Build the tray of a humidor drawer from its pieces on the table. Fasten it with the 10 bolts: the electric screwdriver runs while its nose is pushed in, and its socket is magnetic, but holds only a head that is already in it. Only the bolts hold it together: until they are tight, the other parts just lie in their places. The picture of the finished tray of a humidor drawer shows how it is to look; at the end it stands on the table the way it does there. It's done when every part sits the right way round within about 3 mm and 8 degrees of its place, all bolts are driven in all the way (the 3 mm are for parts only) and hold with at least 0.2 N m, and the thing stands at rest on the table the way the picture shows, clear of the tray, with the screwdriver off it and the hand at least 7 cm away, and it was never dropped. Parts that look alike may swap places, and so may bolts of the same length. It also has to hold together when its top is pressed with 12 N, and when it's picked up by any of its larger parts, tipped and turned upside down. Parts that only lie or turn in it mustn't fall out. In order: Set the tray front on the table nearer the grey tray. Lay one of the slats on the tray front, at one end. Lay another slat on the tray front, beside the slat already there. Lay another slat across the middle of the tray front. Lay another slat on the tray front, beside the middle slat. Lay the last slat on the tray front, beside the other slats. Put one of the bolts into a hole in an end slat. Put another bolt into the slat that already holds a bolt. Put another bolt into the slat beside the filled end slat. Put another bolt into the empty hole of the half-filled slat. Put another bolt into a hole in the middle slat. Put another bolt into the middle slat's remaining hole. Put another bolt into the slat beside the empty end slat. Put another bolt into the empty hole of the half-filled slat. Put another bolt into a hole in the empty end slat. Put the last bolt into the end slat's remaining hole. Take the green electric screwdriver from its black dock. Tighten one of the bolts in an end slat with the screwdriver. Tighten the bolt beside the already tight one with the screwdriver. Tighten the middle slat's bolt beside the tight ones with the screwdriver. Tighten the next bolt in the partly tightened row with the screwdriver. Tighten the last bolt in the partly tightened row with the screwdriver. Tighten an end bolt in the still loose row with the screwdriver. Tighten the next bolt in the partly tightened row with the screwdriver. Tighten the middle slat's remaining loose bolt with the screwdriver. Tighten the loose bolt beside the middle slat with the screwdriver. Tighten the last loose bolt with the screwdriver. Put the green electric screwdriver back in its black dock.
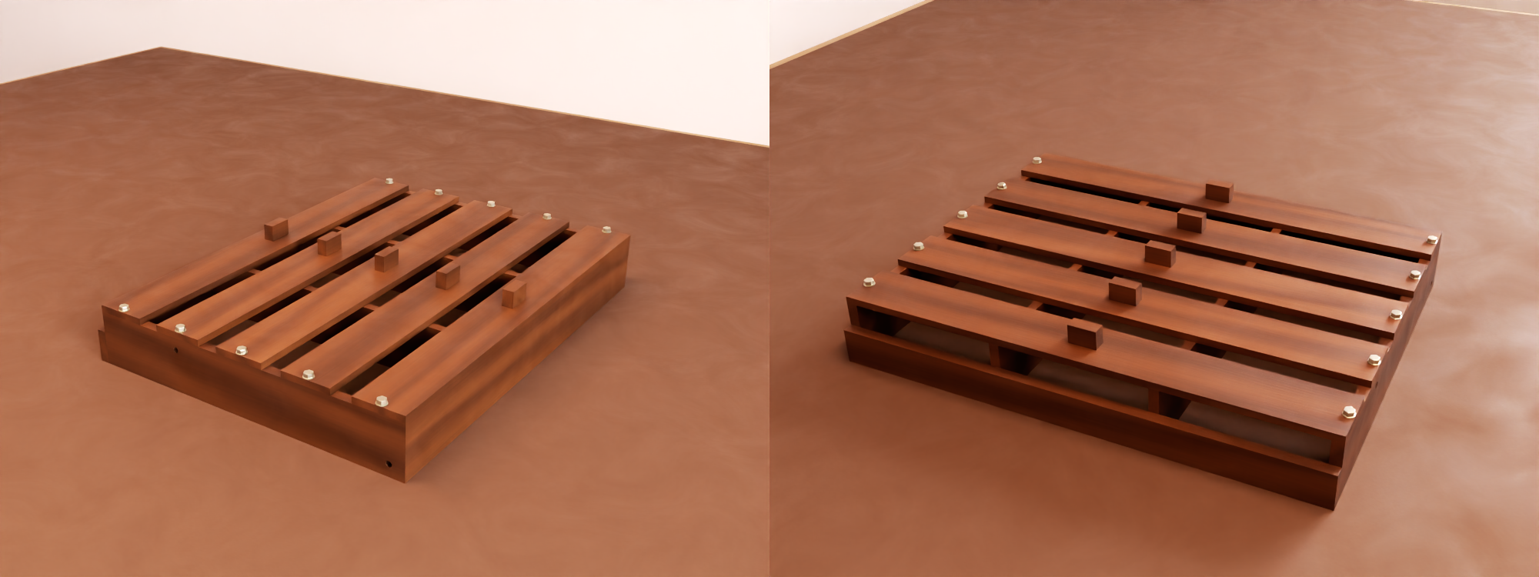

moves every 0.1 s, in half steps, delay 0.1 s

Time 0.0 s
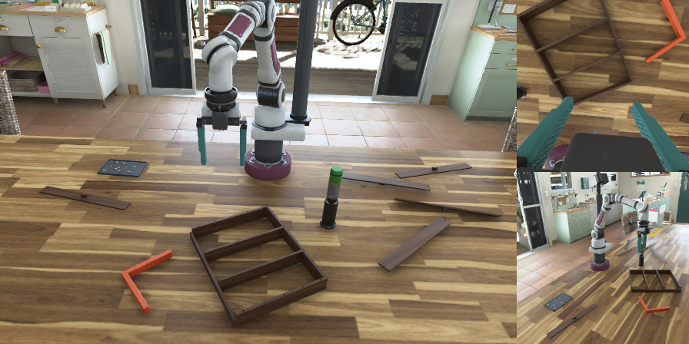C533 R481618436500600500400500504080

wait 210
R500500500500500500460
R501506498500504500500
R504516497500510500500
R511538497500524500500
R518558496500540500500
R525574495500550500500
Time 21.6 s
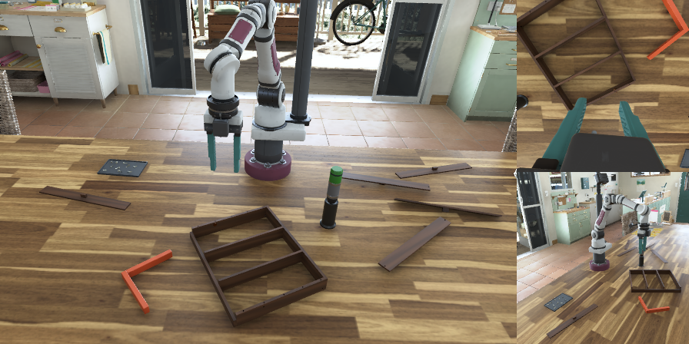C533 R482624435500600500401500516040

R526580493500556500500
R527582492500558500500
R527580492498558499500
R525582491497558501500
R524582490497558501500
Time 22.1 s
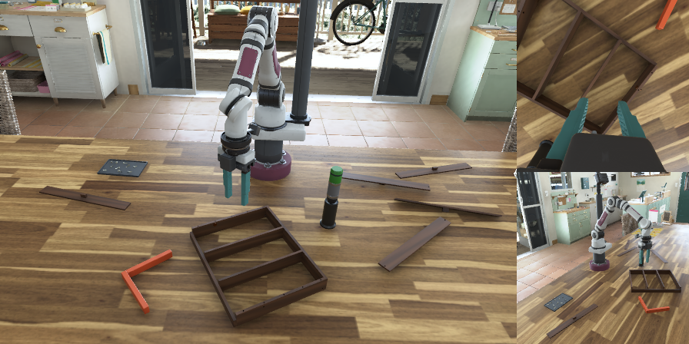C533 R489645434500600501422500563040

R521578491498554499500
R518572491498548499500
R513550493498534499500
R508528498498520499500
R503512499
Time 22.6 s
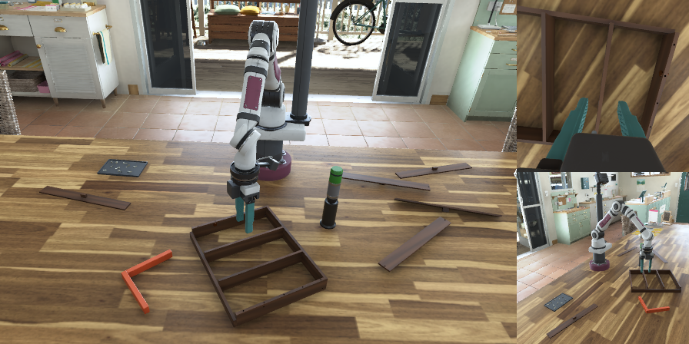C533 R494663431500600500454500589040

R501504498500502500500
hold
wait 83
R500500500500500500484
R500504500
R500508500
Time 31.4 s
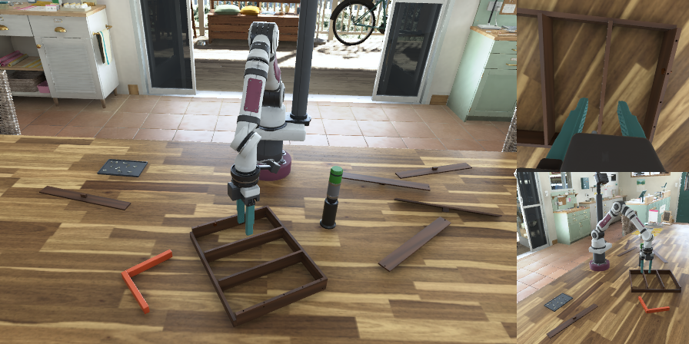C533 R494664431500600500456500590040

R500518500
R502528501
R502534501500502500500
R499536502
R498536499
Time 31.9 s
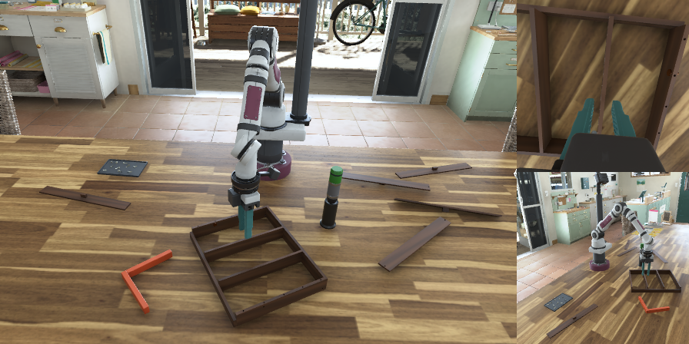C533 R494669431500600501456499590024

R498532499
R500528500
R500524500
R500518500
R500510500
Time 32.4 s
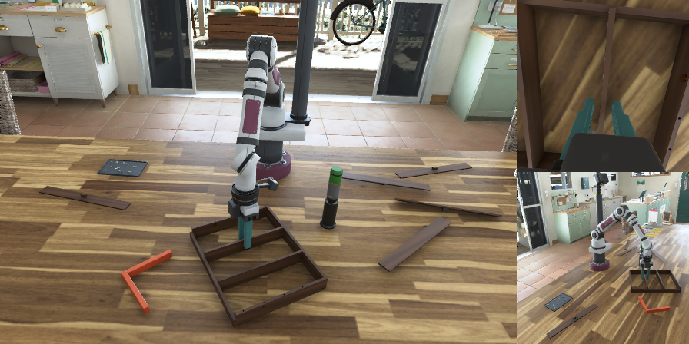C533 R494678431500600501457499590024

hold
hold
R500500500500500500476
hold
hold
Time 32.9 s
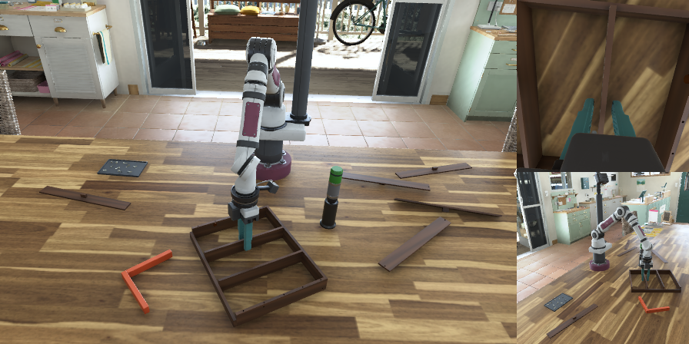C533 R494679431500600500457500590022

hold
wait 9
R500498500
R501494498
R499486497
R500478500
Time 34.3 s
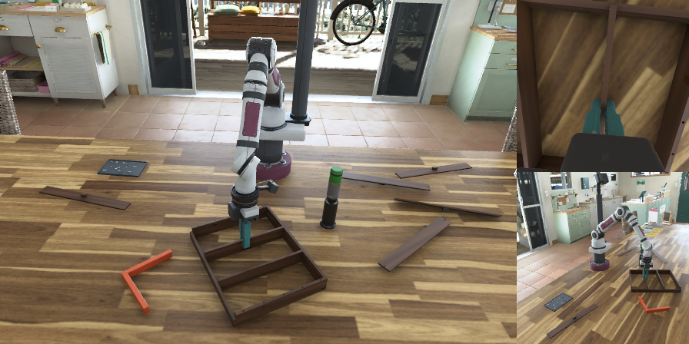C533 R494679431500600501457499590006

R500472500
R498470499498500499500
R494470503
R487476511500498500500
R478484520500496500500
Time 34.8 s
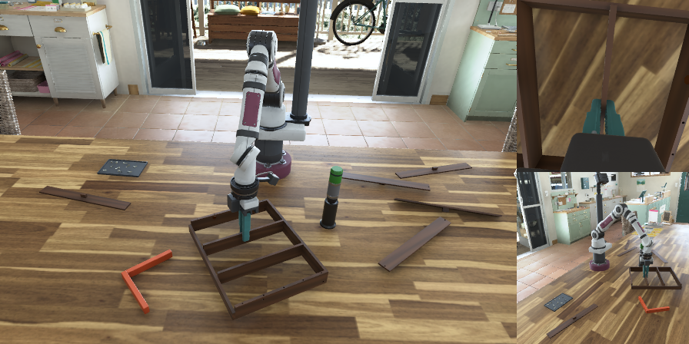C533 R493672431500600500457500590006

R471492530500496500500
R466496534500496500500
R468498535500496500500
R467498537500496500500
R464500538502496501500
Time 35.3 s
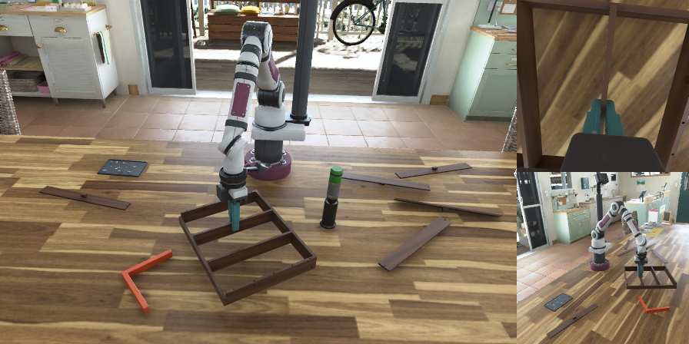C533 R486670439500600499453501588006

R466498539
R466496539500498500500
R466498539500498500500
R466498539500498500500
R464500538502498501500
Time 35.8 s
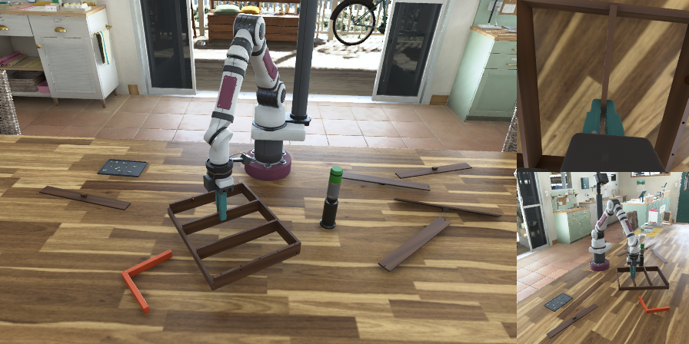C533 R476670449500600499450501587006

R462500537502498501500
R462500537
R465500536500498500500
R465502536
R465502536
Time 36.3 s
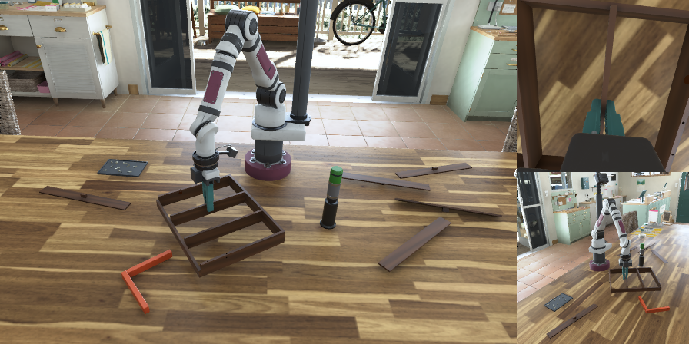C533 R467670459500600500449500586006

R465500536
R466498539
R464498538
R463498535
R462498537
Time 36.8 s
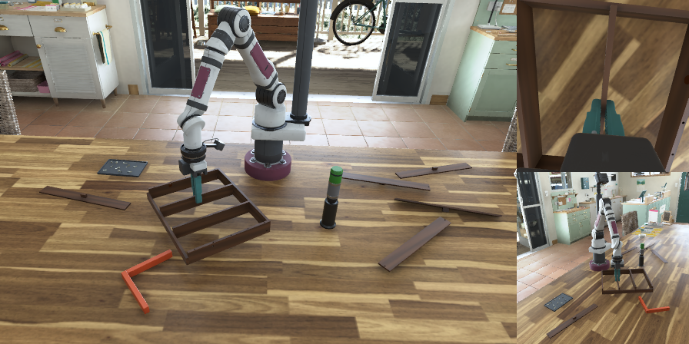C533 R457670469500600500448501586006

R464498538
R464500538
R464500538500498500500
R462498537
R463498535
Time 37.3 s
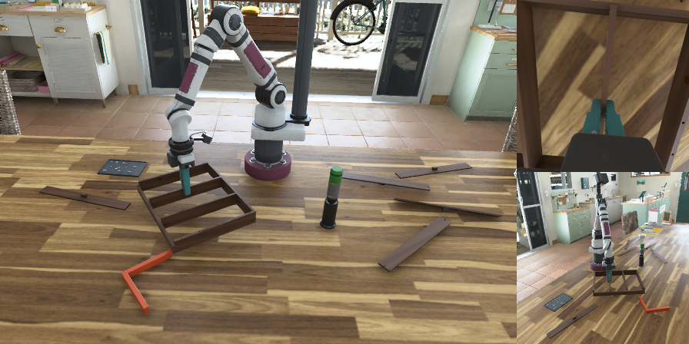C533 R447670478501600499448501585006

R463500535
R463498535
R465498536
R465500536
R466502534502498501500
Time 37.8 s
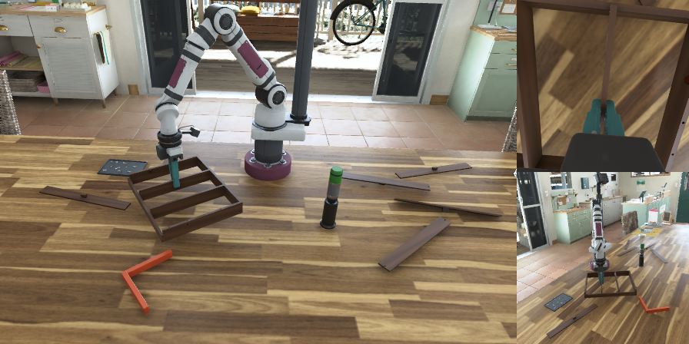C533 R438670488501600499447501585006

R470504531
R479510523
R487518511
R494524506
R497524501
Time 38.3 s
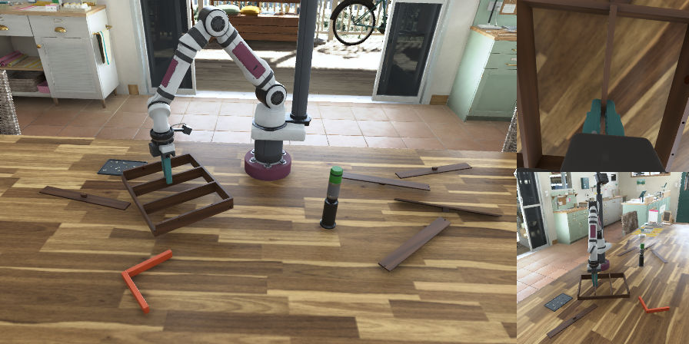C533 R431673495500600500447500585006

R500522500
R498516499
R500510500
R499506502
R499504502
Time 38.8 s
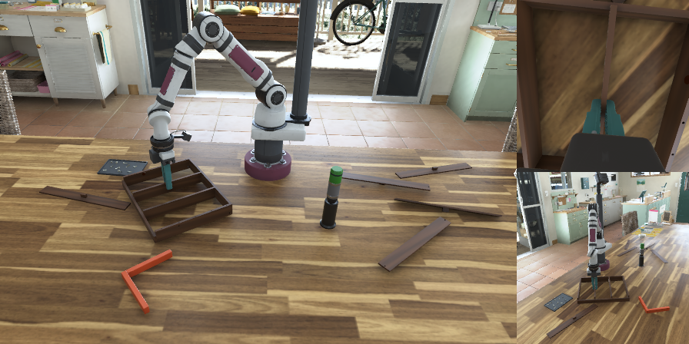C533 R430678495500600500447500585006

R500502500500500500524
hold
hold
hold
hold
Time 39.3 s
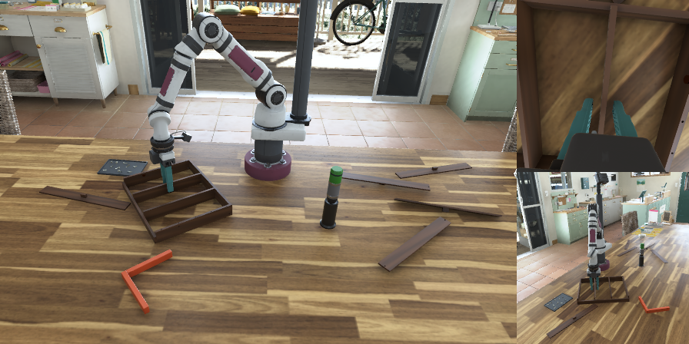C533 R430679495500600500447500585030

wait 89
R500498500
R500492500
R500478500
R500464500
R500452500
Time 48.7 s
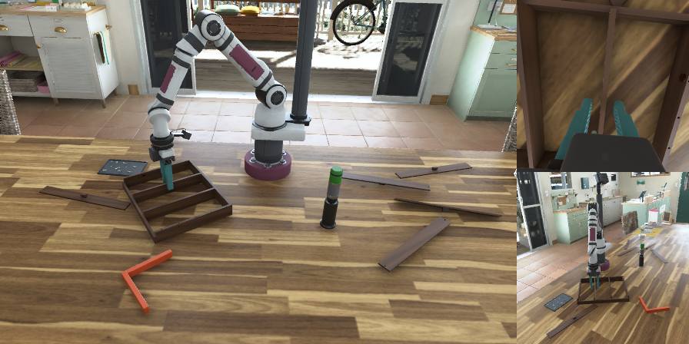C533 R430675495500600500447500585030

R500444500500500500522
R488446498499506502500
R471454496498512504500
R447464490497520505500
R422474486494530506500
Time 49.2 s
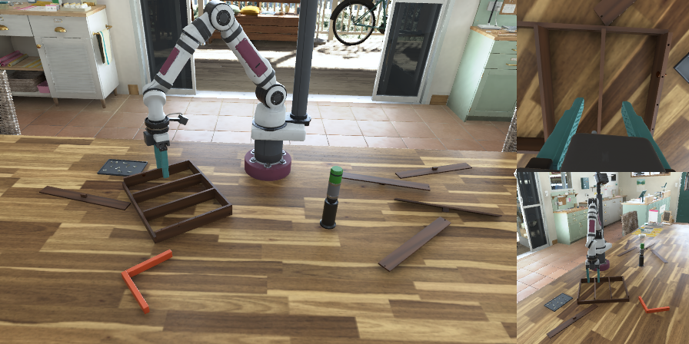C533 R426662494498600499452500588052

R406484484494534508500
R399490485494534511500
R397496484494534511500
R398500482492534511500
R398504482492534511500
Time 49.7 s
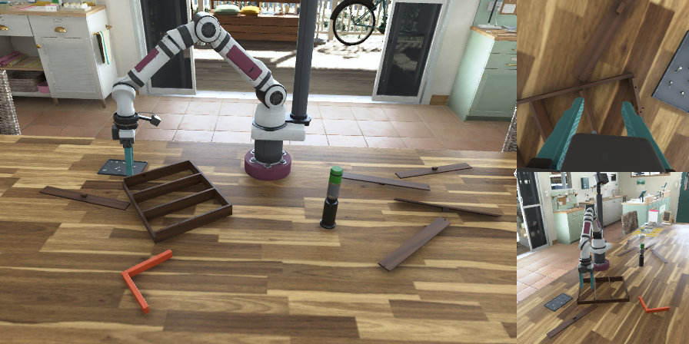C533 R401659490491599496481502598052

R398508482492534511500
R398512482492534511500
R397512481491532513500
R401516482489530512500
R407522483490528510500
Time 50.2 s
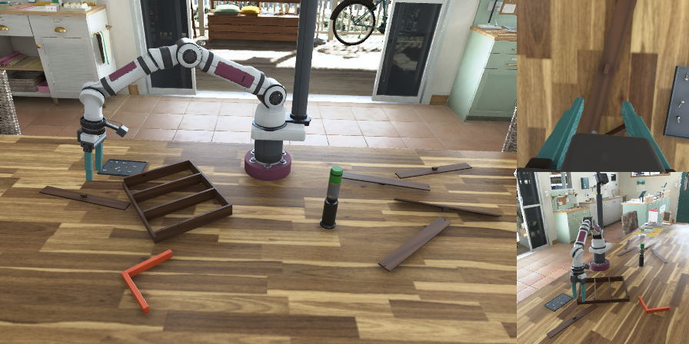C533 R375661485481598493510509599052

R431530489493522510500
R457536495495512509500
R478532499497506505500
R489522499
R496512498
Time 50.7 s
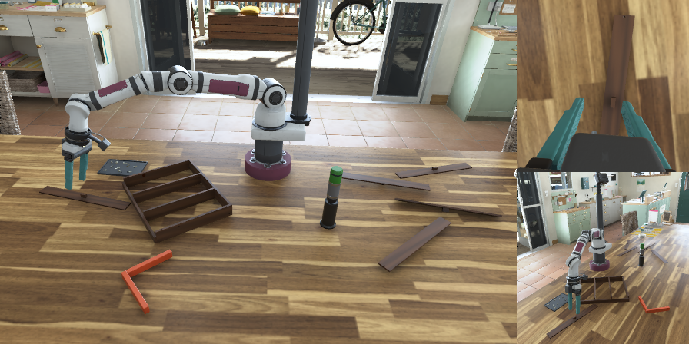C533 R363668483476597492524514596052

hold
hold
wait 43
R500500500500500500468
R500502500
R503508504501500498500
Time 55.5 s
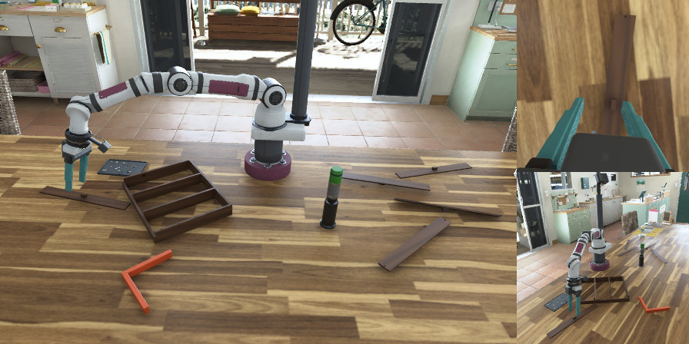C533 R362669483475597492524514596052

R505516507500500496500
R509524509501502494500
R510528510502502492500
R510530510504502493500
R507528508
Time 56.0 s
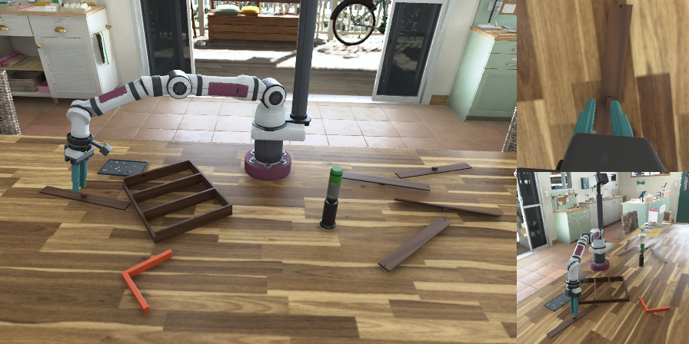C533 R364674485479598493525512596020

R503524506501502498500
R501520503
R499516502
R500512500
hold
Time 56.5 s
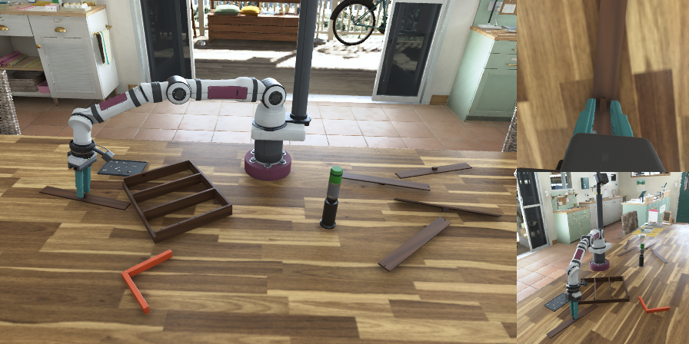C533 R365680486481598494526511596020

R500502500
R500500500500500500480
hold
hold
hold
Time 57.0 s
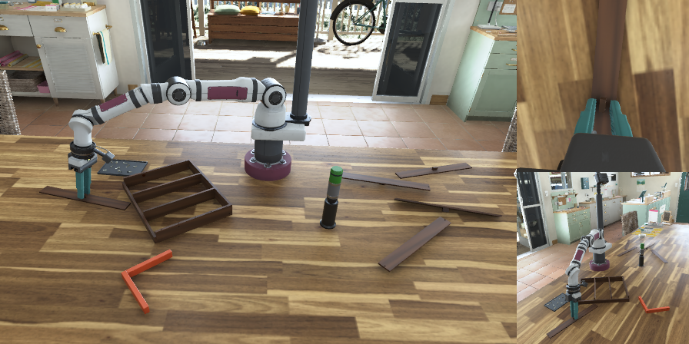C533 R365681486481598494526511596011

hold
hold
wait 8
R500496500
R500486500
R502466501
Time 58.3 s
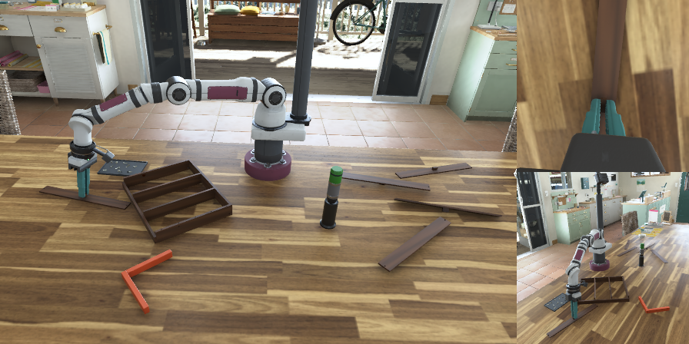C533 R365680486481598494526511596007

R504448500
R513436498499504497500
R525438491500510496500
R550448483501522494500
R576460477503534495500
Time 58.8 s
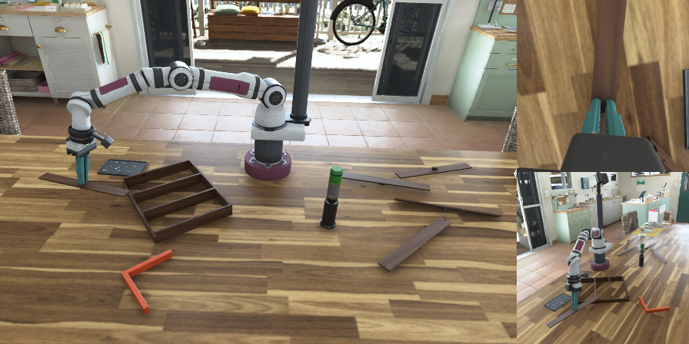C533 R369666485482598495532511594007

R593472474504540493500
R601480472505542491500
R601486472504542493500
R601490472505542496500
R605498469505542496500
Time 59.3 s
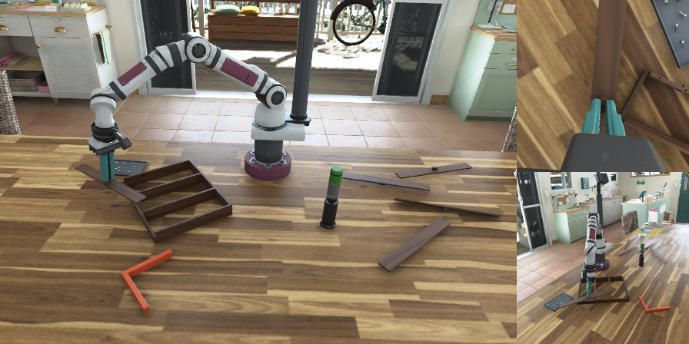C533 R393660478485599503564507577007

R602504470506540497500
R587512473505532498500
R569520477503526499500
R543528487503516499500
R522532493
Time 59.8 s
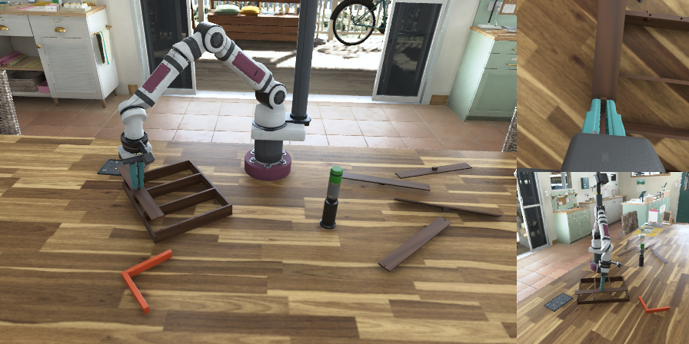C533 R415663472488599512584504555007

R505526498501502498500
R500516500
hold
R500502500
hold
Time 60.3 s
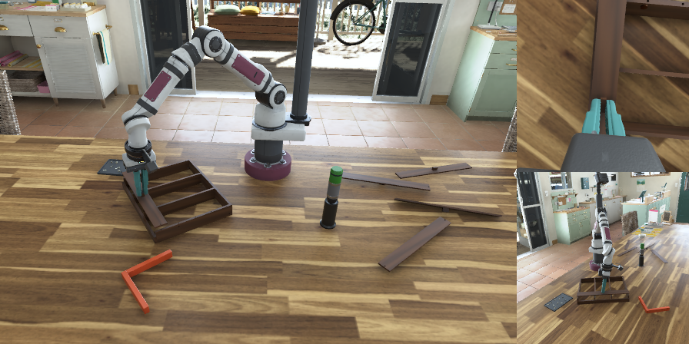C533 R416667472489599513585503553007

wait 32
R500502500
R500504500
R500508500
R500512500
R500512500
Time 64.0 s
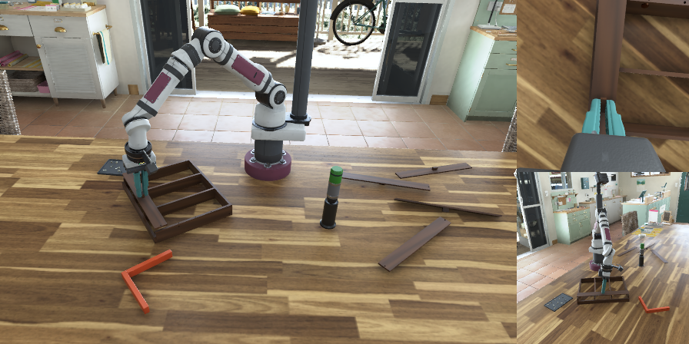C533 R416669472489599513585503553007

R500508500
R500506500
R500506500
R500506500
hold
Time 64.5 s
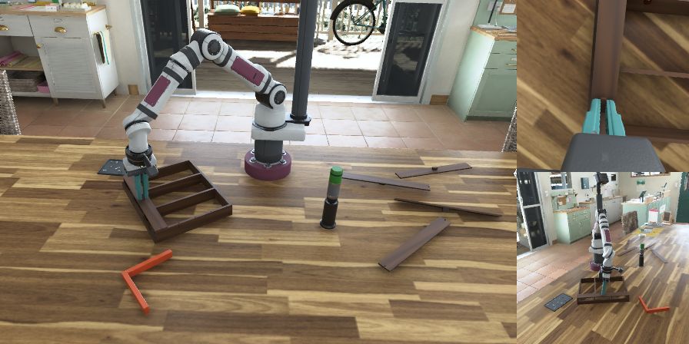C533 R416671472489599513585503553007

R499502502
R499502502500500500519
hold
R500502500
hold
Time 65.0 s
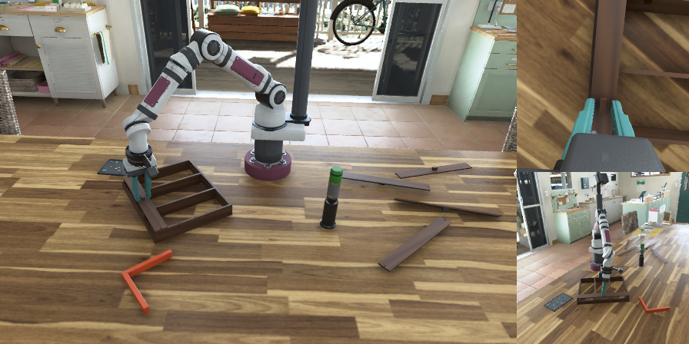C533 R416671472489599513585503553026

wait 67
R500498500
R500492500
R501484498
R504470497500498500500
R514462494500492500526
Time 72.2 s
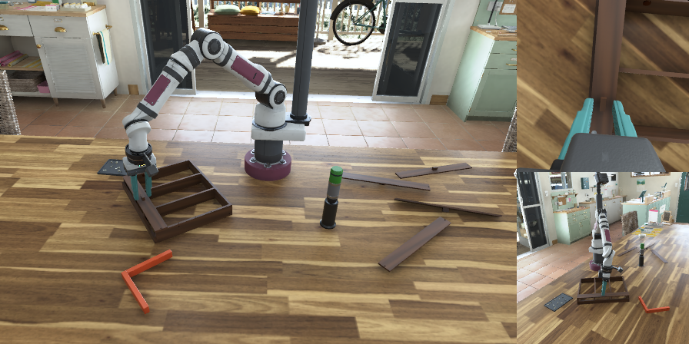C533 R416670472488599513585503553026

R538464484499482497500
R567474472500470496500
R593486466502458496500
R614494463502450496500
R624496466501446494500
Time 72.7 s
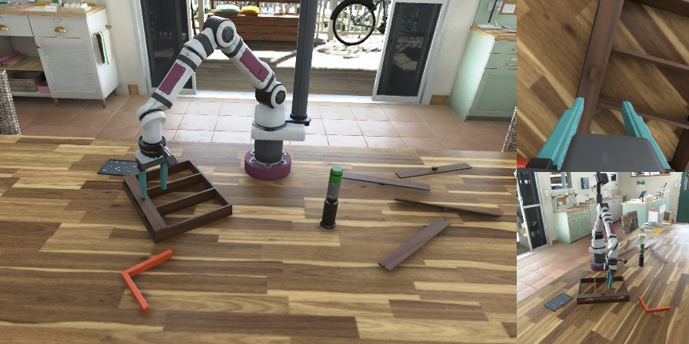C533 R430662466487599510571502570052

R626496472502444492500
R625498478502444492500
R623500486502442492500
R623498495502442492500
R622498501503442495500
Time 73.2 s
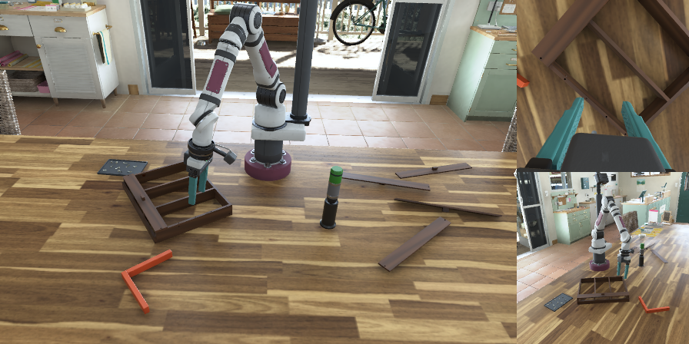C533 R462661460486599505528499596052

R618500508503440495500
R615500513504440493500
R610500520504440493500
R606498522504438493500
R604496526504438493500
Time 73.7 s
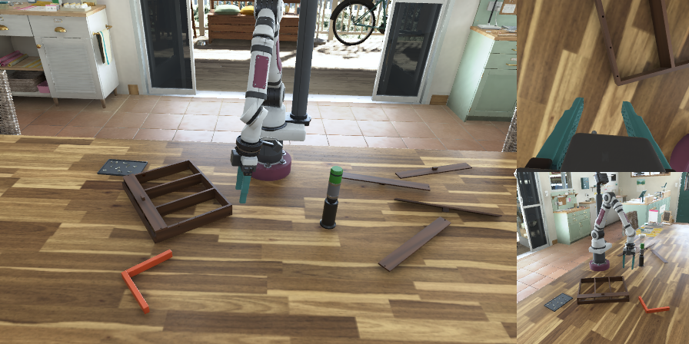C533 R493661463487599501474496596052

R600496528504438493500
R596498533506436494500
R593498534506436494500
R589498533506438494500
R586500534506436494500
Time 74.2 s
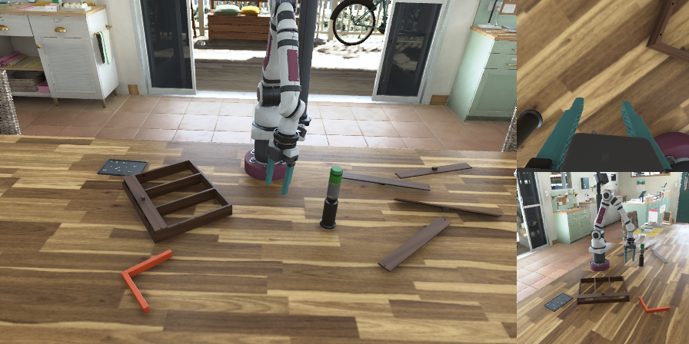C533 R518660471490599497425494566052

R582500534505436496500
R580500533503436495500
R579500535506436494500
R578500537506438497500
R578502537505438496500
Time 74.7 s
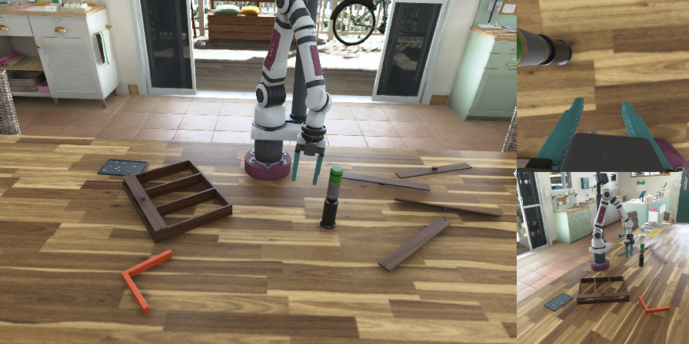C533 R540659480494600495401494513052

R579502535505438496500
R582502532505438496500
R589504529506438497500
R593506529506438497500
R599506530505440496500
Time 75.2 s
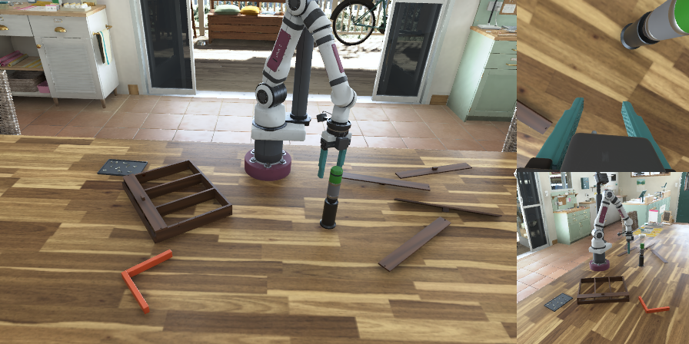C533 R561660489496600496409495458052

R606508531505440496500
R610512536505440496500
R614512540505442496500
R616512546504444497500
R612514550504448497500
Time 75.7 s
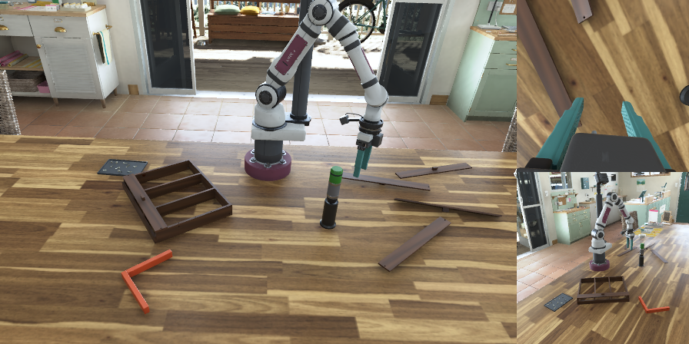C533 R588662499499600498444497417052

R596520549505456496500
R569530537505470496500
R542534522504482497500
R522526509
R508514502
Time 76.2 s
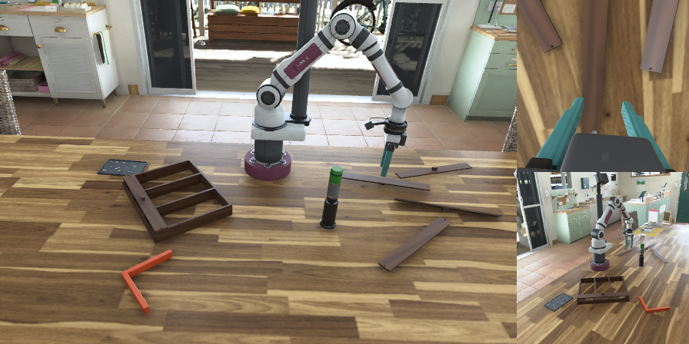C533 R609668509499600500475500403052

hold
R500502500
hold
hold
hold
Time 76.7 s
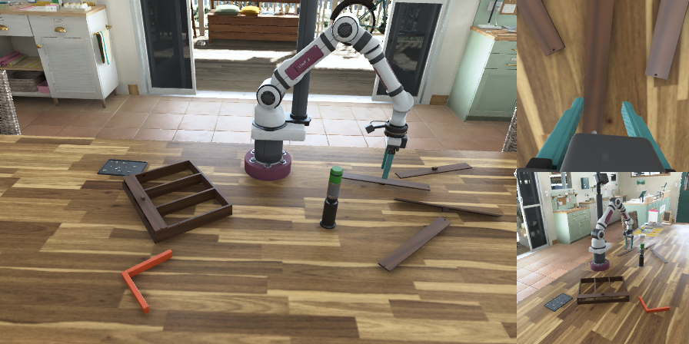C533 R610670510500600501476500403052

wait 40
R500500500500500500497
R502502501
R504506502
R503514506
R503522511498498499500
R505530512
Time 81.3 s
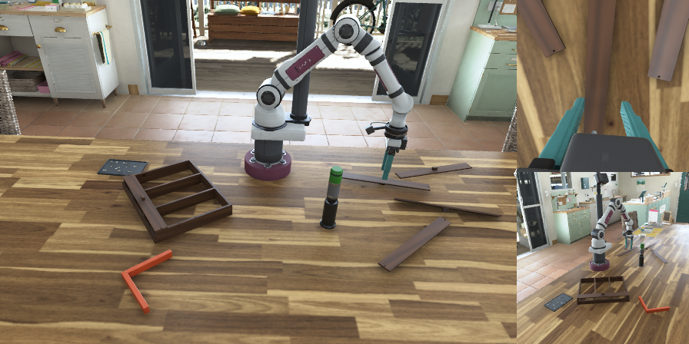C533 R610672510500600500476500403049

R505532512
R504528509
R503526504
R502524501
R500522500
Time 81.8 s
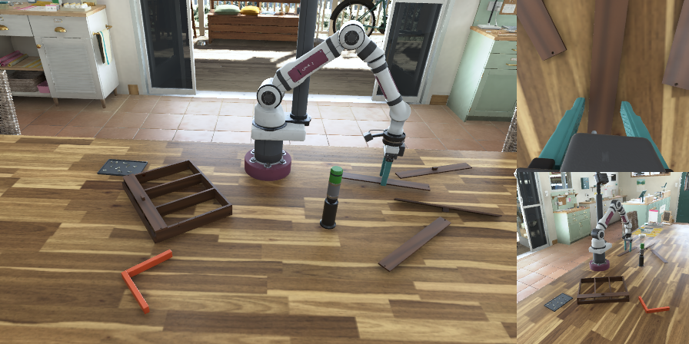C533 R611680513500600500477500403049

R500516500
R500510500
R499504497
R498500495
R499498493
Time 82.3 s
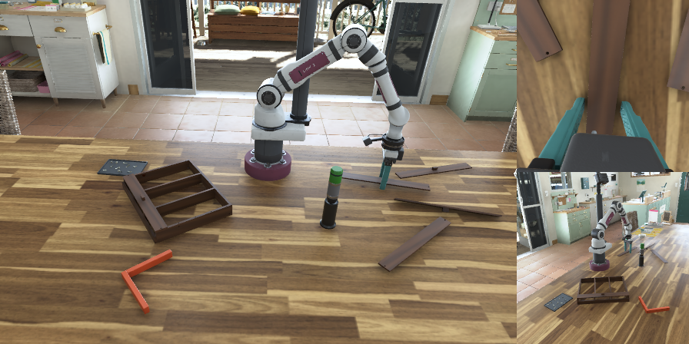C533 R611683512500600500477500403049

R499494493
R499494493
R499494493
R501492494
R500492496
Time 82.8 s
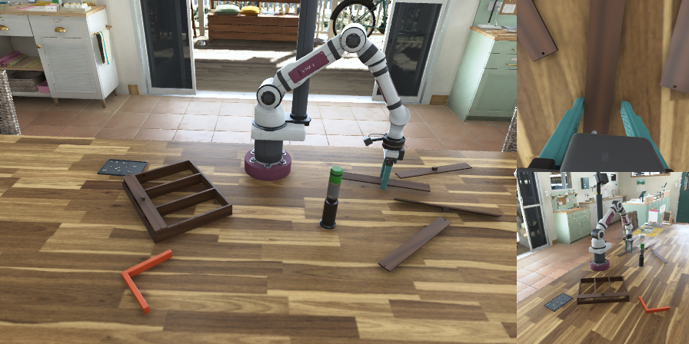C533 R611682510500600500477500403049

R498494495
R497496494
R497496496
R498498499
R495502504
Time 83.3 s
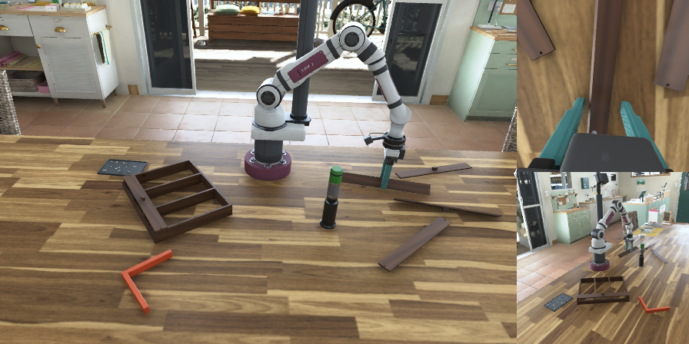C533 R611680509500600500477500403049

R487506511
R479508514
R476510510
R478510507
R483506502502500501491
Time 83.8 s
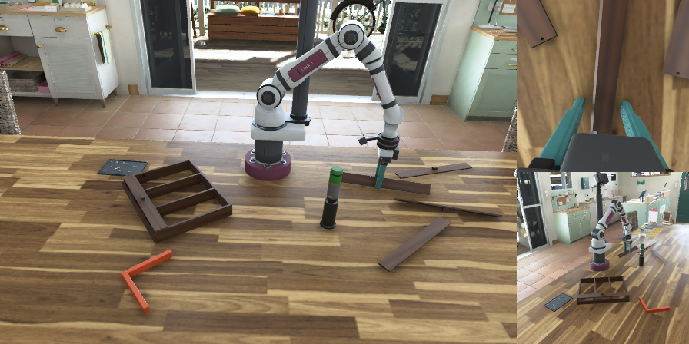C533 R606682511500600500477500403049

R489502499
R494500494500500500486
R497496494
R498490495500500500495
R500486496
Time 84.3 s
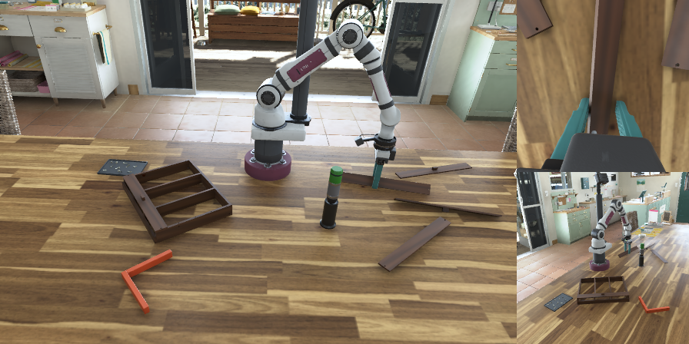C533 R604682511500600500477500403030

R500486496500500500494
R499490493
R498492492500500500494
R498492492
R498492495499500502494
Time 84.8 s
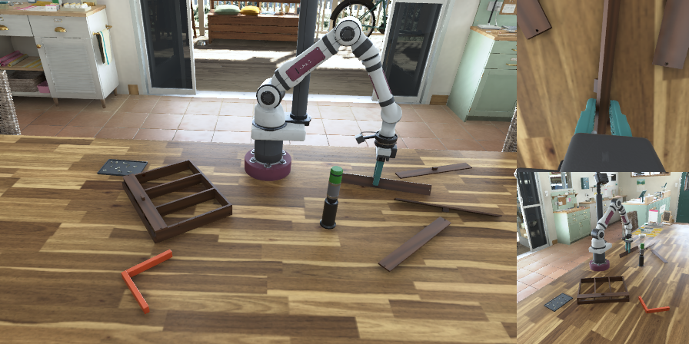C533 R604679509501600500477500403018

R499492493
R499494493
R498498492
R495500488
R496500486
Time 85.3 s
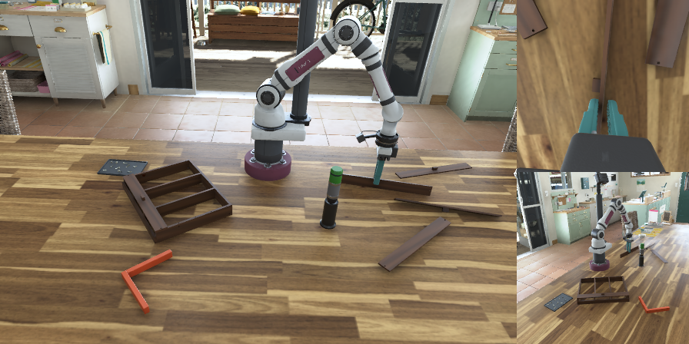C533 R603678507500600500477500403012

R496500486
hold
R499502497500500500510
R500508500
R502516501500500500516
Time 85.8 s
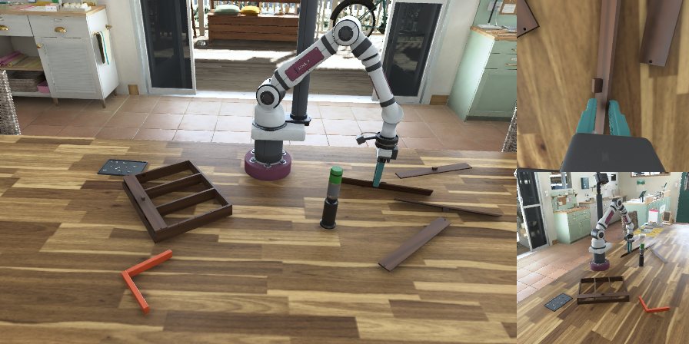C533 R603678505500600500477500403022

R501518503
R501518503500500500506
R501514503
R500510500500500500505
R499506497
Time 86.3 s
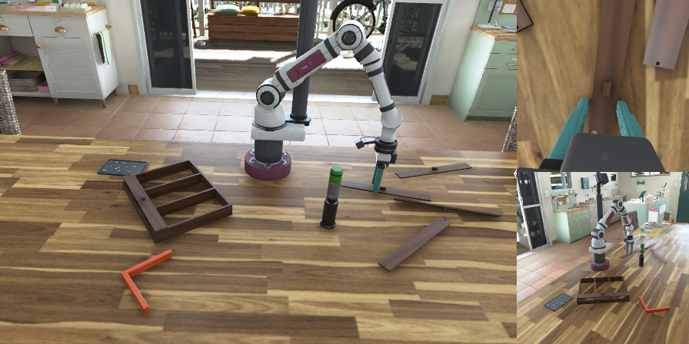C533 R603682505500600500477500403043

R499504497501500498506
R499502497
R498500495
R497496496
R499490497
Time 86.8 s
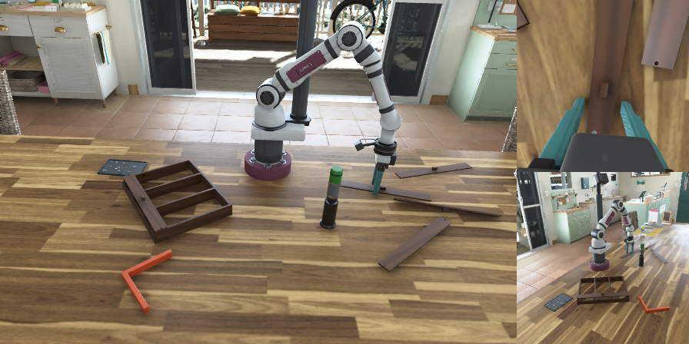C533 R603683504500600501477501403049

R503478499
R508466498
R521462495
R532466492
R529476493
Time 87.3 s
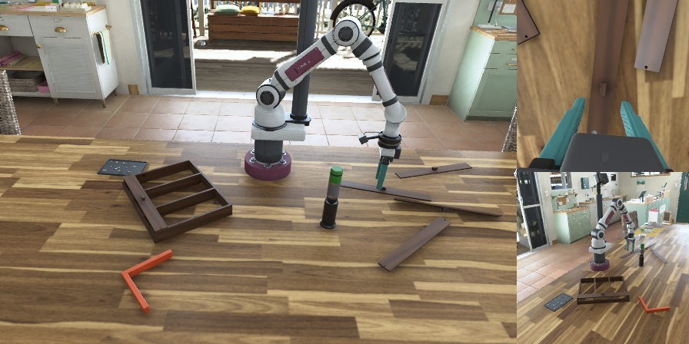C533 R606676504500600501477501403049

R521488495
R510496498
hold
R500500500
hold
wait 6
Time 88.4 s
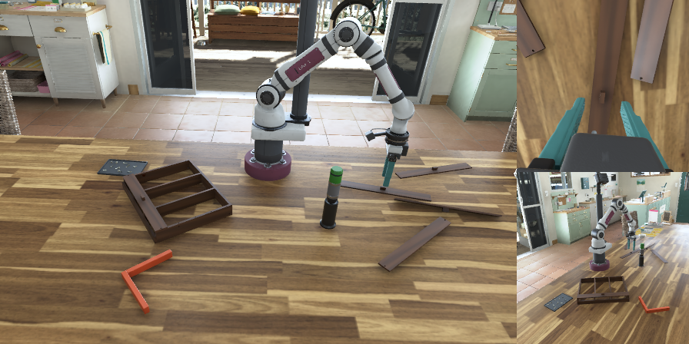C533 R609673503500600501477501403049

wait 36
R500502500500500500471
R500504500
R499510502500502500500
R499520502499504502500
R499526502499504502500
R500526500500504500500
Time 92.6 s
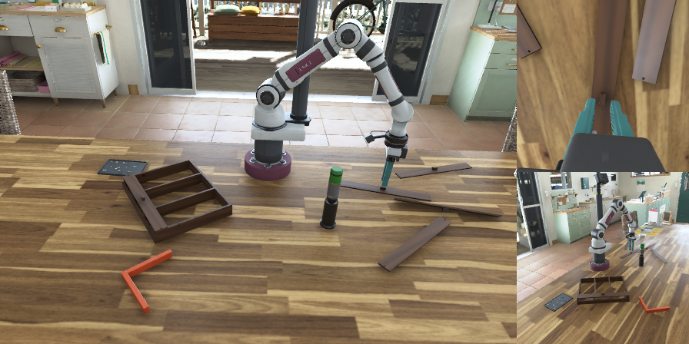C533 R609676503499600500475500403020

R500524500
R502522501
R502516501
R503510499
hold
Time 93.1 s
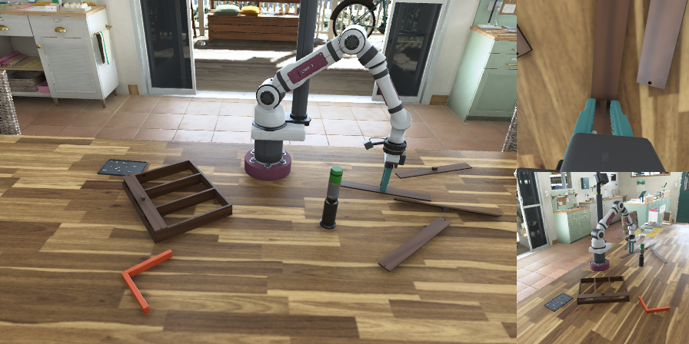C533 R609682503500600500474500404020

R500500500
R500500500498500499480
R500500500
R500500500500500500500
hold
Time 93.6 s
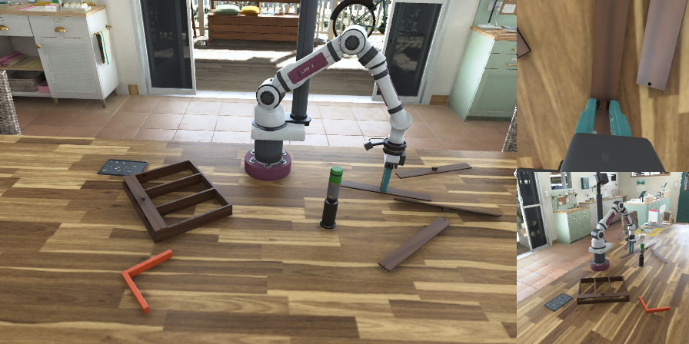C533 R609682503500600500474500404010

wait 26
R500498500
R499492502
R499482502
R499462502
R500442500
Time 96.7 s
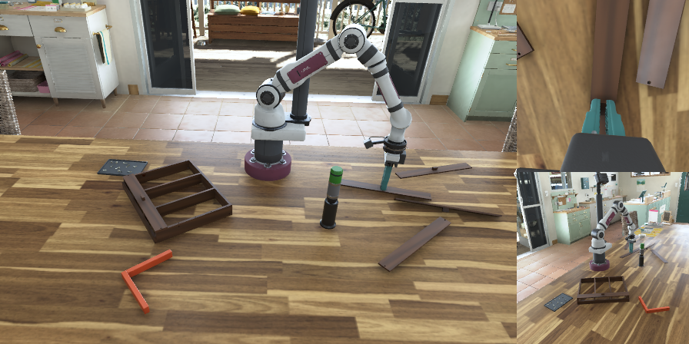C533 R609680503500600500474500404007

R493426492
R483418482
R462410464502504501500
R443406449501506503500
R425406440499506502500
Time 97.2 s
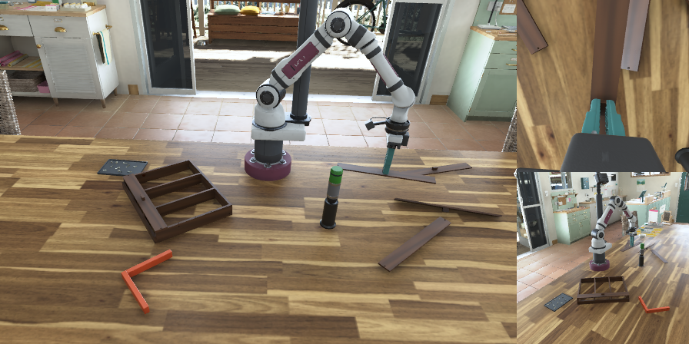C533 R605660499501600500473501404007

R417406438499508502500
R412410440500508504500
R411416442500508504500
R412424444498510504500
R410432448498510504500
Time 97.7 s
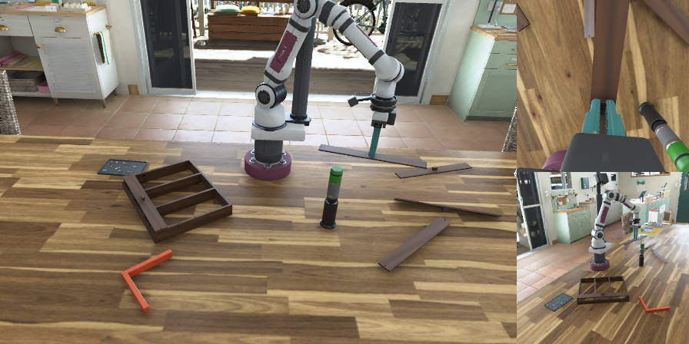C533 R584636484502600501467501406007

R410444452500510504500
R412456453500512504500
R412468456500512504500
R412480456498512504500
R411490459499512502500
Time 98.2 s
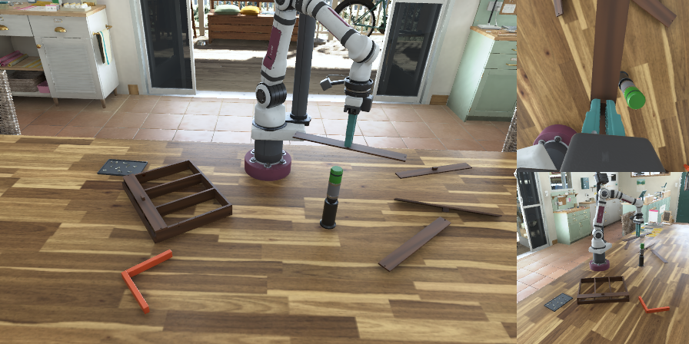C533 R561622471501600501457501410007

R410498464501514503500
R408504469500514504500
R406508473498514504500
R405510474498514504500
R403512474498514504500
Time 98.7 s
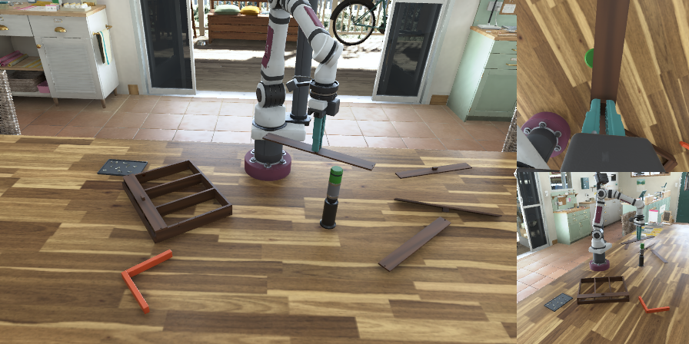C533 R538622462502600500447501415007

R403518478501514503500
R401522482501514503500
R401524486500514504500
R403526491498514504500
R402526498499514502500
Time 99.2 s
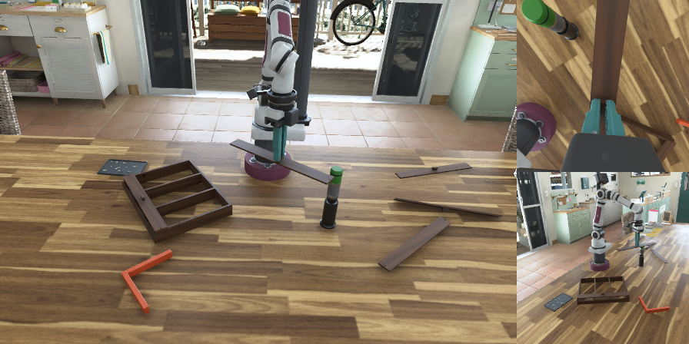C533 R513626456502600500436501423007

R400528501501514503500
R399530503500514504500
R400530506500512504500
R399534512500512504500
R398538518501512503500
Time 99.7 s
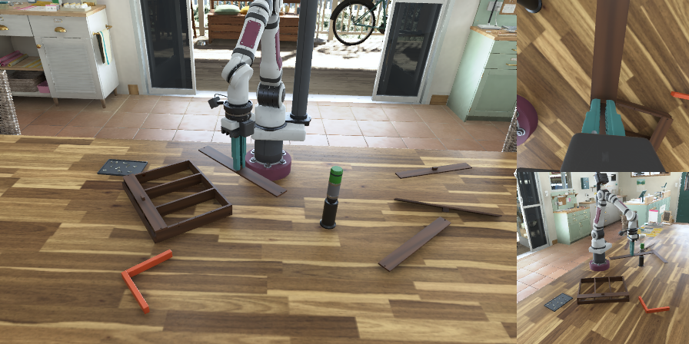C533 R487634456502600500427501431007

R397542523501512503500
R398546525501512503500
R400546531500510504500
R402546536500508504500
R402546539501508503500
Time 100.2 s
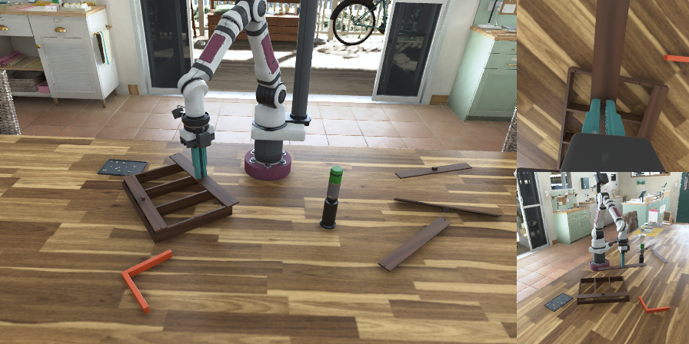C533 R460645462502600500421501439007

R405546542501508503500
R408548549500508504500
R414550552500508504500
R426550547501506503500
R442548537501504503500
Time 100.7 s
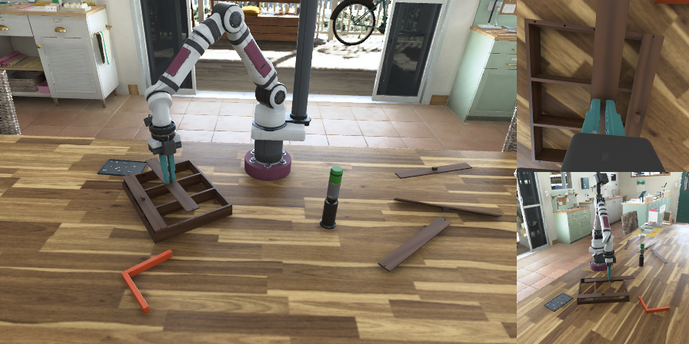C533 R436657473501600499416501445007

R465546524
R485540512
R495528504
R497516501
R500508500
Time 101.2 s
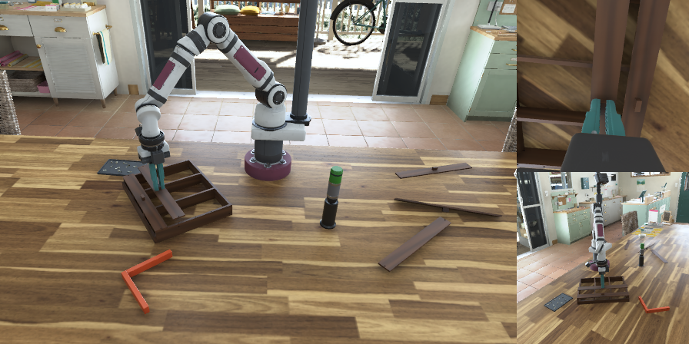C533 R428668478500600500415500447007

hold
R500500500
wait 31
R500502500
R500506500
R497508501
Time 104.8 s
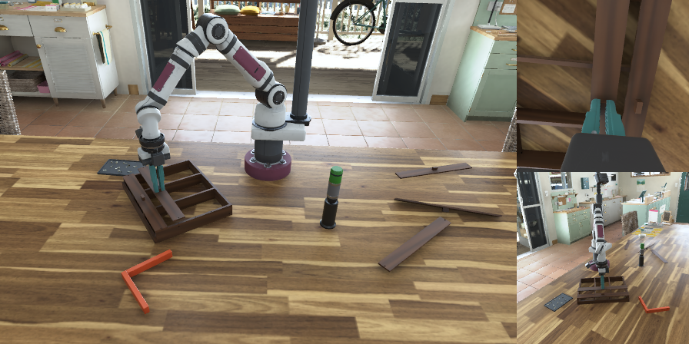C533 R428669478500600500416500446007

R497510501
R500510500
R502510501
R500508500
hold
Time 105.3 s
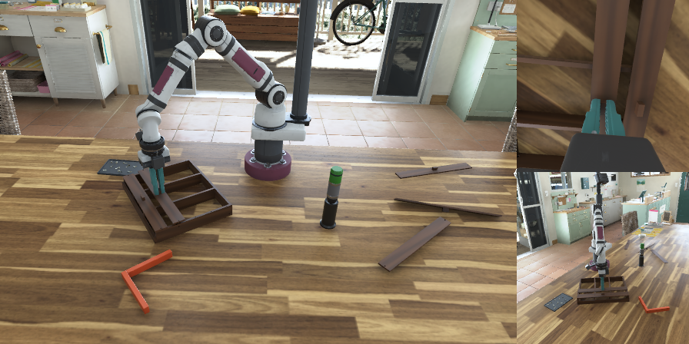C533 R427672479500600500416500446007

R500502500
R501502498
hold
R500502500500500500519
hold
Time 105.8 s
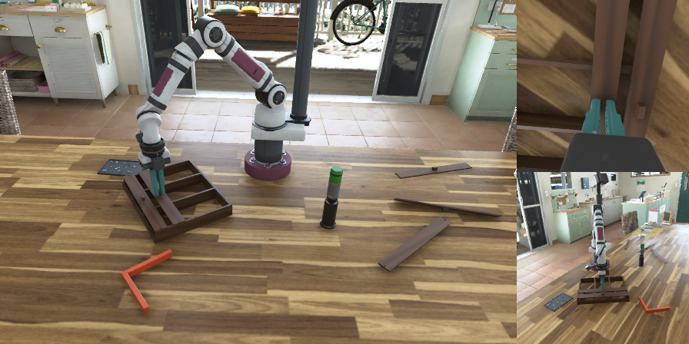C533 R427672478500600500416500446007

hold
hold
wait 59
R500498500
R500492500
R500484500
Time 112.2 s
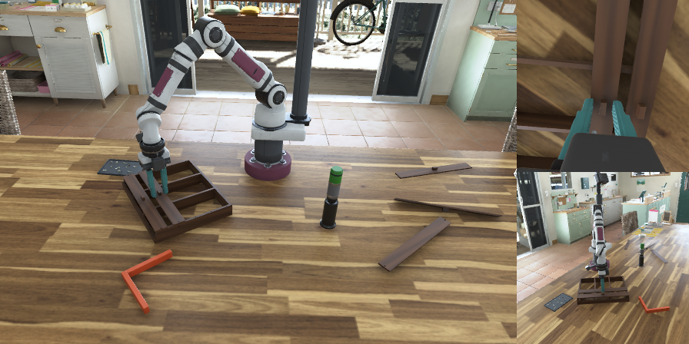C533 R427673478500600500416500447026

R501472498
R507462495500498500526
R517460484500494500500
R533466472501490498500
R549478458501484498500
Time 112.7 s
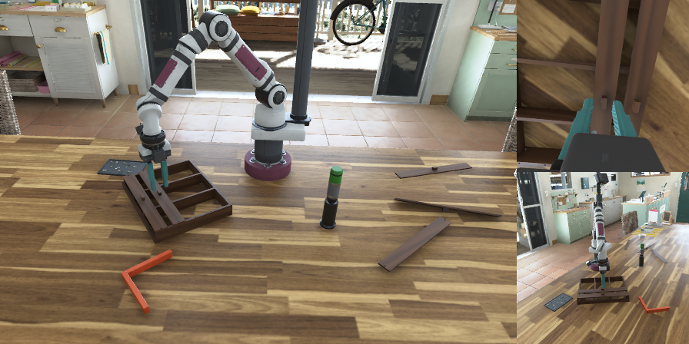C533 R429665477499600500417499445028

R563488450498478499500
R573492448498474499500
R577494448498474499500
R580494447501474498500
R584494445499472497500
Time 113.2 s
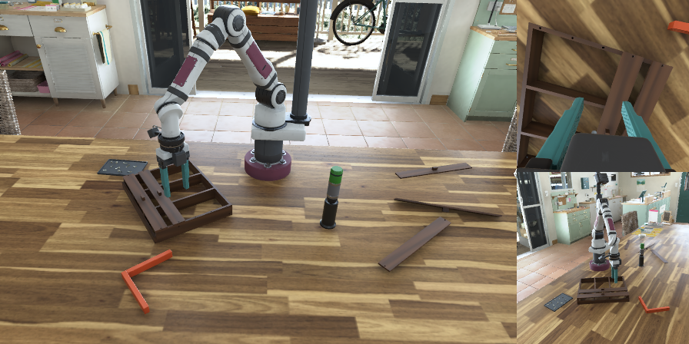C533 R446661465499600500429499430052

R586498448499472497500
R588500449499472497500
R590496450499470497500
R593494452499470497500
R594496455499470497500
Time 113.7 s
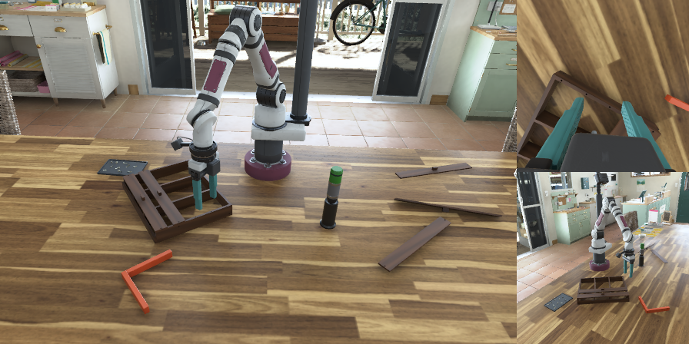C533 R469660451499600500449500414052

R596498456499470497500
R598498457499470497500
R601498459499470497500
R604500462497470496500
R605502465497470496500
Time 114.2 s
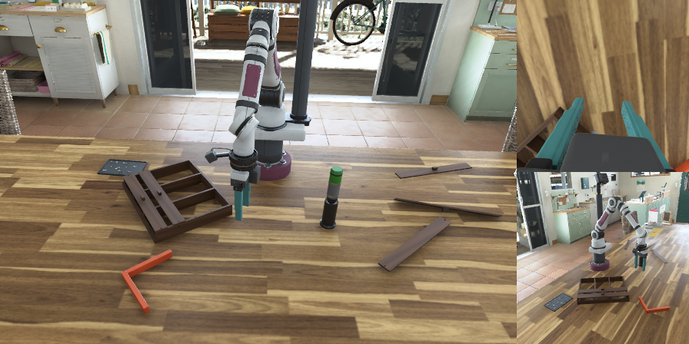C533 R495659440499600501475501403052

R603502468499470497500
R604502471499472497500
R608502476499472497500
R611502479499472497500
R614506481499472497500
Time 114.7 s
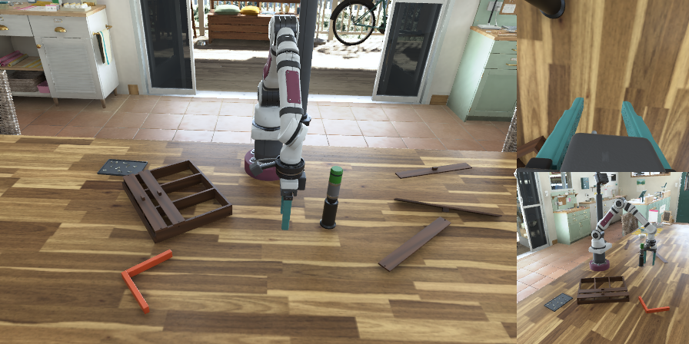C533 R522659433499600501501501400052

R613506483499474497500
R614504486499474497500
R615504488499474497500
R615504488499476497500
R613506492499476497500
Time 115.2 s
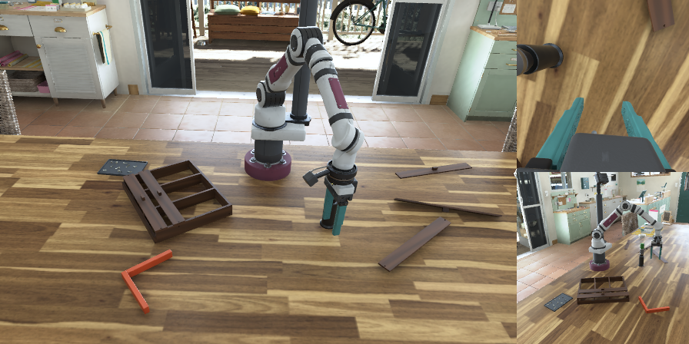C533 R552660430499600501525501403052

R614508499500476496500
R612510503500478496500
R613508505499480497500
R613508508499480497500
R612508512499480497500
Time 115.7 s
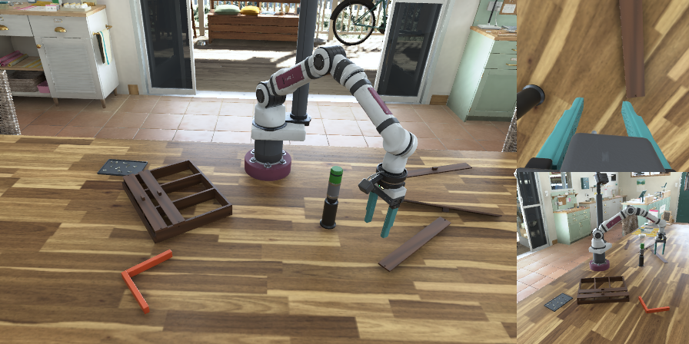C533 R582661430499600501545501411052

R606510513499480497500
R600512512499482497500
R587518512499486497500
R561528509499490497500
R536534505499494497500
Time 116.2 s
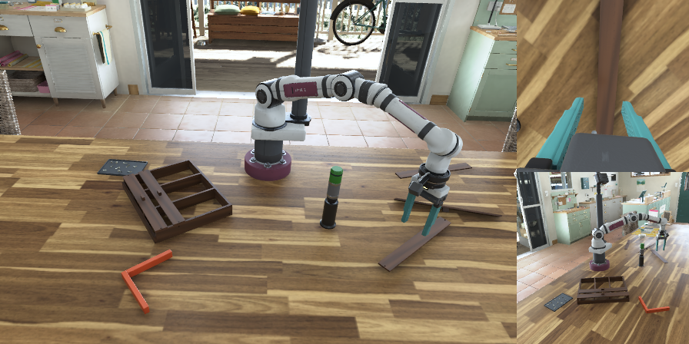C533 R608664434499600501559501419052

R515528501
R504516500
hold
hold
R501500498
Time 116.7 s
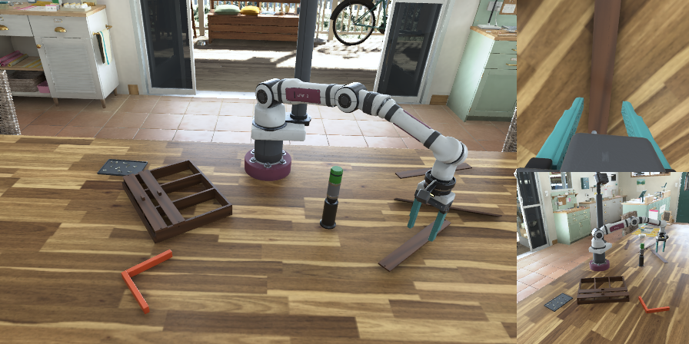C533 R612670435500600501561501421052

hold
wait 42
R500500500500500500497
R502504501496500498500
R503508504496498495507
R505516507490498490515
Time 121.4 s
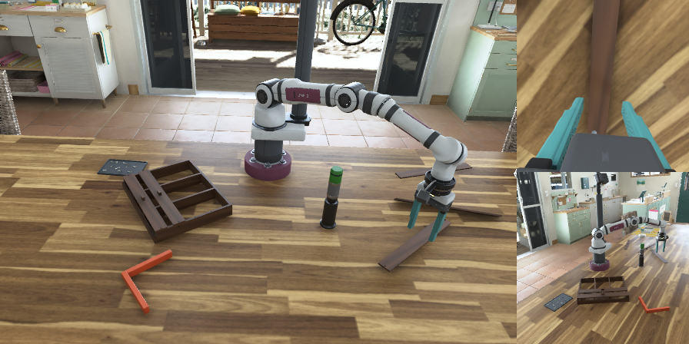C533 R613670435500600500561499421049

R506526510485500485500
R505530512486500488486
R502532508490500493500
R501532503496500495500
R502528501
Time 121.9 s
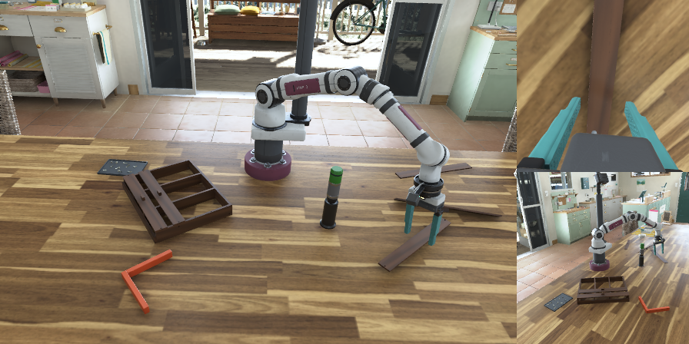C533 R614677437509599490561486422053

R500520500
R501510498
R504504497
R504502497
R505498496
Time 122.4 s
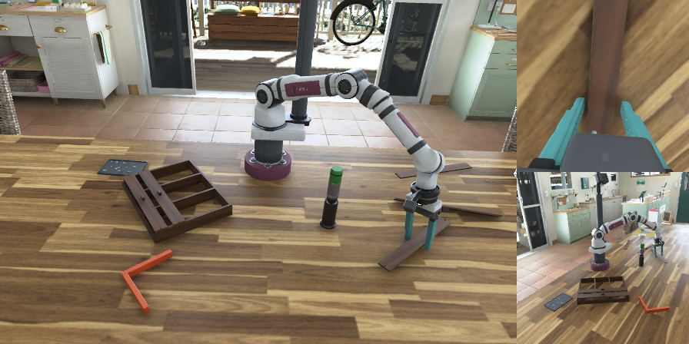C533 R614681437510599489561485422049

R504494493498498499500
R503496495
R503498495500500500500
R503498495
R503494495
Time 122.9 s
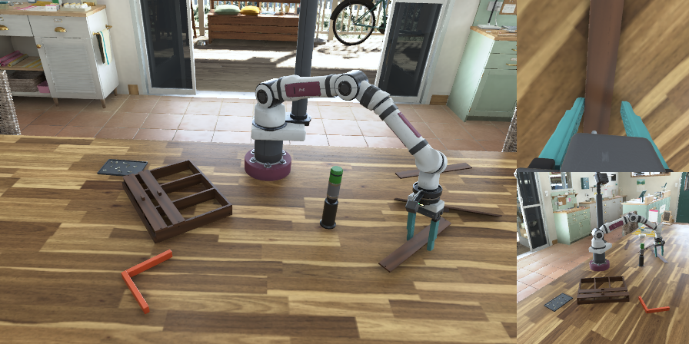C533 R615681436511599489561485422049

R503494495
R505496496
hold
hold
R492502498
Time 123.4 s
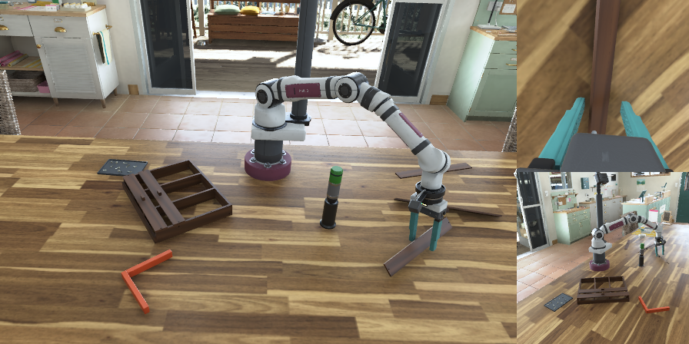C533 R616680434511599489561485422049

R481506497
R477506492
R478504486
R482504486
R486504488500500500491
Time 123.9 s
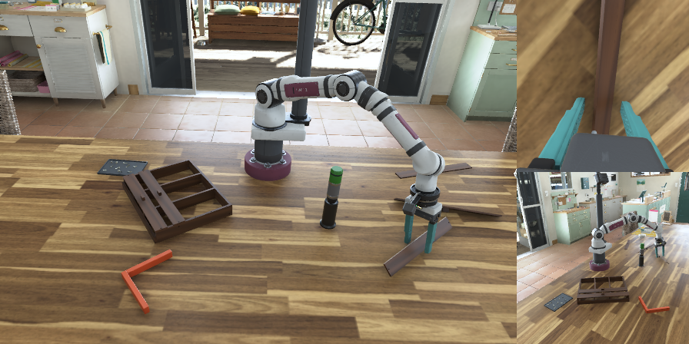C533 R612681433511599489561485422049

R493502492
R501502494500500500486
R505498496
R505494496500500500495
R505492496
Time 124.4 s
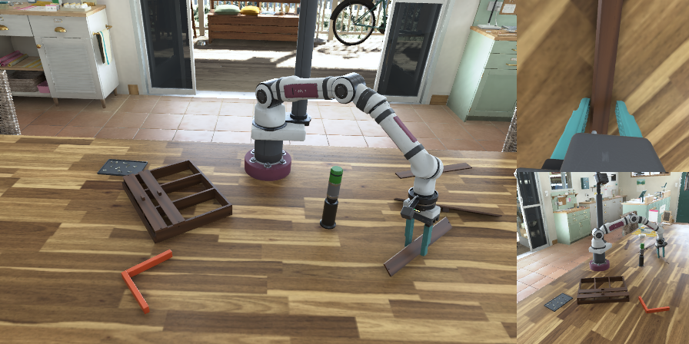C533 R611681430511599489561485422035

R505490496500500500494
R505488496
R505490496500500500494
R503492495
R503494495500500500494
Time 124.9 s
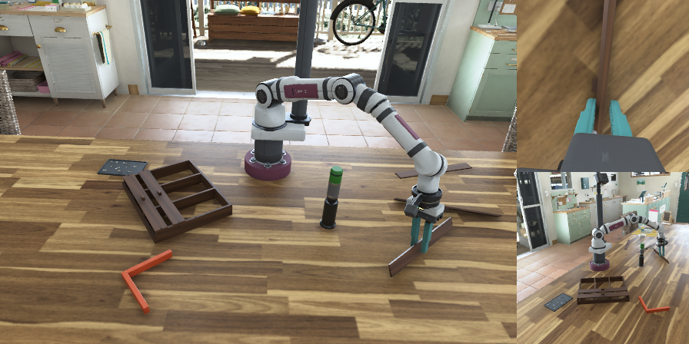C533 R612679429511599489561485422018

R504494493
R504496493
R505498491
R507498490
R507500490
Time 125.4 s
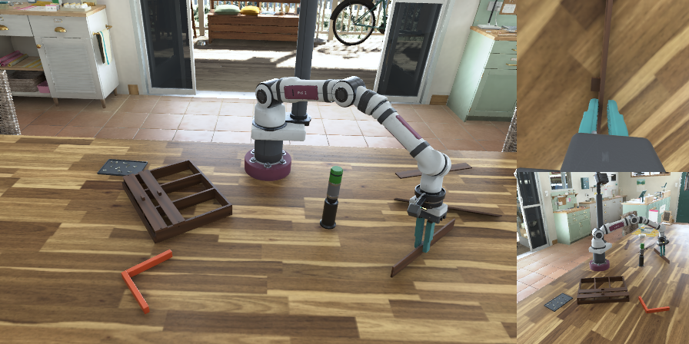C533 R613677428511599489561485422012

R509500491
R506502492
R502504496498500499510
R500508500
R501514503500500500516
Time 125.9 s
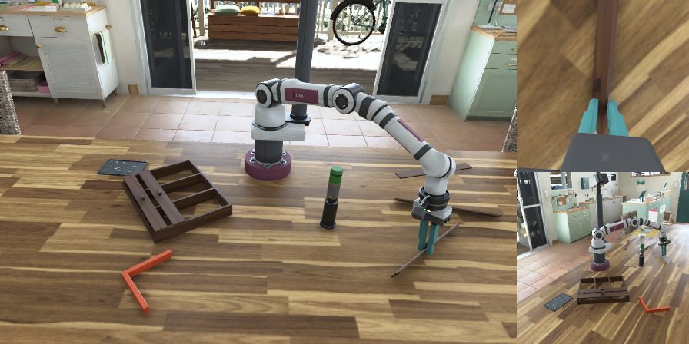C533 R614678426511599489561485422016

R499516502
R499514502500500500506
R499512502
R500508500500500500505
R501506498
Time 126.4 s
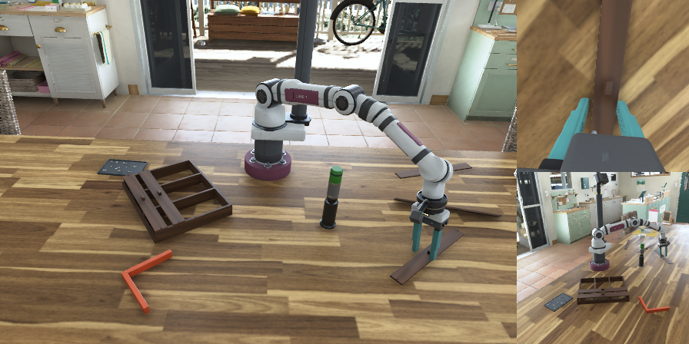C533 R614681426511599489561484422038

R502502496500500500506
R503500495
R502498496
R502494496
R501490498
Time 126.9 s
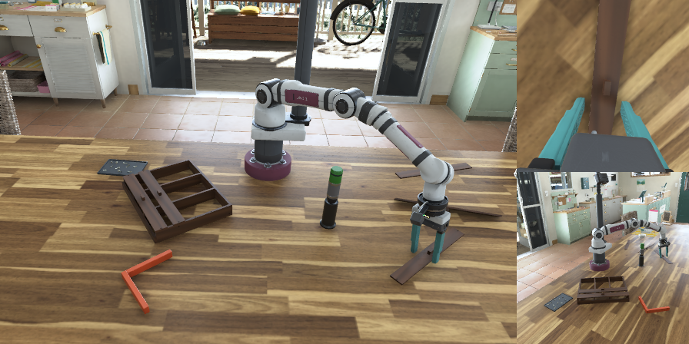C533 R615682425511599489561485422049

R502480501
R505470507
R515468515504500502500
R524474519505500503500
R522482518
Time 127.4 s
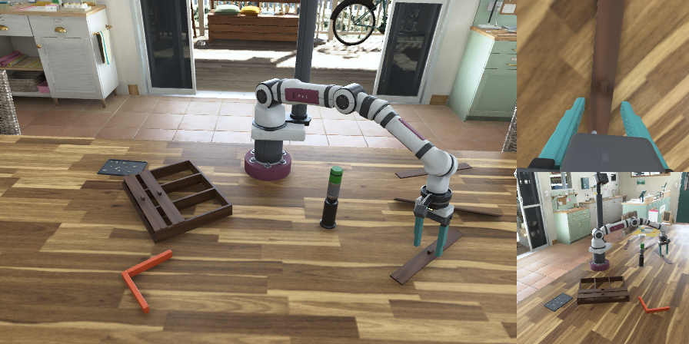C533 R616676427511599490561485422049

R516490513502500501500
R510494507502500501500
hold
hold
hold
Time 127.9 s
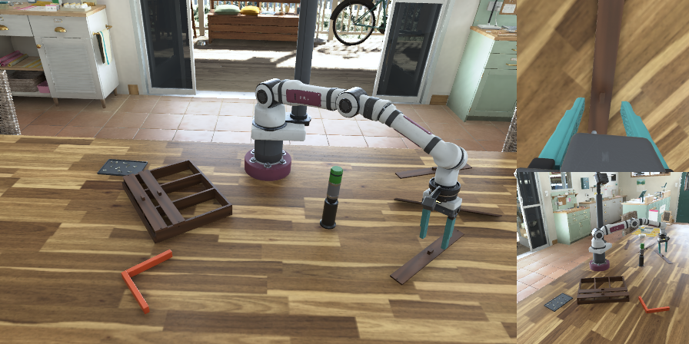C533 R620673430509599492561488422049

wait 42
R500502500500500500471
R501504498
R501508498
R500514496
R500522496500502500500
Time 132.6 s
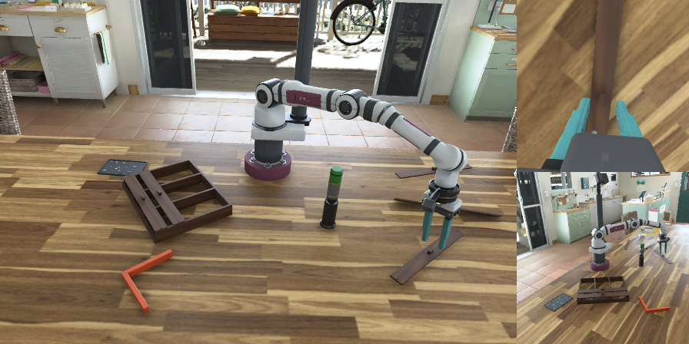C533 R620674429509599492561488422028

R501524498
R500524500
R500520500
R500516500
R502510501
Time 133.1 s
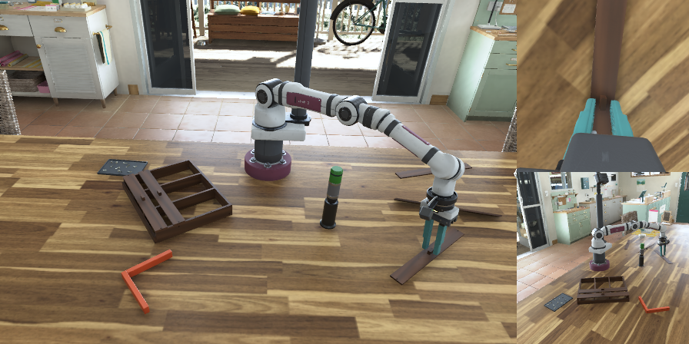C533 R620680429509599492560488421020

R502506501
hold
R501502498
R501500498500500500480
R500500500
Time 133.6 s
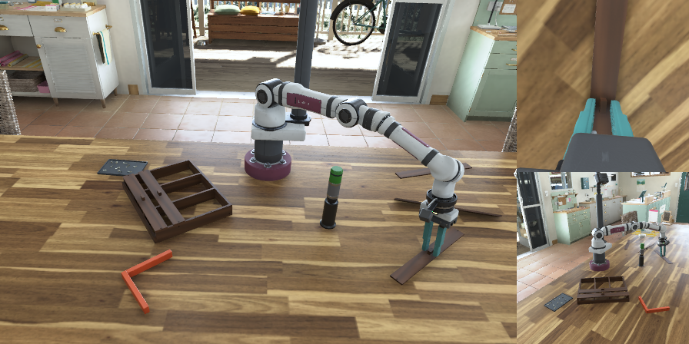C533 R620681429509599492560488421020

hold
hold
hold
hold
hold
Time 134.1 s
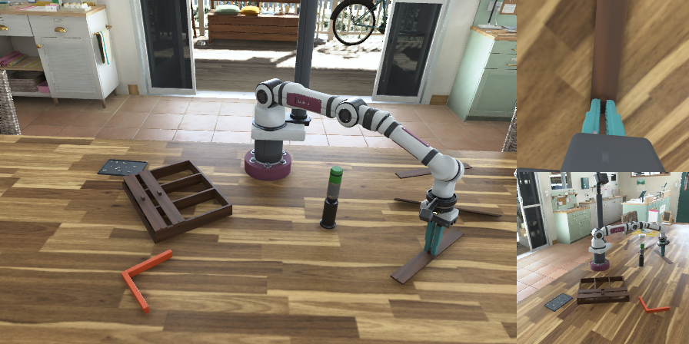C533 R620681429509599492560488421007

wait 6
R500498500
R500492500
R501474498
R501454498
R494442499500502500500
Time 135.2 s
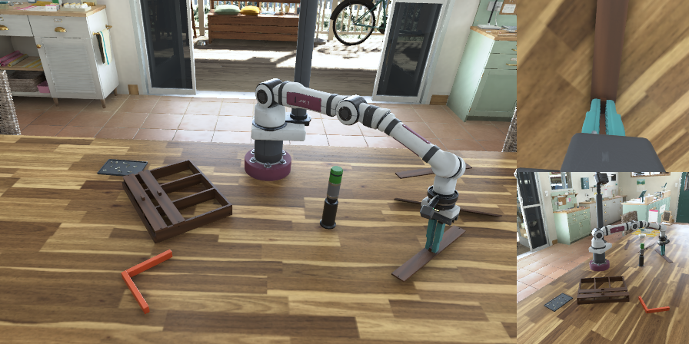C533 R620677429509599492560488421007

R480442499501504503500
R453452495501508503500
R423466491502512501500
R399478490502514501500
R384486488503516504500
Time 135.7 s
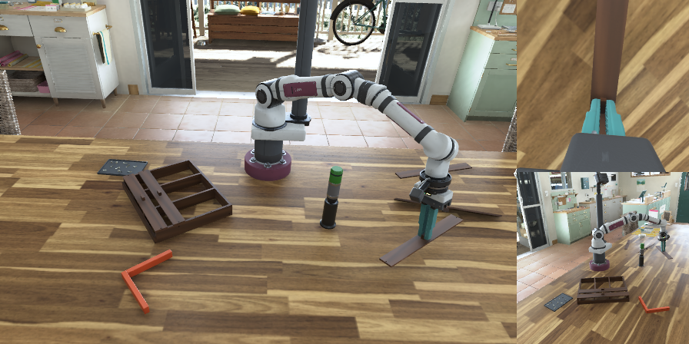C533 R609665427509599491555488417007

R378490492503520504500
R378494496503520504500
R378494499503520504500
R381494503503522504500
R383492508503522504500
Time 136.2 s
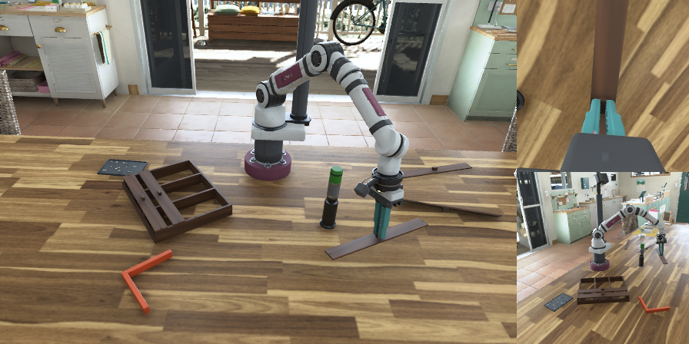C533 R577663425507599491540489409007

R381492511503522504500
R382494514503524504500
R382498521504526502500
R385500525504526502500
R385498525503526504500
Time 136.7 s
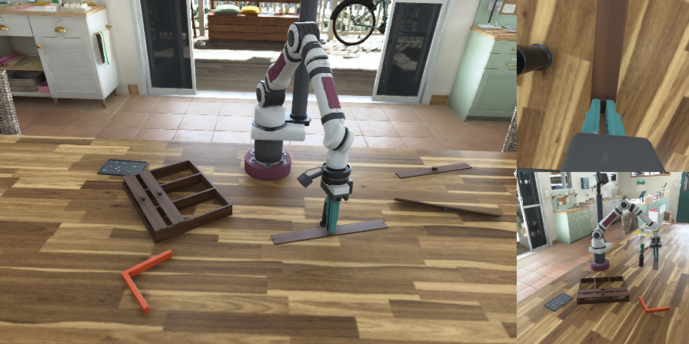C533 R546661429505600491519491402007

R384496527503526504500
R385496529503528504500
R387496533503528504500
R387496538504530502500
R388496540504530502500
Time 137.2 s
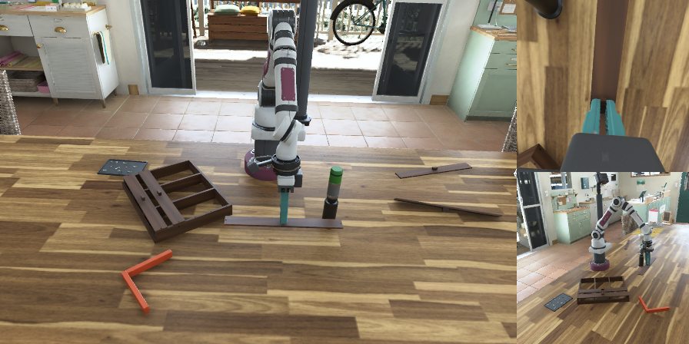C533 R516660436502600492494492400007

R393496543503530504500
R396500547503532504500
R398502548504532502500
R399502550504532502500
R403502555504532502500
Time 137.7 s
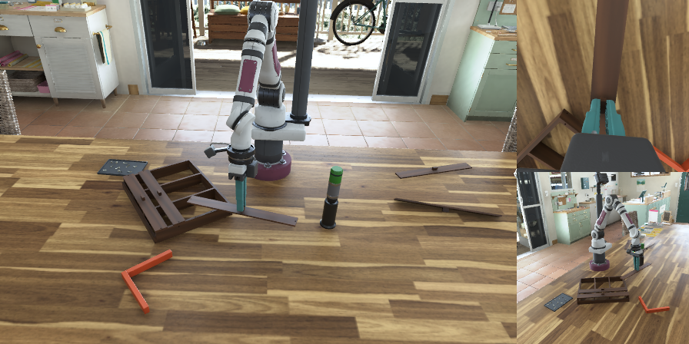C533 R488660448501600493467493406007

R407502557504532502500
R410500559504532502500
R412500560504532502500
R416502560504532502500
R420506562504532502500
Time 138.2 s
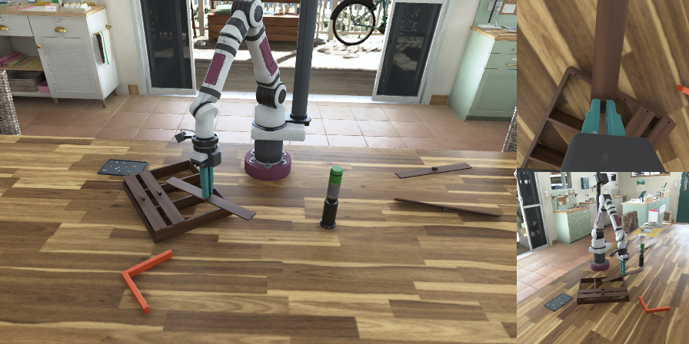C533 R464660463500600494441495419007

R422504563504532502500
R424504562502532501500
R428502564502530501500
R437506559504526502500
R449512550504522502500
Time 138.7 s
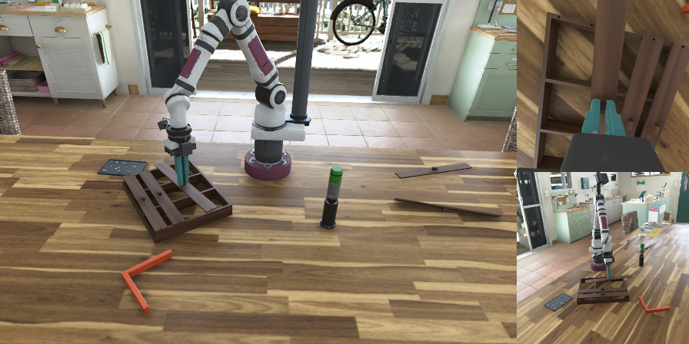C533 R445661479499600495421496439007

R463520535502516501500
R478530520502508501500
R488530510
R494520503
R497510501
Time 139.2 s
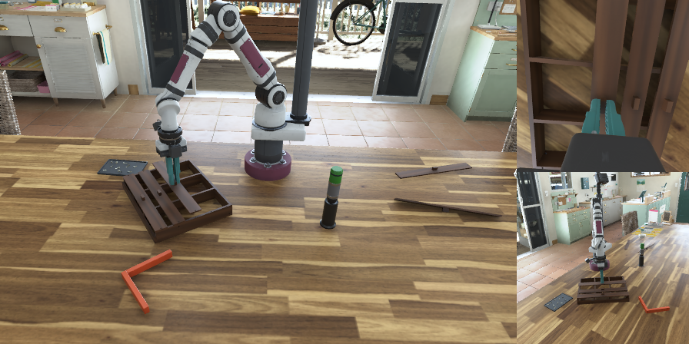C533 R438667485498600497416497446007

hold
hold
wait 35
R501502498
R501506498
R500510500
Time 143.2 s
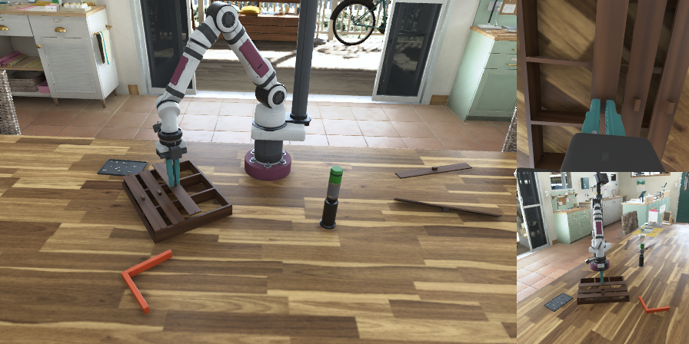C533 R438668485498600497416497446007

R499510502498502499500
R501510503
R502510501
R500508500
hold
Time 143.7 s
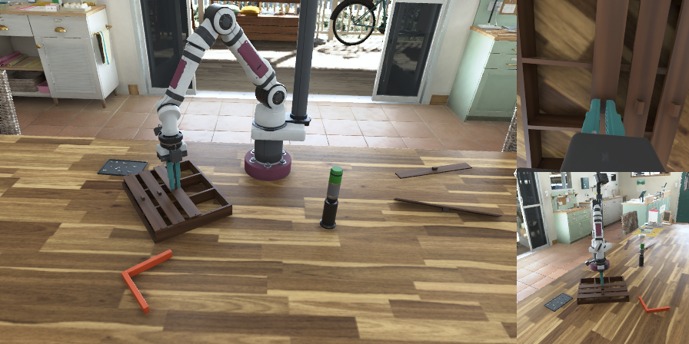C533 R438671486499600496415497447007

R500504500
hold
R500502500500500500519
R500504500
hold
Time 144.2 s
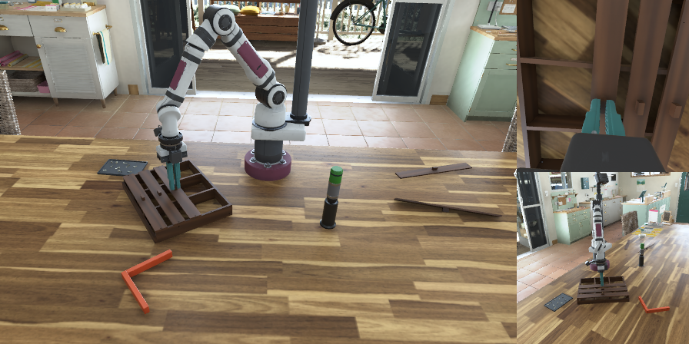C533 R438672486499600496415497447007

hold
hold
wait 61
R500496500
R501492498
R501480498
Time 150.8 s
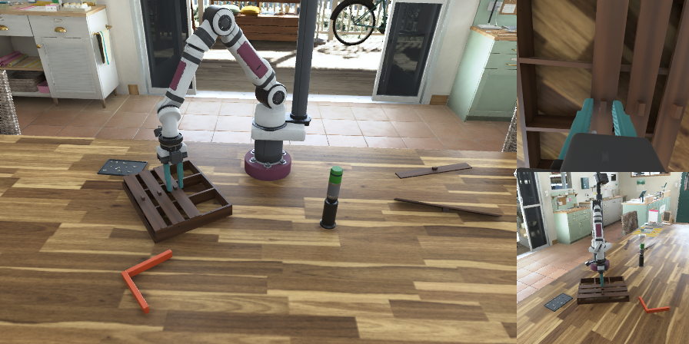C533 R438672486498600496415497447026

R502464496500498500526
R509460487
R519464474500496500500
R531474458500494500500
R541484445498492499500
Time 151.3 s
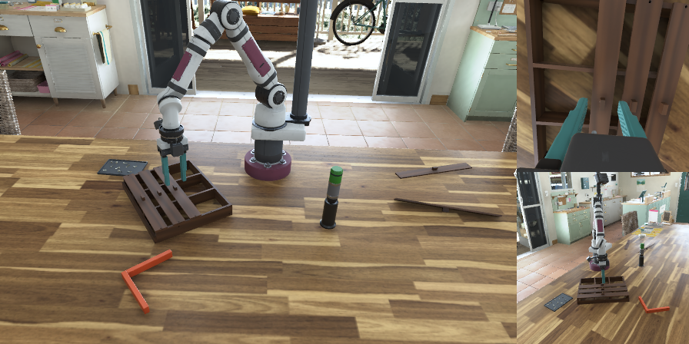C533 R440664483498600496416496446048

R549492438498492499500
R557492435498492499500
R563492436498490499500
R565494437496488498500
R569496437496488498500
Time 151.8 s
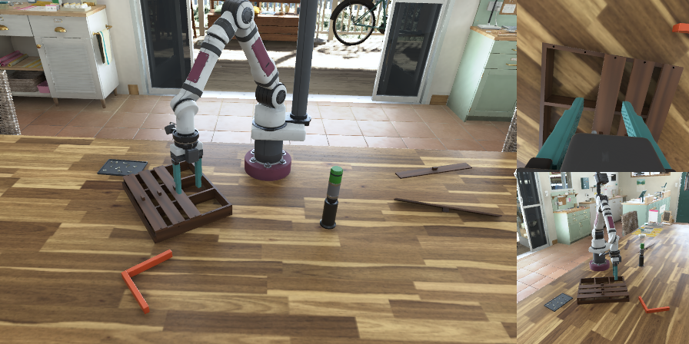C533 R454660467498600496420496440052

R573498439497488496500
R577500444499488497500
R581498446496488498500
R585498446496488498500
R591500448497488496500
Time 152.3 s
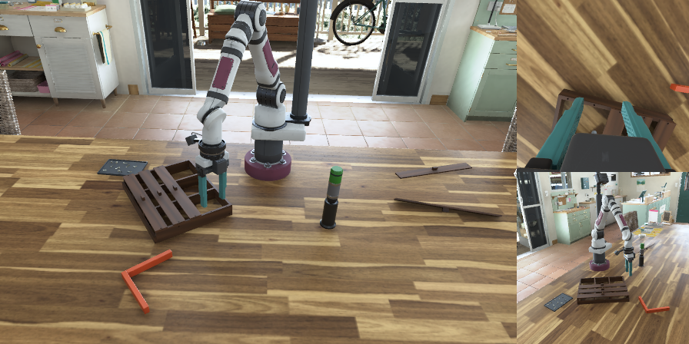C533 R474660452498600495427495431052

R593502452497486496500
R594500455497486496500
R598498461497488496500
R602498466497488496500
R605498469497486496500
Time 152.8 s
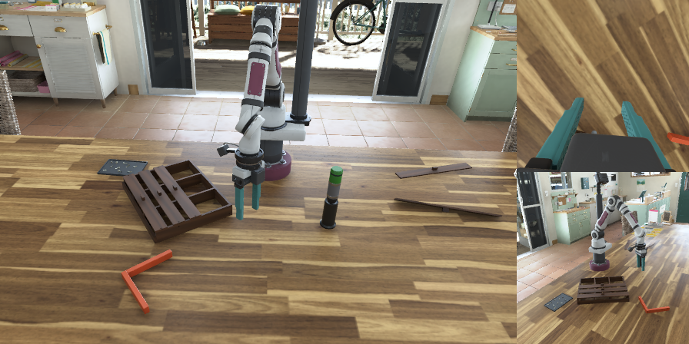C533 R498659440499600493436495424052

R609498469497486496500
R612500476500488496500
R615502479500488496500
R615504484498486495500
R617504488498488495500
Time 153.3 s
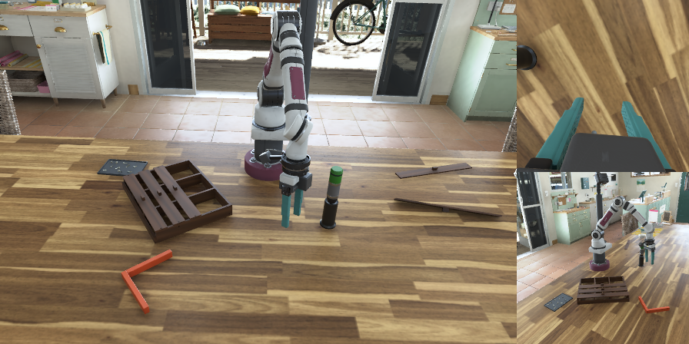C533 R527659433501600493445495417052

R619504493498488495500
R620504496497488496500
R622504501497488496500
R622504508500490496500
R623504515500490496500
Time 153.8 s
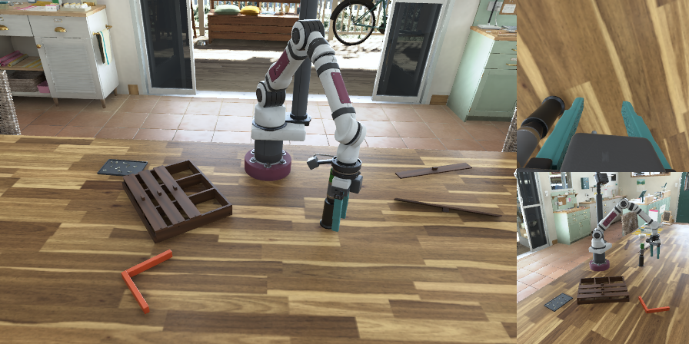C533 R558660432503600492454494411052

R621504519500490496500
R621504523500490496500
R622506531499490493500
R618506538499492493500
R618506542500492496500
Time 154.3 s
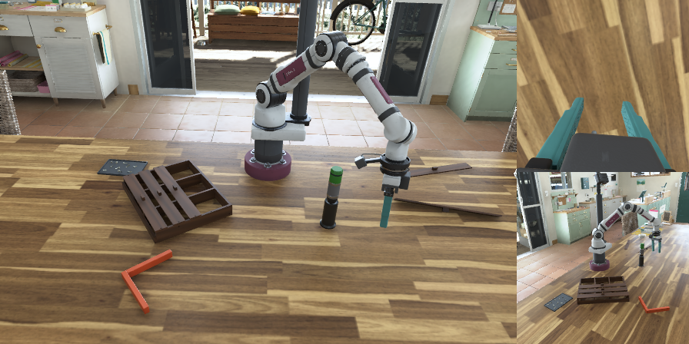C533 R590660438505600493462495408052

R616506546500492496500
R613506551500492496500
R611506556500492496500
R609506564503494495500
R605506571503494495500
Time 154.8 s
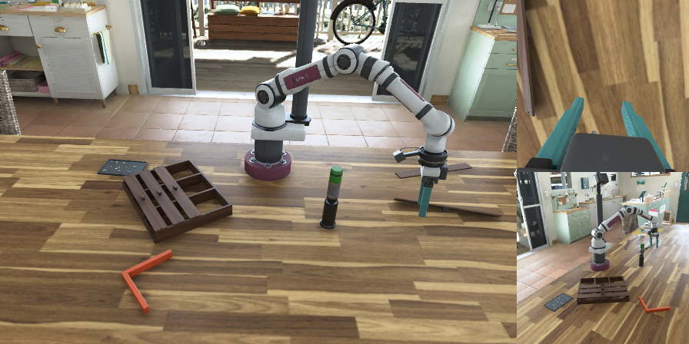C533 R619661452507599493468496405052

R601508574500494496500
R595514577500494496500
R587516575502494496500
R567522561502496496500
R545532540
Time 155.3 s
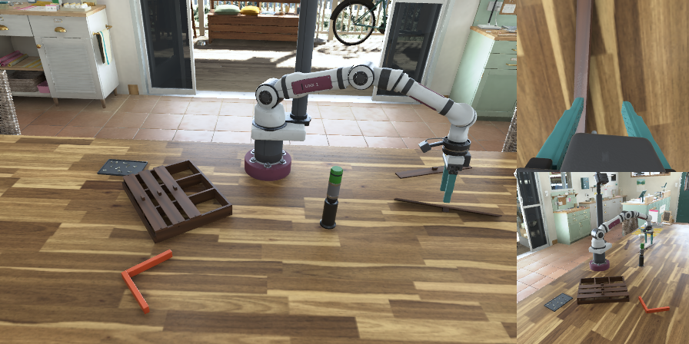C533 R644664472510599495473497404052

R525532522
R511522508
R504512500
hold
R501502498501500498500
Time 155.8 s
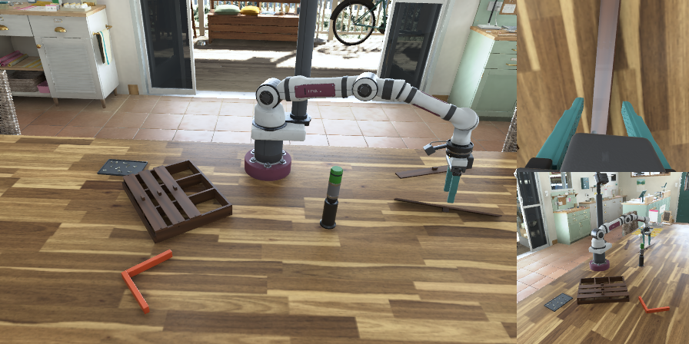C533 R651670477511599495474498404052

hold
hold
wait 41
R498500499500500500495
R496502500
R493506501501500503500
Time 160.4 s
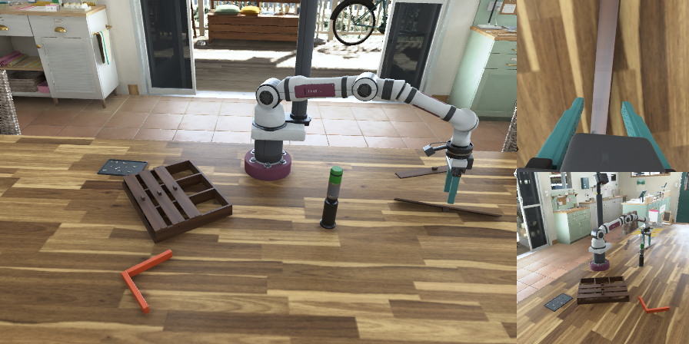C533 R651670477511599496474499403052

R488514505502500508506
R482522509505500512500
R480528508505500512500
R481530506504500509500
R487530502
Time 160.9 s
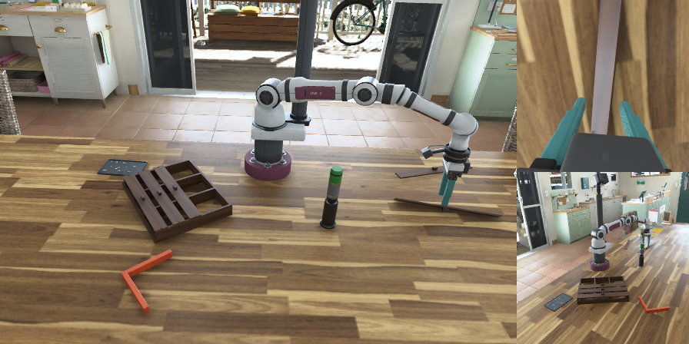C533 R647674478504600498474499403047

R493530501501500503500
R497526501
R500522500
R500516500
R502508501500500500493
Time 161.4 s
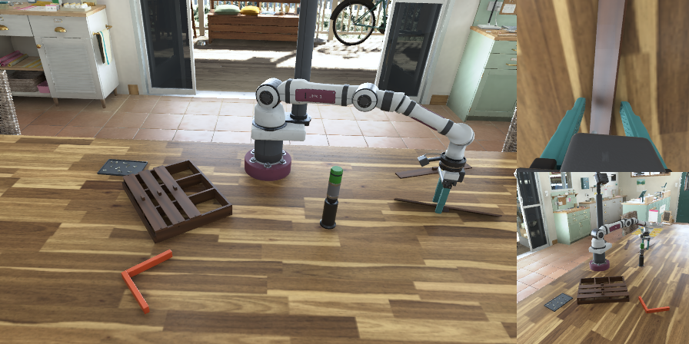C533 R645682479502600499474500403047

R502502505
R501498507500500500488
R501492507
R501488507500500500495
R501486507
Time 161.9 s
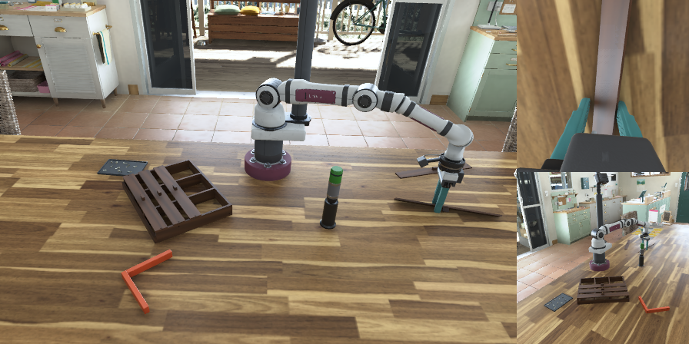C533 R645682480502600499474500403035

R501488507500500500494
R503488506
R503488506500500500494
R502490508
R501494507500500500494
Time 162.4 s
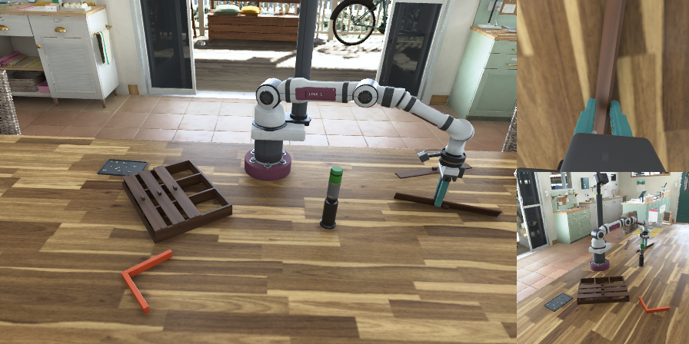C533 R646679482502600499474500403018

R502496505
R501496507
R503496511
R505498512
R503500511
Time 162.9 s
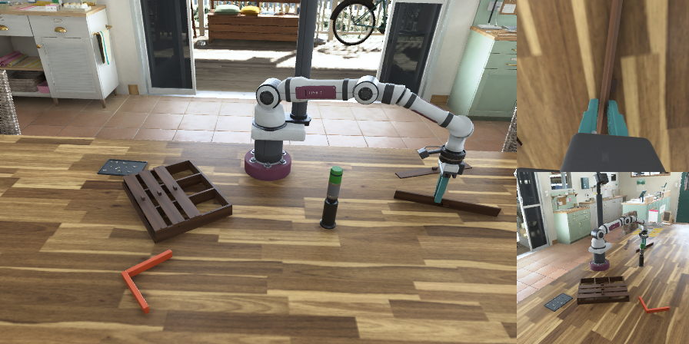C533 R646677484502600499474500403012

R502502510
hold
R501504503502500501510
R500510500
R499516497500500500520
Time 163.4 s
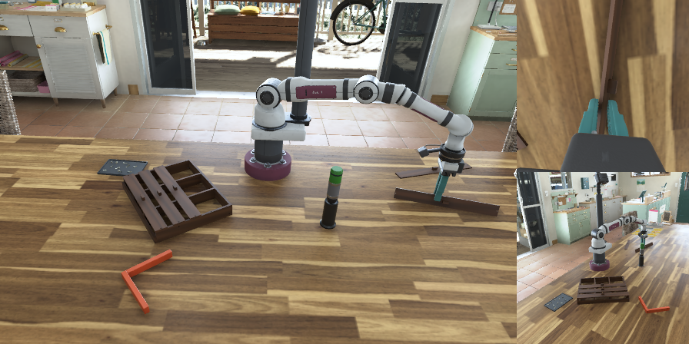C533 R647678486502600499474500403012

R499518497
R500518500500500500511
R500516500
R502510501500500500504
R502506501
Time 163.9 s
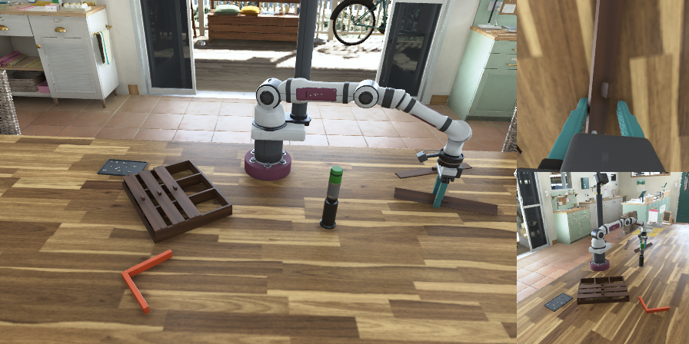C533 R647682486501600500474500403039

R501504503500500500506
R500502504
R500498504
R501492503
R503486499
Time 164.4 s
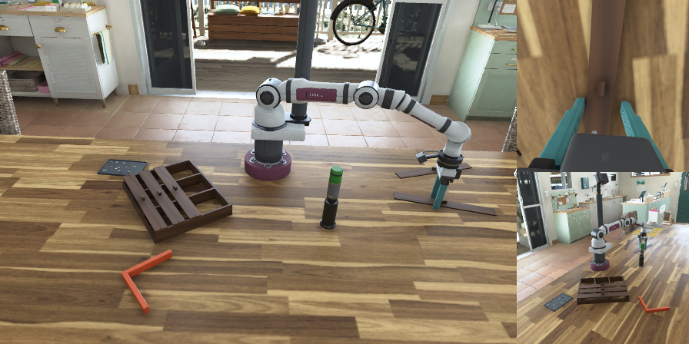C533 R647683486501600500474500404049

R505474498499500497500
R511464497498500495500
R521462495498500492500
R529470493497500489500
R526482493496500491500
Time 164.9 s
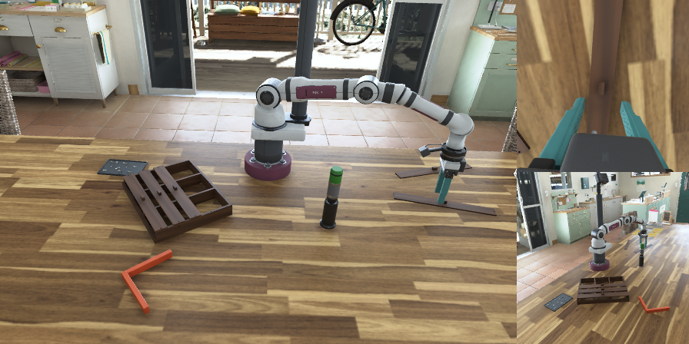C533 R649676486505600499474500404049

R516490495497500494500
R508496498
hold
hold
hold
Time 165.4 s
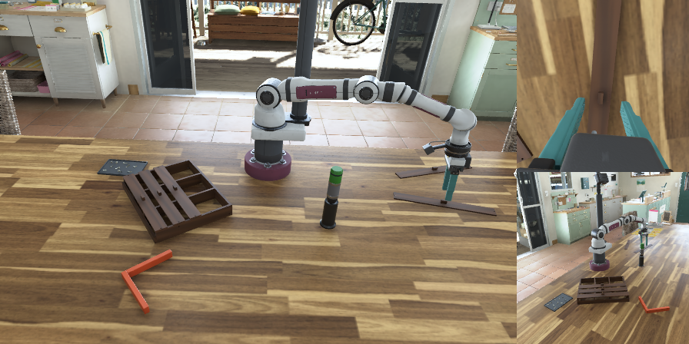C533 R653673485510599497474499404049

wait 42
R500500500500500500471
R502504501
R501512503
R502520505
R502524505
R503524504
R502524501
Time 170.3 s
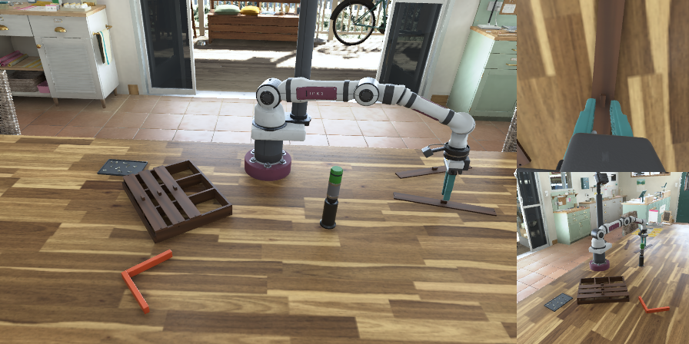C533 R654677486510599497474499404020

R501520498
R501514498
R501508498
R500504500
hold
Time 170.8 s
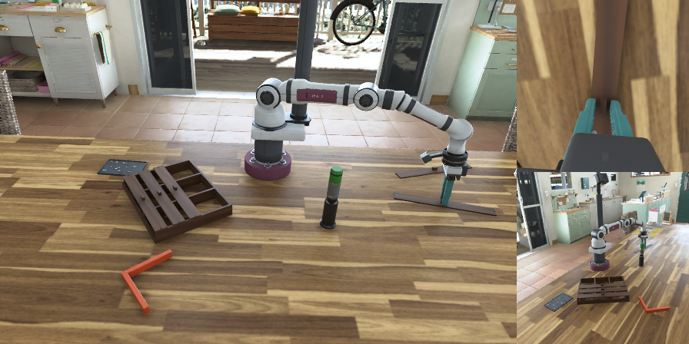C533 R654681486510599497474499404020

R500500500
hold
R500500500500500500480
hold
hold
hold
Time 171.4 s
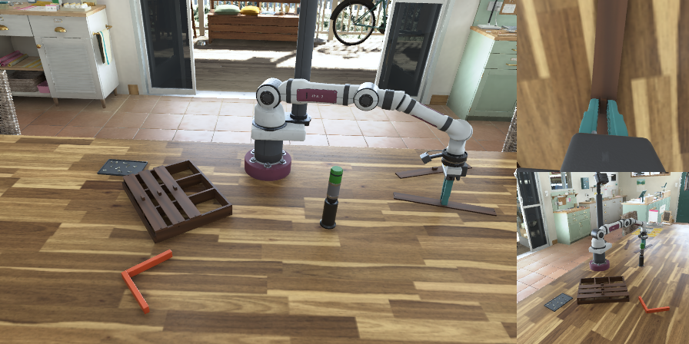C533 R654682486510599497474499404008

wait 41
R500498500
R500492500
R500482500
R501464498
R500446496
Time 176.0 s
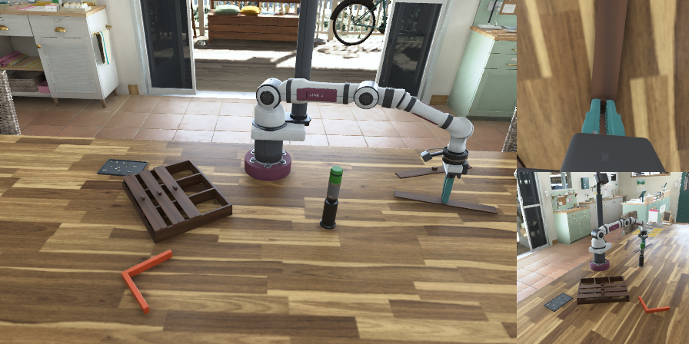C533 R654679486510599496474499404007

R497438489
R489442478
R476458456502502501500
R460476434501504503500
R450486419499504502500
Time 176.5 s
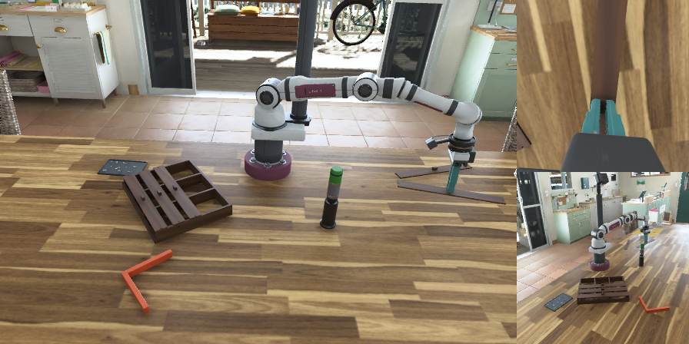C533 R651665478510599497473500404007

R443492415499504502500
R436496416499504502500
R430496418499504502500
R428496419499506502500
R425494419
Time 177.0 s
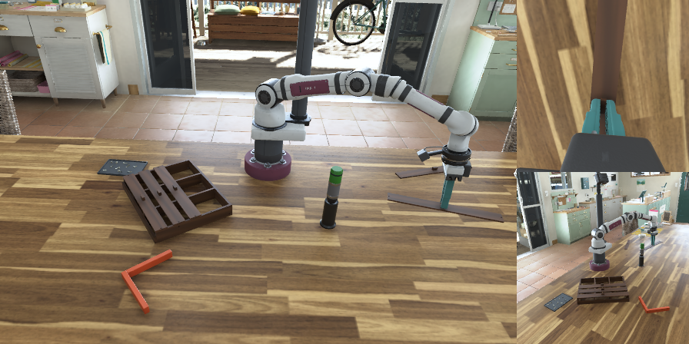C533 R635664456509600497469500405007

R422494420499504502500
R418494425501506503500
R412494431501508503500
R408494435499506502500
R404496438498506504500
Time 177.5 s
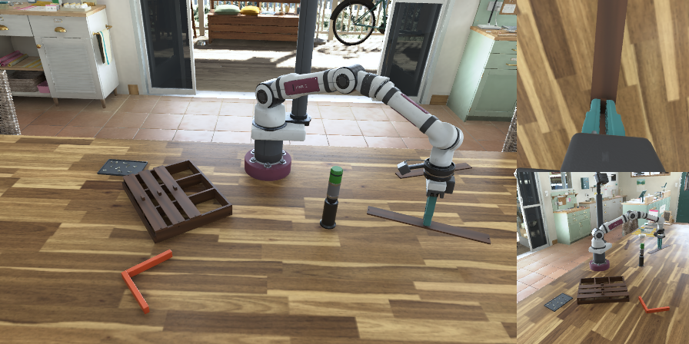C533 R613662435509600497464500407007

R399498442500506504500
R393498450501508503500
R388496454499508502500
R386496462499508502500
R385494469501508503500
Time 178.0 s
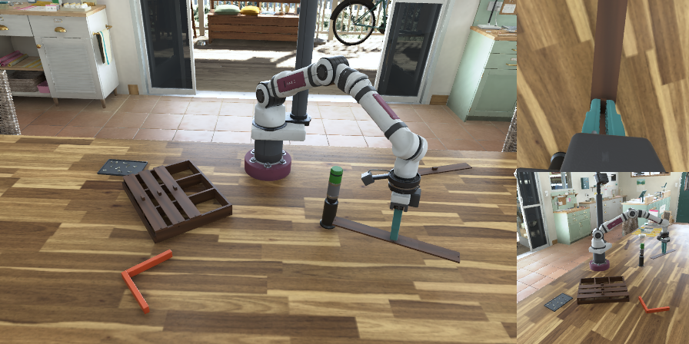C533 R585661421508600496459499409007

R383494477501508503500
R382496483501508503500
R381498489501510503500
R380500495501510503500
R382500501501510503500
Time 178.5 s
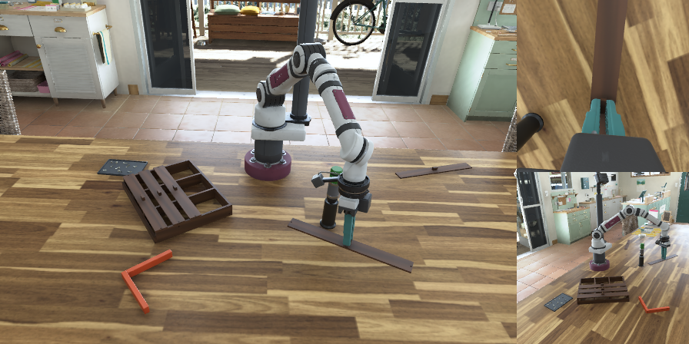C533 R554660415508600495451500413007

R381500507502510501500
R382500514502510501500
R380498518501510503500
R383498524501512503500
R387500530501512503500
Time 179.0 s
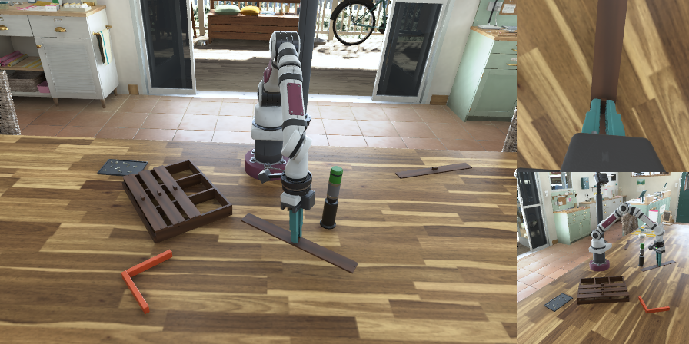C533 R523660418508600495444500417007

R390500537501512503500
R394498541502512501500
R397500549502510501500
R403502555504510502500
R406502561504512502500
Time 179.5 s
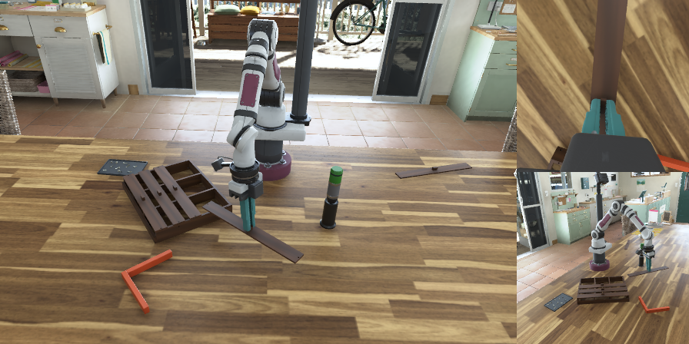C533 R494660429508600494435500424007

R412500564501512503500
R419498568501512503500
R424498571502512501500
R428502575502512501500
R434504578502510501500
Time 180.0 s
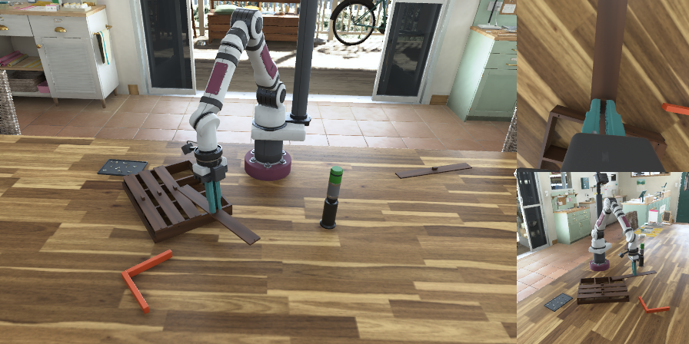C533 R472660446507599493427500431007

R441504582502510501500
R446504580502510501500
R453504579502510501500
R458502580502510501500
R465502579502510501500
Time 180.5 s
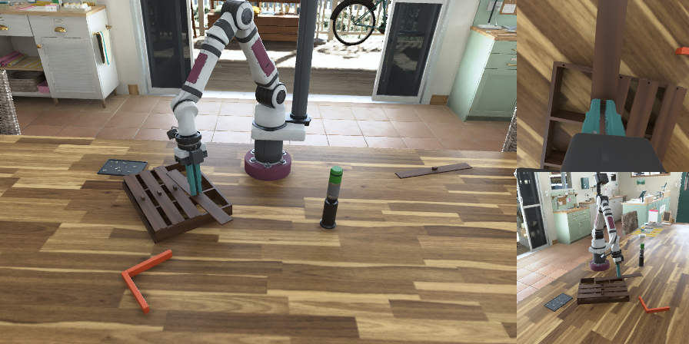C533 R457661467507599491421500439007

R470502577502510501500
R476504575502508501500
R480506571502508501500
R486512561502506501500
R491518547502504501500
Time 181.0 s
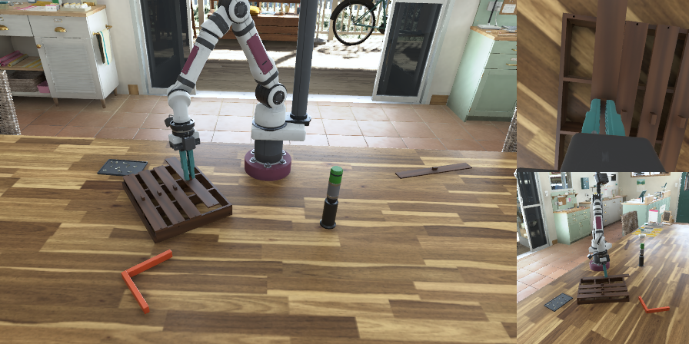C533 R450662486506599490416500445007

R496526529
R498530512502502501500
R498524504
R499512502
hold
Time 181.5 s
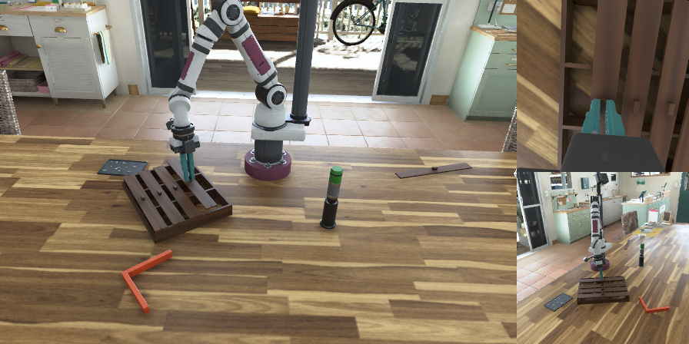C533 R449668492505599491415500447007

hold
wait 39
R500502500
hold
R500506500
R500510500
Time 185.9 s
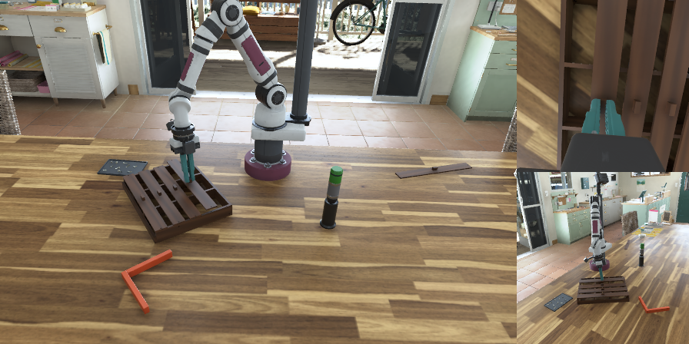C533 R449669492505599491415500447007

R500510500
R500508500
R500508500
R500506500
R500504500
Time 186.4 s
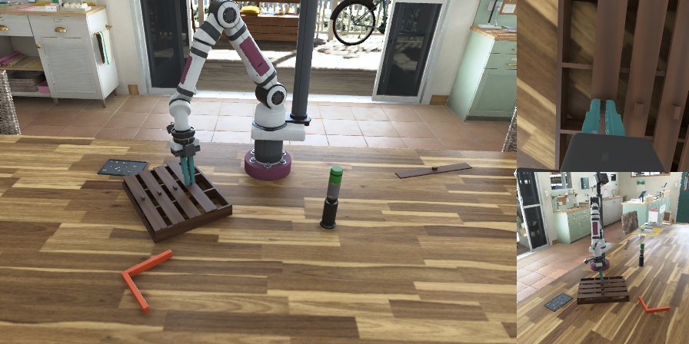C533 R449671492505599491415500447007

hold
R499502502
R499502502500500500519
hold
hold
hold
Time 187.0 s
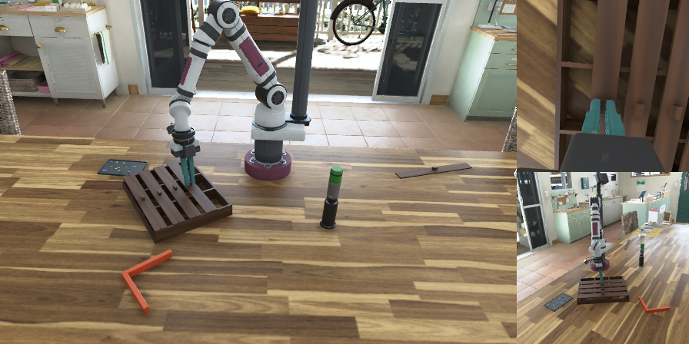C533 R449672492505599491415500447008

hold
hold
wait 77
R500498500
R500494500
R500484500
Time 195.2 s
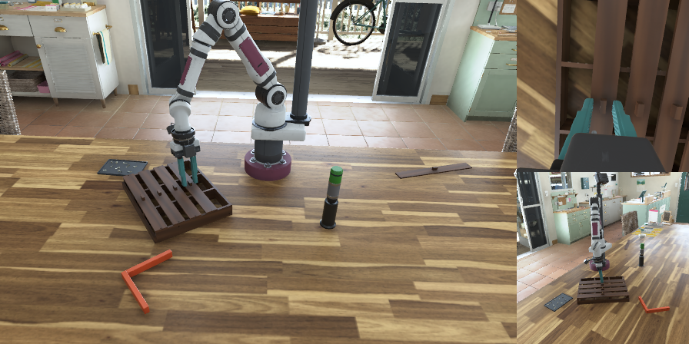C533 R449672492505599491415500447026

R501468498
R506454494500498500526
R515444485500496500500
R527440476500494500500
R539438464500490500500
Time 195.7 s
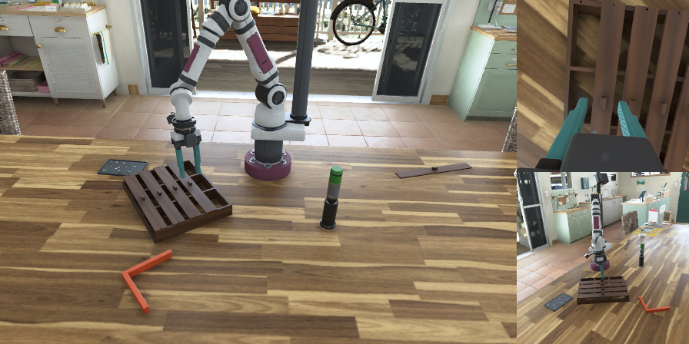C533 R451661490505599491416499445048

R550438456501488498500
R556440455501488498500
R560442455498486499500
R564446457498486499500
R565448458499484497500
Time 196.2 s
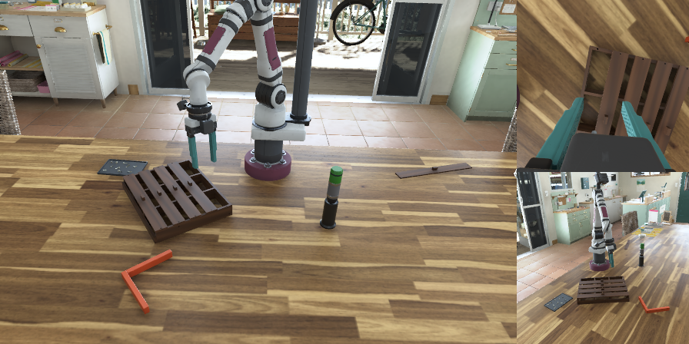C533 R465645479504600492423498436052

R568448457499484497500
R570450458498484499500
R572454461499482497500
R574458462499482497500
R577460466499482497500
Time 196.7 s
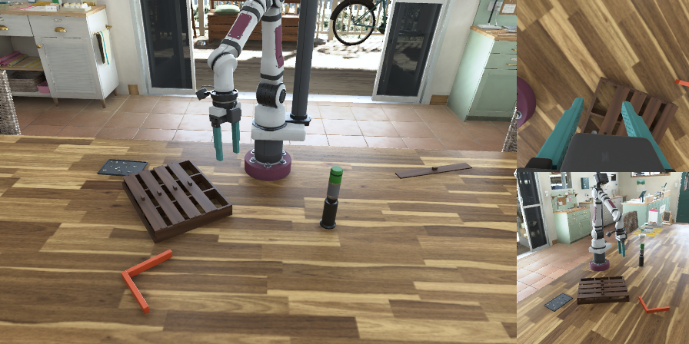C533 R483631469504600493433498425052

R580462468497482496500
R582466469497480496500
R584472470497480496500
R584476474499480497500
R586478478499480497500
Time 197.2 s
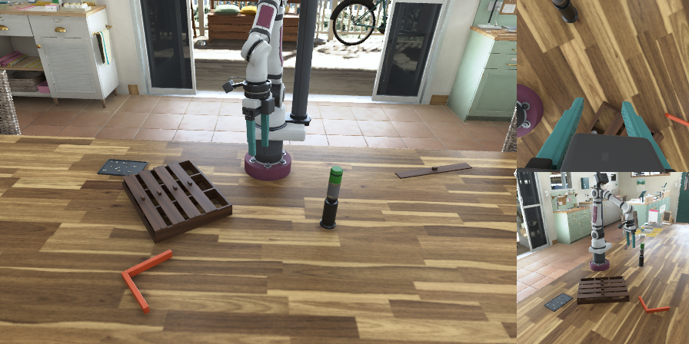C533 R504622461505600493447497415052

R592484481497480496500
R595490483497482496500
R596494485499482497500
R597496488499480497500
R598500491497480496500
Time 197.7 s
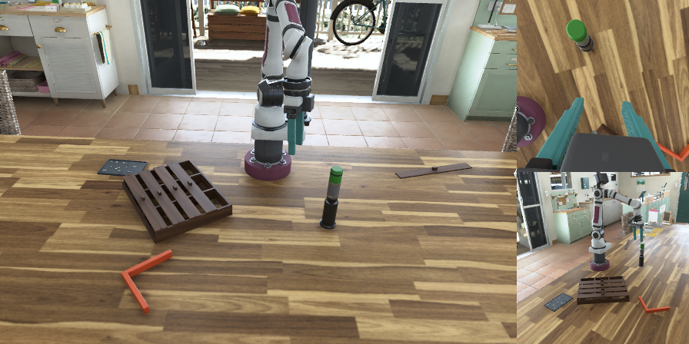C533 R528619457506600493462496407052

R599504496498482495500
R601508497498482495500
R604512501498482495500
R605514506498482495500
R610516511500482496500
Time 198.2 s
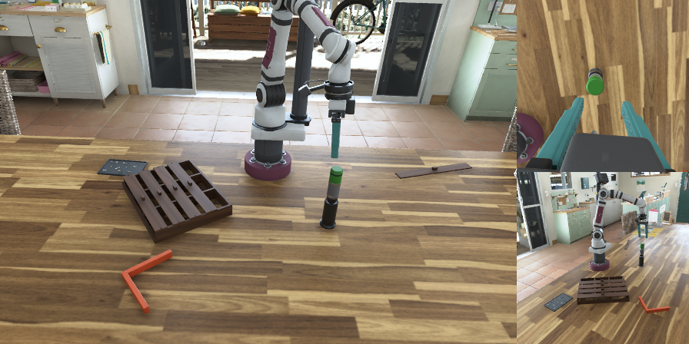C533 R554621457508599493478495403052

R611520516499484497500
R613524521498484495500
R612526528498484495500
R612528532500484496500
R613528539500486496500
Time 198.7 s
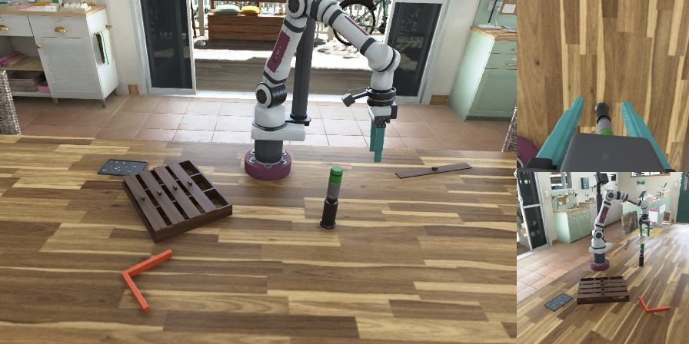C533 R583626463510599494492494400052

R613530544499486493500
R613532551499486493500
R612534557500486496500
R613538564500488496500
R609540571501488494500
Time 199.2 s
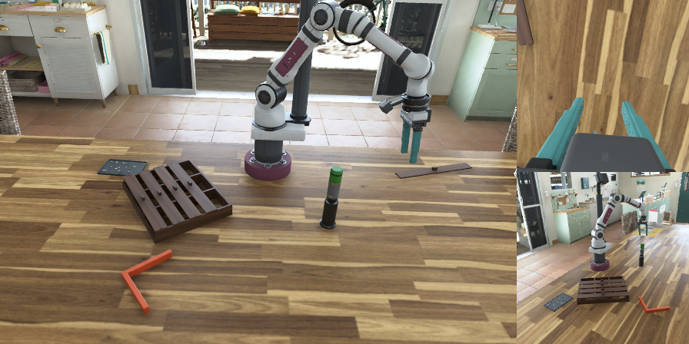C533 R612635476512599495504494400052

R606542577501488494500
R605544580501488494500
R602546581501488494500
R597548586503488495500
R590548591503490495500
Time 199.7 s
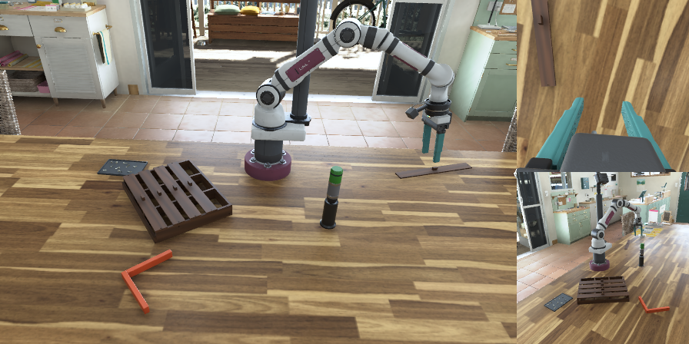C533 R639646497515599496514494401052

R584550599501490494500
R582550602501490494500
R579550603503490495500
R570550603503492495500
R559552597503492495500
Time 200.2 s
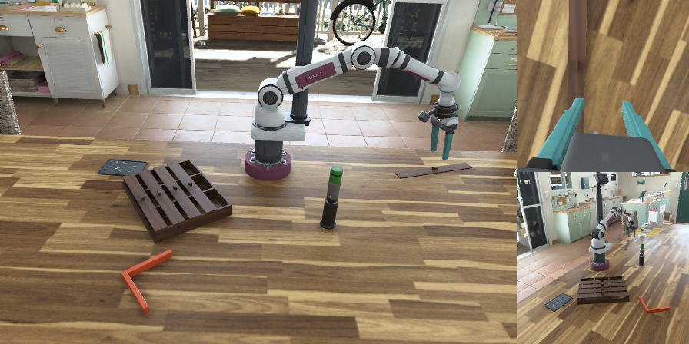C533 R659658523517599499523495403052

R539552571
R523546542502496496500
R513530518
R506516506
R503506499
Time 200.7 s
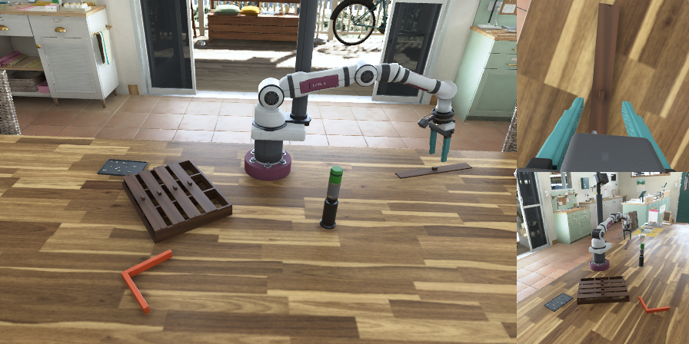C533 R666669536519598500526495404052

hold
hold
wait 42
R500500500500500500468
R500504500
R500508500
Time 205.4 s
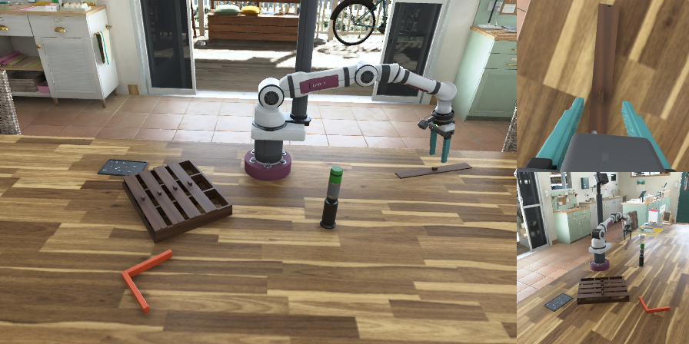C533 R667669536519598500526495404052

R500516500
R500526500501500503500
R500534500
R498538499
R500534500500502500500
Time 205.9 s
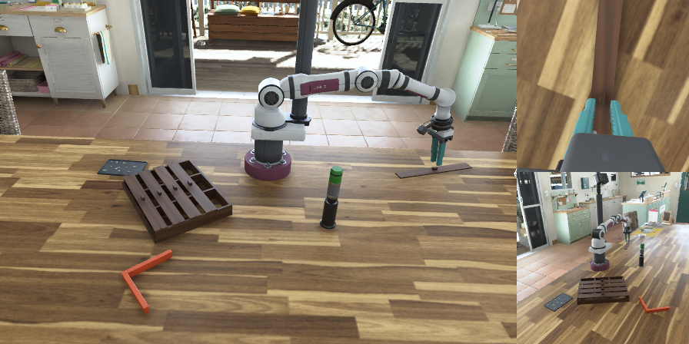C533 R667676536518598501526496404020

R500526500
R500518500
R501510498
R501506498
hold
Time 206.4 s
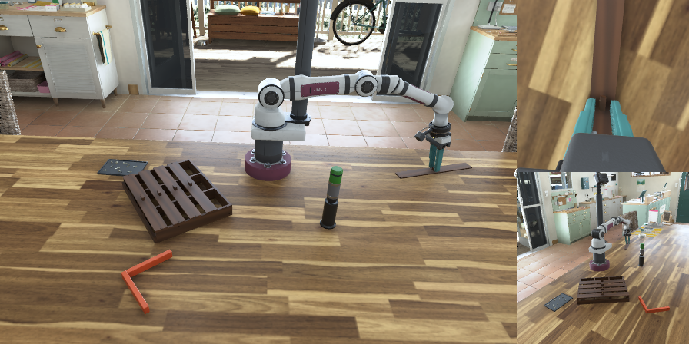C533 R667681536518598500525496403020

hold
R502500501500500500480
hold
hold
hold
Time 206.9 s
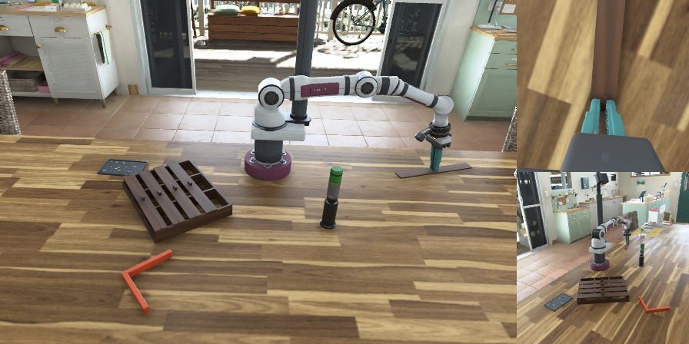C533 R667681536518598500525496403007

hold
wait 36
R498498499
R498492499
R499482502
R499462502
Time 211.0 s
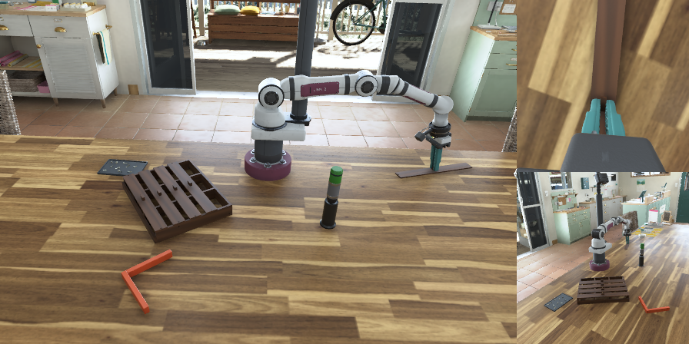C533 R667681536518598501525496403007

R497444496
R499438486
R495444470499502502500
R487458443499504502500
R478476418499506502500
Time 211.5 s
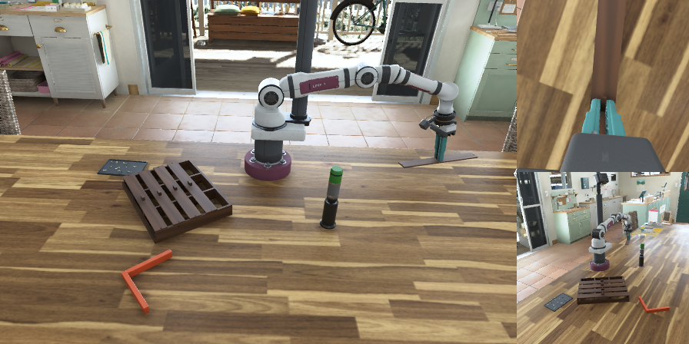C533 R666667533518598500525496403007

R470488403501506503500
R464494397499508502500
R459496394498508504500
R454494394498508504500
R451496395499508502500
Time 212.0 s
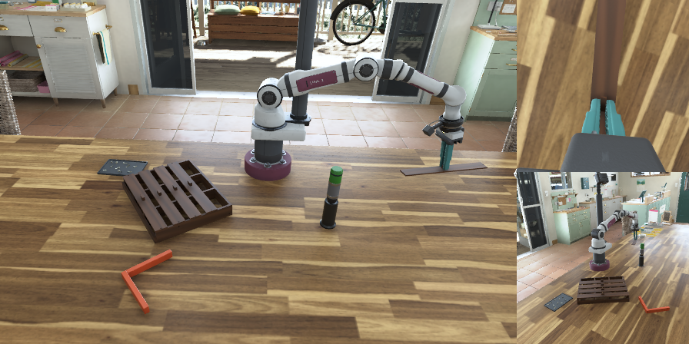C533 R659664508517599499519496402007

R447498399499510502500
R442498401498510504500
R435498405498510504500
R430498406501510503500
R424496408501510503500
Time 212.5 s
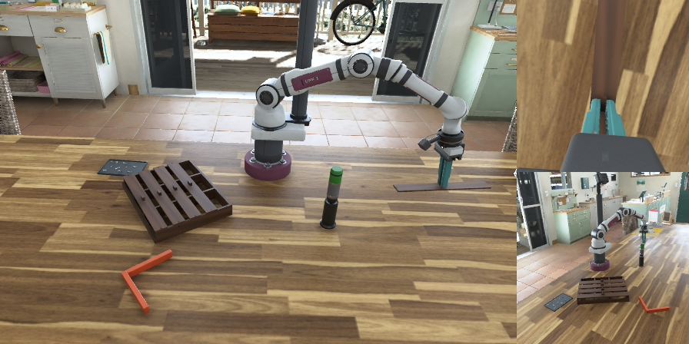C533 R644663481515599498511496401007

R421494410499510502500
R420494417498510504500
R414496423500512504500
R408498426501512503500
R401498430499512502500
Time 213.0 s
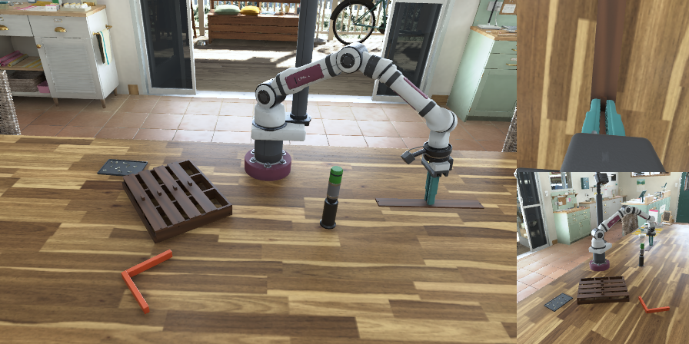C533 R624662458514599497501497400007

R400498433499512502500
R398498441501512503500
R393500446501514503500
R388498450501514503500
R382498453501514503500
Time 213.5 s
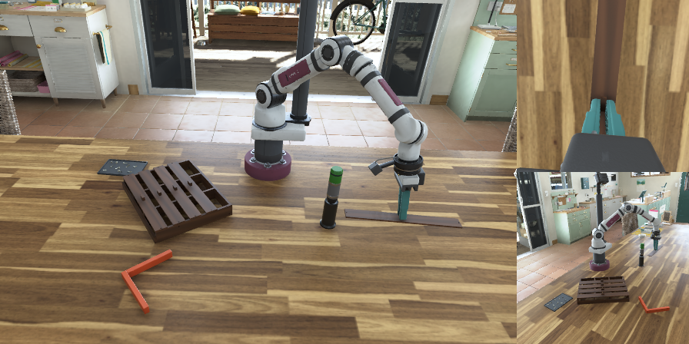C533 R597661440514599496490498401007

R378496460501514503500
R379498468500514504500
R377498476500514504500
R380498484501516503500
R379498493501516503500
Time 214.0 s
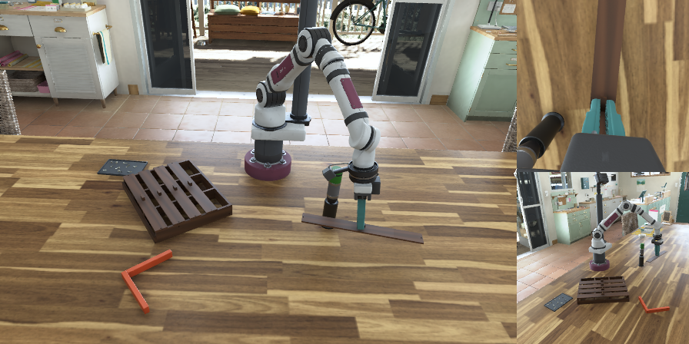C533 R566660430513599495478498403007

R380500500501516503500
R378500508501516503500
R380500513501518503500
R381502519502518501500
R383502524502516501500
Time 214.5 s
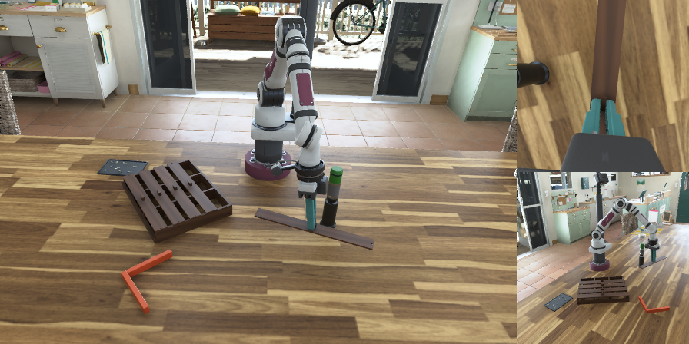C533 R534660430513599493463498407007

R387502530501516503500
R392500538501518503500
R397500545501518503500
R400500549502518501500
R406500554502518501500
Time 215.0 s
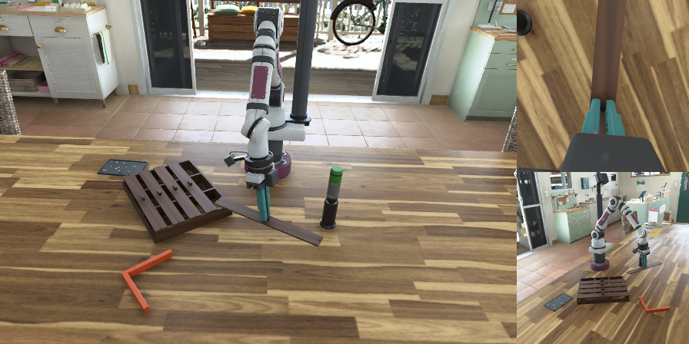C533 R504660439512599491449499414007

R412502560502518501500
R416502564501518503500
R421502567503518504500
R429504569504516502500
R437504571502516501500
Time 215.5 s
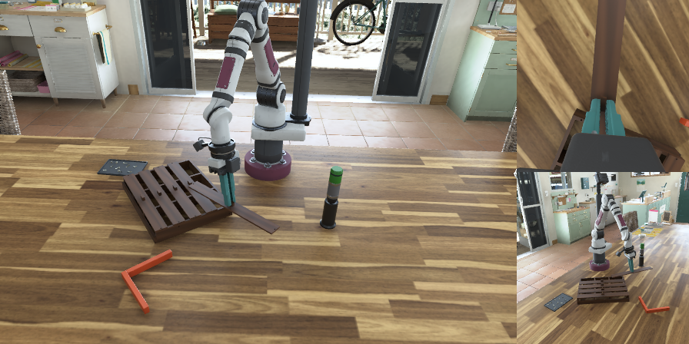C533 R481660454511599489435499424007

R445502575502516501500
R450500578502516501500
R457500577502516501500
R461502574502514501500
R469504572502514501500
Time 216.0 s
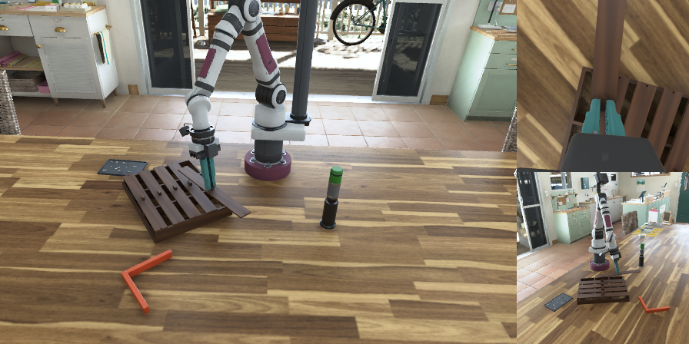C533 R467661473510599487425499434007

R476504571502514501500
R482502572502512501500
R486504569502512501500
R490510558503510499500
R494518545503508499500
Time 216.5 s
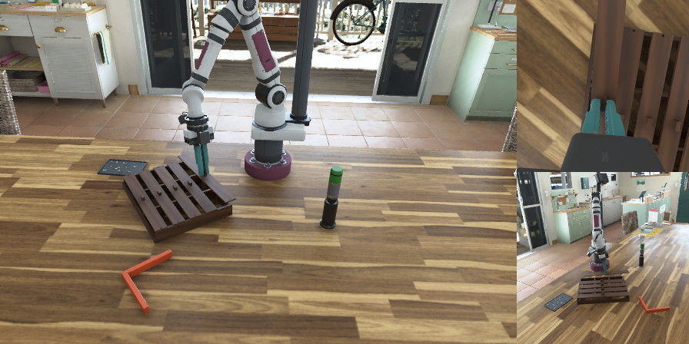C533 R460661492509598484417498444007

R498528526
R498532512
R500524504
R499512502
hold
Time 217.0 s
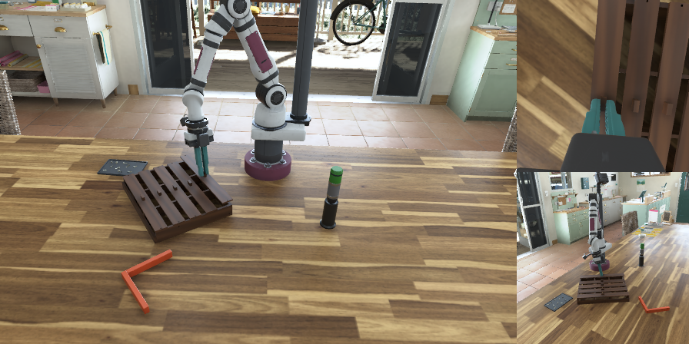C533 R459668499509599485416499446007

hold
R500500500
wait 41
R500502500
R500506500
R500510500
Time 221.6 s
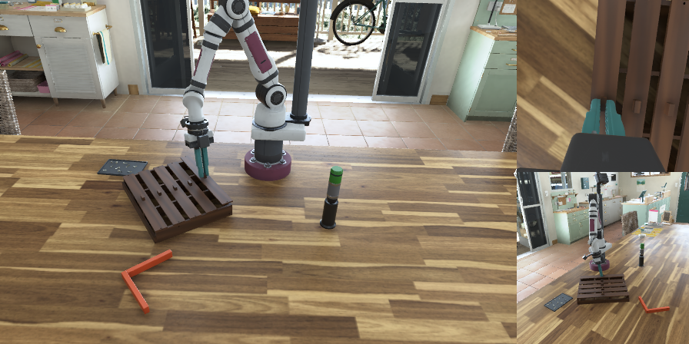C533 R459669499508599485416499446007

R500512500
R498510499499500502500
R497508501
R499506502
R500504500
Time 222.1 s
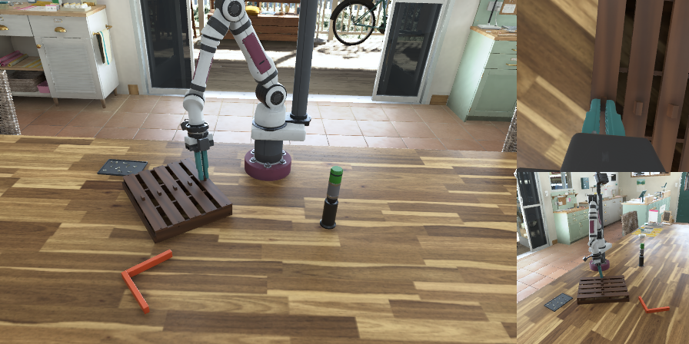C533 R459671499508599485416498447007

R501504498
hold
R502502501500500500519
hold
hold
hold
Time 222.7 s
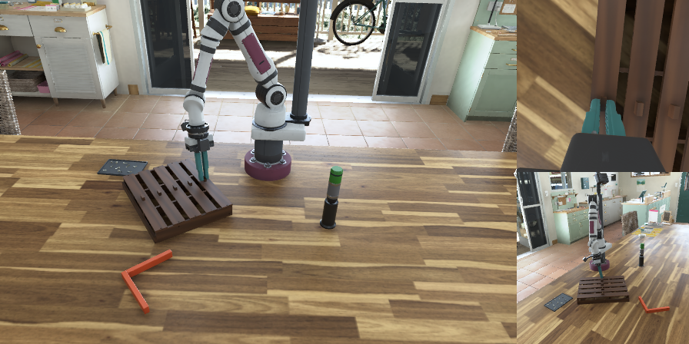C533 R459672499508599485415498447014

hold
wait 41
R500500500502500501500
R500500500505500503500
R501500498512500504500
R502500496519500508500
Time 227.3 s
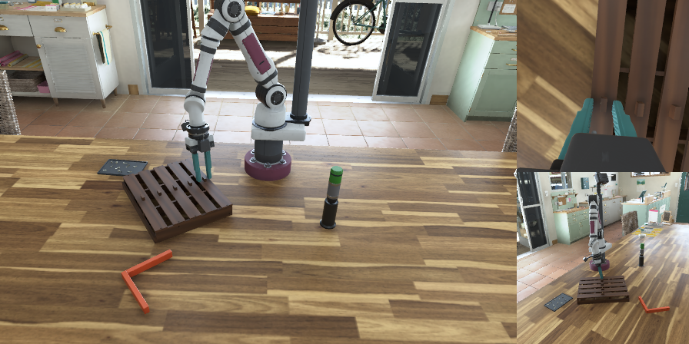C533 R459672499507599486415498447026

R500500496519500510500
R499500497514500507500
R499502497507500504500
R500502500
hold
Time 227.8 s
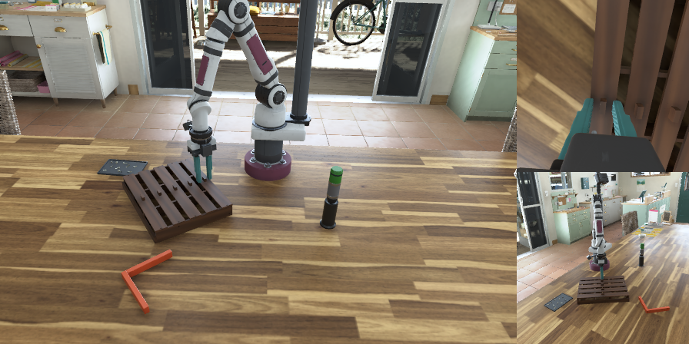C533 R459672498500600500416500446026

hold
R500500500500502500474
hold
R500500500500500500500
hold
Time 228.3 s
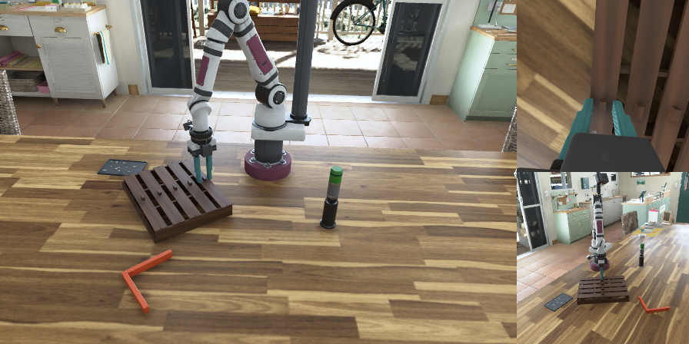C533 R459672498500600500415500447025

hold
hold
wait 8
R500498500
R500496500
R502494501
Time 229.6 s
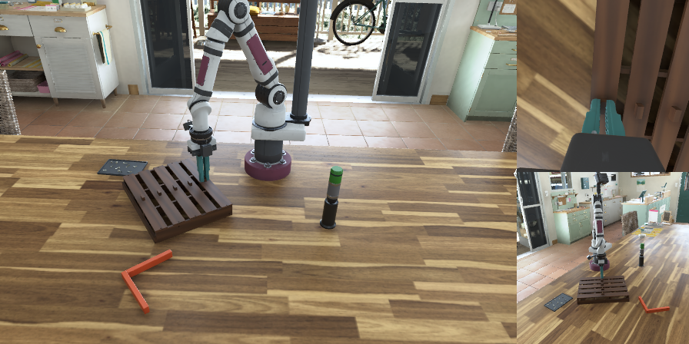C533 R459672498500600500415500447007

R502490501
R500486500
R500486500
R500490500
hold
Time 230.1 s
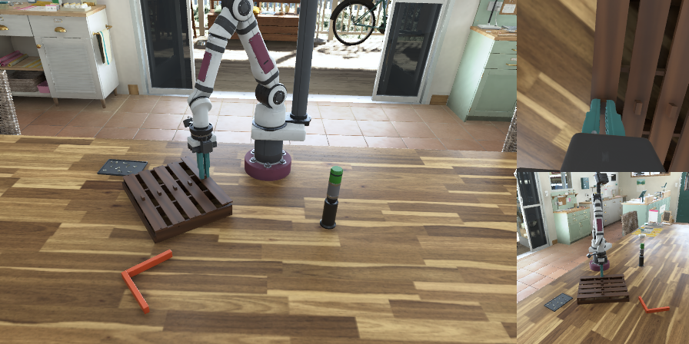C533 R460669498500600500415500447007

R500498500
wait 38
R500502500
R500504500
R499508502
R499510502
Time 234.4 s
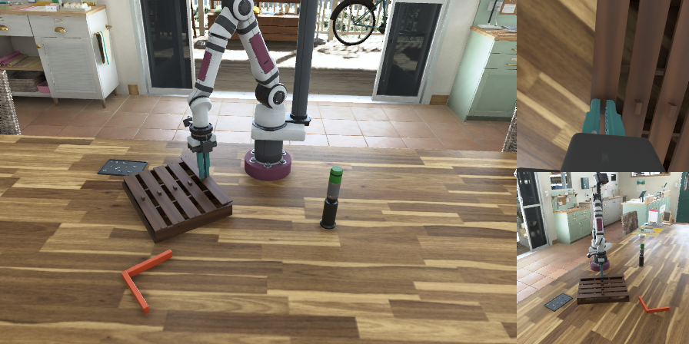C533 R460669498500600500415500447007

R499510502
R499508502
R499506502
R500504500
R500504500
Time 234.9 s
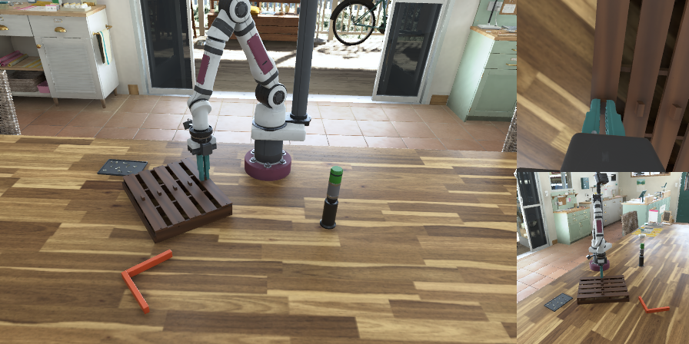C533 R459672499500600500415500447007

R500504500
hold
R500500500500500500519
hold
hold
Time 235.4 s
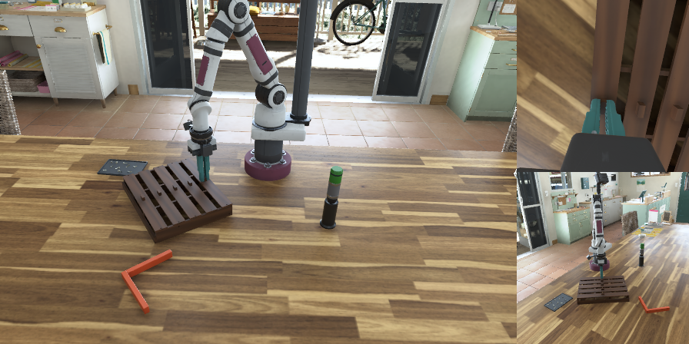C533 R459672499500600500415500447007

hold
hold
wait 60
R500496500
R500488500
R500472500
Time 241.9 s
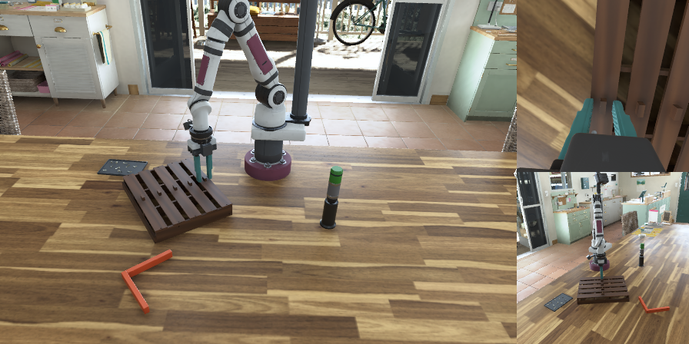C533 R459672499500600500415500447026

R498456499500502500540
R490448502500508500540
R479448509500516500540
R456458520500532500540
R429472531500548500530
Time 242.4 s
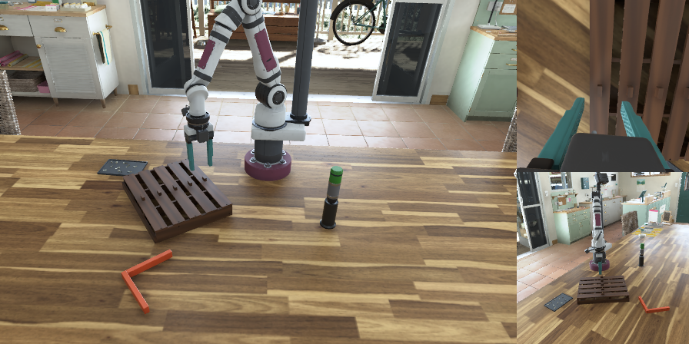C533 R456660500500600499411500454057

R413484540500560500500
R407492543502564501500
R400496547502562501500
R397498549502560501500
R399502550504558502500
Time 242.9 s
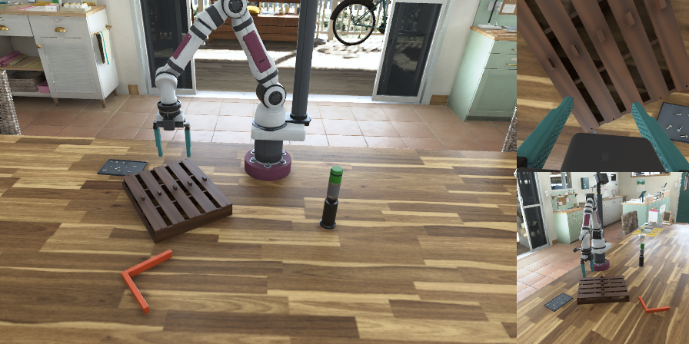C533 R433656510501600498400501506080

R398506548504556502500
R398508548502554501500
R400510549501552503500
R399512550503550504500
R399514550503548504500
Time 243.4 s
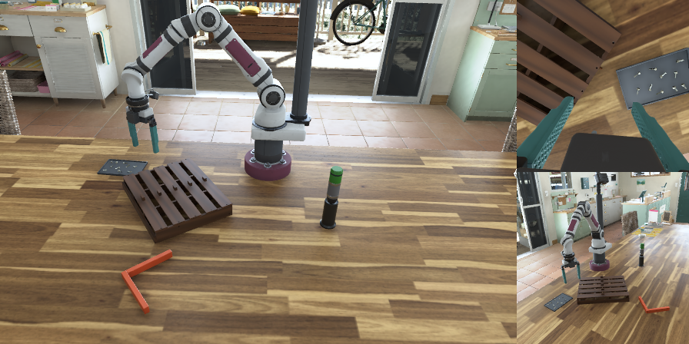C533 R406658523501600499415502553080

R403516546501546503500
R411516539501540503500
R435514529501528503500
R460510520503518504500
R480504508
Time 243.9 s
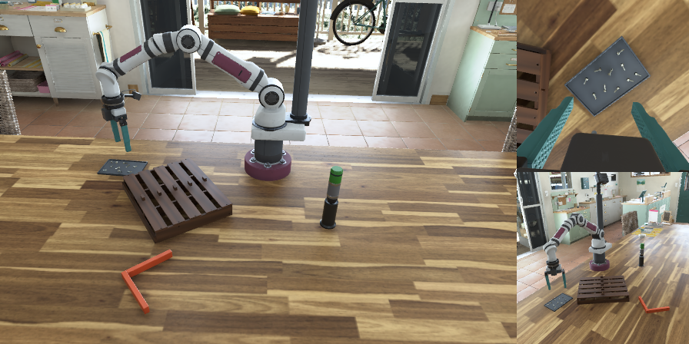C533 R385661532501600499438501578080

R492502502501502503500
hold
hold
hold
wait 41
R500500500500502500460
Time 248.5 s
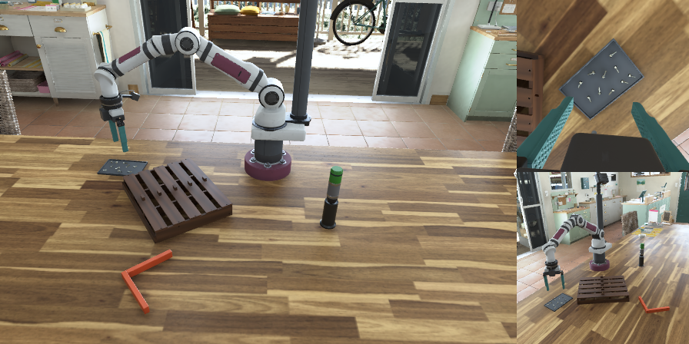C533 R383661533500600500439500579080

R498504499500504500460
R497512496500508500460
R495524493500518500460
R493536492500526500466
R491542491500530500500
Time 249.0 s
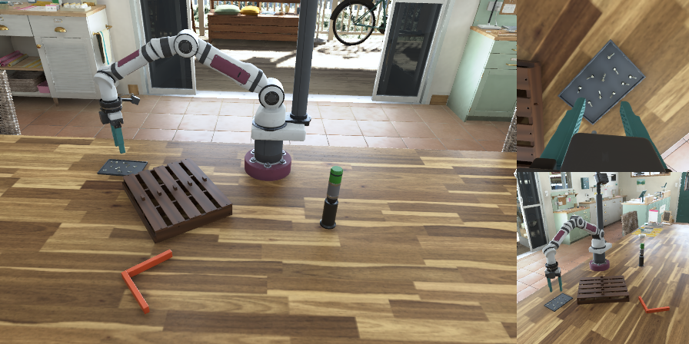C533 R383665532500600500448500585041

R491542491499532502500
R493538492499532502500
R495532493499526502500
R498522495500516500500
R497512496500508500500
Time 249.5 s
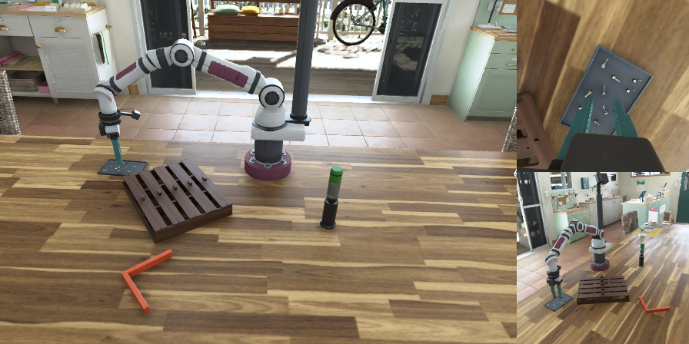C533 R381675529500600500471500596028

hold
hold
hold
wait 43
R499500502500500500482
R499504502
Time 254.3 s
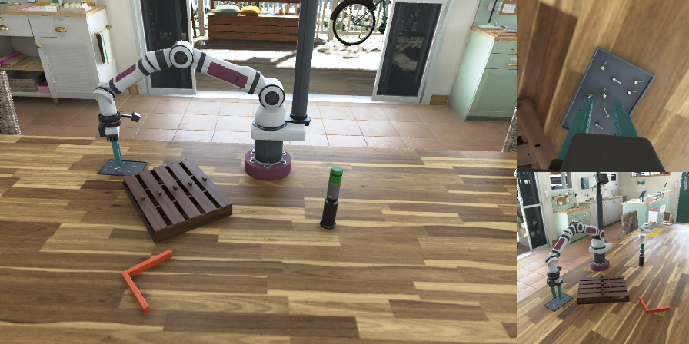C533 R381676529500600500473500596028

R499508502500502500500
R499514502
R499518502500502500500
R500520500
R500518500
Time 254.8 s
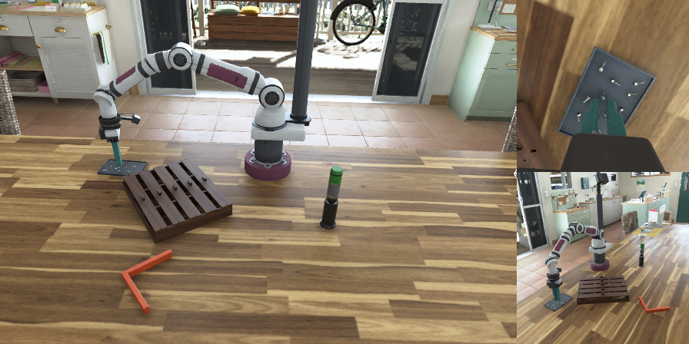C533 R380679530500600500475500597009

R500512500
R500508500
R501508498
R501508498
R500506500
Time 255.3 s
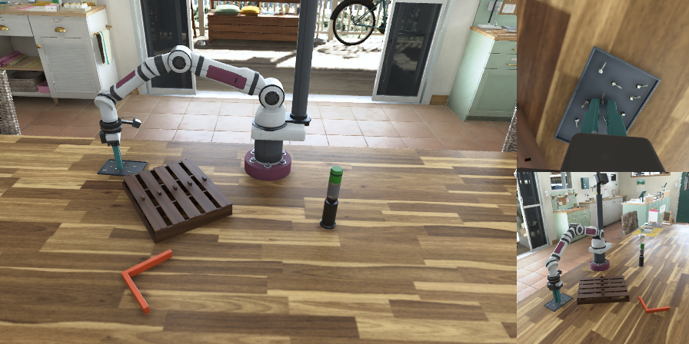C533 R380682530500600500475500597009

hold
R499502502
R500502500500500500491
hold
hold
hold
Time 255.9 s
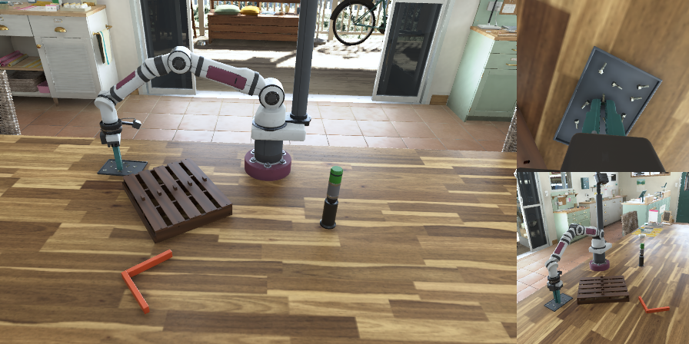C533 R380683529500600500475500597006

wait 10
R500498500
R500492500
R500478500500502500500
R501464498497504501500
R503456495490512502500
R505454491484522501500
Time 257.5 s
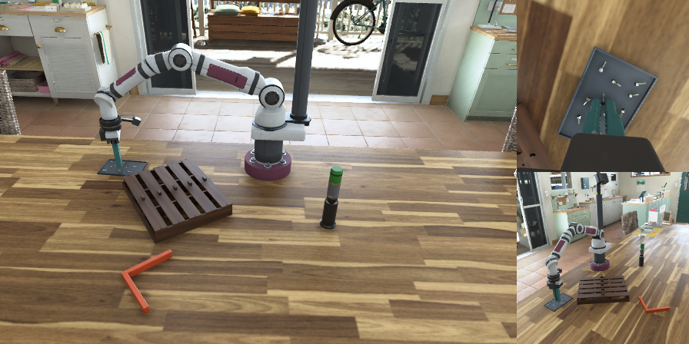C533 R380678529499600499476501597006

R505454482471536498500
R506456476459548496500
R508462472453556491500
R509466471449558484500
R510468469448558479500
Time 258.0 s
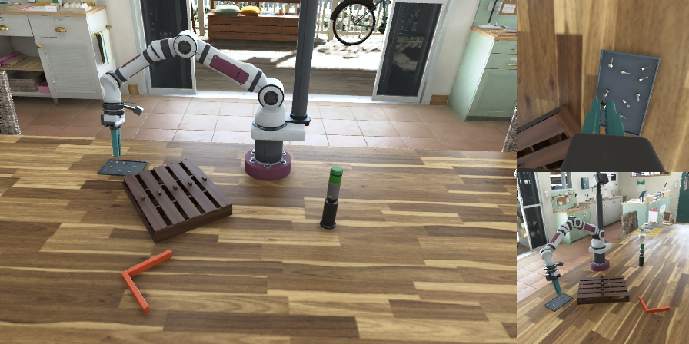C533 R382667524497596472511528595006

R511470467448554475500
R509476466447550467500
R508480468448548461500
R507484470448544457500
R507488470448540452500
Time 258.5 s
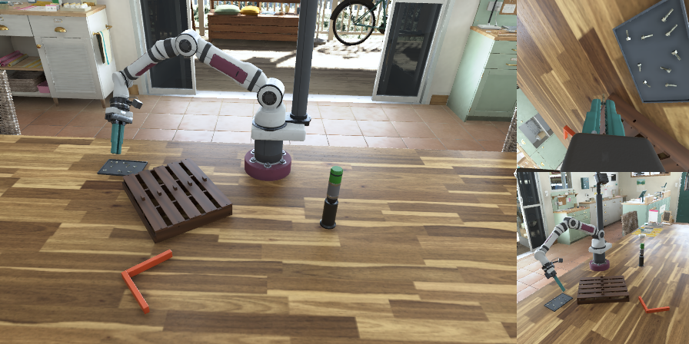C533 R384659516497575434562553557006

R510494469448534448500
R511498470449530443500
R510502469449526442500
R509506471454520442500
R506514476463512451500
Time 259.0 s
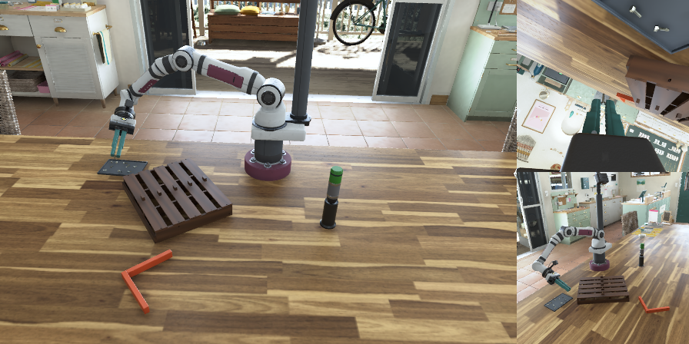C533 R387657508501539408595528513006

R502522483472506463500
R501530489484504478500
R502534496494502490500
R501526498
R500516500500502500500
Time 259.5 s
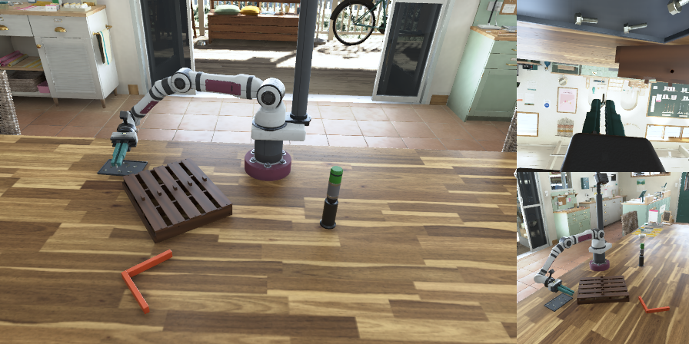C533 R388663504504518402600500504006

R500508500
hold
hold
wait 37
R503500499
R510502498
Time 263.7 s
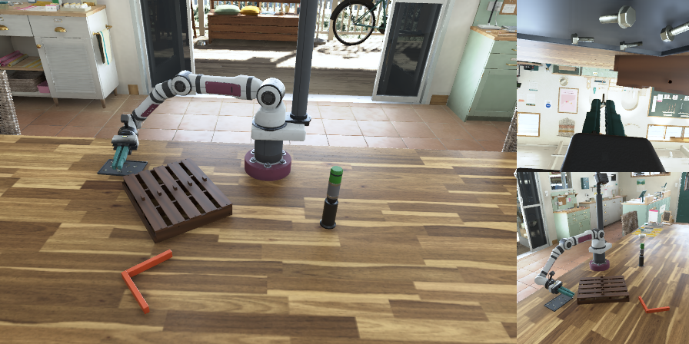C533 R388666504504518402600500504006

R518502496
R525502495
R529502493500498500500
R526504493
R521506495
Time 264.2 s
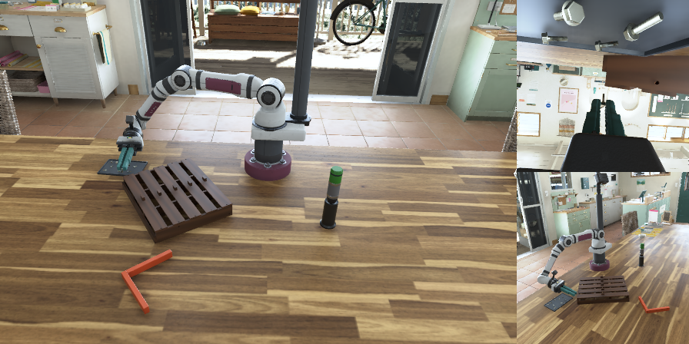C533 R393666503503518402600500503006

R514504499
R509504500
R504504500
hold
R500502500
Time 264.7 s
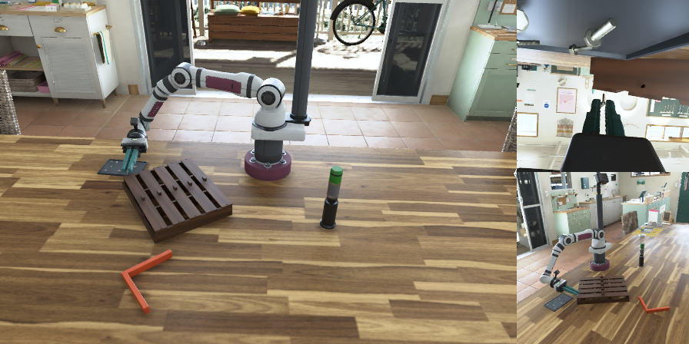C533 R396667503504518402600500504006

hold
hold
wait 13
R500502500
hold
R500504500
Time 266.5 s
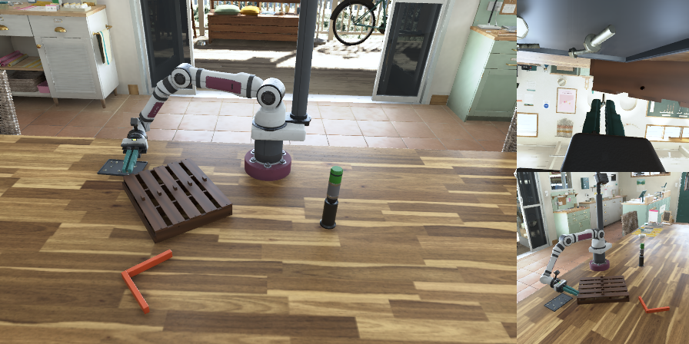C533 R396668503504518402600500504006

hold
R500504500
hold
R500500500
hold
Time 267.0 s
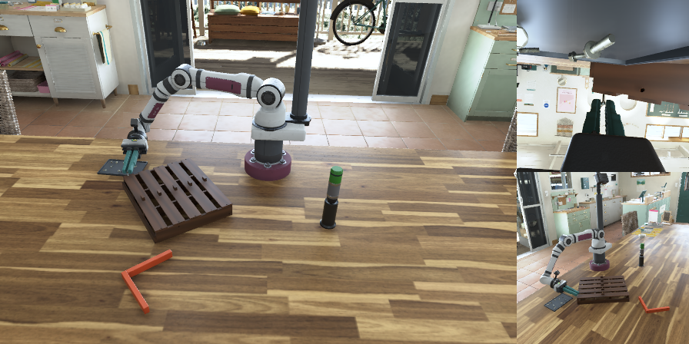C533 R396668503504518402600500504006

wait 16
R500498500
R498498499
R498498499
hold
R502500501
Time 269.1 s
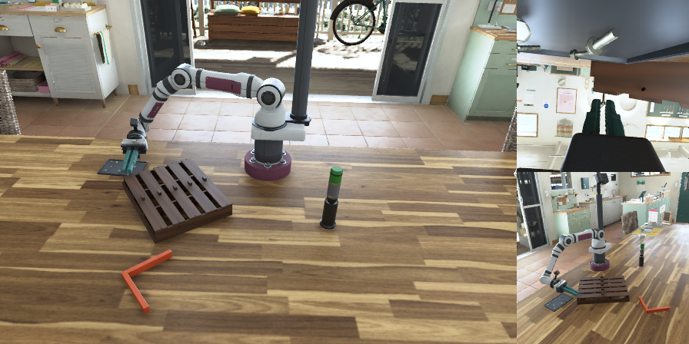C533 R396668502504518402600500504006

hold
R502502501
R500504500
hold
R500502500
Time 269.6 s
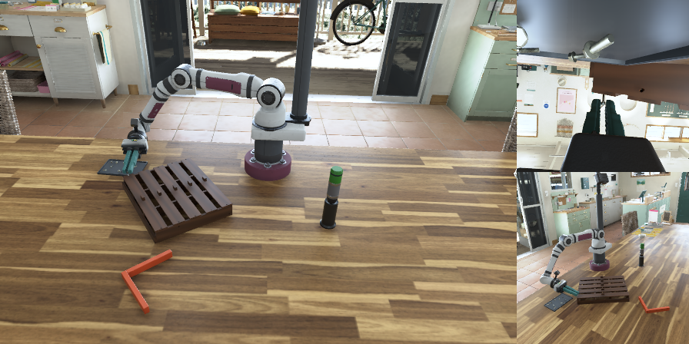C533 R396669503504518402600500504006

R500502500
R500504500
hold
R500504500
hold
R498502499
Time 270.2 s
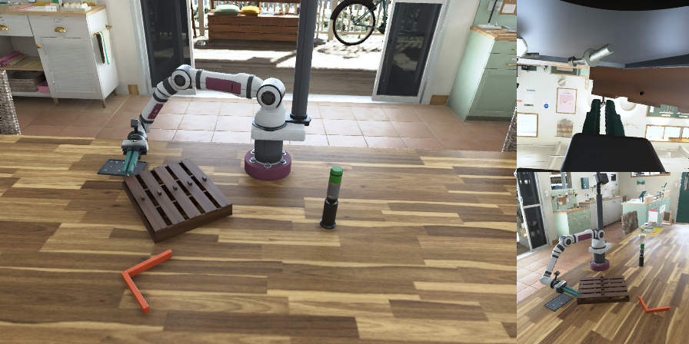C533 R396669503504518402600500504006

R498504499
R500504500
hold
R500504500
hold
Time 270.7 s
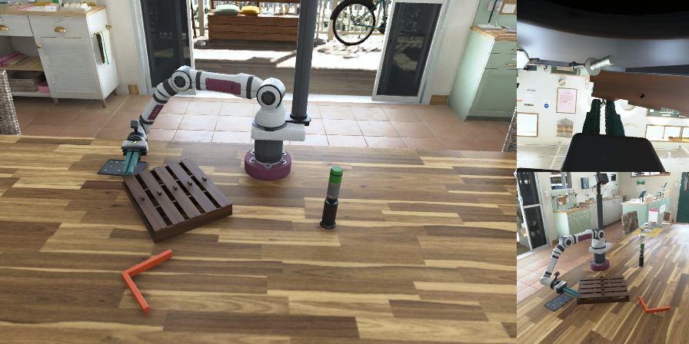C533 R396670502504518402600500504006

R500500500
hold
hold
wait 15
R503502499
R505502498
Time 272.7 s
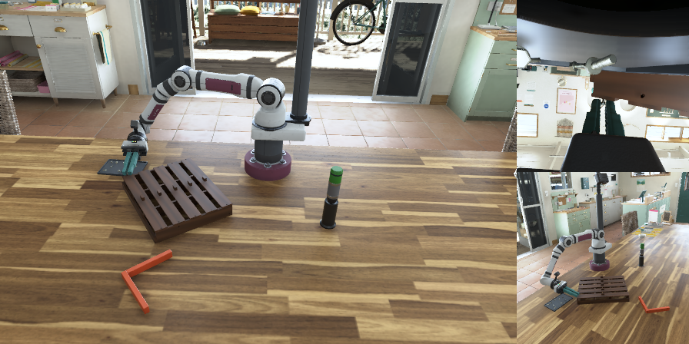C533 R396670502504518402600500504006

R504502500
hold
R501502503
hold
R500502500
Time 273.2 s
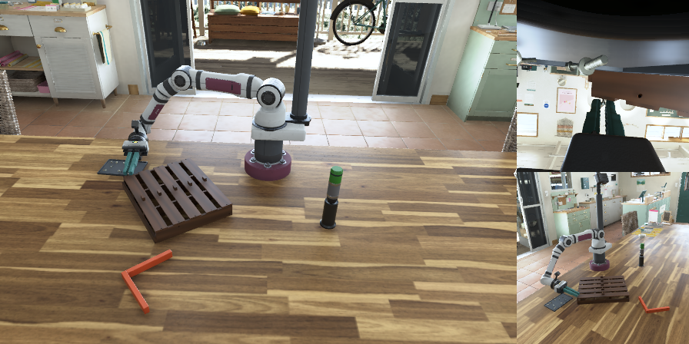C533 R397670503504518402600500504006

hold
hold
R503502499
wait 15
R501502498
R499500497
hold
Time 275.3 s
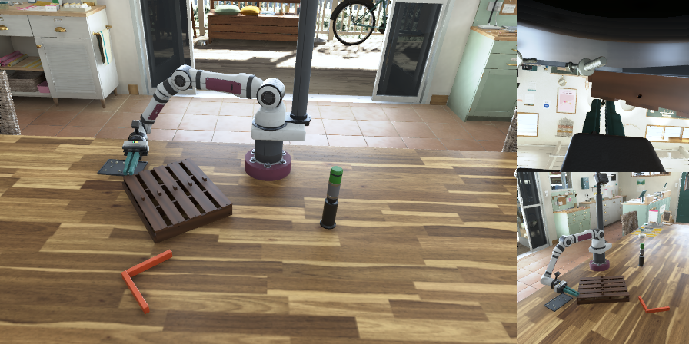C533 R396670503504518402600500504006

R500502496
hold
R501502498
hold
R500502500
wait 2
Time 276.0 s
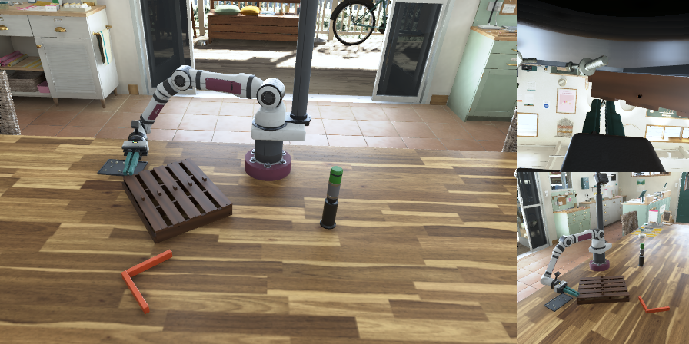C533 R396670503504518402600500504006

R499500497
hold
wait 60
R501502498500500500514
R501502498500500500507
hold
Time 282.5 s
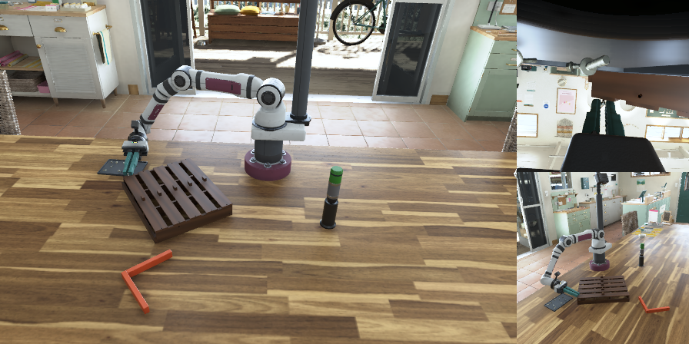C533 R396670502504518402600500504007

hold
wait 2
R499498502
R498498504
R499498506
R501496512
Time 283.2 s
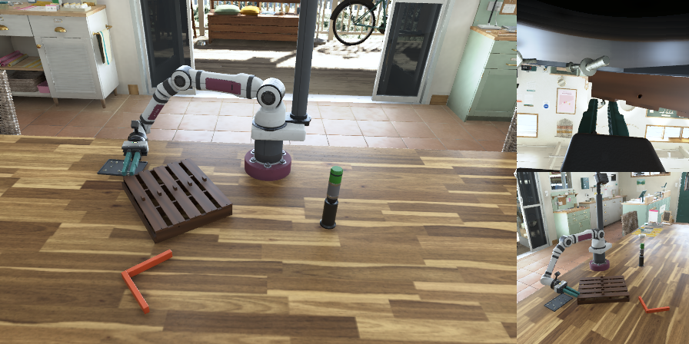C533 R396670502504518402600500504013

R501490516
R500484518
R499476520502500505515
R500466518505498512500
R498466517512496524500
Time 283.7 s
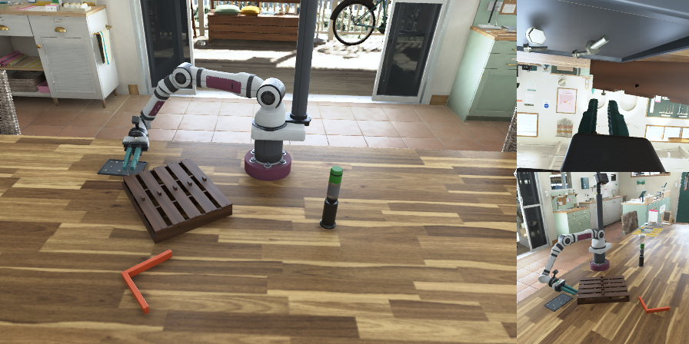C533 R396667507503519402600502504013

R494474520524490544500
R492484523533484561500
R490490527539478568500
R489496528542472570500
R491498529544468566500
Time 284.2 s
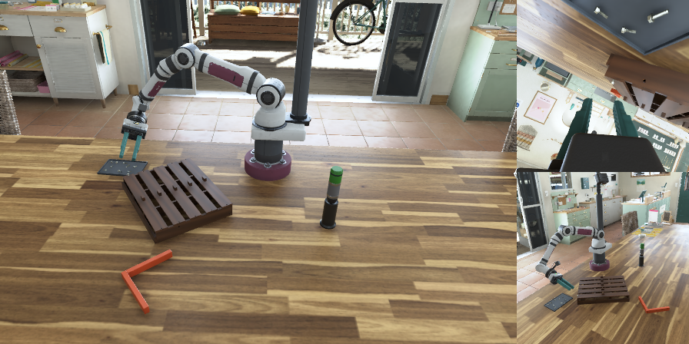C533 R395661512500541409589541519028

R491500529546462563500
R491502529546458558500
R491504529546452554500
R492506528546448549500
R489508528547444543500
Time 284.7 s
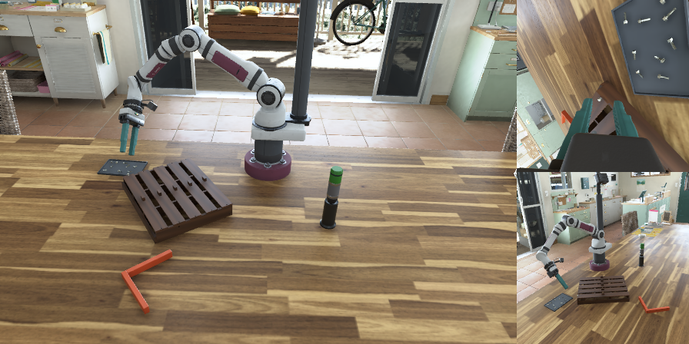C533 R392661520495573431541564565028

R489510528547440539500
R491510529547438532500
R492512528547436527500
R490514527546432520500
R490516527544432514500
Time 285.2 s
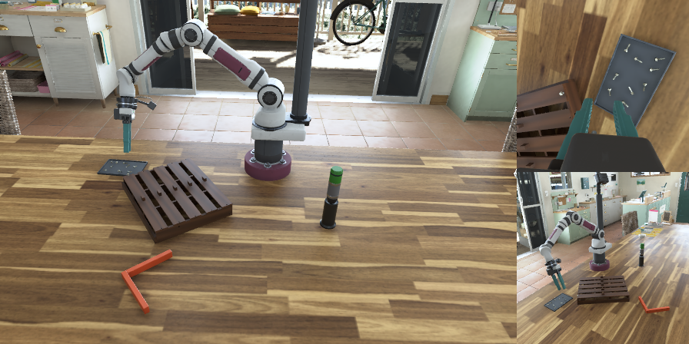C533 R390664528496593464476534591028

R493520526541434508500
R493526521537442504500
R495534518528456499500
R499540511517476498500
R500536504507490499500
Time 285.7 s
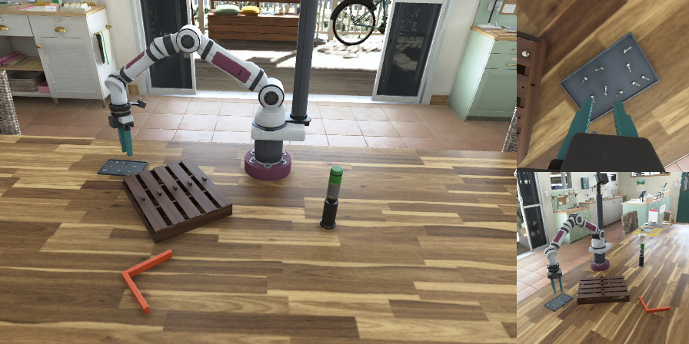C533 R388670534499600496428502569028

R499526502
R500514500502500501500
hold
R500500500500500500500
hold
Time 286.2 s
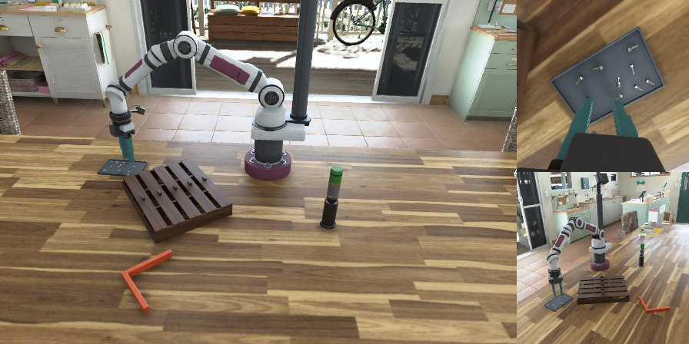C533 R388676534500600500425500566028

hold
hold
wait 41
R498500499500506500500
R495500497500512500500
R482500491500528500500
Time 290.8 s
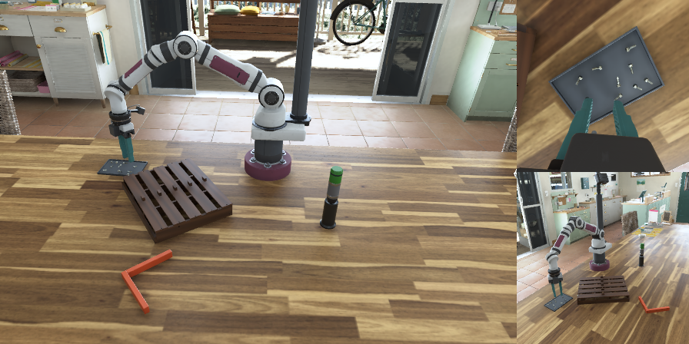C533 R387676534500600500427500568028

R472502485500546500500
R465502481500560500500
R461500479500568500500
R459500476499570502500
R459500476499568502500
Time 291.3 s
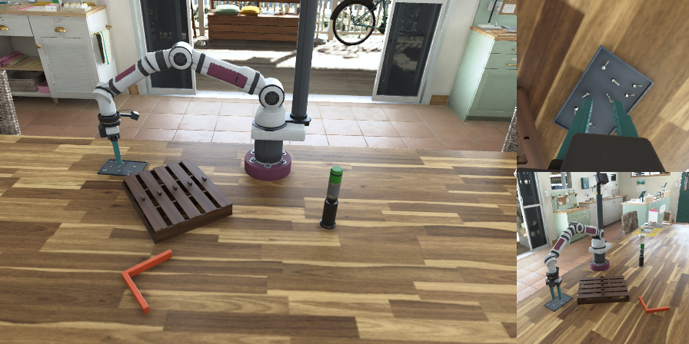C533 R379676530501600500468500595028

R461500479499564502500
R466500482499558502500
R475500487499542502500
R483500493499524502500
hold
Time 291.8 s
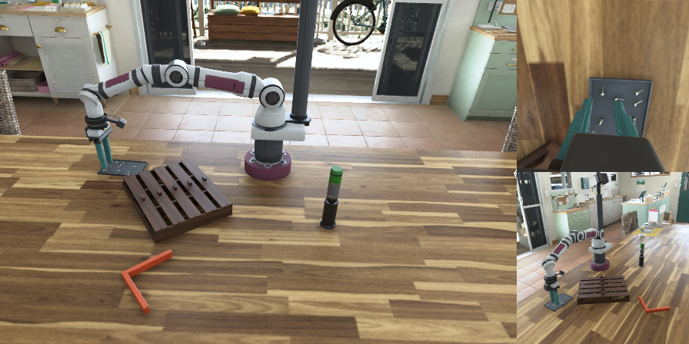C533 R371676525500600500517500599028

R498500499500502500500
R500500500
hold
hold
hold
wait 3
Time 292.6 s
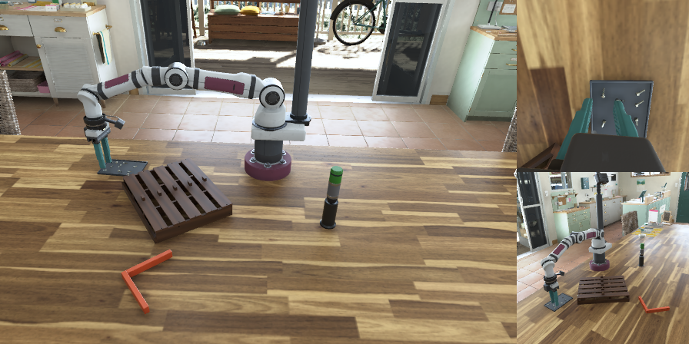C533 R370676525500600500519500598028

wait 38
R500500500500500500482
R500502500
R500506500
R498512499500502500500
R497516501
R499518502502502501500
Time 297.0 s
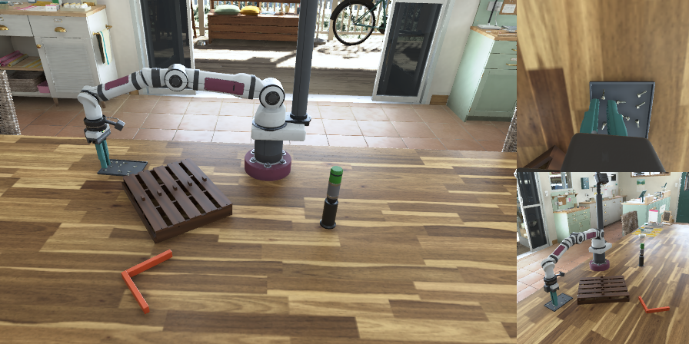C533 R370678525500600500520500598010

R500518500
R500514500499502502500
R500512500
R499508502
R500506500
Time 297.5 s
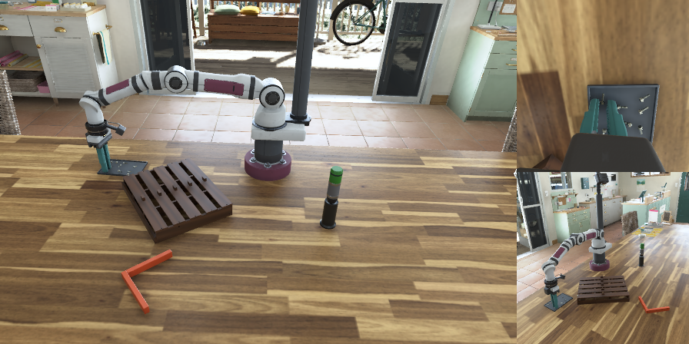C533 R370682525500600500521500598010

R500506500
R501506498
hold
hold
R501504498500500500490
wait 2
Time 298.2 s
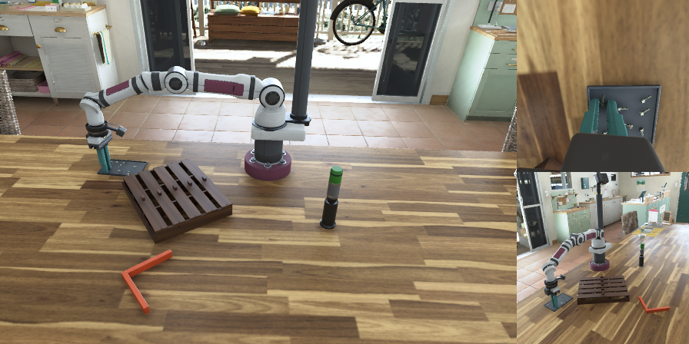C533 R370683525499600500521500598011

hold
hold
R500504500
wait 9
R500502500
R500496500
R501486498
R501468498500498500500
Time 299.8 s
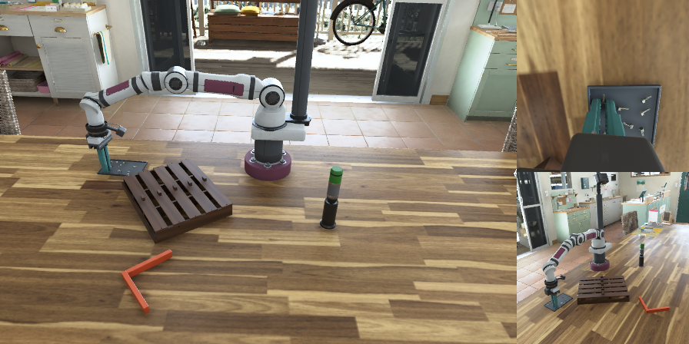C533 R370682525499600500521500598006

R508458489504490500500
R519454472512476502500
R532454452520460504500
R545460431529442504500
R556466416535430503500
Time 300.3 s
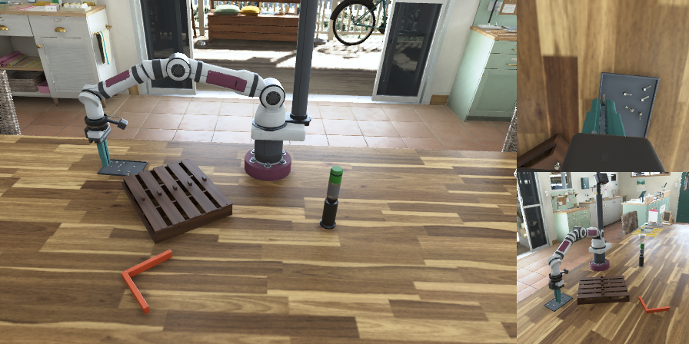C533 R374672519496600507504493600006

R560470412538426502500
R561474410541424499500
R562476408544424498500
R563478407544426498500
R560480407545428497500
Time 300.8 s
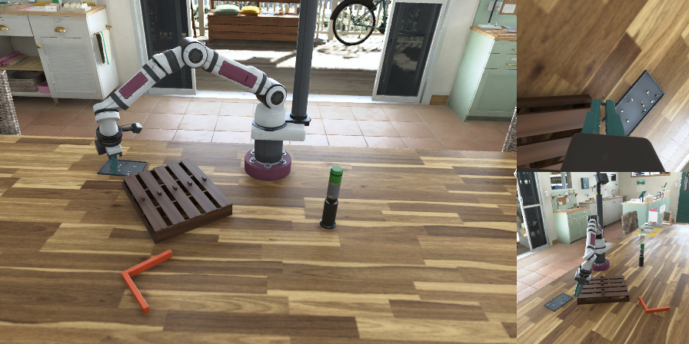C533 R390664497479592534444460573006

R556484412548430496500
R556486412550430495500
R557486410552432496500
R556488412554436497500
R555494414556438498500
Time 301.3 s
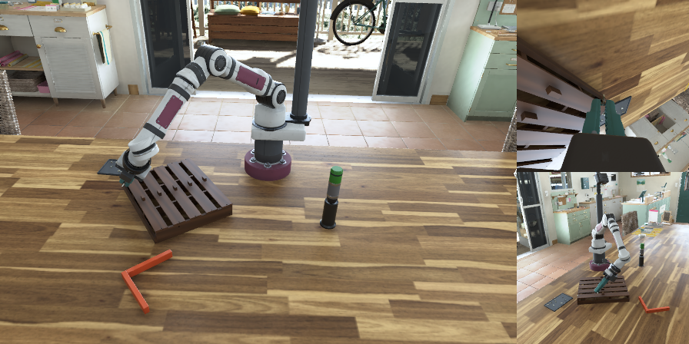C533 R405660473452573549417444502006

R555496414557442499500
R556496412559444500500
R554498411560448502500
R554500411560450502500
R554502411561454505500
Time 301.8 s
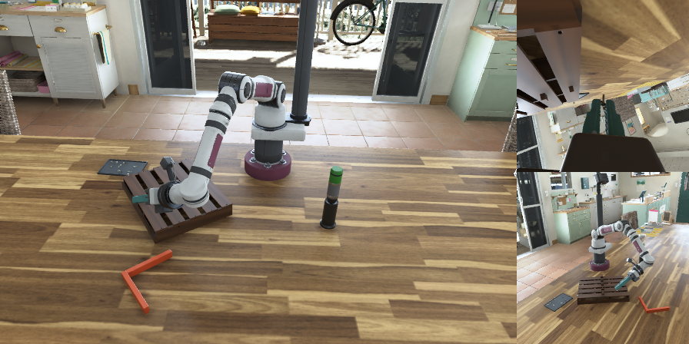C533 R421658450426545549434463435006

R550508418557462508500
R539518435546472506500
R525526457531480505500
R512532477517490502500
R502532492506496501500
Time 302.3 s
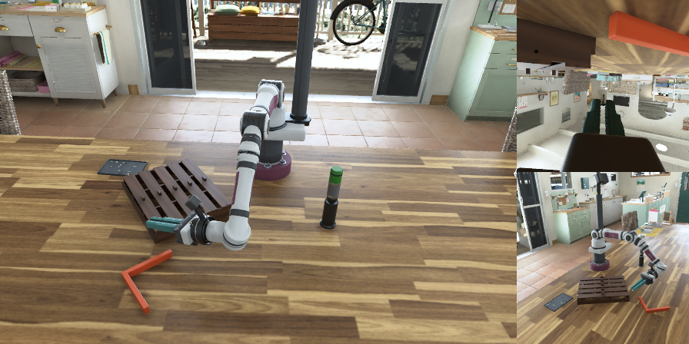C533 R433661431410521539459497409006

R499524497
R500514500
hold
hold
hold
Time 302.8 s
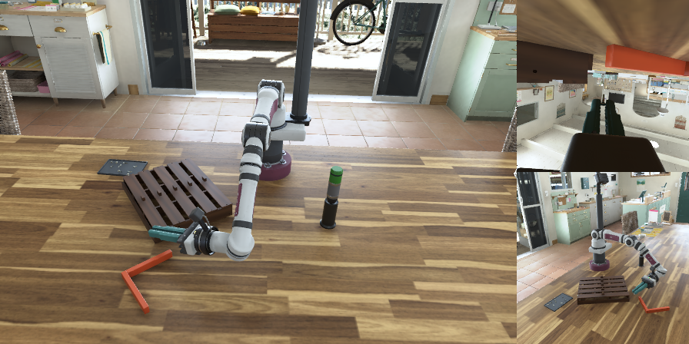C533 R433666430410519538461499408006

hold
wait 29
R501500503
R502502508
R503502515
R504502522
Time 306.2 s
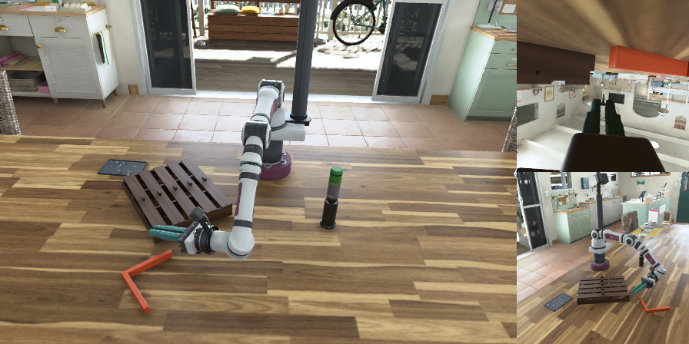C533 R434666431410519538461499408006

R507502526
R508502527
R510502528
R509502525
R506502519
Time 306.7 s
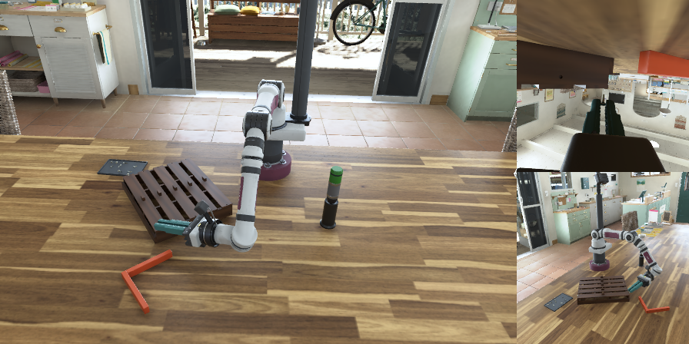C533 R436667438409519538461499408006

R502504513
R502504505
R501504503
hold
R500502500
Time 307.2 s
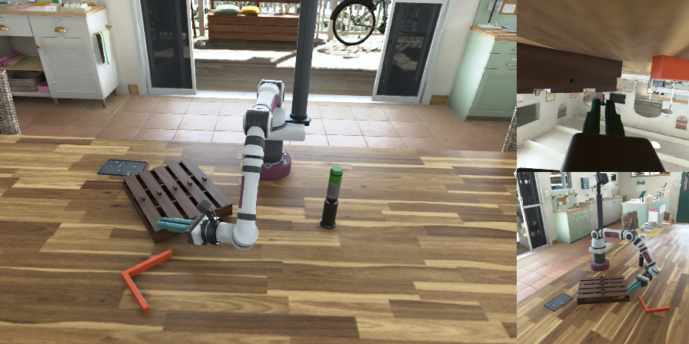C533 R436668440410519538461499408006

hold
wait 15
R500502500
R498502499
R498502499
R500504500
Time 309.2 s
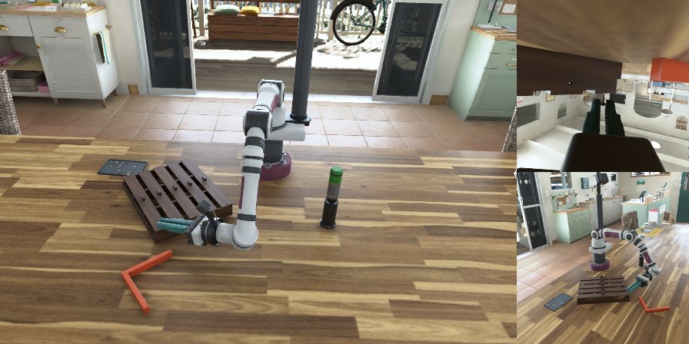C533 R436668440410519538461500408006

R500504500
hold
R500500500
hold
hold
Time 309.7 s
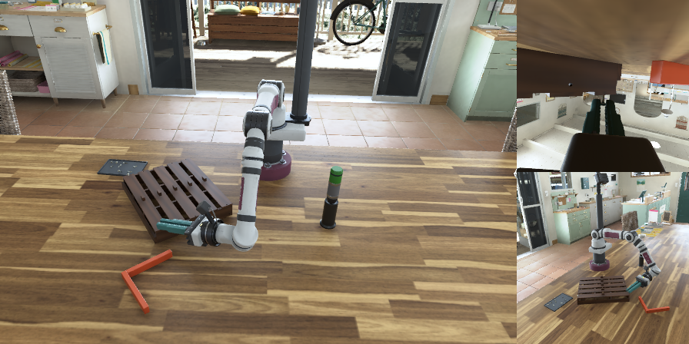C533 R436669440410519538461499408006

hold
hold
hold
hold
hold
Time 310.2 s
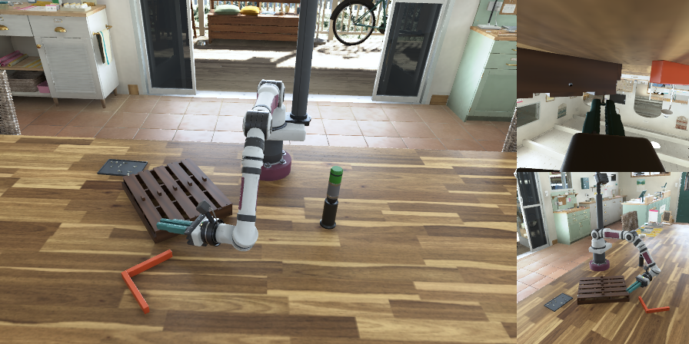C533 R436669440410519538461499408006

hold
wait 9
R500498500
hold
R498498499
hold
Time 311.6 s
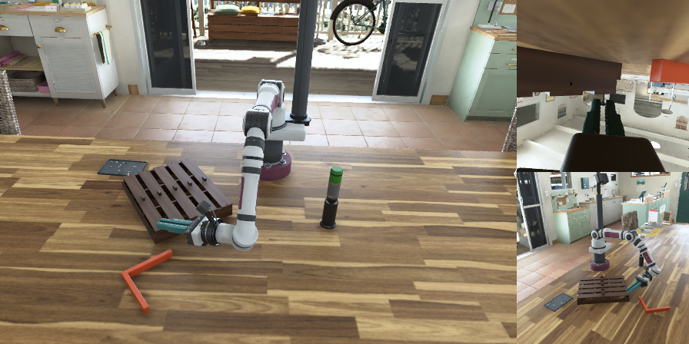C533 R436668440410519538461499408006

hold
R500502500
hold
R500504500
hold
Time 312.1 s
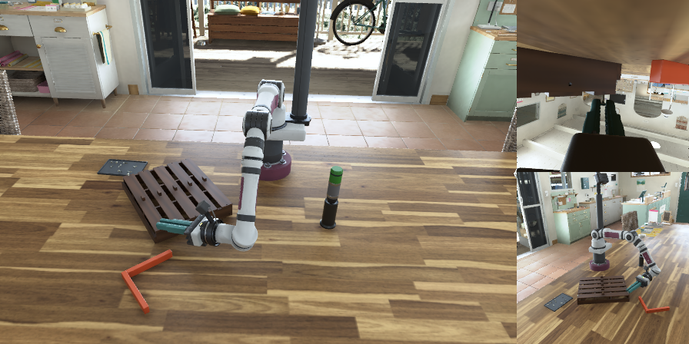C533 R436669440410519538461499408006

R500502500
R500502500
R500504500
R500504500
hold
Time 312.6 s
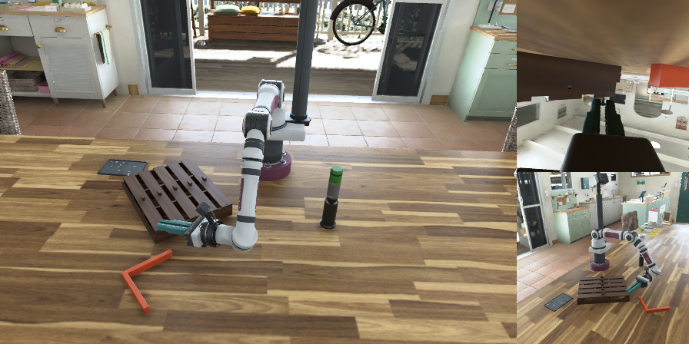C533 R436670440410519538461499408006

R500504500
hold
R500504500
hold
R500504500
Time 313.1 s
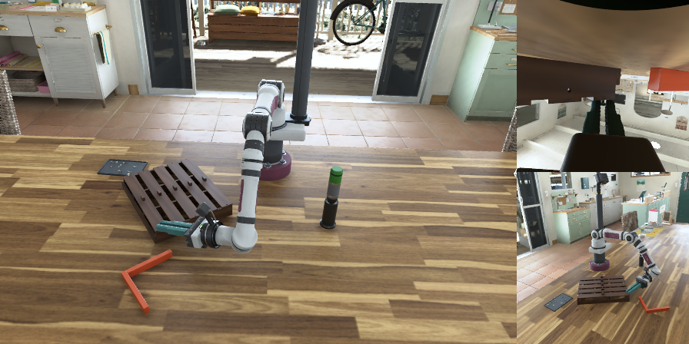C533 R436670440410519538461499408006

hold
R500500500
hold
hold
hold
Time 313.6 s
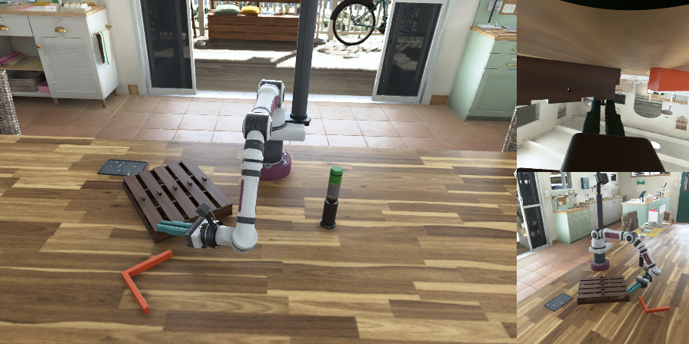C533 R436670440410519538461499408006

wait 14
R502502501
R501502503
R500502504503500499500
R498500504
R497500501
hold
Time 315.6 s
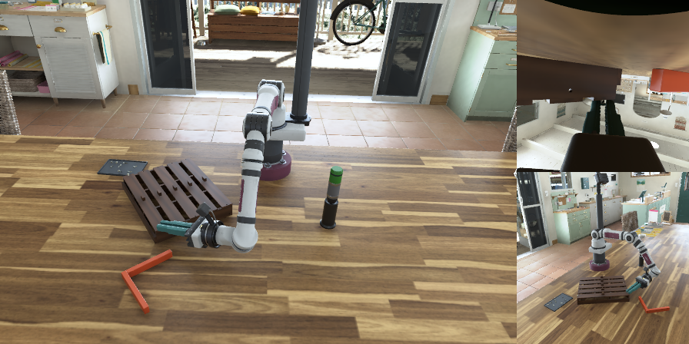C533 R436670440410519538461500408006

hold
hold
hold
hold
hold
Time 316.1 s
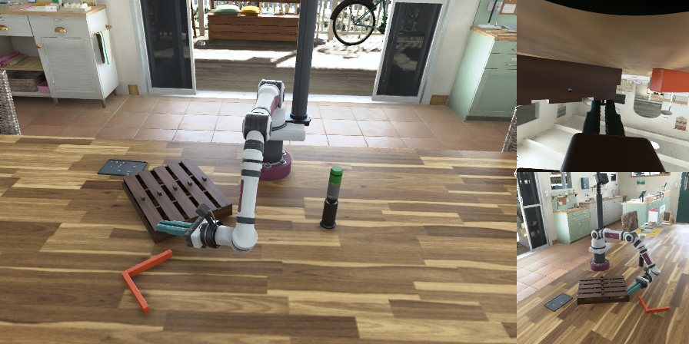C533 R436670440410518539461501408006

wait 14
R501502498
R504502497
R504502497
hold
hold
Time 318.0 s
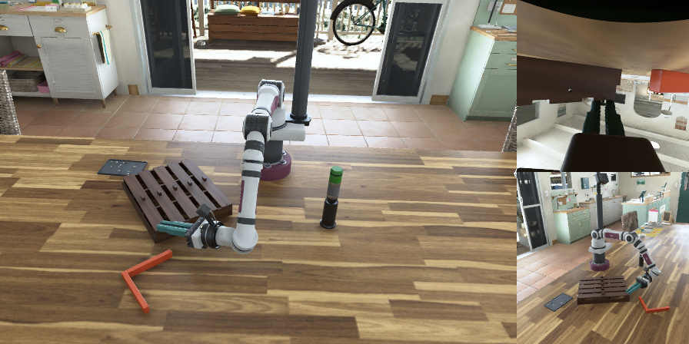C533 R436670440410518539461501408006

R500500500
hold
R498500499
hold
R501500498
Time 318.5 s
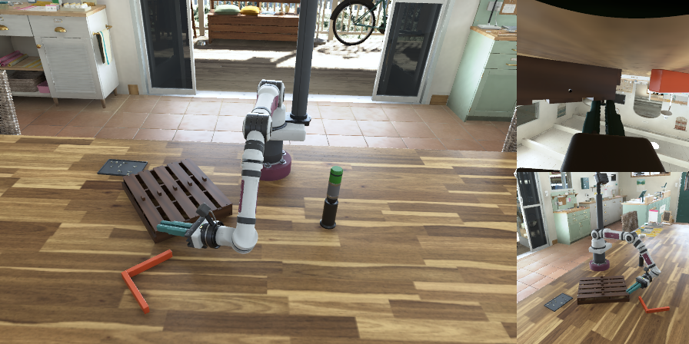C533 R436670440410519539461501408006

hold
hold
hold
hold
hold
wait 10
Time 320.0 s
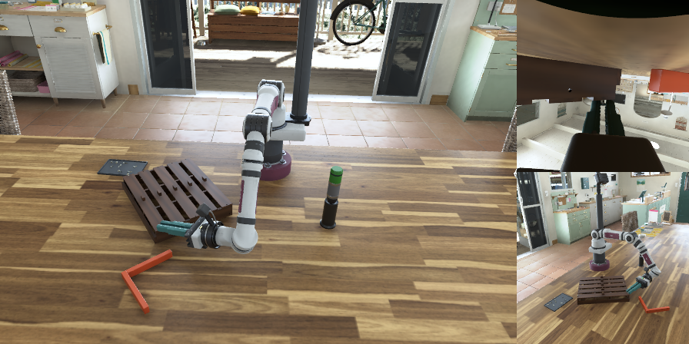C533 R436670440410518539461501408006

hold
hold
hold
R500500500498500499514
R500500500498500499507
hold
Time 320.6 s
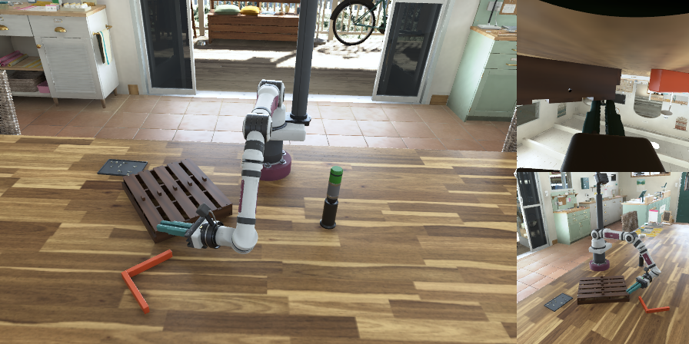C533 R436670440410519539461500408006

hold
hold
hold
hold
R503500499
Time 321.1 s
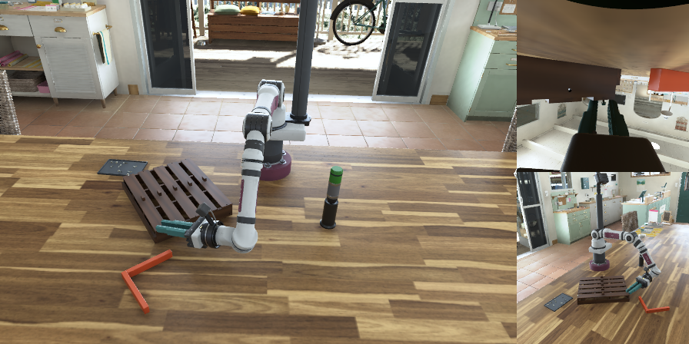C533 R436670440410519539461500408013

R506498497
R512496495
R514490494
R517482493
R514474496498500499515
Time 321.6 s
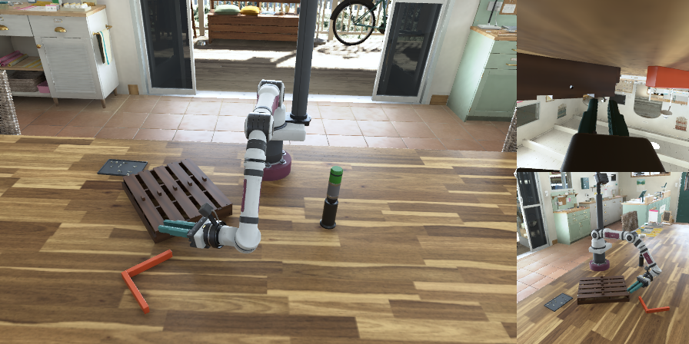C533 R438669439410519539461500408013

R505466507496504498500
R490466527490510493500
R472474553481518485500
R456484574472526481500
R448490586468532479500
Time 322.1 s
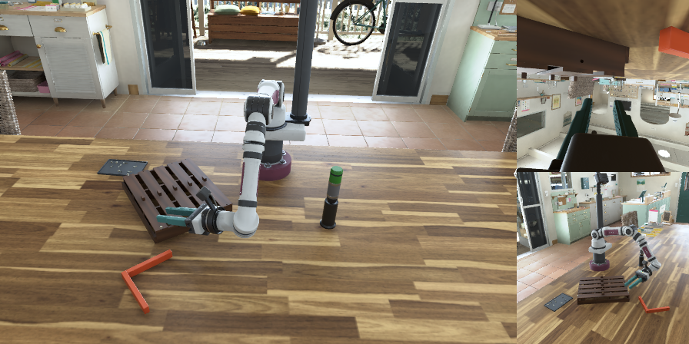C533 R437662444414528542455495411028

R447490592464536479500
R445492595464540479500
R444496597463542480500
R442498596462542482500
R443500594461542484500
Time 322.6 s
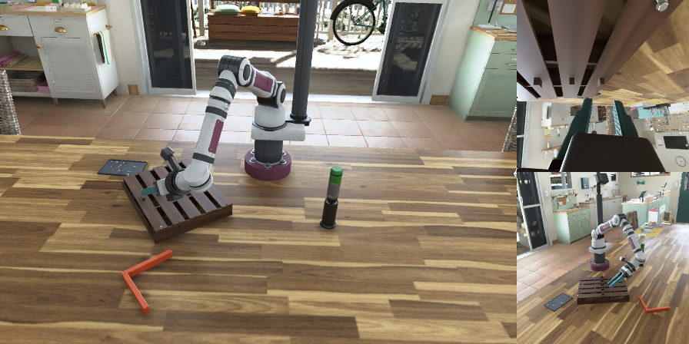C533 R422660468437558552428482434028

R443504594463542485500
R443506594462544487500
R442506592462544487500
R443508590463544489500
R440512593463544489500
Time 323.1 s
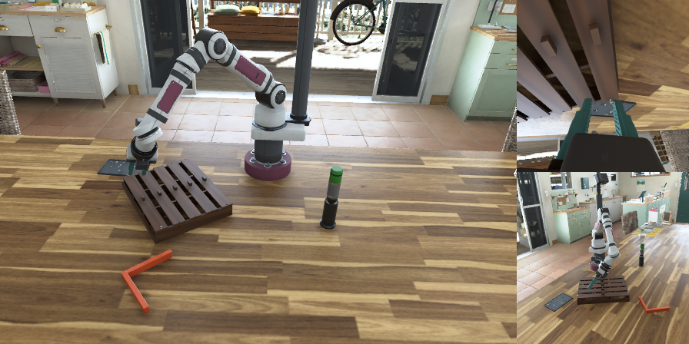C533 R407661492467583546406477474028

R439514594464544490500
R440516597464544492500
R440516595464544492500
R439518594464544492500
R444522588467540494500
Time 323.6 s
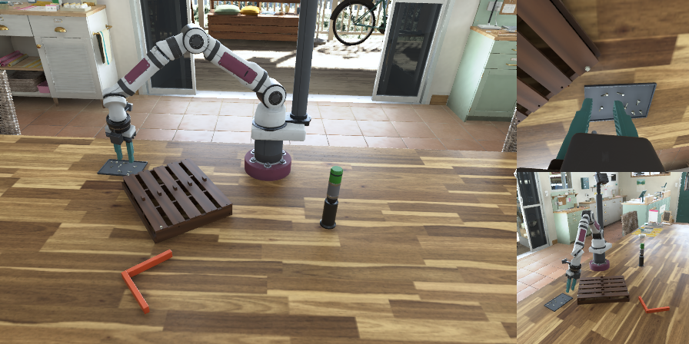C533 R391665517491597523403487521028

R454528578471534496500
R466532559479526498500
R480538534488514498500
R489538517496506500500
R495526504
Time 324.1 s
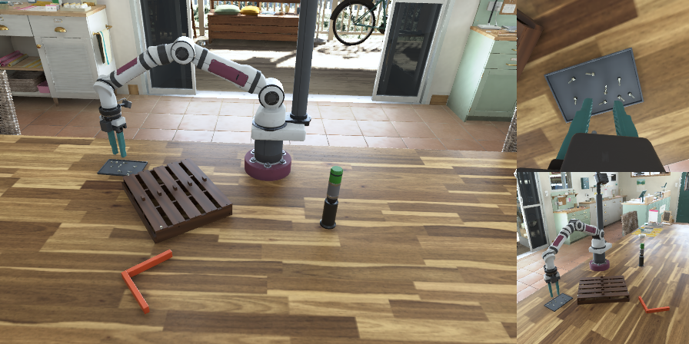C533 R380672534500600500412500548028

R497514501
hold
hold
hold
hold
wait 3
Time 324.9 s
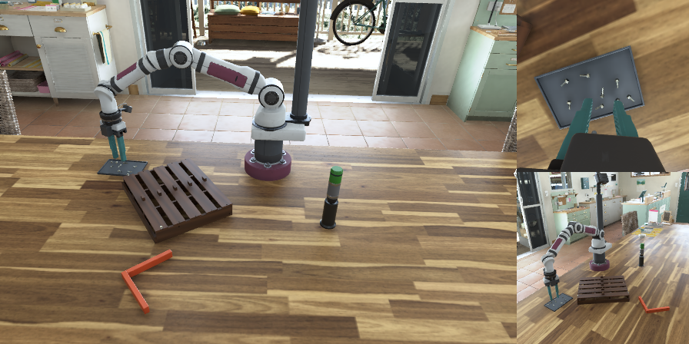C533 R380676535500600500413500548028

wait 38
R500500500500500500482
R500502500
R501506498
R501512498500498500500
R500516500500496500500
R499518502
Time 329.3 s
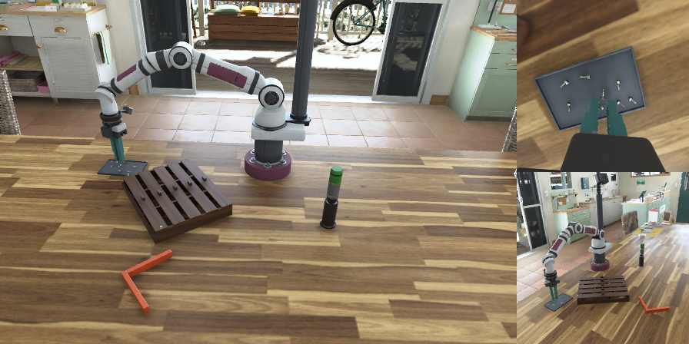C533 R380678535500600500412500548010

R500518500500498500500
R500516500
R501512498
R500508500
R500506500
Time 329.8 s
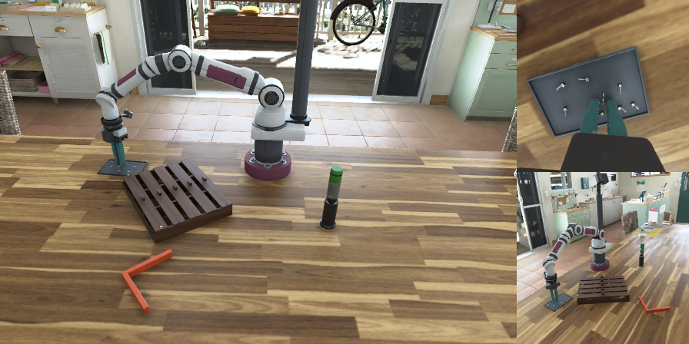C533 R380682535500600500411500546010

R500504500
R500504500
hold
R500502500
R500502500500500500490
hold
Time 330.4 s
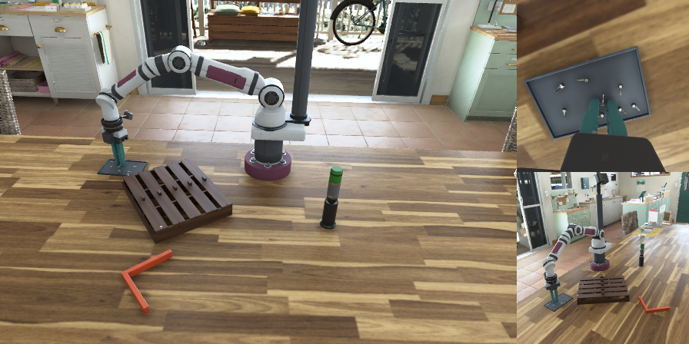C533 R380683535500600500411500546010

hold
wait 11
R500500500
R500496500
R501486498
R501470498498500499500
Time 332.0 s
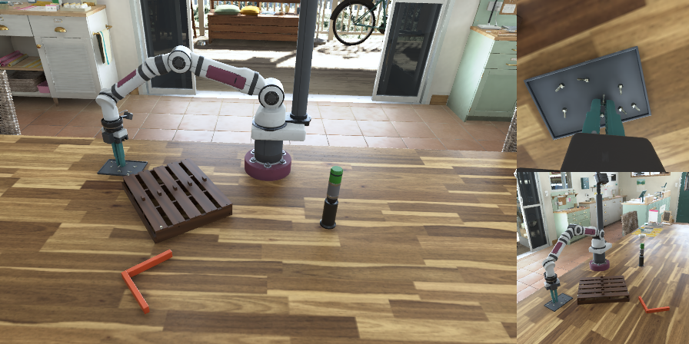C533 R380682535500600500411500546006

R501460498496506500500
R505454496490518502500
R509456491482532500500
R513462484472550497500
R516468479467562494500
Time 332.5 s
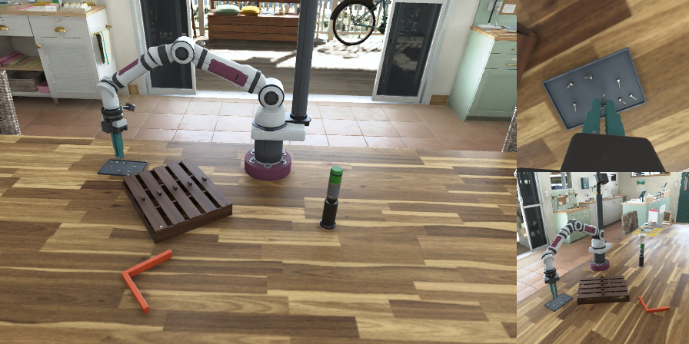C533 R381672533499600493418503557006

R517470477463568489500
R517472477458568485500
R518474475457568479500
R518476475458564473500
R519478476458562469500
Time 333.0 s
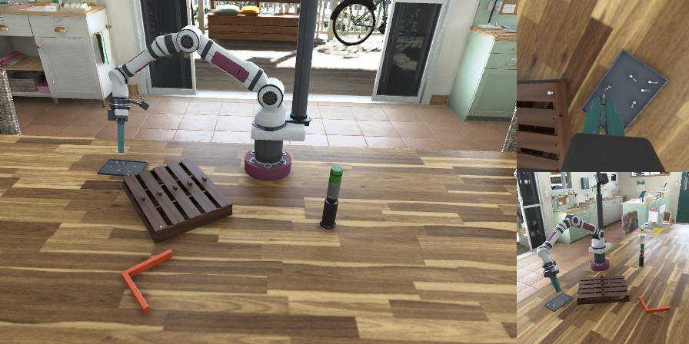C533 R385664527496592462466535587006

R518480478458560464500
R518482478457558457500
R517484477457554452500
R517488477458550451500
R517490477460546447500
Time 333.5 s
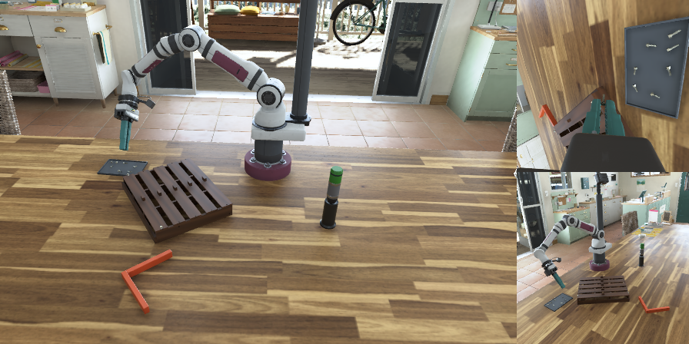C533 R390659521496574432531565569006

R519494476460540443500
R518496478459536440500
R517498477459532436500
R517500477460528434500
R516504479463524433500
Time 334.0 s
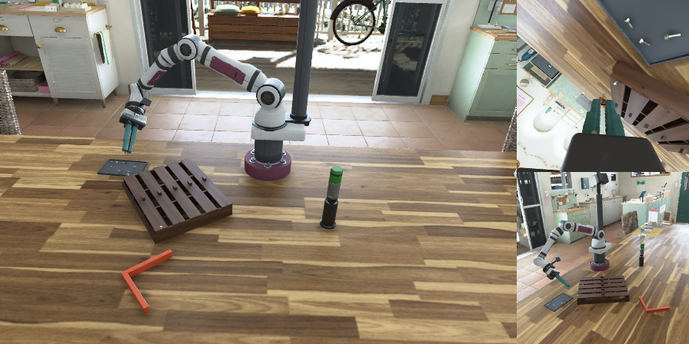C533 R394657515500546411583550526006

R515508481467518435500
R513518484473512445500
R511526488480508460500
R506532494489504478500
R502530496
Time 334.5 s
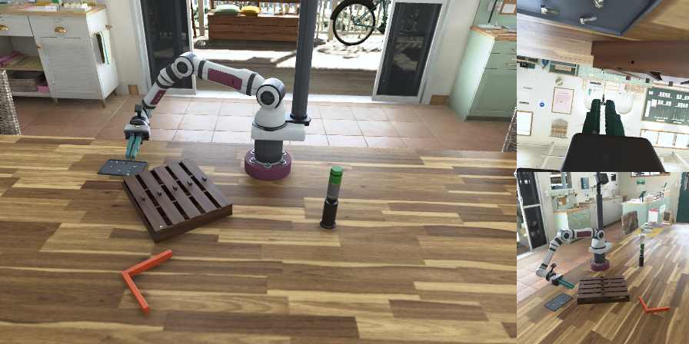C533 R398660511504520402600503505006

R500522500
R500512500
hold
R500502500
hold
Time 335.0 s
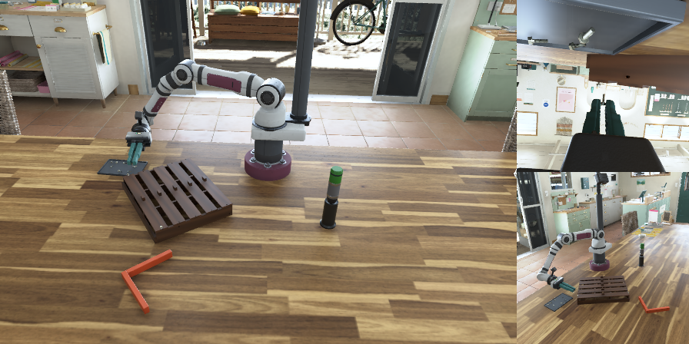C533 R398665511504518402600500504006

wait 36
R501500498
R504500497
R508502498
R518502496
R525502495
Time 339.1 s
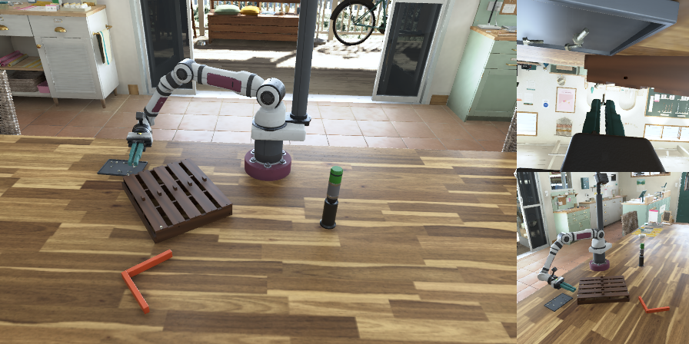C533 R399666510504518402600501504006

R530502495
R530504495
R522506496
R515506497
R507506499
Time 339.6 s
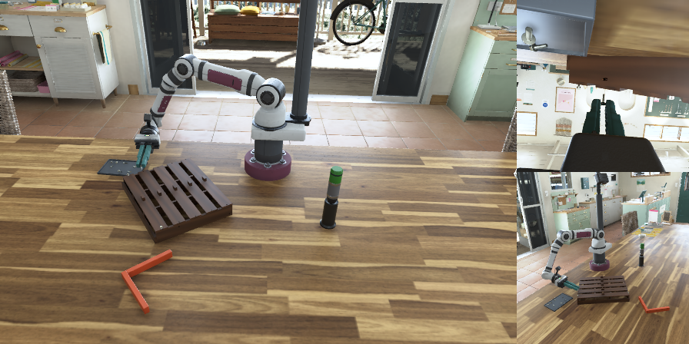C533 R406667509504518402600501504006

R504504500
hold
R500502500
hold
hold
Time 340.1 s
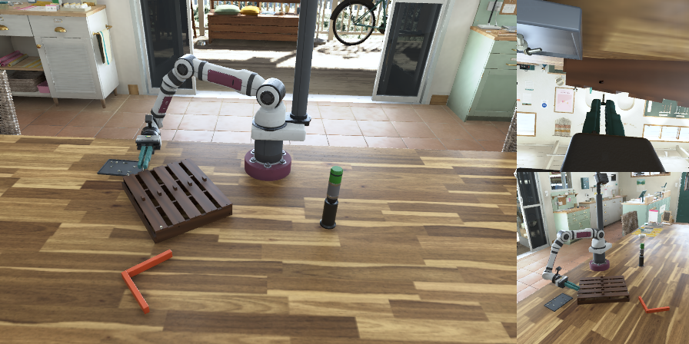C533 R407668509504518402600501504006

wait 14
R500500500498500499500
hold
R500502500
R500504500
hold
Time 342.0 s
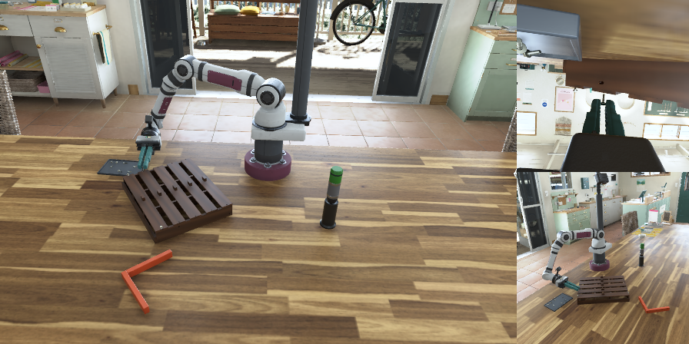C533 R407668509504517402600500504006

R500502500
R500502500
R500504500
hold
R500504500
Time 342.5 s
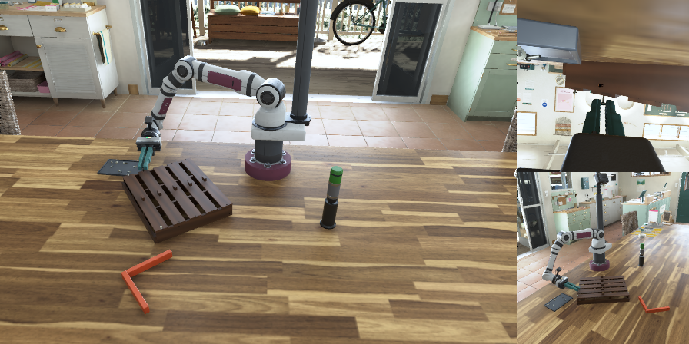C533 R407669509504517402600500504006

hold
R501504498
hold
R500502500
R500504500
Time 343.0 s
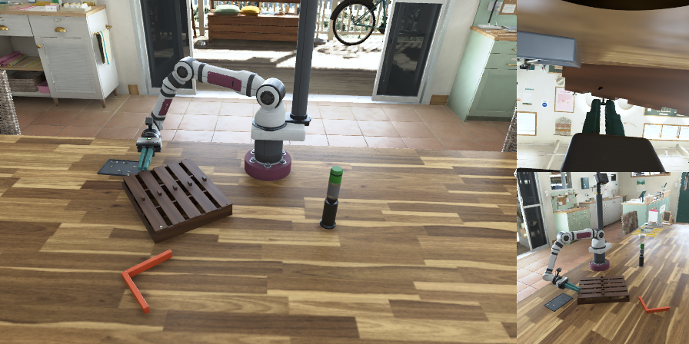C533 R407670509504517402600500504006

R500504500
R500504500
R502504501
R500500500
hold
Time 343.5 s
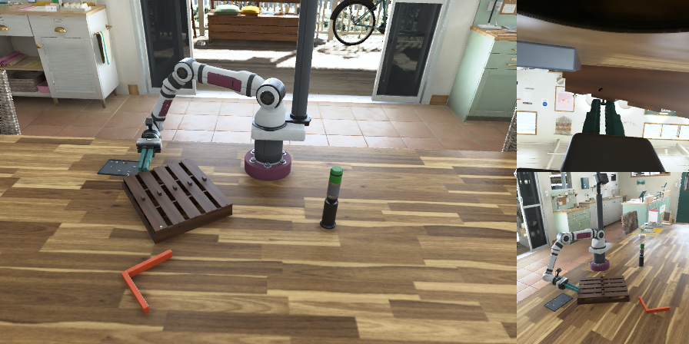C533 R407670509504517401600500504006

hold
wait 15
R501500503
R502502505
R501502503
R500502500
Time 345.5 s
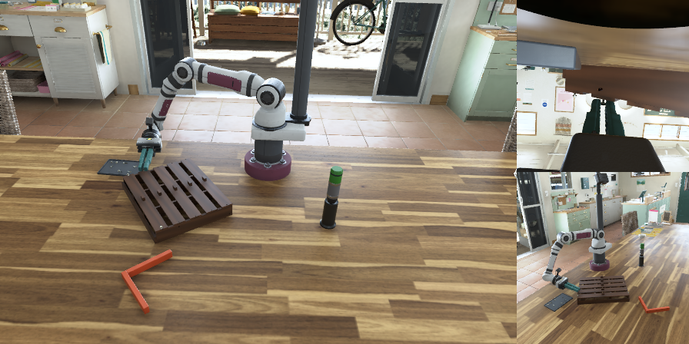C533 R407670509504517402600500504006

R499502497
hold
R501502498
R503502499
hold
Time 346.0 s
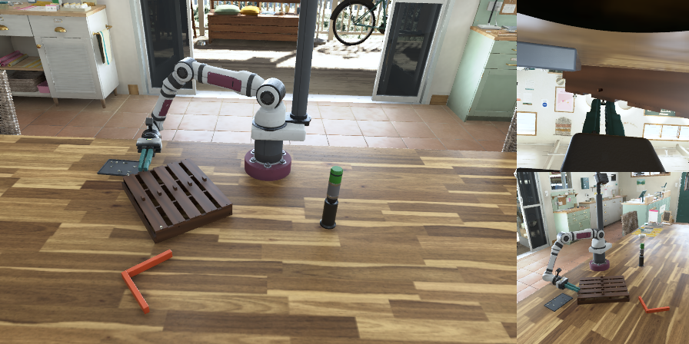C533 R407670509504517402600500504006

R502502501
hold
hold
hold
R500502500
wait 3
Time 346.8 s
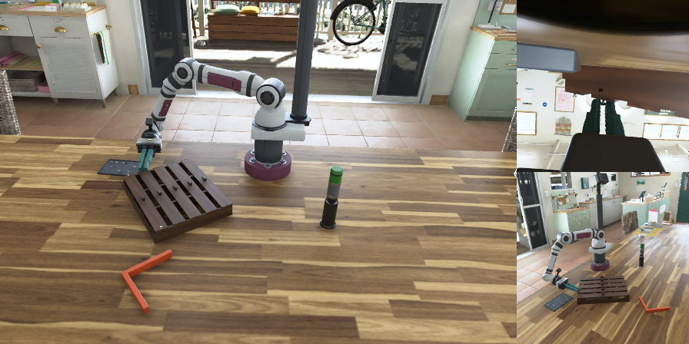C533 R407670509504517402600500504006

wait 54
R500502500503500499514
R500502500503500499507
R500502500500500500500
hold
hold
hold
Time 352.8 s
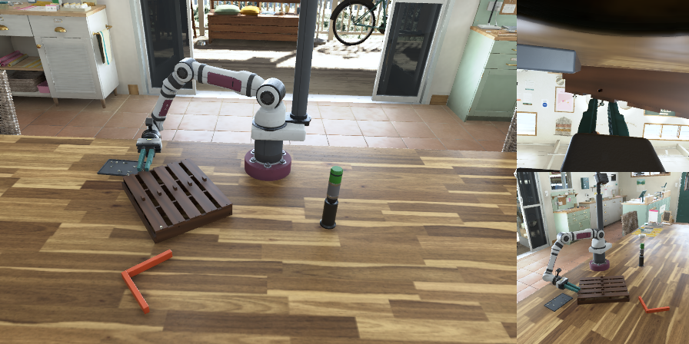C533 R407670509504517402600500504013

hold
R502500501
R501500503
R498498508
R498496512
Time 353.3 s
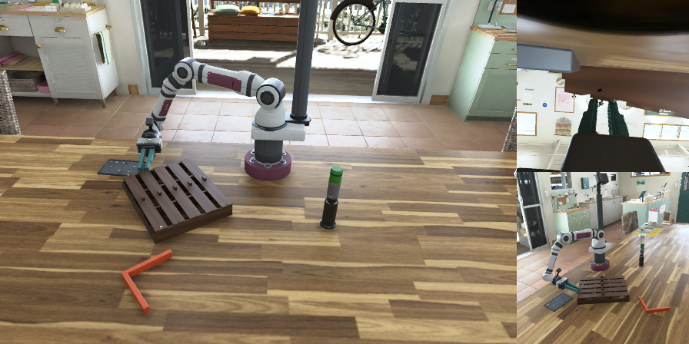C533 R407670509504517402600500504013

R498490517
R499482520
R497472519503500499500
R493464514507500499515
R485468512516502499500
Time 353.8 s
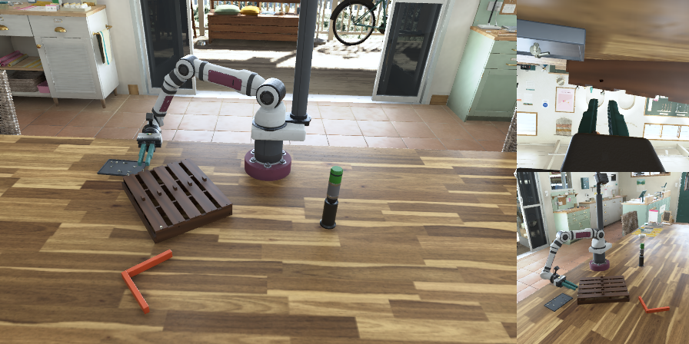C533 R406667514504518402600500504013

R476474515526504498500
R469484515539506496500
R462490516546508495500
R457494518548508496500
R456498520549508497500
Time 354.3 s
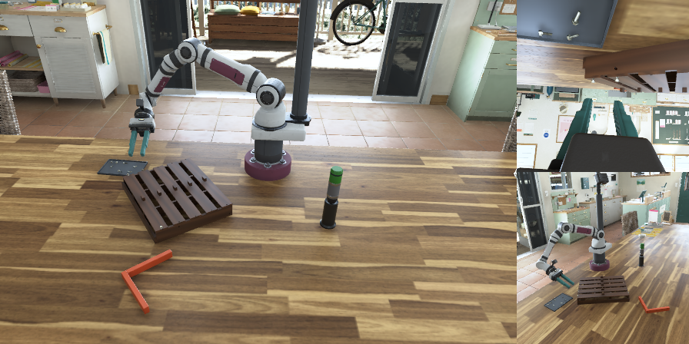C533 R400661517501544410600497499028

R456502520550510495500
R456504520550510495500
R457506518550510495500
R457508518550510495500
R457512518550510495500
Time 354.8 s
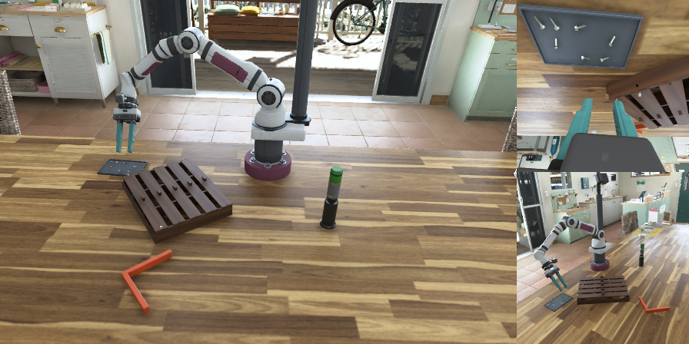C533 R388661522498579439599495490028

R457514518550510495500
R458518516548510494500
R458520516548510496500
R462526516545508497500
R467532514540506496500
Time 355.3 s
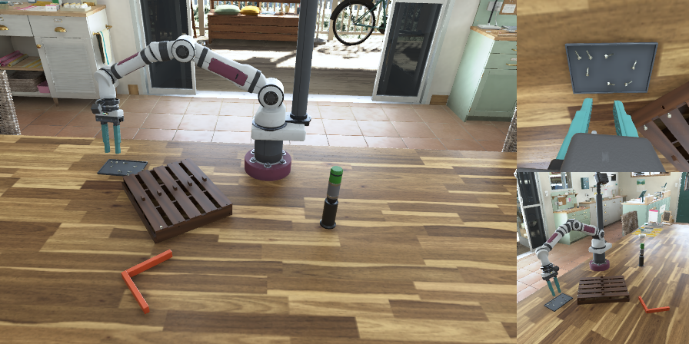C533 R377665527499598479598497479028

R477538508526504498500
R488542505514502499500
R495536502
R499524502
R499512502
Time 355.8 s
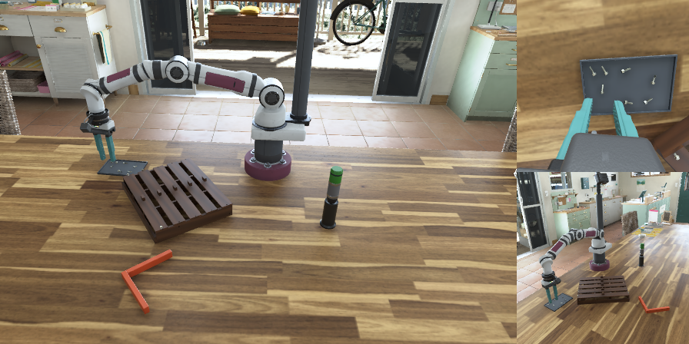C533 R372674529501600500597499475028

hold
hold
hold
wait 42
R500502500500502500482
hold
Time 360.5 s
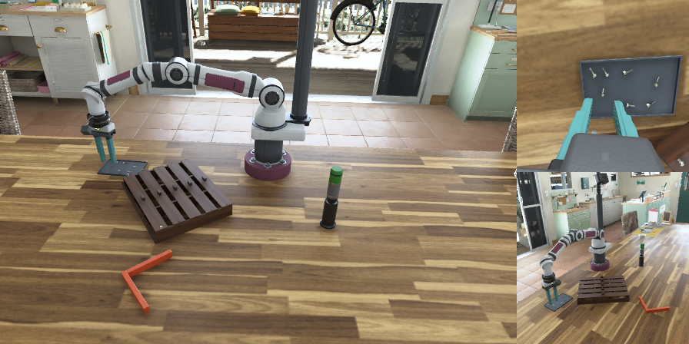C533 R371676529500600500597500475028

R500506500
R500514500
R500518500
R499518502
R498516504
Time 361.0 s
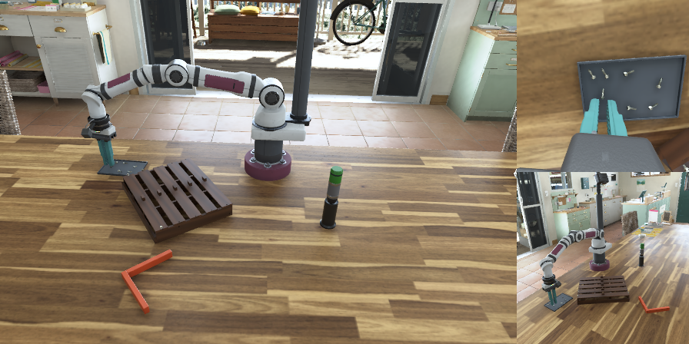C533 R371679529500600500597500474010

R499514502
R500512500
R500510500
R500508500
R500506500
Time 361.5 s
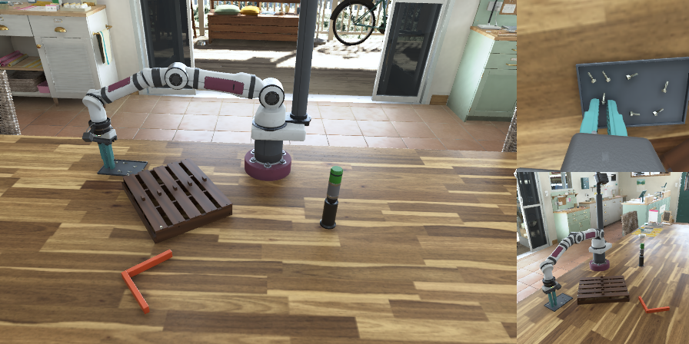C533 R371682529500600500597500474010

R500506500
hold
R500502500502500501490
hold
hold
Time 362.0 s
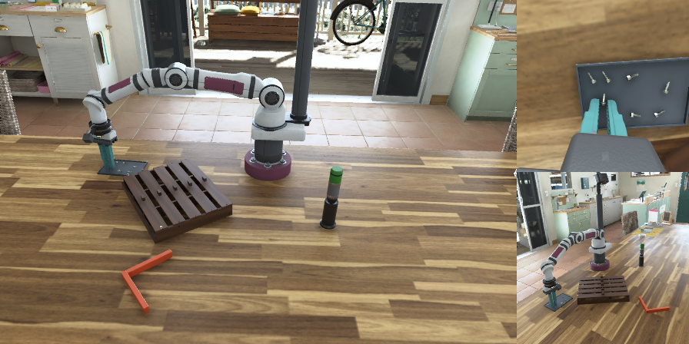C533 R371683529500600500597500474010

hold
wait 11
R500496500
R500488500
R501472498500498500500
R506462494502492501500
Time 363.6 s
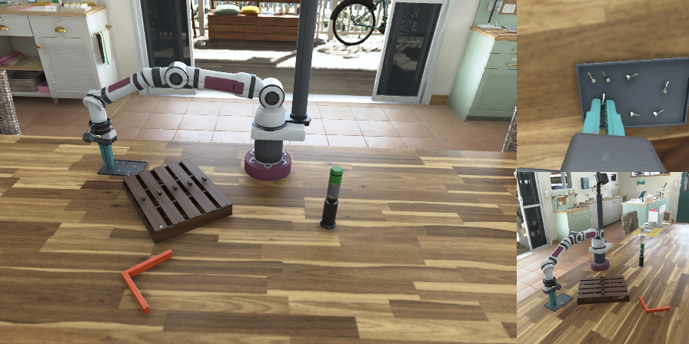C533 R371682529500600500597500474006

R514458482506476501500
R526460468513458500500
R539466453521436500500
R547470441526420498500
R551472434531412496500
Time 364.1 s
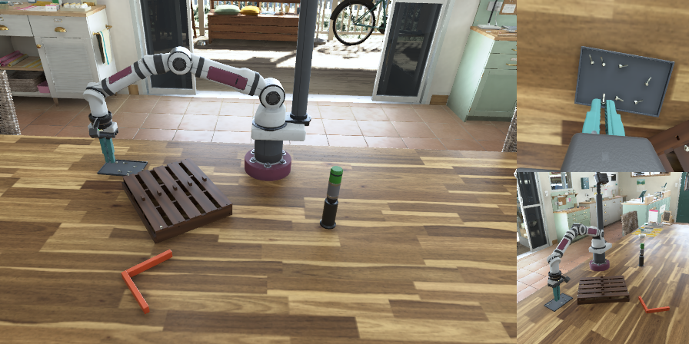C533 R376672523496600509600503504006

R552476432533410493500
R554478432535410489500
R555478430536410487500
R556478428537410486500
R554480429541412483500
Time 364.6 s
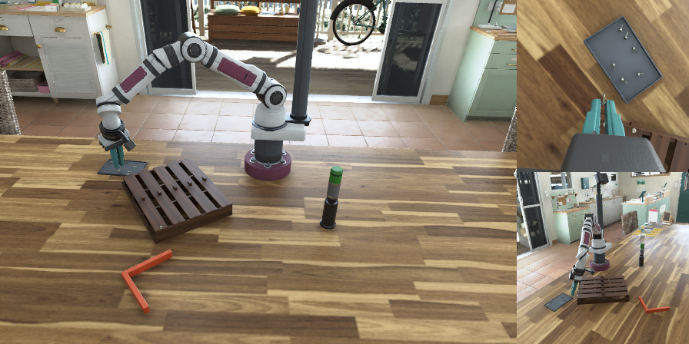C533 R390665506484594531565486575006

R553482431543414482500
R553484431544416480500
R553486431547416480500
R552490432550418479500
R552490432552422478500
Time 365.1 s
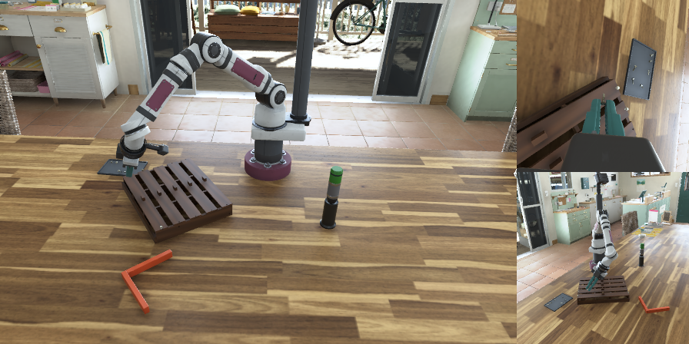C533 R405660487465581547491447584006

R554492432557424478500
R552492432559426479500
R552494432559430479500
R551496434563434479500
R551500434565436480500
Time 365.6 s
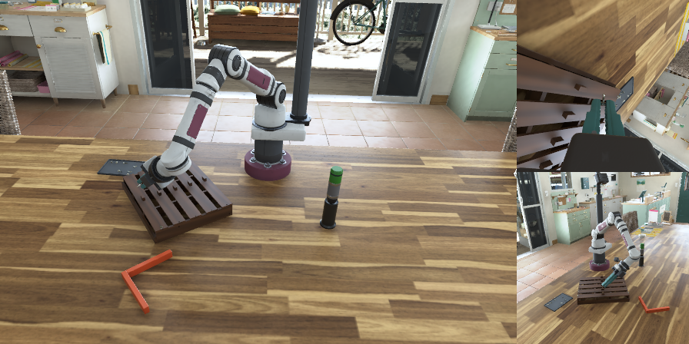C533 R419658469443563553438425522006

R549500433567438481500
R549500433570442483500
R549500433571446486500
R549502433573450487500
R551502434574454489500
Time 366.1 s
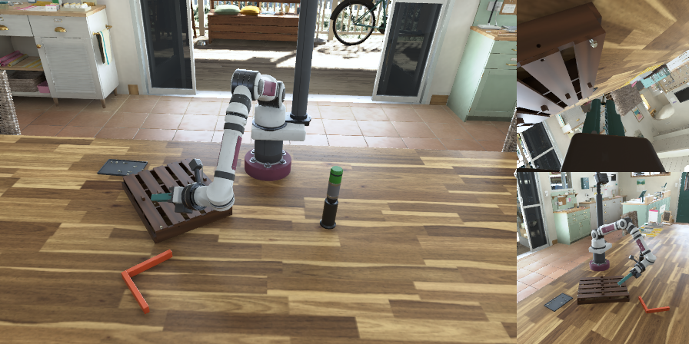C533 R433657452423540549437448442006

R548506439570458492500
R537516452559468495500
R525524466542480497500
R512532481523488499500
R504532493
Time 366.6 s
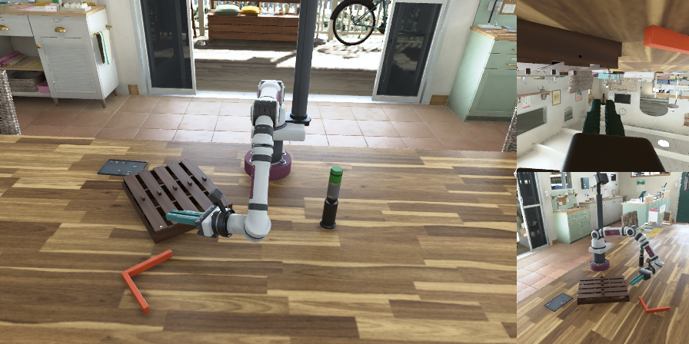C533 R444660438410519540459496409006

R501524498
R498516499
hold
hold
hold
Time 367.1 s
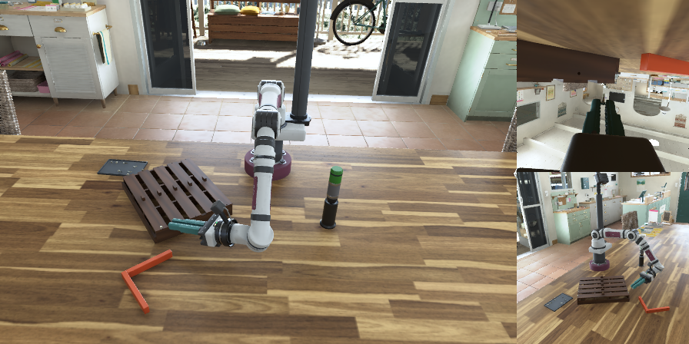C533 R445666437409518538461499408006

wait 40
R502500501
R501500503
R502502510
R503502520
R506502523
R505502525
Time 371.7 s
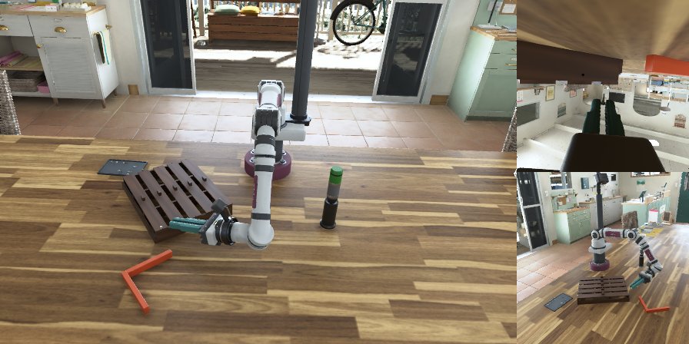C533 R445666439409518538462499408006

R504502527
R506502528
R506504523503502499500
R505504516
R502504510
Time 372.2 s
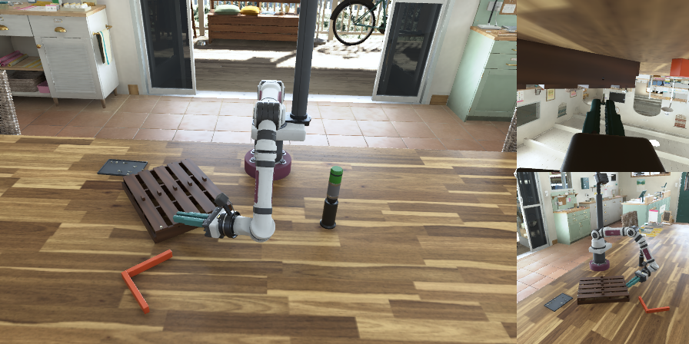C533 R446667446409518538462500408006

R501504503
R502504501
R500502500
hold
hold
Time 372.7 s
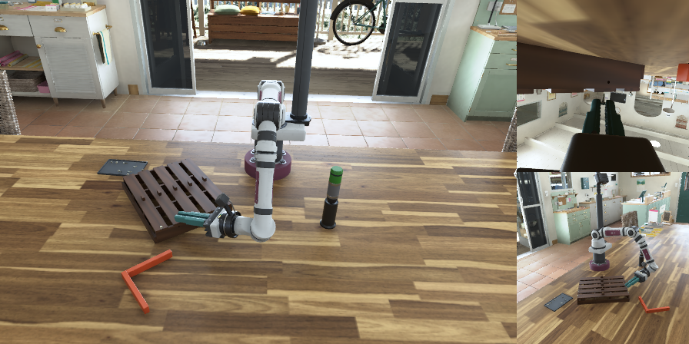C533 R447668447409518538461500408006

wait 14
R500502500
hold
R500504500
hold
R500504500
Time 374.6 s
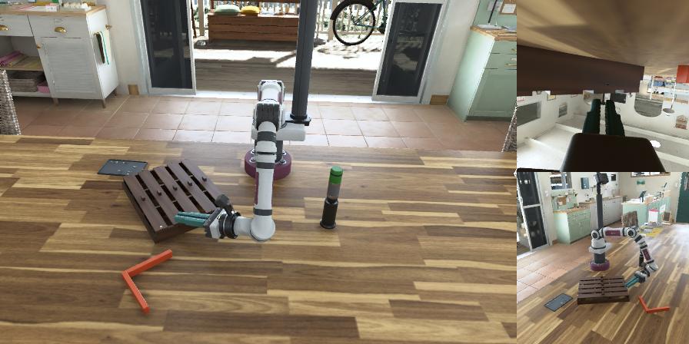C533 R447668447409518538461500408006

hold
R500502500
R500502500
hold
R500502500
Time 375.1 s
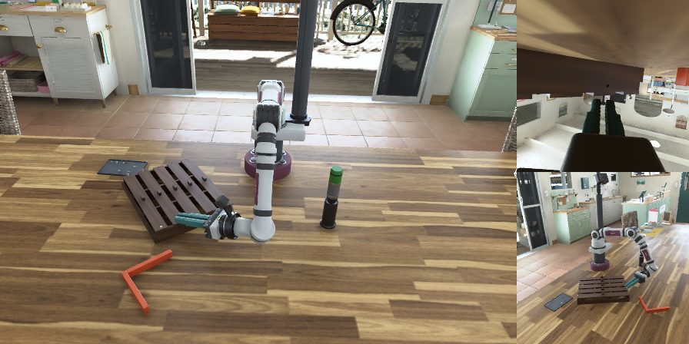C533 R447669447409518538461500408006

hold
R498500499
R498500499
R498502499
R500504500
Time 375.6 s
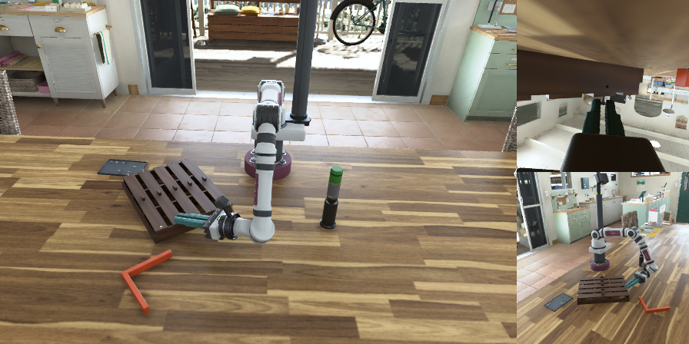C533 R446669447409518538461500408006

hold
R500502500
R500502500
R500504500
hold
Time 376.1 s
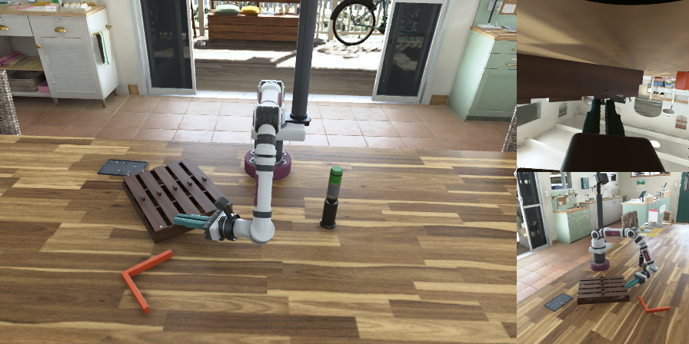C533 R446670447409518538461500408006

R500500500
hold
hold
hold
hold
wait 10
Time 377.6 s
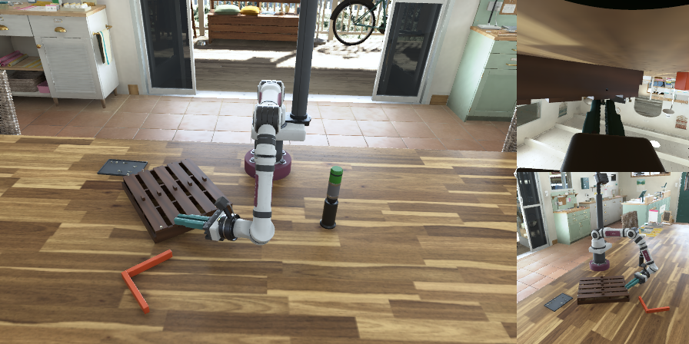C533 R446670447409518538461500408006

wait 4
R500502500
hold
hold
R498502499
R499502497
R501502498
R502504501
hold
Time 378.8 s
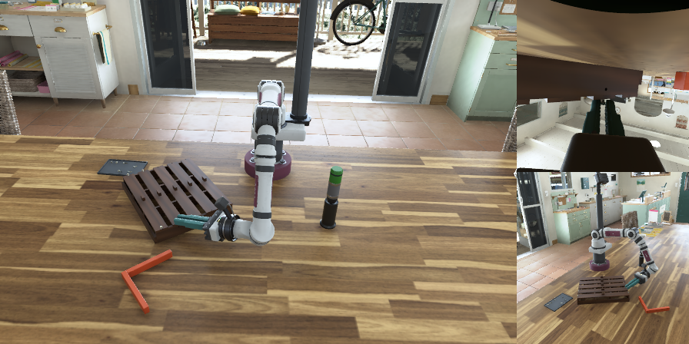C533 R446670446409518538461500408006

hold
hold
hold
hold
hold
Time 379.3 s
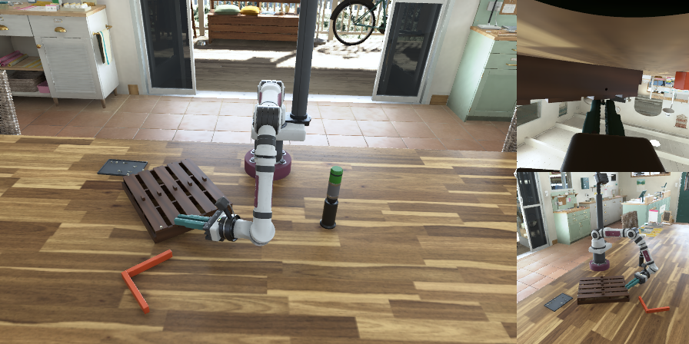C533 R446670447409518538461500408006

hold
hold
hold
hold
hold
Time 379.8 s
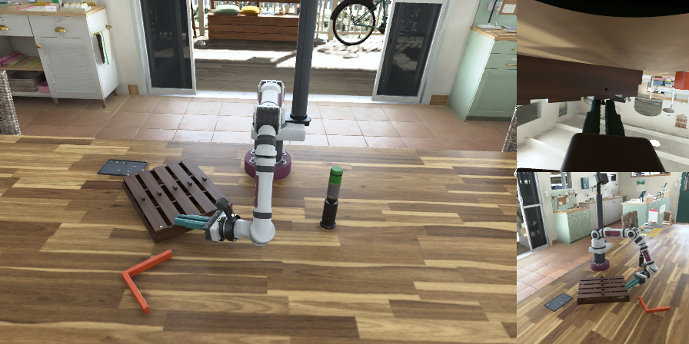C533 R446670447409518538461500408006

hold
hold
hold
hold
hold
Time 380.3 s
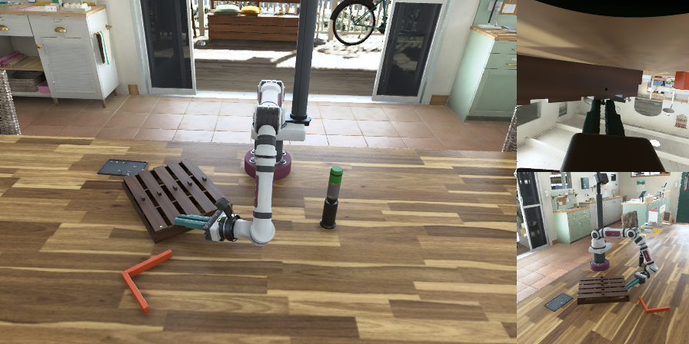C533 R446670447409518538461500408006

hold
hold
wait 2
R499504502498500499514
R499504502498500499507
hold
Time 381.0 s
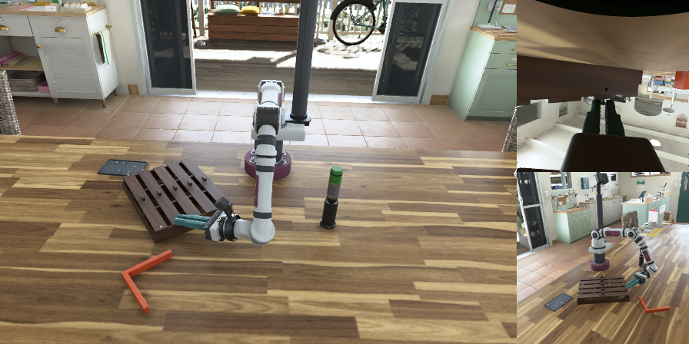C533 R446670447409518538461499408006

R500502500501500498500
hold
R503500499
R505498498
R509496496
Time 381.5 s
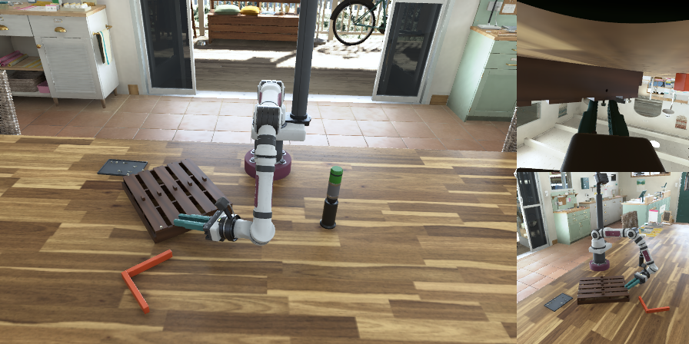C533 R447670447409518538461500408013

R514492494
R517486493
R514478494497500501515
R509470500491504500500
R500466509481510501500
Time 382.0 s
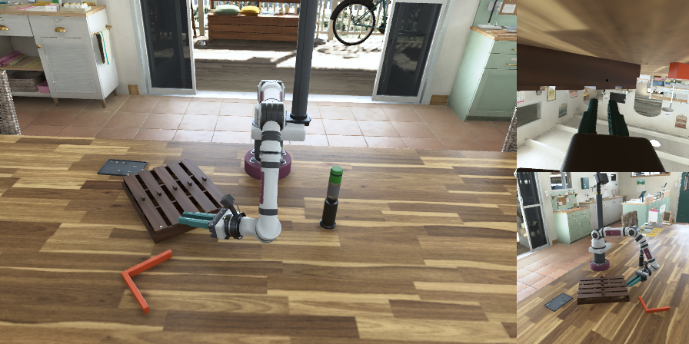C533 R450667445409519538461498408017

R483472527461518504500
R470480543442528508500
R463490553431538511500
R462496559426544511500
R463498562425548514500
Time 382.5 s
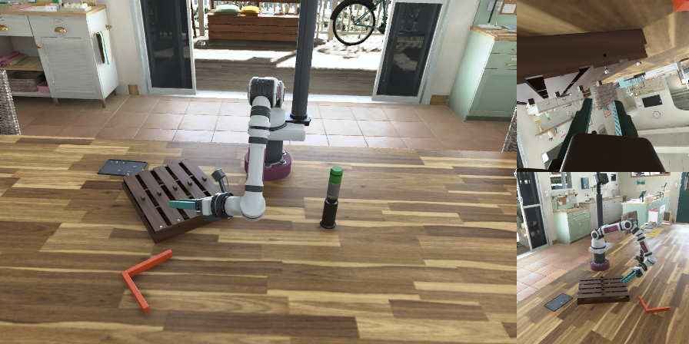C533 R444661455418534546443457430028

R463498562426554515500
R461500561428558516500
R462500559429560519500
R462498559432564521500
R460498558437568521500
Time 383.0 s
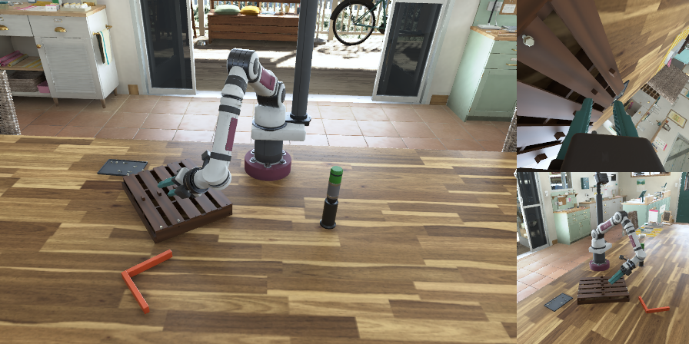C533 R433661471436557552436423505028

R461500556439570522500
R461502556440572523500
R460502558445574523500
R460502558448578522500
R459504560449580523500
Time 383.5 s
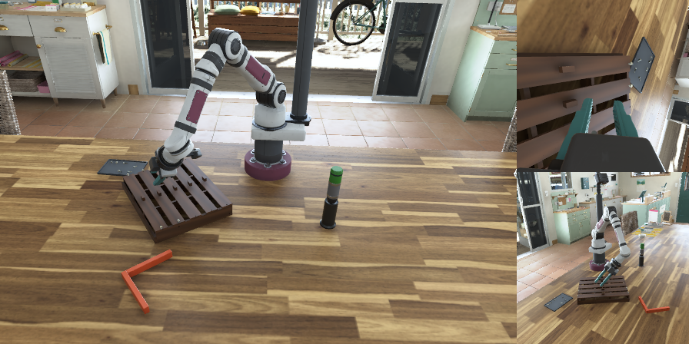C533 R423662486458575550480438576028

R461504561452582522500
R462504559455584521500
R459504555457584520500
R458506557461586518500
R457508559462588516500
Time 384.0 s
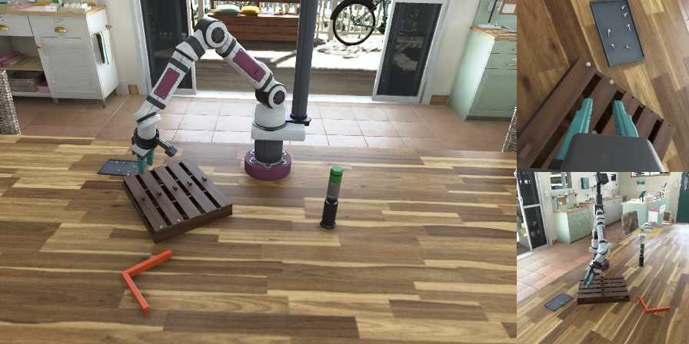C533 R412663501478589539554478581028

R460508558465588515500
R460508558466590514500
R460508558468590510500
R460510558470590509500
R462510559472590506500
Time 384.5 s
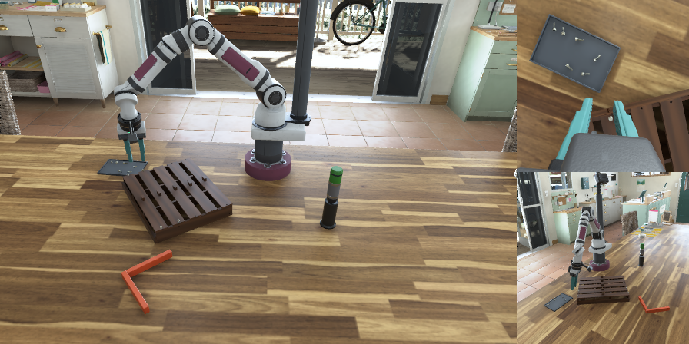C533 R400665517494598519599503516028

R465514558473588504500
R467520550478576502500
R472528540484558501500
R482536525491536500500
R494538511496516500500
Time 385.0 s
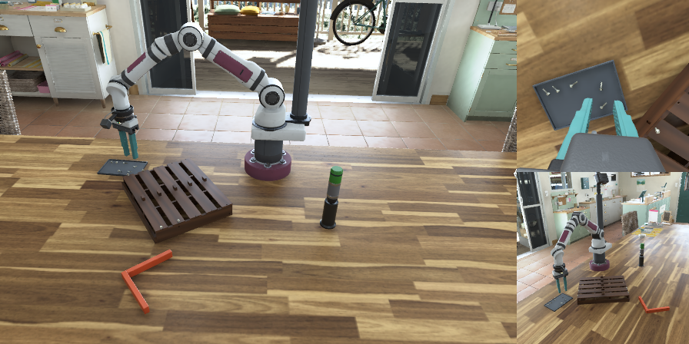C533 R392671530500600501586500449028

R499528502
R500516500
hold
hold
R500500500
hold
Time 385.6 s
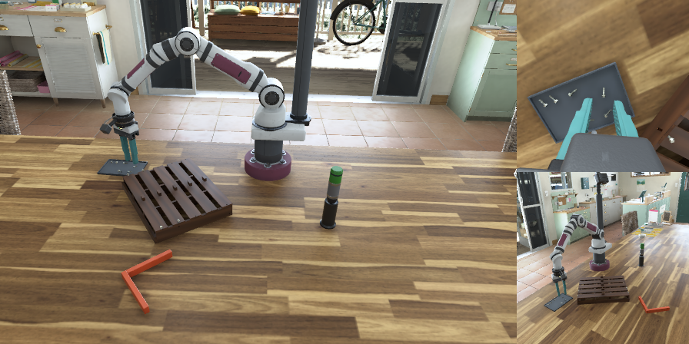C533 R391676530500600500584500446028

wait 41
R500500500500500500482
R500502500
R500504500500498500500
R501508498500494500500
R501516498500490500500
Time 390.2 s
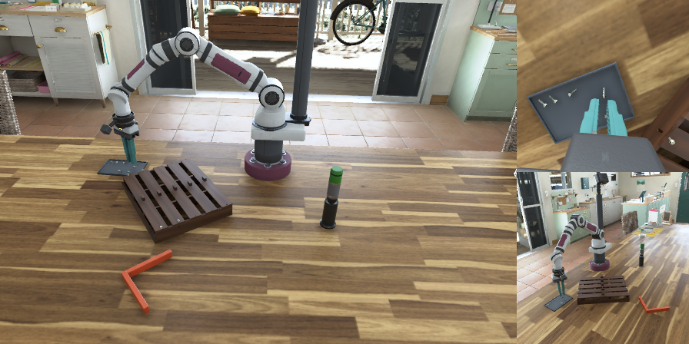C533 R391676530500600500585500447010

R503520499500490500500
R502518501500490500500
R500516500
R500512500
R500510500
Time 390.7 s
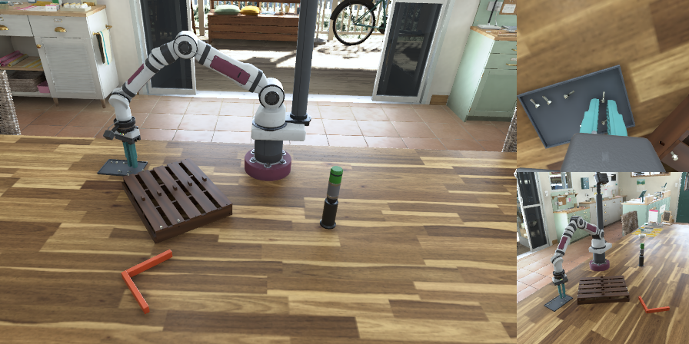C533 R392681530500600500588500453010

R500508500
R500506500
R500506500
hold
R500502500500498500490
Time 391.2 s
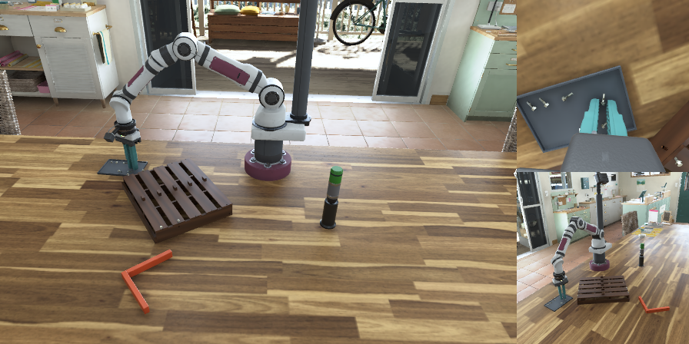C533 R392683530500600500588500453010

R500504500
hold
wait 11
R500502500
R500498500
R500492500
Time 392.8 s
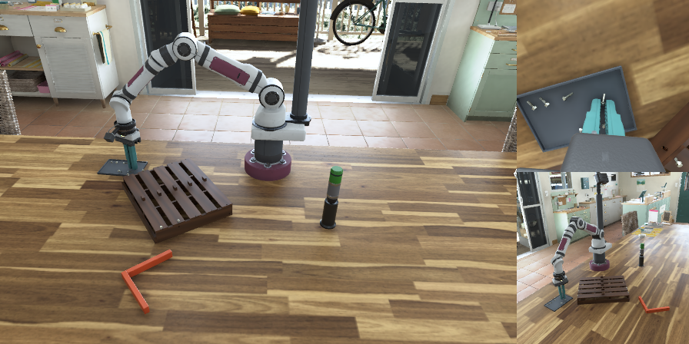C533 R392683530500600500589500454006

R500476500
R501460498497500501500
R505452496490496502500
R507452495481492501500
R514456491470488502500
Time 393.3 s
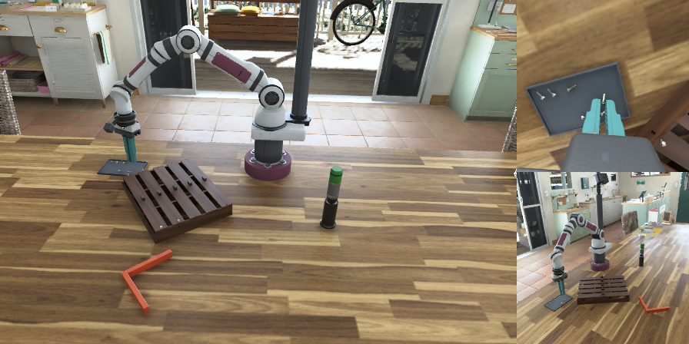C533 R392674530499600495590499456006

R517460489460486504500
R519462485454484505500
R520466483452484506500
R522470484452484506500
R522472484451482508500
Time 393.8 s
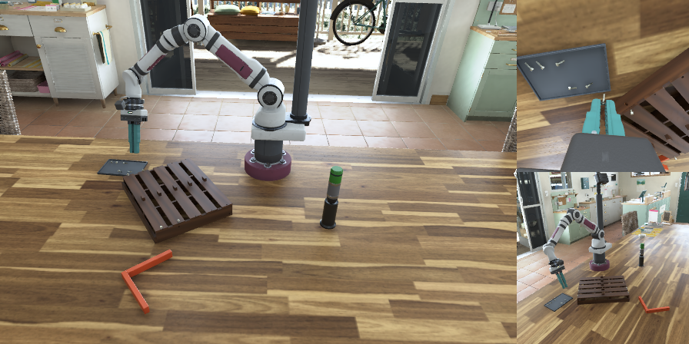C533 R397664526497591458595489471006

R522476484450482510500
R522482484450484510500
R520486483451486510500
R520490483451486510500
R520494483451488510500
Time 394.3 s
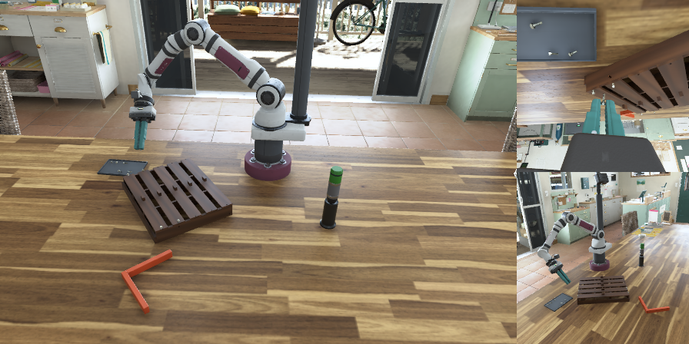C533 R402658522499564423599489490006

R520498483451488510500
R522500484451488510500
R520506488455490512500
R515516490463494510500
R512526490474496507500
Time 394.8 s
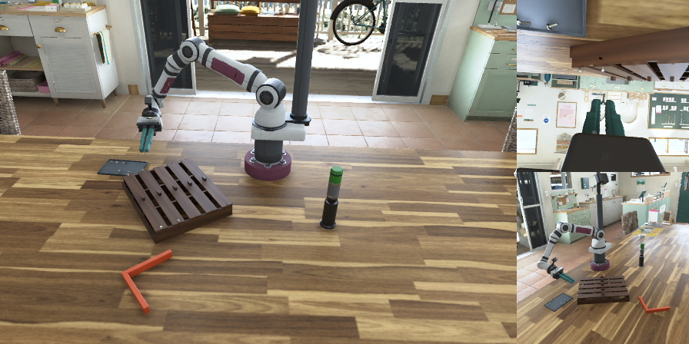C533 R408658519503527404600498503006

R507534495487498502500
R503534499496500500500
R500524500
R500514500
R500506500502500501500
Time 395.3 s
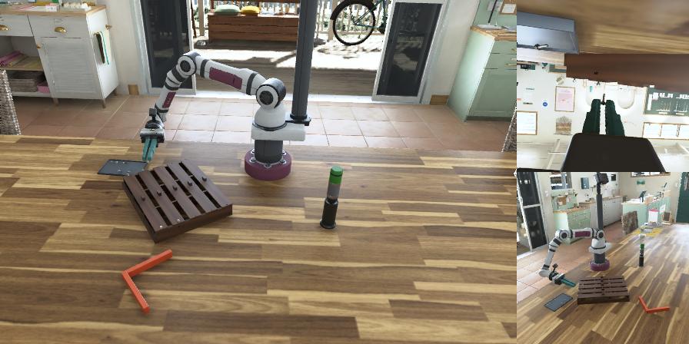C533 R409665518504518402600500504006

hold
hold
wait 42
R503500499
R508500498
R515500497
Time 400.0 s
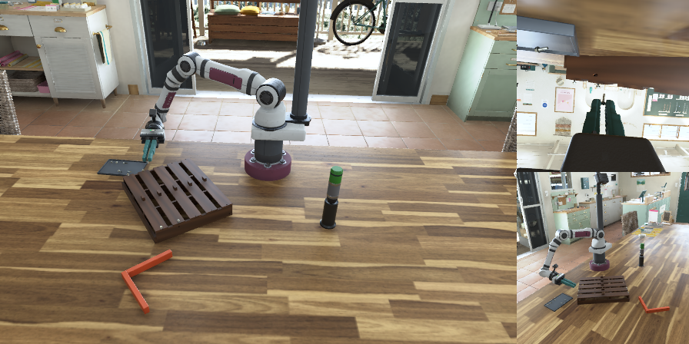C533 R409666518504518402600500504006

R522502496
R530504495
R531506494
R525506495
R518504496
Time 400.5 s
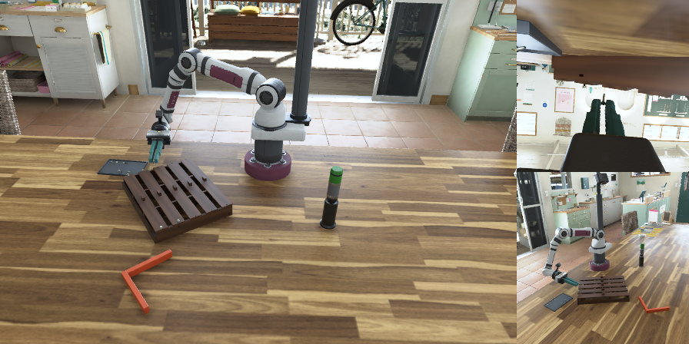C533 R415667517503518402600500504006

R511504497
R505504498
R502504501
R500502500
hold
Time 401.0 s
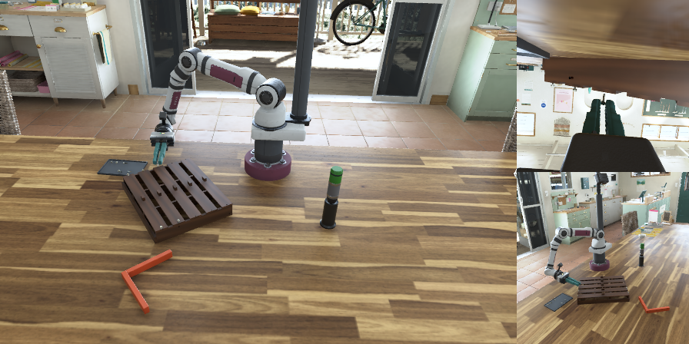C533 R418668516504518402600500504006

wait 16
R502502501
R501502503
R499502502
R500504500
hold
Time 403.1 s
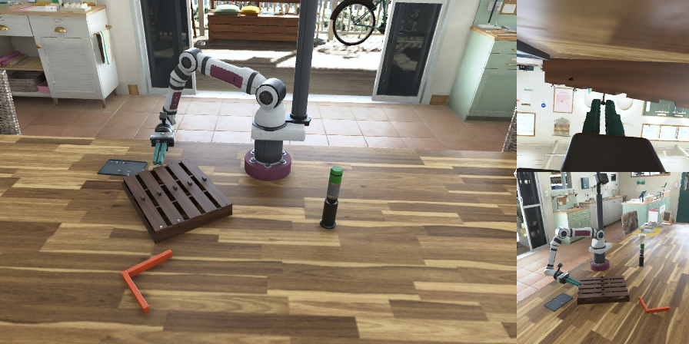C533 R418668516504518402600500504006

R500504500
hold
R500502500
hold
hold
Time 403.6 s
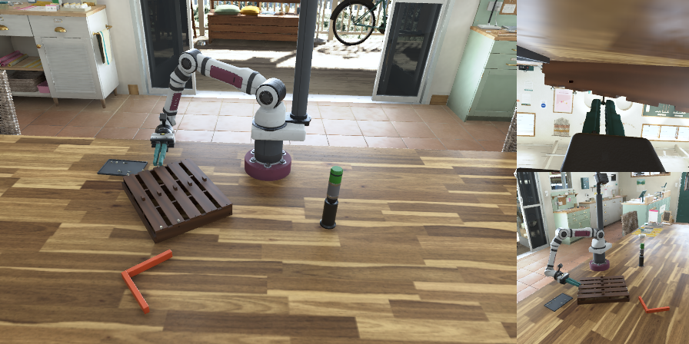C533 R418669516504518402600500504006

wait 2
R498502499
hold
R499502497
R501504498
R500504500
R500504500
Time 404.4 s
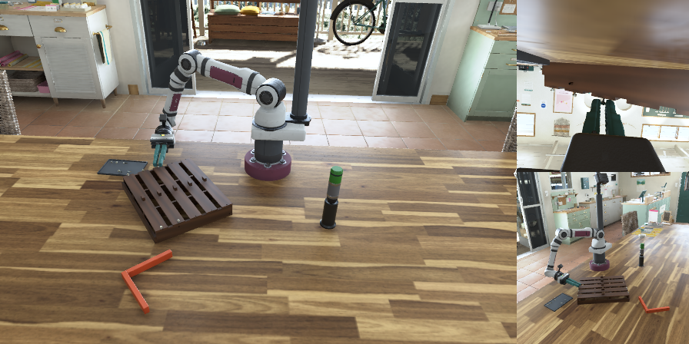C533 R418670516504518402600500504006

R500504500
R500500500
hold
hold
hold
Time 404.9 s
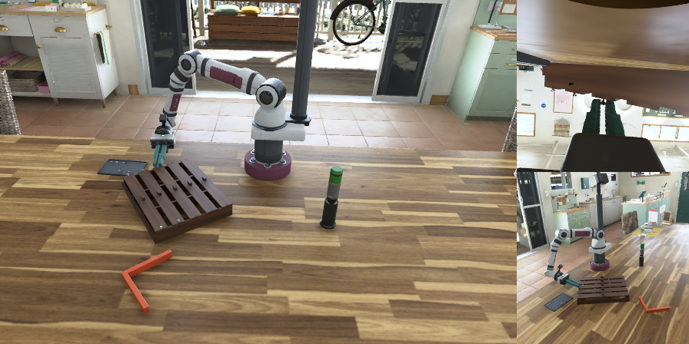C533 R418670516504518402600500504006

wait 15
R501502498
hold
hold
R502502501
R501502503
R499502502
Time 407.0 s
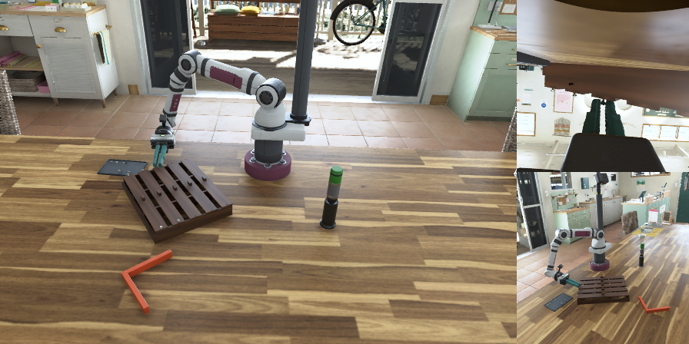C533 R418670516504518402600500504006

hold
R498502499
hold
R501502498
hold
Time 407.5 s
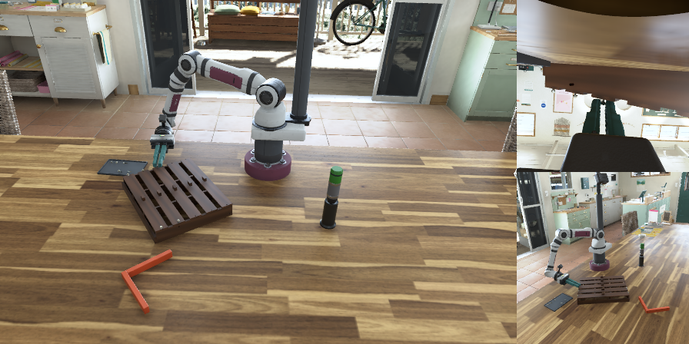C533 R417670516504518402600500504006

hold
hold
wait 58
R500500500500500500514
R500500500500500500507
hold
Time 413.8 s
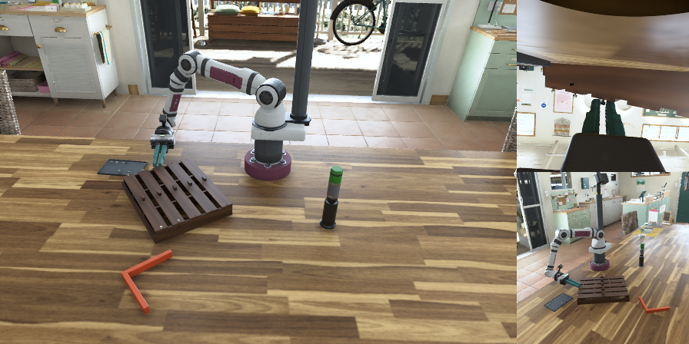C533 R418670516504518402600500504014

hold
hold
R501500503
R500498504
R500496509
R500492513
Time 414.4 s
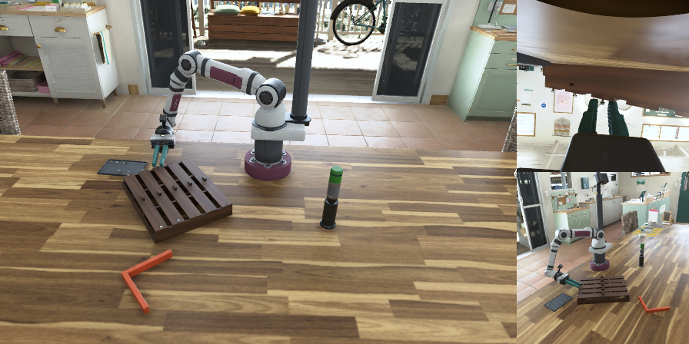C533 R418670516504518402600500504013

R499486520
R498478521
R495468518504500502500
R491466513509500505515
R478472516520500509500
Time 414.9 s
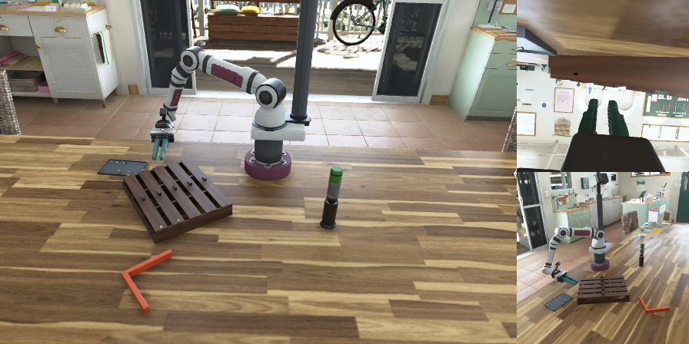C533 R417665521504519402600501504013

R466480518532500512500
R457488518541500513500
R450496517546500515500
R447500519549498515500
R447500519550496513500
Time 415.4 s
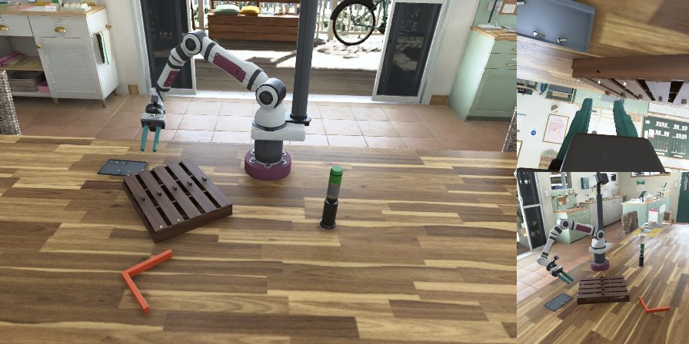C533 R408661525500548412599510506028

R447502519550494513500
R447504519550494513500
R449506520551492511500
R449508520550492508500
R449512520551490507500
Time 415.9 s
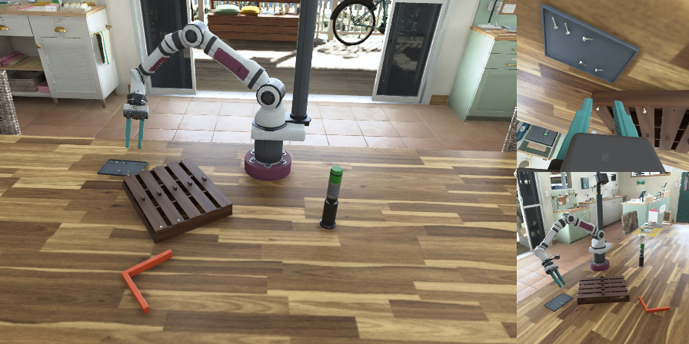C533 R394661530497581442597516518028

R449518520550488504500
R449520520551488502500
R449522520549488501500
R455528517543488500500
R466536514535490498500
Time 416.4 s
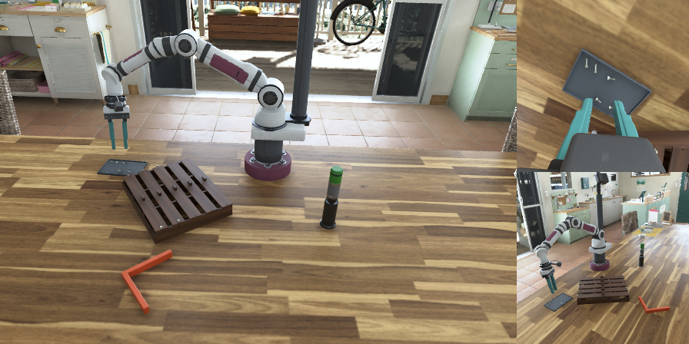C533 R380666535499598483594507534028

R477542508522494498500
R489542503510498498500
R496532503
R500518500
R500508500
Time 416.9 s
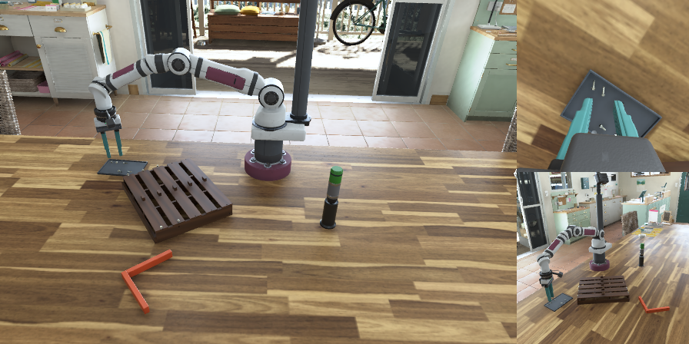C533 R375675537501600500592500539028

hold
hold
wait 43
R500502500500500500482
R500504500
R500508500
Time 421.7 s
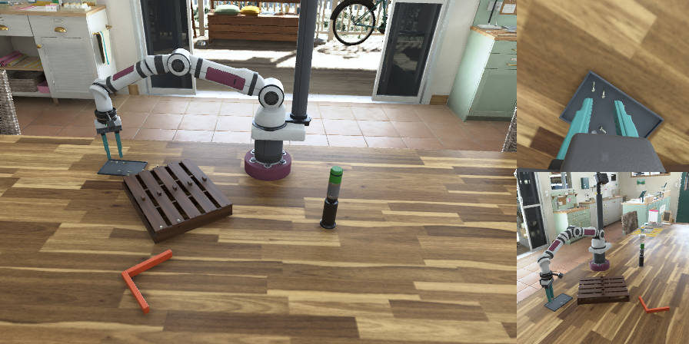C533 R375676537500600500592500539028

R501514498500502500500
R501518498
R500520500
R500518500
R500514500
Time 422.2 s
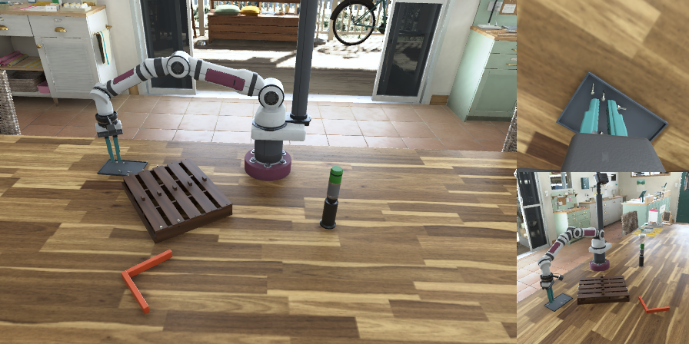C533 R375680537500600500592500538010

R498510499
R498508499
R500506500
R500504500
R500504500
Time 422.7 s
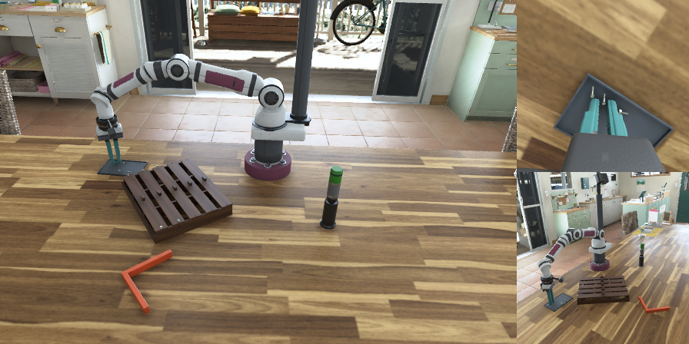C533 R375682537500600500592500538010

hold
R500504500500502500490
hold
R500504500500500500500
hold
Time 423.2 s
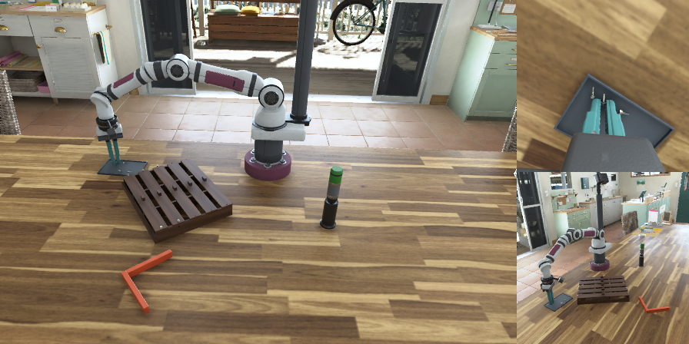C533 R375683537500600500593500538006

hold
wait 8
R503502499
R503498499
R501492498500500500500
R501476498500498500500
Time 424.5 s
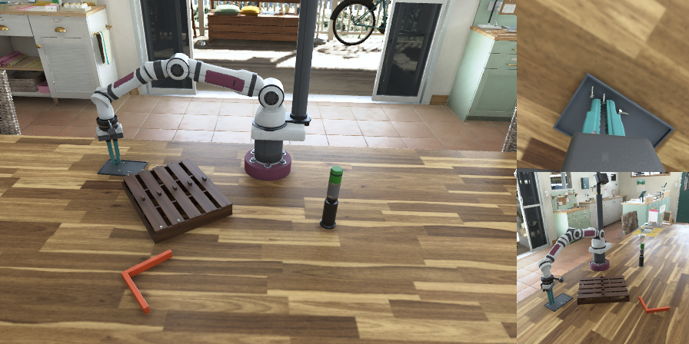C533 R375682537500600500593500538006

R505462496502496501500
R516456483507482499500
R527454467514464499500
R542458450523442499500
R558466433530426498500
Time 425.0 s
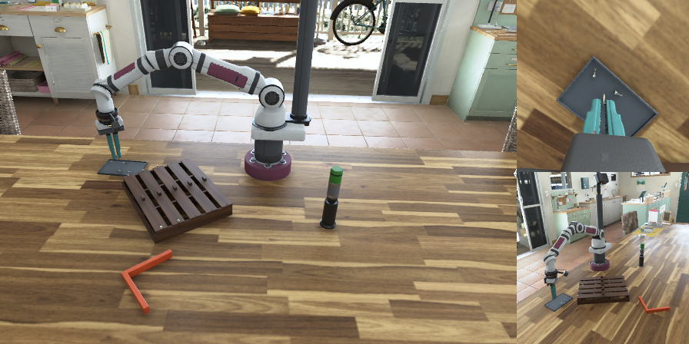C533 R379672532498600507584498554006

R565470424535414494500
R567474420537412490500
R569476417539412487500
R570476415541410486500
R571476418542412484500
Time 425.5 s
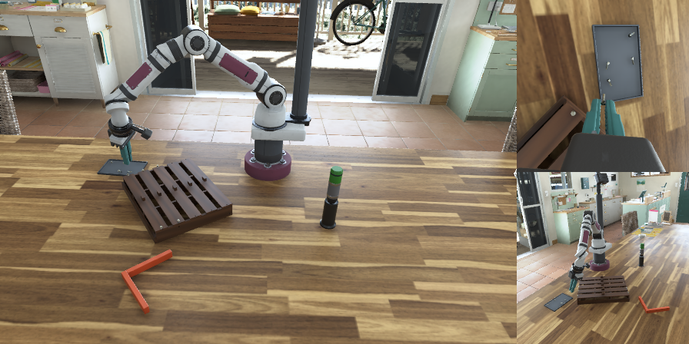C533 R396665511487593534521469593006

R570478419544412480500
R569482421547414480500
R568486423551416480500
R567488420554416479500
R566492417557418478500
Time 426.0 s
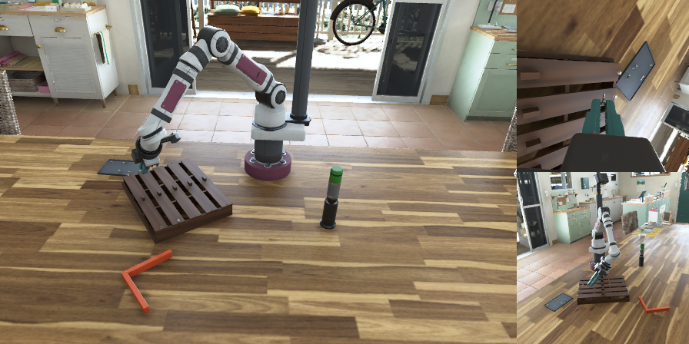C533 R415660491464577553449436558006

R566494417559422479500
R566492417562426481500
R566494417564428482500
R566496417567430484500
R565500419570434487500
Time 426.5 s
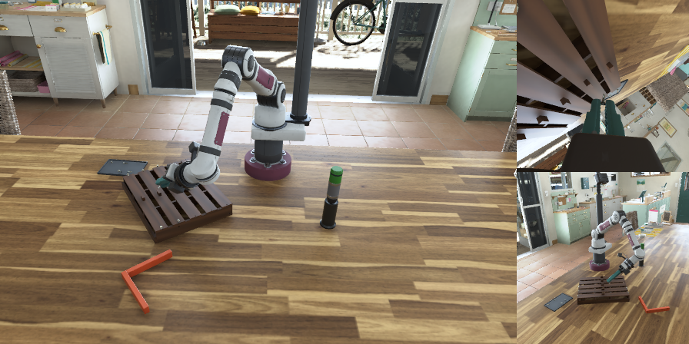C533 R433657469437554556425439474006

R565502419572438488500
R565504419573444491500
R564508421573450495500
R554514436562460499500
R540520451547470500500
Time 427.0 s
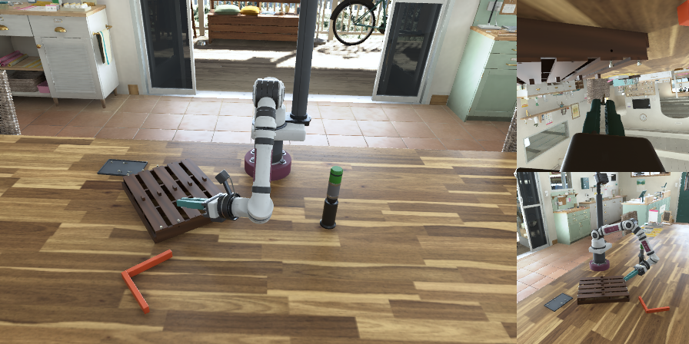C533 R451658449414526544451484414006

R522528471530482500500
R510534485513492500500
R503530495
R503518499
R503508499
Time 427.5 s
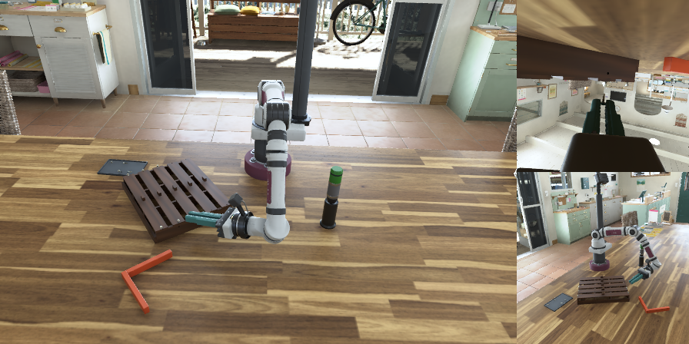C533 R455665444409517538461500408006

hold
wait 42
R499500502
R500500504
R502500508
R505502516
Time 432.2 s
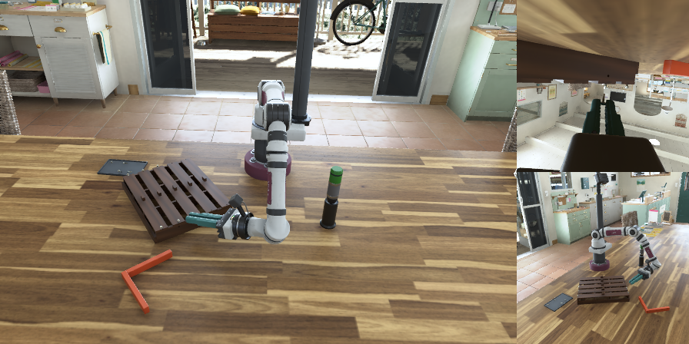C533 R455666444409518538461500408006

R506502523
R504502527
R504502527
R507502526
R506504523
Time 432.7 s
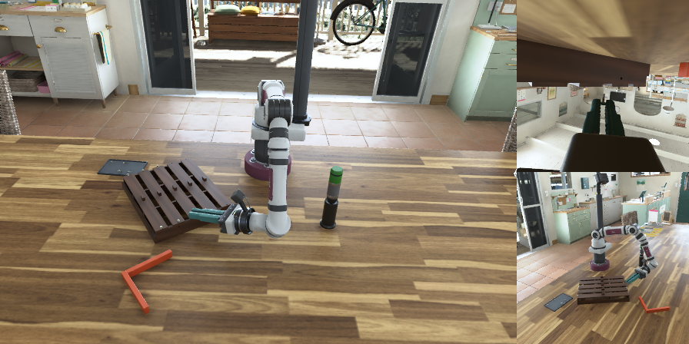C533 R456666450409518538462500408006

R503504515
R502504510
R502504505
R501504503
hold
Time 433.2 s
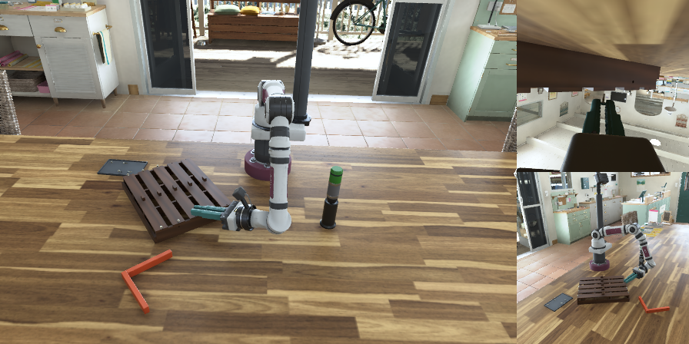C533 R457667454409518538461500408006

hold
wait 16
R500502500
R502502501
R502504501
hold
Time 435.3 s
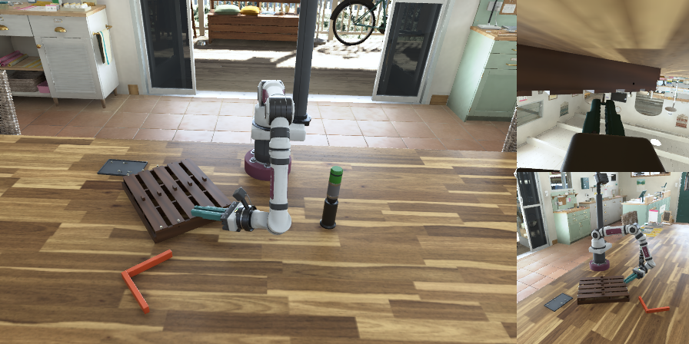C533 R457668454409518538461500408006

R500502500
R500502500
hold
R500502500
R500502500
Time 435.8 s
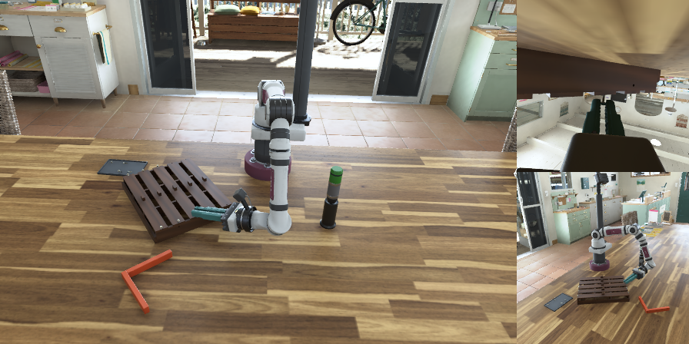C533 R457669454409518538461500408006

R502502501
hold
R501502498
hold
hold
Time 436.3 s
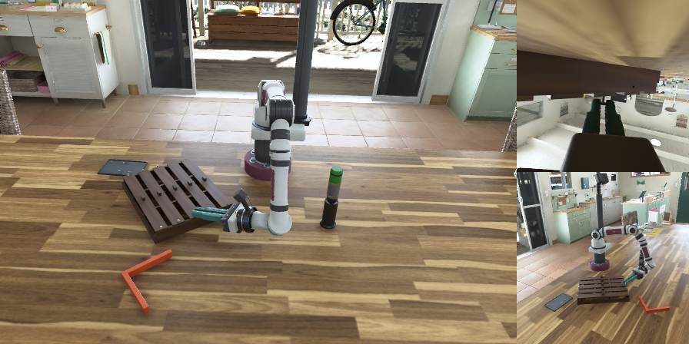C533 R457669454409518538461500408006

R498502499
hold
R500504500
hold
R500502500
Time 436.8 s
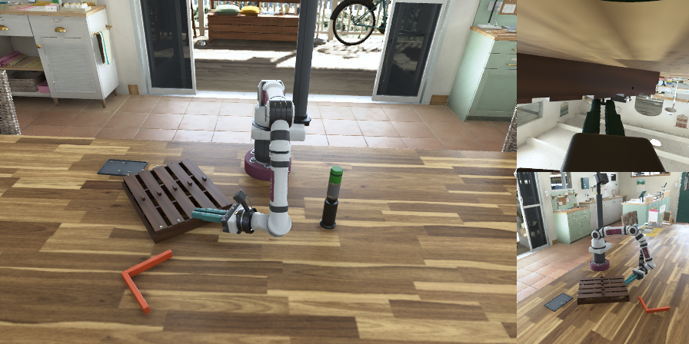C533 R457670454409518538461500408006

R500502500
R500504500
R500504500
R500500500
hold
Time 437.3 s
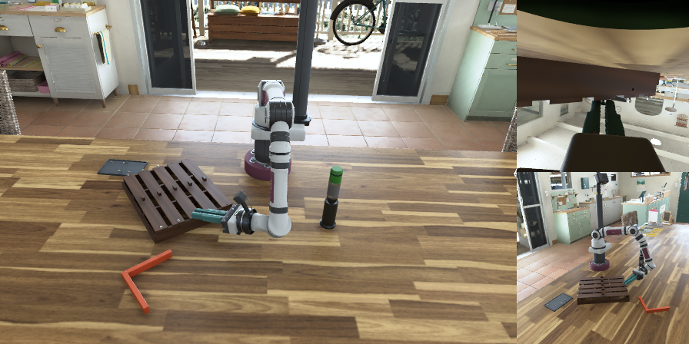C533 R457670454409517538461500408006

hold
hold
hold
hold
hold
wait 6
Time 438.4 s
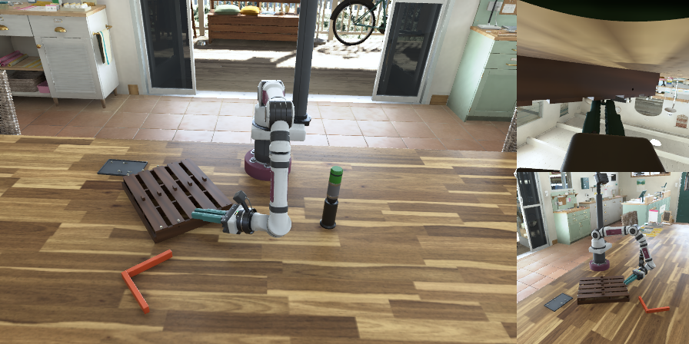C533 R457670454409518538461500408006

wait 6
R500502500
R498502499
hold
hold
R496502498
hold
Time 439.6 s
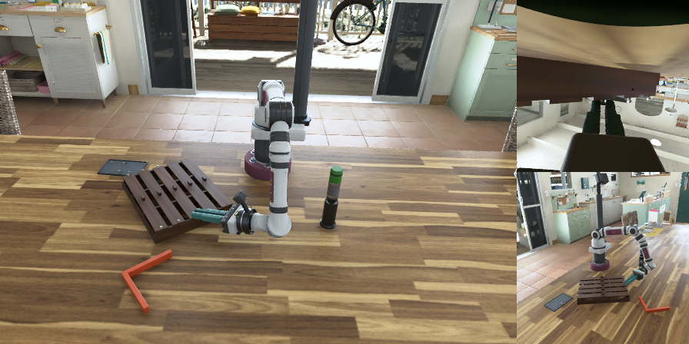C533 R457670454409517538461500408006

R497502496
R498502499
hold
hold
hold
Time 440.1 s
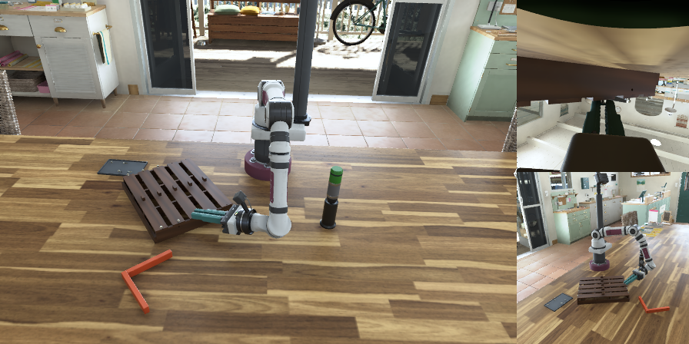C533 R457670453409518538461500408006

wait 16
R500502500501500498515
R500502500501500498507
hold
hold
R499500502
R500500500
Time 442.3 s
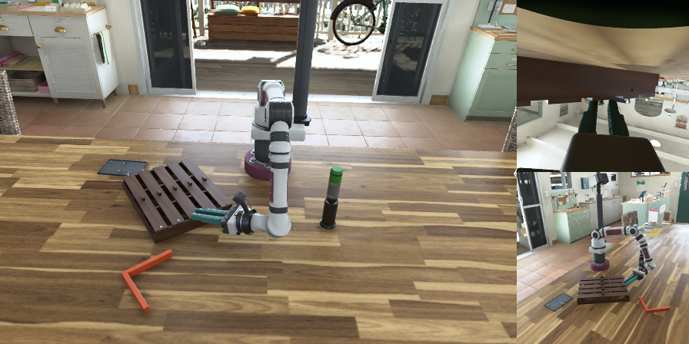C533 R457670453409518538461500408013

R501500498
R506498497
R512494495
R515486492
R518480491500500500515
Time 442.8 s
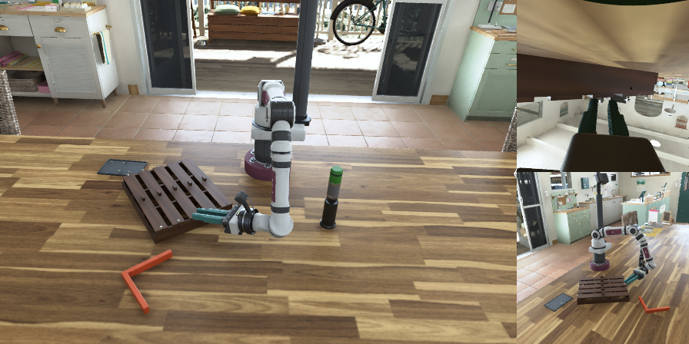C533 R459669453409518538461500408013

R510472498495502502500
R499464511487508500500
R475468530469520499500
R452478547450532501500
R438488562436544505500
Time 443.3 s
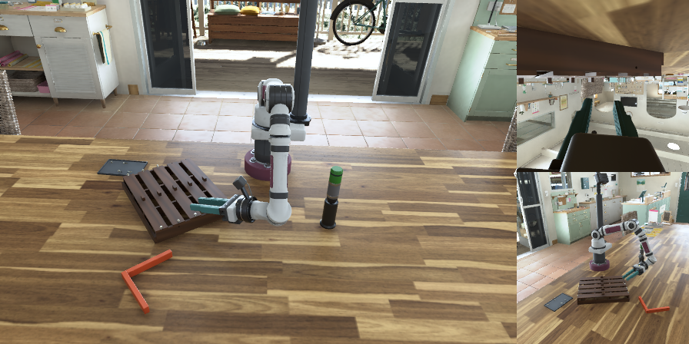C533 R457662456413525543453485413028

R429492571430554508500
R423494572429562510500
R419498572428566512500
R420500573431570515500
R421500576433574519500
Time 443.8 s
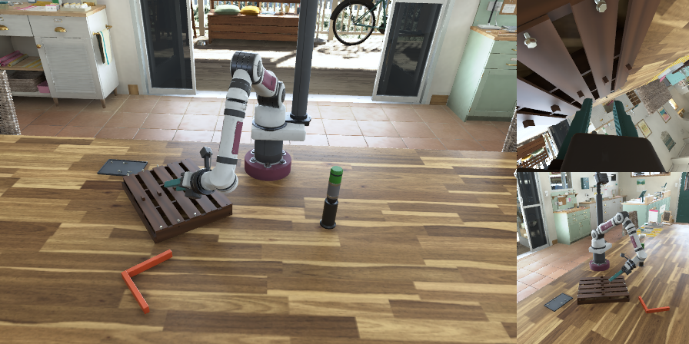C533 R437661474438553557424441472028

R421500576437576521500
R422500574440578523500
R423502577442580524500
R424504580447582524500
R422506579449584523500
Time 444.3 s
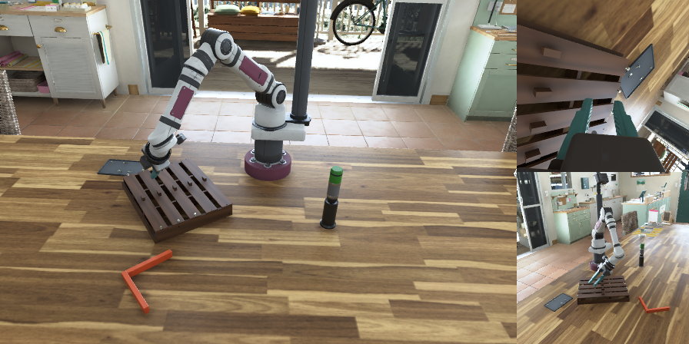C533 R416661494467577554449437558028

R420510578452586522500
R419512577455586521500
R418512579457588520500
R416512578459588517500
R416516578460588515500
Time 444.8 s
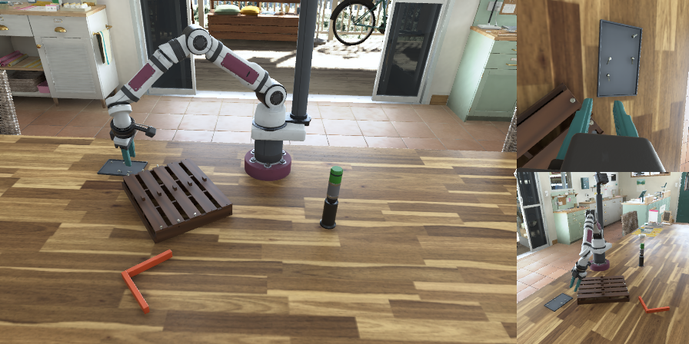C533 R395664514489593535522468592028

R416516578462588512500
R417516576464586508500
R425520569469578506500
R439526560473570504500
R458534541482548504500
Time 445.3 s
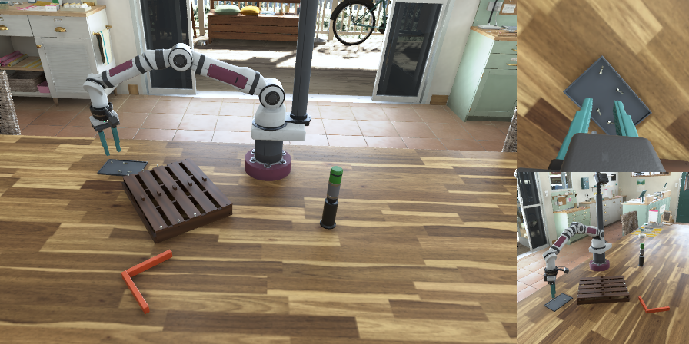C533 R375668533500600507584496555028

R474540523489526503500
R488534510496510503500
R494524503
R497512501
hold
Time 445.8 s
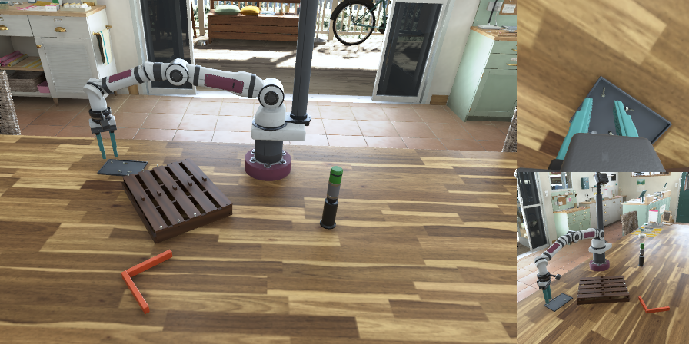C533 R370676537500600500592500539028

hold
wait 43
R500500500500500500482
R500502500
R500506500500502500500
R500512500
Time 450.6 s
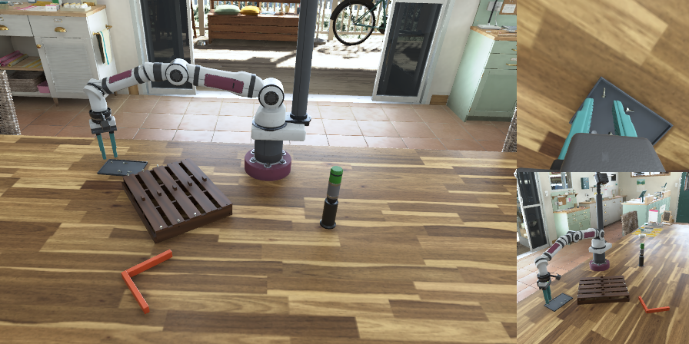C533 R370676537500600500592500539019

R502518501500504500500
R502520501
R500518500500502500500
R498514499
R500510500
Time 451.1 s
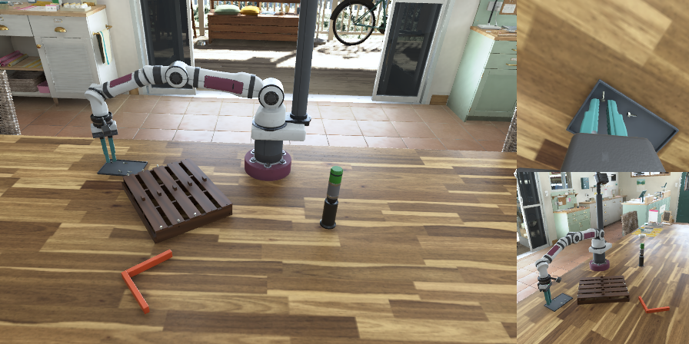C533 R370680537500600500593500537010

R500508500
R500506500
R500506500
R500504500
R500502500
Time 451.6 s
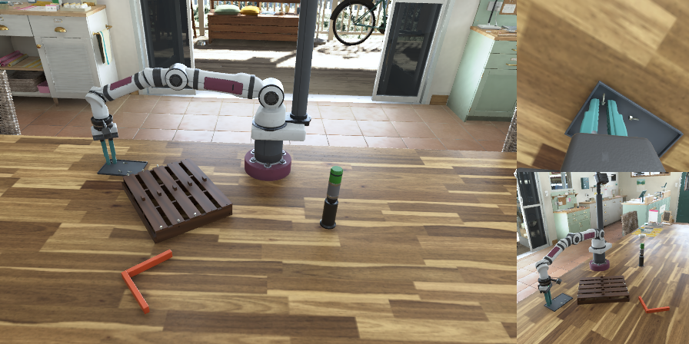C533 R370683537500600500593500537010

R501502498500502500490
hold
hold
hold
hold
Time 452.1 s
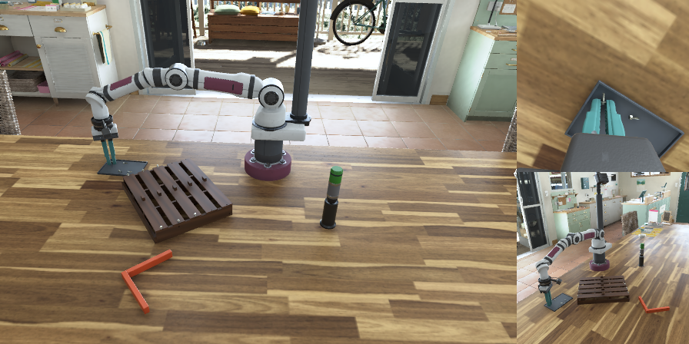C533 R370683537500600500593500536006

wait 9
R500500500
R499494502
R499480502
R500466500497500501500
R508456498493500501500
R519450494485502499500
R535452489474506498500
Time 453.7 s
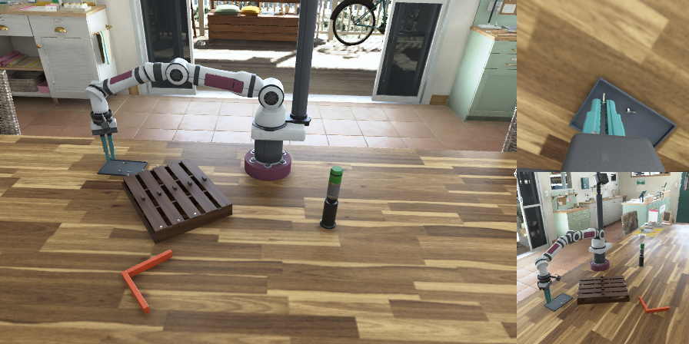C533 R371676537499600498593502536006

R551458484461508497500
R559460483454508496500
R561460483451508494500
R559464482452508493500
R559468482451508490500
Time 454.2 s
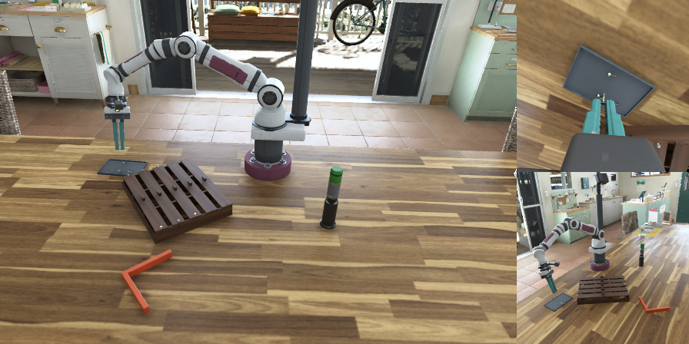C533 R383665533499594465595511528006

R559474482451506490500
R559478483449506489500
R559484483450504487500
R559488483451502485500
R559492483451502485500
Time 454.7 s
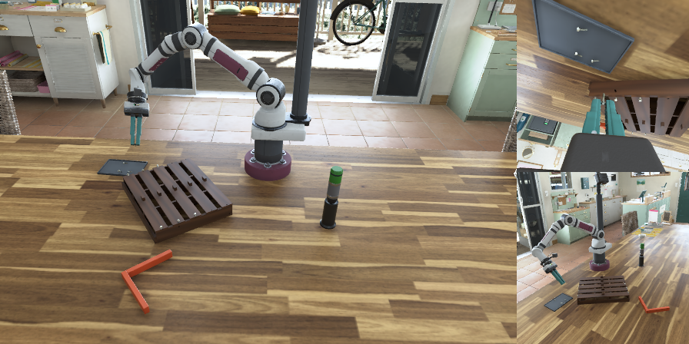C533 R399658529503570429598512516006

R559496482451500485500
R558498481452500484500
R555502482453498482500
R550510483460498486500
R538520488470496489500
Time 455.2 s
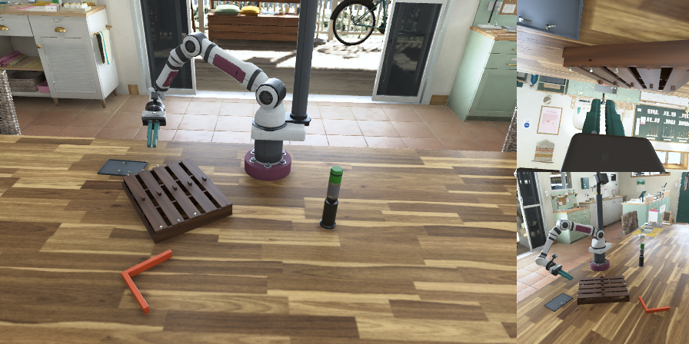C533 R414657525510533406599504512006

R523530492481496492500
R510534498
R503528499
R502518501
R500510500
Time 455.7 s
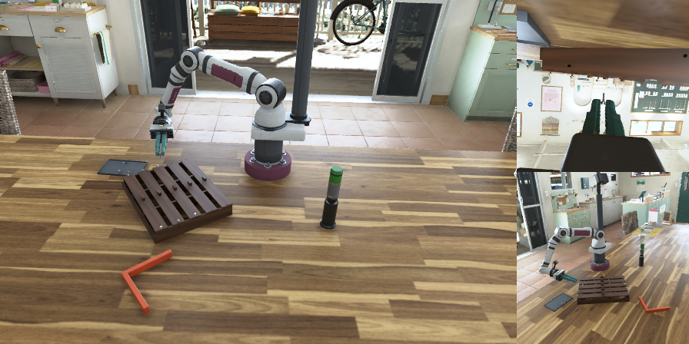C533 R419664523513518402599500513006

hold
hold
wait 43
R502500501
R504500500
R510502498
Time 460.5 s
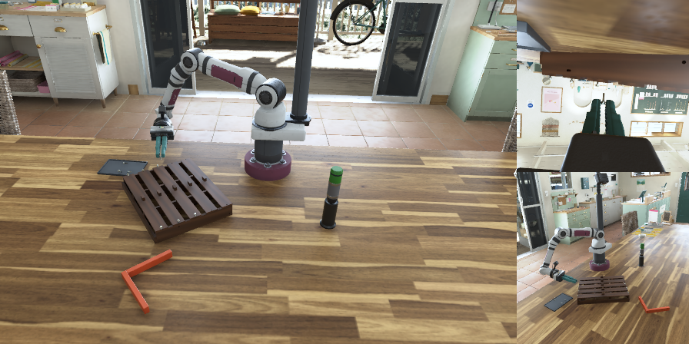C533 R419665523513519403599500513006

R519502499498500499500
R526502498
R530504498
R530506498
R526506498
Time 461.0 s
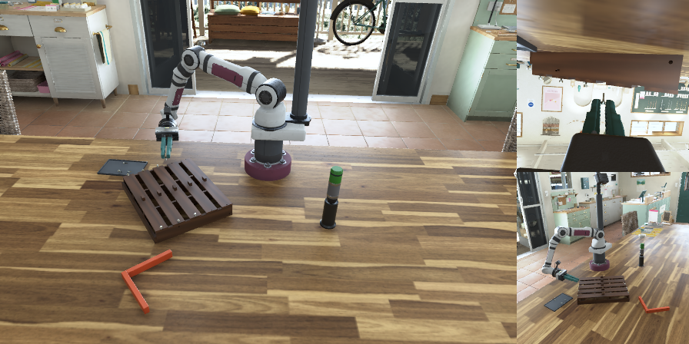C533 R424666523512518402599500512006

R519504499
R509506500
hold
R500504500
hold
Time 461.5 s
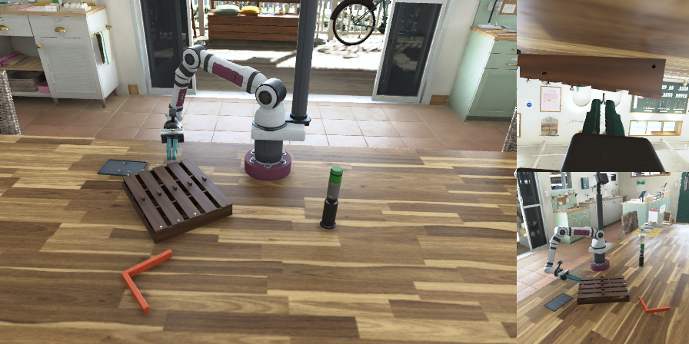C533 R429667523513518402599500513006

hold
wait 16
R500502500
R500504500
R500504500
R500504500
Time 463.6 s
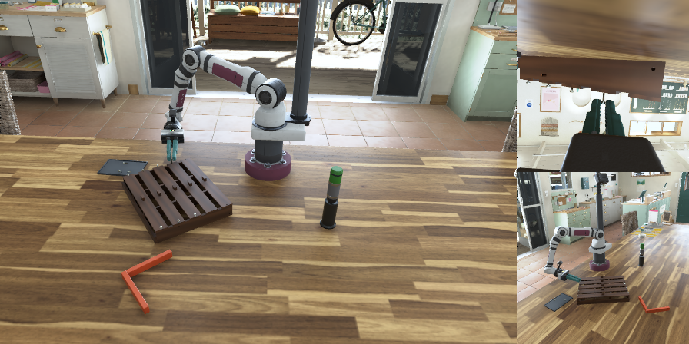C533 R429668523513518402599500513006

R502504501
R502504501
R500504500
hold
R501502498
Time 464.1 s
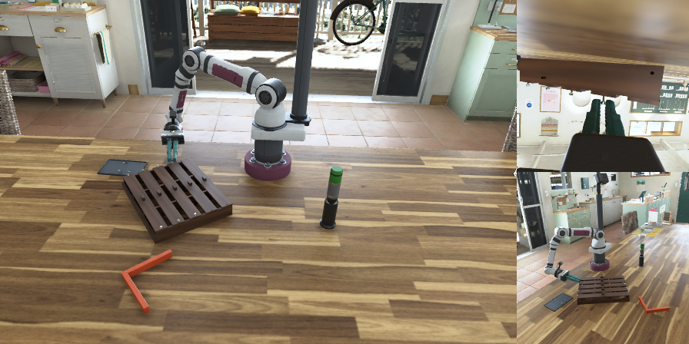C533 R429669523513518402599500513006

R501504498
hold
R498502499
R498504499
R500504500
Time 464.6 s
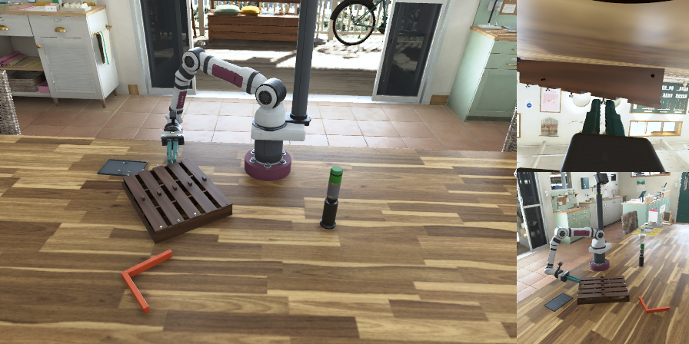C533 R429670522513518402599500513006

R500500500
hold
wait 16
R502500501
hold
R501502503
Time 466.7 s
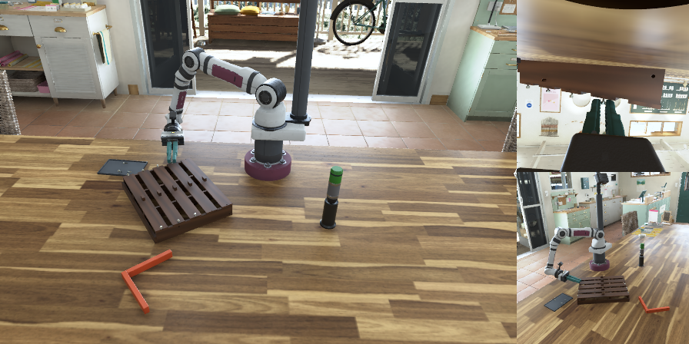C533 R429670522513518402599500513006

hold
R499502502
R497502501
hold
R501502498
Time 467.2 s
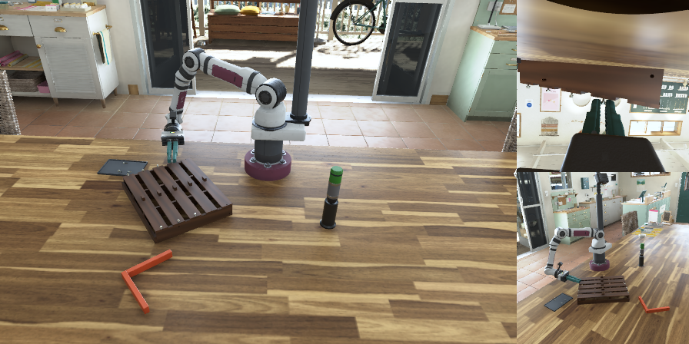C533 R428670523513517402599500513006

hold
hold
hold
R502500501
hold
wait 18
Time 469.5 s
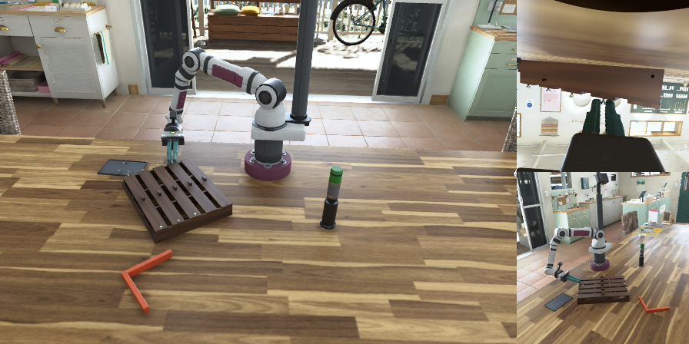C533 R429670523513518402599500513006

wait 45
R500502500500500500514
R500502500500500500507
hold
hold
hold
hold
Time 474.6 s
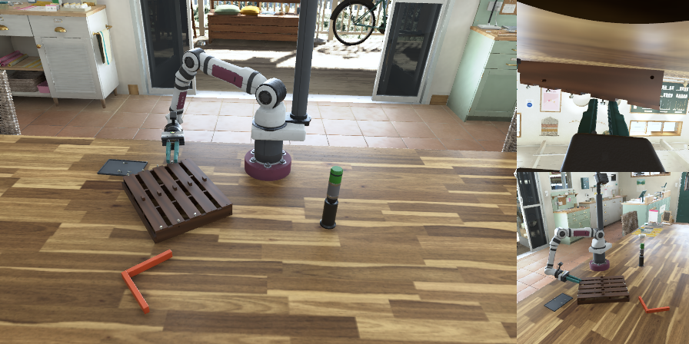C533 R429670523513517402599500513013

hold
R499500502
R500498504
R500496509
R499494515
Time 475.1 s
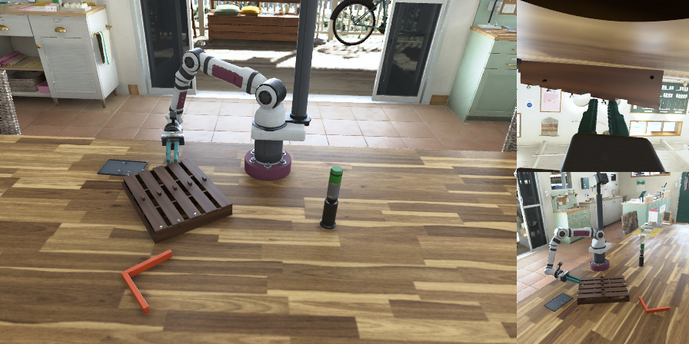C533 R429670523513518402599500513013

R497488519
R497478519502500501515
R494470515503498506500
R492466511503496515500
R484472505506492535500
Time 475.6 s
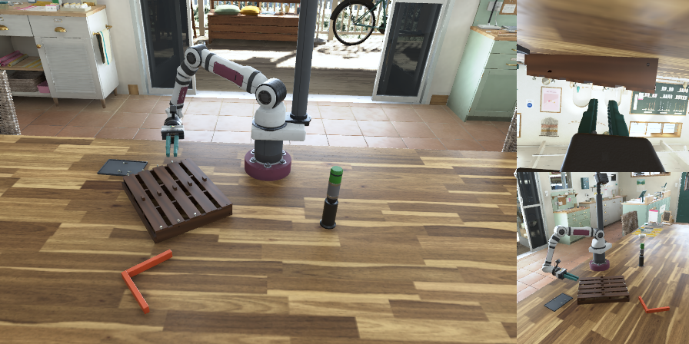C533 R428665527512519403599502513015

R477480501511486556500
R471488498515480569500
R470494497517476575500
R470498497516472576500
R467498498517468575500
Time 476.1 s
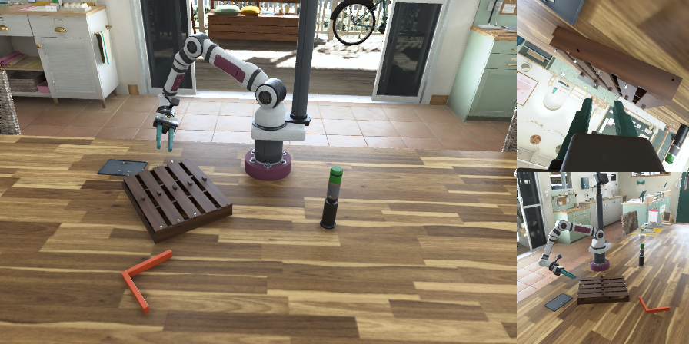C533 R422661528512536407583547529028

R467498498518464573500
R467498498521460572500
R467498498520458569500
R468500501518454568500
R468500501520450565500
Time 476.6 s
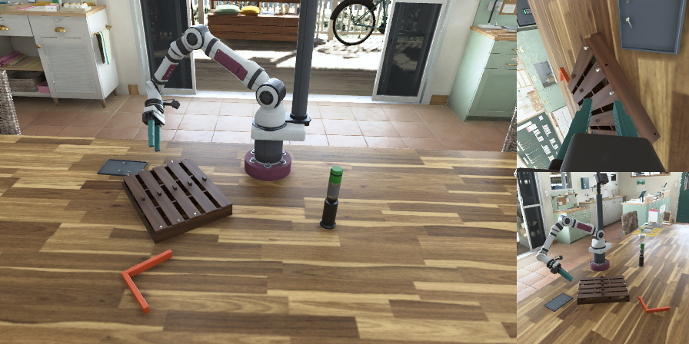C533 R413660527511558419522578558028

R467500498521448563500
R466502496520444560500
R467504498520442556500
R467504498521440554500
R468504501520438551500
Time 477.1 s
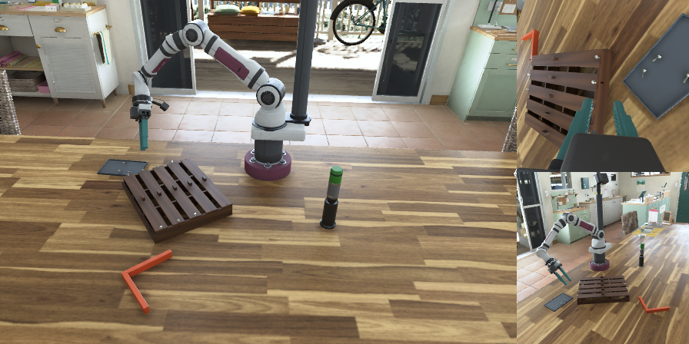C533 R404661526509576436448559562028

R467506498522434548500
R465508497522432543500
R467508498523430542500
R469510499523430537500
R468510497523428533500
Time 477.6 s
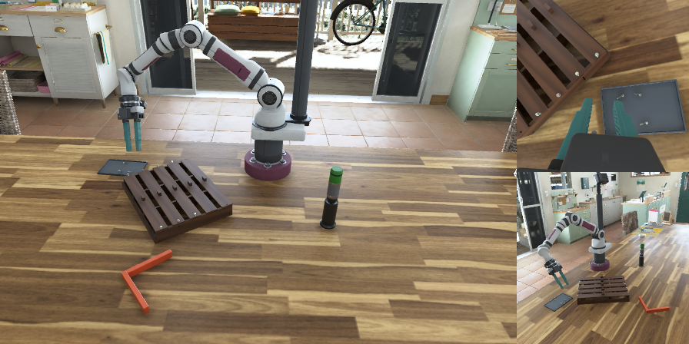C533 R396663526507590457404517521028

R468510497523426530500
R466508496524424527500
R466510496525424522500
R467510498524424519500
R468512501524424515500
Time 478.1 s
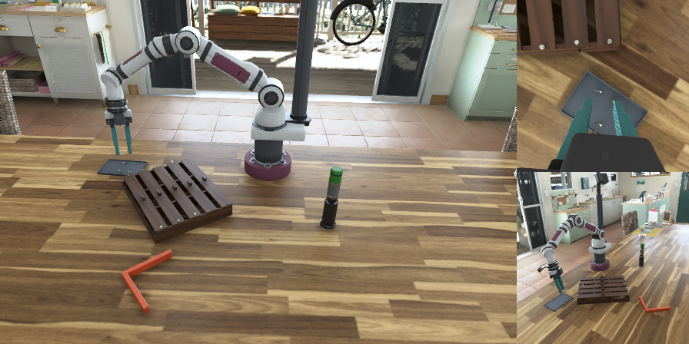C533 R387665525504598481411495454028

R470516500524430510500
R476524499521440507500
R483532498513458505500
R491536500507478504500
R496530500
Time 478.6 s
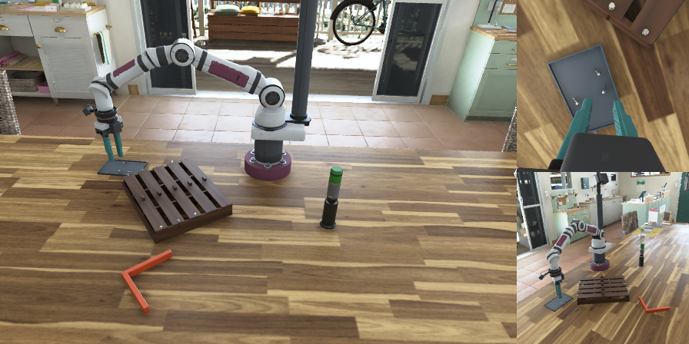C533 R380671525501600501452501412028

R498520499500498500500
R498510499
hold
hold
hold
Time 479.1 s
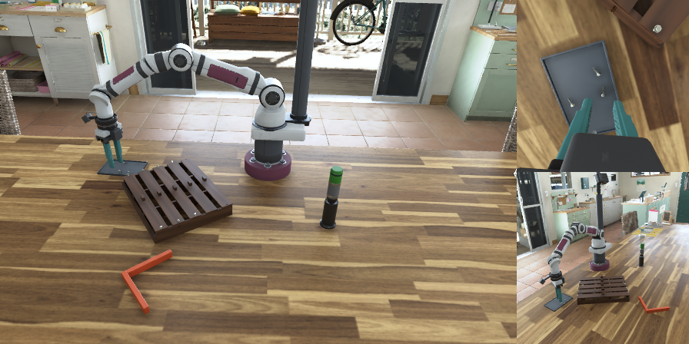C533 R380676525500600502455502411028

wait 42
R500502500500500500482
hold
R500506500500498500500
R502514501
R503520499500496500500
R503520499
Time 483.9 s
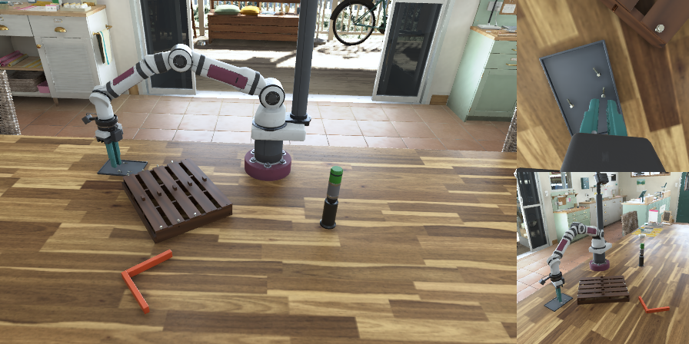C533 R380677525500600502456502410010

R500516500
R500514500
R500510500
R500508500500498500500
R500506500
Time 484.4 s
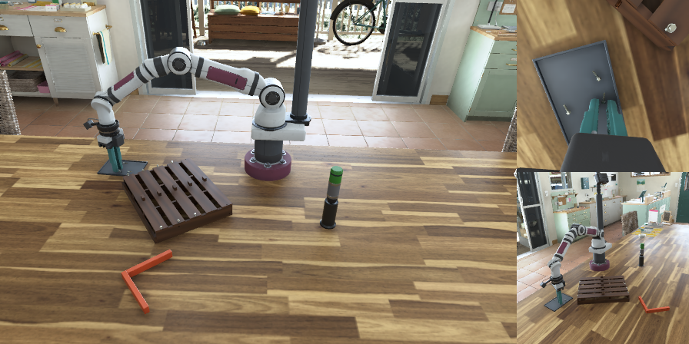C533 R380681525500600502457502410010

R500506500
R500504500
R500502500
R500502500500500500490
hold
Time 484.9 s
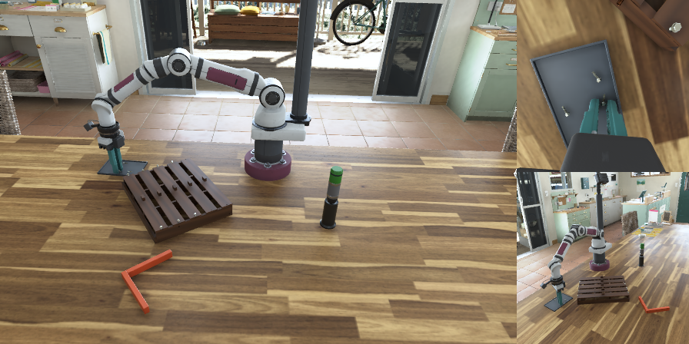C533 R380683525500600502458502409010

hold
hold
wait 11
R500496500
R500488500
R500472500502500501500
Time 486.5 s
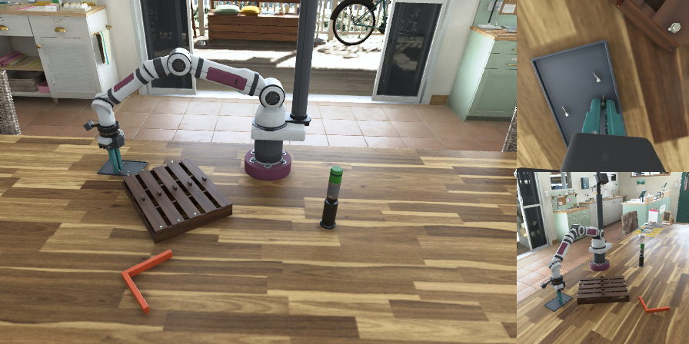C533 R380682525500600502458502409006

R505460496504502502500
R518454483508502502500
R537454468517504502500
R556460450526506507500
R571466438531506510500
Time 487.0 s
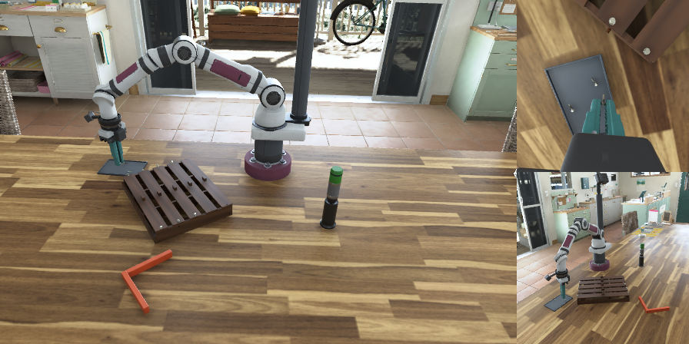C533 R385671520497599511456508411006

R579470433532506512500
R581470432533506515500
R582474430532504517500
R582476430532502521500
R582480430530498525500
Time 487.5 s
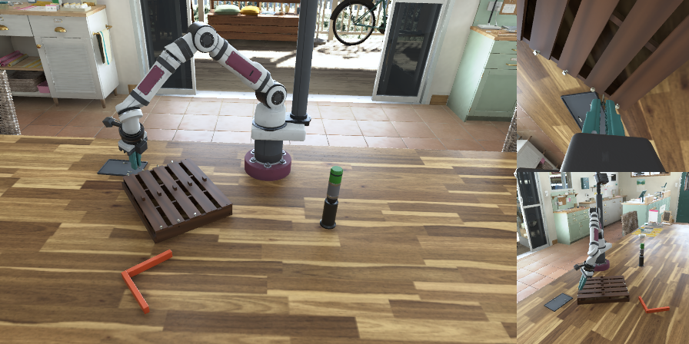C533 R406664503482590539449525418006

R580480429526496527500
R580484427523496530500
R581486425522494532500
R581490425520492535500
R580494427517490536500
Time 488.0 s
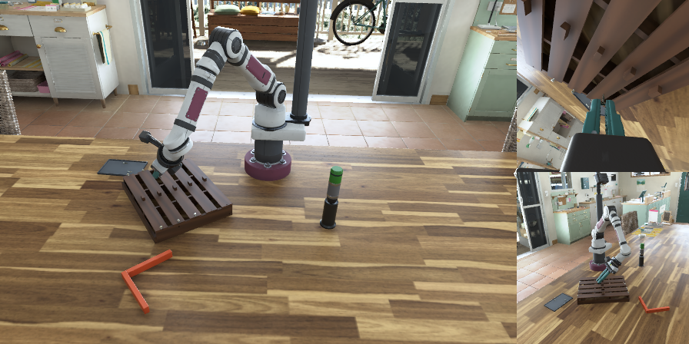C533 R428659484456571555445528421006

R581494428513486539500
R580496429511484540500
R580498429507482542500
R580502429504480543500
R580504429502478544500
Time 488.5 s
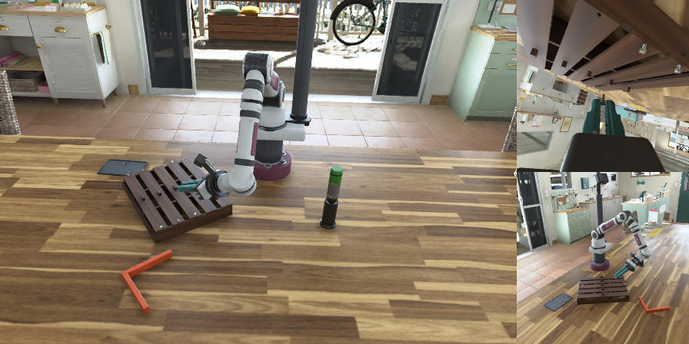C533 R449657465427543553449515416006

R578508435498478542500
R559516448496482534500
R541522461496486525500
R524530476497492514500
R512534490499496506500
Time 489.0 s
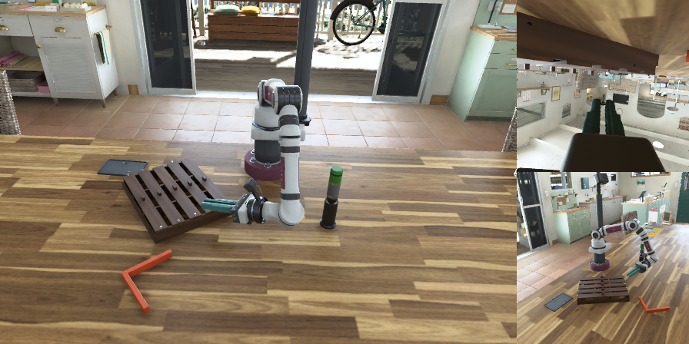C533 R465661451410519539460499408006

R504528497
R502516501
hold
R500502500
hold
hold
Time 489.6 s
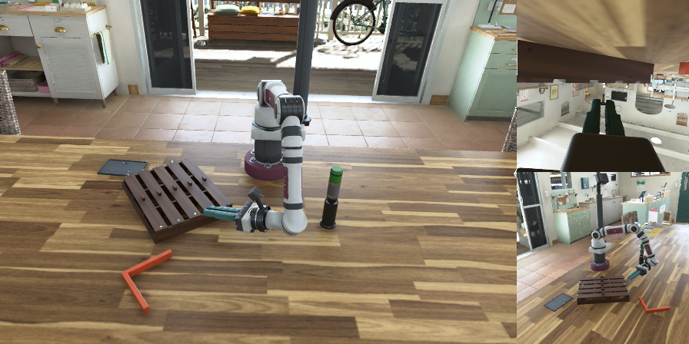C533 R466666451409518538461498408006

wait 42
R499500502
R500500504
R502500510
R503500515
R502502522
R504504527
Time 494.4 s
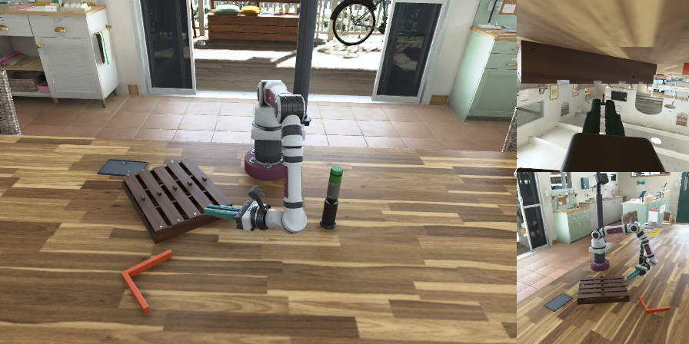C533 R466666453409518538461498408006

R506504528
R507502526
R505504521
R503506515
hold
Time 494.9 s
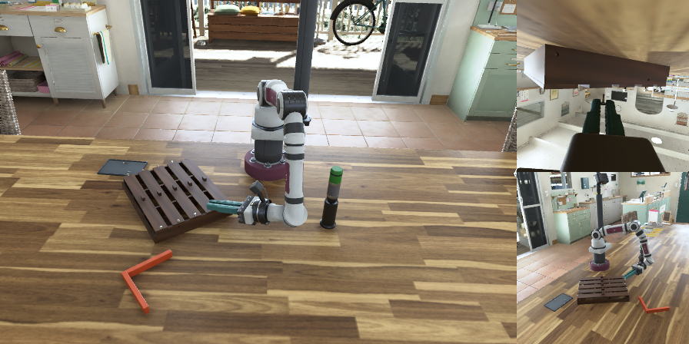C533 R468667459409517538462498408006

R501504503
hold
R500502500
R500502500
hold
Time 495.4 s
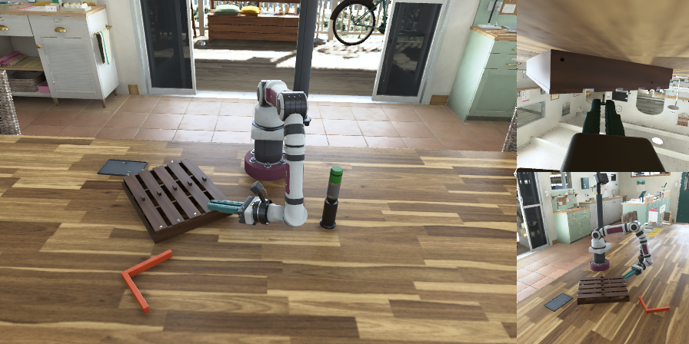C533 R468668460409517538461498408006

hold
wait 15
R500504500
hold
R500504500
R500504500
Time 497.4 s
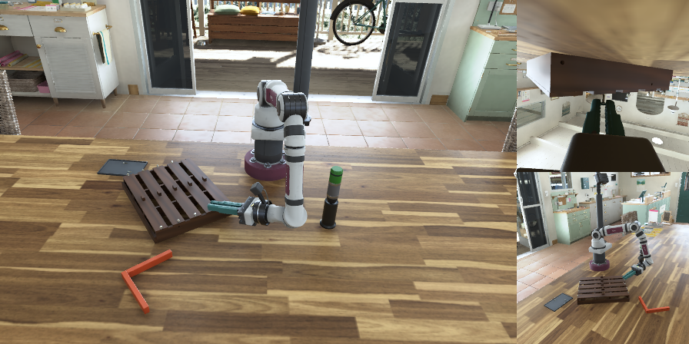C533 R468668460409517538461499408006

hold
R500502500
R500502500
R500504500
R500504500
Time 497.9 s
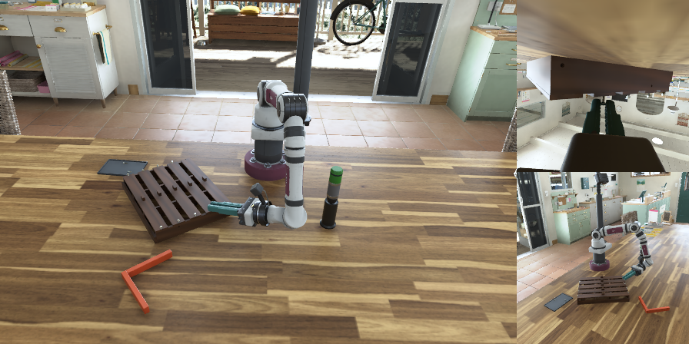C533 R468669460409517538461499408006

R500504500
hold
R501502498
R501504498
R500504500
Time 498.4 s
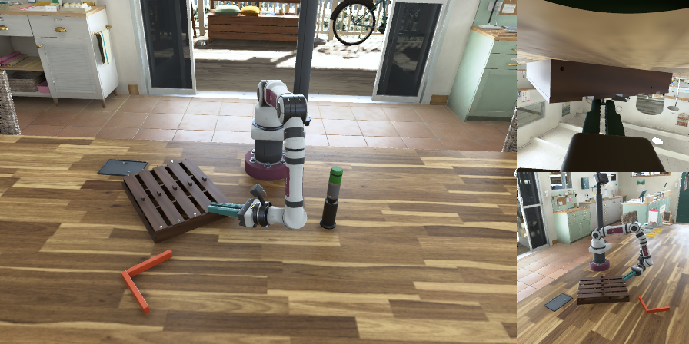C533 R468670460409517538461498408006

R499504502
R500500500
hold
hold
hold
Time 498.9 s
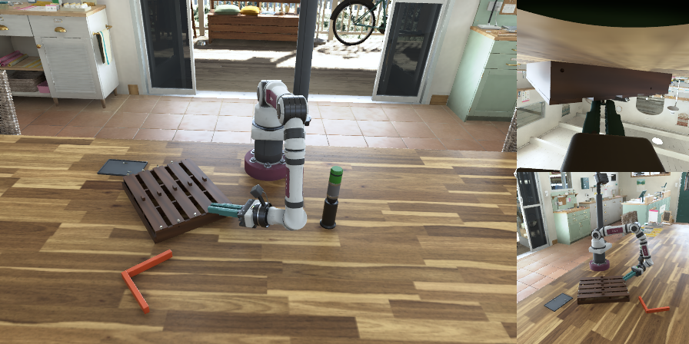C533 R468670460409518538461498408006

hold
hold
hold
hold
hold
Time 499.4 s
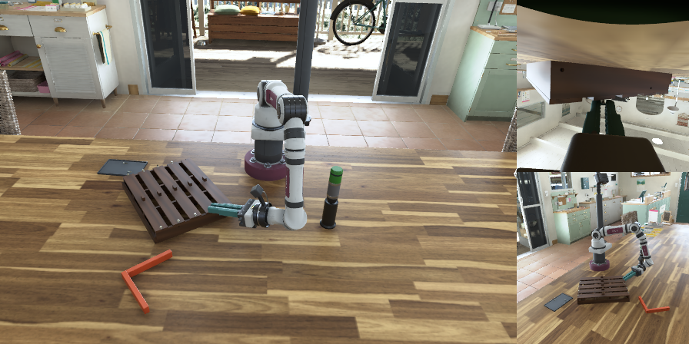C533 R468670460409517538461498408006

hold
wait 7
R499500502
R499502502
R497502501
hold
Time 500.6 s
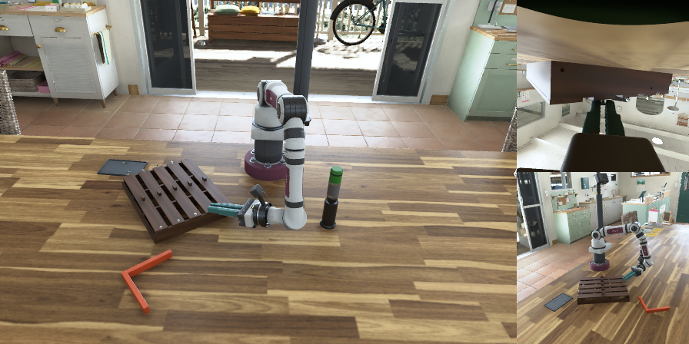C533 R468670460409517538461498408006

hold
hold
R498502499
hold
R499502502
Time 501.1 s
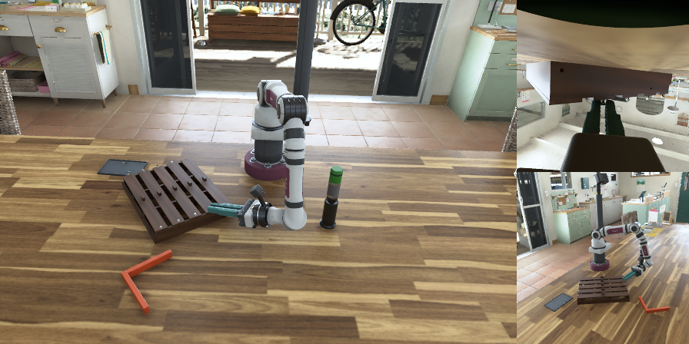C533 R468670460409517538461498408006

hold
R497502501
hold
hold
hold
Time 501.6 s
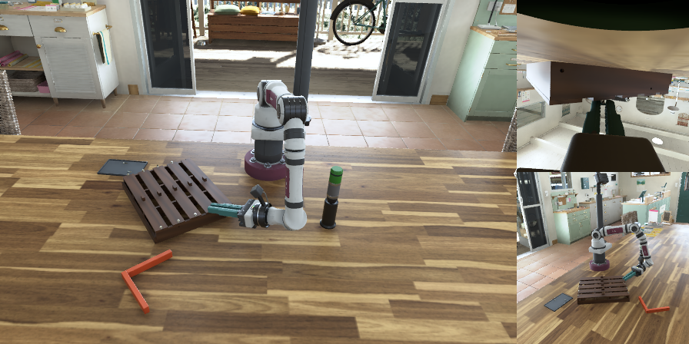C533 R468670460409517538461498408006

hold
hold
hold
hold
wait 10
R497502501500500500514
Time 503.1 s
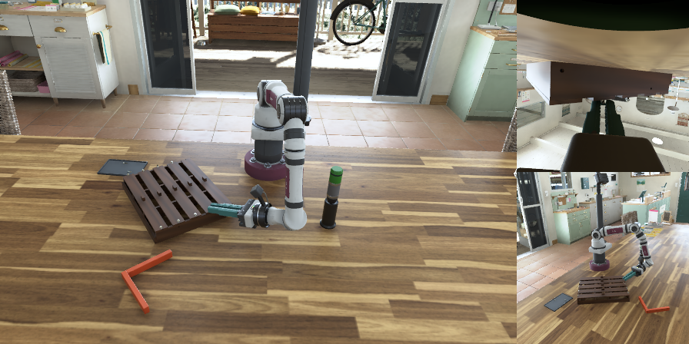C533 R468670460409517538461498408006

R497502501500500500507
hold
hold
R500500500
R503500499
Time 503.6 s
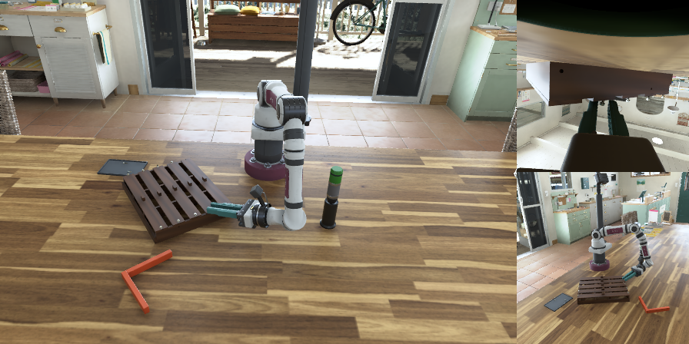C533 R468670460409517538461499408013

R504500497
R509498496
R514494496
R517486493
R517478493498500499515
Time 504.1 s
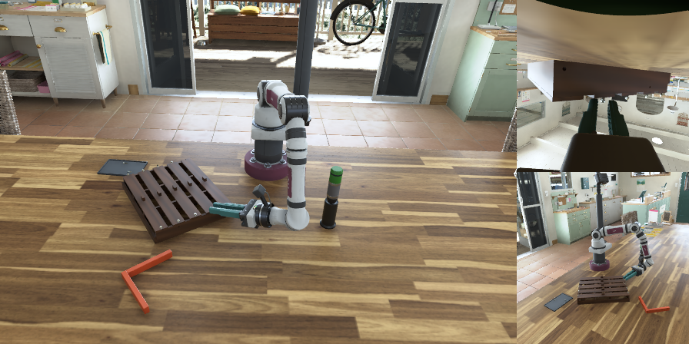C533 R470669460409517538461498408013

R510468498493502501500
R499464506483508502500
R481470519463520505500
R465478531445530509500
R453486541433540515500
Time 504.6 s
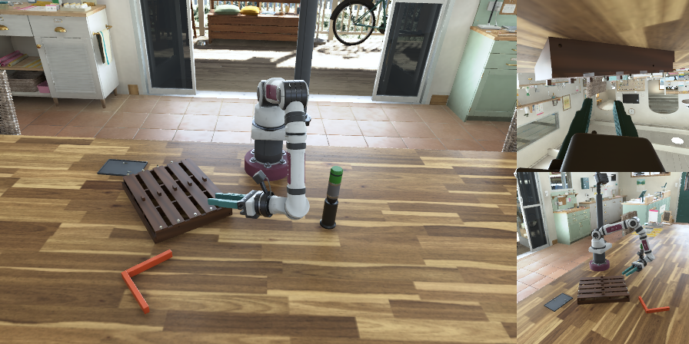C533 R469662462413524542453480414028

R447494544427548518500
R446496546425552521500
R448496547426554524500
R447498549430558526500
R445500548431562527500
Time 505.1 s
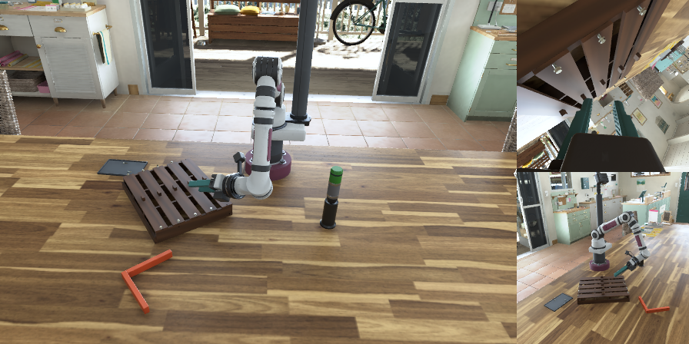C533 R455660473429543556435429473028

R445500548434564531500
R444500545437566533500
R446500546439570533500
R448500547441572534500
R447502549445574536500
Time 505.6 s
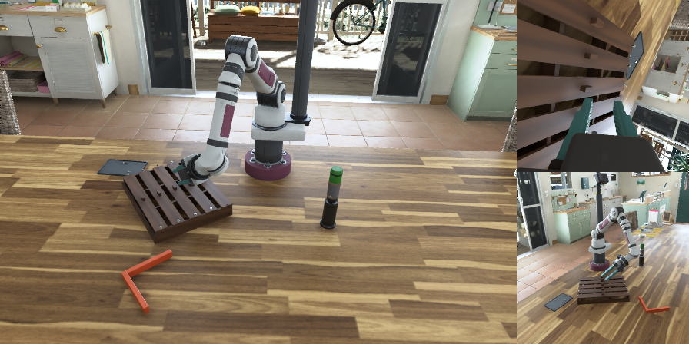C533 R440660486451562561466422552028

R445502548449574536500
R443504547451578537500
R442504549452580536500
R443502551454580535500
R446502551459580535500
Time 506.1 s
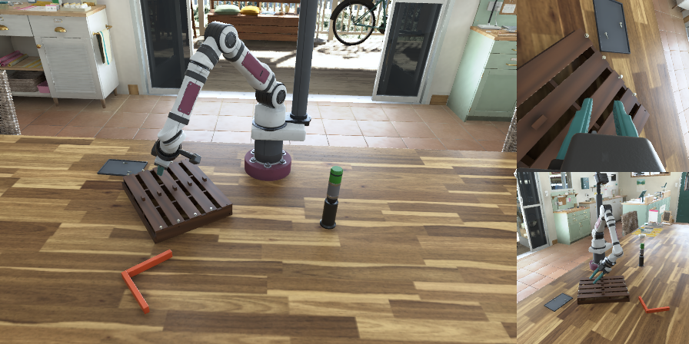C533 R425661499472578556538456581028

R446504551462584534500
R444506550463584532500
R444510550466584530500
R444510550467586528500
R445510548468588526500
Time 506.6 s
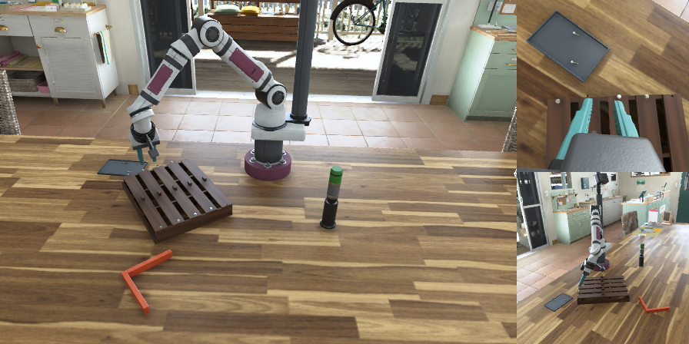C533 R411663512487590543594497535028

R445510548471588525500
R443510547472588523500
R442510546474588520500
R443510547475590518500
R443510547475588514500
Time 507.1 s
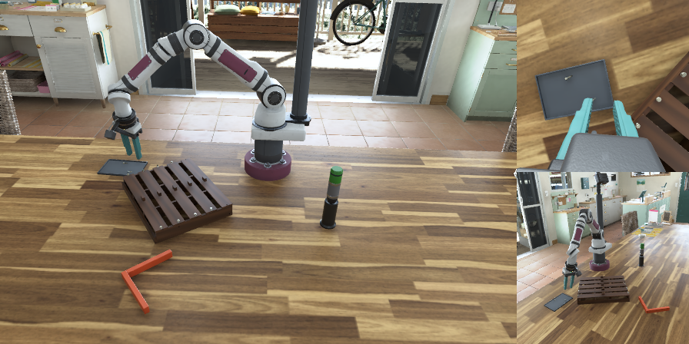C533 R396665524497597524587514453028

R443510547476588512500
R443514547477586508500
R452520543478578507500
R461524536484564505500
R474532523490540502500
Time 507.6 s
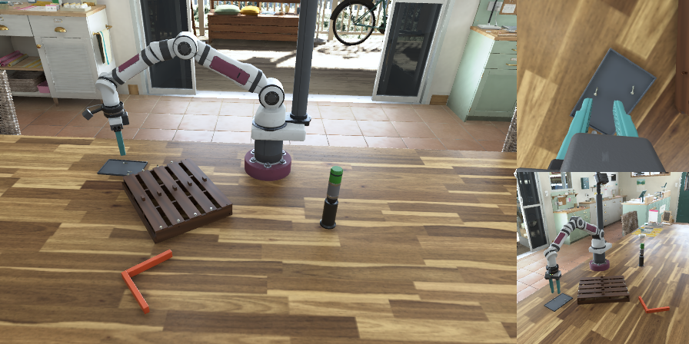C533 R382669535500600503529503404028

R487538511495520502500
R496532503
R499520502
hold
R500502500
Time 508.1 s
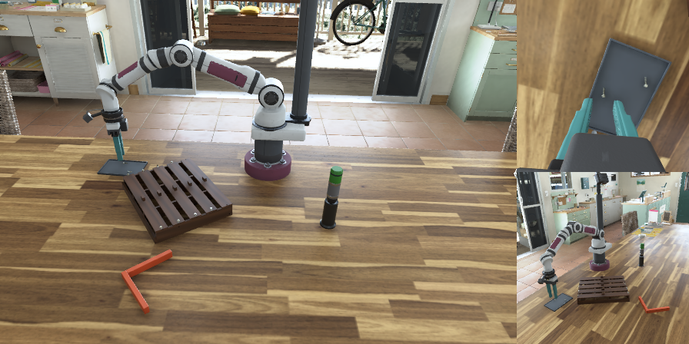C533 R380676538500600500515500401028

hold
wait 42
R500500500500502500482
R500502500
R500504500
R500508500
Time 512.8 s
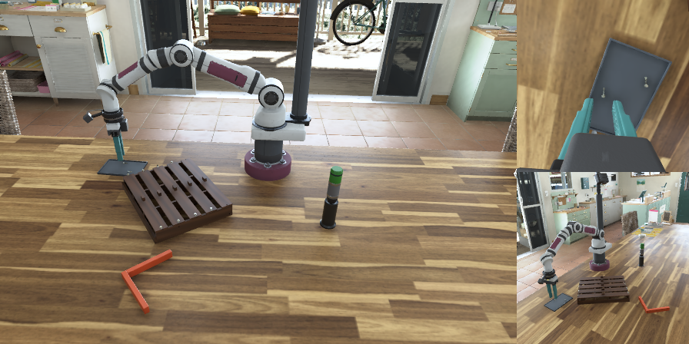C533 R380676538500600500515500401019

R501514498500502500500
R501518498
R500518500500502500500
R500516500
R500512500
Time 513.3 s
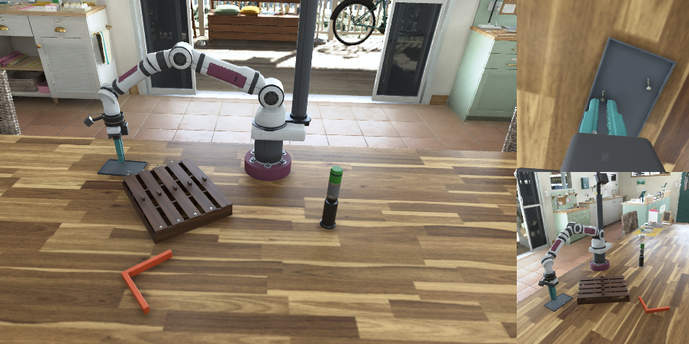C533 R380680537500600500513500401010

R500510500
R500508500
R500506500
R500504500
R500504500
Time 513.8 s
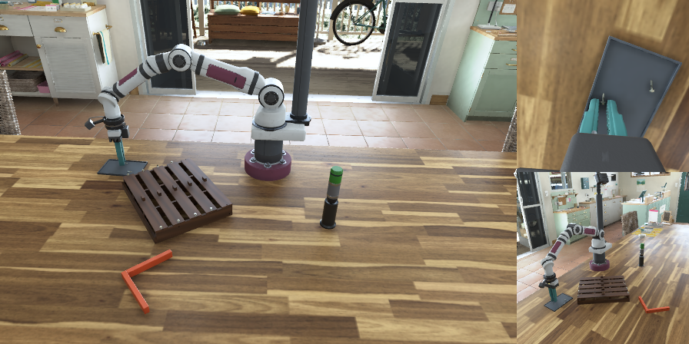C533 R380682537500600500513500401010

R500504500500500500490
hold
hold
hold
R501502498
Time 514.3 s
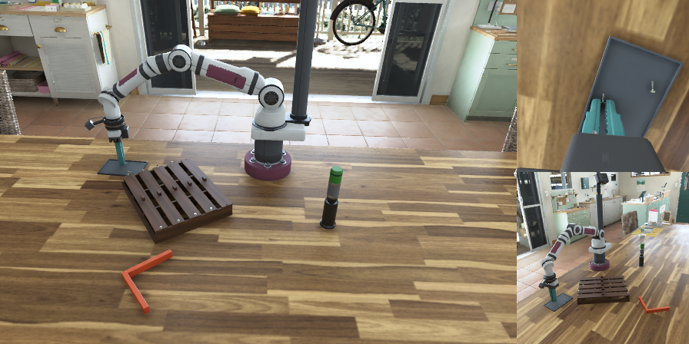C533 R380683537500600500513500401006

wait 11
R500498500
R500490500
R500474500
R503460499498496499500
R514452499489488499500
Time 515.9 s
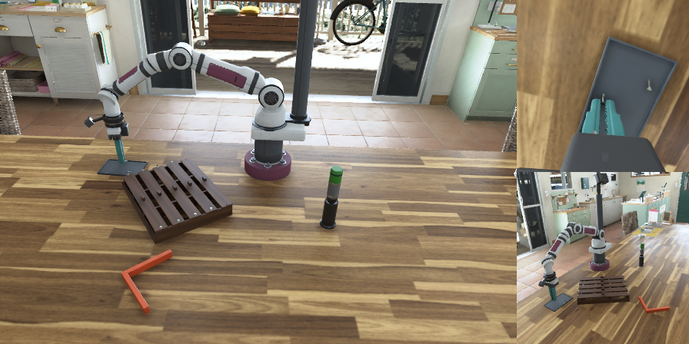C533 R380679537500600500514500401006

R526452498479480500500
R541456495468466501500
R552458491460454504500
R558462490453450507500
R562464490451450512500
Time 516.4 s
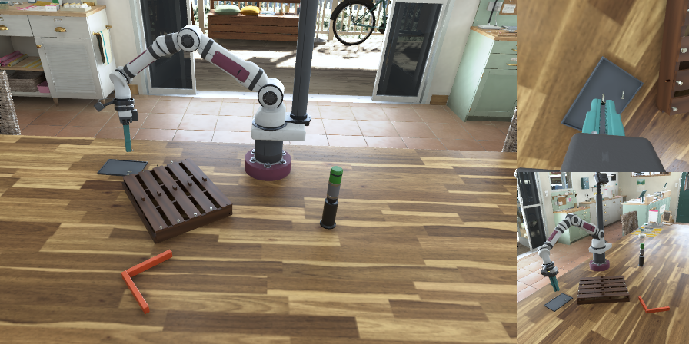C533 R390667536500597475541477412006

R563468493449450516500
R563472493449452518500
R561476492449454523500
R559480491449456527500
R560486489447458531500
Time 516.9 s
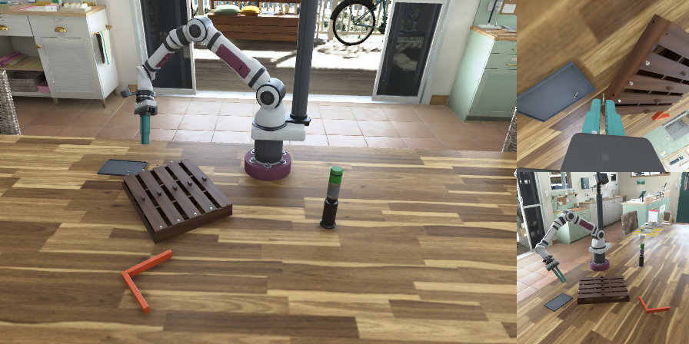C533 R406659534504577436578458454006

R560490489446460533500
R563496488447464535500
R561498487447468540500
R560502489447472540500
R557506491450476539500
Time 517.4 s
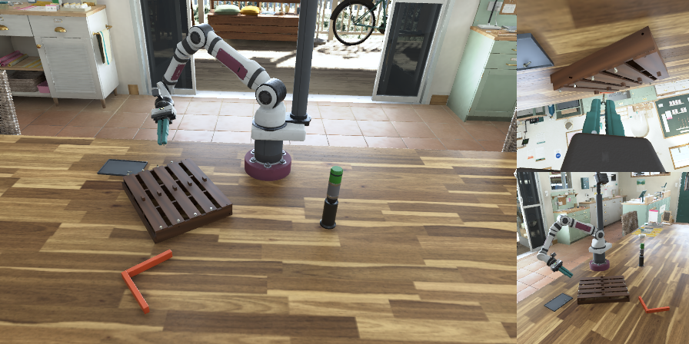C533 R421658531509542410597477499006

R545514492461484531500
R533522493472490523500
R518530496485494512500
R507530499
R502524501499500502500
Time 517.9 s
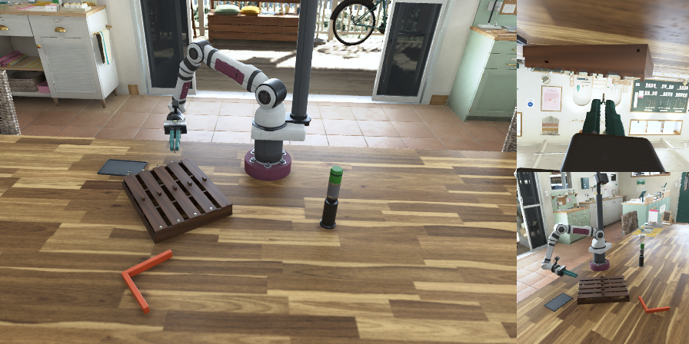C533 R430663530513517402599500513006

R500514500
R500506500
hold
R500500500
hold
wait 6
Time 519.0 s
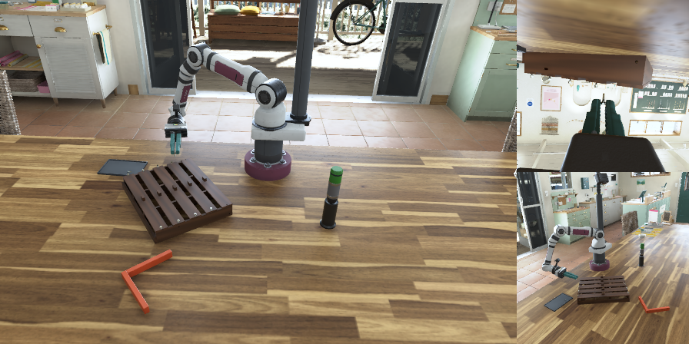C533 R430666530512518402599500513006

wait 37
R504500500
R513500498
R522502498
R529504497
R531504496
R527504496
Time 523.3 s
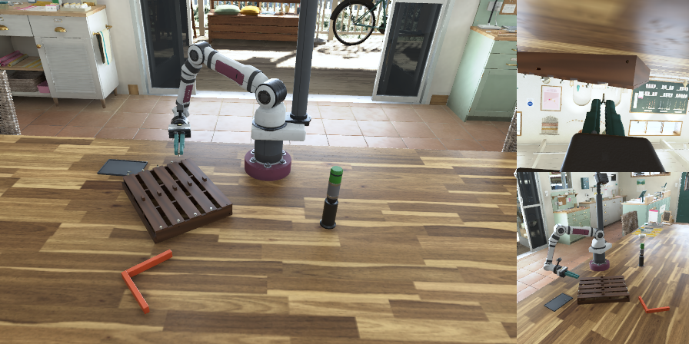C533 R435666530512518402599500512006

R522504498
R513504500501498498500
R507504499
R503504499
R500504500
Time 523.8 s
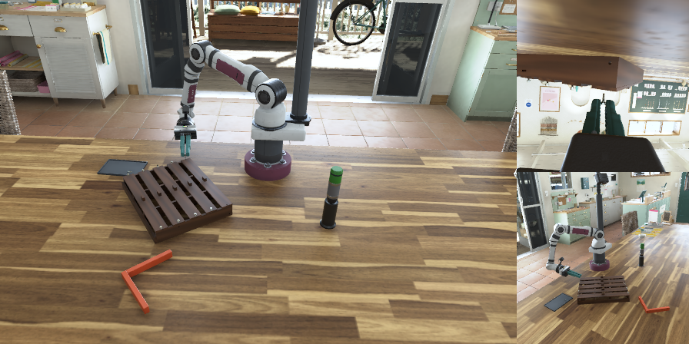C533 R439667529513518402599500513006

hold
hold
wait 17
R500502500
R500504500
hold
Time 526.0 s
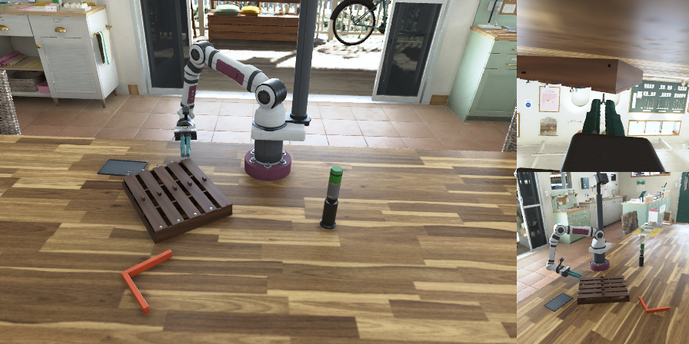C533 R439668529513518402599500513006

R500502500
R500502500
R500502500
R500502500
R500502500
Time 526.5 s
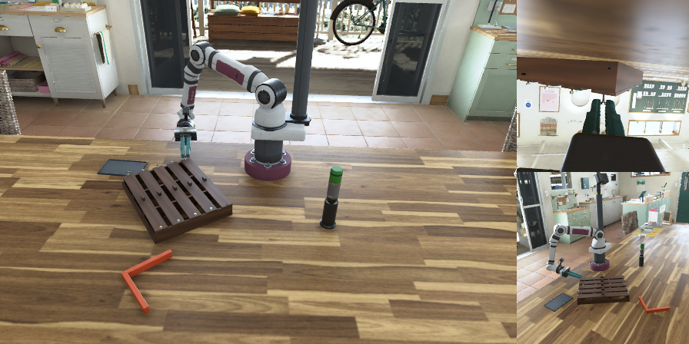C533 R439668529513518402599500513006

hold
hold
R500502500
R498502499
hold
R498502499
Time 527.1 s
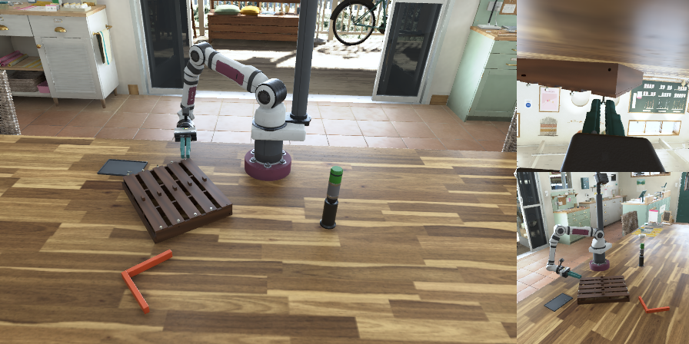C533 R439669529513518402599500513006

R499502502
R499504502
hold
R500504500
hold
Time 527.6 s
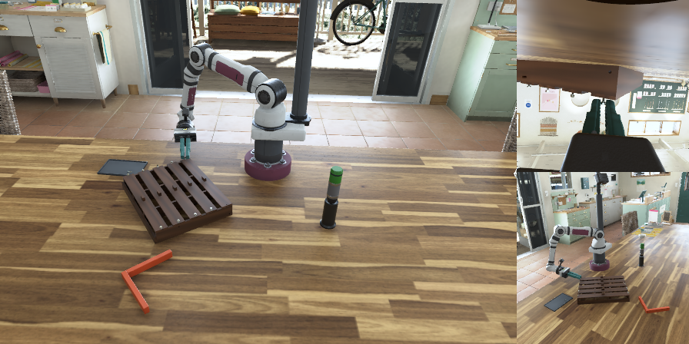C533 R439670529513518402599500513006

R500504500
hold
R500500500
hold
hold
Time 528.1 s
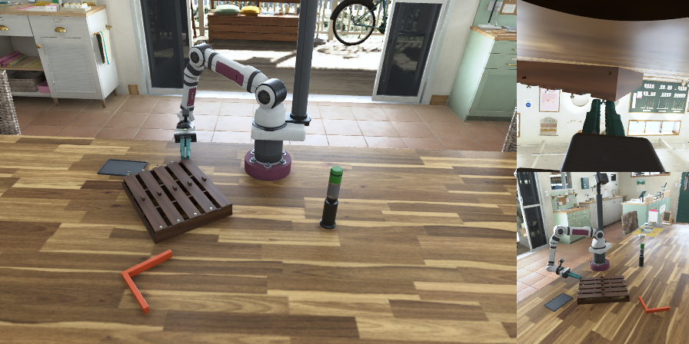C533 R439670529513518402599500513006

hold
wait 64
R500500500500500500514
R500500500500500500507
hold
hold
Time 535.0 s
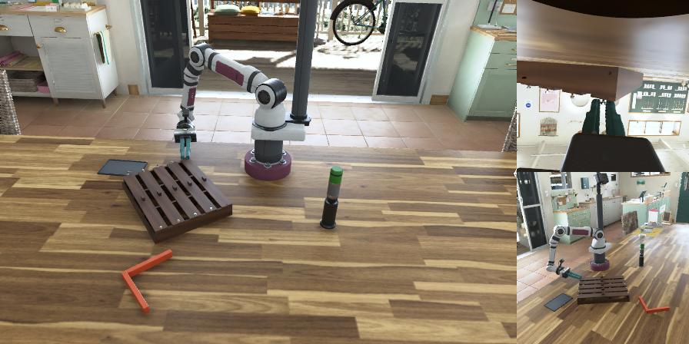C533 R439670529513518402599500513014

hold
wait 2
R499498502
R499498506
R500496513
R498490517
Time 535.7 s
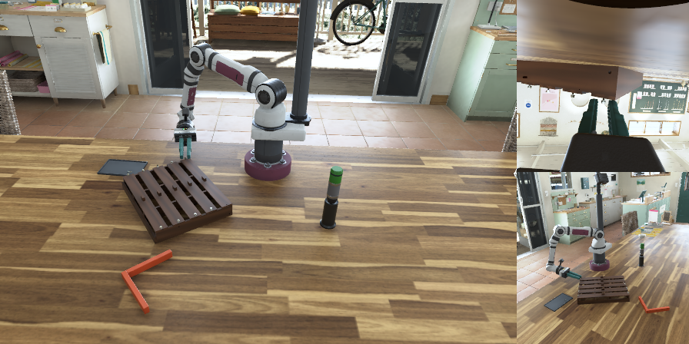C533 R439670530513518402599500513013

R496484520
R495476518503500499500
R490466510505500496500
R480466503515502488515
R470474497528506477500
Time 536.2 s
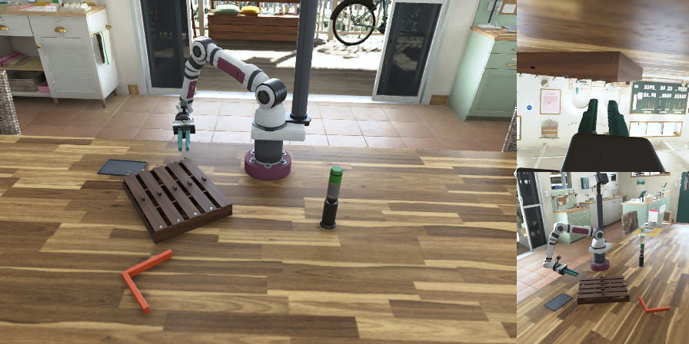C533 R437664534513521403599497512013

R458482494540510467500
R448490491549514463500
R442496490554520463500
R443500488554526463500
R443502488554530466500
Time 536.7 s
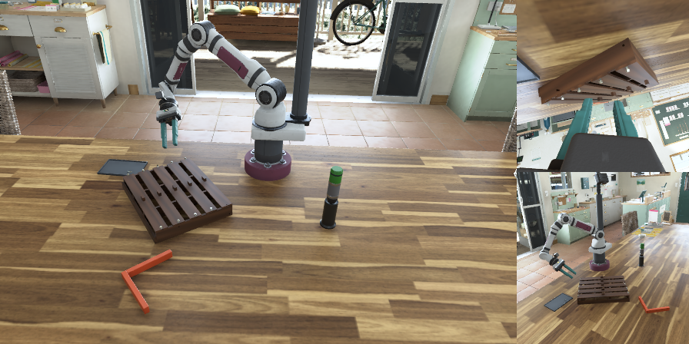C533 R425660532514555418593465492028

R443506488554534470500
R441508487554538474500
R441508487554540479500
R443510488552542482500
R443516488552546487500
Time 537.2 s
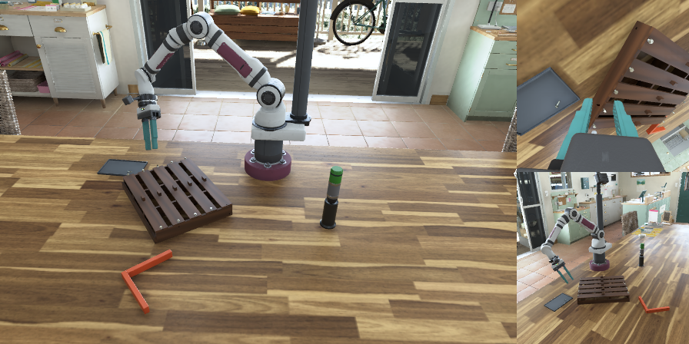C533 R410662528510586450573459445028

R443518488551548493500
R441518487551548498500
R445524489547546500500
R456530490539540503500
R468536492528528503500
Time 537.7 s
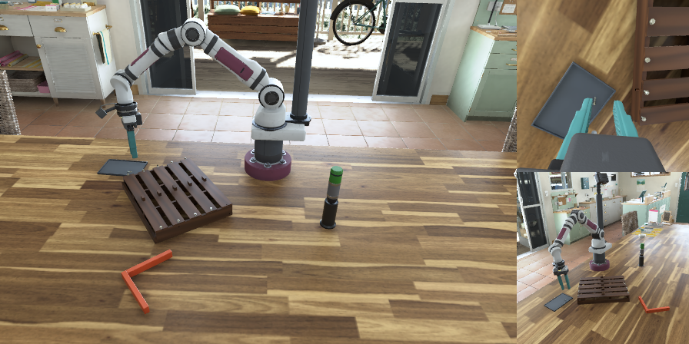C533 R395667525503599489539489409028

R481542497516516504500
R493538501
R500526500
R502514501
hold
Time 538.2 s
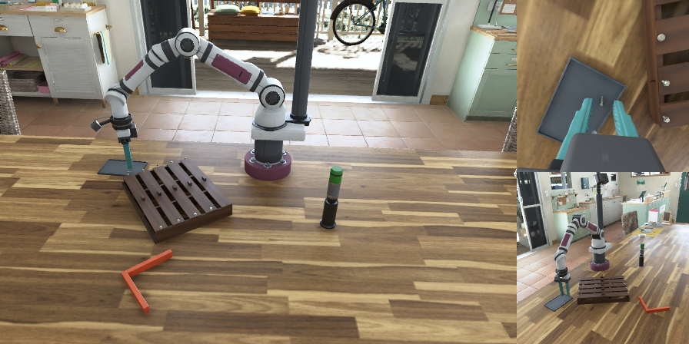C533 R392676524500600499529499404028

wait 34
R500500500500500500480
R500502500
R500506500
R500512500
R500518500
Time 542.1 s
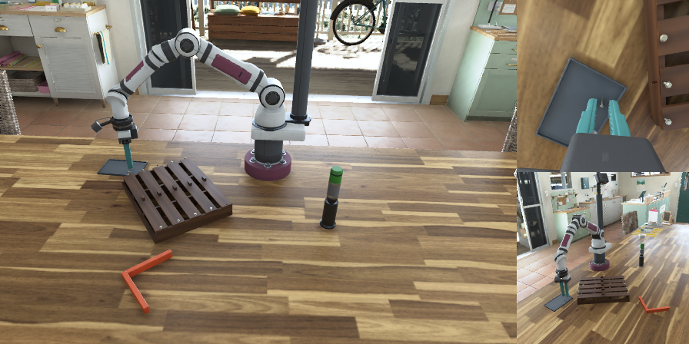C533 R392676524500600499529499404008

R500522500
R500522500
R500516500502500501500
R500512500
R500508500
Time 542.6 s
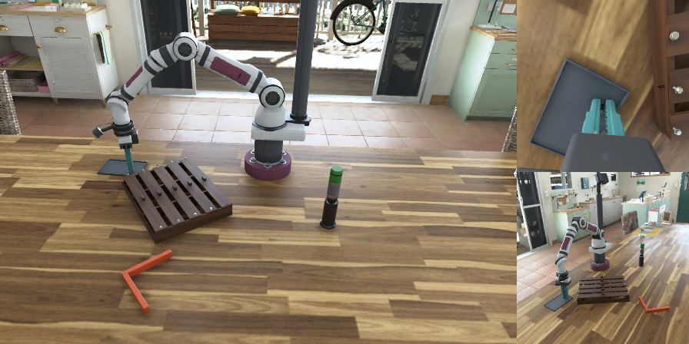C533 R392681524500600500529500404006

R500506500
hold
R500502500
R500502500500500500494
hold
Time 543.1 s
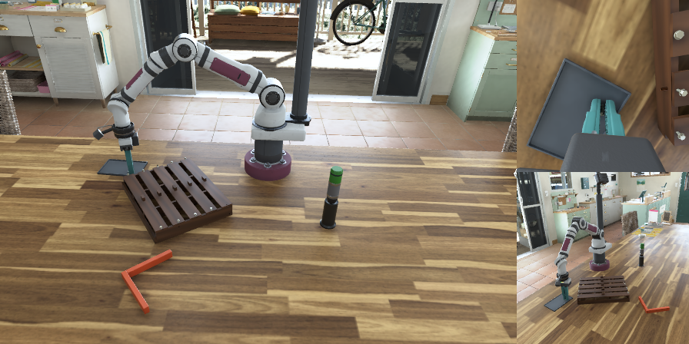C533 R392683524500600500529500404006

hold
hold
hold
hold
hold
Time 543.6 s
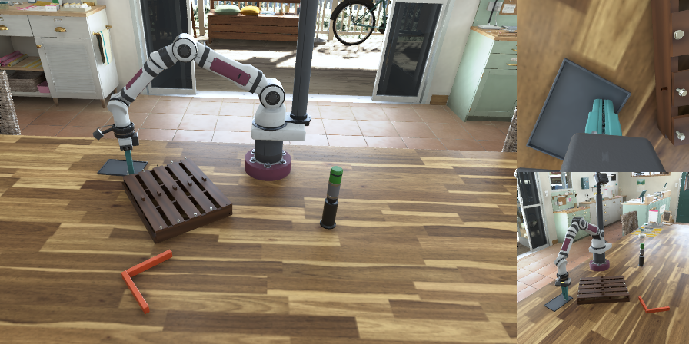C533 R392683524500600500529500404002

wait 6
R501502503
R502502505
R502502508
R501500507
R502500505
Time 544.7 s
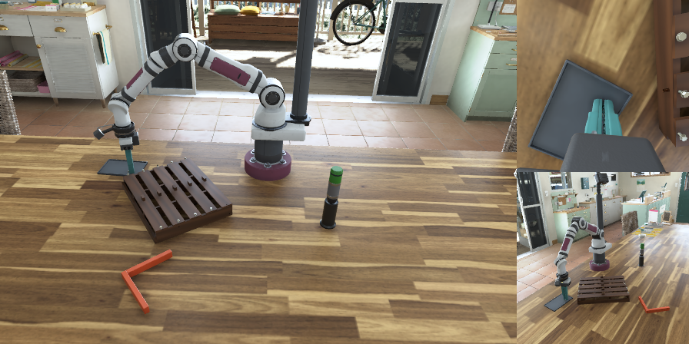C533 R392683525500600500529500404002

R500500504500500500514
R499500502500500500510
hold
hold
hold
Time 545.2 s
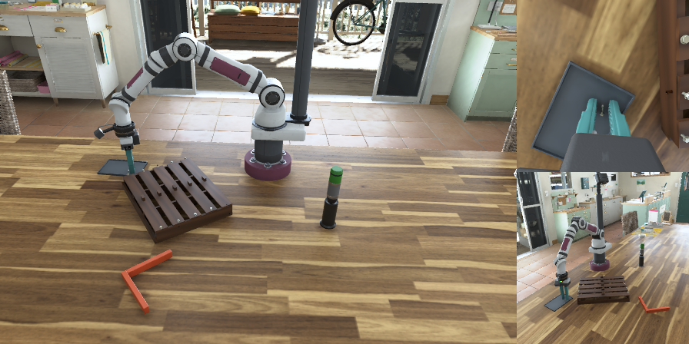C533 R392683526500600500529500404016

R497500501
R494500499
R490500497
R487500495
R485500494
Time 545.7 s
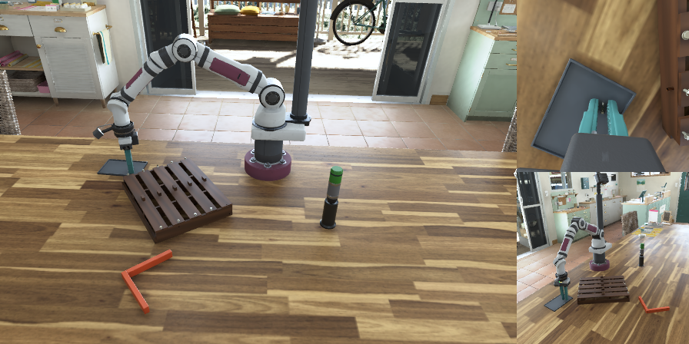C533 R391683525500600500529500404012

R488502496
R492502498
R494502499
hold
hold
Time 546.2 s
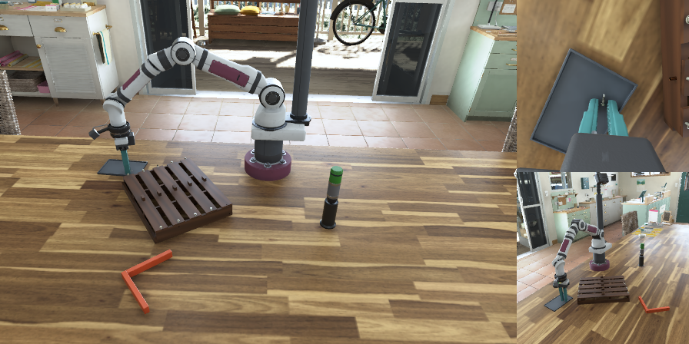C533 R388683524500600500529500404012

R500502500500500500488
hold
hold
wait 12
R502500501
R500494500
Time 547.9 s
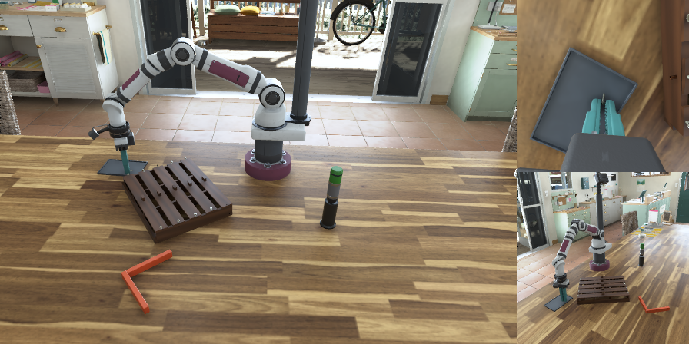C533 R388683524500600500529500404006

R500482500
R501466498500498500500
R508456493503486499500
R517456484508470498500
R532464474514450494500
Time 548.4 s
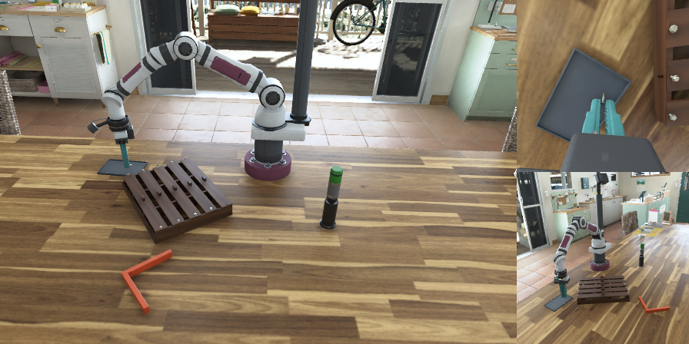C533 R389675523500600501536502407006

R544472464520430492500
R549476458524418490500
R550476456524412485500
R553478456524410481500
R555480457525410479500
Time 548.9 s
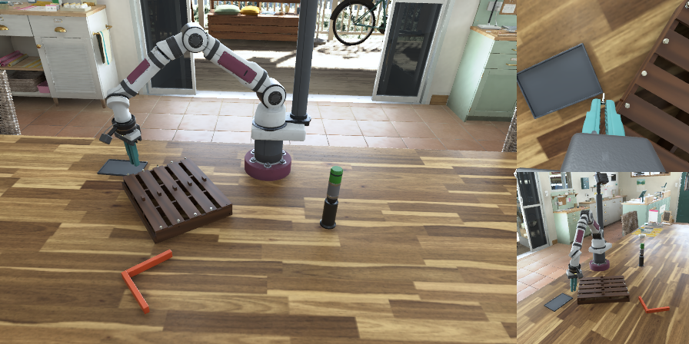C533 R401668513499598521587511453006

R554482458527412476500
R553484460527414474500
R555484461528414472500
R556484459529414468500
R554486458530414464500
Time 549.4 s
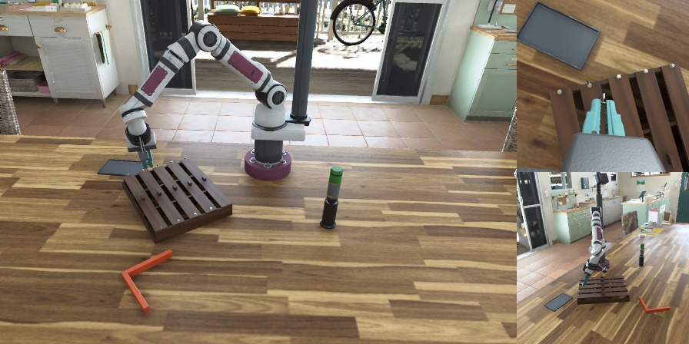C533 R416663503494590543594492532006

R554490458530416464500
R554490458533418463500
R555488457537420461500
R554488458538420459500
R554488458539422457500
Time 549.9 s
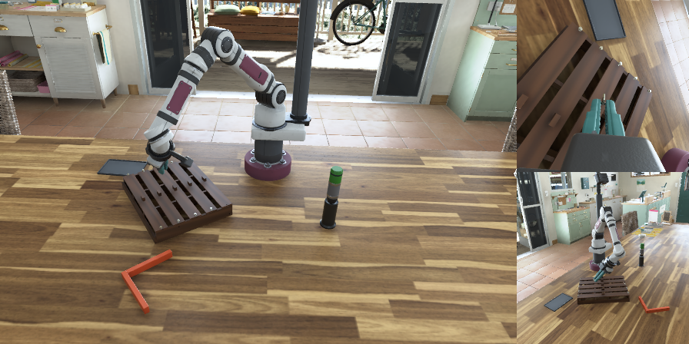C533 R430659492481578560539450577006

R554492458541426456500
R554494458544426455500
R553496460547428455500
R552498462550432456500
R552500462552434457500
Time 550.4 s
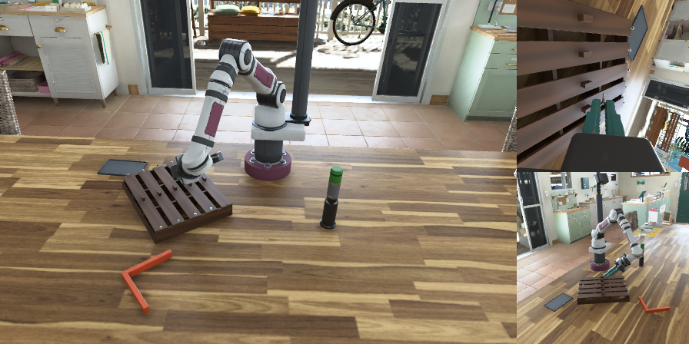C533 R444657481464562570465421551006

R553500460555436457500
R551502459556440457500
R552502457559442457500
R552502457563444459500
R552504457565446462500
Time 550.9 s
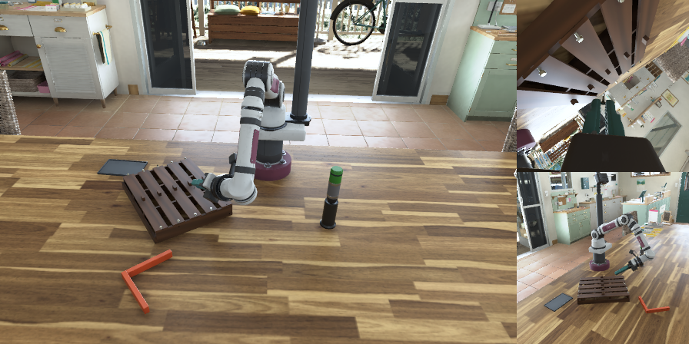C533 R459657470443542570426436478006

R551504459567452463500
R550504461568456466500
R544508464561464471500
R534516470550472479500
R521526482532482487500
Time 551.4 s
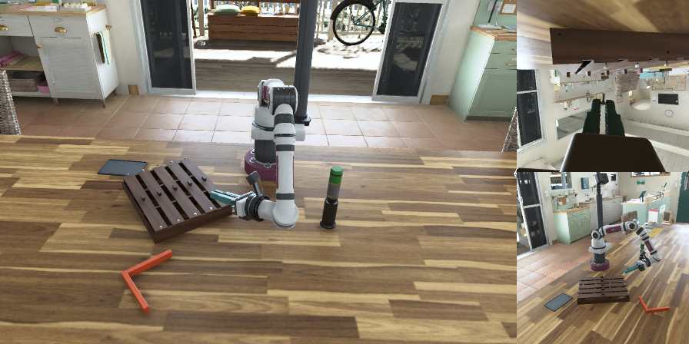C533 R472659460425522563434489425006

R509534491514492494500
R505530496
R501520498501500498500
R498510499
hold
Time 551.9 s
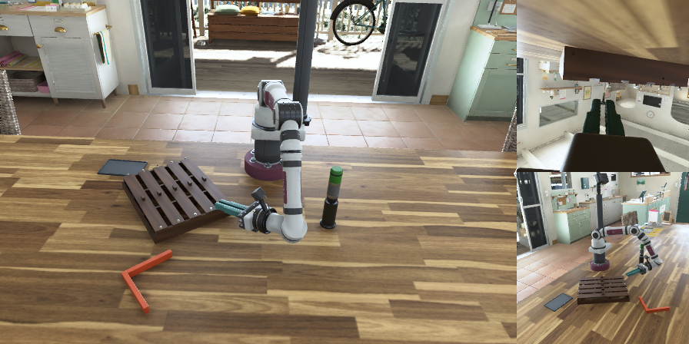C533 R474665458422518561439500421006

hold
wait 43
R502500501
R503500504
R504502509
R508502515
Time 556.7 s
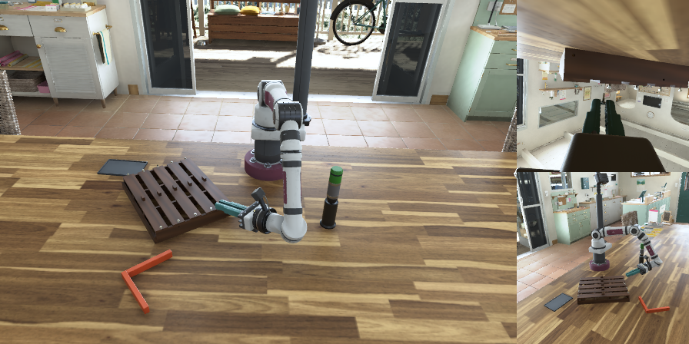C533 R474665459422518560439500421006

R509502521
R512504524
R514504525
R514504525
R510504519
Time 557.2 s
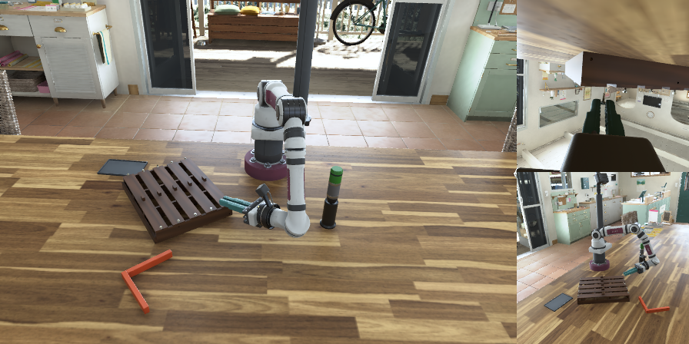C533 R477666465422518560439500421006

R507504513
R503504506
R503504504
R501504503
hold
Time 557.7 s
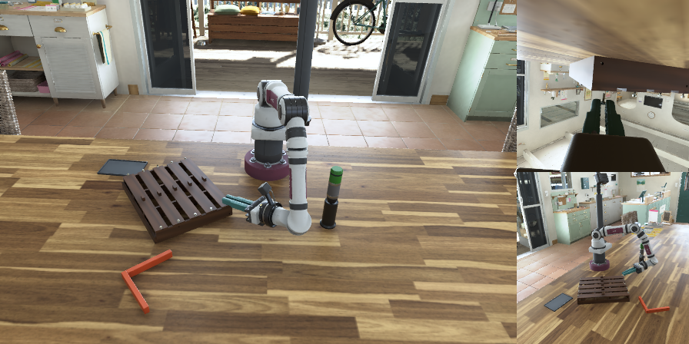C533 R479667467422518560439500421006

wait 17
R500502500
R500504500
R501504498
R501504498
hold
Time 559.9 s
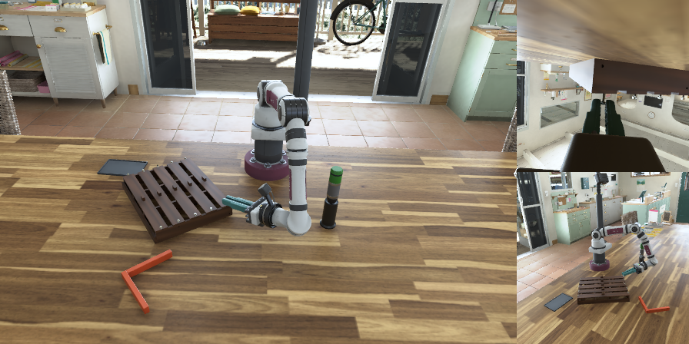C533 R479668467422518561438500421006

R500504500
R500500500
hold
hold
hold
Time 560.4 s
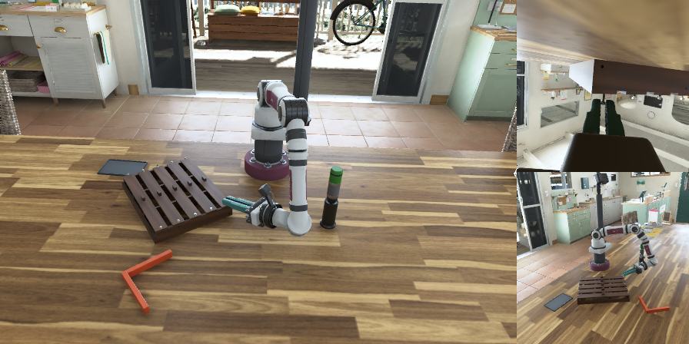C533 R479668467422518560439500421006

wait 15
R500498500
hold
hold
hold
R499502502
hold
R500502500
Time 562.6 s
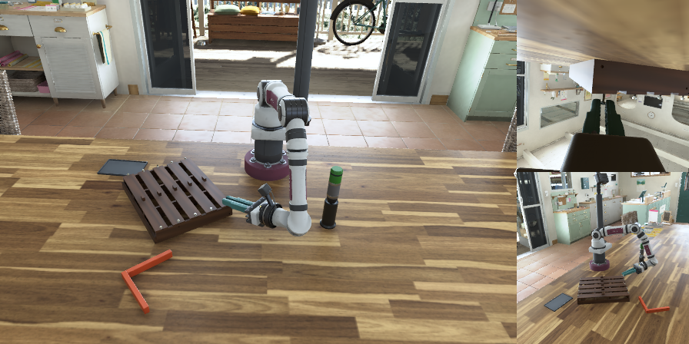C533 R478668467422518560439500421006

R500502500
R499504502
hold
hold
hold
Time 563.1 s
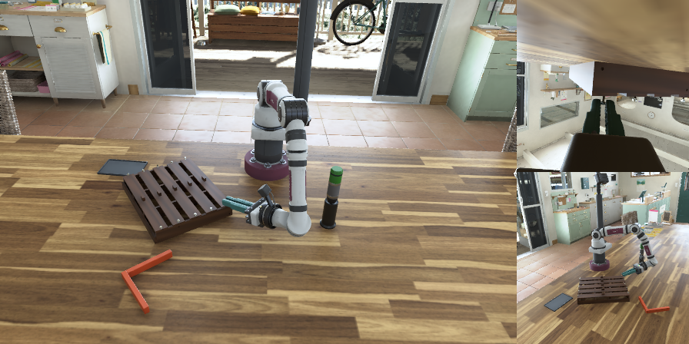C533 R478669467422518560439500421006

R500502500
hold
hold
R499500497
R499502497
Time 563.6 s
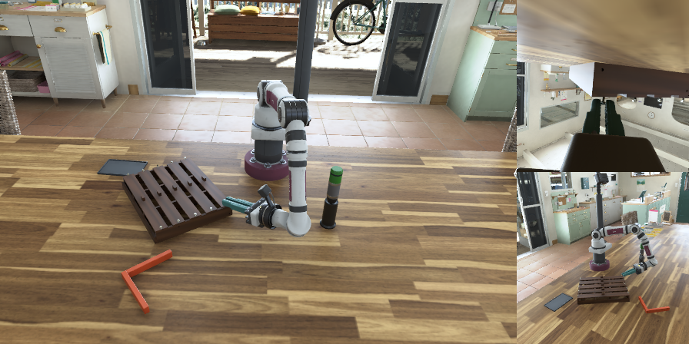C533 R478669467422518560439500421006

hold
R500504500
hold
R500504500
hold
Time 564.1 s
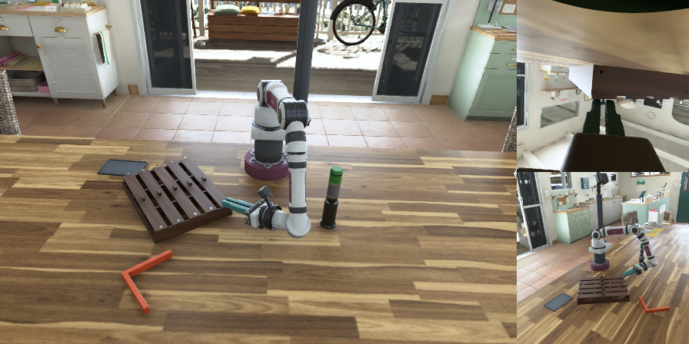C533 R478670467422518561439500421006

R500500500
hold
hold
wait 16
R500502500
hold
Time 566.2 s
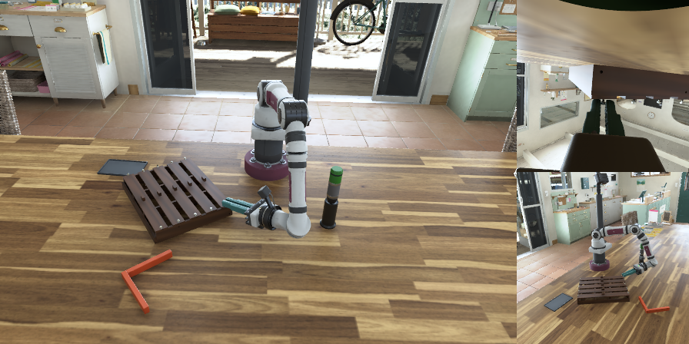C533 R478670467422518561439500421006

hold
R499502497
hold
R501502498
R502504501
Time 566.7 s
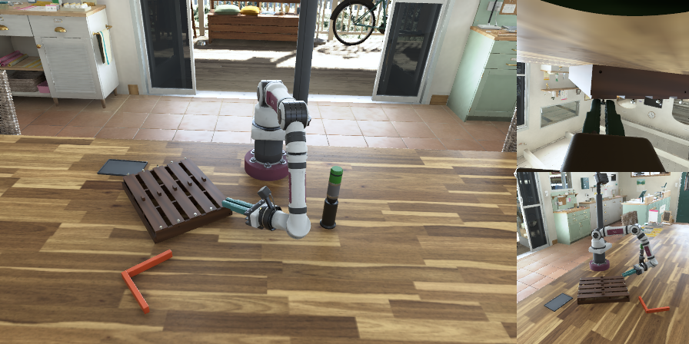C533 R478670467422517561438500421006

hold
hold
R499502502
hold
hold
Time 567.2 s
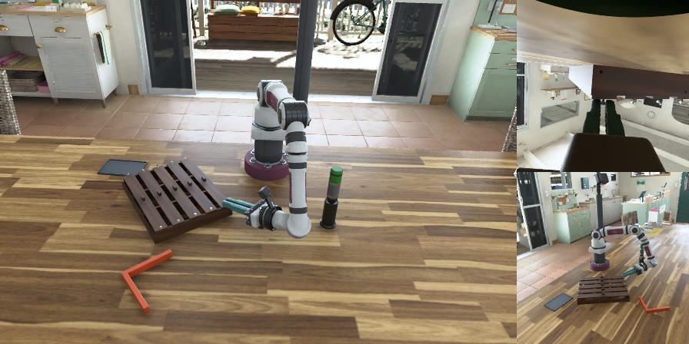C533 R478670467422518560439500421006

hold
hold
hold
hold
hold
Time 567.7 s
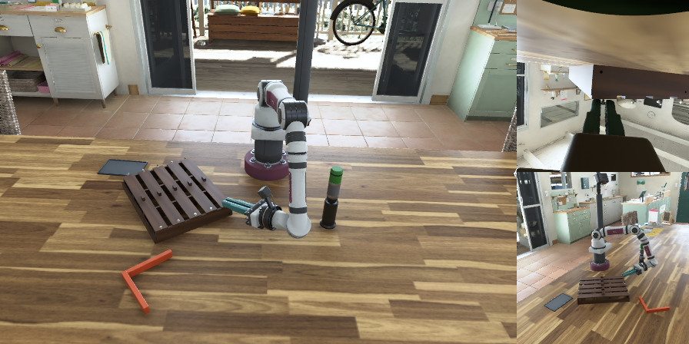C533 R478670467422518560439500421006

hold
hold
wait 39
R500502500498500499514
R500502500498500499507
R500502500
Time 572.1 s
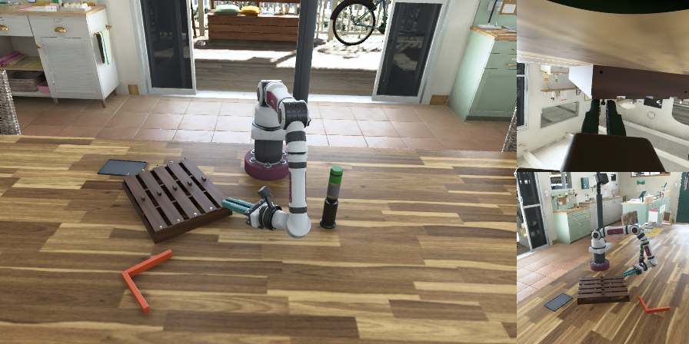C533 R478670467422518560439500421016

hold
hold
R501500498
R504498497
R506496497
R508494493
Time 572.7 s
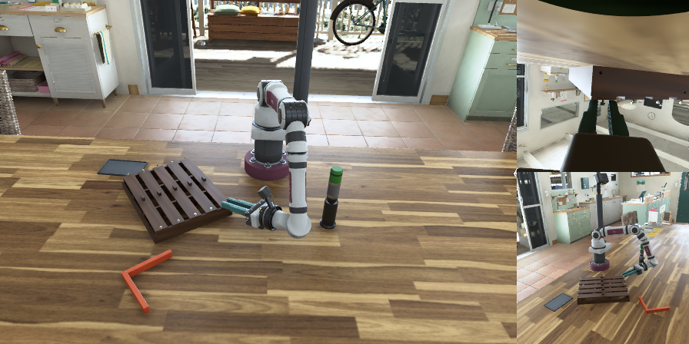C533 R479670467422518560439500421013

R513488489
R516480486
R516468491
R512458495498498499540
R519452499491496495540
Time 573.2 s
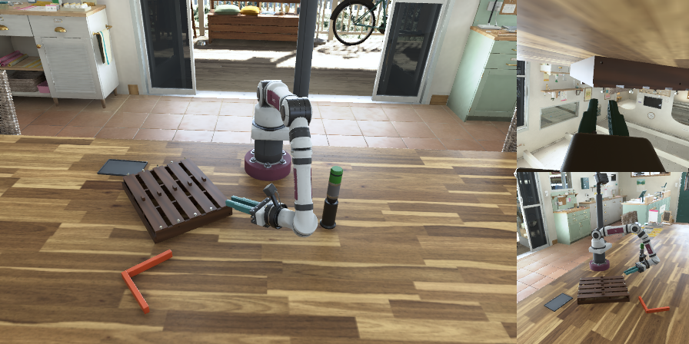C533 R482666464422519560439500421013

R529452502481494490540
R540456501471490482540
R549462501461486475529
R557470503457486470500
R561474505458488469500
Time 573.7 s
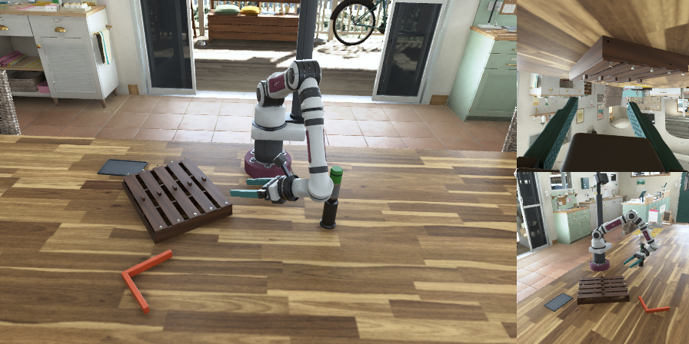C533 R491654464421540547445490417074

R562474508460490465500
R561474509462490462500
R561478509465490459500
R560482507468490458500
R561486505472490455500
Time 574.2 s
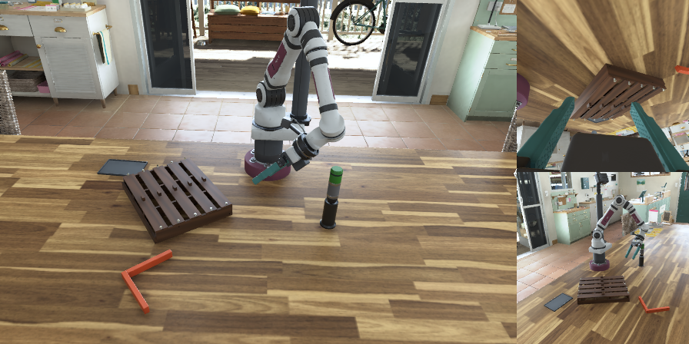C533 R506647467437576517450477417076

R561488505475492453500
R561490505479492450500
R560494507482492449500
R560496507487492448500
R560496507490492447500
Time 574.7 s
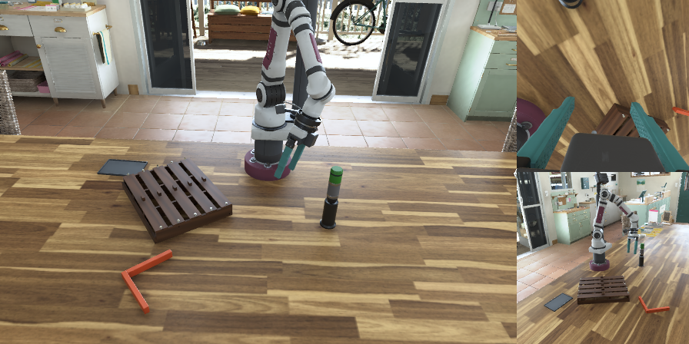C533 R522644469474596493447480417076

R558500501493494449500
R557504499497494455500
R552508491499496468500
R544514485500496479500
R533512486499498488500
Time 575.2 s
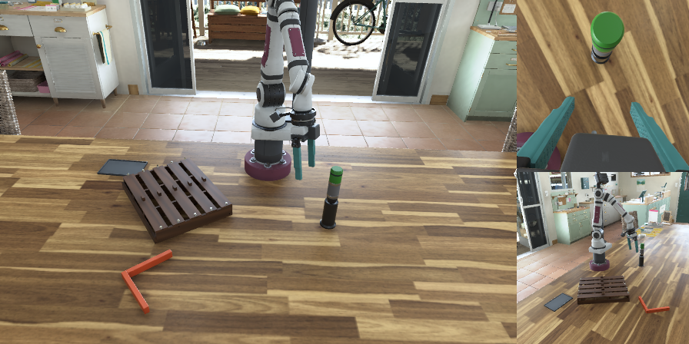C533 R537645469514598488448497415076

R520508488
R510504494
hold
hold
hold
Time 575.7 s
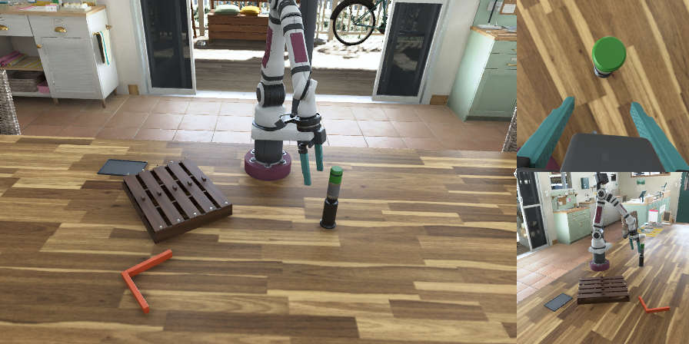C533 R542647467519597488448500414076

hold
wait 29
R501500498500500500480
R504502497
R509506496
R519512490
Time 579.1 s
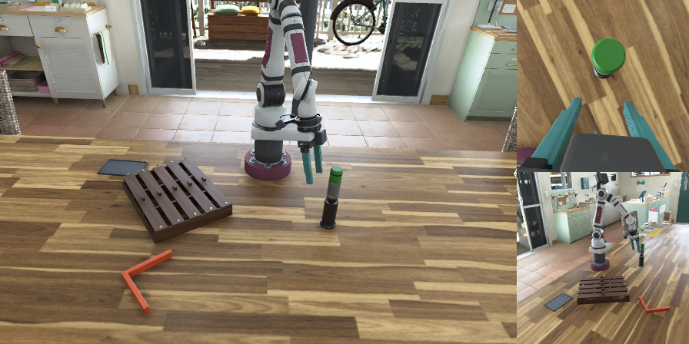C533 R543647467519597488448500414056

R526518485
R533520481
R534522479
R532524478499498497500
R528522481
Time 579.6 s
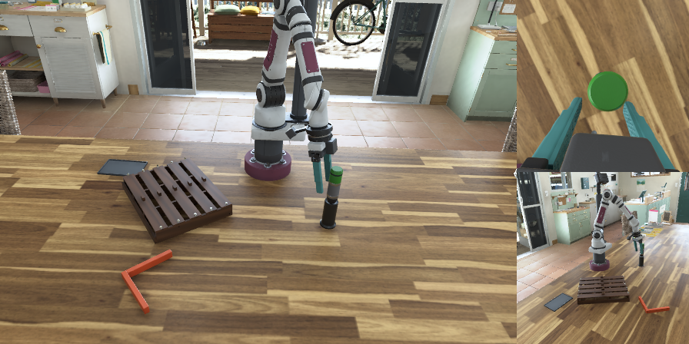C533 R550652462519598488448500414056

R524518485
R519514490
R515514492
R511510492
R507506495
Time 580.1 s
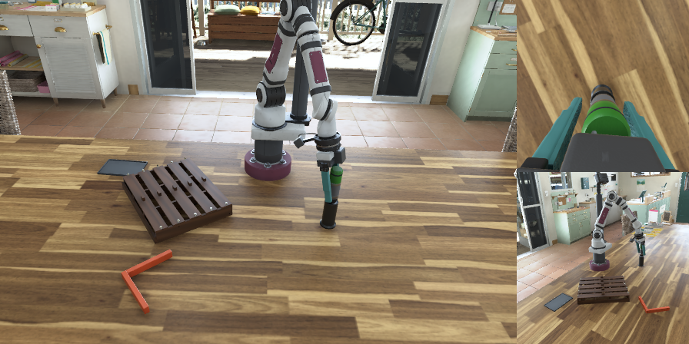C533 R556657459520597488449500414056

R504502497
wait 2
R500500500500500500460
R500500500500500500460
R502500501500500500460
R500500500500500500460
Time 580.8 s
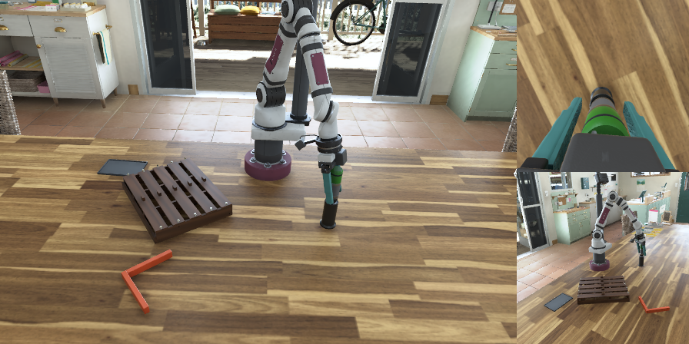C533 R557658458520597488449500414051

R500500500500500500463
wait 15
R500500500
R500496500
R500492500
R500478500
R500464500
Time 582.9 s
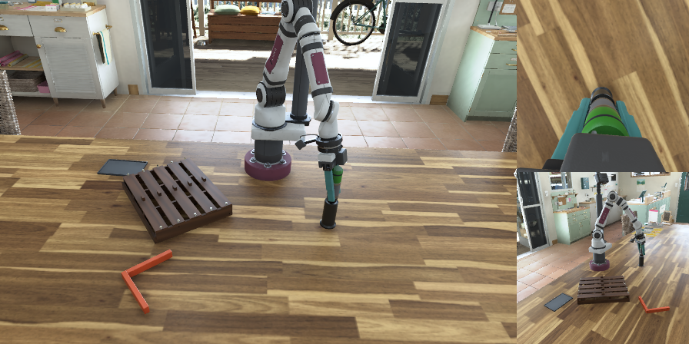C533 R557657459520597488449500414034

R500456500
R503452499
R503452499
R504452500
R504452502
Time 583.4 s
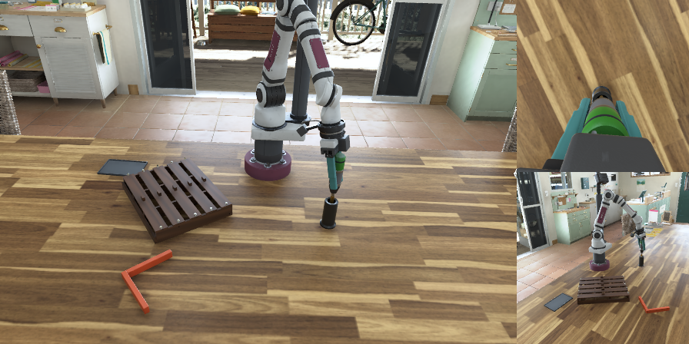C533 R557646459520597488449500414034

R502452501500502500500
R492454498502508501500
R482458495504516502500
R461470497506538501500
R437484499506560501500
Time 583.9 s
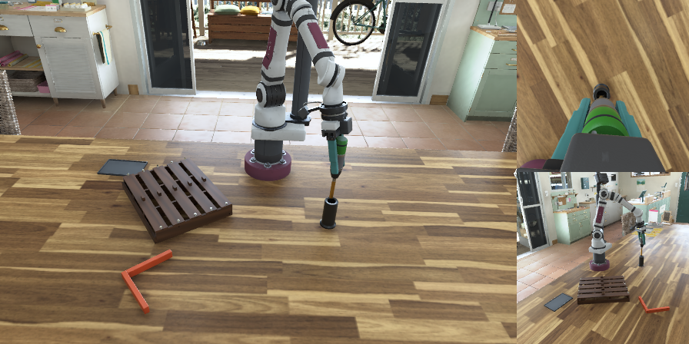C533 R555634459518598488444501417034

R417492499507578504500
R405496500508588506500
R401498499506594506500
R400500501506596506500
R399504507504596505500
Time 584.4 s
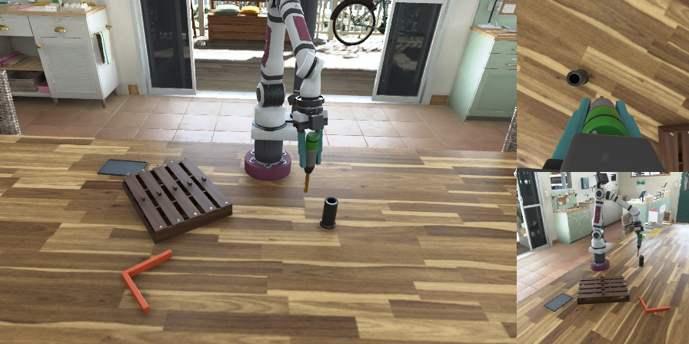C533 R534631458507599485404503473034

R399506512503598506500
R397508515503600506500
R396508517502600505500
R399508519501600507500
R406508520500600509500
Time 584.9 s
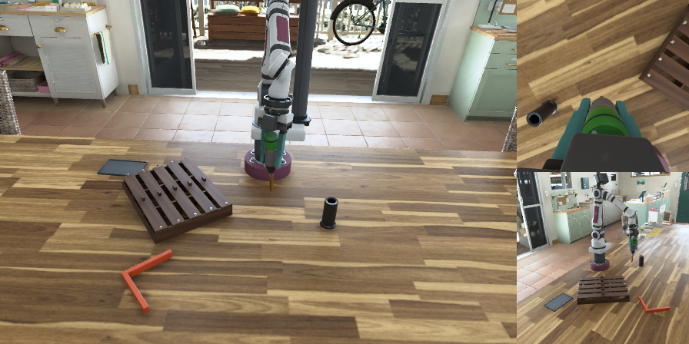C533 R507633461492599489419500559034

R407510521498600508500
R409510522497598510500
R415514520499592511500
R424516519499584511500
R445522514497562510500
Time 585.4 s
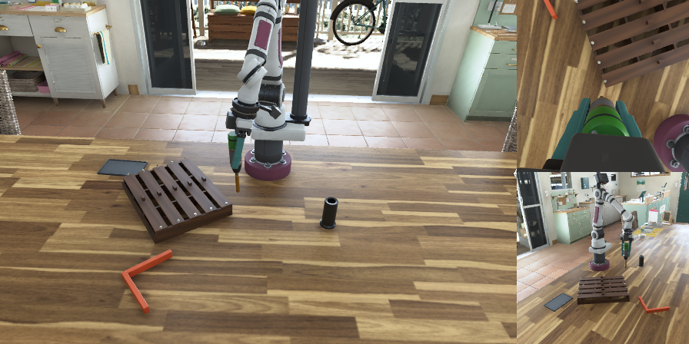C533 R483636466481598501495498600034

R470526509496536507500
R488522505498518504500
R497514501
R500506500
hold
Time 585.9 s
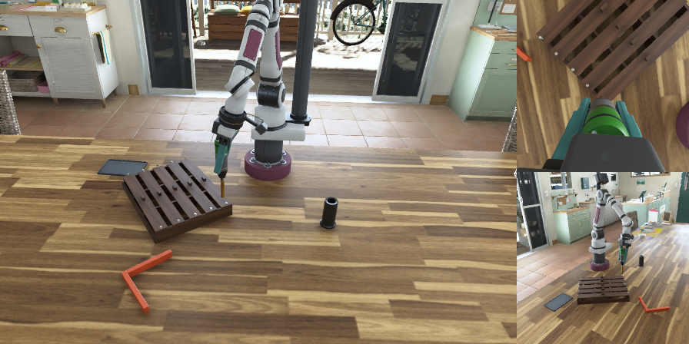C533 R475642468478597506527500596034

hold
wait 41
R501500498
R501504489
R499510484
R499514488
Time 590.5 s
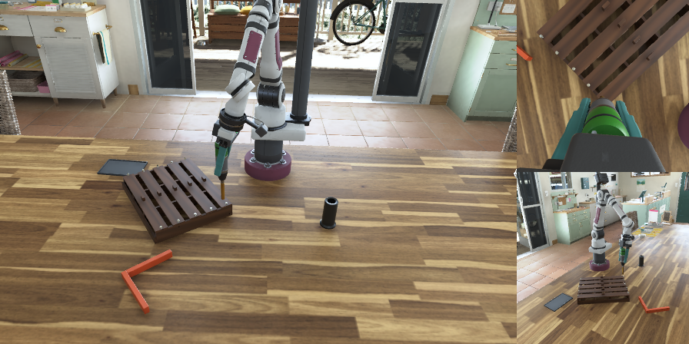C533 R475643466478597506527500596034

R498514495
R498514499
R499512502
R502508501
R504504502
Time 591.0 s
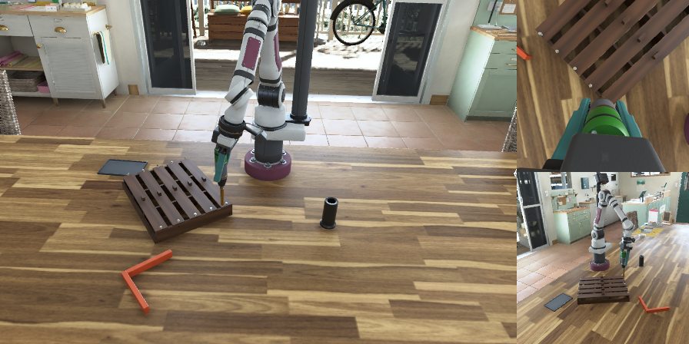C533 R475647465478597506527500596034

hold
R504500502
R505498503
R505498503
R504500502
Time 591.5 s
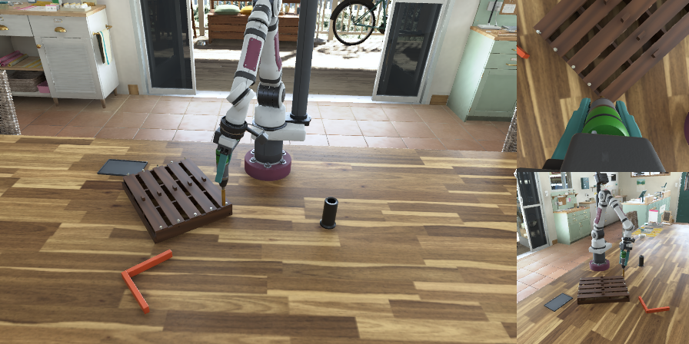C533 R476647466478597506527501596034

R504500502
hold
hold
R498496499
R496492498
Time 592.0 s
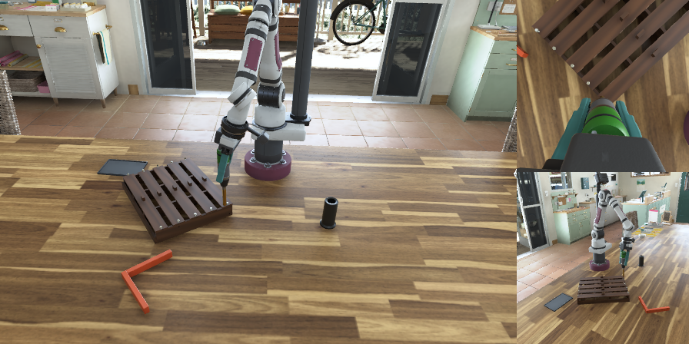C533 R477648466478597506527500596034

R496486498
R498484499
R499484502
R500484504
R498484508
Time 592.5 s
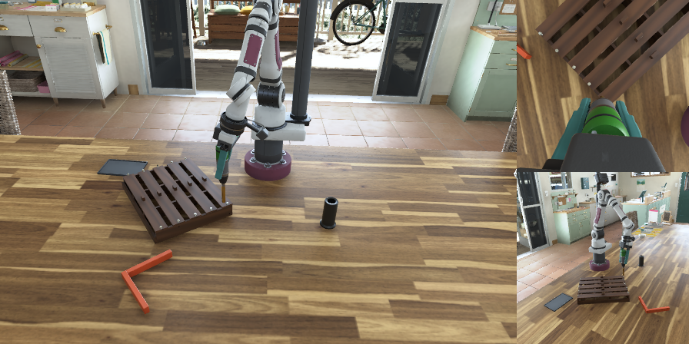C533 R476644466478597506527501596034

R498486508
R499492506
R500496504502500501500
hold
hold
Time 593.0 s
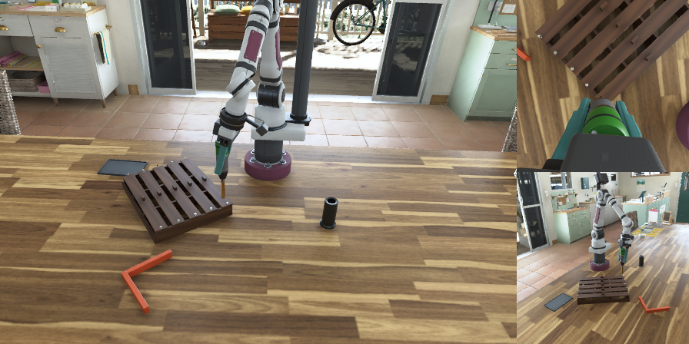C533 R476642468477597506527500596034

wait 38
R503500499
R511504497
R519508494
R518512496
R508512498
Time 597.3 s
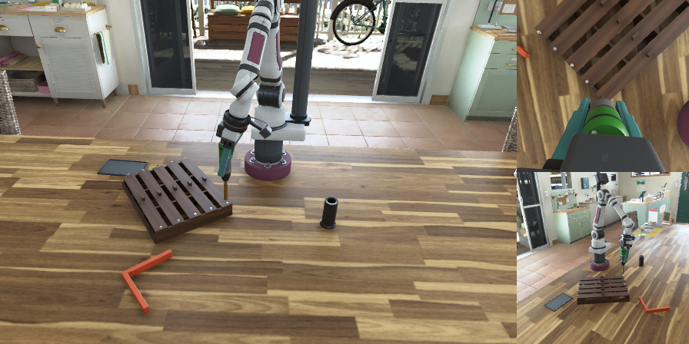C533 R478644467477597506527500596034

R503510499
R500508500
R500506500
R500504500
R500502500
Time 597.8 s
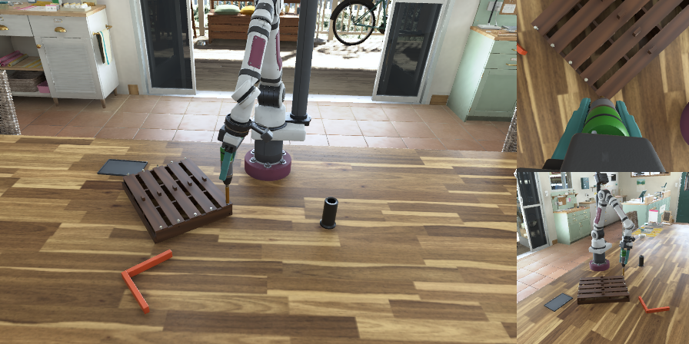C533 R479646467477597506527500596034

R500504500
R496504498
R494504499
hold
R498502499
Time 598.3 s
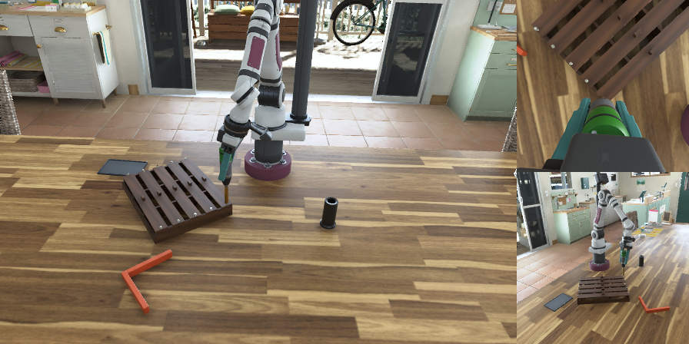C533 R478647467477597506527500596034

hold
hold
R500502500498500499500
hold
hold
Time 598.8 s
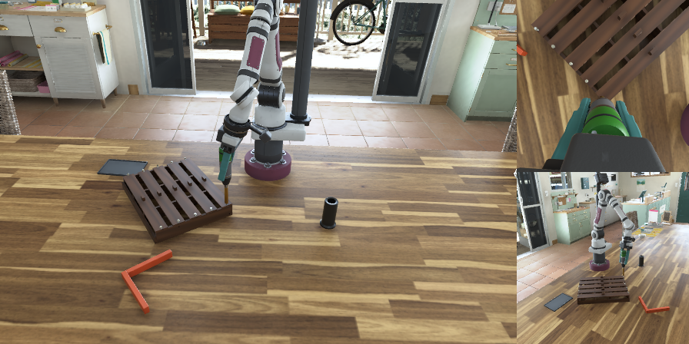C533 R478646467477597506527500596034

hold
hold
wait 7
R500504500
R500506500
R500508500
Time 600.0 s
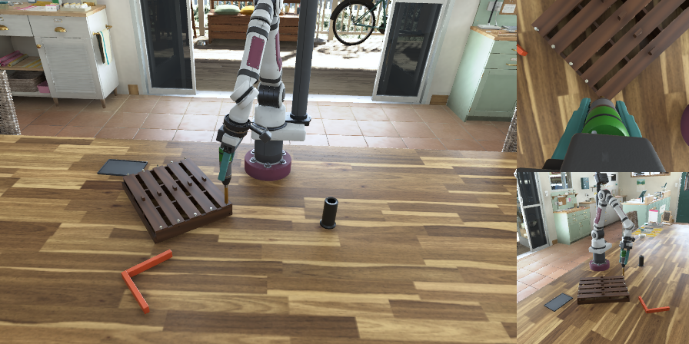C533 R478647467477597506527500596034

hold
R500506500
R500508500
hold
R498508499
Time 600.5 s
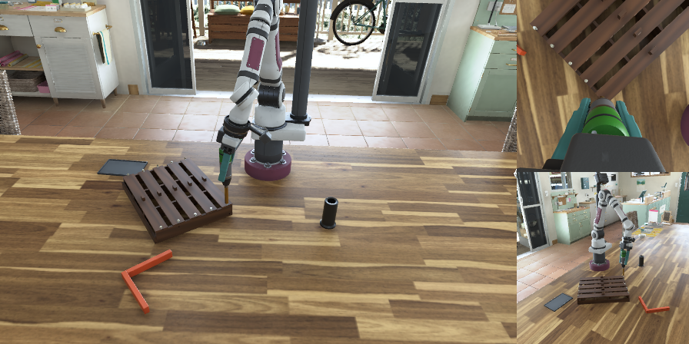C533 R478647467478597507527499596034

hold
R500506500
R500506500
R500508500
hold
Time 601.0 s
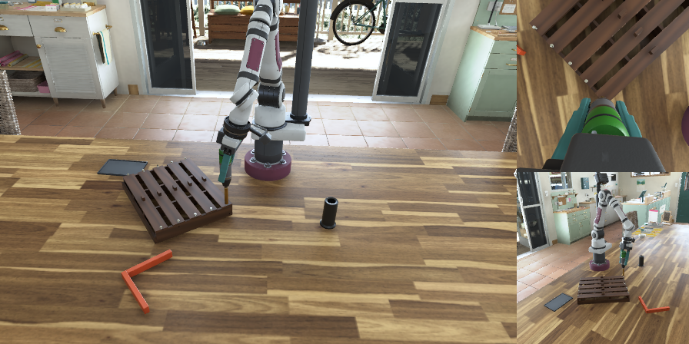C533 R478648467478597507527500596034

R498508499
hold
hold
R500508500
hold
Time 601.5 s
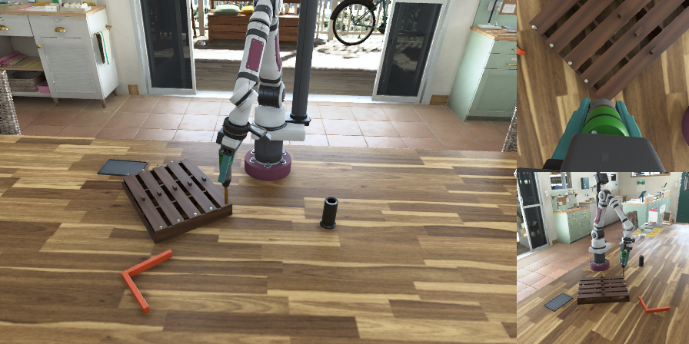C533 R478648467478597507527499596034

hold
hold
R498508499
hold
R500510500
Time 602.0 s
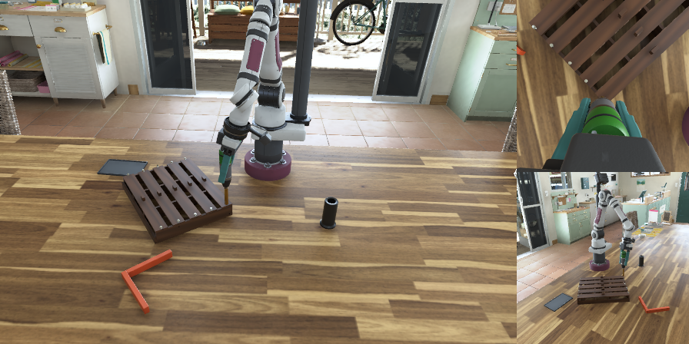C533 R478648467478597507527500596034

hold
R500508500
hold
hold
R498508499
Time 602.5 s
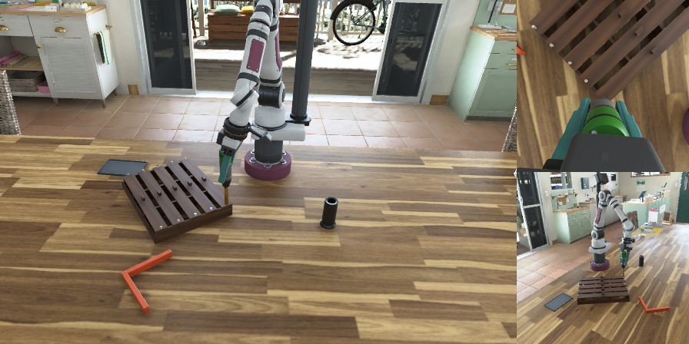C533 R478649467477597507527500596034

hold
hold
R500508500
hold
hold
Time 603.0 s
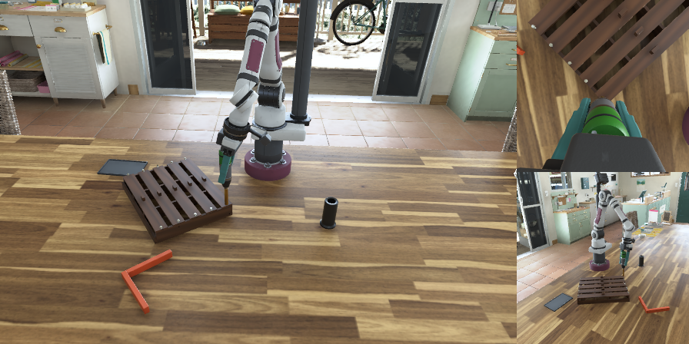C533 R478649467478597507527500596034

R498510499
hold
R500508500
hold
hold
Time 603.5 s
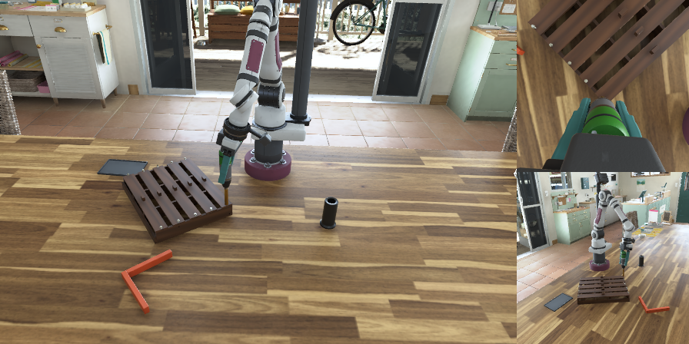C533 R478649467478597507527500596034

R498508499
hold
hold
R500508500
hold
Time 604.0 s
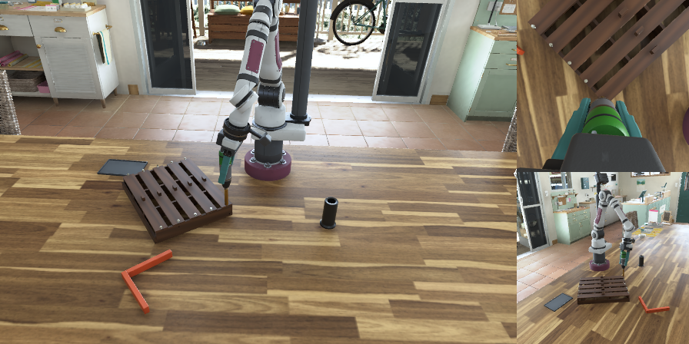C533 R478649467478597507527499596034

R500510500
hold
R498508499
hold
hold
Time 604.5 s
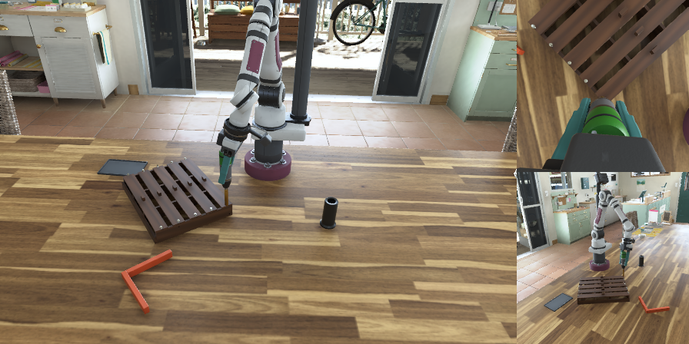C533 R478649467478597507526499597034

hold
hold
hold
hold
hold
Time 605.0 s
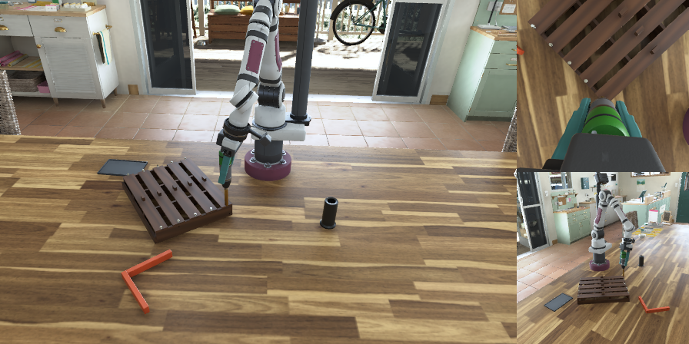C533 R478649467478597507527499596034

hold
hold
hold
hold
hold
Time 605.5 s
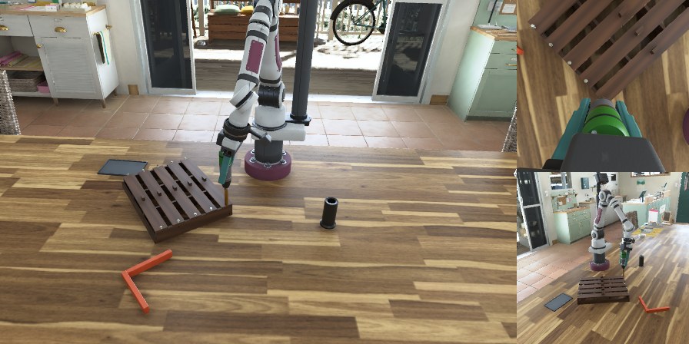C533 R478649467478597507527499596034

hold
hold
hold
hold
hold
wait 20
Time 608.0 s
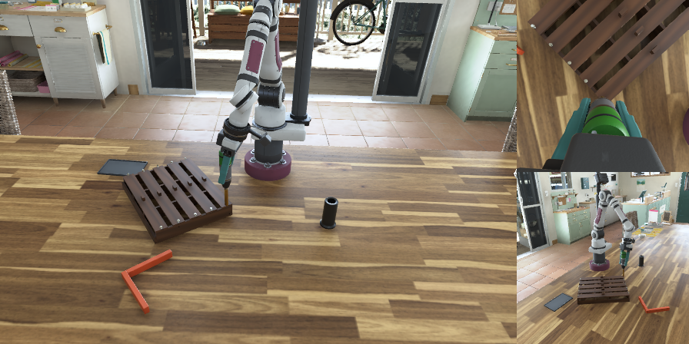C533 R478649467478597507527499596034

hold
hold
hold
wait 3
R500502500
R498496499
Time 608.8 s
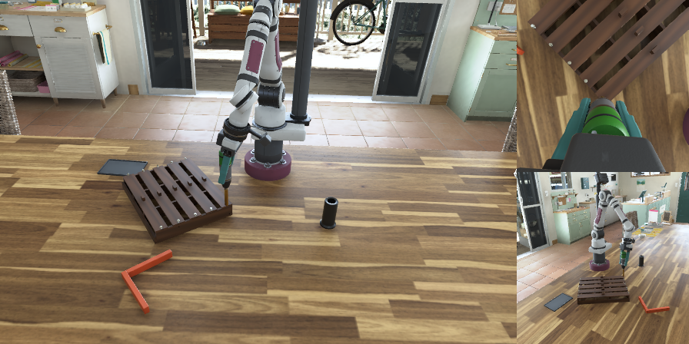C533 R478649467478597507527499596034

R493496496501500494500
R484500492506500485500
R477502488510500481500
R473504486512500477500
R471506487512500477500
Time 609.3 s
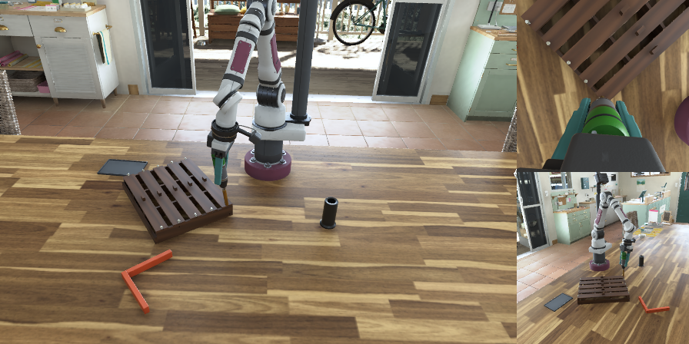C533 R475649465491599513526489596034

R473506488513500475500
R477508488512500477500
R481508490510500481500
R488502493507500488500
R495496497503500495500
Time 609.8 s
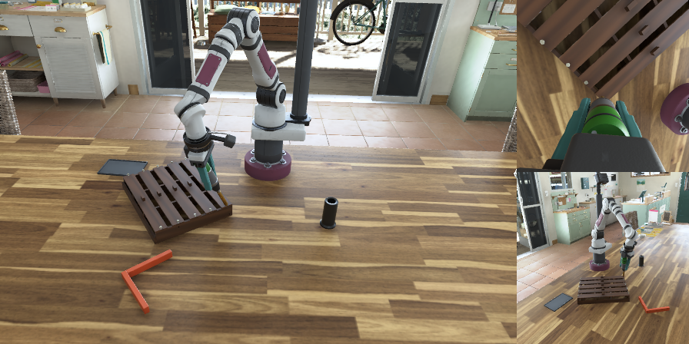C533 R469650462514596525522472594034

R500490500
R502486501
R500484500
R500486500
R498484499498500504500
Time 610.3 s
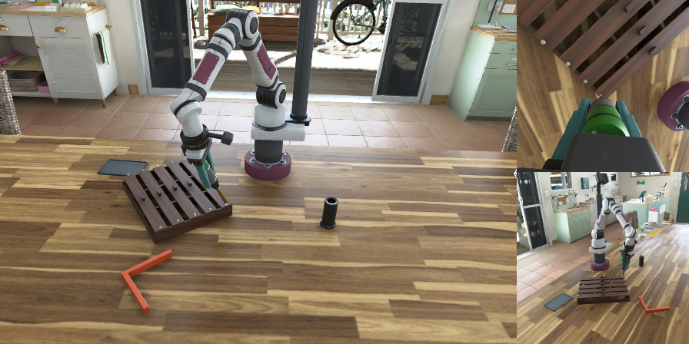C533 R469648462515595526521471593034

R497478501496502507500
R494474499492504516500
R490474497487506525500
R488478496485506533500
R488486496484506535500
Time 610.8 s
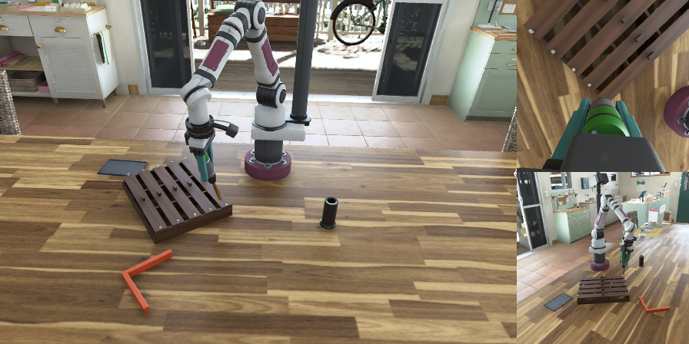C533 R467642461501598518528483594034

R490494497486506531500
R492502498489506526500
R496502498493502517500
R498502499496500507500
R500500500498500504500
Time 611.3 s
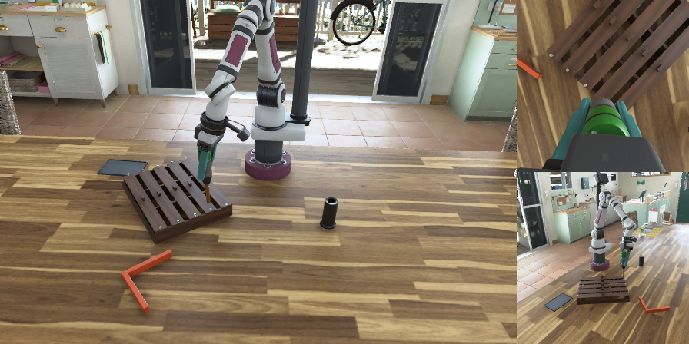C533 R465642461479597508534499594034

R500500500
hold
hold
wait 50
R503500499
R509504496
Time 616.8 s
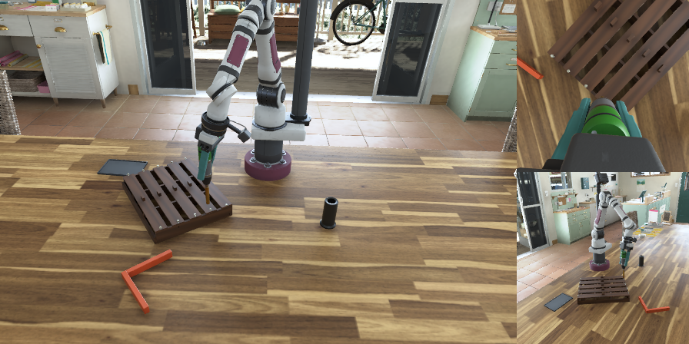C533 R465642461478597508534500594034

R511510492
R507512495
R504512497
R500510500
R500508500
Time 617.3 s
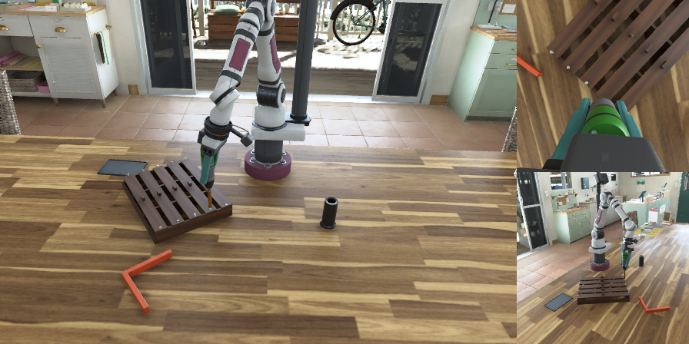C533 R467645460478597508534500594034

R500506500
hold
hold
hold
R502500501
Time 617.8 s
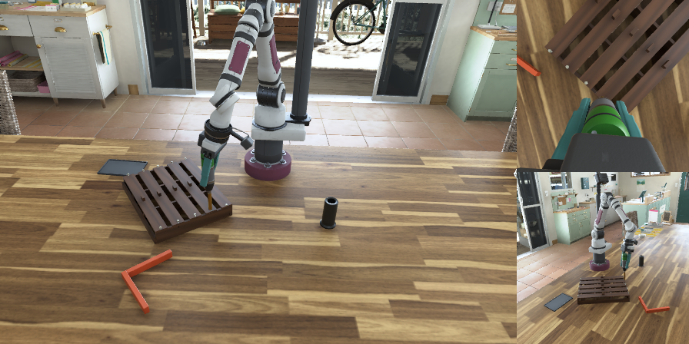C533 R467647460478597508534500594034

R504500502
hold
hold
hold
hold
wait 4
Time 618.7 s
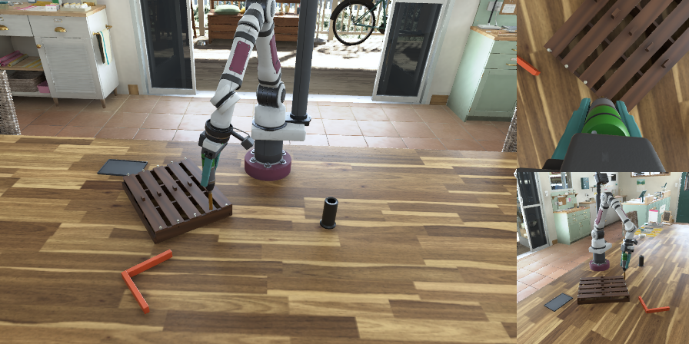C533 R467647460478597508534500594034

hold
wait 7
R500504500
R500508500
R500510500
R500510500
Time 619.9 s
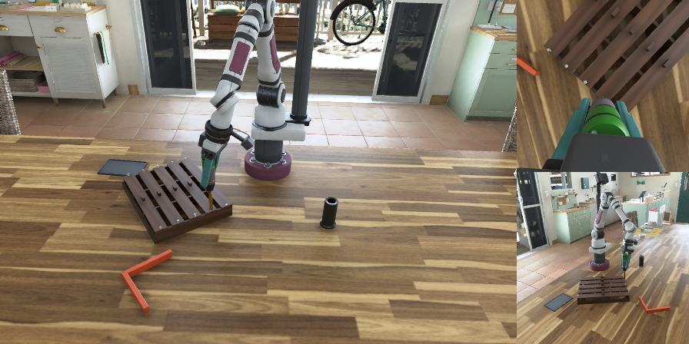C533 R467647460478597508534500594034

hold
R500508500
hold
R500508500
R500510500
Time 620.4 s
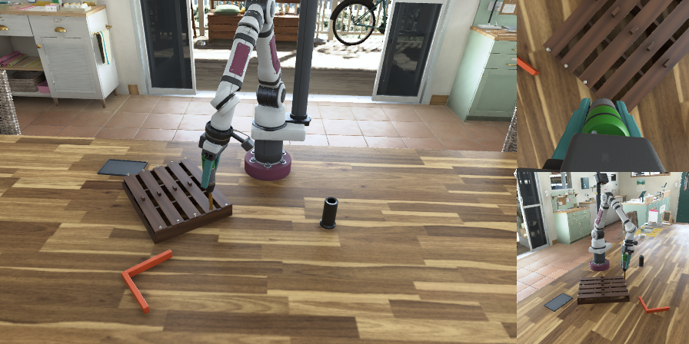C533 R467648460478597508534500594034

hold
hold
hold
hold
hold
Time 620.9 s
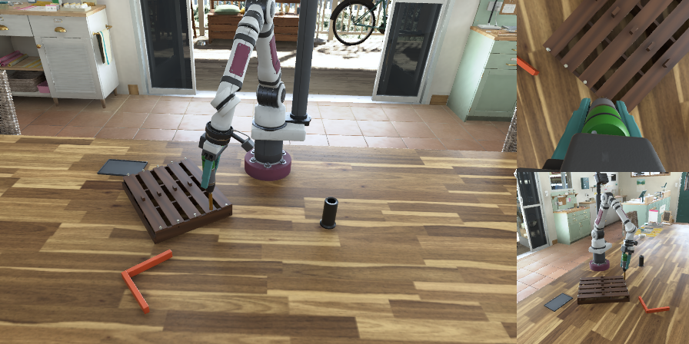C533 R467648460478597508534500594034

R500510500
hold
hold
hold
hold
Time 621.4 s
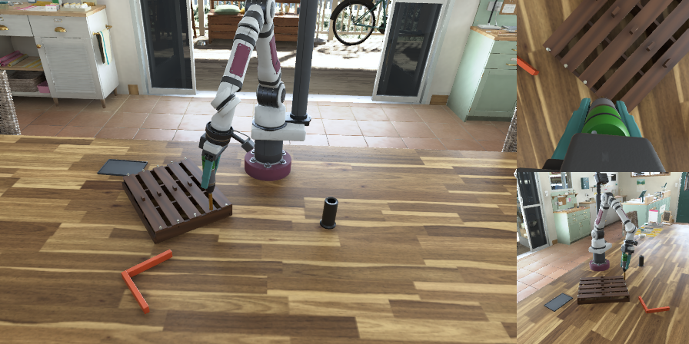C533 R467648460478597508534500594034

R499510502
hold
hold
R500510500
hold
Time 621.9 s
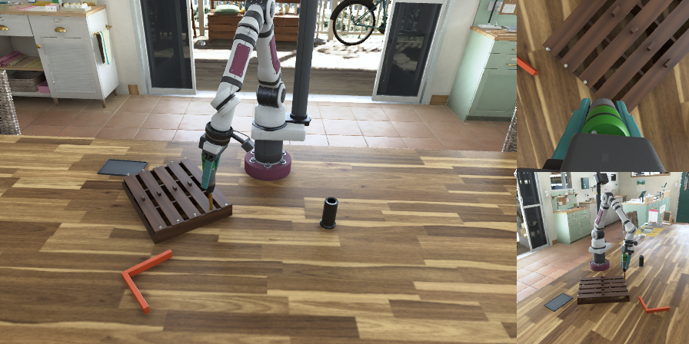C533 R467649460478597508534500594034

hold
hold
hold
hold
R500510500
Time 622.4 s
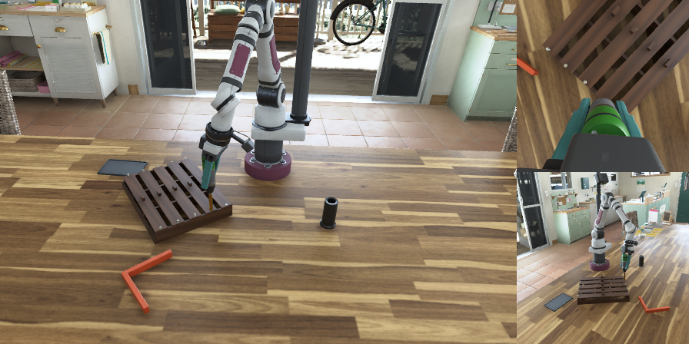C533 R467649460478597508534500594034

hold
hold
hold
hold
hold
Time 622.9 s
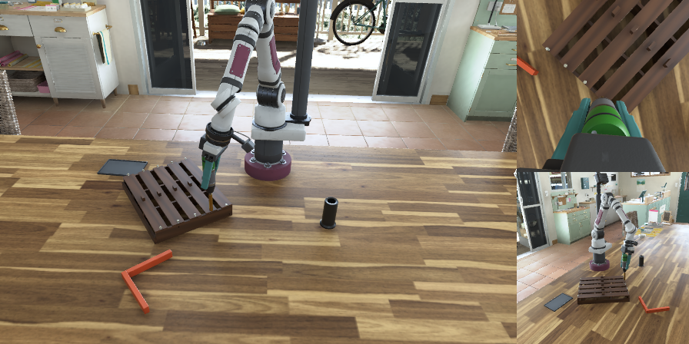C533 R467649460478597508534500594034

R500510500
hold
hold
hold
hold
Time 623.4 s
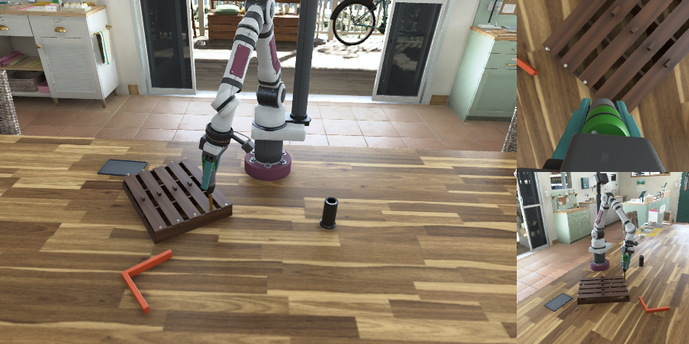C533 R467649460478597508534500594034

hold
R499510502
hold
hold
hold
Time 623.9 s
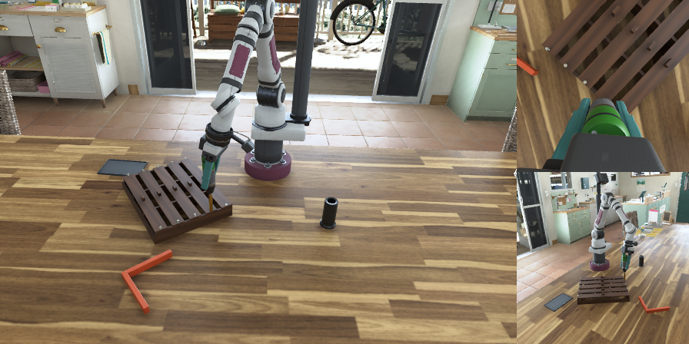C533 R467649460478597508534500594034

hold
hold
hold
hold
hold
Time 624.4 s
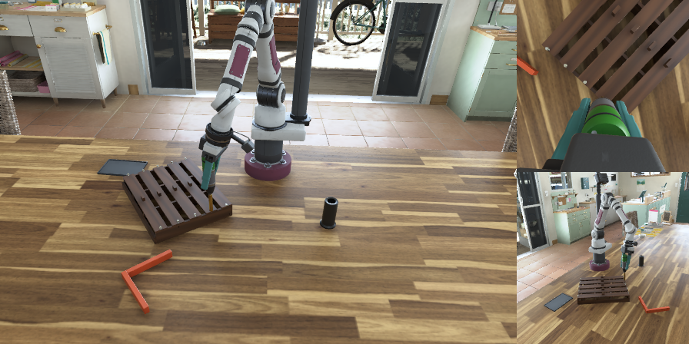C533 R467649460478597508534500594034

hold
hold
hold
hold
hold
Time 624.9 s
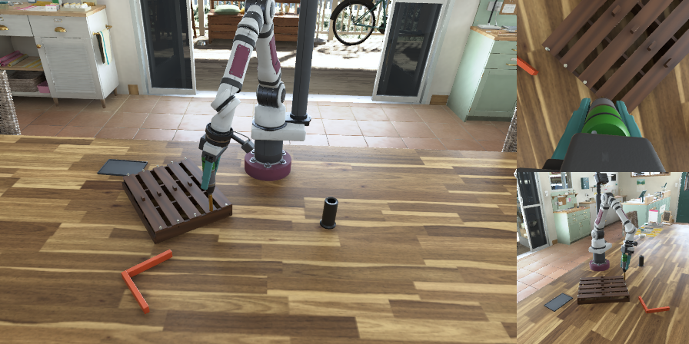C533 R467649460478597508534500594034

hold
hold
hold
hold
hold
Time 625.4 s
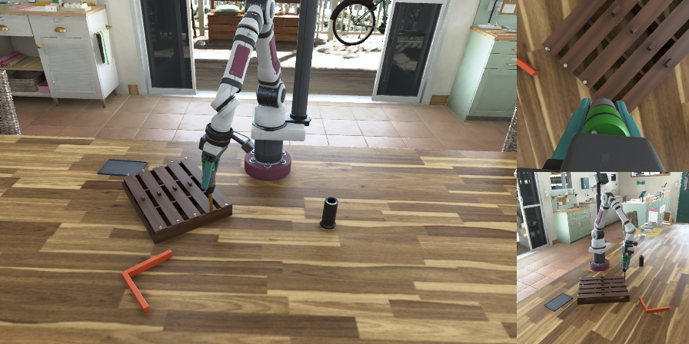C533 R467649460478597508534500594034

hold
hold
hold
R500504500
R500496500
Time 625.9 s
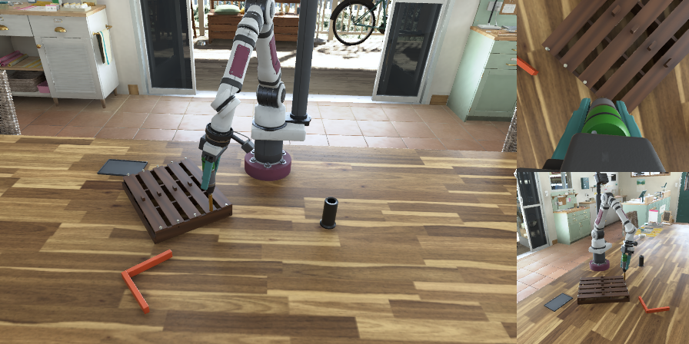C533 R467649460478597508534500594034

R496494500501500494500
R486498497504500484500
R478502495506502476500
R472502494507502474500
R469504495505500473500
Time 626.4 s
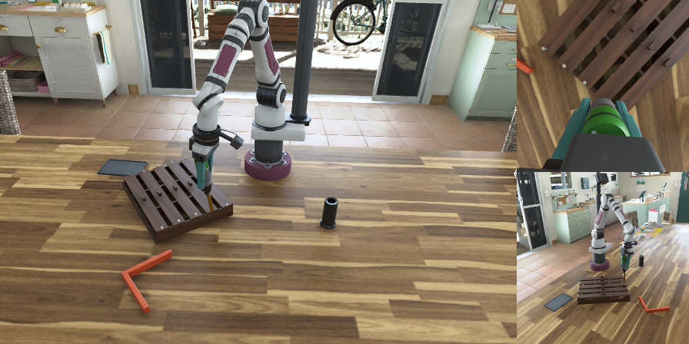C533 R464649459493599512534491594034

R469506495505500473500
R473506495507500474500
R480506496505498478500
R486502497504498484500
R495496497
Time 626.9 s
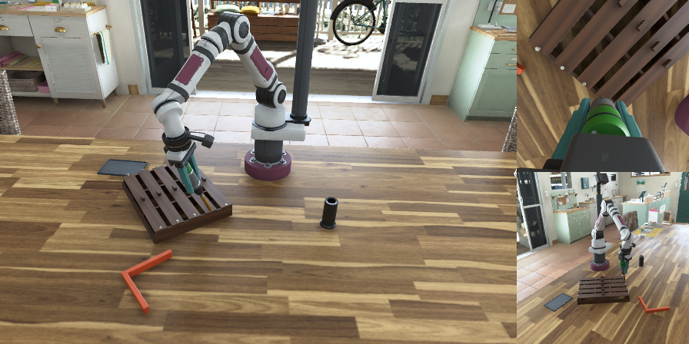C533 R458650458517597517529479593034

R500490500501500498500
R502484501
R499484502
R498488499
R498486499501502503500
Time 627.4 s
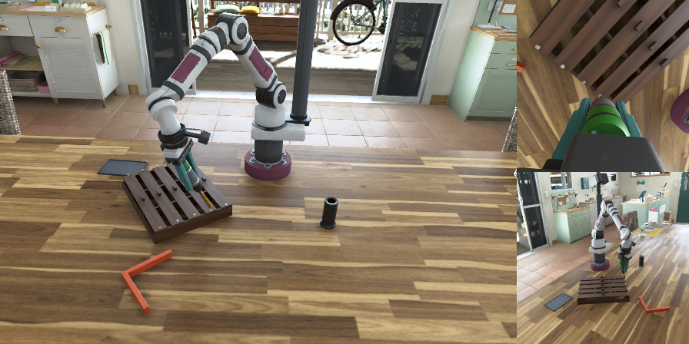C533 R458648458519597517529478593034

R497480496498502508500
R496474495496502516500
R493474492495504527500
R490478488493506535500
R490484488493506539500
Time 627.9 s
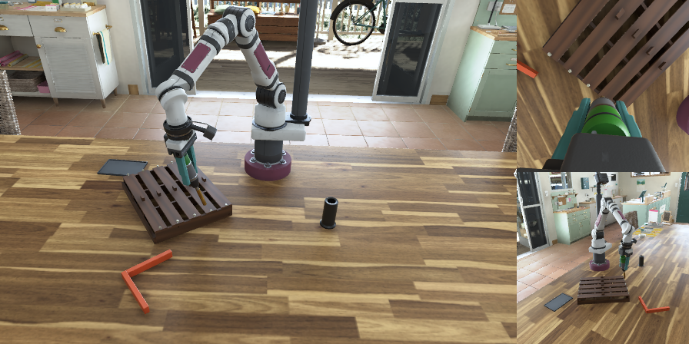C533 R456642456504599514535486593034

R492492489495504536500
R494500490496502529500
R497504494497502519500
R499502497498502508500
R501500498
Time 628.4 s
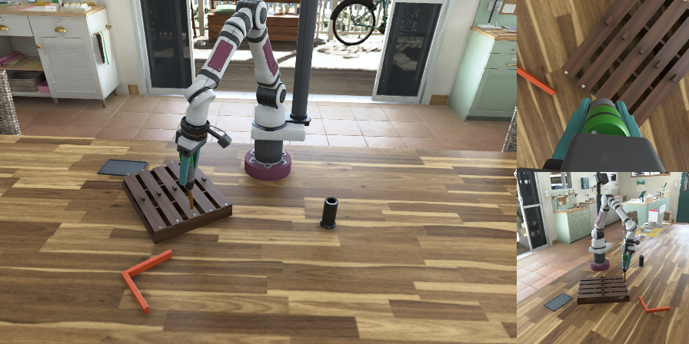C533 R454642454479597510540499592034

hold
hold
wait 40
R500500500
R505506498
R510510494
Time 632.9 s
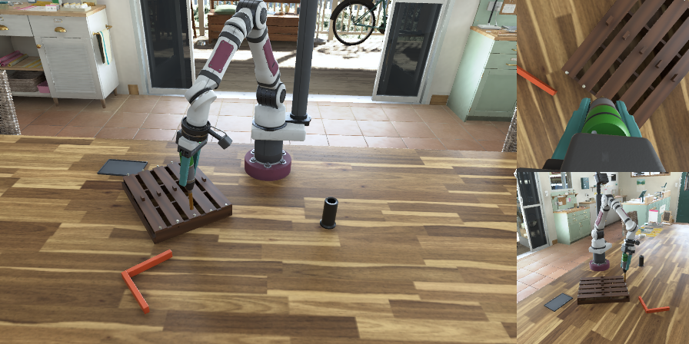C533 R455643454479597510540500592034

R507512495
R504514497
R500512500
R500508500
R500504500
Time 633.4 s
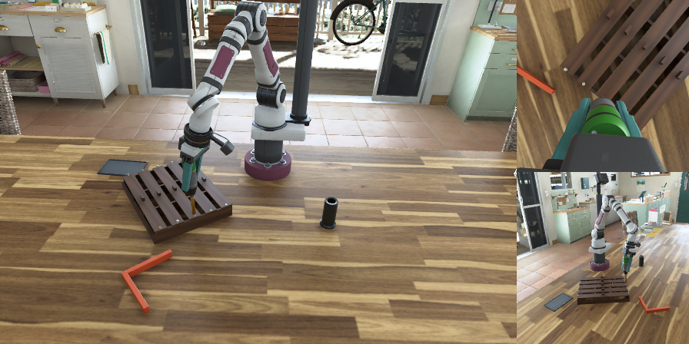C533 R456646453479597510540500592034

R502502501
R502504501
hold
R502504501500500500500
R504504500
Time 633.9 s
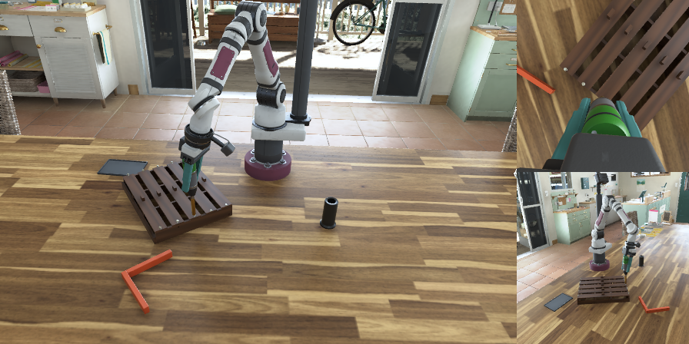C533 R456647453478597509540500592034

hold
hold
hold
hold
hold
hold
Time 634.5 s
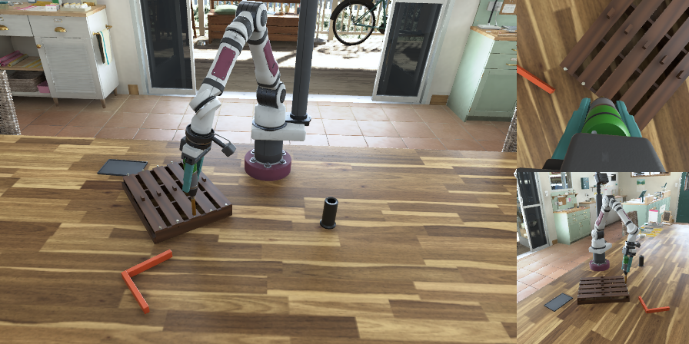C533 R456647453478597509540500592034

hold
hold
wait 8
R500502500
R500506500
R500508500
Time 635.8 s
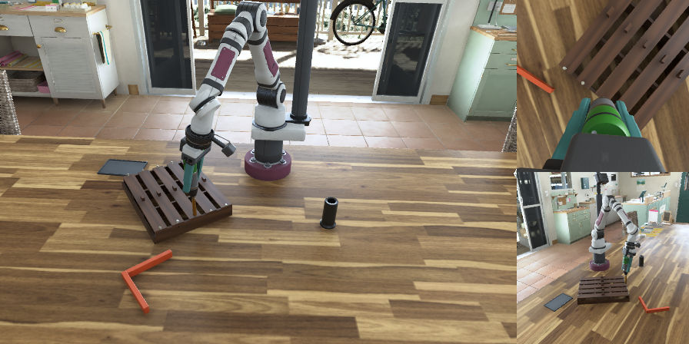C533 R457647453479597510540500592034

R500508500
hold
R500508500
hold
R500508500
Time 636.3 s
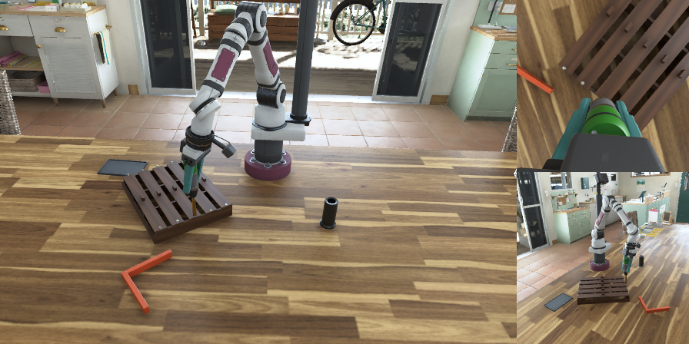C533 R457648453478597510540500592034

R500508500
R500510500
hold
hold
hold
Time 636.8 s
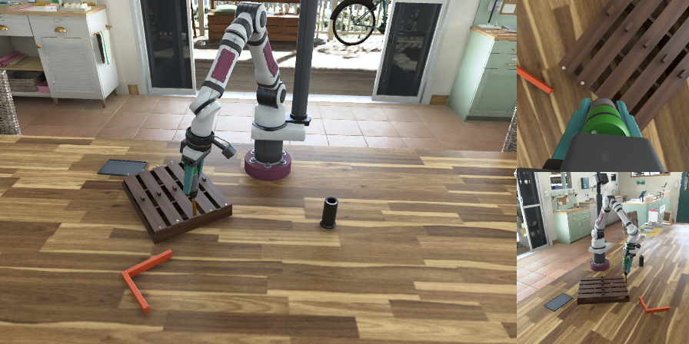C533 R457648453479597510540500592034

hold
R500510500
hold
hold
hold
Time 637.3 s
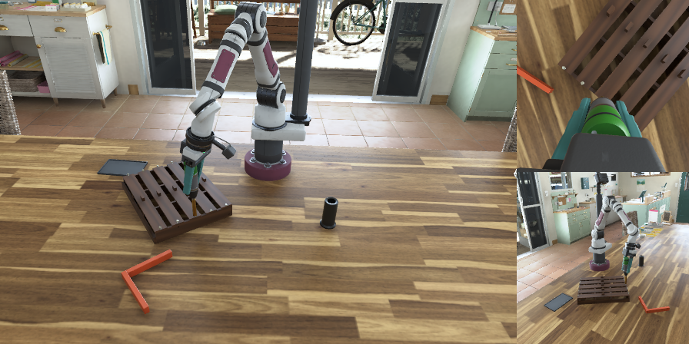C533 R457648453478597510540499592034

R499510502
hold
hold
hold
R500510500
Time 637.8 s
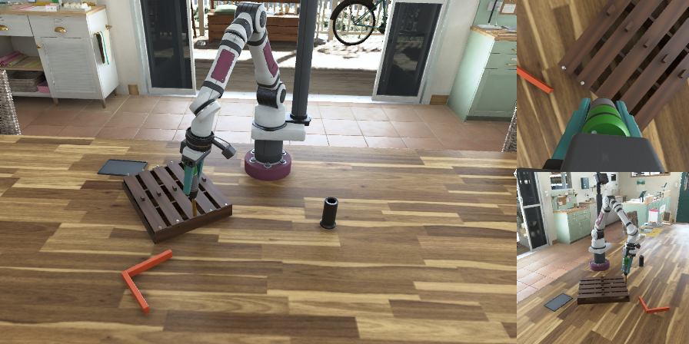C533 R457649453479597510540500592034

hold
hold
hold
hold
hold
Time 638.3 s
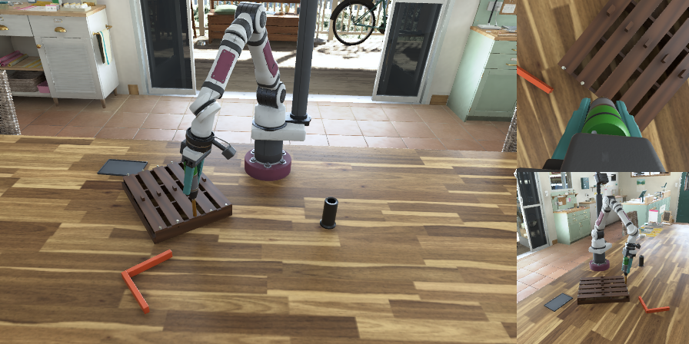C533 R457649453478597510540500592034

R500510500
hold
hold
hold
hold
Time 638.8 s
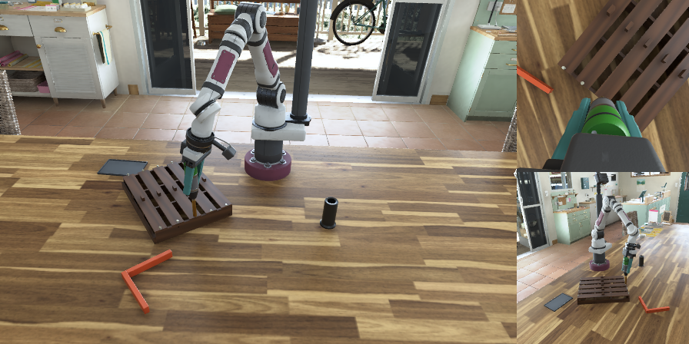C533 R457649453478597510540499592034

hold
R499510502
hold
hold
hold
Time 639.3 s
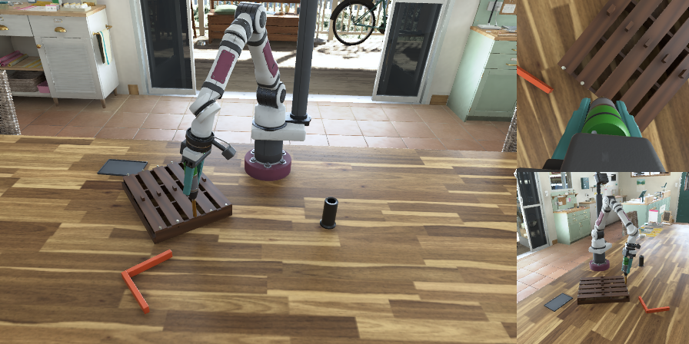C533 R457649453479597510540500592034

hold
R500510500
hold
hold
hold
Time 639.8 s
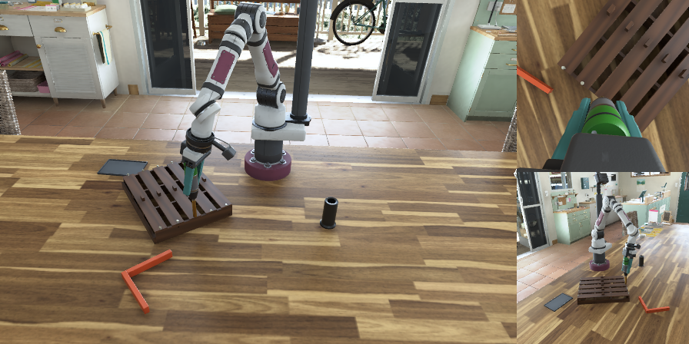C533 R457649453478597510540500592034

hold
hold
hold
hold
R500510500
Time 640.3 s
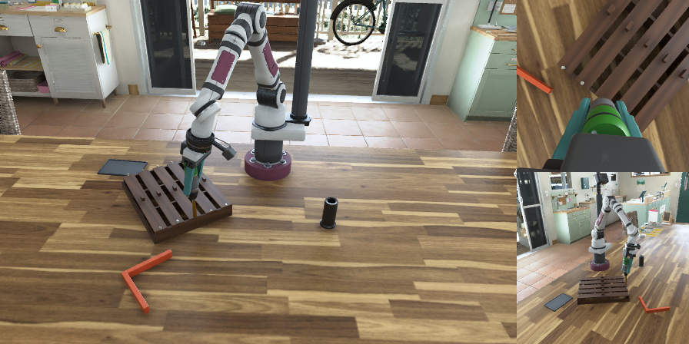C533 R457649453478597510540500592034

hold
hold
hold
hold
hold
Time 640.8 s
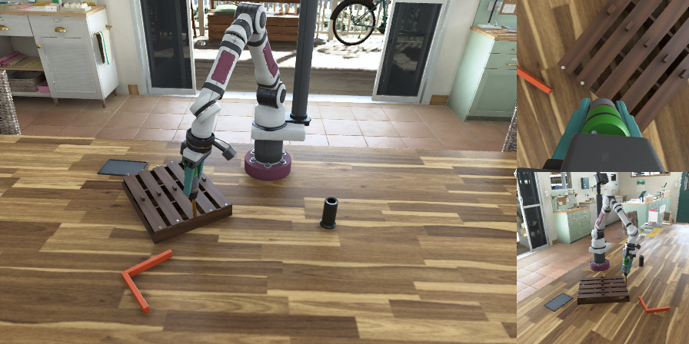C533 R457649453478597510540499592034

hold
hold
hold
hold
hold
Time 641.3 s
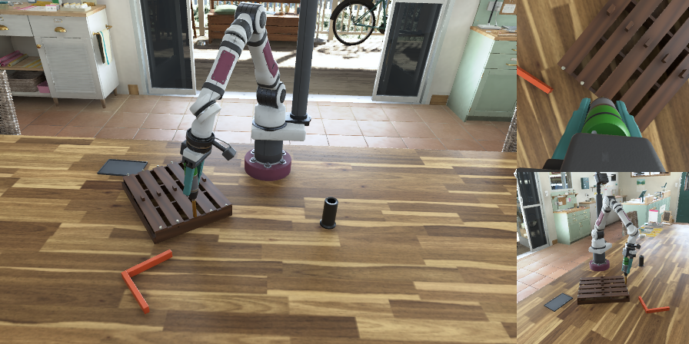C533 R457649453478597510540500592034

hold
hold
hold
hold
hold
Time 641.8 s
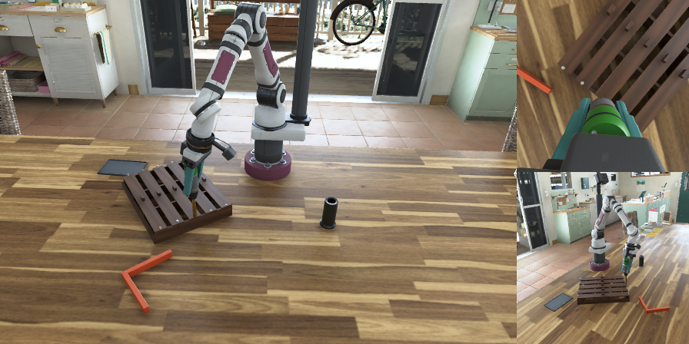C533 R457649453478597510540500592034

hold
hold
hold
hold
hold
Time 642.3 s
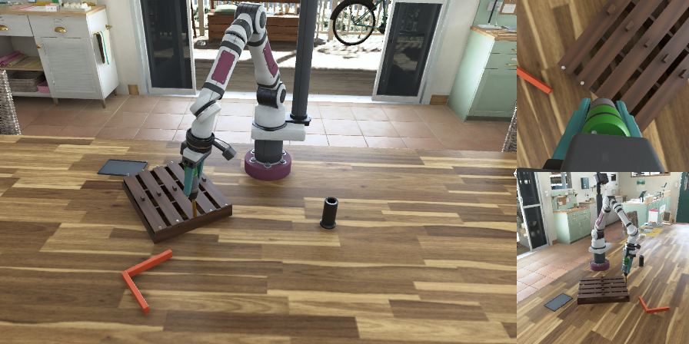C533 R457649453478597510540500592034

hold
hold
hold
hold
hold
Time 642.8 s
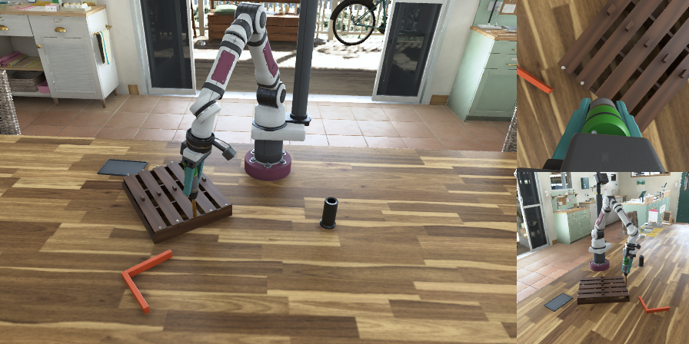C533 R457649453478597510540500592034

hold
hold
hold
hold
hold
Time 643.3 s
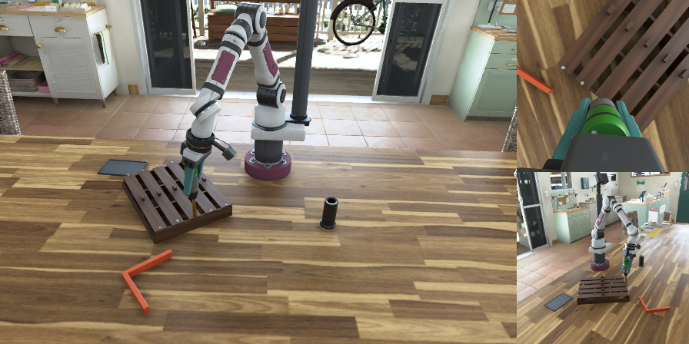C533 R457649453478597510540500592034

hold
hold
hold
hold
hold
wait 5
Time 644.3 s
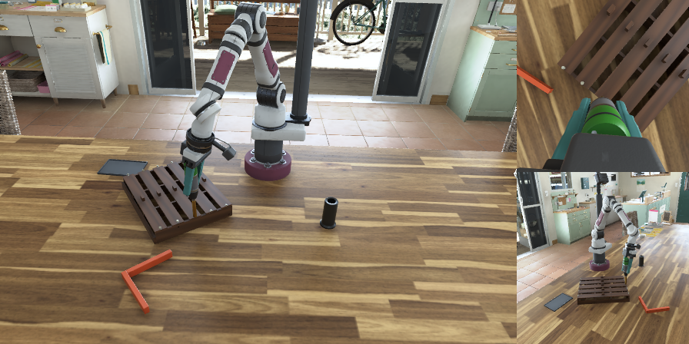C533 R457649453478597510540500592034

hold
R499504502
R498498499
R491496500499500493500
R482500500499500486500
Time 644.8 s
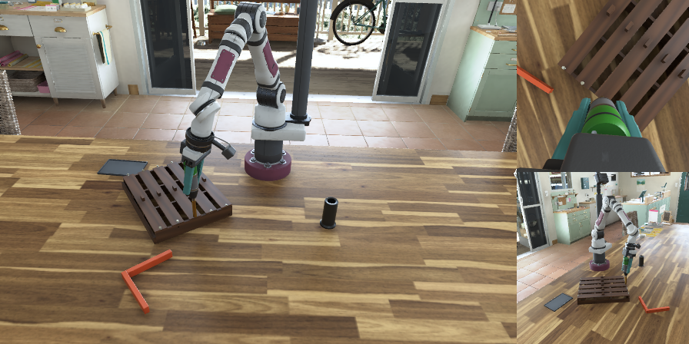C533 R456649453479597510540499592034

R476504503499500477500
R471504503498500474500
R470506502499500472500
R470508502499500472500
R472508501498500474500
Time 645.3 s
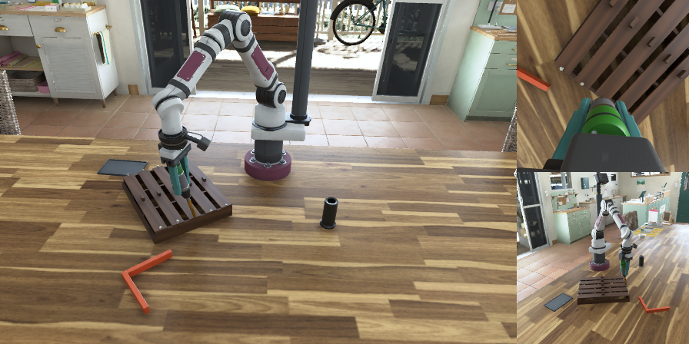C533 R450649453506599509538489592034

R477508501498500478500
R484502501499500488500
R493496501
R500490500500500500500
R502484501
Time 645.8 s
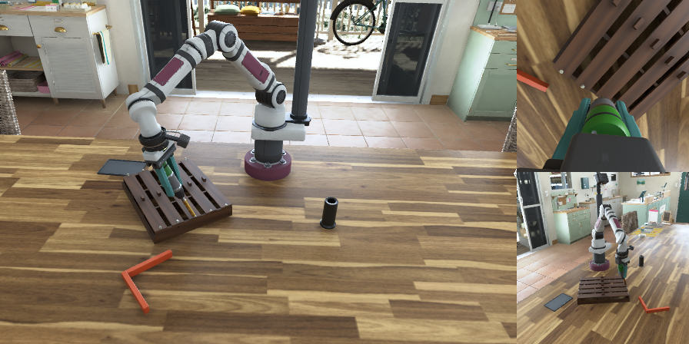C533 R446650453520598508536485592034

R500484500
R500488500
R499484497501500503500
R498476495500502509500
R496474491501502519500
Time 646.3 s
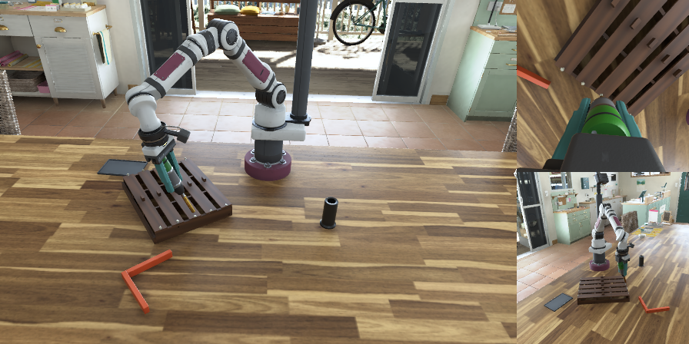C533 R446646453519598508537485592034

R493474487503504529500
R491478484502504535500
R492482480502504539500
R494492481502504535500
R495500484501502528500
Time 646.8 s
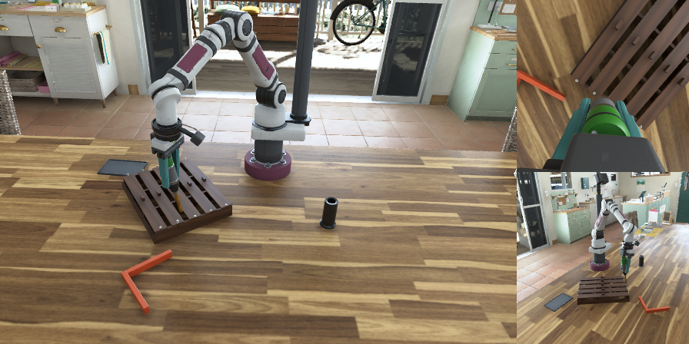C533 R444641449490599510543496590034

R498504490502502517500
R500504496501500507500
R501502498501500503500
R500500500
hold
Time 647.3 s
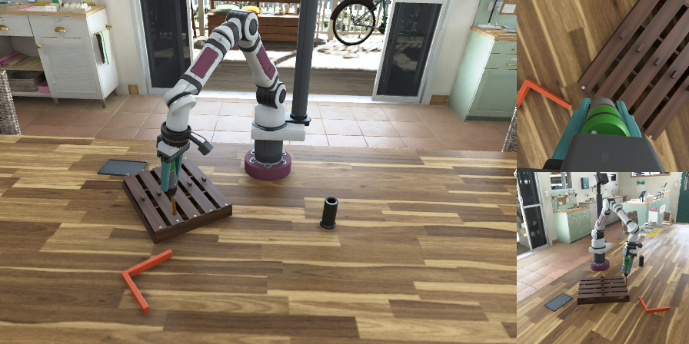C533 R444642447479597511544500590034

hold
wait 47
R499500497
R496506486
R495512479
R496514486
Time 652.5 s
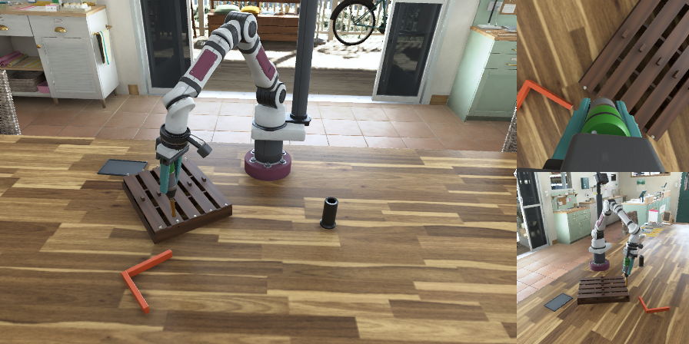C533 R443643446479597511544499590034

R496514495
R498514499
R500512500
R503508499
R503504499
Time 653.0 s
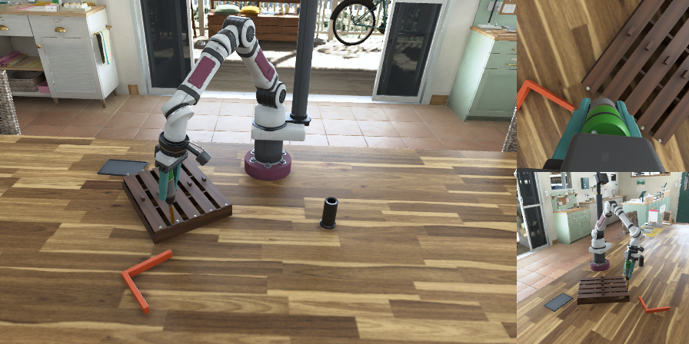C533 R443647444479597511544500590034

R502500501
R504498502
R505498503
R505498503
R504498505
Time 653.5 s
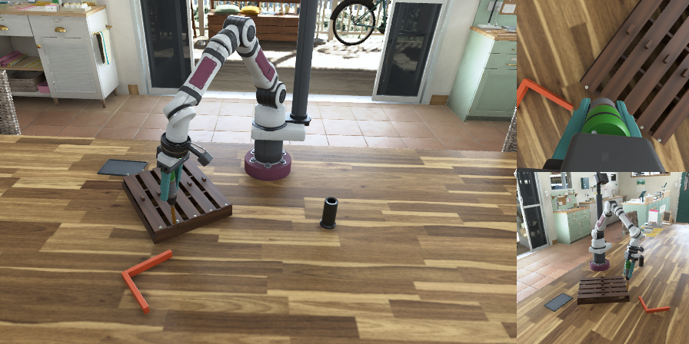C533 R444648445479597511544500590034

hold
hold
hold
R498496499
R496492498
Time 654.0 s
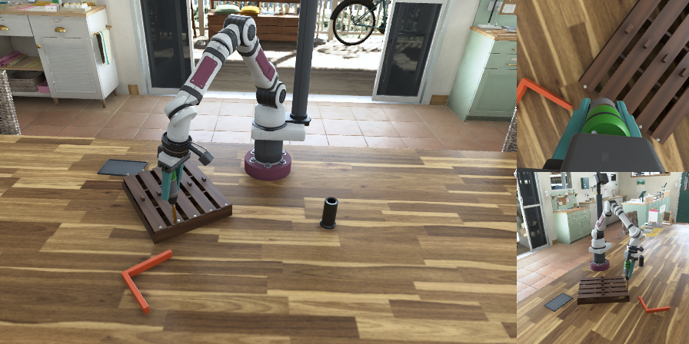C533 R444648445479597511544500590034

R496488498
R498484499500498500500
R499482502500492500500
R498482504500486500500
R499482506500480500500
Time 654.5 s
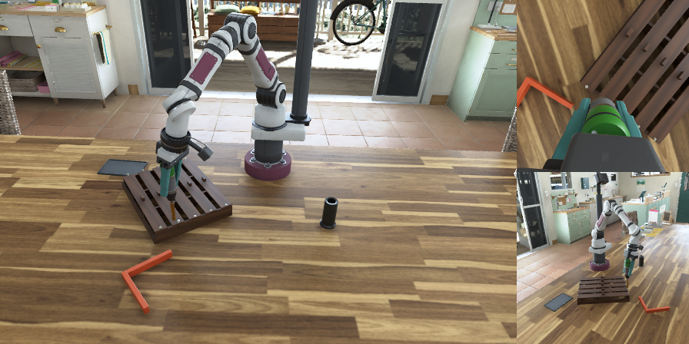C533 R444645445478597510540500592034

R500486509500478500500
R501492507500484500500
R502498505500492500500
hold
hold
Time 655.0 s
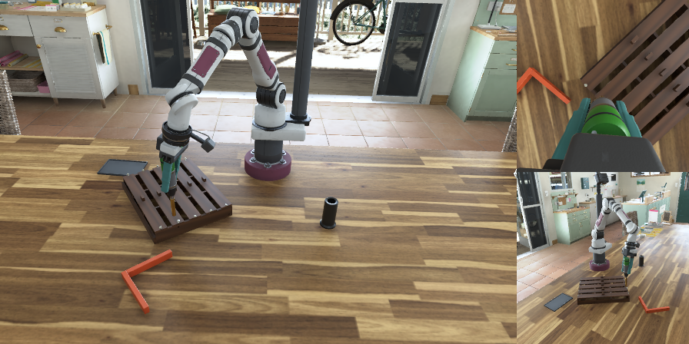C533 R444643447477597506528500596034

hold
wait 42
R498502495
R499508486
R499512486
R498514492
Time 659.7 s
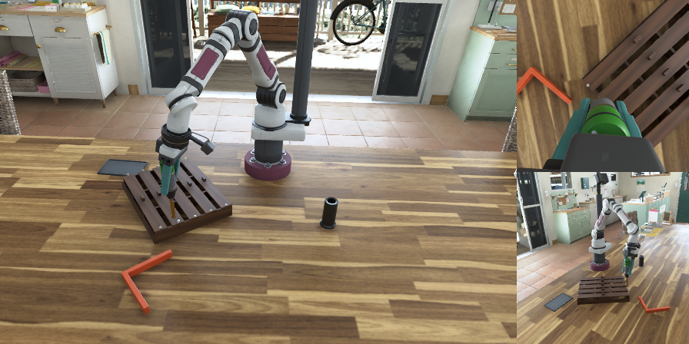C533 R443644445477597507528500596034

R497512496
R498512499
R500510500
R503506499
R504502500
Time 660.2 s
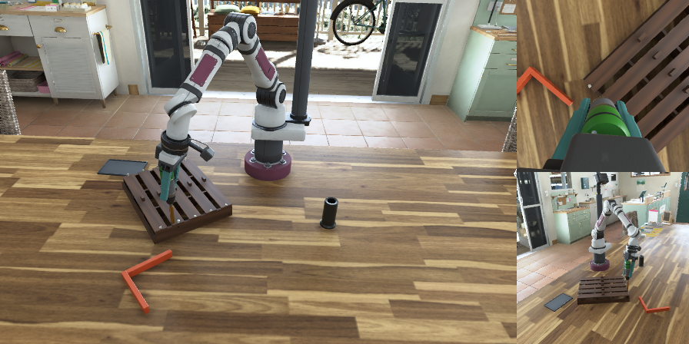C533 R443647444477597507528500596034

R504500502
R505498503
R505498503
R505498503
R505500503
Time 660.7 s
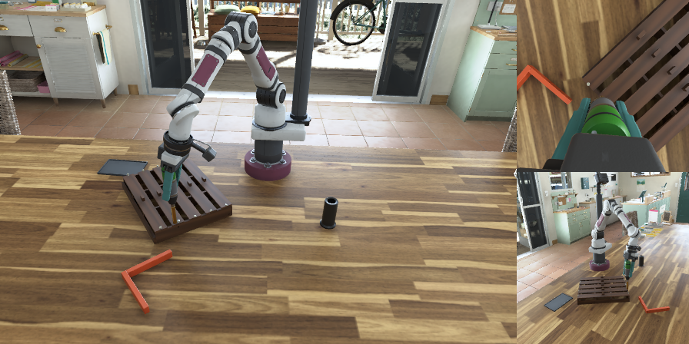C533 R444648445477597506528500596034

hold
hold
R498496499
R496494498
R496490498
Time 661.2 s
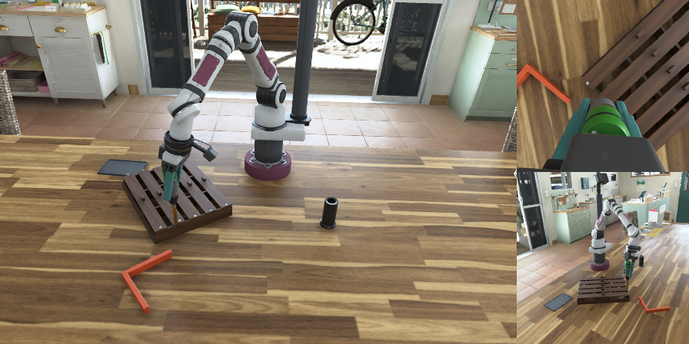C533 R444648445477597507528500596034

R499486497
R498484499500496500500
R499484502500492500500
R498484504500484500500
R499484506500476500500
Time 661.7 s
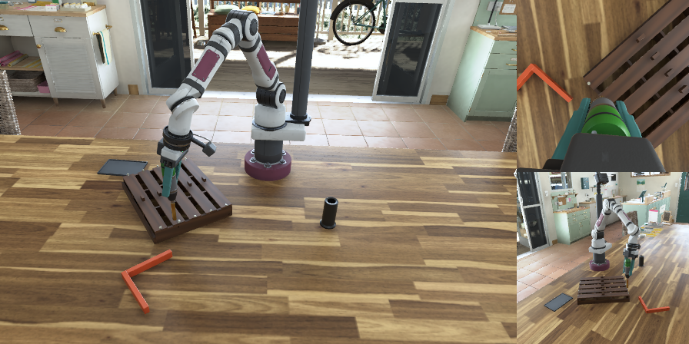C533 R444644445477597505524500597034

R498490508500478500500
R498494504500488500500
R499498502
hold
R500500500500498500500
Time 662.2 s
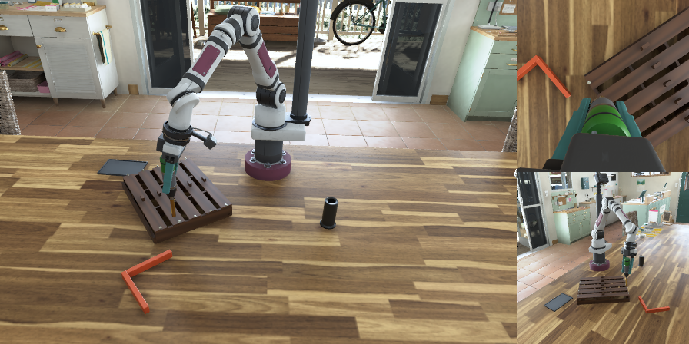C533 R444643446476597502511500599034

hold
hold
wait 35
R506500501
R517504502
R521508502
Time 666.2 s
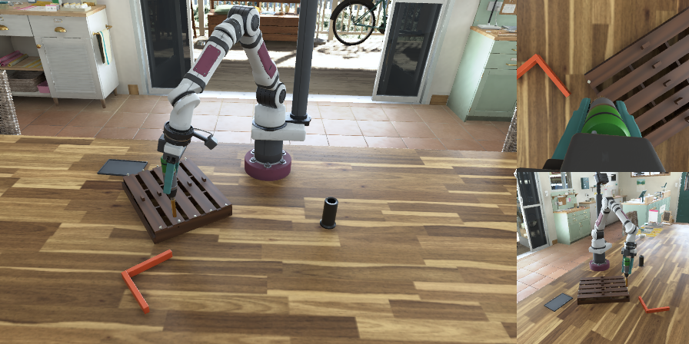C533 R444643446476597502510500599034

R513510500
R504512500
R500510500
R500508500
hold
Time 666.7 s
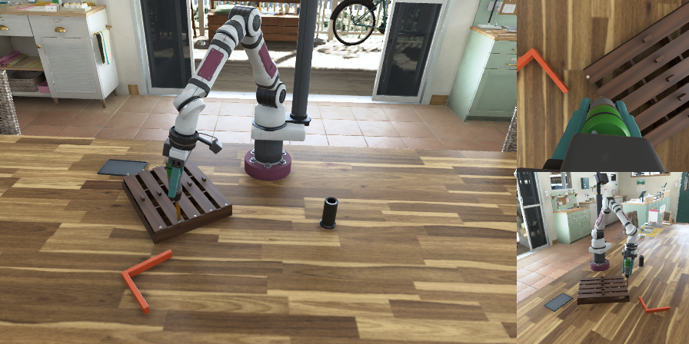C533 R447646446476597502510500599034

R502504501
hold
R499504502
R497504501
R496504500
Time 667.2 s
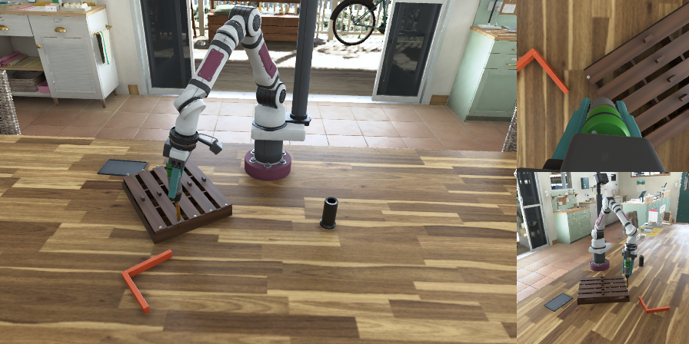C533 R447647446476597502510501599034

hold
hold
hold
hold
hold
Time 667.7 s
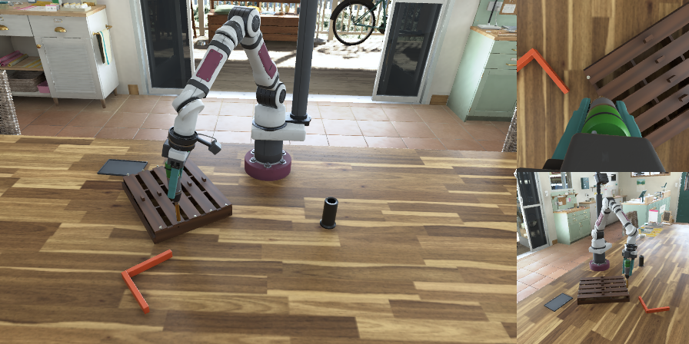C533 R446647446477597502510500599034

hold
hold
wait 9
R498506499
R497508501
R497508501
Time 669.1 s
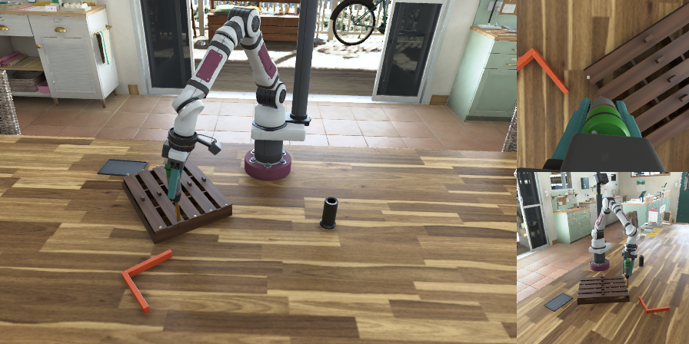C533 R446647446477597502510500599034

R497508501
R497508501
R497508501
R497510501
hold
hold
R497510501
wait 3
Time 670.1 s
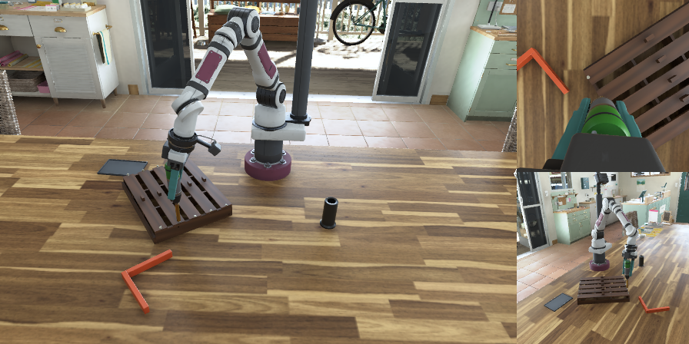C533 R446648446477597502510500599034

hold
hold
hold
hold
hold
R497512501
hold
R497510501
hold
hold
hold
hold
hold
hold
hold
hold
hold
hold
hold
hold
hold
R497512501
hold
R497510501
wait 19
R497508501
R497496501
R496484503
R495482502
R493482501
R490482502
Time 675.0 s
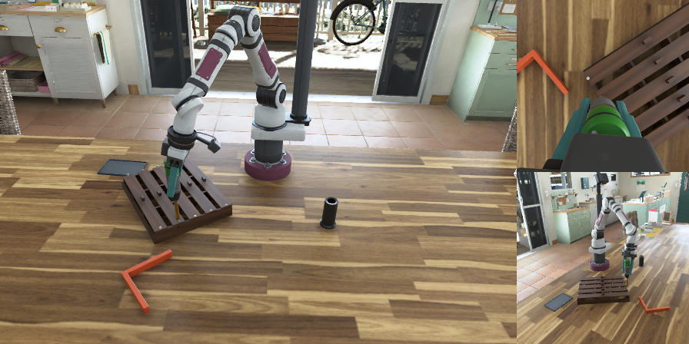C533 R446645446477597502510500599034

R488482501
hold
R496496498
hold
hold
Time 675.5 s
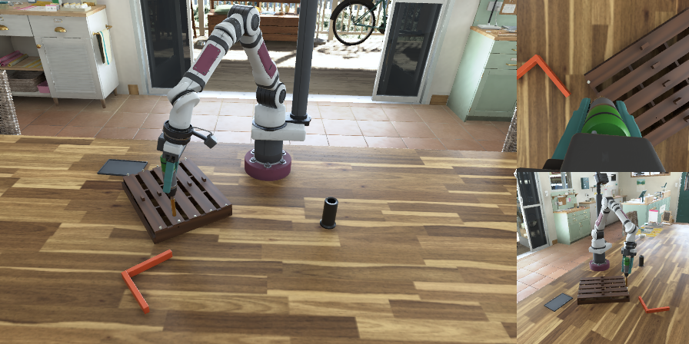C533 R444643446477597502510500599034

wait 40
R504500500
R516504499
R522508498
R513510498
R504512500
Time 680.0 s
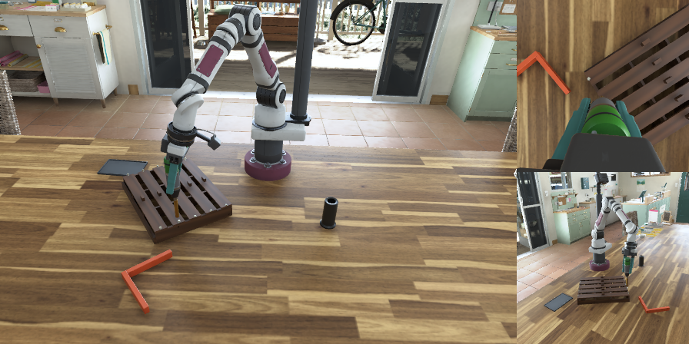C533 R446644446476597502510500599034

R500512500
R500508500
R500504500
R500502500
R500504500
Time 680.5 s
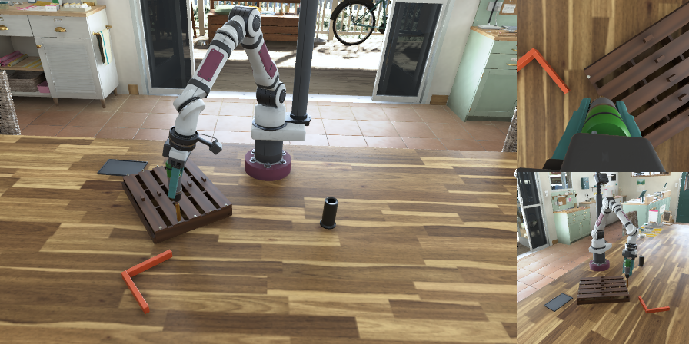C533 R447646446476597502510500599034

hold
R497504501
R496504500
hold
hold
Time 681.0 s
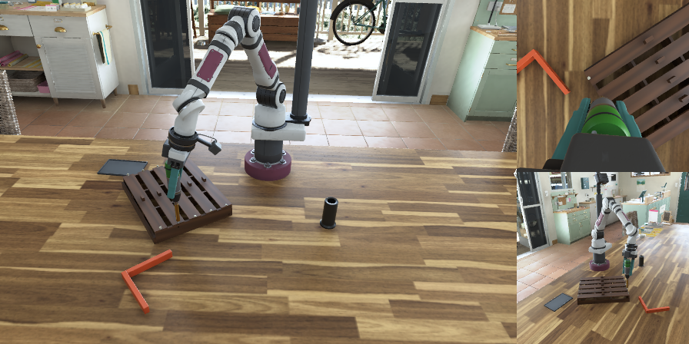C533 R446647446476597502510500599034

hold
hold
hold
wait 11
R501506503
R501508503
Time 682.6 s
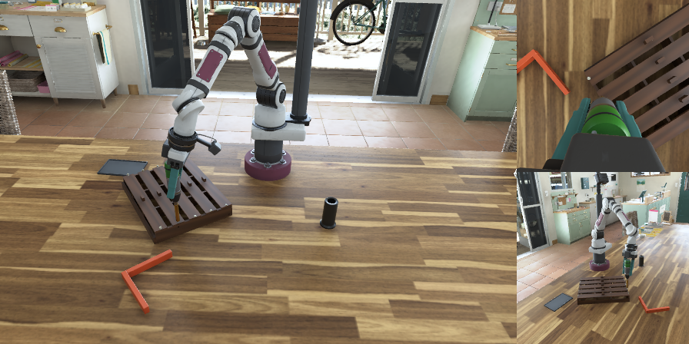C533 R446647446476597502510500599034

R501508503
R502510501
hold
R500508500
hold
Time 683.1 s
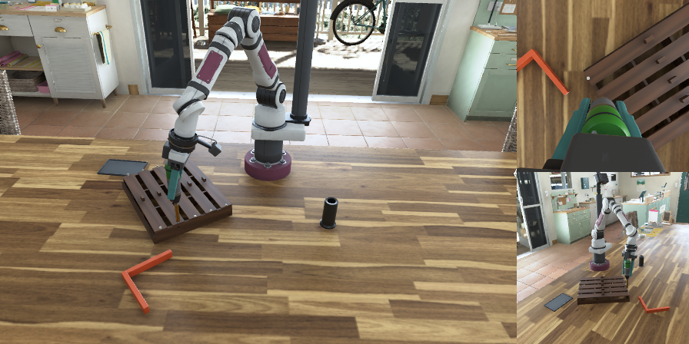C533 R446648446476597502510500599034

R500508500
R500510500
hold
hold
R502510501
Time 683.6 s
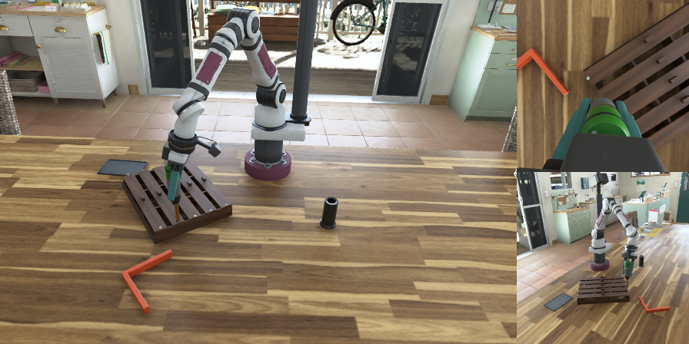C533 R446648446476597502510500599034

hold
hold
R499510502
hold
hold
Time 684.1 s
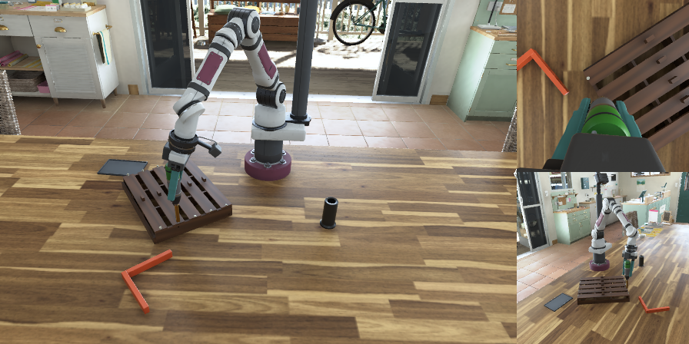C533 R446649446476597502510500599034

R500512500
hold
hold
hold
hold
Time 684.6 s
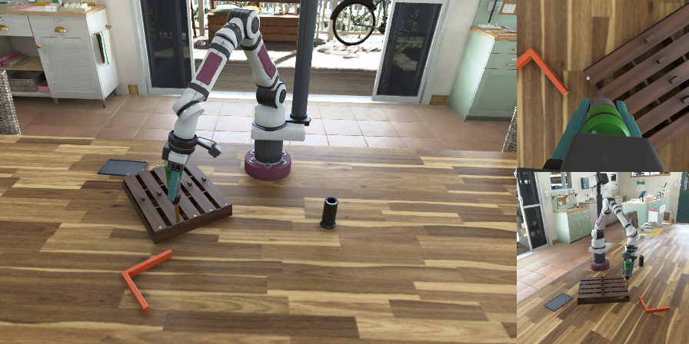C533 R446649446476597502510500599034

hold
hold
hold
hold
hold
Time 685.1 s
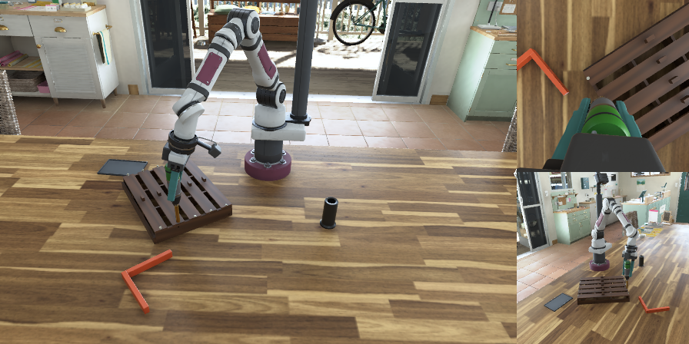C533 R446649446476597502510500599034

hold
hold
hold
R502510501
hold
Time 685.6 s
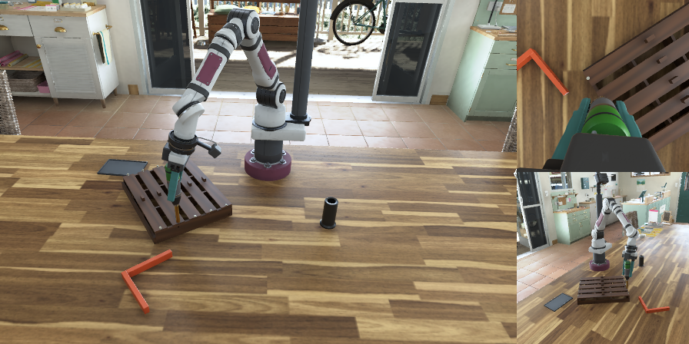C533 R446649446476597502510500599034

hold
R499512502
hold
hold
R502510501
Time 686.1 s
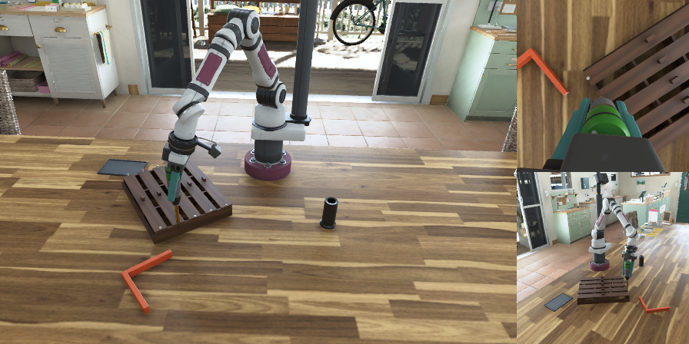C533 R446649446476597502510500599034

hold
hold
R499510502
hold
R500510500
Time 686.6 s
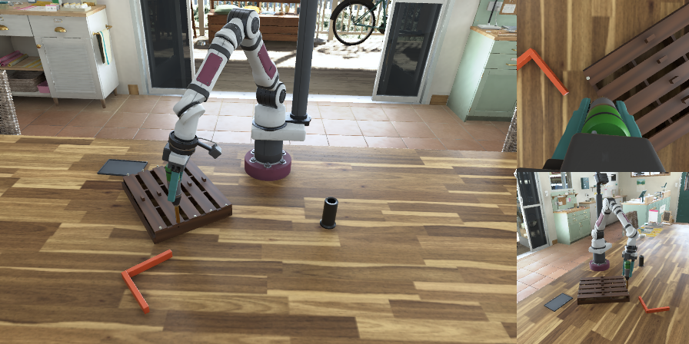C533 R446649446476597502510500599034

hold
R500512500
hold
R501510503
hold
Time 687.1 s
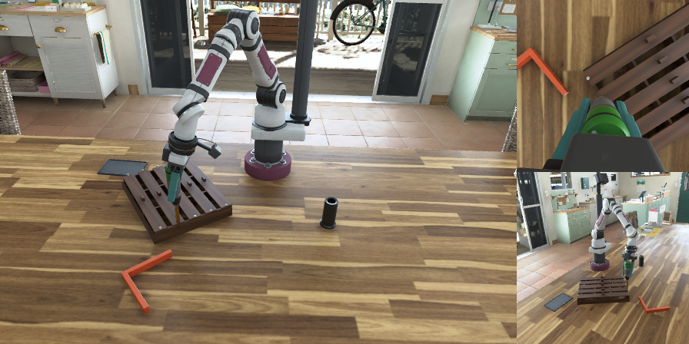C533 R446649446476597502510500600033

hold
hold
hold
hold
hold
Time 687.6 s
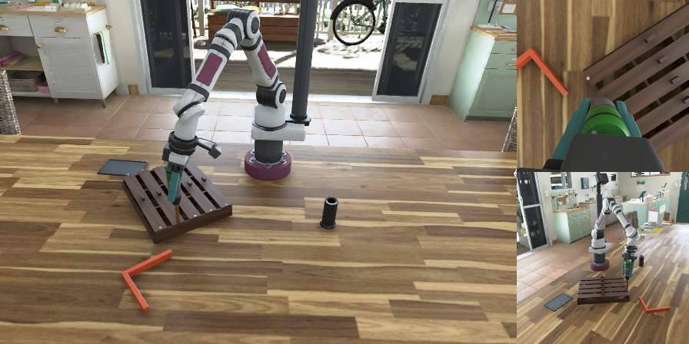C533 R446649446476597502510500599033

hold
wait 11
R500504500
R500498500
R494498503498500492500
R485500508493500483500
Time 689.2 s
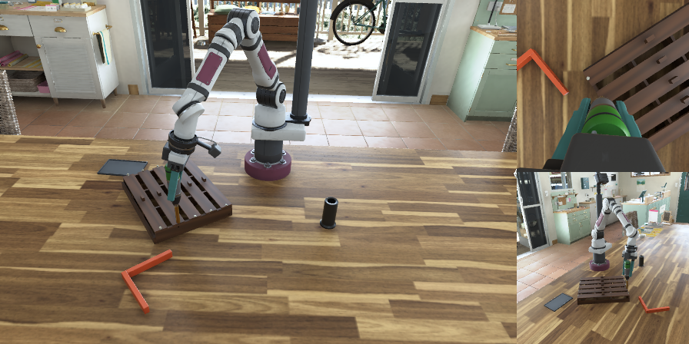C533 R446649446477597502510500599033

R476504510493502476500
R472506510493502474500
R470508509493502474500
R470508509493500474500
R473508508492500477500
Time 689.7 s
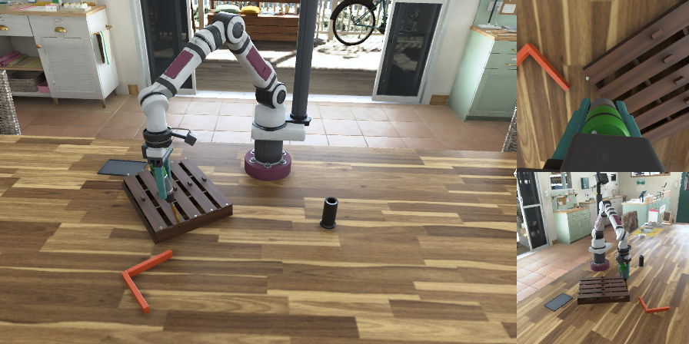C533 R440649448504600494511505599033

R478508507491500482500
R486504504497500489500
R493498501500502496500
R498490499
R502484501
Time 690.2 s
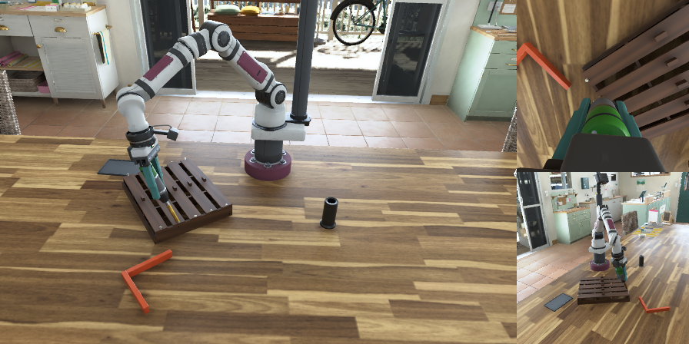C533 R436650449517598490512507599033

R502484501
R500488500
R497484496501500503500
R497476494502500508500
R494472486506502519500
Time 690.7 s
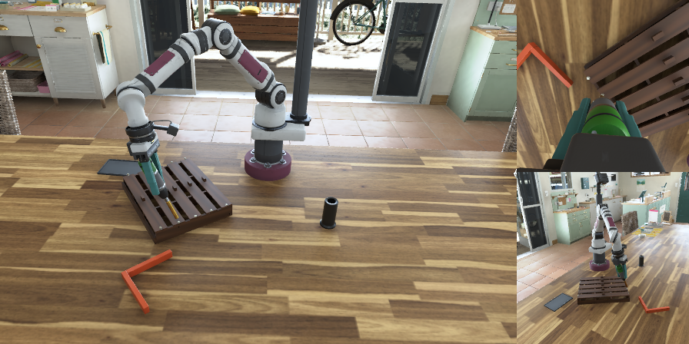C533 R436646449515598491512507599033

R491474479507502529500
R490480472511502535500
R489488469513504536500
R490496472510504532500
R493502476508502527500
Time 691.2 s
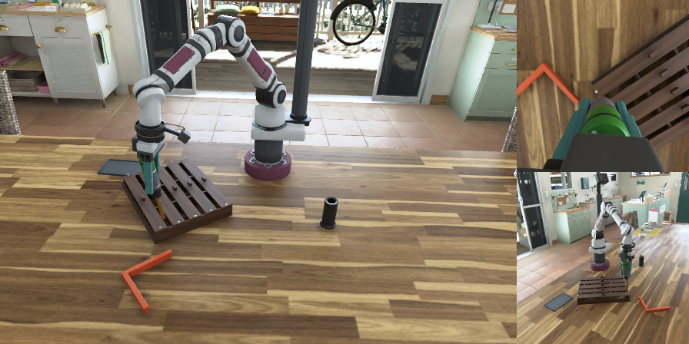C533 R434642442487599500514502599033

R497504485505500516500
R498504495502500508500
R498502499
hold
hold
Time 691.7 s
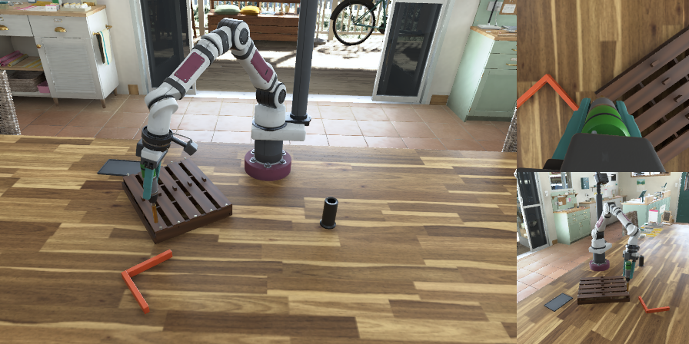C533 R433643440476597503514500599033

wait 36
R503500499
R512502495
R519506494
R514510496
R505512498
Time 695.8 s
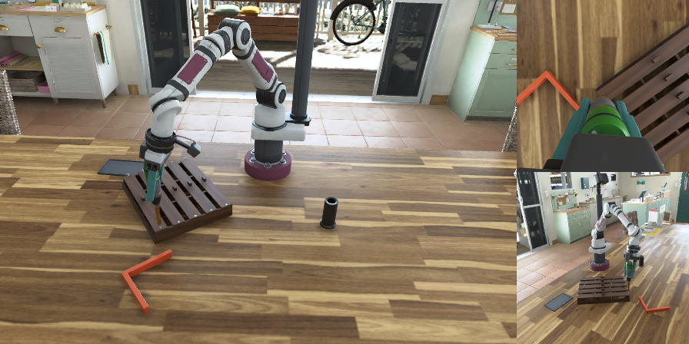C533 R435644439476597503514500599033

R500510500
R500508500
R500504500
R500502500
R500502500
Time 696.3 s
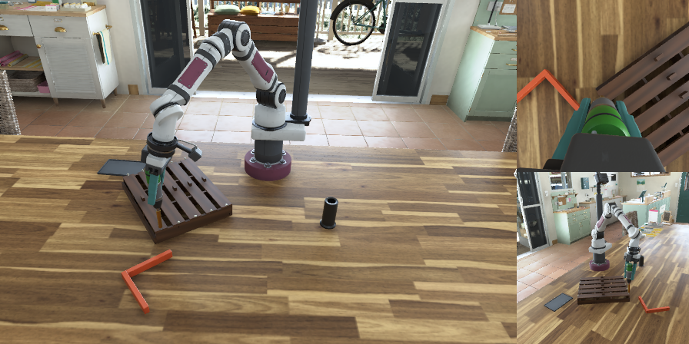C533 R436647439476597503514500599033

R499502502
R501502503
R503502504
hold
hold
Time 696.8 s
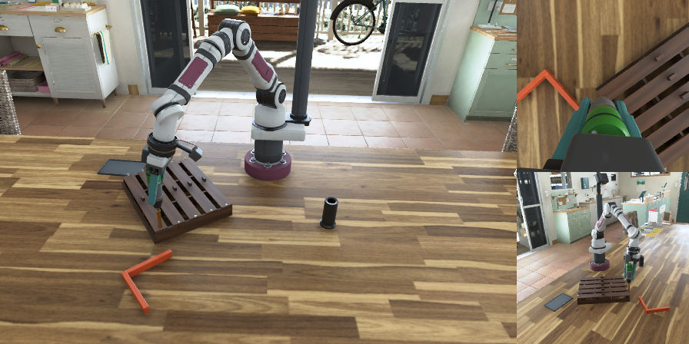C533 R436647439476597503514501599033

hold
hold
hold
hold
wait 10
R502506501
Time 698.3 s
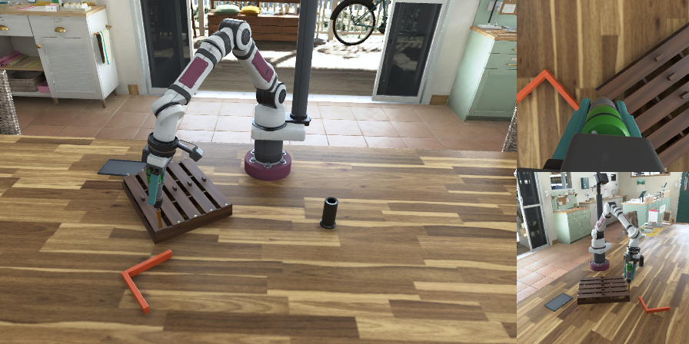C533 R436647439476597503514501599033

R503508504
R503508504
R503508504
R504510502
hold
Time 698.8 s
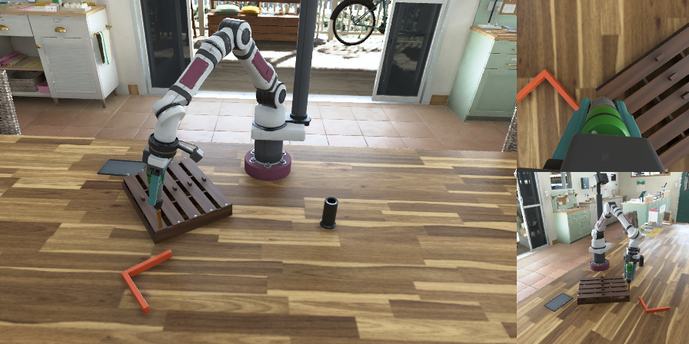C533 R436648439475597502514502599033

R501510503
hold
R503510504
hold
hold
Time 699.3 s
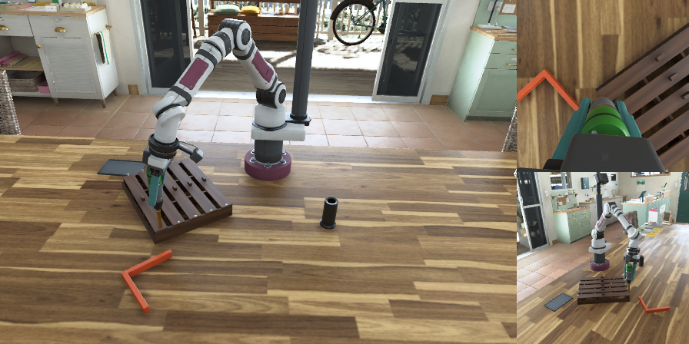C533 R436648439475597502514502599033

R501512503
hold
hold
hold
hold
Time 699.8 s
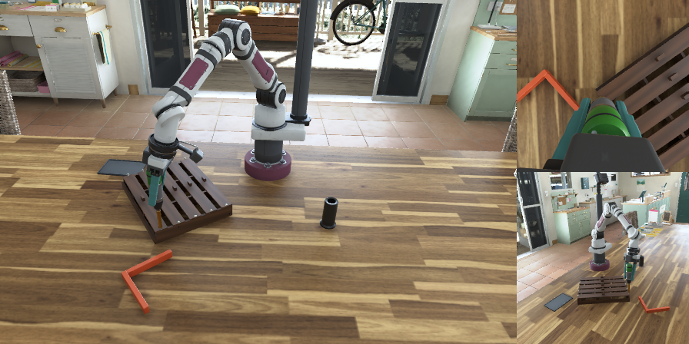C533 R436648439475597502514501599033

R503510504
hold
hold
R502512501
hold
R503512504
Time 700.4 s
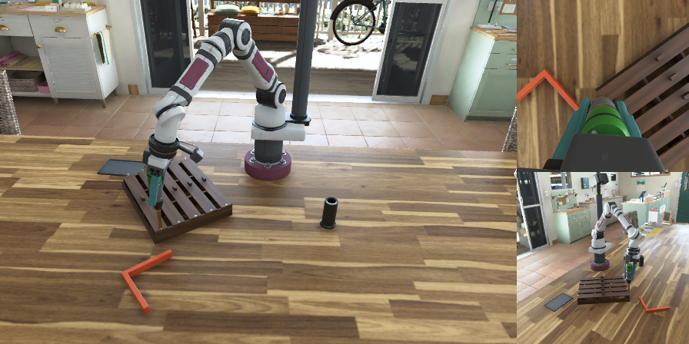C533 R436648439475597502514501599033

hold
hold
hold
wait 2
R501510503
hold
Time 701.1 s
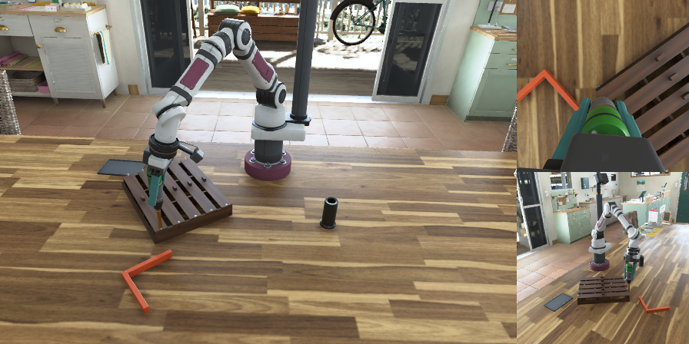C533 R436648439475597502514501599033

R503512504
hold
hold
hold
hold
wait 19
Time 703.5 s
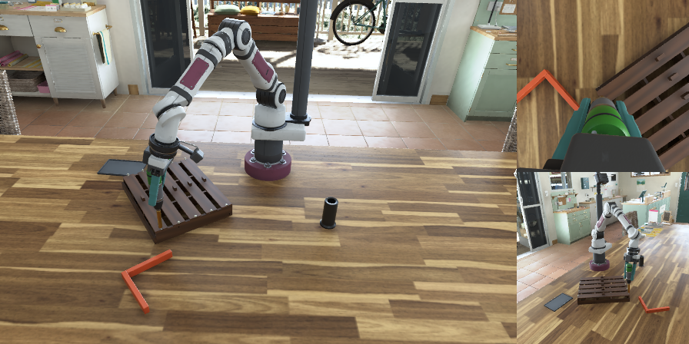C533 R436648439475597502514502599033

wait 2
R501510503
R501498503
R501486503
R501484503
R496486500
R491482500
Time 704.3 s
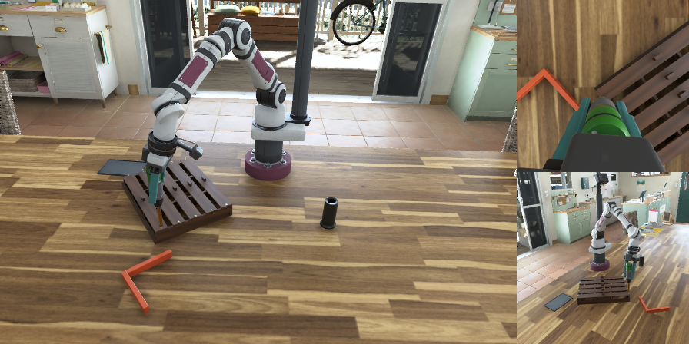C533 R436646440477597503515500599033

R488480498
R489484499499500497500
R491494500
hold
R496500500
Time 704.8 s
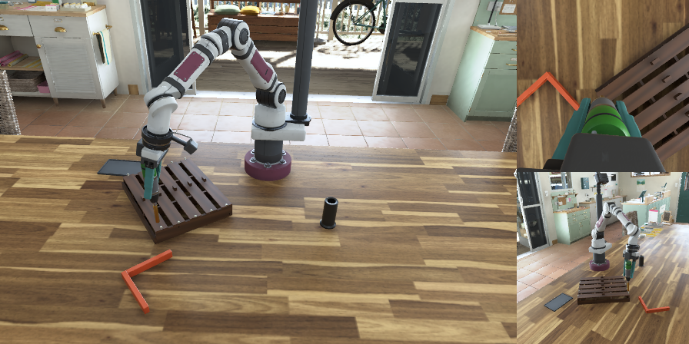C533 R434643440478598503514500599033

hold
R500498500
hold
hold
hold
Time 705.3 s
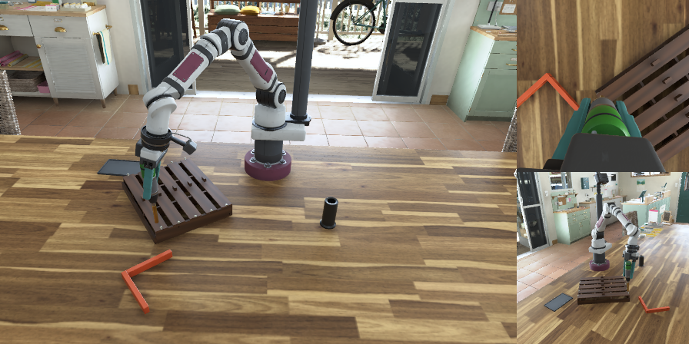C533 R433643440478597503514500599033

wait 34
R504500497
R511504497
R514508496
R510510498
R504510500
R500508500
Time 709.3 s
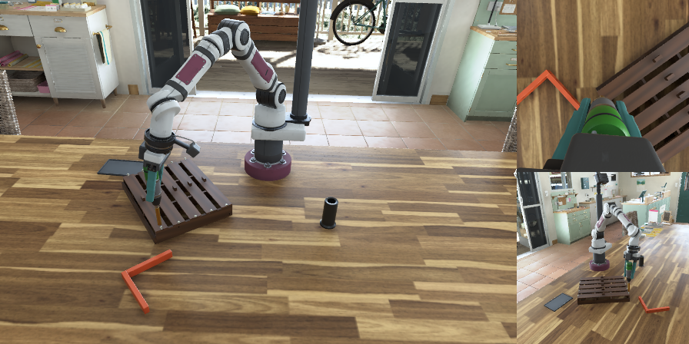C533 R435645439478597503515500599033

R500506500
R502506501
R503504499
R500502500
hold
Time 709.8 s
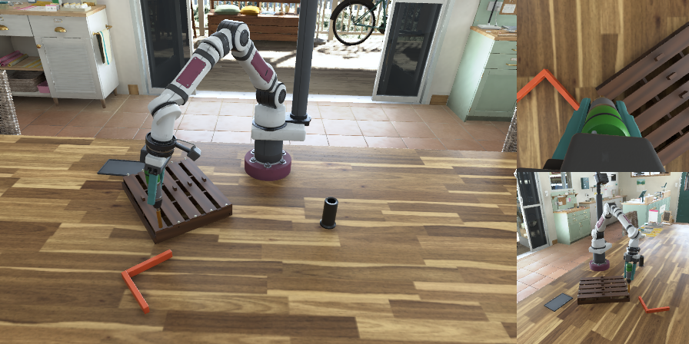C533 R435647439478597503514500599033

R501500503
R501500503
hold
hold
hold
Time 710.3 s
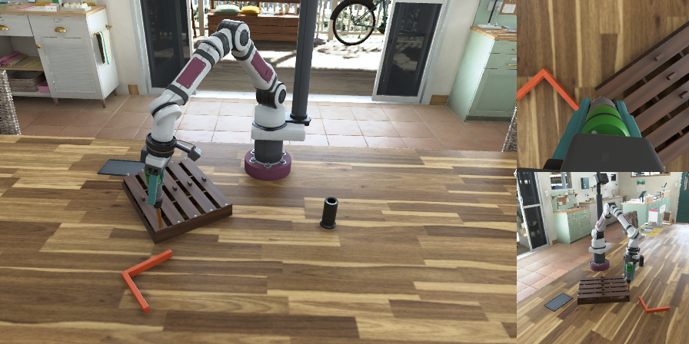C533 R435647439478597503514500599033

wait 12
R500502500
R500506500
R500508500
R500510500
hold
R500508500
R500510500
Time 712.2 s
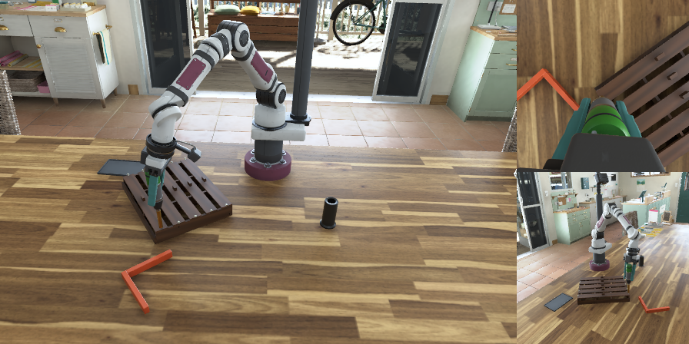C533 R435648439478597503514500599033

hold
R500510500
R500510500
hold
R500512500
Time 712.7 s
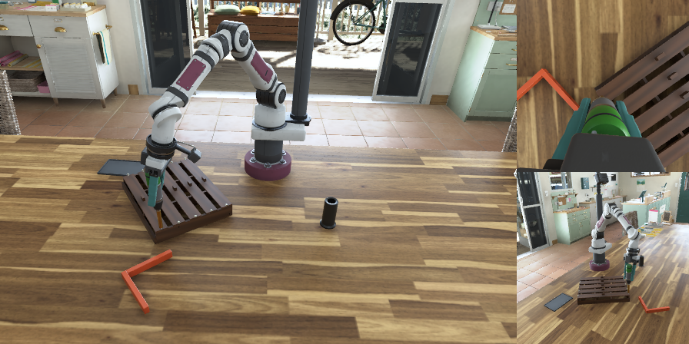C533 R435648439478597503514500599033

hold
hold
hold
hold
hold
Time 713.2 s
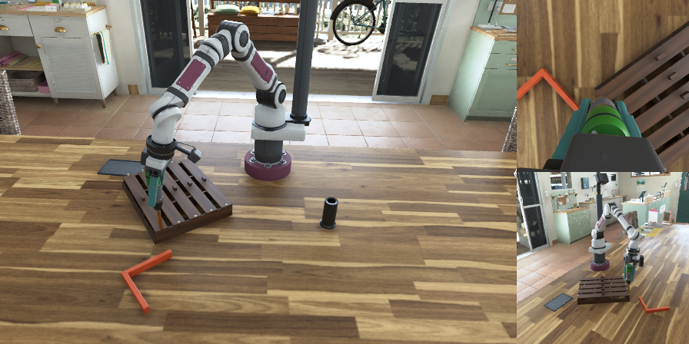C533 R435648439478597503514500599033

hold
R500512500
hold
hold
hold
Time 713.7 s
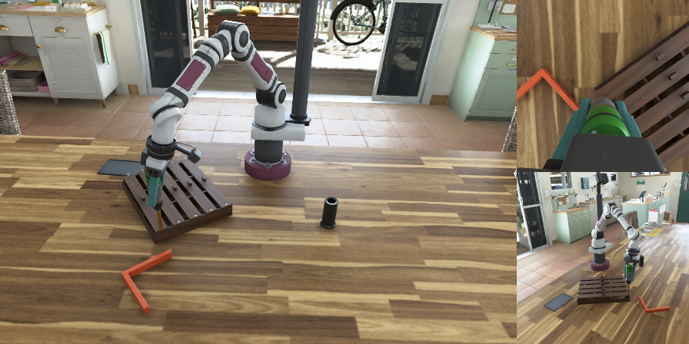C533 R435649439478597503514500599033

hold
hold
R500512500
hold
hold
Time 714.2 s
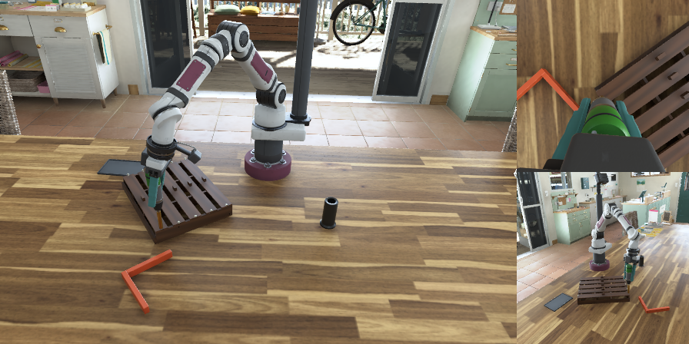C533 R435649439478597503514500599033

hold
hold
hold
hold
R500512500
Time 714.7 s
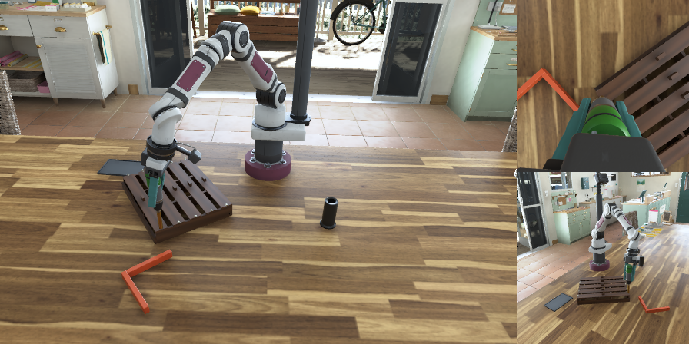C533 R435649439478597503514500599033

hold
hold
hold
hold
hold
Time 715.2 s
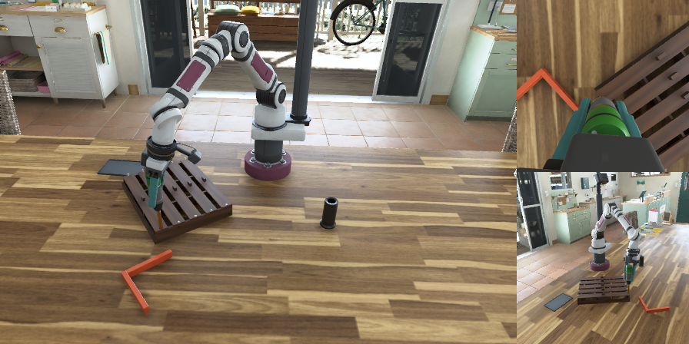C533 R435649439478597503514500599033

hold
R500512500
hold
hold
hold
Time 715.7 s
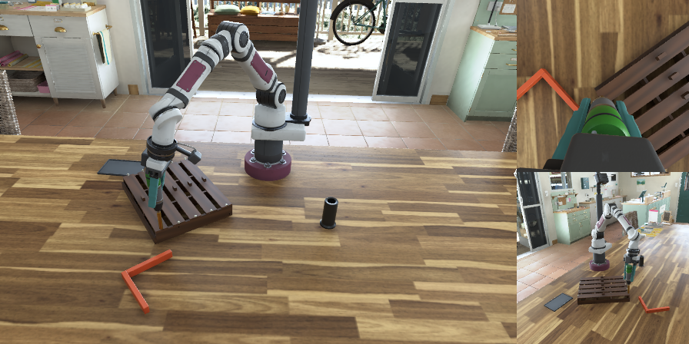C533 R435649439478597503514500599033

hold
hold
hold
hold
hold
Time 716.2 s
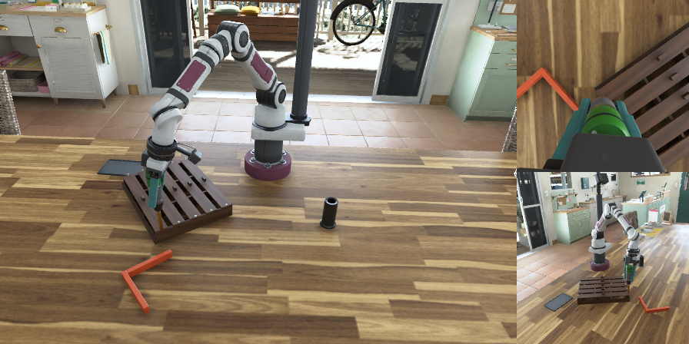C533 R436649439478597503514500599033

hold
hold
hold
hold
hold
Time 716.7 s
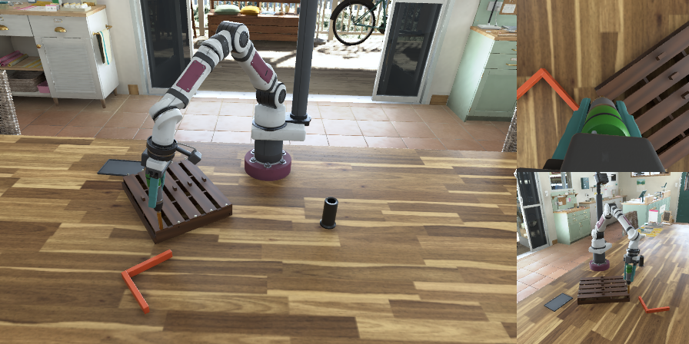C533 R436649439478597503514500599033

hold
hold
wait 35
R500508500
R498502499
R494500503496500495500
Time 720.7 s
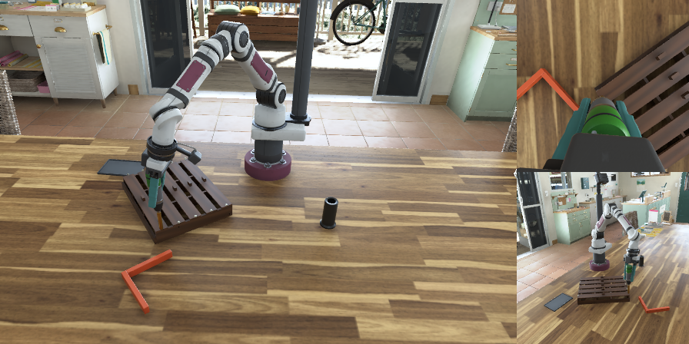C533 R436649439478597503514500599033

R486502506490500488500
R481504510487500482500
R477506513484500478500
R476508515484500475500
R474510515484502475500
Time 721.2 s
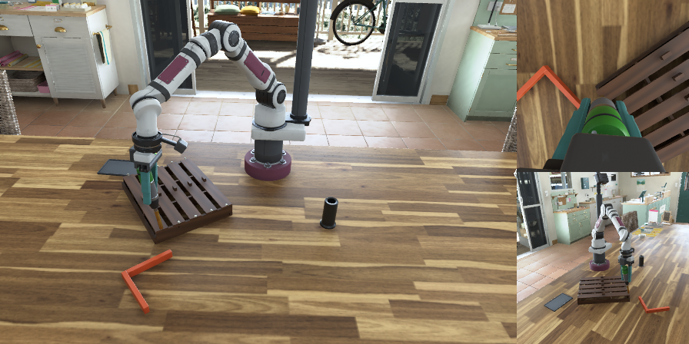C533 R432649442495600493514508599033

R476512515484502478500
R479510514486502484500
R486508509491500491500
R491500504496500498500
R495492502
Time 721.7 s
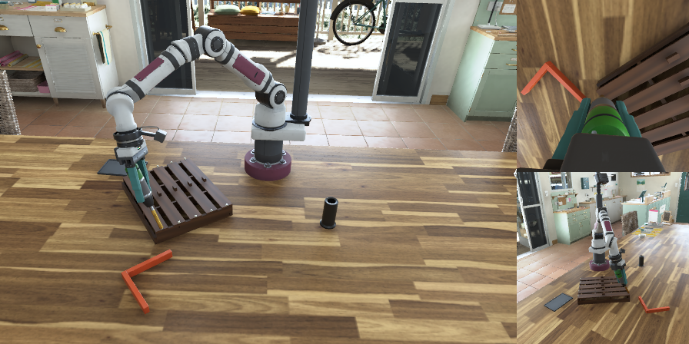C533 R427651444515597481517517597033

R497486501
R500486500
R500488500
R495484509500494500500
R489478521498488504500
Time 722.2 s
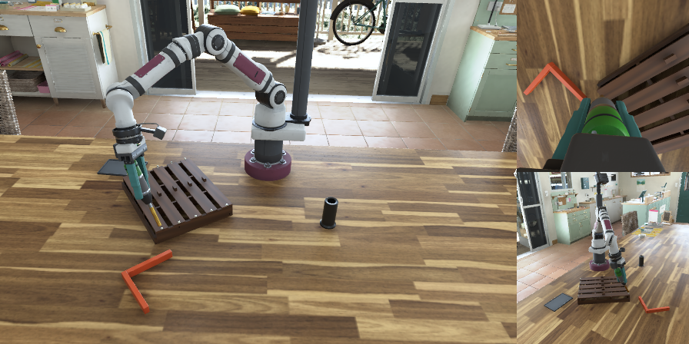C533 R427648445513597481516517597033

R475474539495476509500
R462474559493462514500
R454476573492452519500
R452478578494450520500
R452482581498448521500
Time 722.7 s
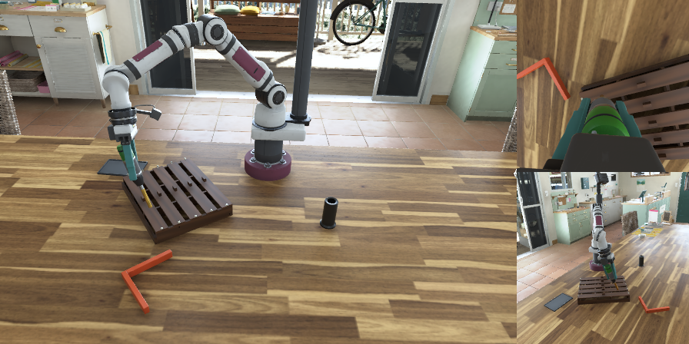C533 R418642459508597478484523596033

R453482579498448521500
R455486580499448522500
R455488580501448523500
R454492582501448523500
R454494582504448522500
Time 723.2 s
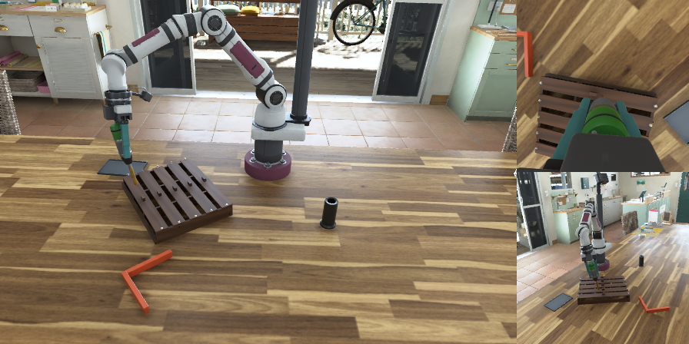C533 R405638480499597477438517576033

R457498581507450522500
R462504575508452520500
R471512559505462516500
R481520540503474511500
R491520522503486506500
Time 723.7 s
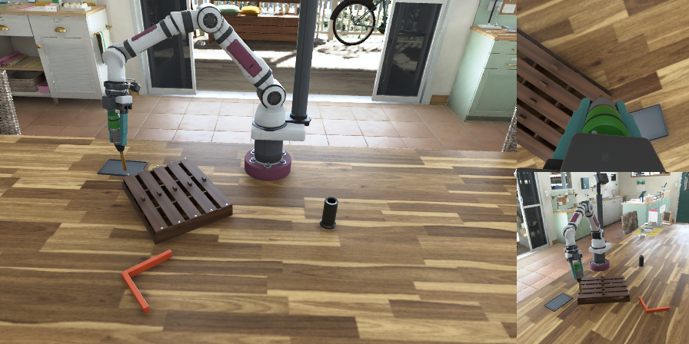C533 R396640498491597478411502545033

R498516508
R499508502
hold
hold
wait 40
R504500505
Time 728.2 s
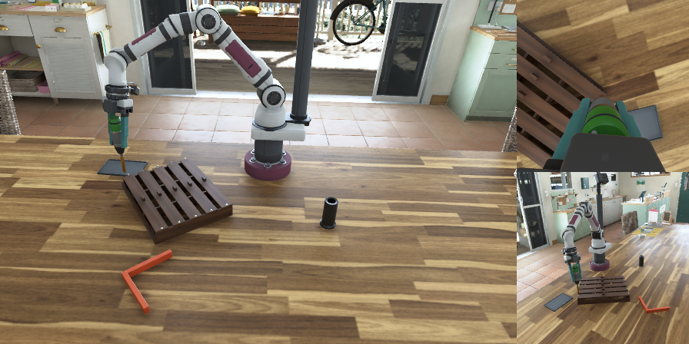C533 R395643500490597479409500541033

R510504512
R510508515
R505510507
R501510503
R500508500
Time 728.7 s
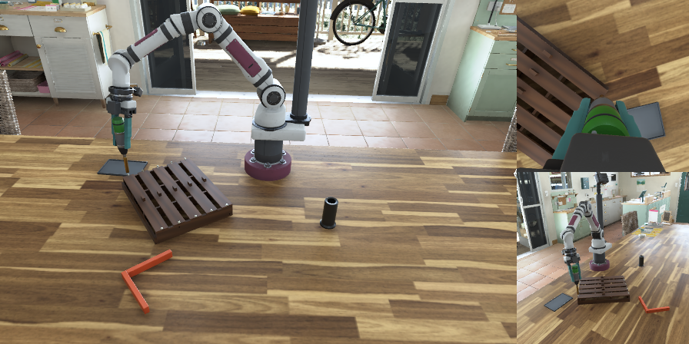C533 R396645502490597479409500542033

R500506500
R498506499
R498504499
R500502500
hold
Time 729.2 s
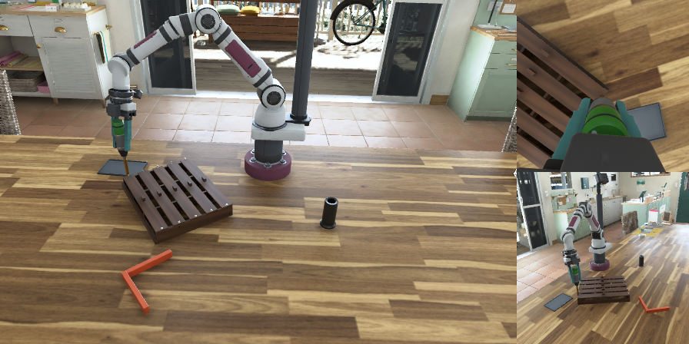C533 R396647502490597479409500541033

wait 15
R500504500
R500506500
R500508500
R500508500
R500508500
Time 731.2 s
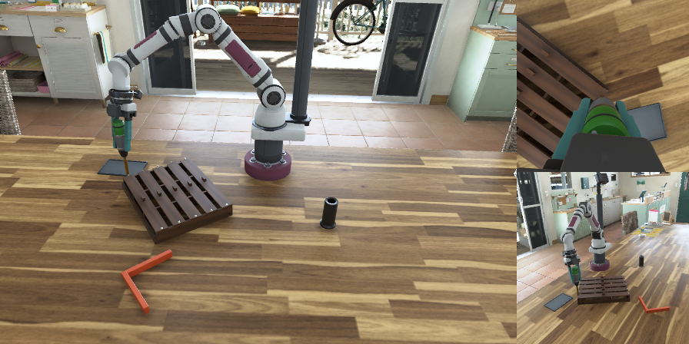C533 R396647502490597479409500541033

R500508500
R501508498
hold
R500508500
R500510500
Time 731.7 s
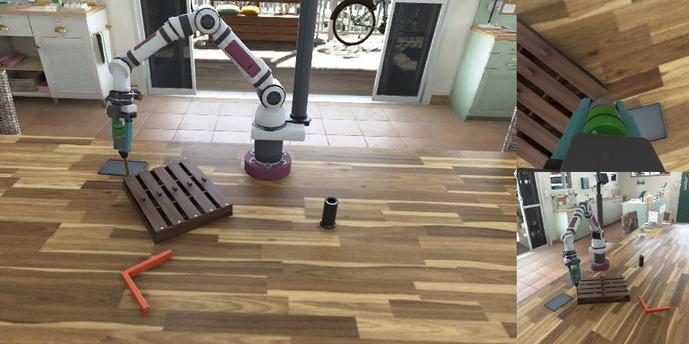C533 R396648502490597479409500542033

hold
hold
R500510500
hold
hold
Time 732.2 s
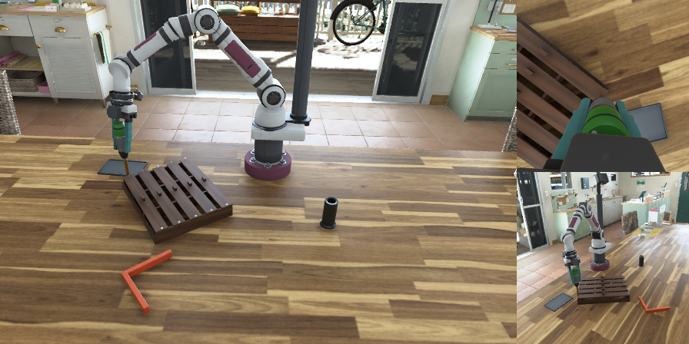C533 R396648502490597479409500542033

R501510498
hold
R501512498
hold
R500510500
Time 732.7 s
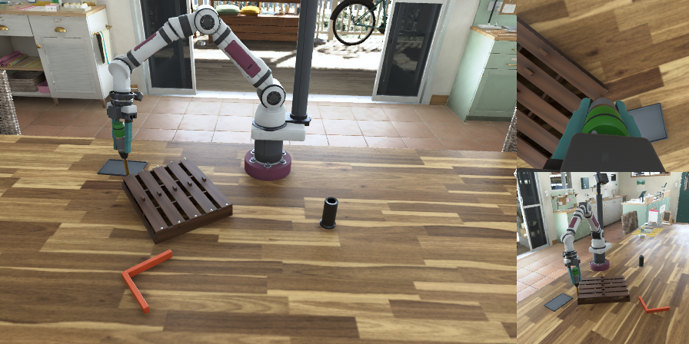C533 R396649502490597479409500541033

hold
hold
hold
R501512498
hold
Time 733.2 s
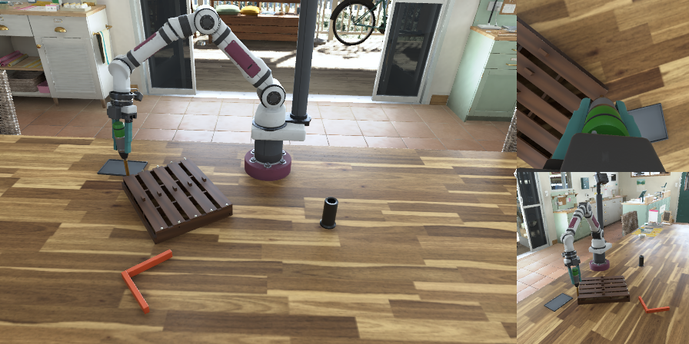C533 R396649502490597479409500541033

R500510500
hold
hold
R501510498
hold
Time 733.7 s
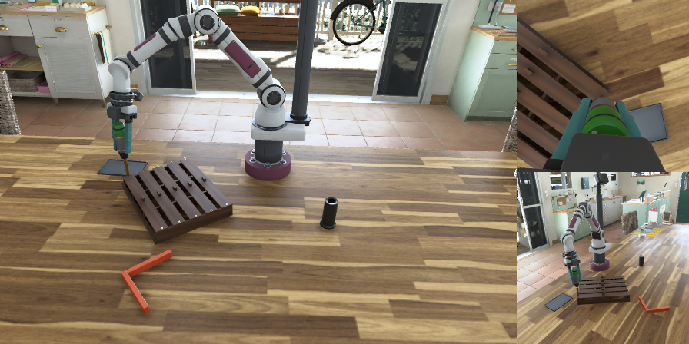C533 R396649502491597479409500541033

hold
R500512500
hold
R500510500
hold
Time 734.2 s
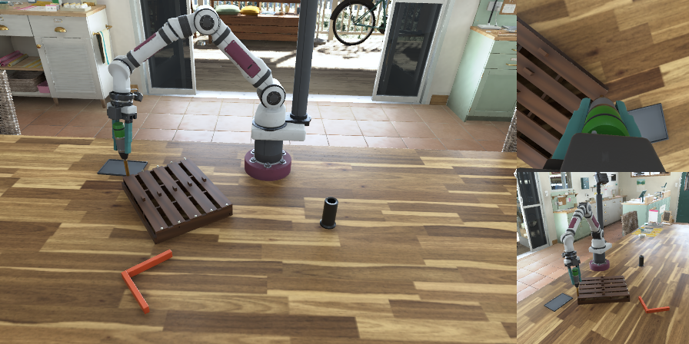C533 R396649502491597479409500541033

hold
R501510498
hold
hold
R500510500
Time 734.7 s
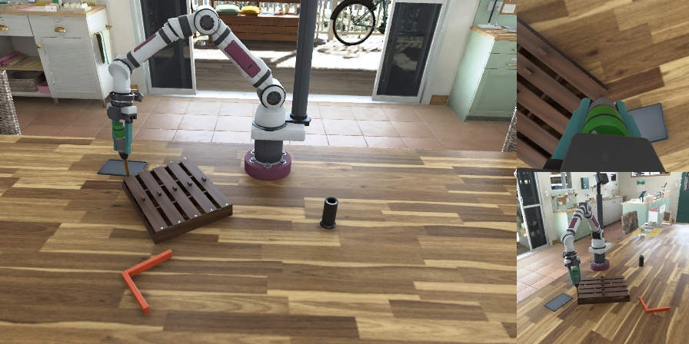C533 R396649502490597479409500541033

hold
R500512500
hold
hold
R500510500
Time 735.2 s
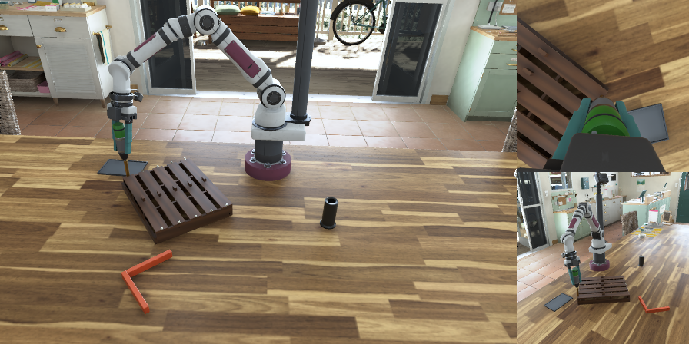C533 R396649502491597479409500541033

hold
hold
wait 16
R501508498
R501502498
R502498501497500501500
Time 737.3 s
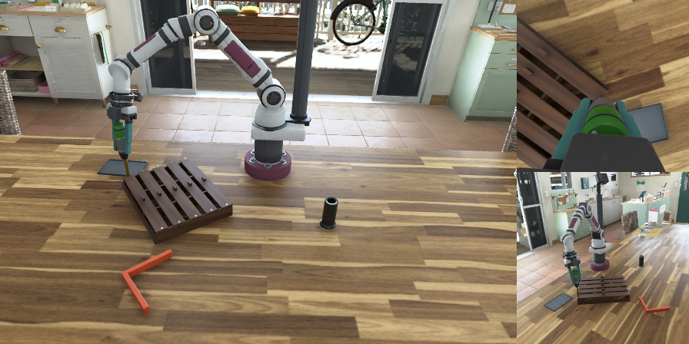C533 R396649502490597479409500542033

R500498509488500501500
R500500518479500500500
R502502526473500499500
R505504530472500501500
R505508532473500499500
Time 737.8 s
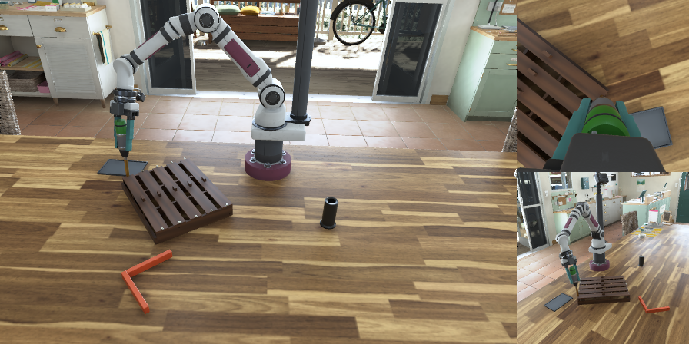C533 R396648505490593465409506541033

R504508531476500499500
R504508527479500498500
R502506522485500499500
R502502513494500499500
R502496505499500497500
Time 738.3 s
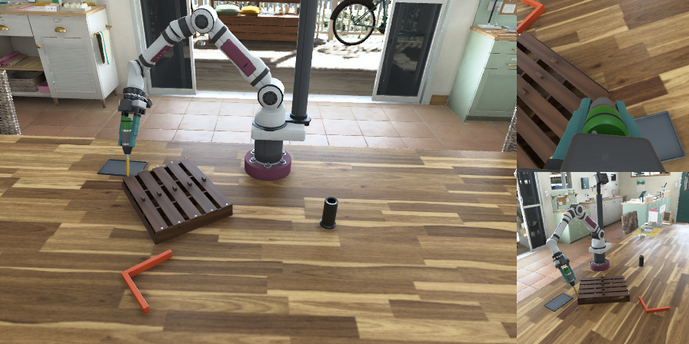C533 R396650512489580441409515538033

R500490500
R499484497500500500500
R499484497
R500486500
R503482499504500500500
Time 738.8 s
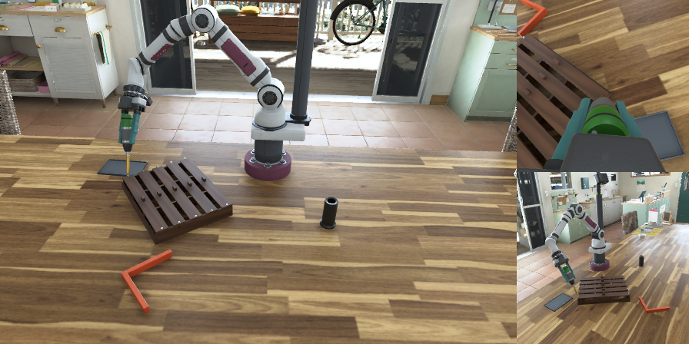C533 R397647512489580441409516538033

R509476496512500499500
R519476490523500499500
R524478485533502497500
R526484480539502496500
R527490478539502496500
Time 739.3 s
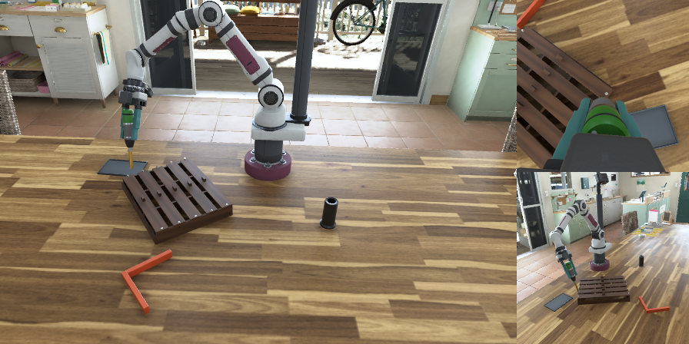C533 R400642510489588455409510541033

R523496483532502499500
R516502486523502499500
R509504491514500499500
R505504496
hold
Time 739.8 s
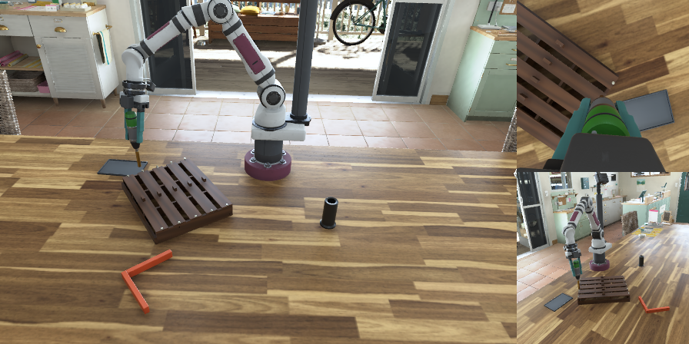C533 R405642506490597479410500544033

hold
hold
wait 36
R503502506
R507506513
R505510512
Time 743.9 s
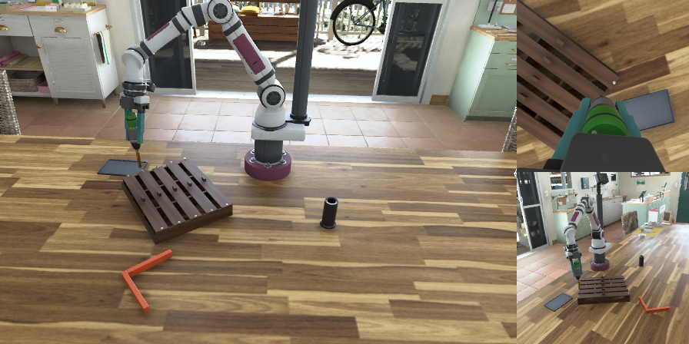C533 R406643507490597480410500544033

R502514505
R502514501
R500510500
R500506500
R500504500
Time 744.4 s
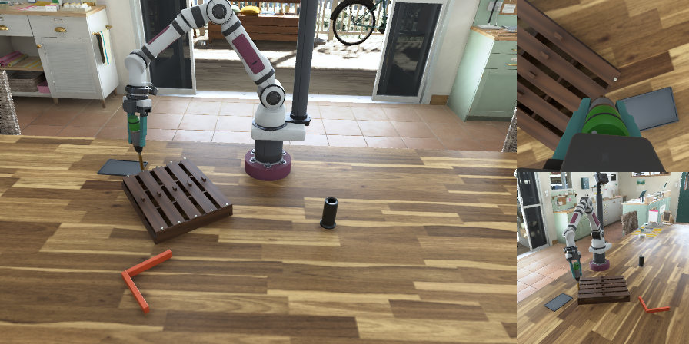C533 R406646508490597480410500544033

hold
hold
R501502503
R503502504
hold
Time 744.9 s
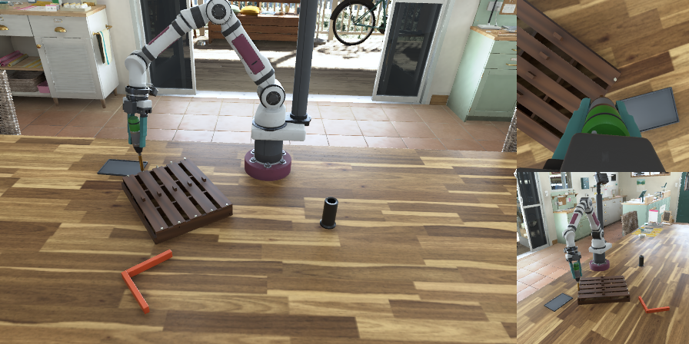C533 R406647508490597479410500544033

hold
R501504503
hold
hold
hold
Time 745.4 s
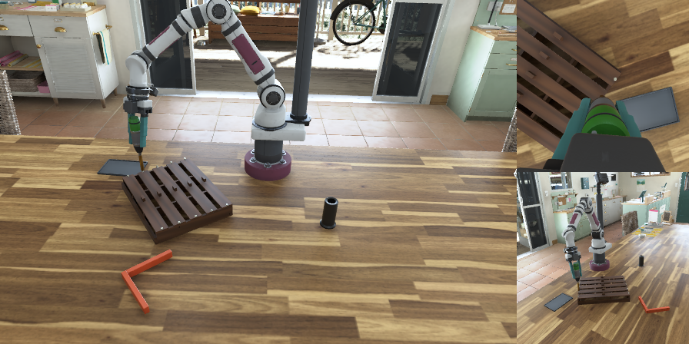C533 R406647508490597479410500544033

hold
hold
hold
hold
hold
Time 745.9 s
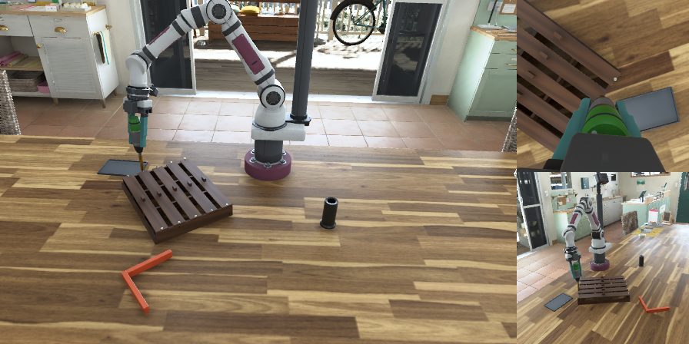C533 R406647508490597479410500544033

hold
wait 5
R501508503
hold
R502508501
R502508501
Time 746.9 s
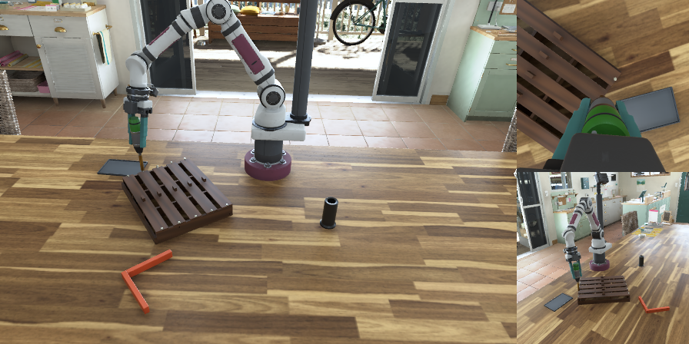C533 R406647508490597479410500544033

R502510501
R503510504504500497500
hold
R502508501
R502508501
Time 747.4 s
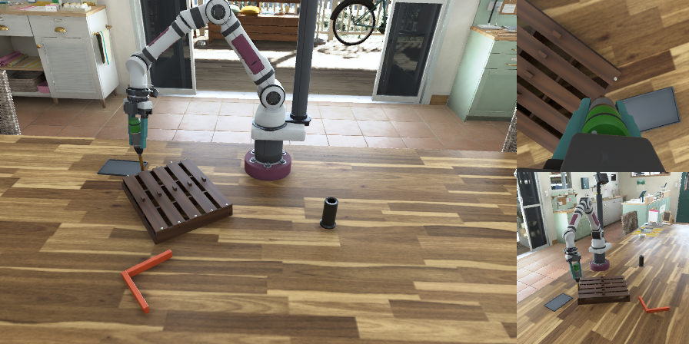C533 R406648508490597479410500544033

R502510501
hold
hold
R502510501
hold
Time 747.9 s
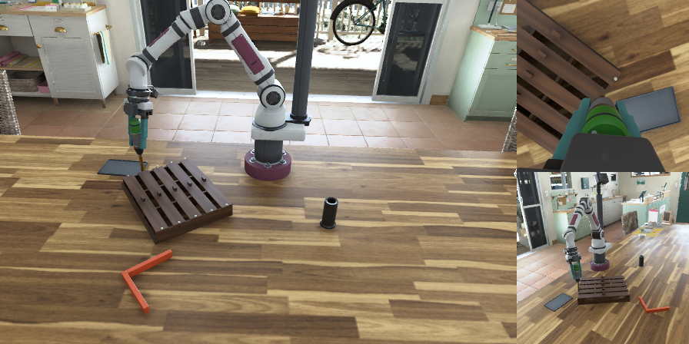C533 R406648508490597479410500544033

hold
R501512503
hold
hold
R502510501
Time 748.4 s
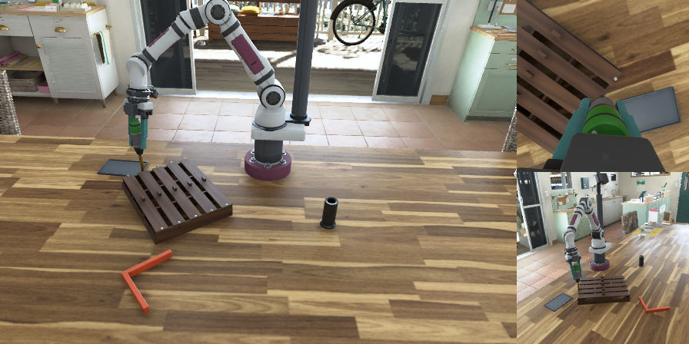C533 R406648509490597479410500544033

hold
hold
R502512501
hold
hold
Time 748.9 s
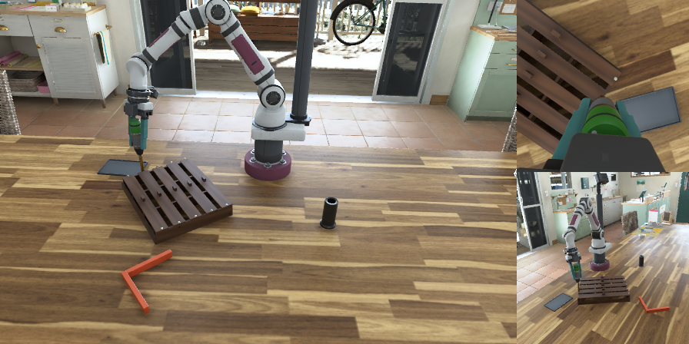C533 R406649508490597479410500544033

hold
hold
hold
hold
hold
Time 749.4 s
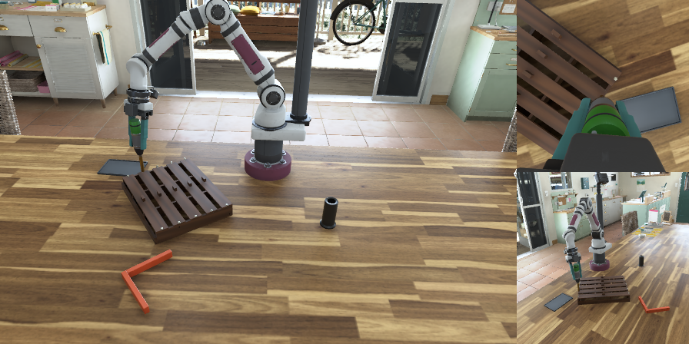C533 R407649508490597479410500544033

hold
hold
R500512500
hold
hold
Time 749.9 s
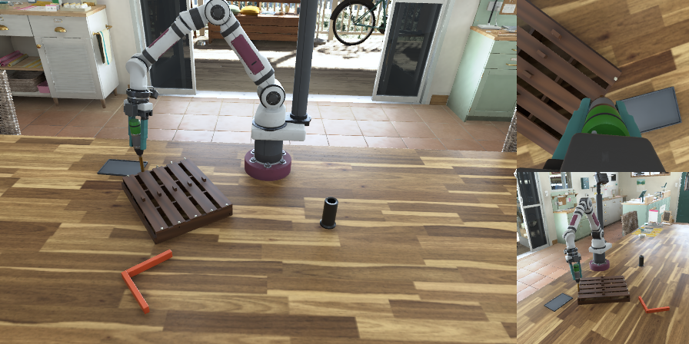C533 R406649508490597480410500544033

R502510501
hold
hold
R501512503
hold
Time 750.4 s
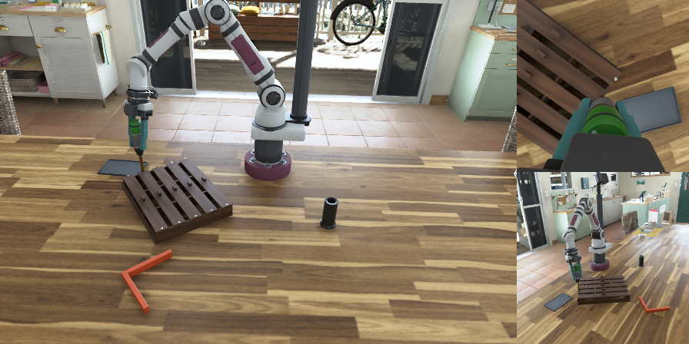C533 R406649508490597480410500544033

hold
R502510501
hold
hold
hold
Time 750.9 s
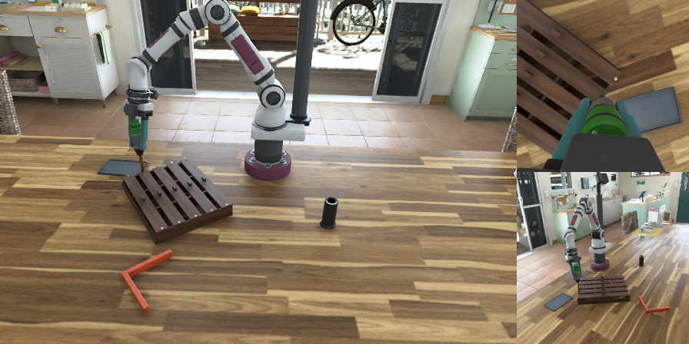C533 R406649508490597479410500544033

R502512501
hold
hold
hold
hold
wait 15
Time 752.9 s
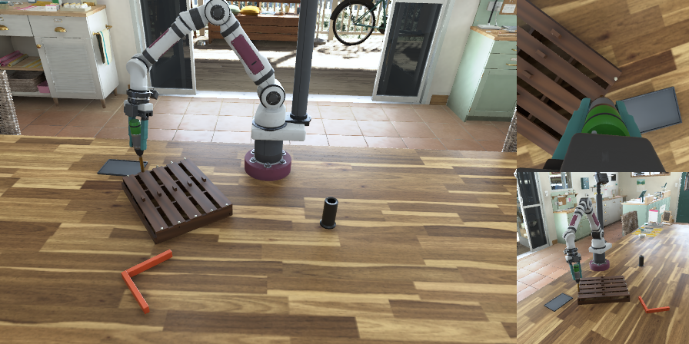C533 R406649508490597479410500544033

hold
hold
hold
hold
hold
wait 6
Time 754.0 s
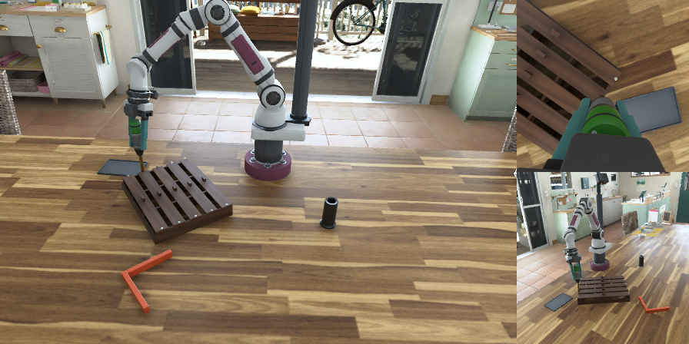C533 R406649508490597479410500544033

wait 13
R500506500
R500500500
R499496506495500497500
R499498515486502497500
R497504523479502493500
R497506528475500491500
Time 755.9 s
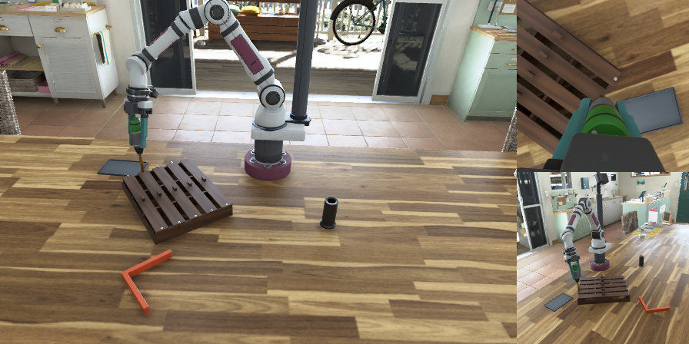C533 R406648510491596474410504544033

R497506530472500492500
R497506530474500493500
R497508528477500492500
R497506523481500492500
R496502516487500495500
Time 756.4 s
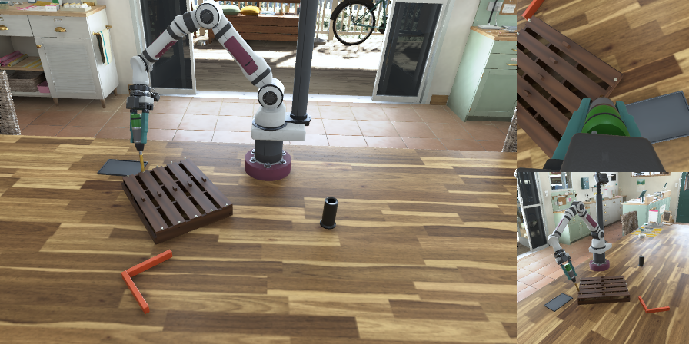C533 R405649517497585448411521540033

R499498506
R500490500
R501486498498500499500
R498486499498500499500
R499488502
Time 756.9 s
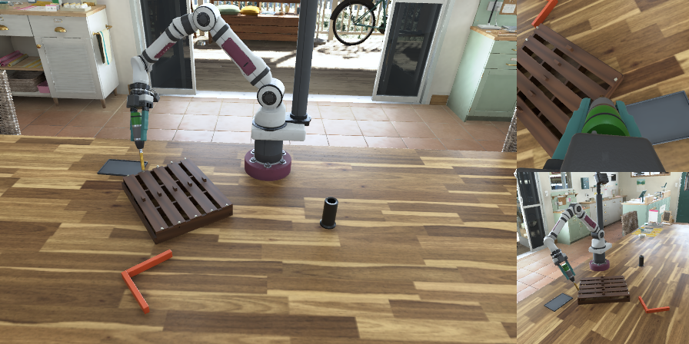C533 R404648518499582442411526538033

R503484499502500501500
R505478498508502502500
R514476494517502502500
R525476486527502505500
R534480482533502506500
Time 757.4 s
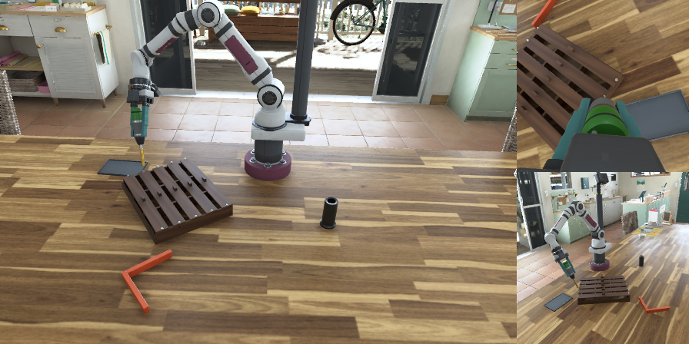C533 R406644518497585448412522541033

R538488479536502508500
R536496483535502507500
R527502487528502506500
R518504491519502503500
R511504497
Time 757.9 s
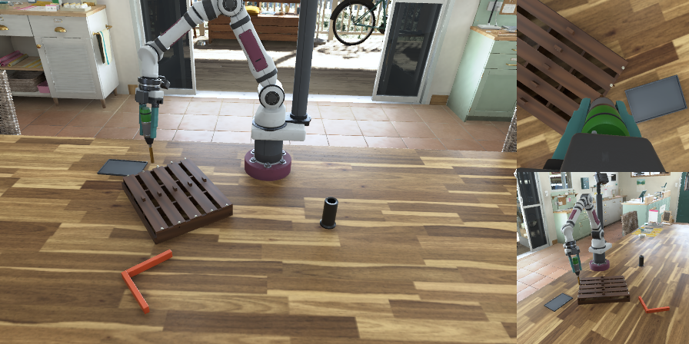C533 R415642514490597476412502547033

R505502498503500499500
hold
hold
hold
hold
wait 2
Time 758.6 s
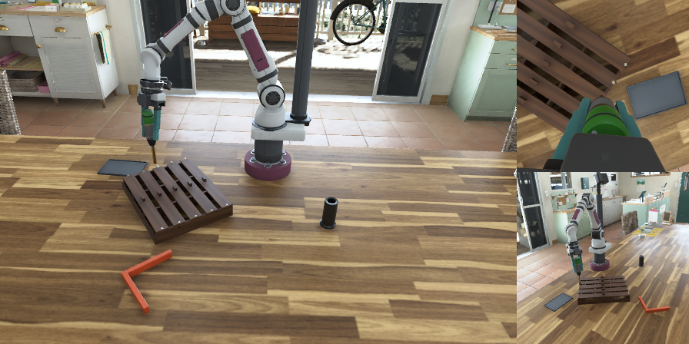C533 R416643513489597480412500548033

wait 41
R502502505
R504506514
R505510512
R503510506
R502510501
R500508500
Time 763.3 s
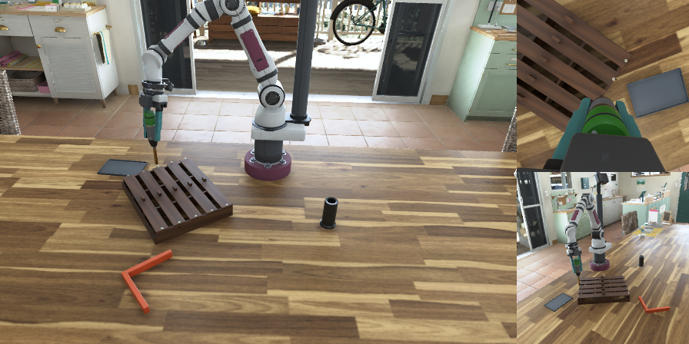C533 R417645515489597480412500548033

R500506500
R500504500
R500502500
hold
R500500500
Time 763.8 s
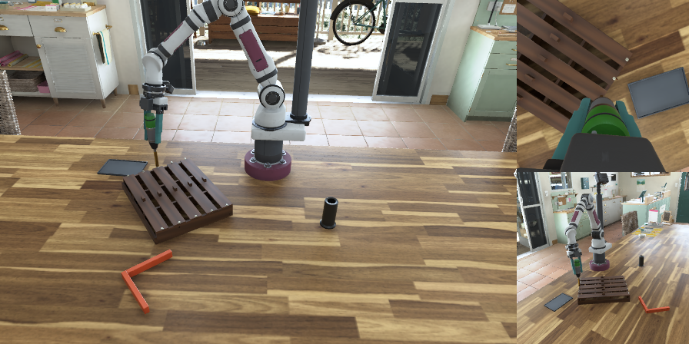C533 R417647515489597480412500548033

R502500501
R502498501
hold
hold
hold
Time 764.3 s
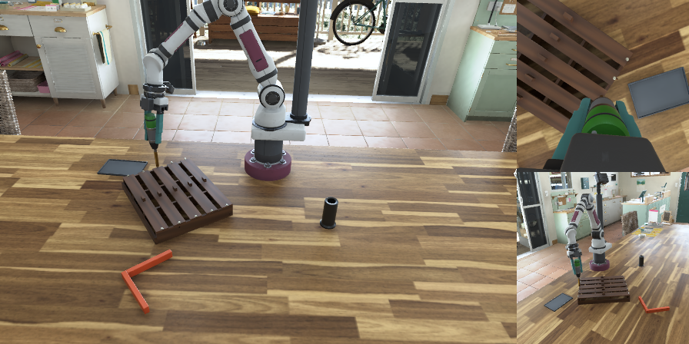C533 R417647515489597480412500548033

hold
hold
hold
hold
hold
hold
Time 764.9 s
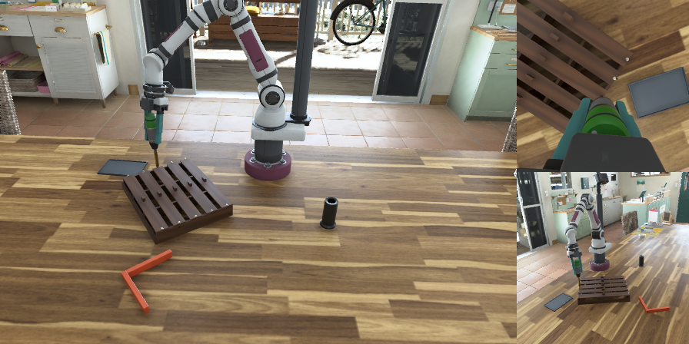C533 R417647515489597480412500548033

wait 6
R500500500
R500506500
R502510501
R502512501
hold
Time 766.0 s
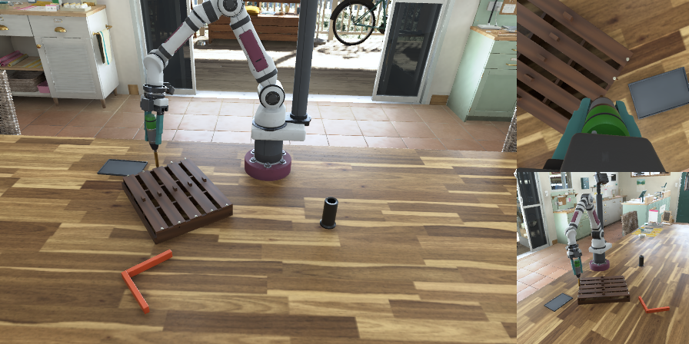C533 R417648515489597480412500548033

R500508500
hold
R500510500
hold
hold
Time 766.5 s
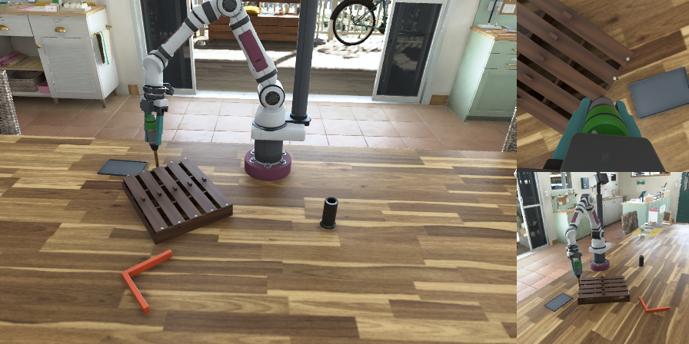C533 R417648515489597480412500548033

R502510501
hold
hold
R500510500
hold
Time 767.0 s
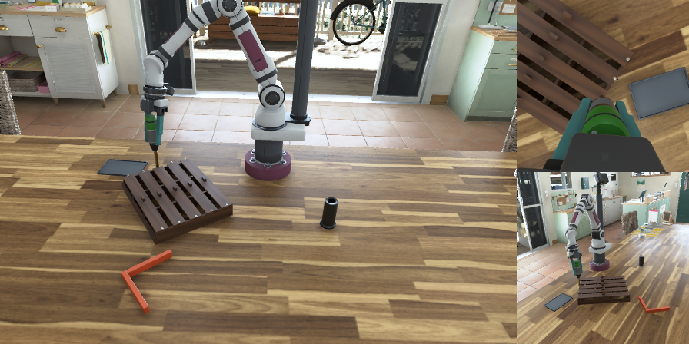C533 R417648515489597480412500548033

hold
R502512501
hold
R502510501
hold
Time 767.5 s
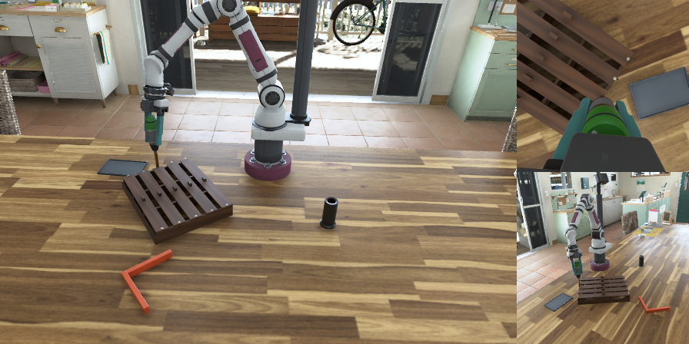C533 R417649515489597480412500548033

hold
R500510500
hold
hold
R502512501
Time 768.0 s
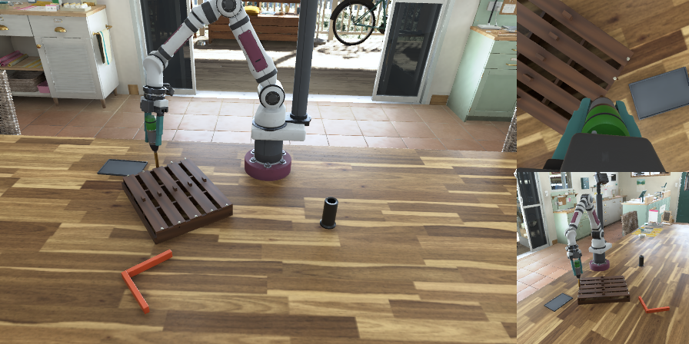C533 R417649515489597480412500548033

hold
hold
R500510500
hold
hold
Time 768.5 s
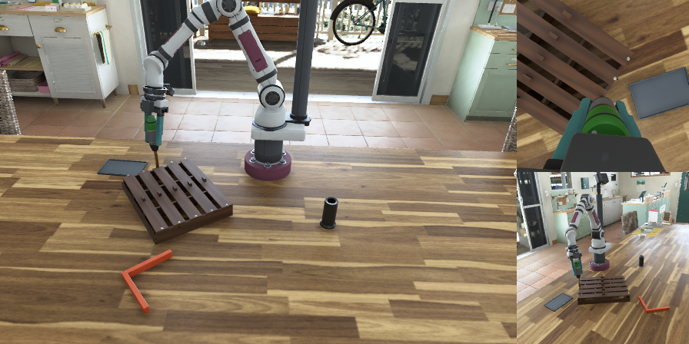C533 R417649515489597480412500548033

hold
R502510501
hold
R500512500
hold
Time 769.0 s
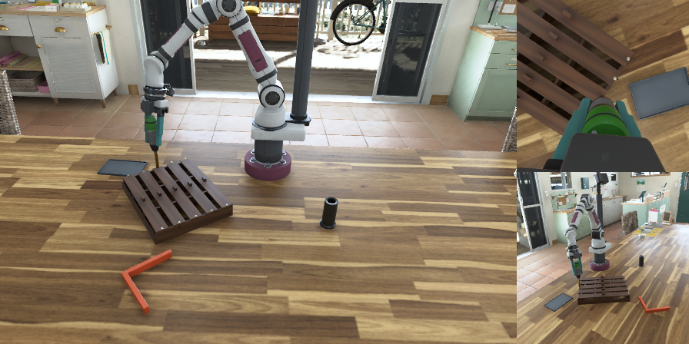C533 R417649515489597480412500548033

hold
R502510501
hold
hold
R500510500
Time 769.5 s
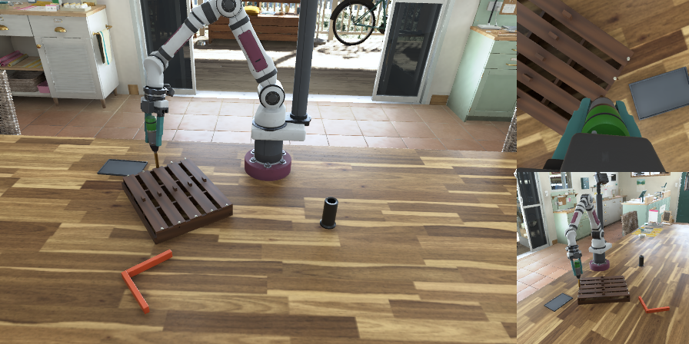C533 R417649515489597480412500548033

hold
hold
R502512501
hold
R500510500
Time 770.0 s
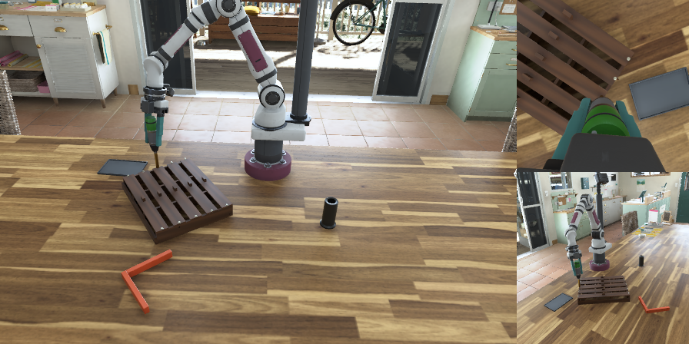C533 R417649515489597480412500547033

hold
hold
hold
hold
hold
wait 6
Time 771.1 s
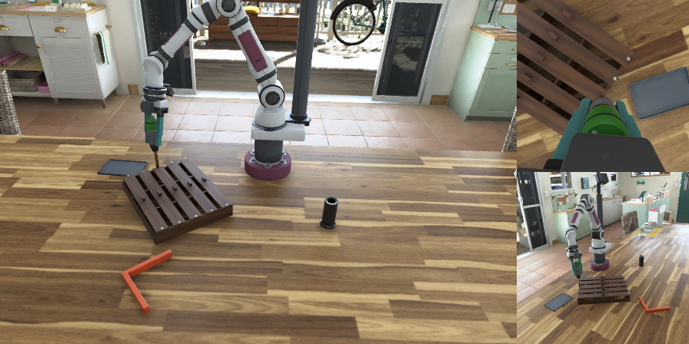C533 R417649515489597480412500548033

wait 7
R502504501
R502498501500500500500
R500498509492500498500
R497502519482500495500
R496504525476500494500
R495504527474500493500
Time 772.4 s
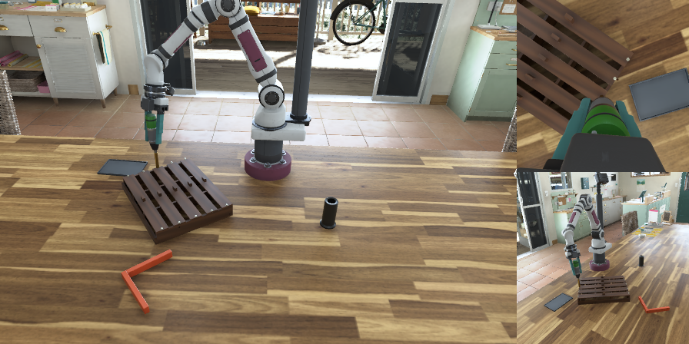C533 R417648517491596472412505547033

R494506528472502492500
R494508528472502492500
R494508524476500494500
R494508520482500495500
R495502513490500497500
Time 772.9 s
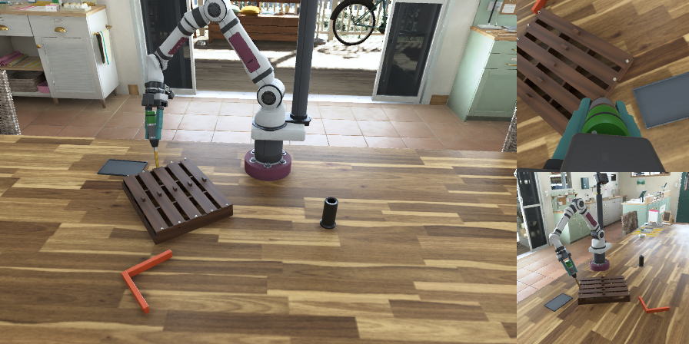C533 R415649523497584447413524543033

R499496506496502500500
R501490503
R500486500500500500500
R500486500
R501488498
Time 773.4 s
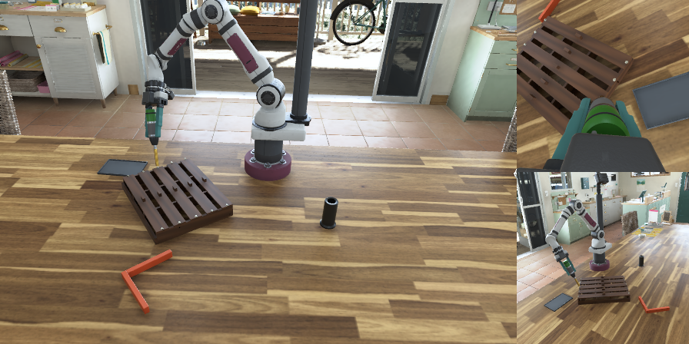C533 R415648525498582442413527542033

R505484498504500502500
R509478496510502503500
R518474491519502503500
R530476486529502504500
R536482483537504506500
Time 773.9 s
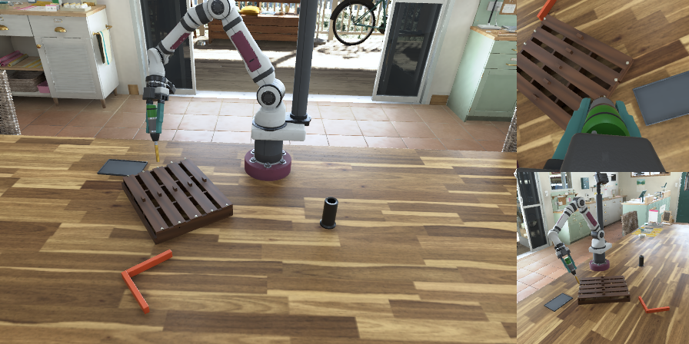C533 R417643524496586449413522545033

R538490484537504506500
R533498486533504506500
R524504488525504504500
R515504492514502503500
R506506497506500501500
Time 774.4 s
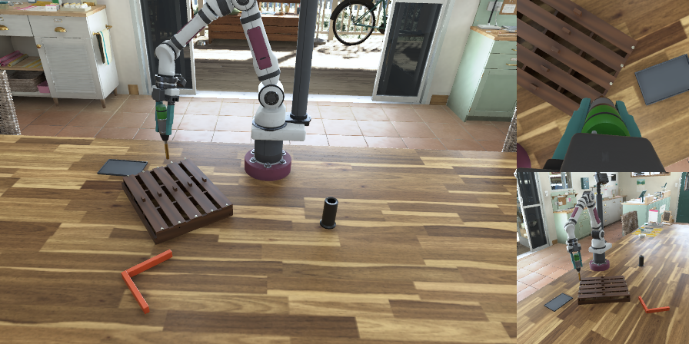C533 R426642520489597478415502552033

R503502499
hold
hold
hold
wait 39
R503500504
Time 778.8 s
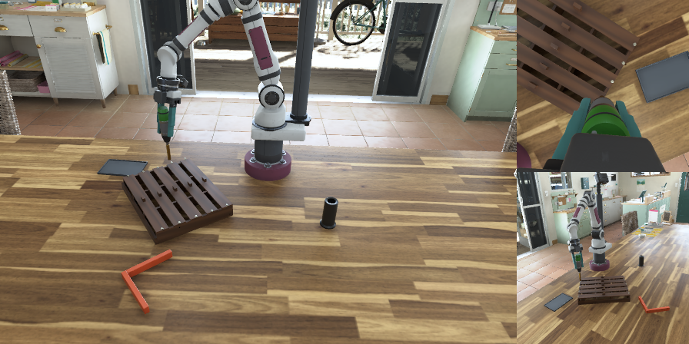C533 R427643520488597480415500552033

R508504511
R507508513
R503510506
R502510501
R500508500
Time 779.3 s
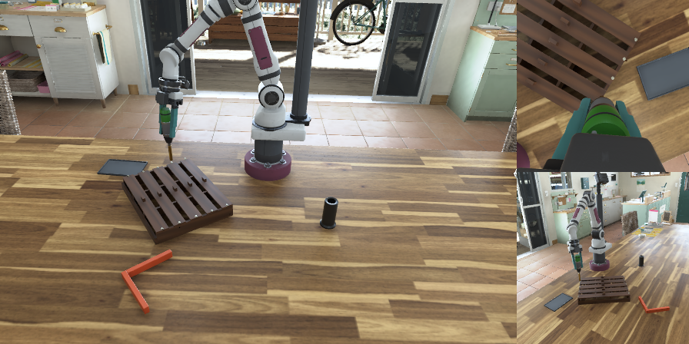C533 R428645522488597480415500552033

R500506500
R500504500
R500502500
hold
R502500501
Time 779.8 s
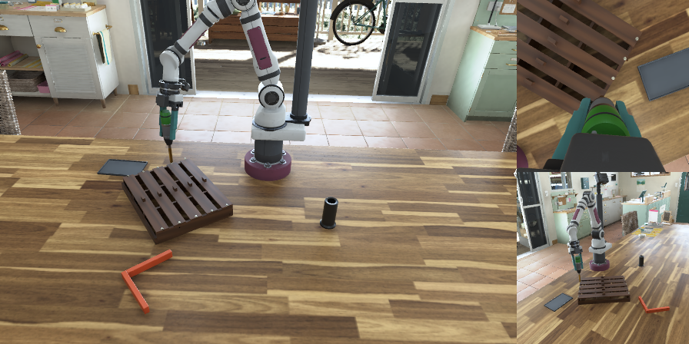C533 R428646522488597480415500552033

hold
hold
R500502500
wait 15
R502504501
R502508501
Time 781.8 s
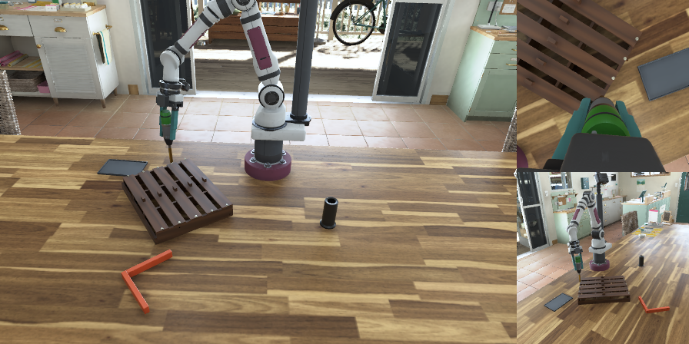C533 R428646522488597480415500552033

hold
R500506500
R501508498
hold
R502508501
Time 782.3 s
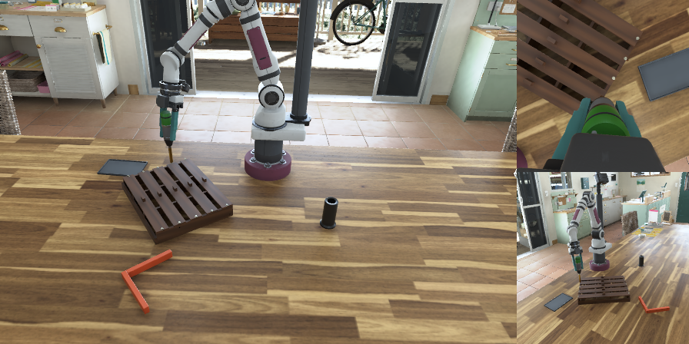C533 R428647522488597480415500552033

hold
R500508500
hold
R500508500
R502508501
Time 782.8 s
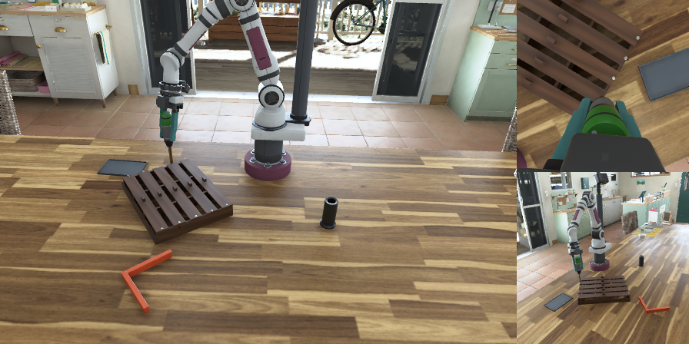C533 R428648522488597480415500552033

R502508501
hold
R500508500
R500510500
hold
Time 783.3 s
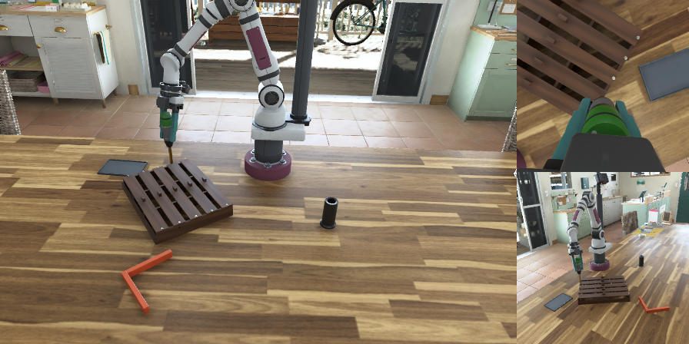C533 R428648522488597480415500552033

hold
hold
hold
R503510499
hold
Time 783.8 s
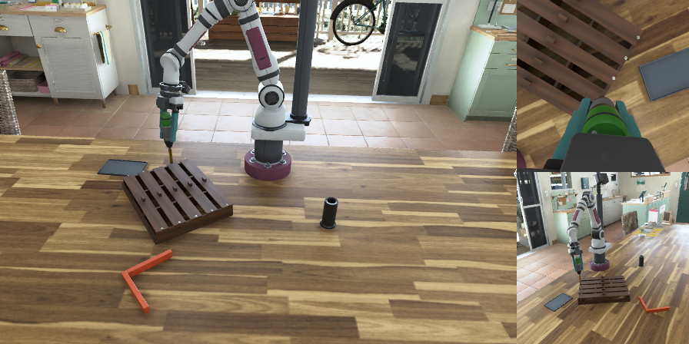C533 R428649522488597480415500552033

hold
R500510500
hold
hold
hold
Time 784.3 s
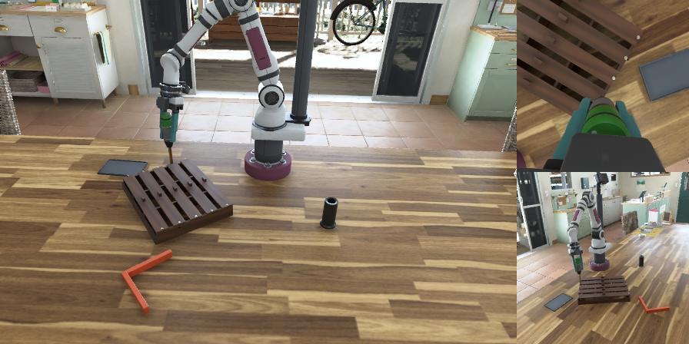C533 R428649522488597480415500552033

hold
hold
R502510501
hold
hold
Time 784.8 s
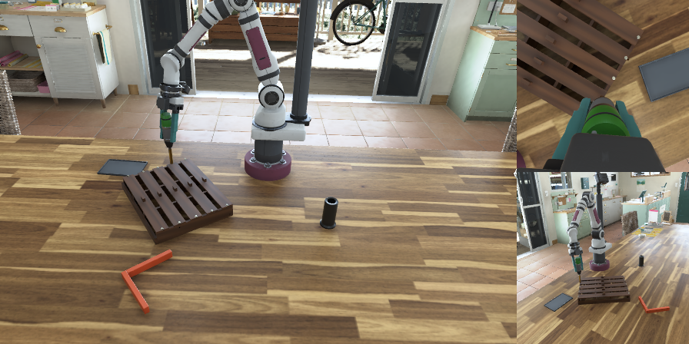C533 R428649522488597480415500552033

hold
R501510498
hold
hold
R502510501
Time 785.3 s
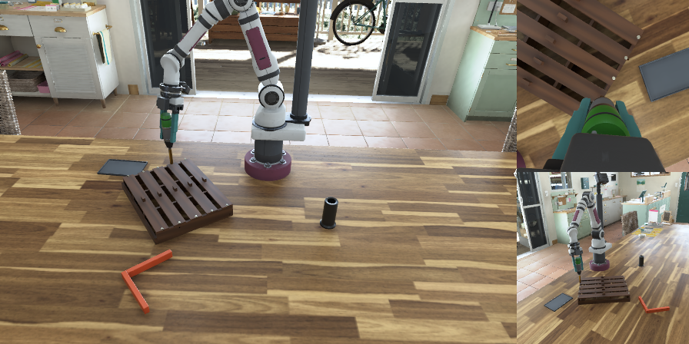C533 R428649522488597480415500552033

hold
hold
hold
hold
R500510500
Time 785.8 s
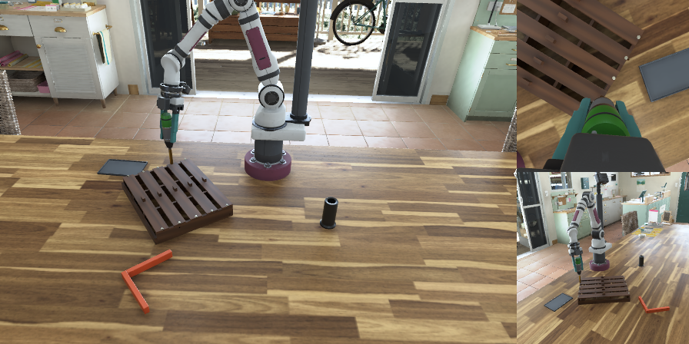C533 R428649522488597480414500551033

hold
hold
hold
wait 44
R501502498
R502496501
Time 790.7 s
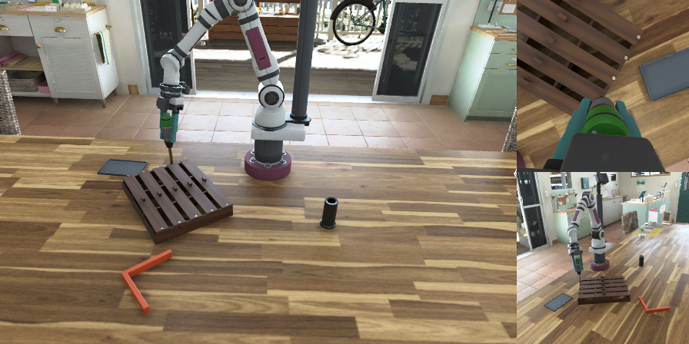C533 R428649522488597480415500552033

R499496511490500497500
R496500520480500494500
R493502526477502492500
R494504528474502493500
R493506530472500492500
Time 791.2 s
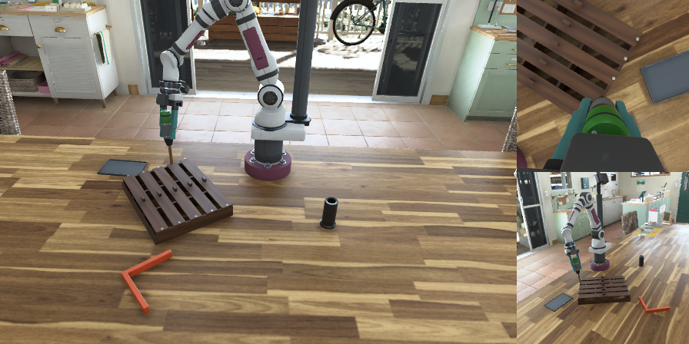C533 R427648525491594467415510551033

R494506528474500493500
R497506523478500495500
R499504520483502498500
R499498511492502498500
R500494504498500499500
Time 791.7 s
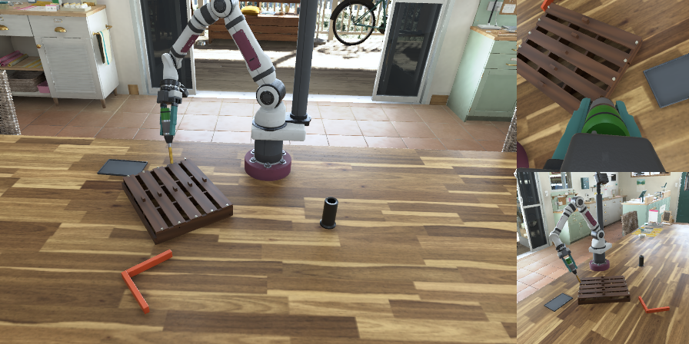C533 R426649531496582444416528546033

R499488502
R499486502
R500486500
R504486497502498501500
R512478495508490506500
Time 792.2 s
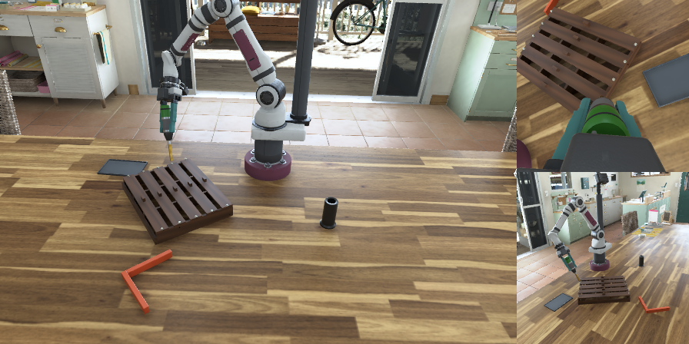C533 R425647532497582443416529546033

R522472489519480512500
R537472481532464517500
R549478476540452519500
R547490480539452516500
R538500484532460512500
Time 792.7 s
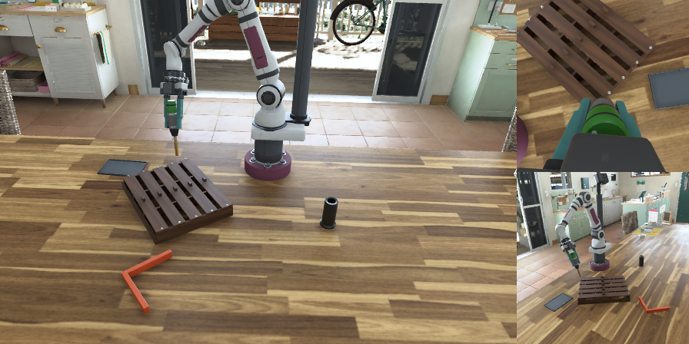C533 R433641528497592462405509529033

R522504489520474506500
R510504494506488501500
hold
R502500501500500500500
hold
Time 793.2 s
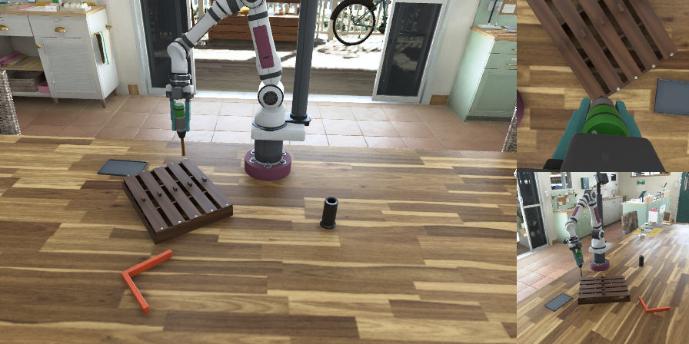C533 R438642526498597476400500510033

R500498500
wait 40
R501500503
R502504508
R504508514
R503512511
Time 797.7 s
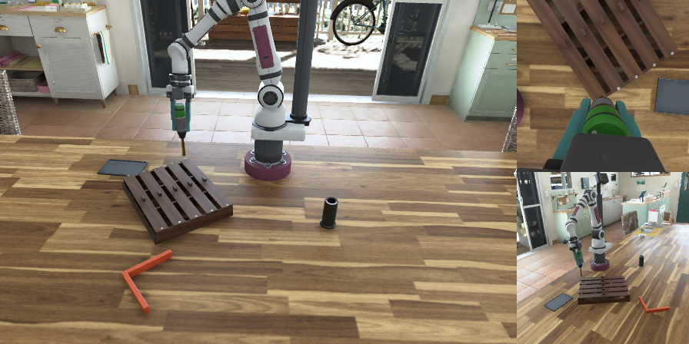C533 R439643527498597476400500510033

R501512503
R501510498
R501508498
R500506500
R500504500
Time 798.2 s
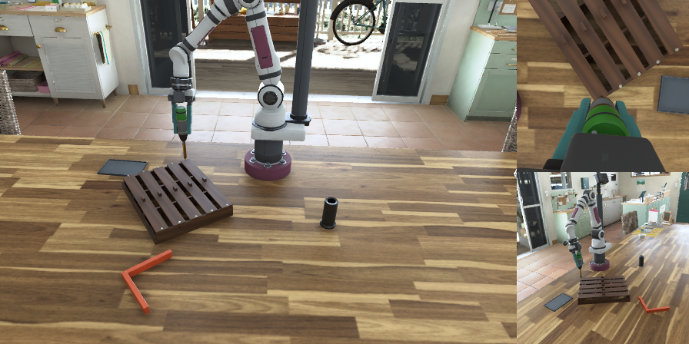C533 R439646528498597476400500510033

hold
R500502500
R501502503
hold
R502504501
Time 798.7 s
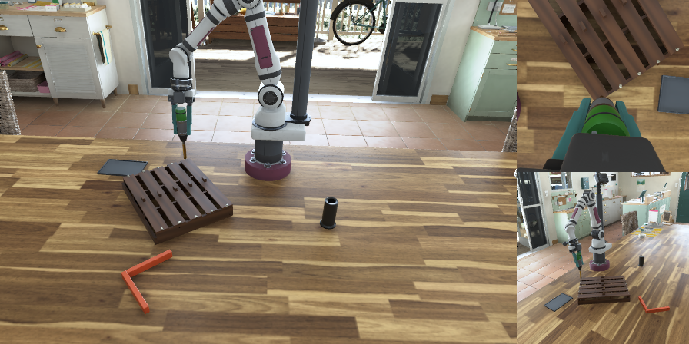C533 R439646528498597476400500510033

R502504501
R502502501
hold
hold
hold
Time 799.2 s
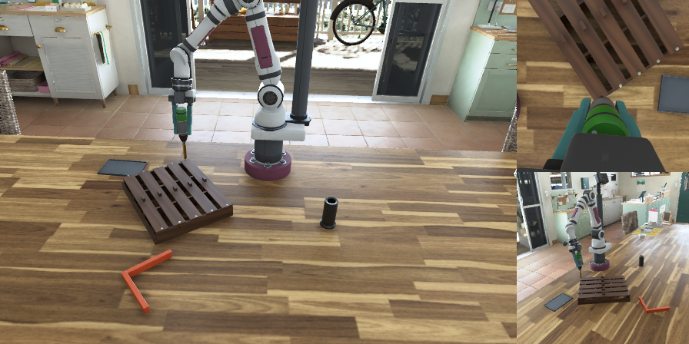C533 R439646528497597476400499510033

hold
hold
hold
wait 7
R502504501
R501506503
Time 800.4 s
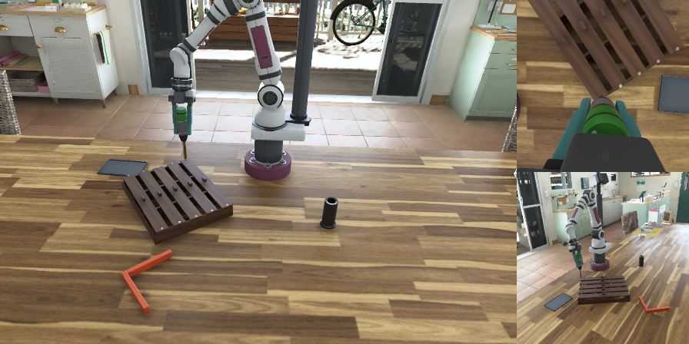C533 R439646528497597476400499510033

R501508503
hold
R502506501
R502506501
R502508501
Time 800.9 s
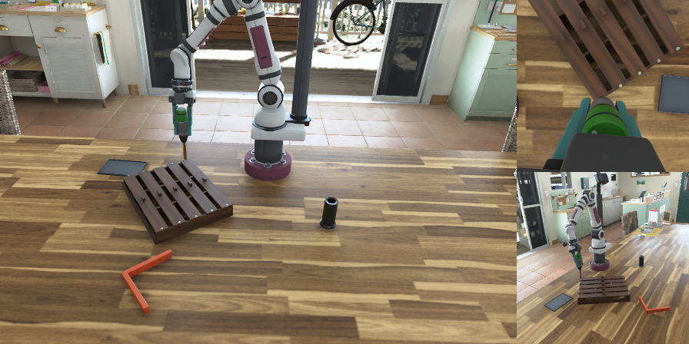C533 R439647528497597476400499510033

hold
R502506501
R502508501
hold
R502508501
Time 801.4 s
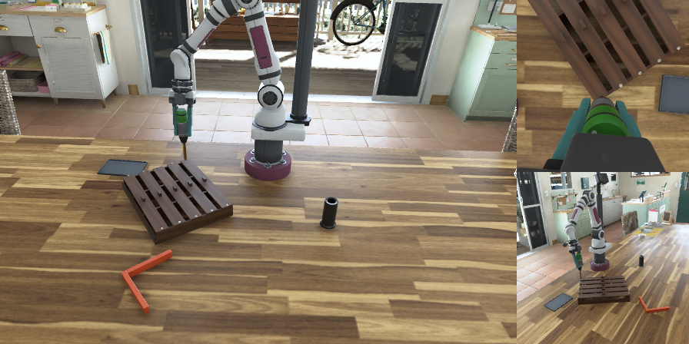C533 R439648528497597476400499510033

hold
R502508501
hold
R502510501
hold
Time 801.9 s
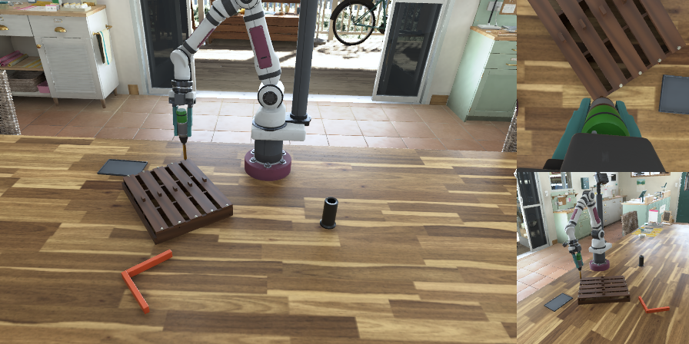C533 R439648528497597476400499510033

hold
hold
hold
hold
hold
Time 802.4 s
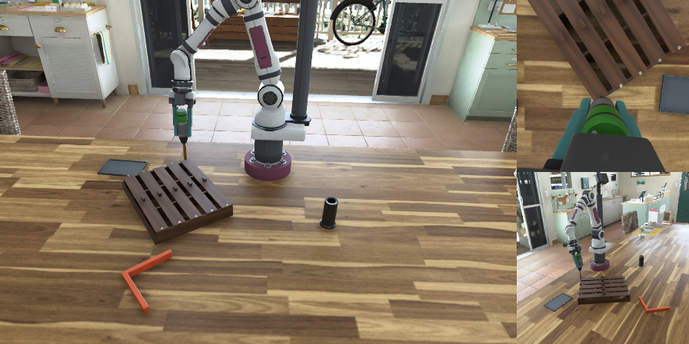C533 R439648528497597476400499510033

hold
R502510501
hold
hold
hold
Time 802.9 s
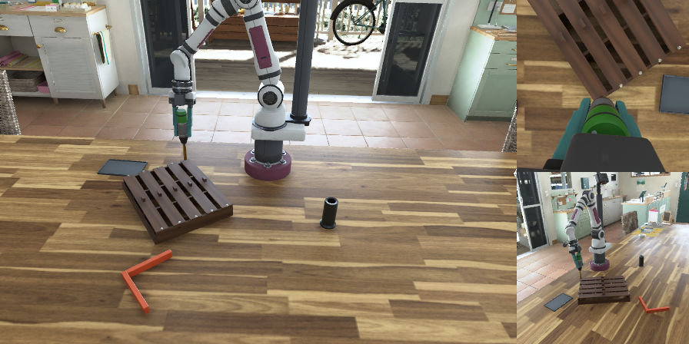C533 R439648528497597476400499510033

hold
hold
hold
hold
R502510501
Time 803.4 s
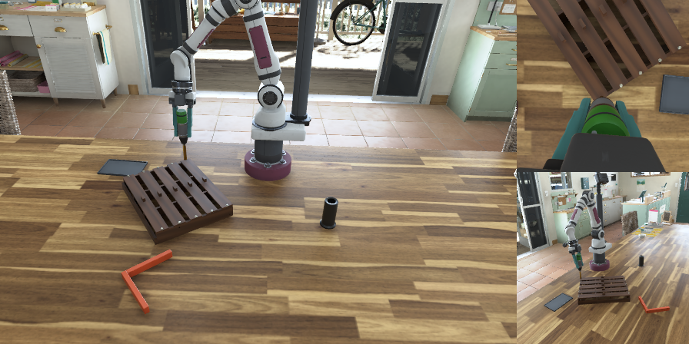C533 R439649528497597476400499510033

hold
hold
hold
hold
hold
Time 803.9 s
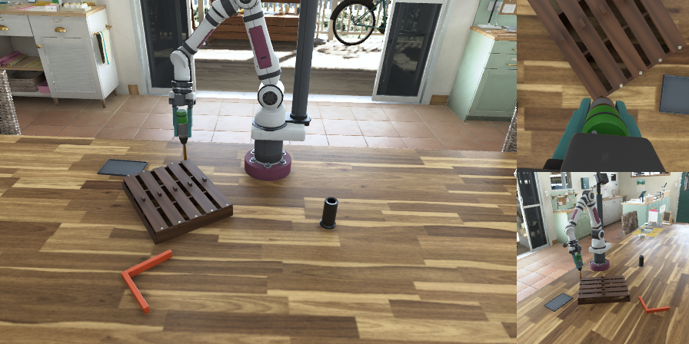C533 R439649528497597476400499510033

hold
hold
R502510501
hold
hold
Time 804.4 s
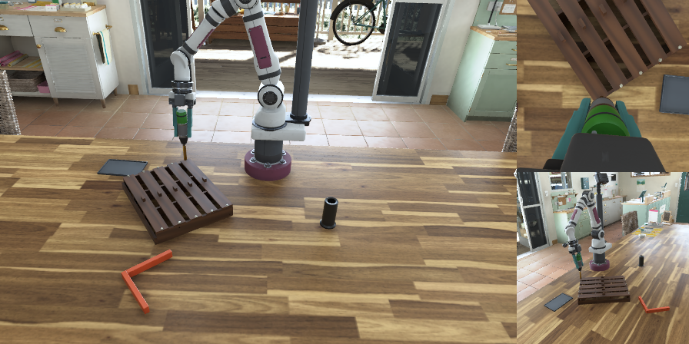C533 R439649528497597476400499510033

hold
hold
hold
hold
hold
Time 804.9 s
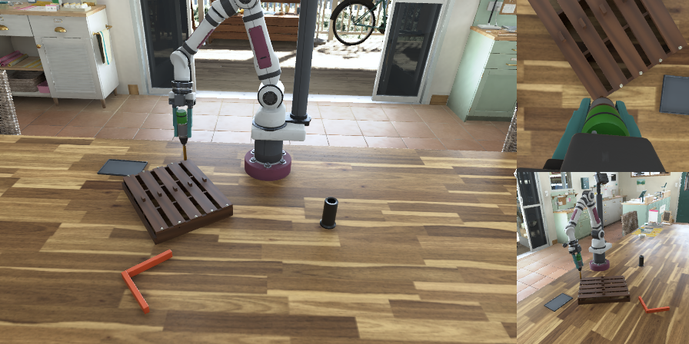C533 R439649528497597476400499510033

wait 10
R502508501
R502502501
R503498499504500500500
R505498491512500504500
R510500485519500508500
R513504480524500510500
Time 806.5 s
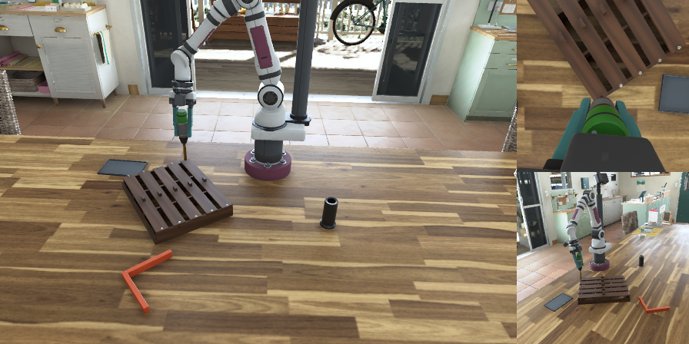C533 R440648528496598479401498510033

R515506476527498512500
R517508473527498512500
R515508472524498510500
R513508475519498510500
R511506479514498507500
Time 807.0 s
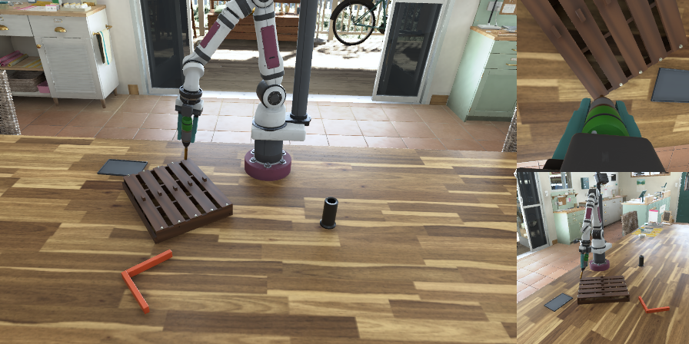C533 R443649522482598507402482507033

R507502488506500506500
R501496494
R498488499500500500500
R500484500
R500484500
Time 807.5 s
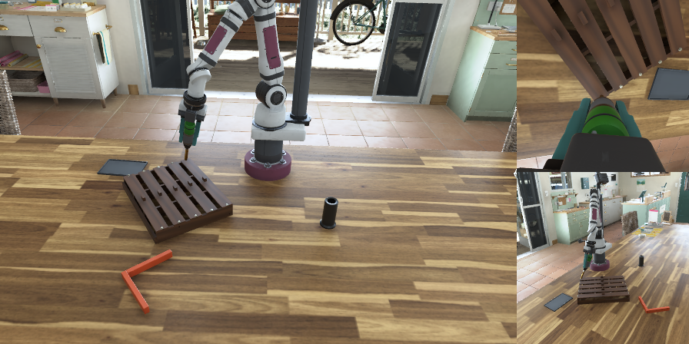C533 R444649519478597513403477505033

R499482497
R501474494
R505466487497496501500
R515464467496492500500
R524468447493486501500
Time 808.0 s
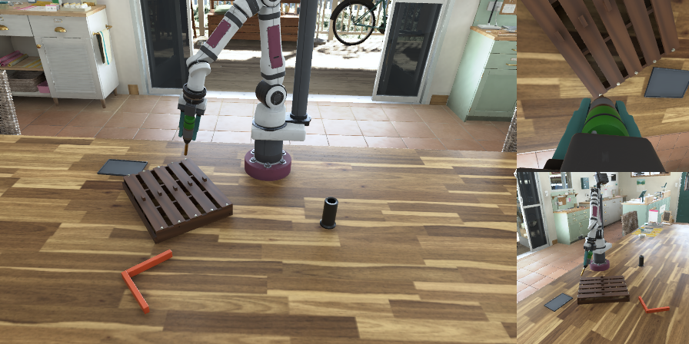C533 R445643518478597513403477504033

R532474431491480500500
R541478422489478499500
R550480418488476496500
R556482419487474495500
R562484422488472493500
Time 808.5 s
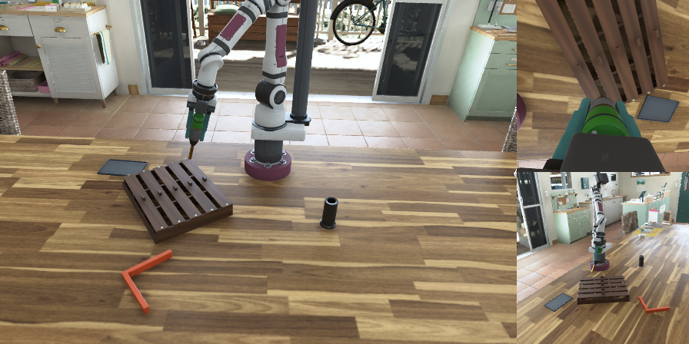C533 R455636500476597503403477489033

R566488426489472494500
R571488429490472493500
R577486432490470490500
R581486437490470490500
R585488441492470489500
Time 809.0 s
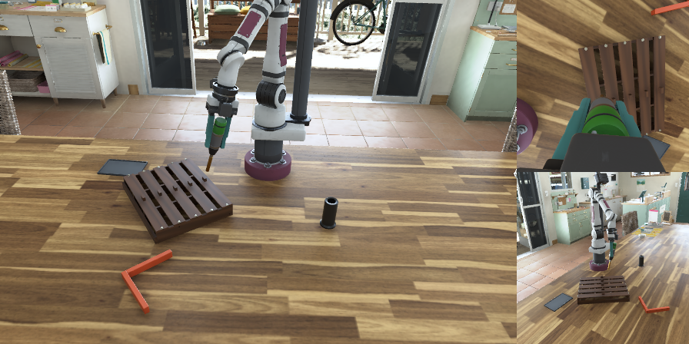C533 R473633482482598489408479467033

R589488448493470487500
R592490454493470487500
R595492458495470488500
R597494463496470486500
R599494467498472487500
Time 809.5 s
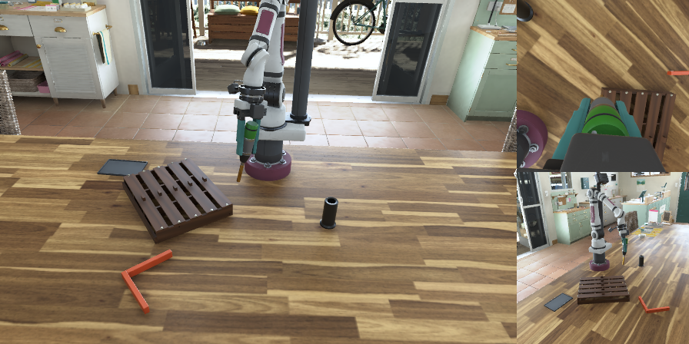C533 R496630469494598481418484444033

R601496472498472487500
R603496480500472487500
R604494487501474485500
R604494492503476486500
R601498497502476488500
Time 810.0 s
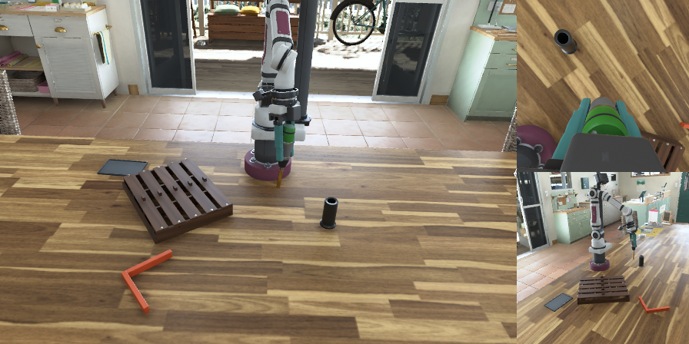C533 R523629463508598481433491426033

R599502501504478488500
R471498498499508502500
hold
R463498501498508504500
hold
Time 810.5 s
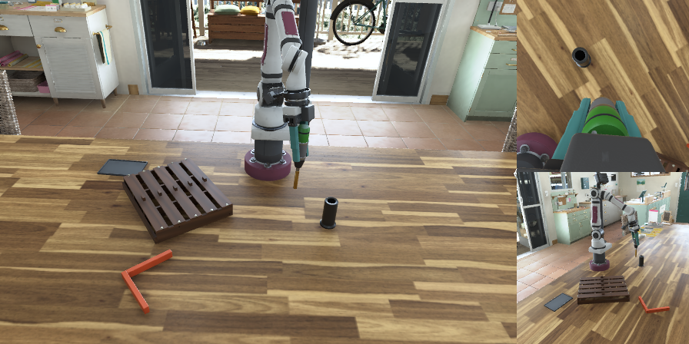C533 R530629462513597482437494423033

hold
R500496500
hold
R500498500
R504498500
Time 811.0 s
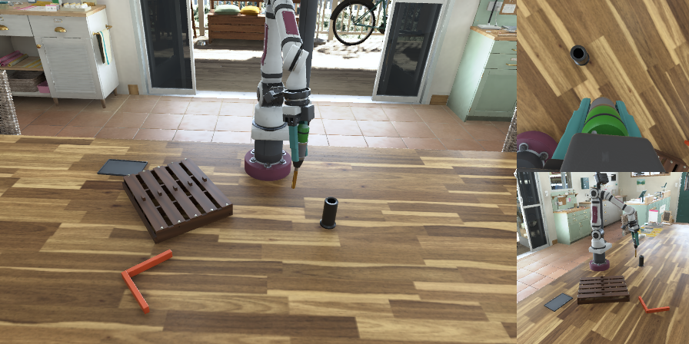C533 R530628462511598482437493422033

R511494501501498498500
R529488502502492496500
R551484502501488494500
R567492502502484492500
R574504501505484491500
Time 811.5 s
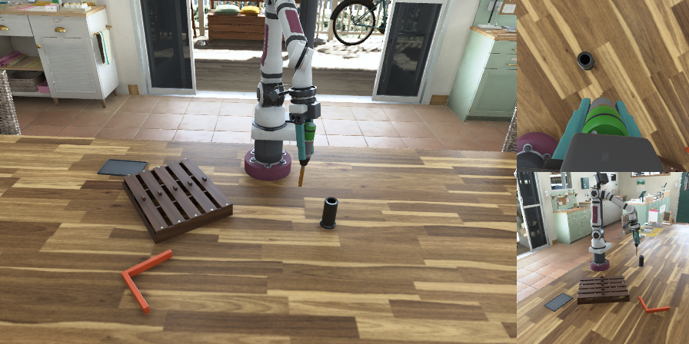C533 R536627463514598484441495419033

R567514497504488493500
R558518490501492494500
R547518484
R539516482
R526510485
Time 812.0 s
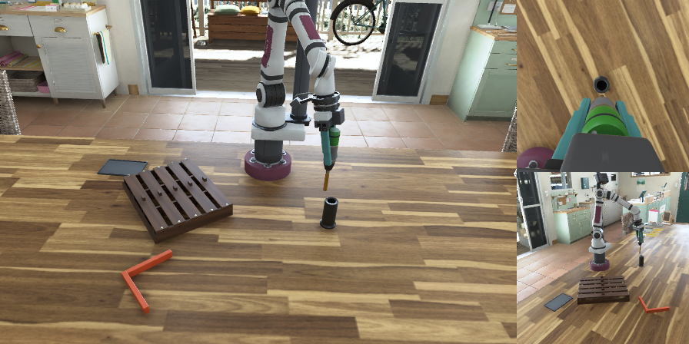C533 R552630461519597488449500414033

R515506492
R507502495
hold
hold
hold
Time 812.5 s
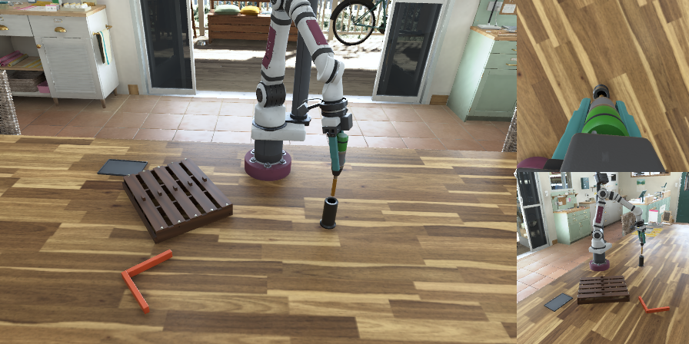C533 R556632459520597488449500414033

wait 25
R500502500
R502510501502500501500
R502520501
R500528500
R500536500
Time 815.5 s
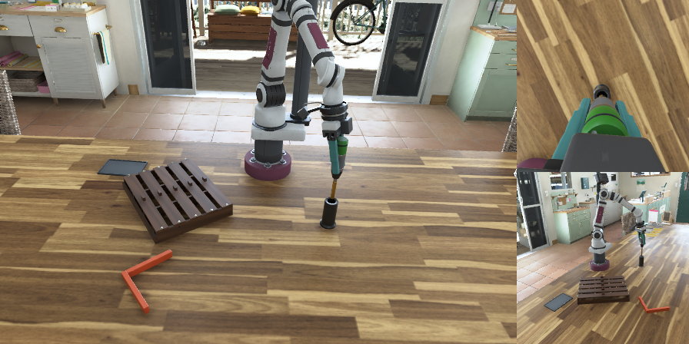C533 R556636459520597488449500414033

R500540500
R498542499
R497540501502500501500
R497538501
R500536500
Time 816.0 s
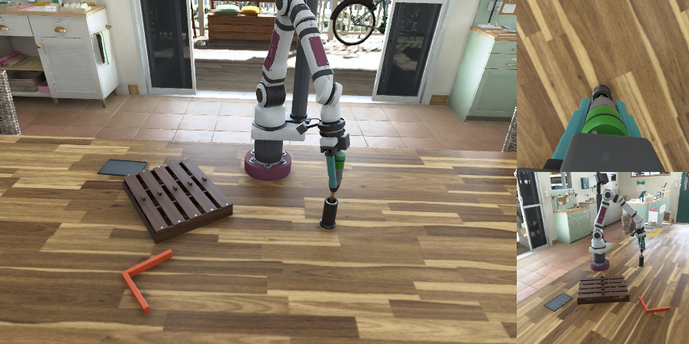C533 R556647459519598489449501414033

R500532500
R499526502
R499516502
R500508500
hold
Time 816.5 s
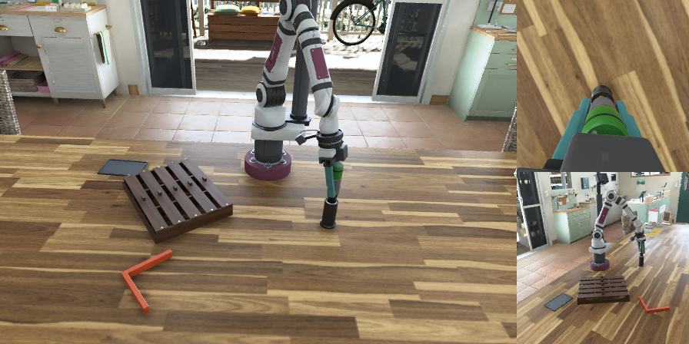C533 R556654459519598489449501414033

R500500500
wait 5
R500500500
R500504500
R500508500
R500508500
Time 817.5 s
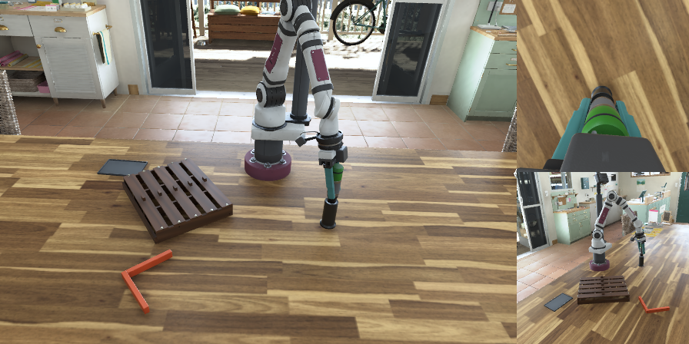C533 R556655459519598489449501414033

R500506500
R500506500
R500506500497500501500
R500504500
R500498500500500500500
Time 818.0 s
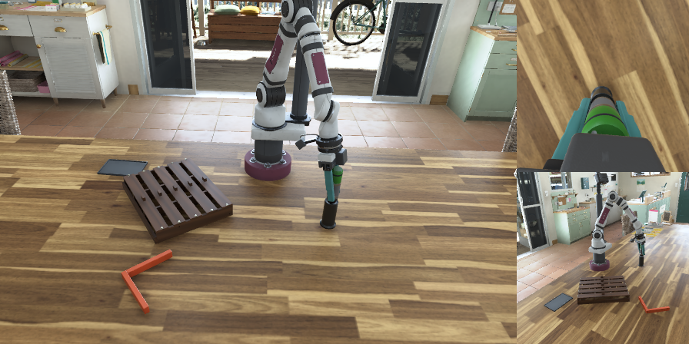C533 R556657459519597488449500414033

hold
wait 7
R500500500500500500525
hold
hold
hold
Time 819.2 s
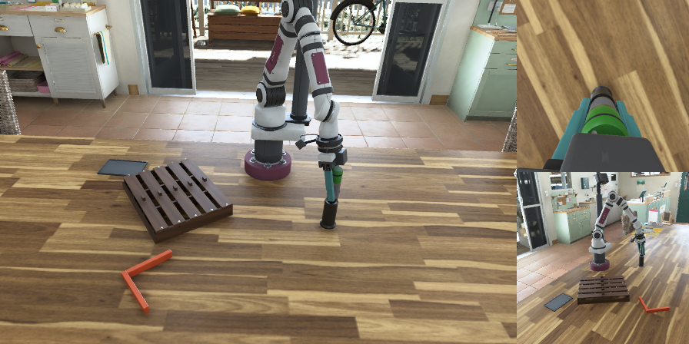C533 R556657459519598489449500414034

hold
hold
hold
R496498503
R491494504
R484490509
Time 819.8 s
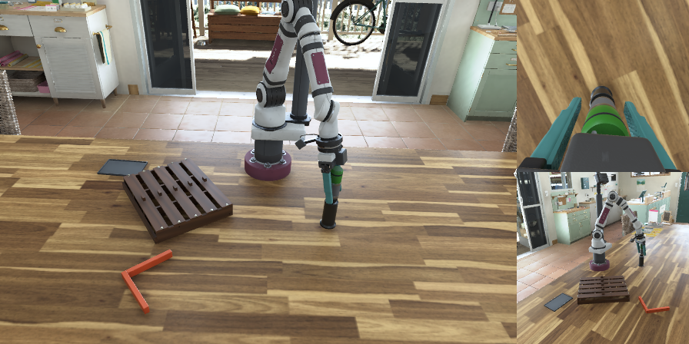C533 R556657459519598489449500414058

R475486516500498500500
R465478522
R459466526
R450456530
R446452533
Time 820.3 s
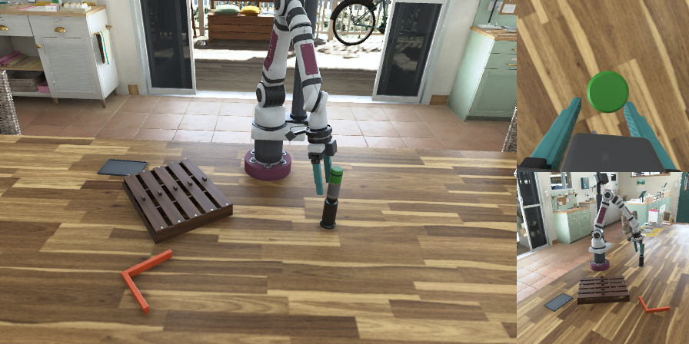C533 R549652463520597488449500414058

R448450534
R456456527
R471472516
R484486509
hold
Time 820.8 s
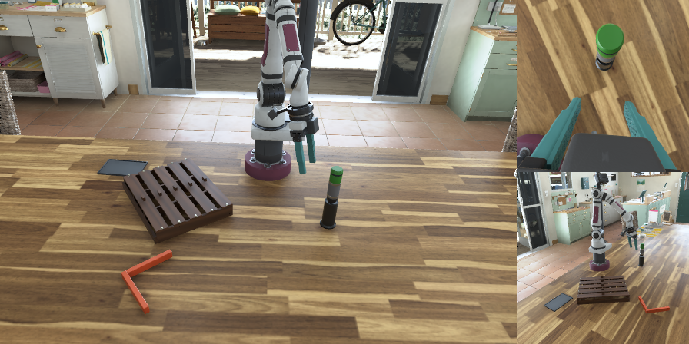C533 R537640470520597488449500414058

hold
hold
hold
hold
hold
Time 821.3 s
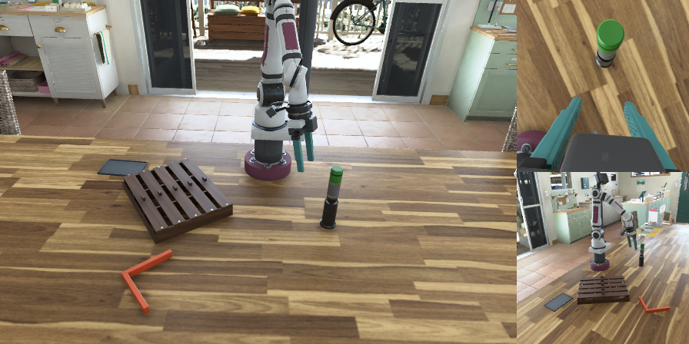C533 R536640471519597489449500414058

hold
hold
hold
hold
hold
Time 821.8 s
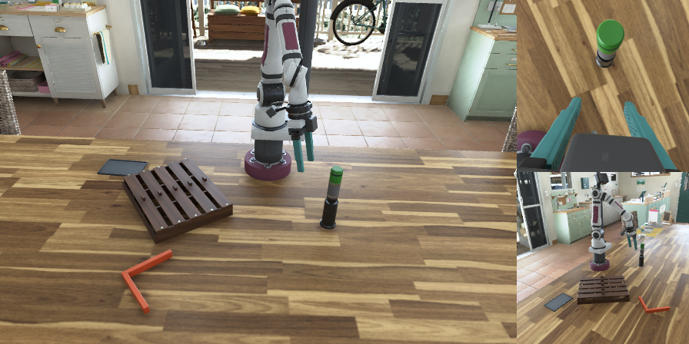C533 R536640471519597489449500414058

done
